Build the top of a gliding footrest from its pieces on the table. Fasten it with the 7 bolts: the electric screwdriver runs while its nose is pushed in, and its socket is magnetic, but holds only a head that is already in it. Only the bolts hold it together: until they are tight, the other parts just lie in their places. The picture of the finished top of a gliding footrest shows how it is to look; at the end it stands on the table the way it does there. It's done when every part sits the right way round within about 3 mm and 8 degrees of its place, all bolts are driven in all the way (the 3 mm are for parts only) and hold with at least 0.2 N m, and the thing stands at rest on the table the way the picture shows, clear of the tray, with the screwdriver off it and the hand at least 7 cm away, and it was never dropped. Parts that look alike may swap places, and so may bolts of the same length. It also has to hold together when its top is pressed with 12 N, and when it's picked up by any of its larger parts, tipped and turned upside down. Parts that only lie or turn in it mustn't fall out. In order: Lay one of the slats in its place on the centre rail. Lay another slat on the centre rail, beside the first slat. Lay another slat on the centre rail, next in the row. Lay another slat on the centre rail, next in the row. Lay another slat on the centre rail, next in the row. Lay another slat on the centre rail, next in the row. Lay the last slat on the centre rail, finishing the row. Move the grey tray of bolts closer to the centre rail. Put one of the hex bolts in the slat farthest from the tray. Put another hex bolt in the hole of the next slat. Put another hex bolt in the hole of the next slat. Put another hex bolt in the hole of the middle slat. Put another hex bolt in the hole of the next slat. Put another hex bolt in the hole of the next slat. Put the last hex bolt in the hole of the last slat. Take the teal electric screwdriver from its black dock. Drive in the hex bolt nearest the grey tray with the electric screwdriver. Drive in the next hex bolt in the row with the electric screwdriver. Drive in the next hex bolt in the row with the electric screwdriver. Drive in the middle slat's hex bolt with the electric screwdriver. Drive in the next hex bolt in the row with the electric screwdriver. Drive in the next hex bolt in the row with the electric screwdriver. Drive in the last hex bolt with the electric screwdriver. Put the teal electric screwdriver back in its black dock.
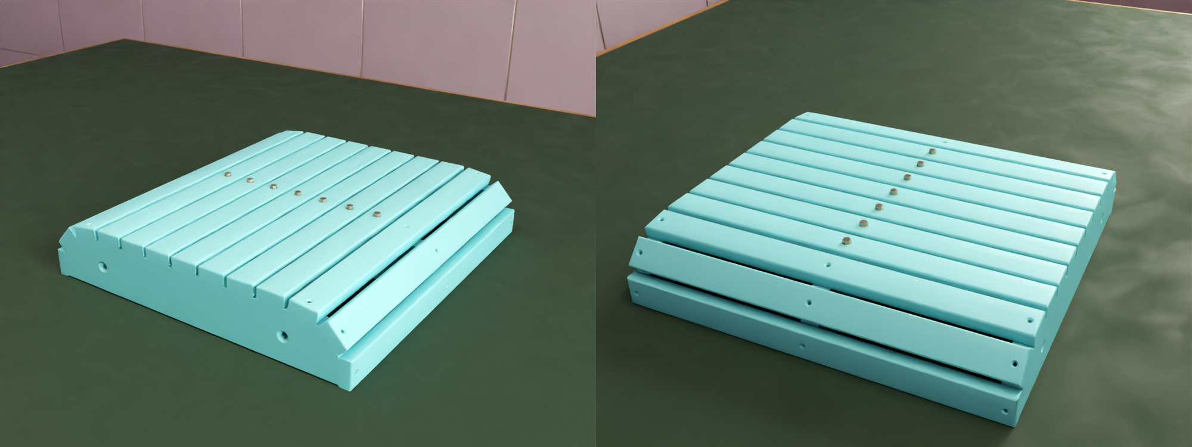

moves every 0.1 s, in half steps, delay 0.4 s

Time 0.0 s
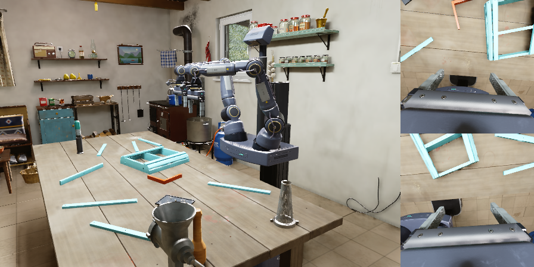C513 R470566743500600500448500585110e544500769 L497566654499600501448499585110e574503643

R502498500 L502498500
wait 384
L504500500500500500497
L509506493500502500500
L518514484500506500490
L530526466500512500500
L539536453500516502482
L548544446500518502500
L552548446500520500492
L552548442500522500500
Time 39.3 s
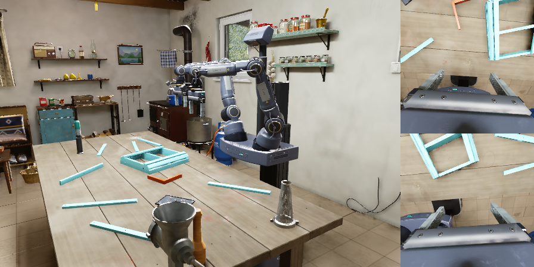C513 R470566743501600500448500585110e544500769 L498568652499600501449499586110e575502642

L550546442500522500492
L552548440500520500500
L550548442500520500493
L550548440500520500500
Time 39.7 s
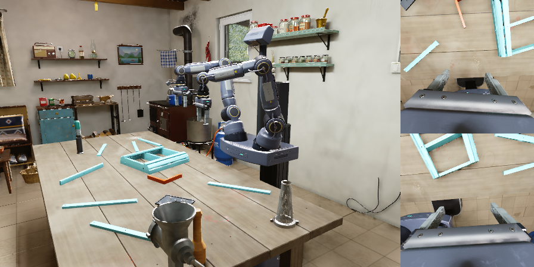C513 R470565743501600500448501585110e544500769 L507577642499600501461499592084e584501636

L550548440500520500492
L552548440500520500500
L552548440498522500492
L550546440498522500500
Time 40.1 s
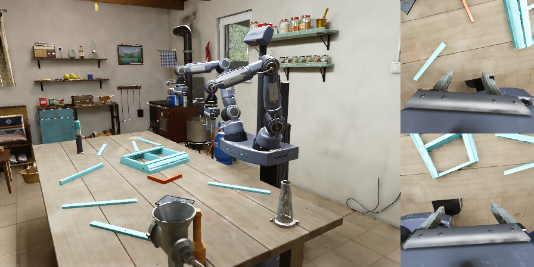C513 R470565743501600500448500585110e544500769 L517588629498600501476499597069e591501631

L550548440500520500493
L550548440500520500500
L552548442500520500500
L552546440498520500500
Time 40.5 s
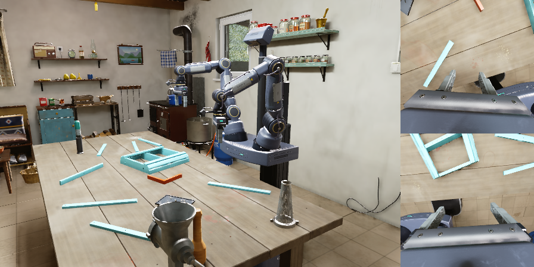C513 R470565743500600500448500585110e544500769 L527598616498600501491499600053e595501627

L550546440498520500500
L550548442500522500500
L552550442500522500503
L552548442500520500500
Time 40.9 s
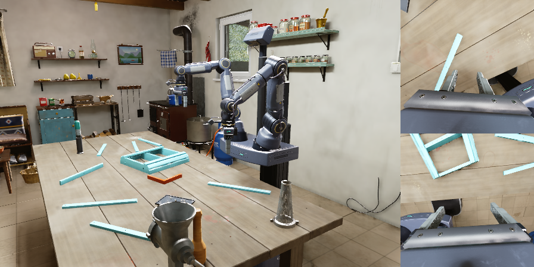C513 R470565743500600500448500585110e544500769 L538609603499600501507499600046e597503623

L550546442498520500500
L548544444498520500500
L547544449498518500497
L536534462500514500500
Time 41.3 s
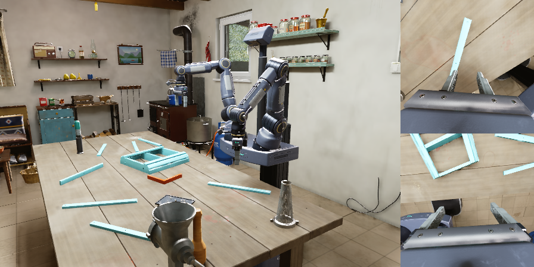C513 R470565743500600500448500585110e544500769 L548619590499600501522500598046e597505618

L525522473500510500500
L513510487498506500500
L506504495
hold
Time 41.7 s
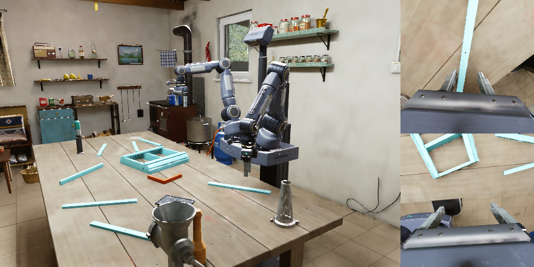C513 R470565743500600500448500585110e544500769 L559629578499600500536500593049e597510610

hold
hold
hold
hold
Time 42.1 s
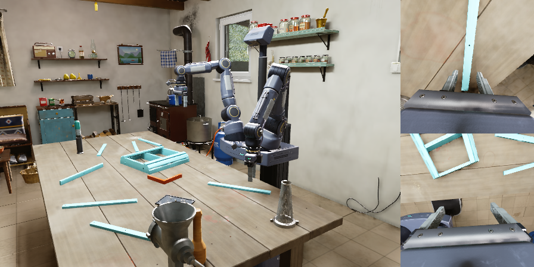C513 R470565743500600500448500585110e544500769 L562633574499600500541501591044e597512607

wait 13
L502498502500500500497
L502506500500500500507
L504518500500502500490
L506534497
L508544497500502500494
L508544497
L504536500
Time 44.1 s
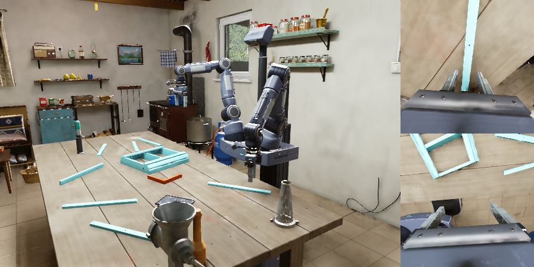C513 R470565743500600500448500585110e544500769 L562634574499600500541501591041e597512607

L504524502
L502516502
L502508502
hold
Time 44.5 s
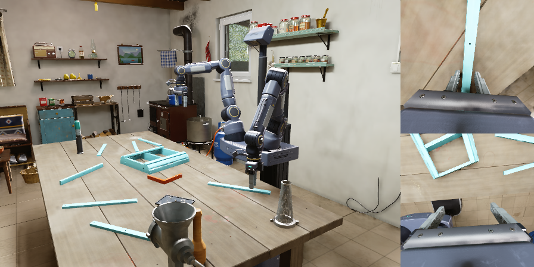C513 R470565743500600500448500585110e544500769 L563643573499600500542500591036e593517602

hold
L502498500500500500465
hold
L500500502
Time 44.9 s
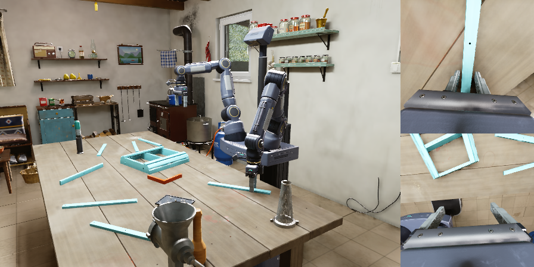C513 R470565743500600500448500585110e544500769 L563646573499600500542500591035e592519600

L500500502
hold
hold
hold
hold
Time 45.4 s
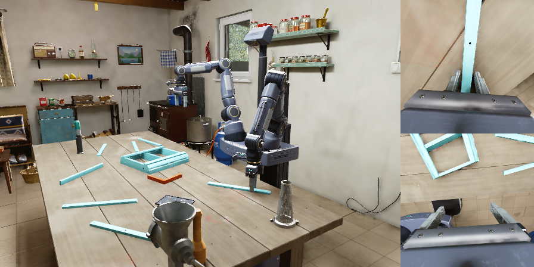C513 R470565743500600500448500585110e544500769 L563646573499600500542500591026e592519600

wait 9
R504500498498500500496 L500496502
R508500485494500497500 L502488500
R513500468485500492485 L500478502500500502500
R518502442474500485500 L498464504502498502500
R523504421465500478474 L495452513506496503500
R528504408459500474500 L481444528513490509500
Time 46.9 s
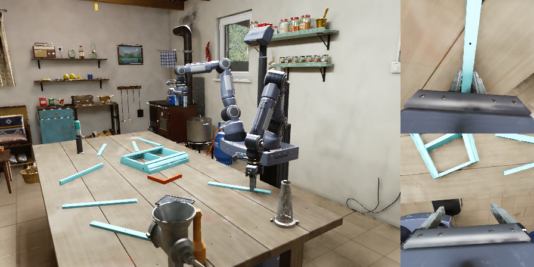C513 R470566743500600499448501585110e544500769 L563646573499600500542500591024e591519600

R528500408457500475489 L467442548521484512500
R530500408457500475500 L459442563530480515500
R530500406457500473489 L453442570534478516500
R528498408457500475500 L452442572536478516500
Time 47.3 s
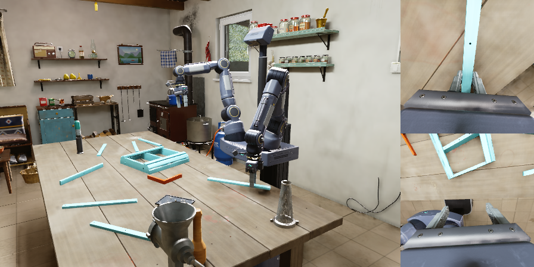C513 R474566731511598483449521584083e540500768 L563639574498600502540499591024e595515604

R528496406455500475489 L450440572538478514500
R528494408457500475500 L453440570540478512500
R530494406457502473495 L452438572540478512500
R528492408457502475500 L453440570540480512500
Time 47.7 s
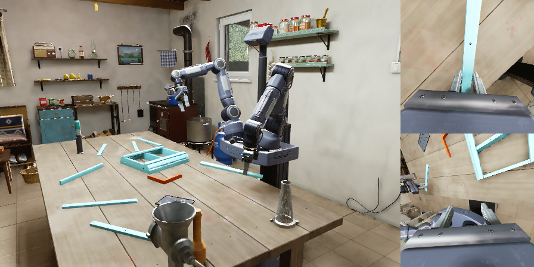C513 R479566711529584455456554572061e534501766 L555627586487597519529485595024e602511608

R528494408455500473500 L452440572541480509500
R526496411455500473500 L451438570543480509500
R524498413457502475500 L451438570543482507500
R525496415459502474500 L454436572543484507500
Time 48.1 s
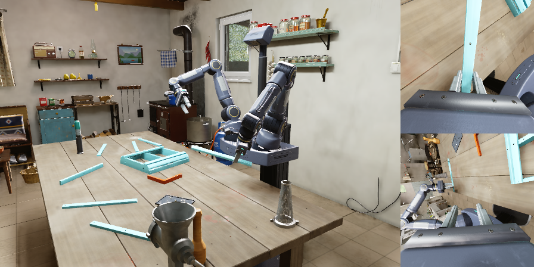C513 R485566691542560432469580551044e526502763 L544615601474587542516461591024e605509610

R522494423461500476500 L456436571543484505500
R516496442470500483500 L455434567545486503500
R512498464481502490500 L455434565543488503500
R508498485489502495500 L455436565543490503500
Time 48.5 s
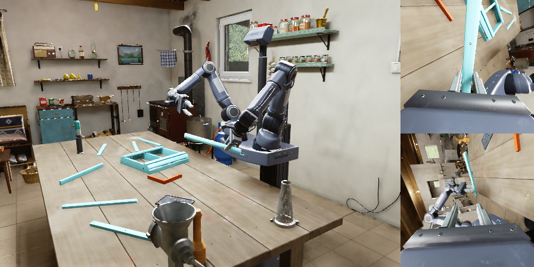C513 R490565672550527418486596523044e515506758 L534602616462569561507437577024e606509611

R504498498 L455434567545490503500
L455434567545492503500
L457436567544494501500
L457436565542496501500
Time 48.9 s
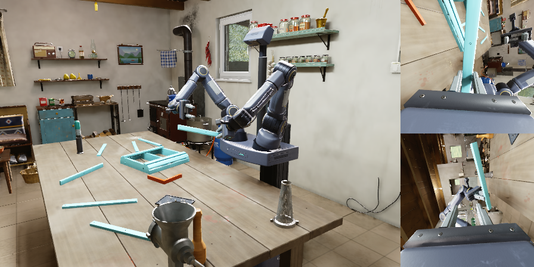C513 R493564659552502415499600502044e504512753 L523588630453547575502416554024e605509610

L460440559538496502500
L471456544530498501500
L481470530520498500500
L493486513510498501500
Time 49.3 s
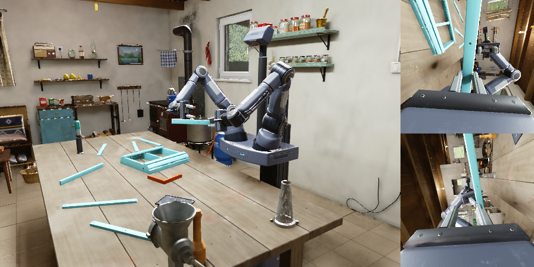C513 R493564659552500414500600500044e503513753 L514575644448520583500403524024e601511608

hold
hold
hold
hold
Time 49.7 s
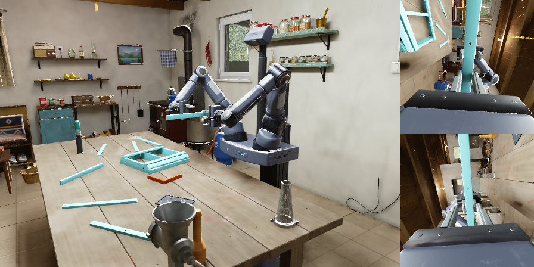C513 R493564659552500414500600500044e503513753 L507565654447501585500400501024e597513606

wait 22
R504498498500500500497
R507500489500498500507
R512500479502498500490
R519500470
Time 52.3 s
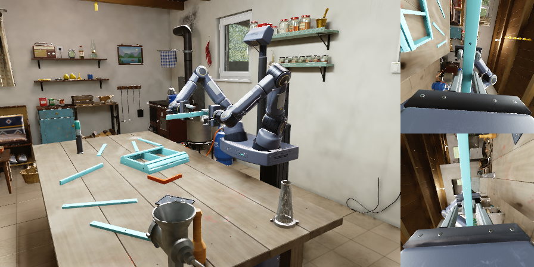C513 R493564659552500414500600500044e503513753 L506565654446499584500400499024e596513606

R522500465
R523500467500500498500
R517498474
R514498482
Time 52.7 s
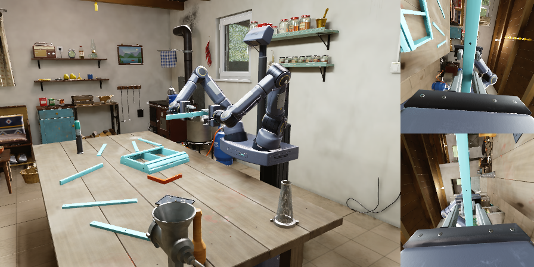C513 R495564656553500415500600501041e503513752 L506565654446499584500400499024e596513606

R509498491
hold
hold
R502500502500500500466
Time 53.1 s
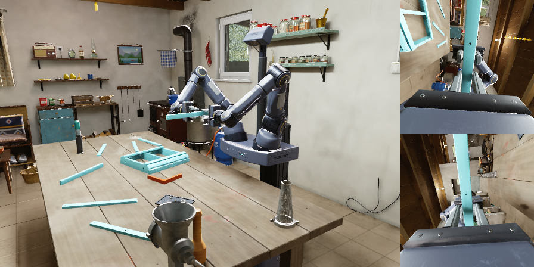C513 R499564649553500415501600501034e502514749 L506565654446499584500400499024e596513606

hold
hold
hold
hold
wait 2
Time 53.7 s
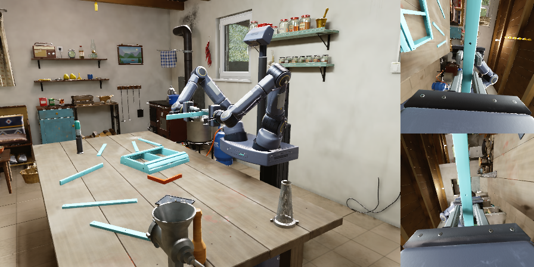C513 R499564648553500415501600501034e502514748 L506565654446499584500400499024e596513606

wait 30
L500500502498500500514
L500500502498500500507
hold
hold
L502498502
hold
L502498502500500500509
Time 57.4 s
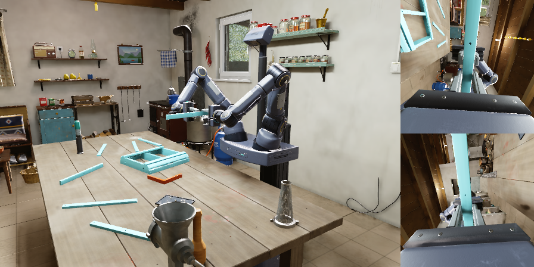C513 R499564648552500415501600501024e501514748 L506565654446499584501400500024e596513606

hold
hold
hold
hold
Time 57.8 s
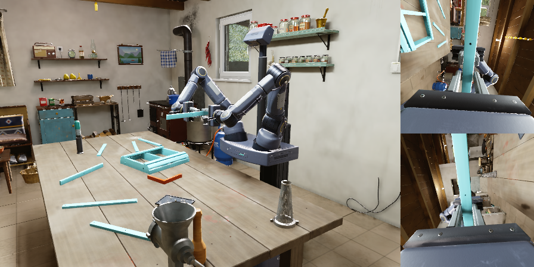C513 R499564648553500415501600501024e502514748 L506565654446500584501400500031e596513606

hold
L502498500
L504498496
L509498489
L518498478
L528500465498500498500
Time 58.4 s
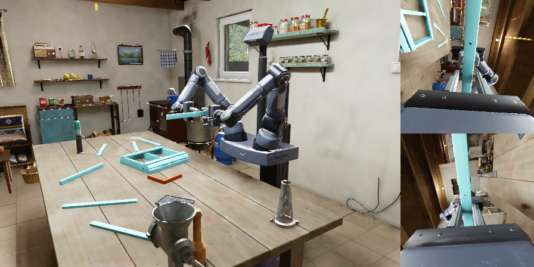C513 R499564648553500415501600501024e502514748 L506565654446500584501400500040e597513606

R500498502502500500500 L537500454491500495500
R496500502506502497500 L543504449481502490504
R489502505515502492500 L549510448470502481500
R479506506528502485500 L550514446459500474500
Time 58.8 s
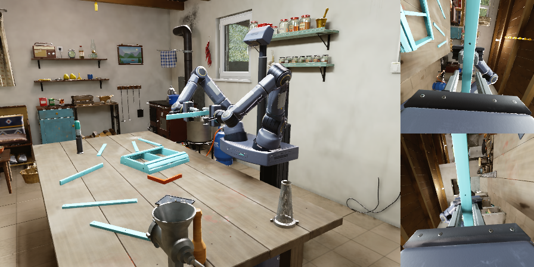C513 R499564648553500415501600501024e502514748 L508564652446500584501400500040e598513606

R469510510542504475500 L555512448454500471500
R463516512551508470500 L556512445453500471500
R463520514553510470500 L556514445453502471500
R461522512553514470500 L556512445450502469500
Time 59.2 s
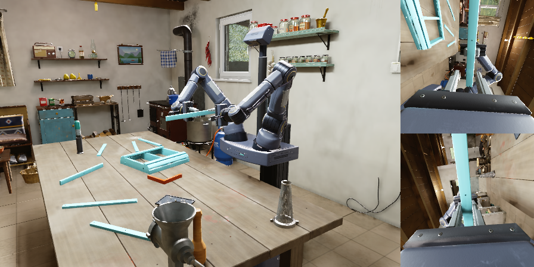C513 R498565649552503415504600507024e502513748 L516566641447515583493401513040e606508611

R461524512553518472500 L558508443450500469500
R461526514553520472500 L558506443451500471500
R461528514553522472500 L558506441450502469500
R459530513553526472500 L559506437450502469500
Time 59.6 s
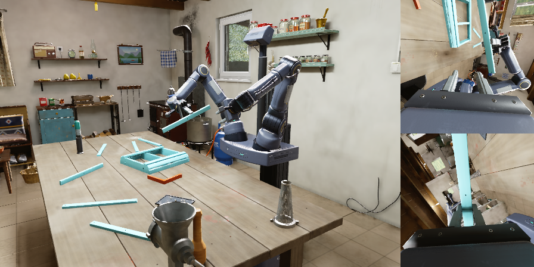C513 R490568651551523417525589539024e505511747 L528569629454552572473415544044e615503623

R457530513551528474500 L560506439450500469500
R459532515550530476500 L560504441453500471500
R459534515548534479500 L558502443453502471500
R461534514548538481500 L553502450459502474500
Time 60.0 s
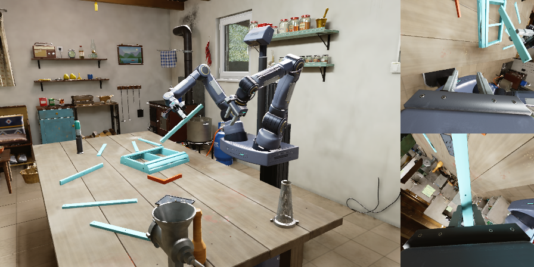C513 R482574653547544423548560564024e506510743 L540570617469582548457443570044e620500630

R462536516546540483500 L538502466470500481500
R460538517546542483500 L524500479481500488500
R458542517547544485500 L511498491
R458542517545544487500
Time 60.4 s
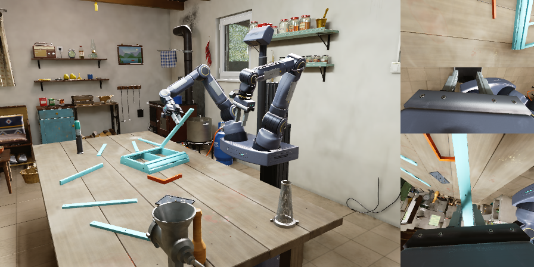C513 R473582656541563434571524566024e506510737 L553572604489598515449481584044e624500635

R457544515541546489500 L502500502
R457546515541550491500
R458548517540552496500
R458548517538552498500
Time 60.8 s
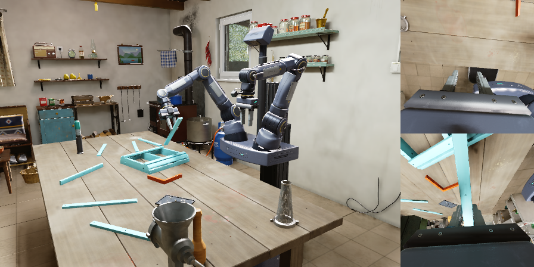C513 R464590659532579448589493544024e506512728 L558572598498600500448499585044e626500636

R458550517536552500500
R458550517534552502500
R458552519533556504500
R458554519531556507500
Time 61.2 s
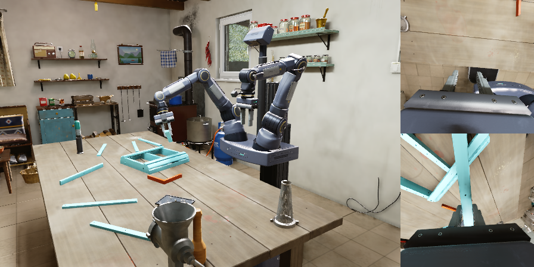C513 R454600662522591464598479506024e505516718 L558572598498600500448499585044e626500636

R460558521529552509500
R464558518525546509500
R475550513517532508500
R487540508509520507500
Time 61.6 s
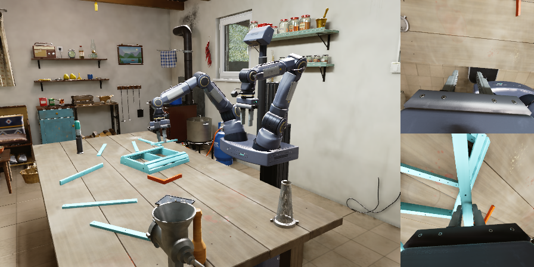C513 R445611666511598482591483463024e505522706 L558572598498600500448499585044e626500636

R496528504504510504500
R500516502
hold
hold
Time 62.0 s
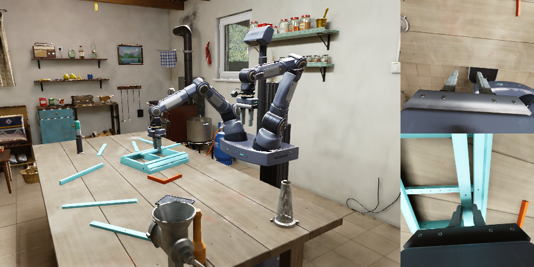C513 R438623669502600498575497434024e503532696 L558572598498600500448499585044e626500636

hold
hold
hold
hold
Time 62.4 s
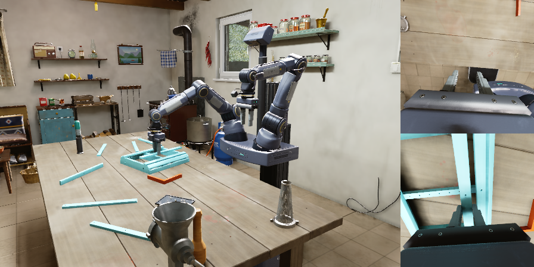C513 R437628670500600500572500430024e503534694 L558572598498600500448499585044e626500636

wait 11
R502502502
R502506500
R502508500
R500508500502500502500
R500508500
R500508500
R502508500
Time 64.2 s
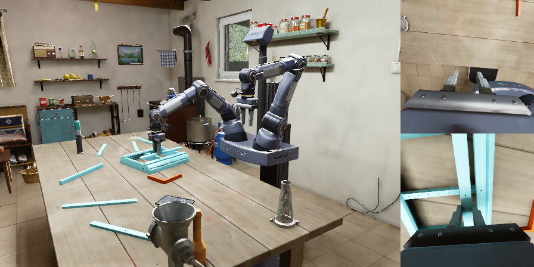C513 R437629669501600500572500431024e503535694 L558572598498600500448499585044e626500636

R502508502
R502508502
R502508502
R502510502
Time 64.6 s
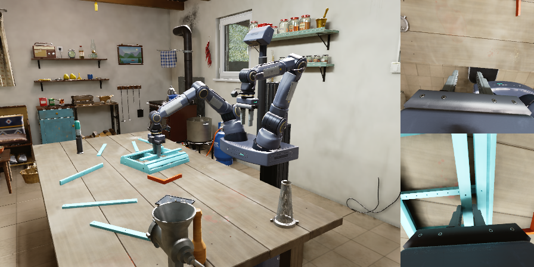C513 R437631669500600501572501431024e503536693 L558572598498600500448499585044e626500636

R500510502
R500508502
R502506502
R502498502
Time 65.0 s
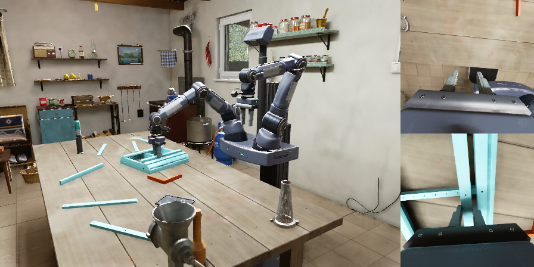C513 R437633669500600501572501431024e502537692 L558572598498600500448499585044e626500636

hold
hold
hold
hold
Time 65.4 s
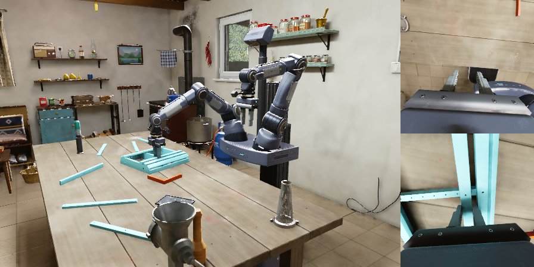C513 R437634669500600501572501431024e502538692 L558572598498600500448499585044e626500636

hold
hold
hold
R500498502
hold
R498498502
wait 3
R502498502500500500514
R502498502500500500504
hold
R500498502
R506498497496500496500
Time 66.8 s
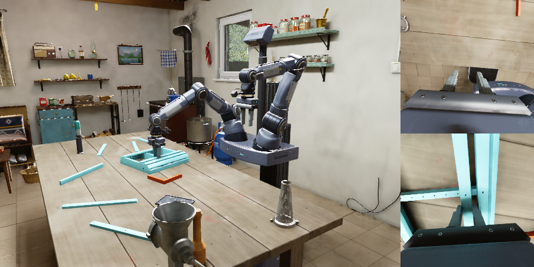C513 R437634669500600501572501431024e502538692 L558572598498600500448499585044e626500636

R504496500491500491500
R502494502486500483500
R502494500482500480500
R500494500482500482504
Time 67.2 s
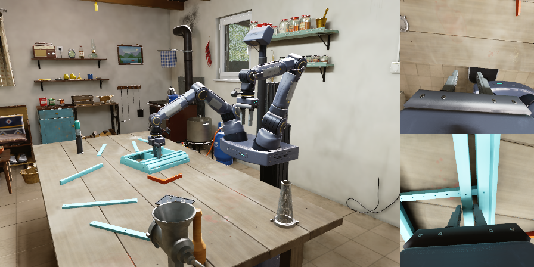C513 R437634669500600501572501431028e502538692 L558572598498600500448499585044e626500636

R502494500487500487500
R504494500491500493508
R506496499
hold
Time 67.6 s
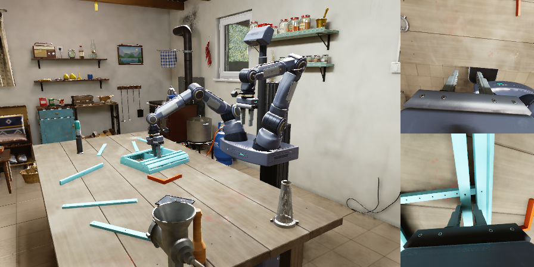C513 R437633669511599490571485431028e497539697 L558572598498600500448499585044e626500636

R502498500
hold
hold
hold
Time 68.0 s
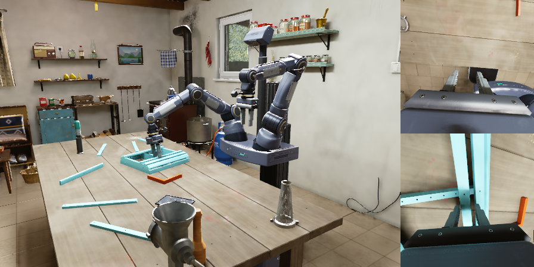C513 R438633668516598485570478432036e494539700 L558572598498600500448499585044e626500636

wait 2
R502498500
R504498498
R506500497
R508500497
R508498497
R506498497
R506498497
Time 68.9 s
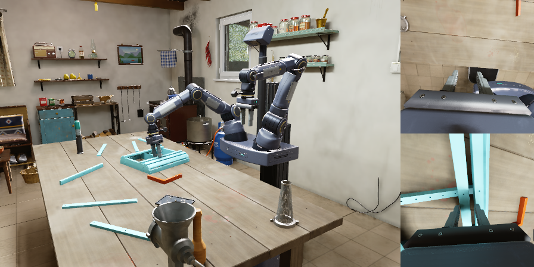C513 R438633668516598485570478432036e494539700 L558572598498600500448499585044e626500636

R506498497
R506498497
R506498497
R508498497
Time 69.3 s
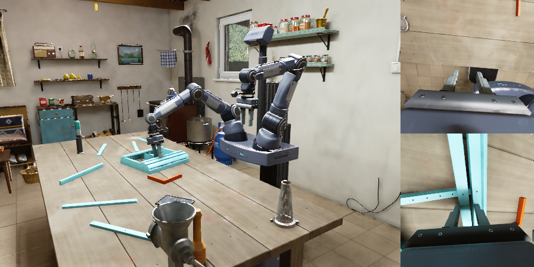C513 R439633667516598485570478432036e495539700 L558572598498600500448499585044e626500636

R502498502
R500500502
hold
hold
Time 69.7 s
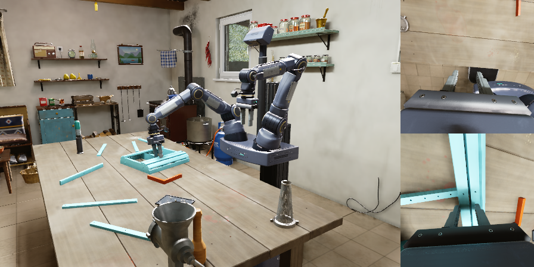C513 R440633666516598485570478432036e495538699 L558572598498600500448499585044e626500636

hold
hold
hold
hold
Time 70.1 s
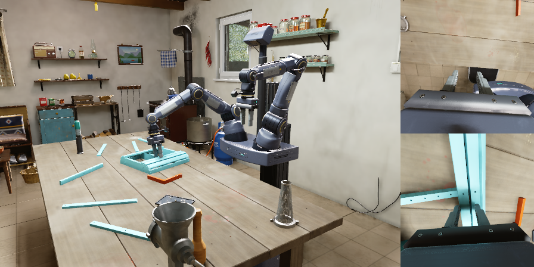C513 R440633667516598485570478432036e495538699 L558572598498600500448499585044e626500636

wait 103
R502498502 L502494496
R500494502 L502488484498498502500
R498484504500498500500 L504480465496496502500
R501472506500496500500 L508472447494494505500
R506460513498486502500 L508472429492492505500
R517456522497470506500 L507478417492490505500
R524452534495456509500 L504486407491490507500
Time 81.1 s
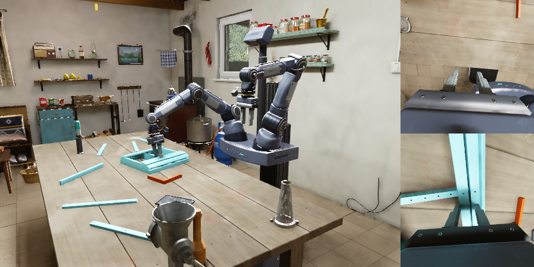C513 R440632667516598485570478432036e495538699 L558570596497600500447499585044e625500636

R529454541495446511500 L506494407491490507500
R531456547495440511500 L506500409491490507500
R534458549495436511500 L504508407491490509500
R532458549495436511500 L504514409491490509500
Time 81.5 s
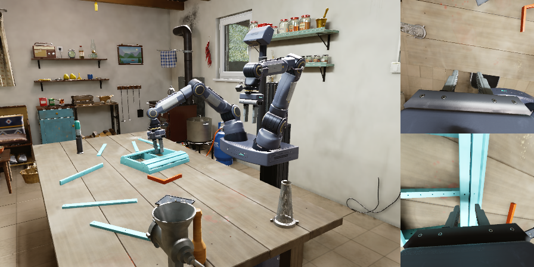C513 R442624670515598486581480445036e498533702 L559565579494600495442501581044e623500633

R532456551495436511500 L504518409491490507500
R534456551497436510500 L504524411491492507500
R534456551497436508500 L506530413491492507500
R534454549497436508500 L509536415491490509500
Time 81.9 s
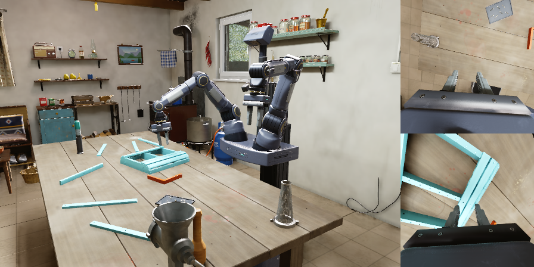C513 R448615679513599489598486486036e503520711 L560566559489599488436502577044e618501627

R536454548497436508500 L507540417491490509500
R536456548499434508500 L507544419491492509500
R531458547499436508500 L504548425493492507500
R532456549499436506500 L504552425493492507500
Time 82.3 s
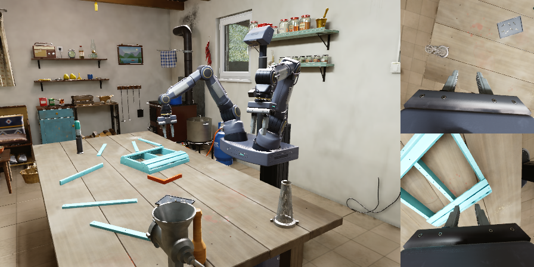C513 R455606689510599491595493532036e510510723 L561572540485597482431503572044e612505617

R531456547499438506500 L504552427493492509500
R531458547499436506500 L504552429493492509500
R532458549501436506500 L502554431493492507500
R534458551501436506500 L503558433493494507500
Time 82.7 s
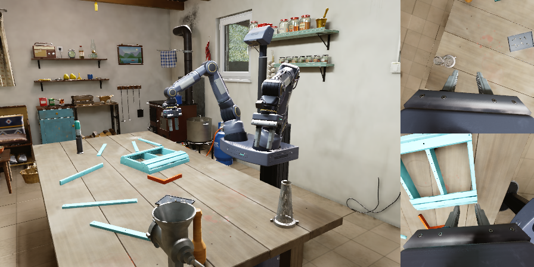C513 R462596699507600493569500572036e518503736 L562582522481595476426503568044e608511607

R534456551501436506500 L503560435495494507500
R534456549503434506500 L505564439495494507500
R532456549502434504500 L504568443495494507500
R532458549502436504500 L503560453495496507500
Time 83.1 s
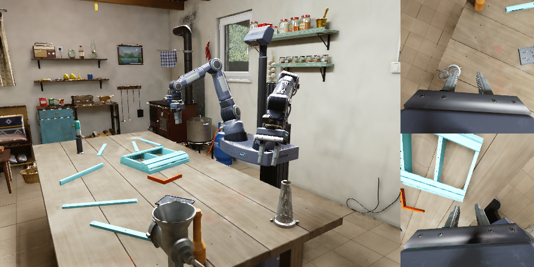C513 R468588709504600495529503596036e526500749 L563594507478593470423502563044e605521596

R529460547502440504500 L503542470496496504500
R527466539502448504500 L500522486
R519476530502462502500 L500508496
R510486517502478500500
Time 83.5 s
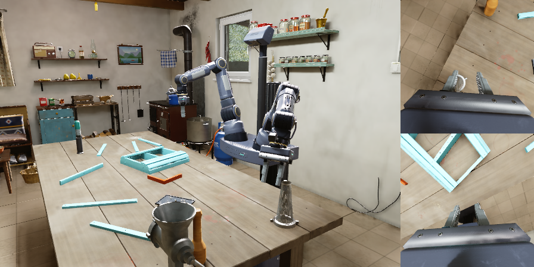C513 R475578719502600498481503598036e535499762 L564608494475591467420500560044e602534586

R505494508
hold
hold
hold
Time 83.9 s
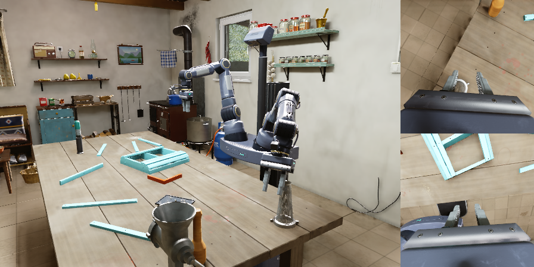C513 R480572726500600499450500586036e542501772 L564613490474590466419499559044e602540583

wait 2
R500492502 L500490502
R500476502e498478500 L500474502e506478499
R500460502e498456500 L502456502e506458497
R500450504e498440498 L502446502e502444498
R502448504e500440498 L500448502e500446498
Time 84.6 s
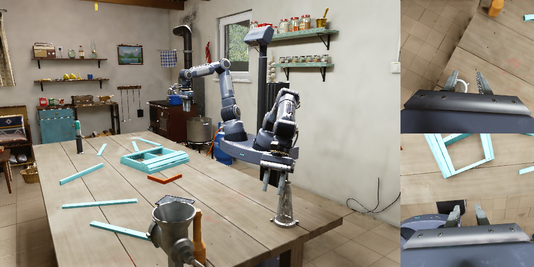C513 R480572726500600500448500585036e543501772 L564613490474590465419499559044e602540583

R500448502e498442500 L500448502e500446498
R500460502e496450502 L500458502e500454498
R500476502e496466502 L500474502
hold
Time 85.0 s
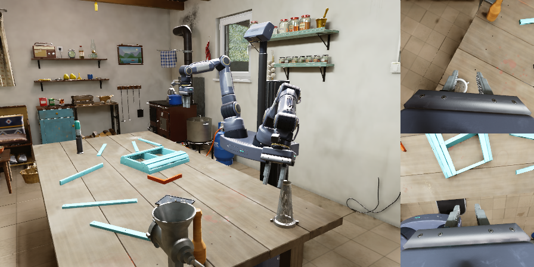C513 R480564726500600500448500585036e543494772 L564605490474590465419499559044e602533583

hold
hold
hold
hold
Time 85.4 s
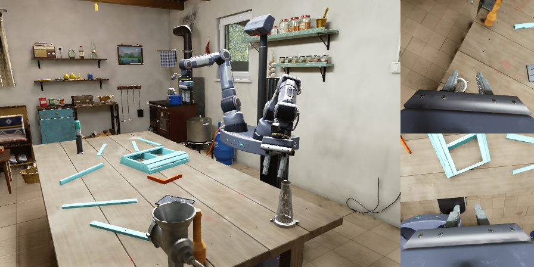C513 R480556726500600500448500585036e542485772 L564596490474590465419499559044e602524583

hold
hold
B500501496
B500503487
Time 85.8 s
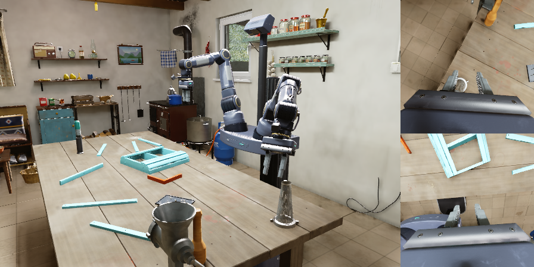C513 R480556726500600500448500586036e542485772 L564597490474590465419499559044e602524583

B501506476
B502509464
B502512453
B502514444
B503516436
B503517429
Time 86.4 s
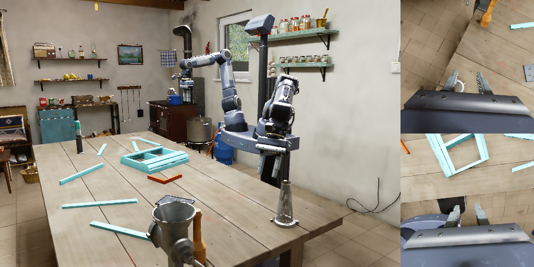C513 R481556729500600500451500587036e545485773 L557596491473590466421499562044e598524581

B503518424
B504519422
B504520419
B504519421
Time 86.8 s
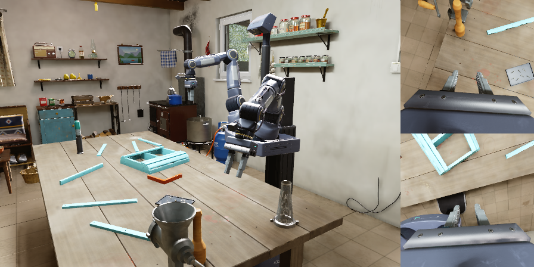C513 R488556741500600500466500594036e558485774 L524596494468590471432499574044e580524577

B503519422
B503518426
B503516433
B503514442
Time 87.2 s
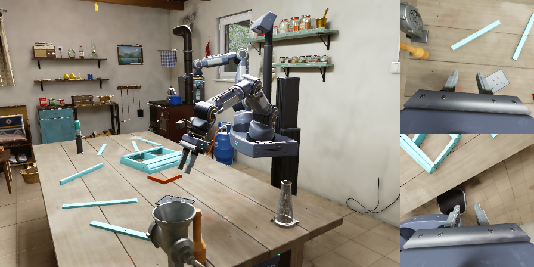C513 R501556756500600500488500599036e577485773 L480597507462590479451499587044e553524576

B502513449
B501510460
B501507472
B501504484
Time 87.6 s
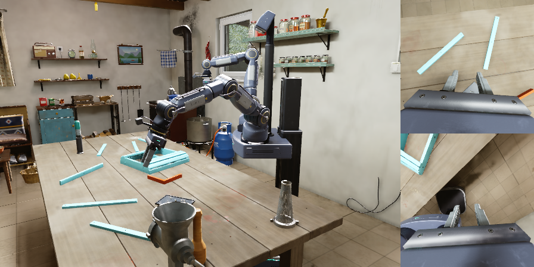C513 R516556768500600500510500600036e594485768 L442597529459590488471499596044e528524580

hold
hold
R504500502
hold
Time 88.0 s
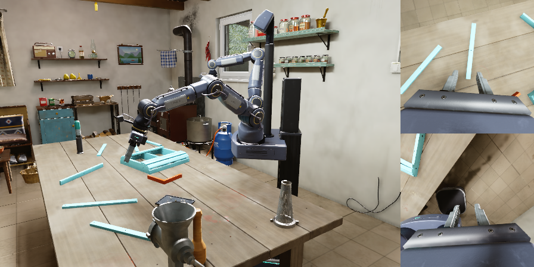C513 R526556773500600500522500598036e603485763 L423597545457590493483499598044e514524585

hold
hold
hold
hold
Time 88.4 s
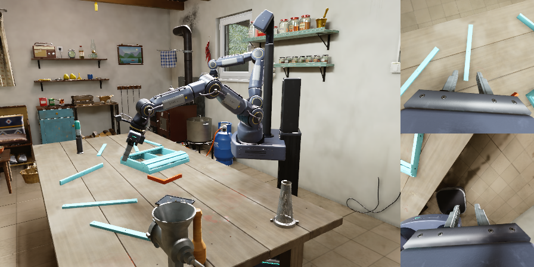C513 R526556773500600500523500597036e603485763 L421596547457590493484499599044e513524586

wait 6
L502502502
L502516500
L502536500
L502560502
L504574502
L504584502
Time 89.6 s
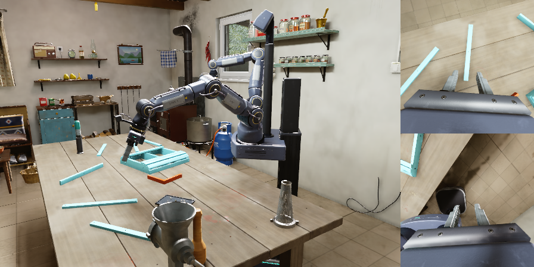C513 R526556773500600500523500597036e603485763 L421597547457590493484499599044e513524586

L502584500
L500582502
L500578502
L500558502
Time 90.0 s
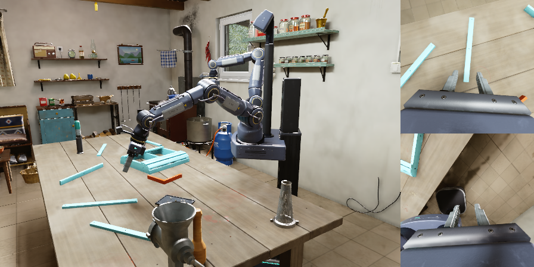C513 R526556773500600500523500597036e603485763 L421611546457590494484499599044e511529584

L500534502498500502500
L502512502
hold
hold
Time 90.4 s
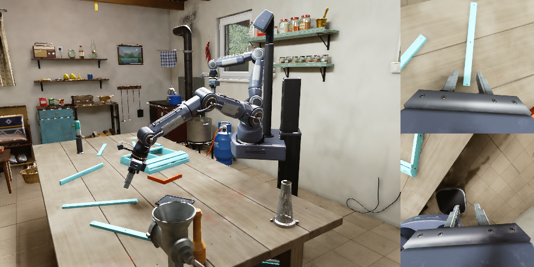C513 R526556773500600500523500597036e603485763 L421628546458590494484499599044e508538582

hold
L502498502
hold
hold
hold
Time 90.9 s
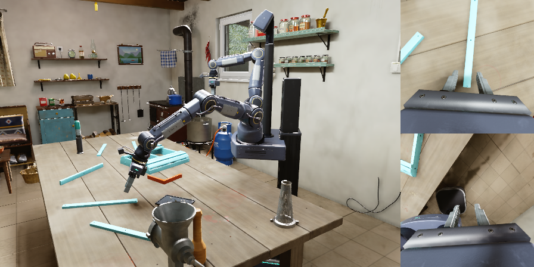C513 R526556773500600500523500597036e603485763 L421631547457590493484500599044e507541582

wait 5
L502500502500500500503
L500510504
L500524504500502500494
L501540506
L500548504500502500489
L501544506
L502532504
L502520502500500500500
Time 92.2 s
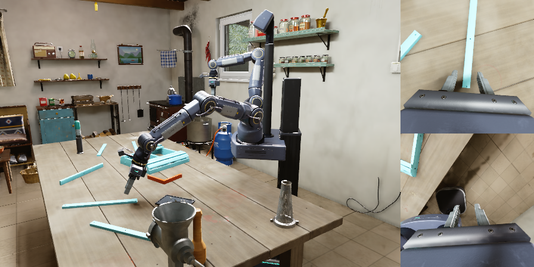C513 R526556773500600500523500597036e603485763 L421634547457590493484500599047e507543582

L502514500
hold
hold
L502498502500500500464
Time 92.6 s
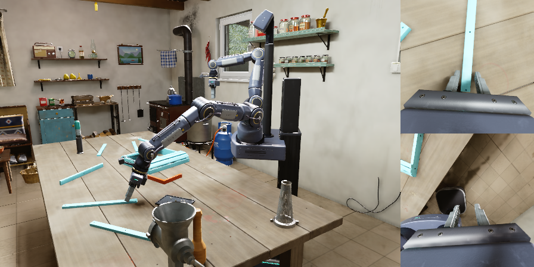C513 R526556773500600500523500597036e603485763 L420643548457590494485500599036e505549581

hold
hold
hold
hold
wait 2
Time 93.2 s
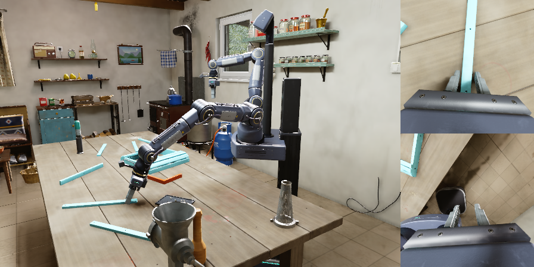C513 R526556773500600500523500597036e603485763 L420646548457590494485500599036e505551581

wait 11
R498500496496500500504 L502492500
R485504488488500503500 L502484500
R467508474477500507500 L502472502
R447510454463500508500 L503458508
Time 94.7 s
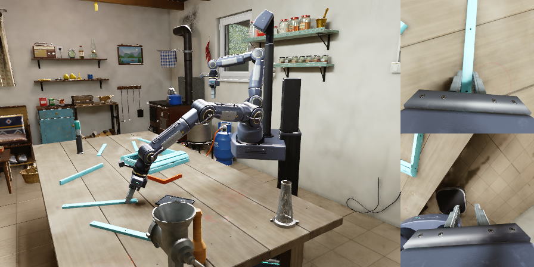C513 R526556773500600500523500597036e603485763 L420646548457590494485500599024e505551581

R431512443453500511500 L506450521506502501500
R423514438449500512500 L515454547512502501500
R420514436445500514500 L525456566518502500500
R422512436443500514500 L527456580522504500500
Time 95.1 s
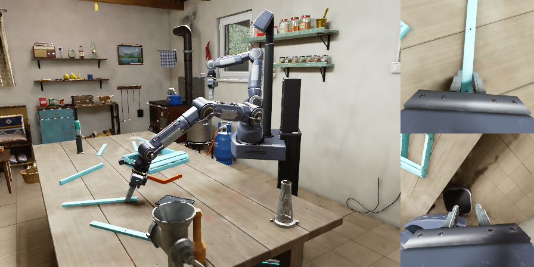C513 R521557769497599487523513597040e600484762 L421642548458590494485500599024e505549582

R422512436445500514503 L530460585524506499500
R420512434443500514500 L532462589526506499500
R420510434443502514504 L532460589526504499500
R420506436443502514500 L534458589526504499500
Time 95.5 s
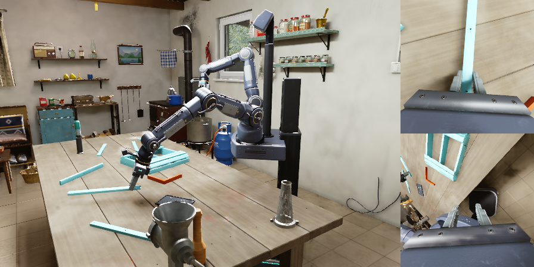C513 R504560755489587451520550584040e583484760 L424633558458591503486490599024e509538582

R423502438443500514500 L534458591526504499500
R423502440445500514500 L532458591526506499500
R425504442445502512500 L531458593526506499500
R430504445445502512500 L528458591526504499500
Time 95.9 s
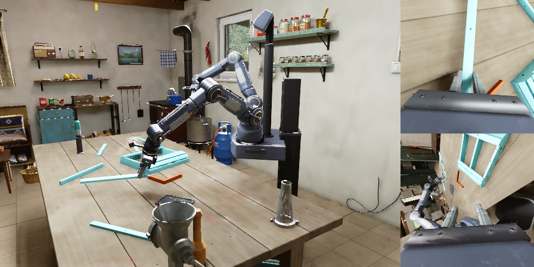C513 R486562741482559421514581558044e564489763 L430625577459589521490472596024e515528581

R443504456453500511500 L530460591526504499500
R458504466465500510500 L534460591526504499500
R476500481479502506500 L536460589524506499500
R491498491 L536456589526506499500
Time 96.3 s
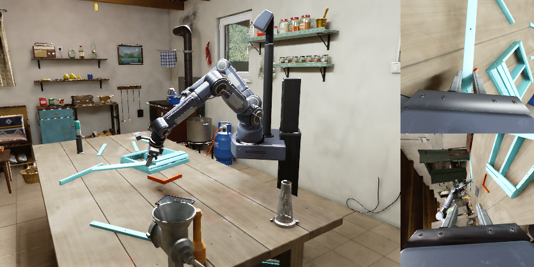C513 R470563729478523405506597522044e546501768 L437617596461584539493456589024e521520581

L534458587526504499500
L532458587524504499500
L532458591526506501500
L532456589526506501500e513504489
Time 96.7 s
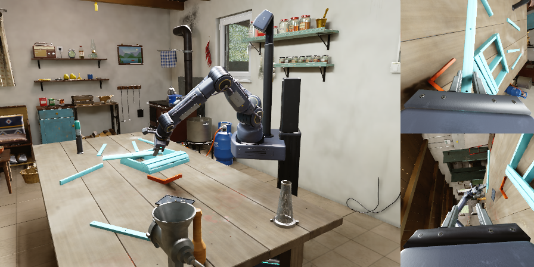C513 R461564723477500403500600500044e535513771 L443608616464576554495440580024e526516581

Re495502492 L534456589526504499500
L534454587526504499500
R502498500 L534454589526504501500
L536456587526504501500
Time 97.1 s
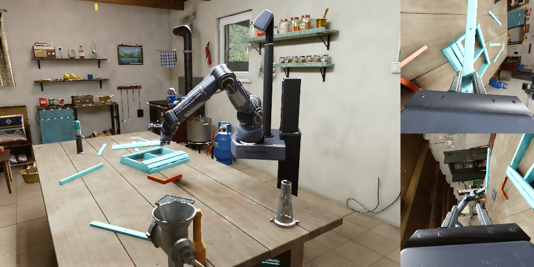C513 R461564723477500403500600500044e534514771 L450600634466564569497426567024e529513580

L536458585524506499500
L536456585524506499500
L534456587526504501500
L534458585526504501500
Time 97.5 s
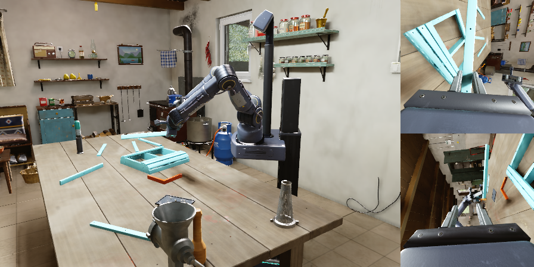C513 R461564723477500403500600500044e534514770 L457591653468551580498415553024e531514578

L533458583526504501500
L533456583524506501500
L535456583526506501500
L536456585526504499500
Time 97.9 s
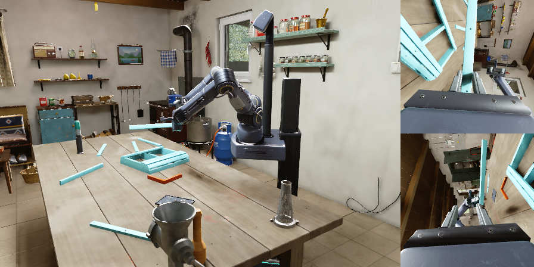C513 R461564723477500403500600500044e534514770 L464582671471535589499407536024e530518576

L536456585526504499500
L533456579524504501500
L530462569520504502500
L524472552514504500500
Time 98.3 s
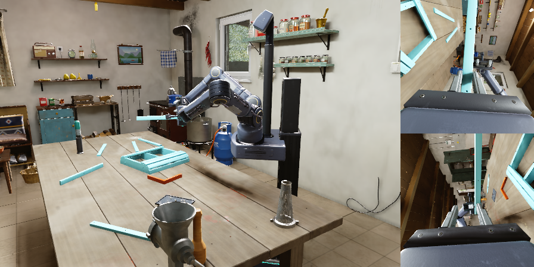C513 R461564723477500403500600500044e534513770 L470574689475518595500402519024e524529572

L515482530510502501500
hold
hold
hold
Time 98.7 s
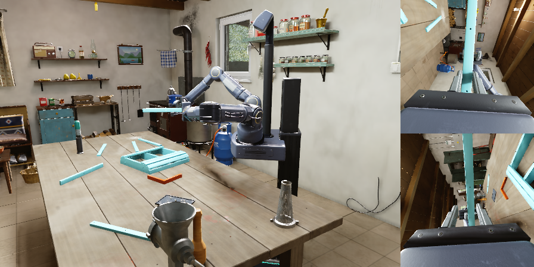C513 R461564723477500403500600500044e534513770 L476566705478503597499400503024e513552573

hold
hold
hold
hold
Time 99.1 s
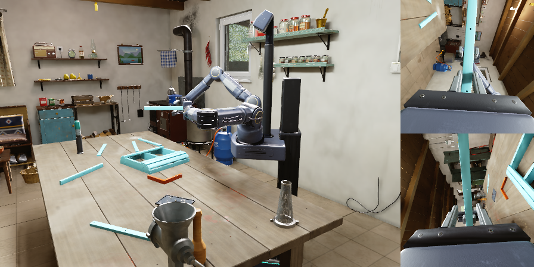C513 R461564723477500403500600500044e534513770 L478564707478500598499400500024e510559575

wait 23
B500501504
B499503514
L502498500 B497506525
B495510537
B494512547
B494514557
B493515563
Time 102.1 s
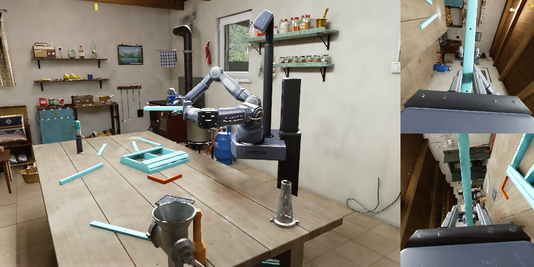C513 R461564721479500402500600500044e533513769 L477564705477501597499400500024e512559573

L502498500500500502500 B492517570
B490519576
B490519578
B490520580
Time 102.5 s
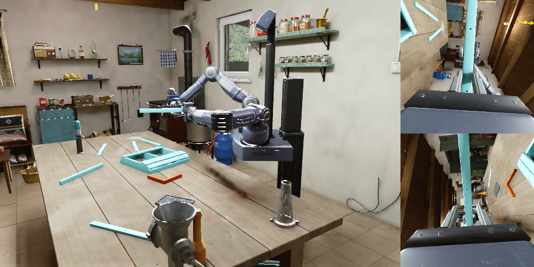C513 R458564697492500400500600500044e523513754 L476564684464500593499400500024e529559558

B490520581
B491519578
B491518575
B492517570
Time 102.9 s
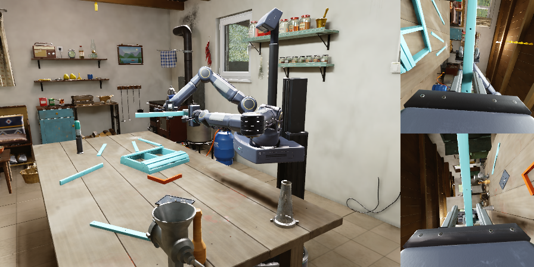C513 R460564659514500401500600500044e511513729 L481564649445500583500400500024e559559538

B492515562
B494513554
B495511542
B496508532
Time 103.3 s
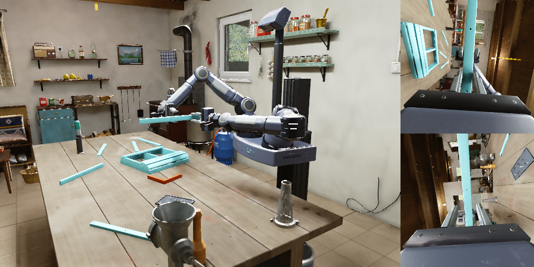C513 R471564620536500407500600500044e505513700 L494564615427500568500400500024e596559525

B498505521
B499502510
hold
hold
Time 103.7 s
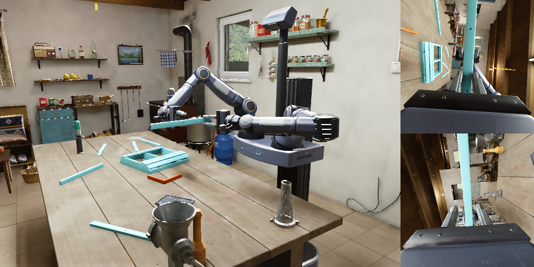C513 R485564594551500414500600500044e505513679 L507564594417500556500400500024e622559521

hold
hold
hold
hold
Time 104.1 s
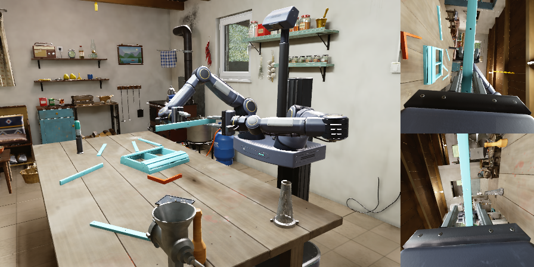C513 R488564589554500416500600500044e505514674 L511564589415500552500400500024e629559521

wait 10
R502498502500500500503
R506498497
R509498489500500500493
R515500476
R521500468500500498488
R525500467
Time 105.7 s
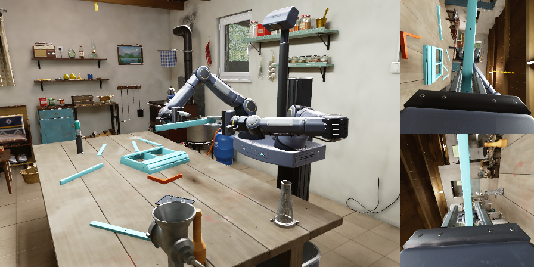C513 R488564589554500416500600500044e505513674 L511564589415500552500400500024e629559521

R523500469
R517500476
R510498485
R507498493
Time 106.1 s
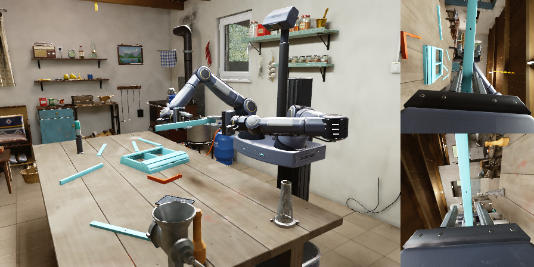C513 R491564583554499416501600500040e505514672 L511564589415500552500400500024e629559521

hold
hold
R502498502500500500465
hold
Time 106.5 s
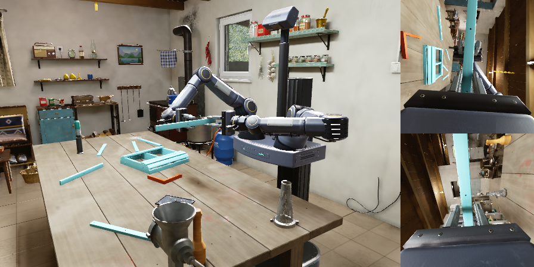C513 R494564578554499416501600500035e506514669 L511564589415500552500400500024e629559521

hold
hold
hold
hold
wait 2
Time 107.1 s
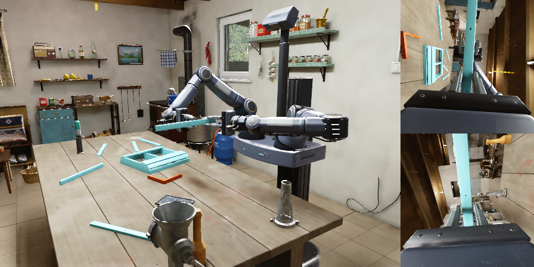C513 R495564578554499416501600500024e506514669 L511564589415500552500400500024e629559521

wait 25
L502498502500500500515
L502498502500500500507
hold
R500498504
L500500502500500500508
R500498502500500500500
hold
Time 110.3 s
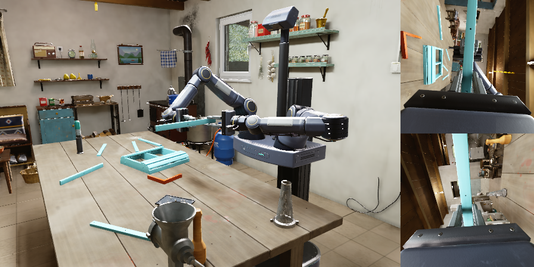C513 R495564578554499416502600500024e506514669 L511564589415500552500400500024e629559521

R502498502
hold
hold
L502498502
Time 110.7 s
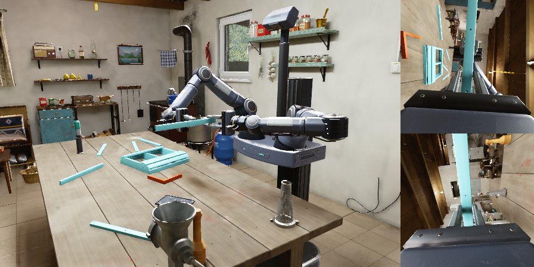C513 R495565578554500416501600500024e506514669 L511564589415500552500400500031e629559521

L504498500
L506498497
L513500487
L519500474500500500504
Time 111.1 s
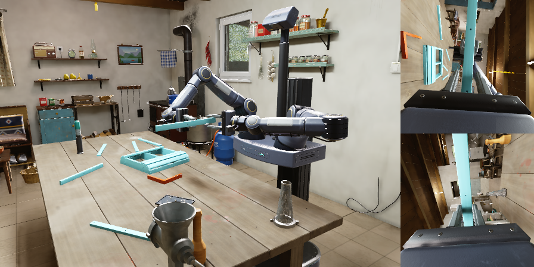C513 R495565578554500416502600501024e506514669 L511564589415500552500400500039e629559521

L530498462496500496500
R500500504502500500500 L541498455489500491500
R494500515511500495500 L553502456480502482500
R485500526521502488500 L562510461471502473505e545328579
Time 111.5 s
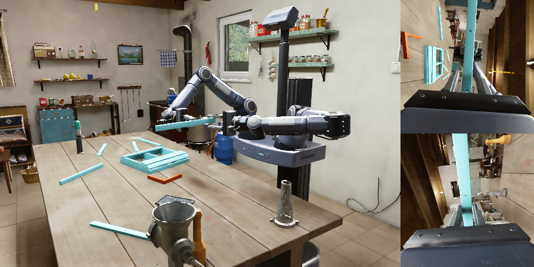C513 R495565578554500416502600501024e506514669 L513565587415500552500400500039e631557521

R475504543534504482500 L568512462462504464500e534326607
R468510556545506475500 L572514460457506460500
R462516561551508472500 L574514460457506460500
R458520561555510470500 L576514457457508458500
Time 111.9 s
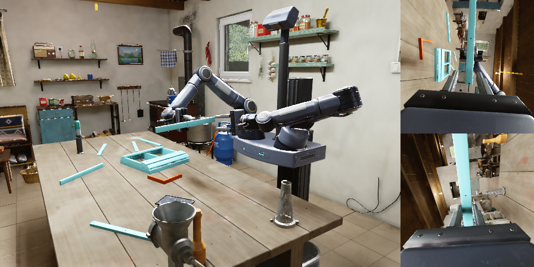C513 R494565580554503416504600506024e507513670 L522565577416513552491401510044e641534527

R457522563555514470500 L579514455457510457503
R461526565553518472500e512488497 L580510457459510458500
R463530566555520474500 L581508455459512456497
R463528563553522474500 L580508457461514456500
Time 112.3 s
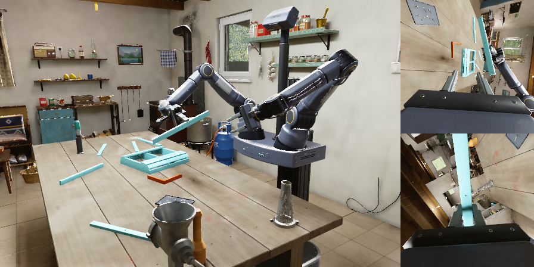C513 R486568591552521417524589538024e509509673 L537568569427551545465415539044e646501552

R461532563553526474500 L579508455463516454500
R461534565552530476500 L579506455463516454500
R461534565550532478500 L579506455465516456500
R459536567550534480500 L578506457467516457500
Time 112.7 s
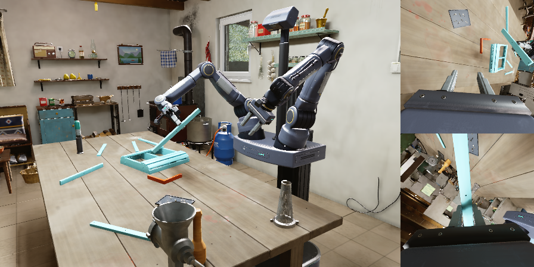C513 R478574605548543424547561564024e511506673 L554570559450581530447444564047e642486575

R459538567548536481500 L562504465476512464500
R459538567546540483500 L545500475483508474500
R459538567545542485500e496512478 L525498487490506485500
R458540571547544487500
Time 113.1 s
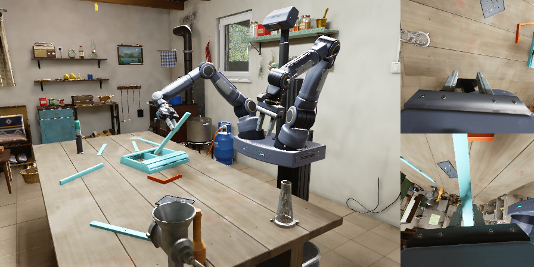C513 R469581618542562434570524567024e512506672 L570572550482598510443481580044e641484582

R457544569545546489500
R455546567544548493500 L502500502
R457544567540550496500
R459544567540550498500
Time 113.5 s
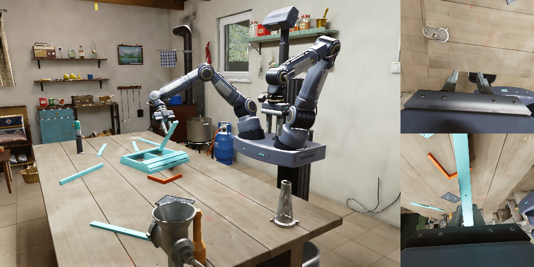C513 R459590633533578447588494546024e511509669 L578572545499600500446499584044e642484582

R459546569538552498500
R459550567536554500500
R457552569535554504500e485540472
R458554573533556506500
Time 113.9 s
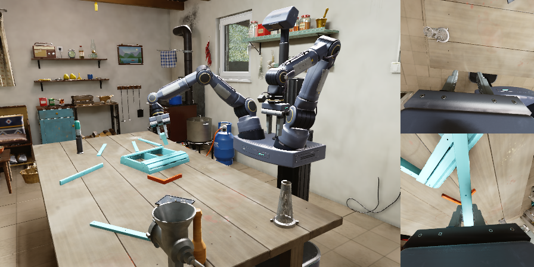C513 R450600647522590463597479509024e509513665 L578572545499600500446499584044e642484581

R459554569531554509500
R461556563527552511500
R469554548521540510500
R478552535515528508500
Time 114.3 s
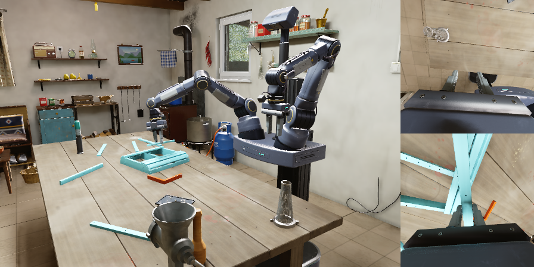C513 R441611661511598482592483465024e505520660 L578572545499600500446499584044e642484581

R488538519509514505500
R497524506
R502510500
hold
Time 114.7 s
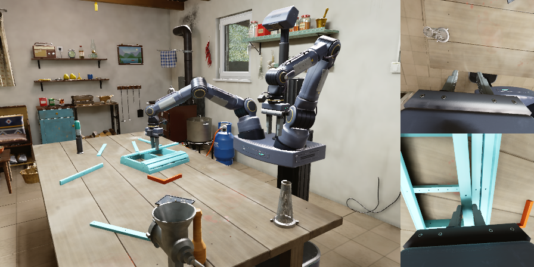C513 R433623673502600497575497434024e501530656 L578572545499600500446499584044e642484581

hold
R502498502
hold
hold
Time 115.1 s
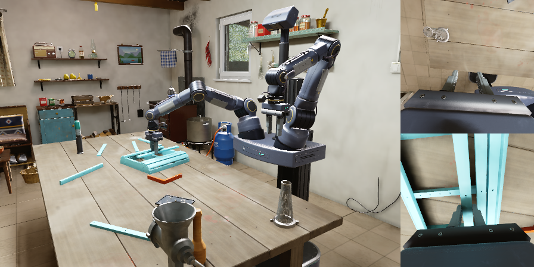C513 R432628675500600500573500431024e500534655 L578572545499600500446499584044e642484581

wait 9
R500500500
R500504500
R502508500500502500500
R502508498
R502508498500500502500
R502508498
R504508500
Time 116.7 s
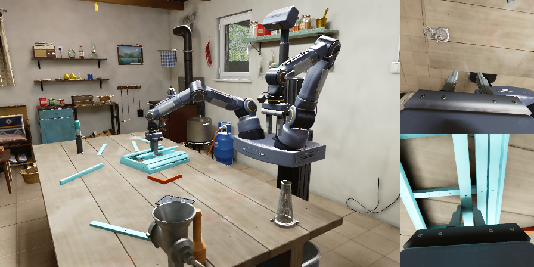C513 R432628675500600500573500431024e500535655 L578572545499600500446499584044e642484581

R502508502
R502508502
R502508500
R502508500
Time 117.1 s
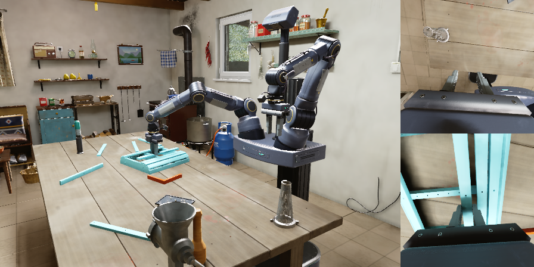C513 R432631674499600500572500431024e500535655 L578572545499600500446499584044e642484581

R502510502
R500508500
R500506500
R502498502
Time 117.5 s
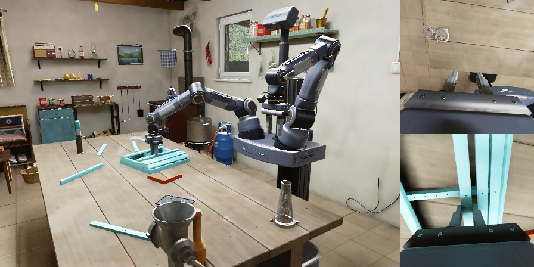C513 R432633674499600500572501431024e499537655 L578572545499600500446499584044e642484581

hold
hold
R502498500
hold
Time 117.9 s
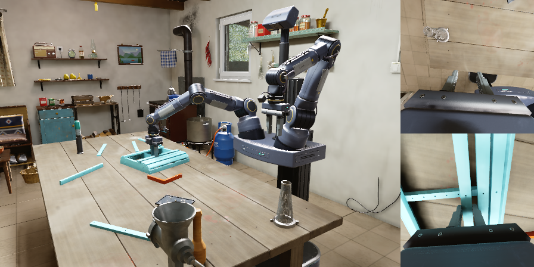C513 R432634674499600500572501431024e499538655 L578572545499600500446499584044e642484581

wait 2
R500498500500500500505
hold
R502498500500500500515
R502498500500500500504
hold
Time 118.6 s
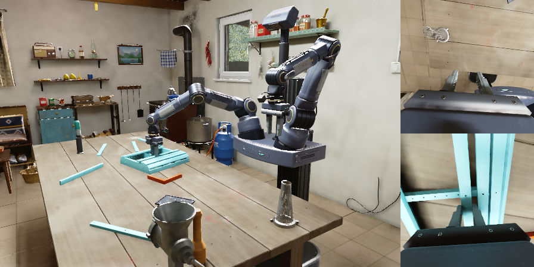C513 R432634674499600500572501431024e499537655 L578572545499600500446499584044e642484581

hold
hold
hold
hold
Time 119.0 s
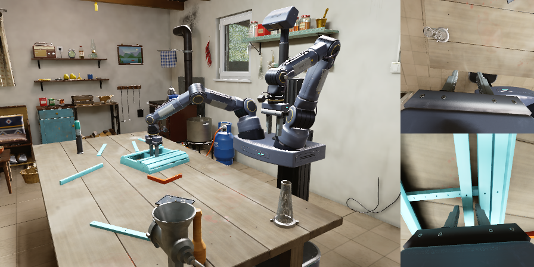C513 R432634675499600500572501431037e499537655 L578572545499600500446499584044e642484581

R502498502
R502498502498500498500
R502496502493500493500
R502494502486500485500
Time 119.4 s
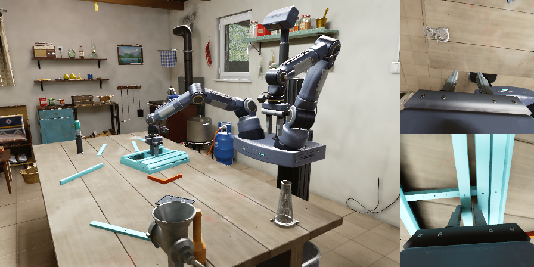C513 R432634674499600500572501431028e499538655 L578572545499600500446499584044e642484581

R500492504482500482500
R500492504482500480505
R502494500486500485500
R504496498491502493508
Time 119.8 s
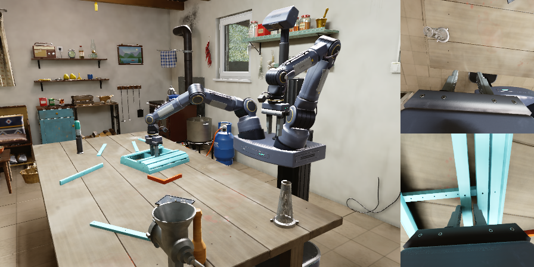C513 R432634674503600497572496431028e498538656 L578572545499600500446499584044e642484581

R506496495
R506496497
hold
hold
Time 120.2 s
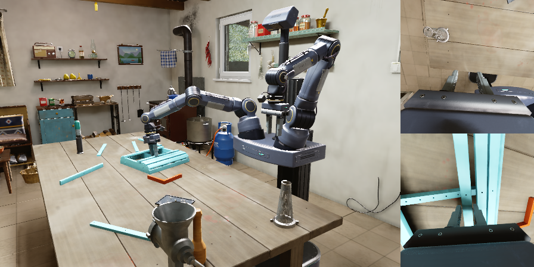C513 R432633674515598486571479433028e493542665 L578572545499600500446499584044e642484581

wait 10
R504498500
R506498497
R506498495
R508498495
R508498495
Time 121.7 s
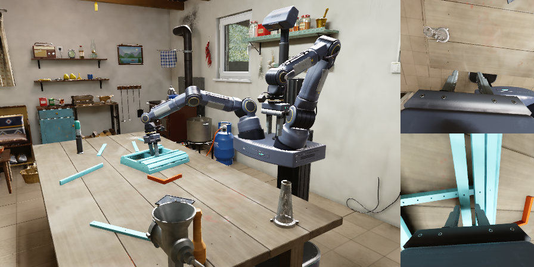C513 R433632674515598485570478432036e493542666 L578572545499600500446499584044e642484581

R506498495
R506500497
R508500497
R508500497500500498500
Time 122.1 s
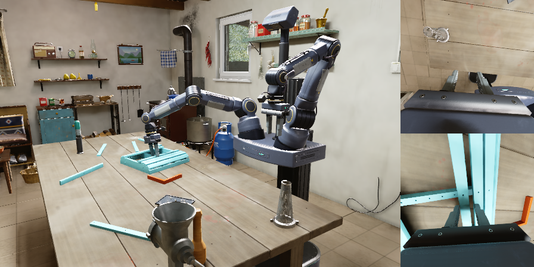C513 R434632673515598485570478432036e494541665 L578572545499600500446499584044e642484581

R500498502
R496498504500500500500
hold
hold
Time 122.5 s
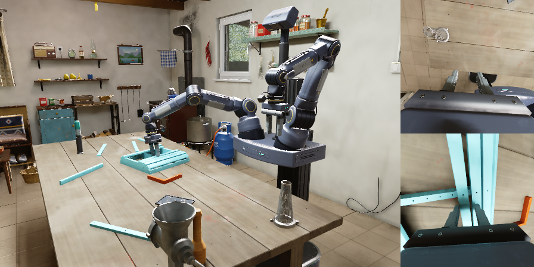C513 R435632672515598485570479432036e494540664 L578572545499600500446499584044e642484581

hold
hold
hold
hold
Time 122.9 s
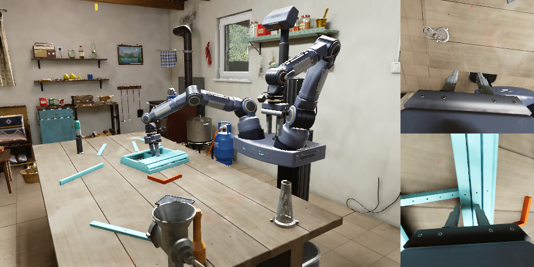C513 R434633672516598485570478432036e494541664 L578572545499600500446499584044e642484581

R504498500
R506498497
R508498495
hold
R506498497
R502498500
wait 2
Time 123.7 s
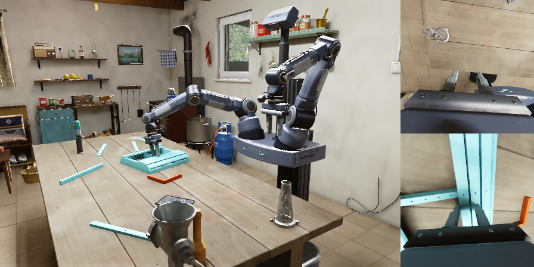C513 R435632672516598485570478432036e494540664 L578572545499600500446499584044e642484581

hold
hold
hold
hold
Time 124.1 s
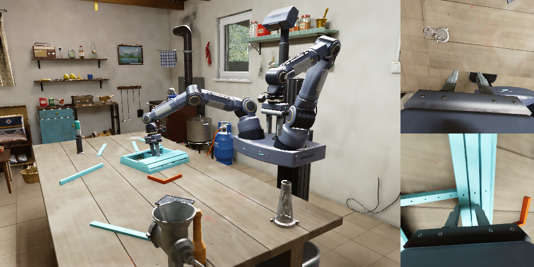C513 R435632672516598485570478432036e494540664 L578572545499600500446499584044e642484581

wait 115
R500496502
R500490502500498500500
R502478504500496500500
R506464503498492502500
R520456502496478504500
R532454500497462508500
R542456499495448511500
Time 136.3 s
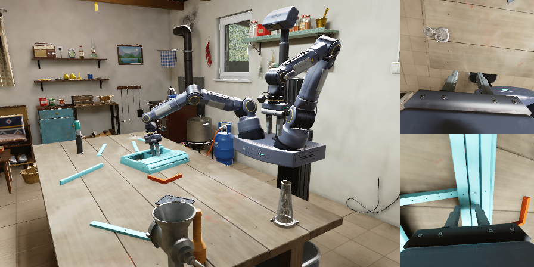C513 R435631672516598485571478433036e494540664 L578572545499600500446499584044e642484581

R548456501495440511500
R551456502495436511500
R550454500495434511500
R546456501497436510500
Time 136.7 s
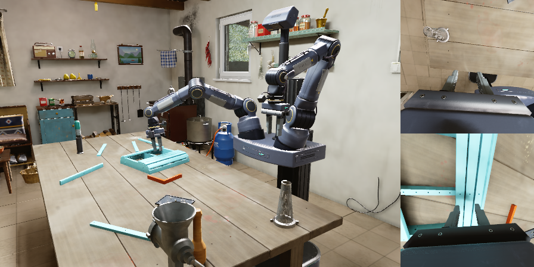C513 R439622672514598486584481449036e498531663 L578572545499600500446499584044e642484581

R546456501497436510500e545444507
R550456500497434508500
R550458500497436508500
R550456498497436508500
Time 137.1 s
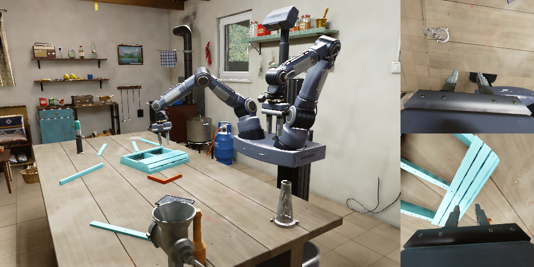C513 R450613672512599488599487493036e507516663 L578572545499600500446499584044e642484581

R550456498497436508500
R550456498499434508500
R550458500499436508500
R550456500499436506500
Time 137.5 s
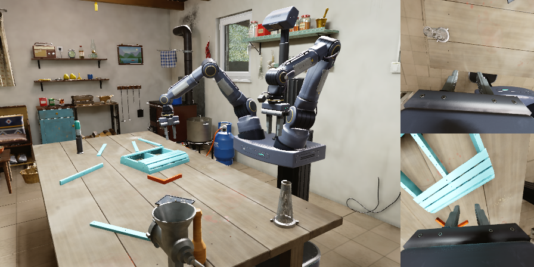C513 R460605672509599491592495540036e517503666 L578572545499600500446499584044e642484581

R548456501501438506500
R548458501501436506500e553468542
R546460499501436506500
R546458501500436504500
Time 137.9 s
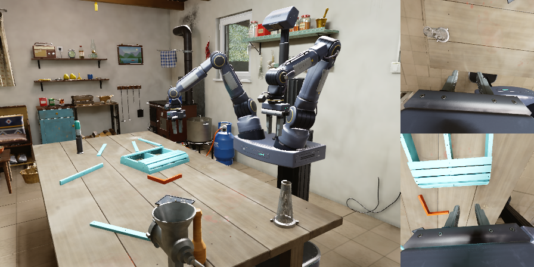C513 R470595671506600493563501578036e529492674 L578572545499600500446499584044e642484581

R546458501500438504500
R550458500502436504500
R552458500502436504500
R548458501502438504500
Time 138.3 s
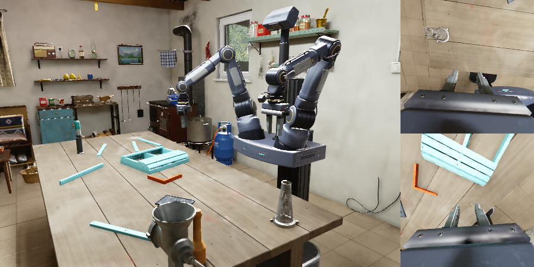C513 R480587671504600496520503598036e541485685 L578572545499600500446499584044e642484581

R544460501502442504500
R534470500502456502500
R522480502502472500500
R512490501500486500500
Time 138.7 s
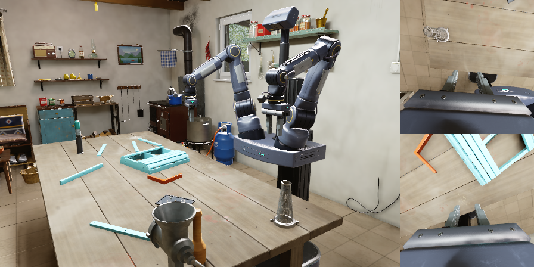C513 R491578671502600499473502596036e551482700 L578572545499600500446499584044e642484581

hold
hold
hold
hold
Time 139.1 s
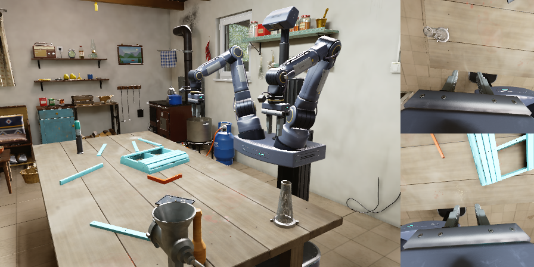C513 R496572671500600500446500584036e555484713 L578572545499600500446499584044e642484581

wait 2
B499503500
B498510500
B497518500
B496525500
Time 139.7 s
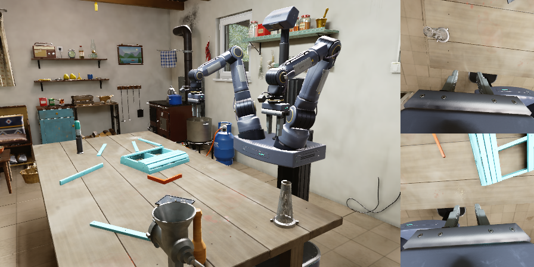C513 R497572671500600500446500584036e555484714 L578572545499600500446499584044e642484581

B494532500
R502498500 B493539499
B492545499
B490551499
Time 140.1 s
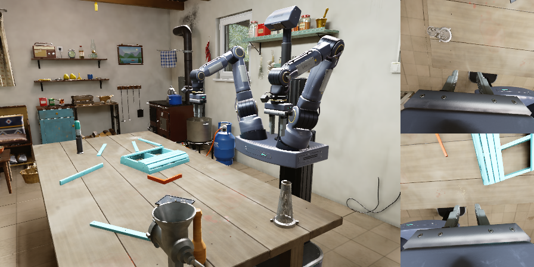C513 R500572667500600500446500584036e558484711 L582572541499600500446500584044e644484578

B489557500
B489560500
B488566499
B488568499
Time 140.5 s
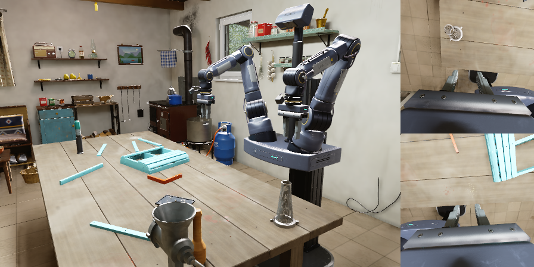C513 R512572654500600500446500584036e569484699 L594572529499600500446500584044e655484566

B487570499
B487571499
B486573499
B487572500
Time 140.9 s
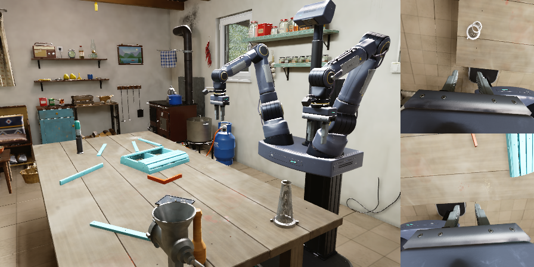C513 R531572635500600500446500584036e587484680 L612572509499600500446499584044e673484547

B487572500
B487568499
B487567499
B488564499
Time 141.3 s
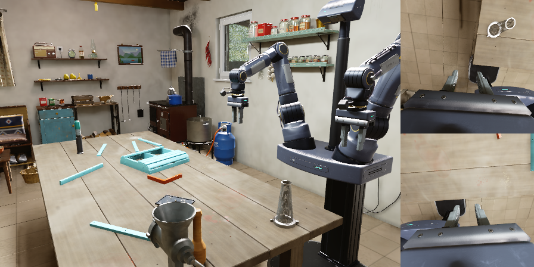C513 R552572612500600500446500584036e608484658 L633572486499600500446499584044e694484525

B490558500
B491552500
B491546499
B492541499
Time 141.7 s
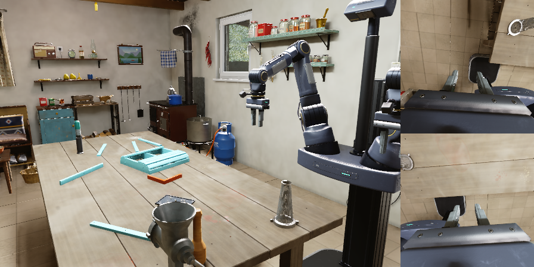C513 R573572591500600500446500584036e629484636 L653572465499600500446499584044e714484502

B493536500
B495528500
B496520500
B498513500
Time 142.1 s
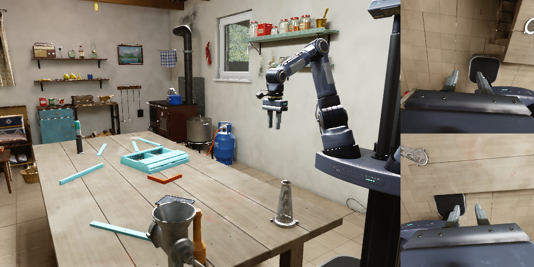C513 R587572575500600500447500585036e645484619 L668572448499600500447499585044e730484485

hold
B500503496
B500505490
B500509483
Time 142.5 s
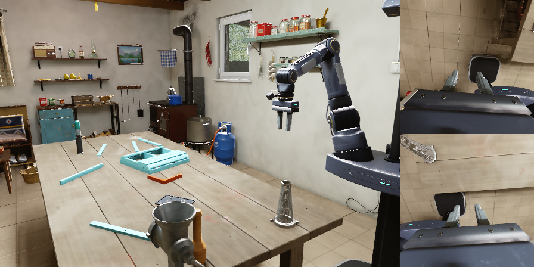C513 R595572566500600500447500585036e654484610 L676572440499600500447499585044e739484476

B500513477
B501518469
B501522462
B501525456
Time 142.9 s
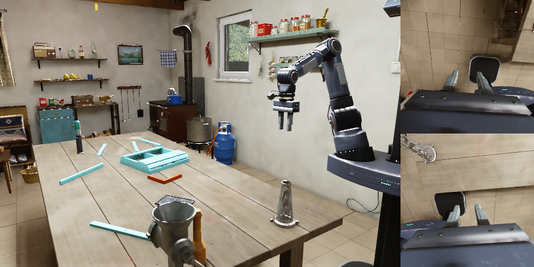C513 R596572567500600500448500586036e656484608 L674572439499600500448499586044e739484474

B501529449
B502532444
B502536438
B502538434
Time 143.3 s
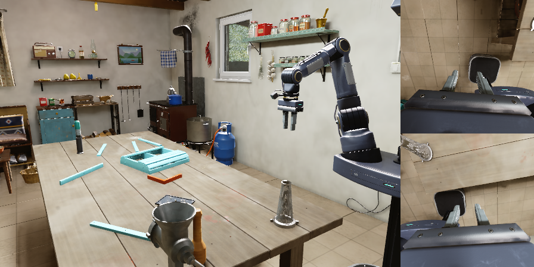C513 R603572571500600500457500590036e665484607 L668572436499600500457499590044e736484465

B502540431
B503543426
B503546421
B504547418
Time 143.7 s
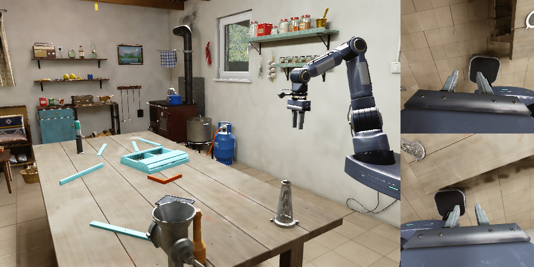C513 R614572576500600500473500596036e681484601 L656572433499600500473499596044e728484450

B504547417
B504548416
B503549414
B504550412
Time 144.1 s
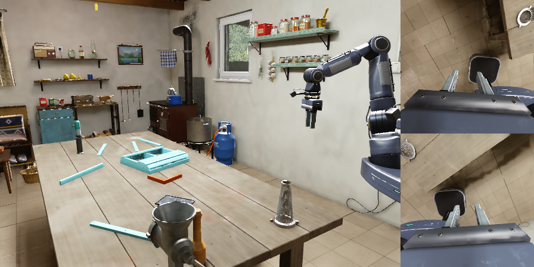C513 R631572580500600500495500600036e701484590 L639572431499600501495499600044e714484432

B504550413
B504549416
B504549415
B503547418
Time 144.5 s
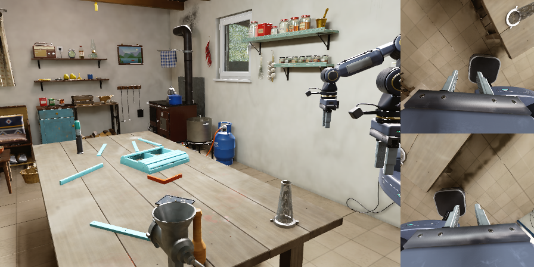C513 R650572580500600500520500598036e720484573 L620572434500600501520499598044e693484416

B503545420
B503543424
B503543426
B503541431
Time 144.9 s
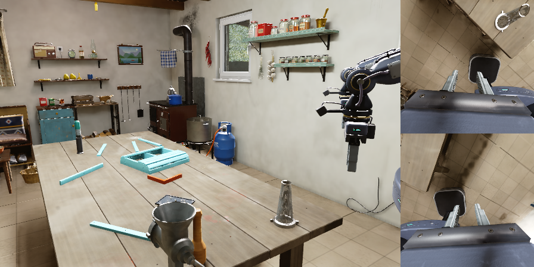C513 R668572575500600500544500590036e734484550 L603572441500600501544499590044e669484406

B502537435
B502535438
B502531446
B501529450
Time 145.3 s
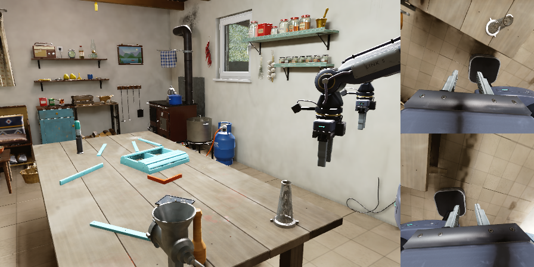C513 R683572567500600500563500578036e742484528 L589572450500600501563499578044e645484402

B501524458
B501521464
B501517471
B500513477
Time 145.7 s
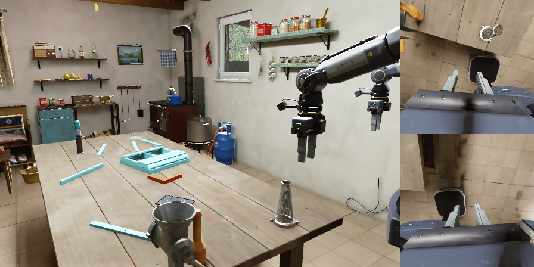C513 R693572559500600500575500566036e744484509 L580572460500600501575499566044e626484403

B500509485
B500505492
B499504496
B498510495
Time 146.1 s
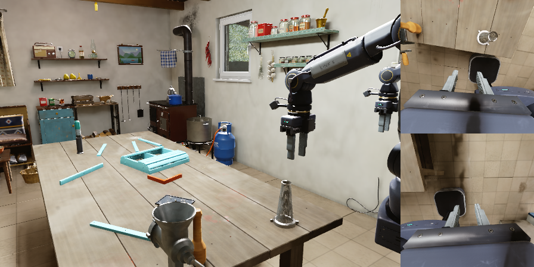C513 R698572553500600500582500558036e743484498 L576572467500600501582499558044e615484405

B497521491
B496532486
B495542481
B494551477
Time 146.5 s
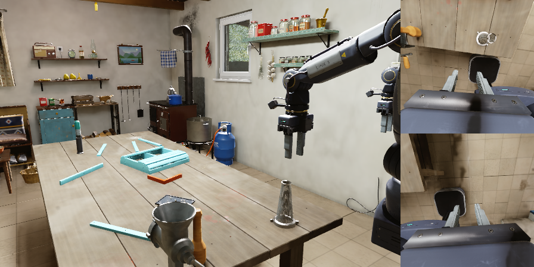C513 R699572552500600500583500556036e743484494 L575572468500600501583499556044e612484405

B493558473
B492563471
B492567469
B492569468
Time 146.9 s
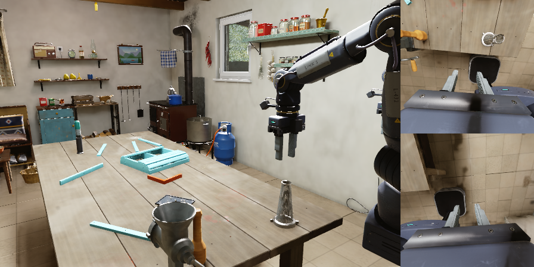C513 R693572541500600500586500552036e736484483 L565572463500600501586500552044e601484400

B492567469
B492563471
B493560473
B494552476
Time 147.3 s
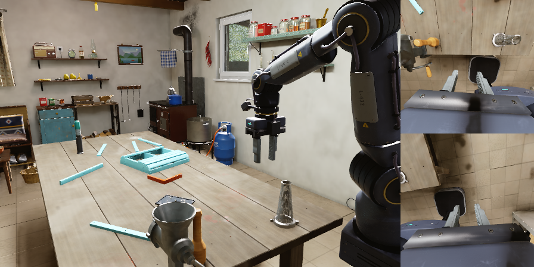C513 R681572523500600500590500544036e719484462 L547572456500600501590499544044e578484390

B495543480
B496533485
B497523490
B498511495
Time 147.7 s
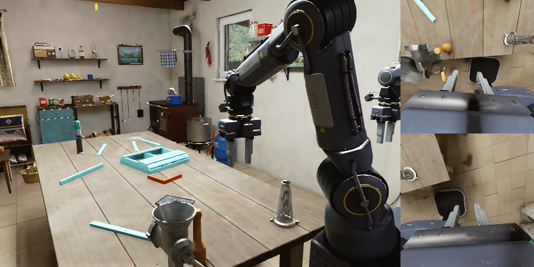C513 R667572505500600500593500536036e700484442 L528572450500600501593499536044e553484382

hold
hold
hold
hold
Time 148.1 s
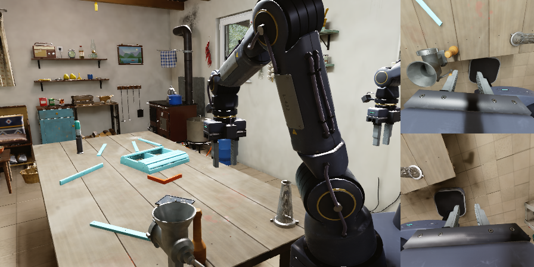C513 R660572498500600500595500533036e689484431 L519572449501600501595499533044e539484379

hold
hold
hold
hold
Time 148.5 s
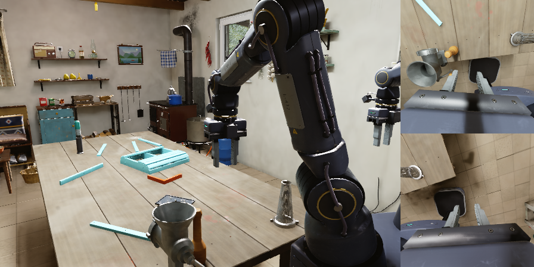C513 R661572498500600500595500532036e688484431 L519572449500600501595499533044e539484379

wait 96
L498500500
L487502506500494500500
L469506511500490500500
L448516520500482500500
L431526528500478500500
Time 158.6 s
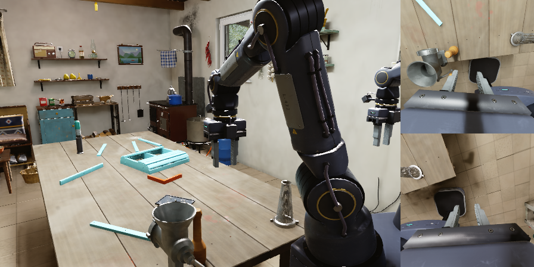C513 R661572498500600500595500532036e688484431 L519572449500600501595499533044e539484379

L423536533500474500500
L423542531500474502500
L425548531502474502500
L427552528502474502500
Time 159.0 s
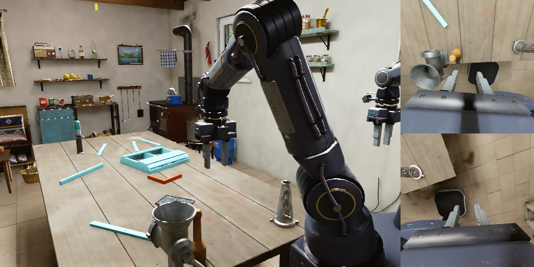C513 R661572498500600500595500532036e688484431 L511575452501600501591499542044e530487381

L427558528500474502500
L429558530500476502500
L433556530502478502500e449556534
L434556525502478502500
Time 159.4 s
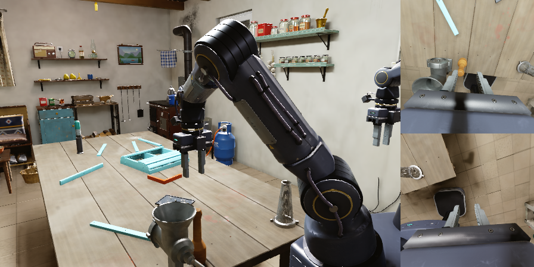C513 R661572498500600500595500532036e688484431 L495584459501600501581499558044e514497387

L436560525500478500500
L437564527500478502500
L443562527502478502500
L443562527502478502500
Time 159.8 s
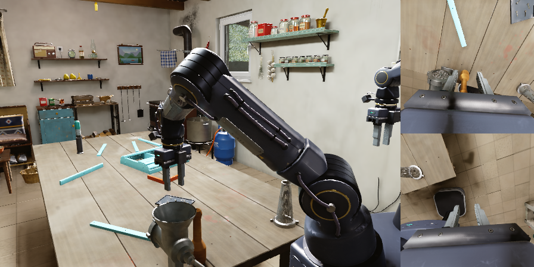C513 R660572498500600500595500533036e689484431 L479597466500600501570499571044e502509395

L438568525500480502500
L438572525500482502500
L444570522502482500500e480580538
L450568520502482500500
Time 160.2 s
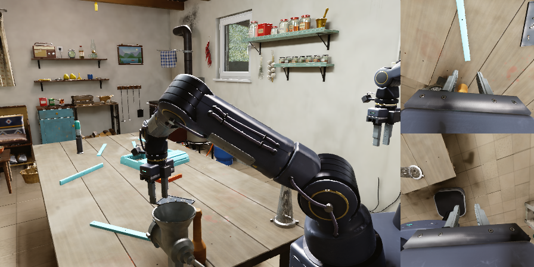C513 R660572498500600500595500532036e689484431 L466611472500600501557499582044e495521403

L461552514500486502500
L475532511500492502500
L491514505
hold
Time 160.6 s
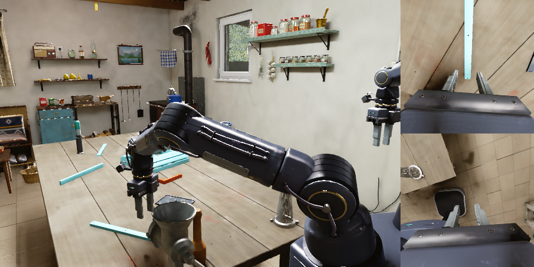C513 R660572498500600500595500532036e689484430 L453626477501600501545499589044e490536413

hold
hold
hold
hold
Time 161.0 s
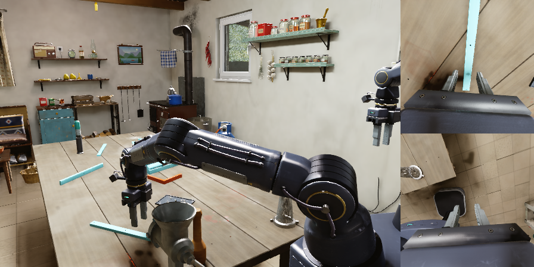C513 R660572498500600500595500532036e689485430 L449633479500600501540499592044e489546418

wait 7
L502498498500500502503
L504508498
L506520499500500500494
L510536499
L512544501502498502488
L510544499
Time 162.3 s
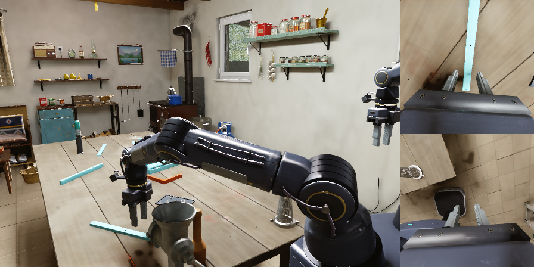C513 R660572498500600500595500532036e689485430 L449633479500600501540499592044e489545417

L506536497
L504524498
L502514498
L502506498
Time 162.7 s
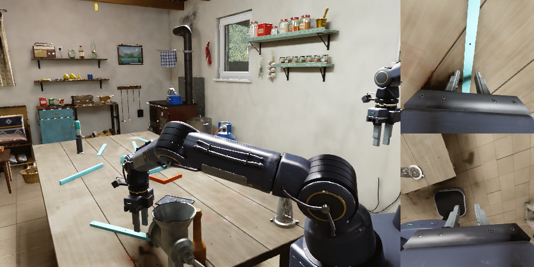C513 R660572498500600500595500532036e689485430 L450640479499600501540499592036e489548418

hold
hold
L502498500500500500464
hold
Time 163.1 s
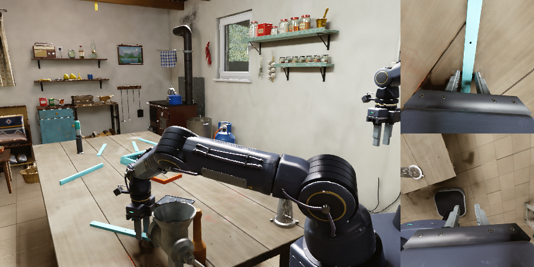C513 R660572498500600500595500532036e689485430 L451646479499600502539499592036e488551419

hold
hold
hold
hold
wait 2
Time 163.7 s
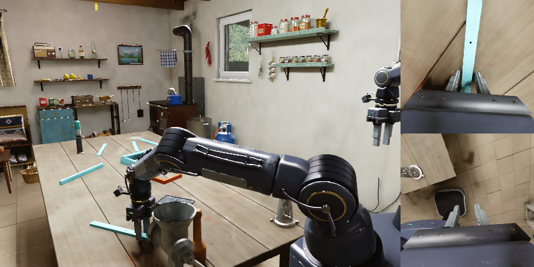C513 R660572498500600500595500532036e689485430 L451646479499600502539499592035e488552419

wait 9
R500500498500500502504 L502496498
R486498498497500508500 L502488498
R470498497492500519503 L502476500
R443498498488500536500 L506462501500502498500e499484490
R419496499483500550505 L516450502502504496500
R405494500480500557500 L538448502505506489500
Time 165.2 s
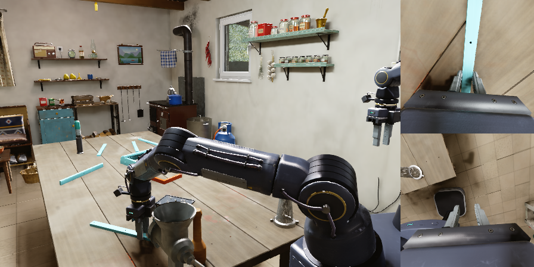C513 R660572498499600500595501533036e689485430 L451646479499600502539499592024e488552419

R398492501479500561500 L565446505508510481500
R399490499479500563503 L583450505511514475500
R401488499479500565503 L595450504513516470500
R399486497479500567500 L603448503515518470500e498480462
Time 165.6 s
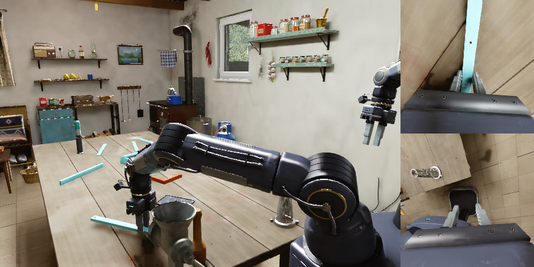C513 R649572498477597492592525531040e683482434 L452639479501600502541498591024e488548417

R401484499479502565500e460528573 L603448507515518470500
R403484501479502563500 L601448507515516470500
R404484503479500563500 L600446509517516470500
R410486502479500563500 L602448509519516470500e495500470
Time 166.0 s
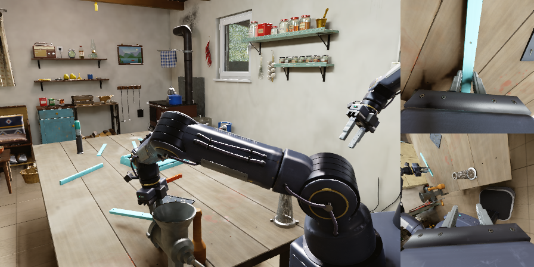C513 R627570498438575477571566524044e672483446 L468629480518598508547484587024e488540410

R422486501480502557500 L599448507519514472500
R441488498485502544500 L599448505519514472500
R463490496491500529500 L599446505521514472500
R483494496496500515500 L599446505521514472500e492514479
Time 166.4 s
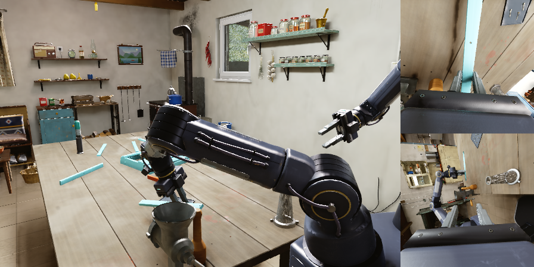C513 R606567499412536469534593511044e664490462 L489618482539591515552464577024e488536403

L599444507521512472500
L597446507523512473500
R502500498 L597444505523510473500e492528487
L597444505523510473500
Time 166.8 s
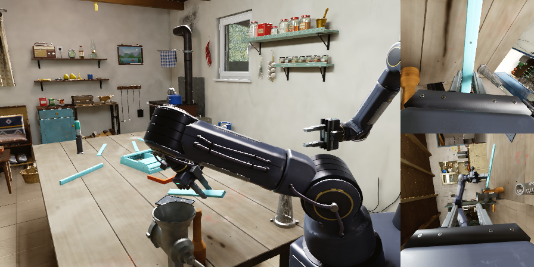C513 R593565500405503468502600501044e659499475 L510608483558578522551444565024e487536397

L599442503525510473500
L597442501525508473500
L593444500525508473500
L593446502525506473500e489554507
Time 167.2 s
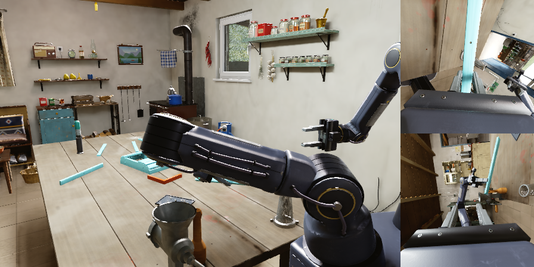C513 R592564499405500468500600500044e659499476 L530596485574561527543425551024e485539394

L597446503527506475500
L597444503527504475500
L591446504525504475500
L591444504525504475500
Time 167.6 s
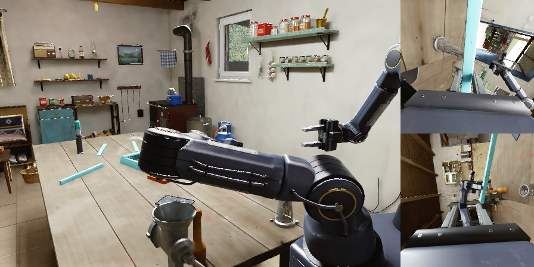C513 R592564499405500468500600500044e659499475 L550585486586541531530411534024e484546393

L585448505524502477500e505570548
Re494504499 L567460503520500482500
L544472499513500489500
L524482497507500493500
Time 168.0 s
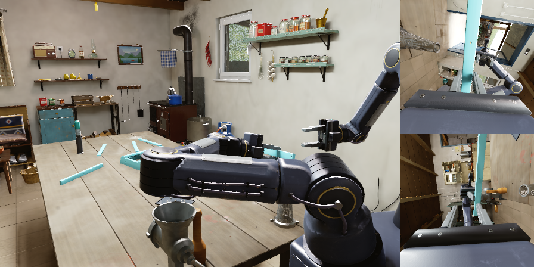C513 R592564499405500468500600500044e658499476 L570574487593518534513402515024e482558397

hold
hold
hold
hold
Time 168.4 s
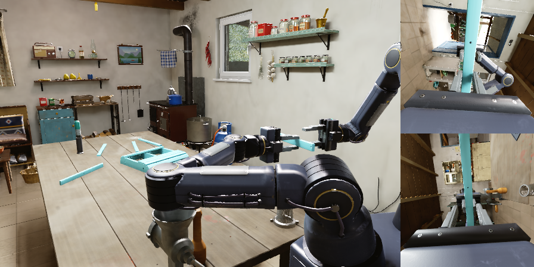C513 R592564499405500468500600500044e658499475 L584565487594501534501400501024e483569405

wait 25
R498498496500500500503
R487498495
R477500492500500500493
R467500490
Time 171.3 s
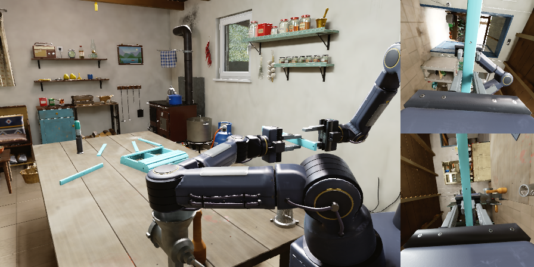C513 R592564499405500468500600500044e658499476 L585565487594499534499400501024e484570405

R464500488498498500488
R467500490
R477500492500500500489
R485498492
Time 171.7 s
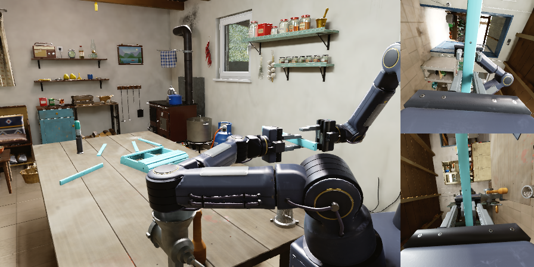C513 R589564499405500468500600500047e657499476 L585565487594499534499400501024e484570405

R491498493
hold
hold
R502498500500500500466
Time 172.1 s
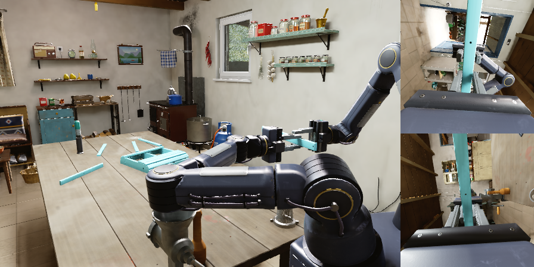C513 R582565497406500467501600499034e654499476 L585565488594499534499400501024e484570405

hold
hold
hold
hold
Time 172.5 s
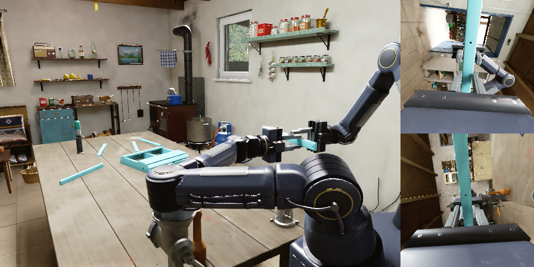C513 R581565496406500467501600499028e653499475 L585565487594499534499400501024e484570405

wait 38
L502498498500500500514
L502498498500500500507
hold
hold
hold
hold
L502500498
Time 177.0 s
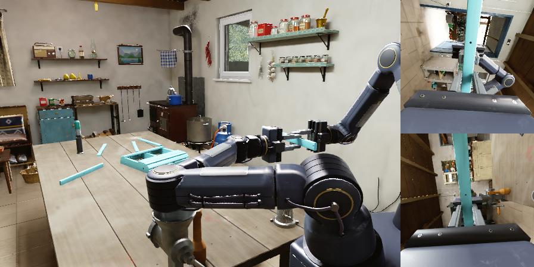C513 R581565497406500467501600499024e653499475 L585565488594499534499400501027e484570405

hold
L502500498500500500509
hold
hold
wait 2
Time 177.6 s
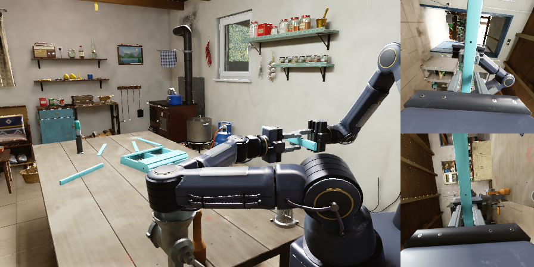C513 R581565497406500467501600499024e653499475 L585565487594499534499400500031e484570405

hold
L500498498
L498498496
L487498491
L472498487
R504498498 L456500481499500506500
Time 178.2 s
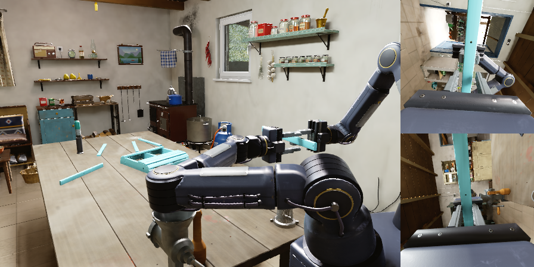C513 R581565497406500467501600499024e653499475 L585565487594499534499400501040e484570405

R504500498 L445504474497500512500
R514500496495502492500 L442506470492500523504e494442444
R528502497490502479500e509482477 L442510466488500536500
R546506499486504465500 L439512460485502546500e512376446
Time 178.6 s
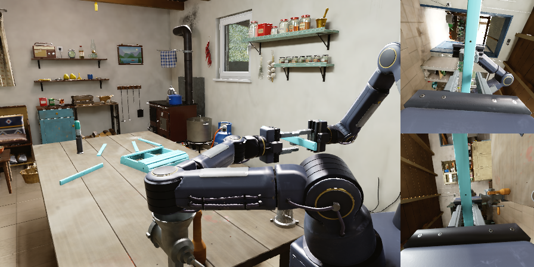C513 R581565497406500467501600499024e653499475 L582565486594499534499400500040e483570402

R562510499479506456500 L439512457482502552500
R570504498476508450500 L439506457482500554503
R574510498476510446500 L435510455482500554500e544384461
R572512498476514446500 L431512455482500554500
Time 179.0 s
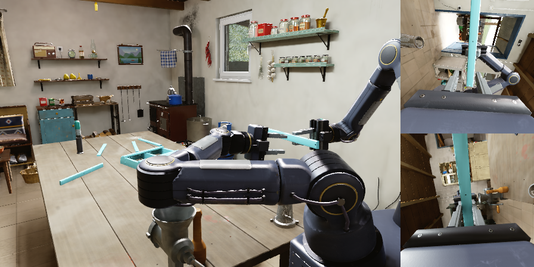C513 R584565496405506468508600495024e654496474 L569566480593517534516401506040e482558390

R574510500478518446500 L428510454480502555500
R577508502480520448500 L430510453480502555500
R577508502480522450500e517480452 L433508457482500554504e559422485
R575508502482526450500 L431508457482500554500
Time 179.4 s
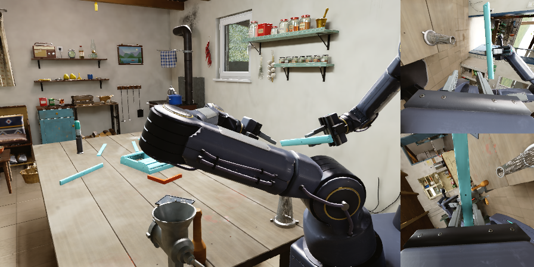C513 R597567496411533470541589478024e661490462 L556569471579554529551416518043e489530379

R574506500484530449500 L427506456482500554500
R576506500486532449500 L429502456482502552497
R576506500490532451500 L435498459481502550500
R577504502493534453500 L444498466485500542500
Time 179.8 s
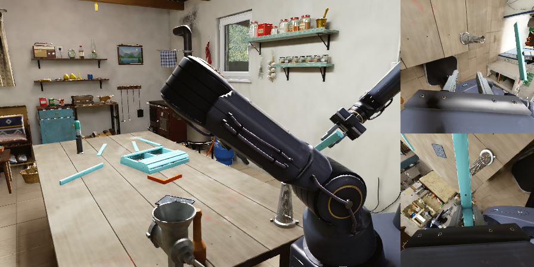C513 R613570497425561475565562457024e666485451 L540571462551584519579445528043e501511374

R579502501495538452500 L459500472489500531507e536472502
R579502501497538454500 L478500480494500519500
R579500501501540454500
R578500499503540455500
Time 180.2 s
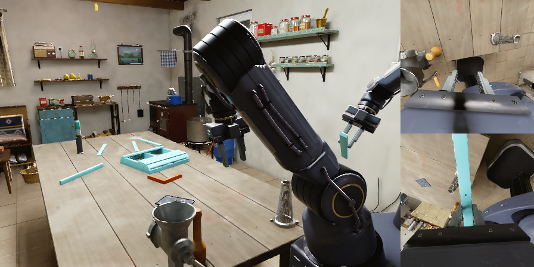C513 R629571497447583482570532436024e671482441 L525572453516598506593483532047e515498373

R576498500505540457500
R566500499506534465500
R546500499505524475500
R526500499504514485500
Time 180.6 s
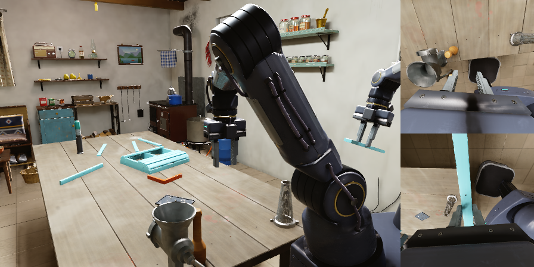C513 R646572498473596491556508417024e679482434 L519572449501600501595499533044e521494373

L500500498
hold
hold
R502498498
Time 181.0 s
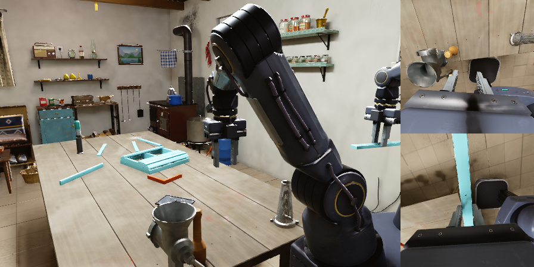C513 R660572498497600499535500406024e687484431 L519572449501600501595499533044e521494373

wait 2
B500499501
B502493503
B504482507
B507471512
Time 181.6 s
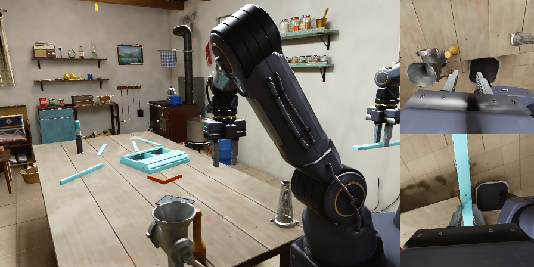C513 R661572498500600500532500405024e688484431 L519572449501600501595499533044e521494373

B510461516
B512452519
B514444523
B516440525
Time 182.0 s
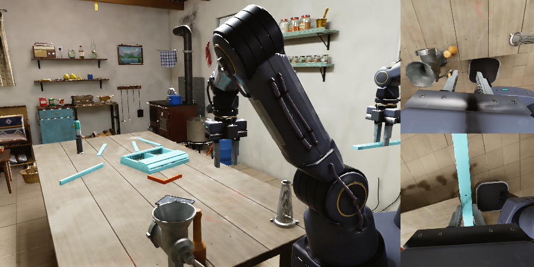C513 R662572500500600500533500406024e691484433 L521573449501600501594499534044e524494374

B517435527
B517436526
B517435527
B516438526
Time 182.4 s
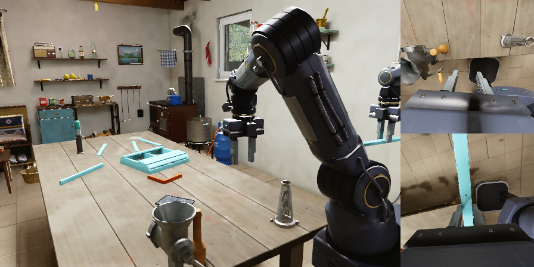C513 R673572513500600500538500408024e705484448 L535572455501600501592499539044e541494380

B514444523
B513449520
B510459516
L498500496500500500500 B508468513
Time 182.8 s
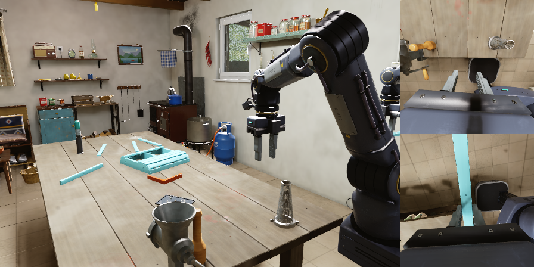C513 R687572534500600500546500411024e723484471 L554572465501600501589499546044e566494390

B505480509
B503490505
B501496504
B500496508
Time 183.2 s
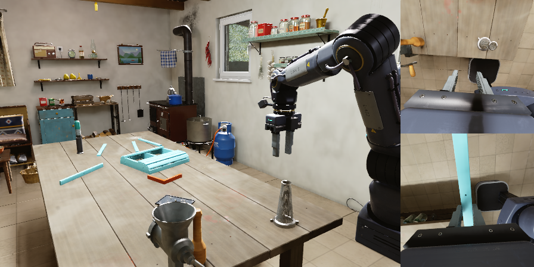C513 R697572550499600499551500414024e737484490 L568572474500600501586499551044e585494399

B500492515
B500488522
L504498500 B500484529
B500480536
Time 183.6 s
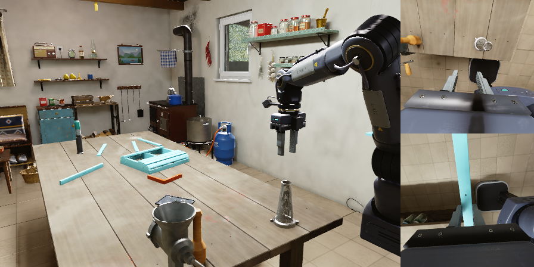C513 R698572555500600500553500415024e740484495 L571572475500600501585499553044e589494402

B501476543
B501473549
B501471553
B502467560
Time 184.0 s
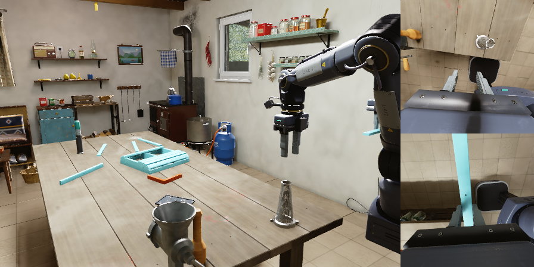C513 R695572558500600500558500418024e740484501 L573572471500600501581499558044e596494399

B502464565
B502462569
B503459574
B503457578
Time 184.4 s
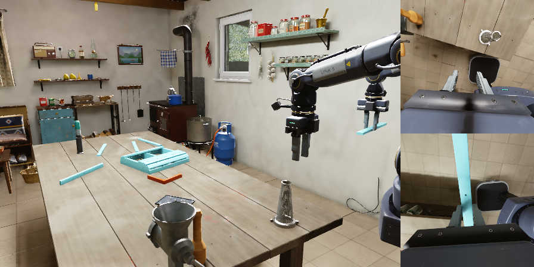C513 R688572565500600500569500427024e740484515 L579572462500600501573499569044e612494394

B503456579
B504454583
B504453584
B504452586
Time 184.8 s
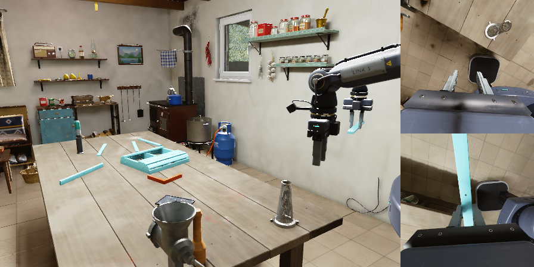C513 R675572573500600500582500443024e737484535 L590572451500600501557499582044e635494390

B504452587
B504452587
B503453585
B503453585
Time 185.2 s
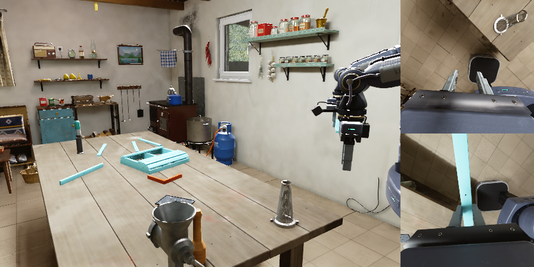C513 R658572581500600499593500464024e727484558 L604572441500600501536499593044e663494393

B504454583
B504455582
B503455581
B503458576
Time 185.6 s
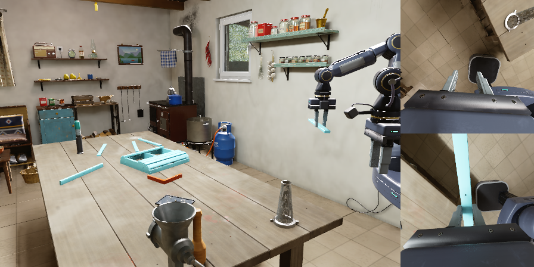C513 R639572583500600499599500489024e711484579 L623572434499600501511499599044e692494403

B503459574
B502462570
B502465563
B502467559
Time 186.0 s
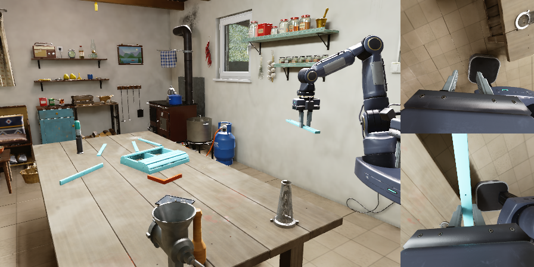C513 R621572581500600499599500513024e692484594 L641572433499600501487499599044e715494419

B502470554
B501473549
B501477542
B501480537
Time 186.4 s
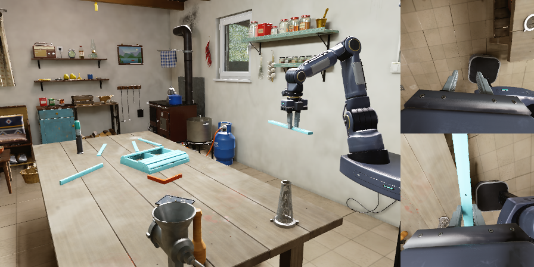C513 R606572575500600499594500533024e673484603 L657572435499600501466499594044e732494437

B500484530
B500487523
B500491515
B500495508
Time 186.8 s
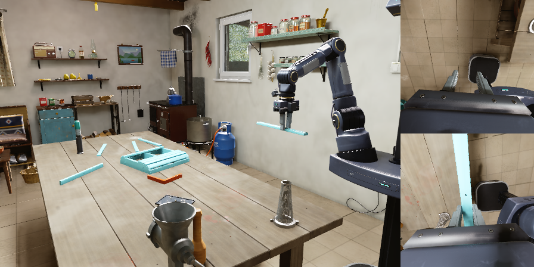C513 R596572570500600500588500547024e659484607 L667572438499600500453499588044e742494451

B500497503
B501494500
B503488500
B504479500
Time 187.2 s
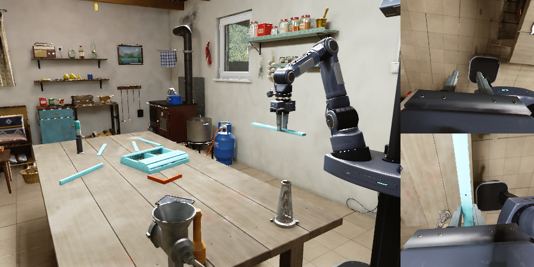C513 R592572567500600500585500553024e651484609 L672572440499600500447499585044e745494459

B505472500
B506465500
B507459500
B508452500
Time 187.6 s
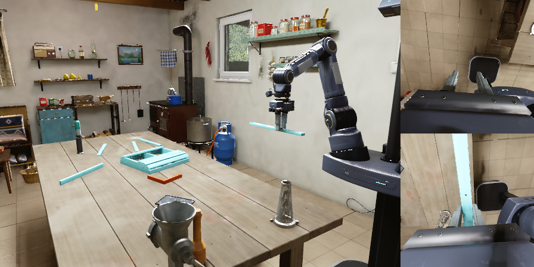C513 R590572568500600500584500553024e649484611 L671572442499600501446499584044e744494461

B510446499
B510443499
B511437500
B512433500
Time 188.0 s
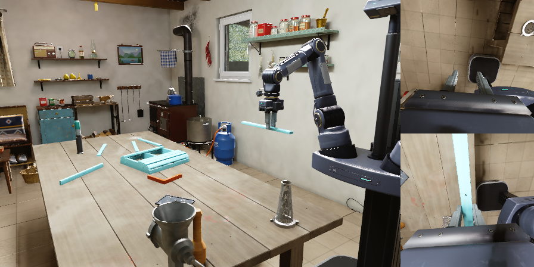C513 R581572579500600500585500553024e640484621 L661572452499600500446499584044e734494472

B512431500
B512430500
B513428500
B513427500
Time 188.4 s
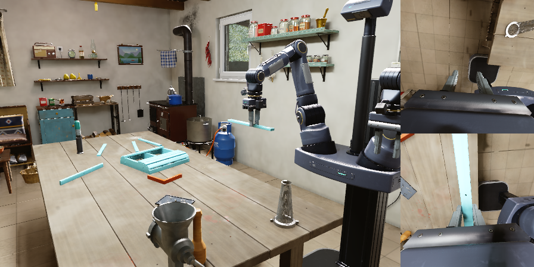C513 R564572597500600500585500553024e623484639 L644572471499600501446499584044e718494490

B513427500
R500500504 B512431500
B513429500
B512435500
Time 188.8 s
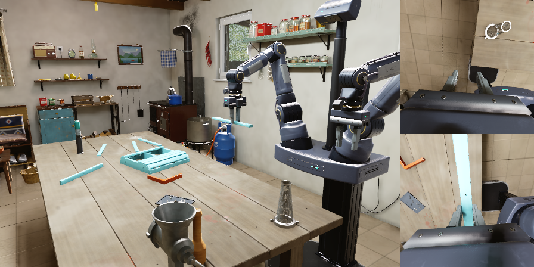C513 R544572619500600500585500553024e603484662 L624572493499600500446499584044e697494512

B511436500
B510442500
B509446500
B508452500
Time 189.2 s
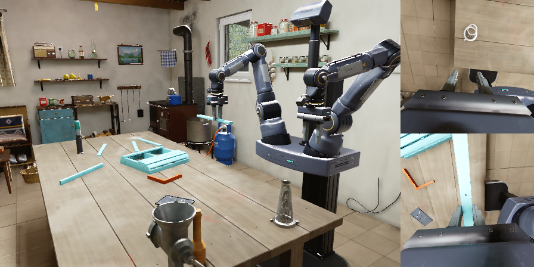C513 R523572642500600499585500553024e582484684 L603572516499600500446499584044e676494535

B508457500
B507464500
B505470499
B504478499
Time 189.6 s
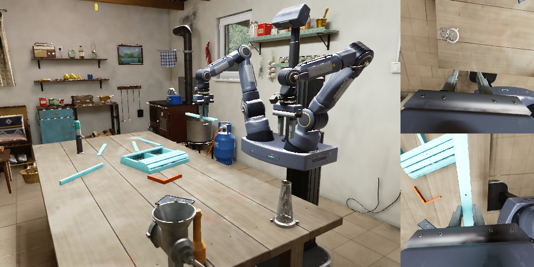C513 R505572661501600499585500553024e565484704 L585572535499600500446499584044e659494554

B503485500
B501493500
hold
hold
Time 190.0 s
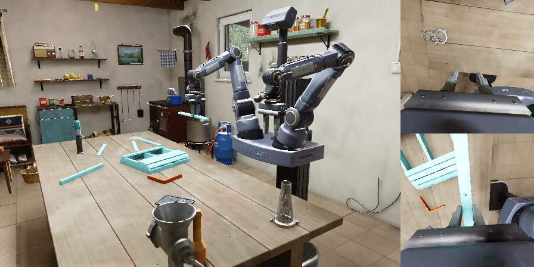C513 R494573673501600499585500553024e554484715 L574572547499600500446499584044e648494566

hold
hold
hold
hold
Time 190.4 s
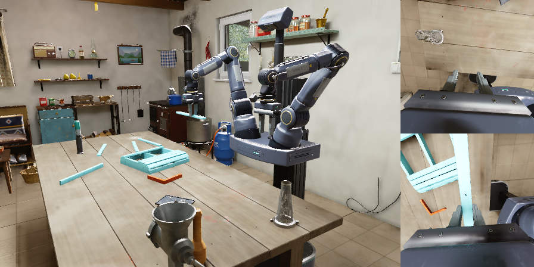C513 R492572677500600500585500553024e551484719 L572572550499600500447499585044e645494569

hold
hold
hold
hold
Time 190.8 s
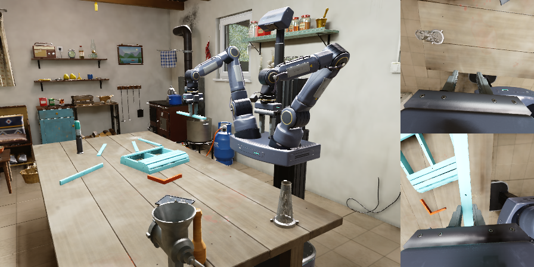C513 R492572676500600500585500553024e551484719 L572572550499600500447499585044e645494569

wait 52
R498502502500502500500
R488512501500508500500
R472522501500518500500
R452536501500528500500
R438544503500536502500
R432550504500540502500
R430552506500542502500
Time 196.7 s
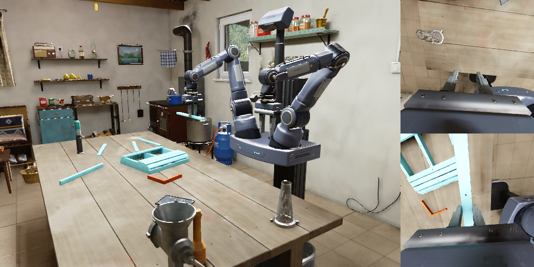C513 R490574676501600500587500550024e551483715 L572572550499600500447499585044e645494569

R432552504500540502500
R430554504500542502500
R428554504498542502500
R430552504498542500500
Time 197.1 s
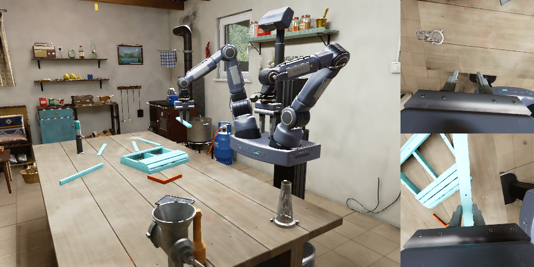C513 R477584677501600500597499525024e543482690 L572572550499600500447499585044e645494569

R430552502500542500500
R430552502500542502500
R430550504500542502500
R428552506500542502500
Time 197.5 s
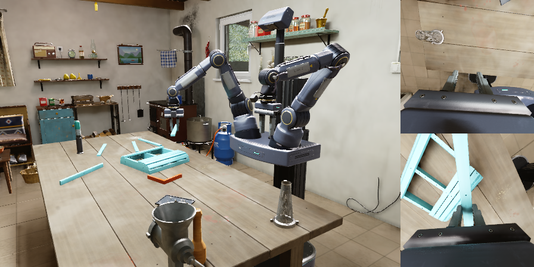C513 R462596677501600500600499495024e528491675 L572572550499600500447499585044e645494569

R428552504500542502500
R430552502500542502500
R434552501500540502500
R442552502498536502500
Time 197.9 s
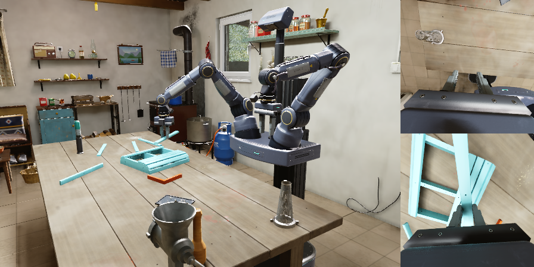C513 R447607678501600500594499465024e513504668 L572572550499600500447499585044e645494569

R456546501498526502500
R474538501500516500500
R490526499
R498514500500502502500
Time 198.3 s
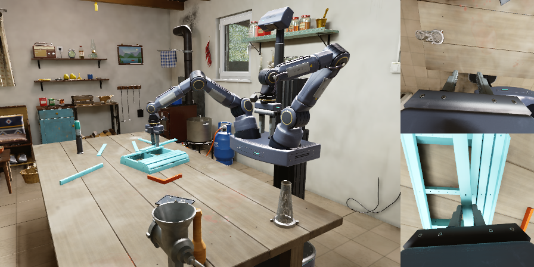C513 R432620678501600500579500439024e500520665 L572572550499600500447499585044e645494569

R502504500
hold
hold
hold
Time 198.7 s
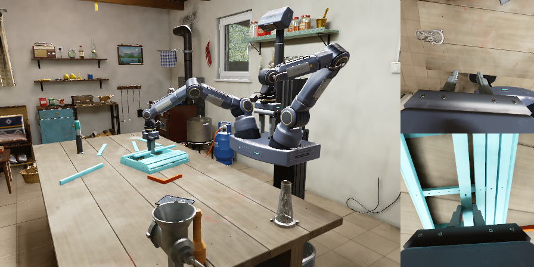C513 R427627678501600500572499431024e494530665 L572572550499600500447499585044e645494569

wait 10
R500500502
R500502504
R502506504
R502506504
R502508504
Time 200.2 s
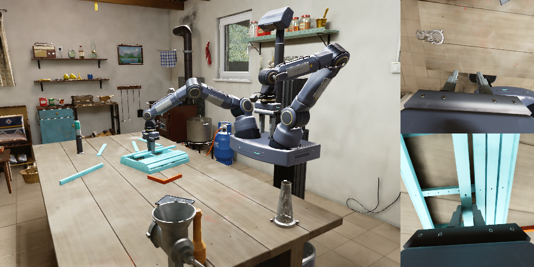C513 R427628678500600500572500431024e494530665 L572572550499600500447499585044e645494569

R502508502
R502508500
R500508500
R500508502
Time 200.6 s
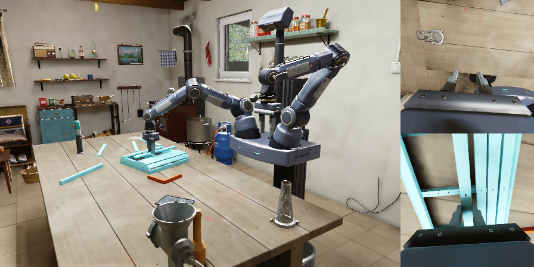C513 R427629679500600500572500431024e494531665 L572572550499600500447499585044e645494569

R502506502
R502506502
R502508502
R500508502
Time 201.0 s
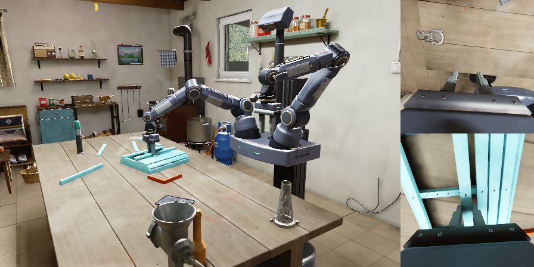C513 R427631679500600500572500431024e493532666 L572572550499600500447499585044e645494569

R500506502
hold
R502498502
hold
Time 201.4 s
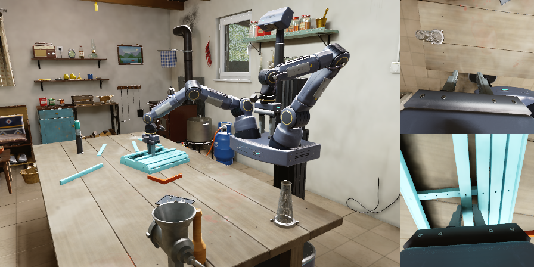C513 R427633679500600500572500431024e493534666 L572572550499600500447499585044e645494569

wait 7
R502498500
R502500498
hold
hold
R502498500
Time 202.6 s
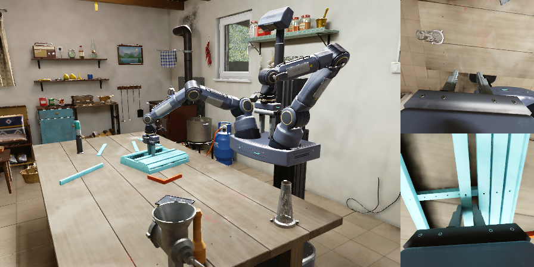C513 R427634679500600500572500431024e493534666 L572572550499600500447499585044e645494569

R502498500500498500515
R502498500500498500504
R502498502500500500500
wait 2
R502498500495500494500
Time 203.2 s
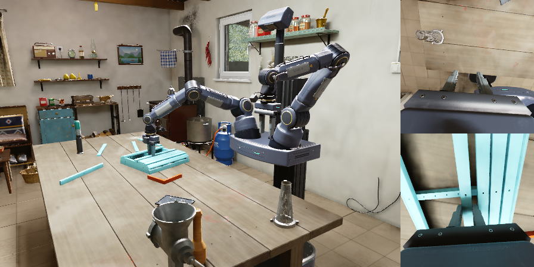C513 R427634679500600500573500431024e493534666 L572572550499600500447499585044e645494569

R500496500489500487500
R500496502482500482500
R500494504480500480504
R502494502484500484500
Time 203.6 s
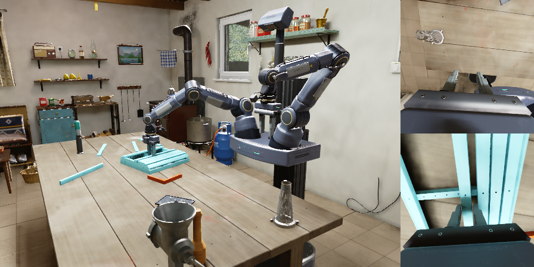C513 R427634679500600500573500431028e493534666 L572572550499600500447499585044e645494569

R502494500491500491508
R504496498496500496500
R504498498
R504498498
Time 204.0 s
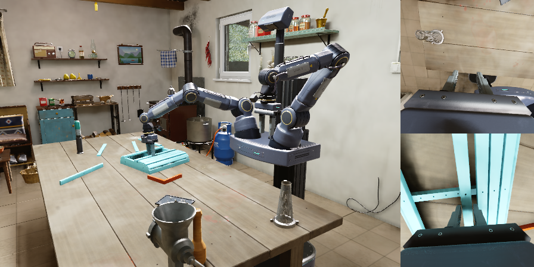C513 R427633679512599489572484432028e489538673 L572572550499600500447499585044e645494569

hold
R502498502500500500500
hold
hold
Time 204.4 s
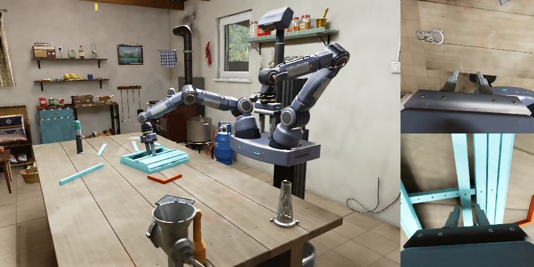C513 R427633679516598485571478433036e487540676 L572572550499600500447499585044e645494569

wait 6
R502498500
R504498498
R506498495
R508498495
R508500497
R508500497
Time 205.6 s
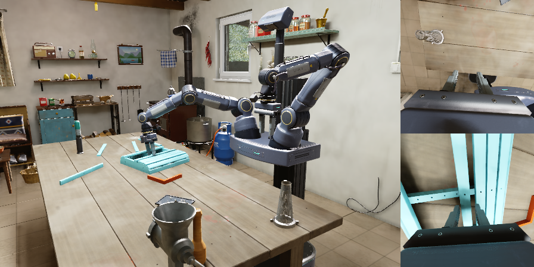C513 R427633678516597485571478433036e487540676 L572572550499600500447499585044e645494569

R506498495
R505498493
R506498495
R508498495
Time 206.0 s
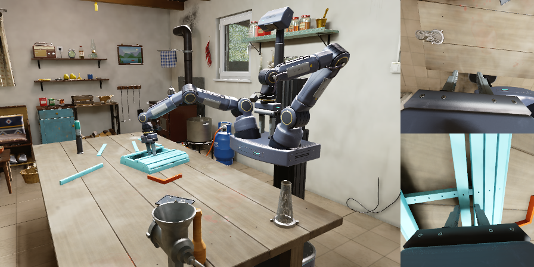C513 R429633677516598485571478433036e488539675 L572572550499600500447499585044e645494569

hold
R506498497
R506498497
hold
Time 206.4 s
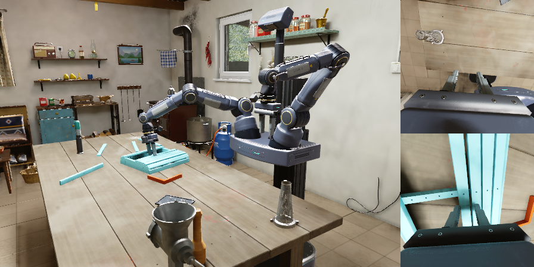C513 R429633676516598485571478433036e488538674 L572572550499600500447499585044e645494569

R502498500
hold
hold
R502500500
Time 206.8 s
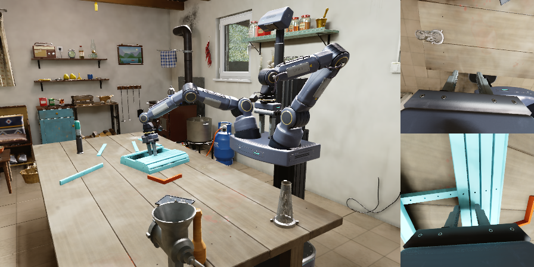C513 R430633676516598485571478433036e489538673 L572572550499600500447499585044e645494569

hold
hold
hold
hold
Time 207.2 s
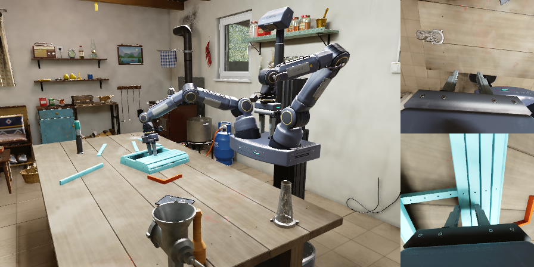C513 R430632676516598485571478433036e489538673 L572572550499600500447499585044e645494569

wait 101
R502498500
R500494502
R498488502
R499476506498496502500
R495470513498488504504
R488470521497474508500
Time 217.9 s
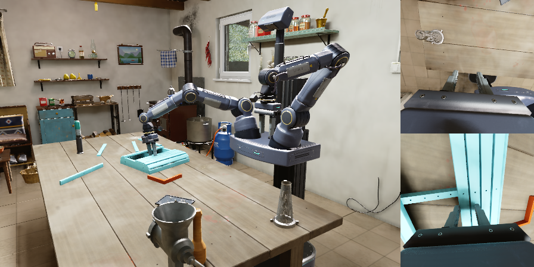C513 R430633676516598485571478433036e489538673 L572572550499600500447499585044e645494569

R483480530496460515500
R478488539494448521500
R477492545494440523500
R475492547494436523500
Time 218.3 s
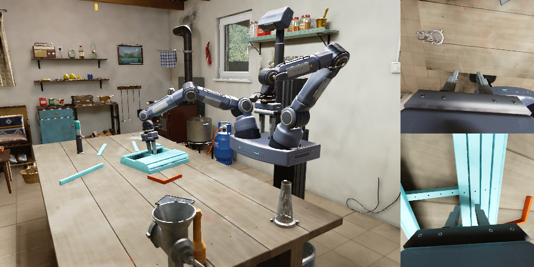C513 R429629677515598485574478436036e489536675 L572572550499600500447499585044e645494569

R473492547496436523500
R473492545499434524500
R475492545501436524500
R475492545501436524505
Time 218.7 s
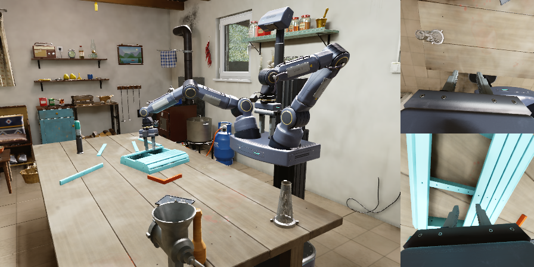C513 R424626684507599485594488467040e489533680 L572572550499600500447499585044e645494569

R473494547503436524503
R473494545505436524500
R473492547507434525504
R475492545509436525500
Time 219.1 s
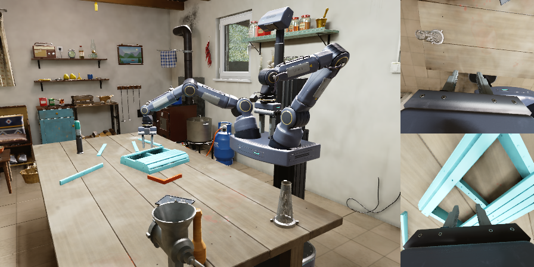C513 R418624694498599485599505514040e489531688 L572572550499600500447499585044e645494569

R473492547511436525500
R473492545513436525500
R473492545513436525500
R475492543515436525500
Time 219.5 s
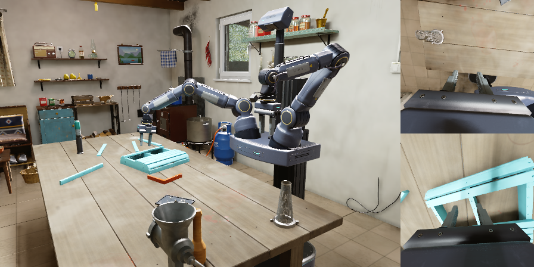C513 R412623703488598484579519558042e488531697 L572572550499600500447499585044e645494569

R475492545517438524500e499512528
R475490547519438524500
R475490547521438524500
R477490545521442524500
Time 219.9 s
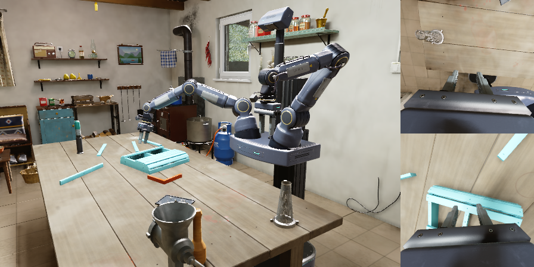C513 R406622713477596484540524589044e489532705 L572572550499600500447499585044e645494569

R480492538519450522500
R485494526514462517500
R492496515509476509500
R497496506504490504500
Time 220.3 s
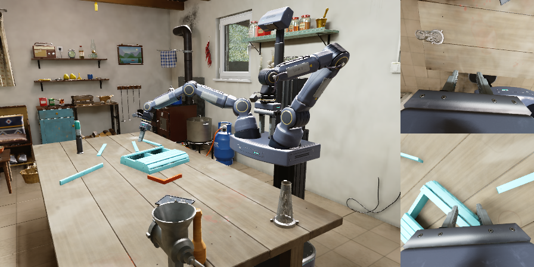C513 R401620723468593484493514599044e489535712 L572572550499600500447499585044e645494569

hold
hold
hold
hold
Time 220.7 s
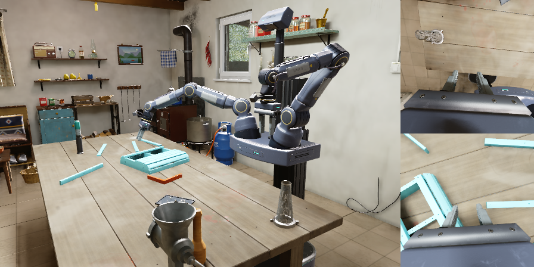C513 R397620729461591484464501593044e489537717 L572572550499600500447499585044e645494569

hold
B499498502
B497493507
B494484516
B490475525
B487468532
B484460540
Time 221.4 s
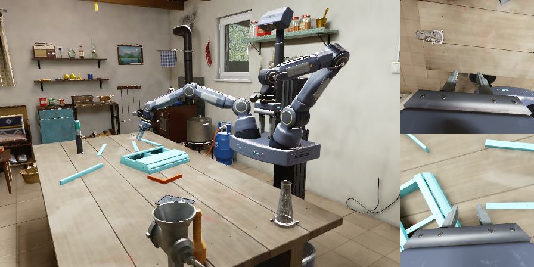C513 R397619729461591484463500593044e489537718 L572572550499600500446499584044e645494569

B482453547
B479447553
B478443556
B477439561
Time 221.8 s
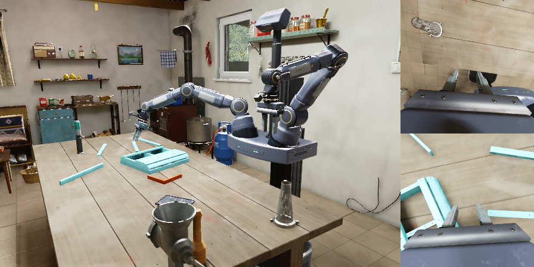C513 R391619725462591482457500590044e484537720 L577572558499600500441499581044e650494582

B477435564
B476432567
B475432567
B475434566
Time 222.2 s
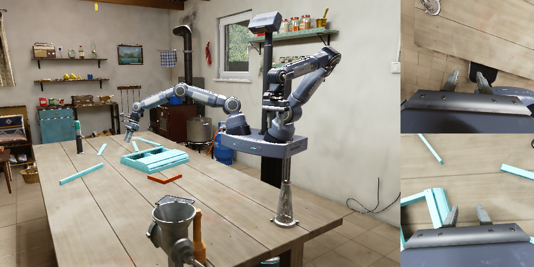C513 R378619714466591476443500582044e471537723 L588572578499600500429499571044e656494612

B476434566
B477437563
B478441559
B480447553
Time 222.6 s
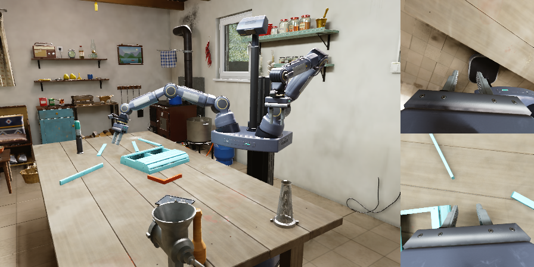C513 R364620699471591470429500570044e454537725 L596572605499600500417499556044e656494651

B482453547
B484458542
B486466534
B489474527
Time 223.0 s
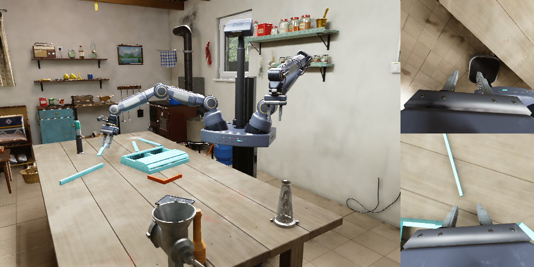C513 R354620681477591465417501556044e437538723 L600572632499600500408499540044e650494689

B493483518
B496491509
hold
hold
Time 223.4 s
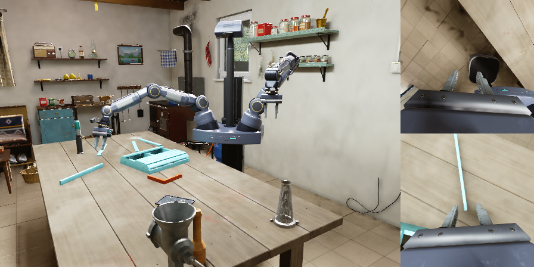C513 R350620668482591462411500545044e427537720 L599572650499600500404499528044e642494713

hold
hold
hold
hold
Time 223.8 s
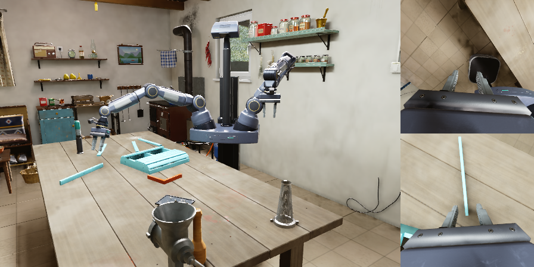C513 R349620664483591462409500542044e424537720 L599572655499600500403499524044e640494719

hold
hold
hold
hold
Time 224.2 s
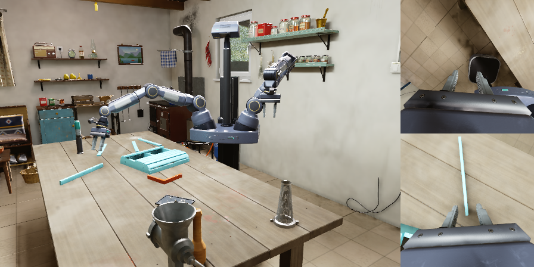C513 R349619664483591462409500542044e424537720 L599572655499600500403499525044e640494719

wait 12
R502502500
R506516495
R509532491
R511548487500498500500
R510556485
R511558487
R513554489498498502500
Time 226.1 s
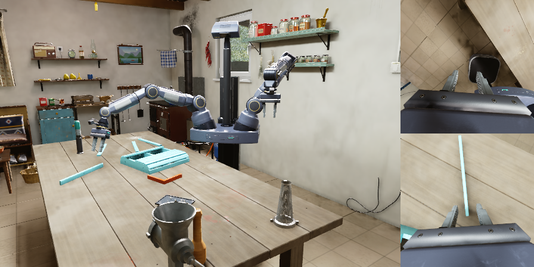C513 R349622664483591462409500542044e424538719 L599572655499600500403499525044e640494719

R509544493
R504536498
R502524502
R504516502
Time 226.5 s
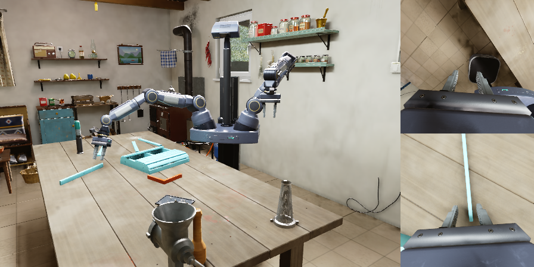C513 R351634660483591462409500541044e423545717 L599572655499600500403499525044e640494719

R508504499
R510498497
R510492497
R510492499
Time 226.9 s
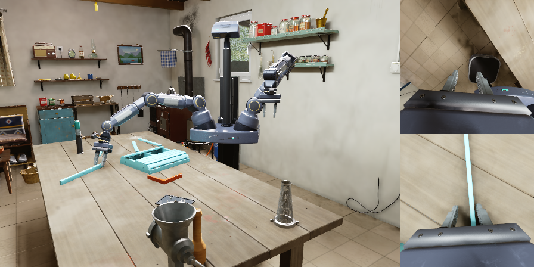C513 R352641660483591461408500540044e422551716 L599572655499600500403499525044e640494719

R512490497
R512492497
R512494497
R510494499
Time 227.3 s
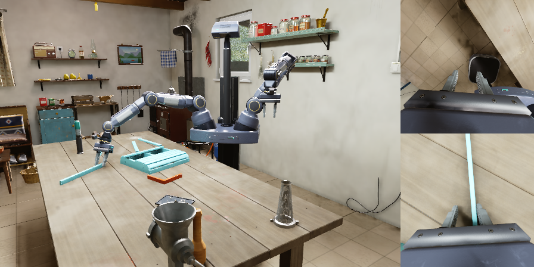C513 R354642659483590461408500540044e423550716 L599572655499600500403499525044e640494719

R506490499
R502486500
R498480504
R493476507
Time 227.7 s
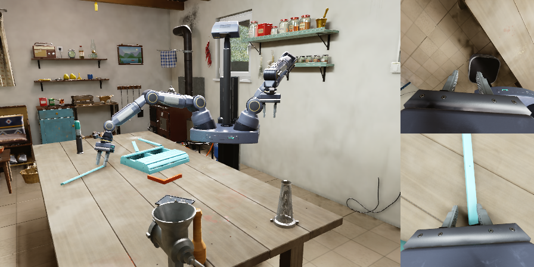C513 R356640658483590461408500540044e423547715 L599572655499600500403499525044e640494719

R487478508
R487482506
hold
hold
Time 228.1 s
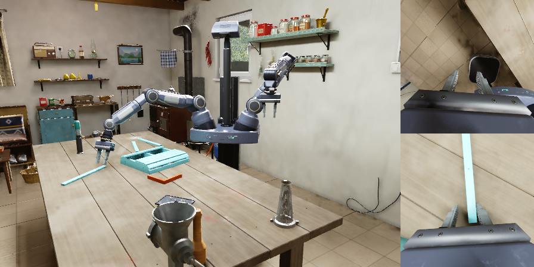C513 R356637658483590461408500540044e424545716 L599572655499600500403499525044e640494719

hold
R500496502
hold
hold
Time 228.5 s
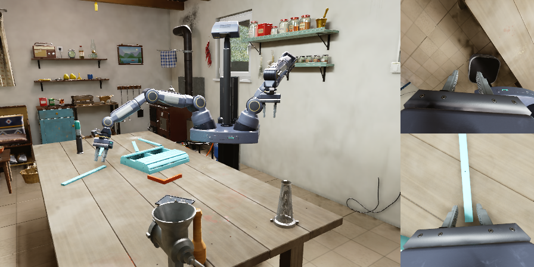C513 R353635659483591461408500540044e423545716 L599572655499600500403499525044e640494719

R502498502
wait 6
R502498502500500500503
R502504502
R500514500500500500494
R500526502
R500534504500502500489
R498532504
R500528500500500500489
R502520500
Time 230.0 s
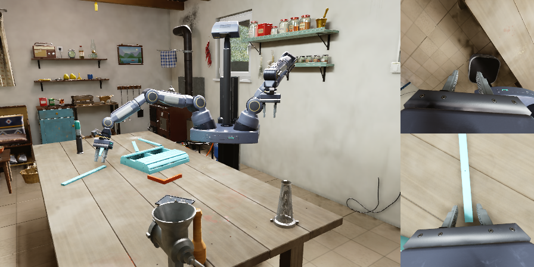C513 R353636659483591461408500540047e423546716 L599572655499600500403499525044e640494719

R502512502
R500504502
hold
hold
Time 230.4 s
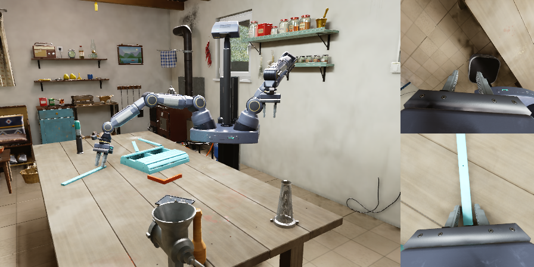C513 R353643659483591461409500541035e422552716 L599572655499600500403499525044e640494719

R502498502500500500465
hold
hold
hold
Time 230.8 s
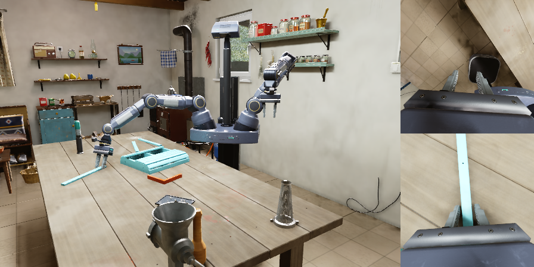C513 R353645659483591461409500541035e422553716 L599572655499600500403499525044e640494719

hold
hold
hold
hold
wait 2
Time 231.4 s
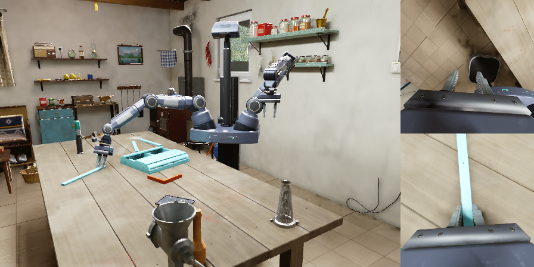C513 R353645659483591461409500540023e422553716 L599572655499600500403499525044e640494719

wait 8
R502494502 L494498499500500504500
R502486502 L479498492503500512500
R504472502 L460498484507500525500
R508456501498500498500 L437498475508500539500
R524448499495500494500 L420498467512500549500
R546450495493500489500 L411498464514500553500e547578416
R567454490492498483500 L405496460514500555500
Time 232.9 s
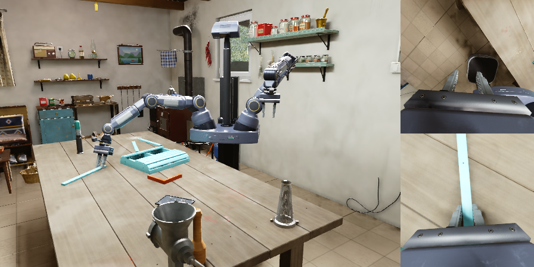C513 R353645659483591462409500541023e422553716 L597572654496600501403495524044e640494717

R583456489492498479500 L407494458512500555500
R593456490489498477500 L403490459512498557500e523596415
R596458491489498477500 L403488460512498557500
R596460491489498477500 L403486460512498557500
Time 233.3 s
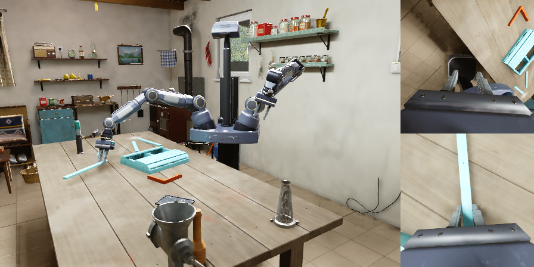C513 R358635659487590459409505541023e424542717 L581572647464593509410463523044e649507703

R592462492491498475500e518456514 L407486460512500555500
R594462492491498475500 L409486458512500557500
R594462492491498475500 L413486457512498557500
R594460492489498477500 L419484459512498555500
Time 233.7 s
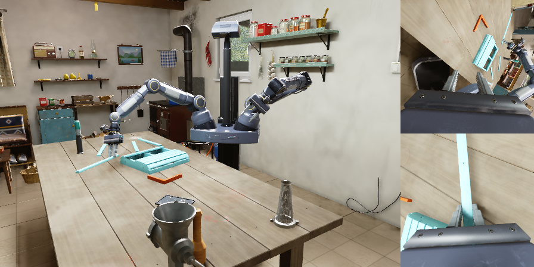C513 R376627656501588453410522539023e427529722 L560570638431570517432428517044e654526685

R594460494489498477500 L423482460512498553500
R594460494489498475500 L434484465511498545500e449606459
R594460492491498475500 L453488475508498531500
R596460491491498477500 L472492487504498520500
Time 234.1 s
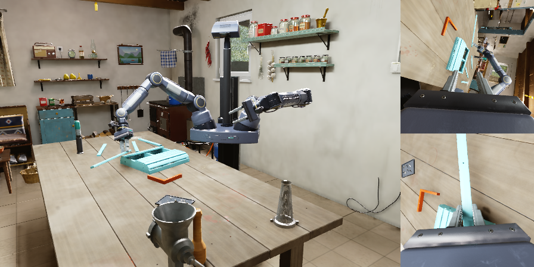C513 R396619654517584448415539536023e430519725 L541568629409535523466406508044e650549670

R594460494491498477500
R592456496489498477500
R590456494489496477500
R591456490491496475500
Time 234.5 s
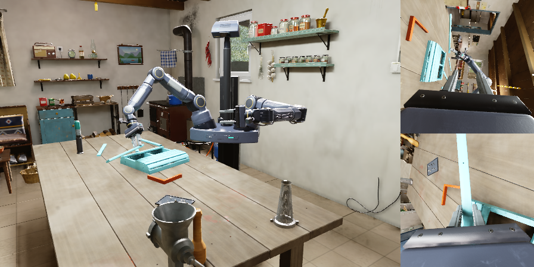C513 R416611652531576443423556532023e433512730 L526565622403503524497400500044e640569661

R591458490491498475500
R592456492491498477500
R590456492491498477500
R590456492491496477500
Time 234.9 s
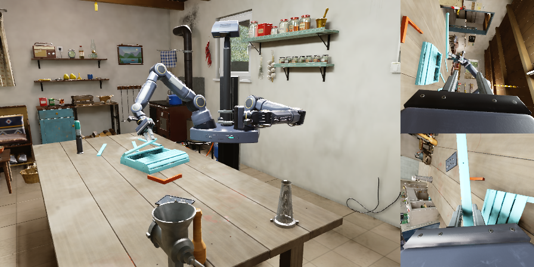C513 R435602651544566439433570527023e436507734 L525565621403500524500400500044e638572660

R588458492491496477500e510498501
R590456494489496477500
R588456496489496477500
R588456496491498475500 L500496502
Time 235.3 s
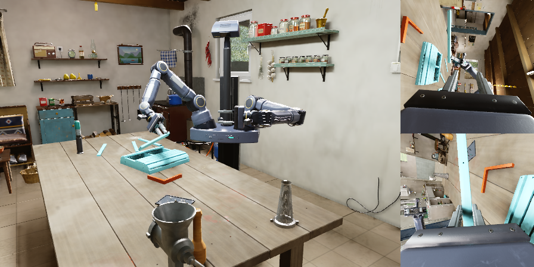C513 R455593648556553436447582522023e438504736 L525565621403500524500400500044e639572661

R592458494491498475500
R594460494491496477500
R590460494491496477500
R586458494491496477500
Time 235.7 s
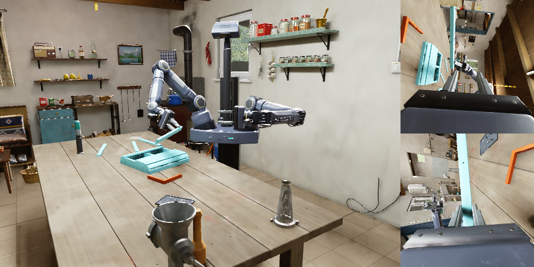C513 R473585646565539435460591515023e439503737 L525565621403500524500400500044e639572660

R588456494491496477500
R586456492491496477500
R581458491492496479500
R572464494492496481500
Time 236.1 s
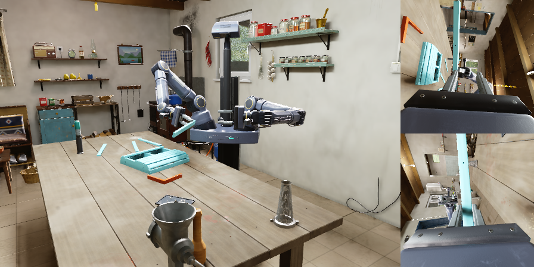C513 R492576645572523434477597509023e439505735 L525565621403500524500400500044e638572660

R552474498492498487500
R530484501495498492500
hold
hold
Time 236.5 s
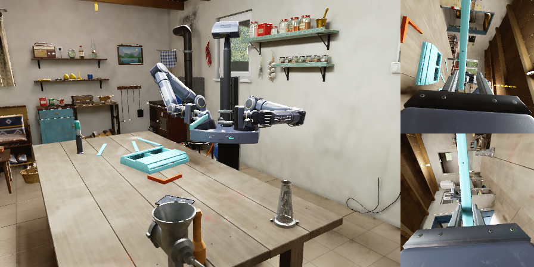C513 R511568642576507436493600503023e438509729 L525565621403500524500400500044e638572660

R498498502
hold
hold
hold
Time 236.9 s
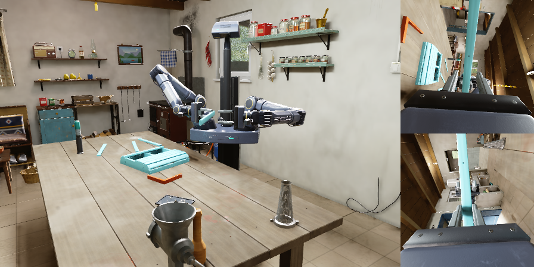C513 R518564642577500437500600500023e437511725 L525565621403500524500400500044e638572660

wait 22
B500500496
B499499487
B498498476
B496498465
B495497453
B495496444
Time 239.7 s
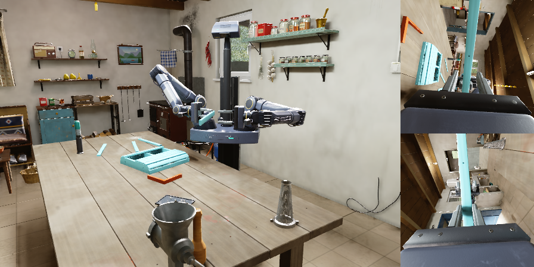C513 R518564642577500436500600501023e437511725 L525565621403500524500400500044e638572660

B494496436
B493496430
B493496424
B493495421
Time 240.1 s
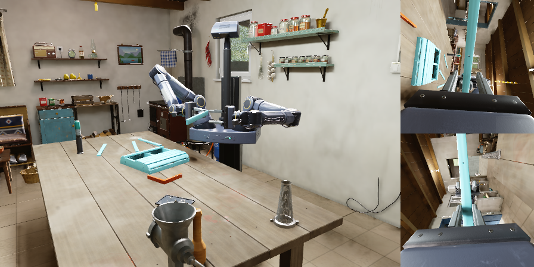C513 R506564647571500429500600501023e434511738 L511565626406500533500400499044e628572653

B493495422
B492495419
B493495424
B493495427
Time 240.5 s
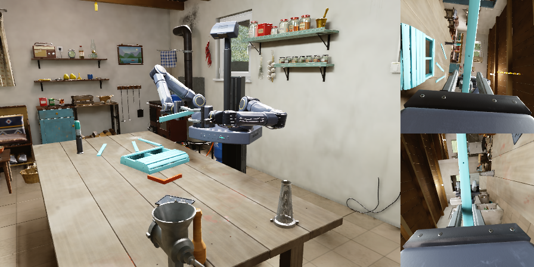C513 R483564661554500416500600501023e431511765 L484565639415500552500400499044e603572642

B494496433
B494497439
B495497449
B496497459
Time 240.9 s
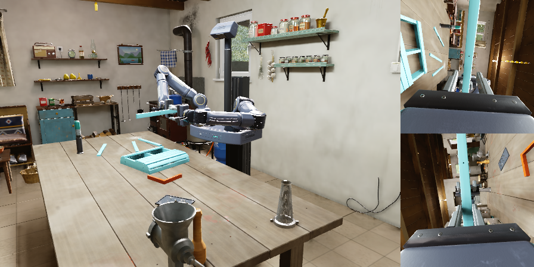C513 R461564683534500406500600500023e435511795 L457565661429500570500400499044e574572636

B497498470
B498499482
hold
hold
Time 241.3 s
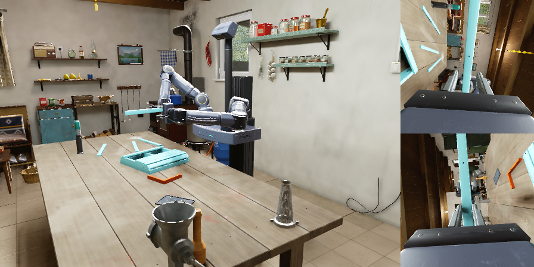C513 R448564702517500401500600500023e442511817 L440565681443500582500400499044e551572637

hold
hold
hold
hold
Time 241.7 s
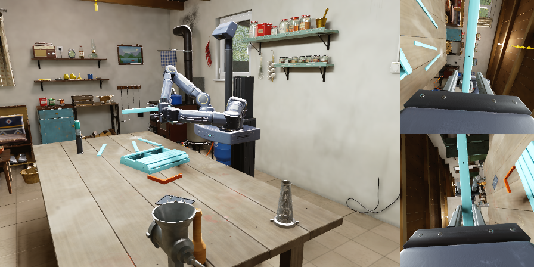C513 R445564709510500401500600500023e446511825 L435565689448500585500400499044e544572638

R502498502
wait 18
L504498500
L509498493498500498500
L519500486496500496500
L538504476487500491500
R502500502500500502500 L557506470476500487500
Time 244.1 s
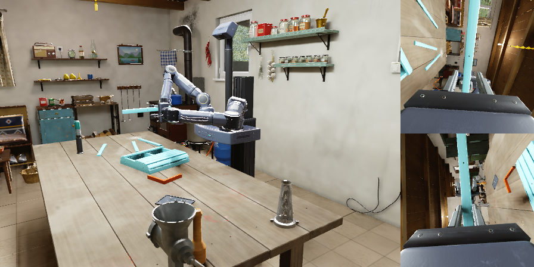C513 R445564709511500401500600500023e446511824 L436565689447500585500400499044e544572637

R504508502505500506500 L573508470466500480500
R504520502511502511500 L582510475457500475500
R506540499523504522500 L586512478455502473500e564394511
R506558499534504530500 L588514480453502473500
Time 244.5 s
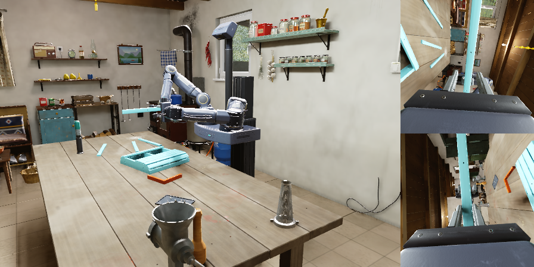C513 R445564709511500401500600500023e446511824 L441565685447508585495400506044e548568636

R506568501540502536500 L588512478455500473500
R506574503542500538500 L590510476454500471500
R504574504545498539500 L590508474453502471500e546404549
R502574502545498539500 L589508472453502471500
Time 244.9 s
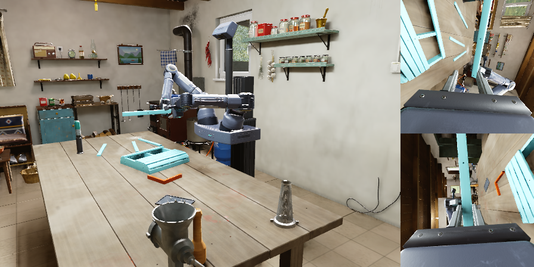C513 R446571708508514401489599513023e447509823 L458568679452542577478409535044e562548637

R502572502544496537500 L587508472455502473500
R504568504544494535500 L587506470457500473500
R503568508546494533500 L589506470455500473500e530424569
R503566508546492533500 L591502472455500473500
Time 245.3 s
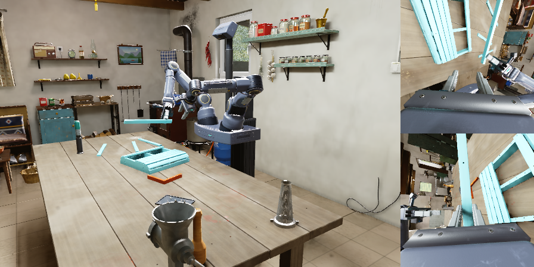C513 R447587708500545411464583542023e450504816 L477570674464574557462433563044e574526645

R503566508548490533500 L589502472457502473500
R503566508548488533500 L583502473459502474500
R503564508548488531500 L564500479468500479500e507456566
R501560508543490527500 L543498487478500486500
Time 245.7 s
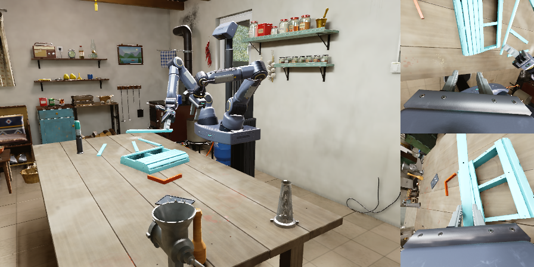C513 R447602709490571430445554563023e459496796 L495572667481594529451465580044e582508659

R501556506534492520500 L523498493489500493500
R501550506522494514500
R500536504511496507500
R500522502
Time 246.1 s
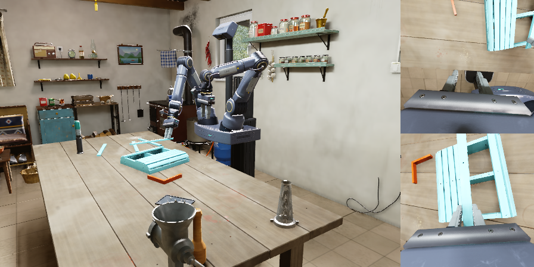C513 R448616710477587457431517570023e477495769 L511573662497600503448496585044e586495676

R500508502
hold
hold
hold
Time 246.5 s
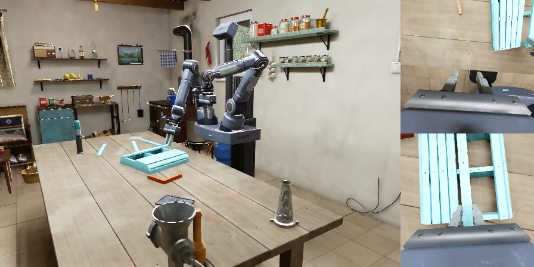C513 R448626710471591469427500569023e488501753 L513573661499600500448499585044e586494679

L500498504
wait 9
R500500502
R500502502
R500506500
R500506500
R500508502
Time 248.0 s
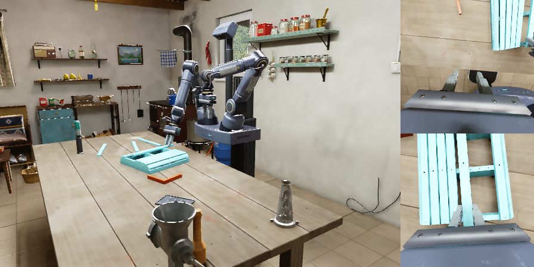C513 R448626710471591469427501569023e488502752 L512573661499600501448499585044e586494679

R500508502
R502510502
R500508500
R500508500
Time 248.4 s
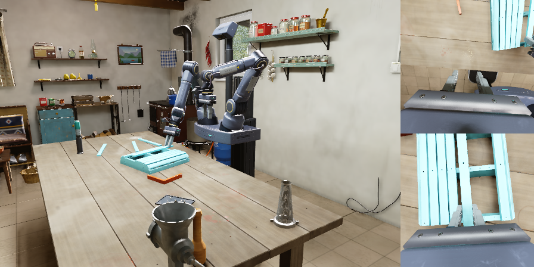C513 R448628710471591469427501569023e488503751 L512573661499600501448499585044e586494679

R500508502e512512485
R500508502
R502508500
R502508500500500502500
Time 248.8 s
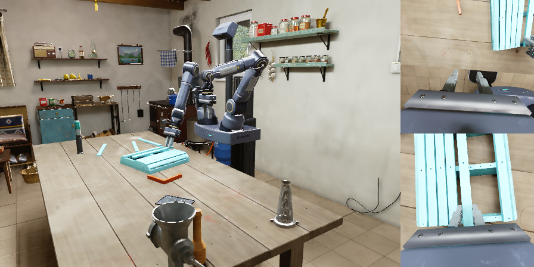C513 R448630710471591469427501569023e488505748 L512573661499600501448499585044e586494679

R500508502
R500506502
R500498502
hold
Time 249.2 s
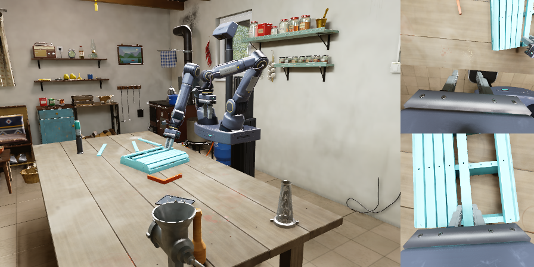C513 R448632710471591469427501569023e490507746 L512573661499600501448499585044e586494679

hold
R500498504
hold
hold
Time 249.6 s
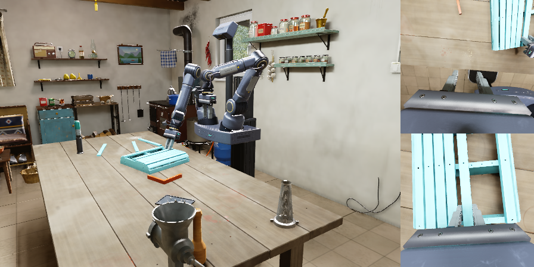C513 R448633709471590469427500569023e491508745 L512573661499600501448499585044e586494679

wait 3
R498500504
hold
R498498504
hold
hold
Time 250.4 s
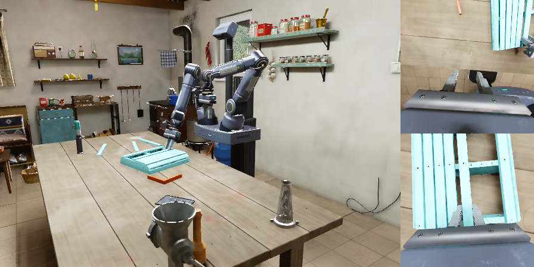C513 R448633710471590469427500569023e491508745 L512573661499600501448499585044e586494679

R500498502500500500514
R500498502500500500503
R500500502500500500504
hold
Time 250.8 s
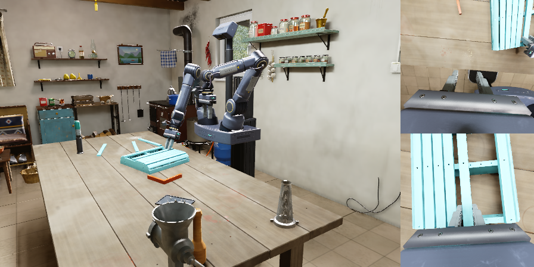C513 R448633710471590469427500569023e491508745 L512573661499600501448499585044e586494679

hold
hold
hold
hold
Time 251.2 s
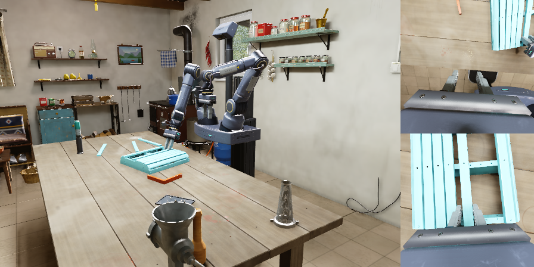C513 R447633710471591469427500569033e490508745 L512573661499600501448499585044e586494679

R500498504498500498500
R500496504493500495500
R500496502489500489500
R500494502484500484500
R498494500482500480505
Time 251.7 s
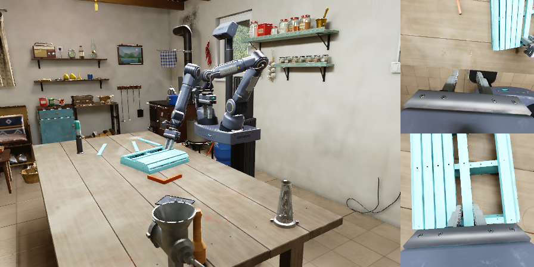C513 R448633710471591469427500569027e490508745 L512573661499600501448499585044e586494679

R495494494484500482500
R486492483489500487504
R475494473
R468496465498500498505
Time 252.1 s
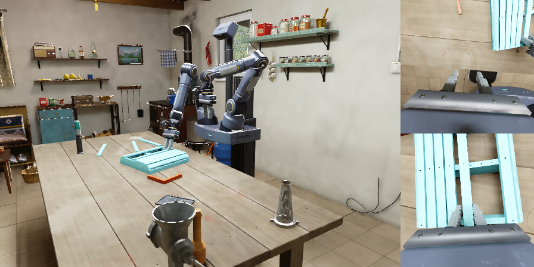C513 R448633710477590463428510568027e483507749 L512573661499600501448499585044e586494679

R468500461
R470498461500500500505
R472496467
R477496476
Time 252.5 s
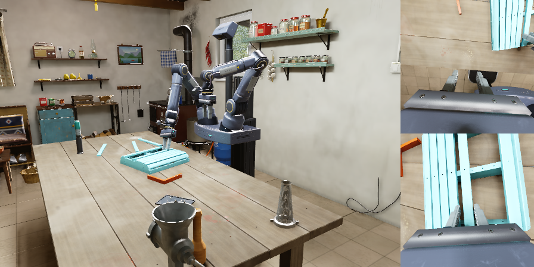C513 R444631706486588455429523567031e467507759 L512573661499600501448499585044e586494679

R489498489498500500500
hold
hold
hold
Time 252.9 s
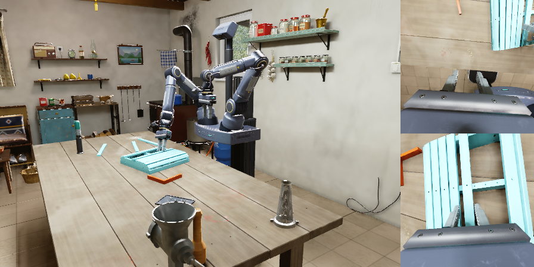C513 R438631698486588456429523567036e455513765 L512573661499600501448499585044e586494679

hold
hold
hold
hold
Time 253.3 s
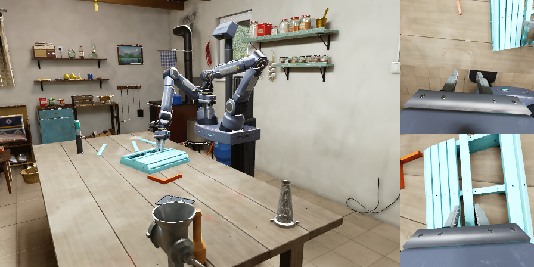C513 R436631696486588455429523567036e453514766 L512573661499600501448499585044e586494679

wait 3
R502498502
R504498500
R506498497
hold
R506498499
R506498499
R506498499
R506498497
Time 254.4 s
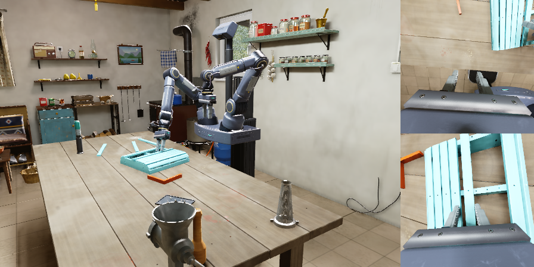C513 R437631696486588455429523567036e454514765 L512573661499600501448499585044e586494679

R506498497
R506498497
R506498497
R506500497e511498489
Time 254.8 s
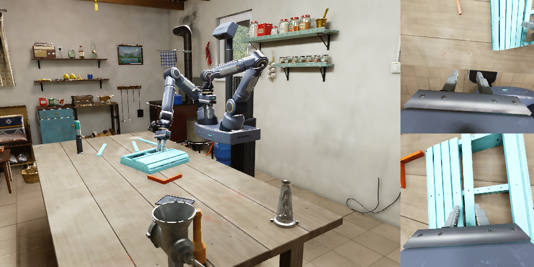C513 R438631695486588455430523567036e455514764 L512573661499600501448499585044e586494679

R500498502e498502500
hold
hold
hold
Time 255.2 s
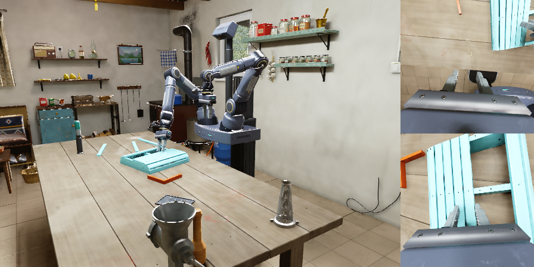C513 R439631695486588455430523567037e456514763 L512573661499600501448499585044e586494679

hold
hold
hold
hold
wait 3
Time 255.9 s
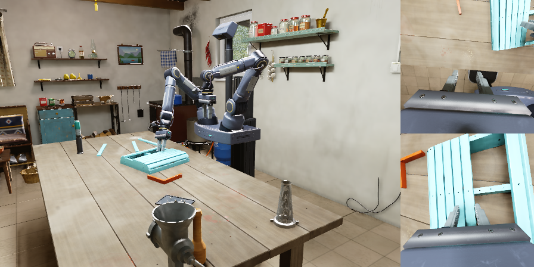C513 R438631695486588455429523567037e456514763 L512573661499600501448499585044e586494679

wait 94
R500498504
R498494504
R495484507
R493474511500500502500
R487470526501498506500
R476474541499498510504
R464482560499498512500
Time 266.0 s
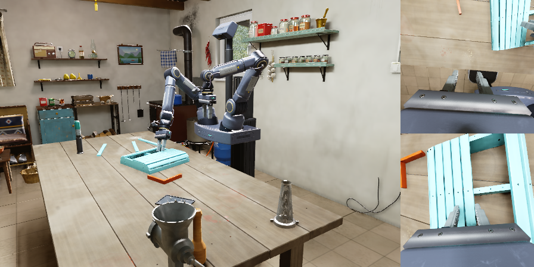C513 R438630695486588455429523567036e455514764 L512573661499600501448499585044e586494679

R458490573500496514500
R453494582500496516500
R453492582502496516500e544480475
R453492580502496516500e521490492
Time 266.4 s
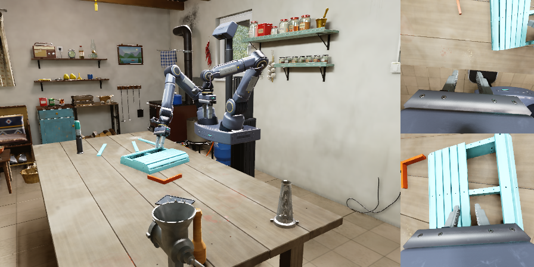C513 R435625699483587455428520566036e456509769 L512573661499600501448499585044e586494679

R449494582502496516500
R451496584504496514500
R455494582503496512500
R453496584505496511500e477500529
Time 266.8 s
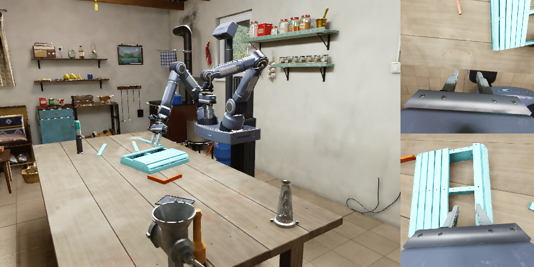C513 R426623715475585454424512564040e465503766 L512573661499600501448499585044e586493679

R451496584507496509504
R451496582507496507500
R455494580507496505500
R455494580509494505500
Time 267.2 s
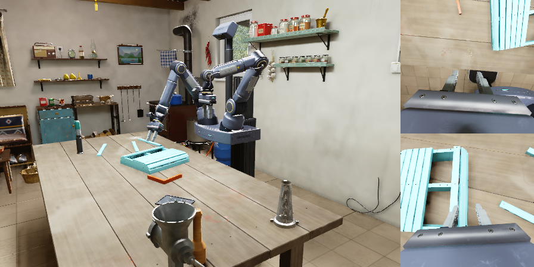C513 R415622732468583455421503562040e465502767 L512573661499600501448499585044e586494679

R453494582510494503500
R453496584512494501500
R457496581512494499500
R455498582514494496500e482516502
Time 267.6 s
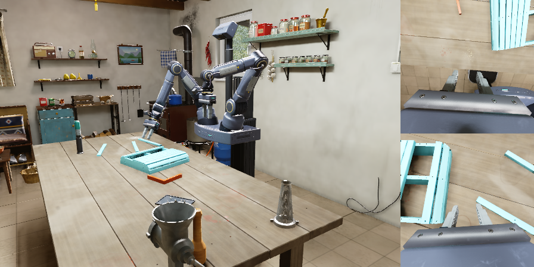C513 R405622750464583458419496559045e459502776 L512573661499600501448499585044e586494679

R455498582513494494500
R457500583515494494500
R457500587517494492500e471532491
R461500583517494490500
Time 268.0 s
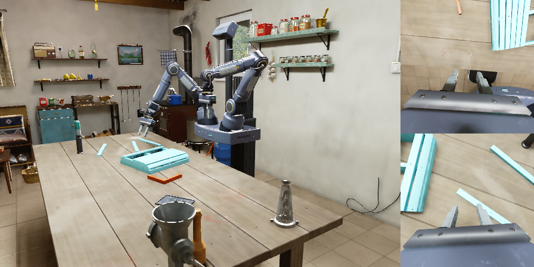C513 R395621767466586463417490555044e455503783 L512573661499600501448499585044e586494679

R461498583517494488500
R459496585517492488500e464546500
R457496587519492486500
R459496585518492484500
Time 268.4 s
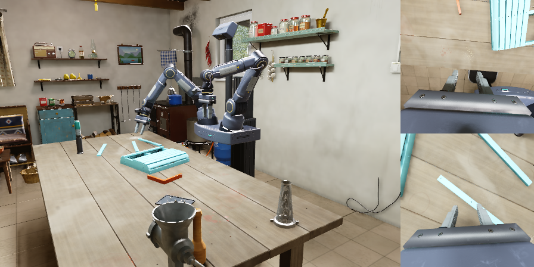C513 R385621785472592472414489549044e450509782 L512573661499600501448499585044e586494679

R461494583518492484500
R461494581518492484500
R462494577518494484500e461566530
R472496559515496486500
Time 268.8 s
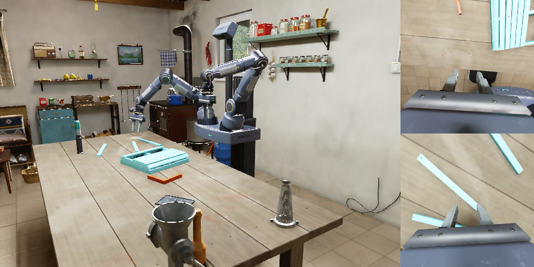C513 R376621803482597482410491543044e442518782 L512573661499600500448499585044e586494679

R483496542509496491500
R492496523504498498500
R499498508502498500500
R500498500
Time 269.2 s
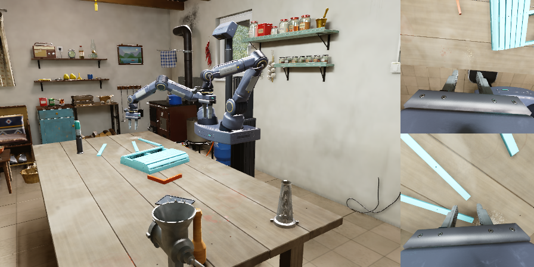C513 R368620820496600495407498537044e434530789 L512573661499600500448499585044e586494679

hold
hold
hold
hold
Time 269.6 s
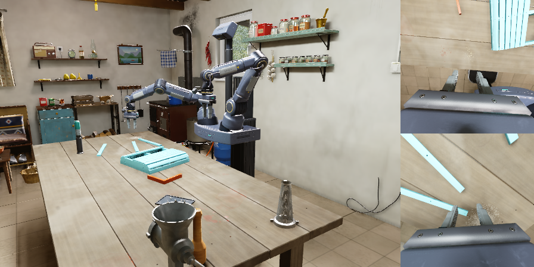C513 R365619825500600500406500535044e431535792 L512573661499600500448499585044e586494679

B499494507
B498483519
B496470532
B495459544
B494449554
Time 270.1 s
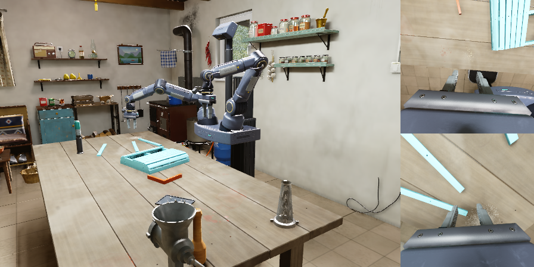C513 R365619825500600500406500535044e431535792 L512573661499600501448499585044e586494679

B494443561
B494438567
B495434572
B495435569
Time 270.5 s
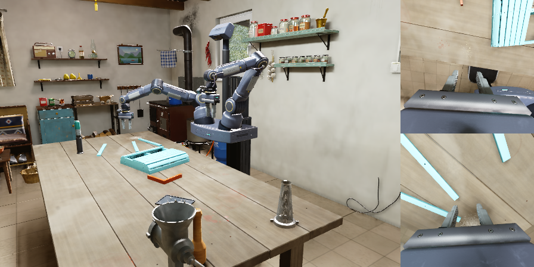C513 R354619818500600500403500525044e425535792 L518573671499600500439499579044e589494693

B494436568
B494442562
B495451553
B496460543
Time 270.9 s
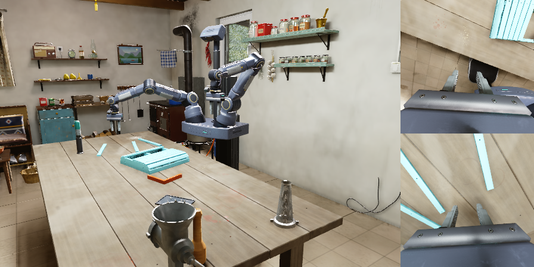C513 R336619803500600500400500505044e411535791 L526573691499600500425499566044e591494725

B496471532
B497483519
hold
hold
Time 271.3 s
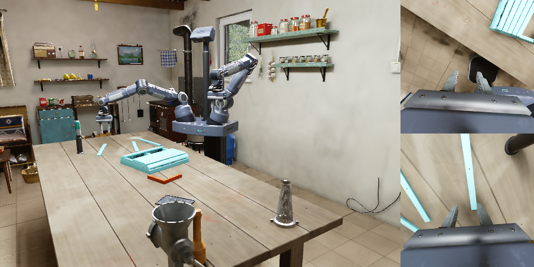C513 R323620786500600500401500488044e398535787 L529573709499600500414499552044e587494756

hold
hold
hold
hold
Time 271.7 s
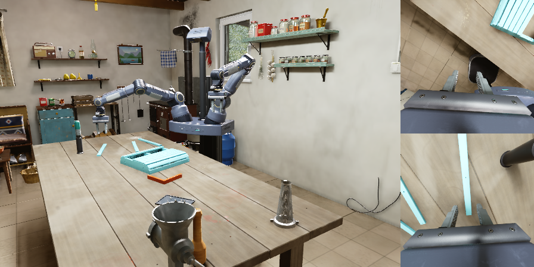C513 R320619781500600500401500483044e394535785 L530573714499600500412499548044e585494766

hold
hold
hold
hold
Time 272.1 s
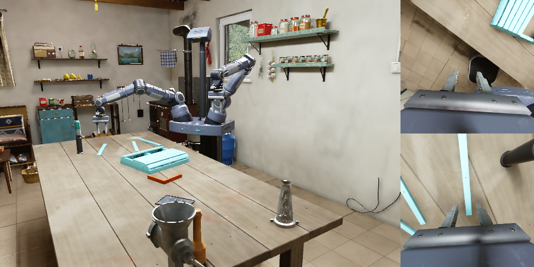C513 R320619781500600500401500483044e394535786 L530573714499600500412499548044e585494766

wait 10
R502504500500500500503
R504516496
R503534490500500500497
R502550484
R502560482500500500492
R504562479
R506562481
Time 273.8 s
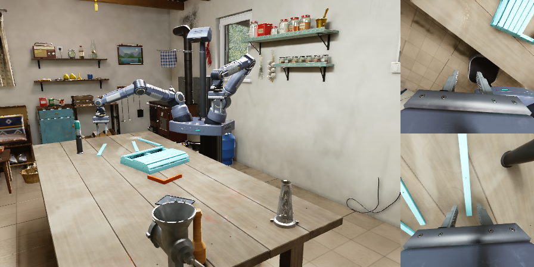C513 R320621781500600500401500483048e393536785 L530573714499600500412499548044e585494766

R504556485
R505548489498500500496e497538492
R501534494
R502524498500500502500
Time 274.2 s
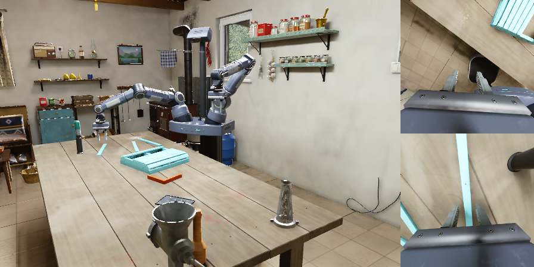C513 R320633776500600500401500483039e392544784 L530573714499600500412499548044e585494766

R502518500
R502508500
R500502502
hold
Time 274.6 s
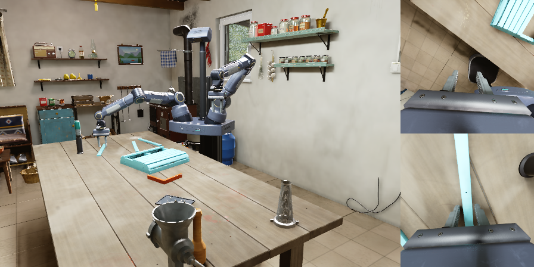C513 R321643774500600499401500483035e391551783 L530573714499600500412499548044e585494766

R500498502500500500465
hold
hold
hold
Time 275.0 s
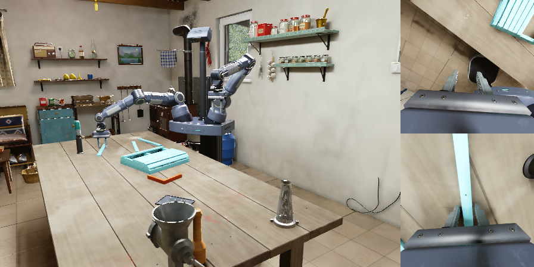C513 R321646774500600500401500483035e391553782 L530573714499600500412499548044e585494766

hold
hold
hold
hold
hold
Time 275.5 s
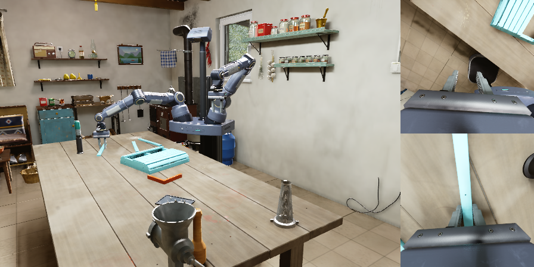C513 R321646774500600500401500483024e391553782 L530573714499600500412499548044e585494766

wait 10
R502494502 L492498505503500506500
R502484502 L479498510508500513500
R502470500 L457498515515500526500
R506458499498502498500 L436498521521500540500
R523452493495504492500 L420496525526500551500
R545450485492506487500 L411494528530500557500e549576436
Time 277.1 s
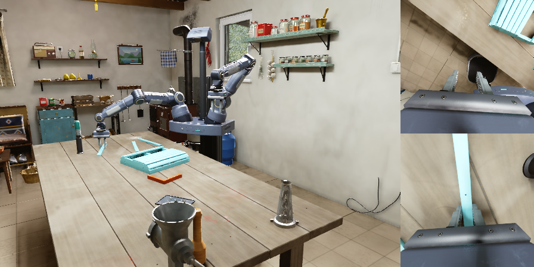C513 R321646774500600500401500483024e391553782 L528573714496600501412496548044e585494766

R564452479492508481500 L405492529533500559500
R576454473489510477500 L407488531531500559500
R583454473489512473500e525454493 L407486531531500559500
R587454472489512473500 L409484530531500559500e524614425
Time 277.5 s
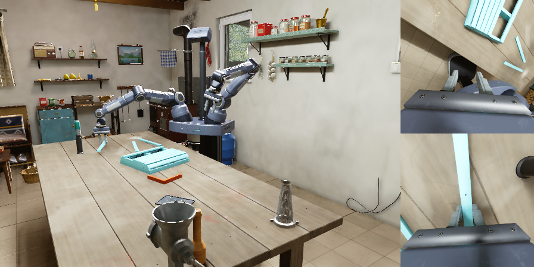C513 R324637773503600497401503485024e392547782 L514572718466593517419462544044e592501758

R587454472489512473500 L409484528533500559500
R585454472489512473500 L413482528533498559500
R585452472491510471500 L415482530531498559500
R585452470491510471500e523466504 L422482527528498555500
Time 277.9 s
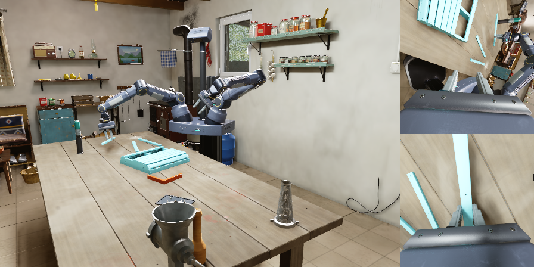C513 R340628767519598489402518492024e397536781 L494570724433565536443424531044e600520744

R585454470491510471500 L438486519523500544500
R585454470491510471500 L455488513518500532500
R585454472493510471500 L473492509510498519500
R581456473493510471500e523472504
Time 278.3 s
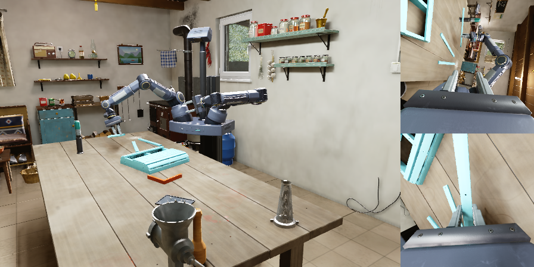C513 R358618760536591480407537498024e403526782 L475566729414523546480403510044e600548729

R581454473493510471500
R583454473493508471500
R584454475493508471500
R584454477495508470500e523474508
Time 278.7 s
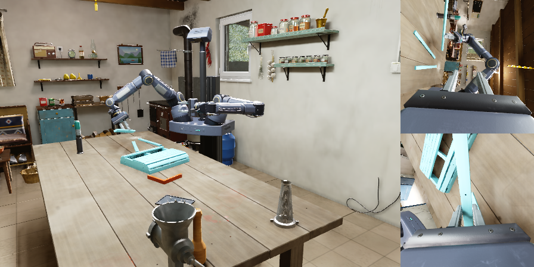C513 R376609754552580471417555502024e408518784 L467565731412500547500400499044e594569722

R582452475495508470500
R578450473495506470500
R580448473495506470500e519480508
R581448473495506470500
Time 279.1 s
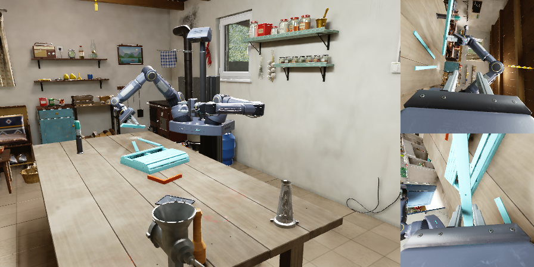C513 R394599748566566464431572504024e412511786 L467565731412500547500400499044e594569722

R583452473495506470500
R584452475494504468500
R580452477496504468500e519488504
R580448475496504468500
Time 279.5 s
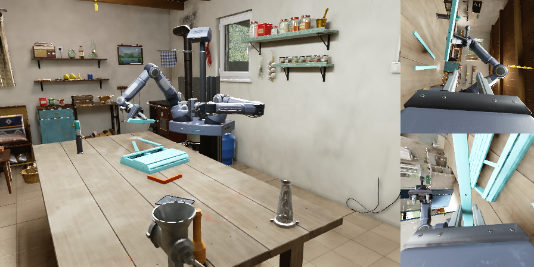C513 R410589742576549458447585504024e417506788 L467565731412500547500400499044e594569722

R580448475495502470500
R578450477495502470500
R578450477497502470500e520490498
R574452480497502472500
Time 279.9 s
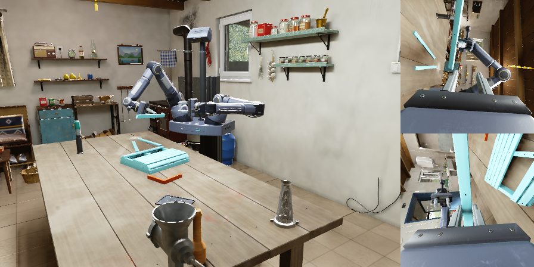C513 R428579736584530454468595504024e421502790 L467565731412500547500400499044e594569722

R562460483497500476500
R541474489498500482500
R523486493499500490500
R508494499
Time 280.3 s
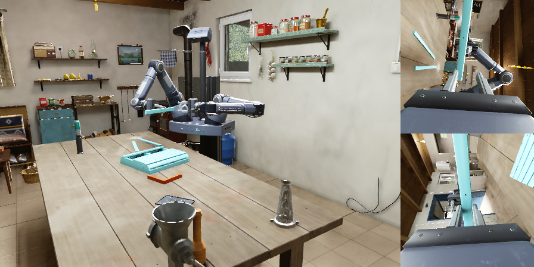C513 R445568730587510452489599501024e425499791 L467565731412500547500400499044e594569722

hold
hold
hold
hold
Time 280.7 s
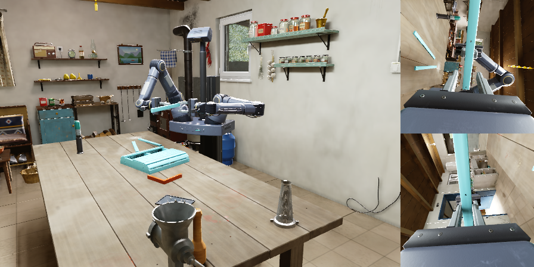C513 R453564727588500452500600500024e427499790 L467565731412500547500400499044e594569722

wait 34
L506498499
L517498494498500496500
L537500488493500489500e524468519
Re504502496 L559506483485500474500
R500504500502500502500 L574510480477500458500
R498514496507502507500 L580514481472502447500
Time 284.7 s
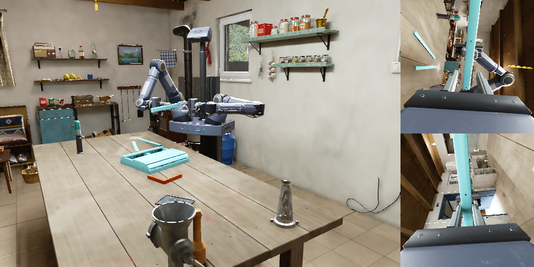C513 R453564728588500452500600500024e427498790 L467565731412500547500400499044e595569722

R491526489512502517500 L582512481467502441500
R484548480521502530500 L588514478465500438500
R481566470529502539500 L590514478467500437500
R478576466533502543500e543508473 L590514476467502437500
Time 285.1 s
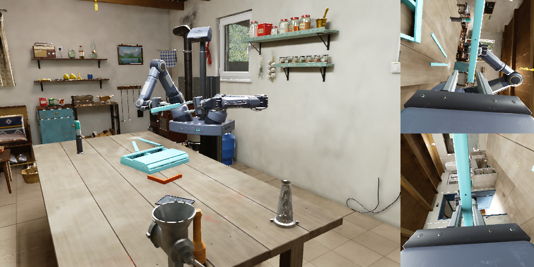C513 R453565727588501452499600501024e428499790 L479566727413520545482402509044e602554729

R476580464535504546500 L594512475465502436500
R472578467535506546500 L594510475465500438500e457408563
R470574469533506547500 L594506477467500439500
R468572469531506547500e564528457 L594504475469502439500
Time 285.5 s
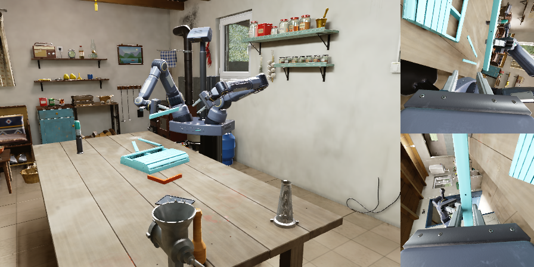C513 R450574723585525453481597516024e432498788 L497569723432564535443423530044e602524743

R468572469531506547500 L582502479472502447500
R469574471532508549500 L561502485477500460500
R469572473530508549500 L535500492487500475500
R469568471530508549500e575570451 L514498498
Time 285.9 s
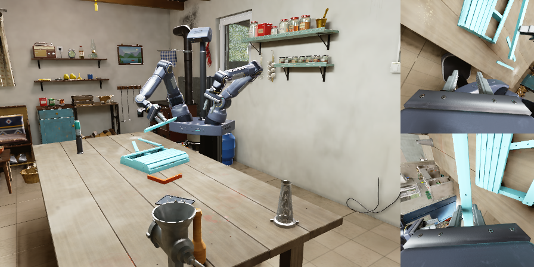C513 R445591715569562463452578540024e442502780 L517572717469594516418465545044e594503758

R468564469529510547500
R471562473527510545500
R473560477523508542500 L500498504
R478554484515504528500
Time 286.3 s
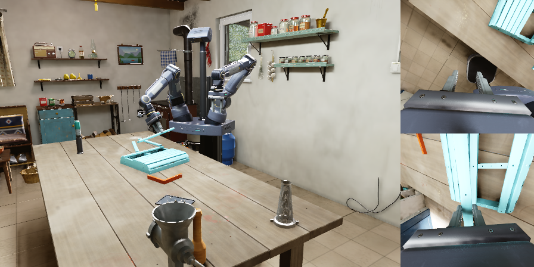C513 R438607708540589478432545558024e457511771 L530572713498600501412498548044e585494765

R485542494508502517500
R492528501503502508500
R496514502
R498506502
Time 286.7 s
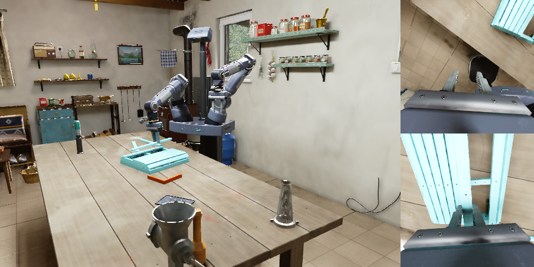C513 R432621702508600496427509568024e469529761 L530572713499600500412499548044e585494766

hold
hold
hold
hold
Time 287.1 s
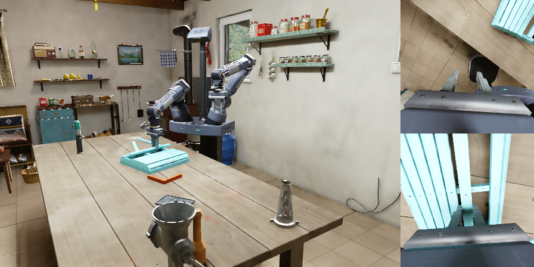C513 R430628701500600500428500569024e471535759 L530572713499600500412499548044e585494766

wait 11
R500502504
R500504502
R500506502e506512497
R500506502
R500508504
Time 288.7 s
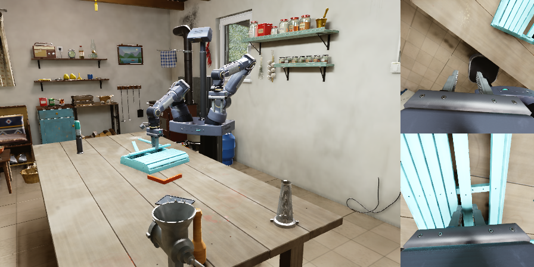C513 R430628701500600500428500569024e471536759 L530572713499600500412499548044e585494766

R500508502
R498508502
R498508502
R498508504
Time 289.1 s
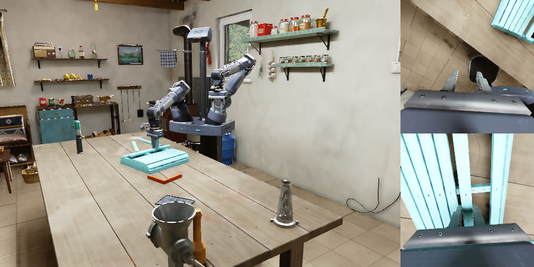C513 R430630701500600500428500569024e472537758 L530572713499600500412499548044e585494766

R498508504
R498506502
R500508500
R500506500
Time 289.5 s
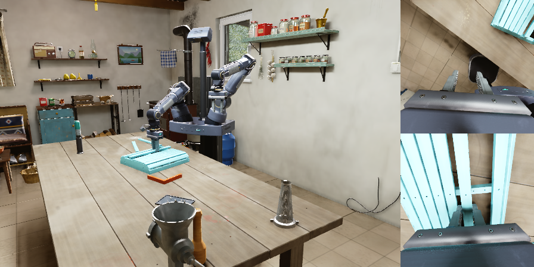C513 R430632701500600500428500569024e471538758 L530572713499600500412499548044e585494766

R500504502
R500498502
hold
hold
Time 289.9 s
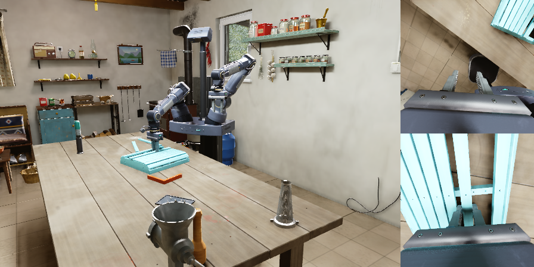C513 R430634701500600500428500569024e471539758 L530572713499600500412499548044e585494766

R498498504
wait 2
R500498502
hold
R500498502500498500505
hold
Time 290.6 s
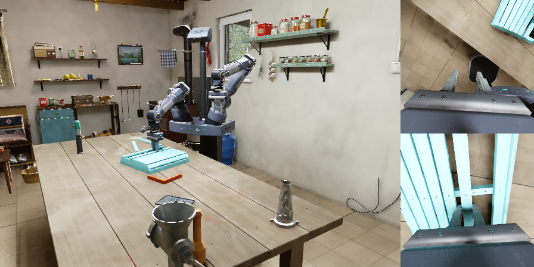C513 R430634701500600500428500569024e471539758 L530572713499600500412499548044e585494766

R500498502500500500514
R498498504500500500504
hold
R504498500498500498500
R506498499496500496500
R506498499491500491500
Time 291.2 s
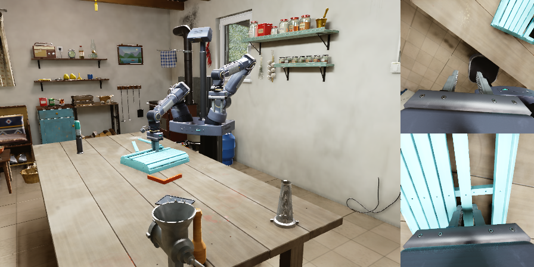C513 R430634701500600500428500569024e471539758 L530572713499600500412499548044e585494766

R500496502486500485500
R496494502482500480500
R496490502480500480505
R500492502486500485500
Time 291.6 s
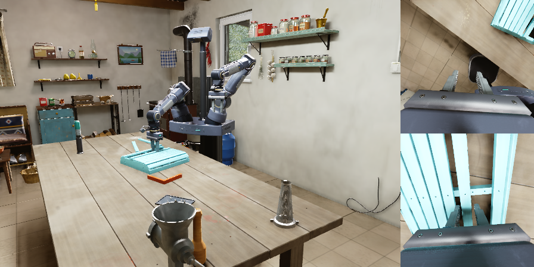C513 R430634701501600499428501569027e471539758 L530572713499600500412499548044e585494766

R502494502493500493508
R502498500
R502498500
R502498502
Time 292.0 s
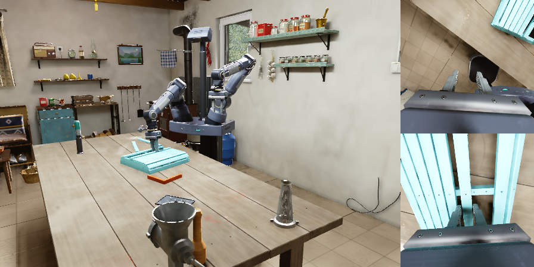C513 R430633701513598487429518568028e464532759 L530572713499600500412499548044e585494766

hold
hold
hold
hold
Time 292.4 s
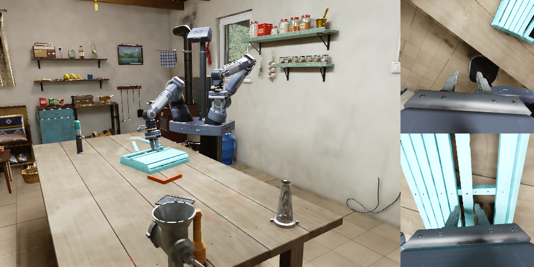C513 R430632700516597484429522567036e463531759 L530572713499600500412499548044e585494766

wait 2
R502498500
R504498498
R504498498
R504498498
R504498498
R504498498
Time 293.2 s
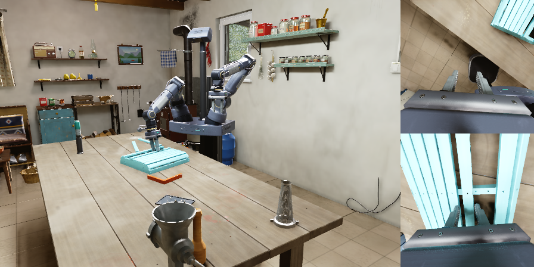C513 R431632700516597484429522567036e463531759 L530572713499600500412499548044e585494766

R504498498
R504498496
R504500498
R504500498
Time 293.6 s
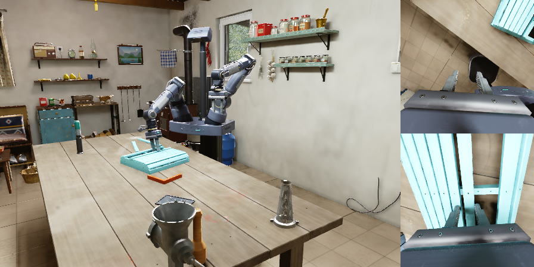C513 R432632699516597485429522567036e463531759 L530572713499600500412499548044e585494766

R506500497
R498498502
hold
hold
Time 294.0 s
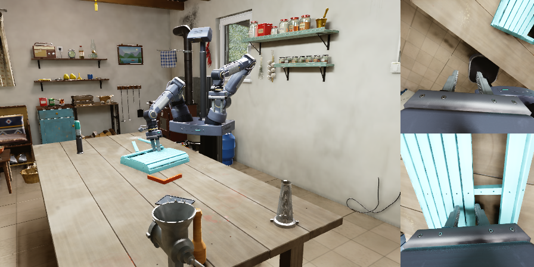C513 R432632698516598485429522567036e463532759 L530572713499600500412499548044e585494766

hold
hold
hold
R500500502
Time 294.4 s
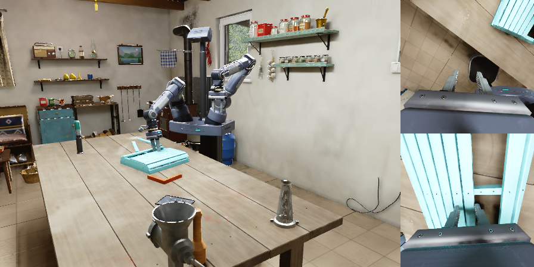C513 R432632698516598485429522567036e463532759 L530572713499600500412499548044e585494766

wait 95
R500498504
R498496504
R496490504
R493480509
R490472515500498500504
R480474534500490502500
R466482554500484504500
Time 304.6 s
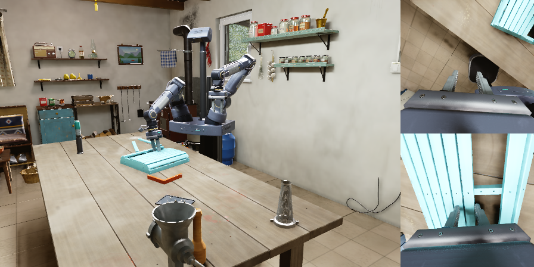C513 R433632698516597484429522567036e463531759 L530572713499600500412499548044e585494766

R456492571499480506500
R453500580499476508500e482468516
R451504586501474508500
R451504584501474508500
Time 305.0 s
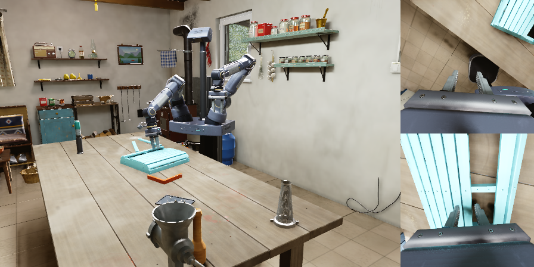C513 R430628702516598485427522565036e463527761 L530572713499600500412499548044e585494766

R449502588501474506500e468472518
R451502588501474506500
R450504590503474508505
R449506588503474508503
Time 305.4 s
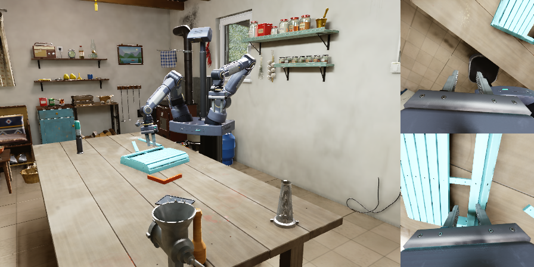C513 R421627717513598487416518552040e458519765 L530572713499600500412499548044e585494766

R449506586503474506500
R451504584503474506504e454484519
R449504586503474506500
R451504586503476506500
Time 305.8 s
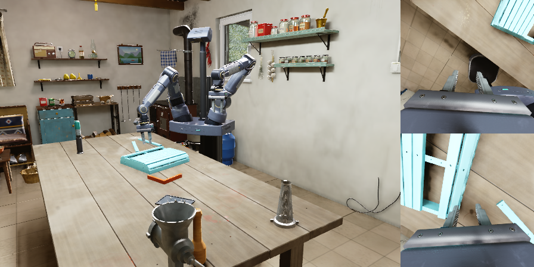C513 R410628736511599490407514535040e450513769 L530572713499600500412499548044e585494766

R451504586503476506500e451488526
R451506586503474506500
R451506586503474506500
R451506586503474506500
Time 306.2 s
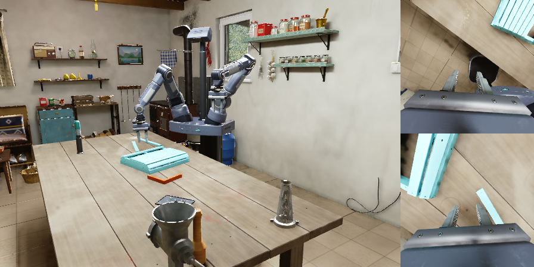C513 R400629754508599493402509516043e439509774 L530572713499600500412499548044e585494766

R455506584503474506500e449496532
R455506584503474506500
R455504582505474506500
R458502573504476504500
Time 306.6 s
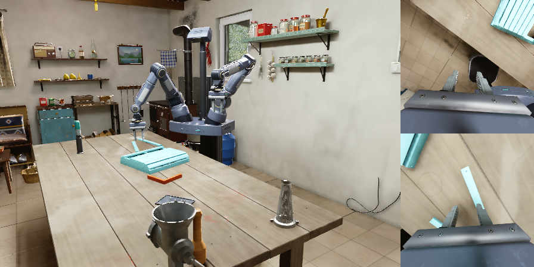C513 R389631772505600496400505498044e427506781 L530572713499600500412499548044e585494766

R468502558502482502500
R478500539502490502500
R490498519500496502500
hold
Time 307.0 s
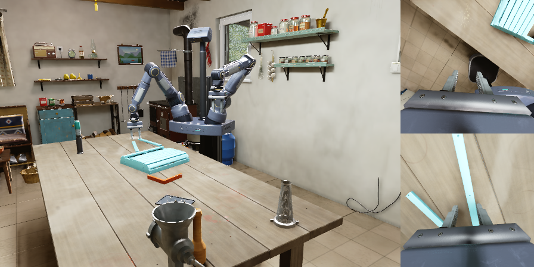C513 R379632789502600498402501479044e416505789 L530572713499600500412499548044e585494766

hold
hold
R500500502
hold
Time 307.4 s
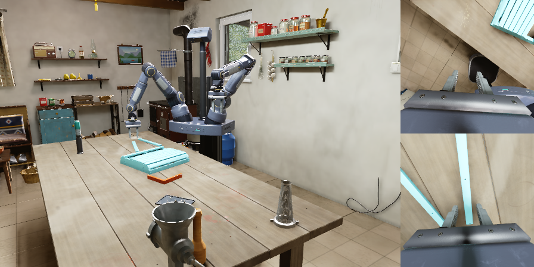C513 R374632798501600500405500470044e411505794 L530572713499600500412499548044e585494766

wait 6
R500500502500500500503
R500510504
R499522506500500500494
R495536511e475528493
R495546511500500500492
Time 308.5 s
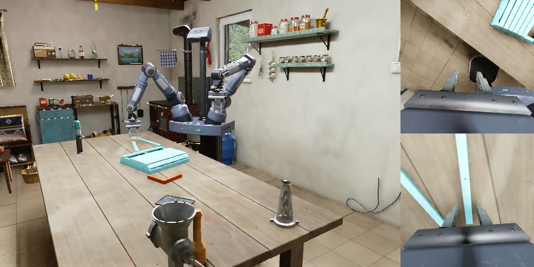C513 R374632798500600500405500470044e411505795 L530572713499600500412499548044e585494766

R499544508
R501534506500500500488
R500524504
R500514502
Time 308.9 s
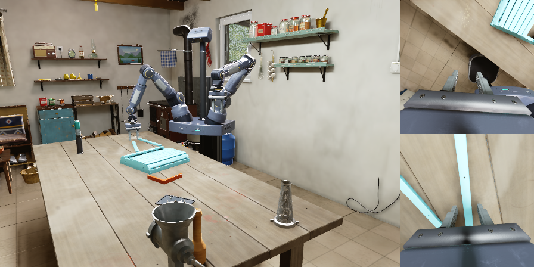C513 R374638799501600500405501470047e407508794 L530572713499600500412499548044e585494766

R500506502
R500502502
hold
R500498500500500502465
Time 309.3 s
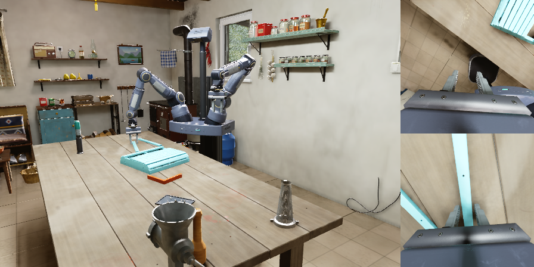C513 R373645800501600500405501470035e402514794 L530572713499600500412499548044e585494766

hold
hold
hold
hold
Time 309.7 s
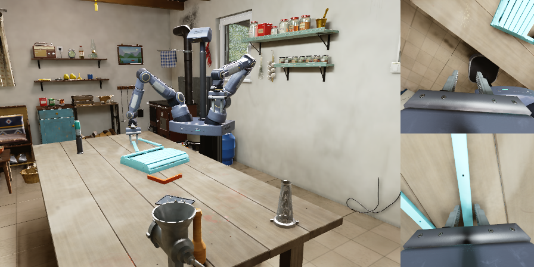C513 R373646800501600500405501470035e401515794 L530572713499600500412499548044e585494766

hold
hold
hold
hold
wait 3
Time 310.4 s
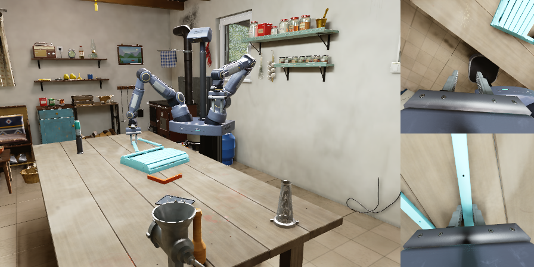C513 R373646800500600500405500470024e401514794 L530572713499600500412499548044e585494766

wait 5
L498498502500500502500
R502490502 L485498506505500509500
R504478502498500498500 L467498510510500519500
R506464499 L441498513518500534500
R513452494497502494500 L419498515525500545500
R534446480494508487500 L405496517530500555500e544570427
R551446466489512477500 L402492519530500557500
R564444457487516471500e531468511 L401488517531500559500
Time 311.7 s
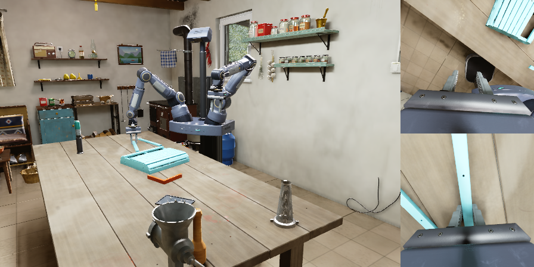C513 R374644800500600500405500470024e402513794 L526572714492600504413491548044e586496764

R571442450484520466500 L397486517531500559500
R576442445486520463500 L401486515531498559500e519612421
R576438445486518461500 L399484517533498561500
R574438445488518461500 L403484517531500559500
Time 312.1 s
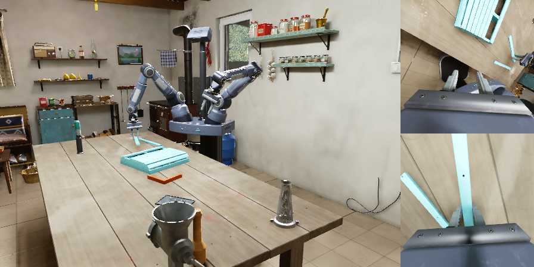C513 R380634796509599495404508474024e409505796 L508571717458588523423452542044e594509750

R572438444488518461500e514484515 L402482519531500559500
R570438446490516461500 L409482516528498555500
R571436448490516461500 L421484513526498549500
R573436448491516459500 L441488511521498540500
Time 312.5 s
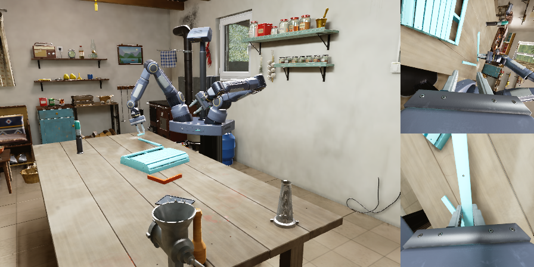C513 R395621784532593483406530486024e415499800 L487569720426555540452416526044e598531733

R573438448491514459500 L465490508513498527500
R575436447493512458500e508498501 L485494506506498513500
R575434447493512458500 L496496502502500504500
R571434450495512458500 L500498502
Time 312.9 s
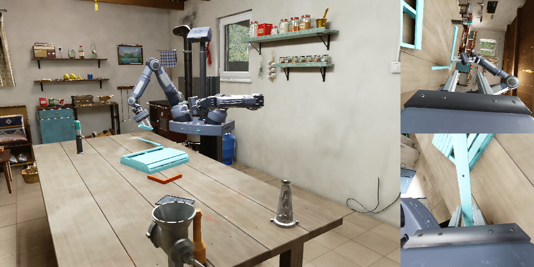C513 R410608773554579471416555495024e418495804 L467565722413513547488401506044e592559720

R567434450495512456500
R567436450495510456500
R567436448495508458500e504504481
R567434450497506458500
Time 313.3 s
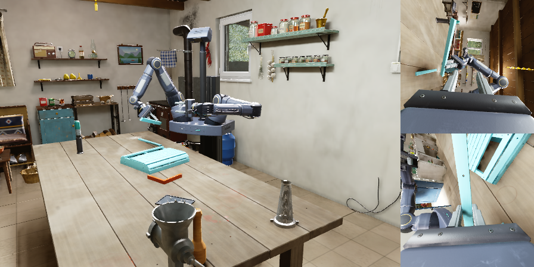C513 R426595761571559462436577499024e419494805 L463564723412499547500400500044e589570718

R567432450497504456500
R563436453497504458500
R557440455498504462500
R543454467499502470500
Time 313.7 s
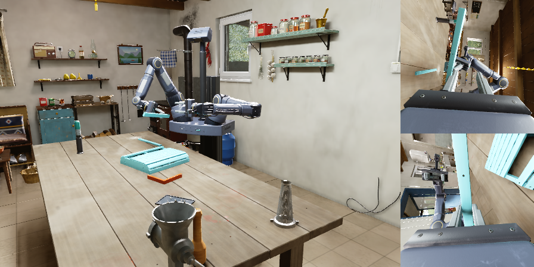C513 R440581750583534455462593501024e420494804 L462564723412500547500400499044e588570718

R526470481498502480500
R511486493
R504496502500500498500
hold
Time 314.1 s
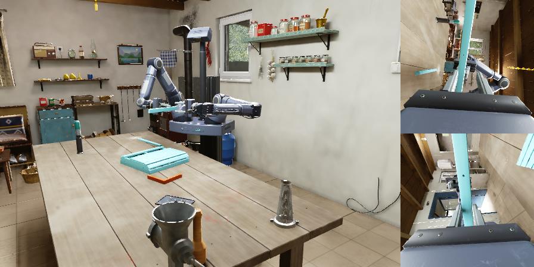C513 R453568739588508453492600501024e421495800 L463564723412499547500400499044e588570718

R500498502
hold
hold
hold
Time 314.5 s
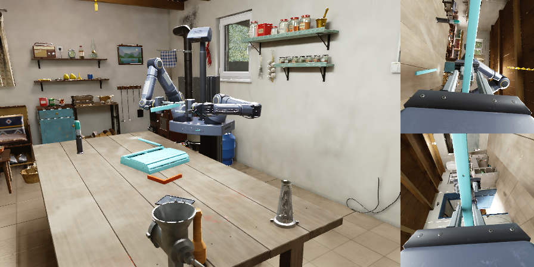C513 R457564736588500452501600500024e421496799 L463564723412499547500400499044e588570718

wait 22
B500501498
B502507490
B505516477
B508525462
L504500498 B510533450
B513540439
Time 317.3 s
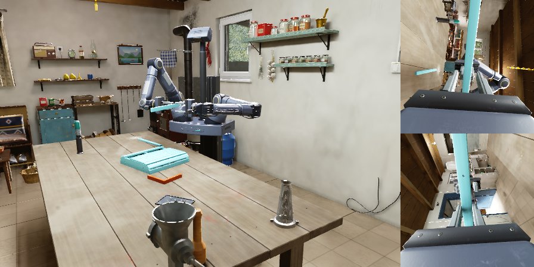C513 R457564736588500452501600500024e421495799 L462564723412500548500400499044e588570718

B515546430
B516548427
B517549425
B516547428
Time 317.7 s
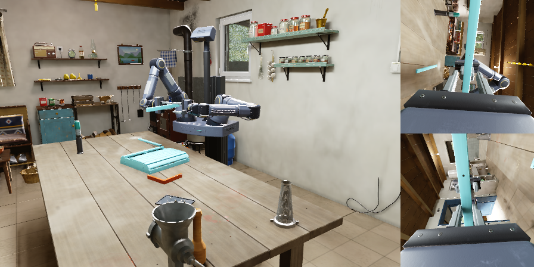C513 R454564734581500441501600500024e426496801 L458564720419500558500400500044e584570703

B515544432
B512538443
B510531452
B507521467
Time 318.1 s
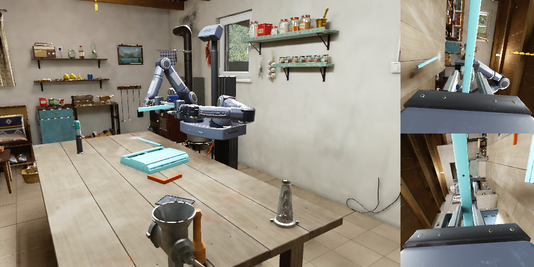C513 R450564731566500425501600500024e436496802 L451564716433499574500400499044e570570673

B504512482
hold
hold
hold
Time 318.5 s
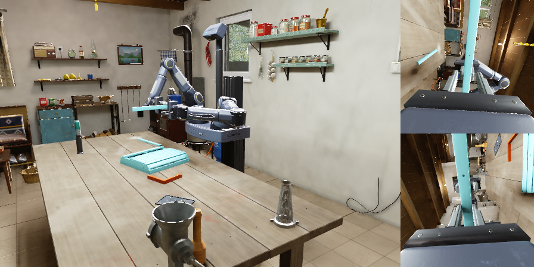C513 R446564729554500416500600500024e444495802 L445565714446499584500400499044e554570651

hold
hold
hold
hold
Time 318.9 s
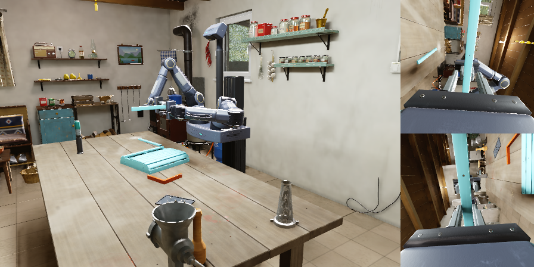C513 R445564729552500415501600500024e446495801 L444564715447500585500400500044e550570647

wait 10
L500498502500500500503
L497498508
L492498517500500500493
L485496528498500502500
L476494537498500502491
L476494537
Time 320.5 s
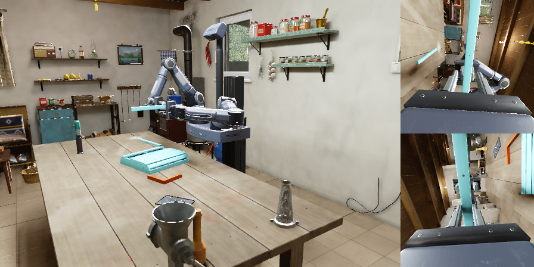C513 R445564729552500415501600500024e446495801 L444564715447499585500400499044e550570647

L479496532
L487498524
L492500517
L497500510
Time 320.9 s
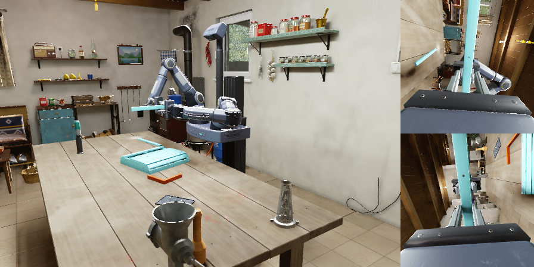C513 R445564729552500415501600500024e446495801 L440564719447499585501400500035e545569647

hold
hold
L502498502498500500465
hold
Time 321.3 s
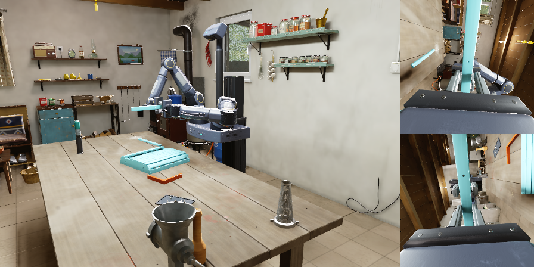C513 R445564729552500415501600500024e446495801 L437564725447499585501400500035e540569647

L500498502
hold
hold
hold
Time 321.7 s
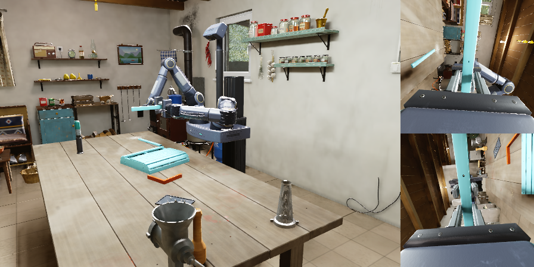C513 R445564729552500415501600500024e446495801 L437564725447500585501400501035e540568647

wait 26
R502500502500500500514
R502500502500500500507
hold
hold
R500498502500500500509
hold
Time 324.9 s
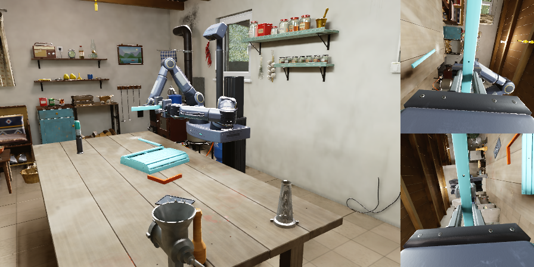C513 R445564729552499415501600500024e446495801 L436564725447500585501400501024e540568647

hold
hold
hold
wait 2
R500498504
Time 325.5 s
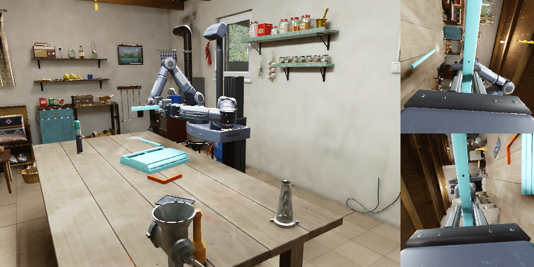C513 R445564729552500415501600500031e446496801 L436564725447500585501400501024e540568647

R499500508
R492500519
R483500532
R477500545504500504500
R474502553511500507504 L500500502498500502500
R475506563522500514500 L500506498491500507500
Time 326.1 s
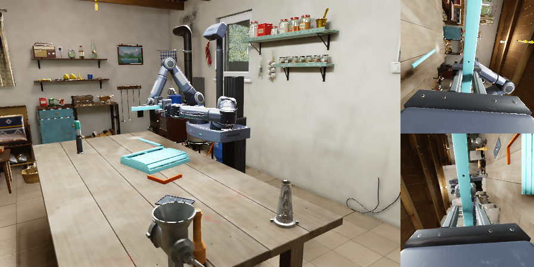C513 R445564729552500415501600500040e445496802 L436564725447500585501400501024e540568647

R477510567534500520500 L497516494479500512500
R478510571543500527500 L491526489466504520500
R476512575548498531500 L486534485453506527500
R476514577548498531500 L482538482447508530500
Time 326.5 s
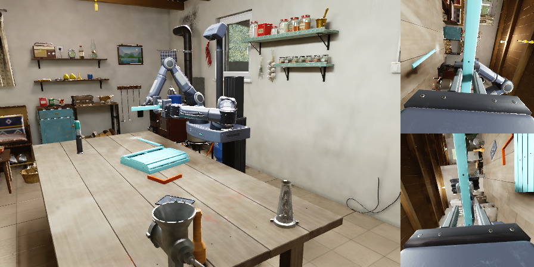C513 R440564738552504415498600504040e446494806 L436564725447500585501400501024e540568647

R476512575547500529500e559476542 L482540482447510530500
R474512577549500529500 L484542484445514530500e476478503
R477510579550500531500e551488545 L484544482445516528500
R475510579548500531500 L484542480447520528500
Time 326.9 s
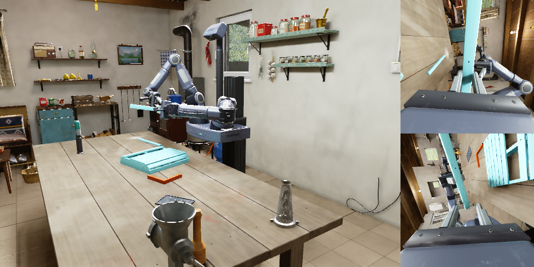C513 R435567753548537421481593532044e457487817 L434569722448513585516404524024e538564647

R473508580550500531500 L486540479449524528500
R473502580549498529500 L486534479449526526500
R473506580549498529500 L485538477450528524500
R475504579547498529500 L483540478450530524500
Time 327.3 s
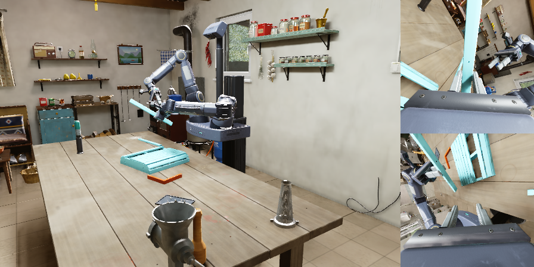C513 R430569769536572441463570561044e468481826 L430578718451535580539427556024e533560648

R476502577546500529500 L484540480452532523500
R481500564539500524500 L486540479452536521500
R485500546528500517500 L485540477452540519500
R493500525515498508500 L485538477454542517500
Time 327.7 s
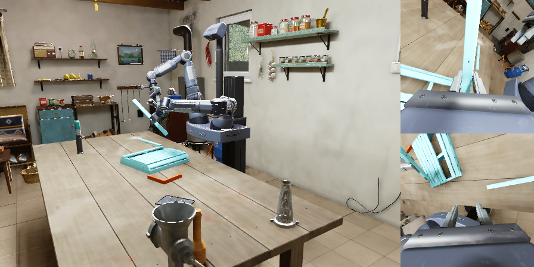C513 R424571786518594470451535580044e476483837 L427587714458555572563461567024e526556650

R499500508506498503500 L488536479457542513500
L490538479457544513500
R504500500 L488540479459546511500
L485538477461548508500e454502523
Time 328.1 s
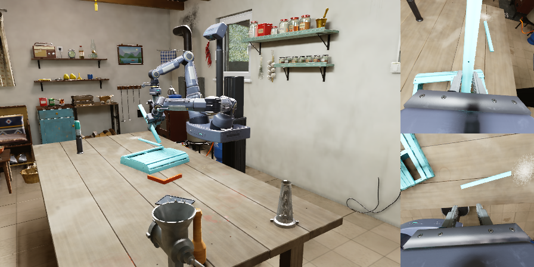C513 R419572799501600497448503586044e478484843 L423596709465573559583495555024e518553652

L483536478460550506500
L485536477462552502500
L488534479464552500500
L489536477466552498500
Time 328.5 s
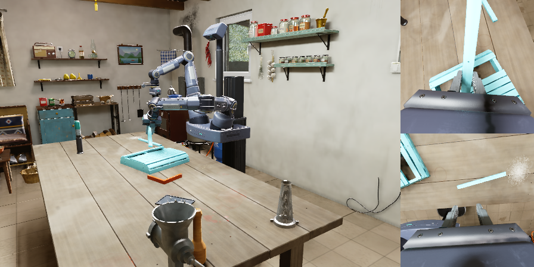C513 R418572800500600500448500585044e478484843 L420605704475586544596516523024e510551656

L487534475469552495500
L487534475471554493500e453514533
L487534477473552493500
L492534483479540492500
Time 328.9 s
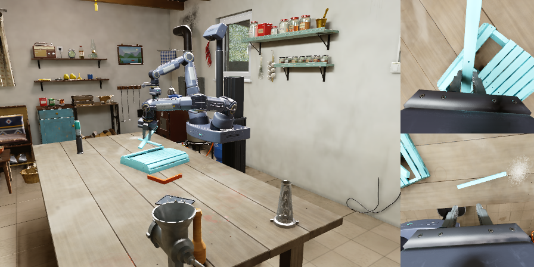C513 R418572800500600500448500585044e479485843 L417613699487596526596519480024e499551662

L497534490485528494500
L500528496492514497500
L500520498
L502510498
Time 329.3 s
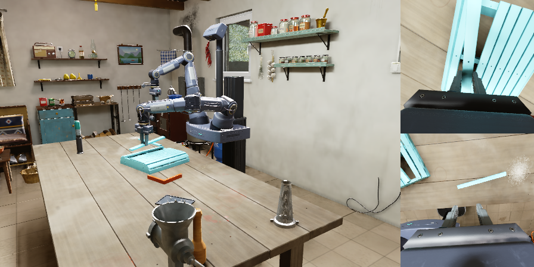C513 R418572800500600500448500585044e478485843 L414621694497600508581507442024e490553669

L504504500500500502500
hold
hold
hold
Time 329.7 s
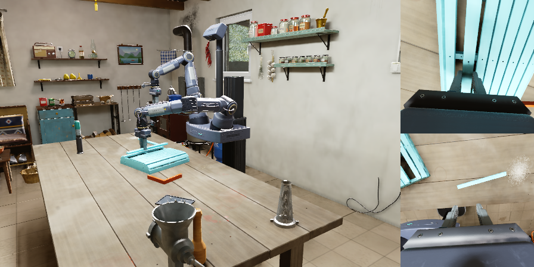C513 R418572800500600500448500585044e478485843 L413627692501600500573499431024e486555672

hold
hold
hold
hold
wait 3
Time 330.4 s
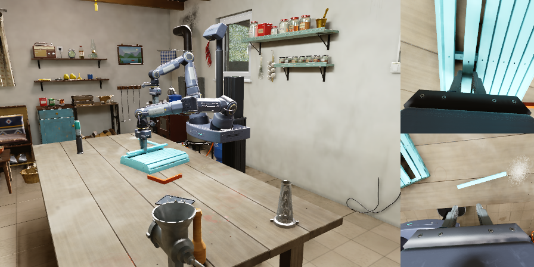C513 R418572800500600500448500585044e478485843 L413628692500600500573500431024e487555672

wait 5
L500500500
L500504500
L500506502
L500508502500502498500
L500508502
L500508502
L502508502
L502508502
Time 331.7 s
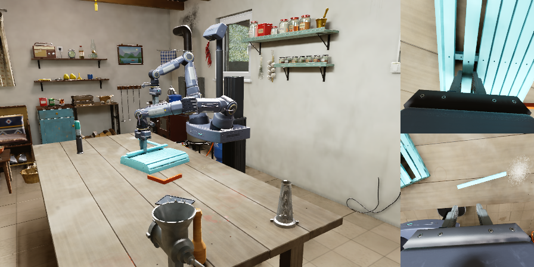C513 R418572800500600500448500585044e478485843 L412629692500600500573500431024e487556672

L502508500
L502508500
L502508500
L502508500
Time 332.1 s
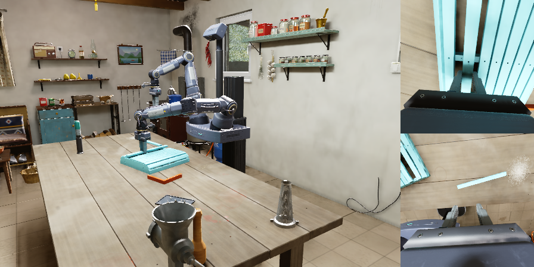C513 R418572800500600500448500585044e478485843 L412632693501600500572499431024e486557673

L502506500
L502506502
hold
L502498500
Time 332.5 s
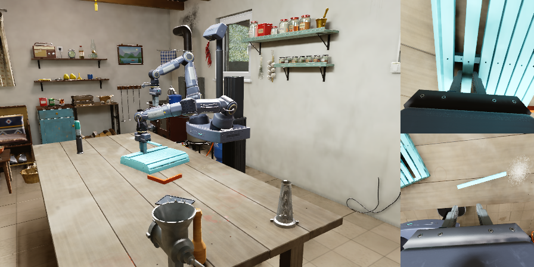C513 R418572800500600500448500585044e478485843 L412634693501600500572499431024e485558673

hold
hold
hold
hold
hold
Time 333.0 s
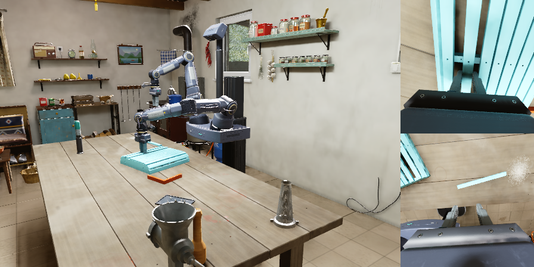C513 R418572800500600500448500585044e478485843 L412634693501600500572499431024e485558673

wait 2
L502498502500500500505
hold
L502498502500500502515
L502498500500500502504
hold
L506500495498500498500
L506498495495500492500
L506496497488500485500
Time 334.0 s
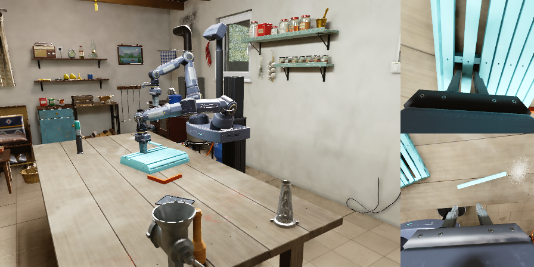C513 R418572800500600500448500585044e478485843 L412634693501600501572500431036e485558673

L502494502484500482500
L500492502480500482500
L502492500482500484505
L504494500
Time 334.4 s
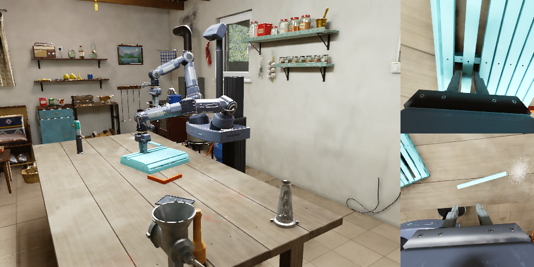C513 R418572800500600500448500585044e478485843 L412634692502600499572498431027e485558674

L504496498496500496508
L505496493
L506496495
hold
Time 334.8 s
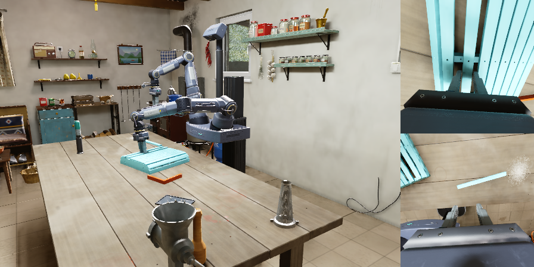C513 R418572800500600500448500585044e478485843 L412633693515598487571480432028e477557683

hold
hold
hold
hold
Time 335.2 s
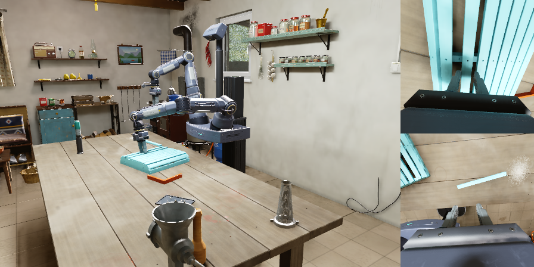C513 R418572800500600500448500585044e478485843 L413632692517597485570477433036e477556683

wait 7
L506500497
L508500495
L508498495
L506498497
L508498497
L508498495
L508498495
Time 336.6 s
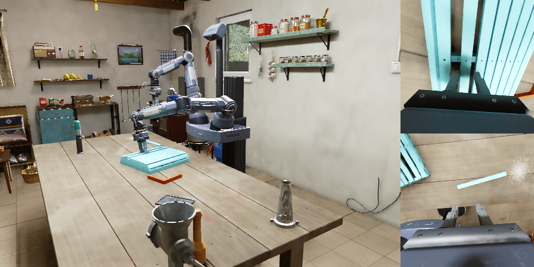C513 R418572800500600500448500585044e478485843 L413633691517597485570477433036e477556683

L508498495
L506498495
L506498495
L508500495
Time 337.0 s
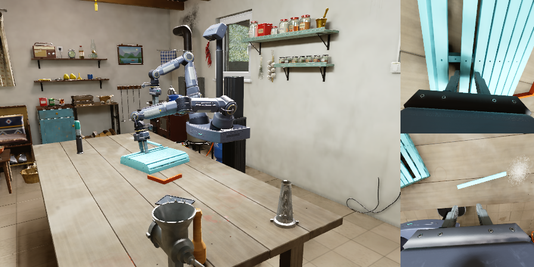C513 R418572800500600500448500585044e478485843 L414632691517597485570477433036e478556682

L508500495
L502500500
hold
hold
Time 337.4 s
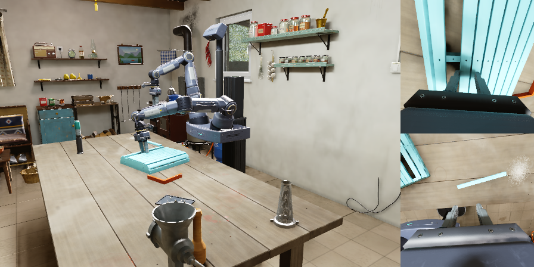C513 R418572800500600500448500585044e478485843 L415632690517597485570478433036e479555681

hold
hold
hold
hold
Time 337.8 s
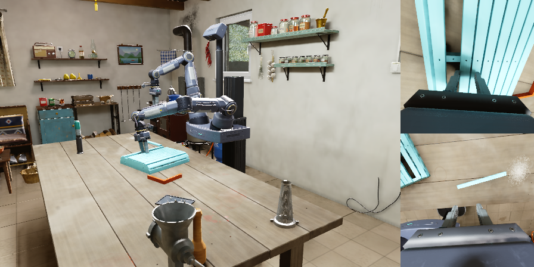C513 R418572800500600500448500585044e478485843 L415632690517597485570478433036e479555681

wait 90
R502502502500498500500 L502498500
R497512506500488500500 L500496500
R489526513500476500500 L500488502
R482544520500462500500 L502476504500496500500
R477560527500450500500 L510462503498490502500
R471568529500442502500 L526456497496476504500
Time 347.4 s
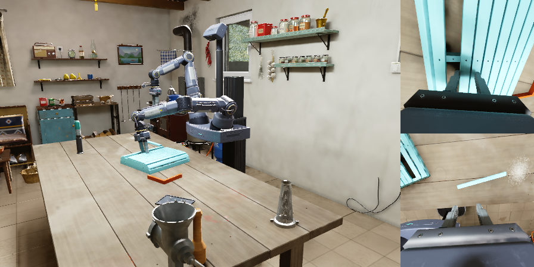C513 R418572800500600500447500585044e478485843 L415632690517597485570478433036e479555681

R467572532500438502500 L543452491497460508500
R467572532500436502500 L555456490495448511500
R466574534500436500500 L563456487495440513500e557458455
R466574534500436500500 L567456487495436513500
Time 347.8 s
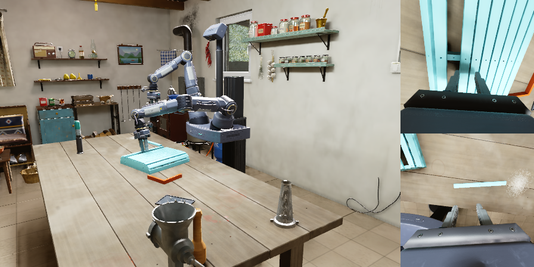C513 R414581804501600500427501568044e475483835 L416628690517597485573478435036e480552680

R467570530500436502500 L565458487495436511500
R467568532498436502500 L565456487495436511500e561454471
R466570534500436502500 L565458485497436510500
R466572534500438502500 L565458485497436510500
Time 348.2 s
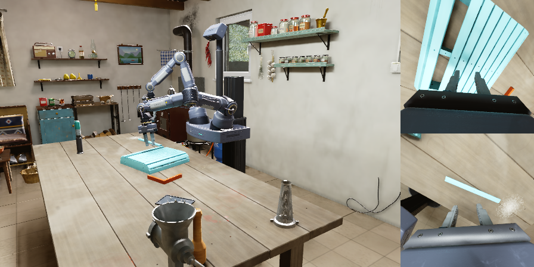C513 R407597811501600500404501529044e463485823 L426619688514598487592482466036e490543672

R468572534500436502500 L565456487497434508500
R472568535500440500500 L565458487497436508500e570452492
R475562531500446500500 L567458485499436508500
R480544520498460502500 L567458485499436508500
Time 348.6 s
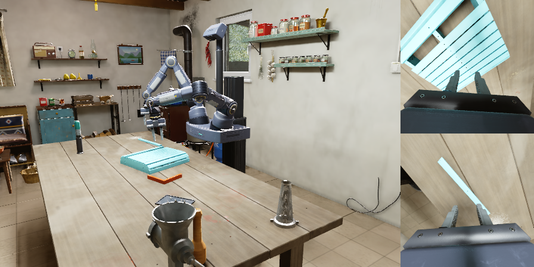C513 R400613818501600500401501483044e448493821 L440610685511599490599490511036e504532665

R485526512498474502500 L567456485499436508500
R493510507500488502500 L567454485499436508500e578450517
L569454484501434508500
L567456485501436506500
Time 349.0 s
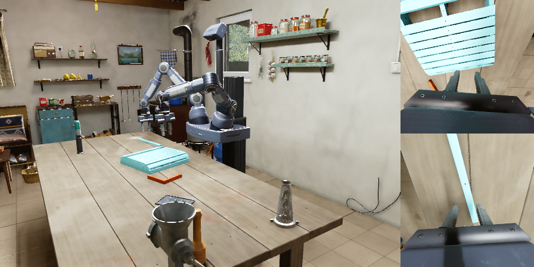C513 R393628826501600500418501443044e435503826 L453601682508599493583497556036e520521664

R504498500500500500500 L567458487501436506500
L565458489501436506500
L567458487501436506500
L565458489502436504500e558452570
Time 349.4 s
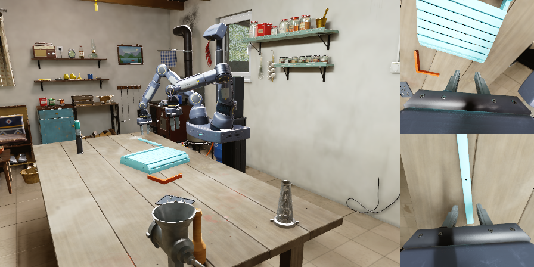C513 R391631827500600500425500433044e432506828 L467592679505600495548502588036e537509668

L565458489502436504500
L561460489502440504500
L557464490502444504500
L541472491502458504500
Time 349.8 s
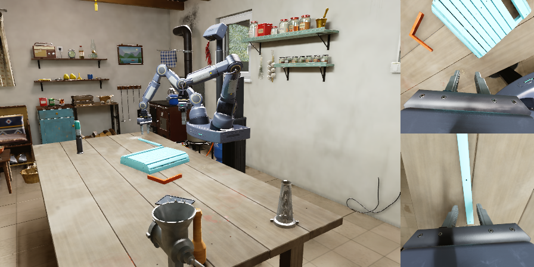C513 R391631827500600500425500433044e432506828 L480583676502600497502503600036e552497681

L528482495502474502500
L514490496500488500500
hold
hold
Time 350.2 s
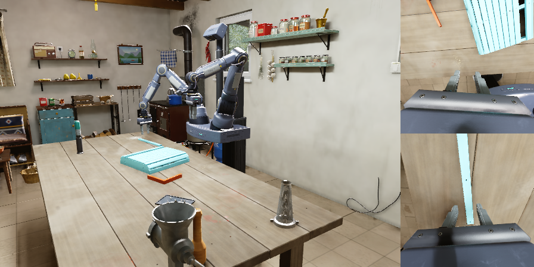C513 R391631827500600500425500433044e432506828 L493575674499600499458500591036e561487701

hold
hold
hold
hold
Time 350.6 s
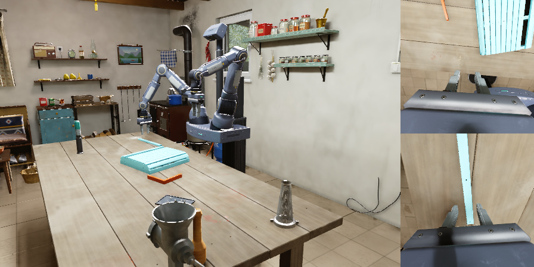C513 R391631827500600500425500433044e432506828 L496572673498600499447500585036e561484707

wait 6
R500504502500500500503
R498516504
R494530505500500500494
R491544507
R489548507500498500489
R494542505
R498530502
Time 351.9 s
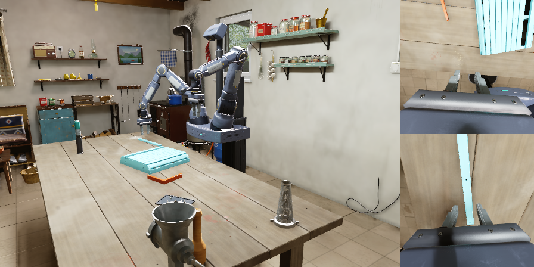C513 R391633827500600500425500433044e431508828 L496572673499600499447500585036e561484707

R500522502
R500514502
hold
R502500500
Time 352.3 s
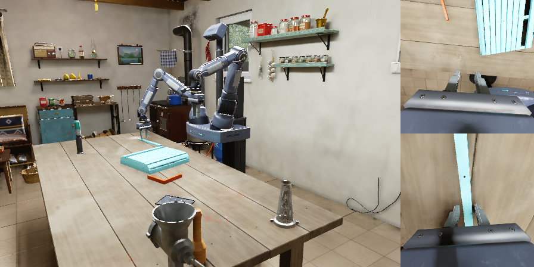C513 R388642829501600500426500433036e425515828 L496572673499600499447500585036e561484707

R502498500500500502464
hold
R502498500
hold
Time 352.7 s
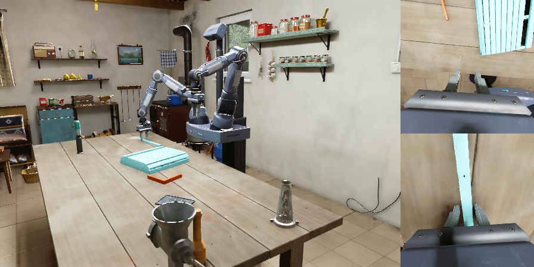C513 R388646829501600500426500433036e424518828 L496572673499600499447500585036e561484707

hold
hold
hold
hold
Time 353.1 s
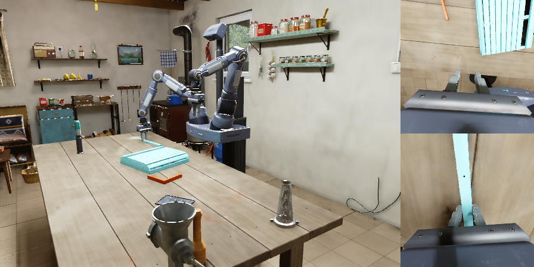C513 R388646829500600500426500433024e424517828 L496572673499600499447500585036e561484707

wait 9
L502500502500500500504
R502492500 L497500506506500503500
R502484500 L485498514513500509500
R504468498498502498500e513480494 L469496528524500515500
R507454493496504496500 L452496542535500522500
R515446476491512493500 L441496551543500527500
R527448455485522488500 L436494553547500529500
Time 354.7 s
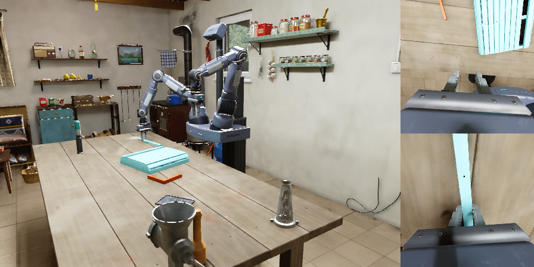C513 R388645829500600500426500433024e424517828 L495572674497600503447496585040e561485706

R537448435480530482500 L432492558550500531505e501538421
R544448425475534479500 L434490556548500531503
R545446420475538475500 L436488555548500531500
R546444422475538473500 L436488557550500531504
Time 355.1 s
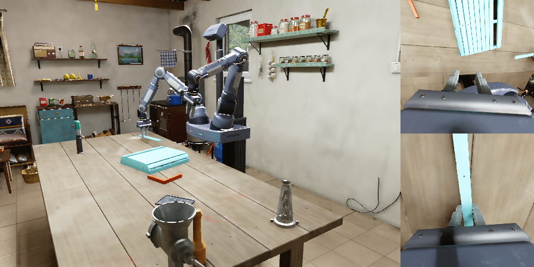C513 R391636825503600495422500438024e428511828 L484571683481594528451466580040e561487700

R544444423477536470500 L436488553550500531500
R546440422476536468500 L436488553550500531500
R547442420478534466500 L437488551548500531500
R551442420480534464500 L439488549548500531500
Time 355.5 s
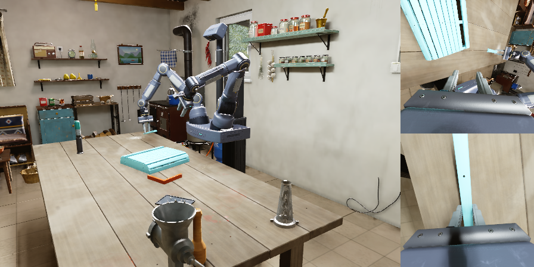C513 R399625809515596476409505460024e434505830 L470569694463573558462431562043e561496683

R550444422480532464500 L443486545546500529500
R546442424482530462500 L446484542545498527500e466628433
R546442424483528460500 L456488535537498522500
R546442424483528458500 L471492525526500517500
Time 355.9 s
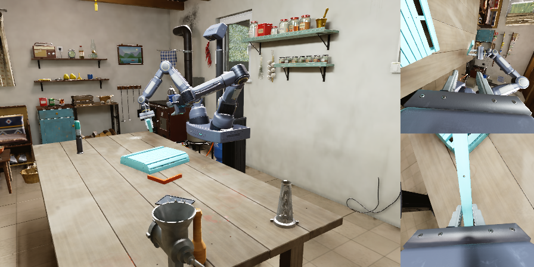C513 R409613792528585456404522483024e438501831 L456567705451538579480407532044e558513665

R548442424483526458500e503494488 L484494516513500511500
R546442424485524455500
R544442427487520453500
R544442427487518453500
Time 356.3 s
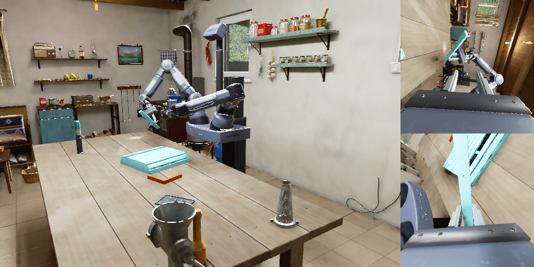C513 R419601776538569439412548500024e441499830 L445565712447505585497400504044e551537652

R546440424487518453500
R546440426489516453500
R546438426488512451500
R544440429488510449500
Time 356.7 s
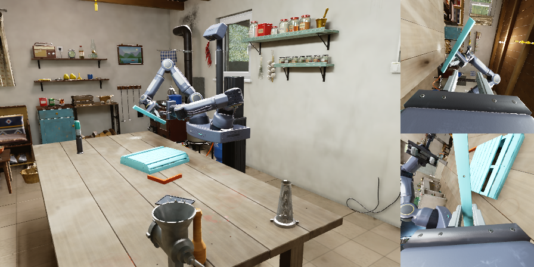C513 R428589759547548426434575507024e441498828 L444564714447500585500400500044e549543650

R543442433488508449500
R539444437491506453500
R532454448492504463500
R524468463493502475500
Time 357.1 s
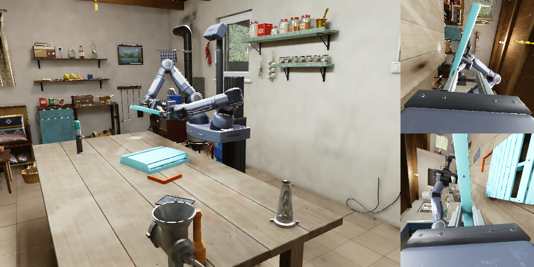C513 R437576743551524418465594506024e440498825 L444564714447500585500400500044e549543650

R514484480496500484500
hold
R500498502
hold
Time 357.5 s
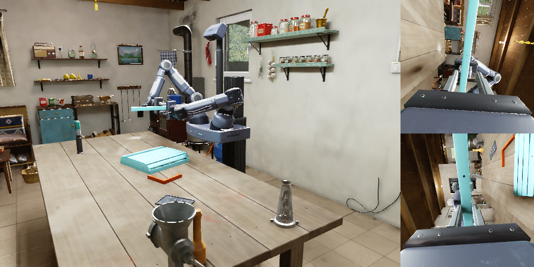C513 R444566730552503415496600501024e437501821 L444564714447500585500400500044e549543650

hold
hold
hold
R502498502
hold
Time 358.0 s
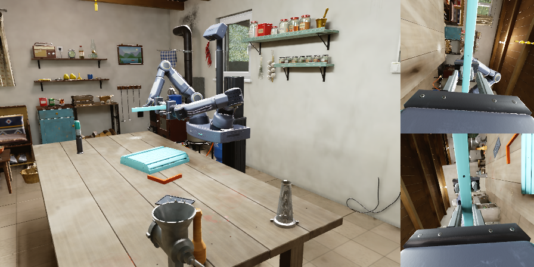C513 R445564729552500415501600500024e436502820 L444564714447500585500400500044e549543650

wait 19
L500498504500500500503
L497498510
L492500517500500500493
L485498528
L480498538500498500488
L480498538
L483498530
L488498521
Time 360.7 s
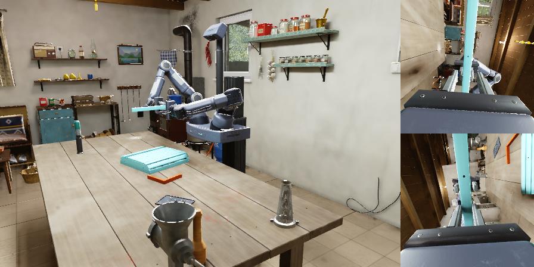C513 R445564729552500415501600500024e436501820 L443564715447500585500400500047e547543650

L494500515
hold
hold
L502498502500500500465
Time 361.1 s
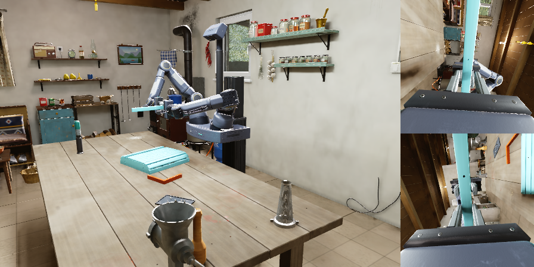C513 R445564729552500415501600500024e436501820 L439564722446500584500400500035e542544649

hold
hold
hold
hold
hold
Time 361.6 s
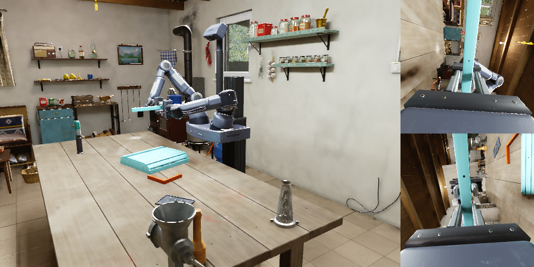C513 R445564729552500415501600500024e436501820 L438565724446500584500400500035e540545649

hold
hold
hold
hold
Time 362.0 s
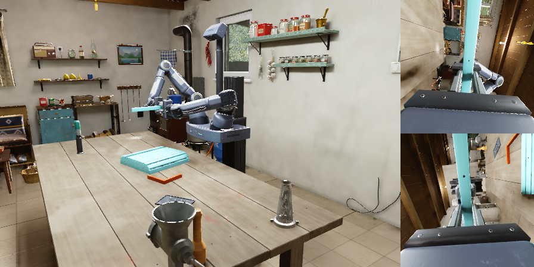C513 R445564729552500415501600500024e436501820 L438564724446500584500400500024e540545649

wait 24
R502500502500500502514
R502500502500500502507
hold
hold
hold
hold
R500498502500500500509
L500498502500500500500
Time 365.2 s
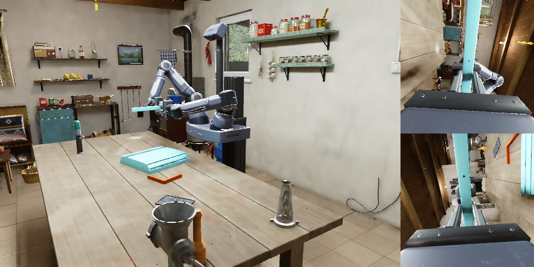C513 R445564729552500415500600500034e436501820 L438564724446500584500400500024e540545649

hold
hold
hold
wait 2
R500498504
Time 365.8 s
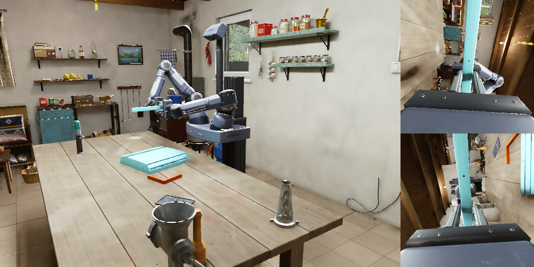C513 R445564729552500415500600500037e436501820 L437564724446500584500400500024e540545649

R497498510
R489498523
R482498536
R475498549506500503500 L502500502
R472502557515500510504 L500504500498500498500
R473506565526500517500 L496516498491500491500
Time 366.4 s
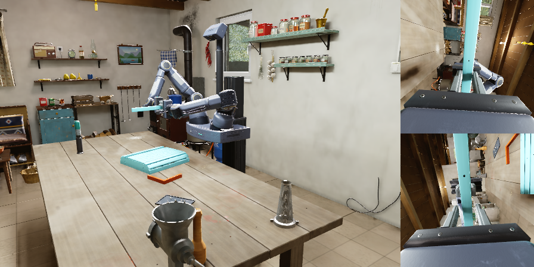C513 R445564730552500415500600500040e437501820 L437564724446500584500400500024e540545649

R474512571537500524500 L492530497482500484500
R476514573545500527500 L485550494471500477500
R476514575547500529500 L481566490462498470500
R476512575550500531500 L481572488456496465500
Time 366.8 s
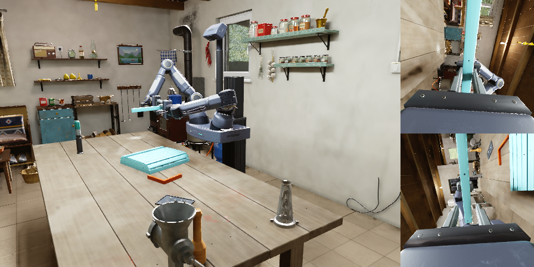C513 R439565741552509415495600508040e440499825 L437565724446502584498400501024e540544649

R476512573550500531500 L481572488456496465500
R478510577550498531500 L480572484456496465500
R477510579547498529500 L482572480456496465500
R475508581548500531500 L486570479454494465500
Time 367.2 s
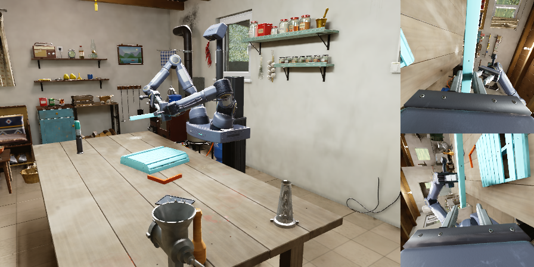C513 R434568756546545424477589539044e455490832 L434577722449530581479405522024e534531655

R477508581550500531500 L486568479454494467500
R477506581549500529500 L486564481456494469500
R473506582549500529500 L484566480454492467500
R472504578547498529500 L484566480454492467500
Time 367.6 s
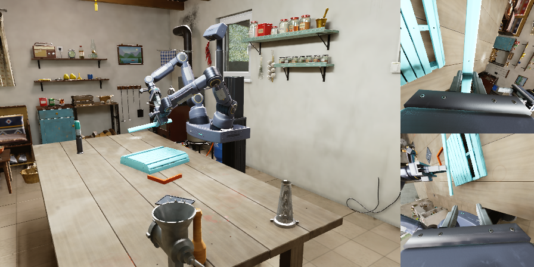C513 R428570772533578447460563567044e467486836 L429593718460566564455425549024e520515667

R476500571545498527500 L483566478452492469500
R482498554534500520500 L483564478454492471500
R492498535521500512500 L486558481459494474500
R498498518511498507500 L490554487470496481500
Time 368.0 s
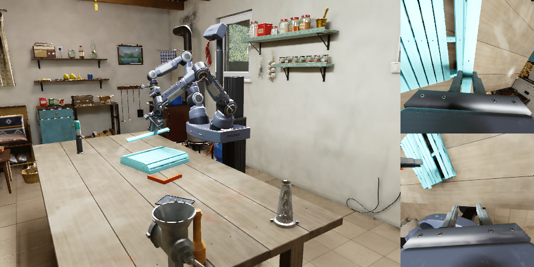C513 R422572790514597478450526583044e476485840 L425607714476590537438457565024e504508683

L497548492481496488500
L504534496
R504500498 L504520500
hold
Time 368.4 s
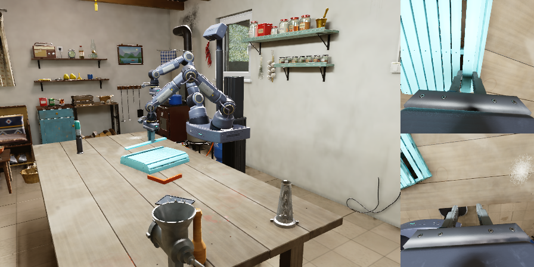C513 R419572800501600499448501586044e478484842 L421620710495600506429492570024e487511702

hold
hold
hold
hold
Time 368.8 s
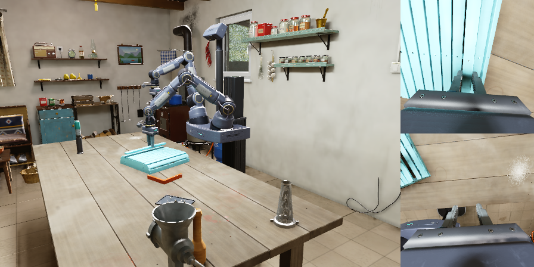C513 R419572800500600500448500585044e479484842 L421627709499600501428499569024e481516707

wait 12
L502502500498500500500
L502504500
L500506500
L500506500
L502508500
L502510500
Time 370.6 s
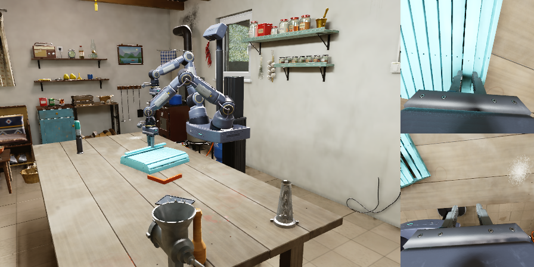C513 R419572800500600500448500585044e479484842 L421628709499600500428499569024e480516707

L502510500
L502508500
L502508500
L504508500
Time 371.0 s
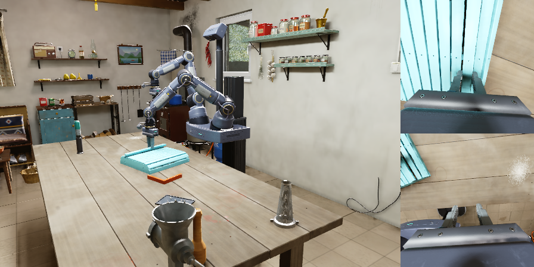C513 R419572800500600500448500585044e479484842 L421629709499600500428499569024e480517708

L504508500
L504508500
L502506500
L502498500
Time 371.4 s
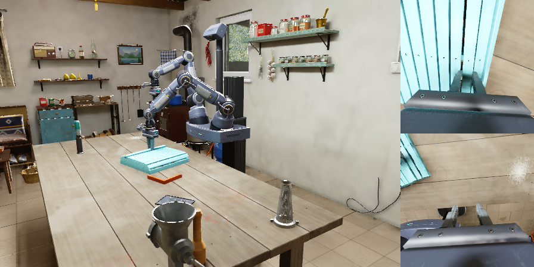C513 R419572800500600500448500585044e479484842 L421632709499600500428499569024e479519708

hold
hold
hold
hold
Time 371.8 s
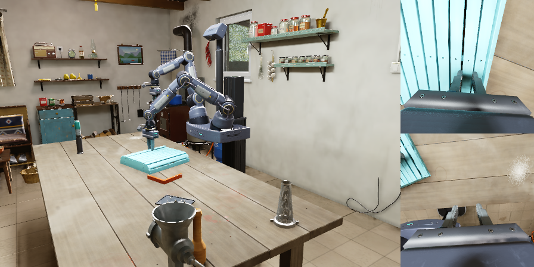C513 R419572800500600500448500585044e479484842 L421633709499600500428499569024e478519708

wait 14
L504498498
hold
hold
hold
hold
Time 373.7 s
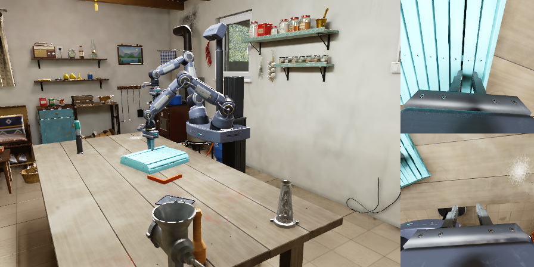C513 R419572800500600500448500585044e479484842 L421632709499600500428499569024e478519708

hold
L502498500500502500500
hold
L502498500500500500500
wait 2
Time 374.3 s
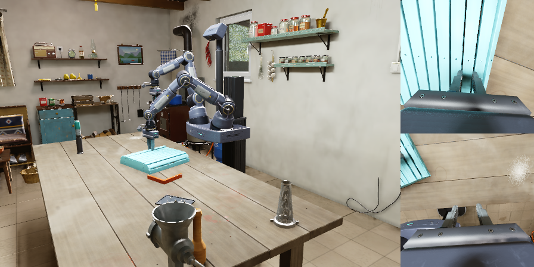C513 R419572800500600500448500585044e479484842 L421632709499600500428499569024e478519707

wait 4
L502498500500500500506
hold
L502498500500500500515
L502498500500500500505
hold
hold
hold
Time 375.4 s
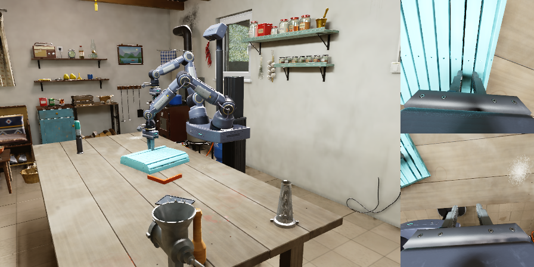C513 R419572800500600500448500585044e479484842 L421632709499600500428499569027e478519707

hold
hold
hold
hold
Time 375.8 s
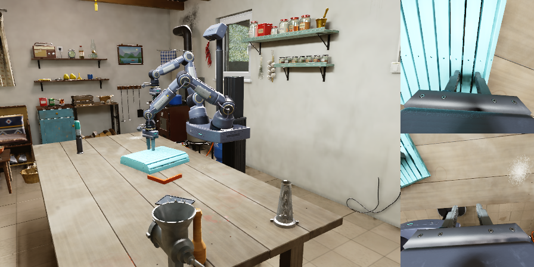C513 R419572800500600500448500585044e479484842 L421632709499600500428499569030e478519707

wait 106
L502494500
L502488500500500500504
L504476498
L506468495500502500507
L514468480500504502500
L528474461500506500515
L542484441500508500500
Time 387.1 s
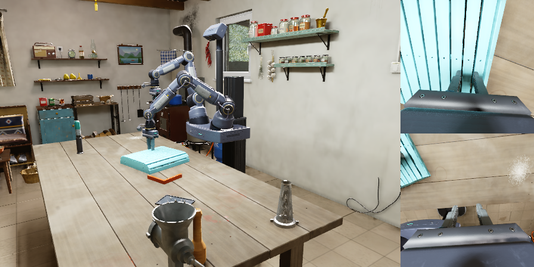C513 R419572800500600500448500585044e479484842 L421631709499600500428499569029e479519707

L553492432500512500509
L558496425500514500500
L558496421500514500508
L556496421500514500500
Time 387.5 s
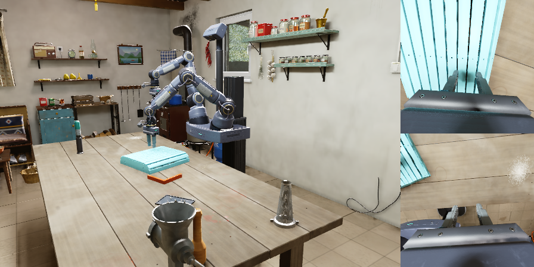C513 R419572800500600500448500585044e479484842 L424625705499600500430499571044e483514705

L552496424500514500509
L554494422500514500500
L554494422500514500509
L556494421498514500500
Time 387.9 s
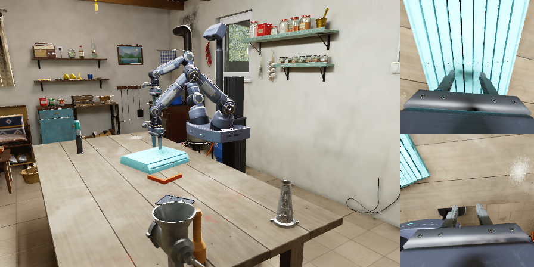C513 R419572800500600500448500585044e479484842 L435624689499600500437499578061e491511695

L554494424498512500508
L552494426500512500500
L554494426500514500509
L556494421500514500500
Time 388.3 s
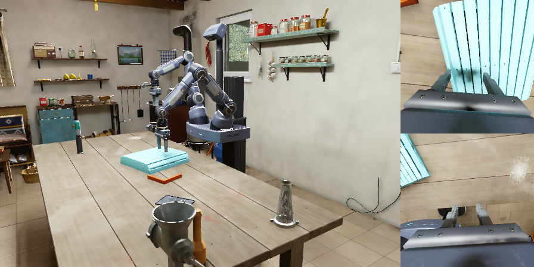C513 R419572800500600500448500585044e479484842 L446623672499600500446499584079e501509686

L556494421500514500508
L552494424500514500500
L554494422498514500505
L554496422498514500500
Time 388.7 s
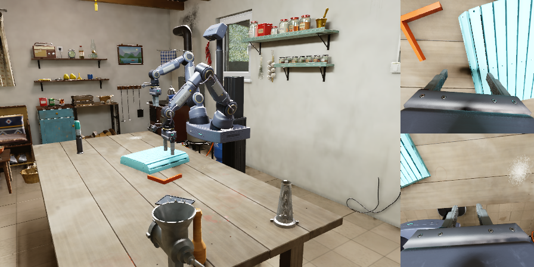C513 R419572800500600500448500585044e479484842 L458622656498600500454499589096e510509678

L550496426500512500500
L552496424500512500500
L554494424500514500500
L556494427500514500500
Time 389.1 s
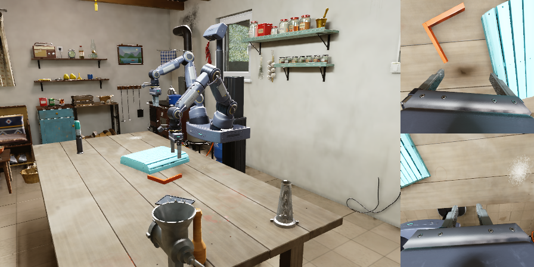C513 R419572800500600500448500585044e479484842 L469621639498600500464500593109e518511672

L555494432500514500500
L556494427498514500500
L554494426498514500500
L552496428498512500500
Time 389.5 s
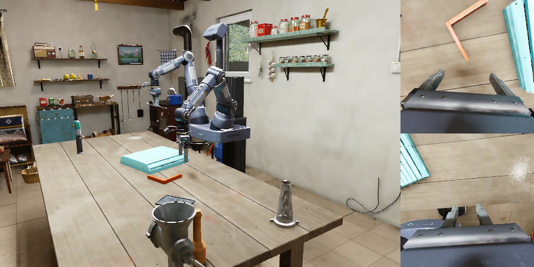C513 R419572800500600500448500585044e479484842 L480621622498600500473500596109e525515666

L551496430500512500500
L542498443500510500500
L528498461500506500500
L512498481
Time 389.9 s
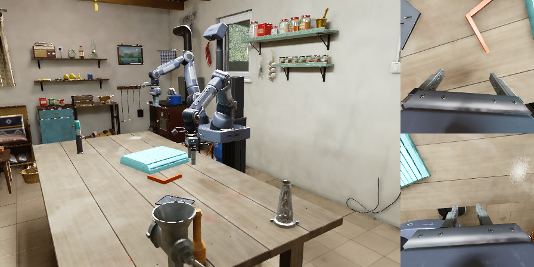C513 R419572800500600500448500585044e479484842 L492620607498600500484500599109e531520661

L505498493498502500500
hold
hold
hold
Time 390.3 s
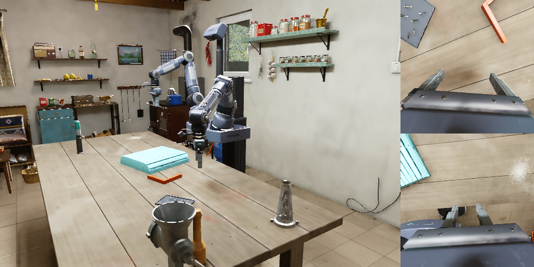C513 R419572800500600500448500585044e479484842 L500620594498600500491500600109e534527657

hold
hold
B499504497
B496512491
B493522483
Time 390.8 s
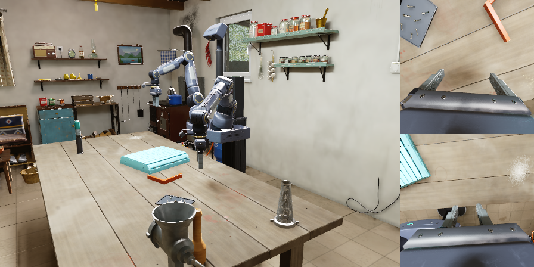C513 R419572800500600500448500585044e479484842 L501620593498600500492500600109e534527656

L504500500 B490531477
B488538471
B486545465
B484553459
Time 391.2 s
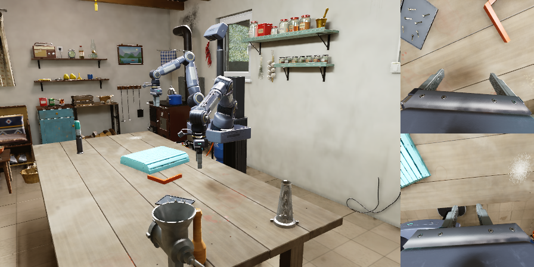C513 R421572800500600500449501586044e481484841 L499619592499600499493501600109e535527655

B483558456
B482562454
B481565451
B480568448
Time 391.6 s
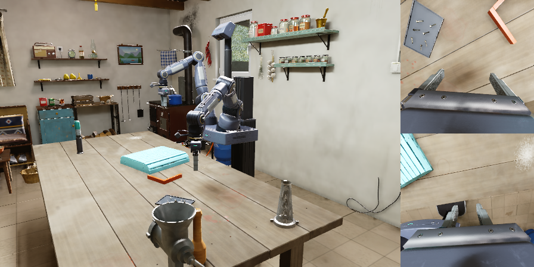C513 R437572798500600500457501590044e498484835 L495619584498600499503501600109e536527644

B480569447
B481568449
B481567450
B482562453
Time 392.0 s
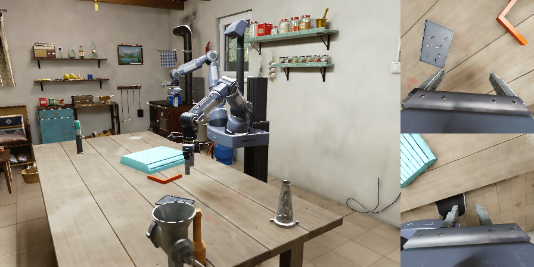C513 R460572792500600500470500596044e525484820 L488619571498600500517500599109e537527626

B482559454
B484552460
B486546465
B489538471
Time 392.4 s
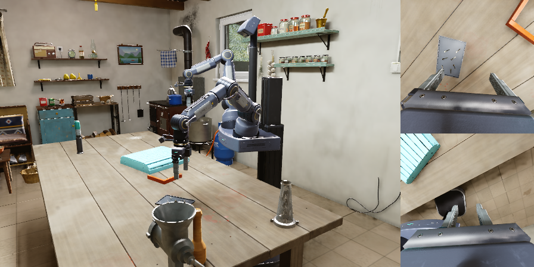C513 R484572781500600500485500599044e552484800 L478620560499600500531500595109e534527607

B491530477
B493522483
B495514489
hold
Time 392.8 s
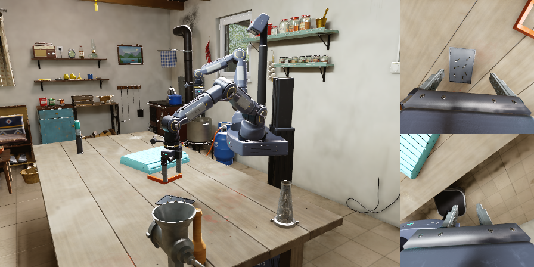C513 R501572771500600500497500600044e572484781 L470620552498600501542500591109e530527591

hold
hold
hold
hold
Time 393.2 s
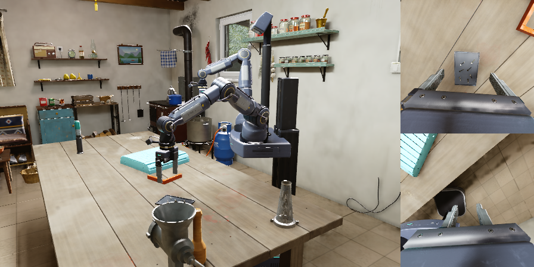C513 R507572767500600500501500600044e580484772 L466620549498600501546500589109e528527585

hold
hold
hold
hold
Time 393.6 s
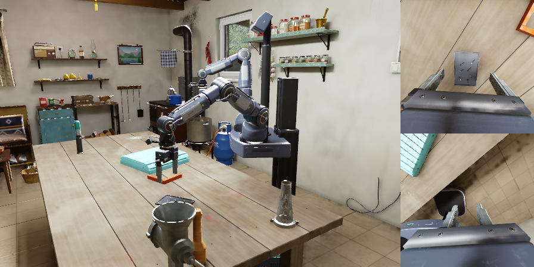C513 R507572768500600500501500600044e580484772 L466620549498600500546500589109e528527585

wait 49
L504504500
L510516497
L517534492500498500500
L521550486500496500500
L524560483
L527566487500498500500
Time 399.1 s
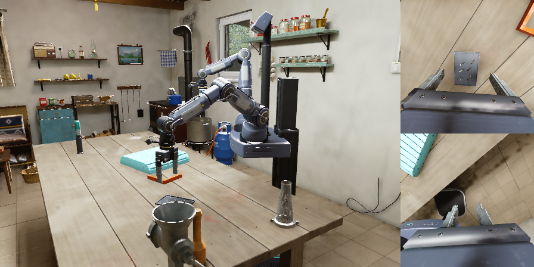C513 R507572768500600500501500600044e580484772 L466620549498600500546500589109e528527585

L527564489498496500500
L521558494
L514542496500498500500
L508526499
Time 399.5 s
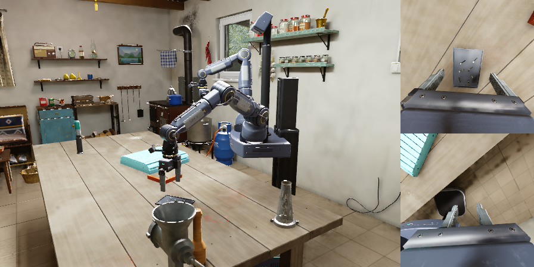C513 R507572768500600500501500600044e580484772 L470630547499600501544500590109e528532582

L504512502
hold
hold
hold
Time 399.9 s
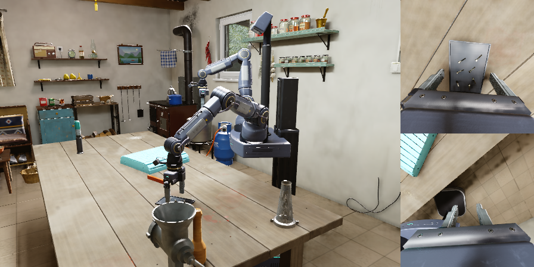C513 R507572768500600500501500600044e580484772 L474643545499600500543500590109e528538579

hold
hold
L500498500
L500502500
L500506502
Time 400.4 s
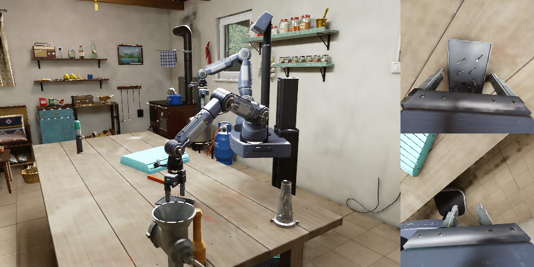C513 R507572768500600500501500600044e580484772 L474644545499600500542500591109e528539579

L500508502
L500508500
L500508500
L500508502
hold
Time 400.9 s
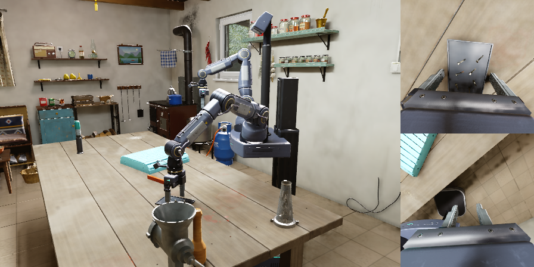C513 R507572768500600500501500600044e580484772 L474645545499600500542500591109e527539579

L502498502
hold
hold
hold
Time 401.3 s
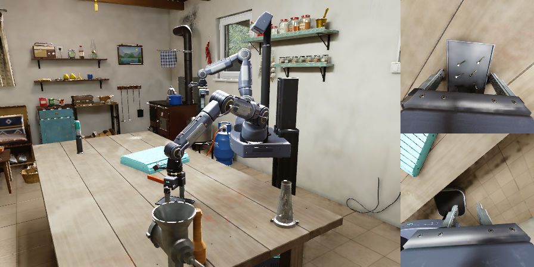C513 R507572768500600500501500600044e580484772 L474647545499600500542500591109e527541579

hold
hold
hold
hold
L502498500500500500471
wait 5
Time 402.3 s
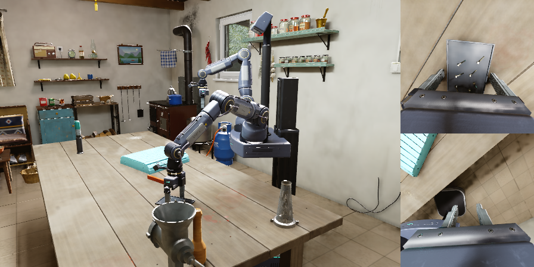C513 R507572768500600500501500600044e580484772 L474647545499600501542500591110e527541579

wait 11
L500496500
hold
L500492500
L500488500
L500480500
L500470502
L501462508498502500500
L499452512498504500500
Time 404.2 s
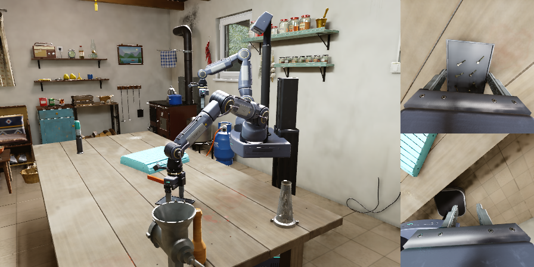C513 R507572768500600500501500600044e580484772 L474647545499600501542500591096e527541579

L498450520500508500500
L497456530500512500500
L499464542500518500500
L500464552500522502500
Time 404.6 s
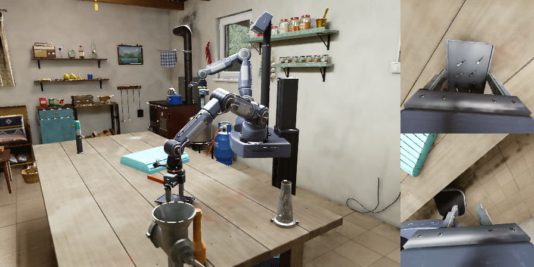C513 R507572767500600500501500600044e580484772 L474643545499600500543500590096e527538580

L501466560500526500500
L499468563500528500500
L497470567502530500500
L500472568502530500500
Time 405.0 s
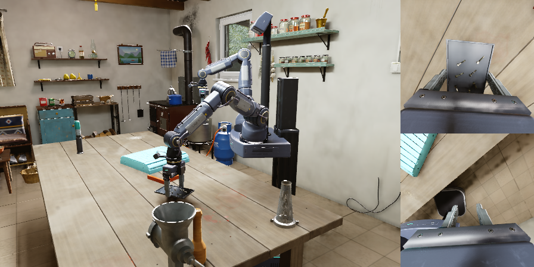C513 R507572767500600500501500600044e580484772 L473635551499600500551501586096e529530582

L500474568500530500500
L500478570500530500500
L500478570500530500500
L498478569500530502500
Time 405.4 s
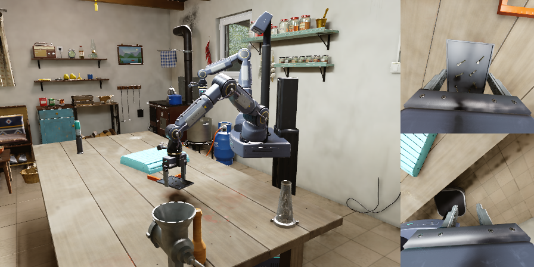C513 R507572768500600500501500600044e580484772 L473630564499600500567500574096e530522586

L497478567500530502500
L499480566500528500500
L498480569500530500500
L500482568500530500500
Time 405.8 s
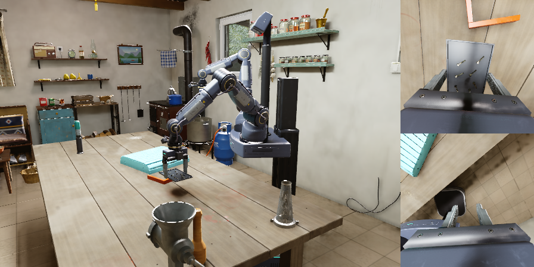C513 R507572768500600500501500600044e580484772 L472627578500600500582500557096e530516591

L500480568502530500500
L500478570502530500500
L498478569500530500500
L497480567500530500500
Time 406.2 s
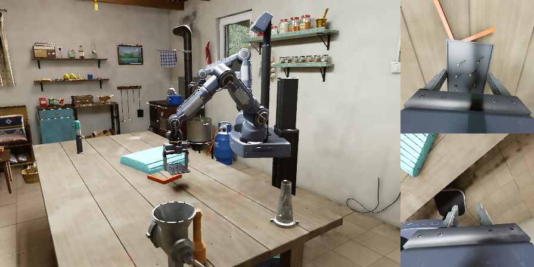C513 R507572768500600500501500600044e580484772 L472624592499600500593501538096e530513595

L497482567500530500500
L499484564500528500500
L500486568500530500500
L498488569500530500500
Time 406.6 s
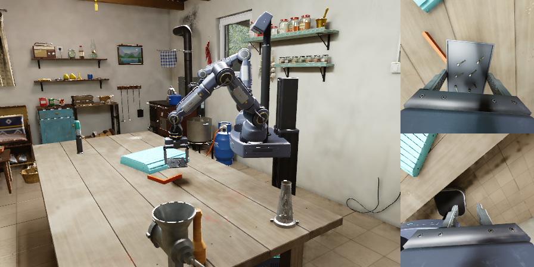C513 R507572768500600500501500600044e580484772 L471621607499600501599500516096e529510599

L497488567500530502500
L498486569502530502500
L499486566502530500500
L499486566500528500500
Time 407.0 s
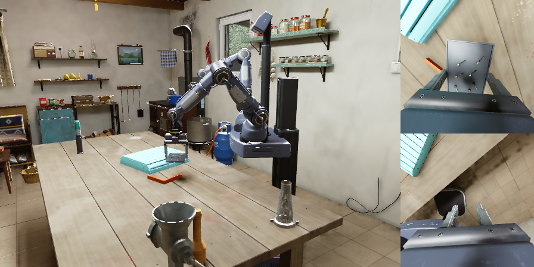C513 R507572768500600500501500600044e580484772 L470619621500600500600500494096e527509604

L501488566500528500500
L500490568500530500500
L500490568500530500500
L500490570500530502500
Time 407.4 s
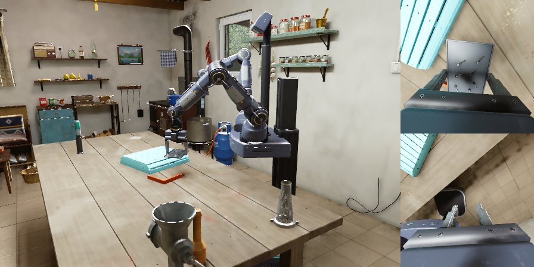C513 R507572768500600500501500600044e580484772 L469618635500600501596501471096e524509608

L500490568500530502500
L497490567500530500500
L495490567502530500500e475520525
L495490567502530500500
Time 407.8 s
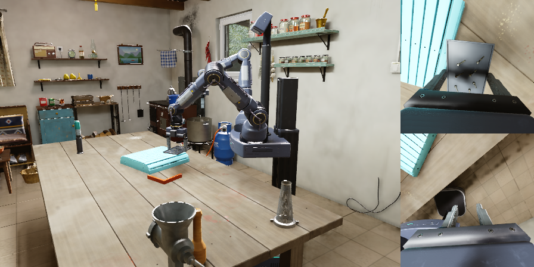C513 R507572768500600500501500600044e580484772 L469617650500600500587500451096e519510614

L497492565500528500500
L499492566500530500500
L500492570500530502500
L502494568500530502500
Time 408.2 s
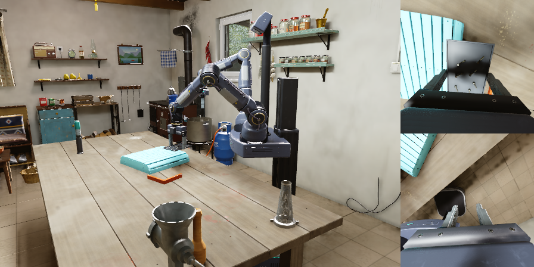C513 R507572768500600500501500600044e580484772 L468616664500600501574500433096e515513620

L499496566502530500500
L499496564502530500500
L499496566500530500500
L502496568500530500500
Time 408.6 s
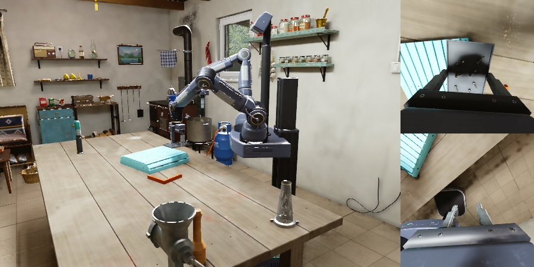C513 R507572768500600500501500600044e580485772 L467616679500600500558500418096e510516627

L500496568500530500500
L499498566500528502500
L501500562502528502500
L503500560502528500500
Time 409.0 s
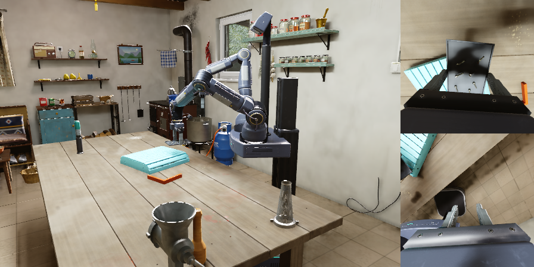C513 R507572768500600500501500600044e580485772 L467616693500600501538501407096e506520636

L502500552500524500500
L501500546500520500500
L499498530500514502500
L500496520502510502500
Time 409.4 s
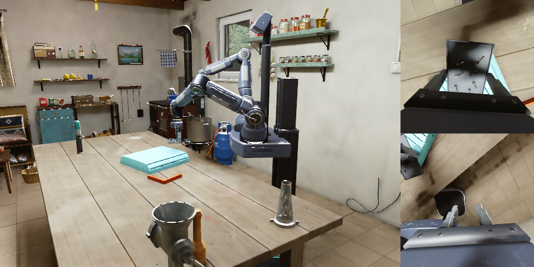C513 R507572768500600500501500600044e580485772 L466618708500600501517501401096e503525646

L501494508502506500500
L502494502
L502494500500500500500
hold
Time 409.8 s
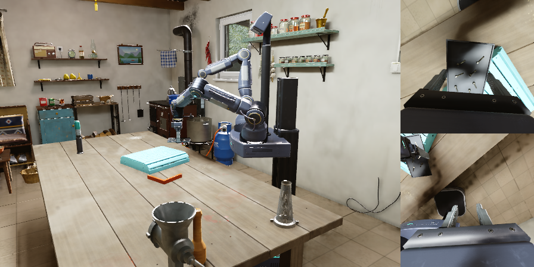C513 R507572768500600500501500600044e580485772 L466619718500600500501500400096e502530654

L502492498
hold
hold
B501497502
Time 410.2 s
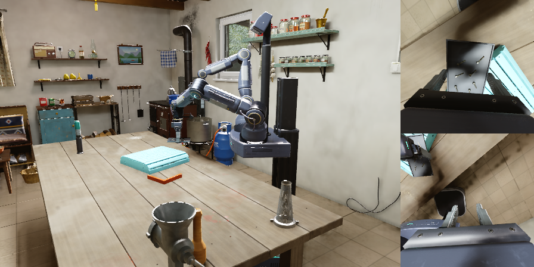C513 R507572768500600500501500600044e580485772 L466619719500600501498501400096e501531655

B504490506
B507482512
B511474517
B514467521
B517460526
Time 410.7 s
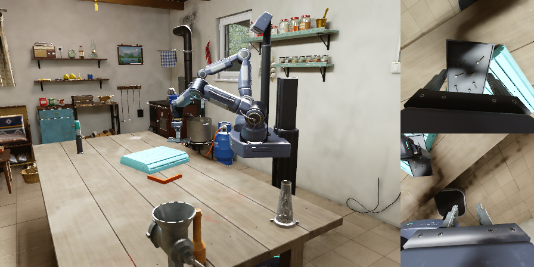C513 R506572768500600500501500600044e580485772 L466619719500600501499501400096e501531655

B519455529
B522449534
B524445536
B526441539
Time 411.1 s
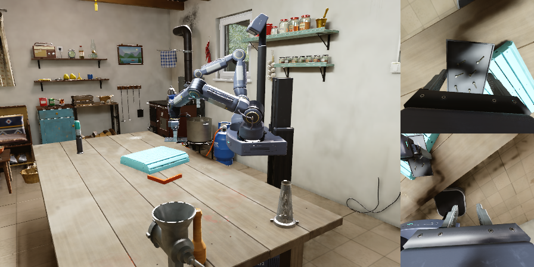C513 R497572775500600500495500600044e572485782 L459619724500600501504501400096e499531661

B527437541
B528436542
B530433544
B529434543
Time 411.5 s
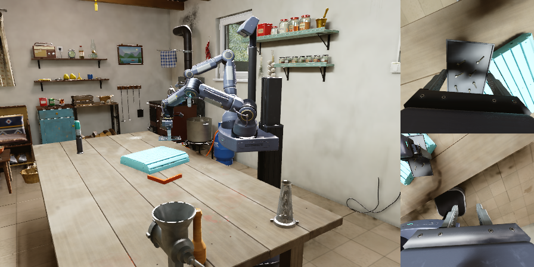C513 R480572787500600500485500599044e554485800 L447619732500600501514501401096e493531673

B529433544
B529435543
B528437541
B525442538
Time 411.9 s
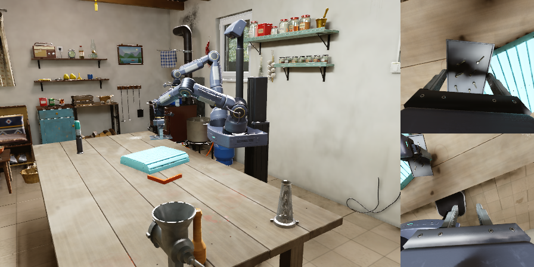C513 R456572800500600500473500596044e529485821 L431619741500600501527501404096e484531688

B523446536
B522450533
B519455529
B516461525
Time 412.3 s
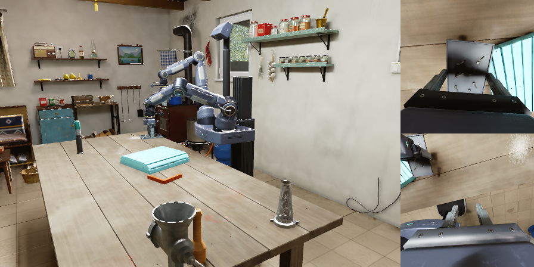C513 R431572809500600500461501592044e500485840 L413619748500600501538501408096e473531702

B513469520
B511475517
B507483512
B504491506
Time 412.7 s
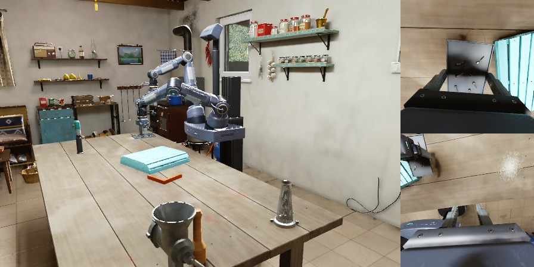C513 R412572814500600500453501588044e477485851 L400619751500600501547501412096e463531711

hold
hold
hold
hold
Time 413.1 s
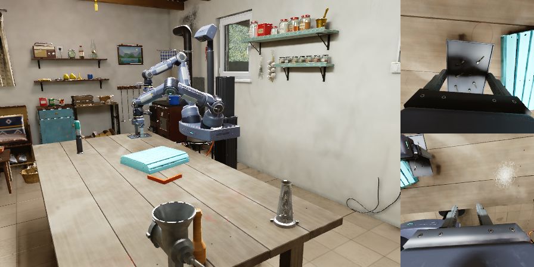C513 R403572815500600500449501586044e465485856 L394619752500600501551501414096e458530715

hold
hold
hold
hold
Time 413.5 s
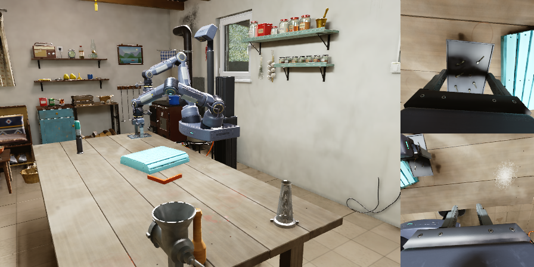C513 R403572815500600500449500586044e464485857 L394619752500600501551501414096e458531716

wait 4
L502498500
L504506500
L504518500
L502530500
L502542502
L502546502
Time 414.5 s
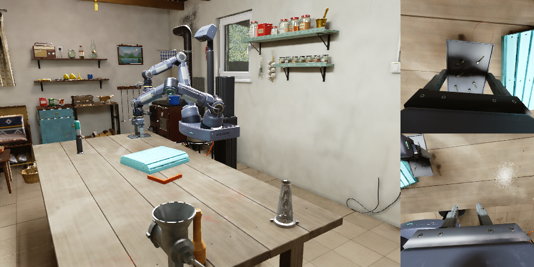C513 R403572815500600500449500586044e464485857 L394619752500600501551501414096e457531716

L502546502
L500548500500502500500
L502546502
L504542502
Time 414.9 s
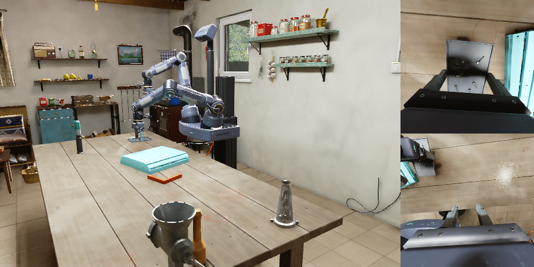C513 R403572815500600500449500586044e464485857 L394627752500600501551501414096e456535716

L504530500
L504520498
L504508500
L504506500
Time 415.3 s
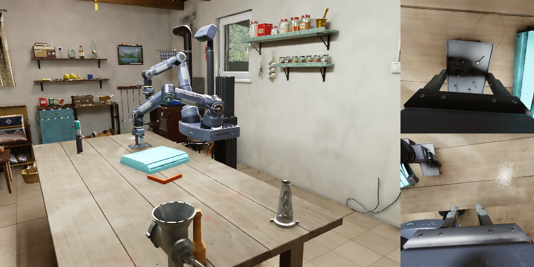C513 R403572815500600500449500586044e464485857 L394639753500600501550501413096e453542718

L504504500
L502502500
L502502500498500500514
hold
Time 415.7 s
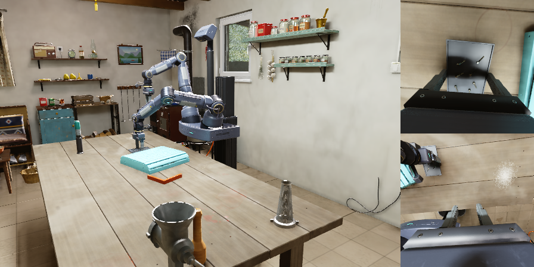C513 R403572815500600500449500586044e464485857 L394645752500600501550501414096e452545718

hold
hold
hold
hold
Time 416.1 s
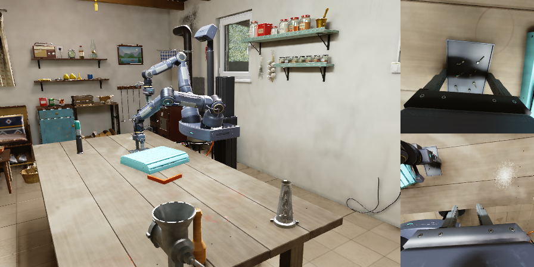C513 R403572815500600500449500586044e464484857 L394647752500600500550500414096e451546719

hold
hold
hold
hold
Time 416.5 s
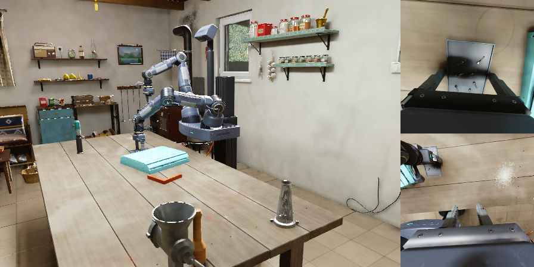C513 R403572815500600500449500586044e464485856 L394647752500600500550500414110e451546719

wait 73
L502496500
L502488500
L502474500500498500500
L502462500500496502500
L502462500498484502492
L502470496496468504500
L502482496493454507483
L501492494491442509500
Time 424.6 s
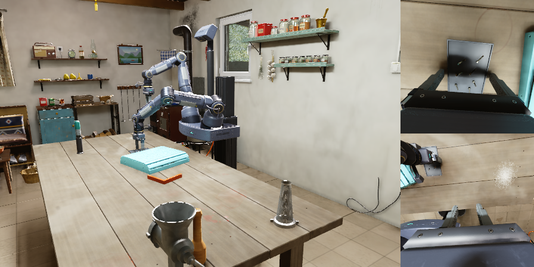C513 R403572815500600500449500586044e464485856 L394645752500600500551500414110e452545719

L500496496491436509485e498484522
L499498494493436511500
L501500494493436513490
L501498494494436515500
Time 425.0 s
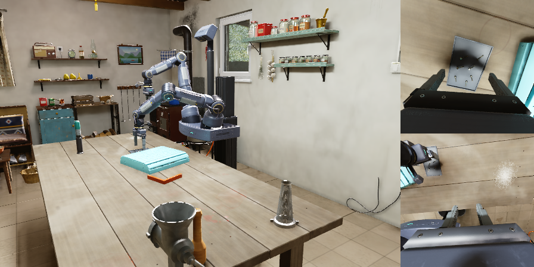C513 R403572815500600500449500586044e464485856 L394639752497600497568500426098e453538720

L502498496494436517491
L501498494494434519500
L499496494496434519490
L499498494498436520500
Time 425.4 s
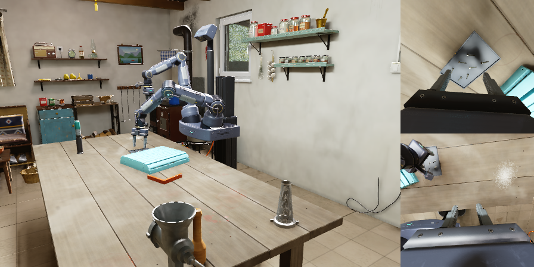C513 R403572815500600500449500586044e464484856 L394639751493599489594503466072e453534726

L499498494496436521491
L500498496498438522500
L500498496499436524490
L501498494499438526500
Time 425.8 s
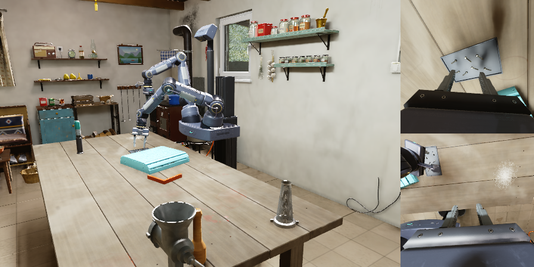C513 R403572815500600500449500586044e464484856 L393638750488597481598515512053e453530734

L501498494501438526491
L501498494501438528500
L501498494501438530491
L502498496501440530500
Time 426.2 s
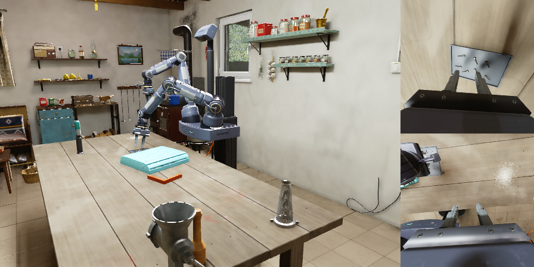C513 R403572815500600500449500586044e464484856 L393638749483595473579529554034e453527743

L502498496504440532497
L501498494504442534500
L501498494504444536500
L502498496506442536500
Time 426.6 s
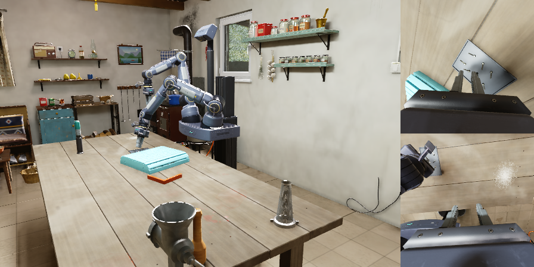C513 R403572815500600500449500586044e464484856 L393638748479591465540541582015e454526753

L500496496506442538500
L499496494506444538500
L500498496508446539500
L500498496509448541500
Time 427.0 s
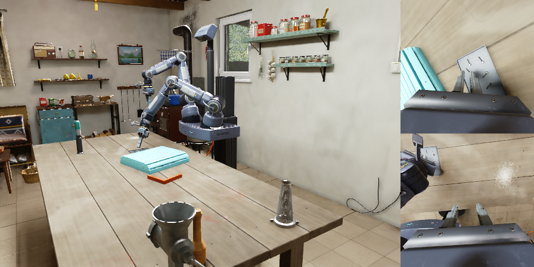C513 R403572815500600500449500586044e463484856 L392638747474587457492542590012e456527765

L502498496509448541500
L502498496508452539500
L502496496508460533500
L504498498505470526500
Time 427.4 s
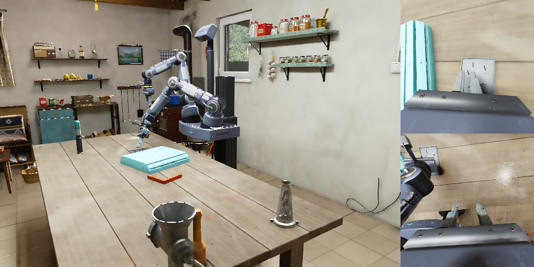C513 R403572815500600500449500586044e463484856 L392638746470581450446529579012e459530776

L504498498502482516500
hold
hold
hold
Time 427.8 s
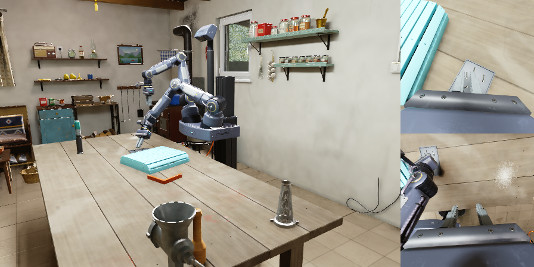C513 R403572815500600500449500586044e463484856 L391638746467576444417505556012e462534786

hold
hold
hold
hold
hold
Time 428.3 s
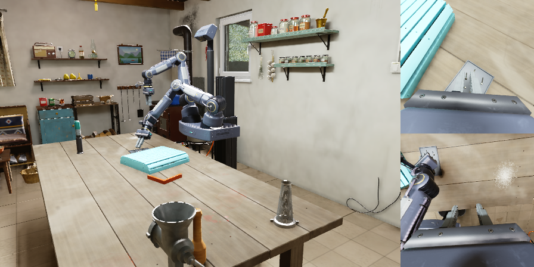C513 R403572815500600500449500586044e463484856 L391638746466574442413499550012e463536789

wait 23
L502500500
L502504500
L502508498
L502508496
L502508496
L502508498502502502500
L502508498
L502510498
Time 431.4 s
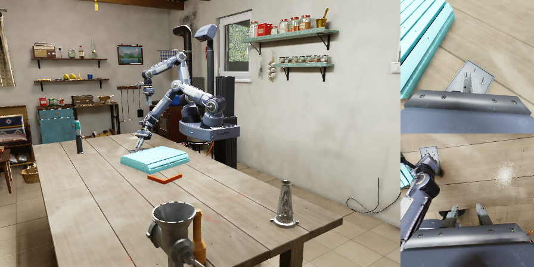C513 R403572815500600500449500586044e463484856 L391639746466574442413499550012e463537789

L502510498
L504510498
L504508498
L502508500
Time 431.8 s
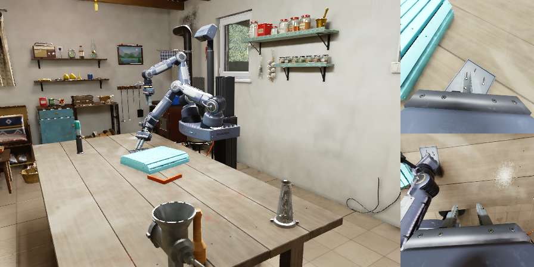C513 R403572815500600500449500586044e463484856 L391641745465575443414498550012e462538789

L500508500
L502510500
L502508500
L502498500
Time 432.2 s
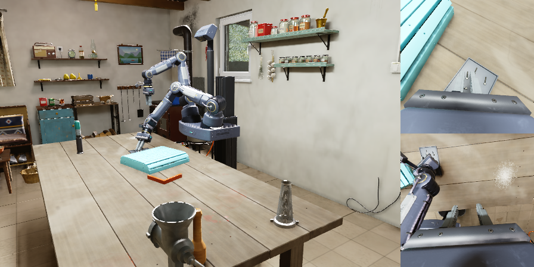C513 R403572815500600500449500586044e463484856 L391644745466575443414498550012e462540789

hold
hold
hold
hold
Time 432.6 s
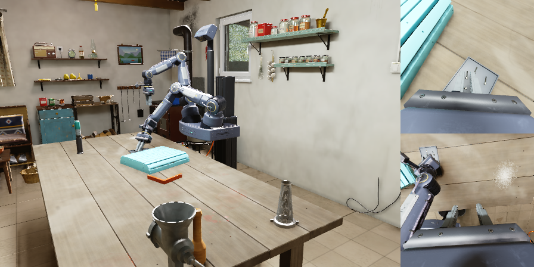C513 R403572815500600500449500586044e463484856 L391645745465574443414498550013e461542790

hold
hold
L504498500500500500488
hold
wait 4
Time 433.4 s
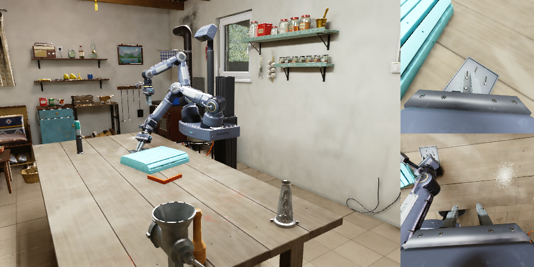C513 R403572815500600500449500586044e463484856 L391645745466575443414499550012e461541790

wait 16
L502494500
L502486498
L506472495502500500500
L507456493504498502500
L514444482510496501500
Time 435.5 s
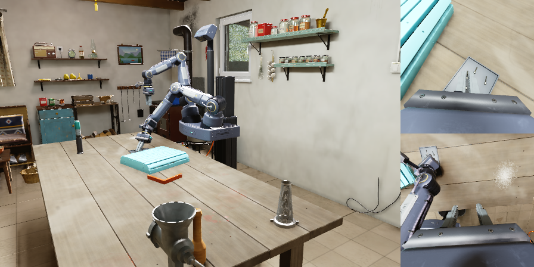C513 R403572815500600500449500586044e463484856 L391645745466575443414499550006e461541790

L523438467518494502500
L531436452527492503500
L537438450530492503500
L540442445532490502500
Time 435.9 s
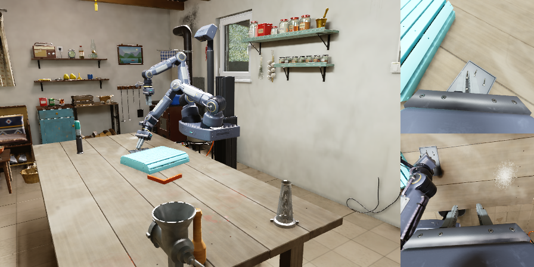C513 R403572815500600500449500586044e463484856 L392638744466576445413497550006e463536788

L544446443534488502500
L544452441536488502500
L545454437536488500500
L549458434538486500500
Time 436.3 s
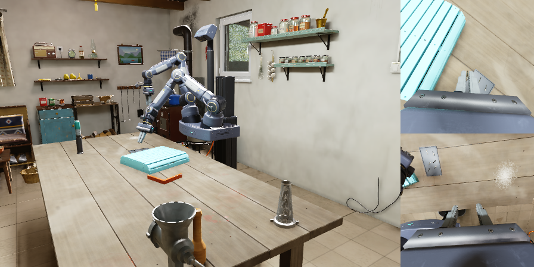C513 R403572815500600500449500586044e463484856 L398624734467585458411486543006e466517774

L553466436540486498500
L553470434540486496500
L555474432542486495500
L553482432542484495500
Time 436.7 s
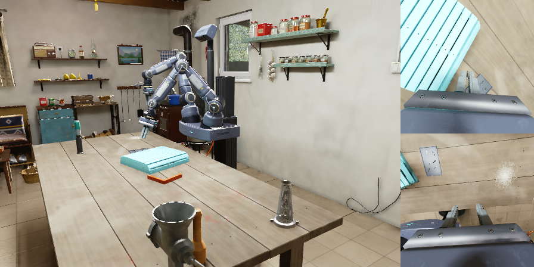C513 R403572815500600500449500586044e463484856 L408614721469593479408475530006e473500745

L551490432542484493500
L551498430543484491500
L551502430541486491500
L552510428541486489500
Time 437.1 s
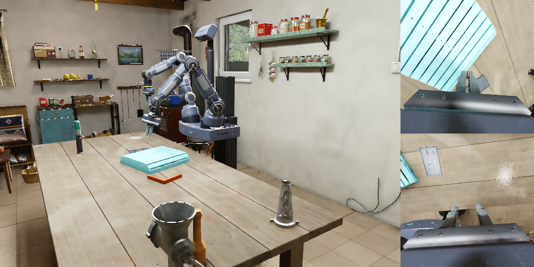C513 R403572815500600500449500586044e464484856 L418608706472596503405472512006e488497714

L553514430539486490500e524552431
L553522432539486488500
L549528434537488488500
L542538441535488488500
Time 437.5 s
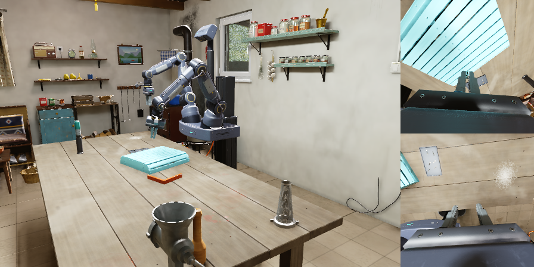C513 R403572815500600500449500586044e464484856 L429608691476593529403477493006e499502695

L535546450529490489500
L528550461521494490500
L519546476513496492500
L513536489
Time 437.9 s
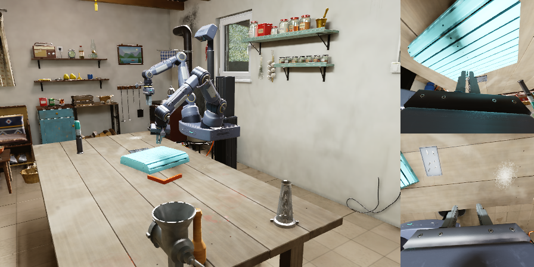C513 R403572815500600500449500586044e464484856 L439613676479583552403489479006e503515681

L506524497502498500500
L502512500
hold
hold
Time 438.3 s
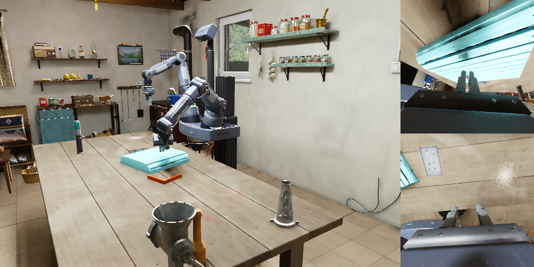C513 R403572815500600500449500586044e464484856 L444623669482576563403499474006e501529673

hold
hold
L500498502
hold
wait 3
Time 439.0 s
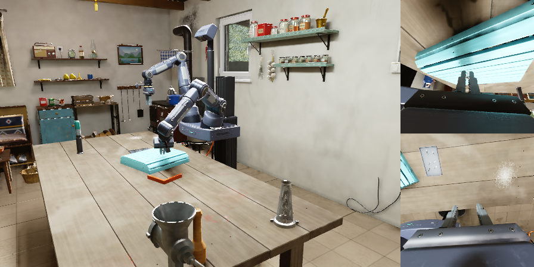C513 R403572815500600500449500586044e464484856 L444626669482576563404499473006e501532672

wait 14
L502498504
L501500508
L501502510
L503504512
L503504512
L503502512
L503502512
L503502510
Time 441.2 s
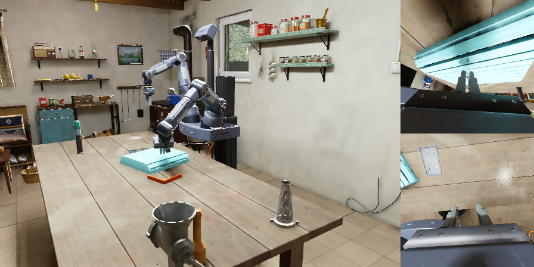C513 R403572815500600500449500586044e464484856 L444626670482575563404499473006e501532672

L501504508
L501504508
L503506506
L502508502
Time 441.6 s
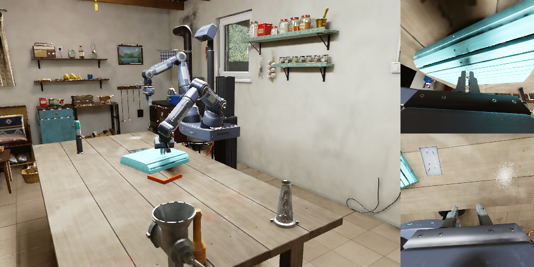C513 R403572815500600500449500586044e464484856 L445627672482575563404499473006e501531672

L500508500
L500508502
L502498502
hold
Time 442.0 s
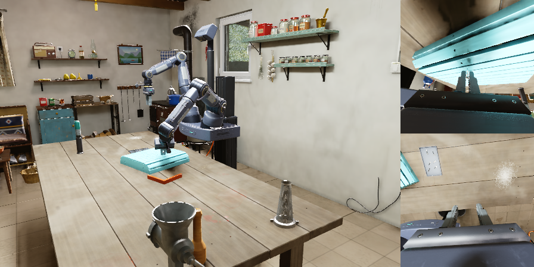C513 R403572815500600500449500586044e464484856 L445629673482576563404499473006e501531672

hold
hold
hold
hold
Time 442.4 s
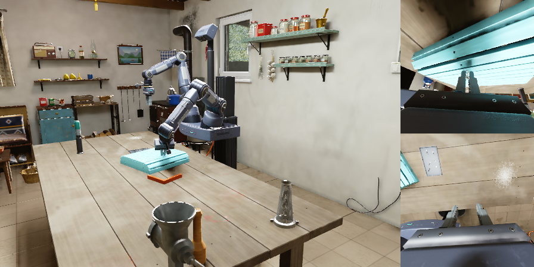C513 R403572815500600500449500586044e463484856 L445629673481575563404499473006e501532672

hold
hold
hold
L500500502
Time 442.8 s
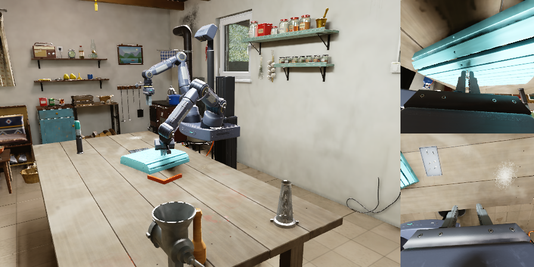C513 R403572815500600500449500586044e464484856 L445629673482576563404499473006e501532672

hold
L498502502
hold
L500502500
hold
L502500498
hold
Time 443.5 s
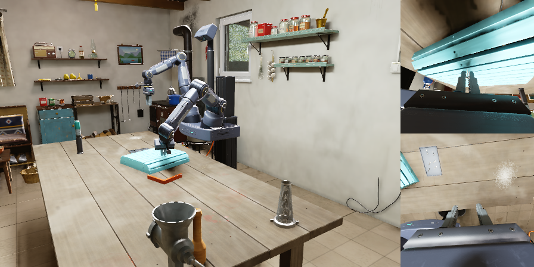C513 R403572815500600500449500586044e464484856 L445629673482575563404499473006e500532672

L504500500
L504500502
L504500504
hold
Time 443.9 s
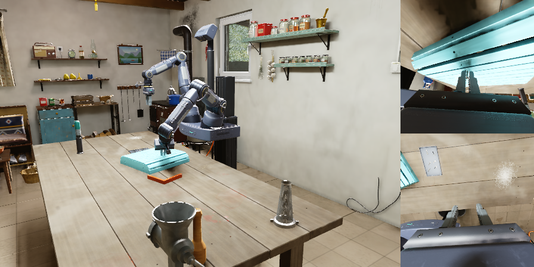C513 R403572815500600500449500586044e463484856 L445629673482575563404499474006e500532672

L500500504
hold
L498500502
hold
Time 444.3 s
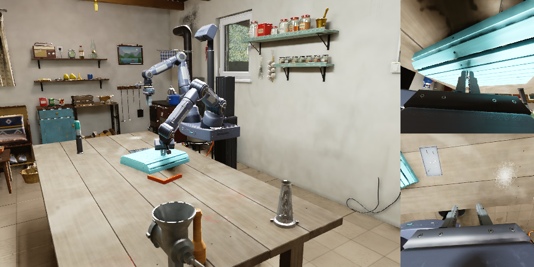C513 R403572815500600500449500586044e463484856 L445630673481575563404499473006e501532672

L500500502
L500500502500500500500
hold
hold
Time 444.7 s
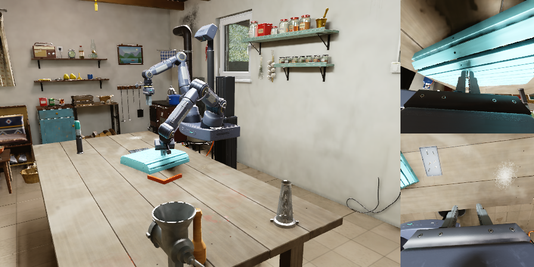C513 R403572815500600500449500586044e464484856 L445630673482576563404499473006e500532672

hold
hold
Le481496510
hold
L500500502
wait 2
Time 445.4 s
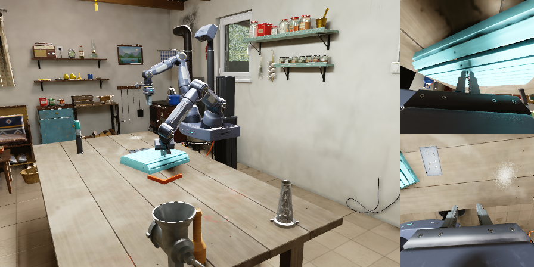C513 R403572815500600500449500586044e463484856 L445630673482575563404499474006e500532672

hold
hold
hold
hold
hold
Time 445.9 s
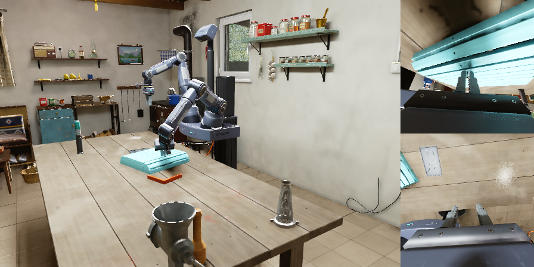C513 R403572815500600500449500586044e464484856 L445630673482576563404499474006e498531673

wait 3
L500500504
hold
L501502506
hold
L498502504
hold
hold
L498500502
L498500500
hold
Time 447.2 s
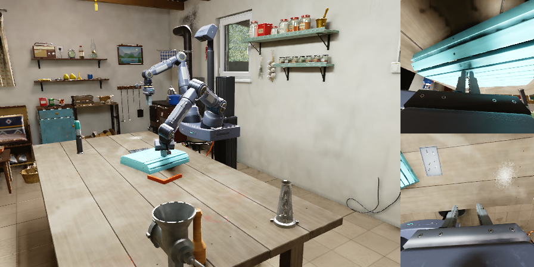C513 R403572815500600500449500586044e464484856 L445631673482576563404499473006e498532673

L500500500
L502500500
hold
L504500502
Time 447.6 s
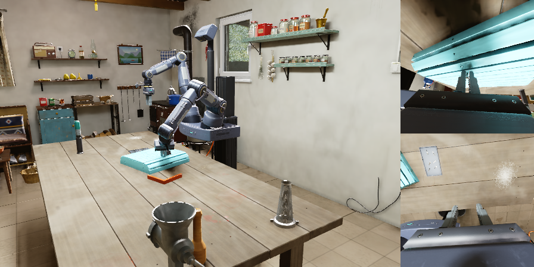C513 R403572815500600500449500586044e464484856 L445631673482576563404499474006e498532673

hold
L504500504
hold
L503500506
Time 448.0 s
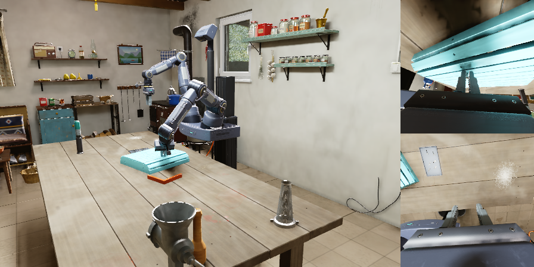C513 R403572815500600500449500586044e464484856 L445631673482575563404499474006e498532673

hold
L501500508
L499502508
hold
L500498502500500500500
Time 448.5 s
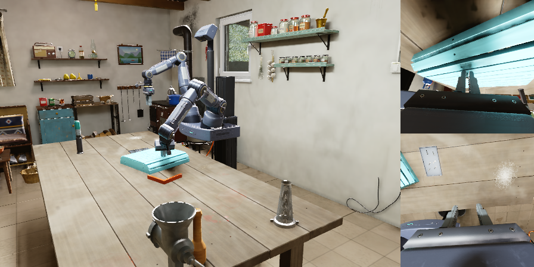C513 R403572815500600500449500586044e464484856 L445631673481576563404498473006e498532673

hold
hold
hold
hold
hold
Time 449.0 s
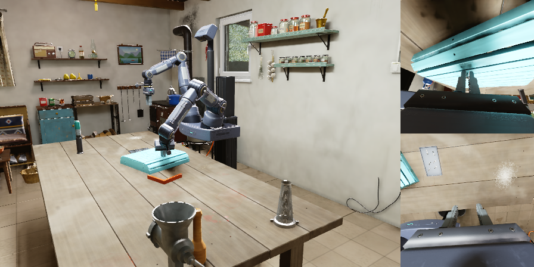C513 R403572815500600500449500586044e464484856 L445631673482576563404499473006e498531673

hold
L502498502500500500514
L502498502500500500506
hold
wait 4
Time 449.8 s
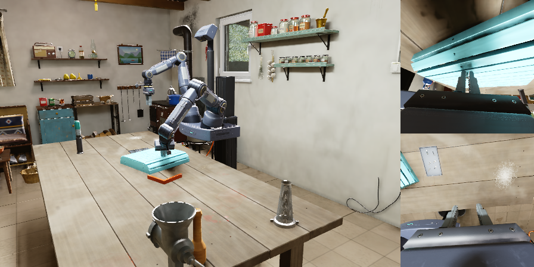C513 R403572815500600500449500586044e464484856 L445631673482576562404499473006e498531673

hold
hold
hold
hold
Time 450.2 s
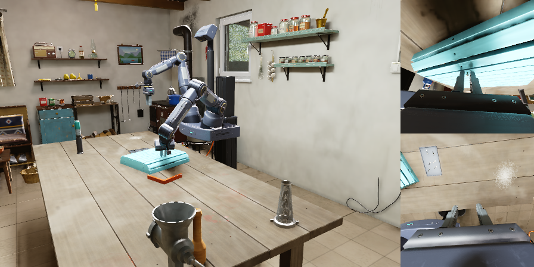C513 R403572815500600500449500586044e464484856 L445631673482576563404499473012e498531673

hold
hold
hold
hold
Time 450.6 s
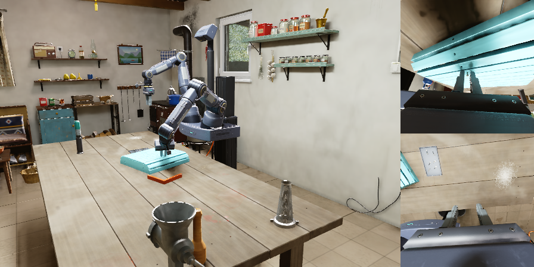C513 R403572815500600500449500586044e464484856 L445631673482576563404499473012e498531673

hold
hold
hold
hold
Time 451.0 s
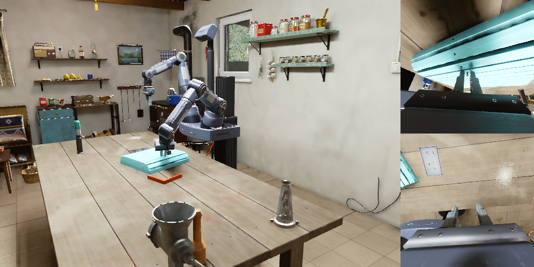C513 R403572815500600500449500586044e464484856 L445631673482576563404499473012e498531673

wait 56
L500494502
L498484502
L496472504498500502500
L495460509496502504500
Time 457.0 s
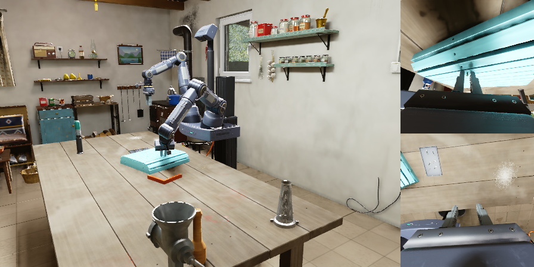C513 R403572815500600500449500586044e464484856 L445631673482576562404499473012e498531673

L484450520489506507500
L474446535481510512500
L465448546476512517500
L458454553470514519500
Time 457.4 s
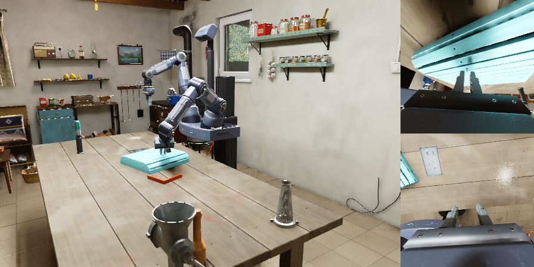C513 R403572815500600500449500586044e464484856 L445627674481576562404498473012e499529674

L450462560466518522500
L447468564464520522500
L447476564462520520500
L447482566460520521500
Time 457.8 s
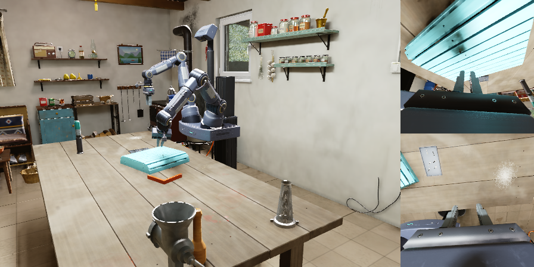C513 R403572815500600500449500586044e464484856 L438616681477582552403485481012e500517680

L445488568460522519500
L445496568460522517500
L445502566459522515500
L445510566457522515500
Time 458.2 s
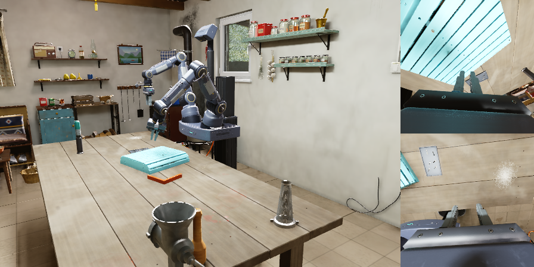C513 R403572815500600500449500586044e464484856 L427611694470590532405468502012e500506691

L445516566457522513500
L447522564457520511500
L451528562457520509500
L452534560458520507500
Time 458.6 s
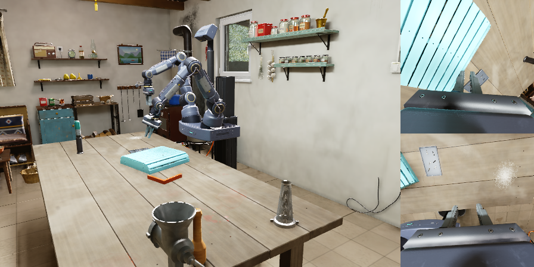C513 R403572815500600500449500586044e464484856 L415610709463592510412462528012e492499705

L452540556460518506500
L452544556460518504500
L456548553460516502500
L457552551462516502500
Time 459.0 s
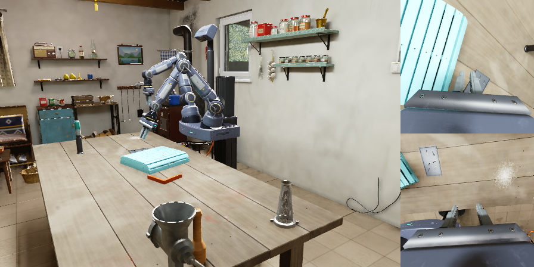C513 R403572815500600500449500586044e464484856 L403616723456589488421468552012e476499733

L461556549466514502500
L466556542470510501500
L475548533478508500500
L484532522486506500500
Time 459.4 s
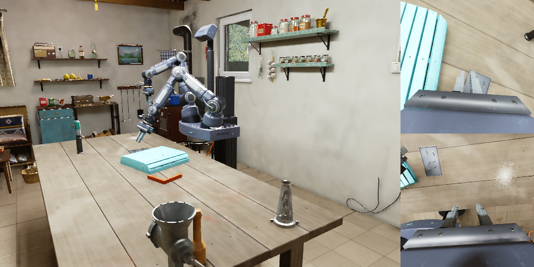C513 R403572815500600500449500586044e464484856 L393626735451582470429484569012e466513768

L493516511492504501500
hold
hold
hold
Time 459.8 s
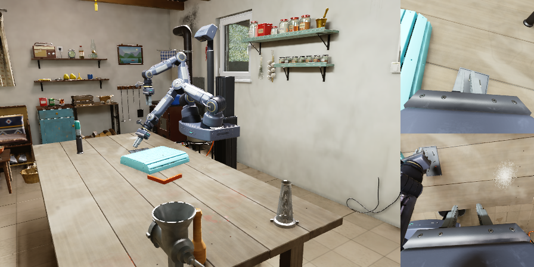C513 R403572815500600500449500586044e464484856 L386637743449575458435497576012e465535791

hold
hold
hold
hold
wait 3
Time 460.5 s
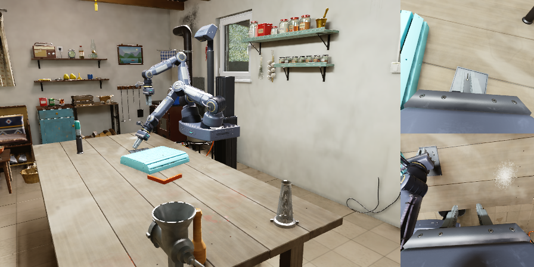C513 R403572815500600500449500586044e463484856 L386638744448574457436499577012e465539794

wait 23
L502500500
L502504500
L502506500
L502508500
L502508502500502500500
L502508502
L500508502
L500510502
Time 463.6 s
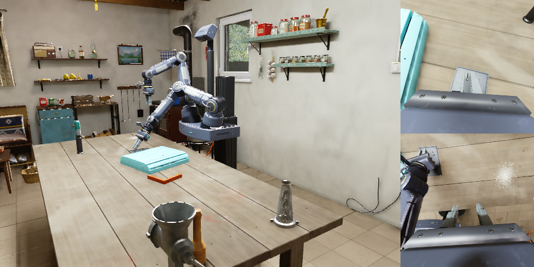C513 R403572815500600500449500586044e463484856 L385639744448574457436499577012e465540794

L500510500
L502508500
L502508498
L502510498
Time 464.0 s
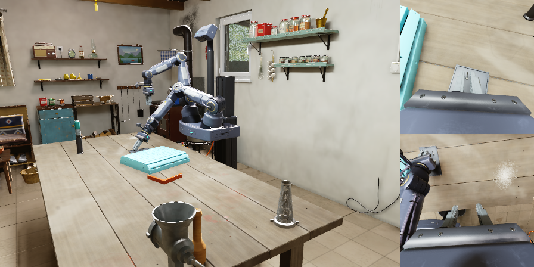C513 R403572815500600500449500586044e463484856 L385642745448574458437499577012e465542795

L502510498
L502508500
L502498500
hold
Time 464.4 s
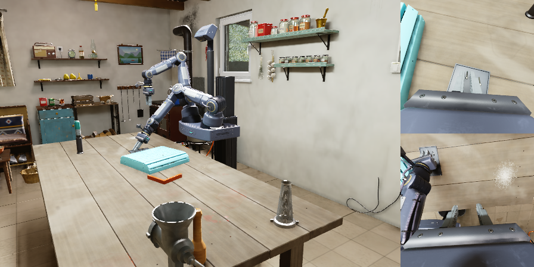C513 R403572815500600500449500586044e463484856 L385644745448574458436499577012e464544795

hold
hold
hold
hold
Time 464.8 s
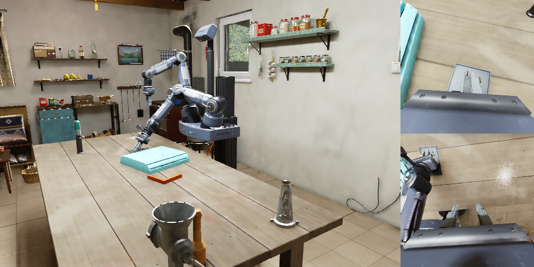C513 R403572815500600500449500586044e463484856 L385645744448574458436499577012e464545795

hold
hold
L502498500500500500488
hold
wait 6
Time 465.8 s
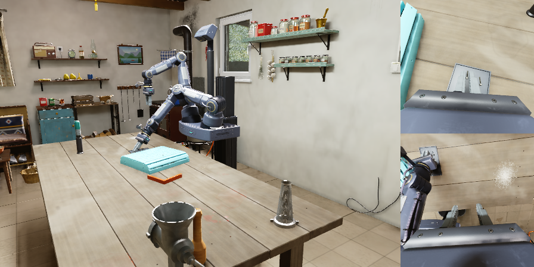C513 R403572815500600500449500586044e463484856 L385645744448574458437499577007e464545795

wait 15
L502494500
L502488500
L506476495500502498500
L511464491499504494500
L520456478498506486500
L530452462495510474500
L543452449492516463500
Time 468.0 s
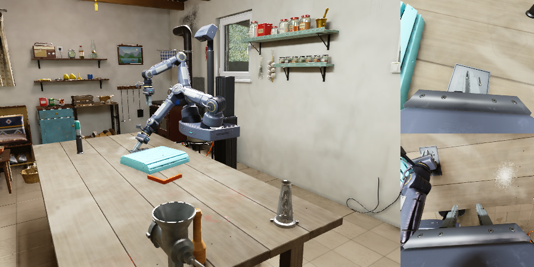C513 R403572815500600500449500586044e463484856 L385644745448574458437499577006e464544795

L551454438491520453500
L555458434492524451500
L557462431494524448500
L559466431496526448500
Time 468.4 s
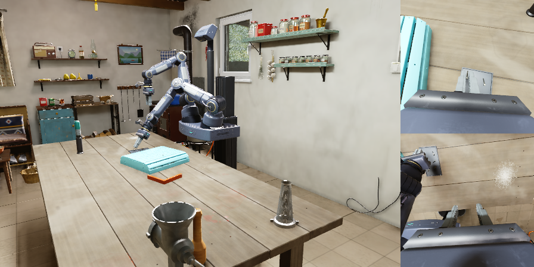C513 R403572815500600500449500586044e463484856 L389635740453578459441507580006e464531787

L559468429498526446500
L560472427500528444500
L562478429504530443500
L564484426508530443500
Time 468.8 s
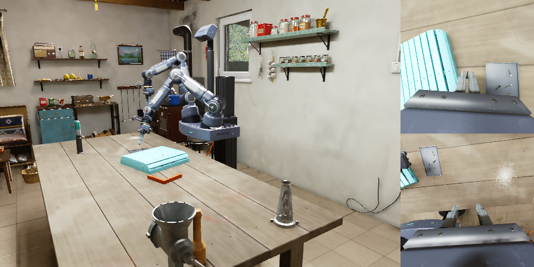C513 R403572815500600500449500586044e464484856 L400626726476588460462530588006e463515763

L564488424510530443500
L564490422512530442500
L564494422516530442500
L560500427518528444500
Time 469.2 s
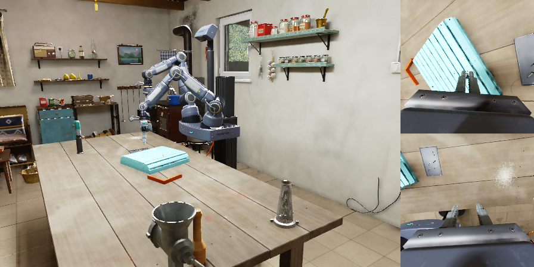C513 R403572815500600500449500586044e464484856 L412621711505592462495538592006e464511743

L557508433518526448500
L546516447515520458500
L532526462511514473500
L518528478506508485500
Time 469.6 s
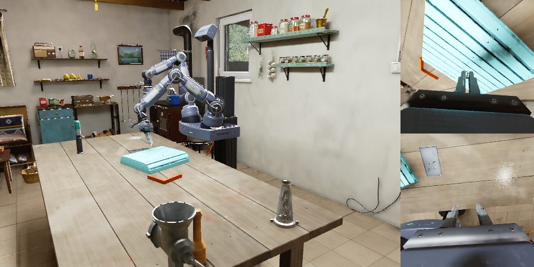C513 R403572815500600500449500586044e464484856 L425619695535587465530524592006e462516728

L509522491501504494500
L504512498
hold
hold
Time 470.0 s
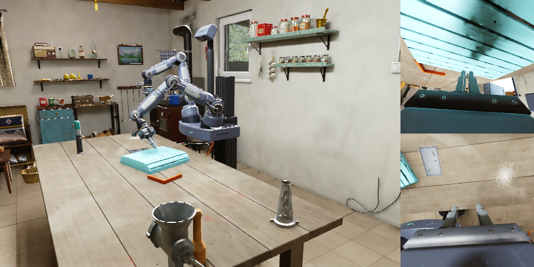C513 R403572815500600500449500586044e464484856 L435622683555577468548502588006e459526719

L502500502
hold
hold
hold
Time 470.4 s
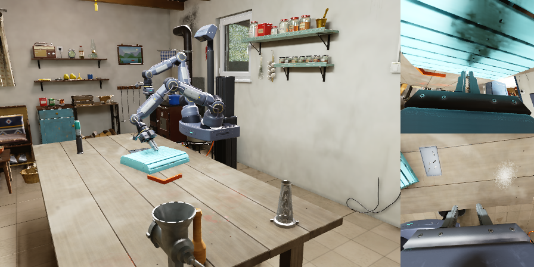C513 R403572815500600500449500586044e464484856 L436626682557576468549500587006e457529719

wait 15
L504500498
L508502497
L509504495
L511504495
L511504493
L511504493
L511504495
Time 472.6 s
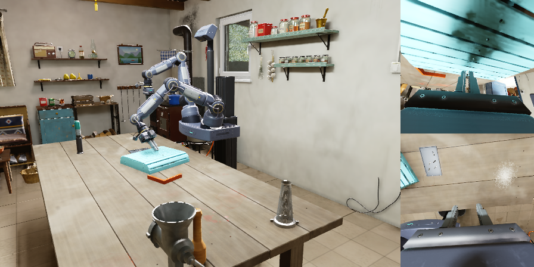C513 R403572815500600500449500586044e464484856 L436626682557576468549500587006e457528719

L511504495
L509504495
L508504497
L504506500
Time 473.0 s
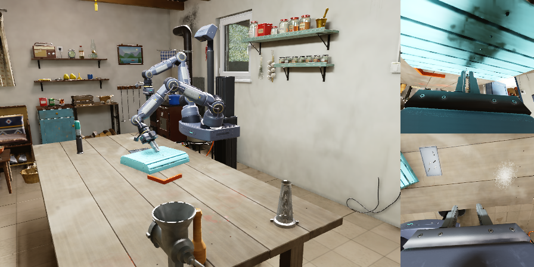C513 R403572815500600500449500586044e464484856 L438627680557576468549500587006e458528718

L502508500
L502508500
L502508500
L502498500
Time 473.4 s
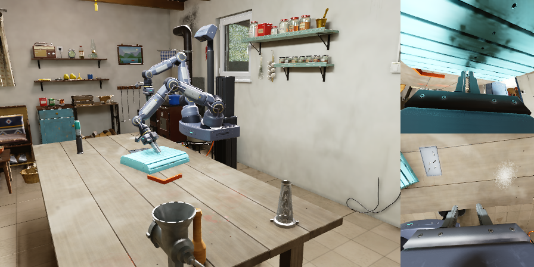C513 R403572815500600500449500586044e464484856 L440628680557576468549500587006e458528717

hold
hold
hold
hold
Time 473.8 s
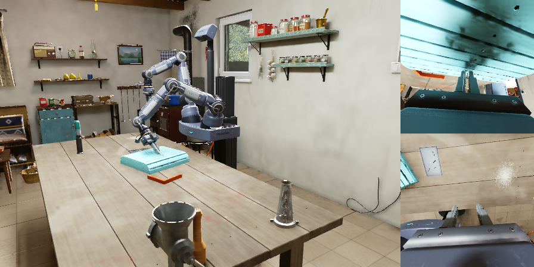C513 R403572815500600500449500586044e464484856 L440630680557575468549500587006e457529717

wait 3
L502500500
hold
L502502498
hold
L502502498
L504502498
hold
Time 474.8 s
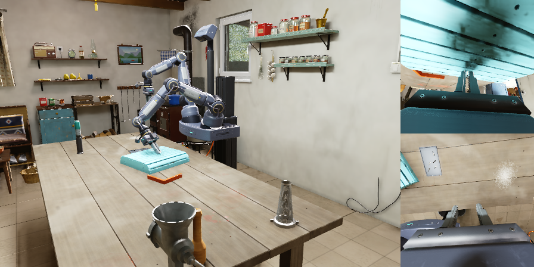C513 R403572815500600500449500586044e464484856 L440629679557576468549500587006e458529717

L504502502
hold
L504502504
L502502504
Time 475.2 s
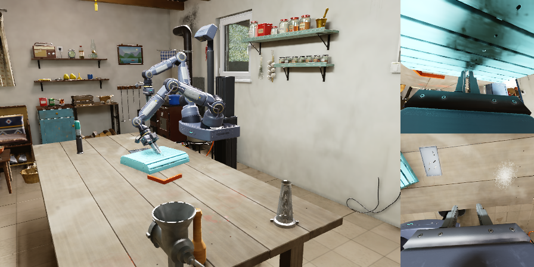C513 R403572815500600500449500586044e464484856 L439630679557576468549500587006e458529717

L500500502
hold
L500502498
L502502498
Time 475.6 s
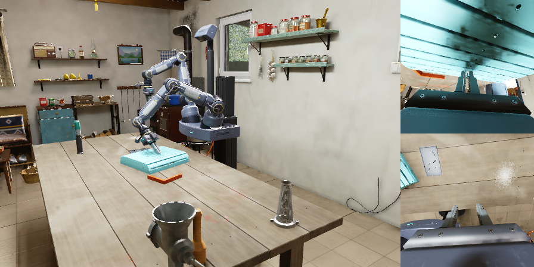C513 R403572815500600500449500586044e464484856 L440630679557576467550500587006e458529717

L504500500
hold
L504500500
hold
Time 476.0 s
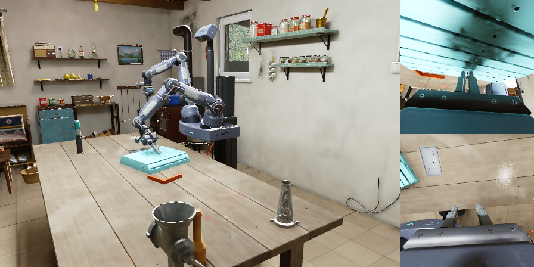C513 R403572815500600500449500586044e464484856 L439630679557576468549500587006e458529717

hold
hold
hold
hold
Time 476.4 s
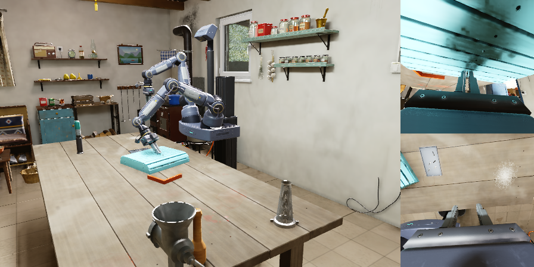C513 R403572815500600500449500586044e464484856 L439630679557576468550500587006e458529717

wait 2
L502500502
L504502502
L504504502
L504506500
L502506500
L502508500
L504498500
hold
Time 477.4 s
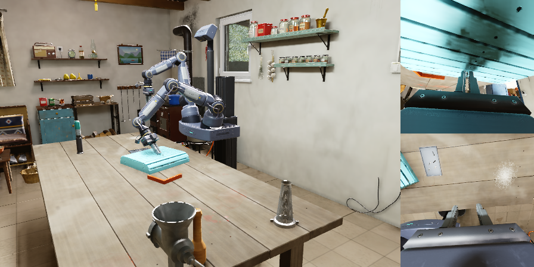C513 R403572815500600500449500586044e464484856 L439630679556576468550500587006e457530717

hold
hold
hold
hold
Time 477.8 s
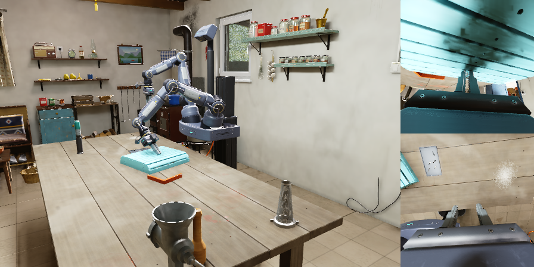C513 R403572815500600500449500586044e464484856 L439631679557576468549500587006e457530717

hold
L502500500500500500514
L502500502500500500506
hold
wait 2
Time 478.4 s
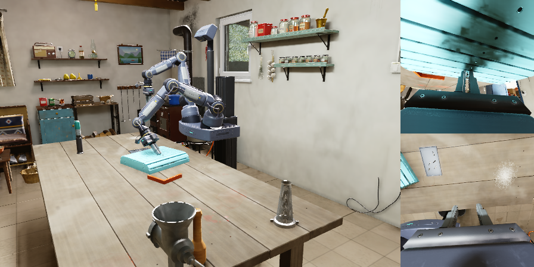C513 R403572815500600500449500586044e464484856 L440631679557576468550500587006e457530717

hold
hold
hold
hold
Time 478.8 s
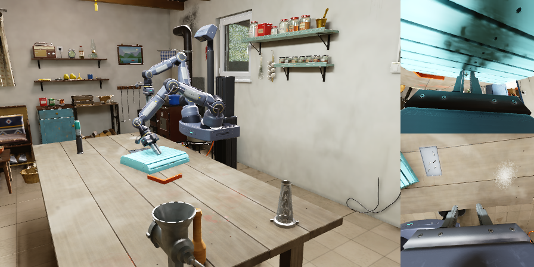C513 R403572815500600500449500586044e464484856 L440631679557576468550500587012e457530717

hold
hold
hold
hold
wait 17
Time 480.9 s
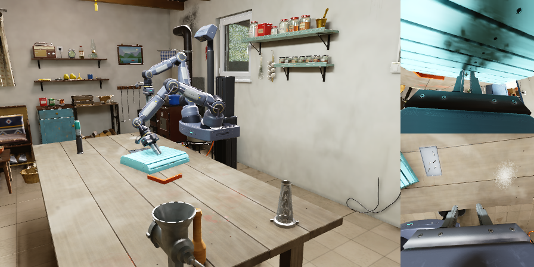C513 R403572815500600500449500586044e464484856 L440631679557576468550500587012e457530717

hold
hold
hold
hold
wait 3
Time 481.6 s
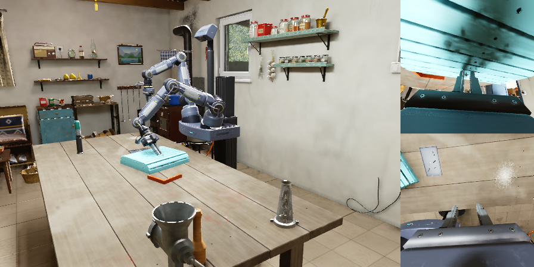C513 R403572815500600500449500586044e464484856 L440631679557576468550500587012e457530717

hold
hold
hold
hold
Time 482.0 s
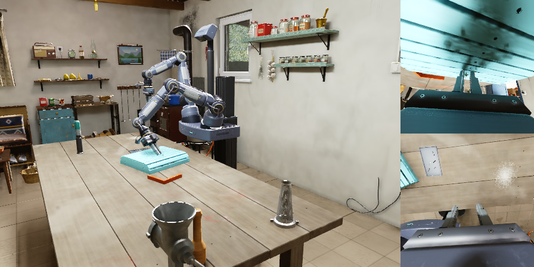C513 R403572815500600500449500586044e464484856 L440631679557576468550500587012e457530717

hold
hold
hold
hold
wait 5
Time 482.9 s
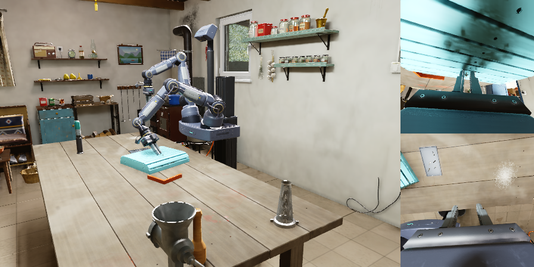C513 R403572815500600500449500586044e464484856 L440631679557576468550500587012e457530717

hold
hold
hold
hold
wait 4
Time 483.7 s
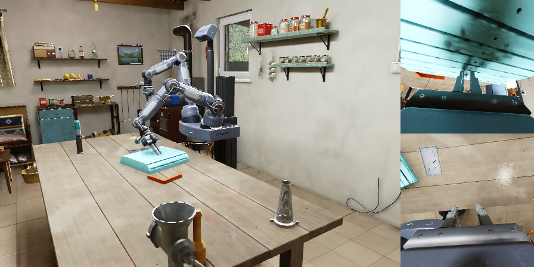C513 R403572815500600500449500586044e464484856 L440631679557576468550500587012e457530717

hold
hold
hold
hold
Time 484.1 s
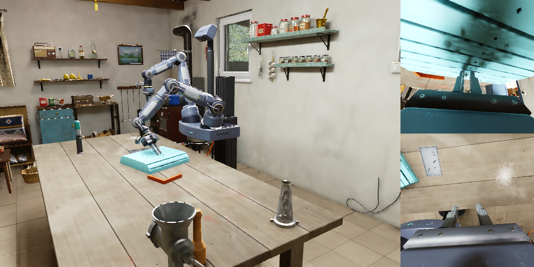C513 R403572815500600500449500586044e464484856 L440631679557576468550500587012e457530717

hold
hold
hold
hold
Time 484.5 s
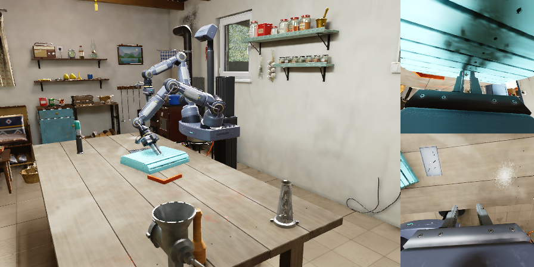C513 R403572815500600500449500586044e464484856 L440631679557576468550500587012e457530717

hold
hold
hold
hold
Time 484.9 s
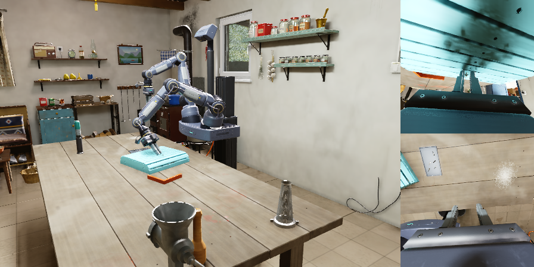C513 R403572815500600500449500586044e464484856 L440631679557576468550500587012e457530717

hold
hold
hold
hold
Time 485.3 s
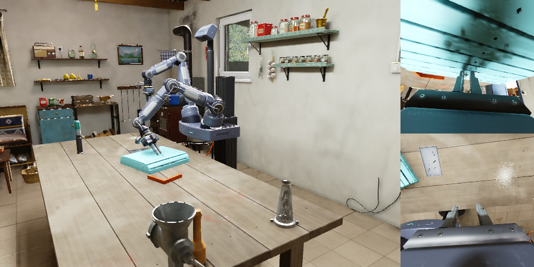C513 R403572815500600500449500586044e464484856 L440631679557576468550500587012e457530717

hold
L502498500
L502492498
L502484500
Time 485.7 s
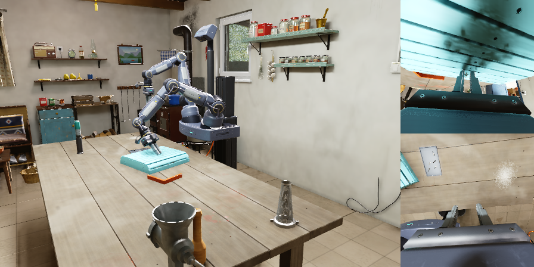C513 R403572815500600500449500586044e464484856 L440631679557576468550500587012e457530717

L498472504498498504500
L491464513497496508500
L477464531490490519500
L465472550485484530500
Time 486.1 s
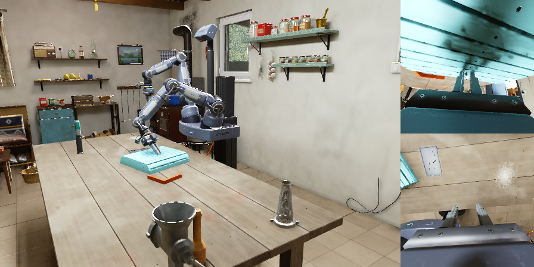C513 R403572815500600500449500586044e464484856 L440630679557576468550500587012e457530717

L451478568480478540500
L444488573479474547500
L442496575481472548500
L444500575483472548500
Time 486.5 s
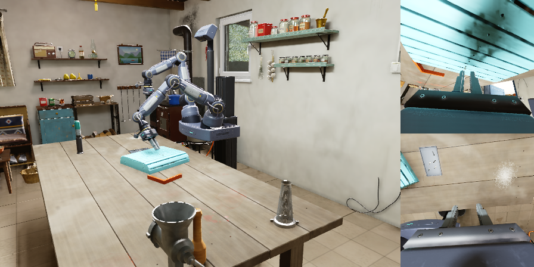C513 R403572815500600500449500586044e464484856 L436623684551580467545509589012e460524719

L442502577486472552500
L442504575488472552500
L442508577490470551500
L442514577492470551500
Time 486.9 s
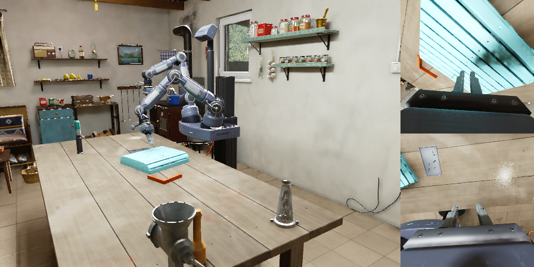C513 R403572815500600500449500586044e464484856 L424621699529588462520533592012e461516731

L442516577494470553500
L442520577498472553500
L446520572500474550500
L445522570501474548500
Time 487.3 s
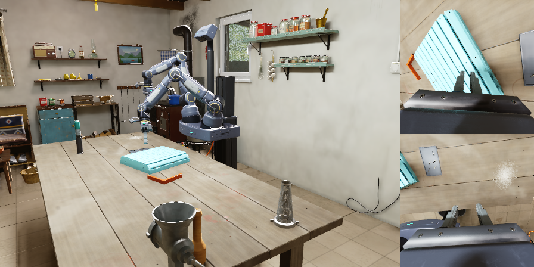C513 R403572815500600500449500586044e464484856 L411623716504591458485542589012e462513746

L447522570503474548500
L449526568505476546500
L451532566505480546500
L454536559507482542500
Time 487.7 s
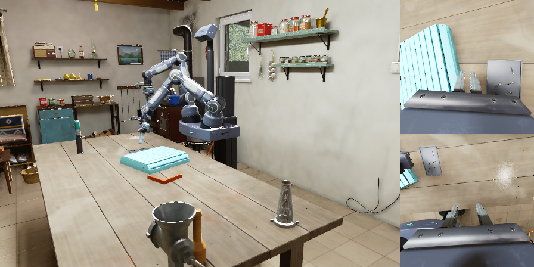C513 R403572815500600500449500586044e464484856 L398627732480587454453532582012e462518766

L465530546506486534500
L479520528504490522500
L490510515503496512500
hold
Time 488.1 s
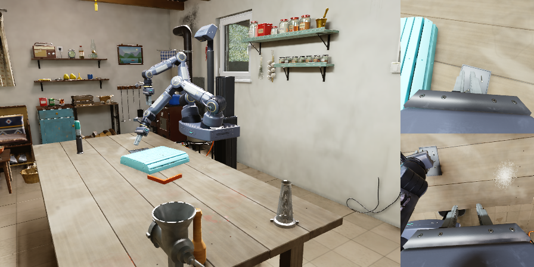C513 R403572815500600500449500586044e464484856 L387634746461579452432510573012e464530785

hold
hold
hold
hold
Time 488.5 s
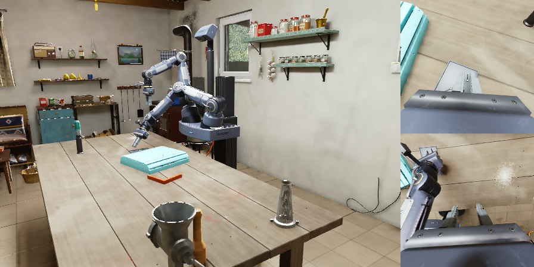C513 R403572815500600500449500586044e463484856 L382638752453574452427499569012e466541795

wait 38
L502502502
L502506502
L502508502
L502508502
L502508502
L504508502
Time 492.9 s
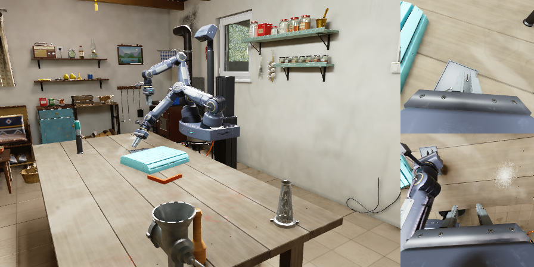C513 R403572815500600500449500586044e463484856 L383638752453574452428499569012e466541795

L504506502
L504508502
L502508500
L502510500
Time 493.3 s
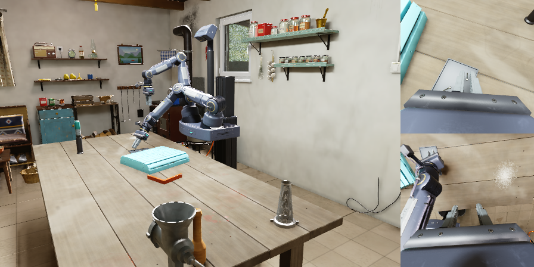C513 R403572815500600500449500586044e463484856 L383640753453574452427499569012e465543796

L502510500
L502510498
L502508498
L502508498
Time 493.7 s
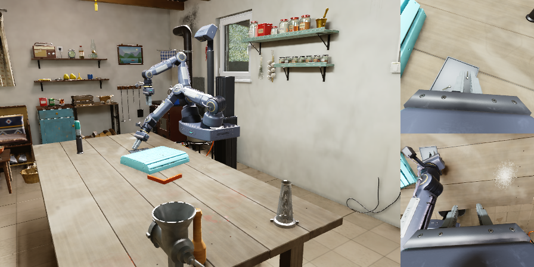C513 R403572815500600500449500586044e463484856 L383642753453574452428499569012e465545796

L502506500
L502498500
hold
hold
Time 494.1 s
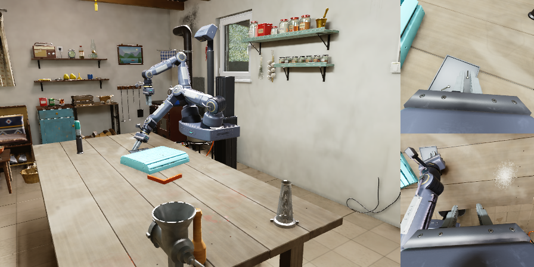C513 R403572815500600500449500586044e463484856 L383645753453574452428499569012e465547796

hold
hold
hold
hold
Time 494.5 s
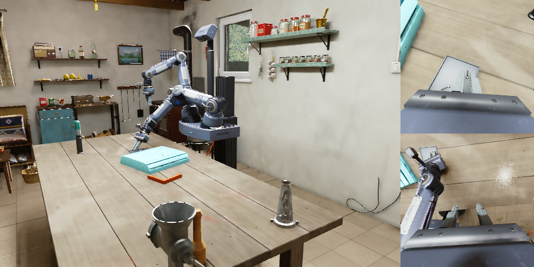C513 R403572815500600500449500586044e463484856 L383645753453574452428499569012e465547796

hold
L502498498500500500488
hold
L502498500
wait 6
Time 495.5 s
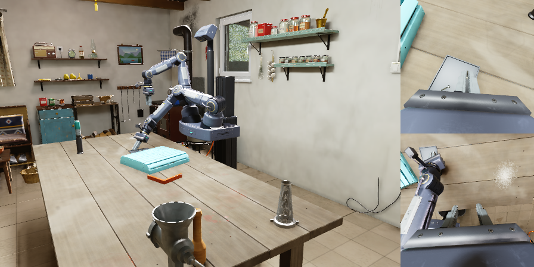C513 R403572815500600500449500586044e463484856 L383645753453574452428499569006e465547796

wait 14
L504496500
L504490500
L504480498500498502500
L507468493504498502500
L514458484510496503500
L526454467521490504500
L537456450531486507500
L542458441539482506500
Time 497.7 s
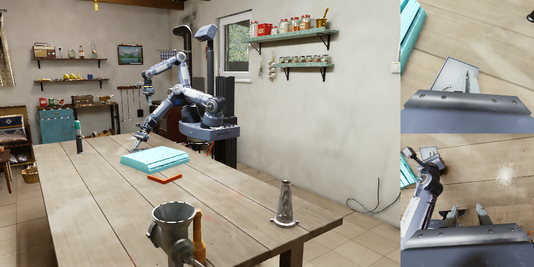C513 R403572815500600500449500586044e463484856 L383642753453574452427498568006e465545796

L545462439541480506500
L549464434543478505500
L553468432545478505500
L553472432545478503500
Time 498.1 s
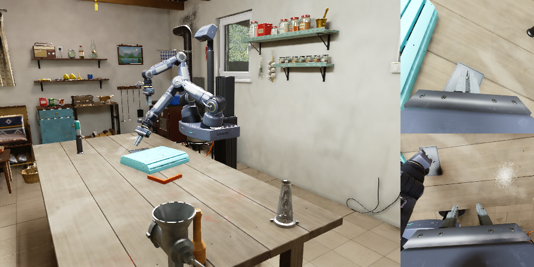C513 R403572815500600500449500586044e463484856 L389633745454580462422484561006e465530788

L555476430546476499500
L553478430546476497500
L551478430546476497500
L554480428546474495500
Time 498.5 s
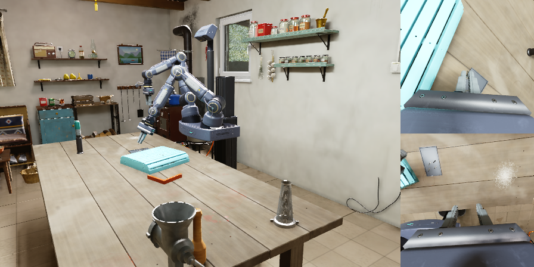C513 R403572815500600500449500586044e463484856 L399626730455587481415465540006e466510759

L556482427546476495500
L557484433545476493500
L557486433545476491500
L555492432545476487500e575540411
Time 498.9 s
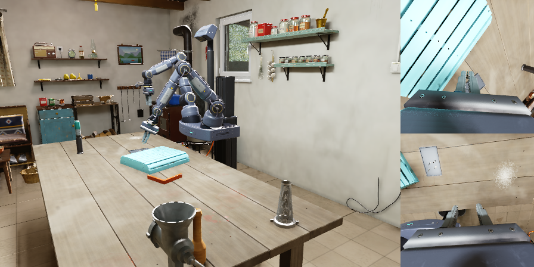C513 R403572815500600500449501586044e464484856 L410621715458591503410458510006e477503719

L553498430545476485500
L555504430545476485500
L553508434543478485500
L551512436540480483500
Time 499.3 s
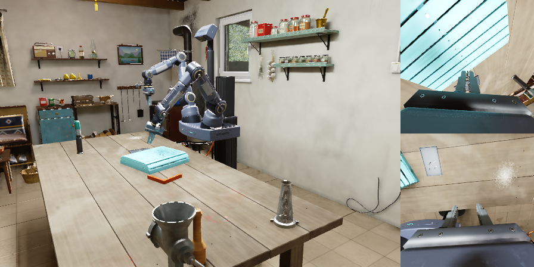C513 R403572815500600500449500586044e464484856 L421618701461589525408464482006e495508692

L546518445534484484500
L534526460525488487500
L520528478515492492500
L509522493
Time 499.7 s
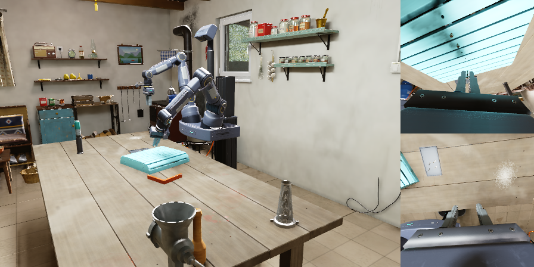C513 R403572815500600500449500586044e464484856 L432619686464581546411484458006e507516678

L504514500
L500506502
hold
hold
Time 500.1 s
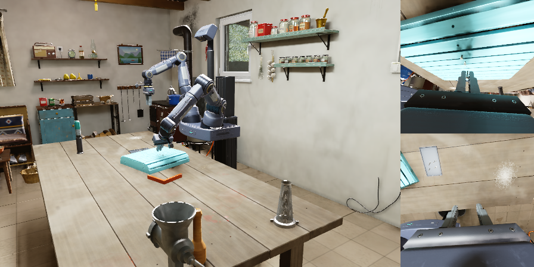C513 R403572815500600500449500586044e464484856 L438624678466575556414499450006e508526672

hold
hold
hold
hold
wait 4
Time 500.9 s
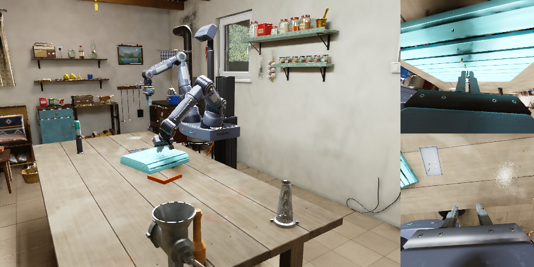C513 R403572815500600500449500586044e464484856 L438626678466576556414499450006e508527672

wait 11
L498500504
L497502508
L497502510
L497502510
L495502511
L495502511
L497502510
L497502510
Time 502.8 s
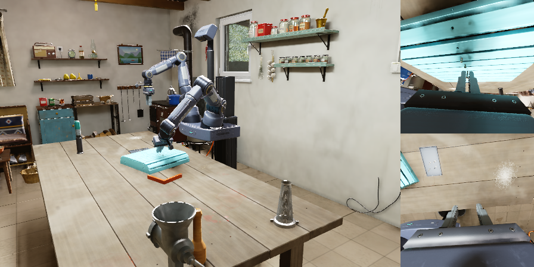C513 R403572815500600500449500586044e464484856 L438626679466576556414499450006e507527672

L495502511
L497504508
L499504506
L498506504
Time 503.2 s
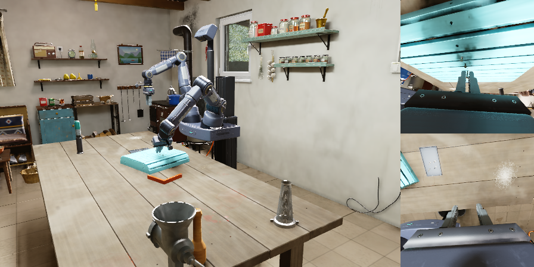C513 R403572815500600500449500586044e464484856 L436627681466576556414499450006e506527672

L500506504
L502506502
L502506502
L500508500
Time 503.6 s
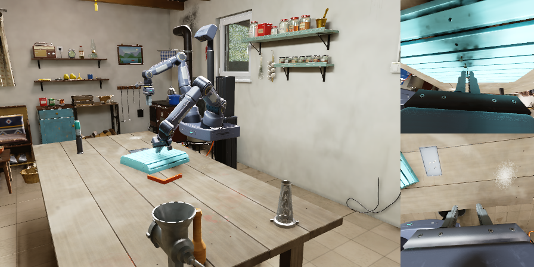C513 R403572815500600500449500586044e464484856 L436628682466576556414499450006e506528672

L502498500
hold
hold
hold
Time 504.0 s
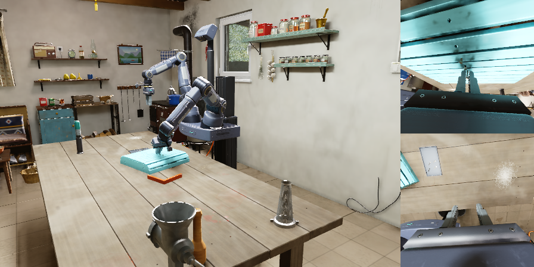C513 R403572815500600500449500586044e464484856 L435629683466575556414499450006e505529672

hold
L500498502
hold
hold
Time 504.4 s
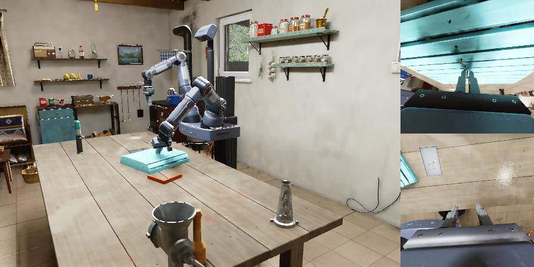C513 R403572815500600500449500586044e463484856 L436629683466576556414499450006e505529672

hold
L500500500
hold
L500502502
L500502502
L500502500
L502500500
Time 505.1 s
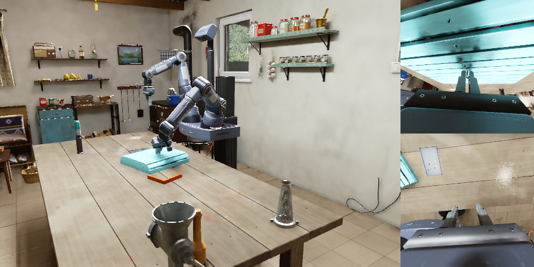C513 R403572815500600500449500586044e464484856 L435629683466576556414499450006e505529672

hold
L504500500
L504500502
hold
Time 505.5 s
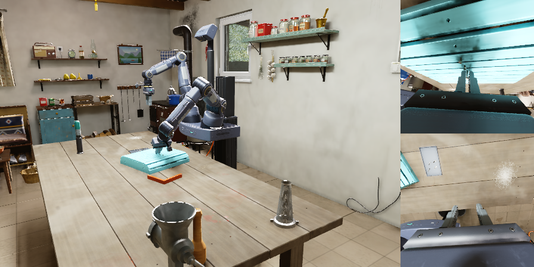C513 R403572815500600500449500586044e463484856 L435629683466575556414499450006e505529672

L500500504
hold
L500500504
L500502504
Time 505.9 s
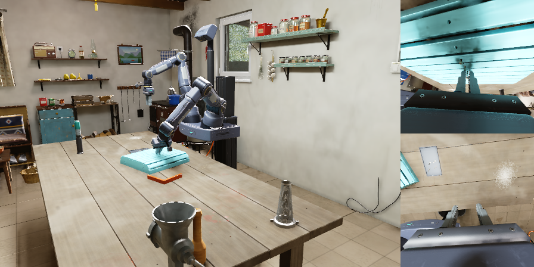C513 R403572815500600500449500586044e463484856 L436630682466576556414499449006e505529672

L500502502
hold
L500500502
hold
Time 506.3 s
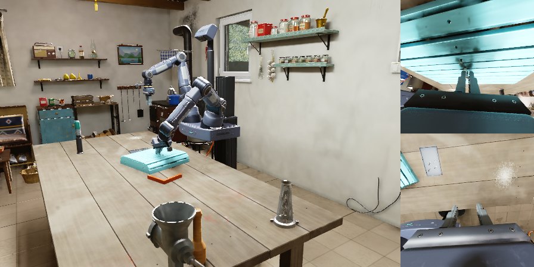C513 R403572815500600500449500586044e464484856 L435630683466576556414499449006e505529672

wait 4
Le470486517
hold
L500502502500500500500
L502506502
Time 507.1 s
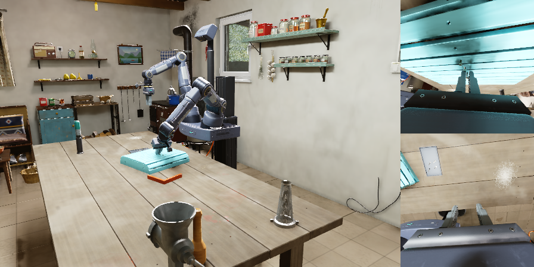C513 R403572815500600500449500586044e464484856 L435630683466576556414499450006e505529672

L502498502
hold
hold
hold
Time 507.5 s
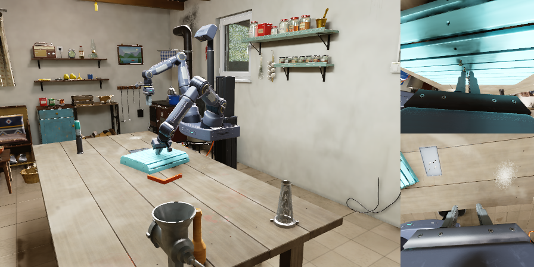C513 R403572815500600500449500586044e463484856 L435631682466576556414499449006e501528674

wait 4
L500498502500500500514
L500498502500500500506
hold
hold
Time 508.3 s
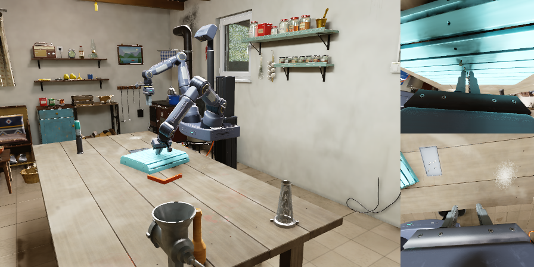C513 R403572815500600500449500586044e464484856 L435631683466576556414499449006e501528674

hold
hold
hold
hold
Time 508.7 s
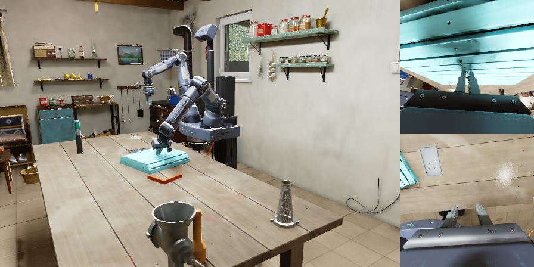C513 R403572815500600500449500586044e464484856 L435631683466576556414499449009e501527674

hold
hold
hold
hold
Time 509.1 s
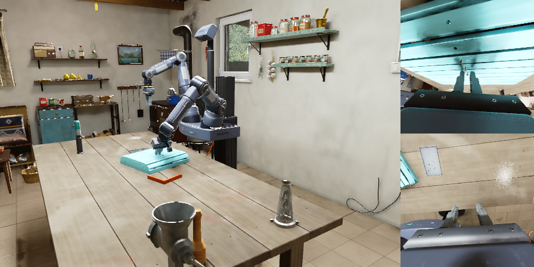C513 R403572815500600500449500586044e464484856 L435631683466576556414499449012e501528674

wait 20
L502492502
L502482502
L500474502498500496500
L498472502493498489500
L494478503483494476500
L492488505474490465500
L489492505465488456500
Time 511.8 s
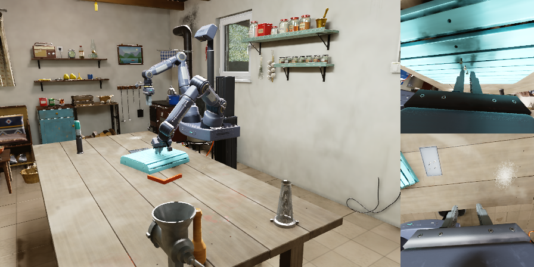C513 R403572815500600500449500586044e464484856 L435629683466576556414499449012e502526674

L488494503460486450500
L488494501456486451500
L490494501454484453500
L488492501452484453500
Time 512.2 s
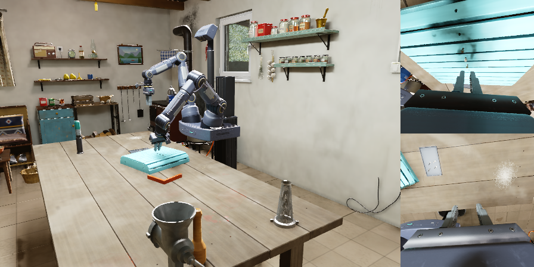C513 R403572815500600500449500586044e464484856 L434625683477586546416507446012e495518682

L488490503453484455500
L488488503451484457500
L488486501449486459500
L488486501449486461500
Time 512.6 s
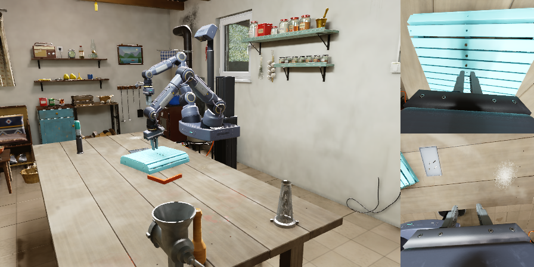C513 R403572815500600500449500586044e464484856 L431624684506598518427517433012e478513701

L490488501452488463500
L492490503463492472500
L496492502476494483500
L500494500489498493500
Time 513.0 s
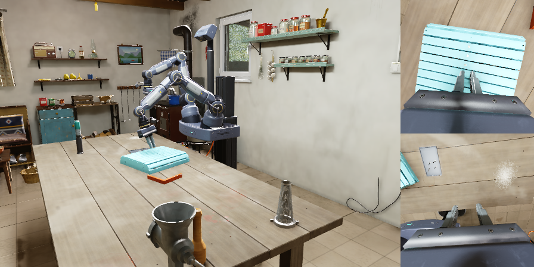C513 R403572815500600500449500586044e464484856 L429622684536592487441512420012e461519722

L502498500496500496500
hold
hold
hold
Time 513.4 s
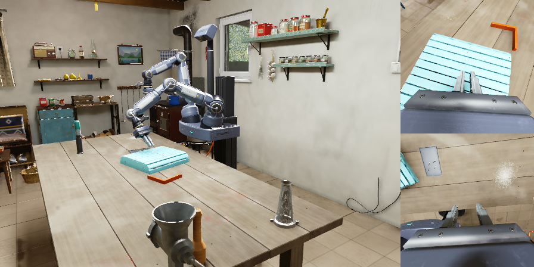C513 R403572815500600500449500586044e464484856 L426620685556576467448501414012e452531734

hold
B500499500
B499493500
B498483500
B498472500
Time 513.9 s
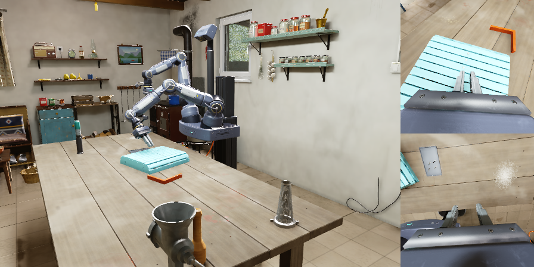C513 R403572815500600500449500586044e464484856 L426619685557575466448500414012e452532735

B497461500
B495451500
B494444500
B494438500
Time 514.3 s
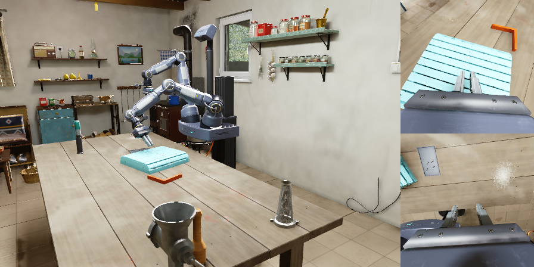C513 R402572819500600500449500586044e462484859 L425620689557575466448500414012e450532738

B494433500
B494433500
B494434500
B494436500
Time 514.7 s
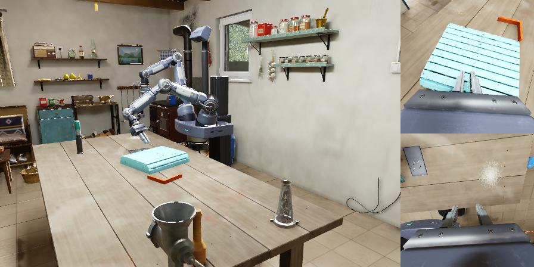C513 R392572838500600500449500586044e454484877 L415620708557575466448500414012e442532755

B495441500
B495448500
B496456500
B497466500
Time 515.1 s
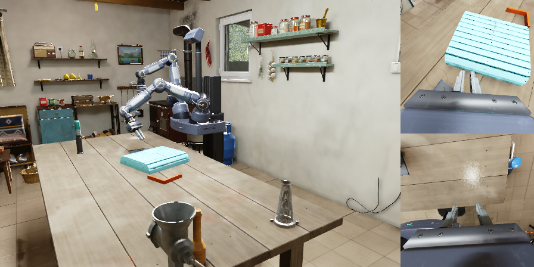C513 R380572864500600500449500586044e442484903 L403620734557575466448500414012e430532781

B498477500
B499489500
hold
hold
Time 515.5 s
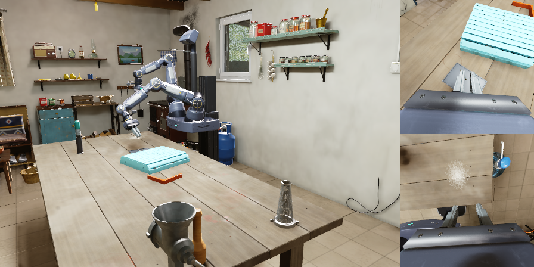C513 R370572884500600500449501586044e432484923 L394619754557575466448500414012e420532801

hold
hold
hold
hold
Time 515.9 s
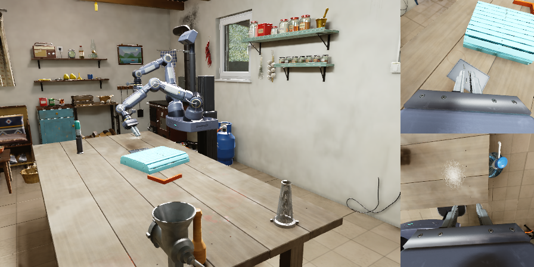C513 R369572887500600500449500586044e429484929 L392620757557575466448500414012e417532807

hold
hold
hold
hold
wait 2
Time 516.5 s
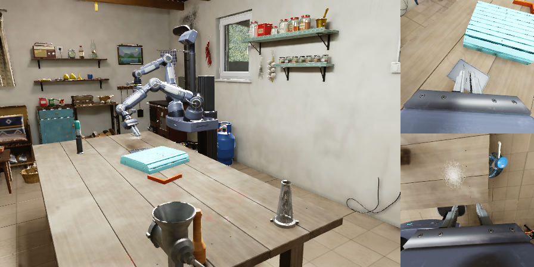C513 R369572887500600500449500586044e429484929 L392620757557575466448500414012e417532807

hold
L502502500
L502512500
L502526500
L502542500
L500556500
L500562498
L502556498
L502540500
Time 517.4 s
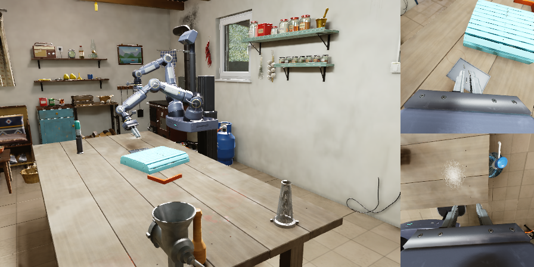C513 R369572887500600500449500586044e429484929 L392622757557575466448500414012e417534807

L502526502
L502512502500500502500
hold
hold
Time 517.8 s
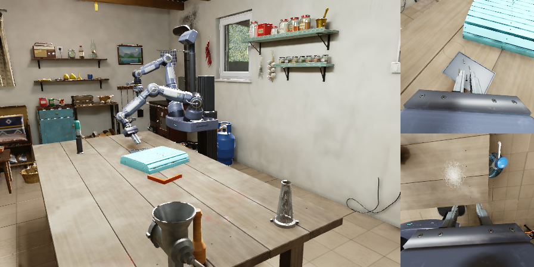C513 R369572887500600500449500586044e429484929 L391635757557574466448500414012e414543806

hold
hold
hold
hold
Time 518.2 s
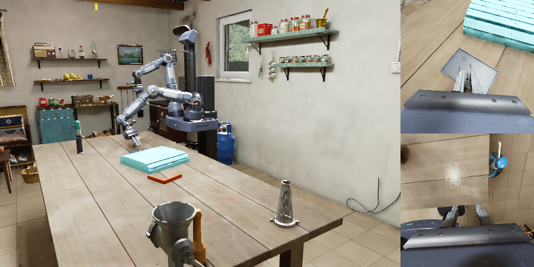C513 R369572887500600500449500586044e429484929 L392638757557575466449500414012e413545805

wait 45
L502502498
L502504498
L504506498
L504506498
L504508498500498500500
L504510498
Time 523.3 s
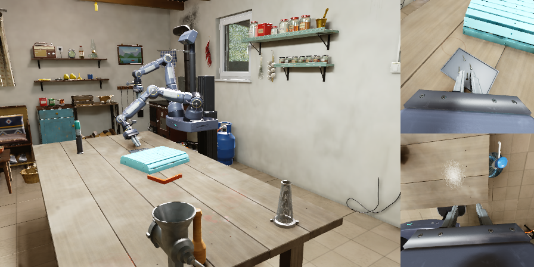C513 R369572887500600500449500586044e429484929 L391639757557575466449500414012e413546805

L504510498
L502510500
L502508500
L502508500
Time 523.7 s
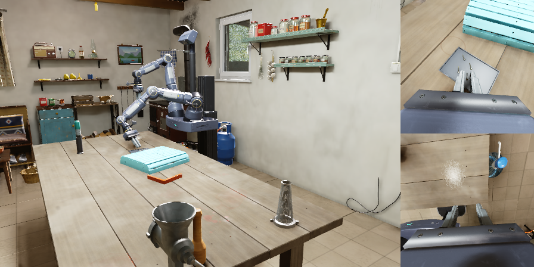C513 R369572887500600500449500586044e429484929 L392640757557575466449500414012e413547805

L502508500
L502508500
L502508500
L502508500
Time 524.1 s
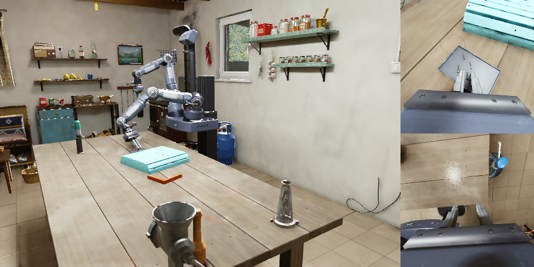C513 R369572887500600500449500586044e429484929 L392642756557575466449500414012e413549804

L502506500
hold
L502498500
hold
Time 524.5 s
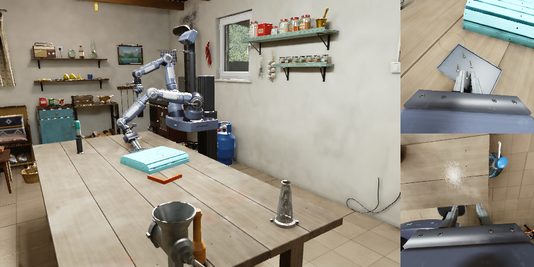C513 R369572887500600500449500586044e429484929 L392644756557575466449500414012e413551804

hold
hold
hold
hold
hold
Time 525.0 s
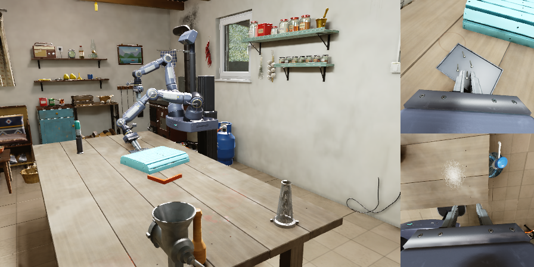C513 R369572887500600500449500586044e429484929 L392645756557575466449500414012e413551804

L502500500500500500488
hold
hold
hold
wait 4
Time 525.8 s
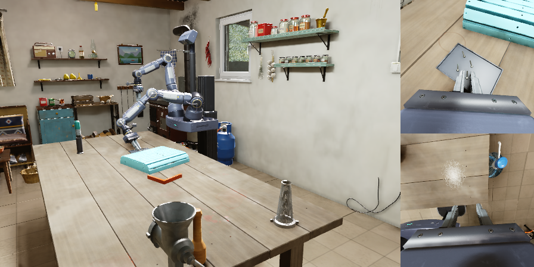C513 R369572887500600500449500586044e429484929 L392645756557575466449500414007e413551804

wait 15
L502496500
L502488500
L504476498498500502500
L507466493499498506500
L514458482499496512500
L523456467498494522500
L529456454498490532500
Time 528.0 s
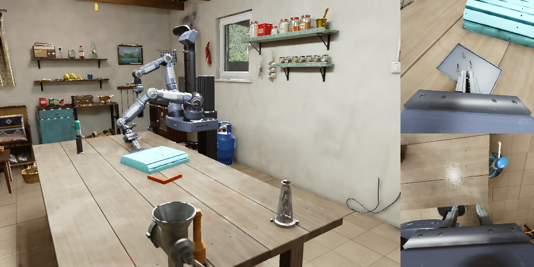C513 R369572887500600500449500586044e429484929 L392644756557575466449500414006e413550804

L536458444496488539500
L541462437496486541500
L543464433499486542500
L547464430499484544500
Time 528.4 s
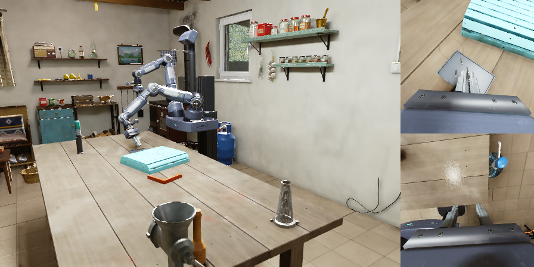C513 R369572887500600500449500586044e429484929 L394636753551579467452494413006e416539804

L551466430501484546500
L551470432503484546500
L549474430503482548500
L543480435505482548500
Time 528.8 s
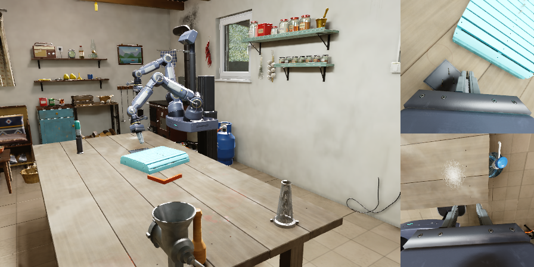C513 R369572887500600500449500586044e429484929 L402628740529590469465480409006e426520797

L543484435507484547500
L545486433509484547500
L547490430511484545500
L546492428513484545500e629522415
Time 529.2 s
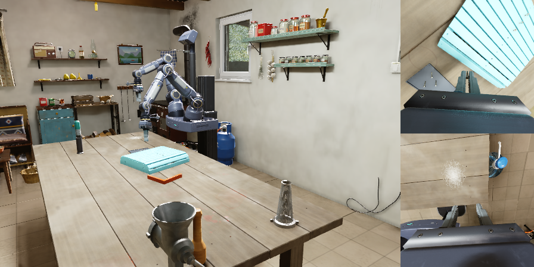C513 R369572887500600500449500586044e429484929 L412621725500596472485472405006e443506783

L547494430513484545500e619534428
L545500433515484545500e614546437
L543508437515486543500
L538516447512490539500
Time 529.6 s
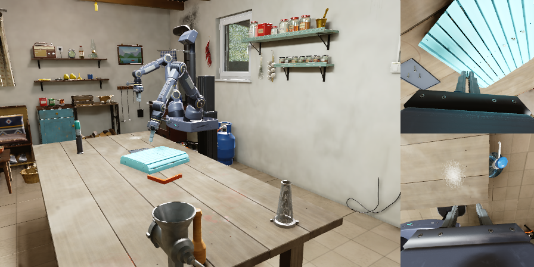C513 R369572887500600500449500586044e429484929 L422619710472593476506477403006e469504763

L530524460509492529500
L514528480506496515500
L505526493503498506500
L500514502
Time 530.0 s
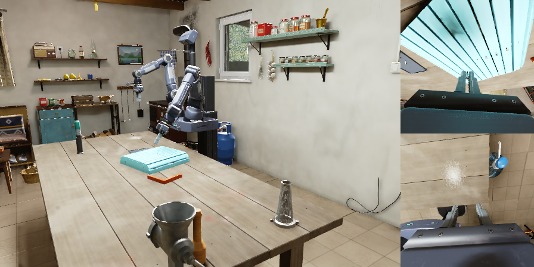C513 R369572887500600500449500586044e429484929 L431619695447582480522491403006e493512750

hold
hold
hold
hold
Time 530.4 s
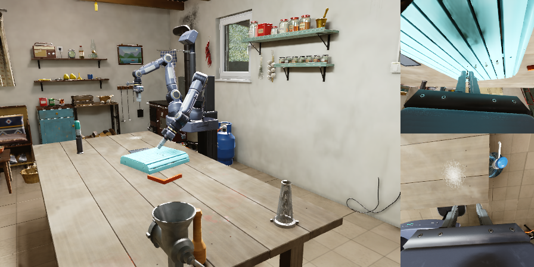C513 R369572887500600500449500586044e429484929 L435625689437575482526499404006e502522744

hold
hold
hold
hold
L502498502500500502500
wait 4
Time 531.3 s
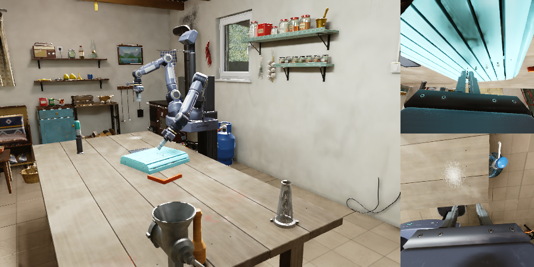C513 R369572887500600500449500586044e429484929 L435625689437575482527499404006e502523743

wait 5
L500498502
hold
hold
hold
hold
L498500500
L494502501
L492504501
L492504499
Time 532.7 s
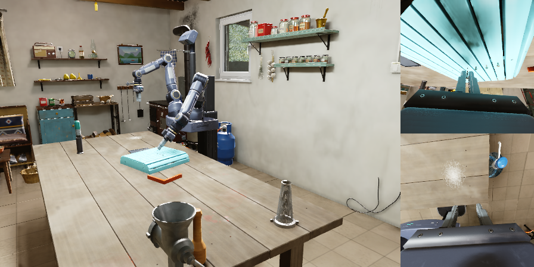C513 R369572887500600500449500586044e429484929 L436625689436575482527500404006e503523743

L494504497
L492504497
L492502499
L492502501
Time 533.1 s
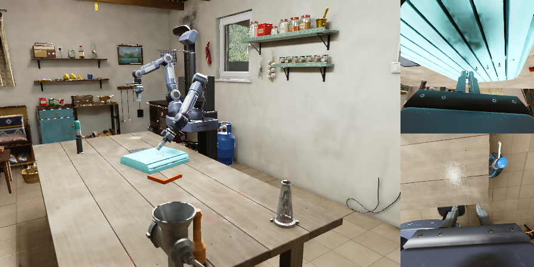C513 R369572887500600500449500586044e429484929 L434626689436575482526500404006e502524743

L492504501
L494504501
L496504500
L500506502
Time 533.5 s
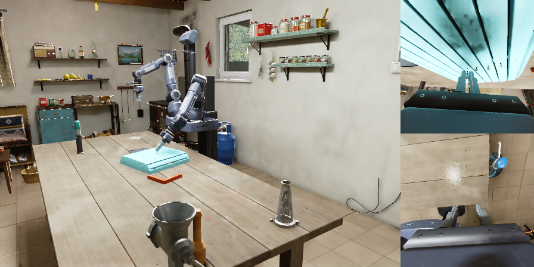C513 R369572887500600500449500586044e429484929 L432628688436575482527500404006e501525742

L500506502
L500506502
L500506502
L500508502
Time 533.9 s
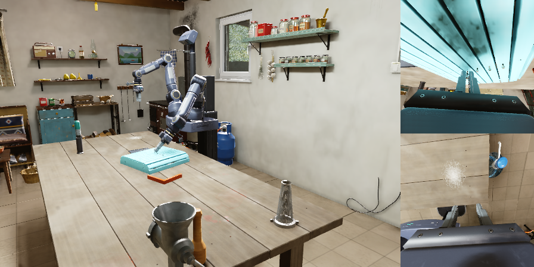C513 R369572887500600500449500586044e429484929 L431629688436575482527500404006e500527741

L500506502
L500498502
hold
hold
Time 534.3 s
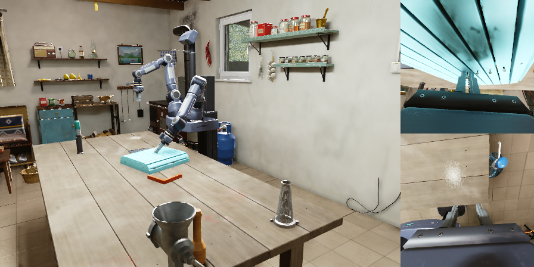C513 R369572887500600500449500586044e429484929 L431631688436575482527499404006e500528741

hold
hold
hold
hold
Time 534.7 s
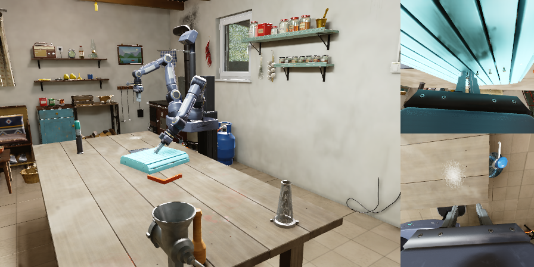C513 R369572887500600500449500586044e429484929 L431631688436575482527500404006e500528741

L500498502500500500514
L500498502500500500506
hold
hold
hold
L502498502
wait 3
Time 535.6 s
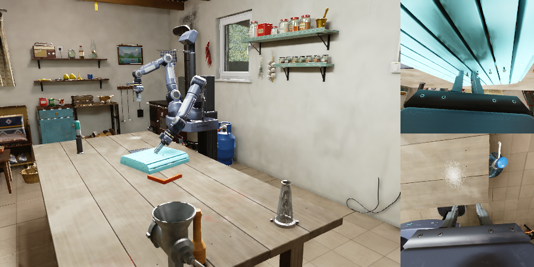C513 R369572887500600500449500586044e429484929 L431631688436575482527500404020e500528741

hold
hold
hold
hold
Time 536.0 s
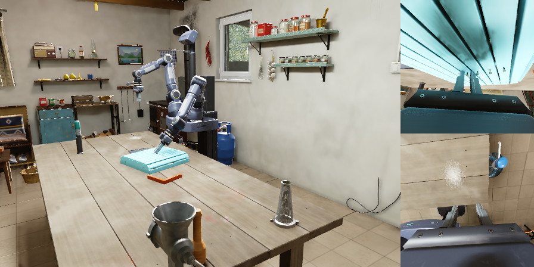C513 R369572887500600500449500586044e429484929 L431631688436575482527500404012e500528741

hold
hold
hold
hold
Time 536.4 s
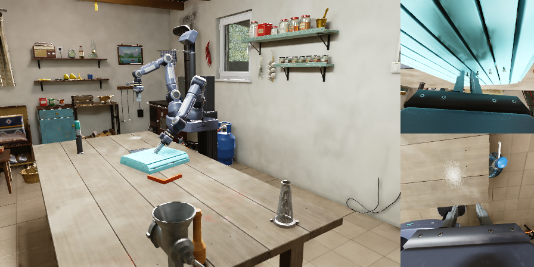C513 R369572887500600500449500586044e429484929 L431631688436575482527500404012e500528741

hold
hold
hold
hold
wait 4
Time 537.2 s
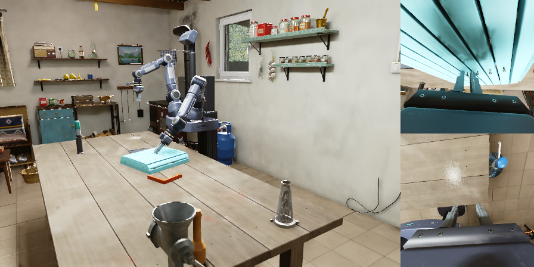C513 R369572887500600500449500586044e429484929 L431631688436575482527500404012e500528741

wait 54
L500496502
L500492502
L498484504
L499472508498502496500
L496464515497502492500
L485464532494504481500
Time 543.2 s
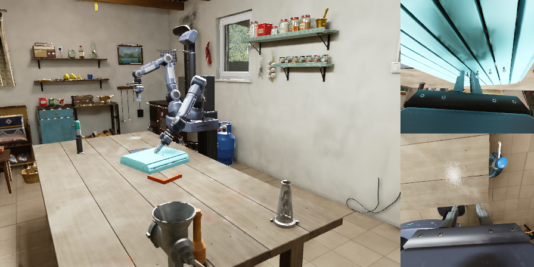C513 R369572887500600500449500586044e429484929 L431631688436575482527500404012e500528741

L476472551491508471500
L467480566490512463500
L468486572489512457500
L470490572489512455500
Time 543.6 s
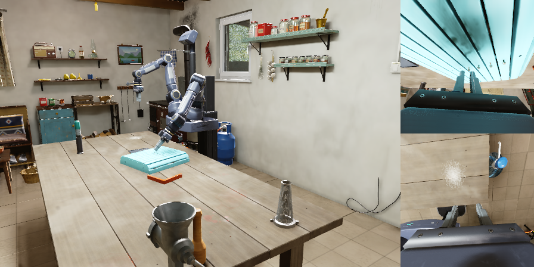C513 R369572887500600500449500586044e429484929 L430626689438576482526498403012e498523743

L472494570491512457500
L472500570491514457500e375484590
L470504572493514455500
L470508574495514452500
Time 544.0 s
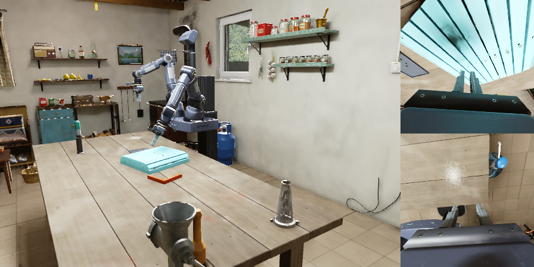C513 R369572887500600500449500586044e429484929 L424622702457588480516486402012e479510754

L470512574495514452500
L468516576497516452500
L468516574497514454500
L468518574499514454500
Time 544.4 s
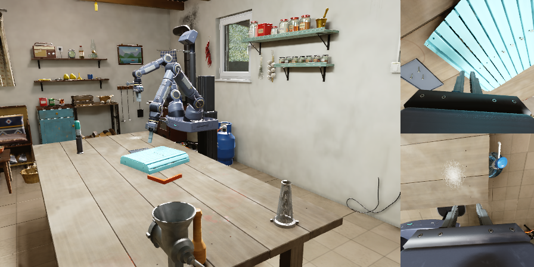C513 R369572887500600500449500586044e429484929 L417622717484596478501477403012e453505773

L466522574501514454500e437566563
L470528572503514455500
L470534572505514455500
L470536570505512457500
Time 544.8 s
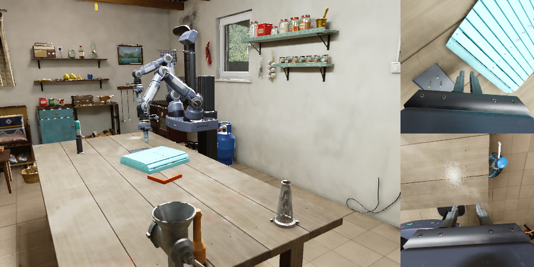C513 R369572887500600500449500586044e429484929 L410625733514596475483478404012e432513794

L473534561504510461500
L481528546505506471500
L487520530504504481500
L495510513501502492500
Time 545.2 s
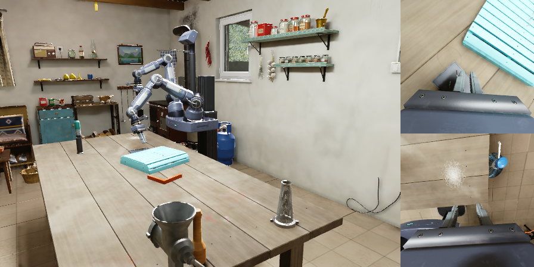C513 R369572887500600500449500586044e429484929 L403631749543586474466488407012e419528806

hold
hold
L502498500
hold
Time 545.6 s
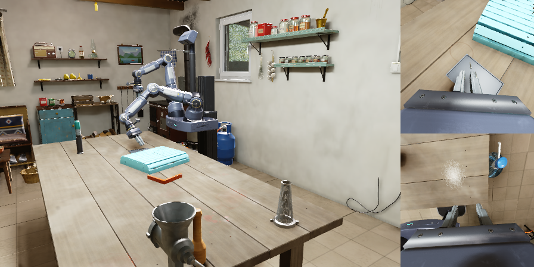C513 R369572887500600500449500586044e429484929 L398637759560576473460499408012e414543810

hold
hold
hold
hold
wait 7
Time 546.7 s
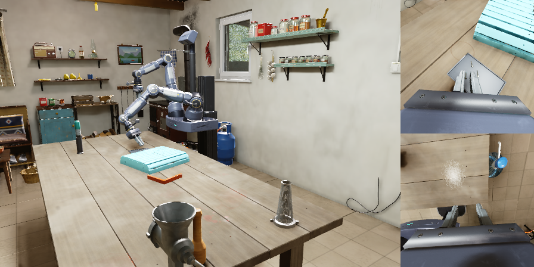C513 R369572887500600500449500586044e429484929 L398638760560575473460499409012e413544810

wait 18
L502500500
L504506500
L506508501
L506510501
L504508502502500500500
L504510500
L504510500
L504510502
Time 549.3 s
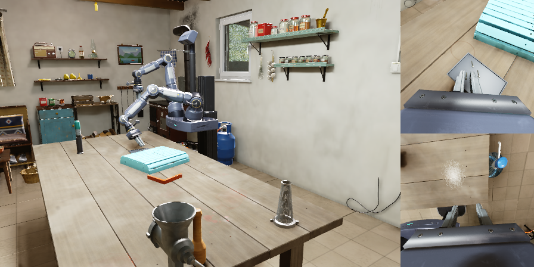C513 R369572887500600500449500586044e429484929 L398639760560575473460499408012e413545810

L504510502
L504510500
L504510500
L504510500
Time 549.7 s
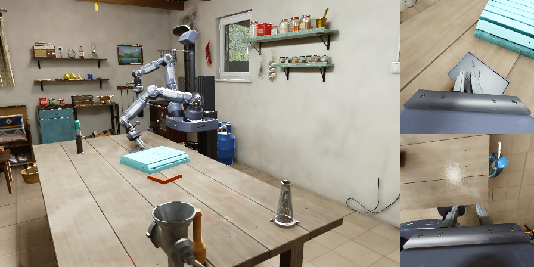C513 R369572887500600500449500586044e429484929 L398641760561575473460500408012e413546809

L502510500
L502510500
L502508500
L502498500
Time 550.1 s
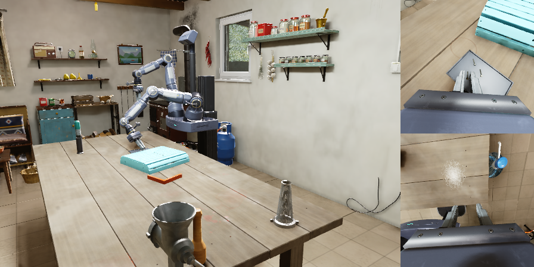C513 R369572887500600500449500586044e429484929 L399644760561575473460500408012e413548809

hold
hold
hold
hold
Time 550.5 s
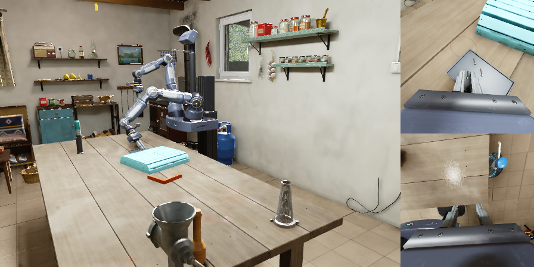C513 R369572887500600500449500586044e429484929 L399645760561575473460500408012e412549809

hold
hold
L502500500500500500488
hold
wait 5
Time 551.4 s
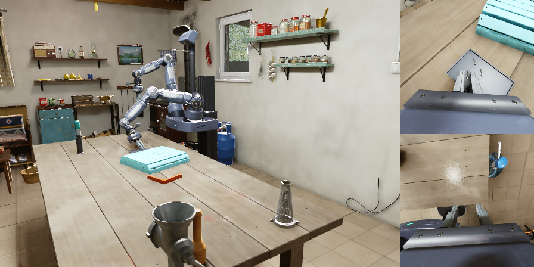C513 R369572887500600500449500586044e429484929 L399645760561575473460500408012e412549809

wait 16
L502498498
L502492500
L504480498
L505466493498498504500
L510456483497496512500
L519452468496494523500
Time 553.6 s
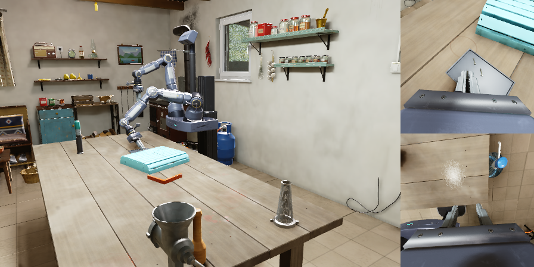C513 R369572887500600500449500586044e429484929 L399645760561575474460500408006e412549809

L527450453496492533500
L534452442496490541500
L535454434495488545500
L535462432497486547500
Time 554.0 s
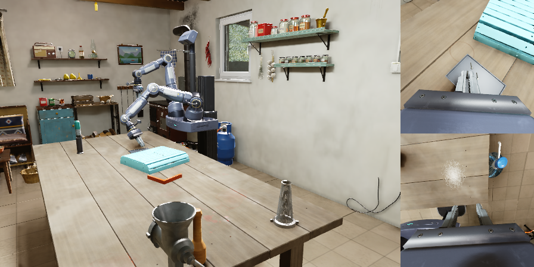C513 R369572887500600500449500586044e429484929 L400637757556578474461497408006e414542809

L534468430497486547500
L536472428499484548500
L536476428501484548500
L536478426504484550500
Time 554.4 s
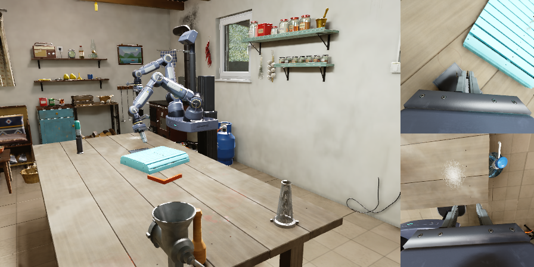C513 R369572887500600500449500586044e429484929 L406628745533591474472483405006e422522805

L538480421504484552500
L537482419506484554500
L537486419508484555500e640496388
L536492424510484551500e632516401
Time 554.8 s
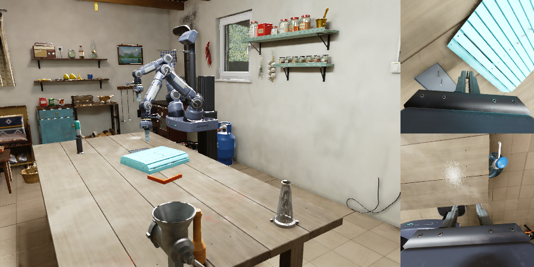C513 R369572887500600500449500586044e429484929 L414622729503597477490477403006e437508790

L536498426512484551500e623532412
L534504430512486549500
L531510436511488547500e601558430
L525518451510492537500
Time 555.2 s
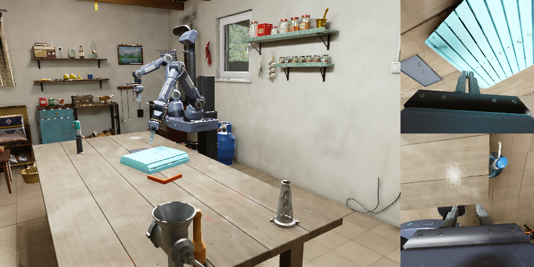C513 R369572887500600500449500586044e429484929 L422619712468593479511482402006e463503768

L513524470507496523500
L505524487503498512500
L502518498
L500510504
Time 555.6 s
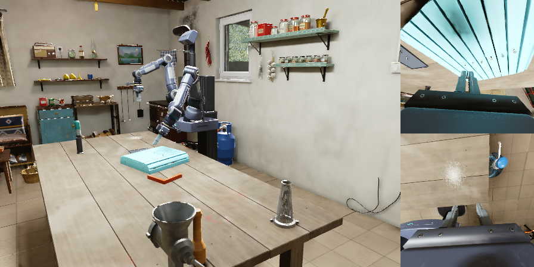C513 R369572887500600500449500586044e429484929 L429621697442579481525495403006e487511751

L500502504
hold
hold
hold
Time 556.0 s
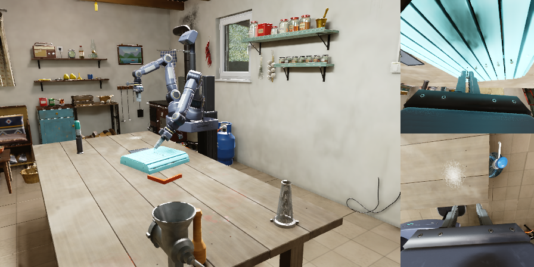C513 R369572887500600500449500586044e429484929 L430625694436575483526500403006e493519745

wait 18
L500498500
L496500500
L494502501
L492504499
L492504499
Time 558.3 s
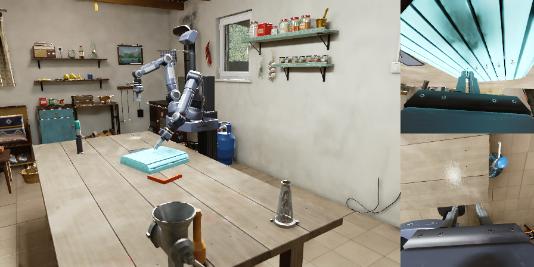C513 R369572887500600500449500586044e429484929 L430626694436575483526500403006e493519745

L492504499498500500500
L492502499
L492502501
L492504501
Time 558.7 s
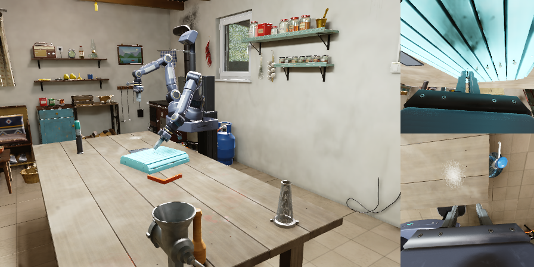C513 R369572887500600500449500586044e429484929 L429627694436575483526500403006e492520745

L494506499
L498506498
L500506500
L502506502
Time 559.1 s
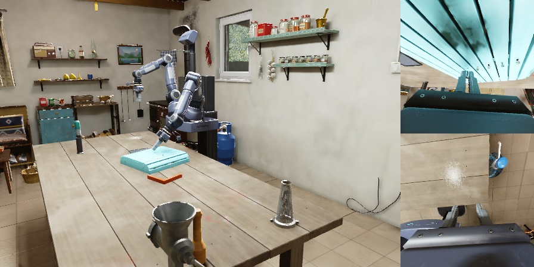C513 R369572887500600500449500586044e429484929 L427627693436575482526499403006e491521744

L502506502
L500506502
L500506502
L500506502
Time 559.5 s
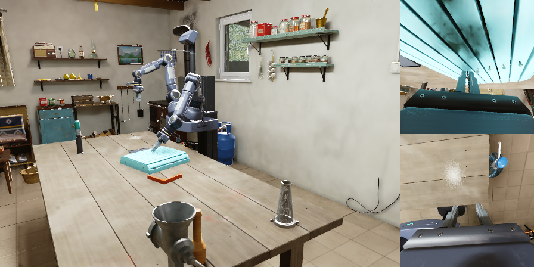C513 R369572887500600500449500586044e429484929 L426629693436575482526499403006e491523743

L502506502
L502498502
hold
L500498502
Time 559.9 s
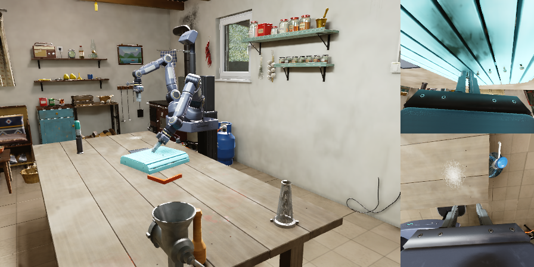C513 R369572887500600500449500586044e429484929 L426631693436575482526499403006e491524742

hold
hold
hold
hold
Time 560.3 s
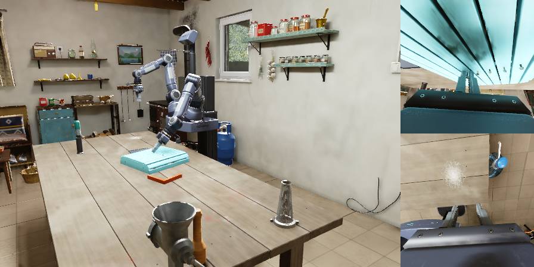C513 R369572887500600500449500586044e429484929 L426631693436575482526499403006e491524742

L500498502500500500514
L502498502500500500506
hold
hold
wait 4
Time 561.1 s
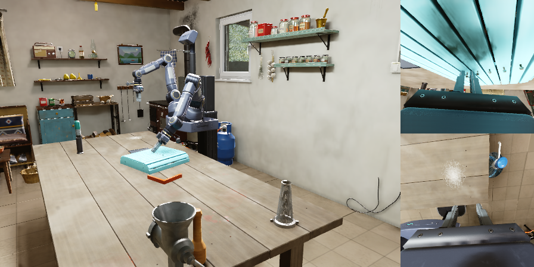C513 R369572887500600500449500586044e429484929 L426631693436575482526499403012e491524743

hold
hold
hold
hold
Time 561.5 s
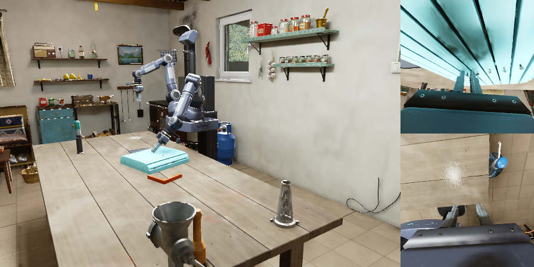C513 R369572887500600500449500586044e429484929 L426631693436575482526499403012e491524743

hold
hold
hold
hold
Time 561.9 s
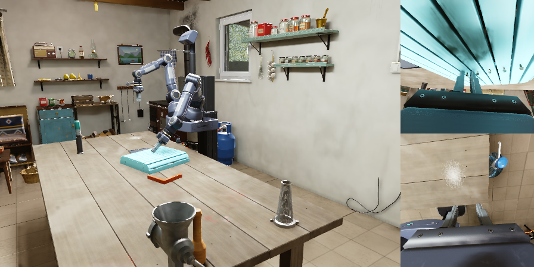C513 R369572887500600500449500586044e429484929 L426631693436575482526499403012e491524743

hold
hold
hold
hold
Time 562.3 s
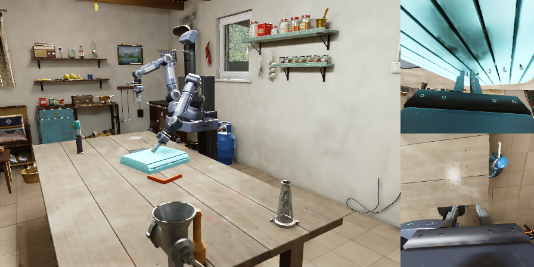C513 R369572887500600500449500586044e429484929 L426631693436575482526499403012e491524743

hold
hold
hold
hold
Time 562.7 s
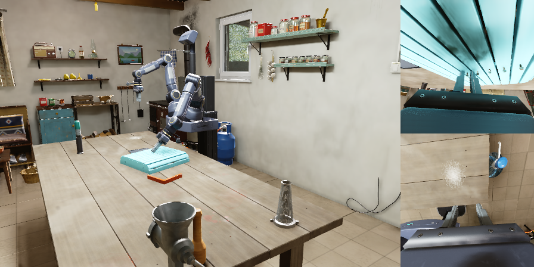C513 R369572887500600500449500586044e429484929 L426631693436575482526499403012e491524743

hold
L498492502
L498484502
L497472506500500496500
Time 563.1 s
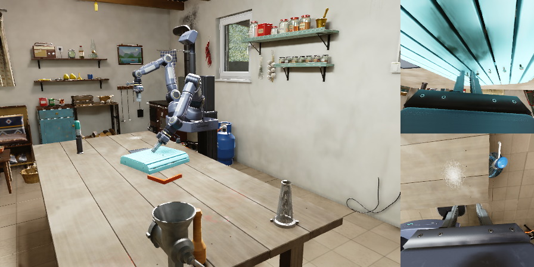C513 R369572887500600500449500586044e429484929 L426631693436575482526499403012e491524743

L496466515499502490500
L488464534498504478500
L484470554496506464500
L477478567497508454500e394442574
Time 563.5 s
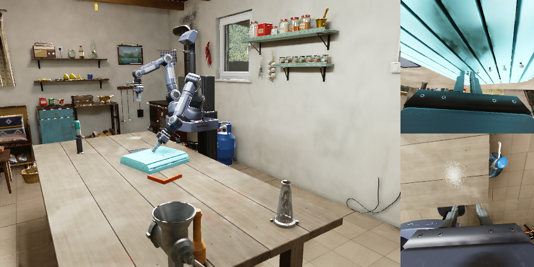C513 R369572887500600500449500586044e429484929 L426629693436575482526499403012e491523743

L478490571496510450500
L476498573498512446500e364474594
L476502577498512442500
L476506575497512440500
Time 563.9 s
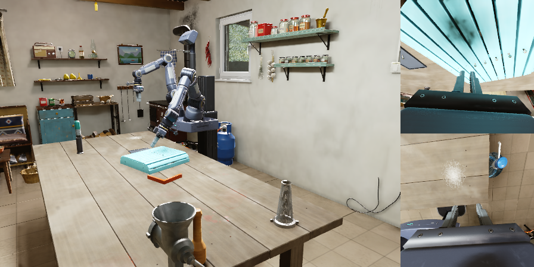C513 R369572887500600500449500586044e429484929 L423623700448584483523494403012e480513752

L476510577499512440500
L480514575502512441500
L480520577504512443500
L482526574504510445500
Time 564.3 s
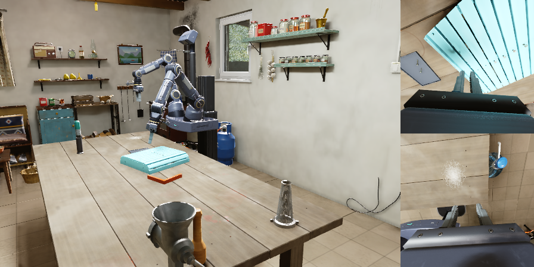C513 R369572887500600500449500586044e429484929 L418622715481597485511486402012e454507770

L480532573506510447500
L480536573508510447500
L479538569509508453500
L484536556508506461500
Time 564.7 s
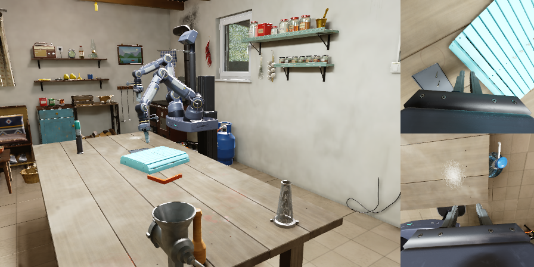C513 R369572887500600500449500586044e429484929 L413626731521597486496486401012e430517791

L488528540505506471500
L492518523504504483500
L497508510
hold
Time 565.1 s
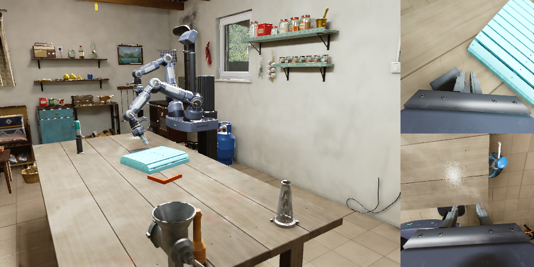C513 R369572887500600500449500586044e429484929 L408633746554583488485495401012e417536800

hold
hold
hold
hold
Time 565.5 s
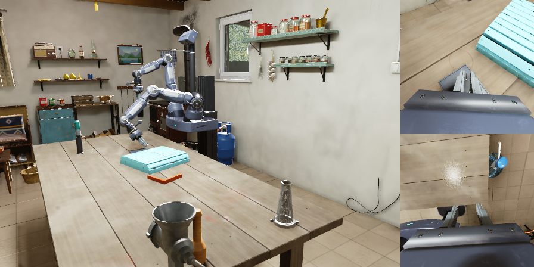C513 R369572887500600500449500586044e429484929 L406638752565575488482500402012e414546802

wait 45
L502502500
L502506500
L502510500
L502510500
L504510500
L504510502
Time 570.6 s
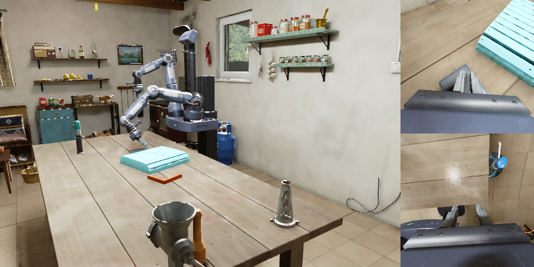C513 R369572887500600500449500586044e429484929 L406638752565575488482500402012e414546802

L504510502
L504510500
L504510500
L502512500
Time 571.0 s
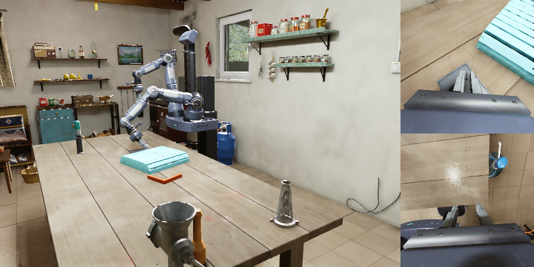C513 R369572887500600500449500586044e429484929 L406640752565575488482500402012e414548801

L502512502
L502510502
L502510500
L502510498
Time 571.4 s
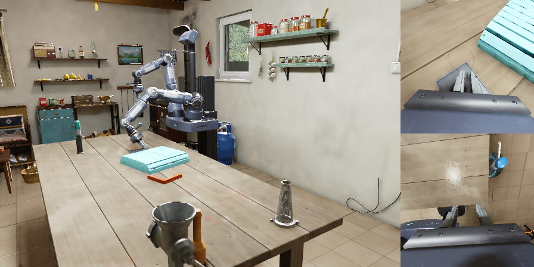C513 R369572887500600500449500586044e429484929 L406643752565575488482500402012e413549801

L502498500
hold
hold
hold
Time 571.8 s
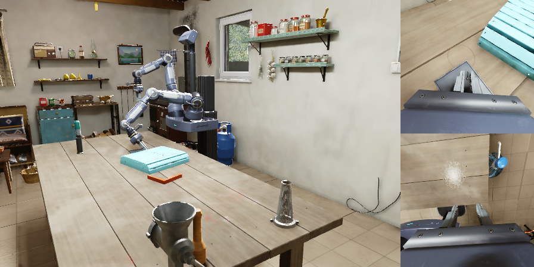C513 R369572887500600500449500586044e429484929 L406645752565575488482500402012e413551801

hold
hold
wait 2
L502500500500500500488
hold
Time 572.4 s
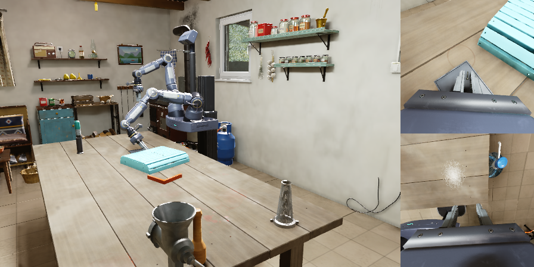C513 R369572887500600500449500586044e429484929 L406645752565575488482500402012e413551801

hold
hold
hold
hold
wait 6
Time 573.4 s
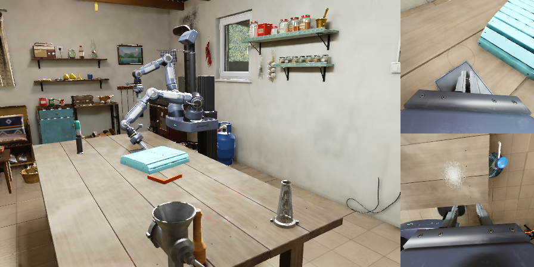C513 R369572887500600500449500586044e429484929 L406645752565575488482500402006e413551801

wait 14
L502494500
L504488500
L504474496500500502500
L505462491503500506500
L510454479508502513500
L516448462513504525500
L518448448516504536500
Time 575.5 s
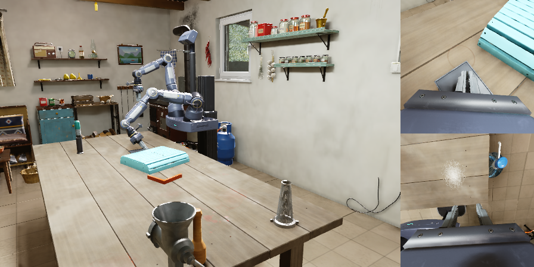C513 R369572887500600500449500586044e429484929 L406644752565575488482500402006e413550801

L521452439521506542500
L523456433521508546500
L524458427522508550500
L524464427522510550500
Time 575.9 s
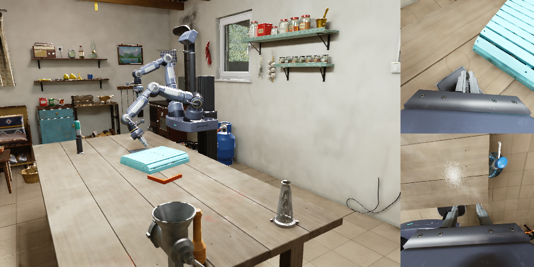C513 R369572887500600500449500586044e429484929 L408635748557582491480503402006e417538798

L524472425522510552500
L522478429520508552500
L522480427518508552500
L524484427516510555500
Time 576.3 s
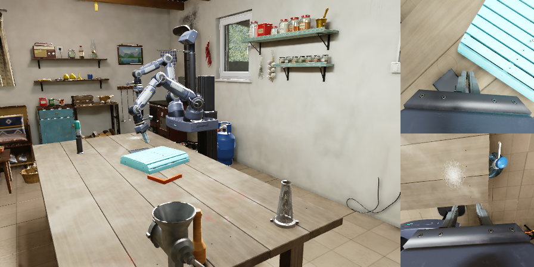C513 R369572887500600500449500586044e429484929 L412625734527596502473510404006e432520783

L524490425516510557500
L524496423516510557500
L524504425514508555500
L521514439511506547500
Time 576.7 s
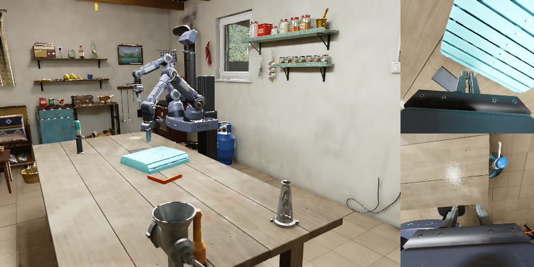C513 R369572887500600500449500586044e429484929 L417620718491598516462511408006e452515763

L518524460506504534500
L510528481504502520500
L504524496
L500516500
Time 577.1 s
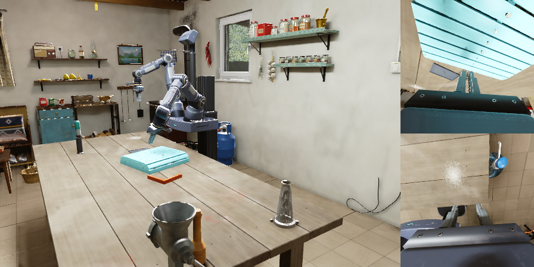C513 R369572887500600500449500586044e429484929 L422619701455585528452504412006e471525746

hold
hold
hold
hold
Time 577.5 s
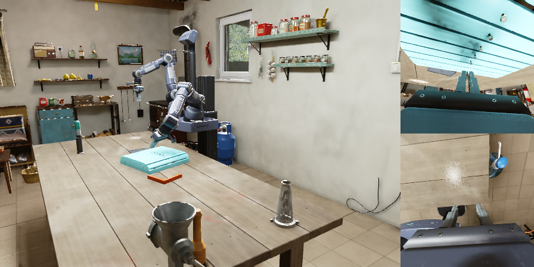C513 R369572887500600500449500586044e429484929 L424624695442575532450499413006e477537739

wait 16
L498500504
L496502504
L494504505
L492504505
L493504507
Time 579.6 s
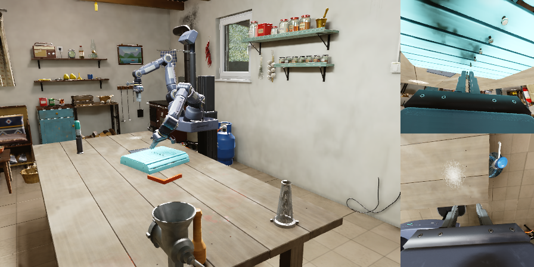C513 R369572887500600500449500586044e429484929 L424625695442575532450499413006e477538739

L493504507
L493504507
L493504507
L494504505
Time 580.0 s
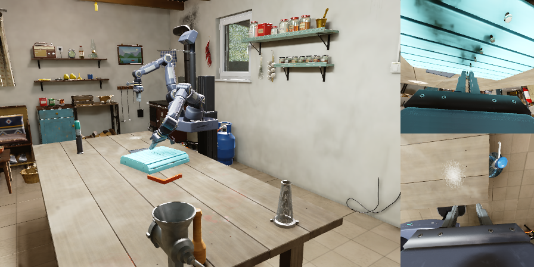C513 R369572887500600500449500586044e429484929 L423626696442575532450499413006e476538739

L498504502
L500506502
L500506502
L500506502
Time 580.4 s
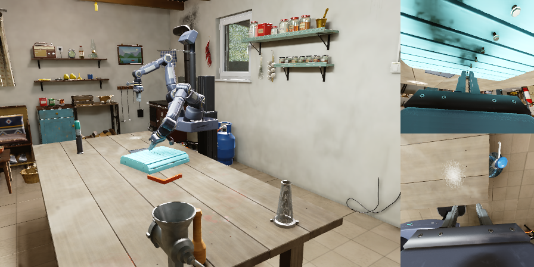C513 R369572887500600500449500586044e429484929 L421628697442575532450499413006e475539739

L500506502
L500508502
L500508502498500500500
L500506502
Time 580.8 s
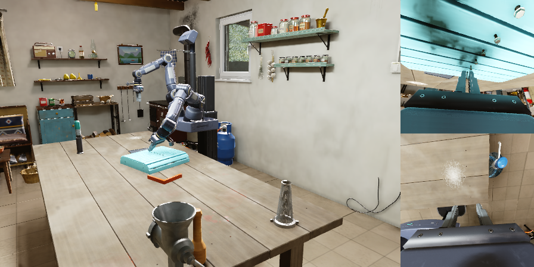C513 R369572887500600500449500586044e429484929 L421629697442575532450499413006e475540739

L500498502500500500500
hold
hold
hold
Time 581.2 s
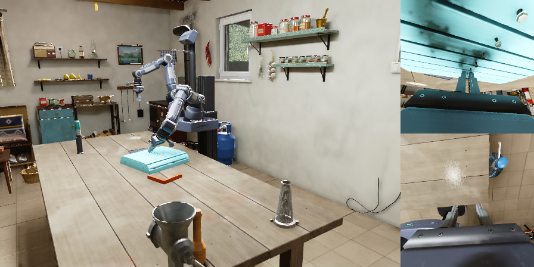C513 R369572887500600500449500586044e429484929 L421631697442575532450499413006e475541738

hold
hold
hold
L500498502500500500514
L500498502500500500506
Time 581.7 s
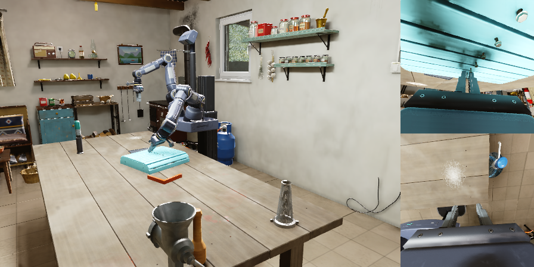C513 R369572887500600500449500586044e429484929 L421631697442575532450499413006e475541738

hold
hold
hold
hold
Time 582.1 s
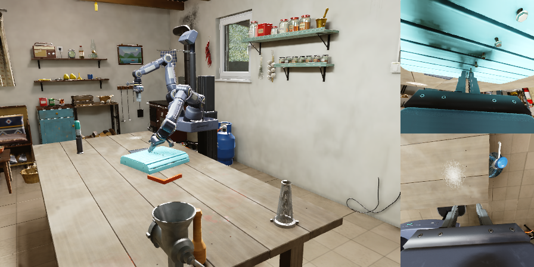C513 R369572887500600500449500586044e429484929 L421631697443575532450499413006e475541738

hold
hold
hold
hold
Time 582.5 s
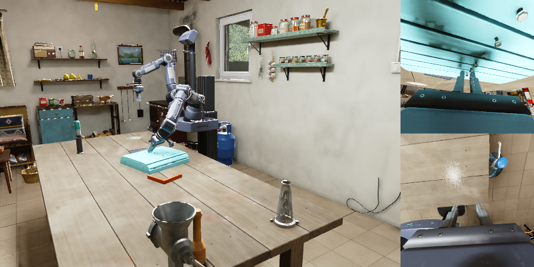C513 R369572887500600500449500586044e429484929 L421631697443575532450499413012e475541738

hold
hold
hold
hold
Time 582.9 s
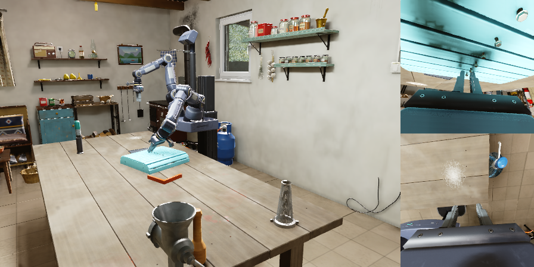C513 R369572887500600500449500586044e429484929 L421631697443575532450499413012e475541738

hold
hold
hold
hold
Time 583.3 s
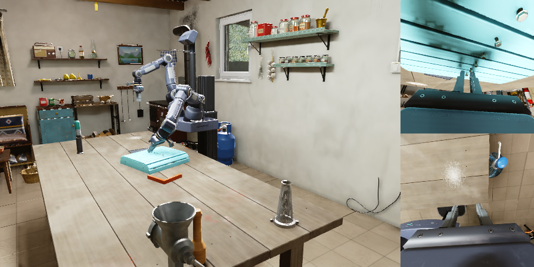C513 R369572887500600500449500586044e429484929 L421631697443575532450499413012e475541738

hold
hold
hold
hold
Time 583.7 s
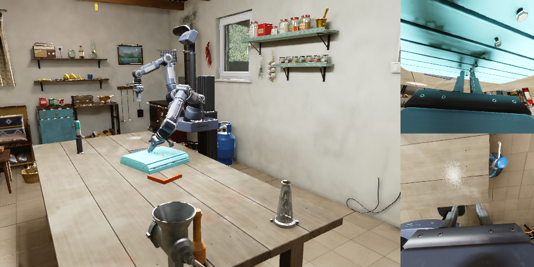C513 R369572887500600500449500586044e429484929 L421631697443575532450499413012e475541738

hold
hold
hold
hold
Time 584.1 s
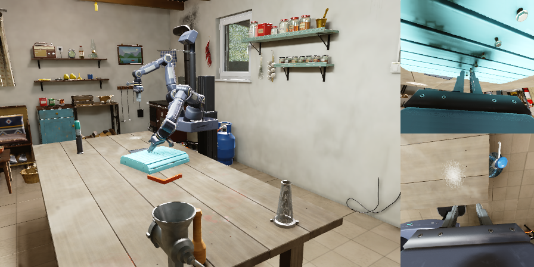C513 R369572887500600500449500586044e429484929 L421631697443575532450499413012e475541738

hold
hold
hold
hold
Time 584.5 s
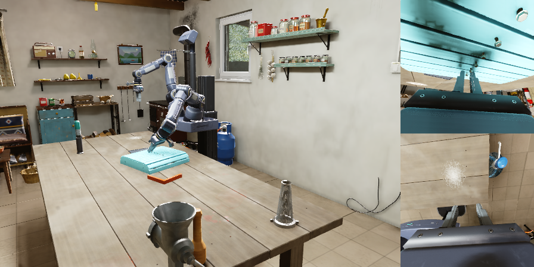C513 R369572887500600500449500586044e429484929 L421631697443575532450499413012e475541738

hold
hold
hold
hold
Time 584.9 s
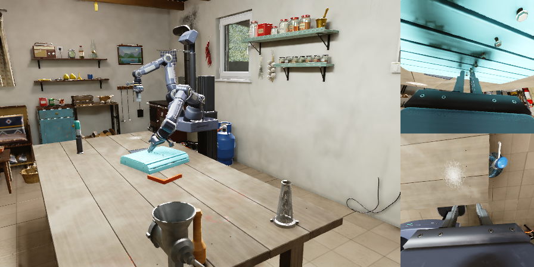C513 R369572887500600500449500586044e429484929 L421631697443575532450499413012e475541738

hold
hold
hold
hold
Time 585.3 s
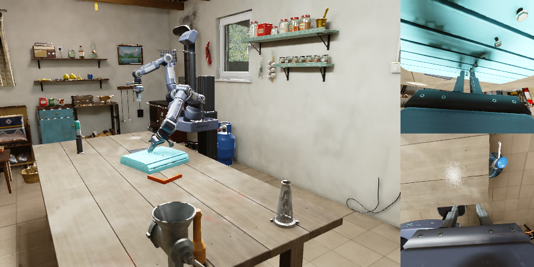C513 R369572887500600500449500586044e429484929 L421631697443575532450499413012e475541738

hold
hold
hold
hold
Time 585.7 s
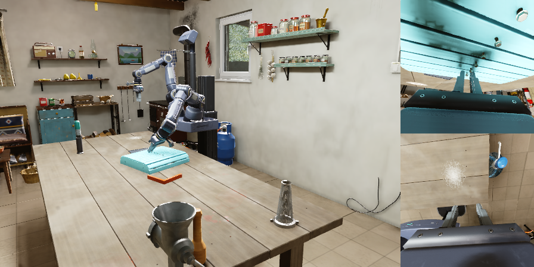C513 R369572887500600500449500586044e429484929 L421631697443575532450499413012e475541738

hold
hold
hold
hold
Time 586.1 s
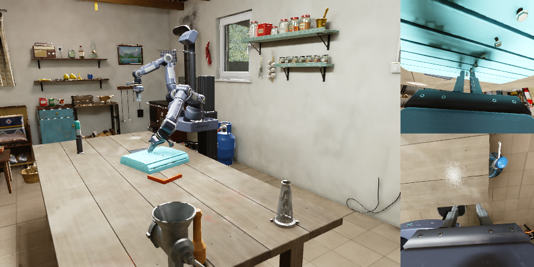C513 R369572887500600500449500586044e429484929 L421631697443575532450499413012e475541738

hold
hold
hold
hold
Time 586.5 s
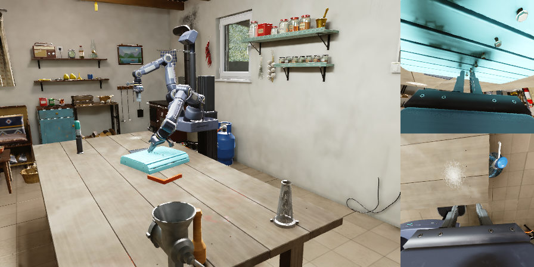C513 R369572887500600500449500586044e429484929 L421631697443575532450499413012e475541738

hold
hold
hold
hold
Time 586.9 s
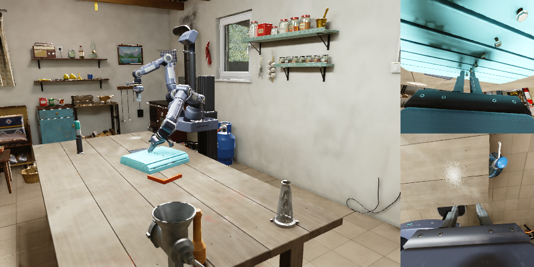C513 R369572887500600500449500586044e429484929 L421631697443575532450499413012e475541738

hold
hold
hold
hold
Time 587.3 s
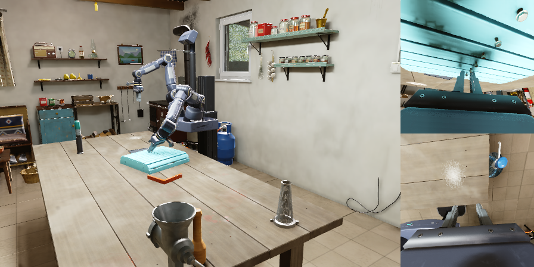C513 R369572887500600500449500586044e429484929 L421631697443575532450499413012e475541738

hold
hold
hold
hold
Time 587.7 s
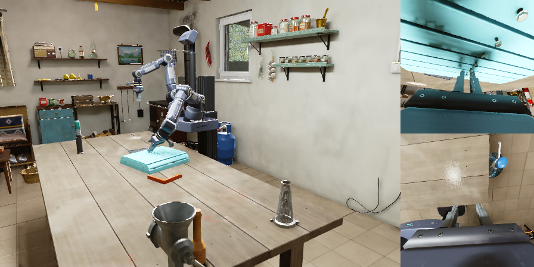C513 R369572887500600500449500586044e429484929 L421631697443575532450499413012e475541738

hold
hold
hold
hold
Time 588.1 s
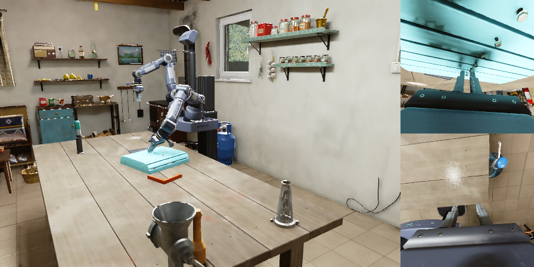C513 R369572887500600500449500586044e429484929 L421631697443575532450499413012e475541738

hold
hold
hold
hold
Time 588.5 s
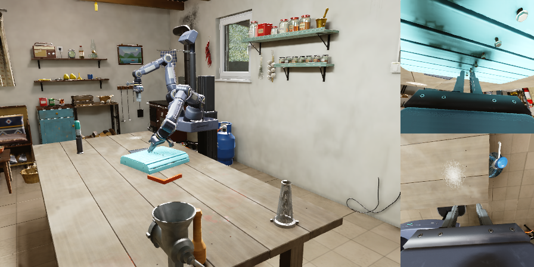C513 R369572887500600500449500586044e429484929 L421631697443575532450499413012e475541738

hold
L502492502
L502484504
L499472508498500496500
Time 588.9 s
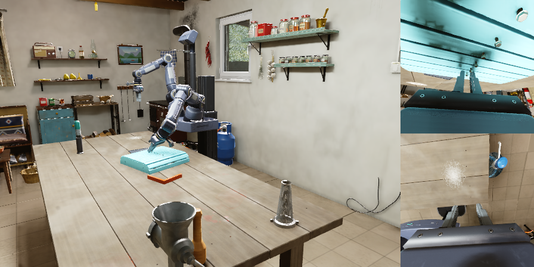C513 R369572887500600500449500586044e429484929 L421631697443575532450499413012e475541738

L496466517497500490500
L488464534493498477500
L481470550490496463500
L473476567485494453500
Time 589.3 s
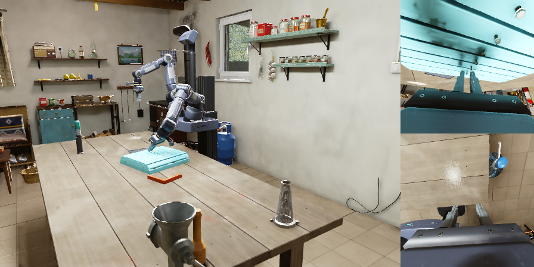C513 R369572887500600500449500586044e429484929 L421629697443575532450499413012e475540739

L472488576482494446500
L467498580479492442500
L466506576479492440500
L472510574480492444500
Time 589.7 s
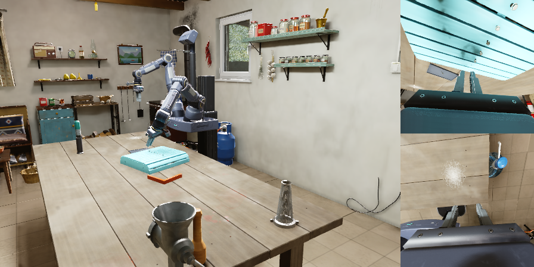C513 R369572887500600500449500586044e429484929 L418623705458587527453504412012e469527746

L474512571478492446500
L474518571478492448500
L471520568476492450500
L475526563477492452500
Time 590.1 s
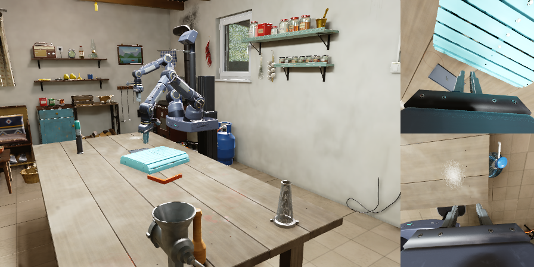C513 R369572887500600500449500586044e429484929 L410623721496599512461510409012e449517764

L475534561477494452500
L478540559479494456500
L478542559481494460500
L485534546485496470500
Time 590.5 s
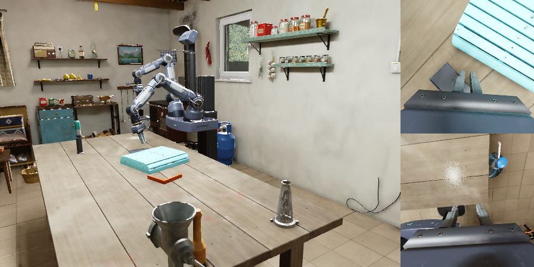C513 R369572887500600500449500586044e429484929 L404627736532595497470507405012e429523784

L491526529490498481500
L497512512495500492500
L500504504
hold
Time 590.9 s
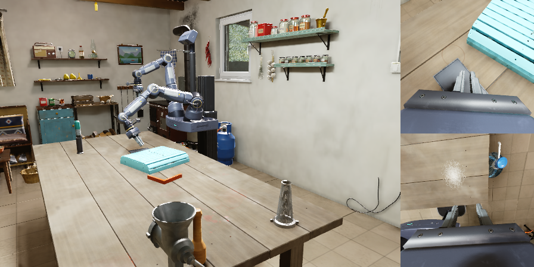C513 R369572887500600500449500586044e429484929 L399636748560579486476502403012e415543798

hold
hold
hold
hold
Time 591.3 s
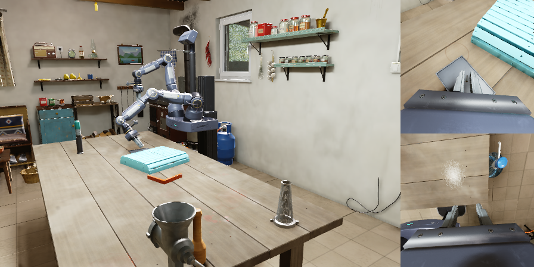C513 R369572887500600500449500586044e429484929 L398638751565575483476499403012e413552801

hold
hold
hold
hold
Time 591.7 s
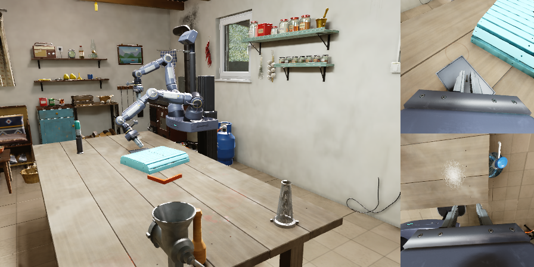C513 R369572887500600500449500586044e429484929 L398638751564575484476500403012e413551801

hold
hold
hold
hold
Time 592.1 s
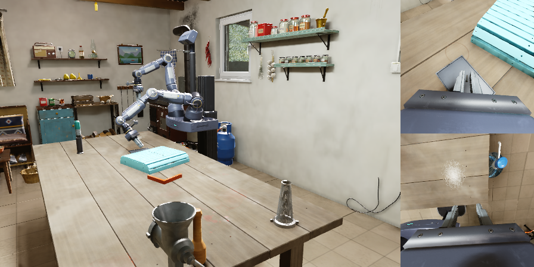C513 R369572887500600500449500586044e429484929 L398638751564575484476500403012e413551801

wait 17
L502502500
L500504500
L498508500
L498510500
L500510500500498500500
L500508500
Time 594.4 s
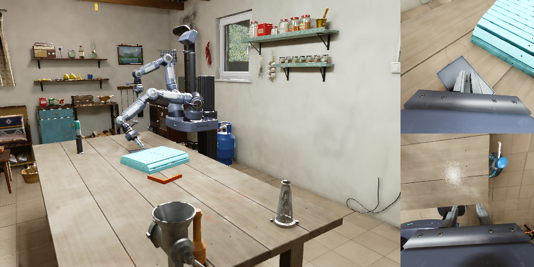C513 R369572887500600500449500586044e429484929 L398638751564575484476500403012e413552800

L500508500
L500510502
L502510502
L502510502
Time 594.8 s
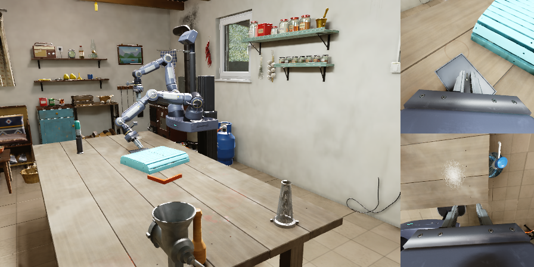C513 R369572887500600500449500586044e429484929 L397640751564575484476500403012e413554800

L502510500
L502510500
L502510500
L504508500
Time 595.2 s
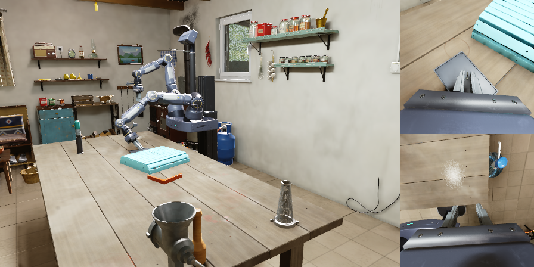C513 R369572887500600500449500586044e429484929 L397643751565575484477500403012e413556799

L502498500
hold
hold
hold
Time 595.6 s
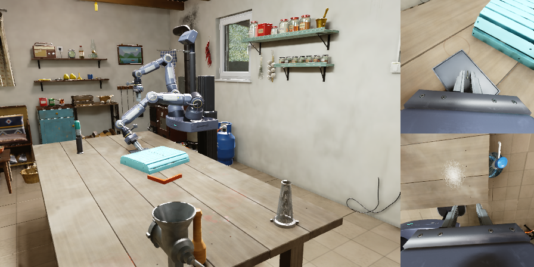C513 R369572887500600500449500586044e429484929 L397645751565575484477500403012e413558799

hold
hold
hold
hold
L502500500500500500488
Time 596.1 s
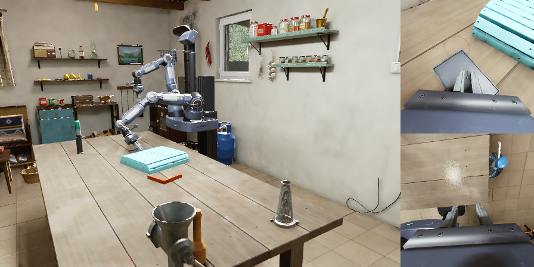C513 R369572887500600500449500586044e429484929 L397645751565575484477500403012e413558799

hold
hold
hold
hold
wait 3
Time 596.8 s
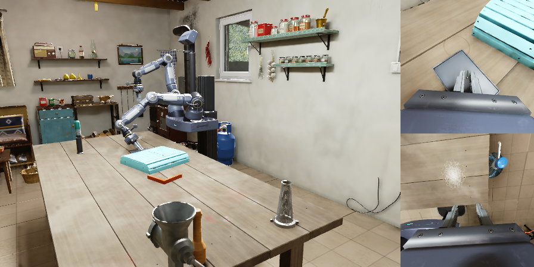C513 R369572887500600500449500586044e429484929 L397645751565575484477500403007e413558799

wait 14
L504496500
L504490500
L504480498502500502500
L503468494503500506500
L508456485505502511500
L515448470512504521500
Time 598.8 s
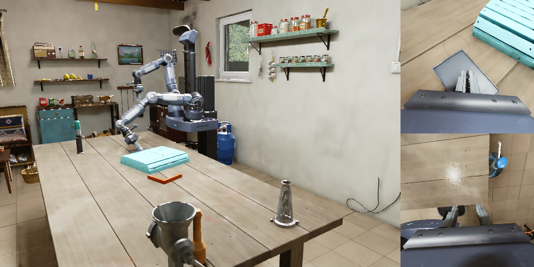C513 R369572887500600500449500586044e429484929 L397645751565575484477500403006e413558799

L521448455518504532500
L526450445521504542500
L528454441521506546500
L527458437521508548500
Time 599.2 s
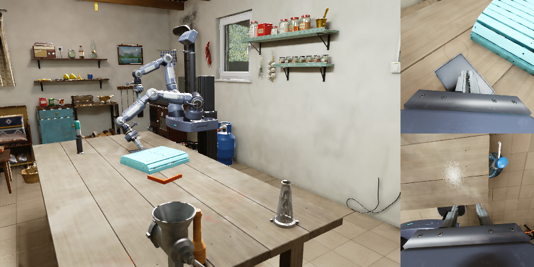C513 R369572887500600500449500586044e429484929 L398639749561578486476501403006e414550799

L527466437521508548500
L531468434522508550500
L533472432524508554500
L533478432522508556500
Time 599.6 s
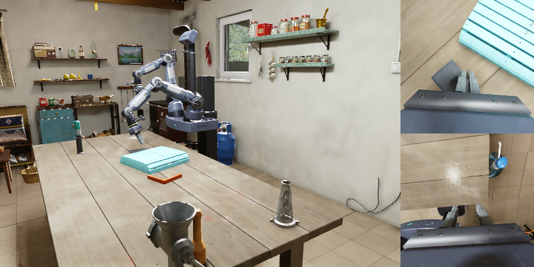C513 R369572887500600500449500586044e429484929 L402628738537593496471507405006e424528789

L532484430521508558500
L534488428521508558500
L536494428519508558500
L531506436516508555500
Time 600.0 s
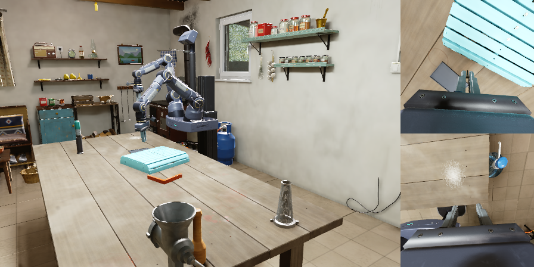C513 R369572887500600500449500586044e429484929 L408621724501599510462510408006e443516770

L524516449513506545500
L518526466510504531500
L510526483504502518500
L503522494
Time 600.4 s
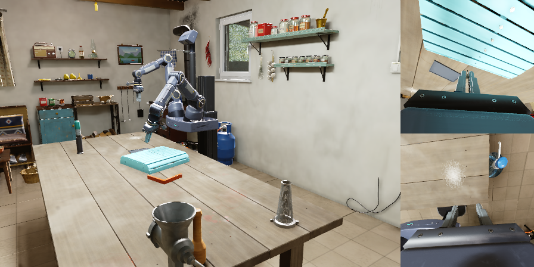C513 R369572887500600500449500586044e429484929 L416619709462589525453505412006e465520751

L500512500
L500504502
hold
hold
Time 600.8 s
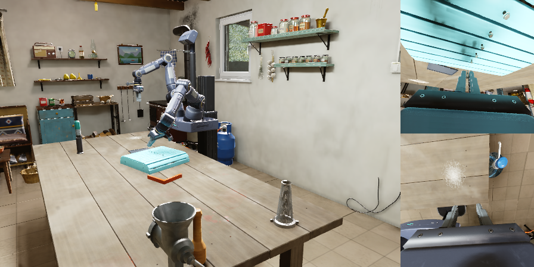C513 R369572887500600500449500586044e429484929 L420623700443576532450499414006e475533741

hold
hold
hold
hold
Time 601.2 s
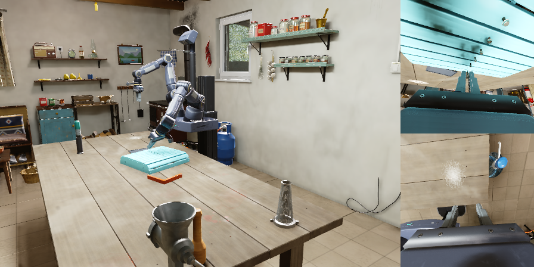C513 R369572887500600500449500586044e429484929 L420625700443576532450499413006e475535740

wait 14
L500498502
L498500504
L494500505
L493502507
L493504507500500502500
L492506505
L492506505
L492502505
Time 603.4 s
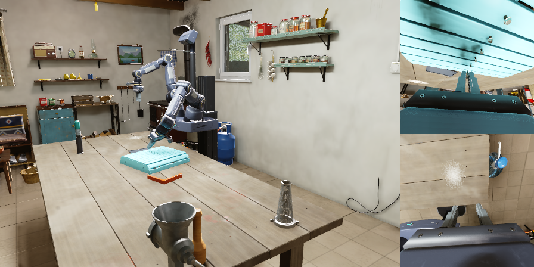C513 R369572887500600500449500586044e429484929 L419626700443576532450499413006e475535740

L492502505
L494504505
L496504504
L500506502
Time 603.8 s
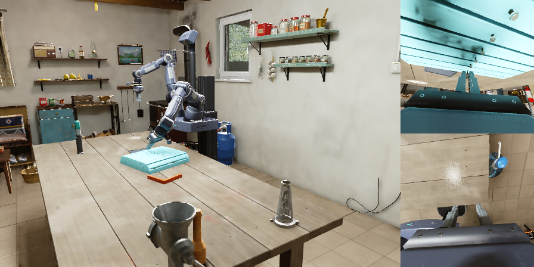C513 R369572887500600500449500586044e429484929 L417627701442575532450499414006e474536740

L502506502
L502508502
L500508502
L500498502
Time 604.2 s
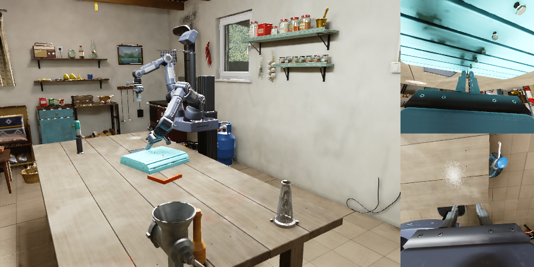C513 R369572887500600500449500586044e429484929 L416628702442575532450499414006e473536740

hold
hold
L502498502
hold
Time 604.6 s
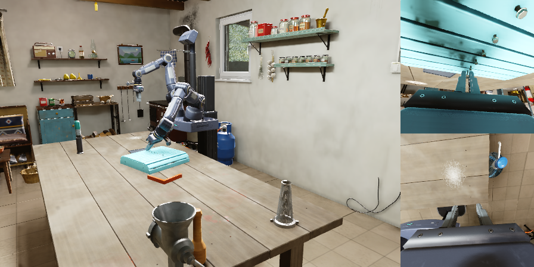C513 R369572887500600500449500586044e429484929 L416629701442575532450498414006e473537740

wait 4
L500500502
L500500504
L501502506
hold
L500498502
L498498500
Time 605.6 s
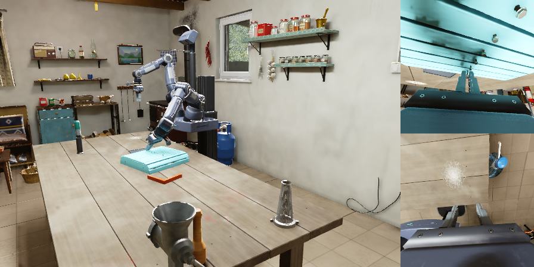C513 R369572887500600500449500586044e429484929 L416629701442575532450499413006e473537740

L498500500
L500500500
L502500500
L502500500
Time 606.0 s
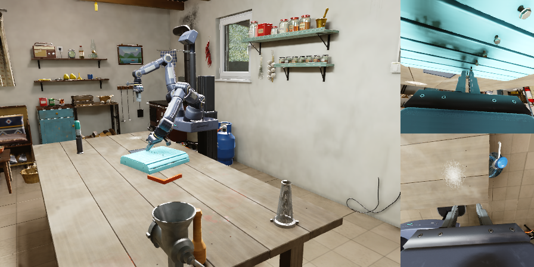C513 R369572887500600500449500586044e429484929 L416630702442575532450499413006e473537740

L504502500
L502502502
L502500504
L502500504
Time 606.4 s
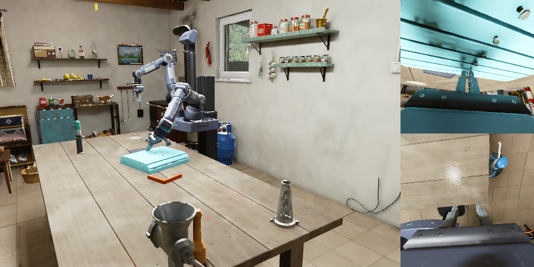C513 R369572887500600500449500586044e429484929 L416630702442575533450499414006e473538740

L500500502
hold
hold
hold
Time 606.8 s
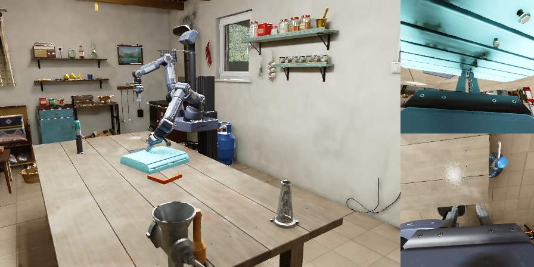C513 R369572887500600500449500586044e429484929 L416631702442575532450499413006e473538740

hold
L500502502
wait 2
Le508504497
L500500502500500500514
L500500502500500500506
hold
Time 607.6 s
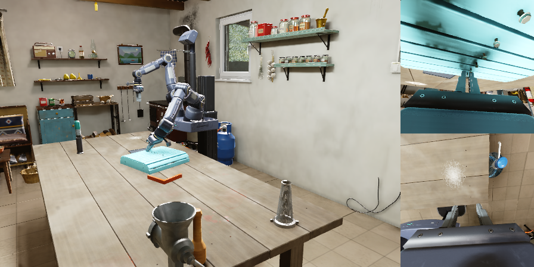C513 R369572887500600500449500586044e429484929 L416631702442575532450499413006e473538740

hold
hold
hold
hold
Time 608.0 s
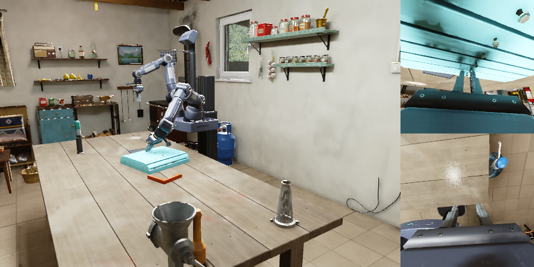C513 R369572887500600500449500586044e429484929 L416631701442575532450499413020e474538739

hold
hold
hold
hold
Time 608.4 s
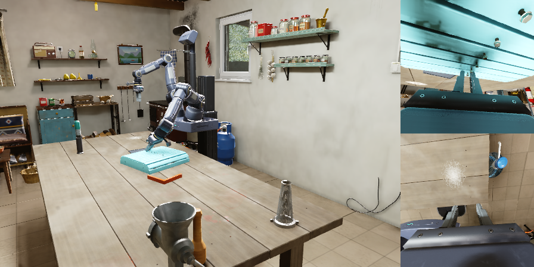C513 R369572887500600500449500586044e429484929 L416631702442575533450499414013e474538739

hold
hold
hold
hold
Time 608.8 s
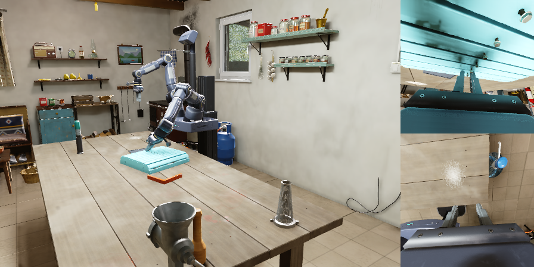C513 R369572887500600500449500586044e429484929 L416631702442575533450499414013e474538739

hold
hold
hold
hold
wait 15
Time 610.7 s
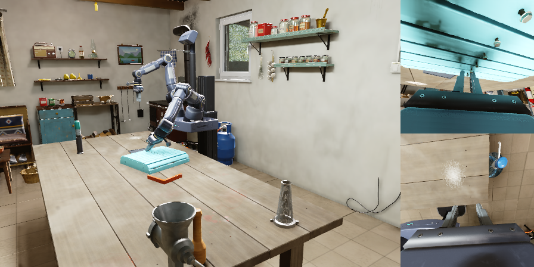C513 R369572887500600500449500586044e429484929 L416631702442575533450499414013e474538739

hold
hold
hold
hold
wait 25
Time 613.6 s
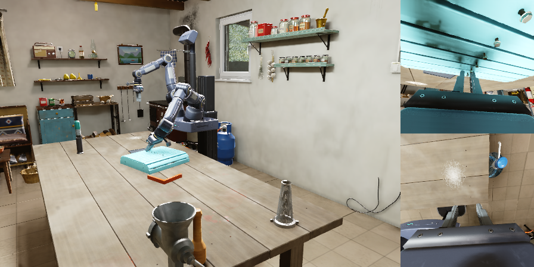C513 R369572887500600500449500586044e429484929 L416631702442575533450499414013e474538739

hold
hold
hold
hold
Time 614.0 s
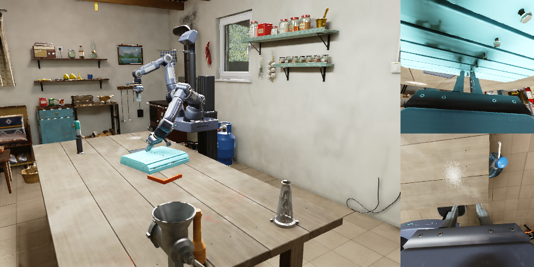C513 R369572887500600500449500586044e429484929 L416631702442575533450499414013e474538739

hold
hold
hold
hold
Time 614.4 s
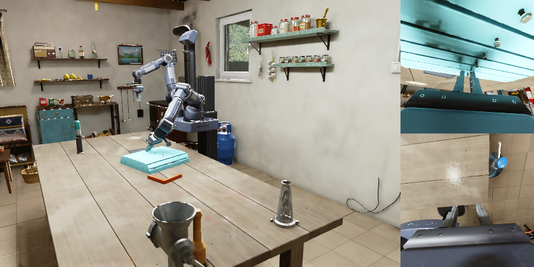C513 R369572887500600500449500586044e429484929 L416631702442575533450499414013e474538739

hold
hold
hold
hold
hold
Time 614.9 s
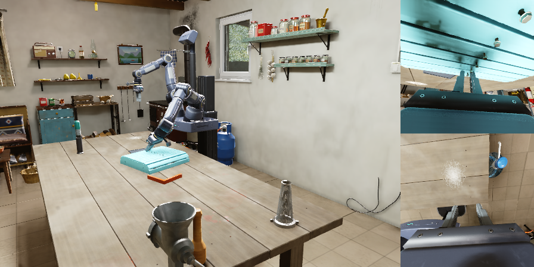C513 R369572887500600500449500586044e429484929 L416631702442575533450499414013e474538739

hold
hold
hold
hold
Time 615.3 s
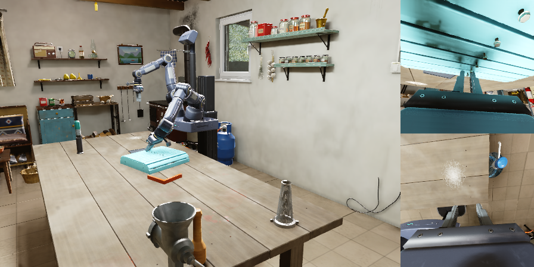C513 R369572887500600500449500586044e429484929 L416631702442575533450499414013e474538739

hold
hold
hold
hold
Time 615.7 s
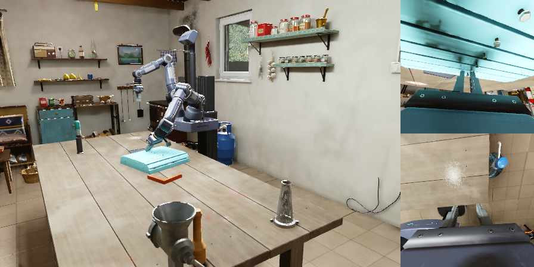C513 R369572887500600500449500586044e429484929 L416631702442575533450499414013e474538739

hold
hold
hold
hold
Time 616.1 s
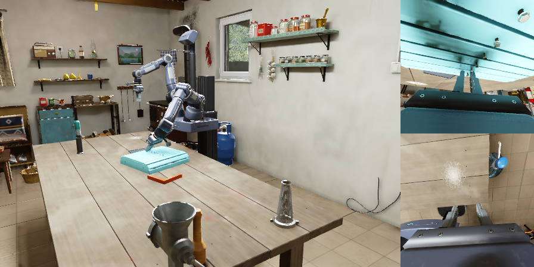C513 R369572887500600500449500586044e429484929 L416631702442575533450499414013e474538739

hold
hold
hold
hold
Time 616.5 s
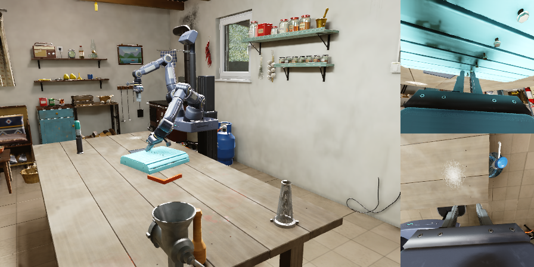C513 R369572887500600500449500586044e429484929 L416631702442575533450499414013e474538739

hold
hold
hold
hold
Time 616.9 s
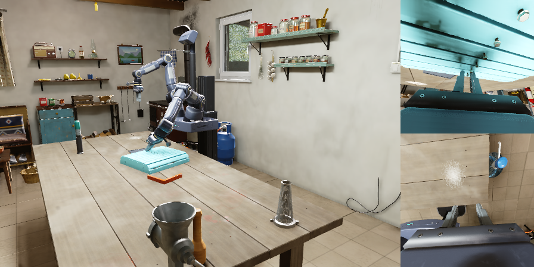C513 R369572887500600500449500586044e429484929 L416631702442575533450499414013e474538739

hold
hold
hold
hold
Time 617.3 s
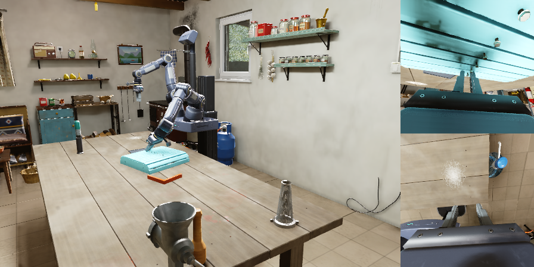C513 R369572887500600500449500586044e429484929 L416631702442575533450499414013e474538739

hold
hold
hold
hold
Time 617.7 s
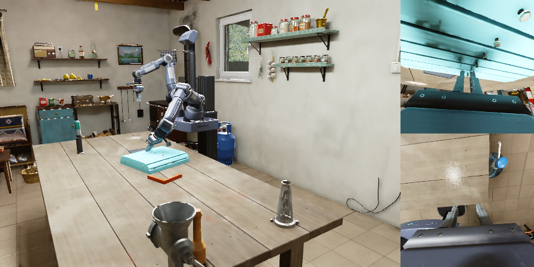C513 R369572887500600500449500586044e429484929 L416631702442575533450499414013e474538739

hold
hold
hold
hold
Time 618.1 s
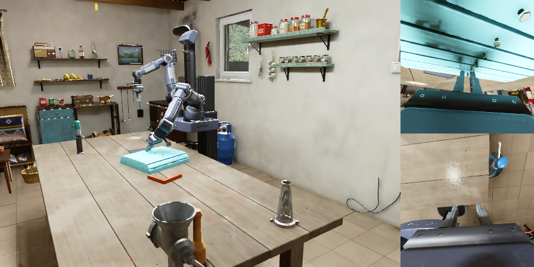C513 R369572887500600500449500586044e429484929 L416631702442575533450499414013e474538739

hold
hold
hold
hold
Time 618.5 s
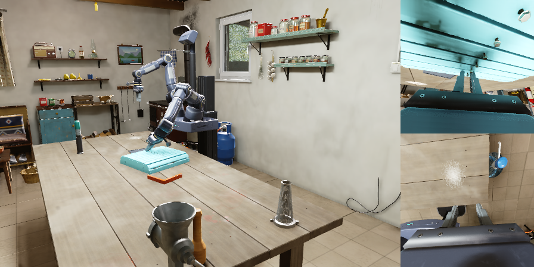C513 R369572887500600500449500586044e429484929 L416631702442575533450499414013e474538739

hold
hold
hold
hold
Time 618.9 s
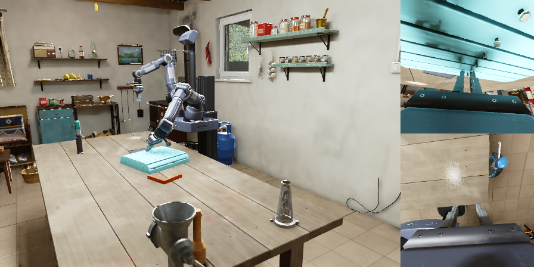C513 R369572887500600500449500586044e429484929 L416631702442575533450499414013e474538739

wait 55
R500500504500500500504
R502502516500504500500 L500494500
R502504532500510500500 L500486502498500500504
R504506558502516502500 L503470508496504500500
R505508582502522502506 L508458515490510499506
R505508596502528504500 L515446530478524500500
R503508598504528504500 L521442548466538502506
R501508600504528502500 L527440557460548500500
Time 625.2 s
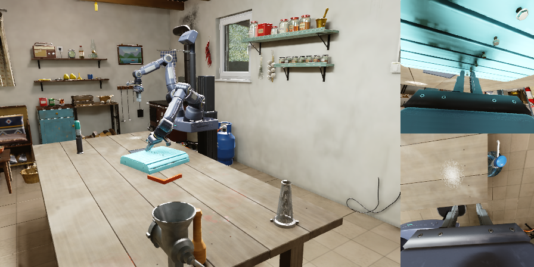C513 R369572890500600500452500588044e430484929 L416630702442575532450499414012e474537740

R499510603504528502505 L529438563458554499506
R499512601502528504500 L533440563459558496500
R501512599502528504500 L535440564459560496505
R501512600504528504500 L538442566461560494500
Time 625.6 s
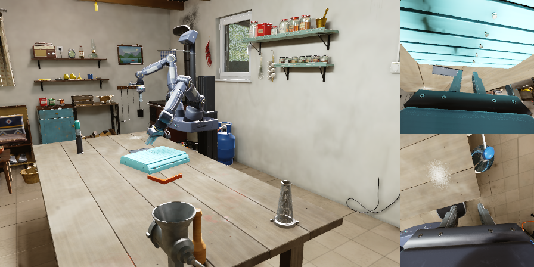C513 R369574908498600502468498595050e438485933 L419620707447580530437486424024e477524745

R503512600504528504505 L540442566465560494506
R503510600504530504500 L537440562469562491500
R503508600502528504500 L535438562471564491503
R503508602502528504500 L533436563473566489500
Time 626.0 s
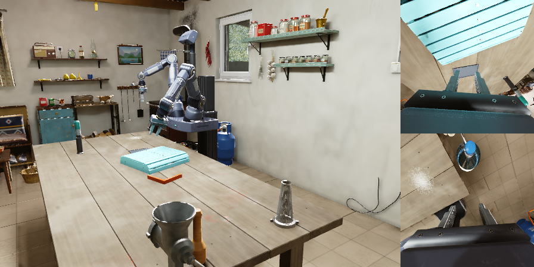C513 R369577929497600504489496599055e441484932 L425607721459589522412469463035e482505758

R505510602502528504505 L533438563474564487500
R505510602505530506500 L535438564476566487500
R505510598505528506500 L535438562480566486500
R505510600503528506500 L535438561482564484500
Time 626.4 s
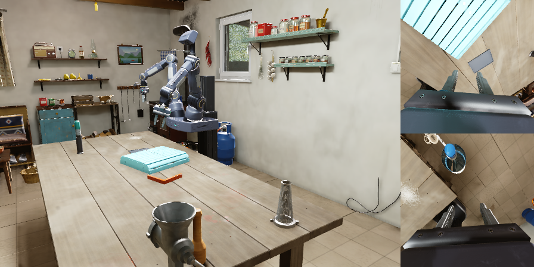C513 R369579950496600507510493599060e439484930 L433595735473595515405471513044e490492772

R503510600503528506504 L530442557486560483500
R503512600503530506500 L525454547490548485500
R503512598503528506500 L518470532495532489500
R503512600503528506500 L510484515497518494500
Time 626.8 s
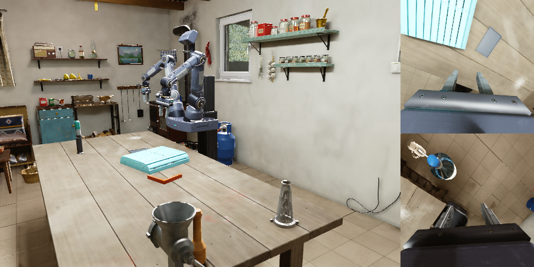C513 R370581972495599510531492595065e430484929 L440582748487599507421485560044e502486785

R505510596503528506500
R505510598503528506500 L502498502
R502510594503528506504
R503510598503528508500
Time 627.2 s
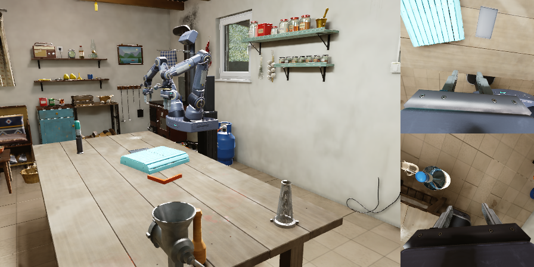C513 R370584993493599512551493586069e414489930 L445573758498600500447499585044e510484792

R503510598503528508500
R505510598503528508500
R505510596503528508504
R506510594501528508504 L502500498
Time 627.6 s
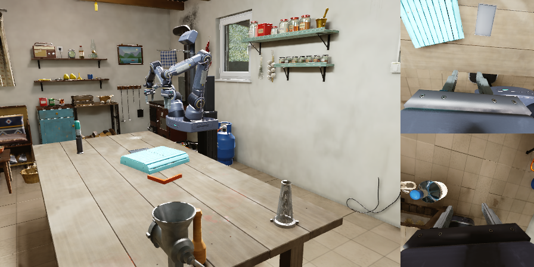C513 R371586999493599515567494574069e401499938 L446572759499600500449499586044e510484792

R506510590501526508504
R504508570503520506497
R503502548502514504500
R500498522
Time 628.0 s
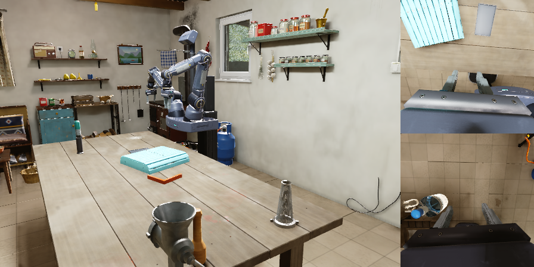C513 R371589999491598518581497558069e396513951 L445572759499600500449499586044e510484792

hold
R500498500
hold
hold
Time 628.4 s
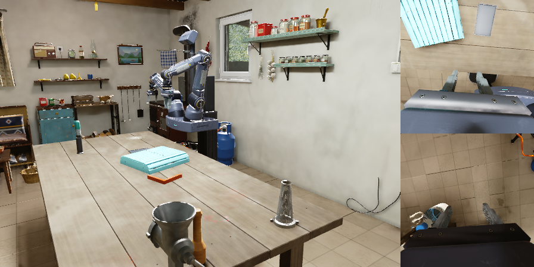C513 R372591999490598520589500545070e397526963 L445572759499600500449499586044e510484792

hold
hold
hold
hold
hold
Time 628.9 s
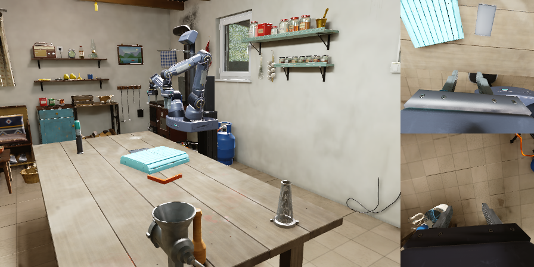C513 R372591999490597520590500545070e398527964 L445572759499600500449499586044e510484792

hold
R502496498 L502498500
R502484498e498486498 L502486500e500486500
R502468498e498468500 L502470498e500468500
R502454500e500454500 L502458498e498454500
R504450500e500452500 L504452498e500450500
R504454500e498456500 L504456500e500452500
R502468498 L502468498e500464500
L502486498
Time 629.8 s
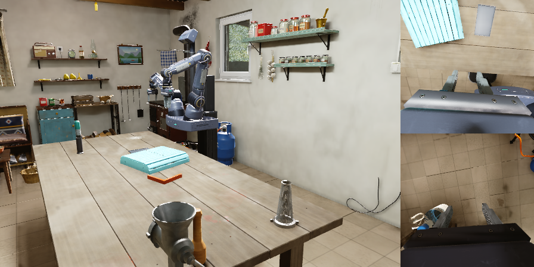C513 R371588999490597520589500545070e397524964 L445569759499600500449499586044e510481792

R502496498
hold
hold
hold
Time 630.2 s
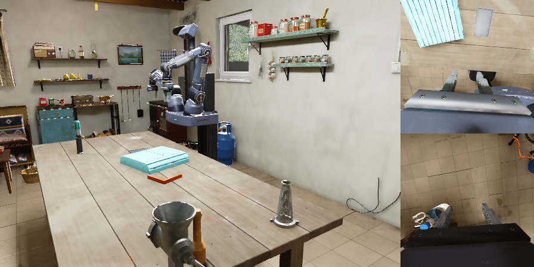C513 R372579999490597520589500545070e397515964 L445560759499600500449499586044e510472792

hold
hold
B500500501
B500500507
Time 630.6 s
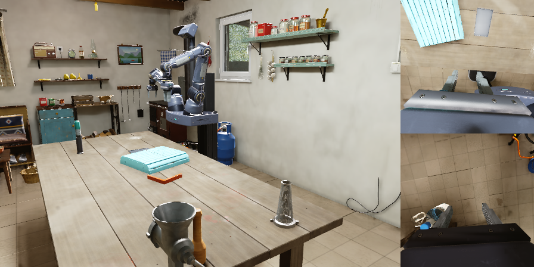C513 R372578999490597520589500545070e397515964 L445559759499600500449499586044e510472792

B500500518
B501500530
B501499542
B502499551
B502500559
B502500567
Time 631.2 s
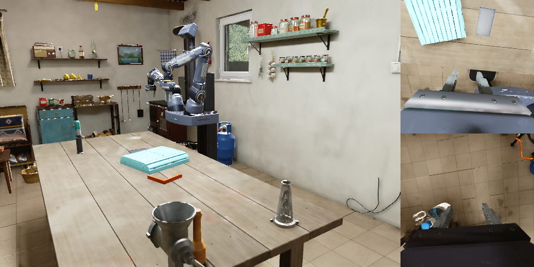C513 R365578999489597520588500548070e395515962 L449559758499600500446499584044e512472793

B502499573
B502499578
B502500580
B502500579
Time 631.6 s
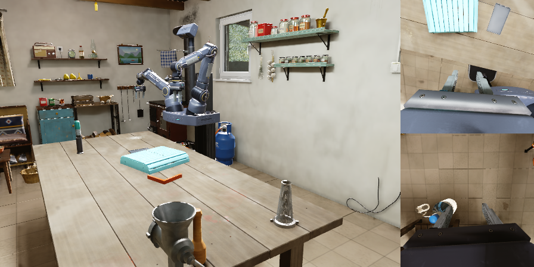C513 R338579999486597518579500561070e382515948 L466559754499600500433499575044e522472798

B502499580
B502499577
B502499573
B502500564
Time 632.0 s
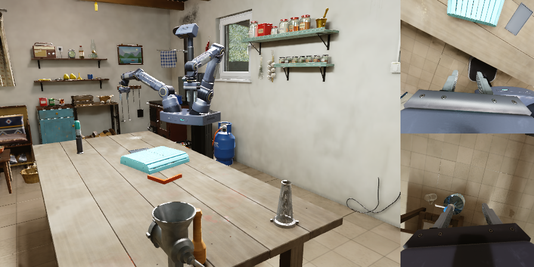C513 R305579989483598514563500577070e365515923 L492559753499600500418499557044e535472808

B502500558
B502500549
B501499538
B500499527
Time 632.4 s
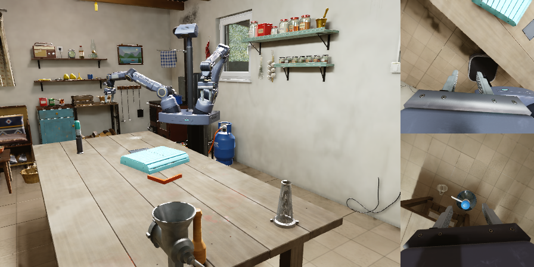C513 R281579947480597510545500589070e355515896 L516559757499600499408499538044e547472821

B500500514
B500500507
B501499510
B501498520
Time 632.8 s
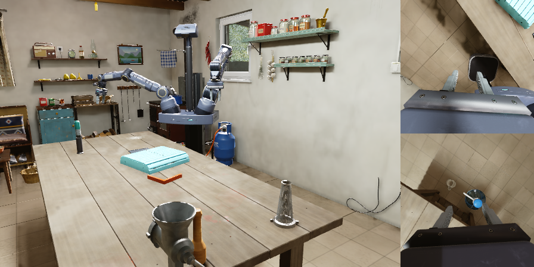C513 R272578919479597507532500595070e352515876 L530559763499600499403499525044e552472831

B501497532
B502496543
B503496552
B503495562
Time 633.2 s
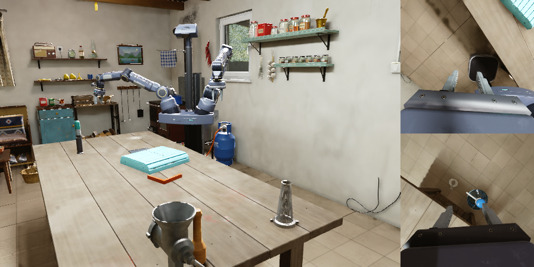C513 R270578912479597507529500596070e351515871 L533559765499600499402499522044e553472834

B503494568
B503494573
B503494577
B503493580
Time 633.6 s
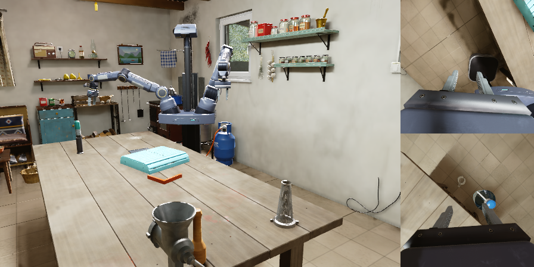C513 R264579882478597503516500599070e350515855 L545559772499600499400499508044e555472842

B504493578
B504493579
B503494574
B503494571
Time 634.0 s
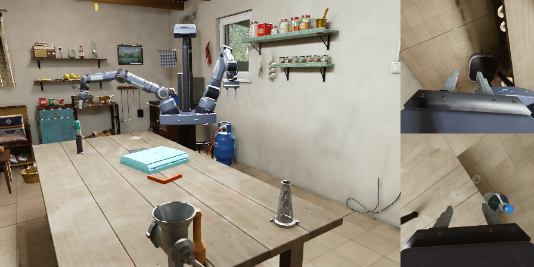C513 R263578834478597499494500600070e353515827 L561559788499600499401499486044e556472858

B503494565
B503495555
B502496546
B501497536
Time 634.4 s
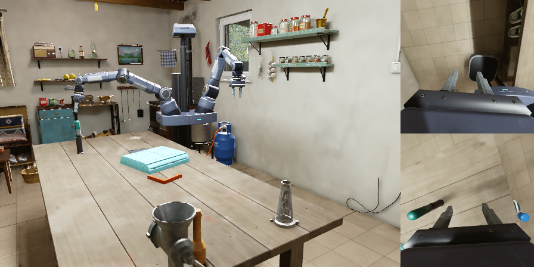C513 R273579785479597494472500596070e362515798 L573559807500600499407499464044e552472875

B501498525
B501499513
hold
hold
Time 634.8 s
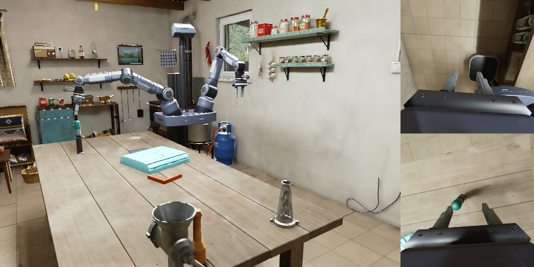C513 R286578753480597491457500590070e373515779 L579559822500600499413499450044e548472886

hold
hold
hold
hold
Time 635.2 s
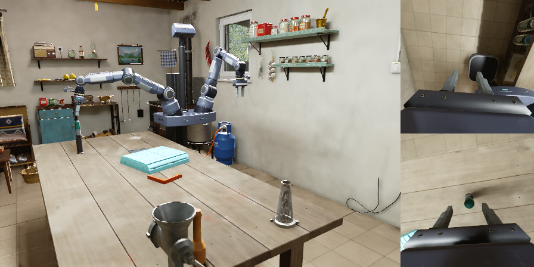C513 R289578746480597490454500589070e376515773 L580559825500600499415499447044e546472889

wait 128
R502498502500500500503
R500506504
R500516504500500500493
R498532504
R496546504498500500484
R496556504
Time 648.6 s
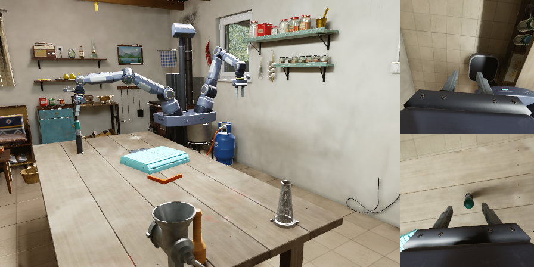C513 R289578747480597490454500589070e376515773 L580559825500600499415499447044e546472889

R498560502500500500480
R498558500
R498558500500500500496
R500552502
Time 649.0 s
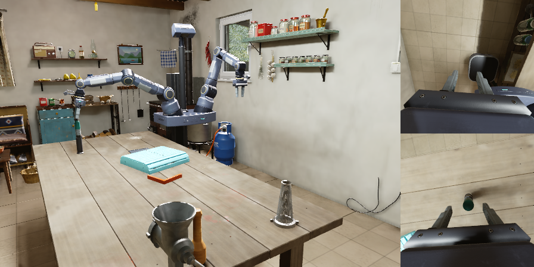C513 R289585747480597490454500589070e375517773 L580559825500600499415499447044e546472889

R502544502
R502530502
R500518504
R500508504
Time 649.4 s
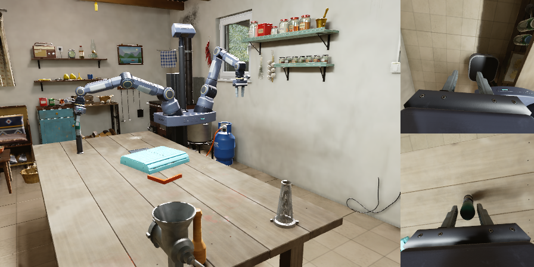C513 R288598747480598490454500589046e373523772 L580559825500600499415499447044e546472889

hold
hold
R500498502500500500460
R500498502500500500460
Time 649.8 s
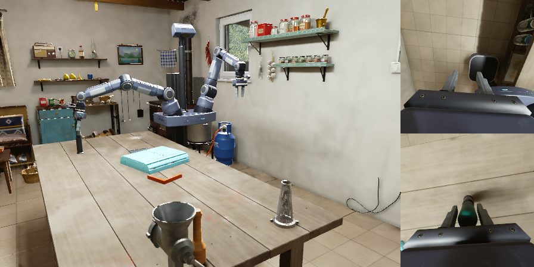C513 R288606747480597490454500589046e372526771 L580559825500600499415499447044e546472889

R500498502500500500460
hold
R502498502500500500460
R502498502
hold
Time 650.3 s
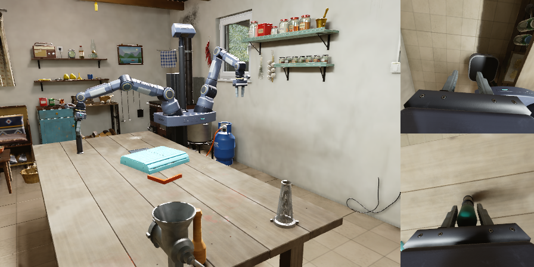C513 R288606747480598490454500589046e372526771 L580559825500600499415499447044e546472889

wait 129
R502496502
R502490504
R502478504
R502460504
R500442502
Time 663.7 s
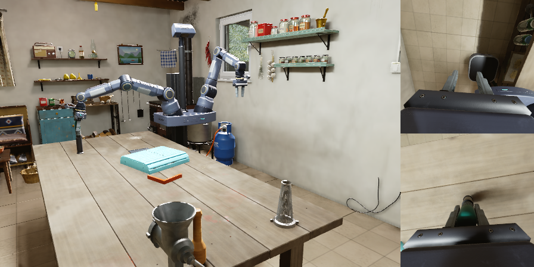C513 R288606747480597490454500589034e372526771 L580559825500600499415499447044e546472889

R500430502
R500420502
R502412502
R504410502
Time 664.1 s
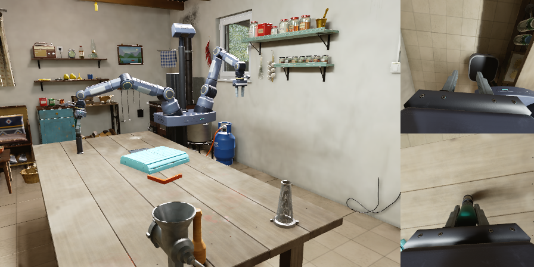C513 R288601747481598490454500589034e373524771 L580559825500600499415499447044e546472889

R504412502
R512424499
R529442491
R550464482e548456481
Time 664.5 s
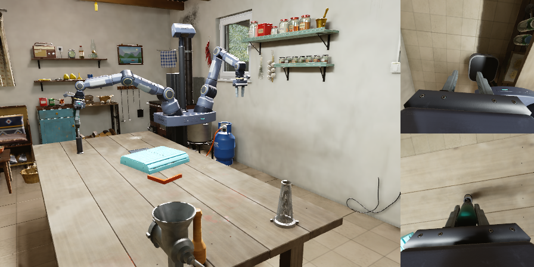C513 R288585747481598490454500589034e374518773 L580559825500600499415499447044e546472889

R570482478
R580498475
R583504473
R585506470500500500500
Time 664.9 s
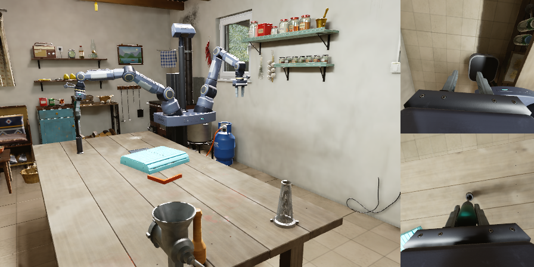C513 R292571746480598490454500589034e378511775 L580559825500600499415499447044e546472889

R585504472
R586504474
R588504474
R587504472
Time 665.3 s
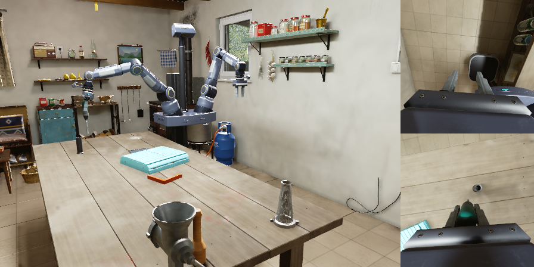C513 R309571740480597490454500589034e392500771 L580559825500600499415499447044e546472889

R587502470
R585502470
R583502471
R585504470
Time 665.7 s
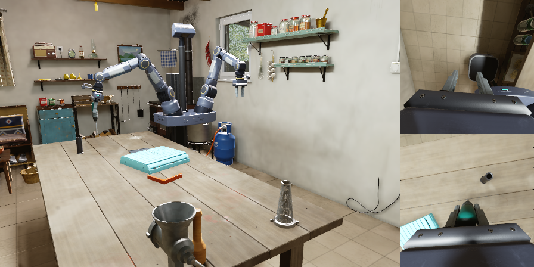C513 R327573734480597490454500589033e404490772 L580559825500600499415499447044e546472889

R585504472
R588504474
R588504476e543488503
R588506474
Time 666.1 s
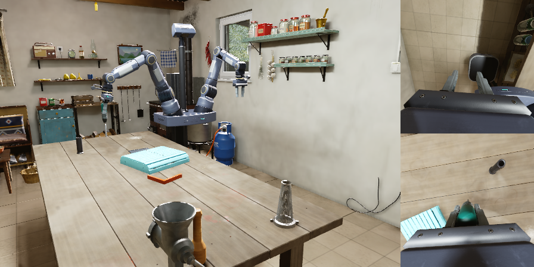C513 R345574727480597490454500589034e413485774 L580559825500600499415499447044e546472889

R588508474
R589508472
R587504472
R581504473
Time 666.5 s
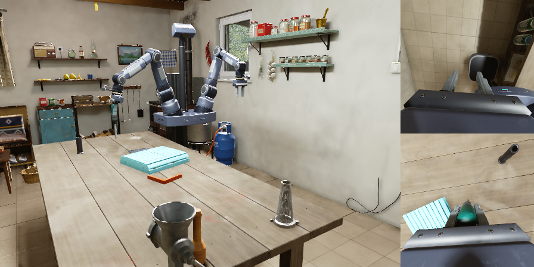C513 R363576721480597490454500589034e422481776 L581559825500600499415499447044e546472889

R581506473
R585506472
R590506474
R586506474
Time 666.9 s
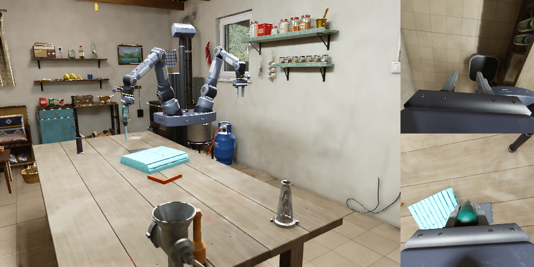C513 R382578714480597490454500589034e430480776 L581559825500600499415499447044e546472889

R578508473
R566514477
R547520485
R527522493
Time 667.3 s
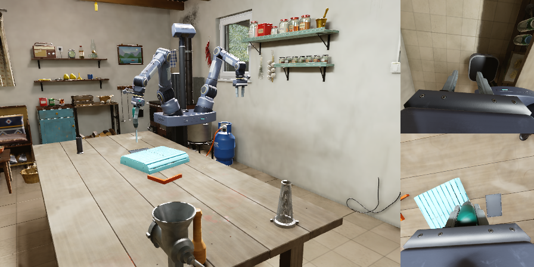C513 R400580708480597490454500589034e440481774 L581559825500600499415499447044e546472889

R510518499
R500510502
hold
R498498502
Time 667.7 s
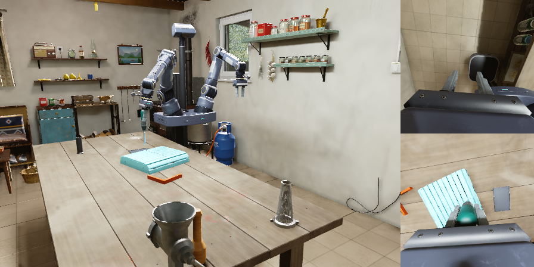C513 R412584703480597490454500589034e447484771 L581559825500600499415499447044e546472889

hold
hold
hold
hold
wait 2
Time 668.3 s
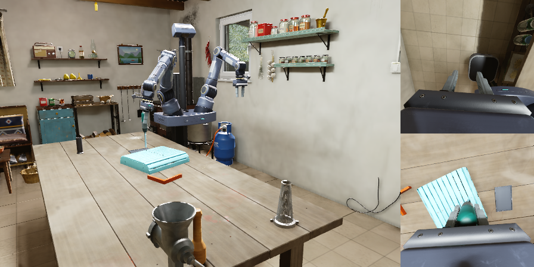C513 R413587703480597490454500589034e448485770 L581559825500600499415499447044e546472890

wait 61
R500498500
R504498498
R506500495
R507500493
R506500495
hold
hold
hold
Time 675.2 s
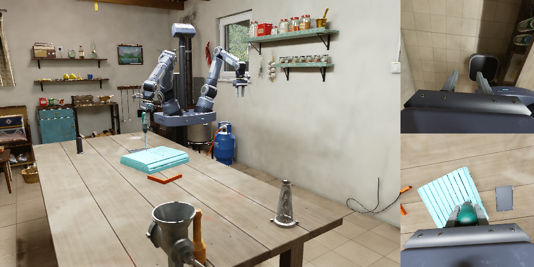C513 R414587702480597490454500589034e449486769 L581559825500600499415499447044e546472890

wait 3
R500498502
R500502502
hold
R498502502
R500502502
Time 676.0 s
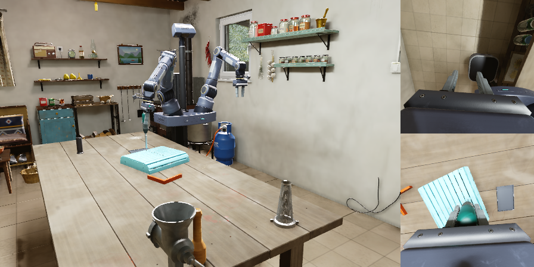C513 R414587701480597490454500589034e449486768 L581559825500600499415499447044e546472890

hold
R500500502
R498502502
R498502502
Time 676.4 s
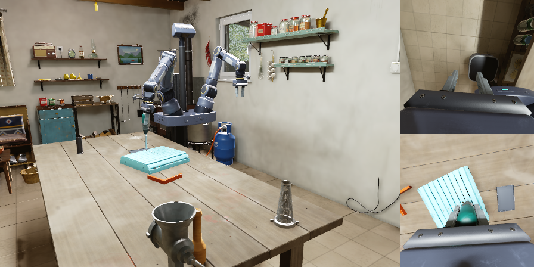C513 R414589701480597490454500589034e449487768 L581559825500600499415499447044e546472890

R500500502
R500500502
R500502504
R498502504
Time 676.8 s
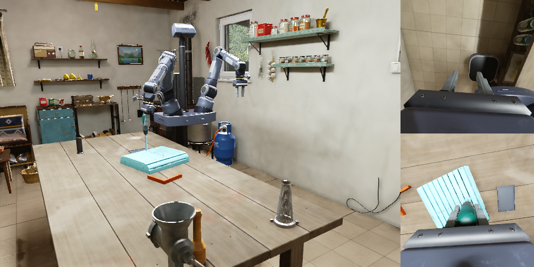C513 R414590701480597490454500589034e449487767 L581559825500600499415499447044e546472890

R498500502
R498502502
R500504502
hold
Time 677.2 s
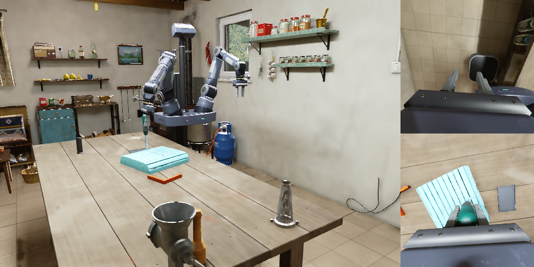C513 R414591701480597490454500589034e449488767 L581559825500600499415499447044e546472890

hold
R498504502
hold
hold
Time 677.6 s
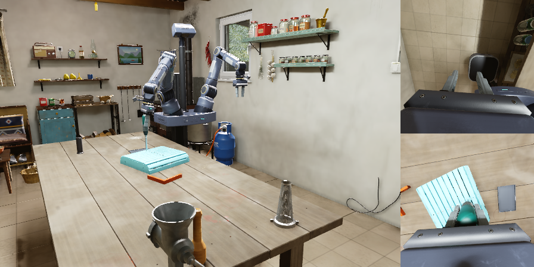C513 R414591701480597490454500589034e449488767 L581559825500600499415499447044e546472889

R500504502
hold
hold
R498506504
hold
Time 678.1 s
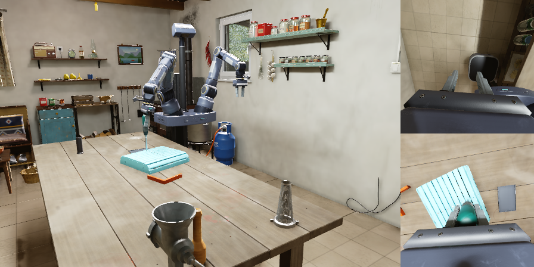C513 R414591701480597490454500589034e449488767 L581560825500600499415499447044e546472889

R500504502
hold
hold
R500504504
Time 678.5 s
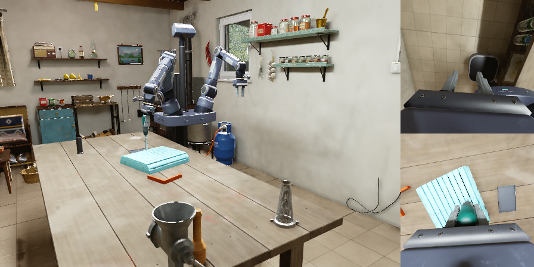C513 R414591701480597490454500589034e450488766 L581560825500600499415499447044e546472889

hold
R500504502
hold
R498506502
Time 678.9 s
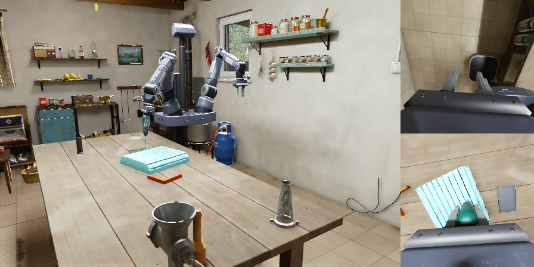C513 R414592701480597490454500589034e449488766 L581560825500600499415499447044e546472889

hold
hold
hold
hold
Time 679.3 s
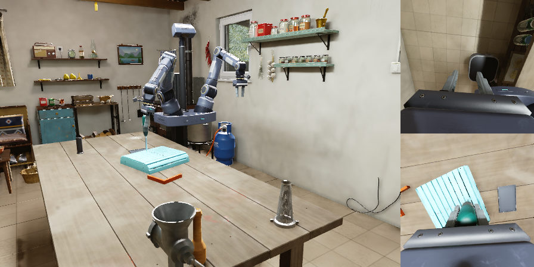C513 R414592701480597490454500589034e450488766 L581559825500600499415499447044e546472889

hold
hold
R500506502
hold
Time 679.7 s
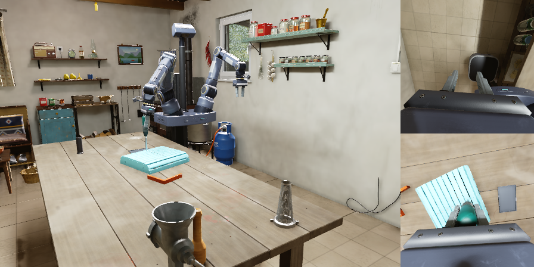C513 R414592701480597490454500589034e449488766 L581559825500600499415499447044e546472889

hold
hold
hold
hold
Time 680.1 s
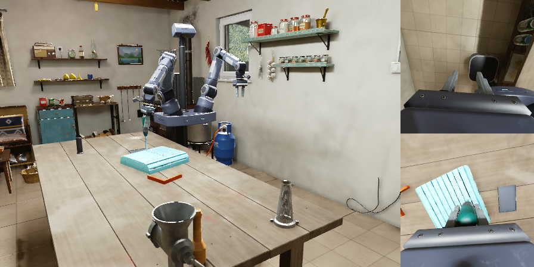C513 R414592701480597490454500589034e449489766 L581559825500600499415499447044e546472889

hold
R500506504
hold
hold
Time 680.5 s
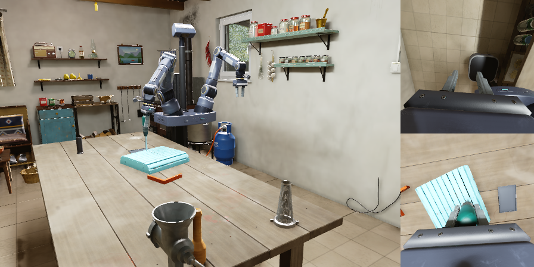C513 R414592701480597490454500589034e449489766 L581559825500600499415499447044e546472889

hold
hold
hold
hold
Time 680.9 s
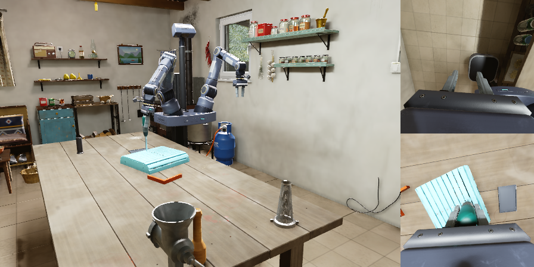C513 R414592701480597490454500589034e449489766 L581559825500600499415499447044e546472889

R500506502
hold
hold
hold
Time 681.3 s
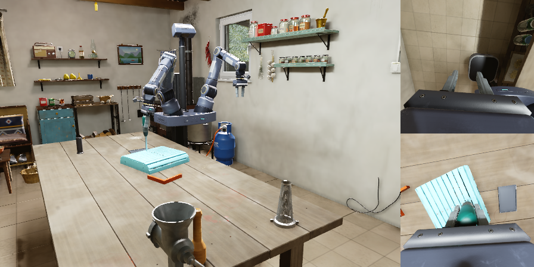C513 R414592701480597490454500589034e449489766 L581559825500600499415499447044e546472889

hold
hold
hold
hold
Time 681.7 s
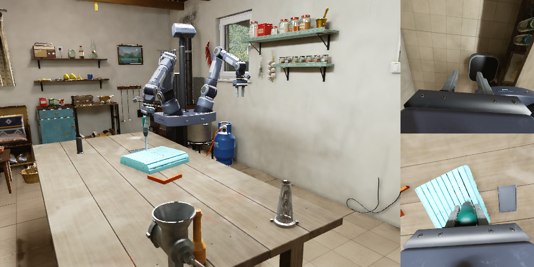C513 R414593701480597490454500589034e450489766 L581559825500600499415499447044e546472889

hold
R500506502
hold
hold
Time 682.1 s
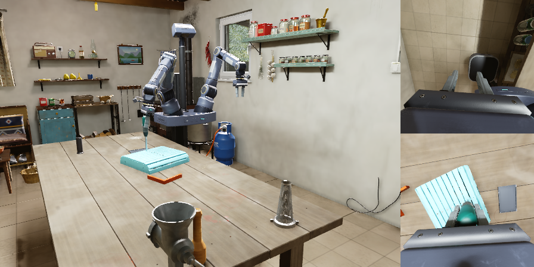C513 R414593701480597490454500589034e450489766 L581559825500600499415499447044e546472889

hold
hold
hold
hold
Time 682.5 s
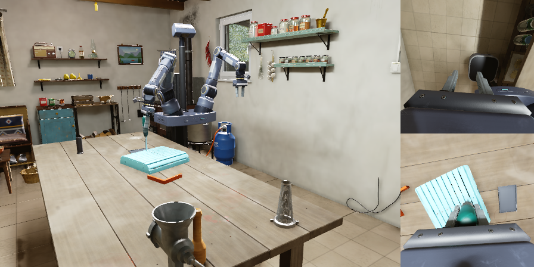C513 R414593701480597490454500589034e450489766 L581559825500600499415499447044e546472889

R500506504
hold
hold
R500504502
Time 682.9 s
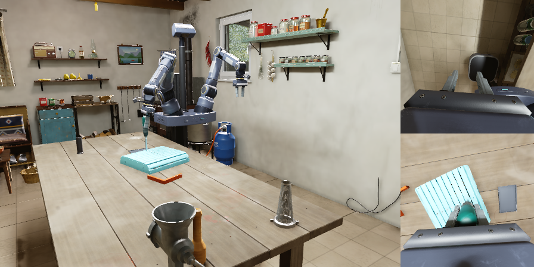C513 R414593701480597490454500589034e450489766 L581559825500600499415499447044e546472889

hold
hold
Re450490502
hold
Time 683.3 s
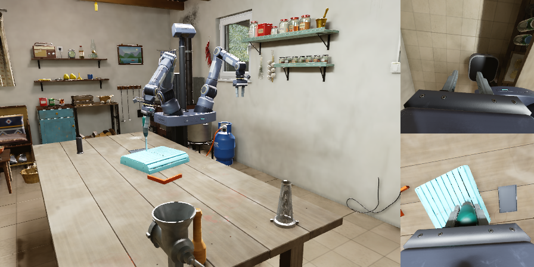C513 R414593701480597490454500589034e450489766 L581559825500600499415499447044e546472889

hold
hold
R500506502
hold
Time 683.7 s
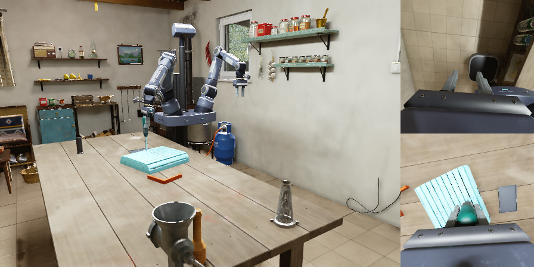C513 R414593701479597490454500589034e446488766 L581560825500600499415499447044e546472889

hold
hold
hold
hold
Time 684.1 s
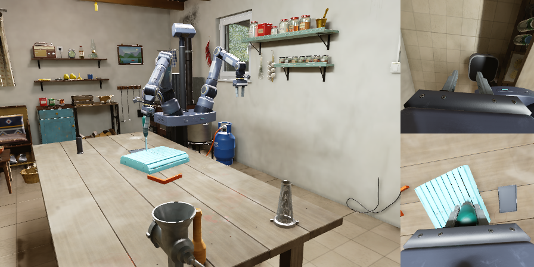C513 R414593701480597490454500589034e443487766 L581559825500600499415499447044e546472889

R500506504
hold
hold
hold
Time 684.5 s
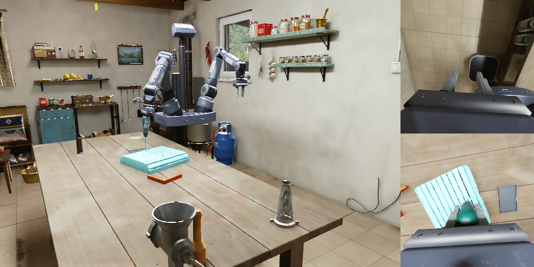C513 R414593701480597490454500589033e443487766 L581559825500600499415499447044e546472889

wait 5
R500506502
hold
hold
hold
hold
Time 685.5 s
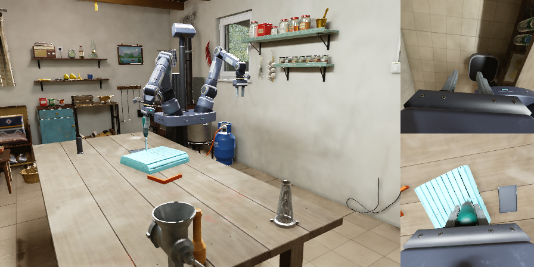C513 R414593701480597490454500589033e443487766 L581559825500600499415499447044e546472889

hold
hold
hold
hold
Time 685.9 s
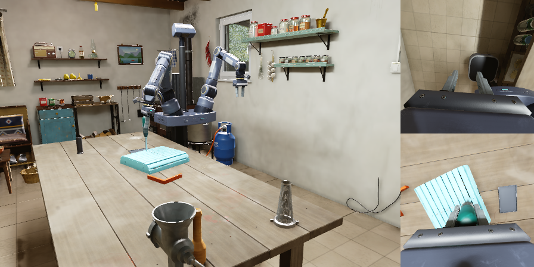C513 R414594701480597490454500589033e443488766 L581559825500600499415499447044e546472889

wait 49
R498504504
R498498504
R498490502
R500484502
R500476502
R504468502
R509472495
R517484486
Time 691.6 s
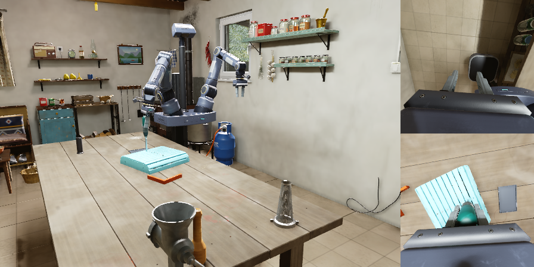C513 R414593701480597490454500589033e443487767 L581560825500600499415499447044e546472889

R520490480
R520494482
R515494488
hold
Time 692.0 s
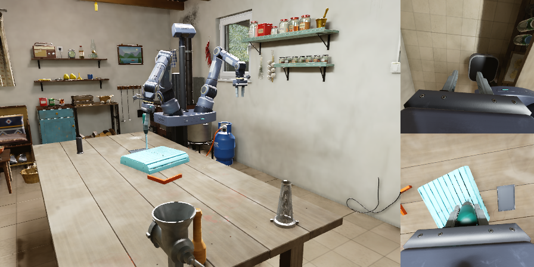C513 R415588701480598490454500589033e443485769 L581559825500600499415499447044e546472890

hold
hold
hold
hold
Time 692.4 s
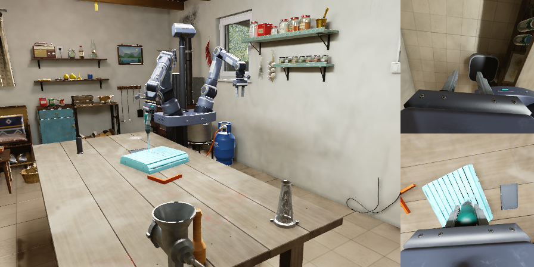C513 R419587697480597490454500589033e445487767 L581559825500600499415499447044e546472890

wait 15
R500498502
R500502502
R500504502
R498502502
R498500502
R500500502
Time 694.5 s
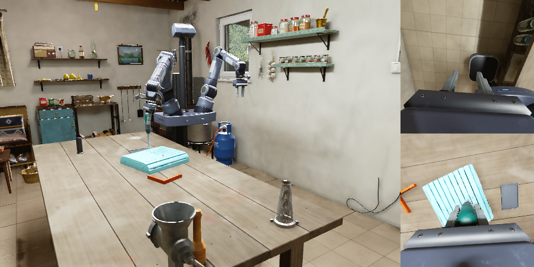C513 R419587697480597490454500589033e445487767 L581559825500600499415499447044e546472890

R500502502
R500502502
R498502502
hold
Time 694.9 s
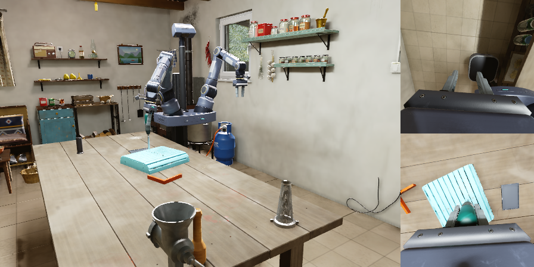C513 R419588696480597490454500589033e445488766 L581559825500600499415499447044e546472890

R500500502
R500502502
R500502502
R500502502
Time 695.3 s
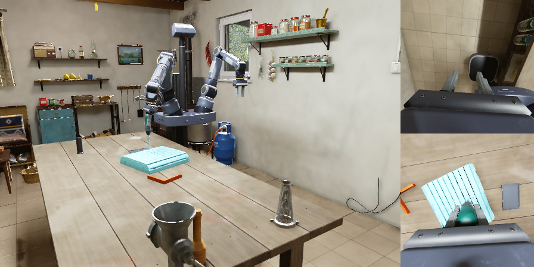C513 R419589696480597490454500589033e446488766 L581559825500600499415499447044e546472890

hold
R500500502
R500502502
R498502502
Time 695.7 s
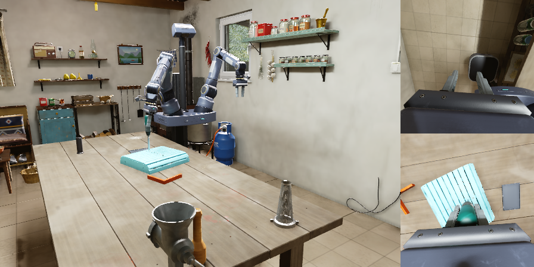C513 R419590696480597490454500589033e446488765 L581559825500600499415499447044e546472890

R500502502
R500504502
hold
R498504502
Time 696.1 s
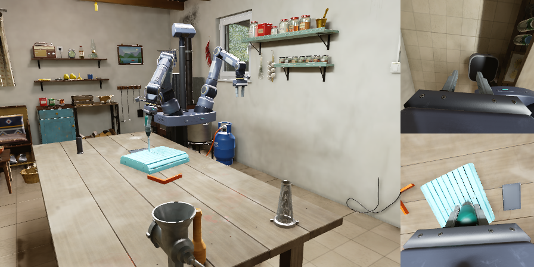C513 R419591696480597490454500589033e446489765 L581559825500600499415499447044e546472890

hold
hold
R500504502
hold
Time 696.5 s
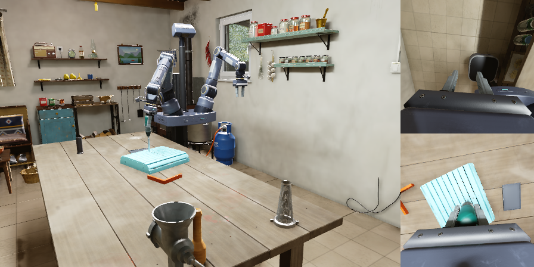C513 R419592696480597490454500589033e446489765 L581560825500600499415499447044e546472889

hold
R498504502
hold
hold
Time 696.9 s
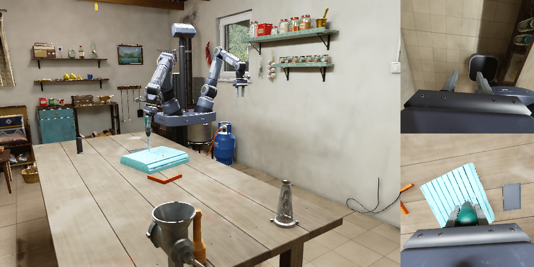C513 R419592696480597490454500589033e446489765 L581560825500600499415499447044e546472889

R500504502
hold
hold
R498504502
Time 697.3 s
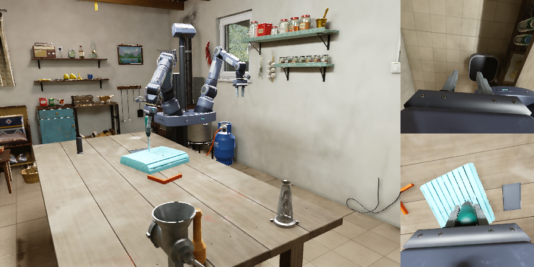C513 R419592696480597490454500589033e446489764 L581560825500600499415499447044e546472889

hold
hold
hold
R500506502
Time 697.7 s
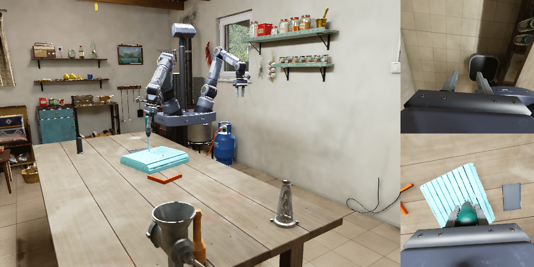C513 R419592696480597490454500589033e446489764 L581560825500600499415499447044e546472889

hold
R498504502
hold
hold
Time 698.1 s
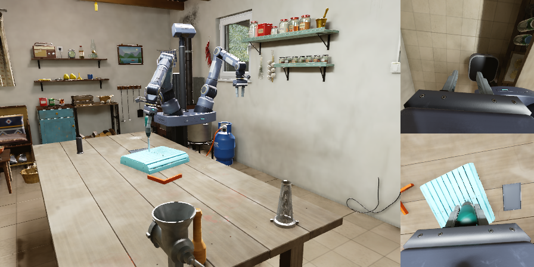C513 R419592696480597490454500589033e446489764 L581559825500600499415499447044e546472889

hold
R500504502
hold
hold
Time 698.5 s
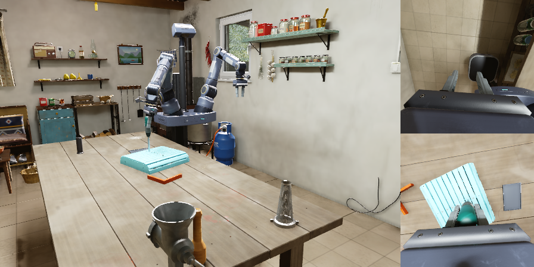C513 R419592696480597490454500589033e446489764 L581560825500600499415499447044e546472889

R498506502
hold
R498504502
hold
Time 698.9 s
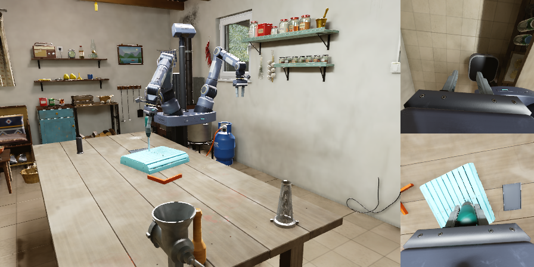C513 R419592696480597490454500589033e446489764 L581559825500600499415499447044e546472889

hold
hold
hold
R500506502
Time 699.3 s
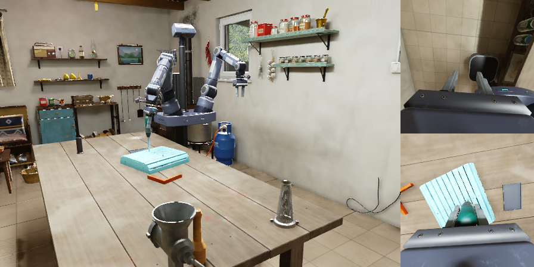C513 R419593696480597490454500589033e446490764 L581559825500600499415499447044e546472889

hold
R498504502
hold
R498504502
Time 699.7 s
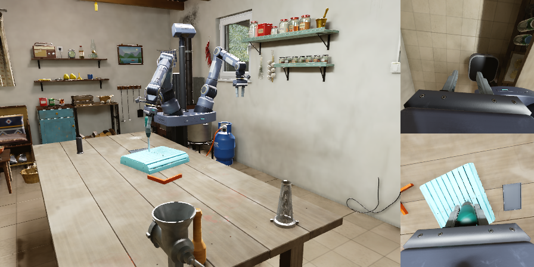C513 R419593696480597490454500589033e446490764 L581559825500600499415499447044e546472889

hold
hold
hold
R498506502
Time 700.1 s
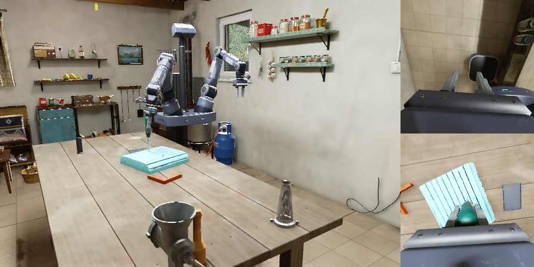C513 R419593696480597490454500589033e446490764 L581559825500600499415499447044e546472889

hold
hold
hold
hold
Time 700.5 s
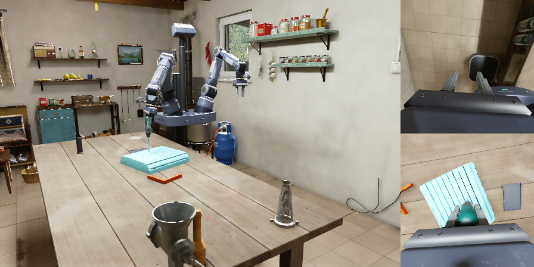C513 R419593696480597490454500589033e446490764 L581559825500600499415499447044e546472889

hold
hold
hold
hold
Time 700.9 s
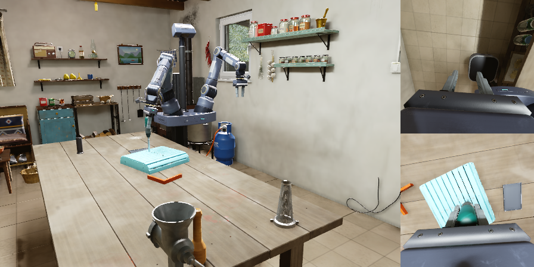C513 R419593696480597490454500589033e446490764 L581559825500600499415499447044e546472889

R500506502
hold
R498504502
hold
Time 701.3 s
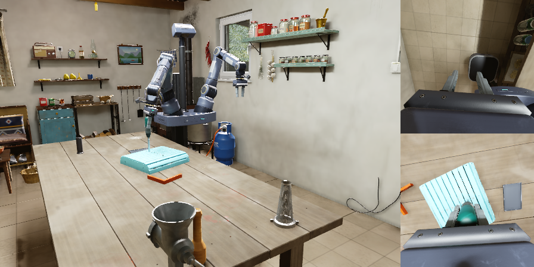C513 R419593696480597490454500589033e446490764 L581559825500600499415499447044e546472889

R498504502
hold
hold
hold
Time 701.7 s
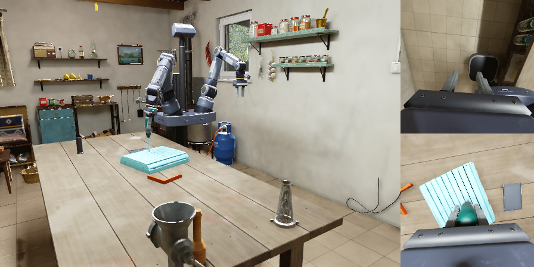C513 R419593696480597490454500589033e446490764 L581559825500600499415499447044e546472889

hold
hold
hold
Re482500498
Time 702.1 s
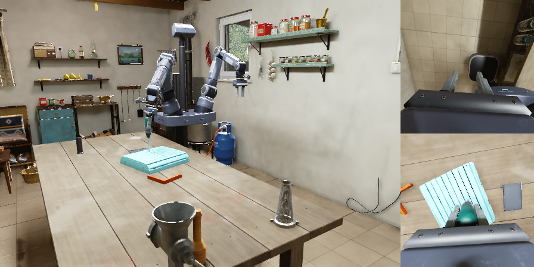C513 R419593696480597490454500589033e446490764 L581559825500600499415499447044e546472889

hold
R498504502
hold
hold
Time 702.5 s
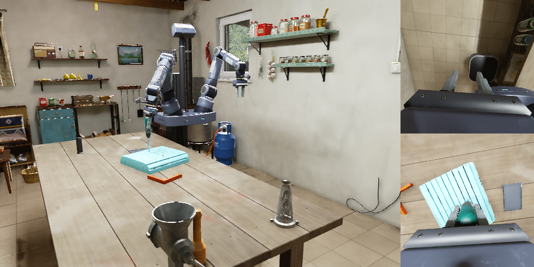C513 R419593696480597490454500589033e446490764 L581559825500600499415499447044e546472889

hold
hold
hold
hold
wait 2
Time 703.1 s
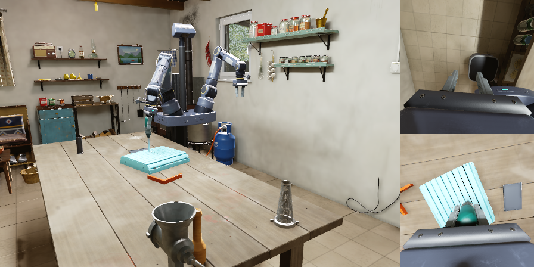C513 R419593696480597490454500589033e444489764 L581559825500600499415499447044e546472889

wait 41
R498500502
R500494504
R500488504
R500480504
R502470502
R504470500
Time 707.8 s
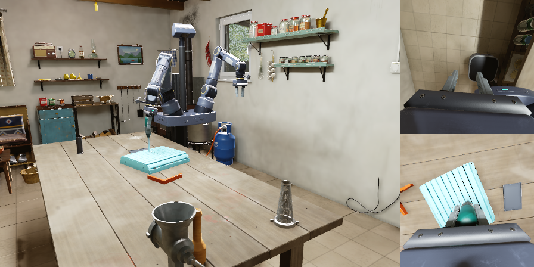C513 R419593696480597490454500589033e444489764 L581559825500600499415499447044e546472889

R511480491
R520486482
R522492481
R517494486
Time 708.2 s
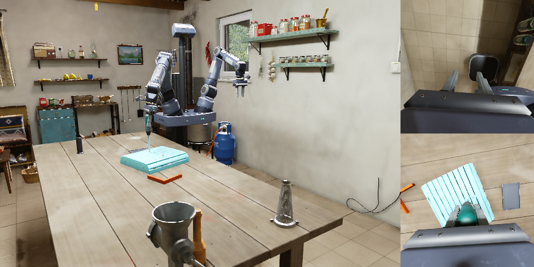C513 R420589697480598490454500589033e443488766 L581559825500600499415499447044e546472890

R509494493
hold
hold
hold
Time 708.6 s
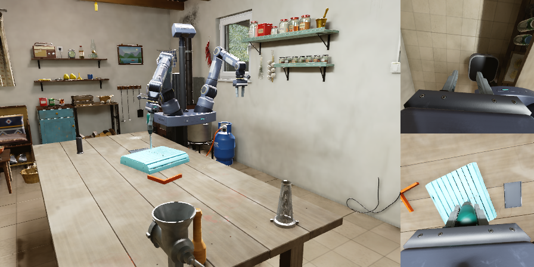C513 R423587693480597490454500589033e445489765 L581559825500600499415499447044e546472890

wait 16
R500498502
R500500502
hold
R498498502
hold
hold
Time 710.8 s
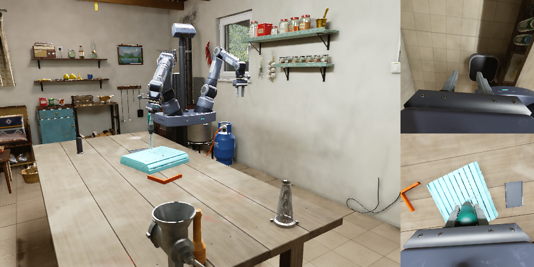C513 R424587692480597490454500589033e446489765 L581559825500600499415499447044e546472890

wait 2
R500498502
R500500502
R500502502
R500502502
R500502502
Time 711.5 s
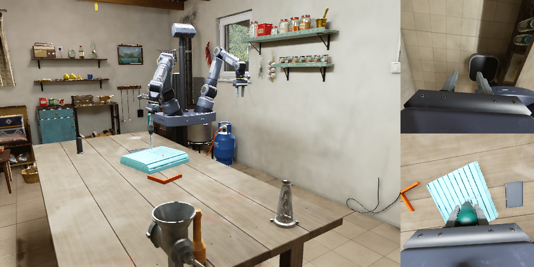C513 R424588692480597490454500589033e446489765 L581559825500600499415499447044e546472890

hold
R498502502
R498502502
R500502502
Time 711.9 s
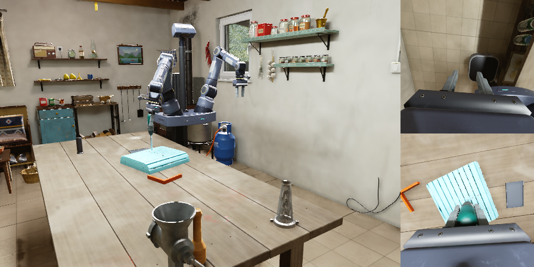C513 R424589692480597490454500589033e446490764 L581559825500600499415499447044e546472890

R500500502
R500502502
R500502504
R500502504
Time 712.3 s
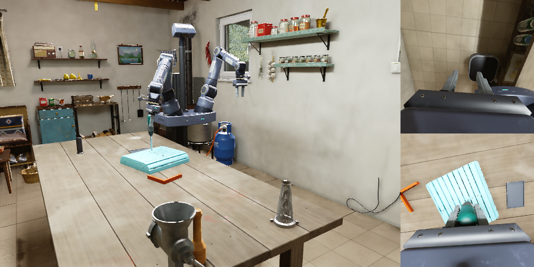C513 R424590692480597490454500589033e446490764 L581559825500600499415499447044e546472890

R498502502
R498502502
R498504502
R500504502
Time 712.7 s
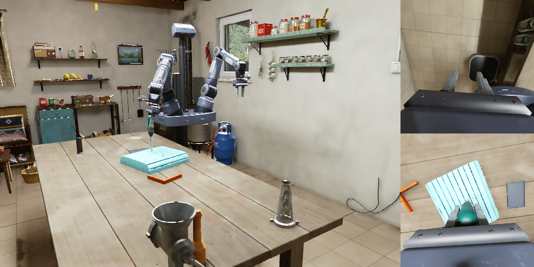C513 R424591692480597490454500589033e446491763 L581559825500600499415499447044e546472890

R500506502
hold
hold
hold
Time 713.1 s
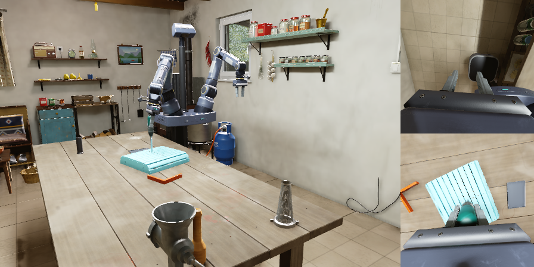C513 R424591692480597490454500589033e446491763 L581560825500600499415499447044e546472890

hold
R498504502
R498504504
hold
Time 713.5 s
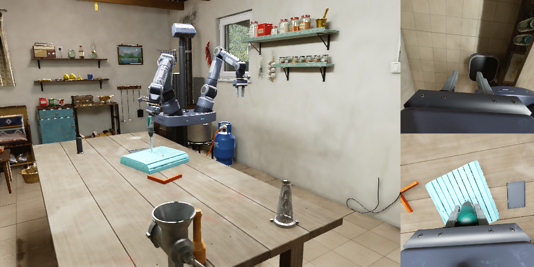C513 R424591692480597490454500589033e446491763 L581560825500600499415499447044e546472889

R500504502
hold
R500506502
hold
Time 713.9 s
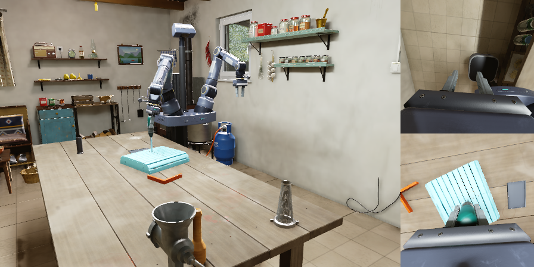C513 R424592692480597490454500589033e446491763 L581559825500600499415499447044e546472889

R498504504
hold
hold
R500506502
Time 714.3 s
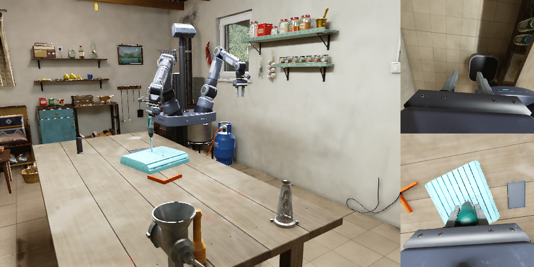C513 R424592692480597490454500589033e446491763 L581559825500600499415499447044e546472889

hold
hold
hold
hold
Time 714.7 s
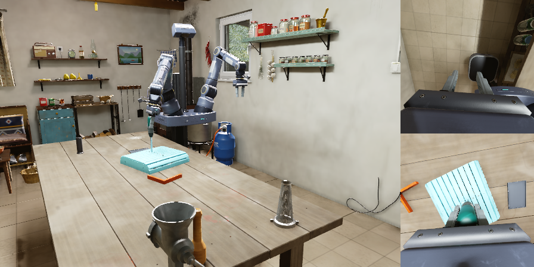C513 R424592692480597489454500589033e446491763 L581560825500600499415499447044e546472889

hold
R498506504
hold
hold
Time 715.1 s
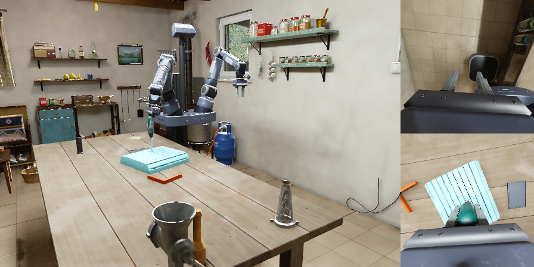C513 R424592692480597490454500589033e446491762 L581560825500600499415499447044e546472889

hold
hold
hold
hold
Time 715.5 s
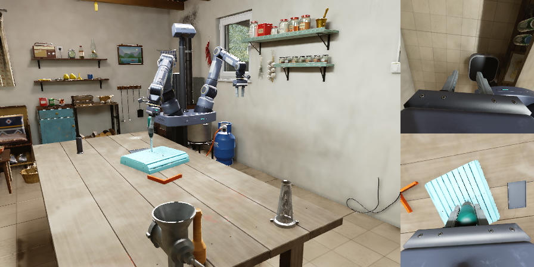C513 R424592692480597489454500589033e446491762 L581559825500600499415499447044e546472889

hold
R500506502
hold
hold
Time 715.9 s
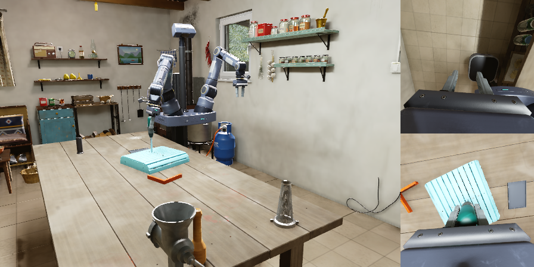C513 R424592692480597489454500589033e446491762 L581559825500600499415499447044e546472889

R498504504
hold
hold
hold
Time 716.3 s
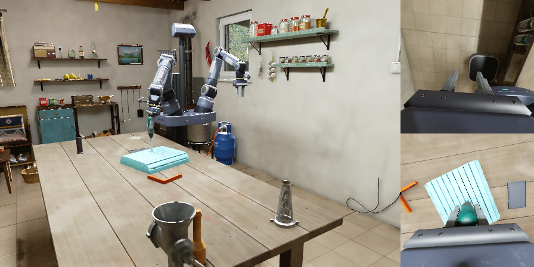C513 R424592692480597490454500589033e446492762 L581559825500600499415499447044e546472889

R498506502
hold
hold
hold
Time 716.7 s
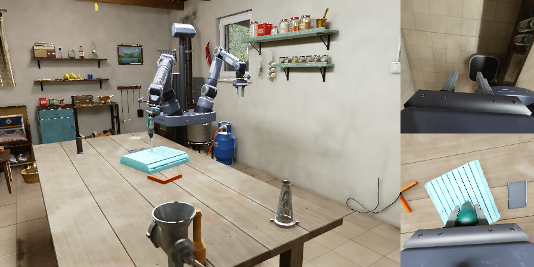C513 R424592692480597489454500589033e446491762 L581559825500600499415499447044e546472889

hold
hold
hold
R500506504
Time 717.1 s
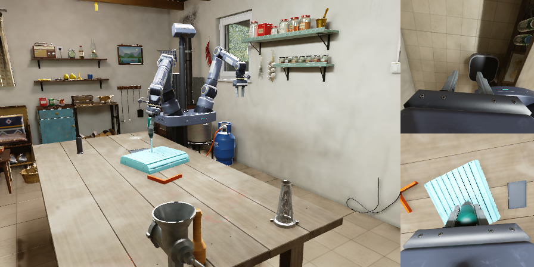C513 R424593692480597490454500589033e446492762 L581559825500600499415499447044e546472889

hold
hold
hold
hold
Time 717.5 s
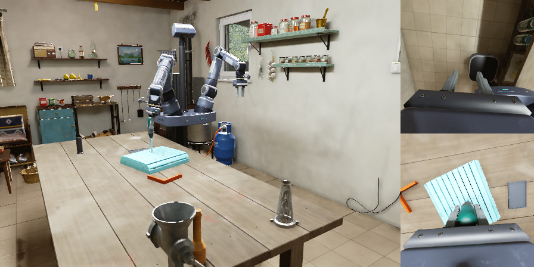C513 R424593692480597490454500589033e446492762 L581559825500600499415499447044e546472889

hold
hold
hold
R498506502
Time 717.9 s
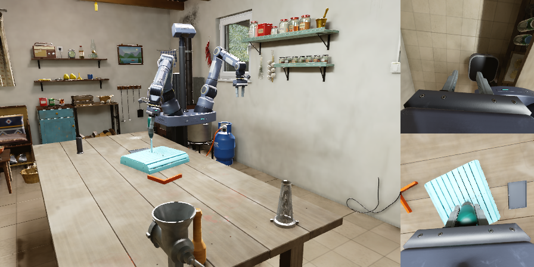C513 R424593692480597489454500589033e446492762 L581559825500600499415499447044e546472889

hold
hold
hold
hold
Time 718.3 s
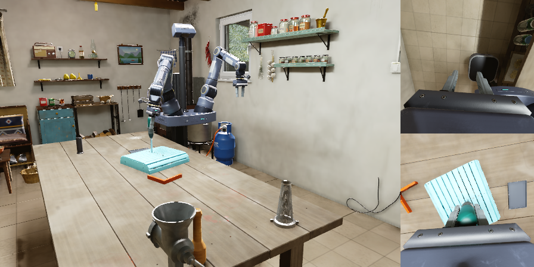C513 R424593692480597489454500589033e446492762 L581559825500600499415499447044e546472889

hold
hold
hold
R500506504
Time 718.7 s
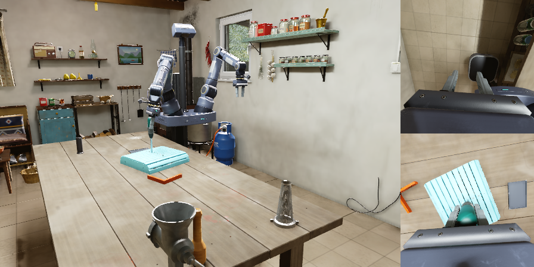C513 R424593692480597490454500589033e446492762 L581559825500600499415499447044e546472889

hold
hold
hold
hold
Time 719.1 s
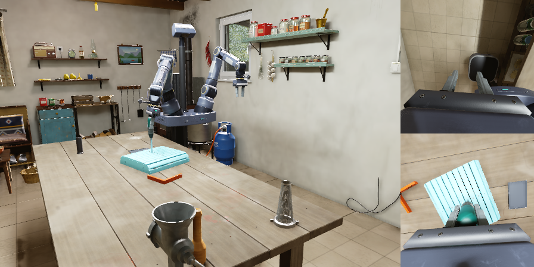C513 R424593692480597490454500589033e446492762 L581559825500600499415499447044e546472889

Re489502495
hold
hold
hold
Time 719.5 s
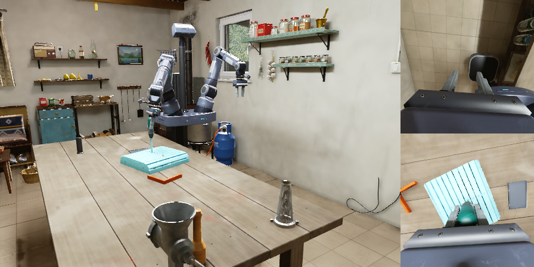C513 R424593692480597489454500589033e447492762 L581559825500600499415499447044e546472889

hold
R498506504
hold
hold
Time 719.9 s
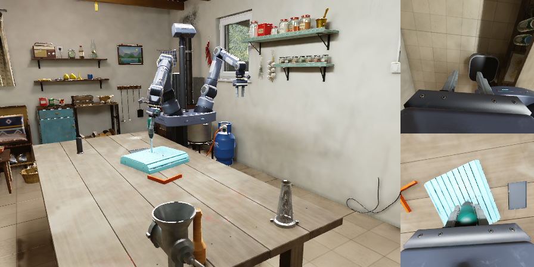C513 R424593692480597489453500588033e445492762 L581559825500600499415499447044e546472889

hold
hold
hold
hold
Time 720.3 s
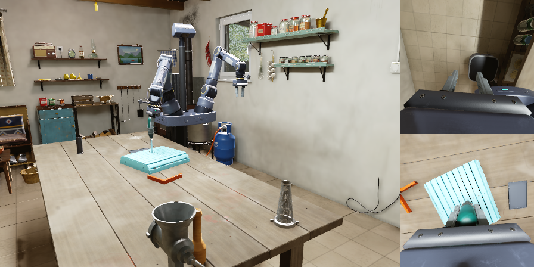C513 R424594692480597489454500589033e445492762 L581559825500600499415499447044e546472889

R498506502
hold
hold
hold
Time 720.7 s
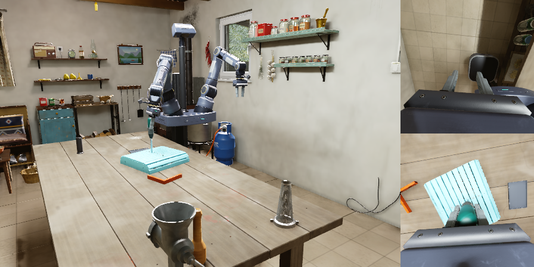C513 R424594692480597489454500589033e445492762 L581559825500600499415499447044e546472889

hold
hold
hold
R498502504
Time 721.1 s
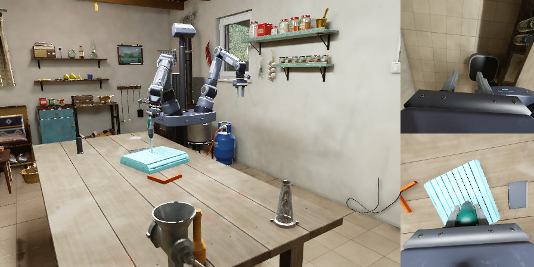C513 R424594692480597490454500589033e445492762 L581559825500600499415499447044e546472889

R498494504
R498486504
R498480504
R500472502
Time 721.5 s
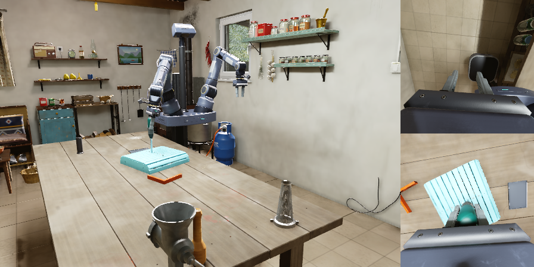C513 R424594692480597490454500589033e445492762 L581559825500600499415499447044e546472889

R504470498
R511476491
R518484484
R522492483
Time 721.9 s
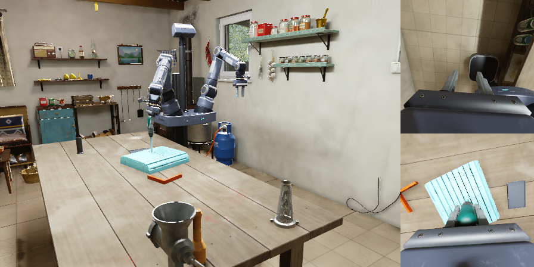C513 R424591692480597490454500589033e445491763 L581559825500600499415499447044e546472890

R519494486
R511496493
R504496498
hold
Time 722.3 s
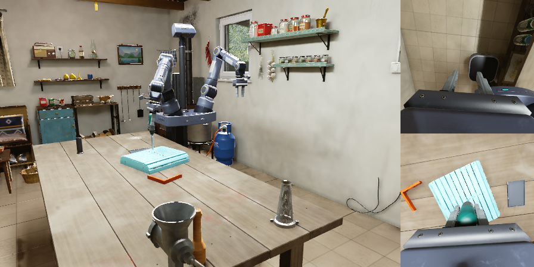C513 R427587689480597490454500589033e445490763 L581559825500600499415499447044e546472890

hold
hold
hold
hold
hold
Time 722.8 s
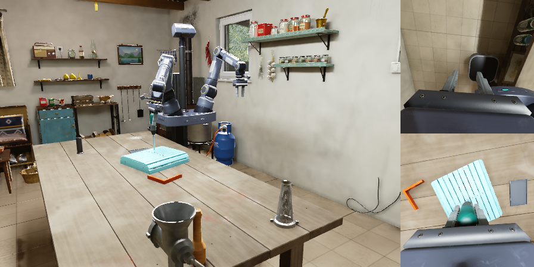C513 R429587688480597490454500589033e447492762 L581559825500600499415499447044e546472890

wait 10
R500498502
R500500502
R500502502
hold
hold
hold
hold
hold
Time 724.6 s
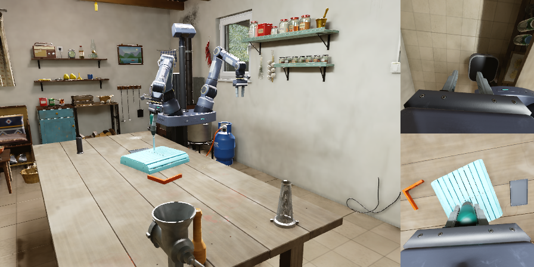C513 R429588687480597490454500589033e447492762 L581559825500600499415499447044e546472890

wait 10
R500500502
R500502502
R498504502
R498502502
R500502502
R500502502
R500502502
hold
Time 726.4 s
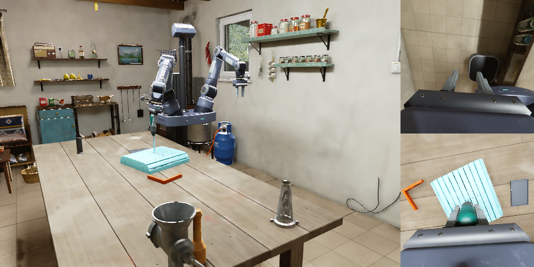C513 R429589687480597490454500589033e447492761 L581559825500600499415499447044e546472890

R500502502
R498502502
R498502502
R498502504
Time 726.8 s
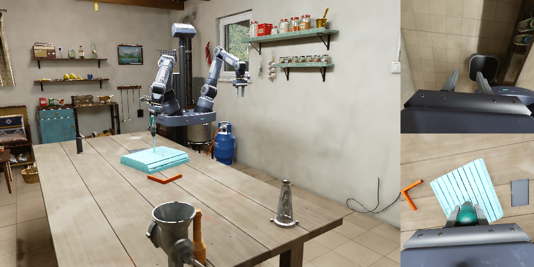C513 R429590687480597490454500589033e447493761 L581559825500600499415499447044e546472890

R500504502
R500504502
R498504502
R498504502
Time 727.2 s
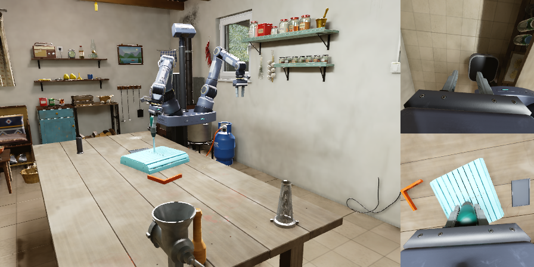C513 R429591687480598490454500589033e447493761 L581559825500600499415499447044e546472890

R498506502
hold
hold
hold
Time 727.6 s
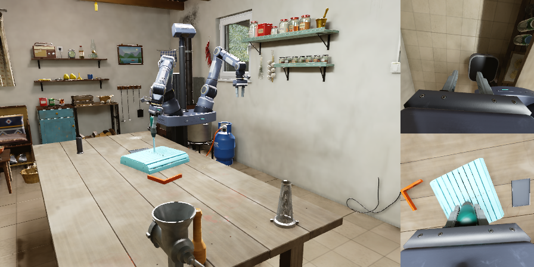C513 R429591687480597490454500589033e447493761 L581560825500600499415499447044e546472889

hold
hold
R498506504
R498504504
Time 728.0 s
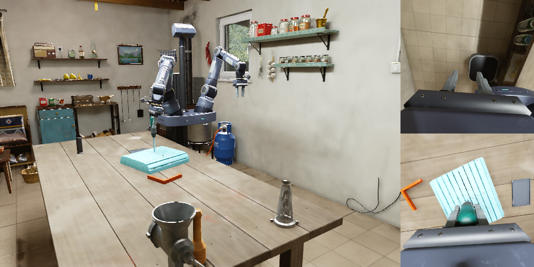C513 R429591687480598490454500589033e447494760 L581560825500600499415499447044e546472889

hold
R498504502
R498506504
hold
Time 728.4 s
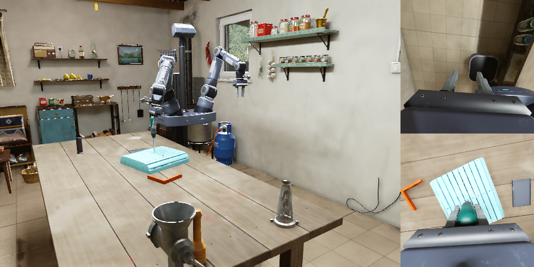C513 R429592687480597489454500589033e447494760 L581560825500600499415499447044e546472889

hold
hold
R498506502
hold
hold
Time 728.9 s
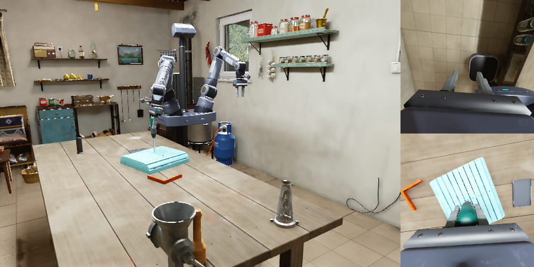C513 R429592687480597489454500589033e447494760 L581559825500600499415499447044e546472889

hold
hold
R498506504
hold
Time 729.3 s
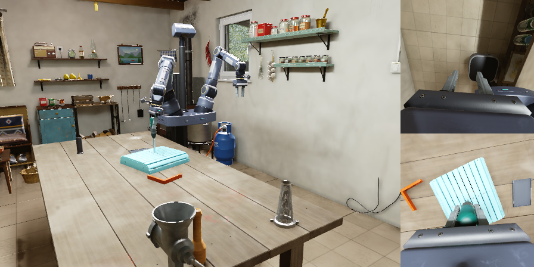C513 R429592687480597490454500589033e447494760 L581559825500600499415499447044e546472889

hold
hold
hold
hold
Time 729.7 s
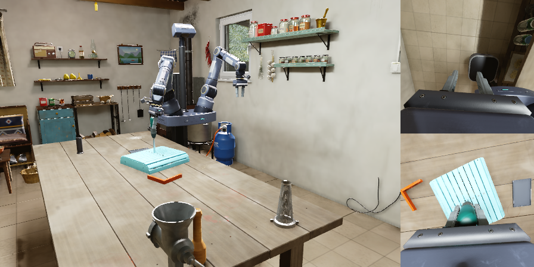C513 R429592687480597489454500589033e447494760 L581559825500600499415499447044e546472889

R498506504
hold
hold
hold
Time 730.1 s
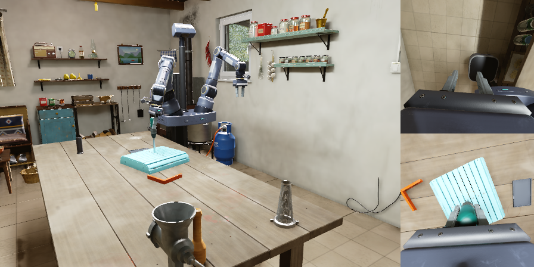C513 R429592687480597489454500589033e448494760 L581560825500600499415499447044e546472889

R498506502
hold
hold
hold
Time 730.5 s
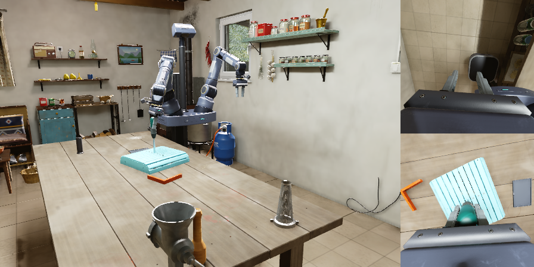C513 R429592687480597489454500589033e448494760 L581559825500600499415499447044e546472889

hold
R498506504
hold
hold
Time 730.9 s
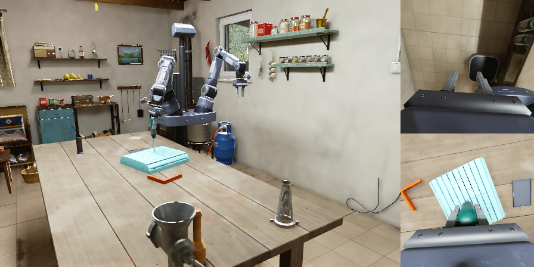C513 R429592687480597490454500589033e448494760 L581559825500600499415499447044e546472889

hold
hold
R498506504
hold
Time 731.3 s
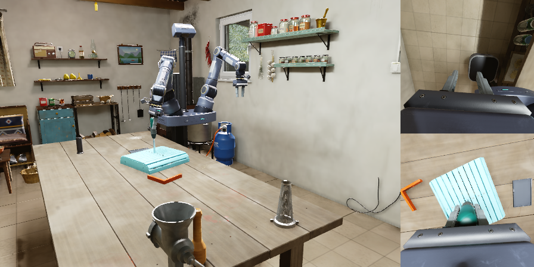C513 R429593687480597489454500589033e448494760 L581559825500600499415499447044e546472889

hold
R498506502
hold
hold
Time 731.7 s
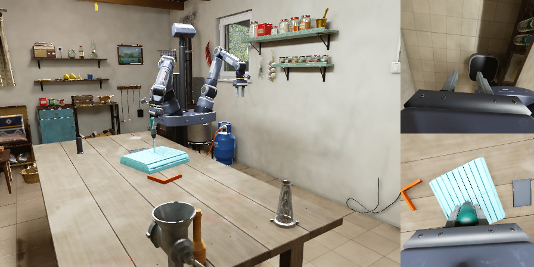C513 R429593687480597489454500589033e448494760 L581559825500600499415499447044e546472889

hold
hold
R498506504
hold
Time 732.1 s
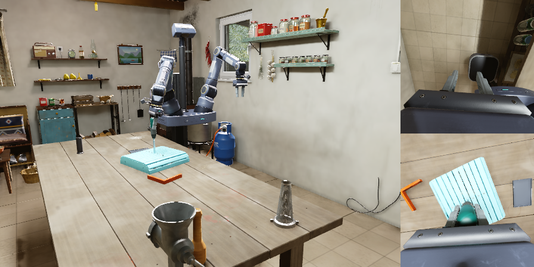C513 R429593687480597490454500589033e448494760 L581559825500600499415499447044e546472889

hold
hold
hold
R498506504
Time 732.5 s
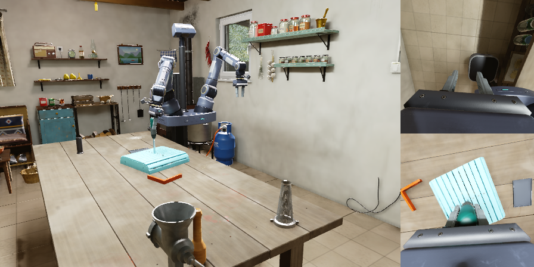C513 R429593687480597489454500589033e448494760 L581559825500600499415499447044e546472889

hold
hold
R498506502
hold
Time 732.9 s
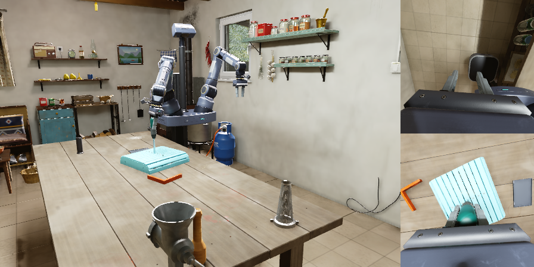C513 R429593687480597489454500589033e448494760 L581559825500600499415499447044e546472889

hold
hold
R498506504
hold
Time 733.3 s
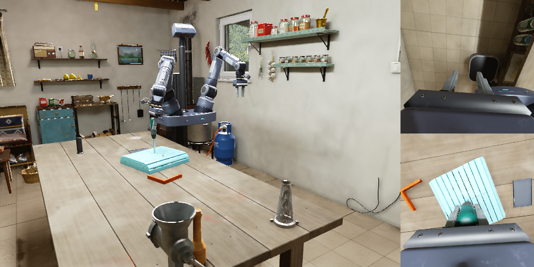C513 R429593687480597489454500589033e448494760 L581559825500600499415499447044e546472889

hold
hold
hold
hold
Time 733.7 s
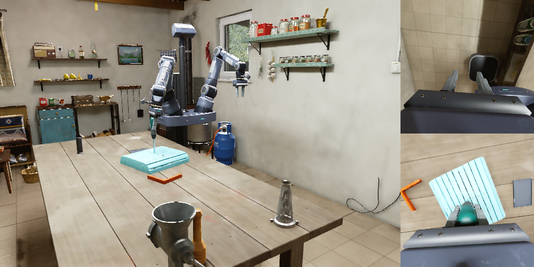C513 R429593687480597489454500589033e448494760 L581559825500600499415499447044e546472889

hold
hold
hold
hold
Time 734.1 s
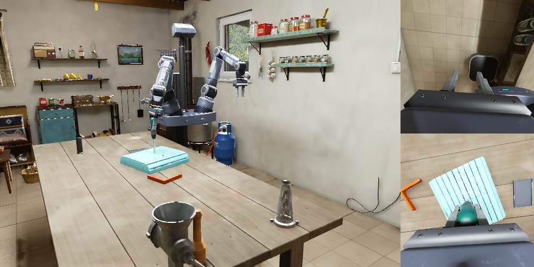C513 R429593687480597489453500588033e447494760 L581559825500600499415499447044e546472889

hold
hold
hold
hold
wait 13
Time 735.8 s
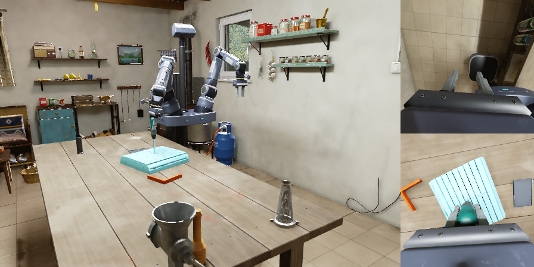C513 R429593687480597489454500589033e448494760 L581559825500600499415499447044e546472889

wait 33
R498500502
R498492502
R498484504
R498476504
R502468502
R508472495
R517482488
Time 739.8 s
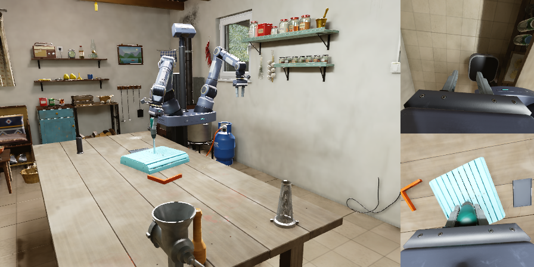C513 R429593687480597490454500589033e448494760 L581560825500600499415499447044e546472889

R522490481
R522494483
R515494488
R508494495
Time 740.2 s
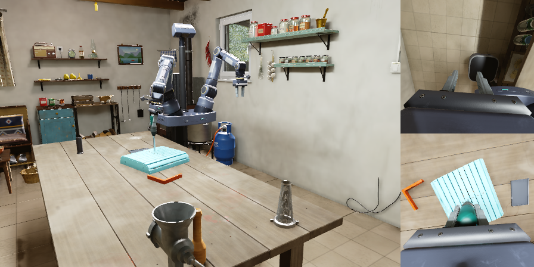C513 R429588687480597490454500589033e447493761 L581559825500600499415499447044e546472890

R502496500
hold
hold
hold
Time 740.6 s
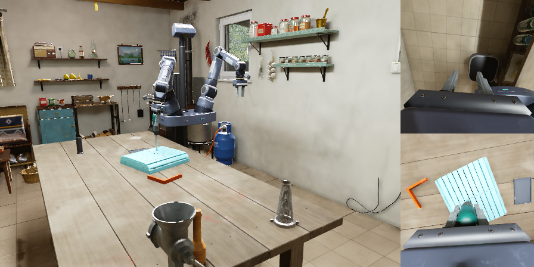C513 R434587683480597490454500589033e449495760 L581559825500600499415499447044e546472890

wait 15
R500500502
hold
R498500502
hold
hold
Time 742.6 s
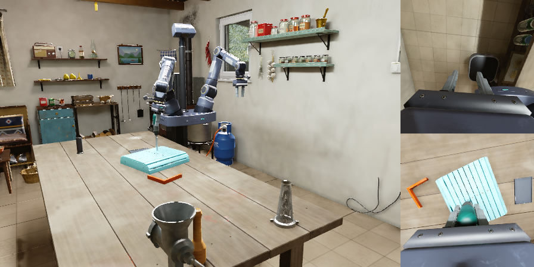C513 R434587683480597490454500589033e449495759 L581559825500600499415499447044e546472890

R500496502
hold
hold
hold
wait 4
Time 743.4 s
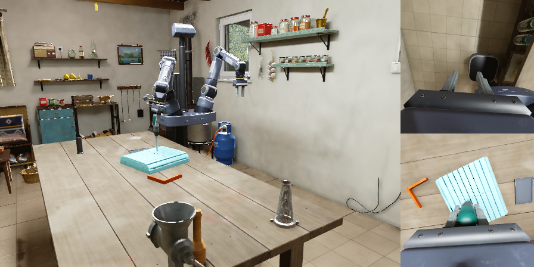C513 R434588683480597490454500589033e449495759 L581559825500600499415499447044e546472890

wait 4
R500500502
R500502502
R500504502
R498502502
R498502502
R500502502
R500502504
R500502504
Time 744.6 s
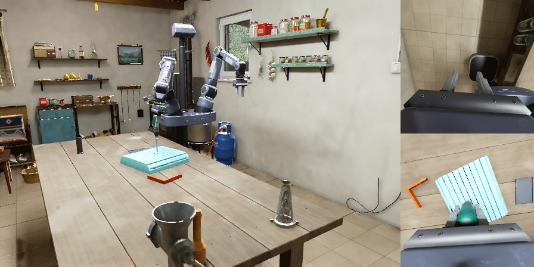C513 R434589683480597490454500589033e450496759 L581559825500600499415499447044e546472890

R498500502
R498502502
R500502502
R500502502
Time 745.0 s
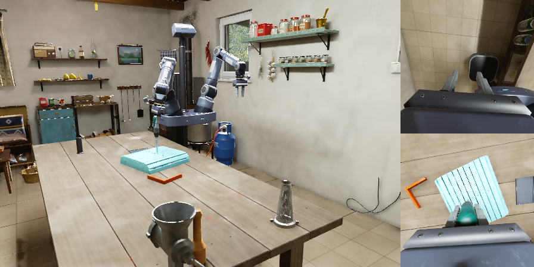C513 R434590683480597490454500589033e450496758 L581559825500600499415499447044e546472890

R500504502
R500506502
hold
R498504504
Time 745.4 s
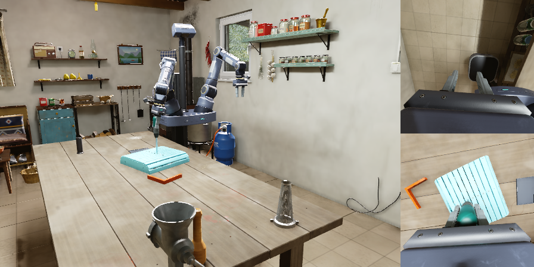C513 R434591683480597490454500589033e450497758 L581559825500600499415499447044e546472890

R498504504
hold
R496506502
hold
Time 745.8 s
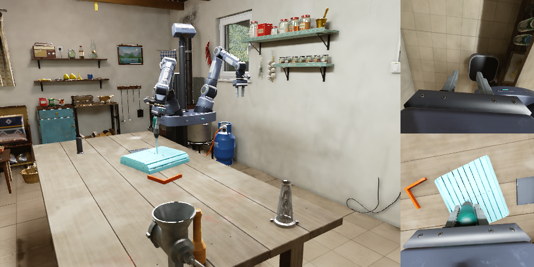C513 R434591683480597490454500589033e450497758 L581560825500600499415499447044e546472889

hold
hold
R498506504
hold
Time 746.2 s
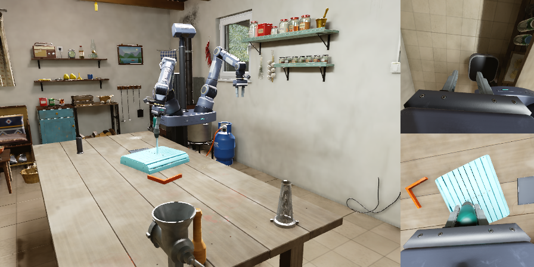C513 R434591682481597489454501589033e450497758 L581560825500600499415499447044e546472889

hold
R498504504
R498506504
hold
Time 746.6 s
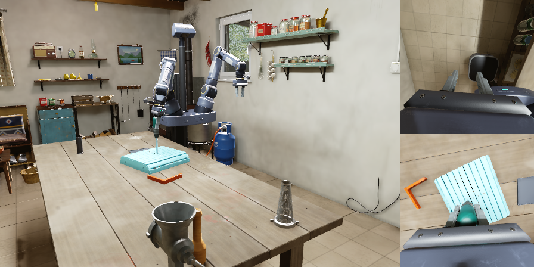C513 R434592683480597489454500589033e450497758 L581560825500600499415499447044e546472889

hold
R498506504
hold
hold
hold
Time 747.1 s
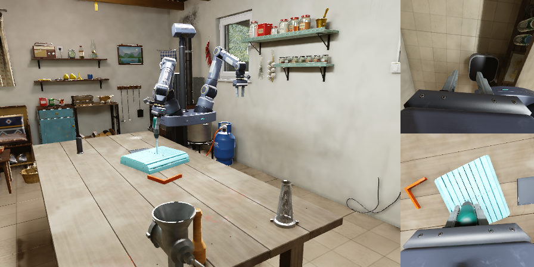C513 R434592683480597489454500589033e450497758 L581559825500600499415499447044e546472890

hold
R498506504
hold
hold
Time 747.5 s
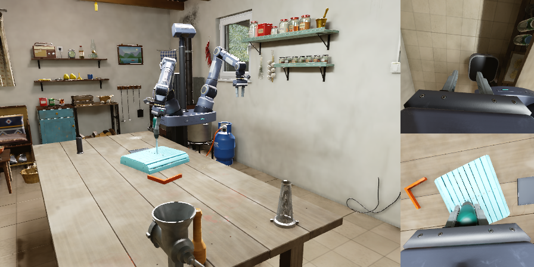C513 R434592683480597489454500589033e450497758 L581559825500600499415499447044e546472890

hold
R498506504
hold
hold
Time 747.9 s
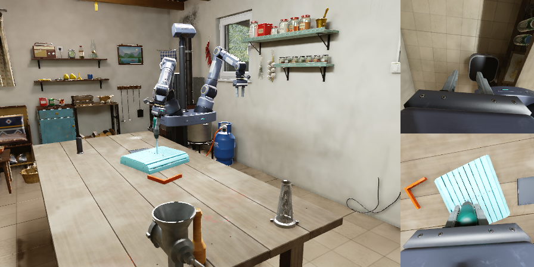C513 R434592683480597489454500589033e450497758 L581559825500600499415499447044e546472889

R498506504
hold
hold
R498506504
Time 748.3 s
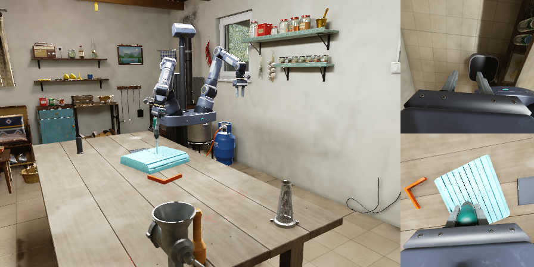C513 R434592683480597489454500589033e450497758 L581559825500600499415499447044e546472889

hold
hold
R498506504
hold
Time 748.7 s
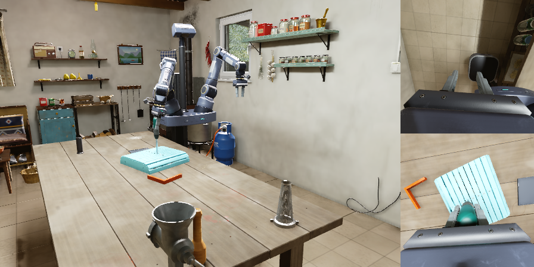C513 R434592683480597489454500589033e450497758 L581559825500600499415499447044e546472889

hold
R498506504
hold
hold
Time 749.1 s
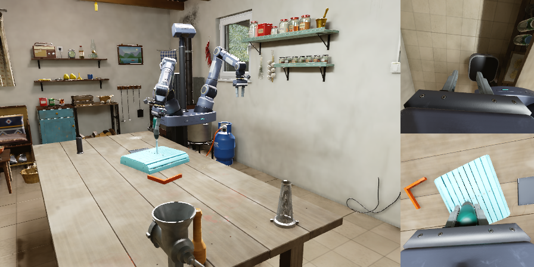C513 R434592683480597489454500589033e450497758 L581559825500600499415499447044e546472889

R498506504
hold
hold
R498506504
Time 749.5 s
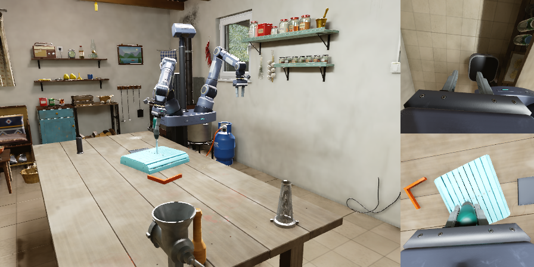C513 R434593683480597489454500589033e450497758 L581559825500600499415499447044e546472889

hold
hold
R498506504
hold
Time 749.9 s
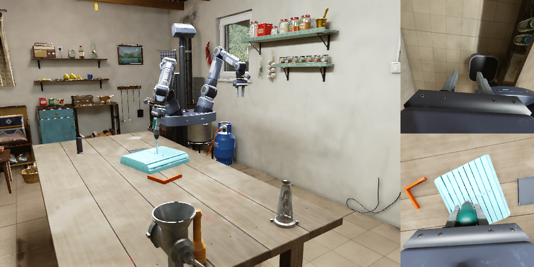C513 R434593683480597489454500589033e450497758 L581559825500600499415499447044e546472889

hold
R498506504
hold
hold
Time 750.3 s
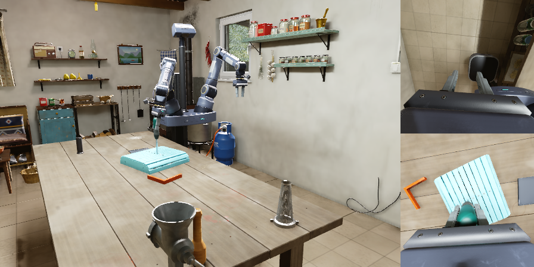C513 R434593683480597489454500589033e450497758 L581559825500600499415499447044e546472889

R498506504
hold
hold
R498506504
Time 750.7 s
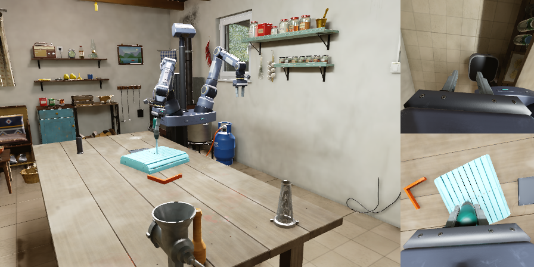C513 R434593683480597489454500589033e450498757 L581559825500600499415499447044e546472890

hold
R498506504
hold
R498506504
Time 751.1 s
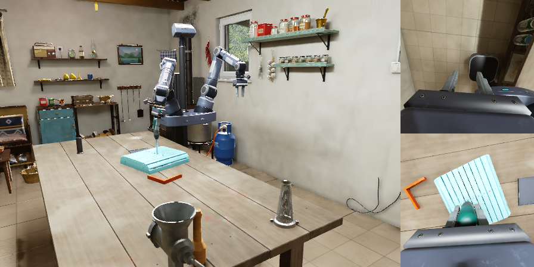C513 R434593683480597489454500589033e450498757 L581559825500600499415499447044e546472890

hold
R498506504
hold
R498506504
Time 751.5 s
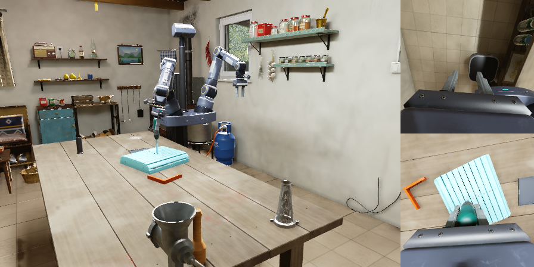C513 R434593683480597489454500589033e450498757 L581559825500600499415499447044e546472890

hold
R498506504
hold
R498506504
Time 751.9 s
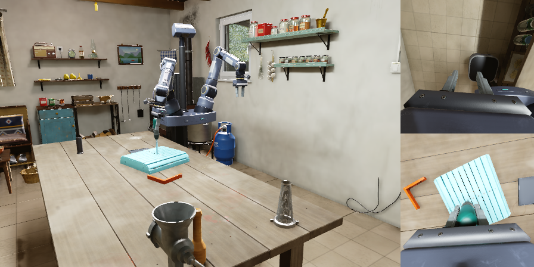C513 R434593683480597489454500589033e450498757 L581559825500600499415499447044e546472890

hold
R498506504
hold
Re491504495
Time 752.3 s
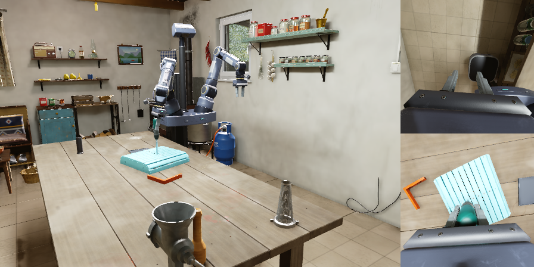C513 R434593683480597489454500589033e450498757 L581559825500600499415499447044e546472890

hold
R498504504
R498500504
R498494504
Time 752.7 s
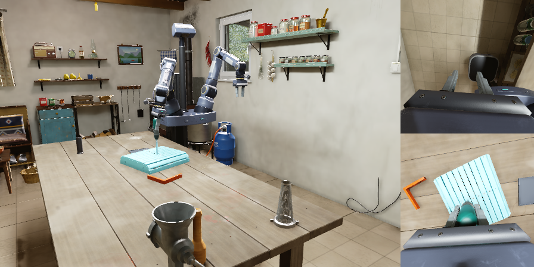C513 R434593682480597489454500589033e450498757 L581559825500600499415499447044e546472889

R498484504
R500478502
R502470500
R508472495
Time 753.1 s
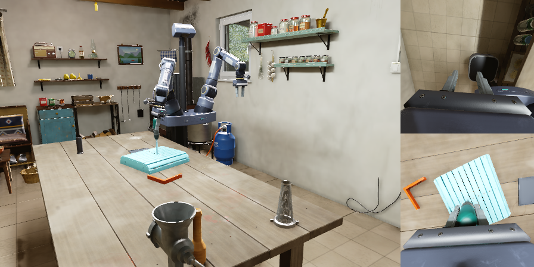C513 R434593682480597489454500589033e449498757 L581559825500600499415499447044e546472890

R515480486
R522488481
R520494482
R515494488
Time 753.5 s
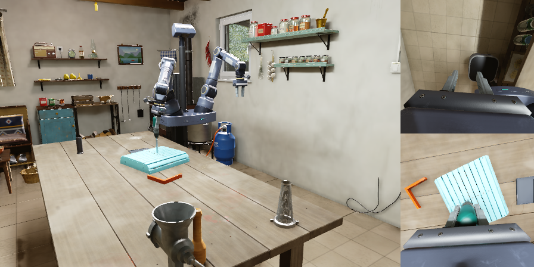C513 R434590682480598490454500589033e449496758 L581559825500600499415499447044e546472890

R508496495
hold
hold
hold
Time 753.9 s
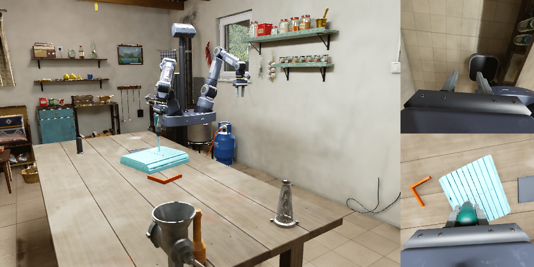C513 R438587679480597490454500589033e450498757 L581559825500600499415499447044e546472890

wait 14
R500500502
R500504502
R500504502
R498502502
R498500504
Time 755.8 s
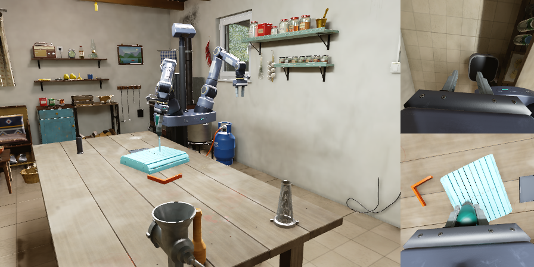C513 R439587678480597490454500589033e451499756 L581559825500600499415499447044e546472890

R500502504
R500502502
R500502502
R500502502
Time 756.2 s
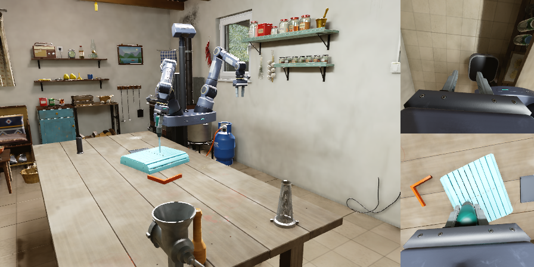C513 R439589678480597490454500589033e451500756 L581559825500600499415499447044e546472890

R500502502
R498502502
R498502502
R500504504
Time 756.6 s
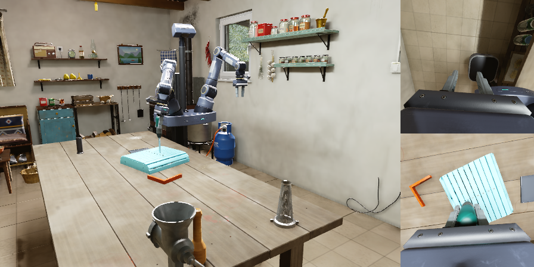C513 R439590678480597490454500589033e451500756 L581559825500600499415499447044e546472890

R500506504
hold
hold
R498506502
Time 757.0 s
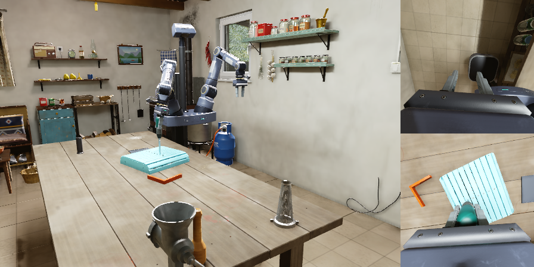C513 R439591678480597490454500589033e451500755 L581559825500600499415499447044e546472890

hold
hold
R498506504
hold
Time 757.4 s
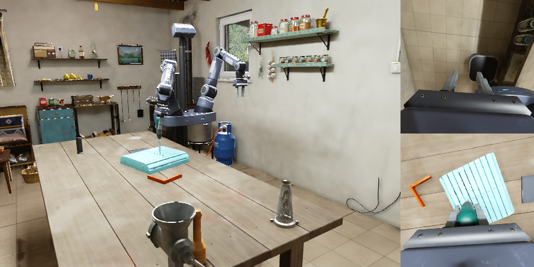C513 R439591678480597489454500589033e451501755 L581560825500600499415499447044e546472890

hold
R498504504
R500506504
hold
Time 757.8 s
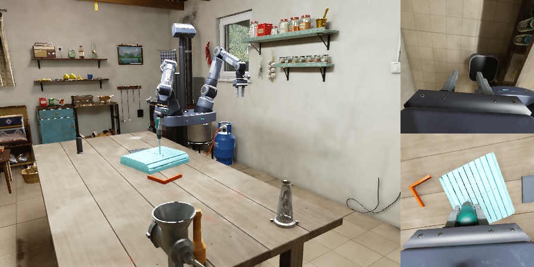C513 R439592678480597490454500589033e451501755 L581560825500600499415499447044e546472890

R500506502
R498506502
hold
R498506504
hold
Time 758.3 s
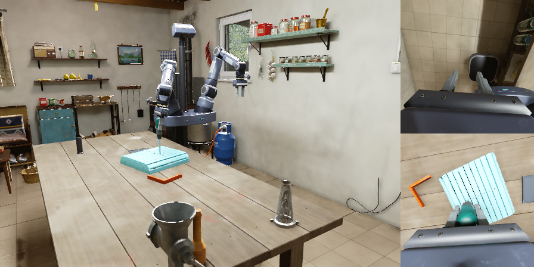C513 R439592678480597489454500589033e451501755 L581559825500600499415499447044e546472890

hold
hold
hold
R498508504
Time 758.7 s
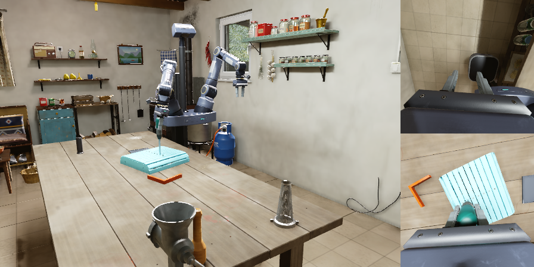C513 R439592678480597489454500589033e451501755 L581559825500600499415499447044e546472890

hold
R498506502
hold
hold
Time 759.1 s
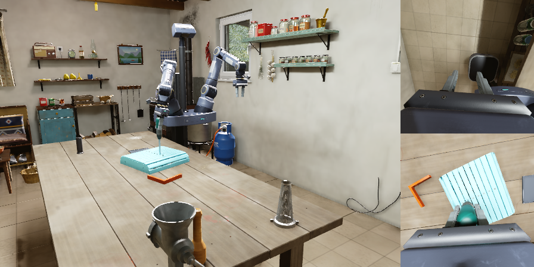C513 R439592678480597489454500589033e451501755 L581560825500600499415499447044e546472890

hold
R498508504
hold
hold
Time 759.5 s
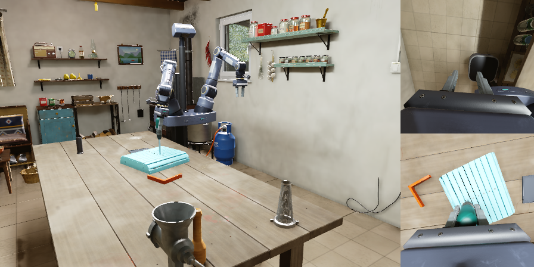C513 R439592678480597490454500589033e451501755 L581560825500600499415499447044e546472890

hold
hold
hold
hold
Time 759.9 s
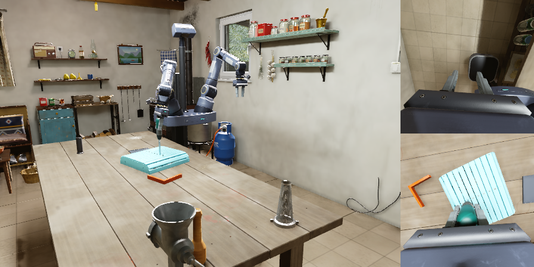C513 R439592678480597489454500589033e451501755 L581559825500600499415499447044e546472890

hold
hold
hold
hold
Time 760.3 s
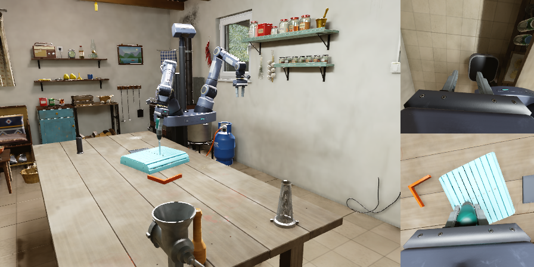C513 R439592678480597489454500589033e451501755 L581559825500600499415499447044e546472890

R500508504
hold
R498506502
hold
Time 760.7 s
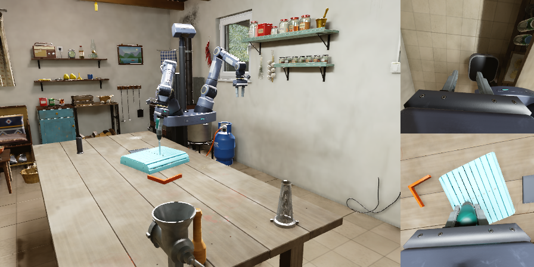C513 R439592678480597489454500589033e451501755 L581559825500600499415499447044e546472890

hold
hold
R498506504
hold
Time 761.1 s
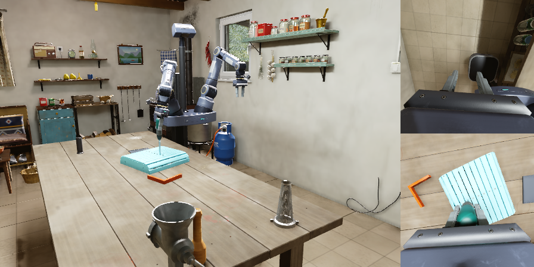C513 R439593678480597490454500589033e451501755 L581559825500600499415499447044e546472890

hold
hold
hold
R500508502
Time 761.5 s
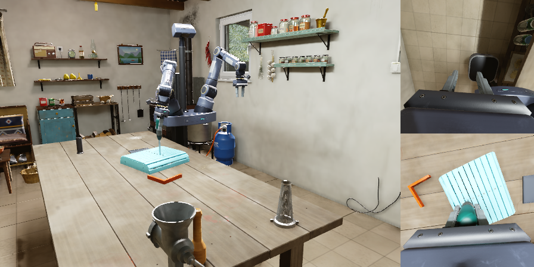C513 R439593678480597489454500589033e451501755 L581559825500600499415499447044e546472890

hold
R498506504
hold
hold
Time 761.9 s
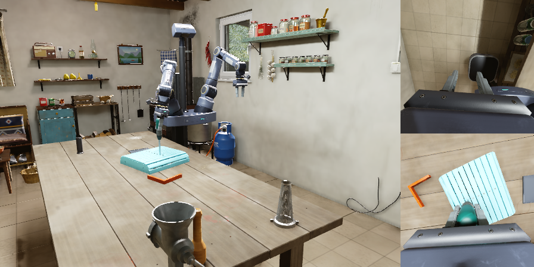C513 R439593678480597489454500589033e451501755 L581559825500600499415499447044e546472890

hold
hold
R498506502
hold
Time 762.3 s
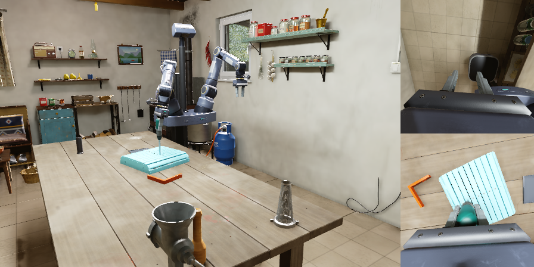C513 R439593678480597489454500589033e451501755 L581559825500600499415499447044e546472890

hold
hold
R500508504
hold
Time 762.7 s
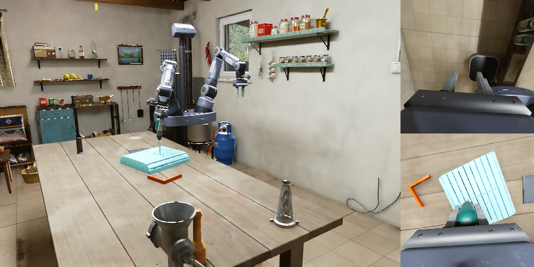C513 R439593678480597490454500589033e451502755 L581559825500600499415499447044e546472890

R498506504
hold
hold
hold
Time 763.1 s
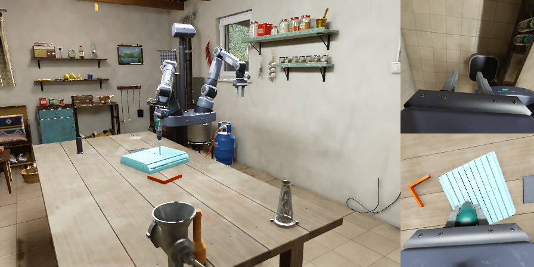C513 R439593678480597489454500589033e451502755 L581559825500600499415499447044e546472890

hold
R498506502
hold
hold
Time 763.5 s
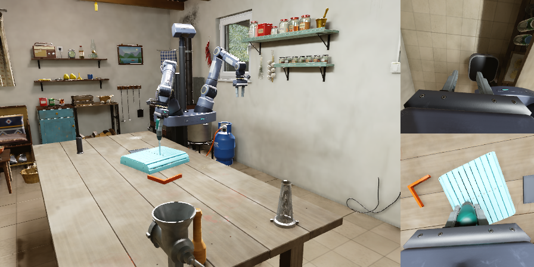C513 R439593678480597489454500589033e451502755 L581559825500600499415499447044e546472890

hold
hold
hold
hold
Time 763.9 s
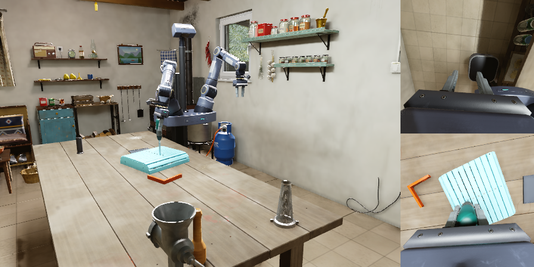C513 R439593678480597490454500589033e451502754 L581559825500600499415499447044e546472890

R500504504
R498498504
R498490504
R498482504
R500474502
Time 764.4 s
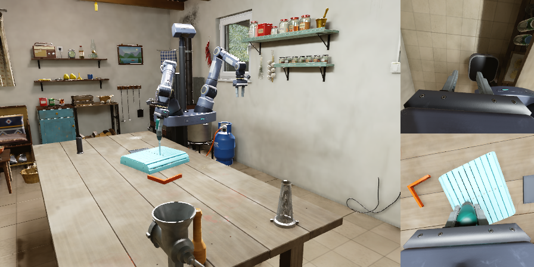C513 R439593678480597490454500589033e451502754 L581559825500600499415499447044e546472890

R504470500
R509478495
R517484486
R520488482
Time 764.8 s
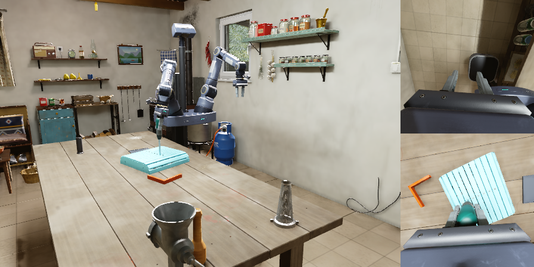C513 R439591678480597490454500589033e451501755 L581559825500600499415499447044e546472890

R518492484
R513494490
R506496497
hold
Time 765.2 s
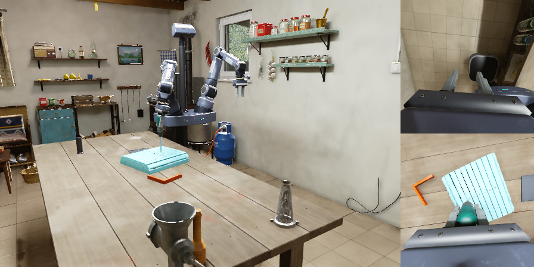C513 R441588675480597490454500589033e452501755 L581559825500600499415499447044e546472890

hold
hold
hold
hold
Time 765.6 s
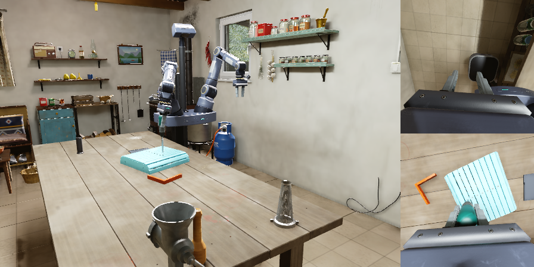C513 R444587673480597490454500589033e453503754 L581559825500600499415499447044e546472890

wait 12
R500500502
R500502502
hold
hold
hold
hold
hold
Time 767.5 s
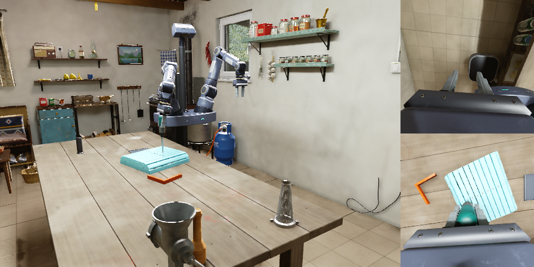C513 R444588673480597490454500589033e453504753 L581559825500600499415499447044e546472890

hold
R500498504
R500502504
R500504502
R498504502
R498502502
R498502502
R500502502
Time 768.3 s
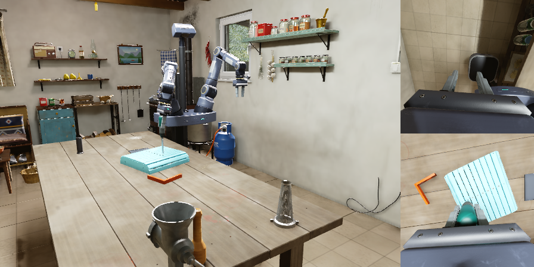C513 R444589673480597490454500589033e453504753 L581559825500600499415499447044e546472890

R500502502
R500502504
R500502504
R500504504
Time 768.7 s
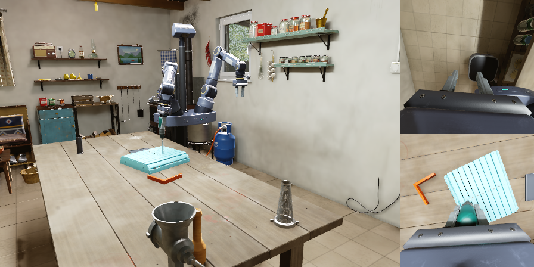C513 R444590673480597490454500589033e453504753 L581559825500600499415499447044e546472890

hold
R498506502
R498506502
hold
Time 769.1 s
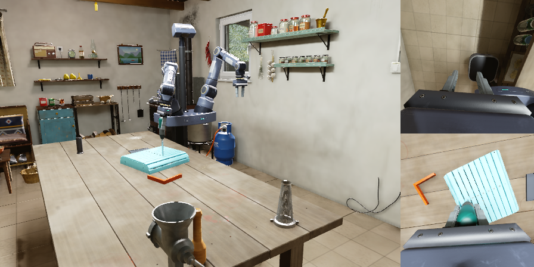C513 R444591673480597489454500589033e453505753 L581559825500600499415499447044e546472890

R498506504
hold
hold
R498506504
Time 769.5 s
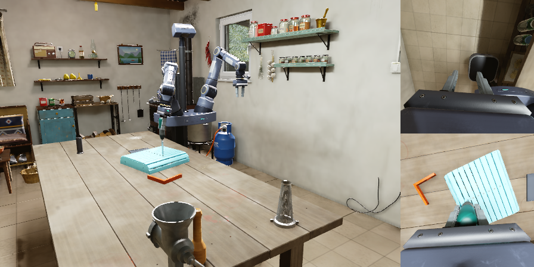C513 R444591673480597489454500589033e453505753 L581560825500600499415499447044e546472890

R498508504
hold
hold
hold
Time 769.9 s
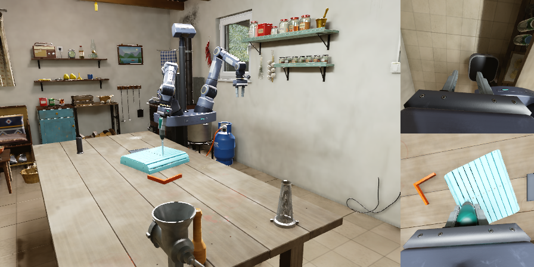C513 R444591673480597489454501589033e453505753 L581560825500600499415499447044e546472890

hold
R498506504
hold
hold
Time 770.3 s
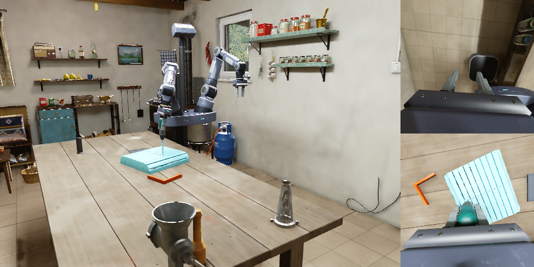C513 R444592673480597489454500589033e453505753 L581560825500600499415499447044e546472890

R498506504
hold
R498508504
hold
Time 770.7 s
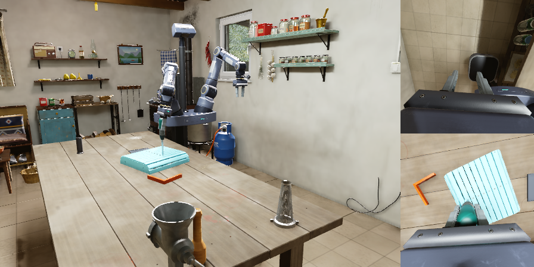C513 R444592673480597489454501589033e453505753 L581559825500600499415499447044e546472890

hold
hold
hold
hold
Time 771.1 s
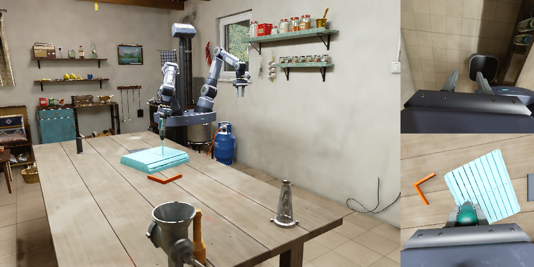C513 R444592673480597489454501589033e453505753 L581559825500600499415499447044e546472890

hold
R498508504
hold
hold
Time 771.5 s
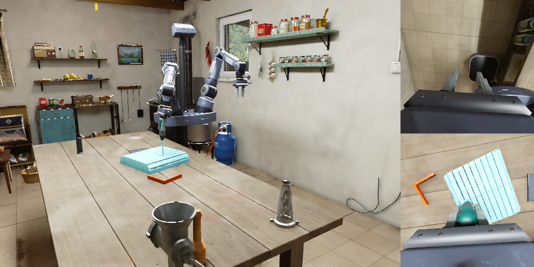C513 R444592673480597489454501589033e453505752 L581560825500600499415499447044e546472890

hold
hold
hold
hold
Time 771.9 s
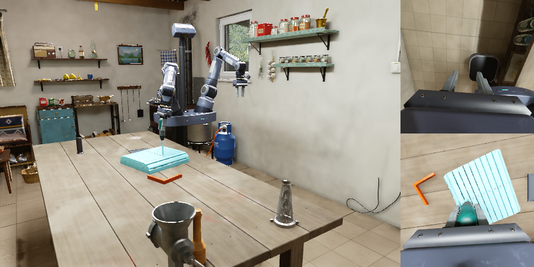C513 R444592673480597489454501589033e453505752 L581559825500600499415499447044e546472890

hold
R498508504
hold
hold
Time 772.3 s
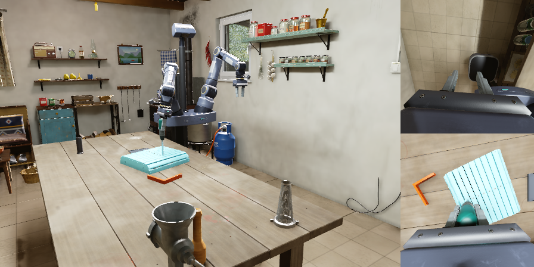C513 R444592673480597489454501589033e453505752 L581559825500600499415499447044e546472890

hold
hold
hold
hold
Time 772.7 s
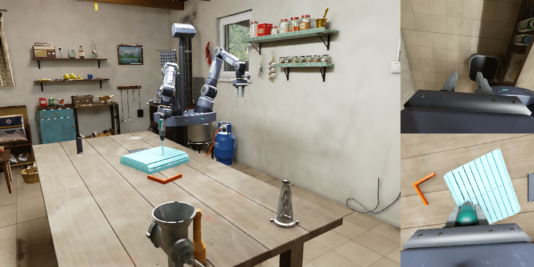C513 R444593673480597489454501589033e453505752 L581559825500600499415499447044e546472890

hold
hold
R498508504
hold
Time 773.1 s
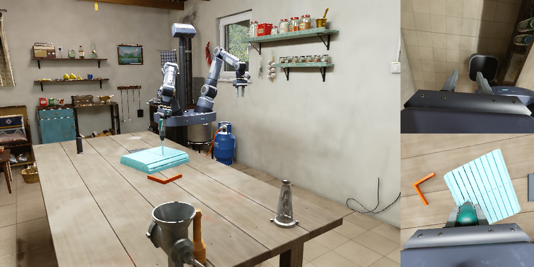C513 R444593673480597489454501589033e453505752 L581559825500600499415499447044e546472890

R498506504
hold
R498506504
hold
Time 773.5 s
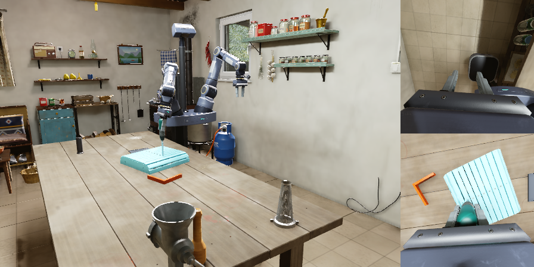C513 R444593673480597489454501589033e453505752 L581559825500600499415499447044e546472890

hold
R498508504
hold
R498506504
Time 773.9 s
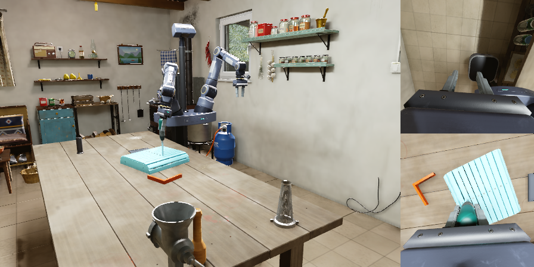C513 R444593673480597489454501589033e453505752 L581559825500600499415499447044e546472890

hold
R498506504
hold
hold
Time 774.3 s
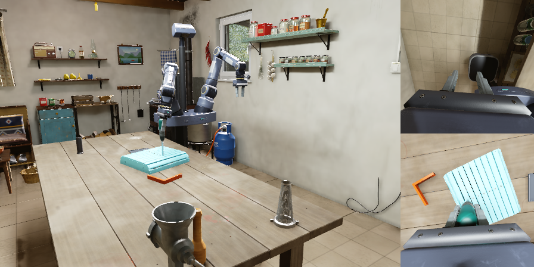C513 R444593673480597489454501589033e453506752 L581559825500600499415499447044e546472890

hold
R498508504
hold
R498506504
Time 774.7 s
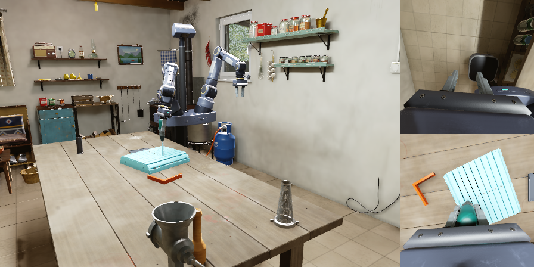C513 R444593673480597489454501589033e453506752 L581559825500600499415499447044e546472890

hold
hold
hold
R498508504
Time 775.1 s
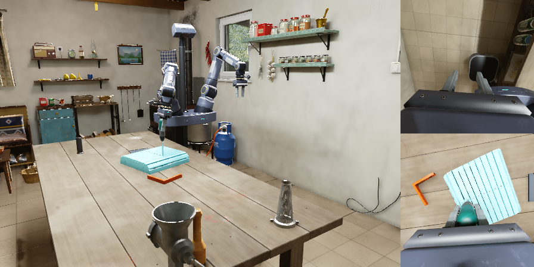C513 R444593673480597489454501589033e454506752 L581559825500600499415499447044e546472890

hold
R498506504
hold
hold
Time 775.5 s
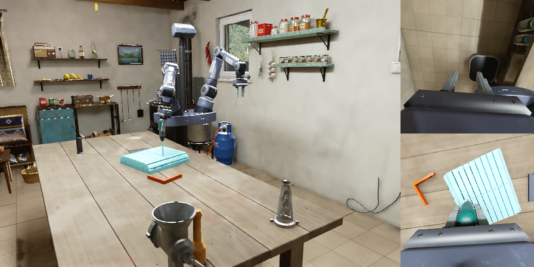C513 R444593673480597489454501589033e454506752 L581559825500600499415499447044e546472890

R498506504
hold
hold
hold
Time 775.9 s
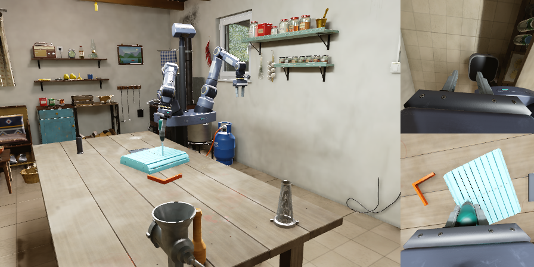C513 R444593673480597489454501589033e454506752 L581559825500600499415499447044e546472890

hold
Re487504493
hold
R498506504
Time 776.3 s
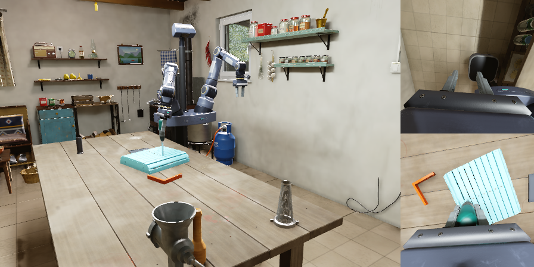C513 R444593673480597489454501589033e453506752 L581559825500600499415499447044e546472890

hold
hold
hold
hold
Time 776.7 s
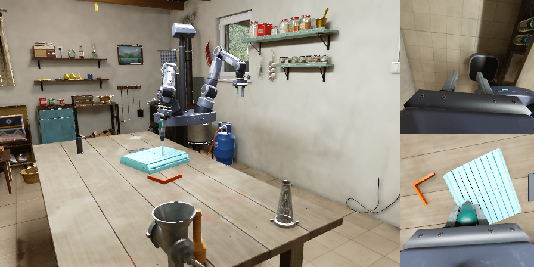C513 R444593673480597489454501589033e452505752 L581559825500600499415499447044e546472890

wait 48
R498502504
R500496504
R499486506
R497480506
R487470511
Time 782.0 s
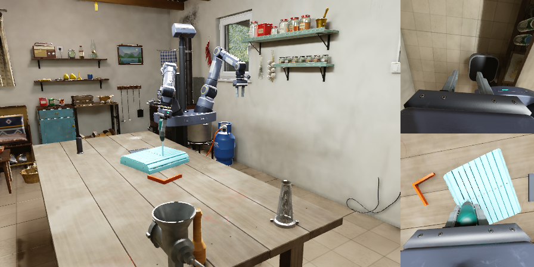C513 R444593673480597489454501589033e452506752 L581559825500600499415499447044e546472890

R474468517
R453476525
R435482531
R420484537
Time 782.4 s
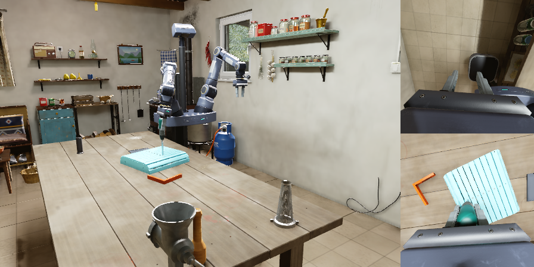C513 R443591674480597490454500589033e452504753 L581559825500600499415499447044e546472890

R414484540
R414486542
R414486544
R418484541
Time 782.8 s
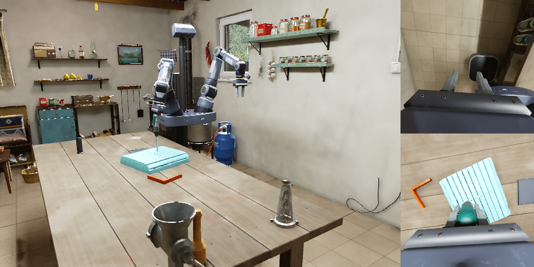C513 R433587679480598490454500589033e447498756 L581559825500600499415499447044e546472890

R418484539
R416488542
R416492544
R418490543
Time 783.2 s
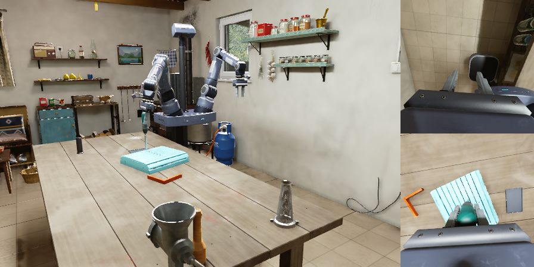C513 R414584687480598490454500589033e437491762 L581559825500600499415499447044e546472890

R417486546
R416486544
R418488541
R416488542
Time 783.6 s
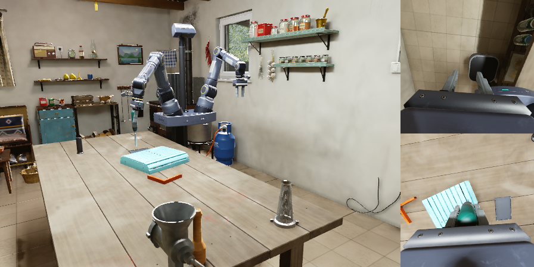C513 R397583696480597490454500589033e429487767 L581559825500600499415499447044e546472890

R418488541
R416486542
R412486542
R414486542
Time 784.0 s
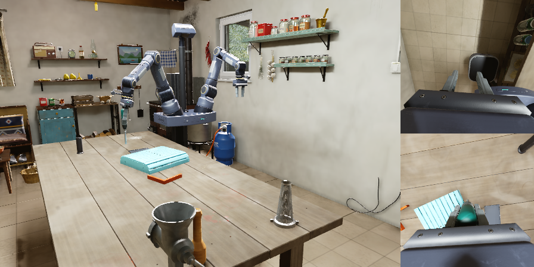C513 R379581704480598490454500589033e421485772 L581559825500600499415499447044e546472890

R416486542
R416486542
R414486542
R416486544
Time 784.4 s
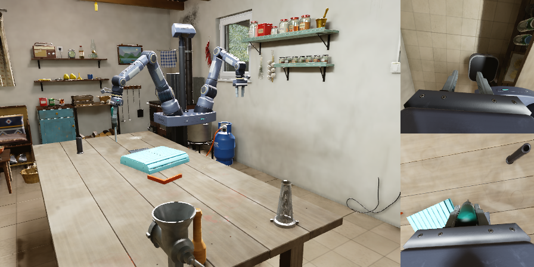C513 R361579713480598490454500589033e414484774 L580559825500600499415499447044e546472889

R420484543
R419482545
R419484545
R418486543
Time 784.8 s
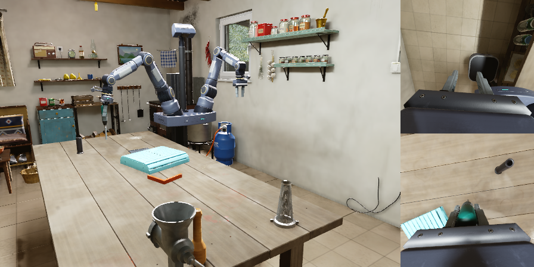C513 R343577721481598490454500589033e407486776 L580559825500600499415499447044e546472889

R416488544
R416488544
R414488544
R416486544
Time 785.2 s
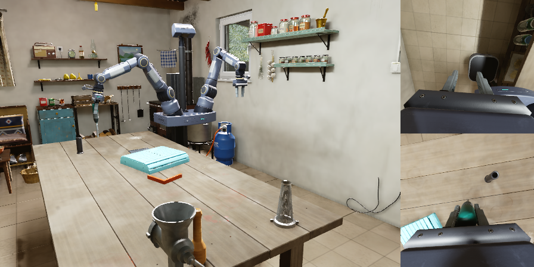C513 R325574730481598490454500589033e400489776 L580559825500600499415499447044e546472889

R418484543
R420486543
R430490536
R447492528
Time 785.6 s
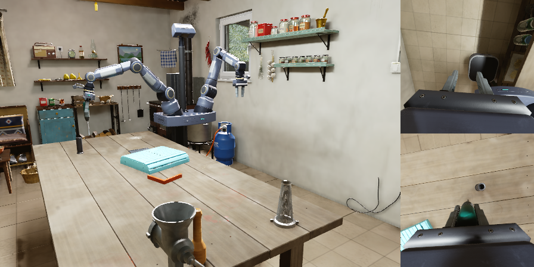C513 R307572738481598490454500589033e390497776 L580559825500600499415499447044e546472889

R466492520
R485492510
hold
hold
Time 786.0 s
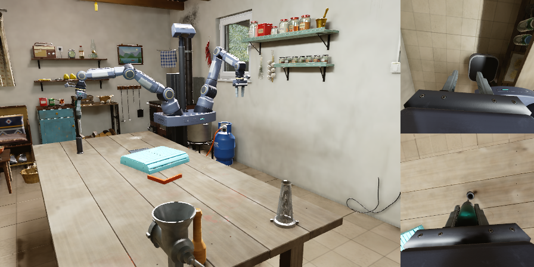C513 R291570746481598490454500589033e377507779 L580559825500600499415499447044e546472889

hold
R502496502
hold
hold
hold
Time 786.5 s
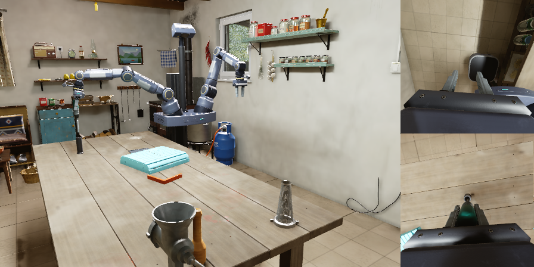C513 R288570748480597490454500589033e373512780 L580559825500600499415499447044e546472889

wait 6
R500504502
R500516502
R500534502
R502548502
R502560502
R502562502
R502562502
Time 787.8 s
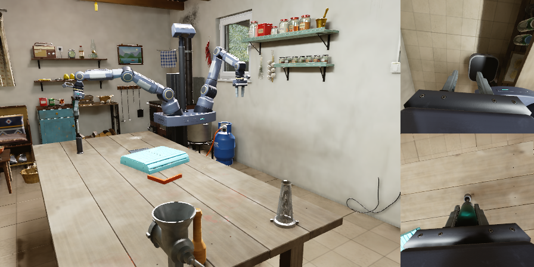C513 R288572748480597490454500589033e373512780 L580559825500600499415499447044e546472889

R502562500
R502554500
R504542502
R504536502
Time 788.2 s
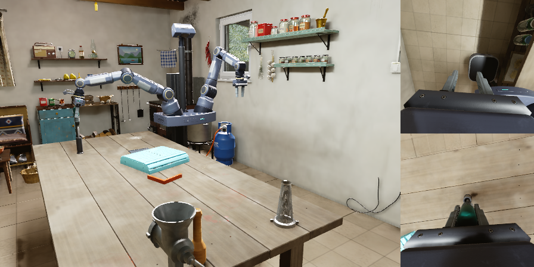C513 R288584748480597490454500589033e373515778 L580559825500600499415499447044e546472889

R502532502
R502528504
R500518504
R500506502
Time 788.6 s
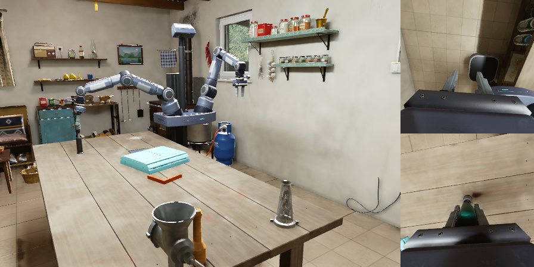C513 R288597748480597490454500589033e371519777 L580559825500600499415499447044e546472889

hold
hold
hold
hold
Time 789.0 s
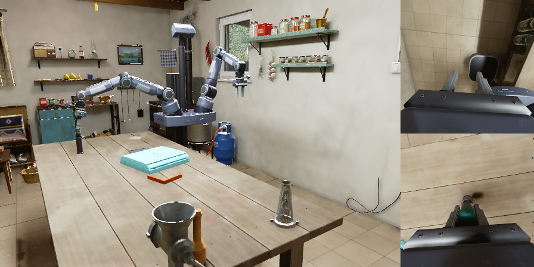C513 R288603748480597490454500589033e371522776 L580559825500600499415499447044e546472889

hold
R502498502
R502502502
R502508502
R500508502
R500508504
R501508506
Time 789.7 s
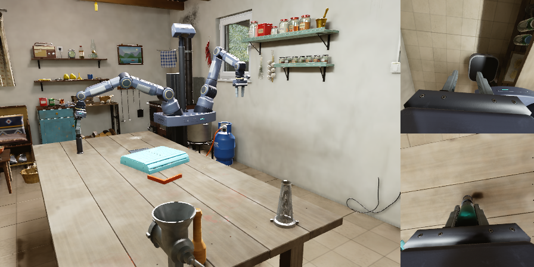C513 R288604748480597490454500589033e370522776 L580559825500600499415499447044e546472889

R500494504
hold
hold
hold
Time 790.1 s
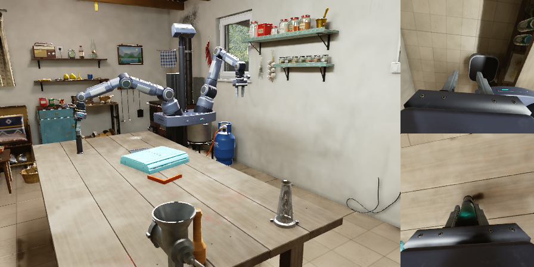C513 R288606747480597489454501589033e370523776 L580559825500600499415499447044e546472889

hold
hold
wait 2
R501494506
R501496506502500500526
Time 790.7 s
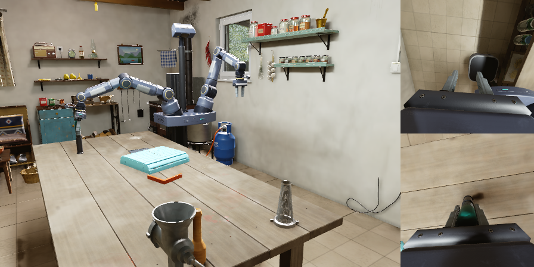C513 R288606747480597489454501589033e370523776 L580559825500600499415499447044e546472889

hold
hold
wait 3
R502500500500500500503
hold
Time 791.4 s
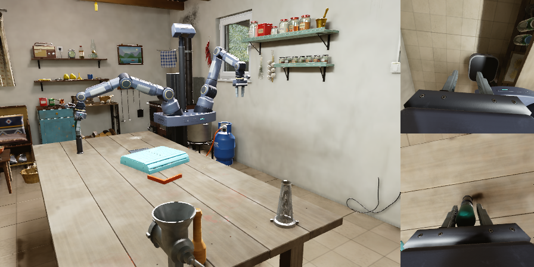C513 R287605748480598490454500589051e370523776 L580559825500600499415499447044e546472889

R502498502
R502492502
R500486502
R502464502
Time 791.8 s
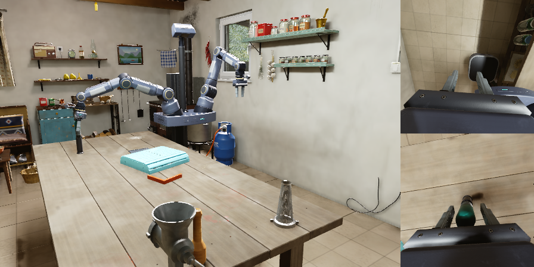C513 R288606748480598490454500589062e370523776 L580559825500600499415499447044e546472889

R502438502
R504420502
R504416502
R502416500
R502420500
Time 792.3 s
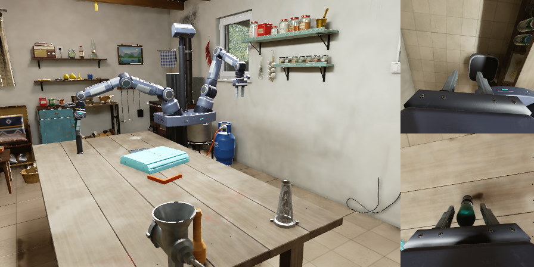C513 R288603748481598490454500589062e370522776 L580559825500600499415499447044e546472889

R502430500
R500440502
R500464504
R500484504
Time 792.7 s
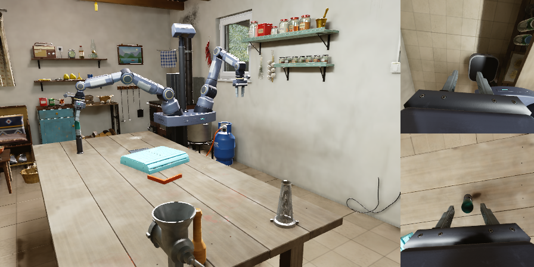C513 R288585747480598490454500589062e373515778 L580559825500600499415499447044e546472889

hold
hold
hold
R502498502
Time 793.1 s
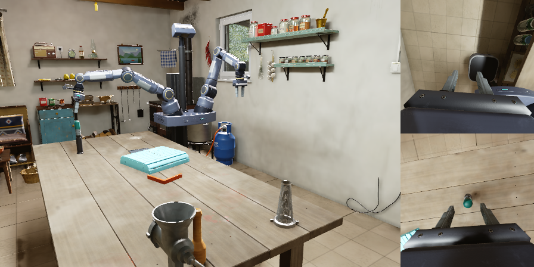C513 R288574747480598490454500589062e373512780 L580559825500600499415499447044e546472889

hold
hold
hold
hold
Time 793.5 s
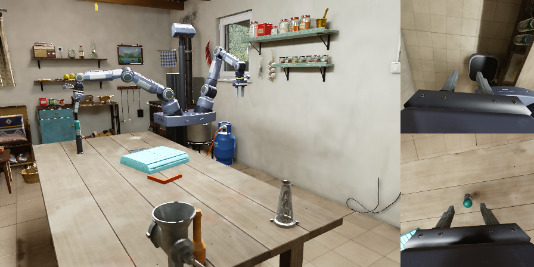C513 R288573747480598490454500589062e373512780 L580559825500600499415499447044e546472889

hold
hold
hold
hold
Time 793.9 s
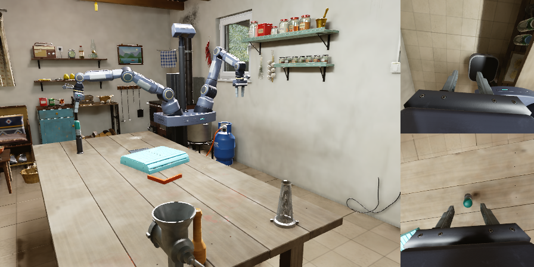C513 R288573747481598490454500589062e373512780 L580559825500600499415499447044e546472889

done
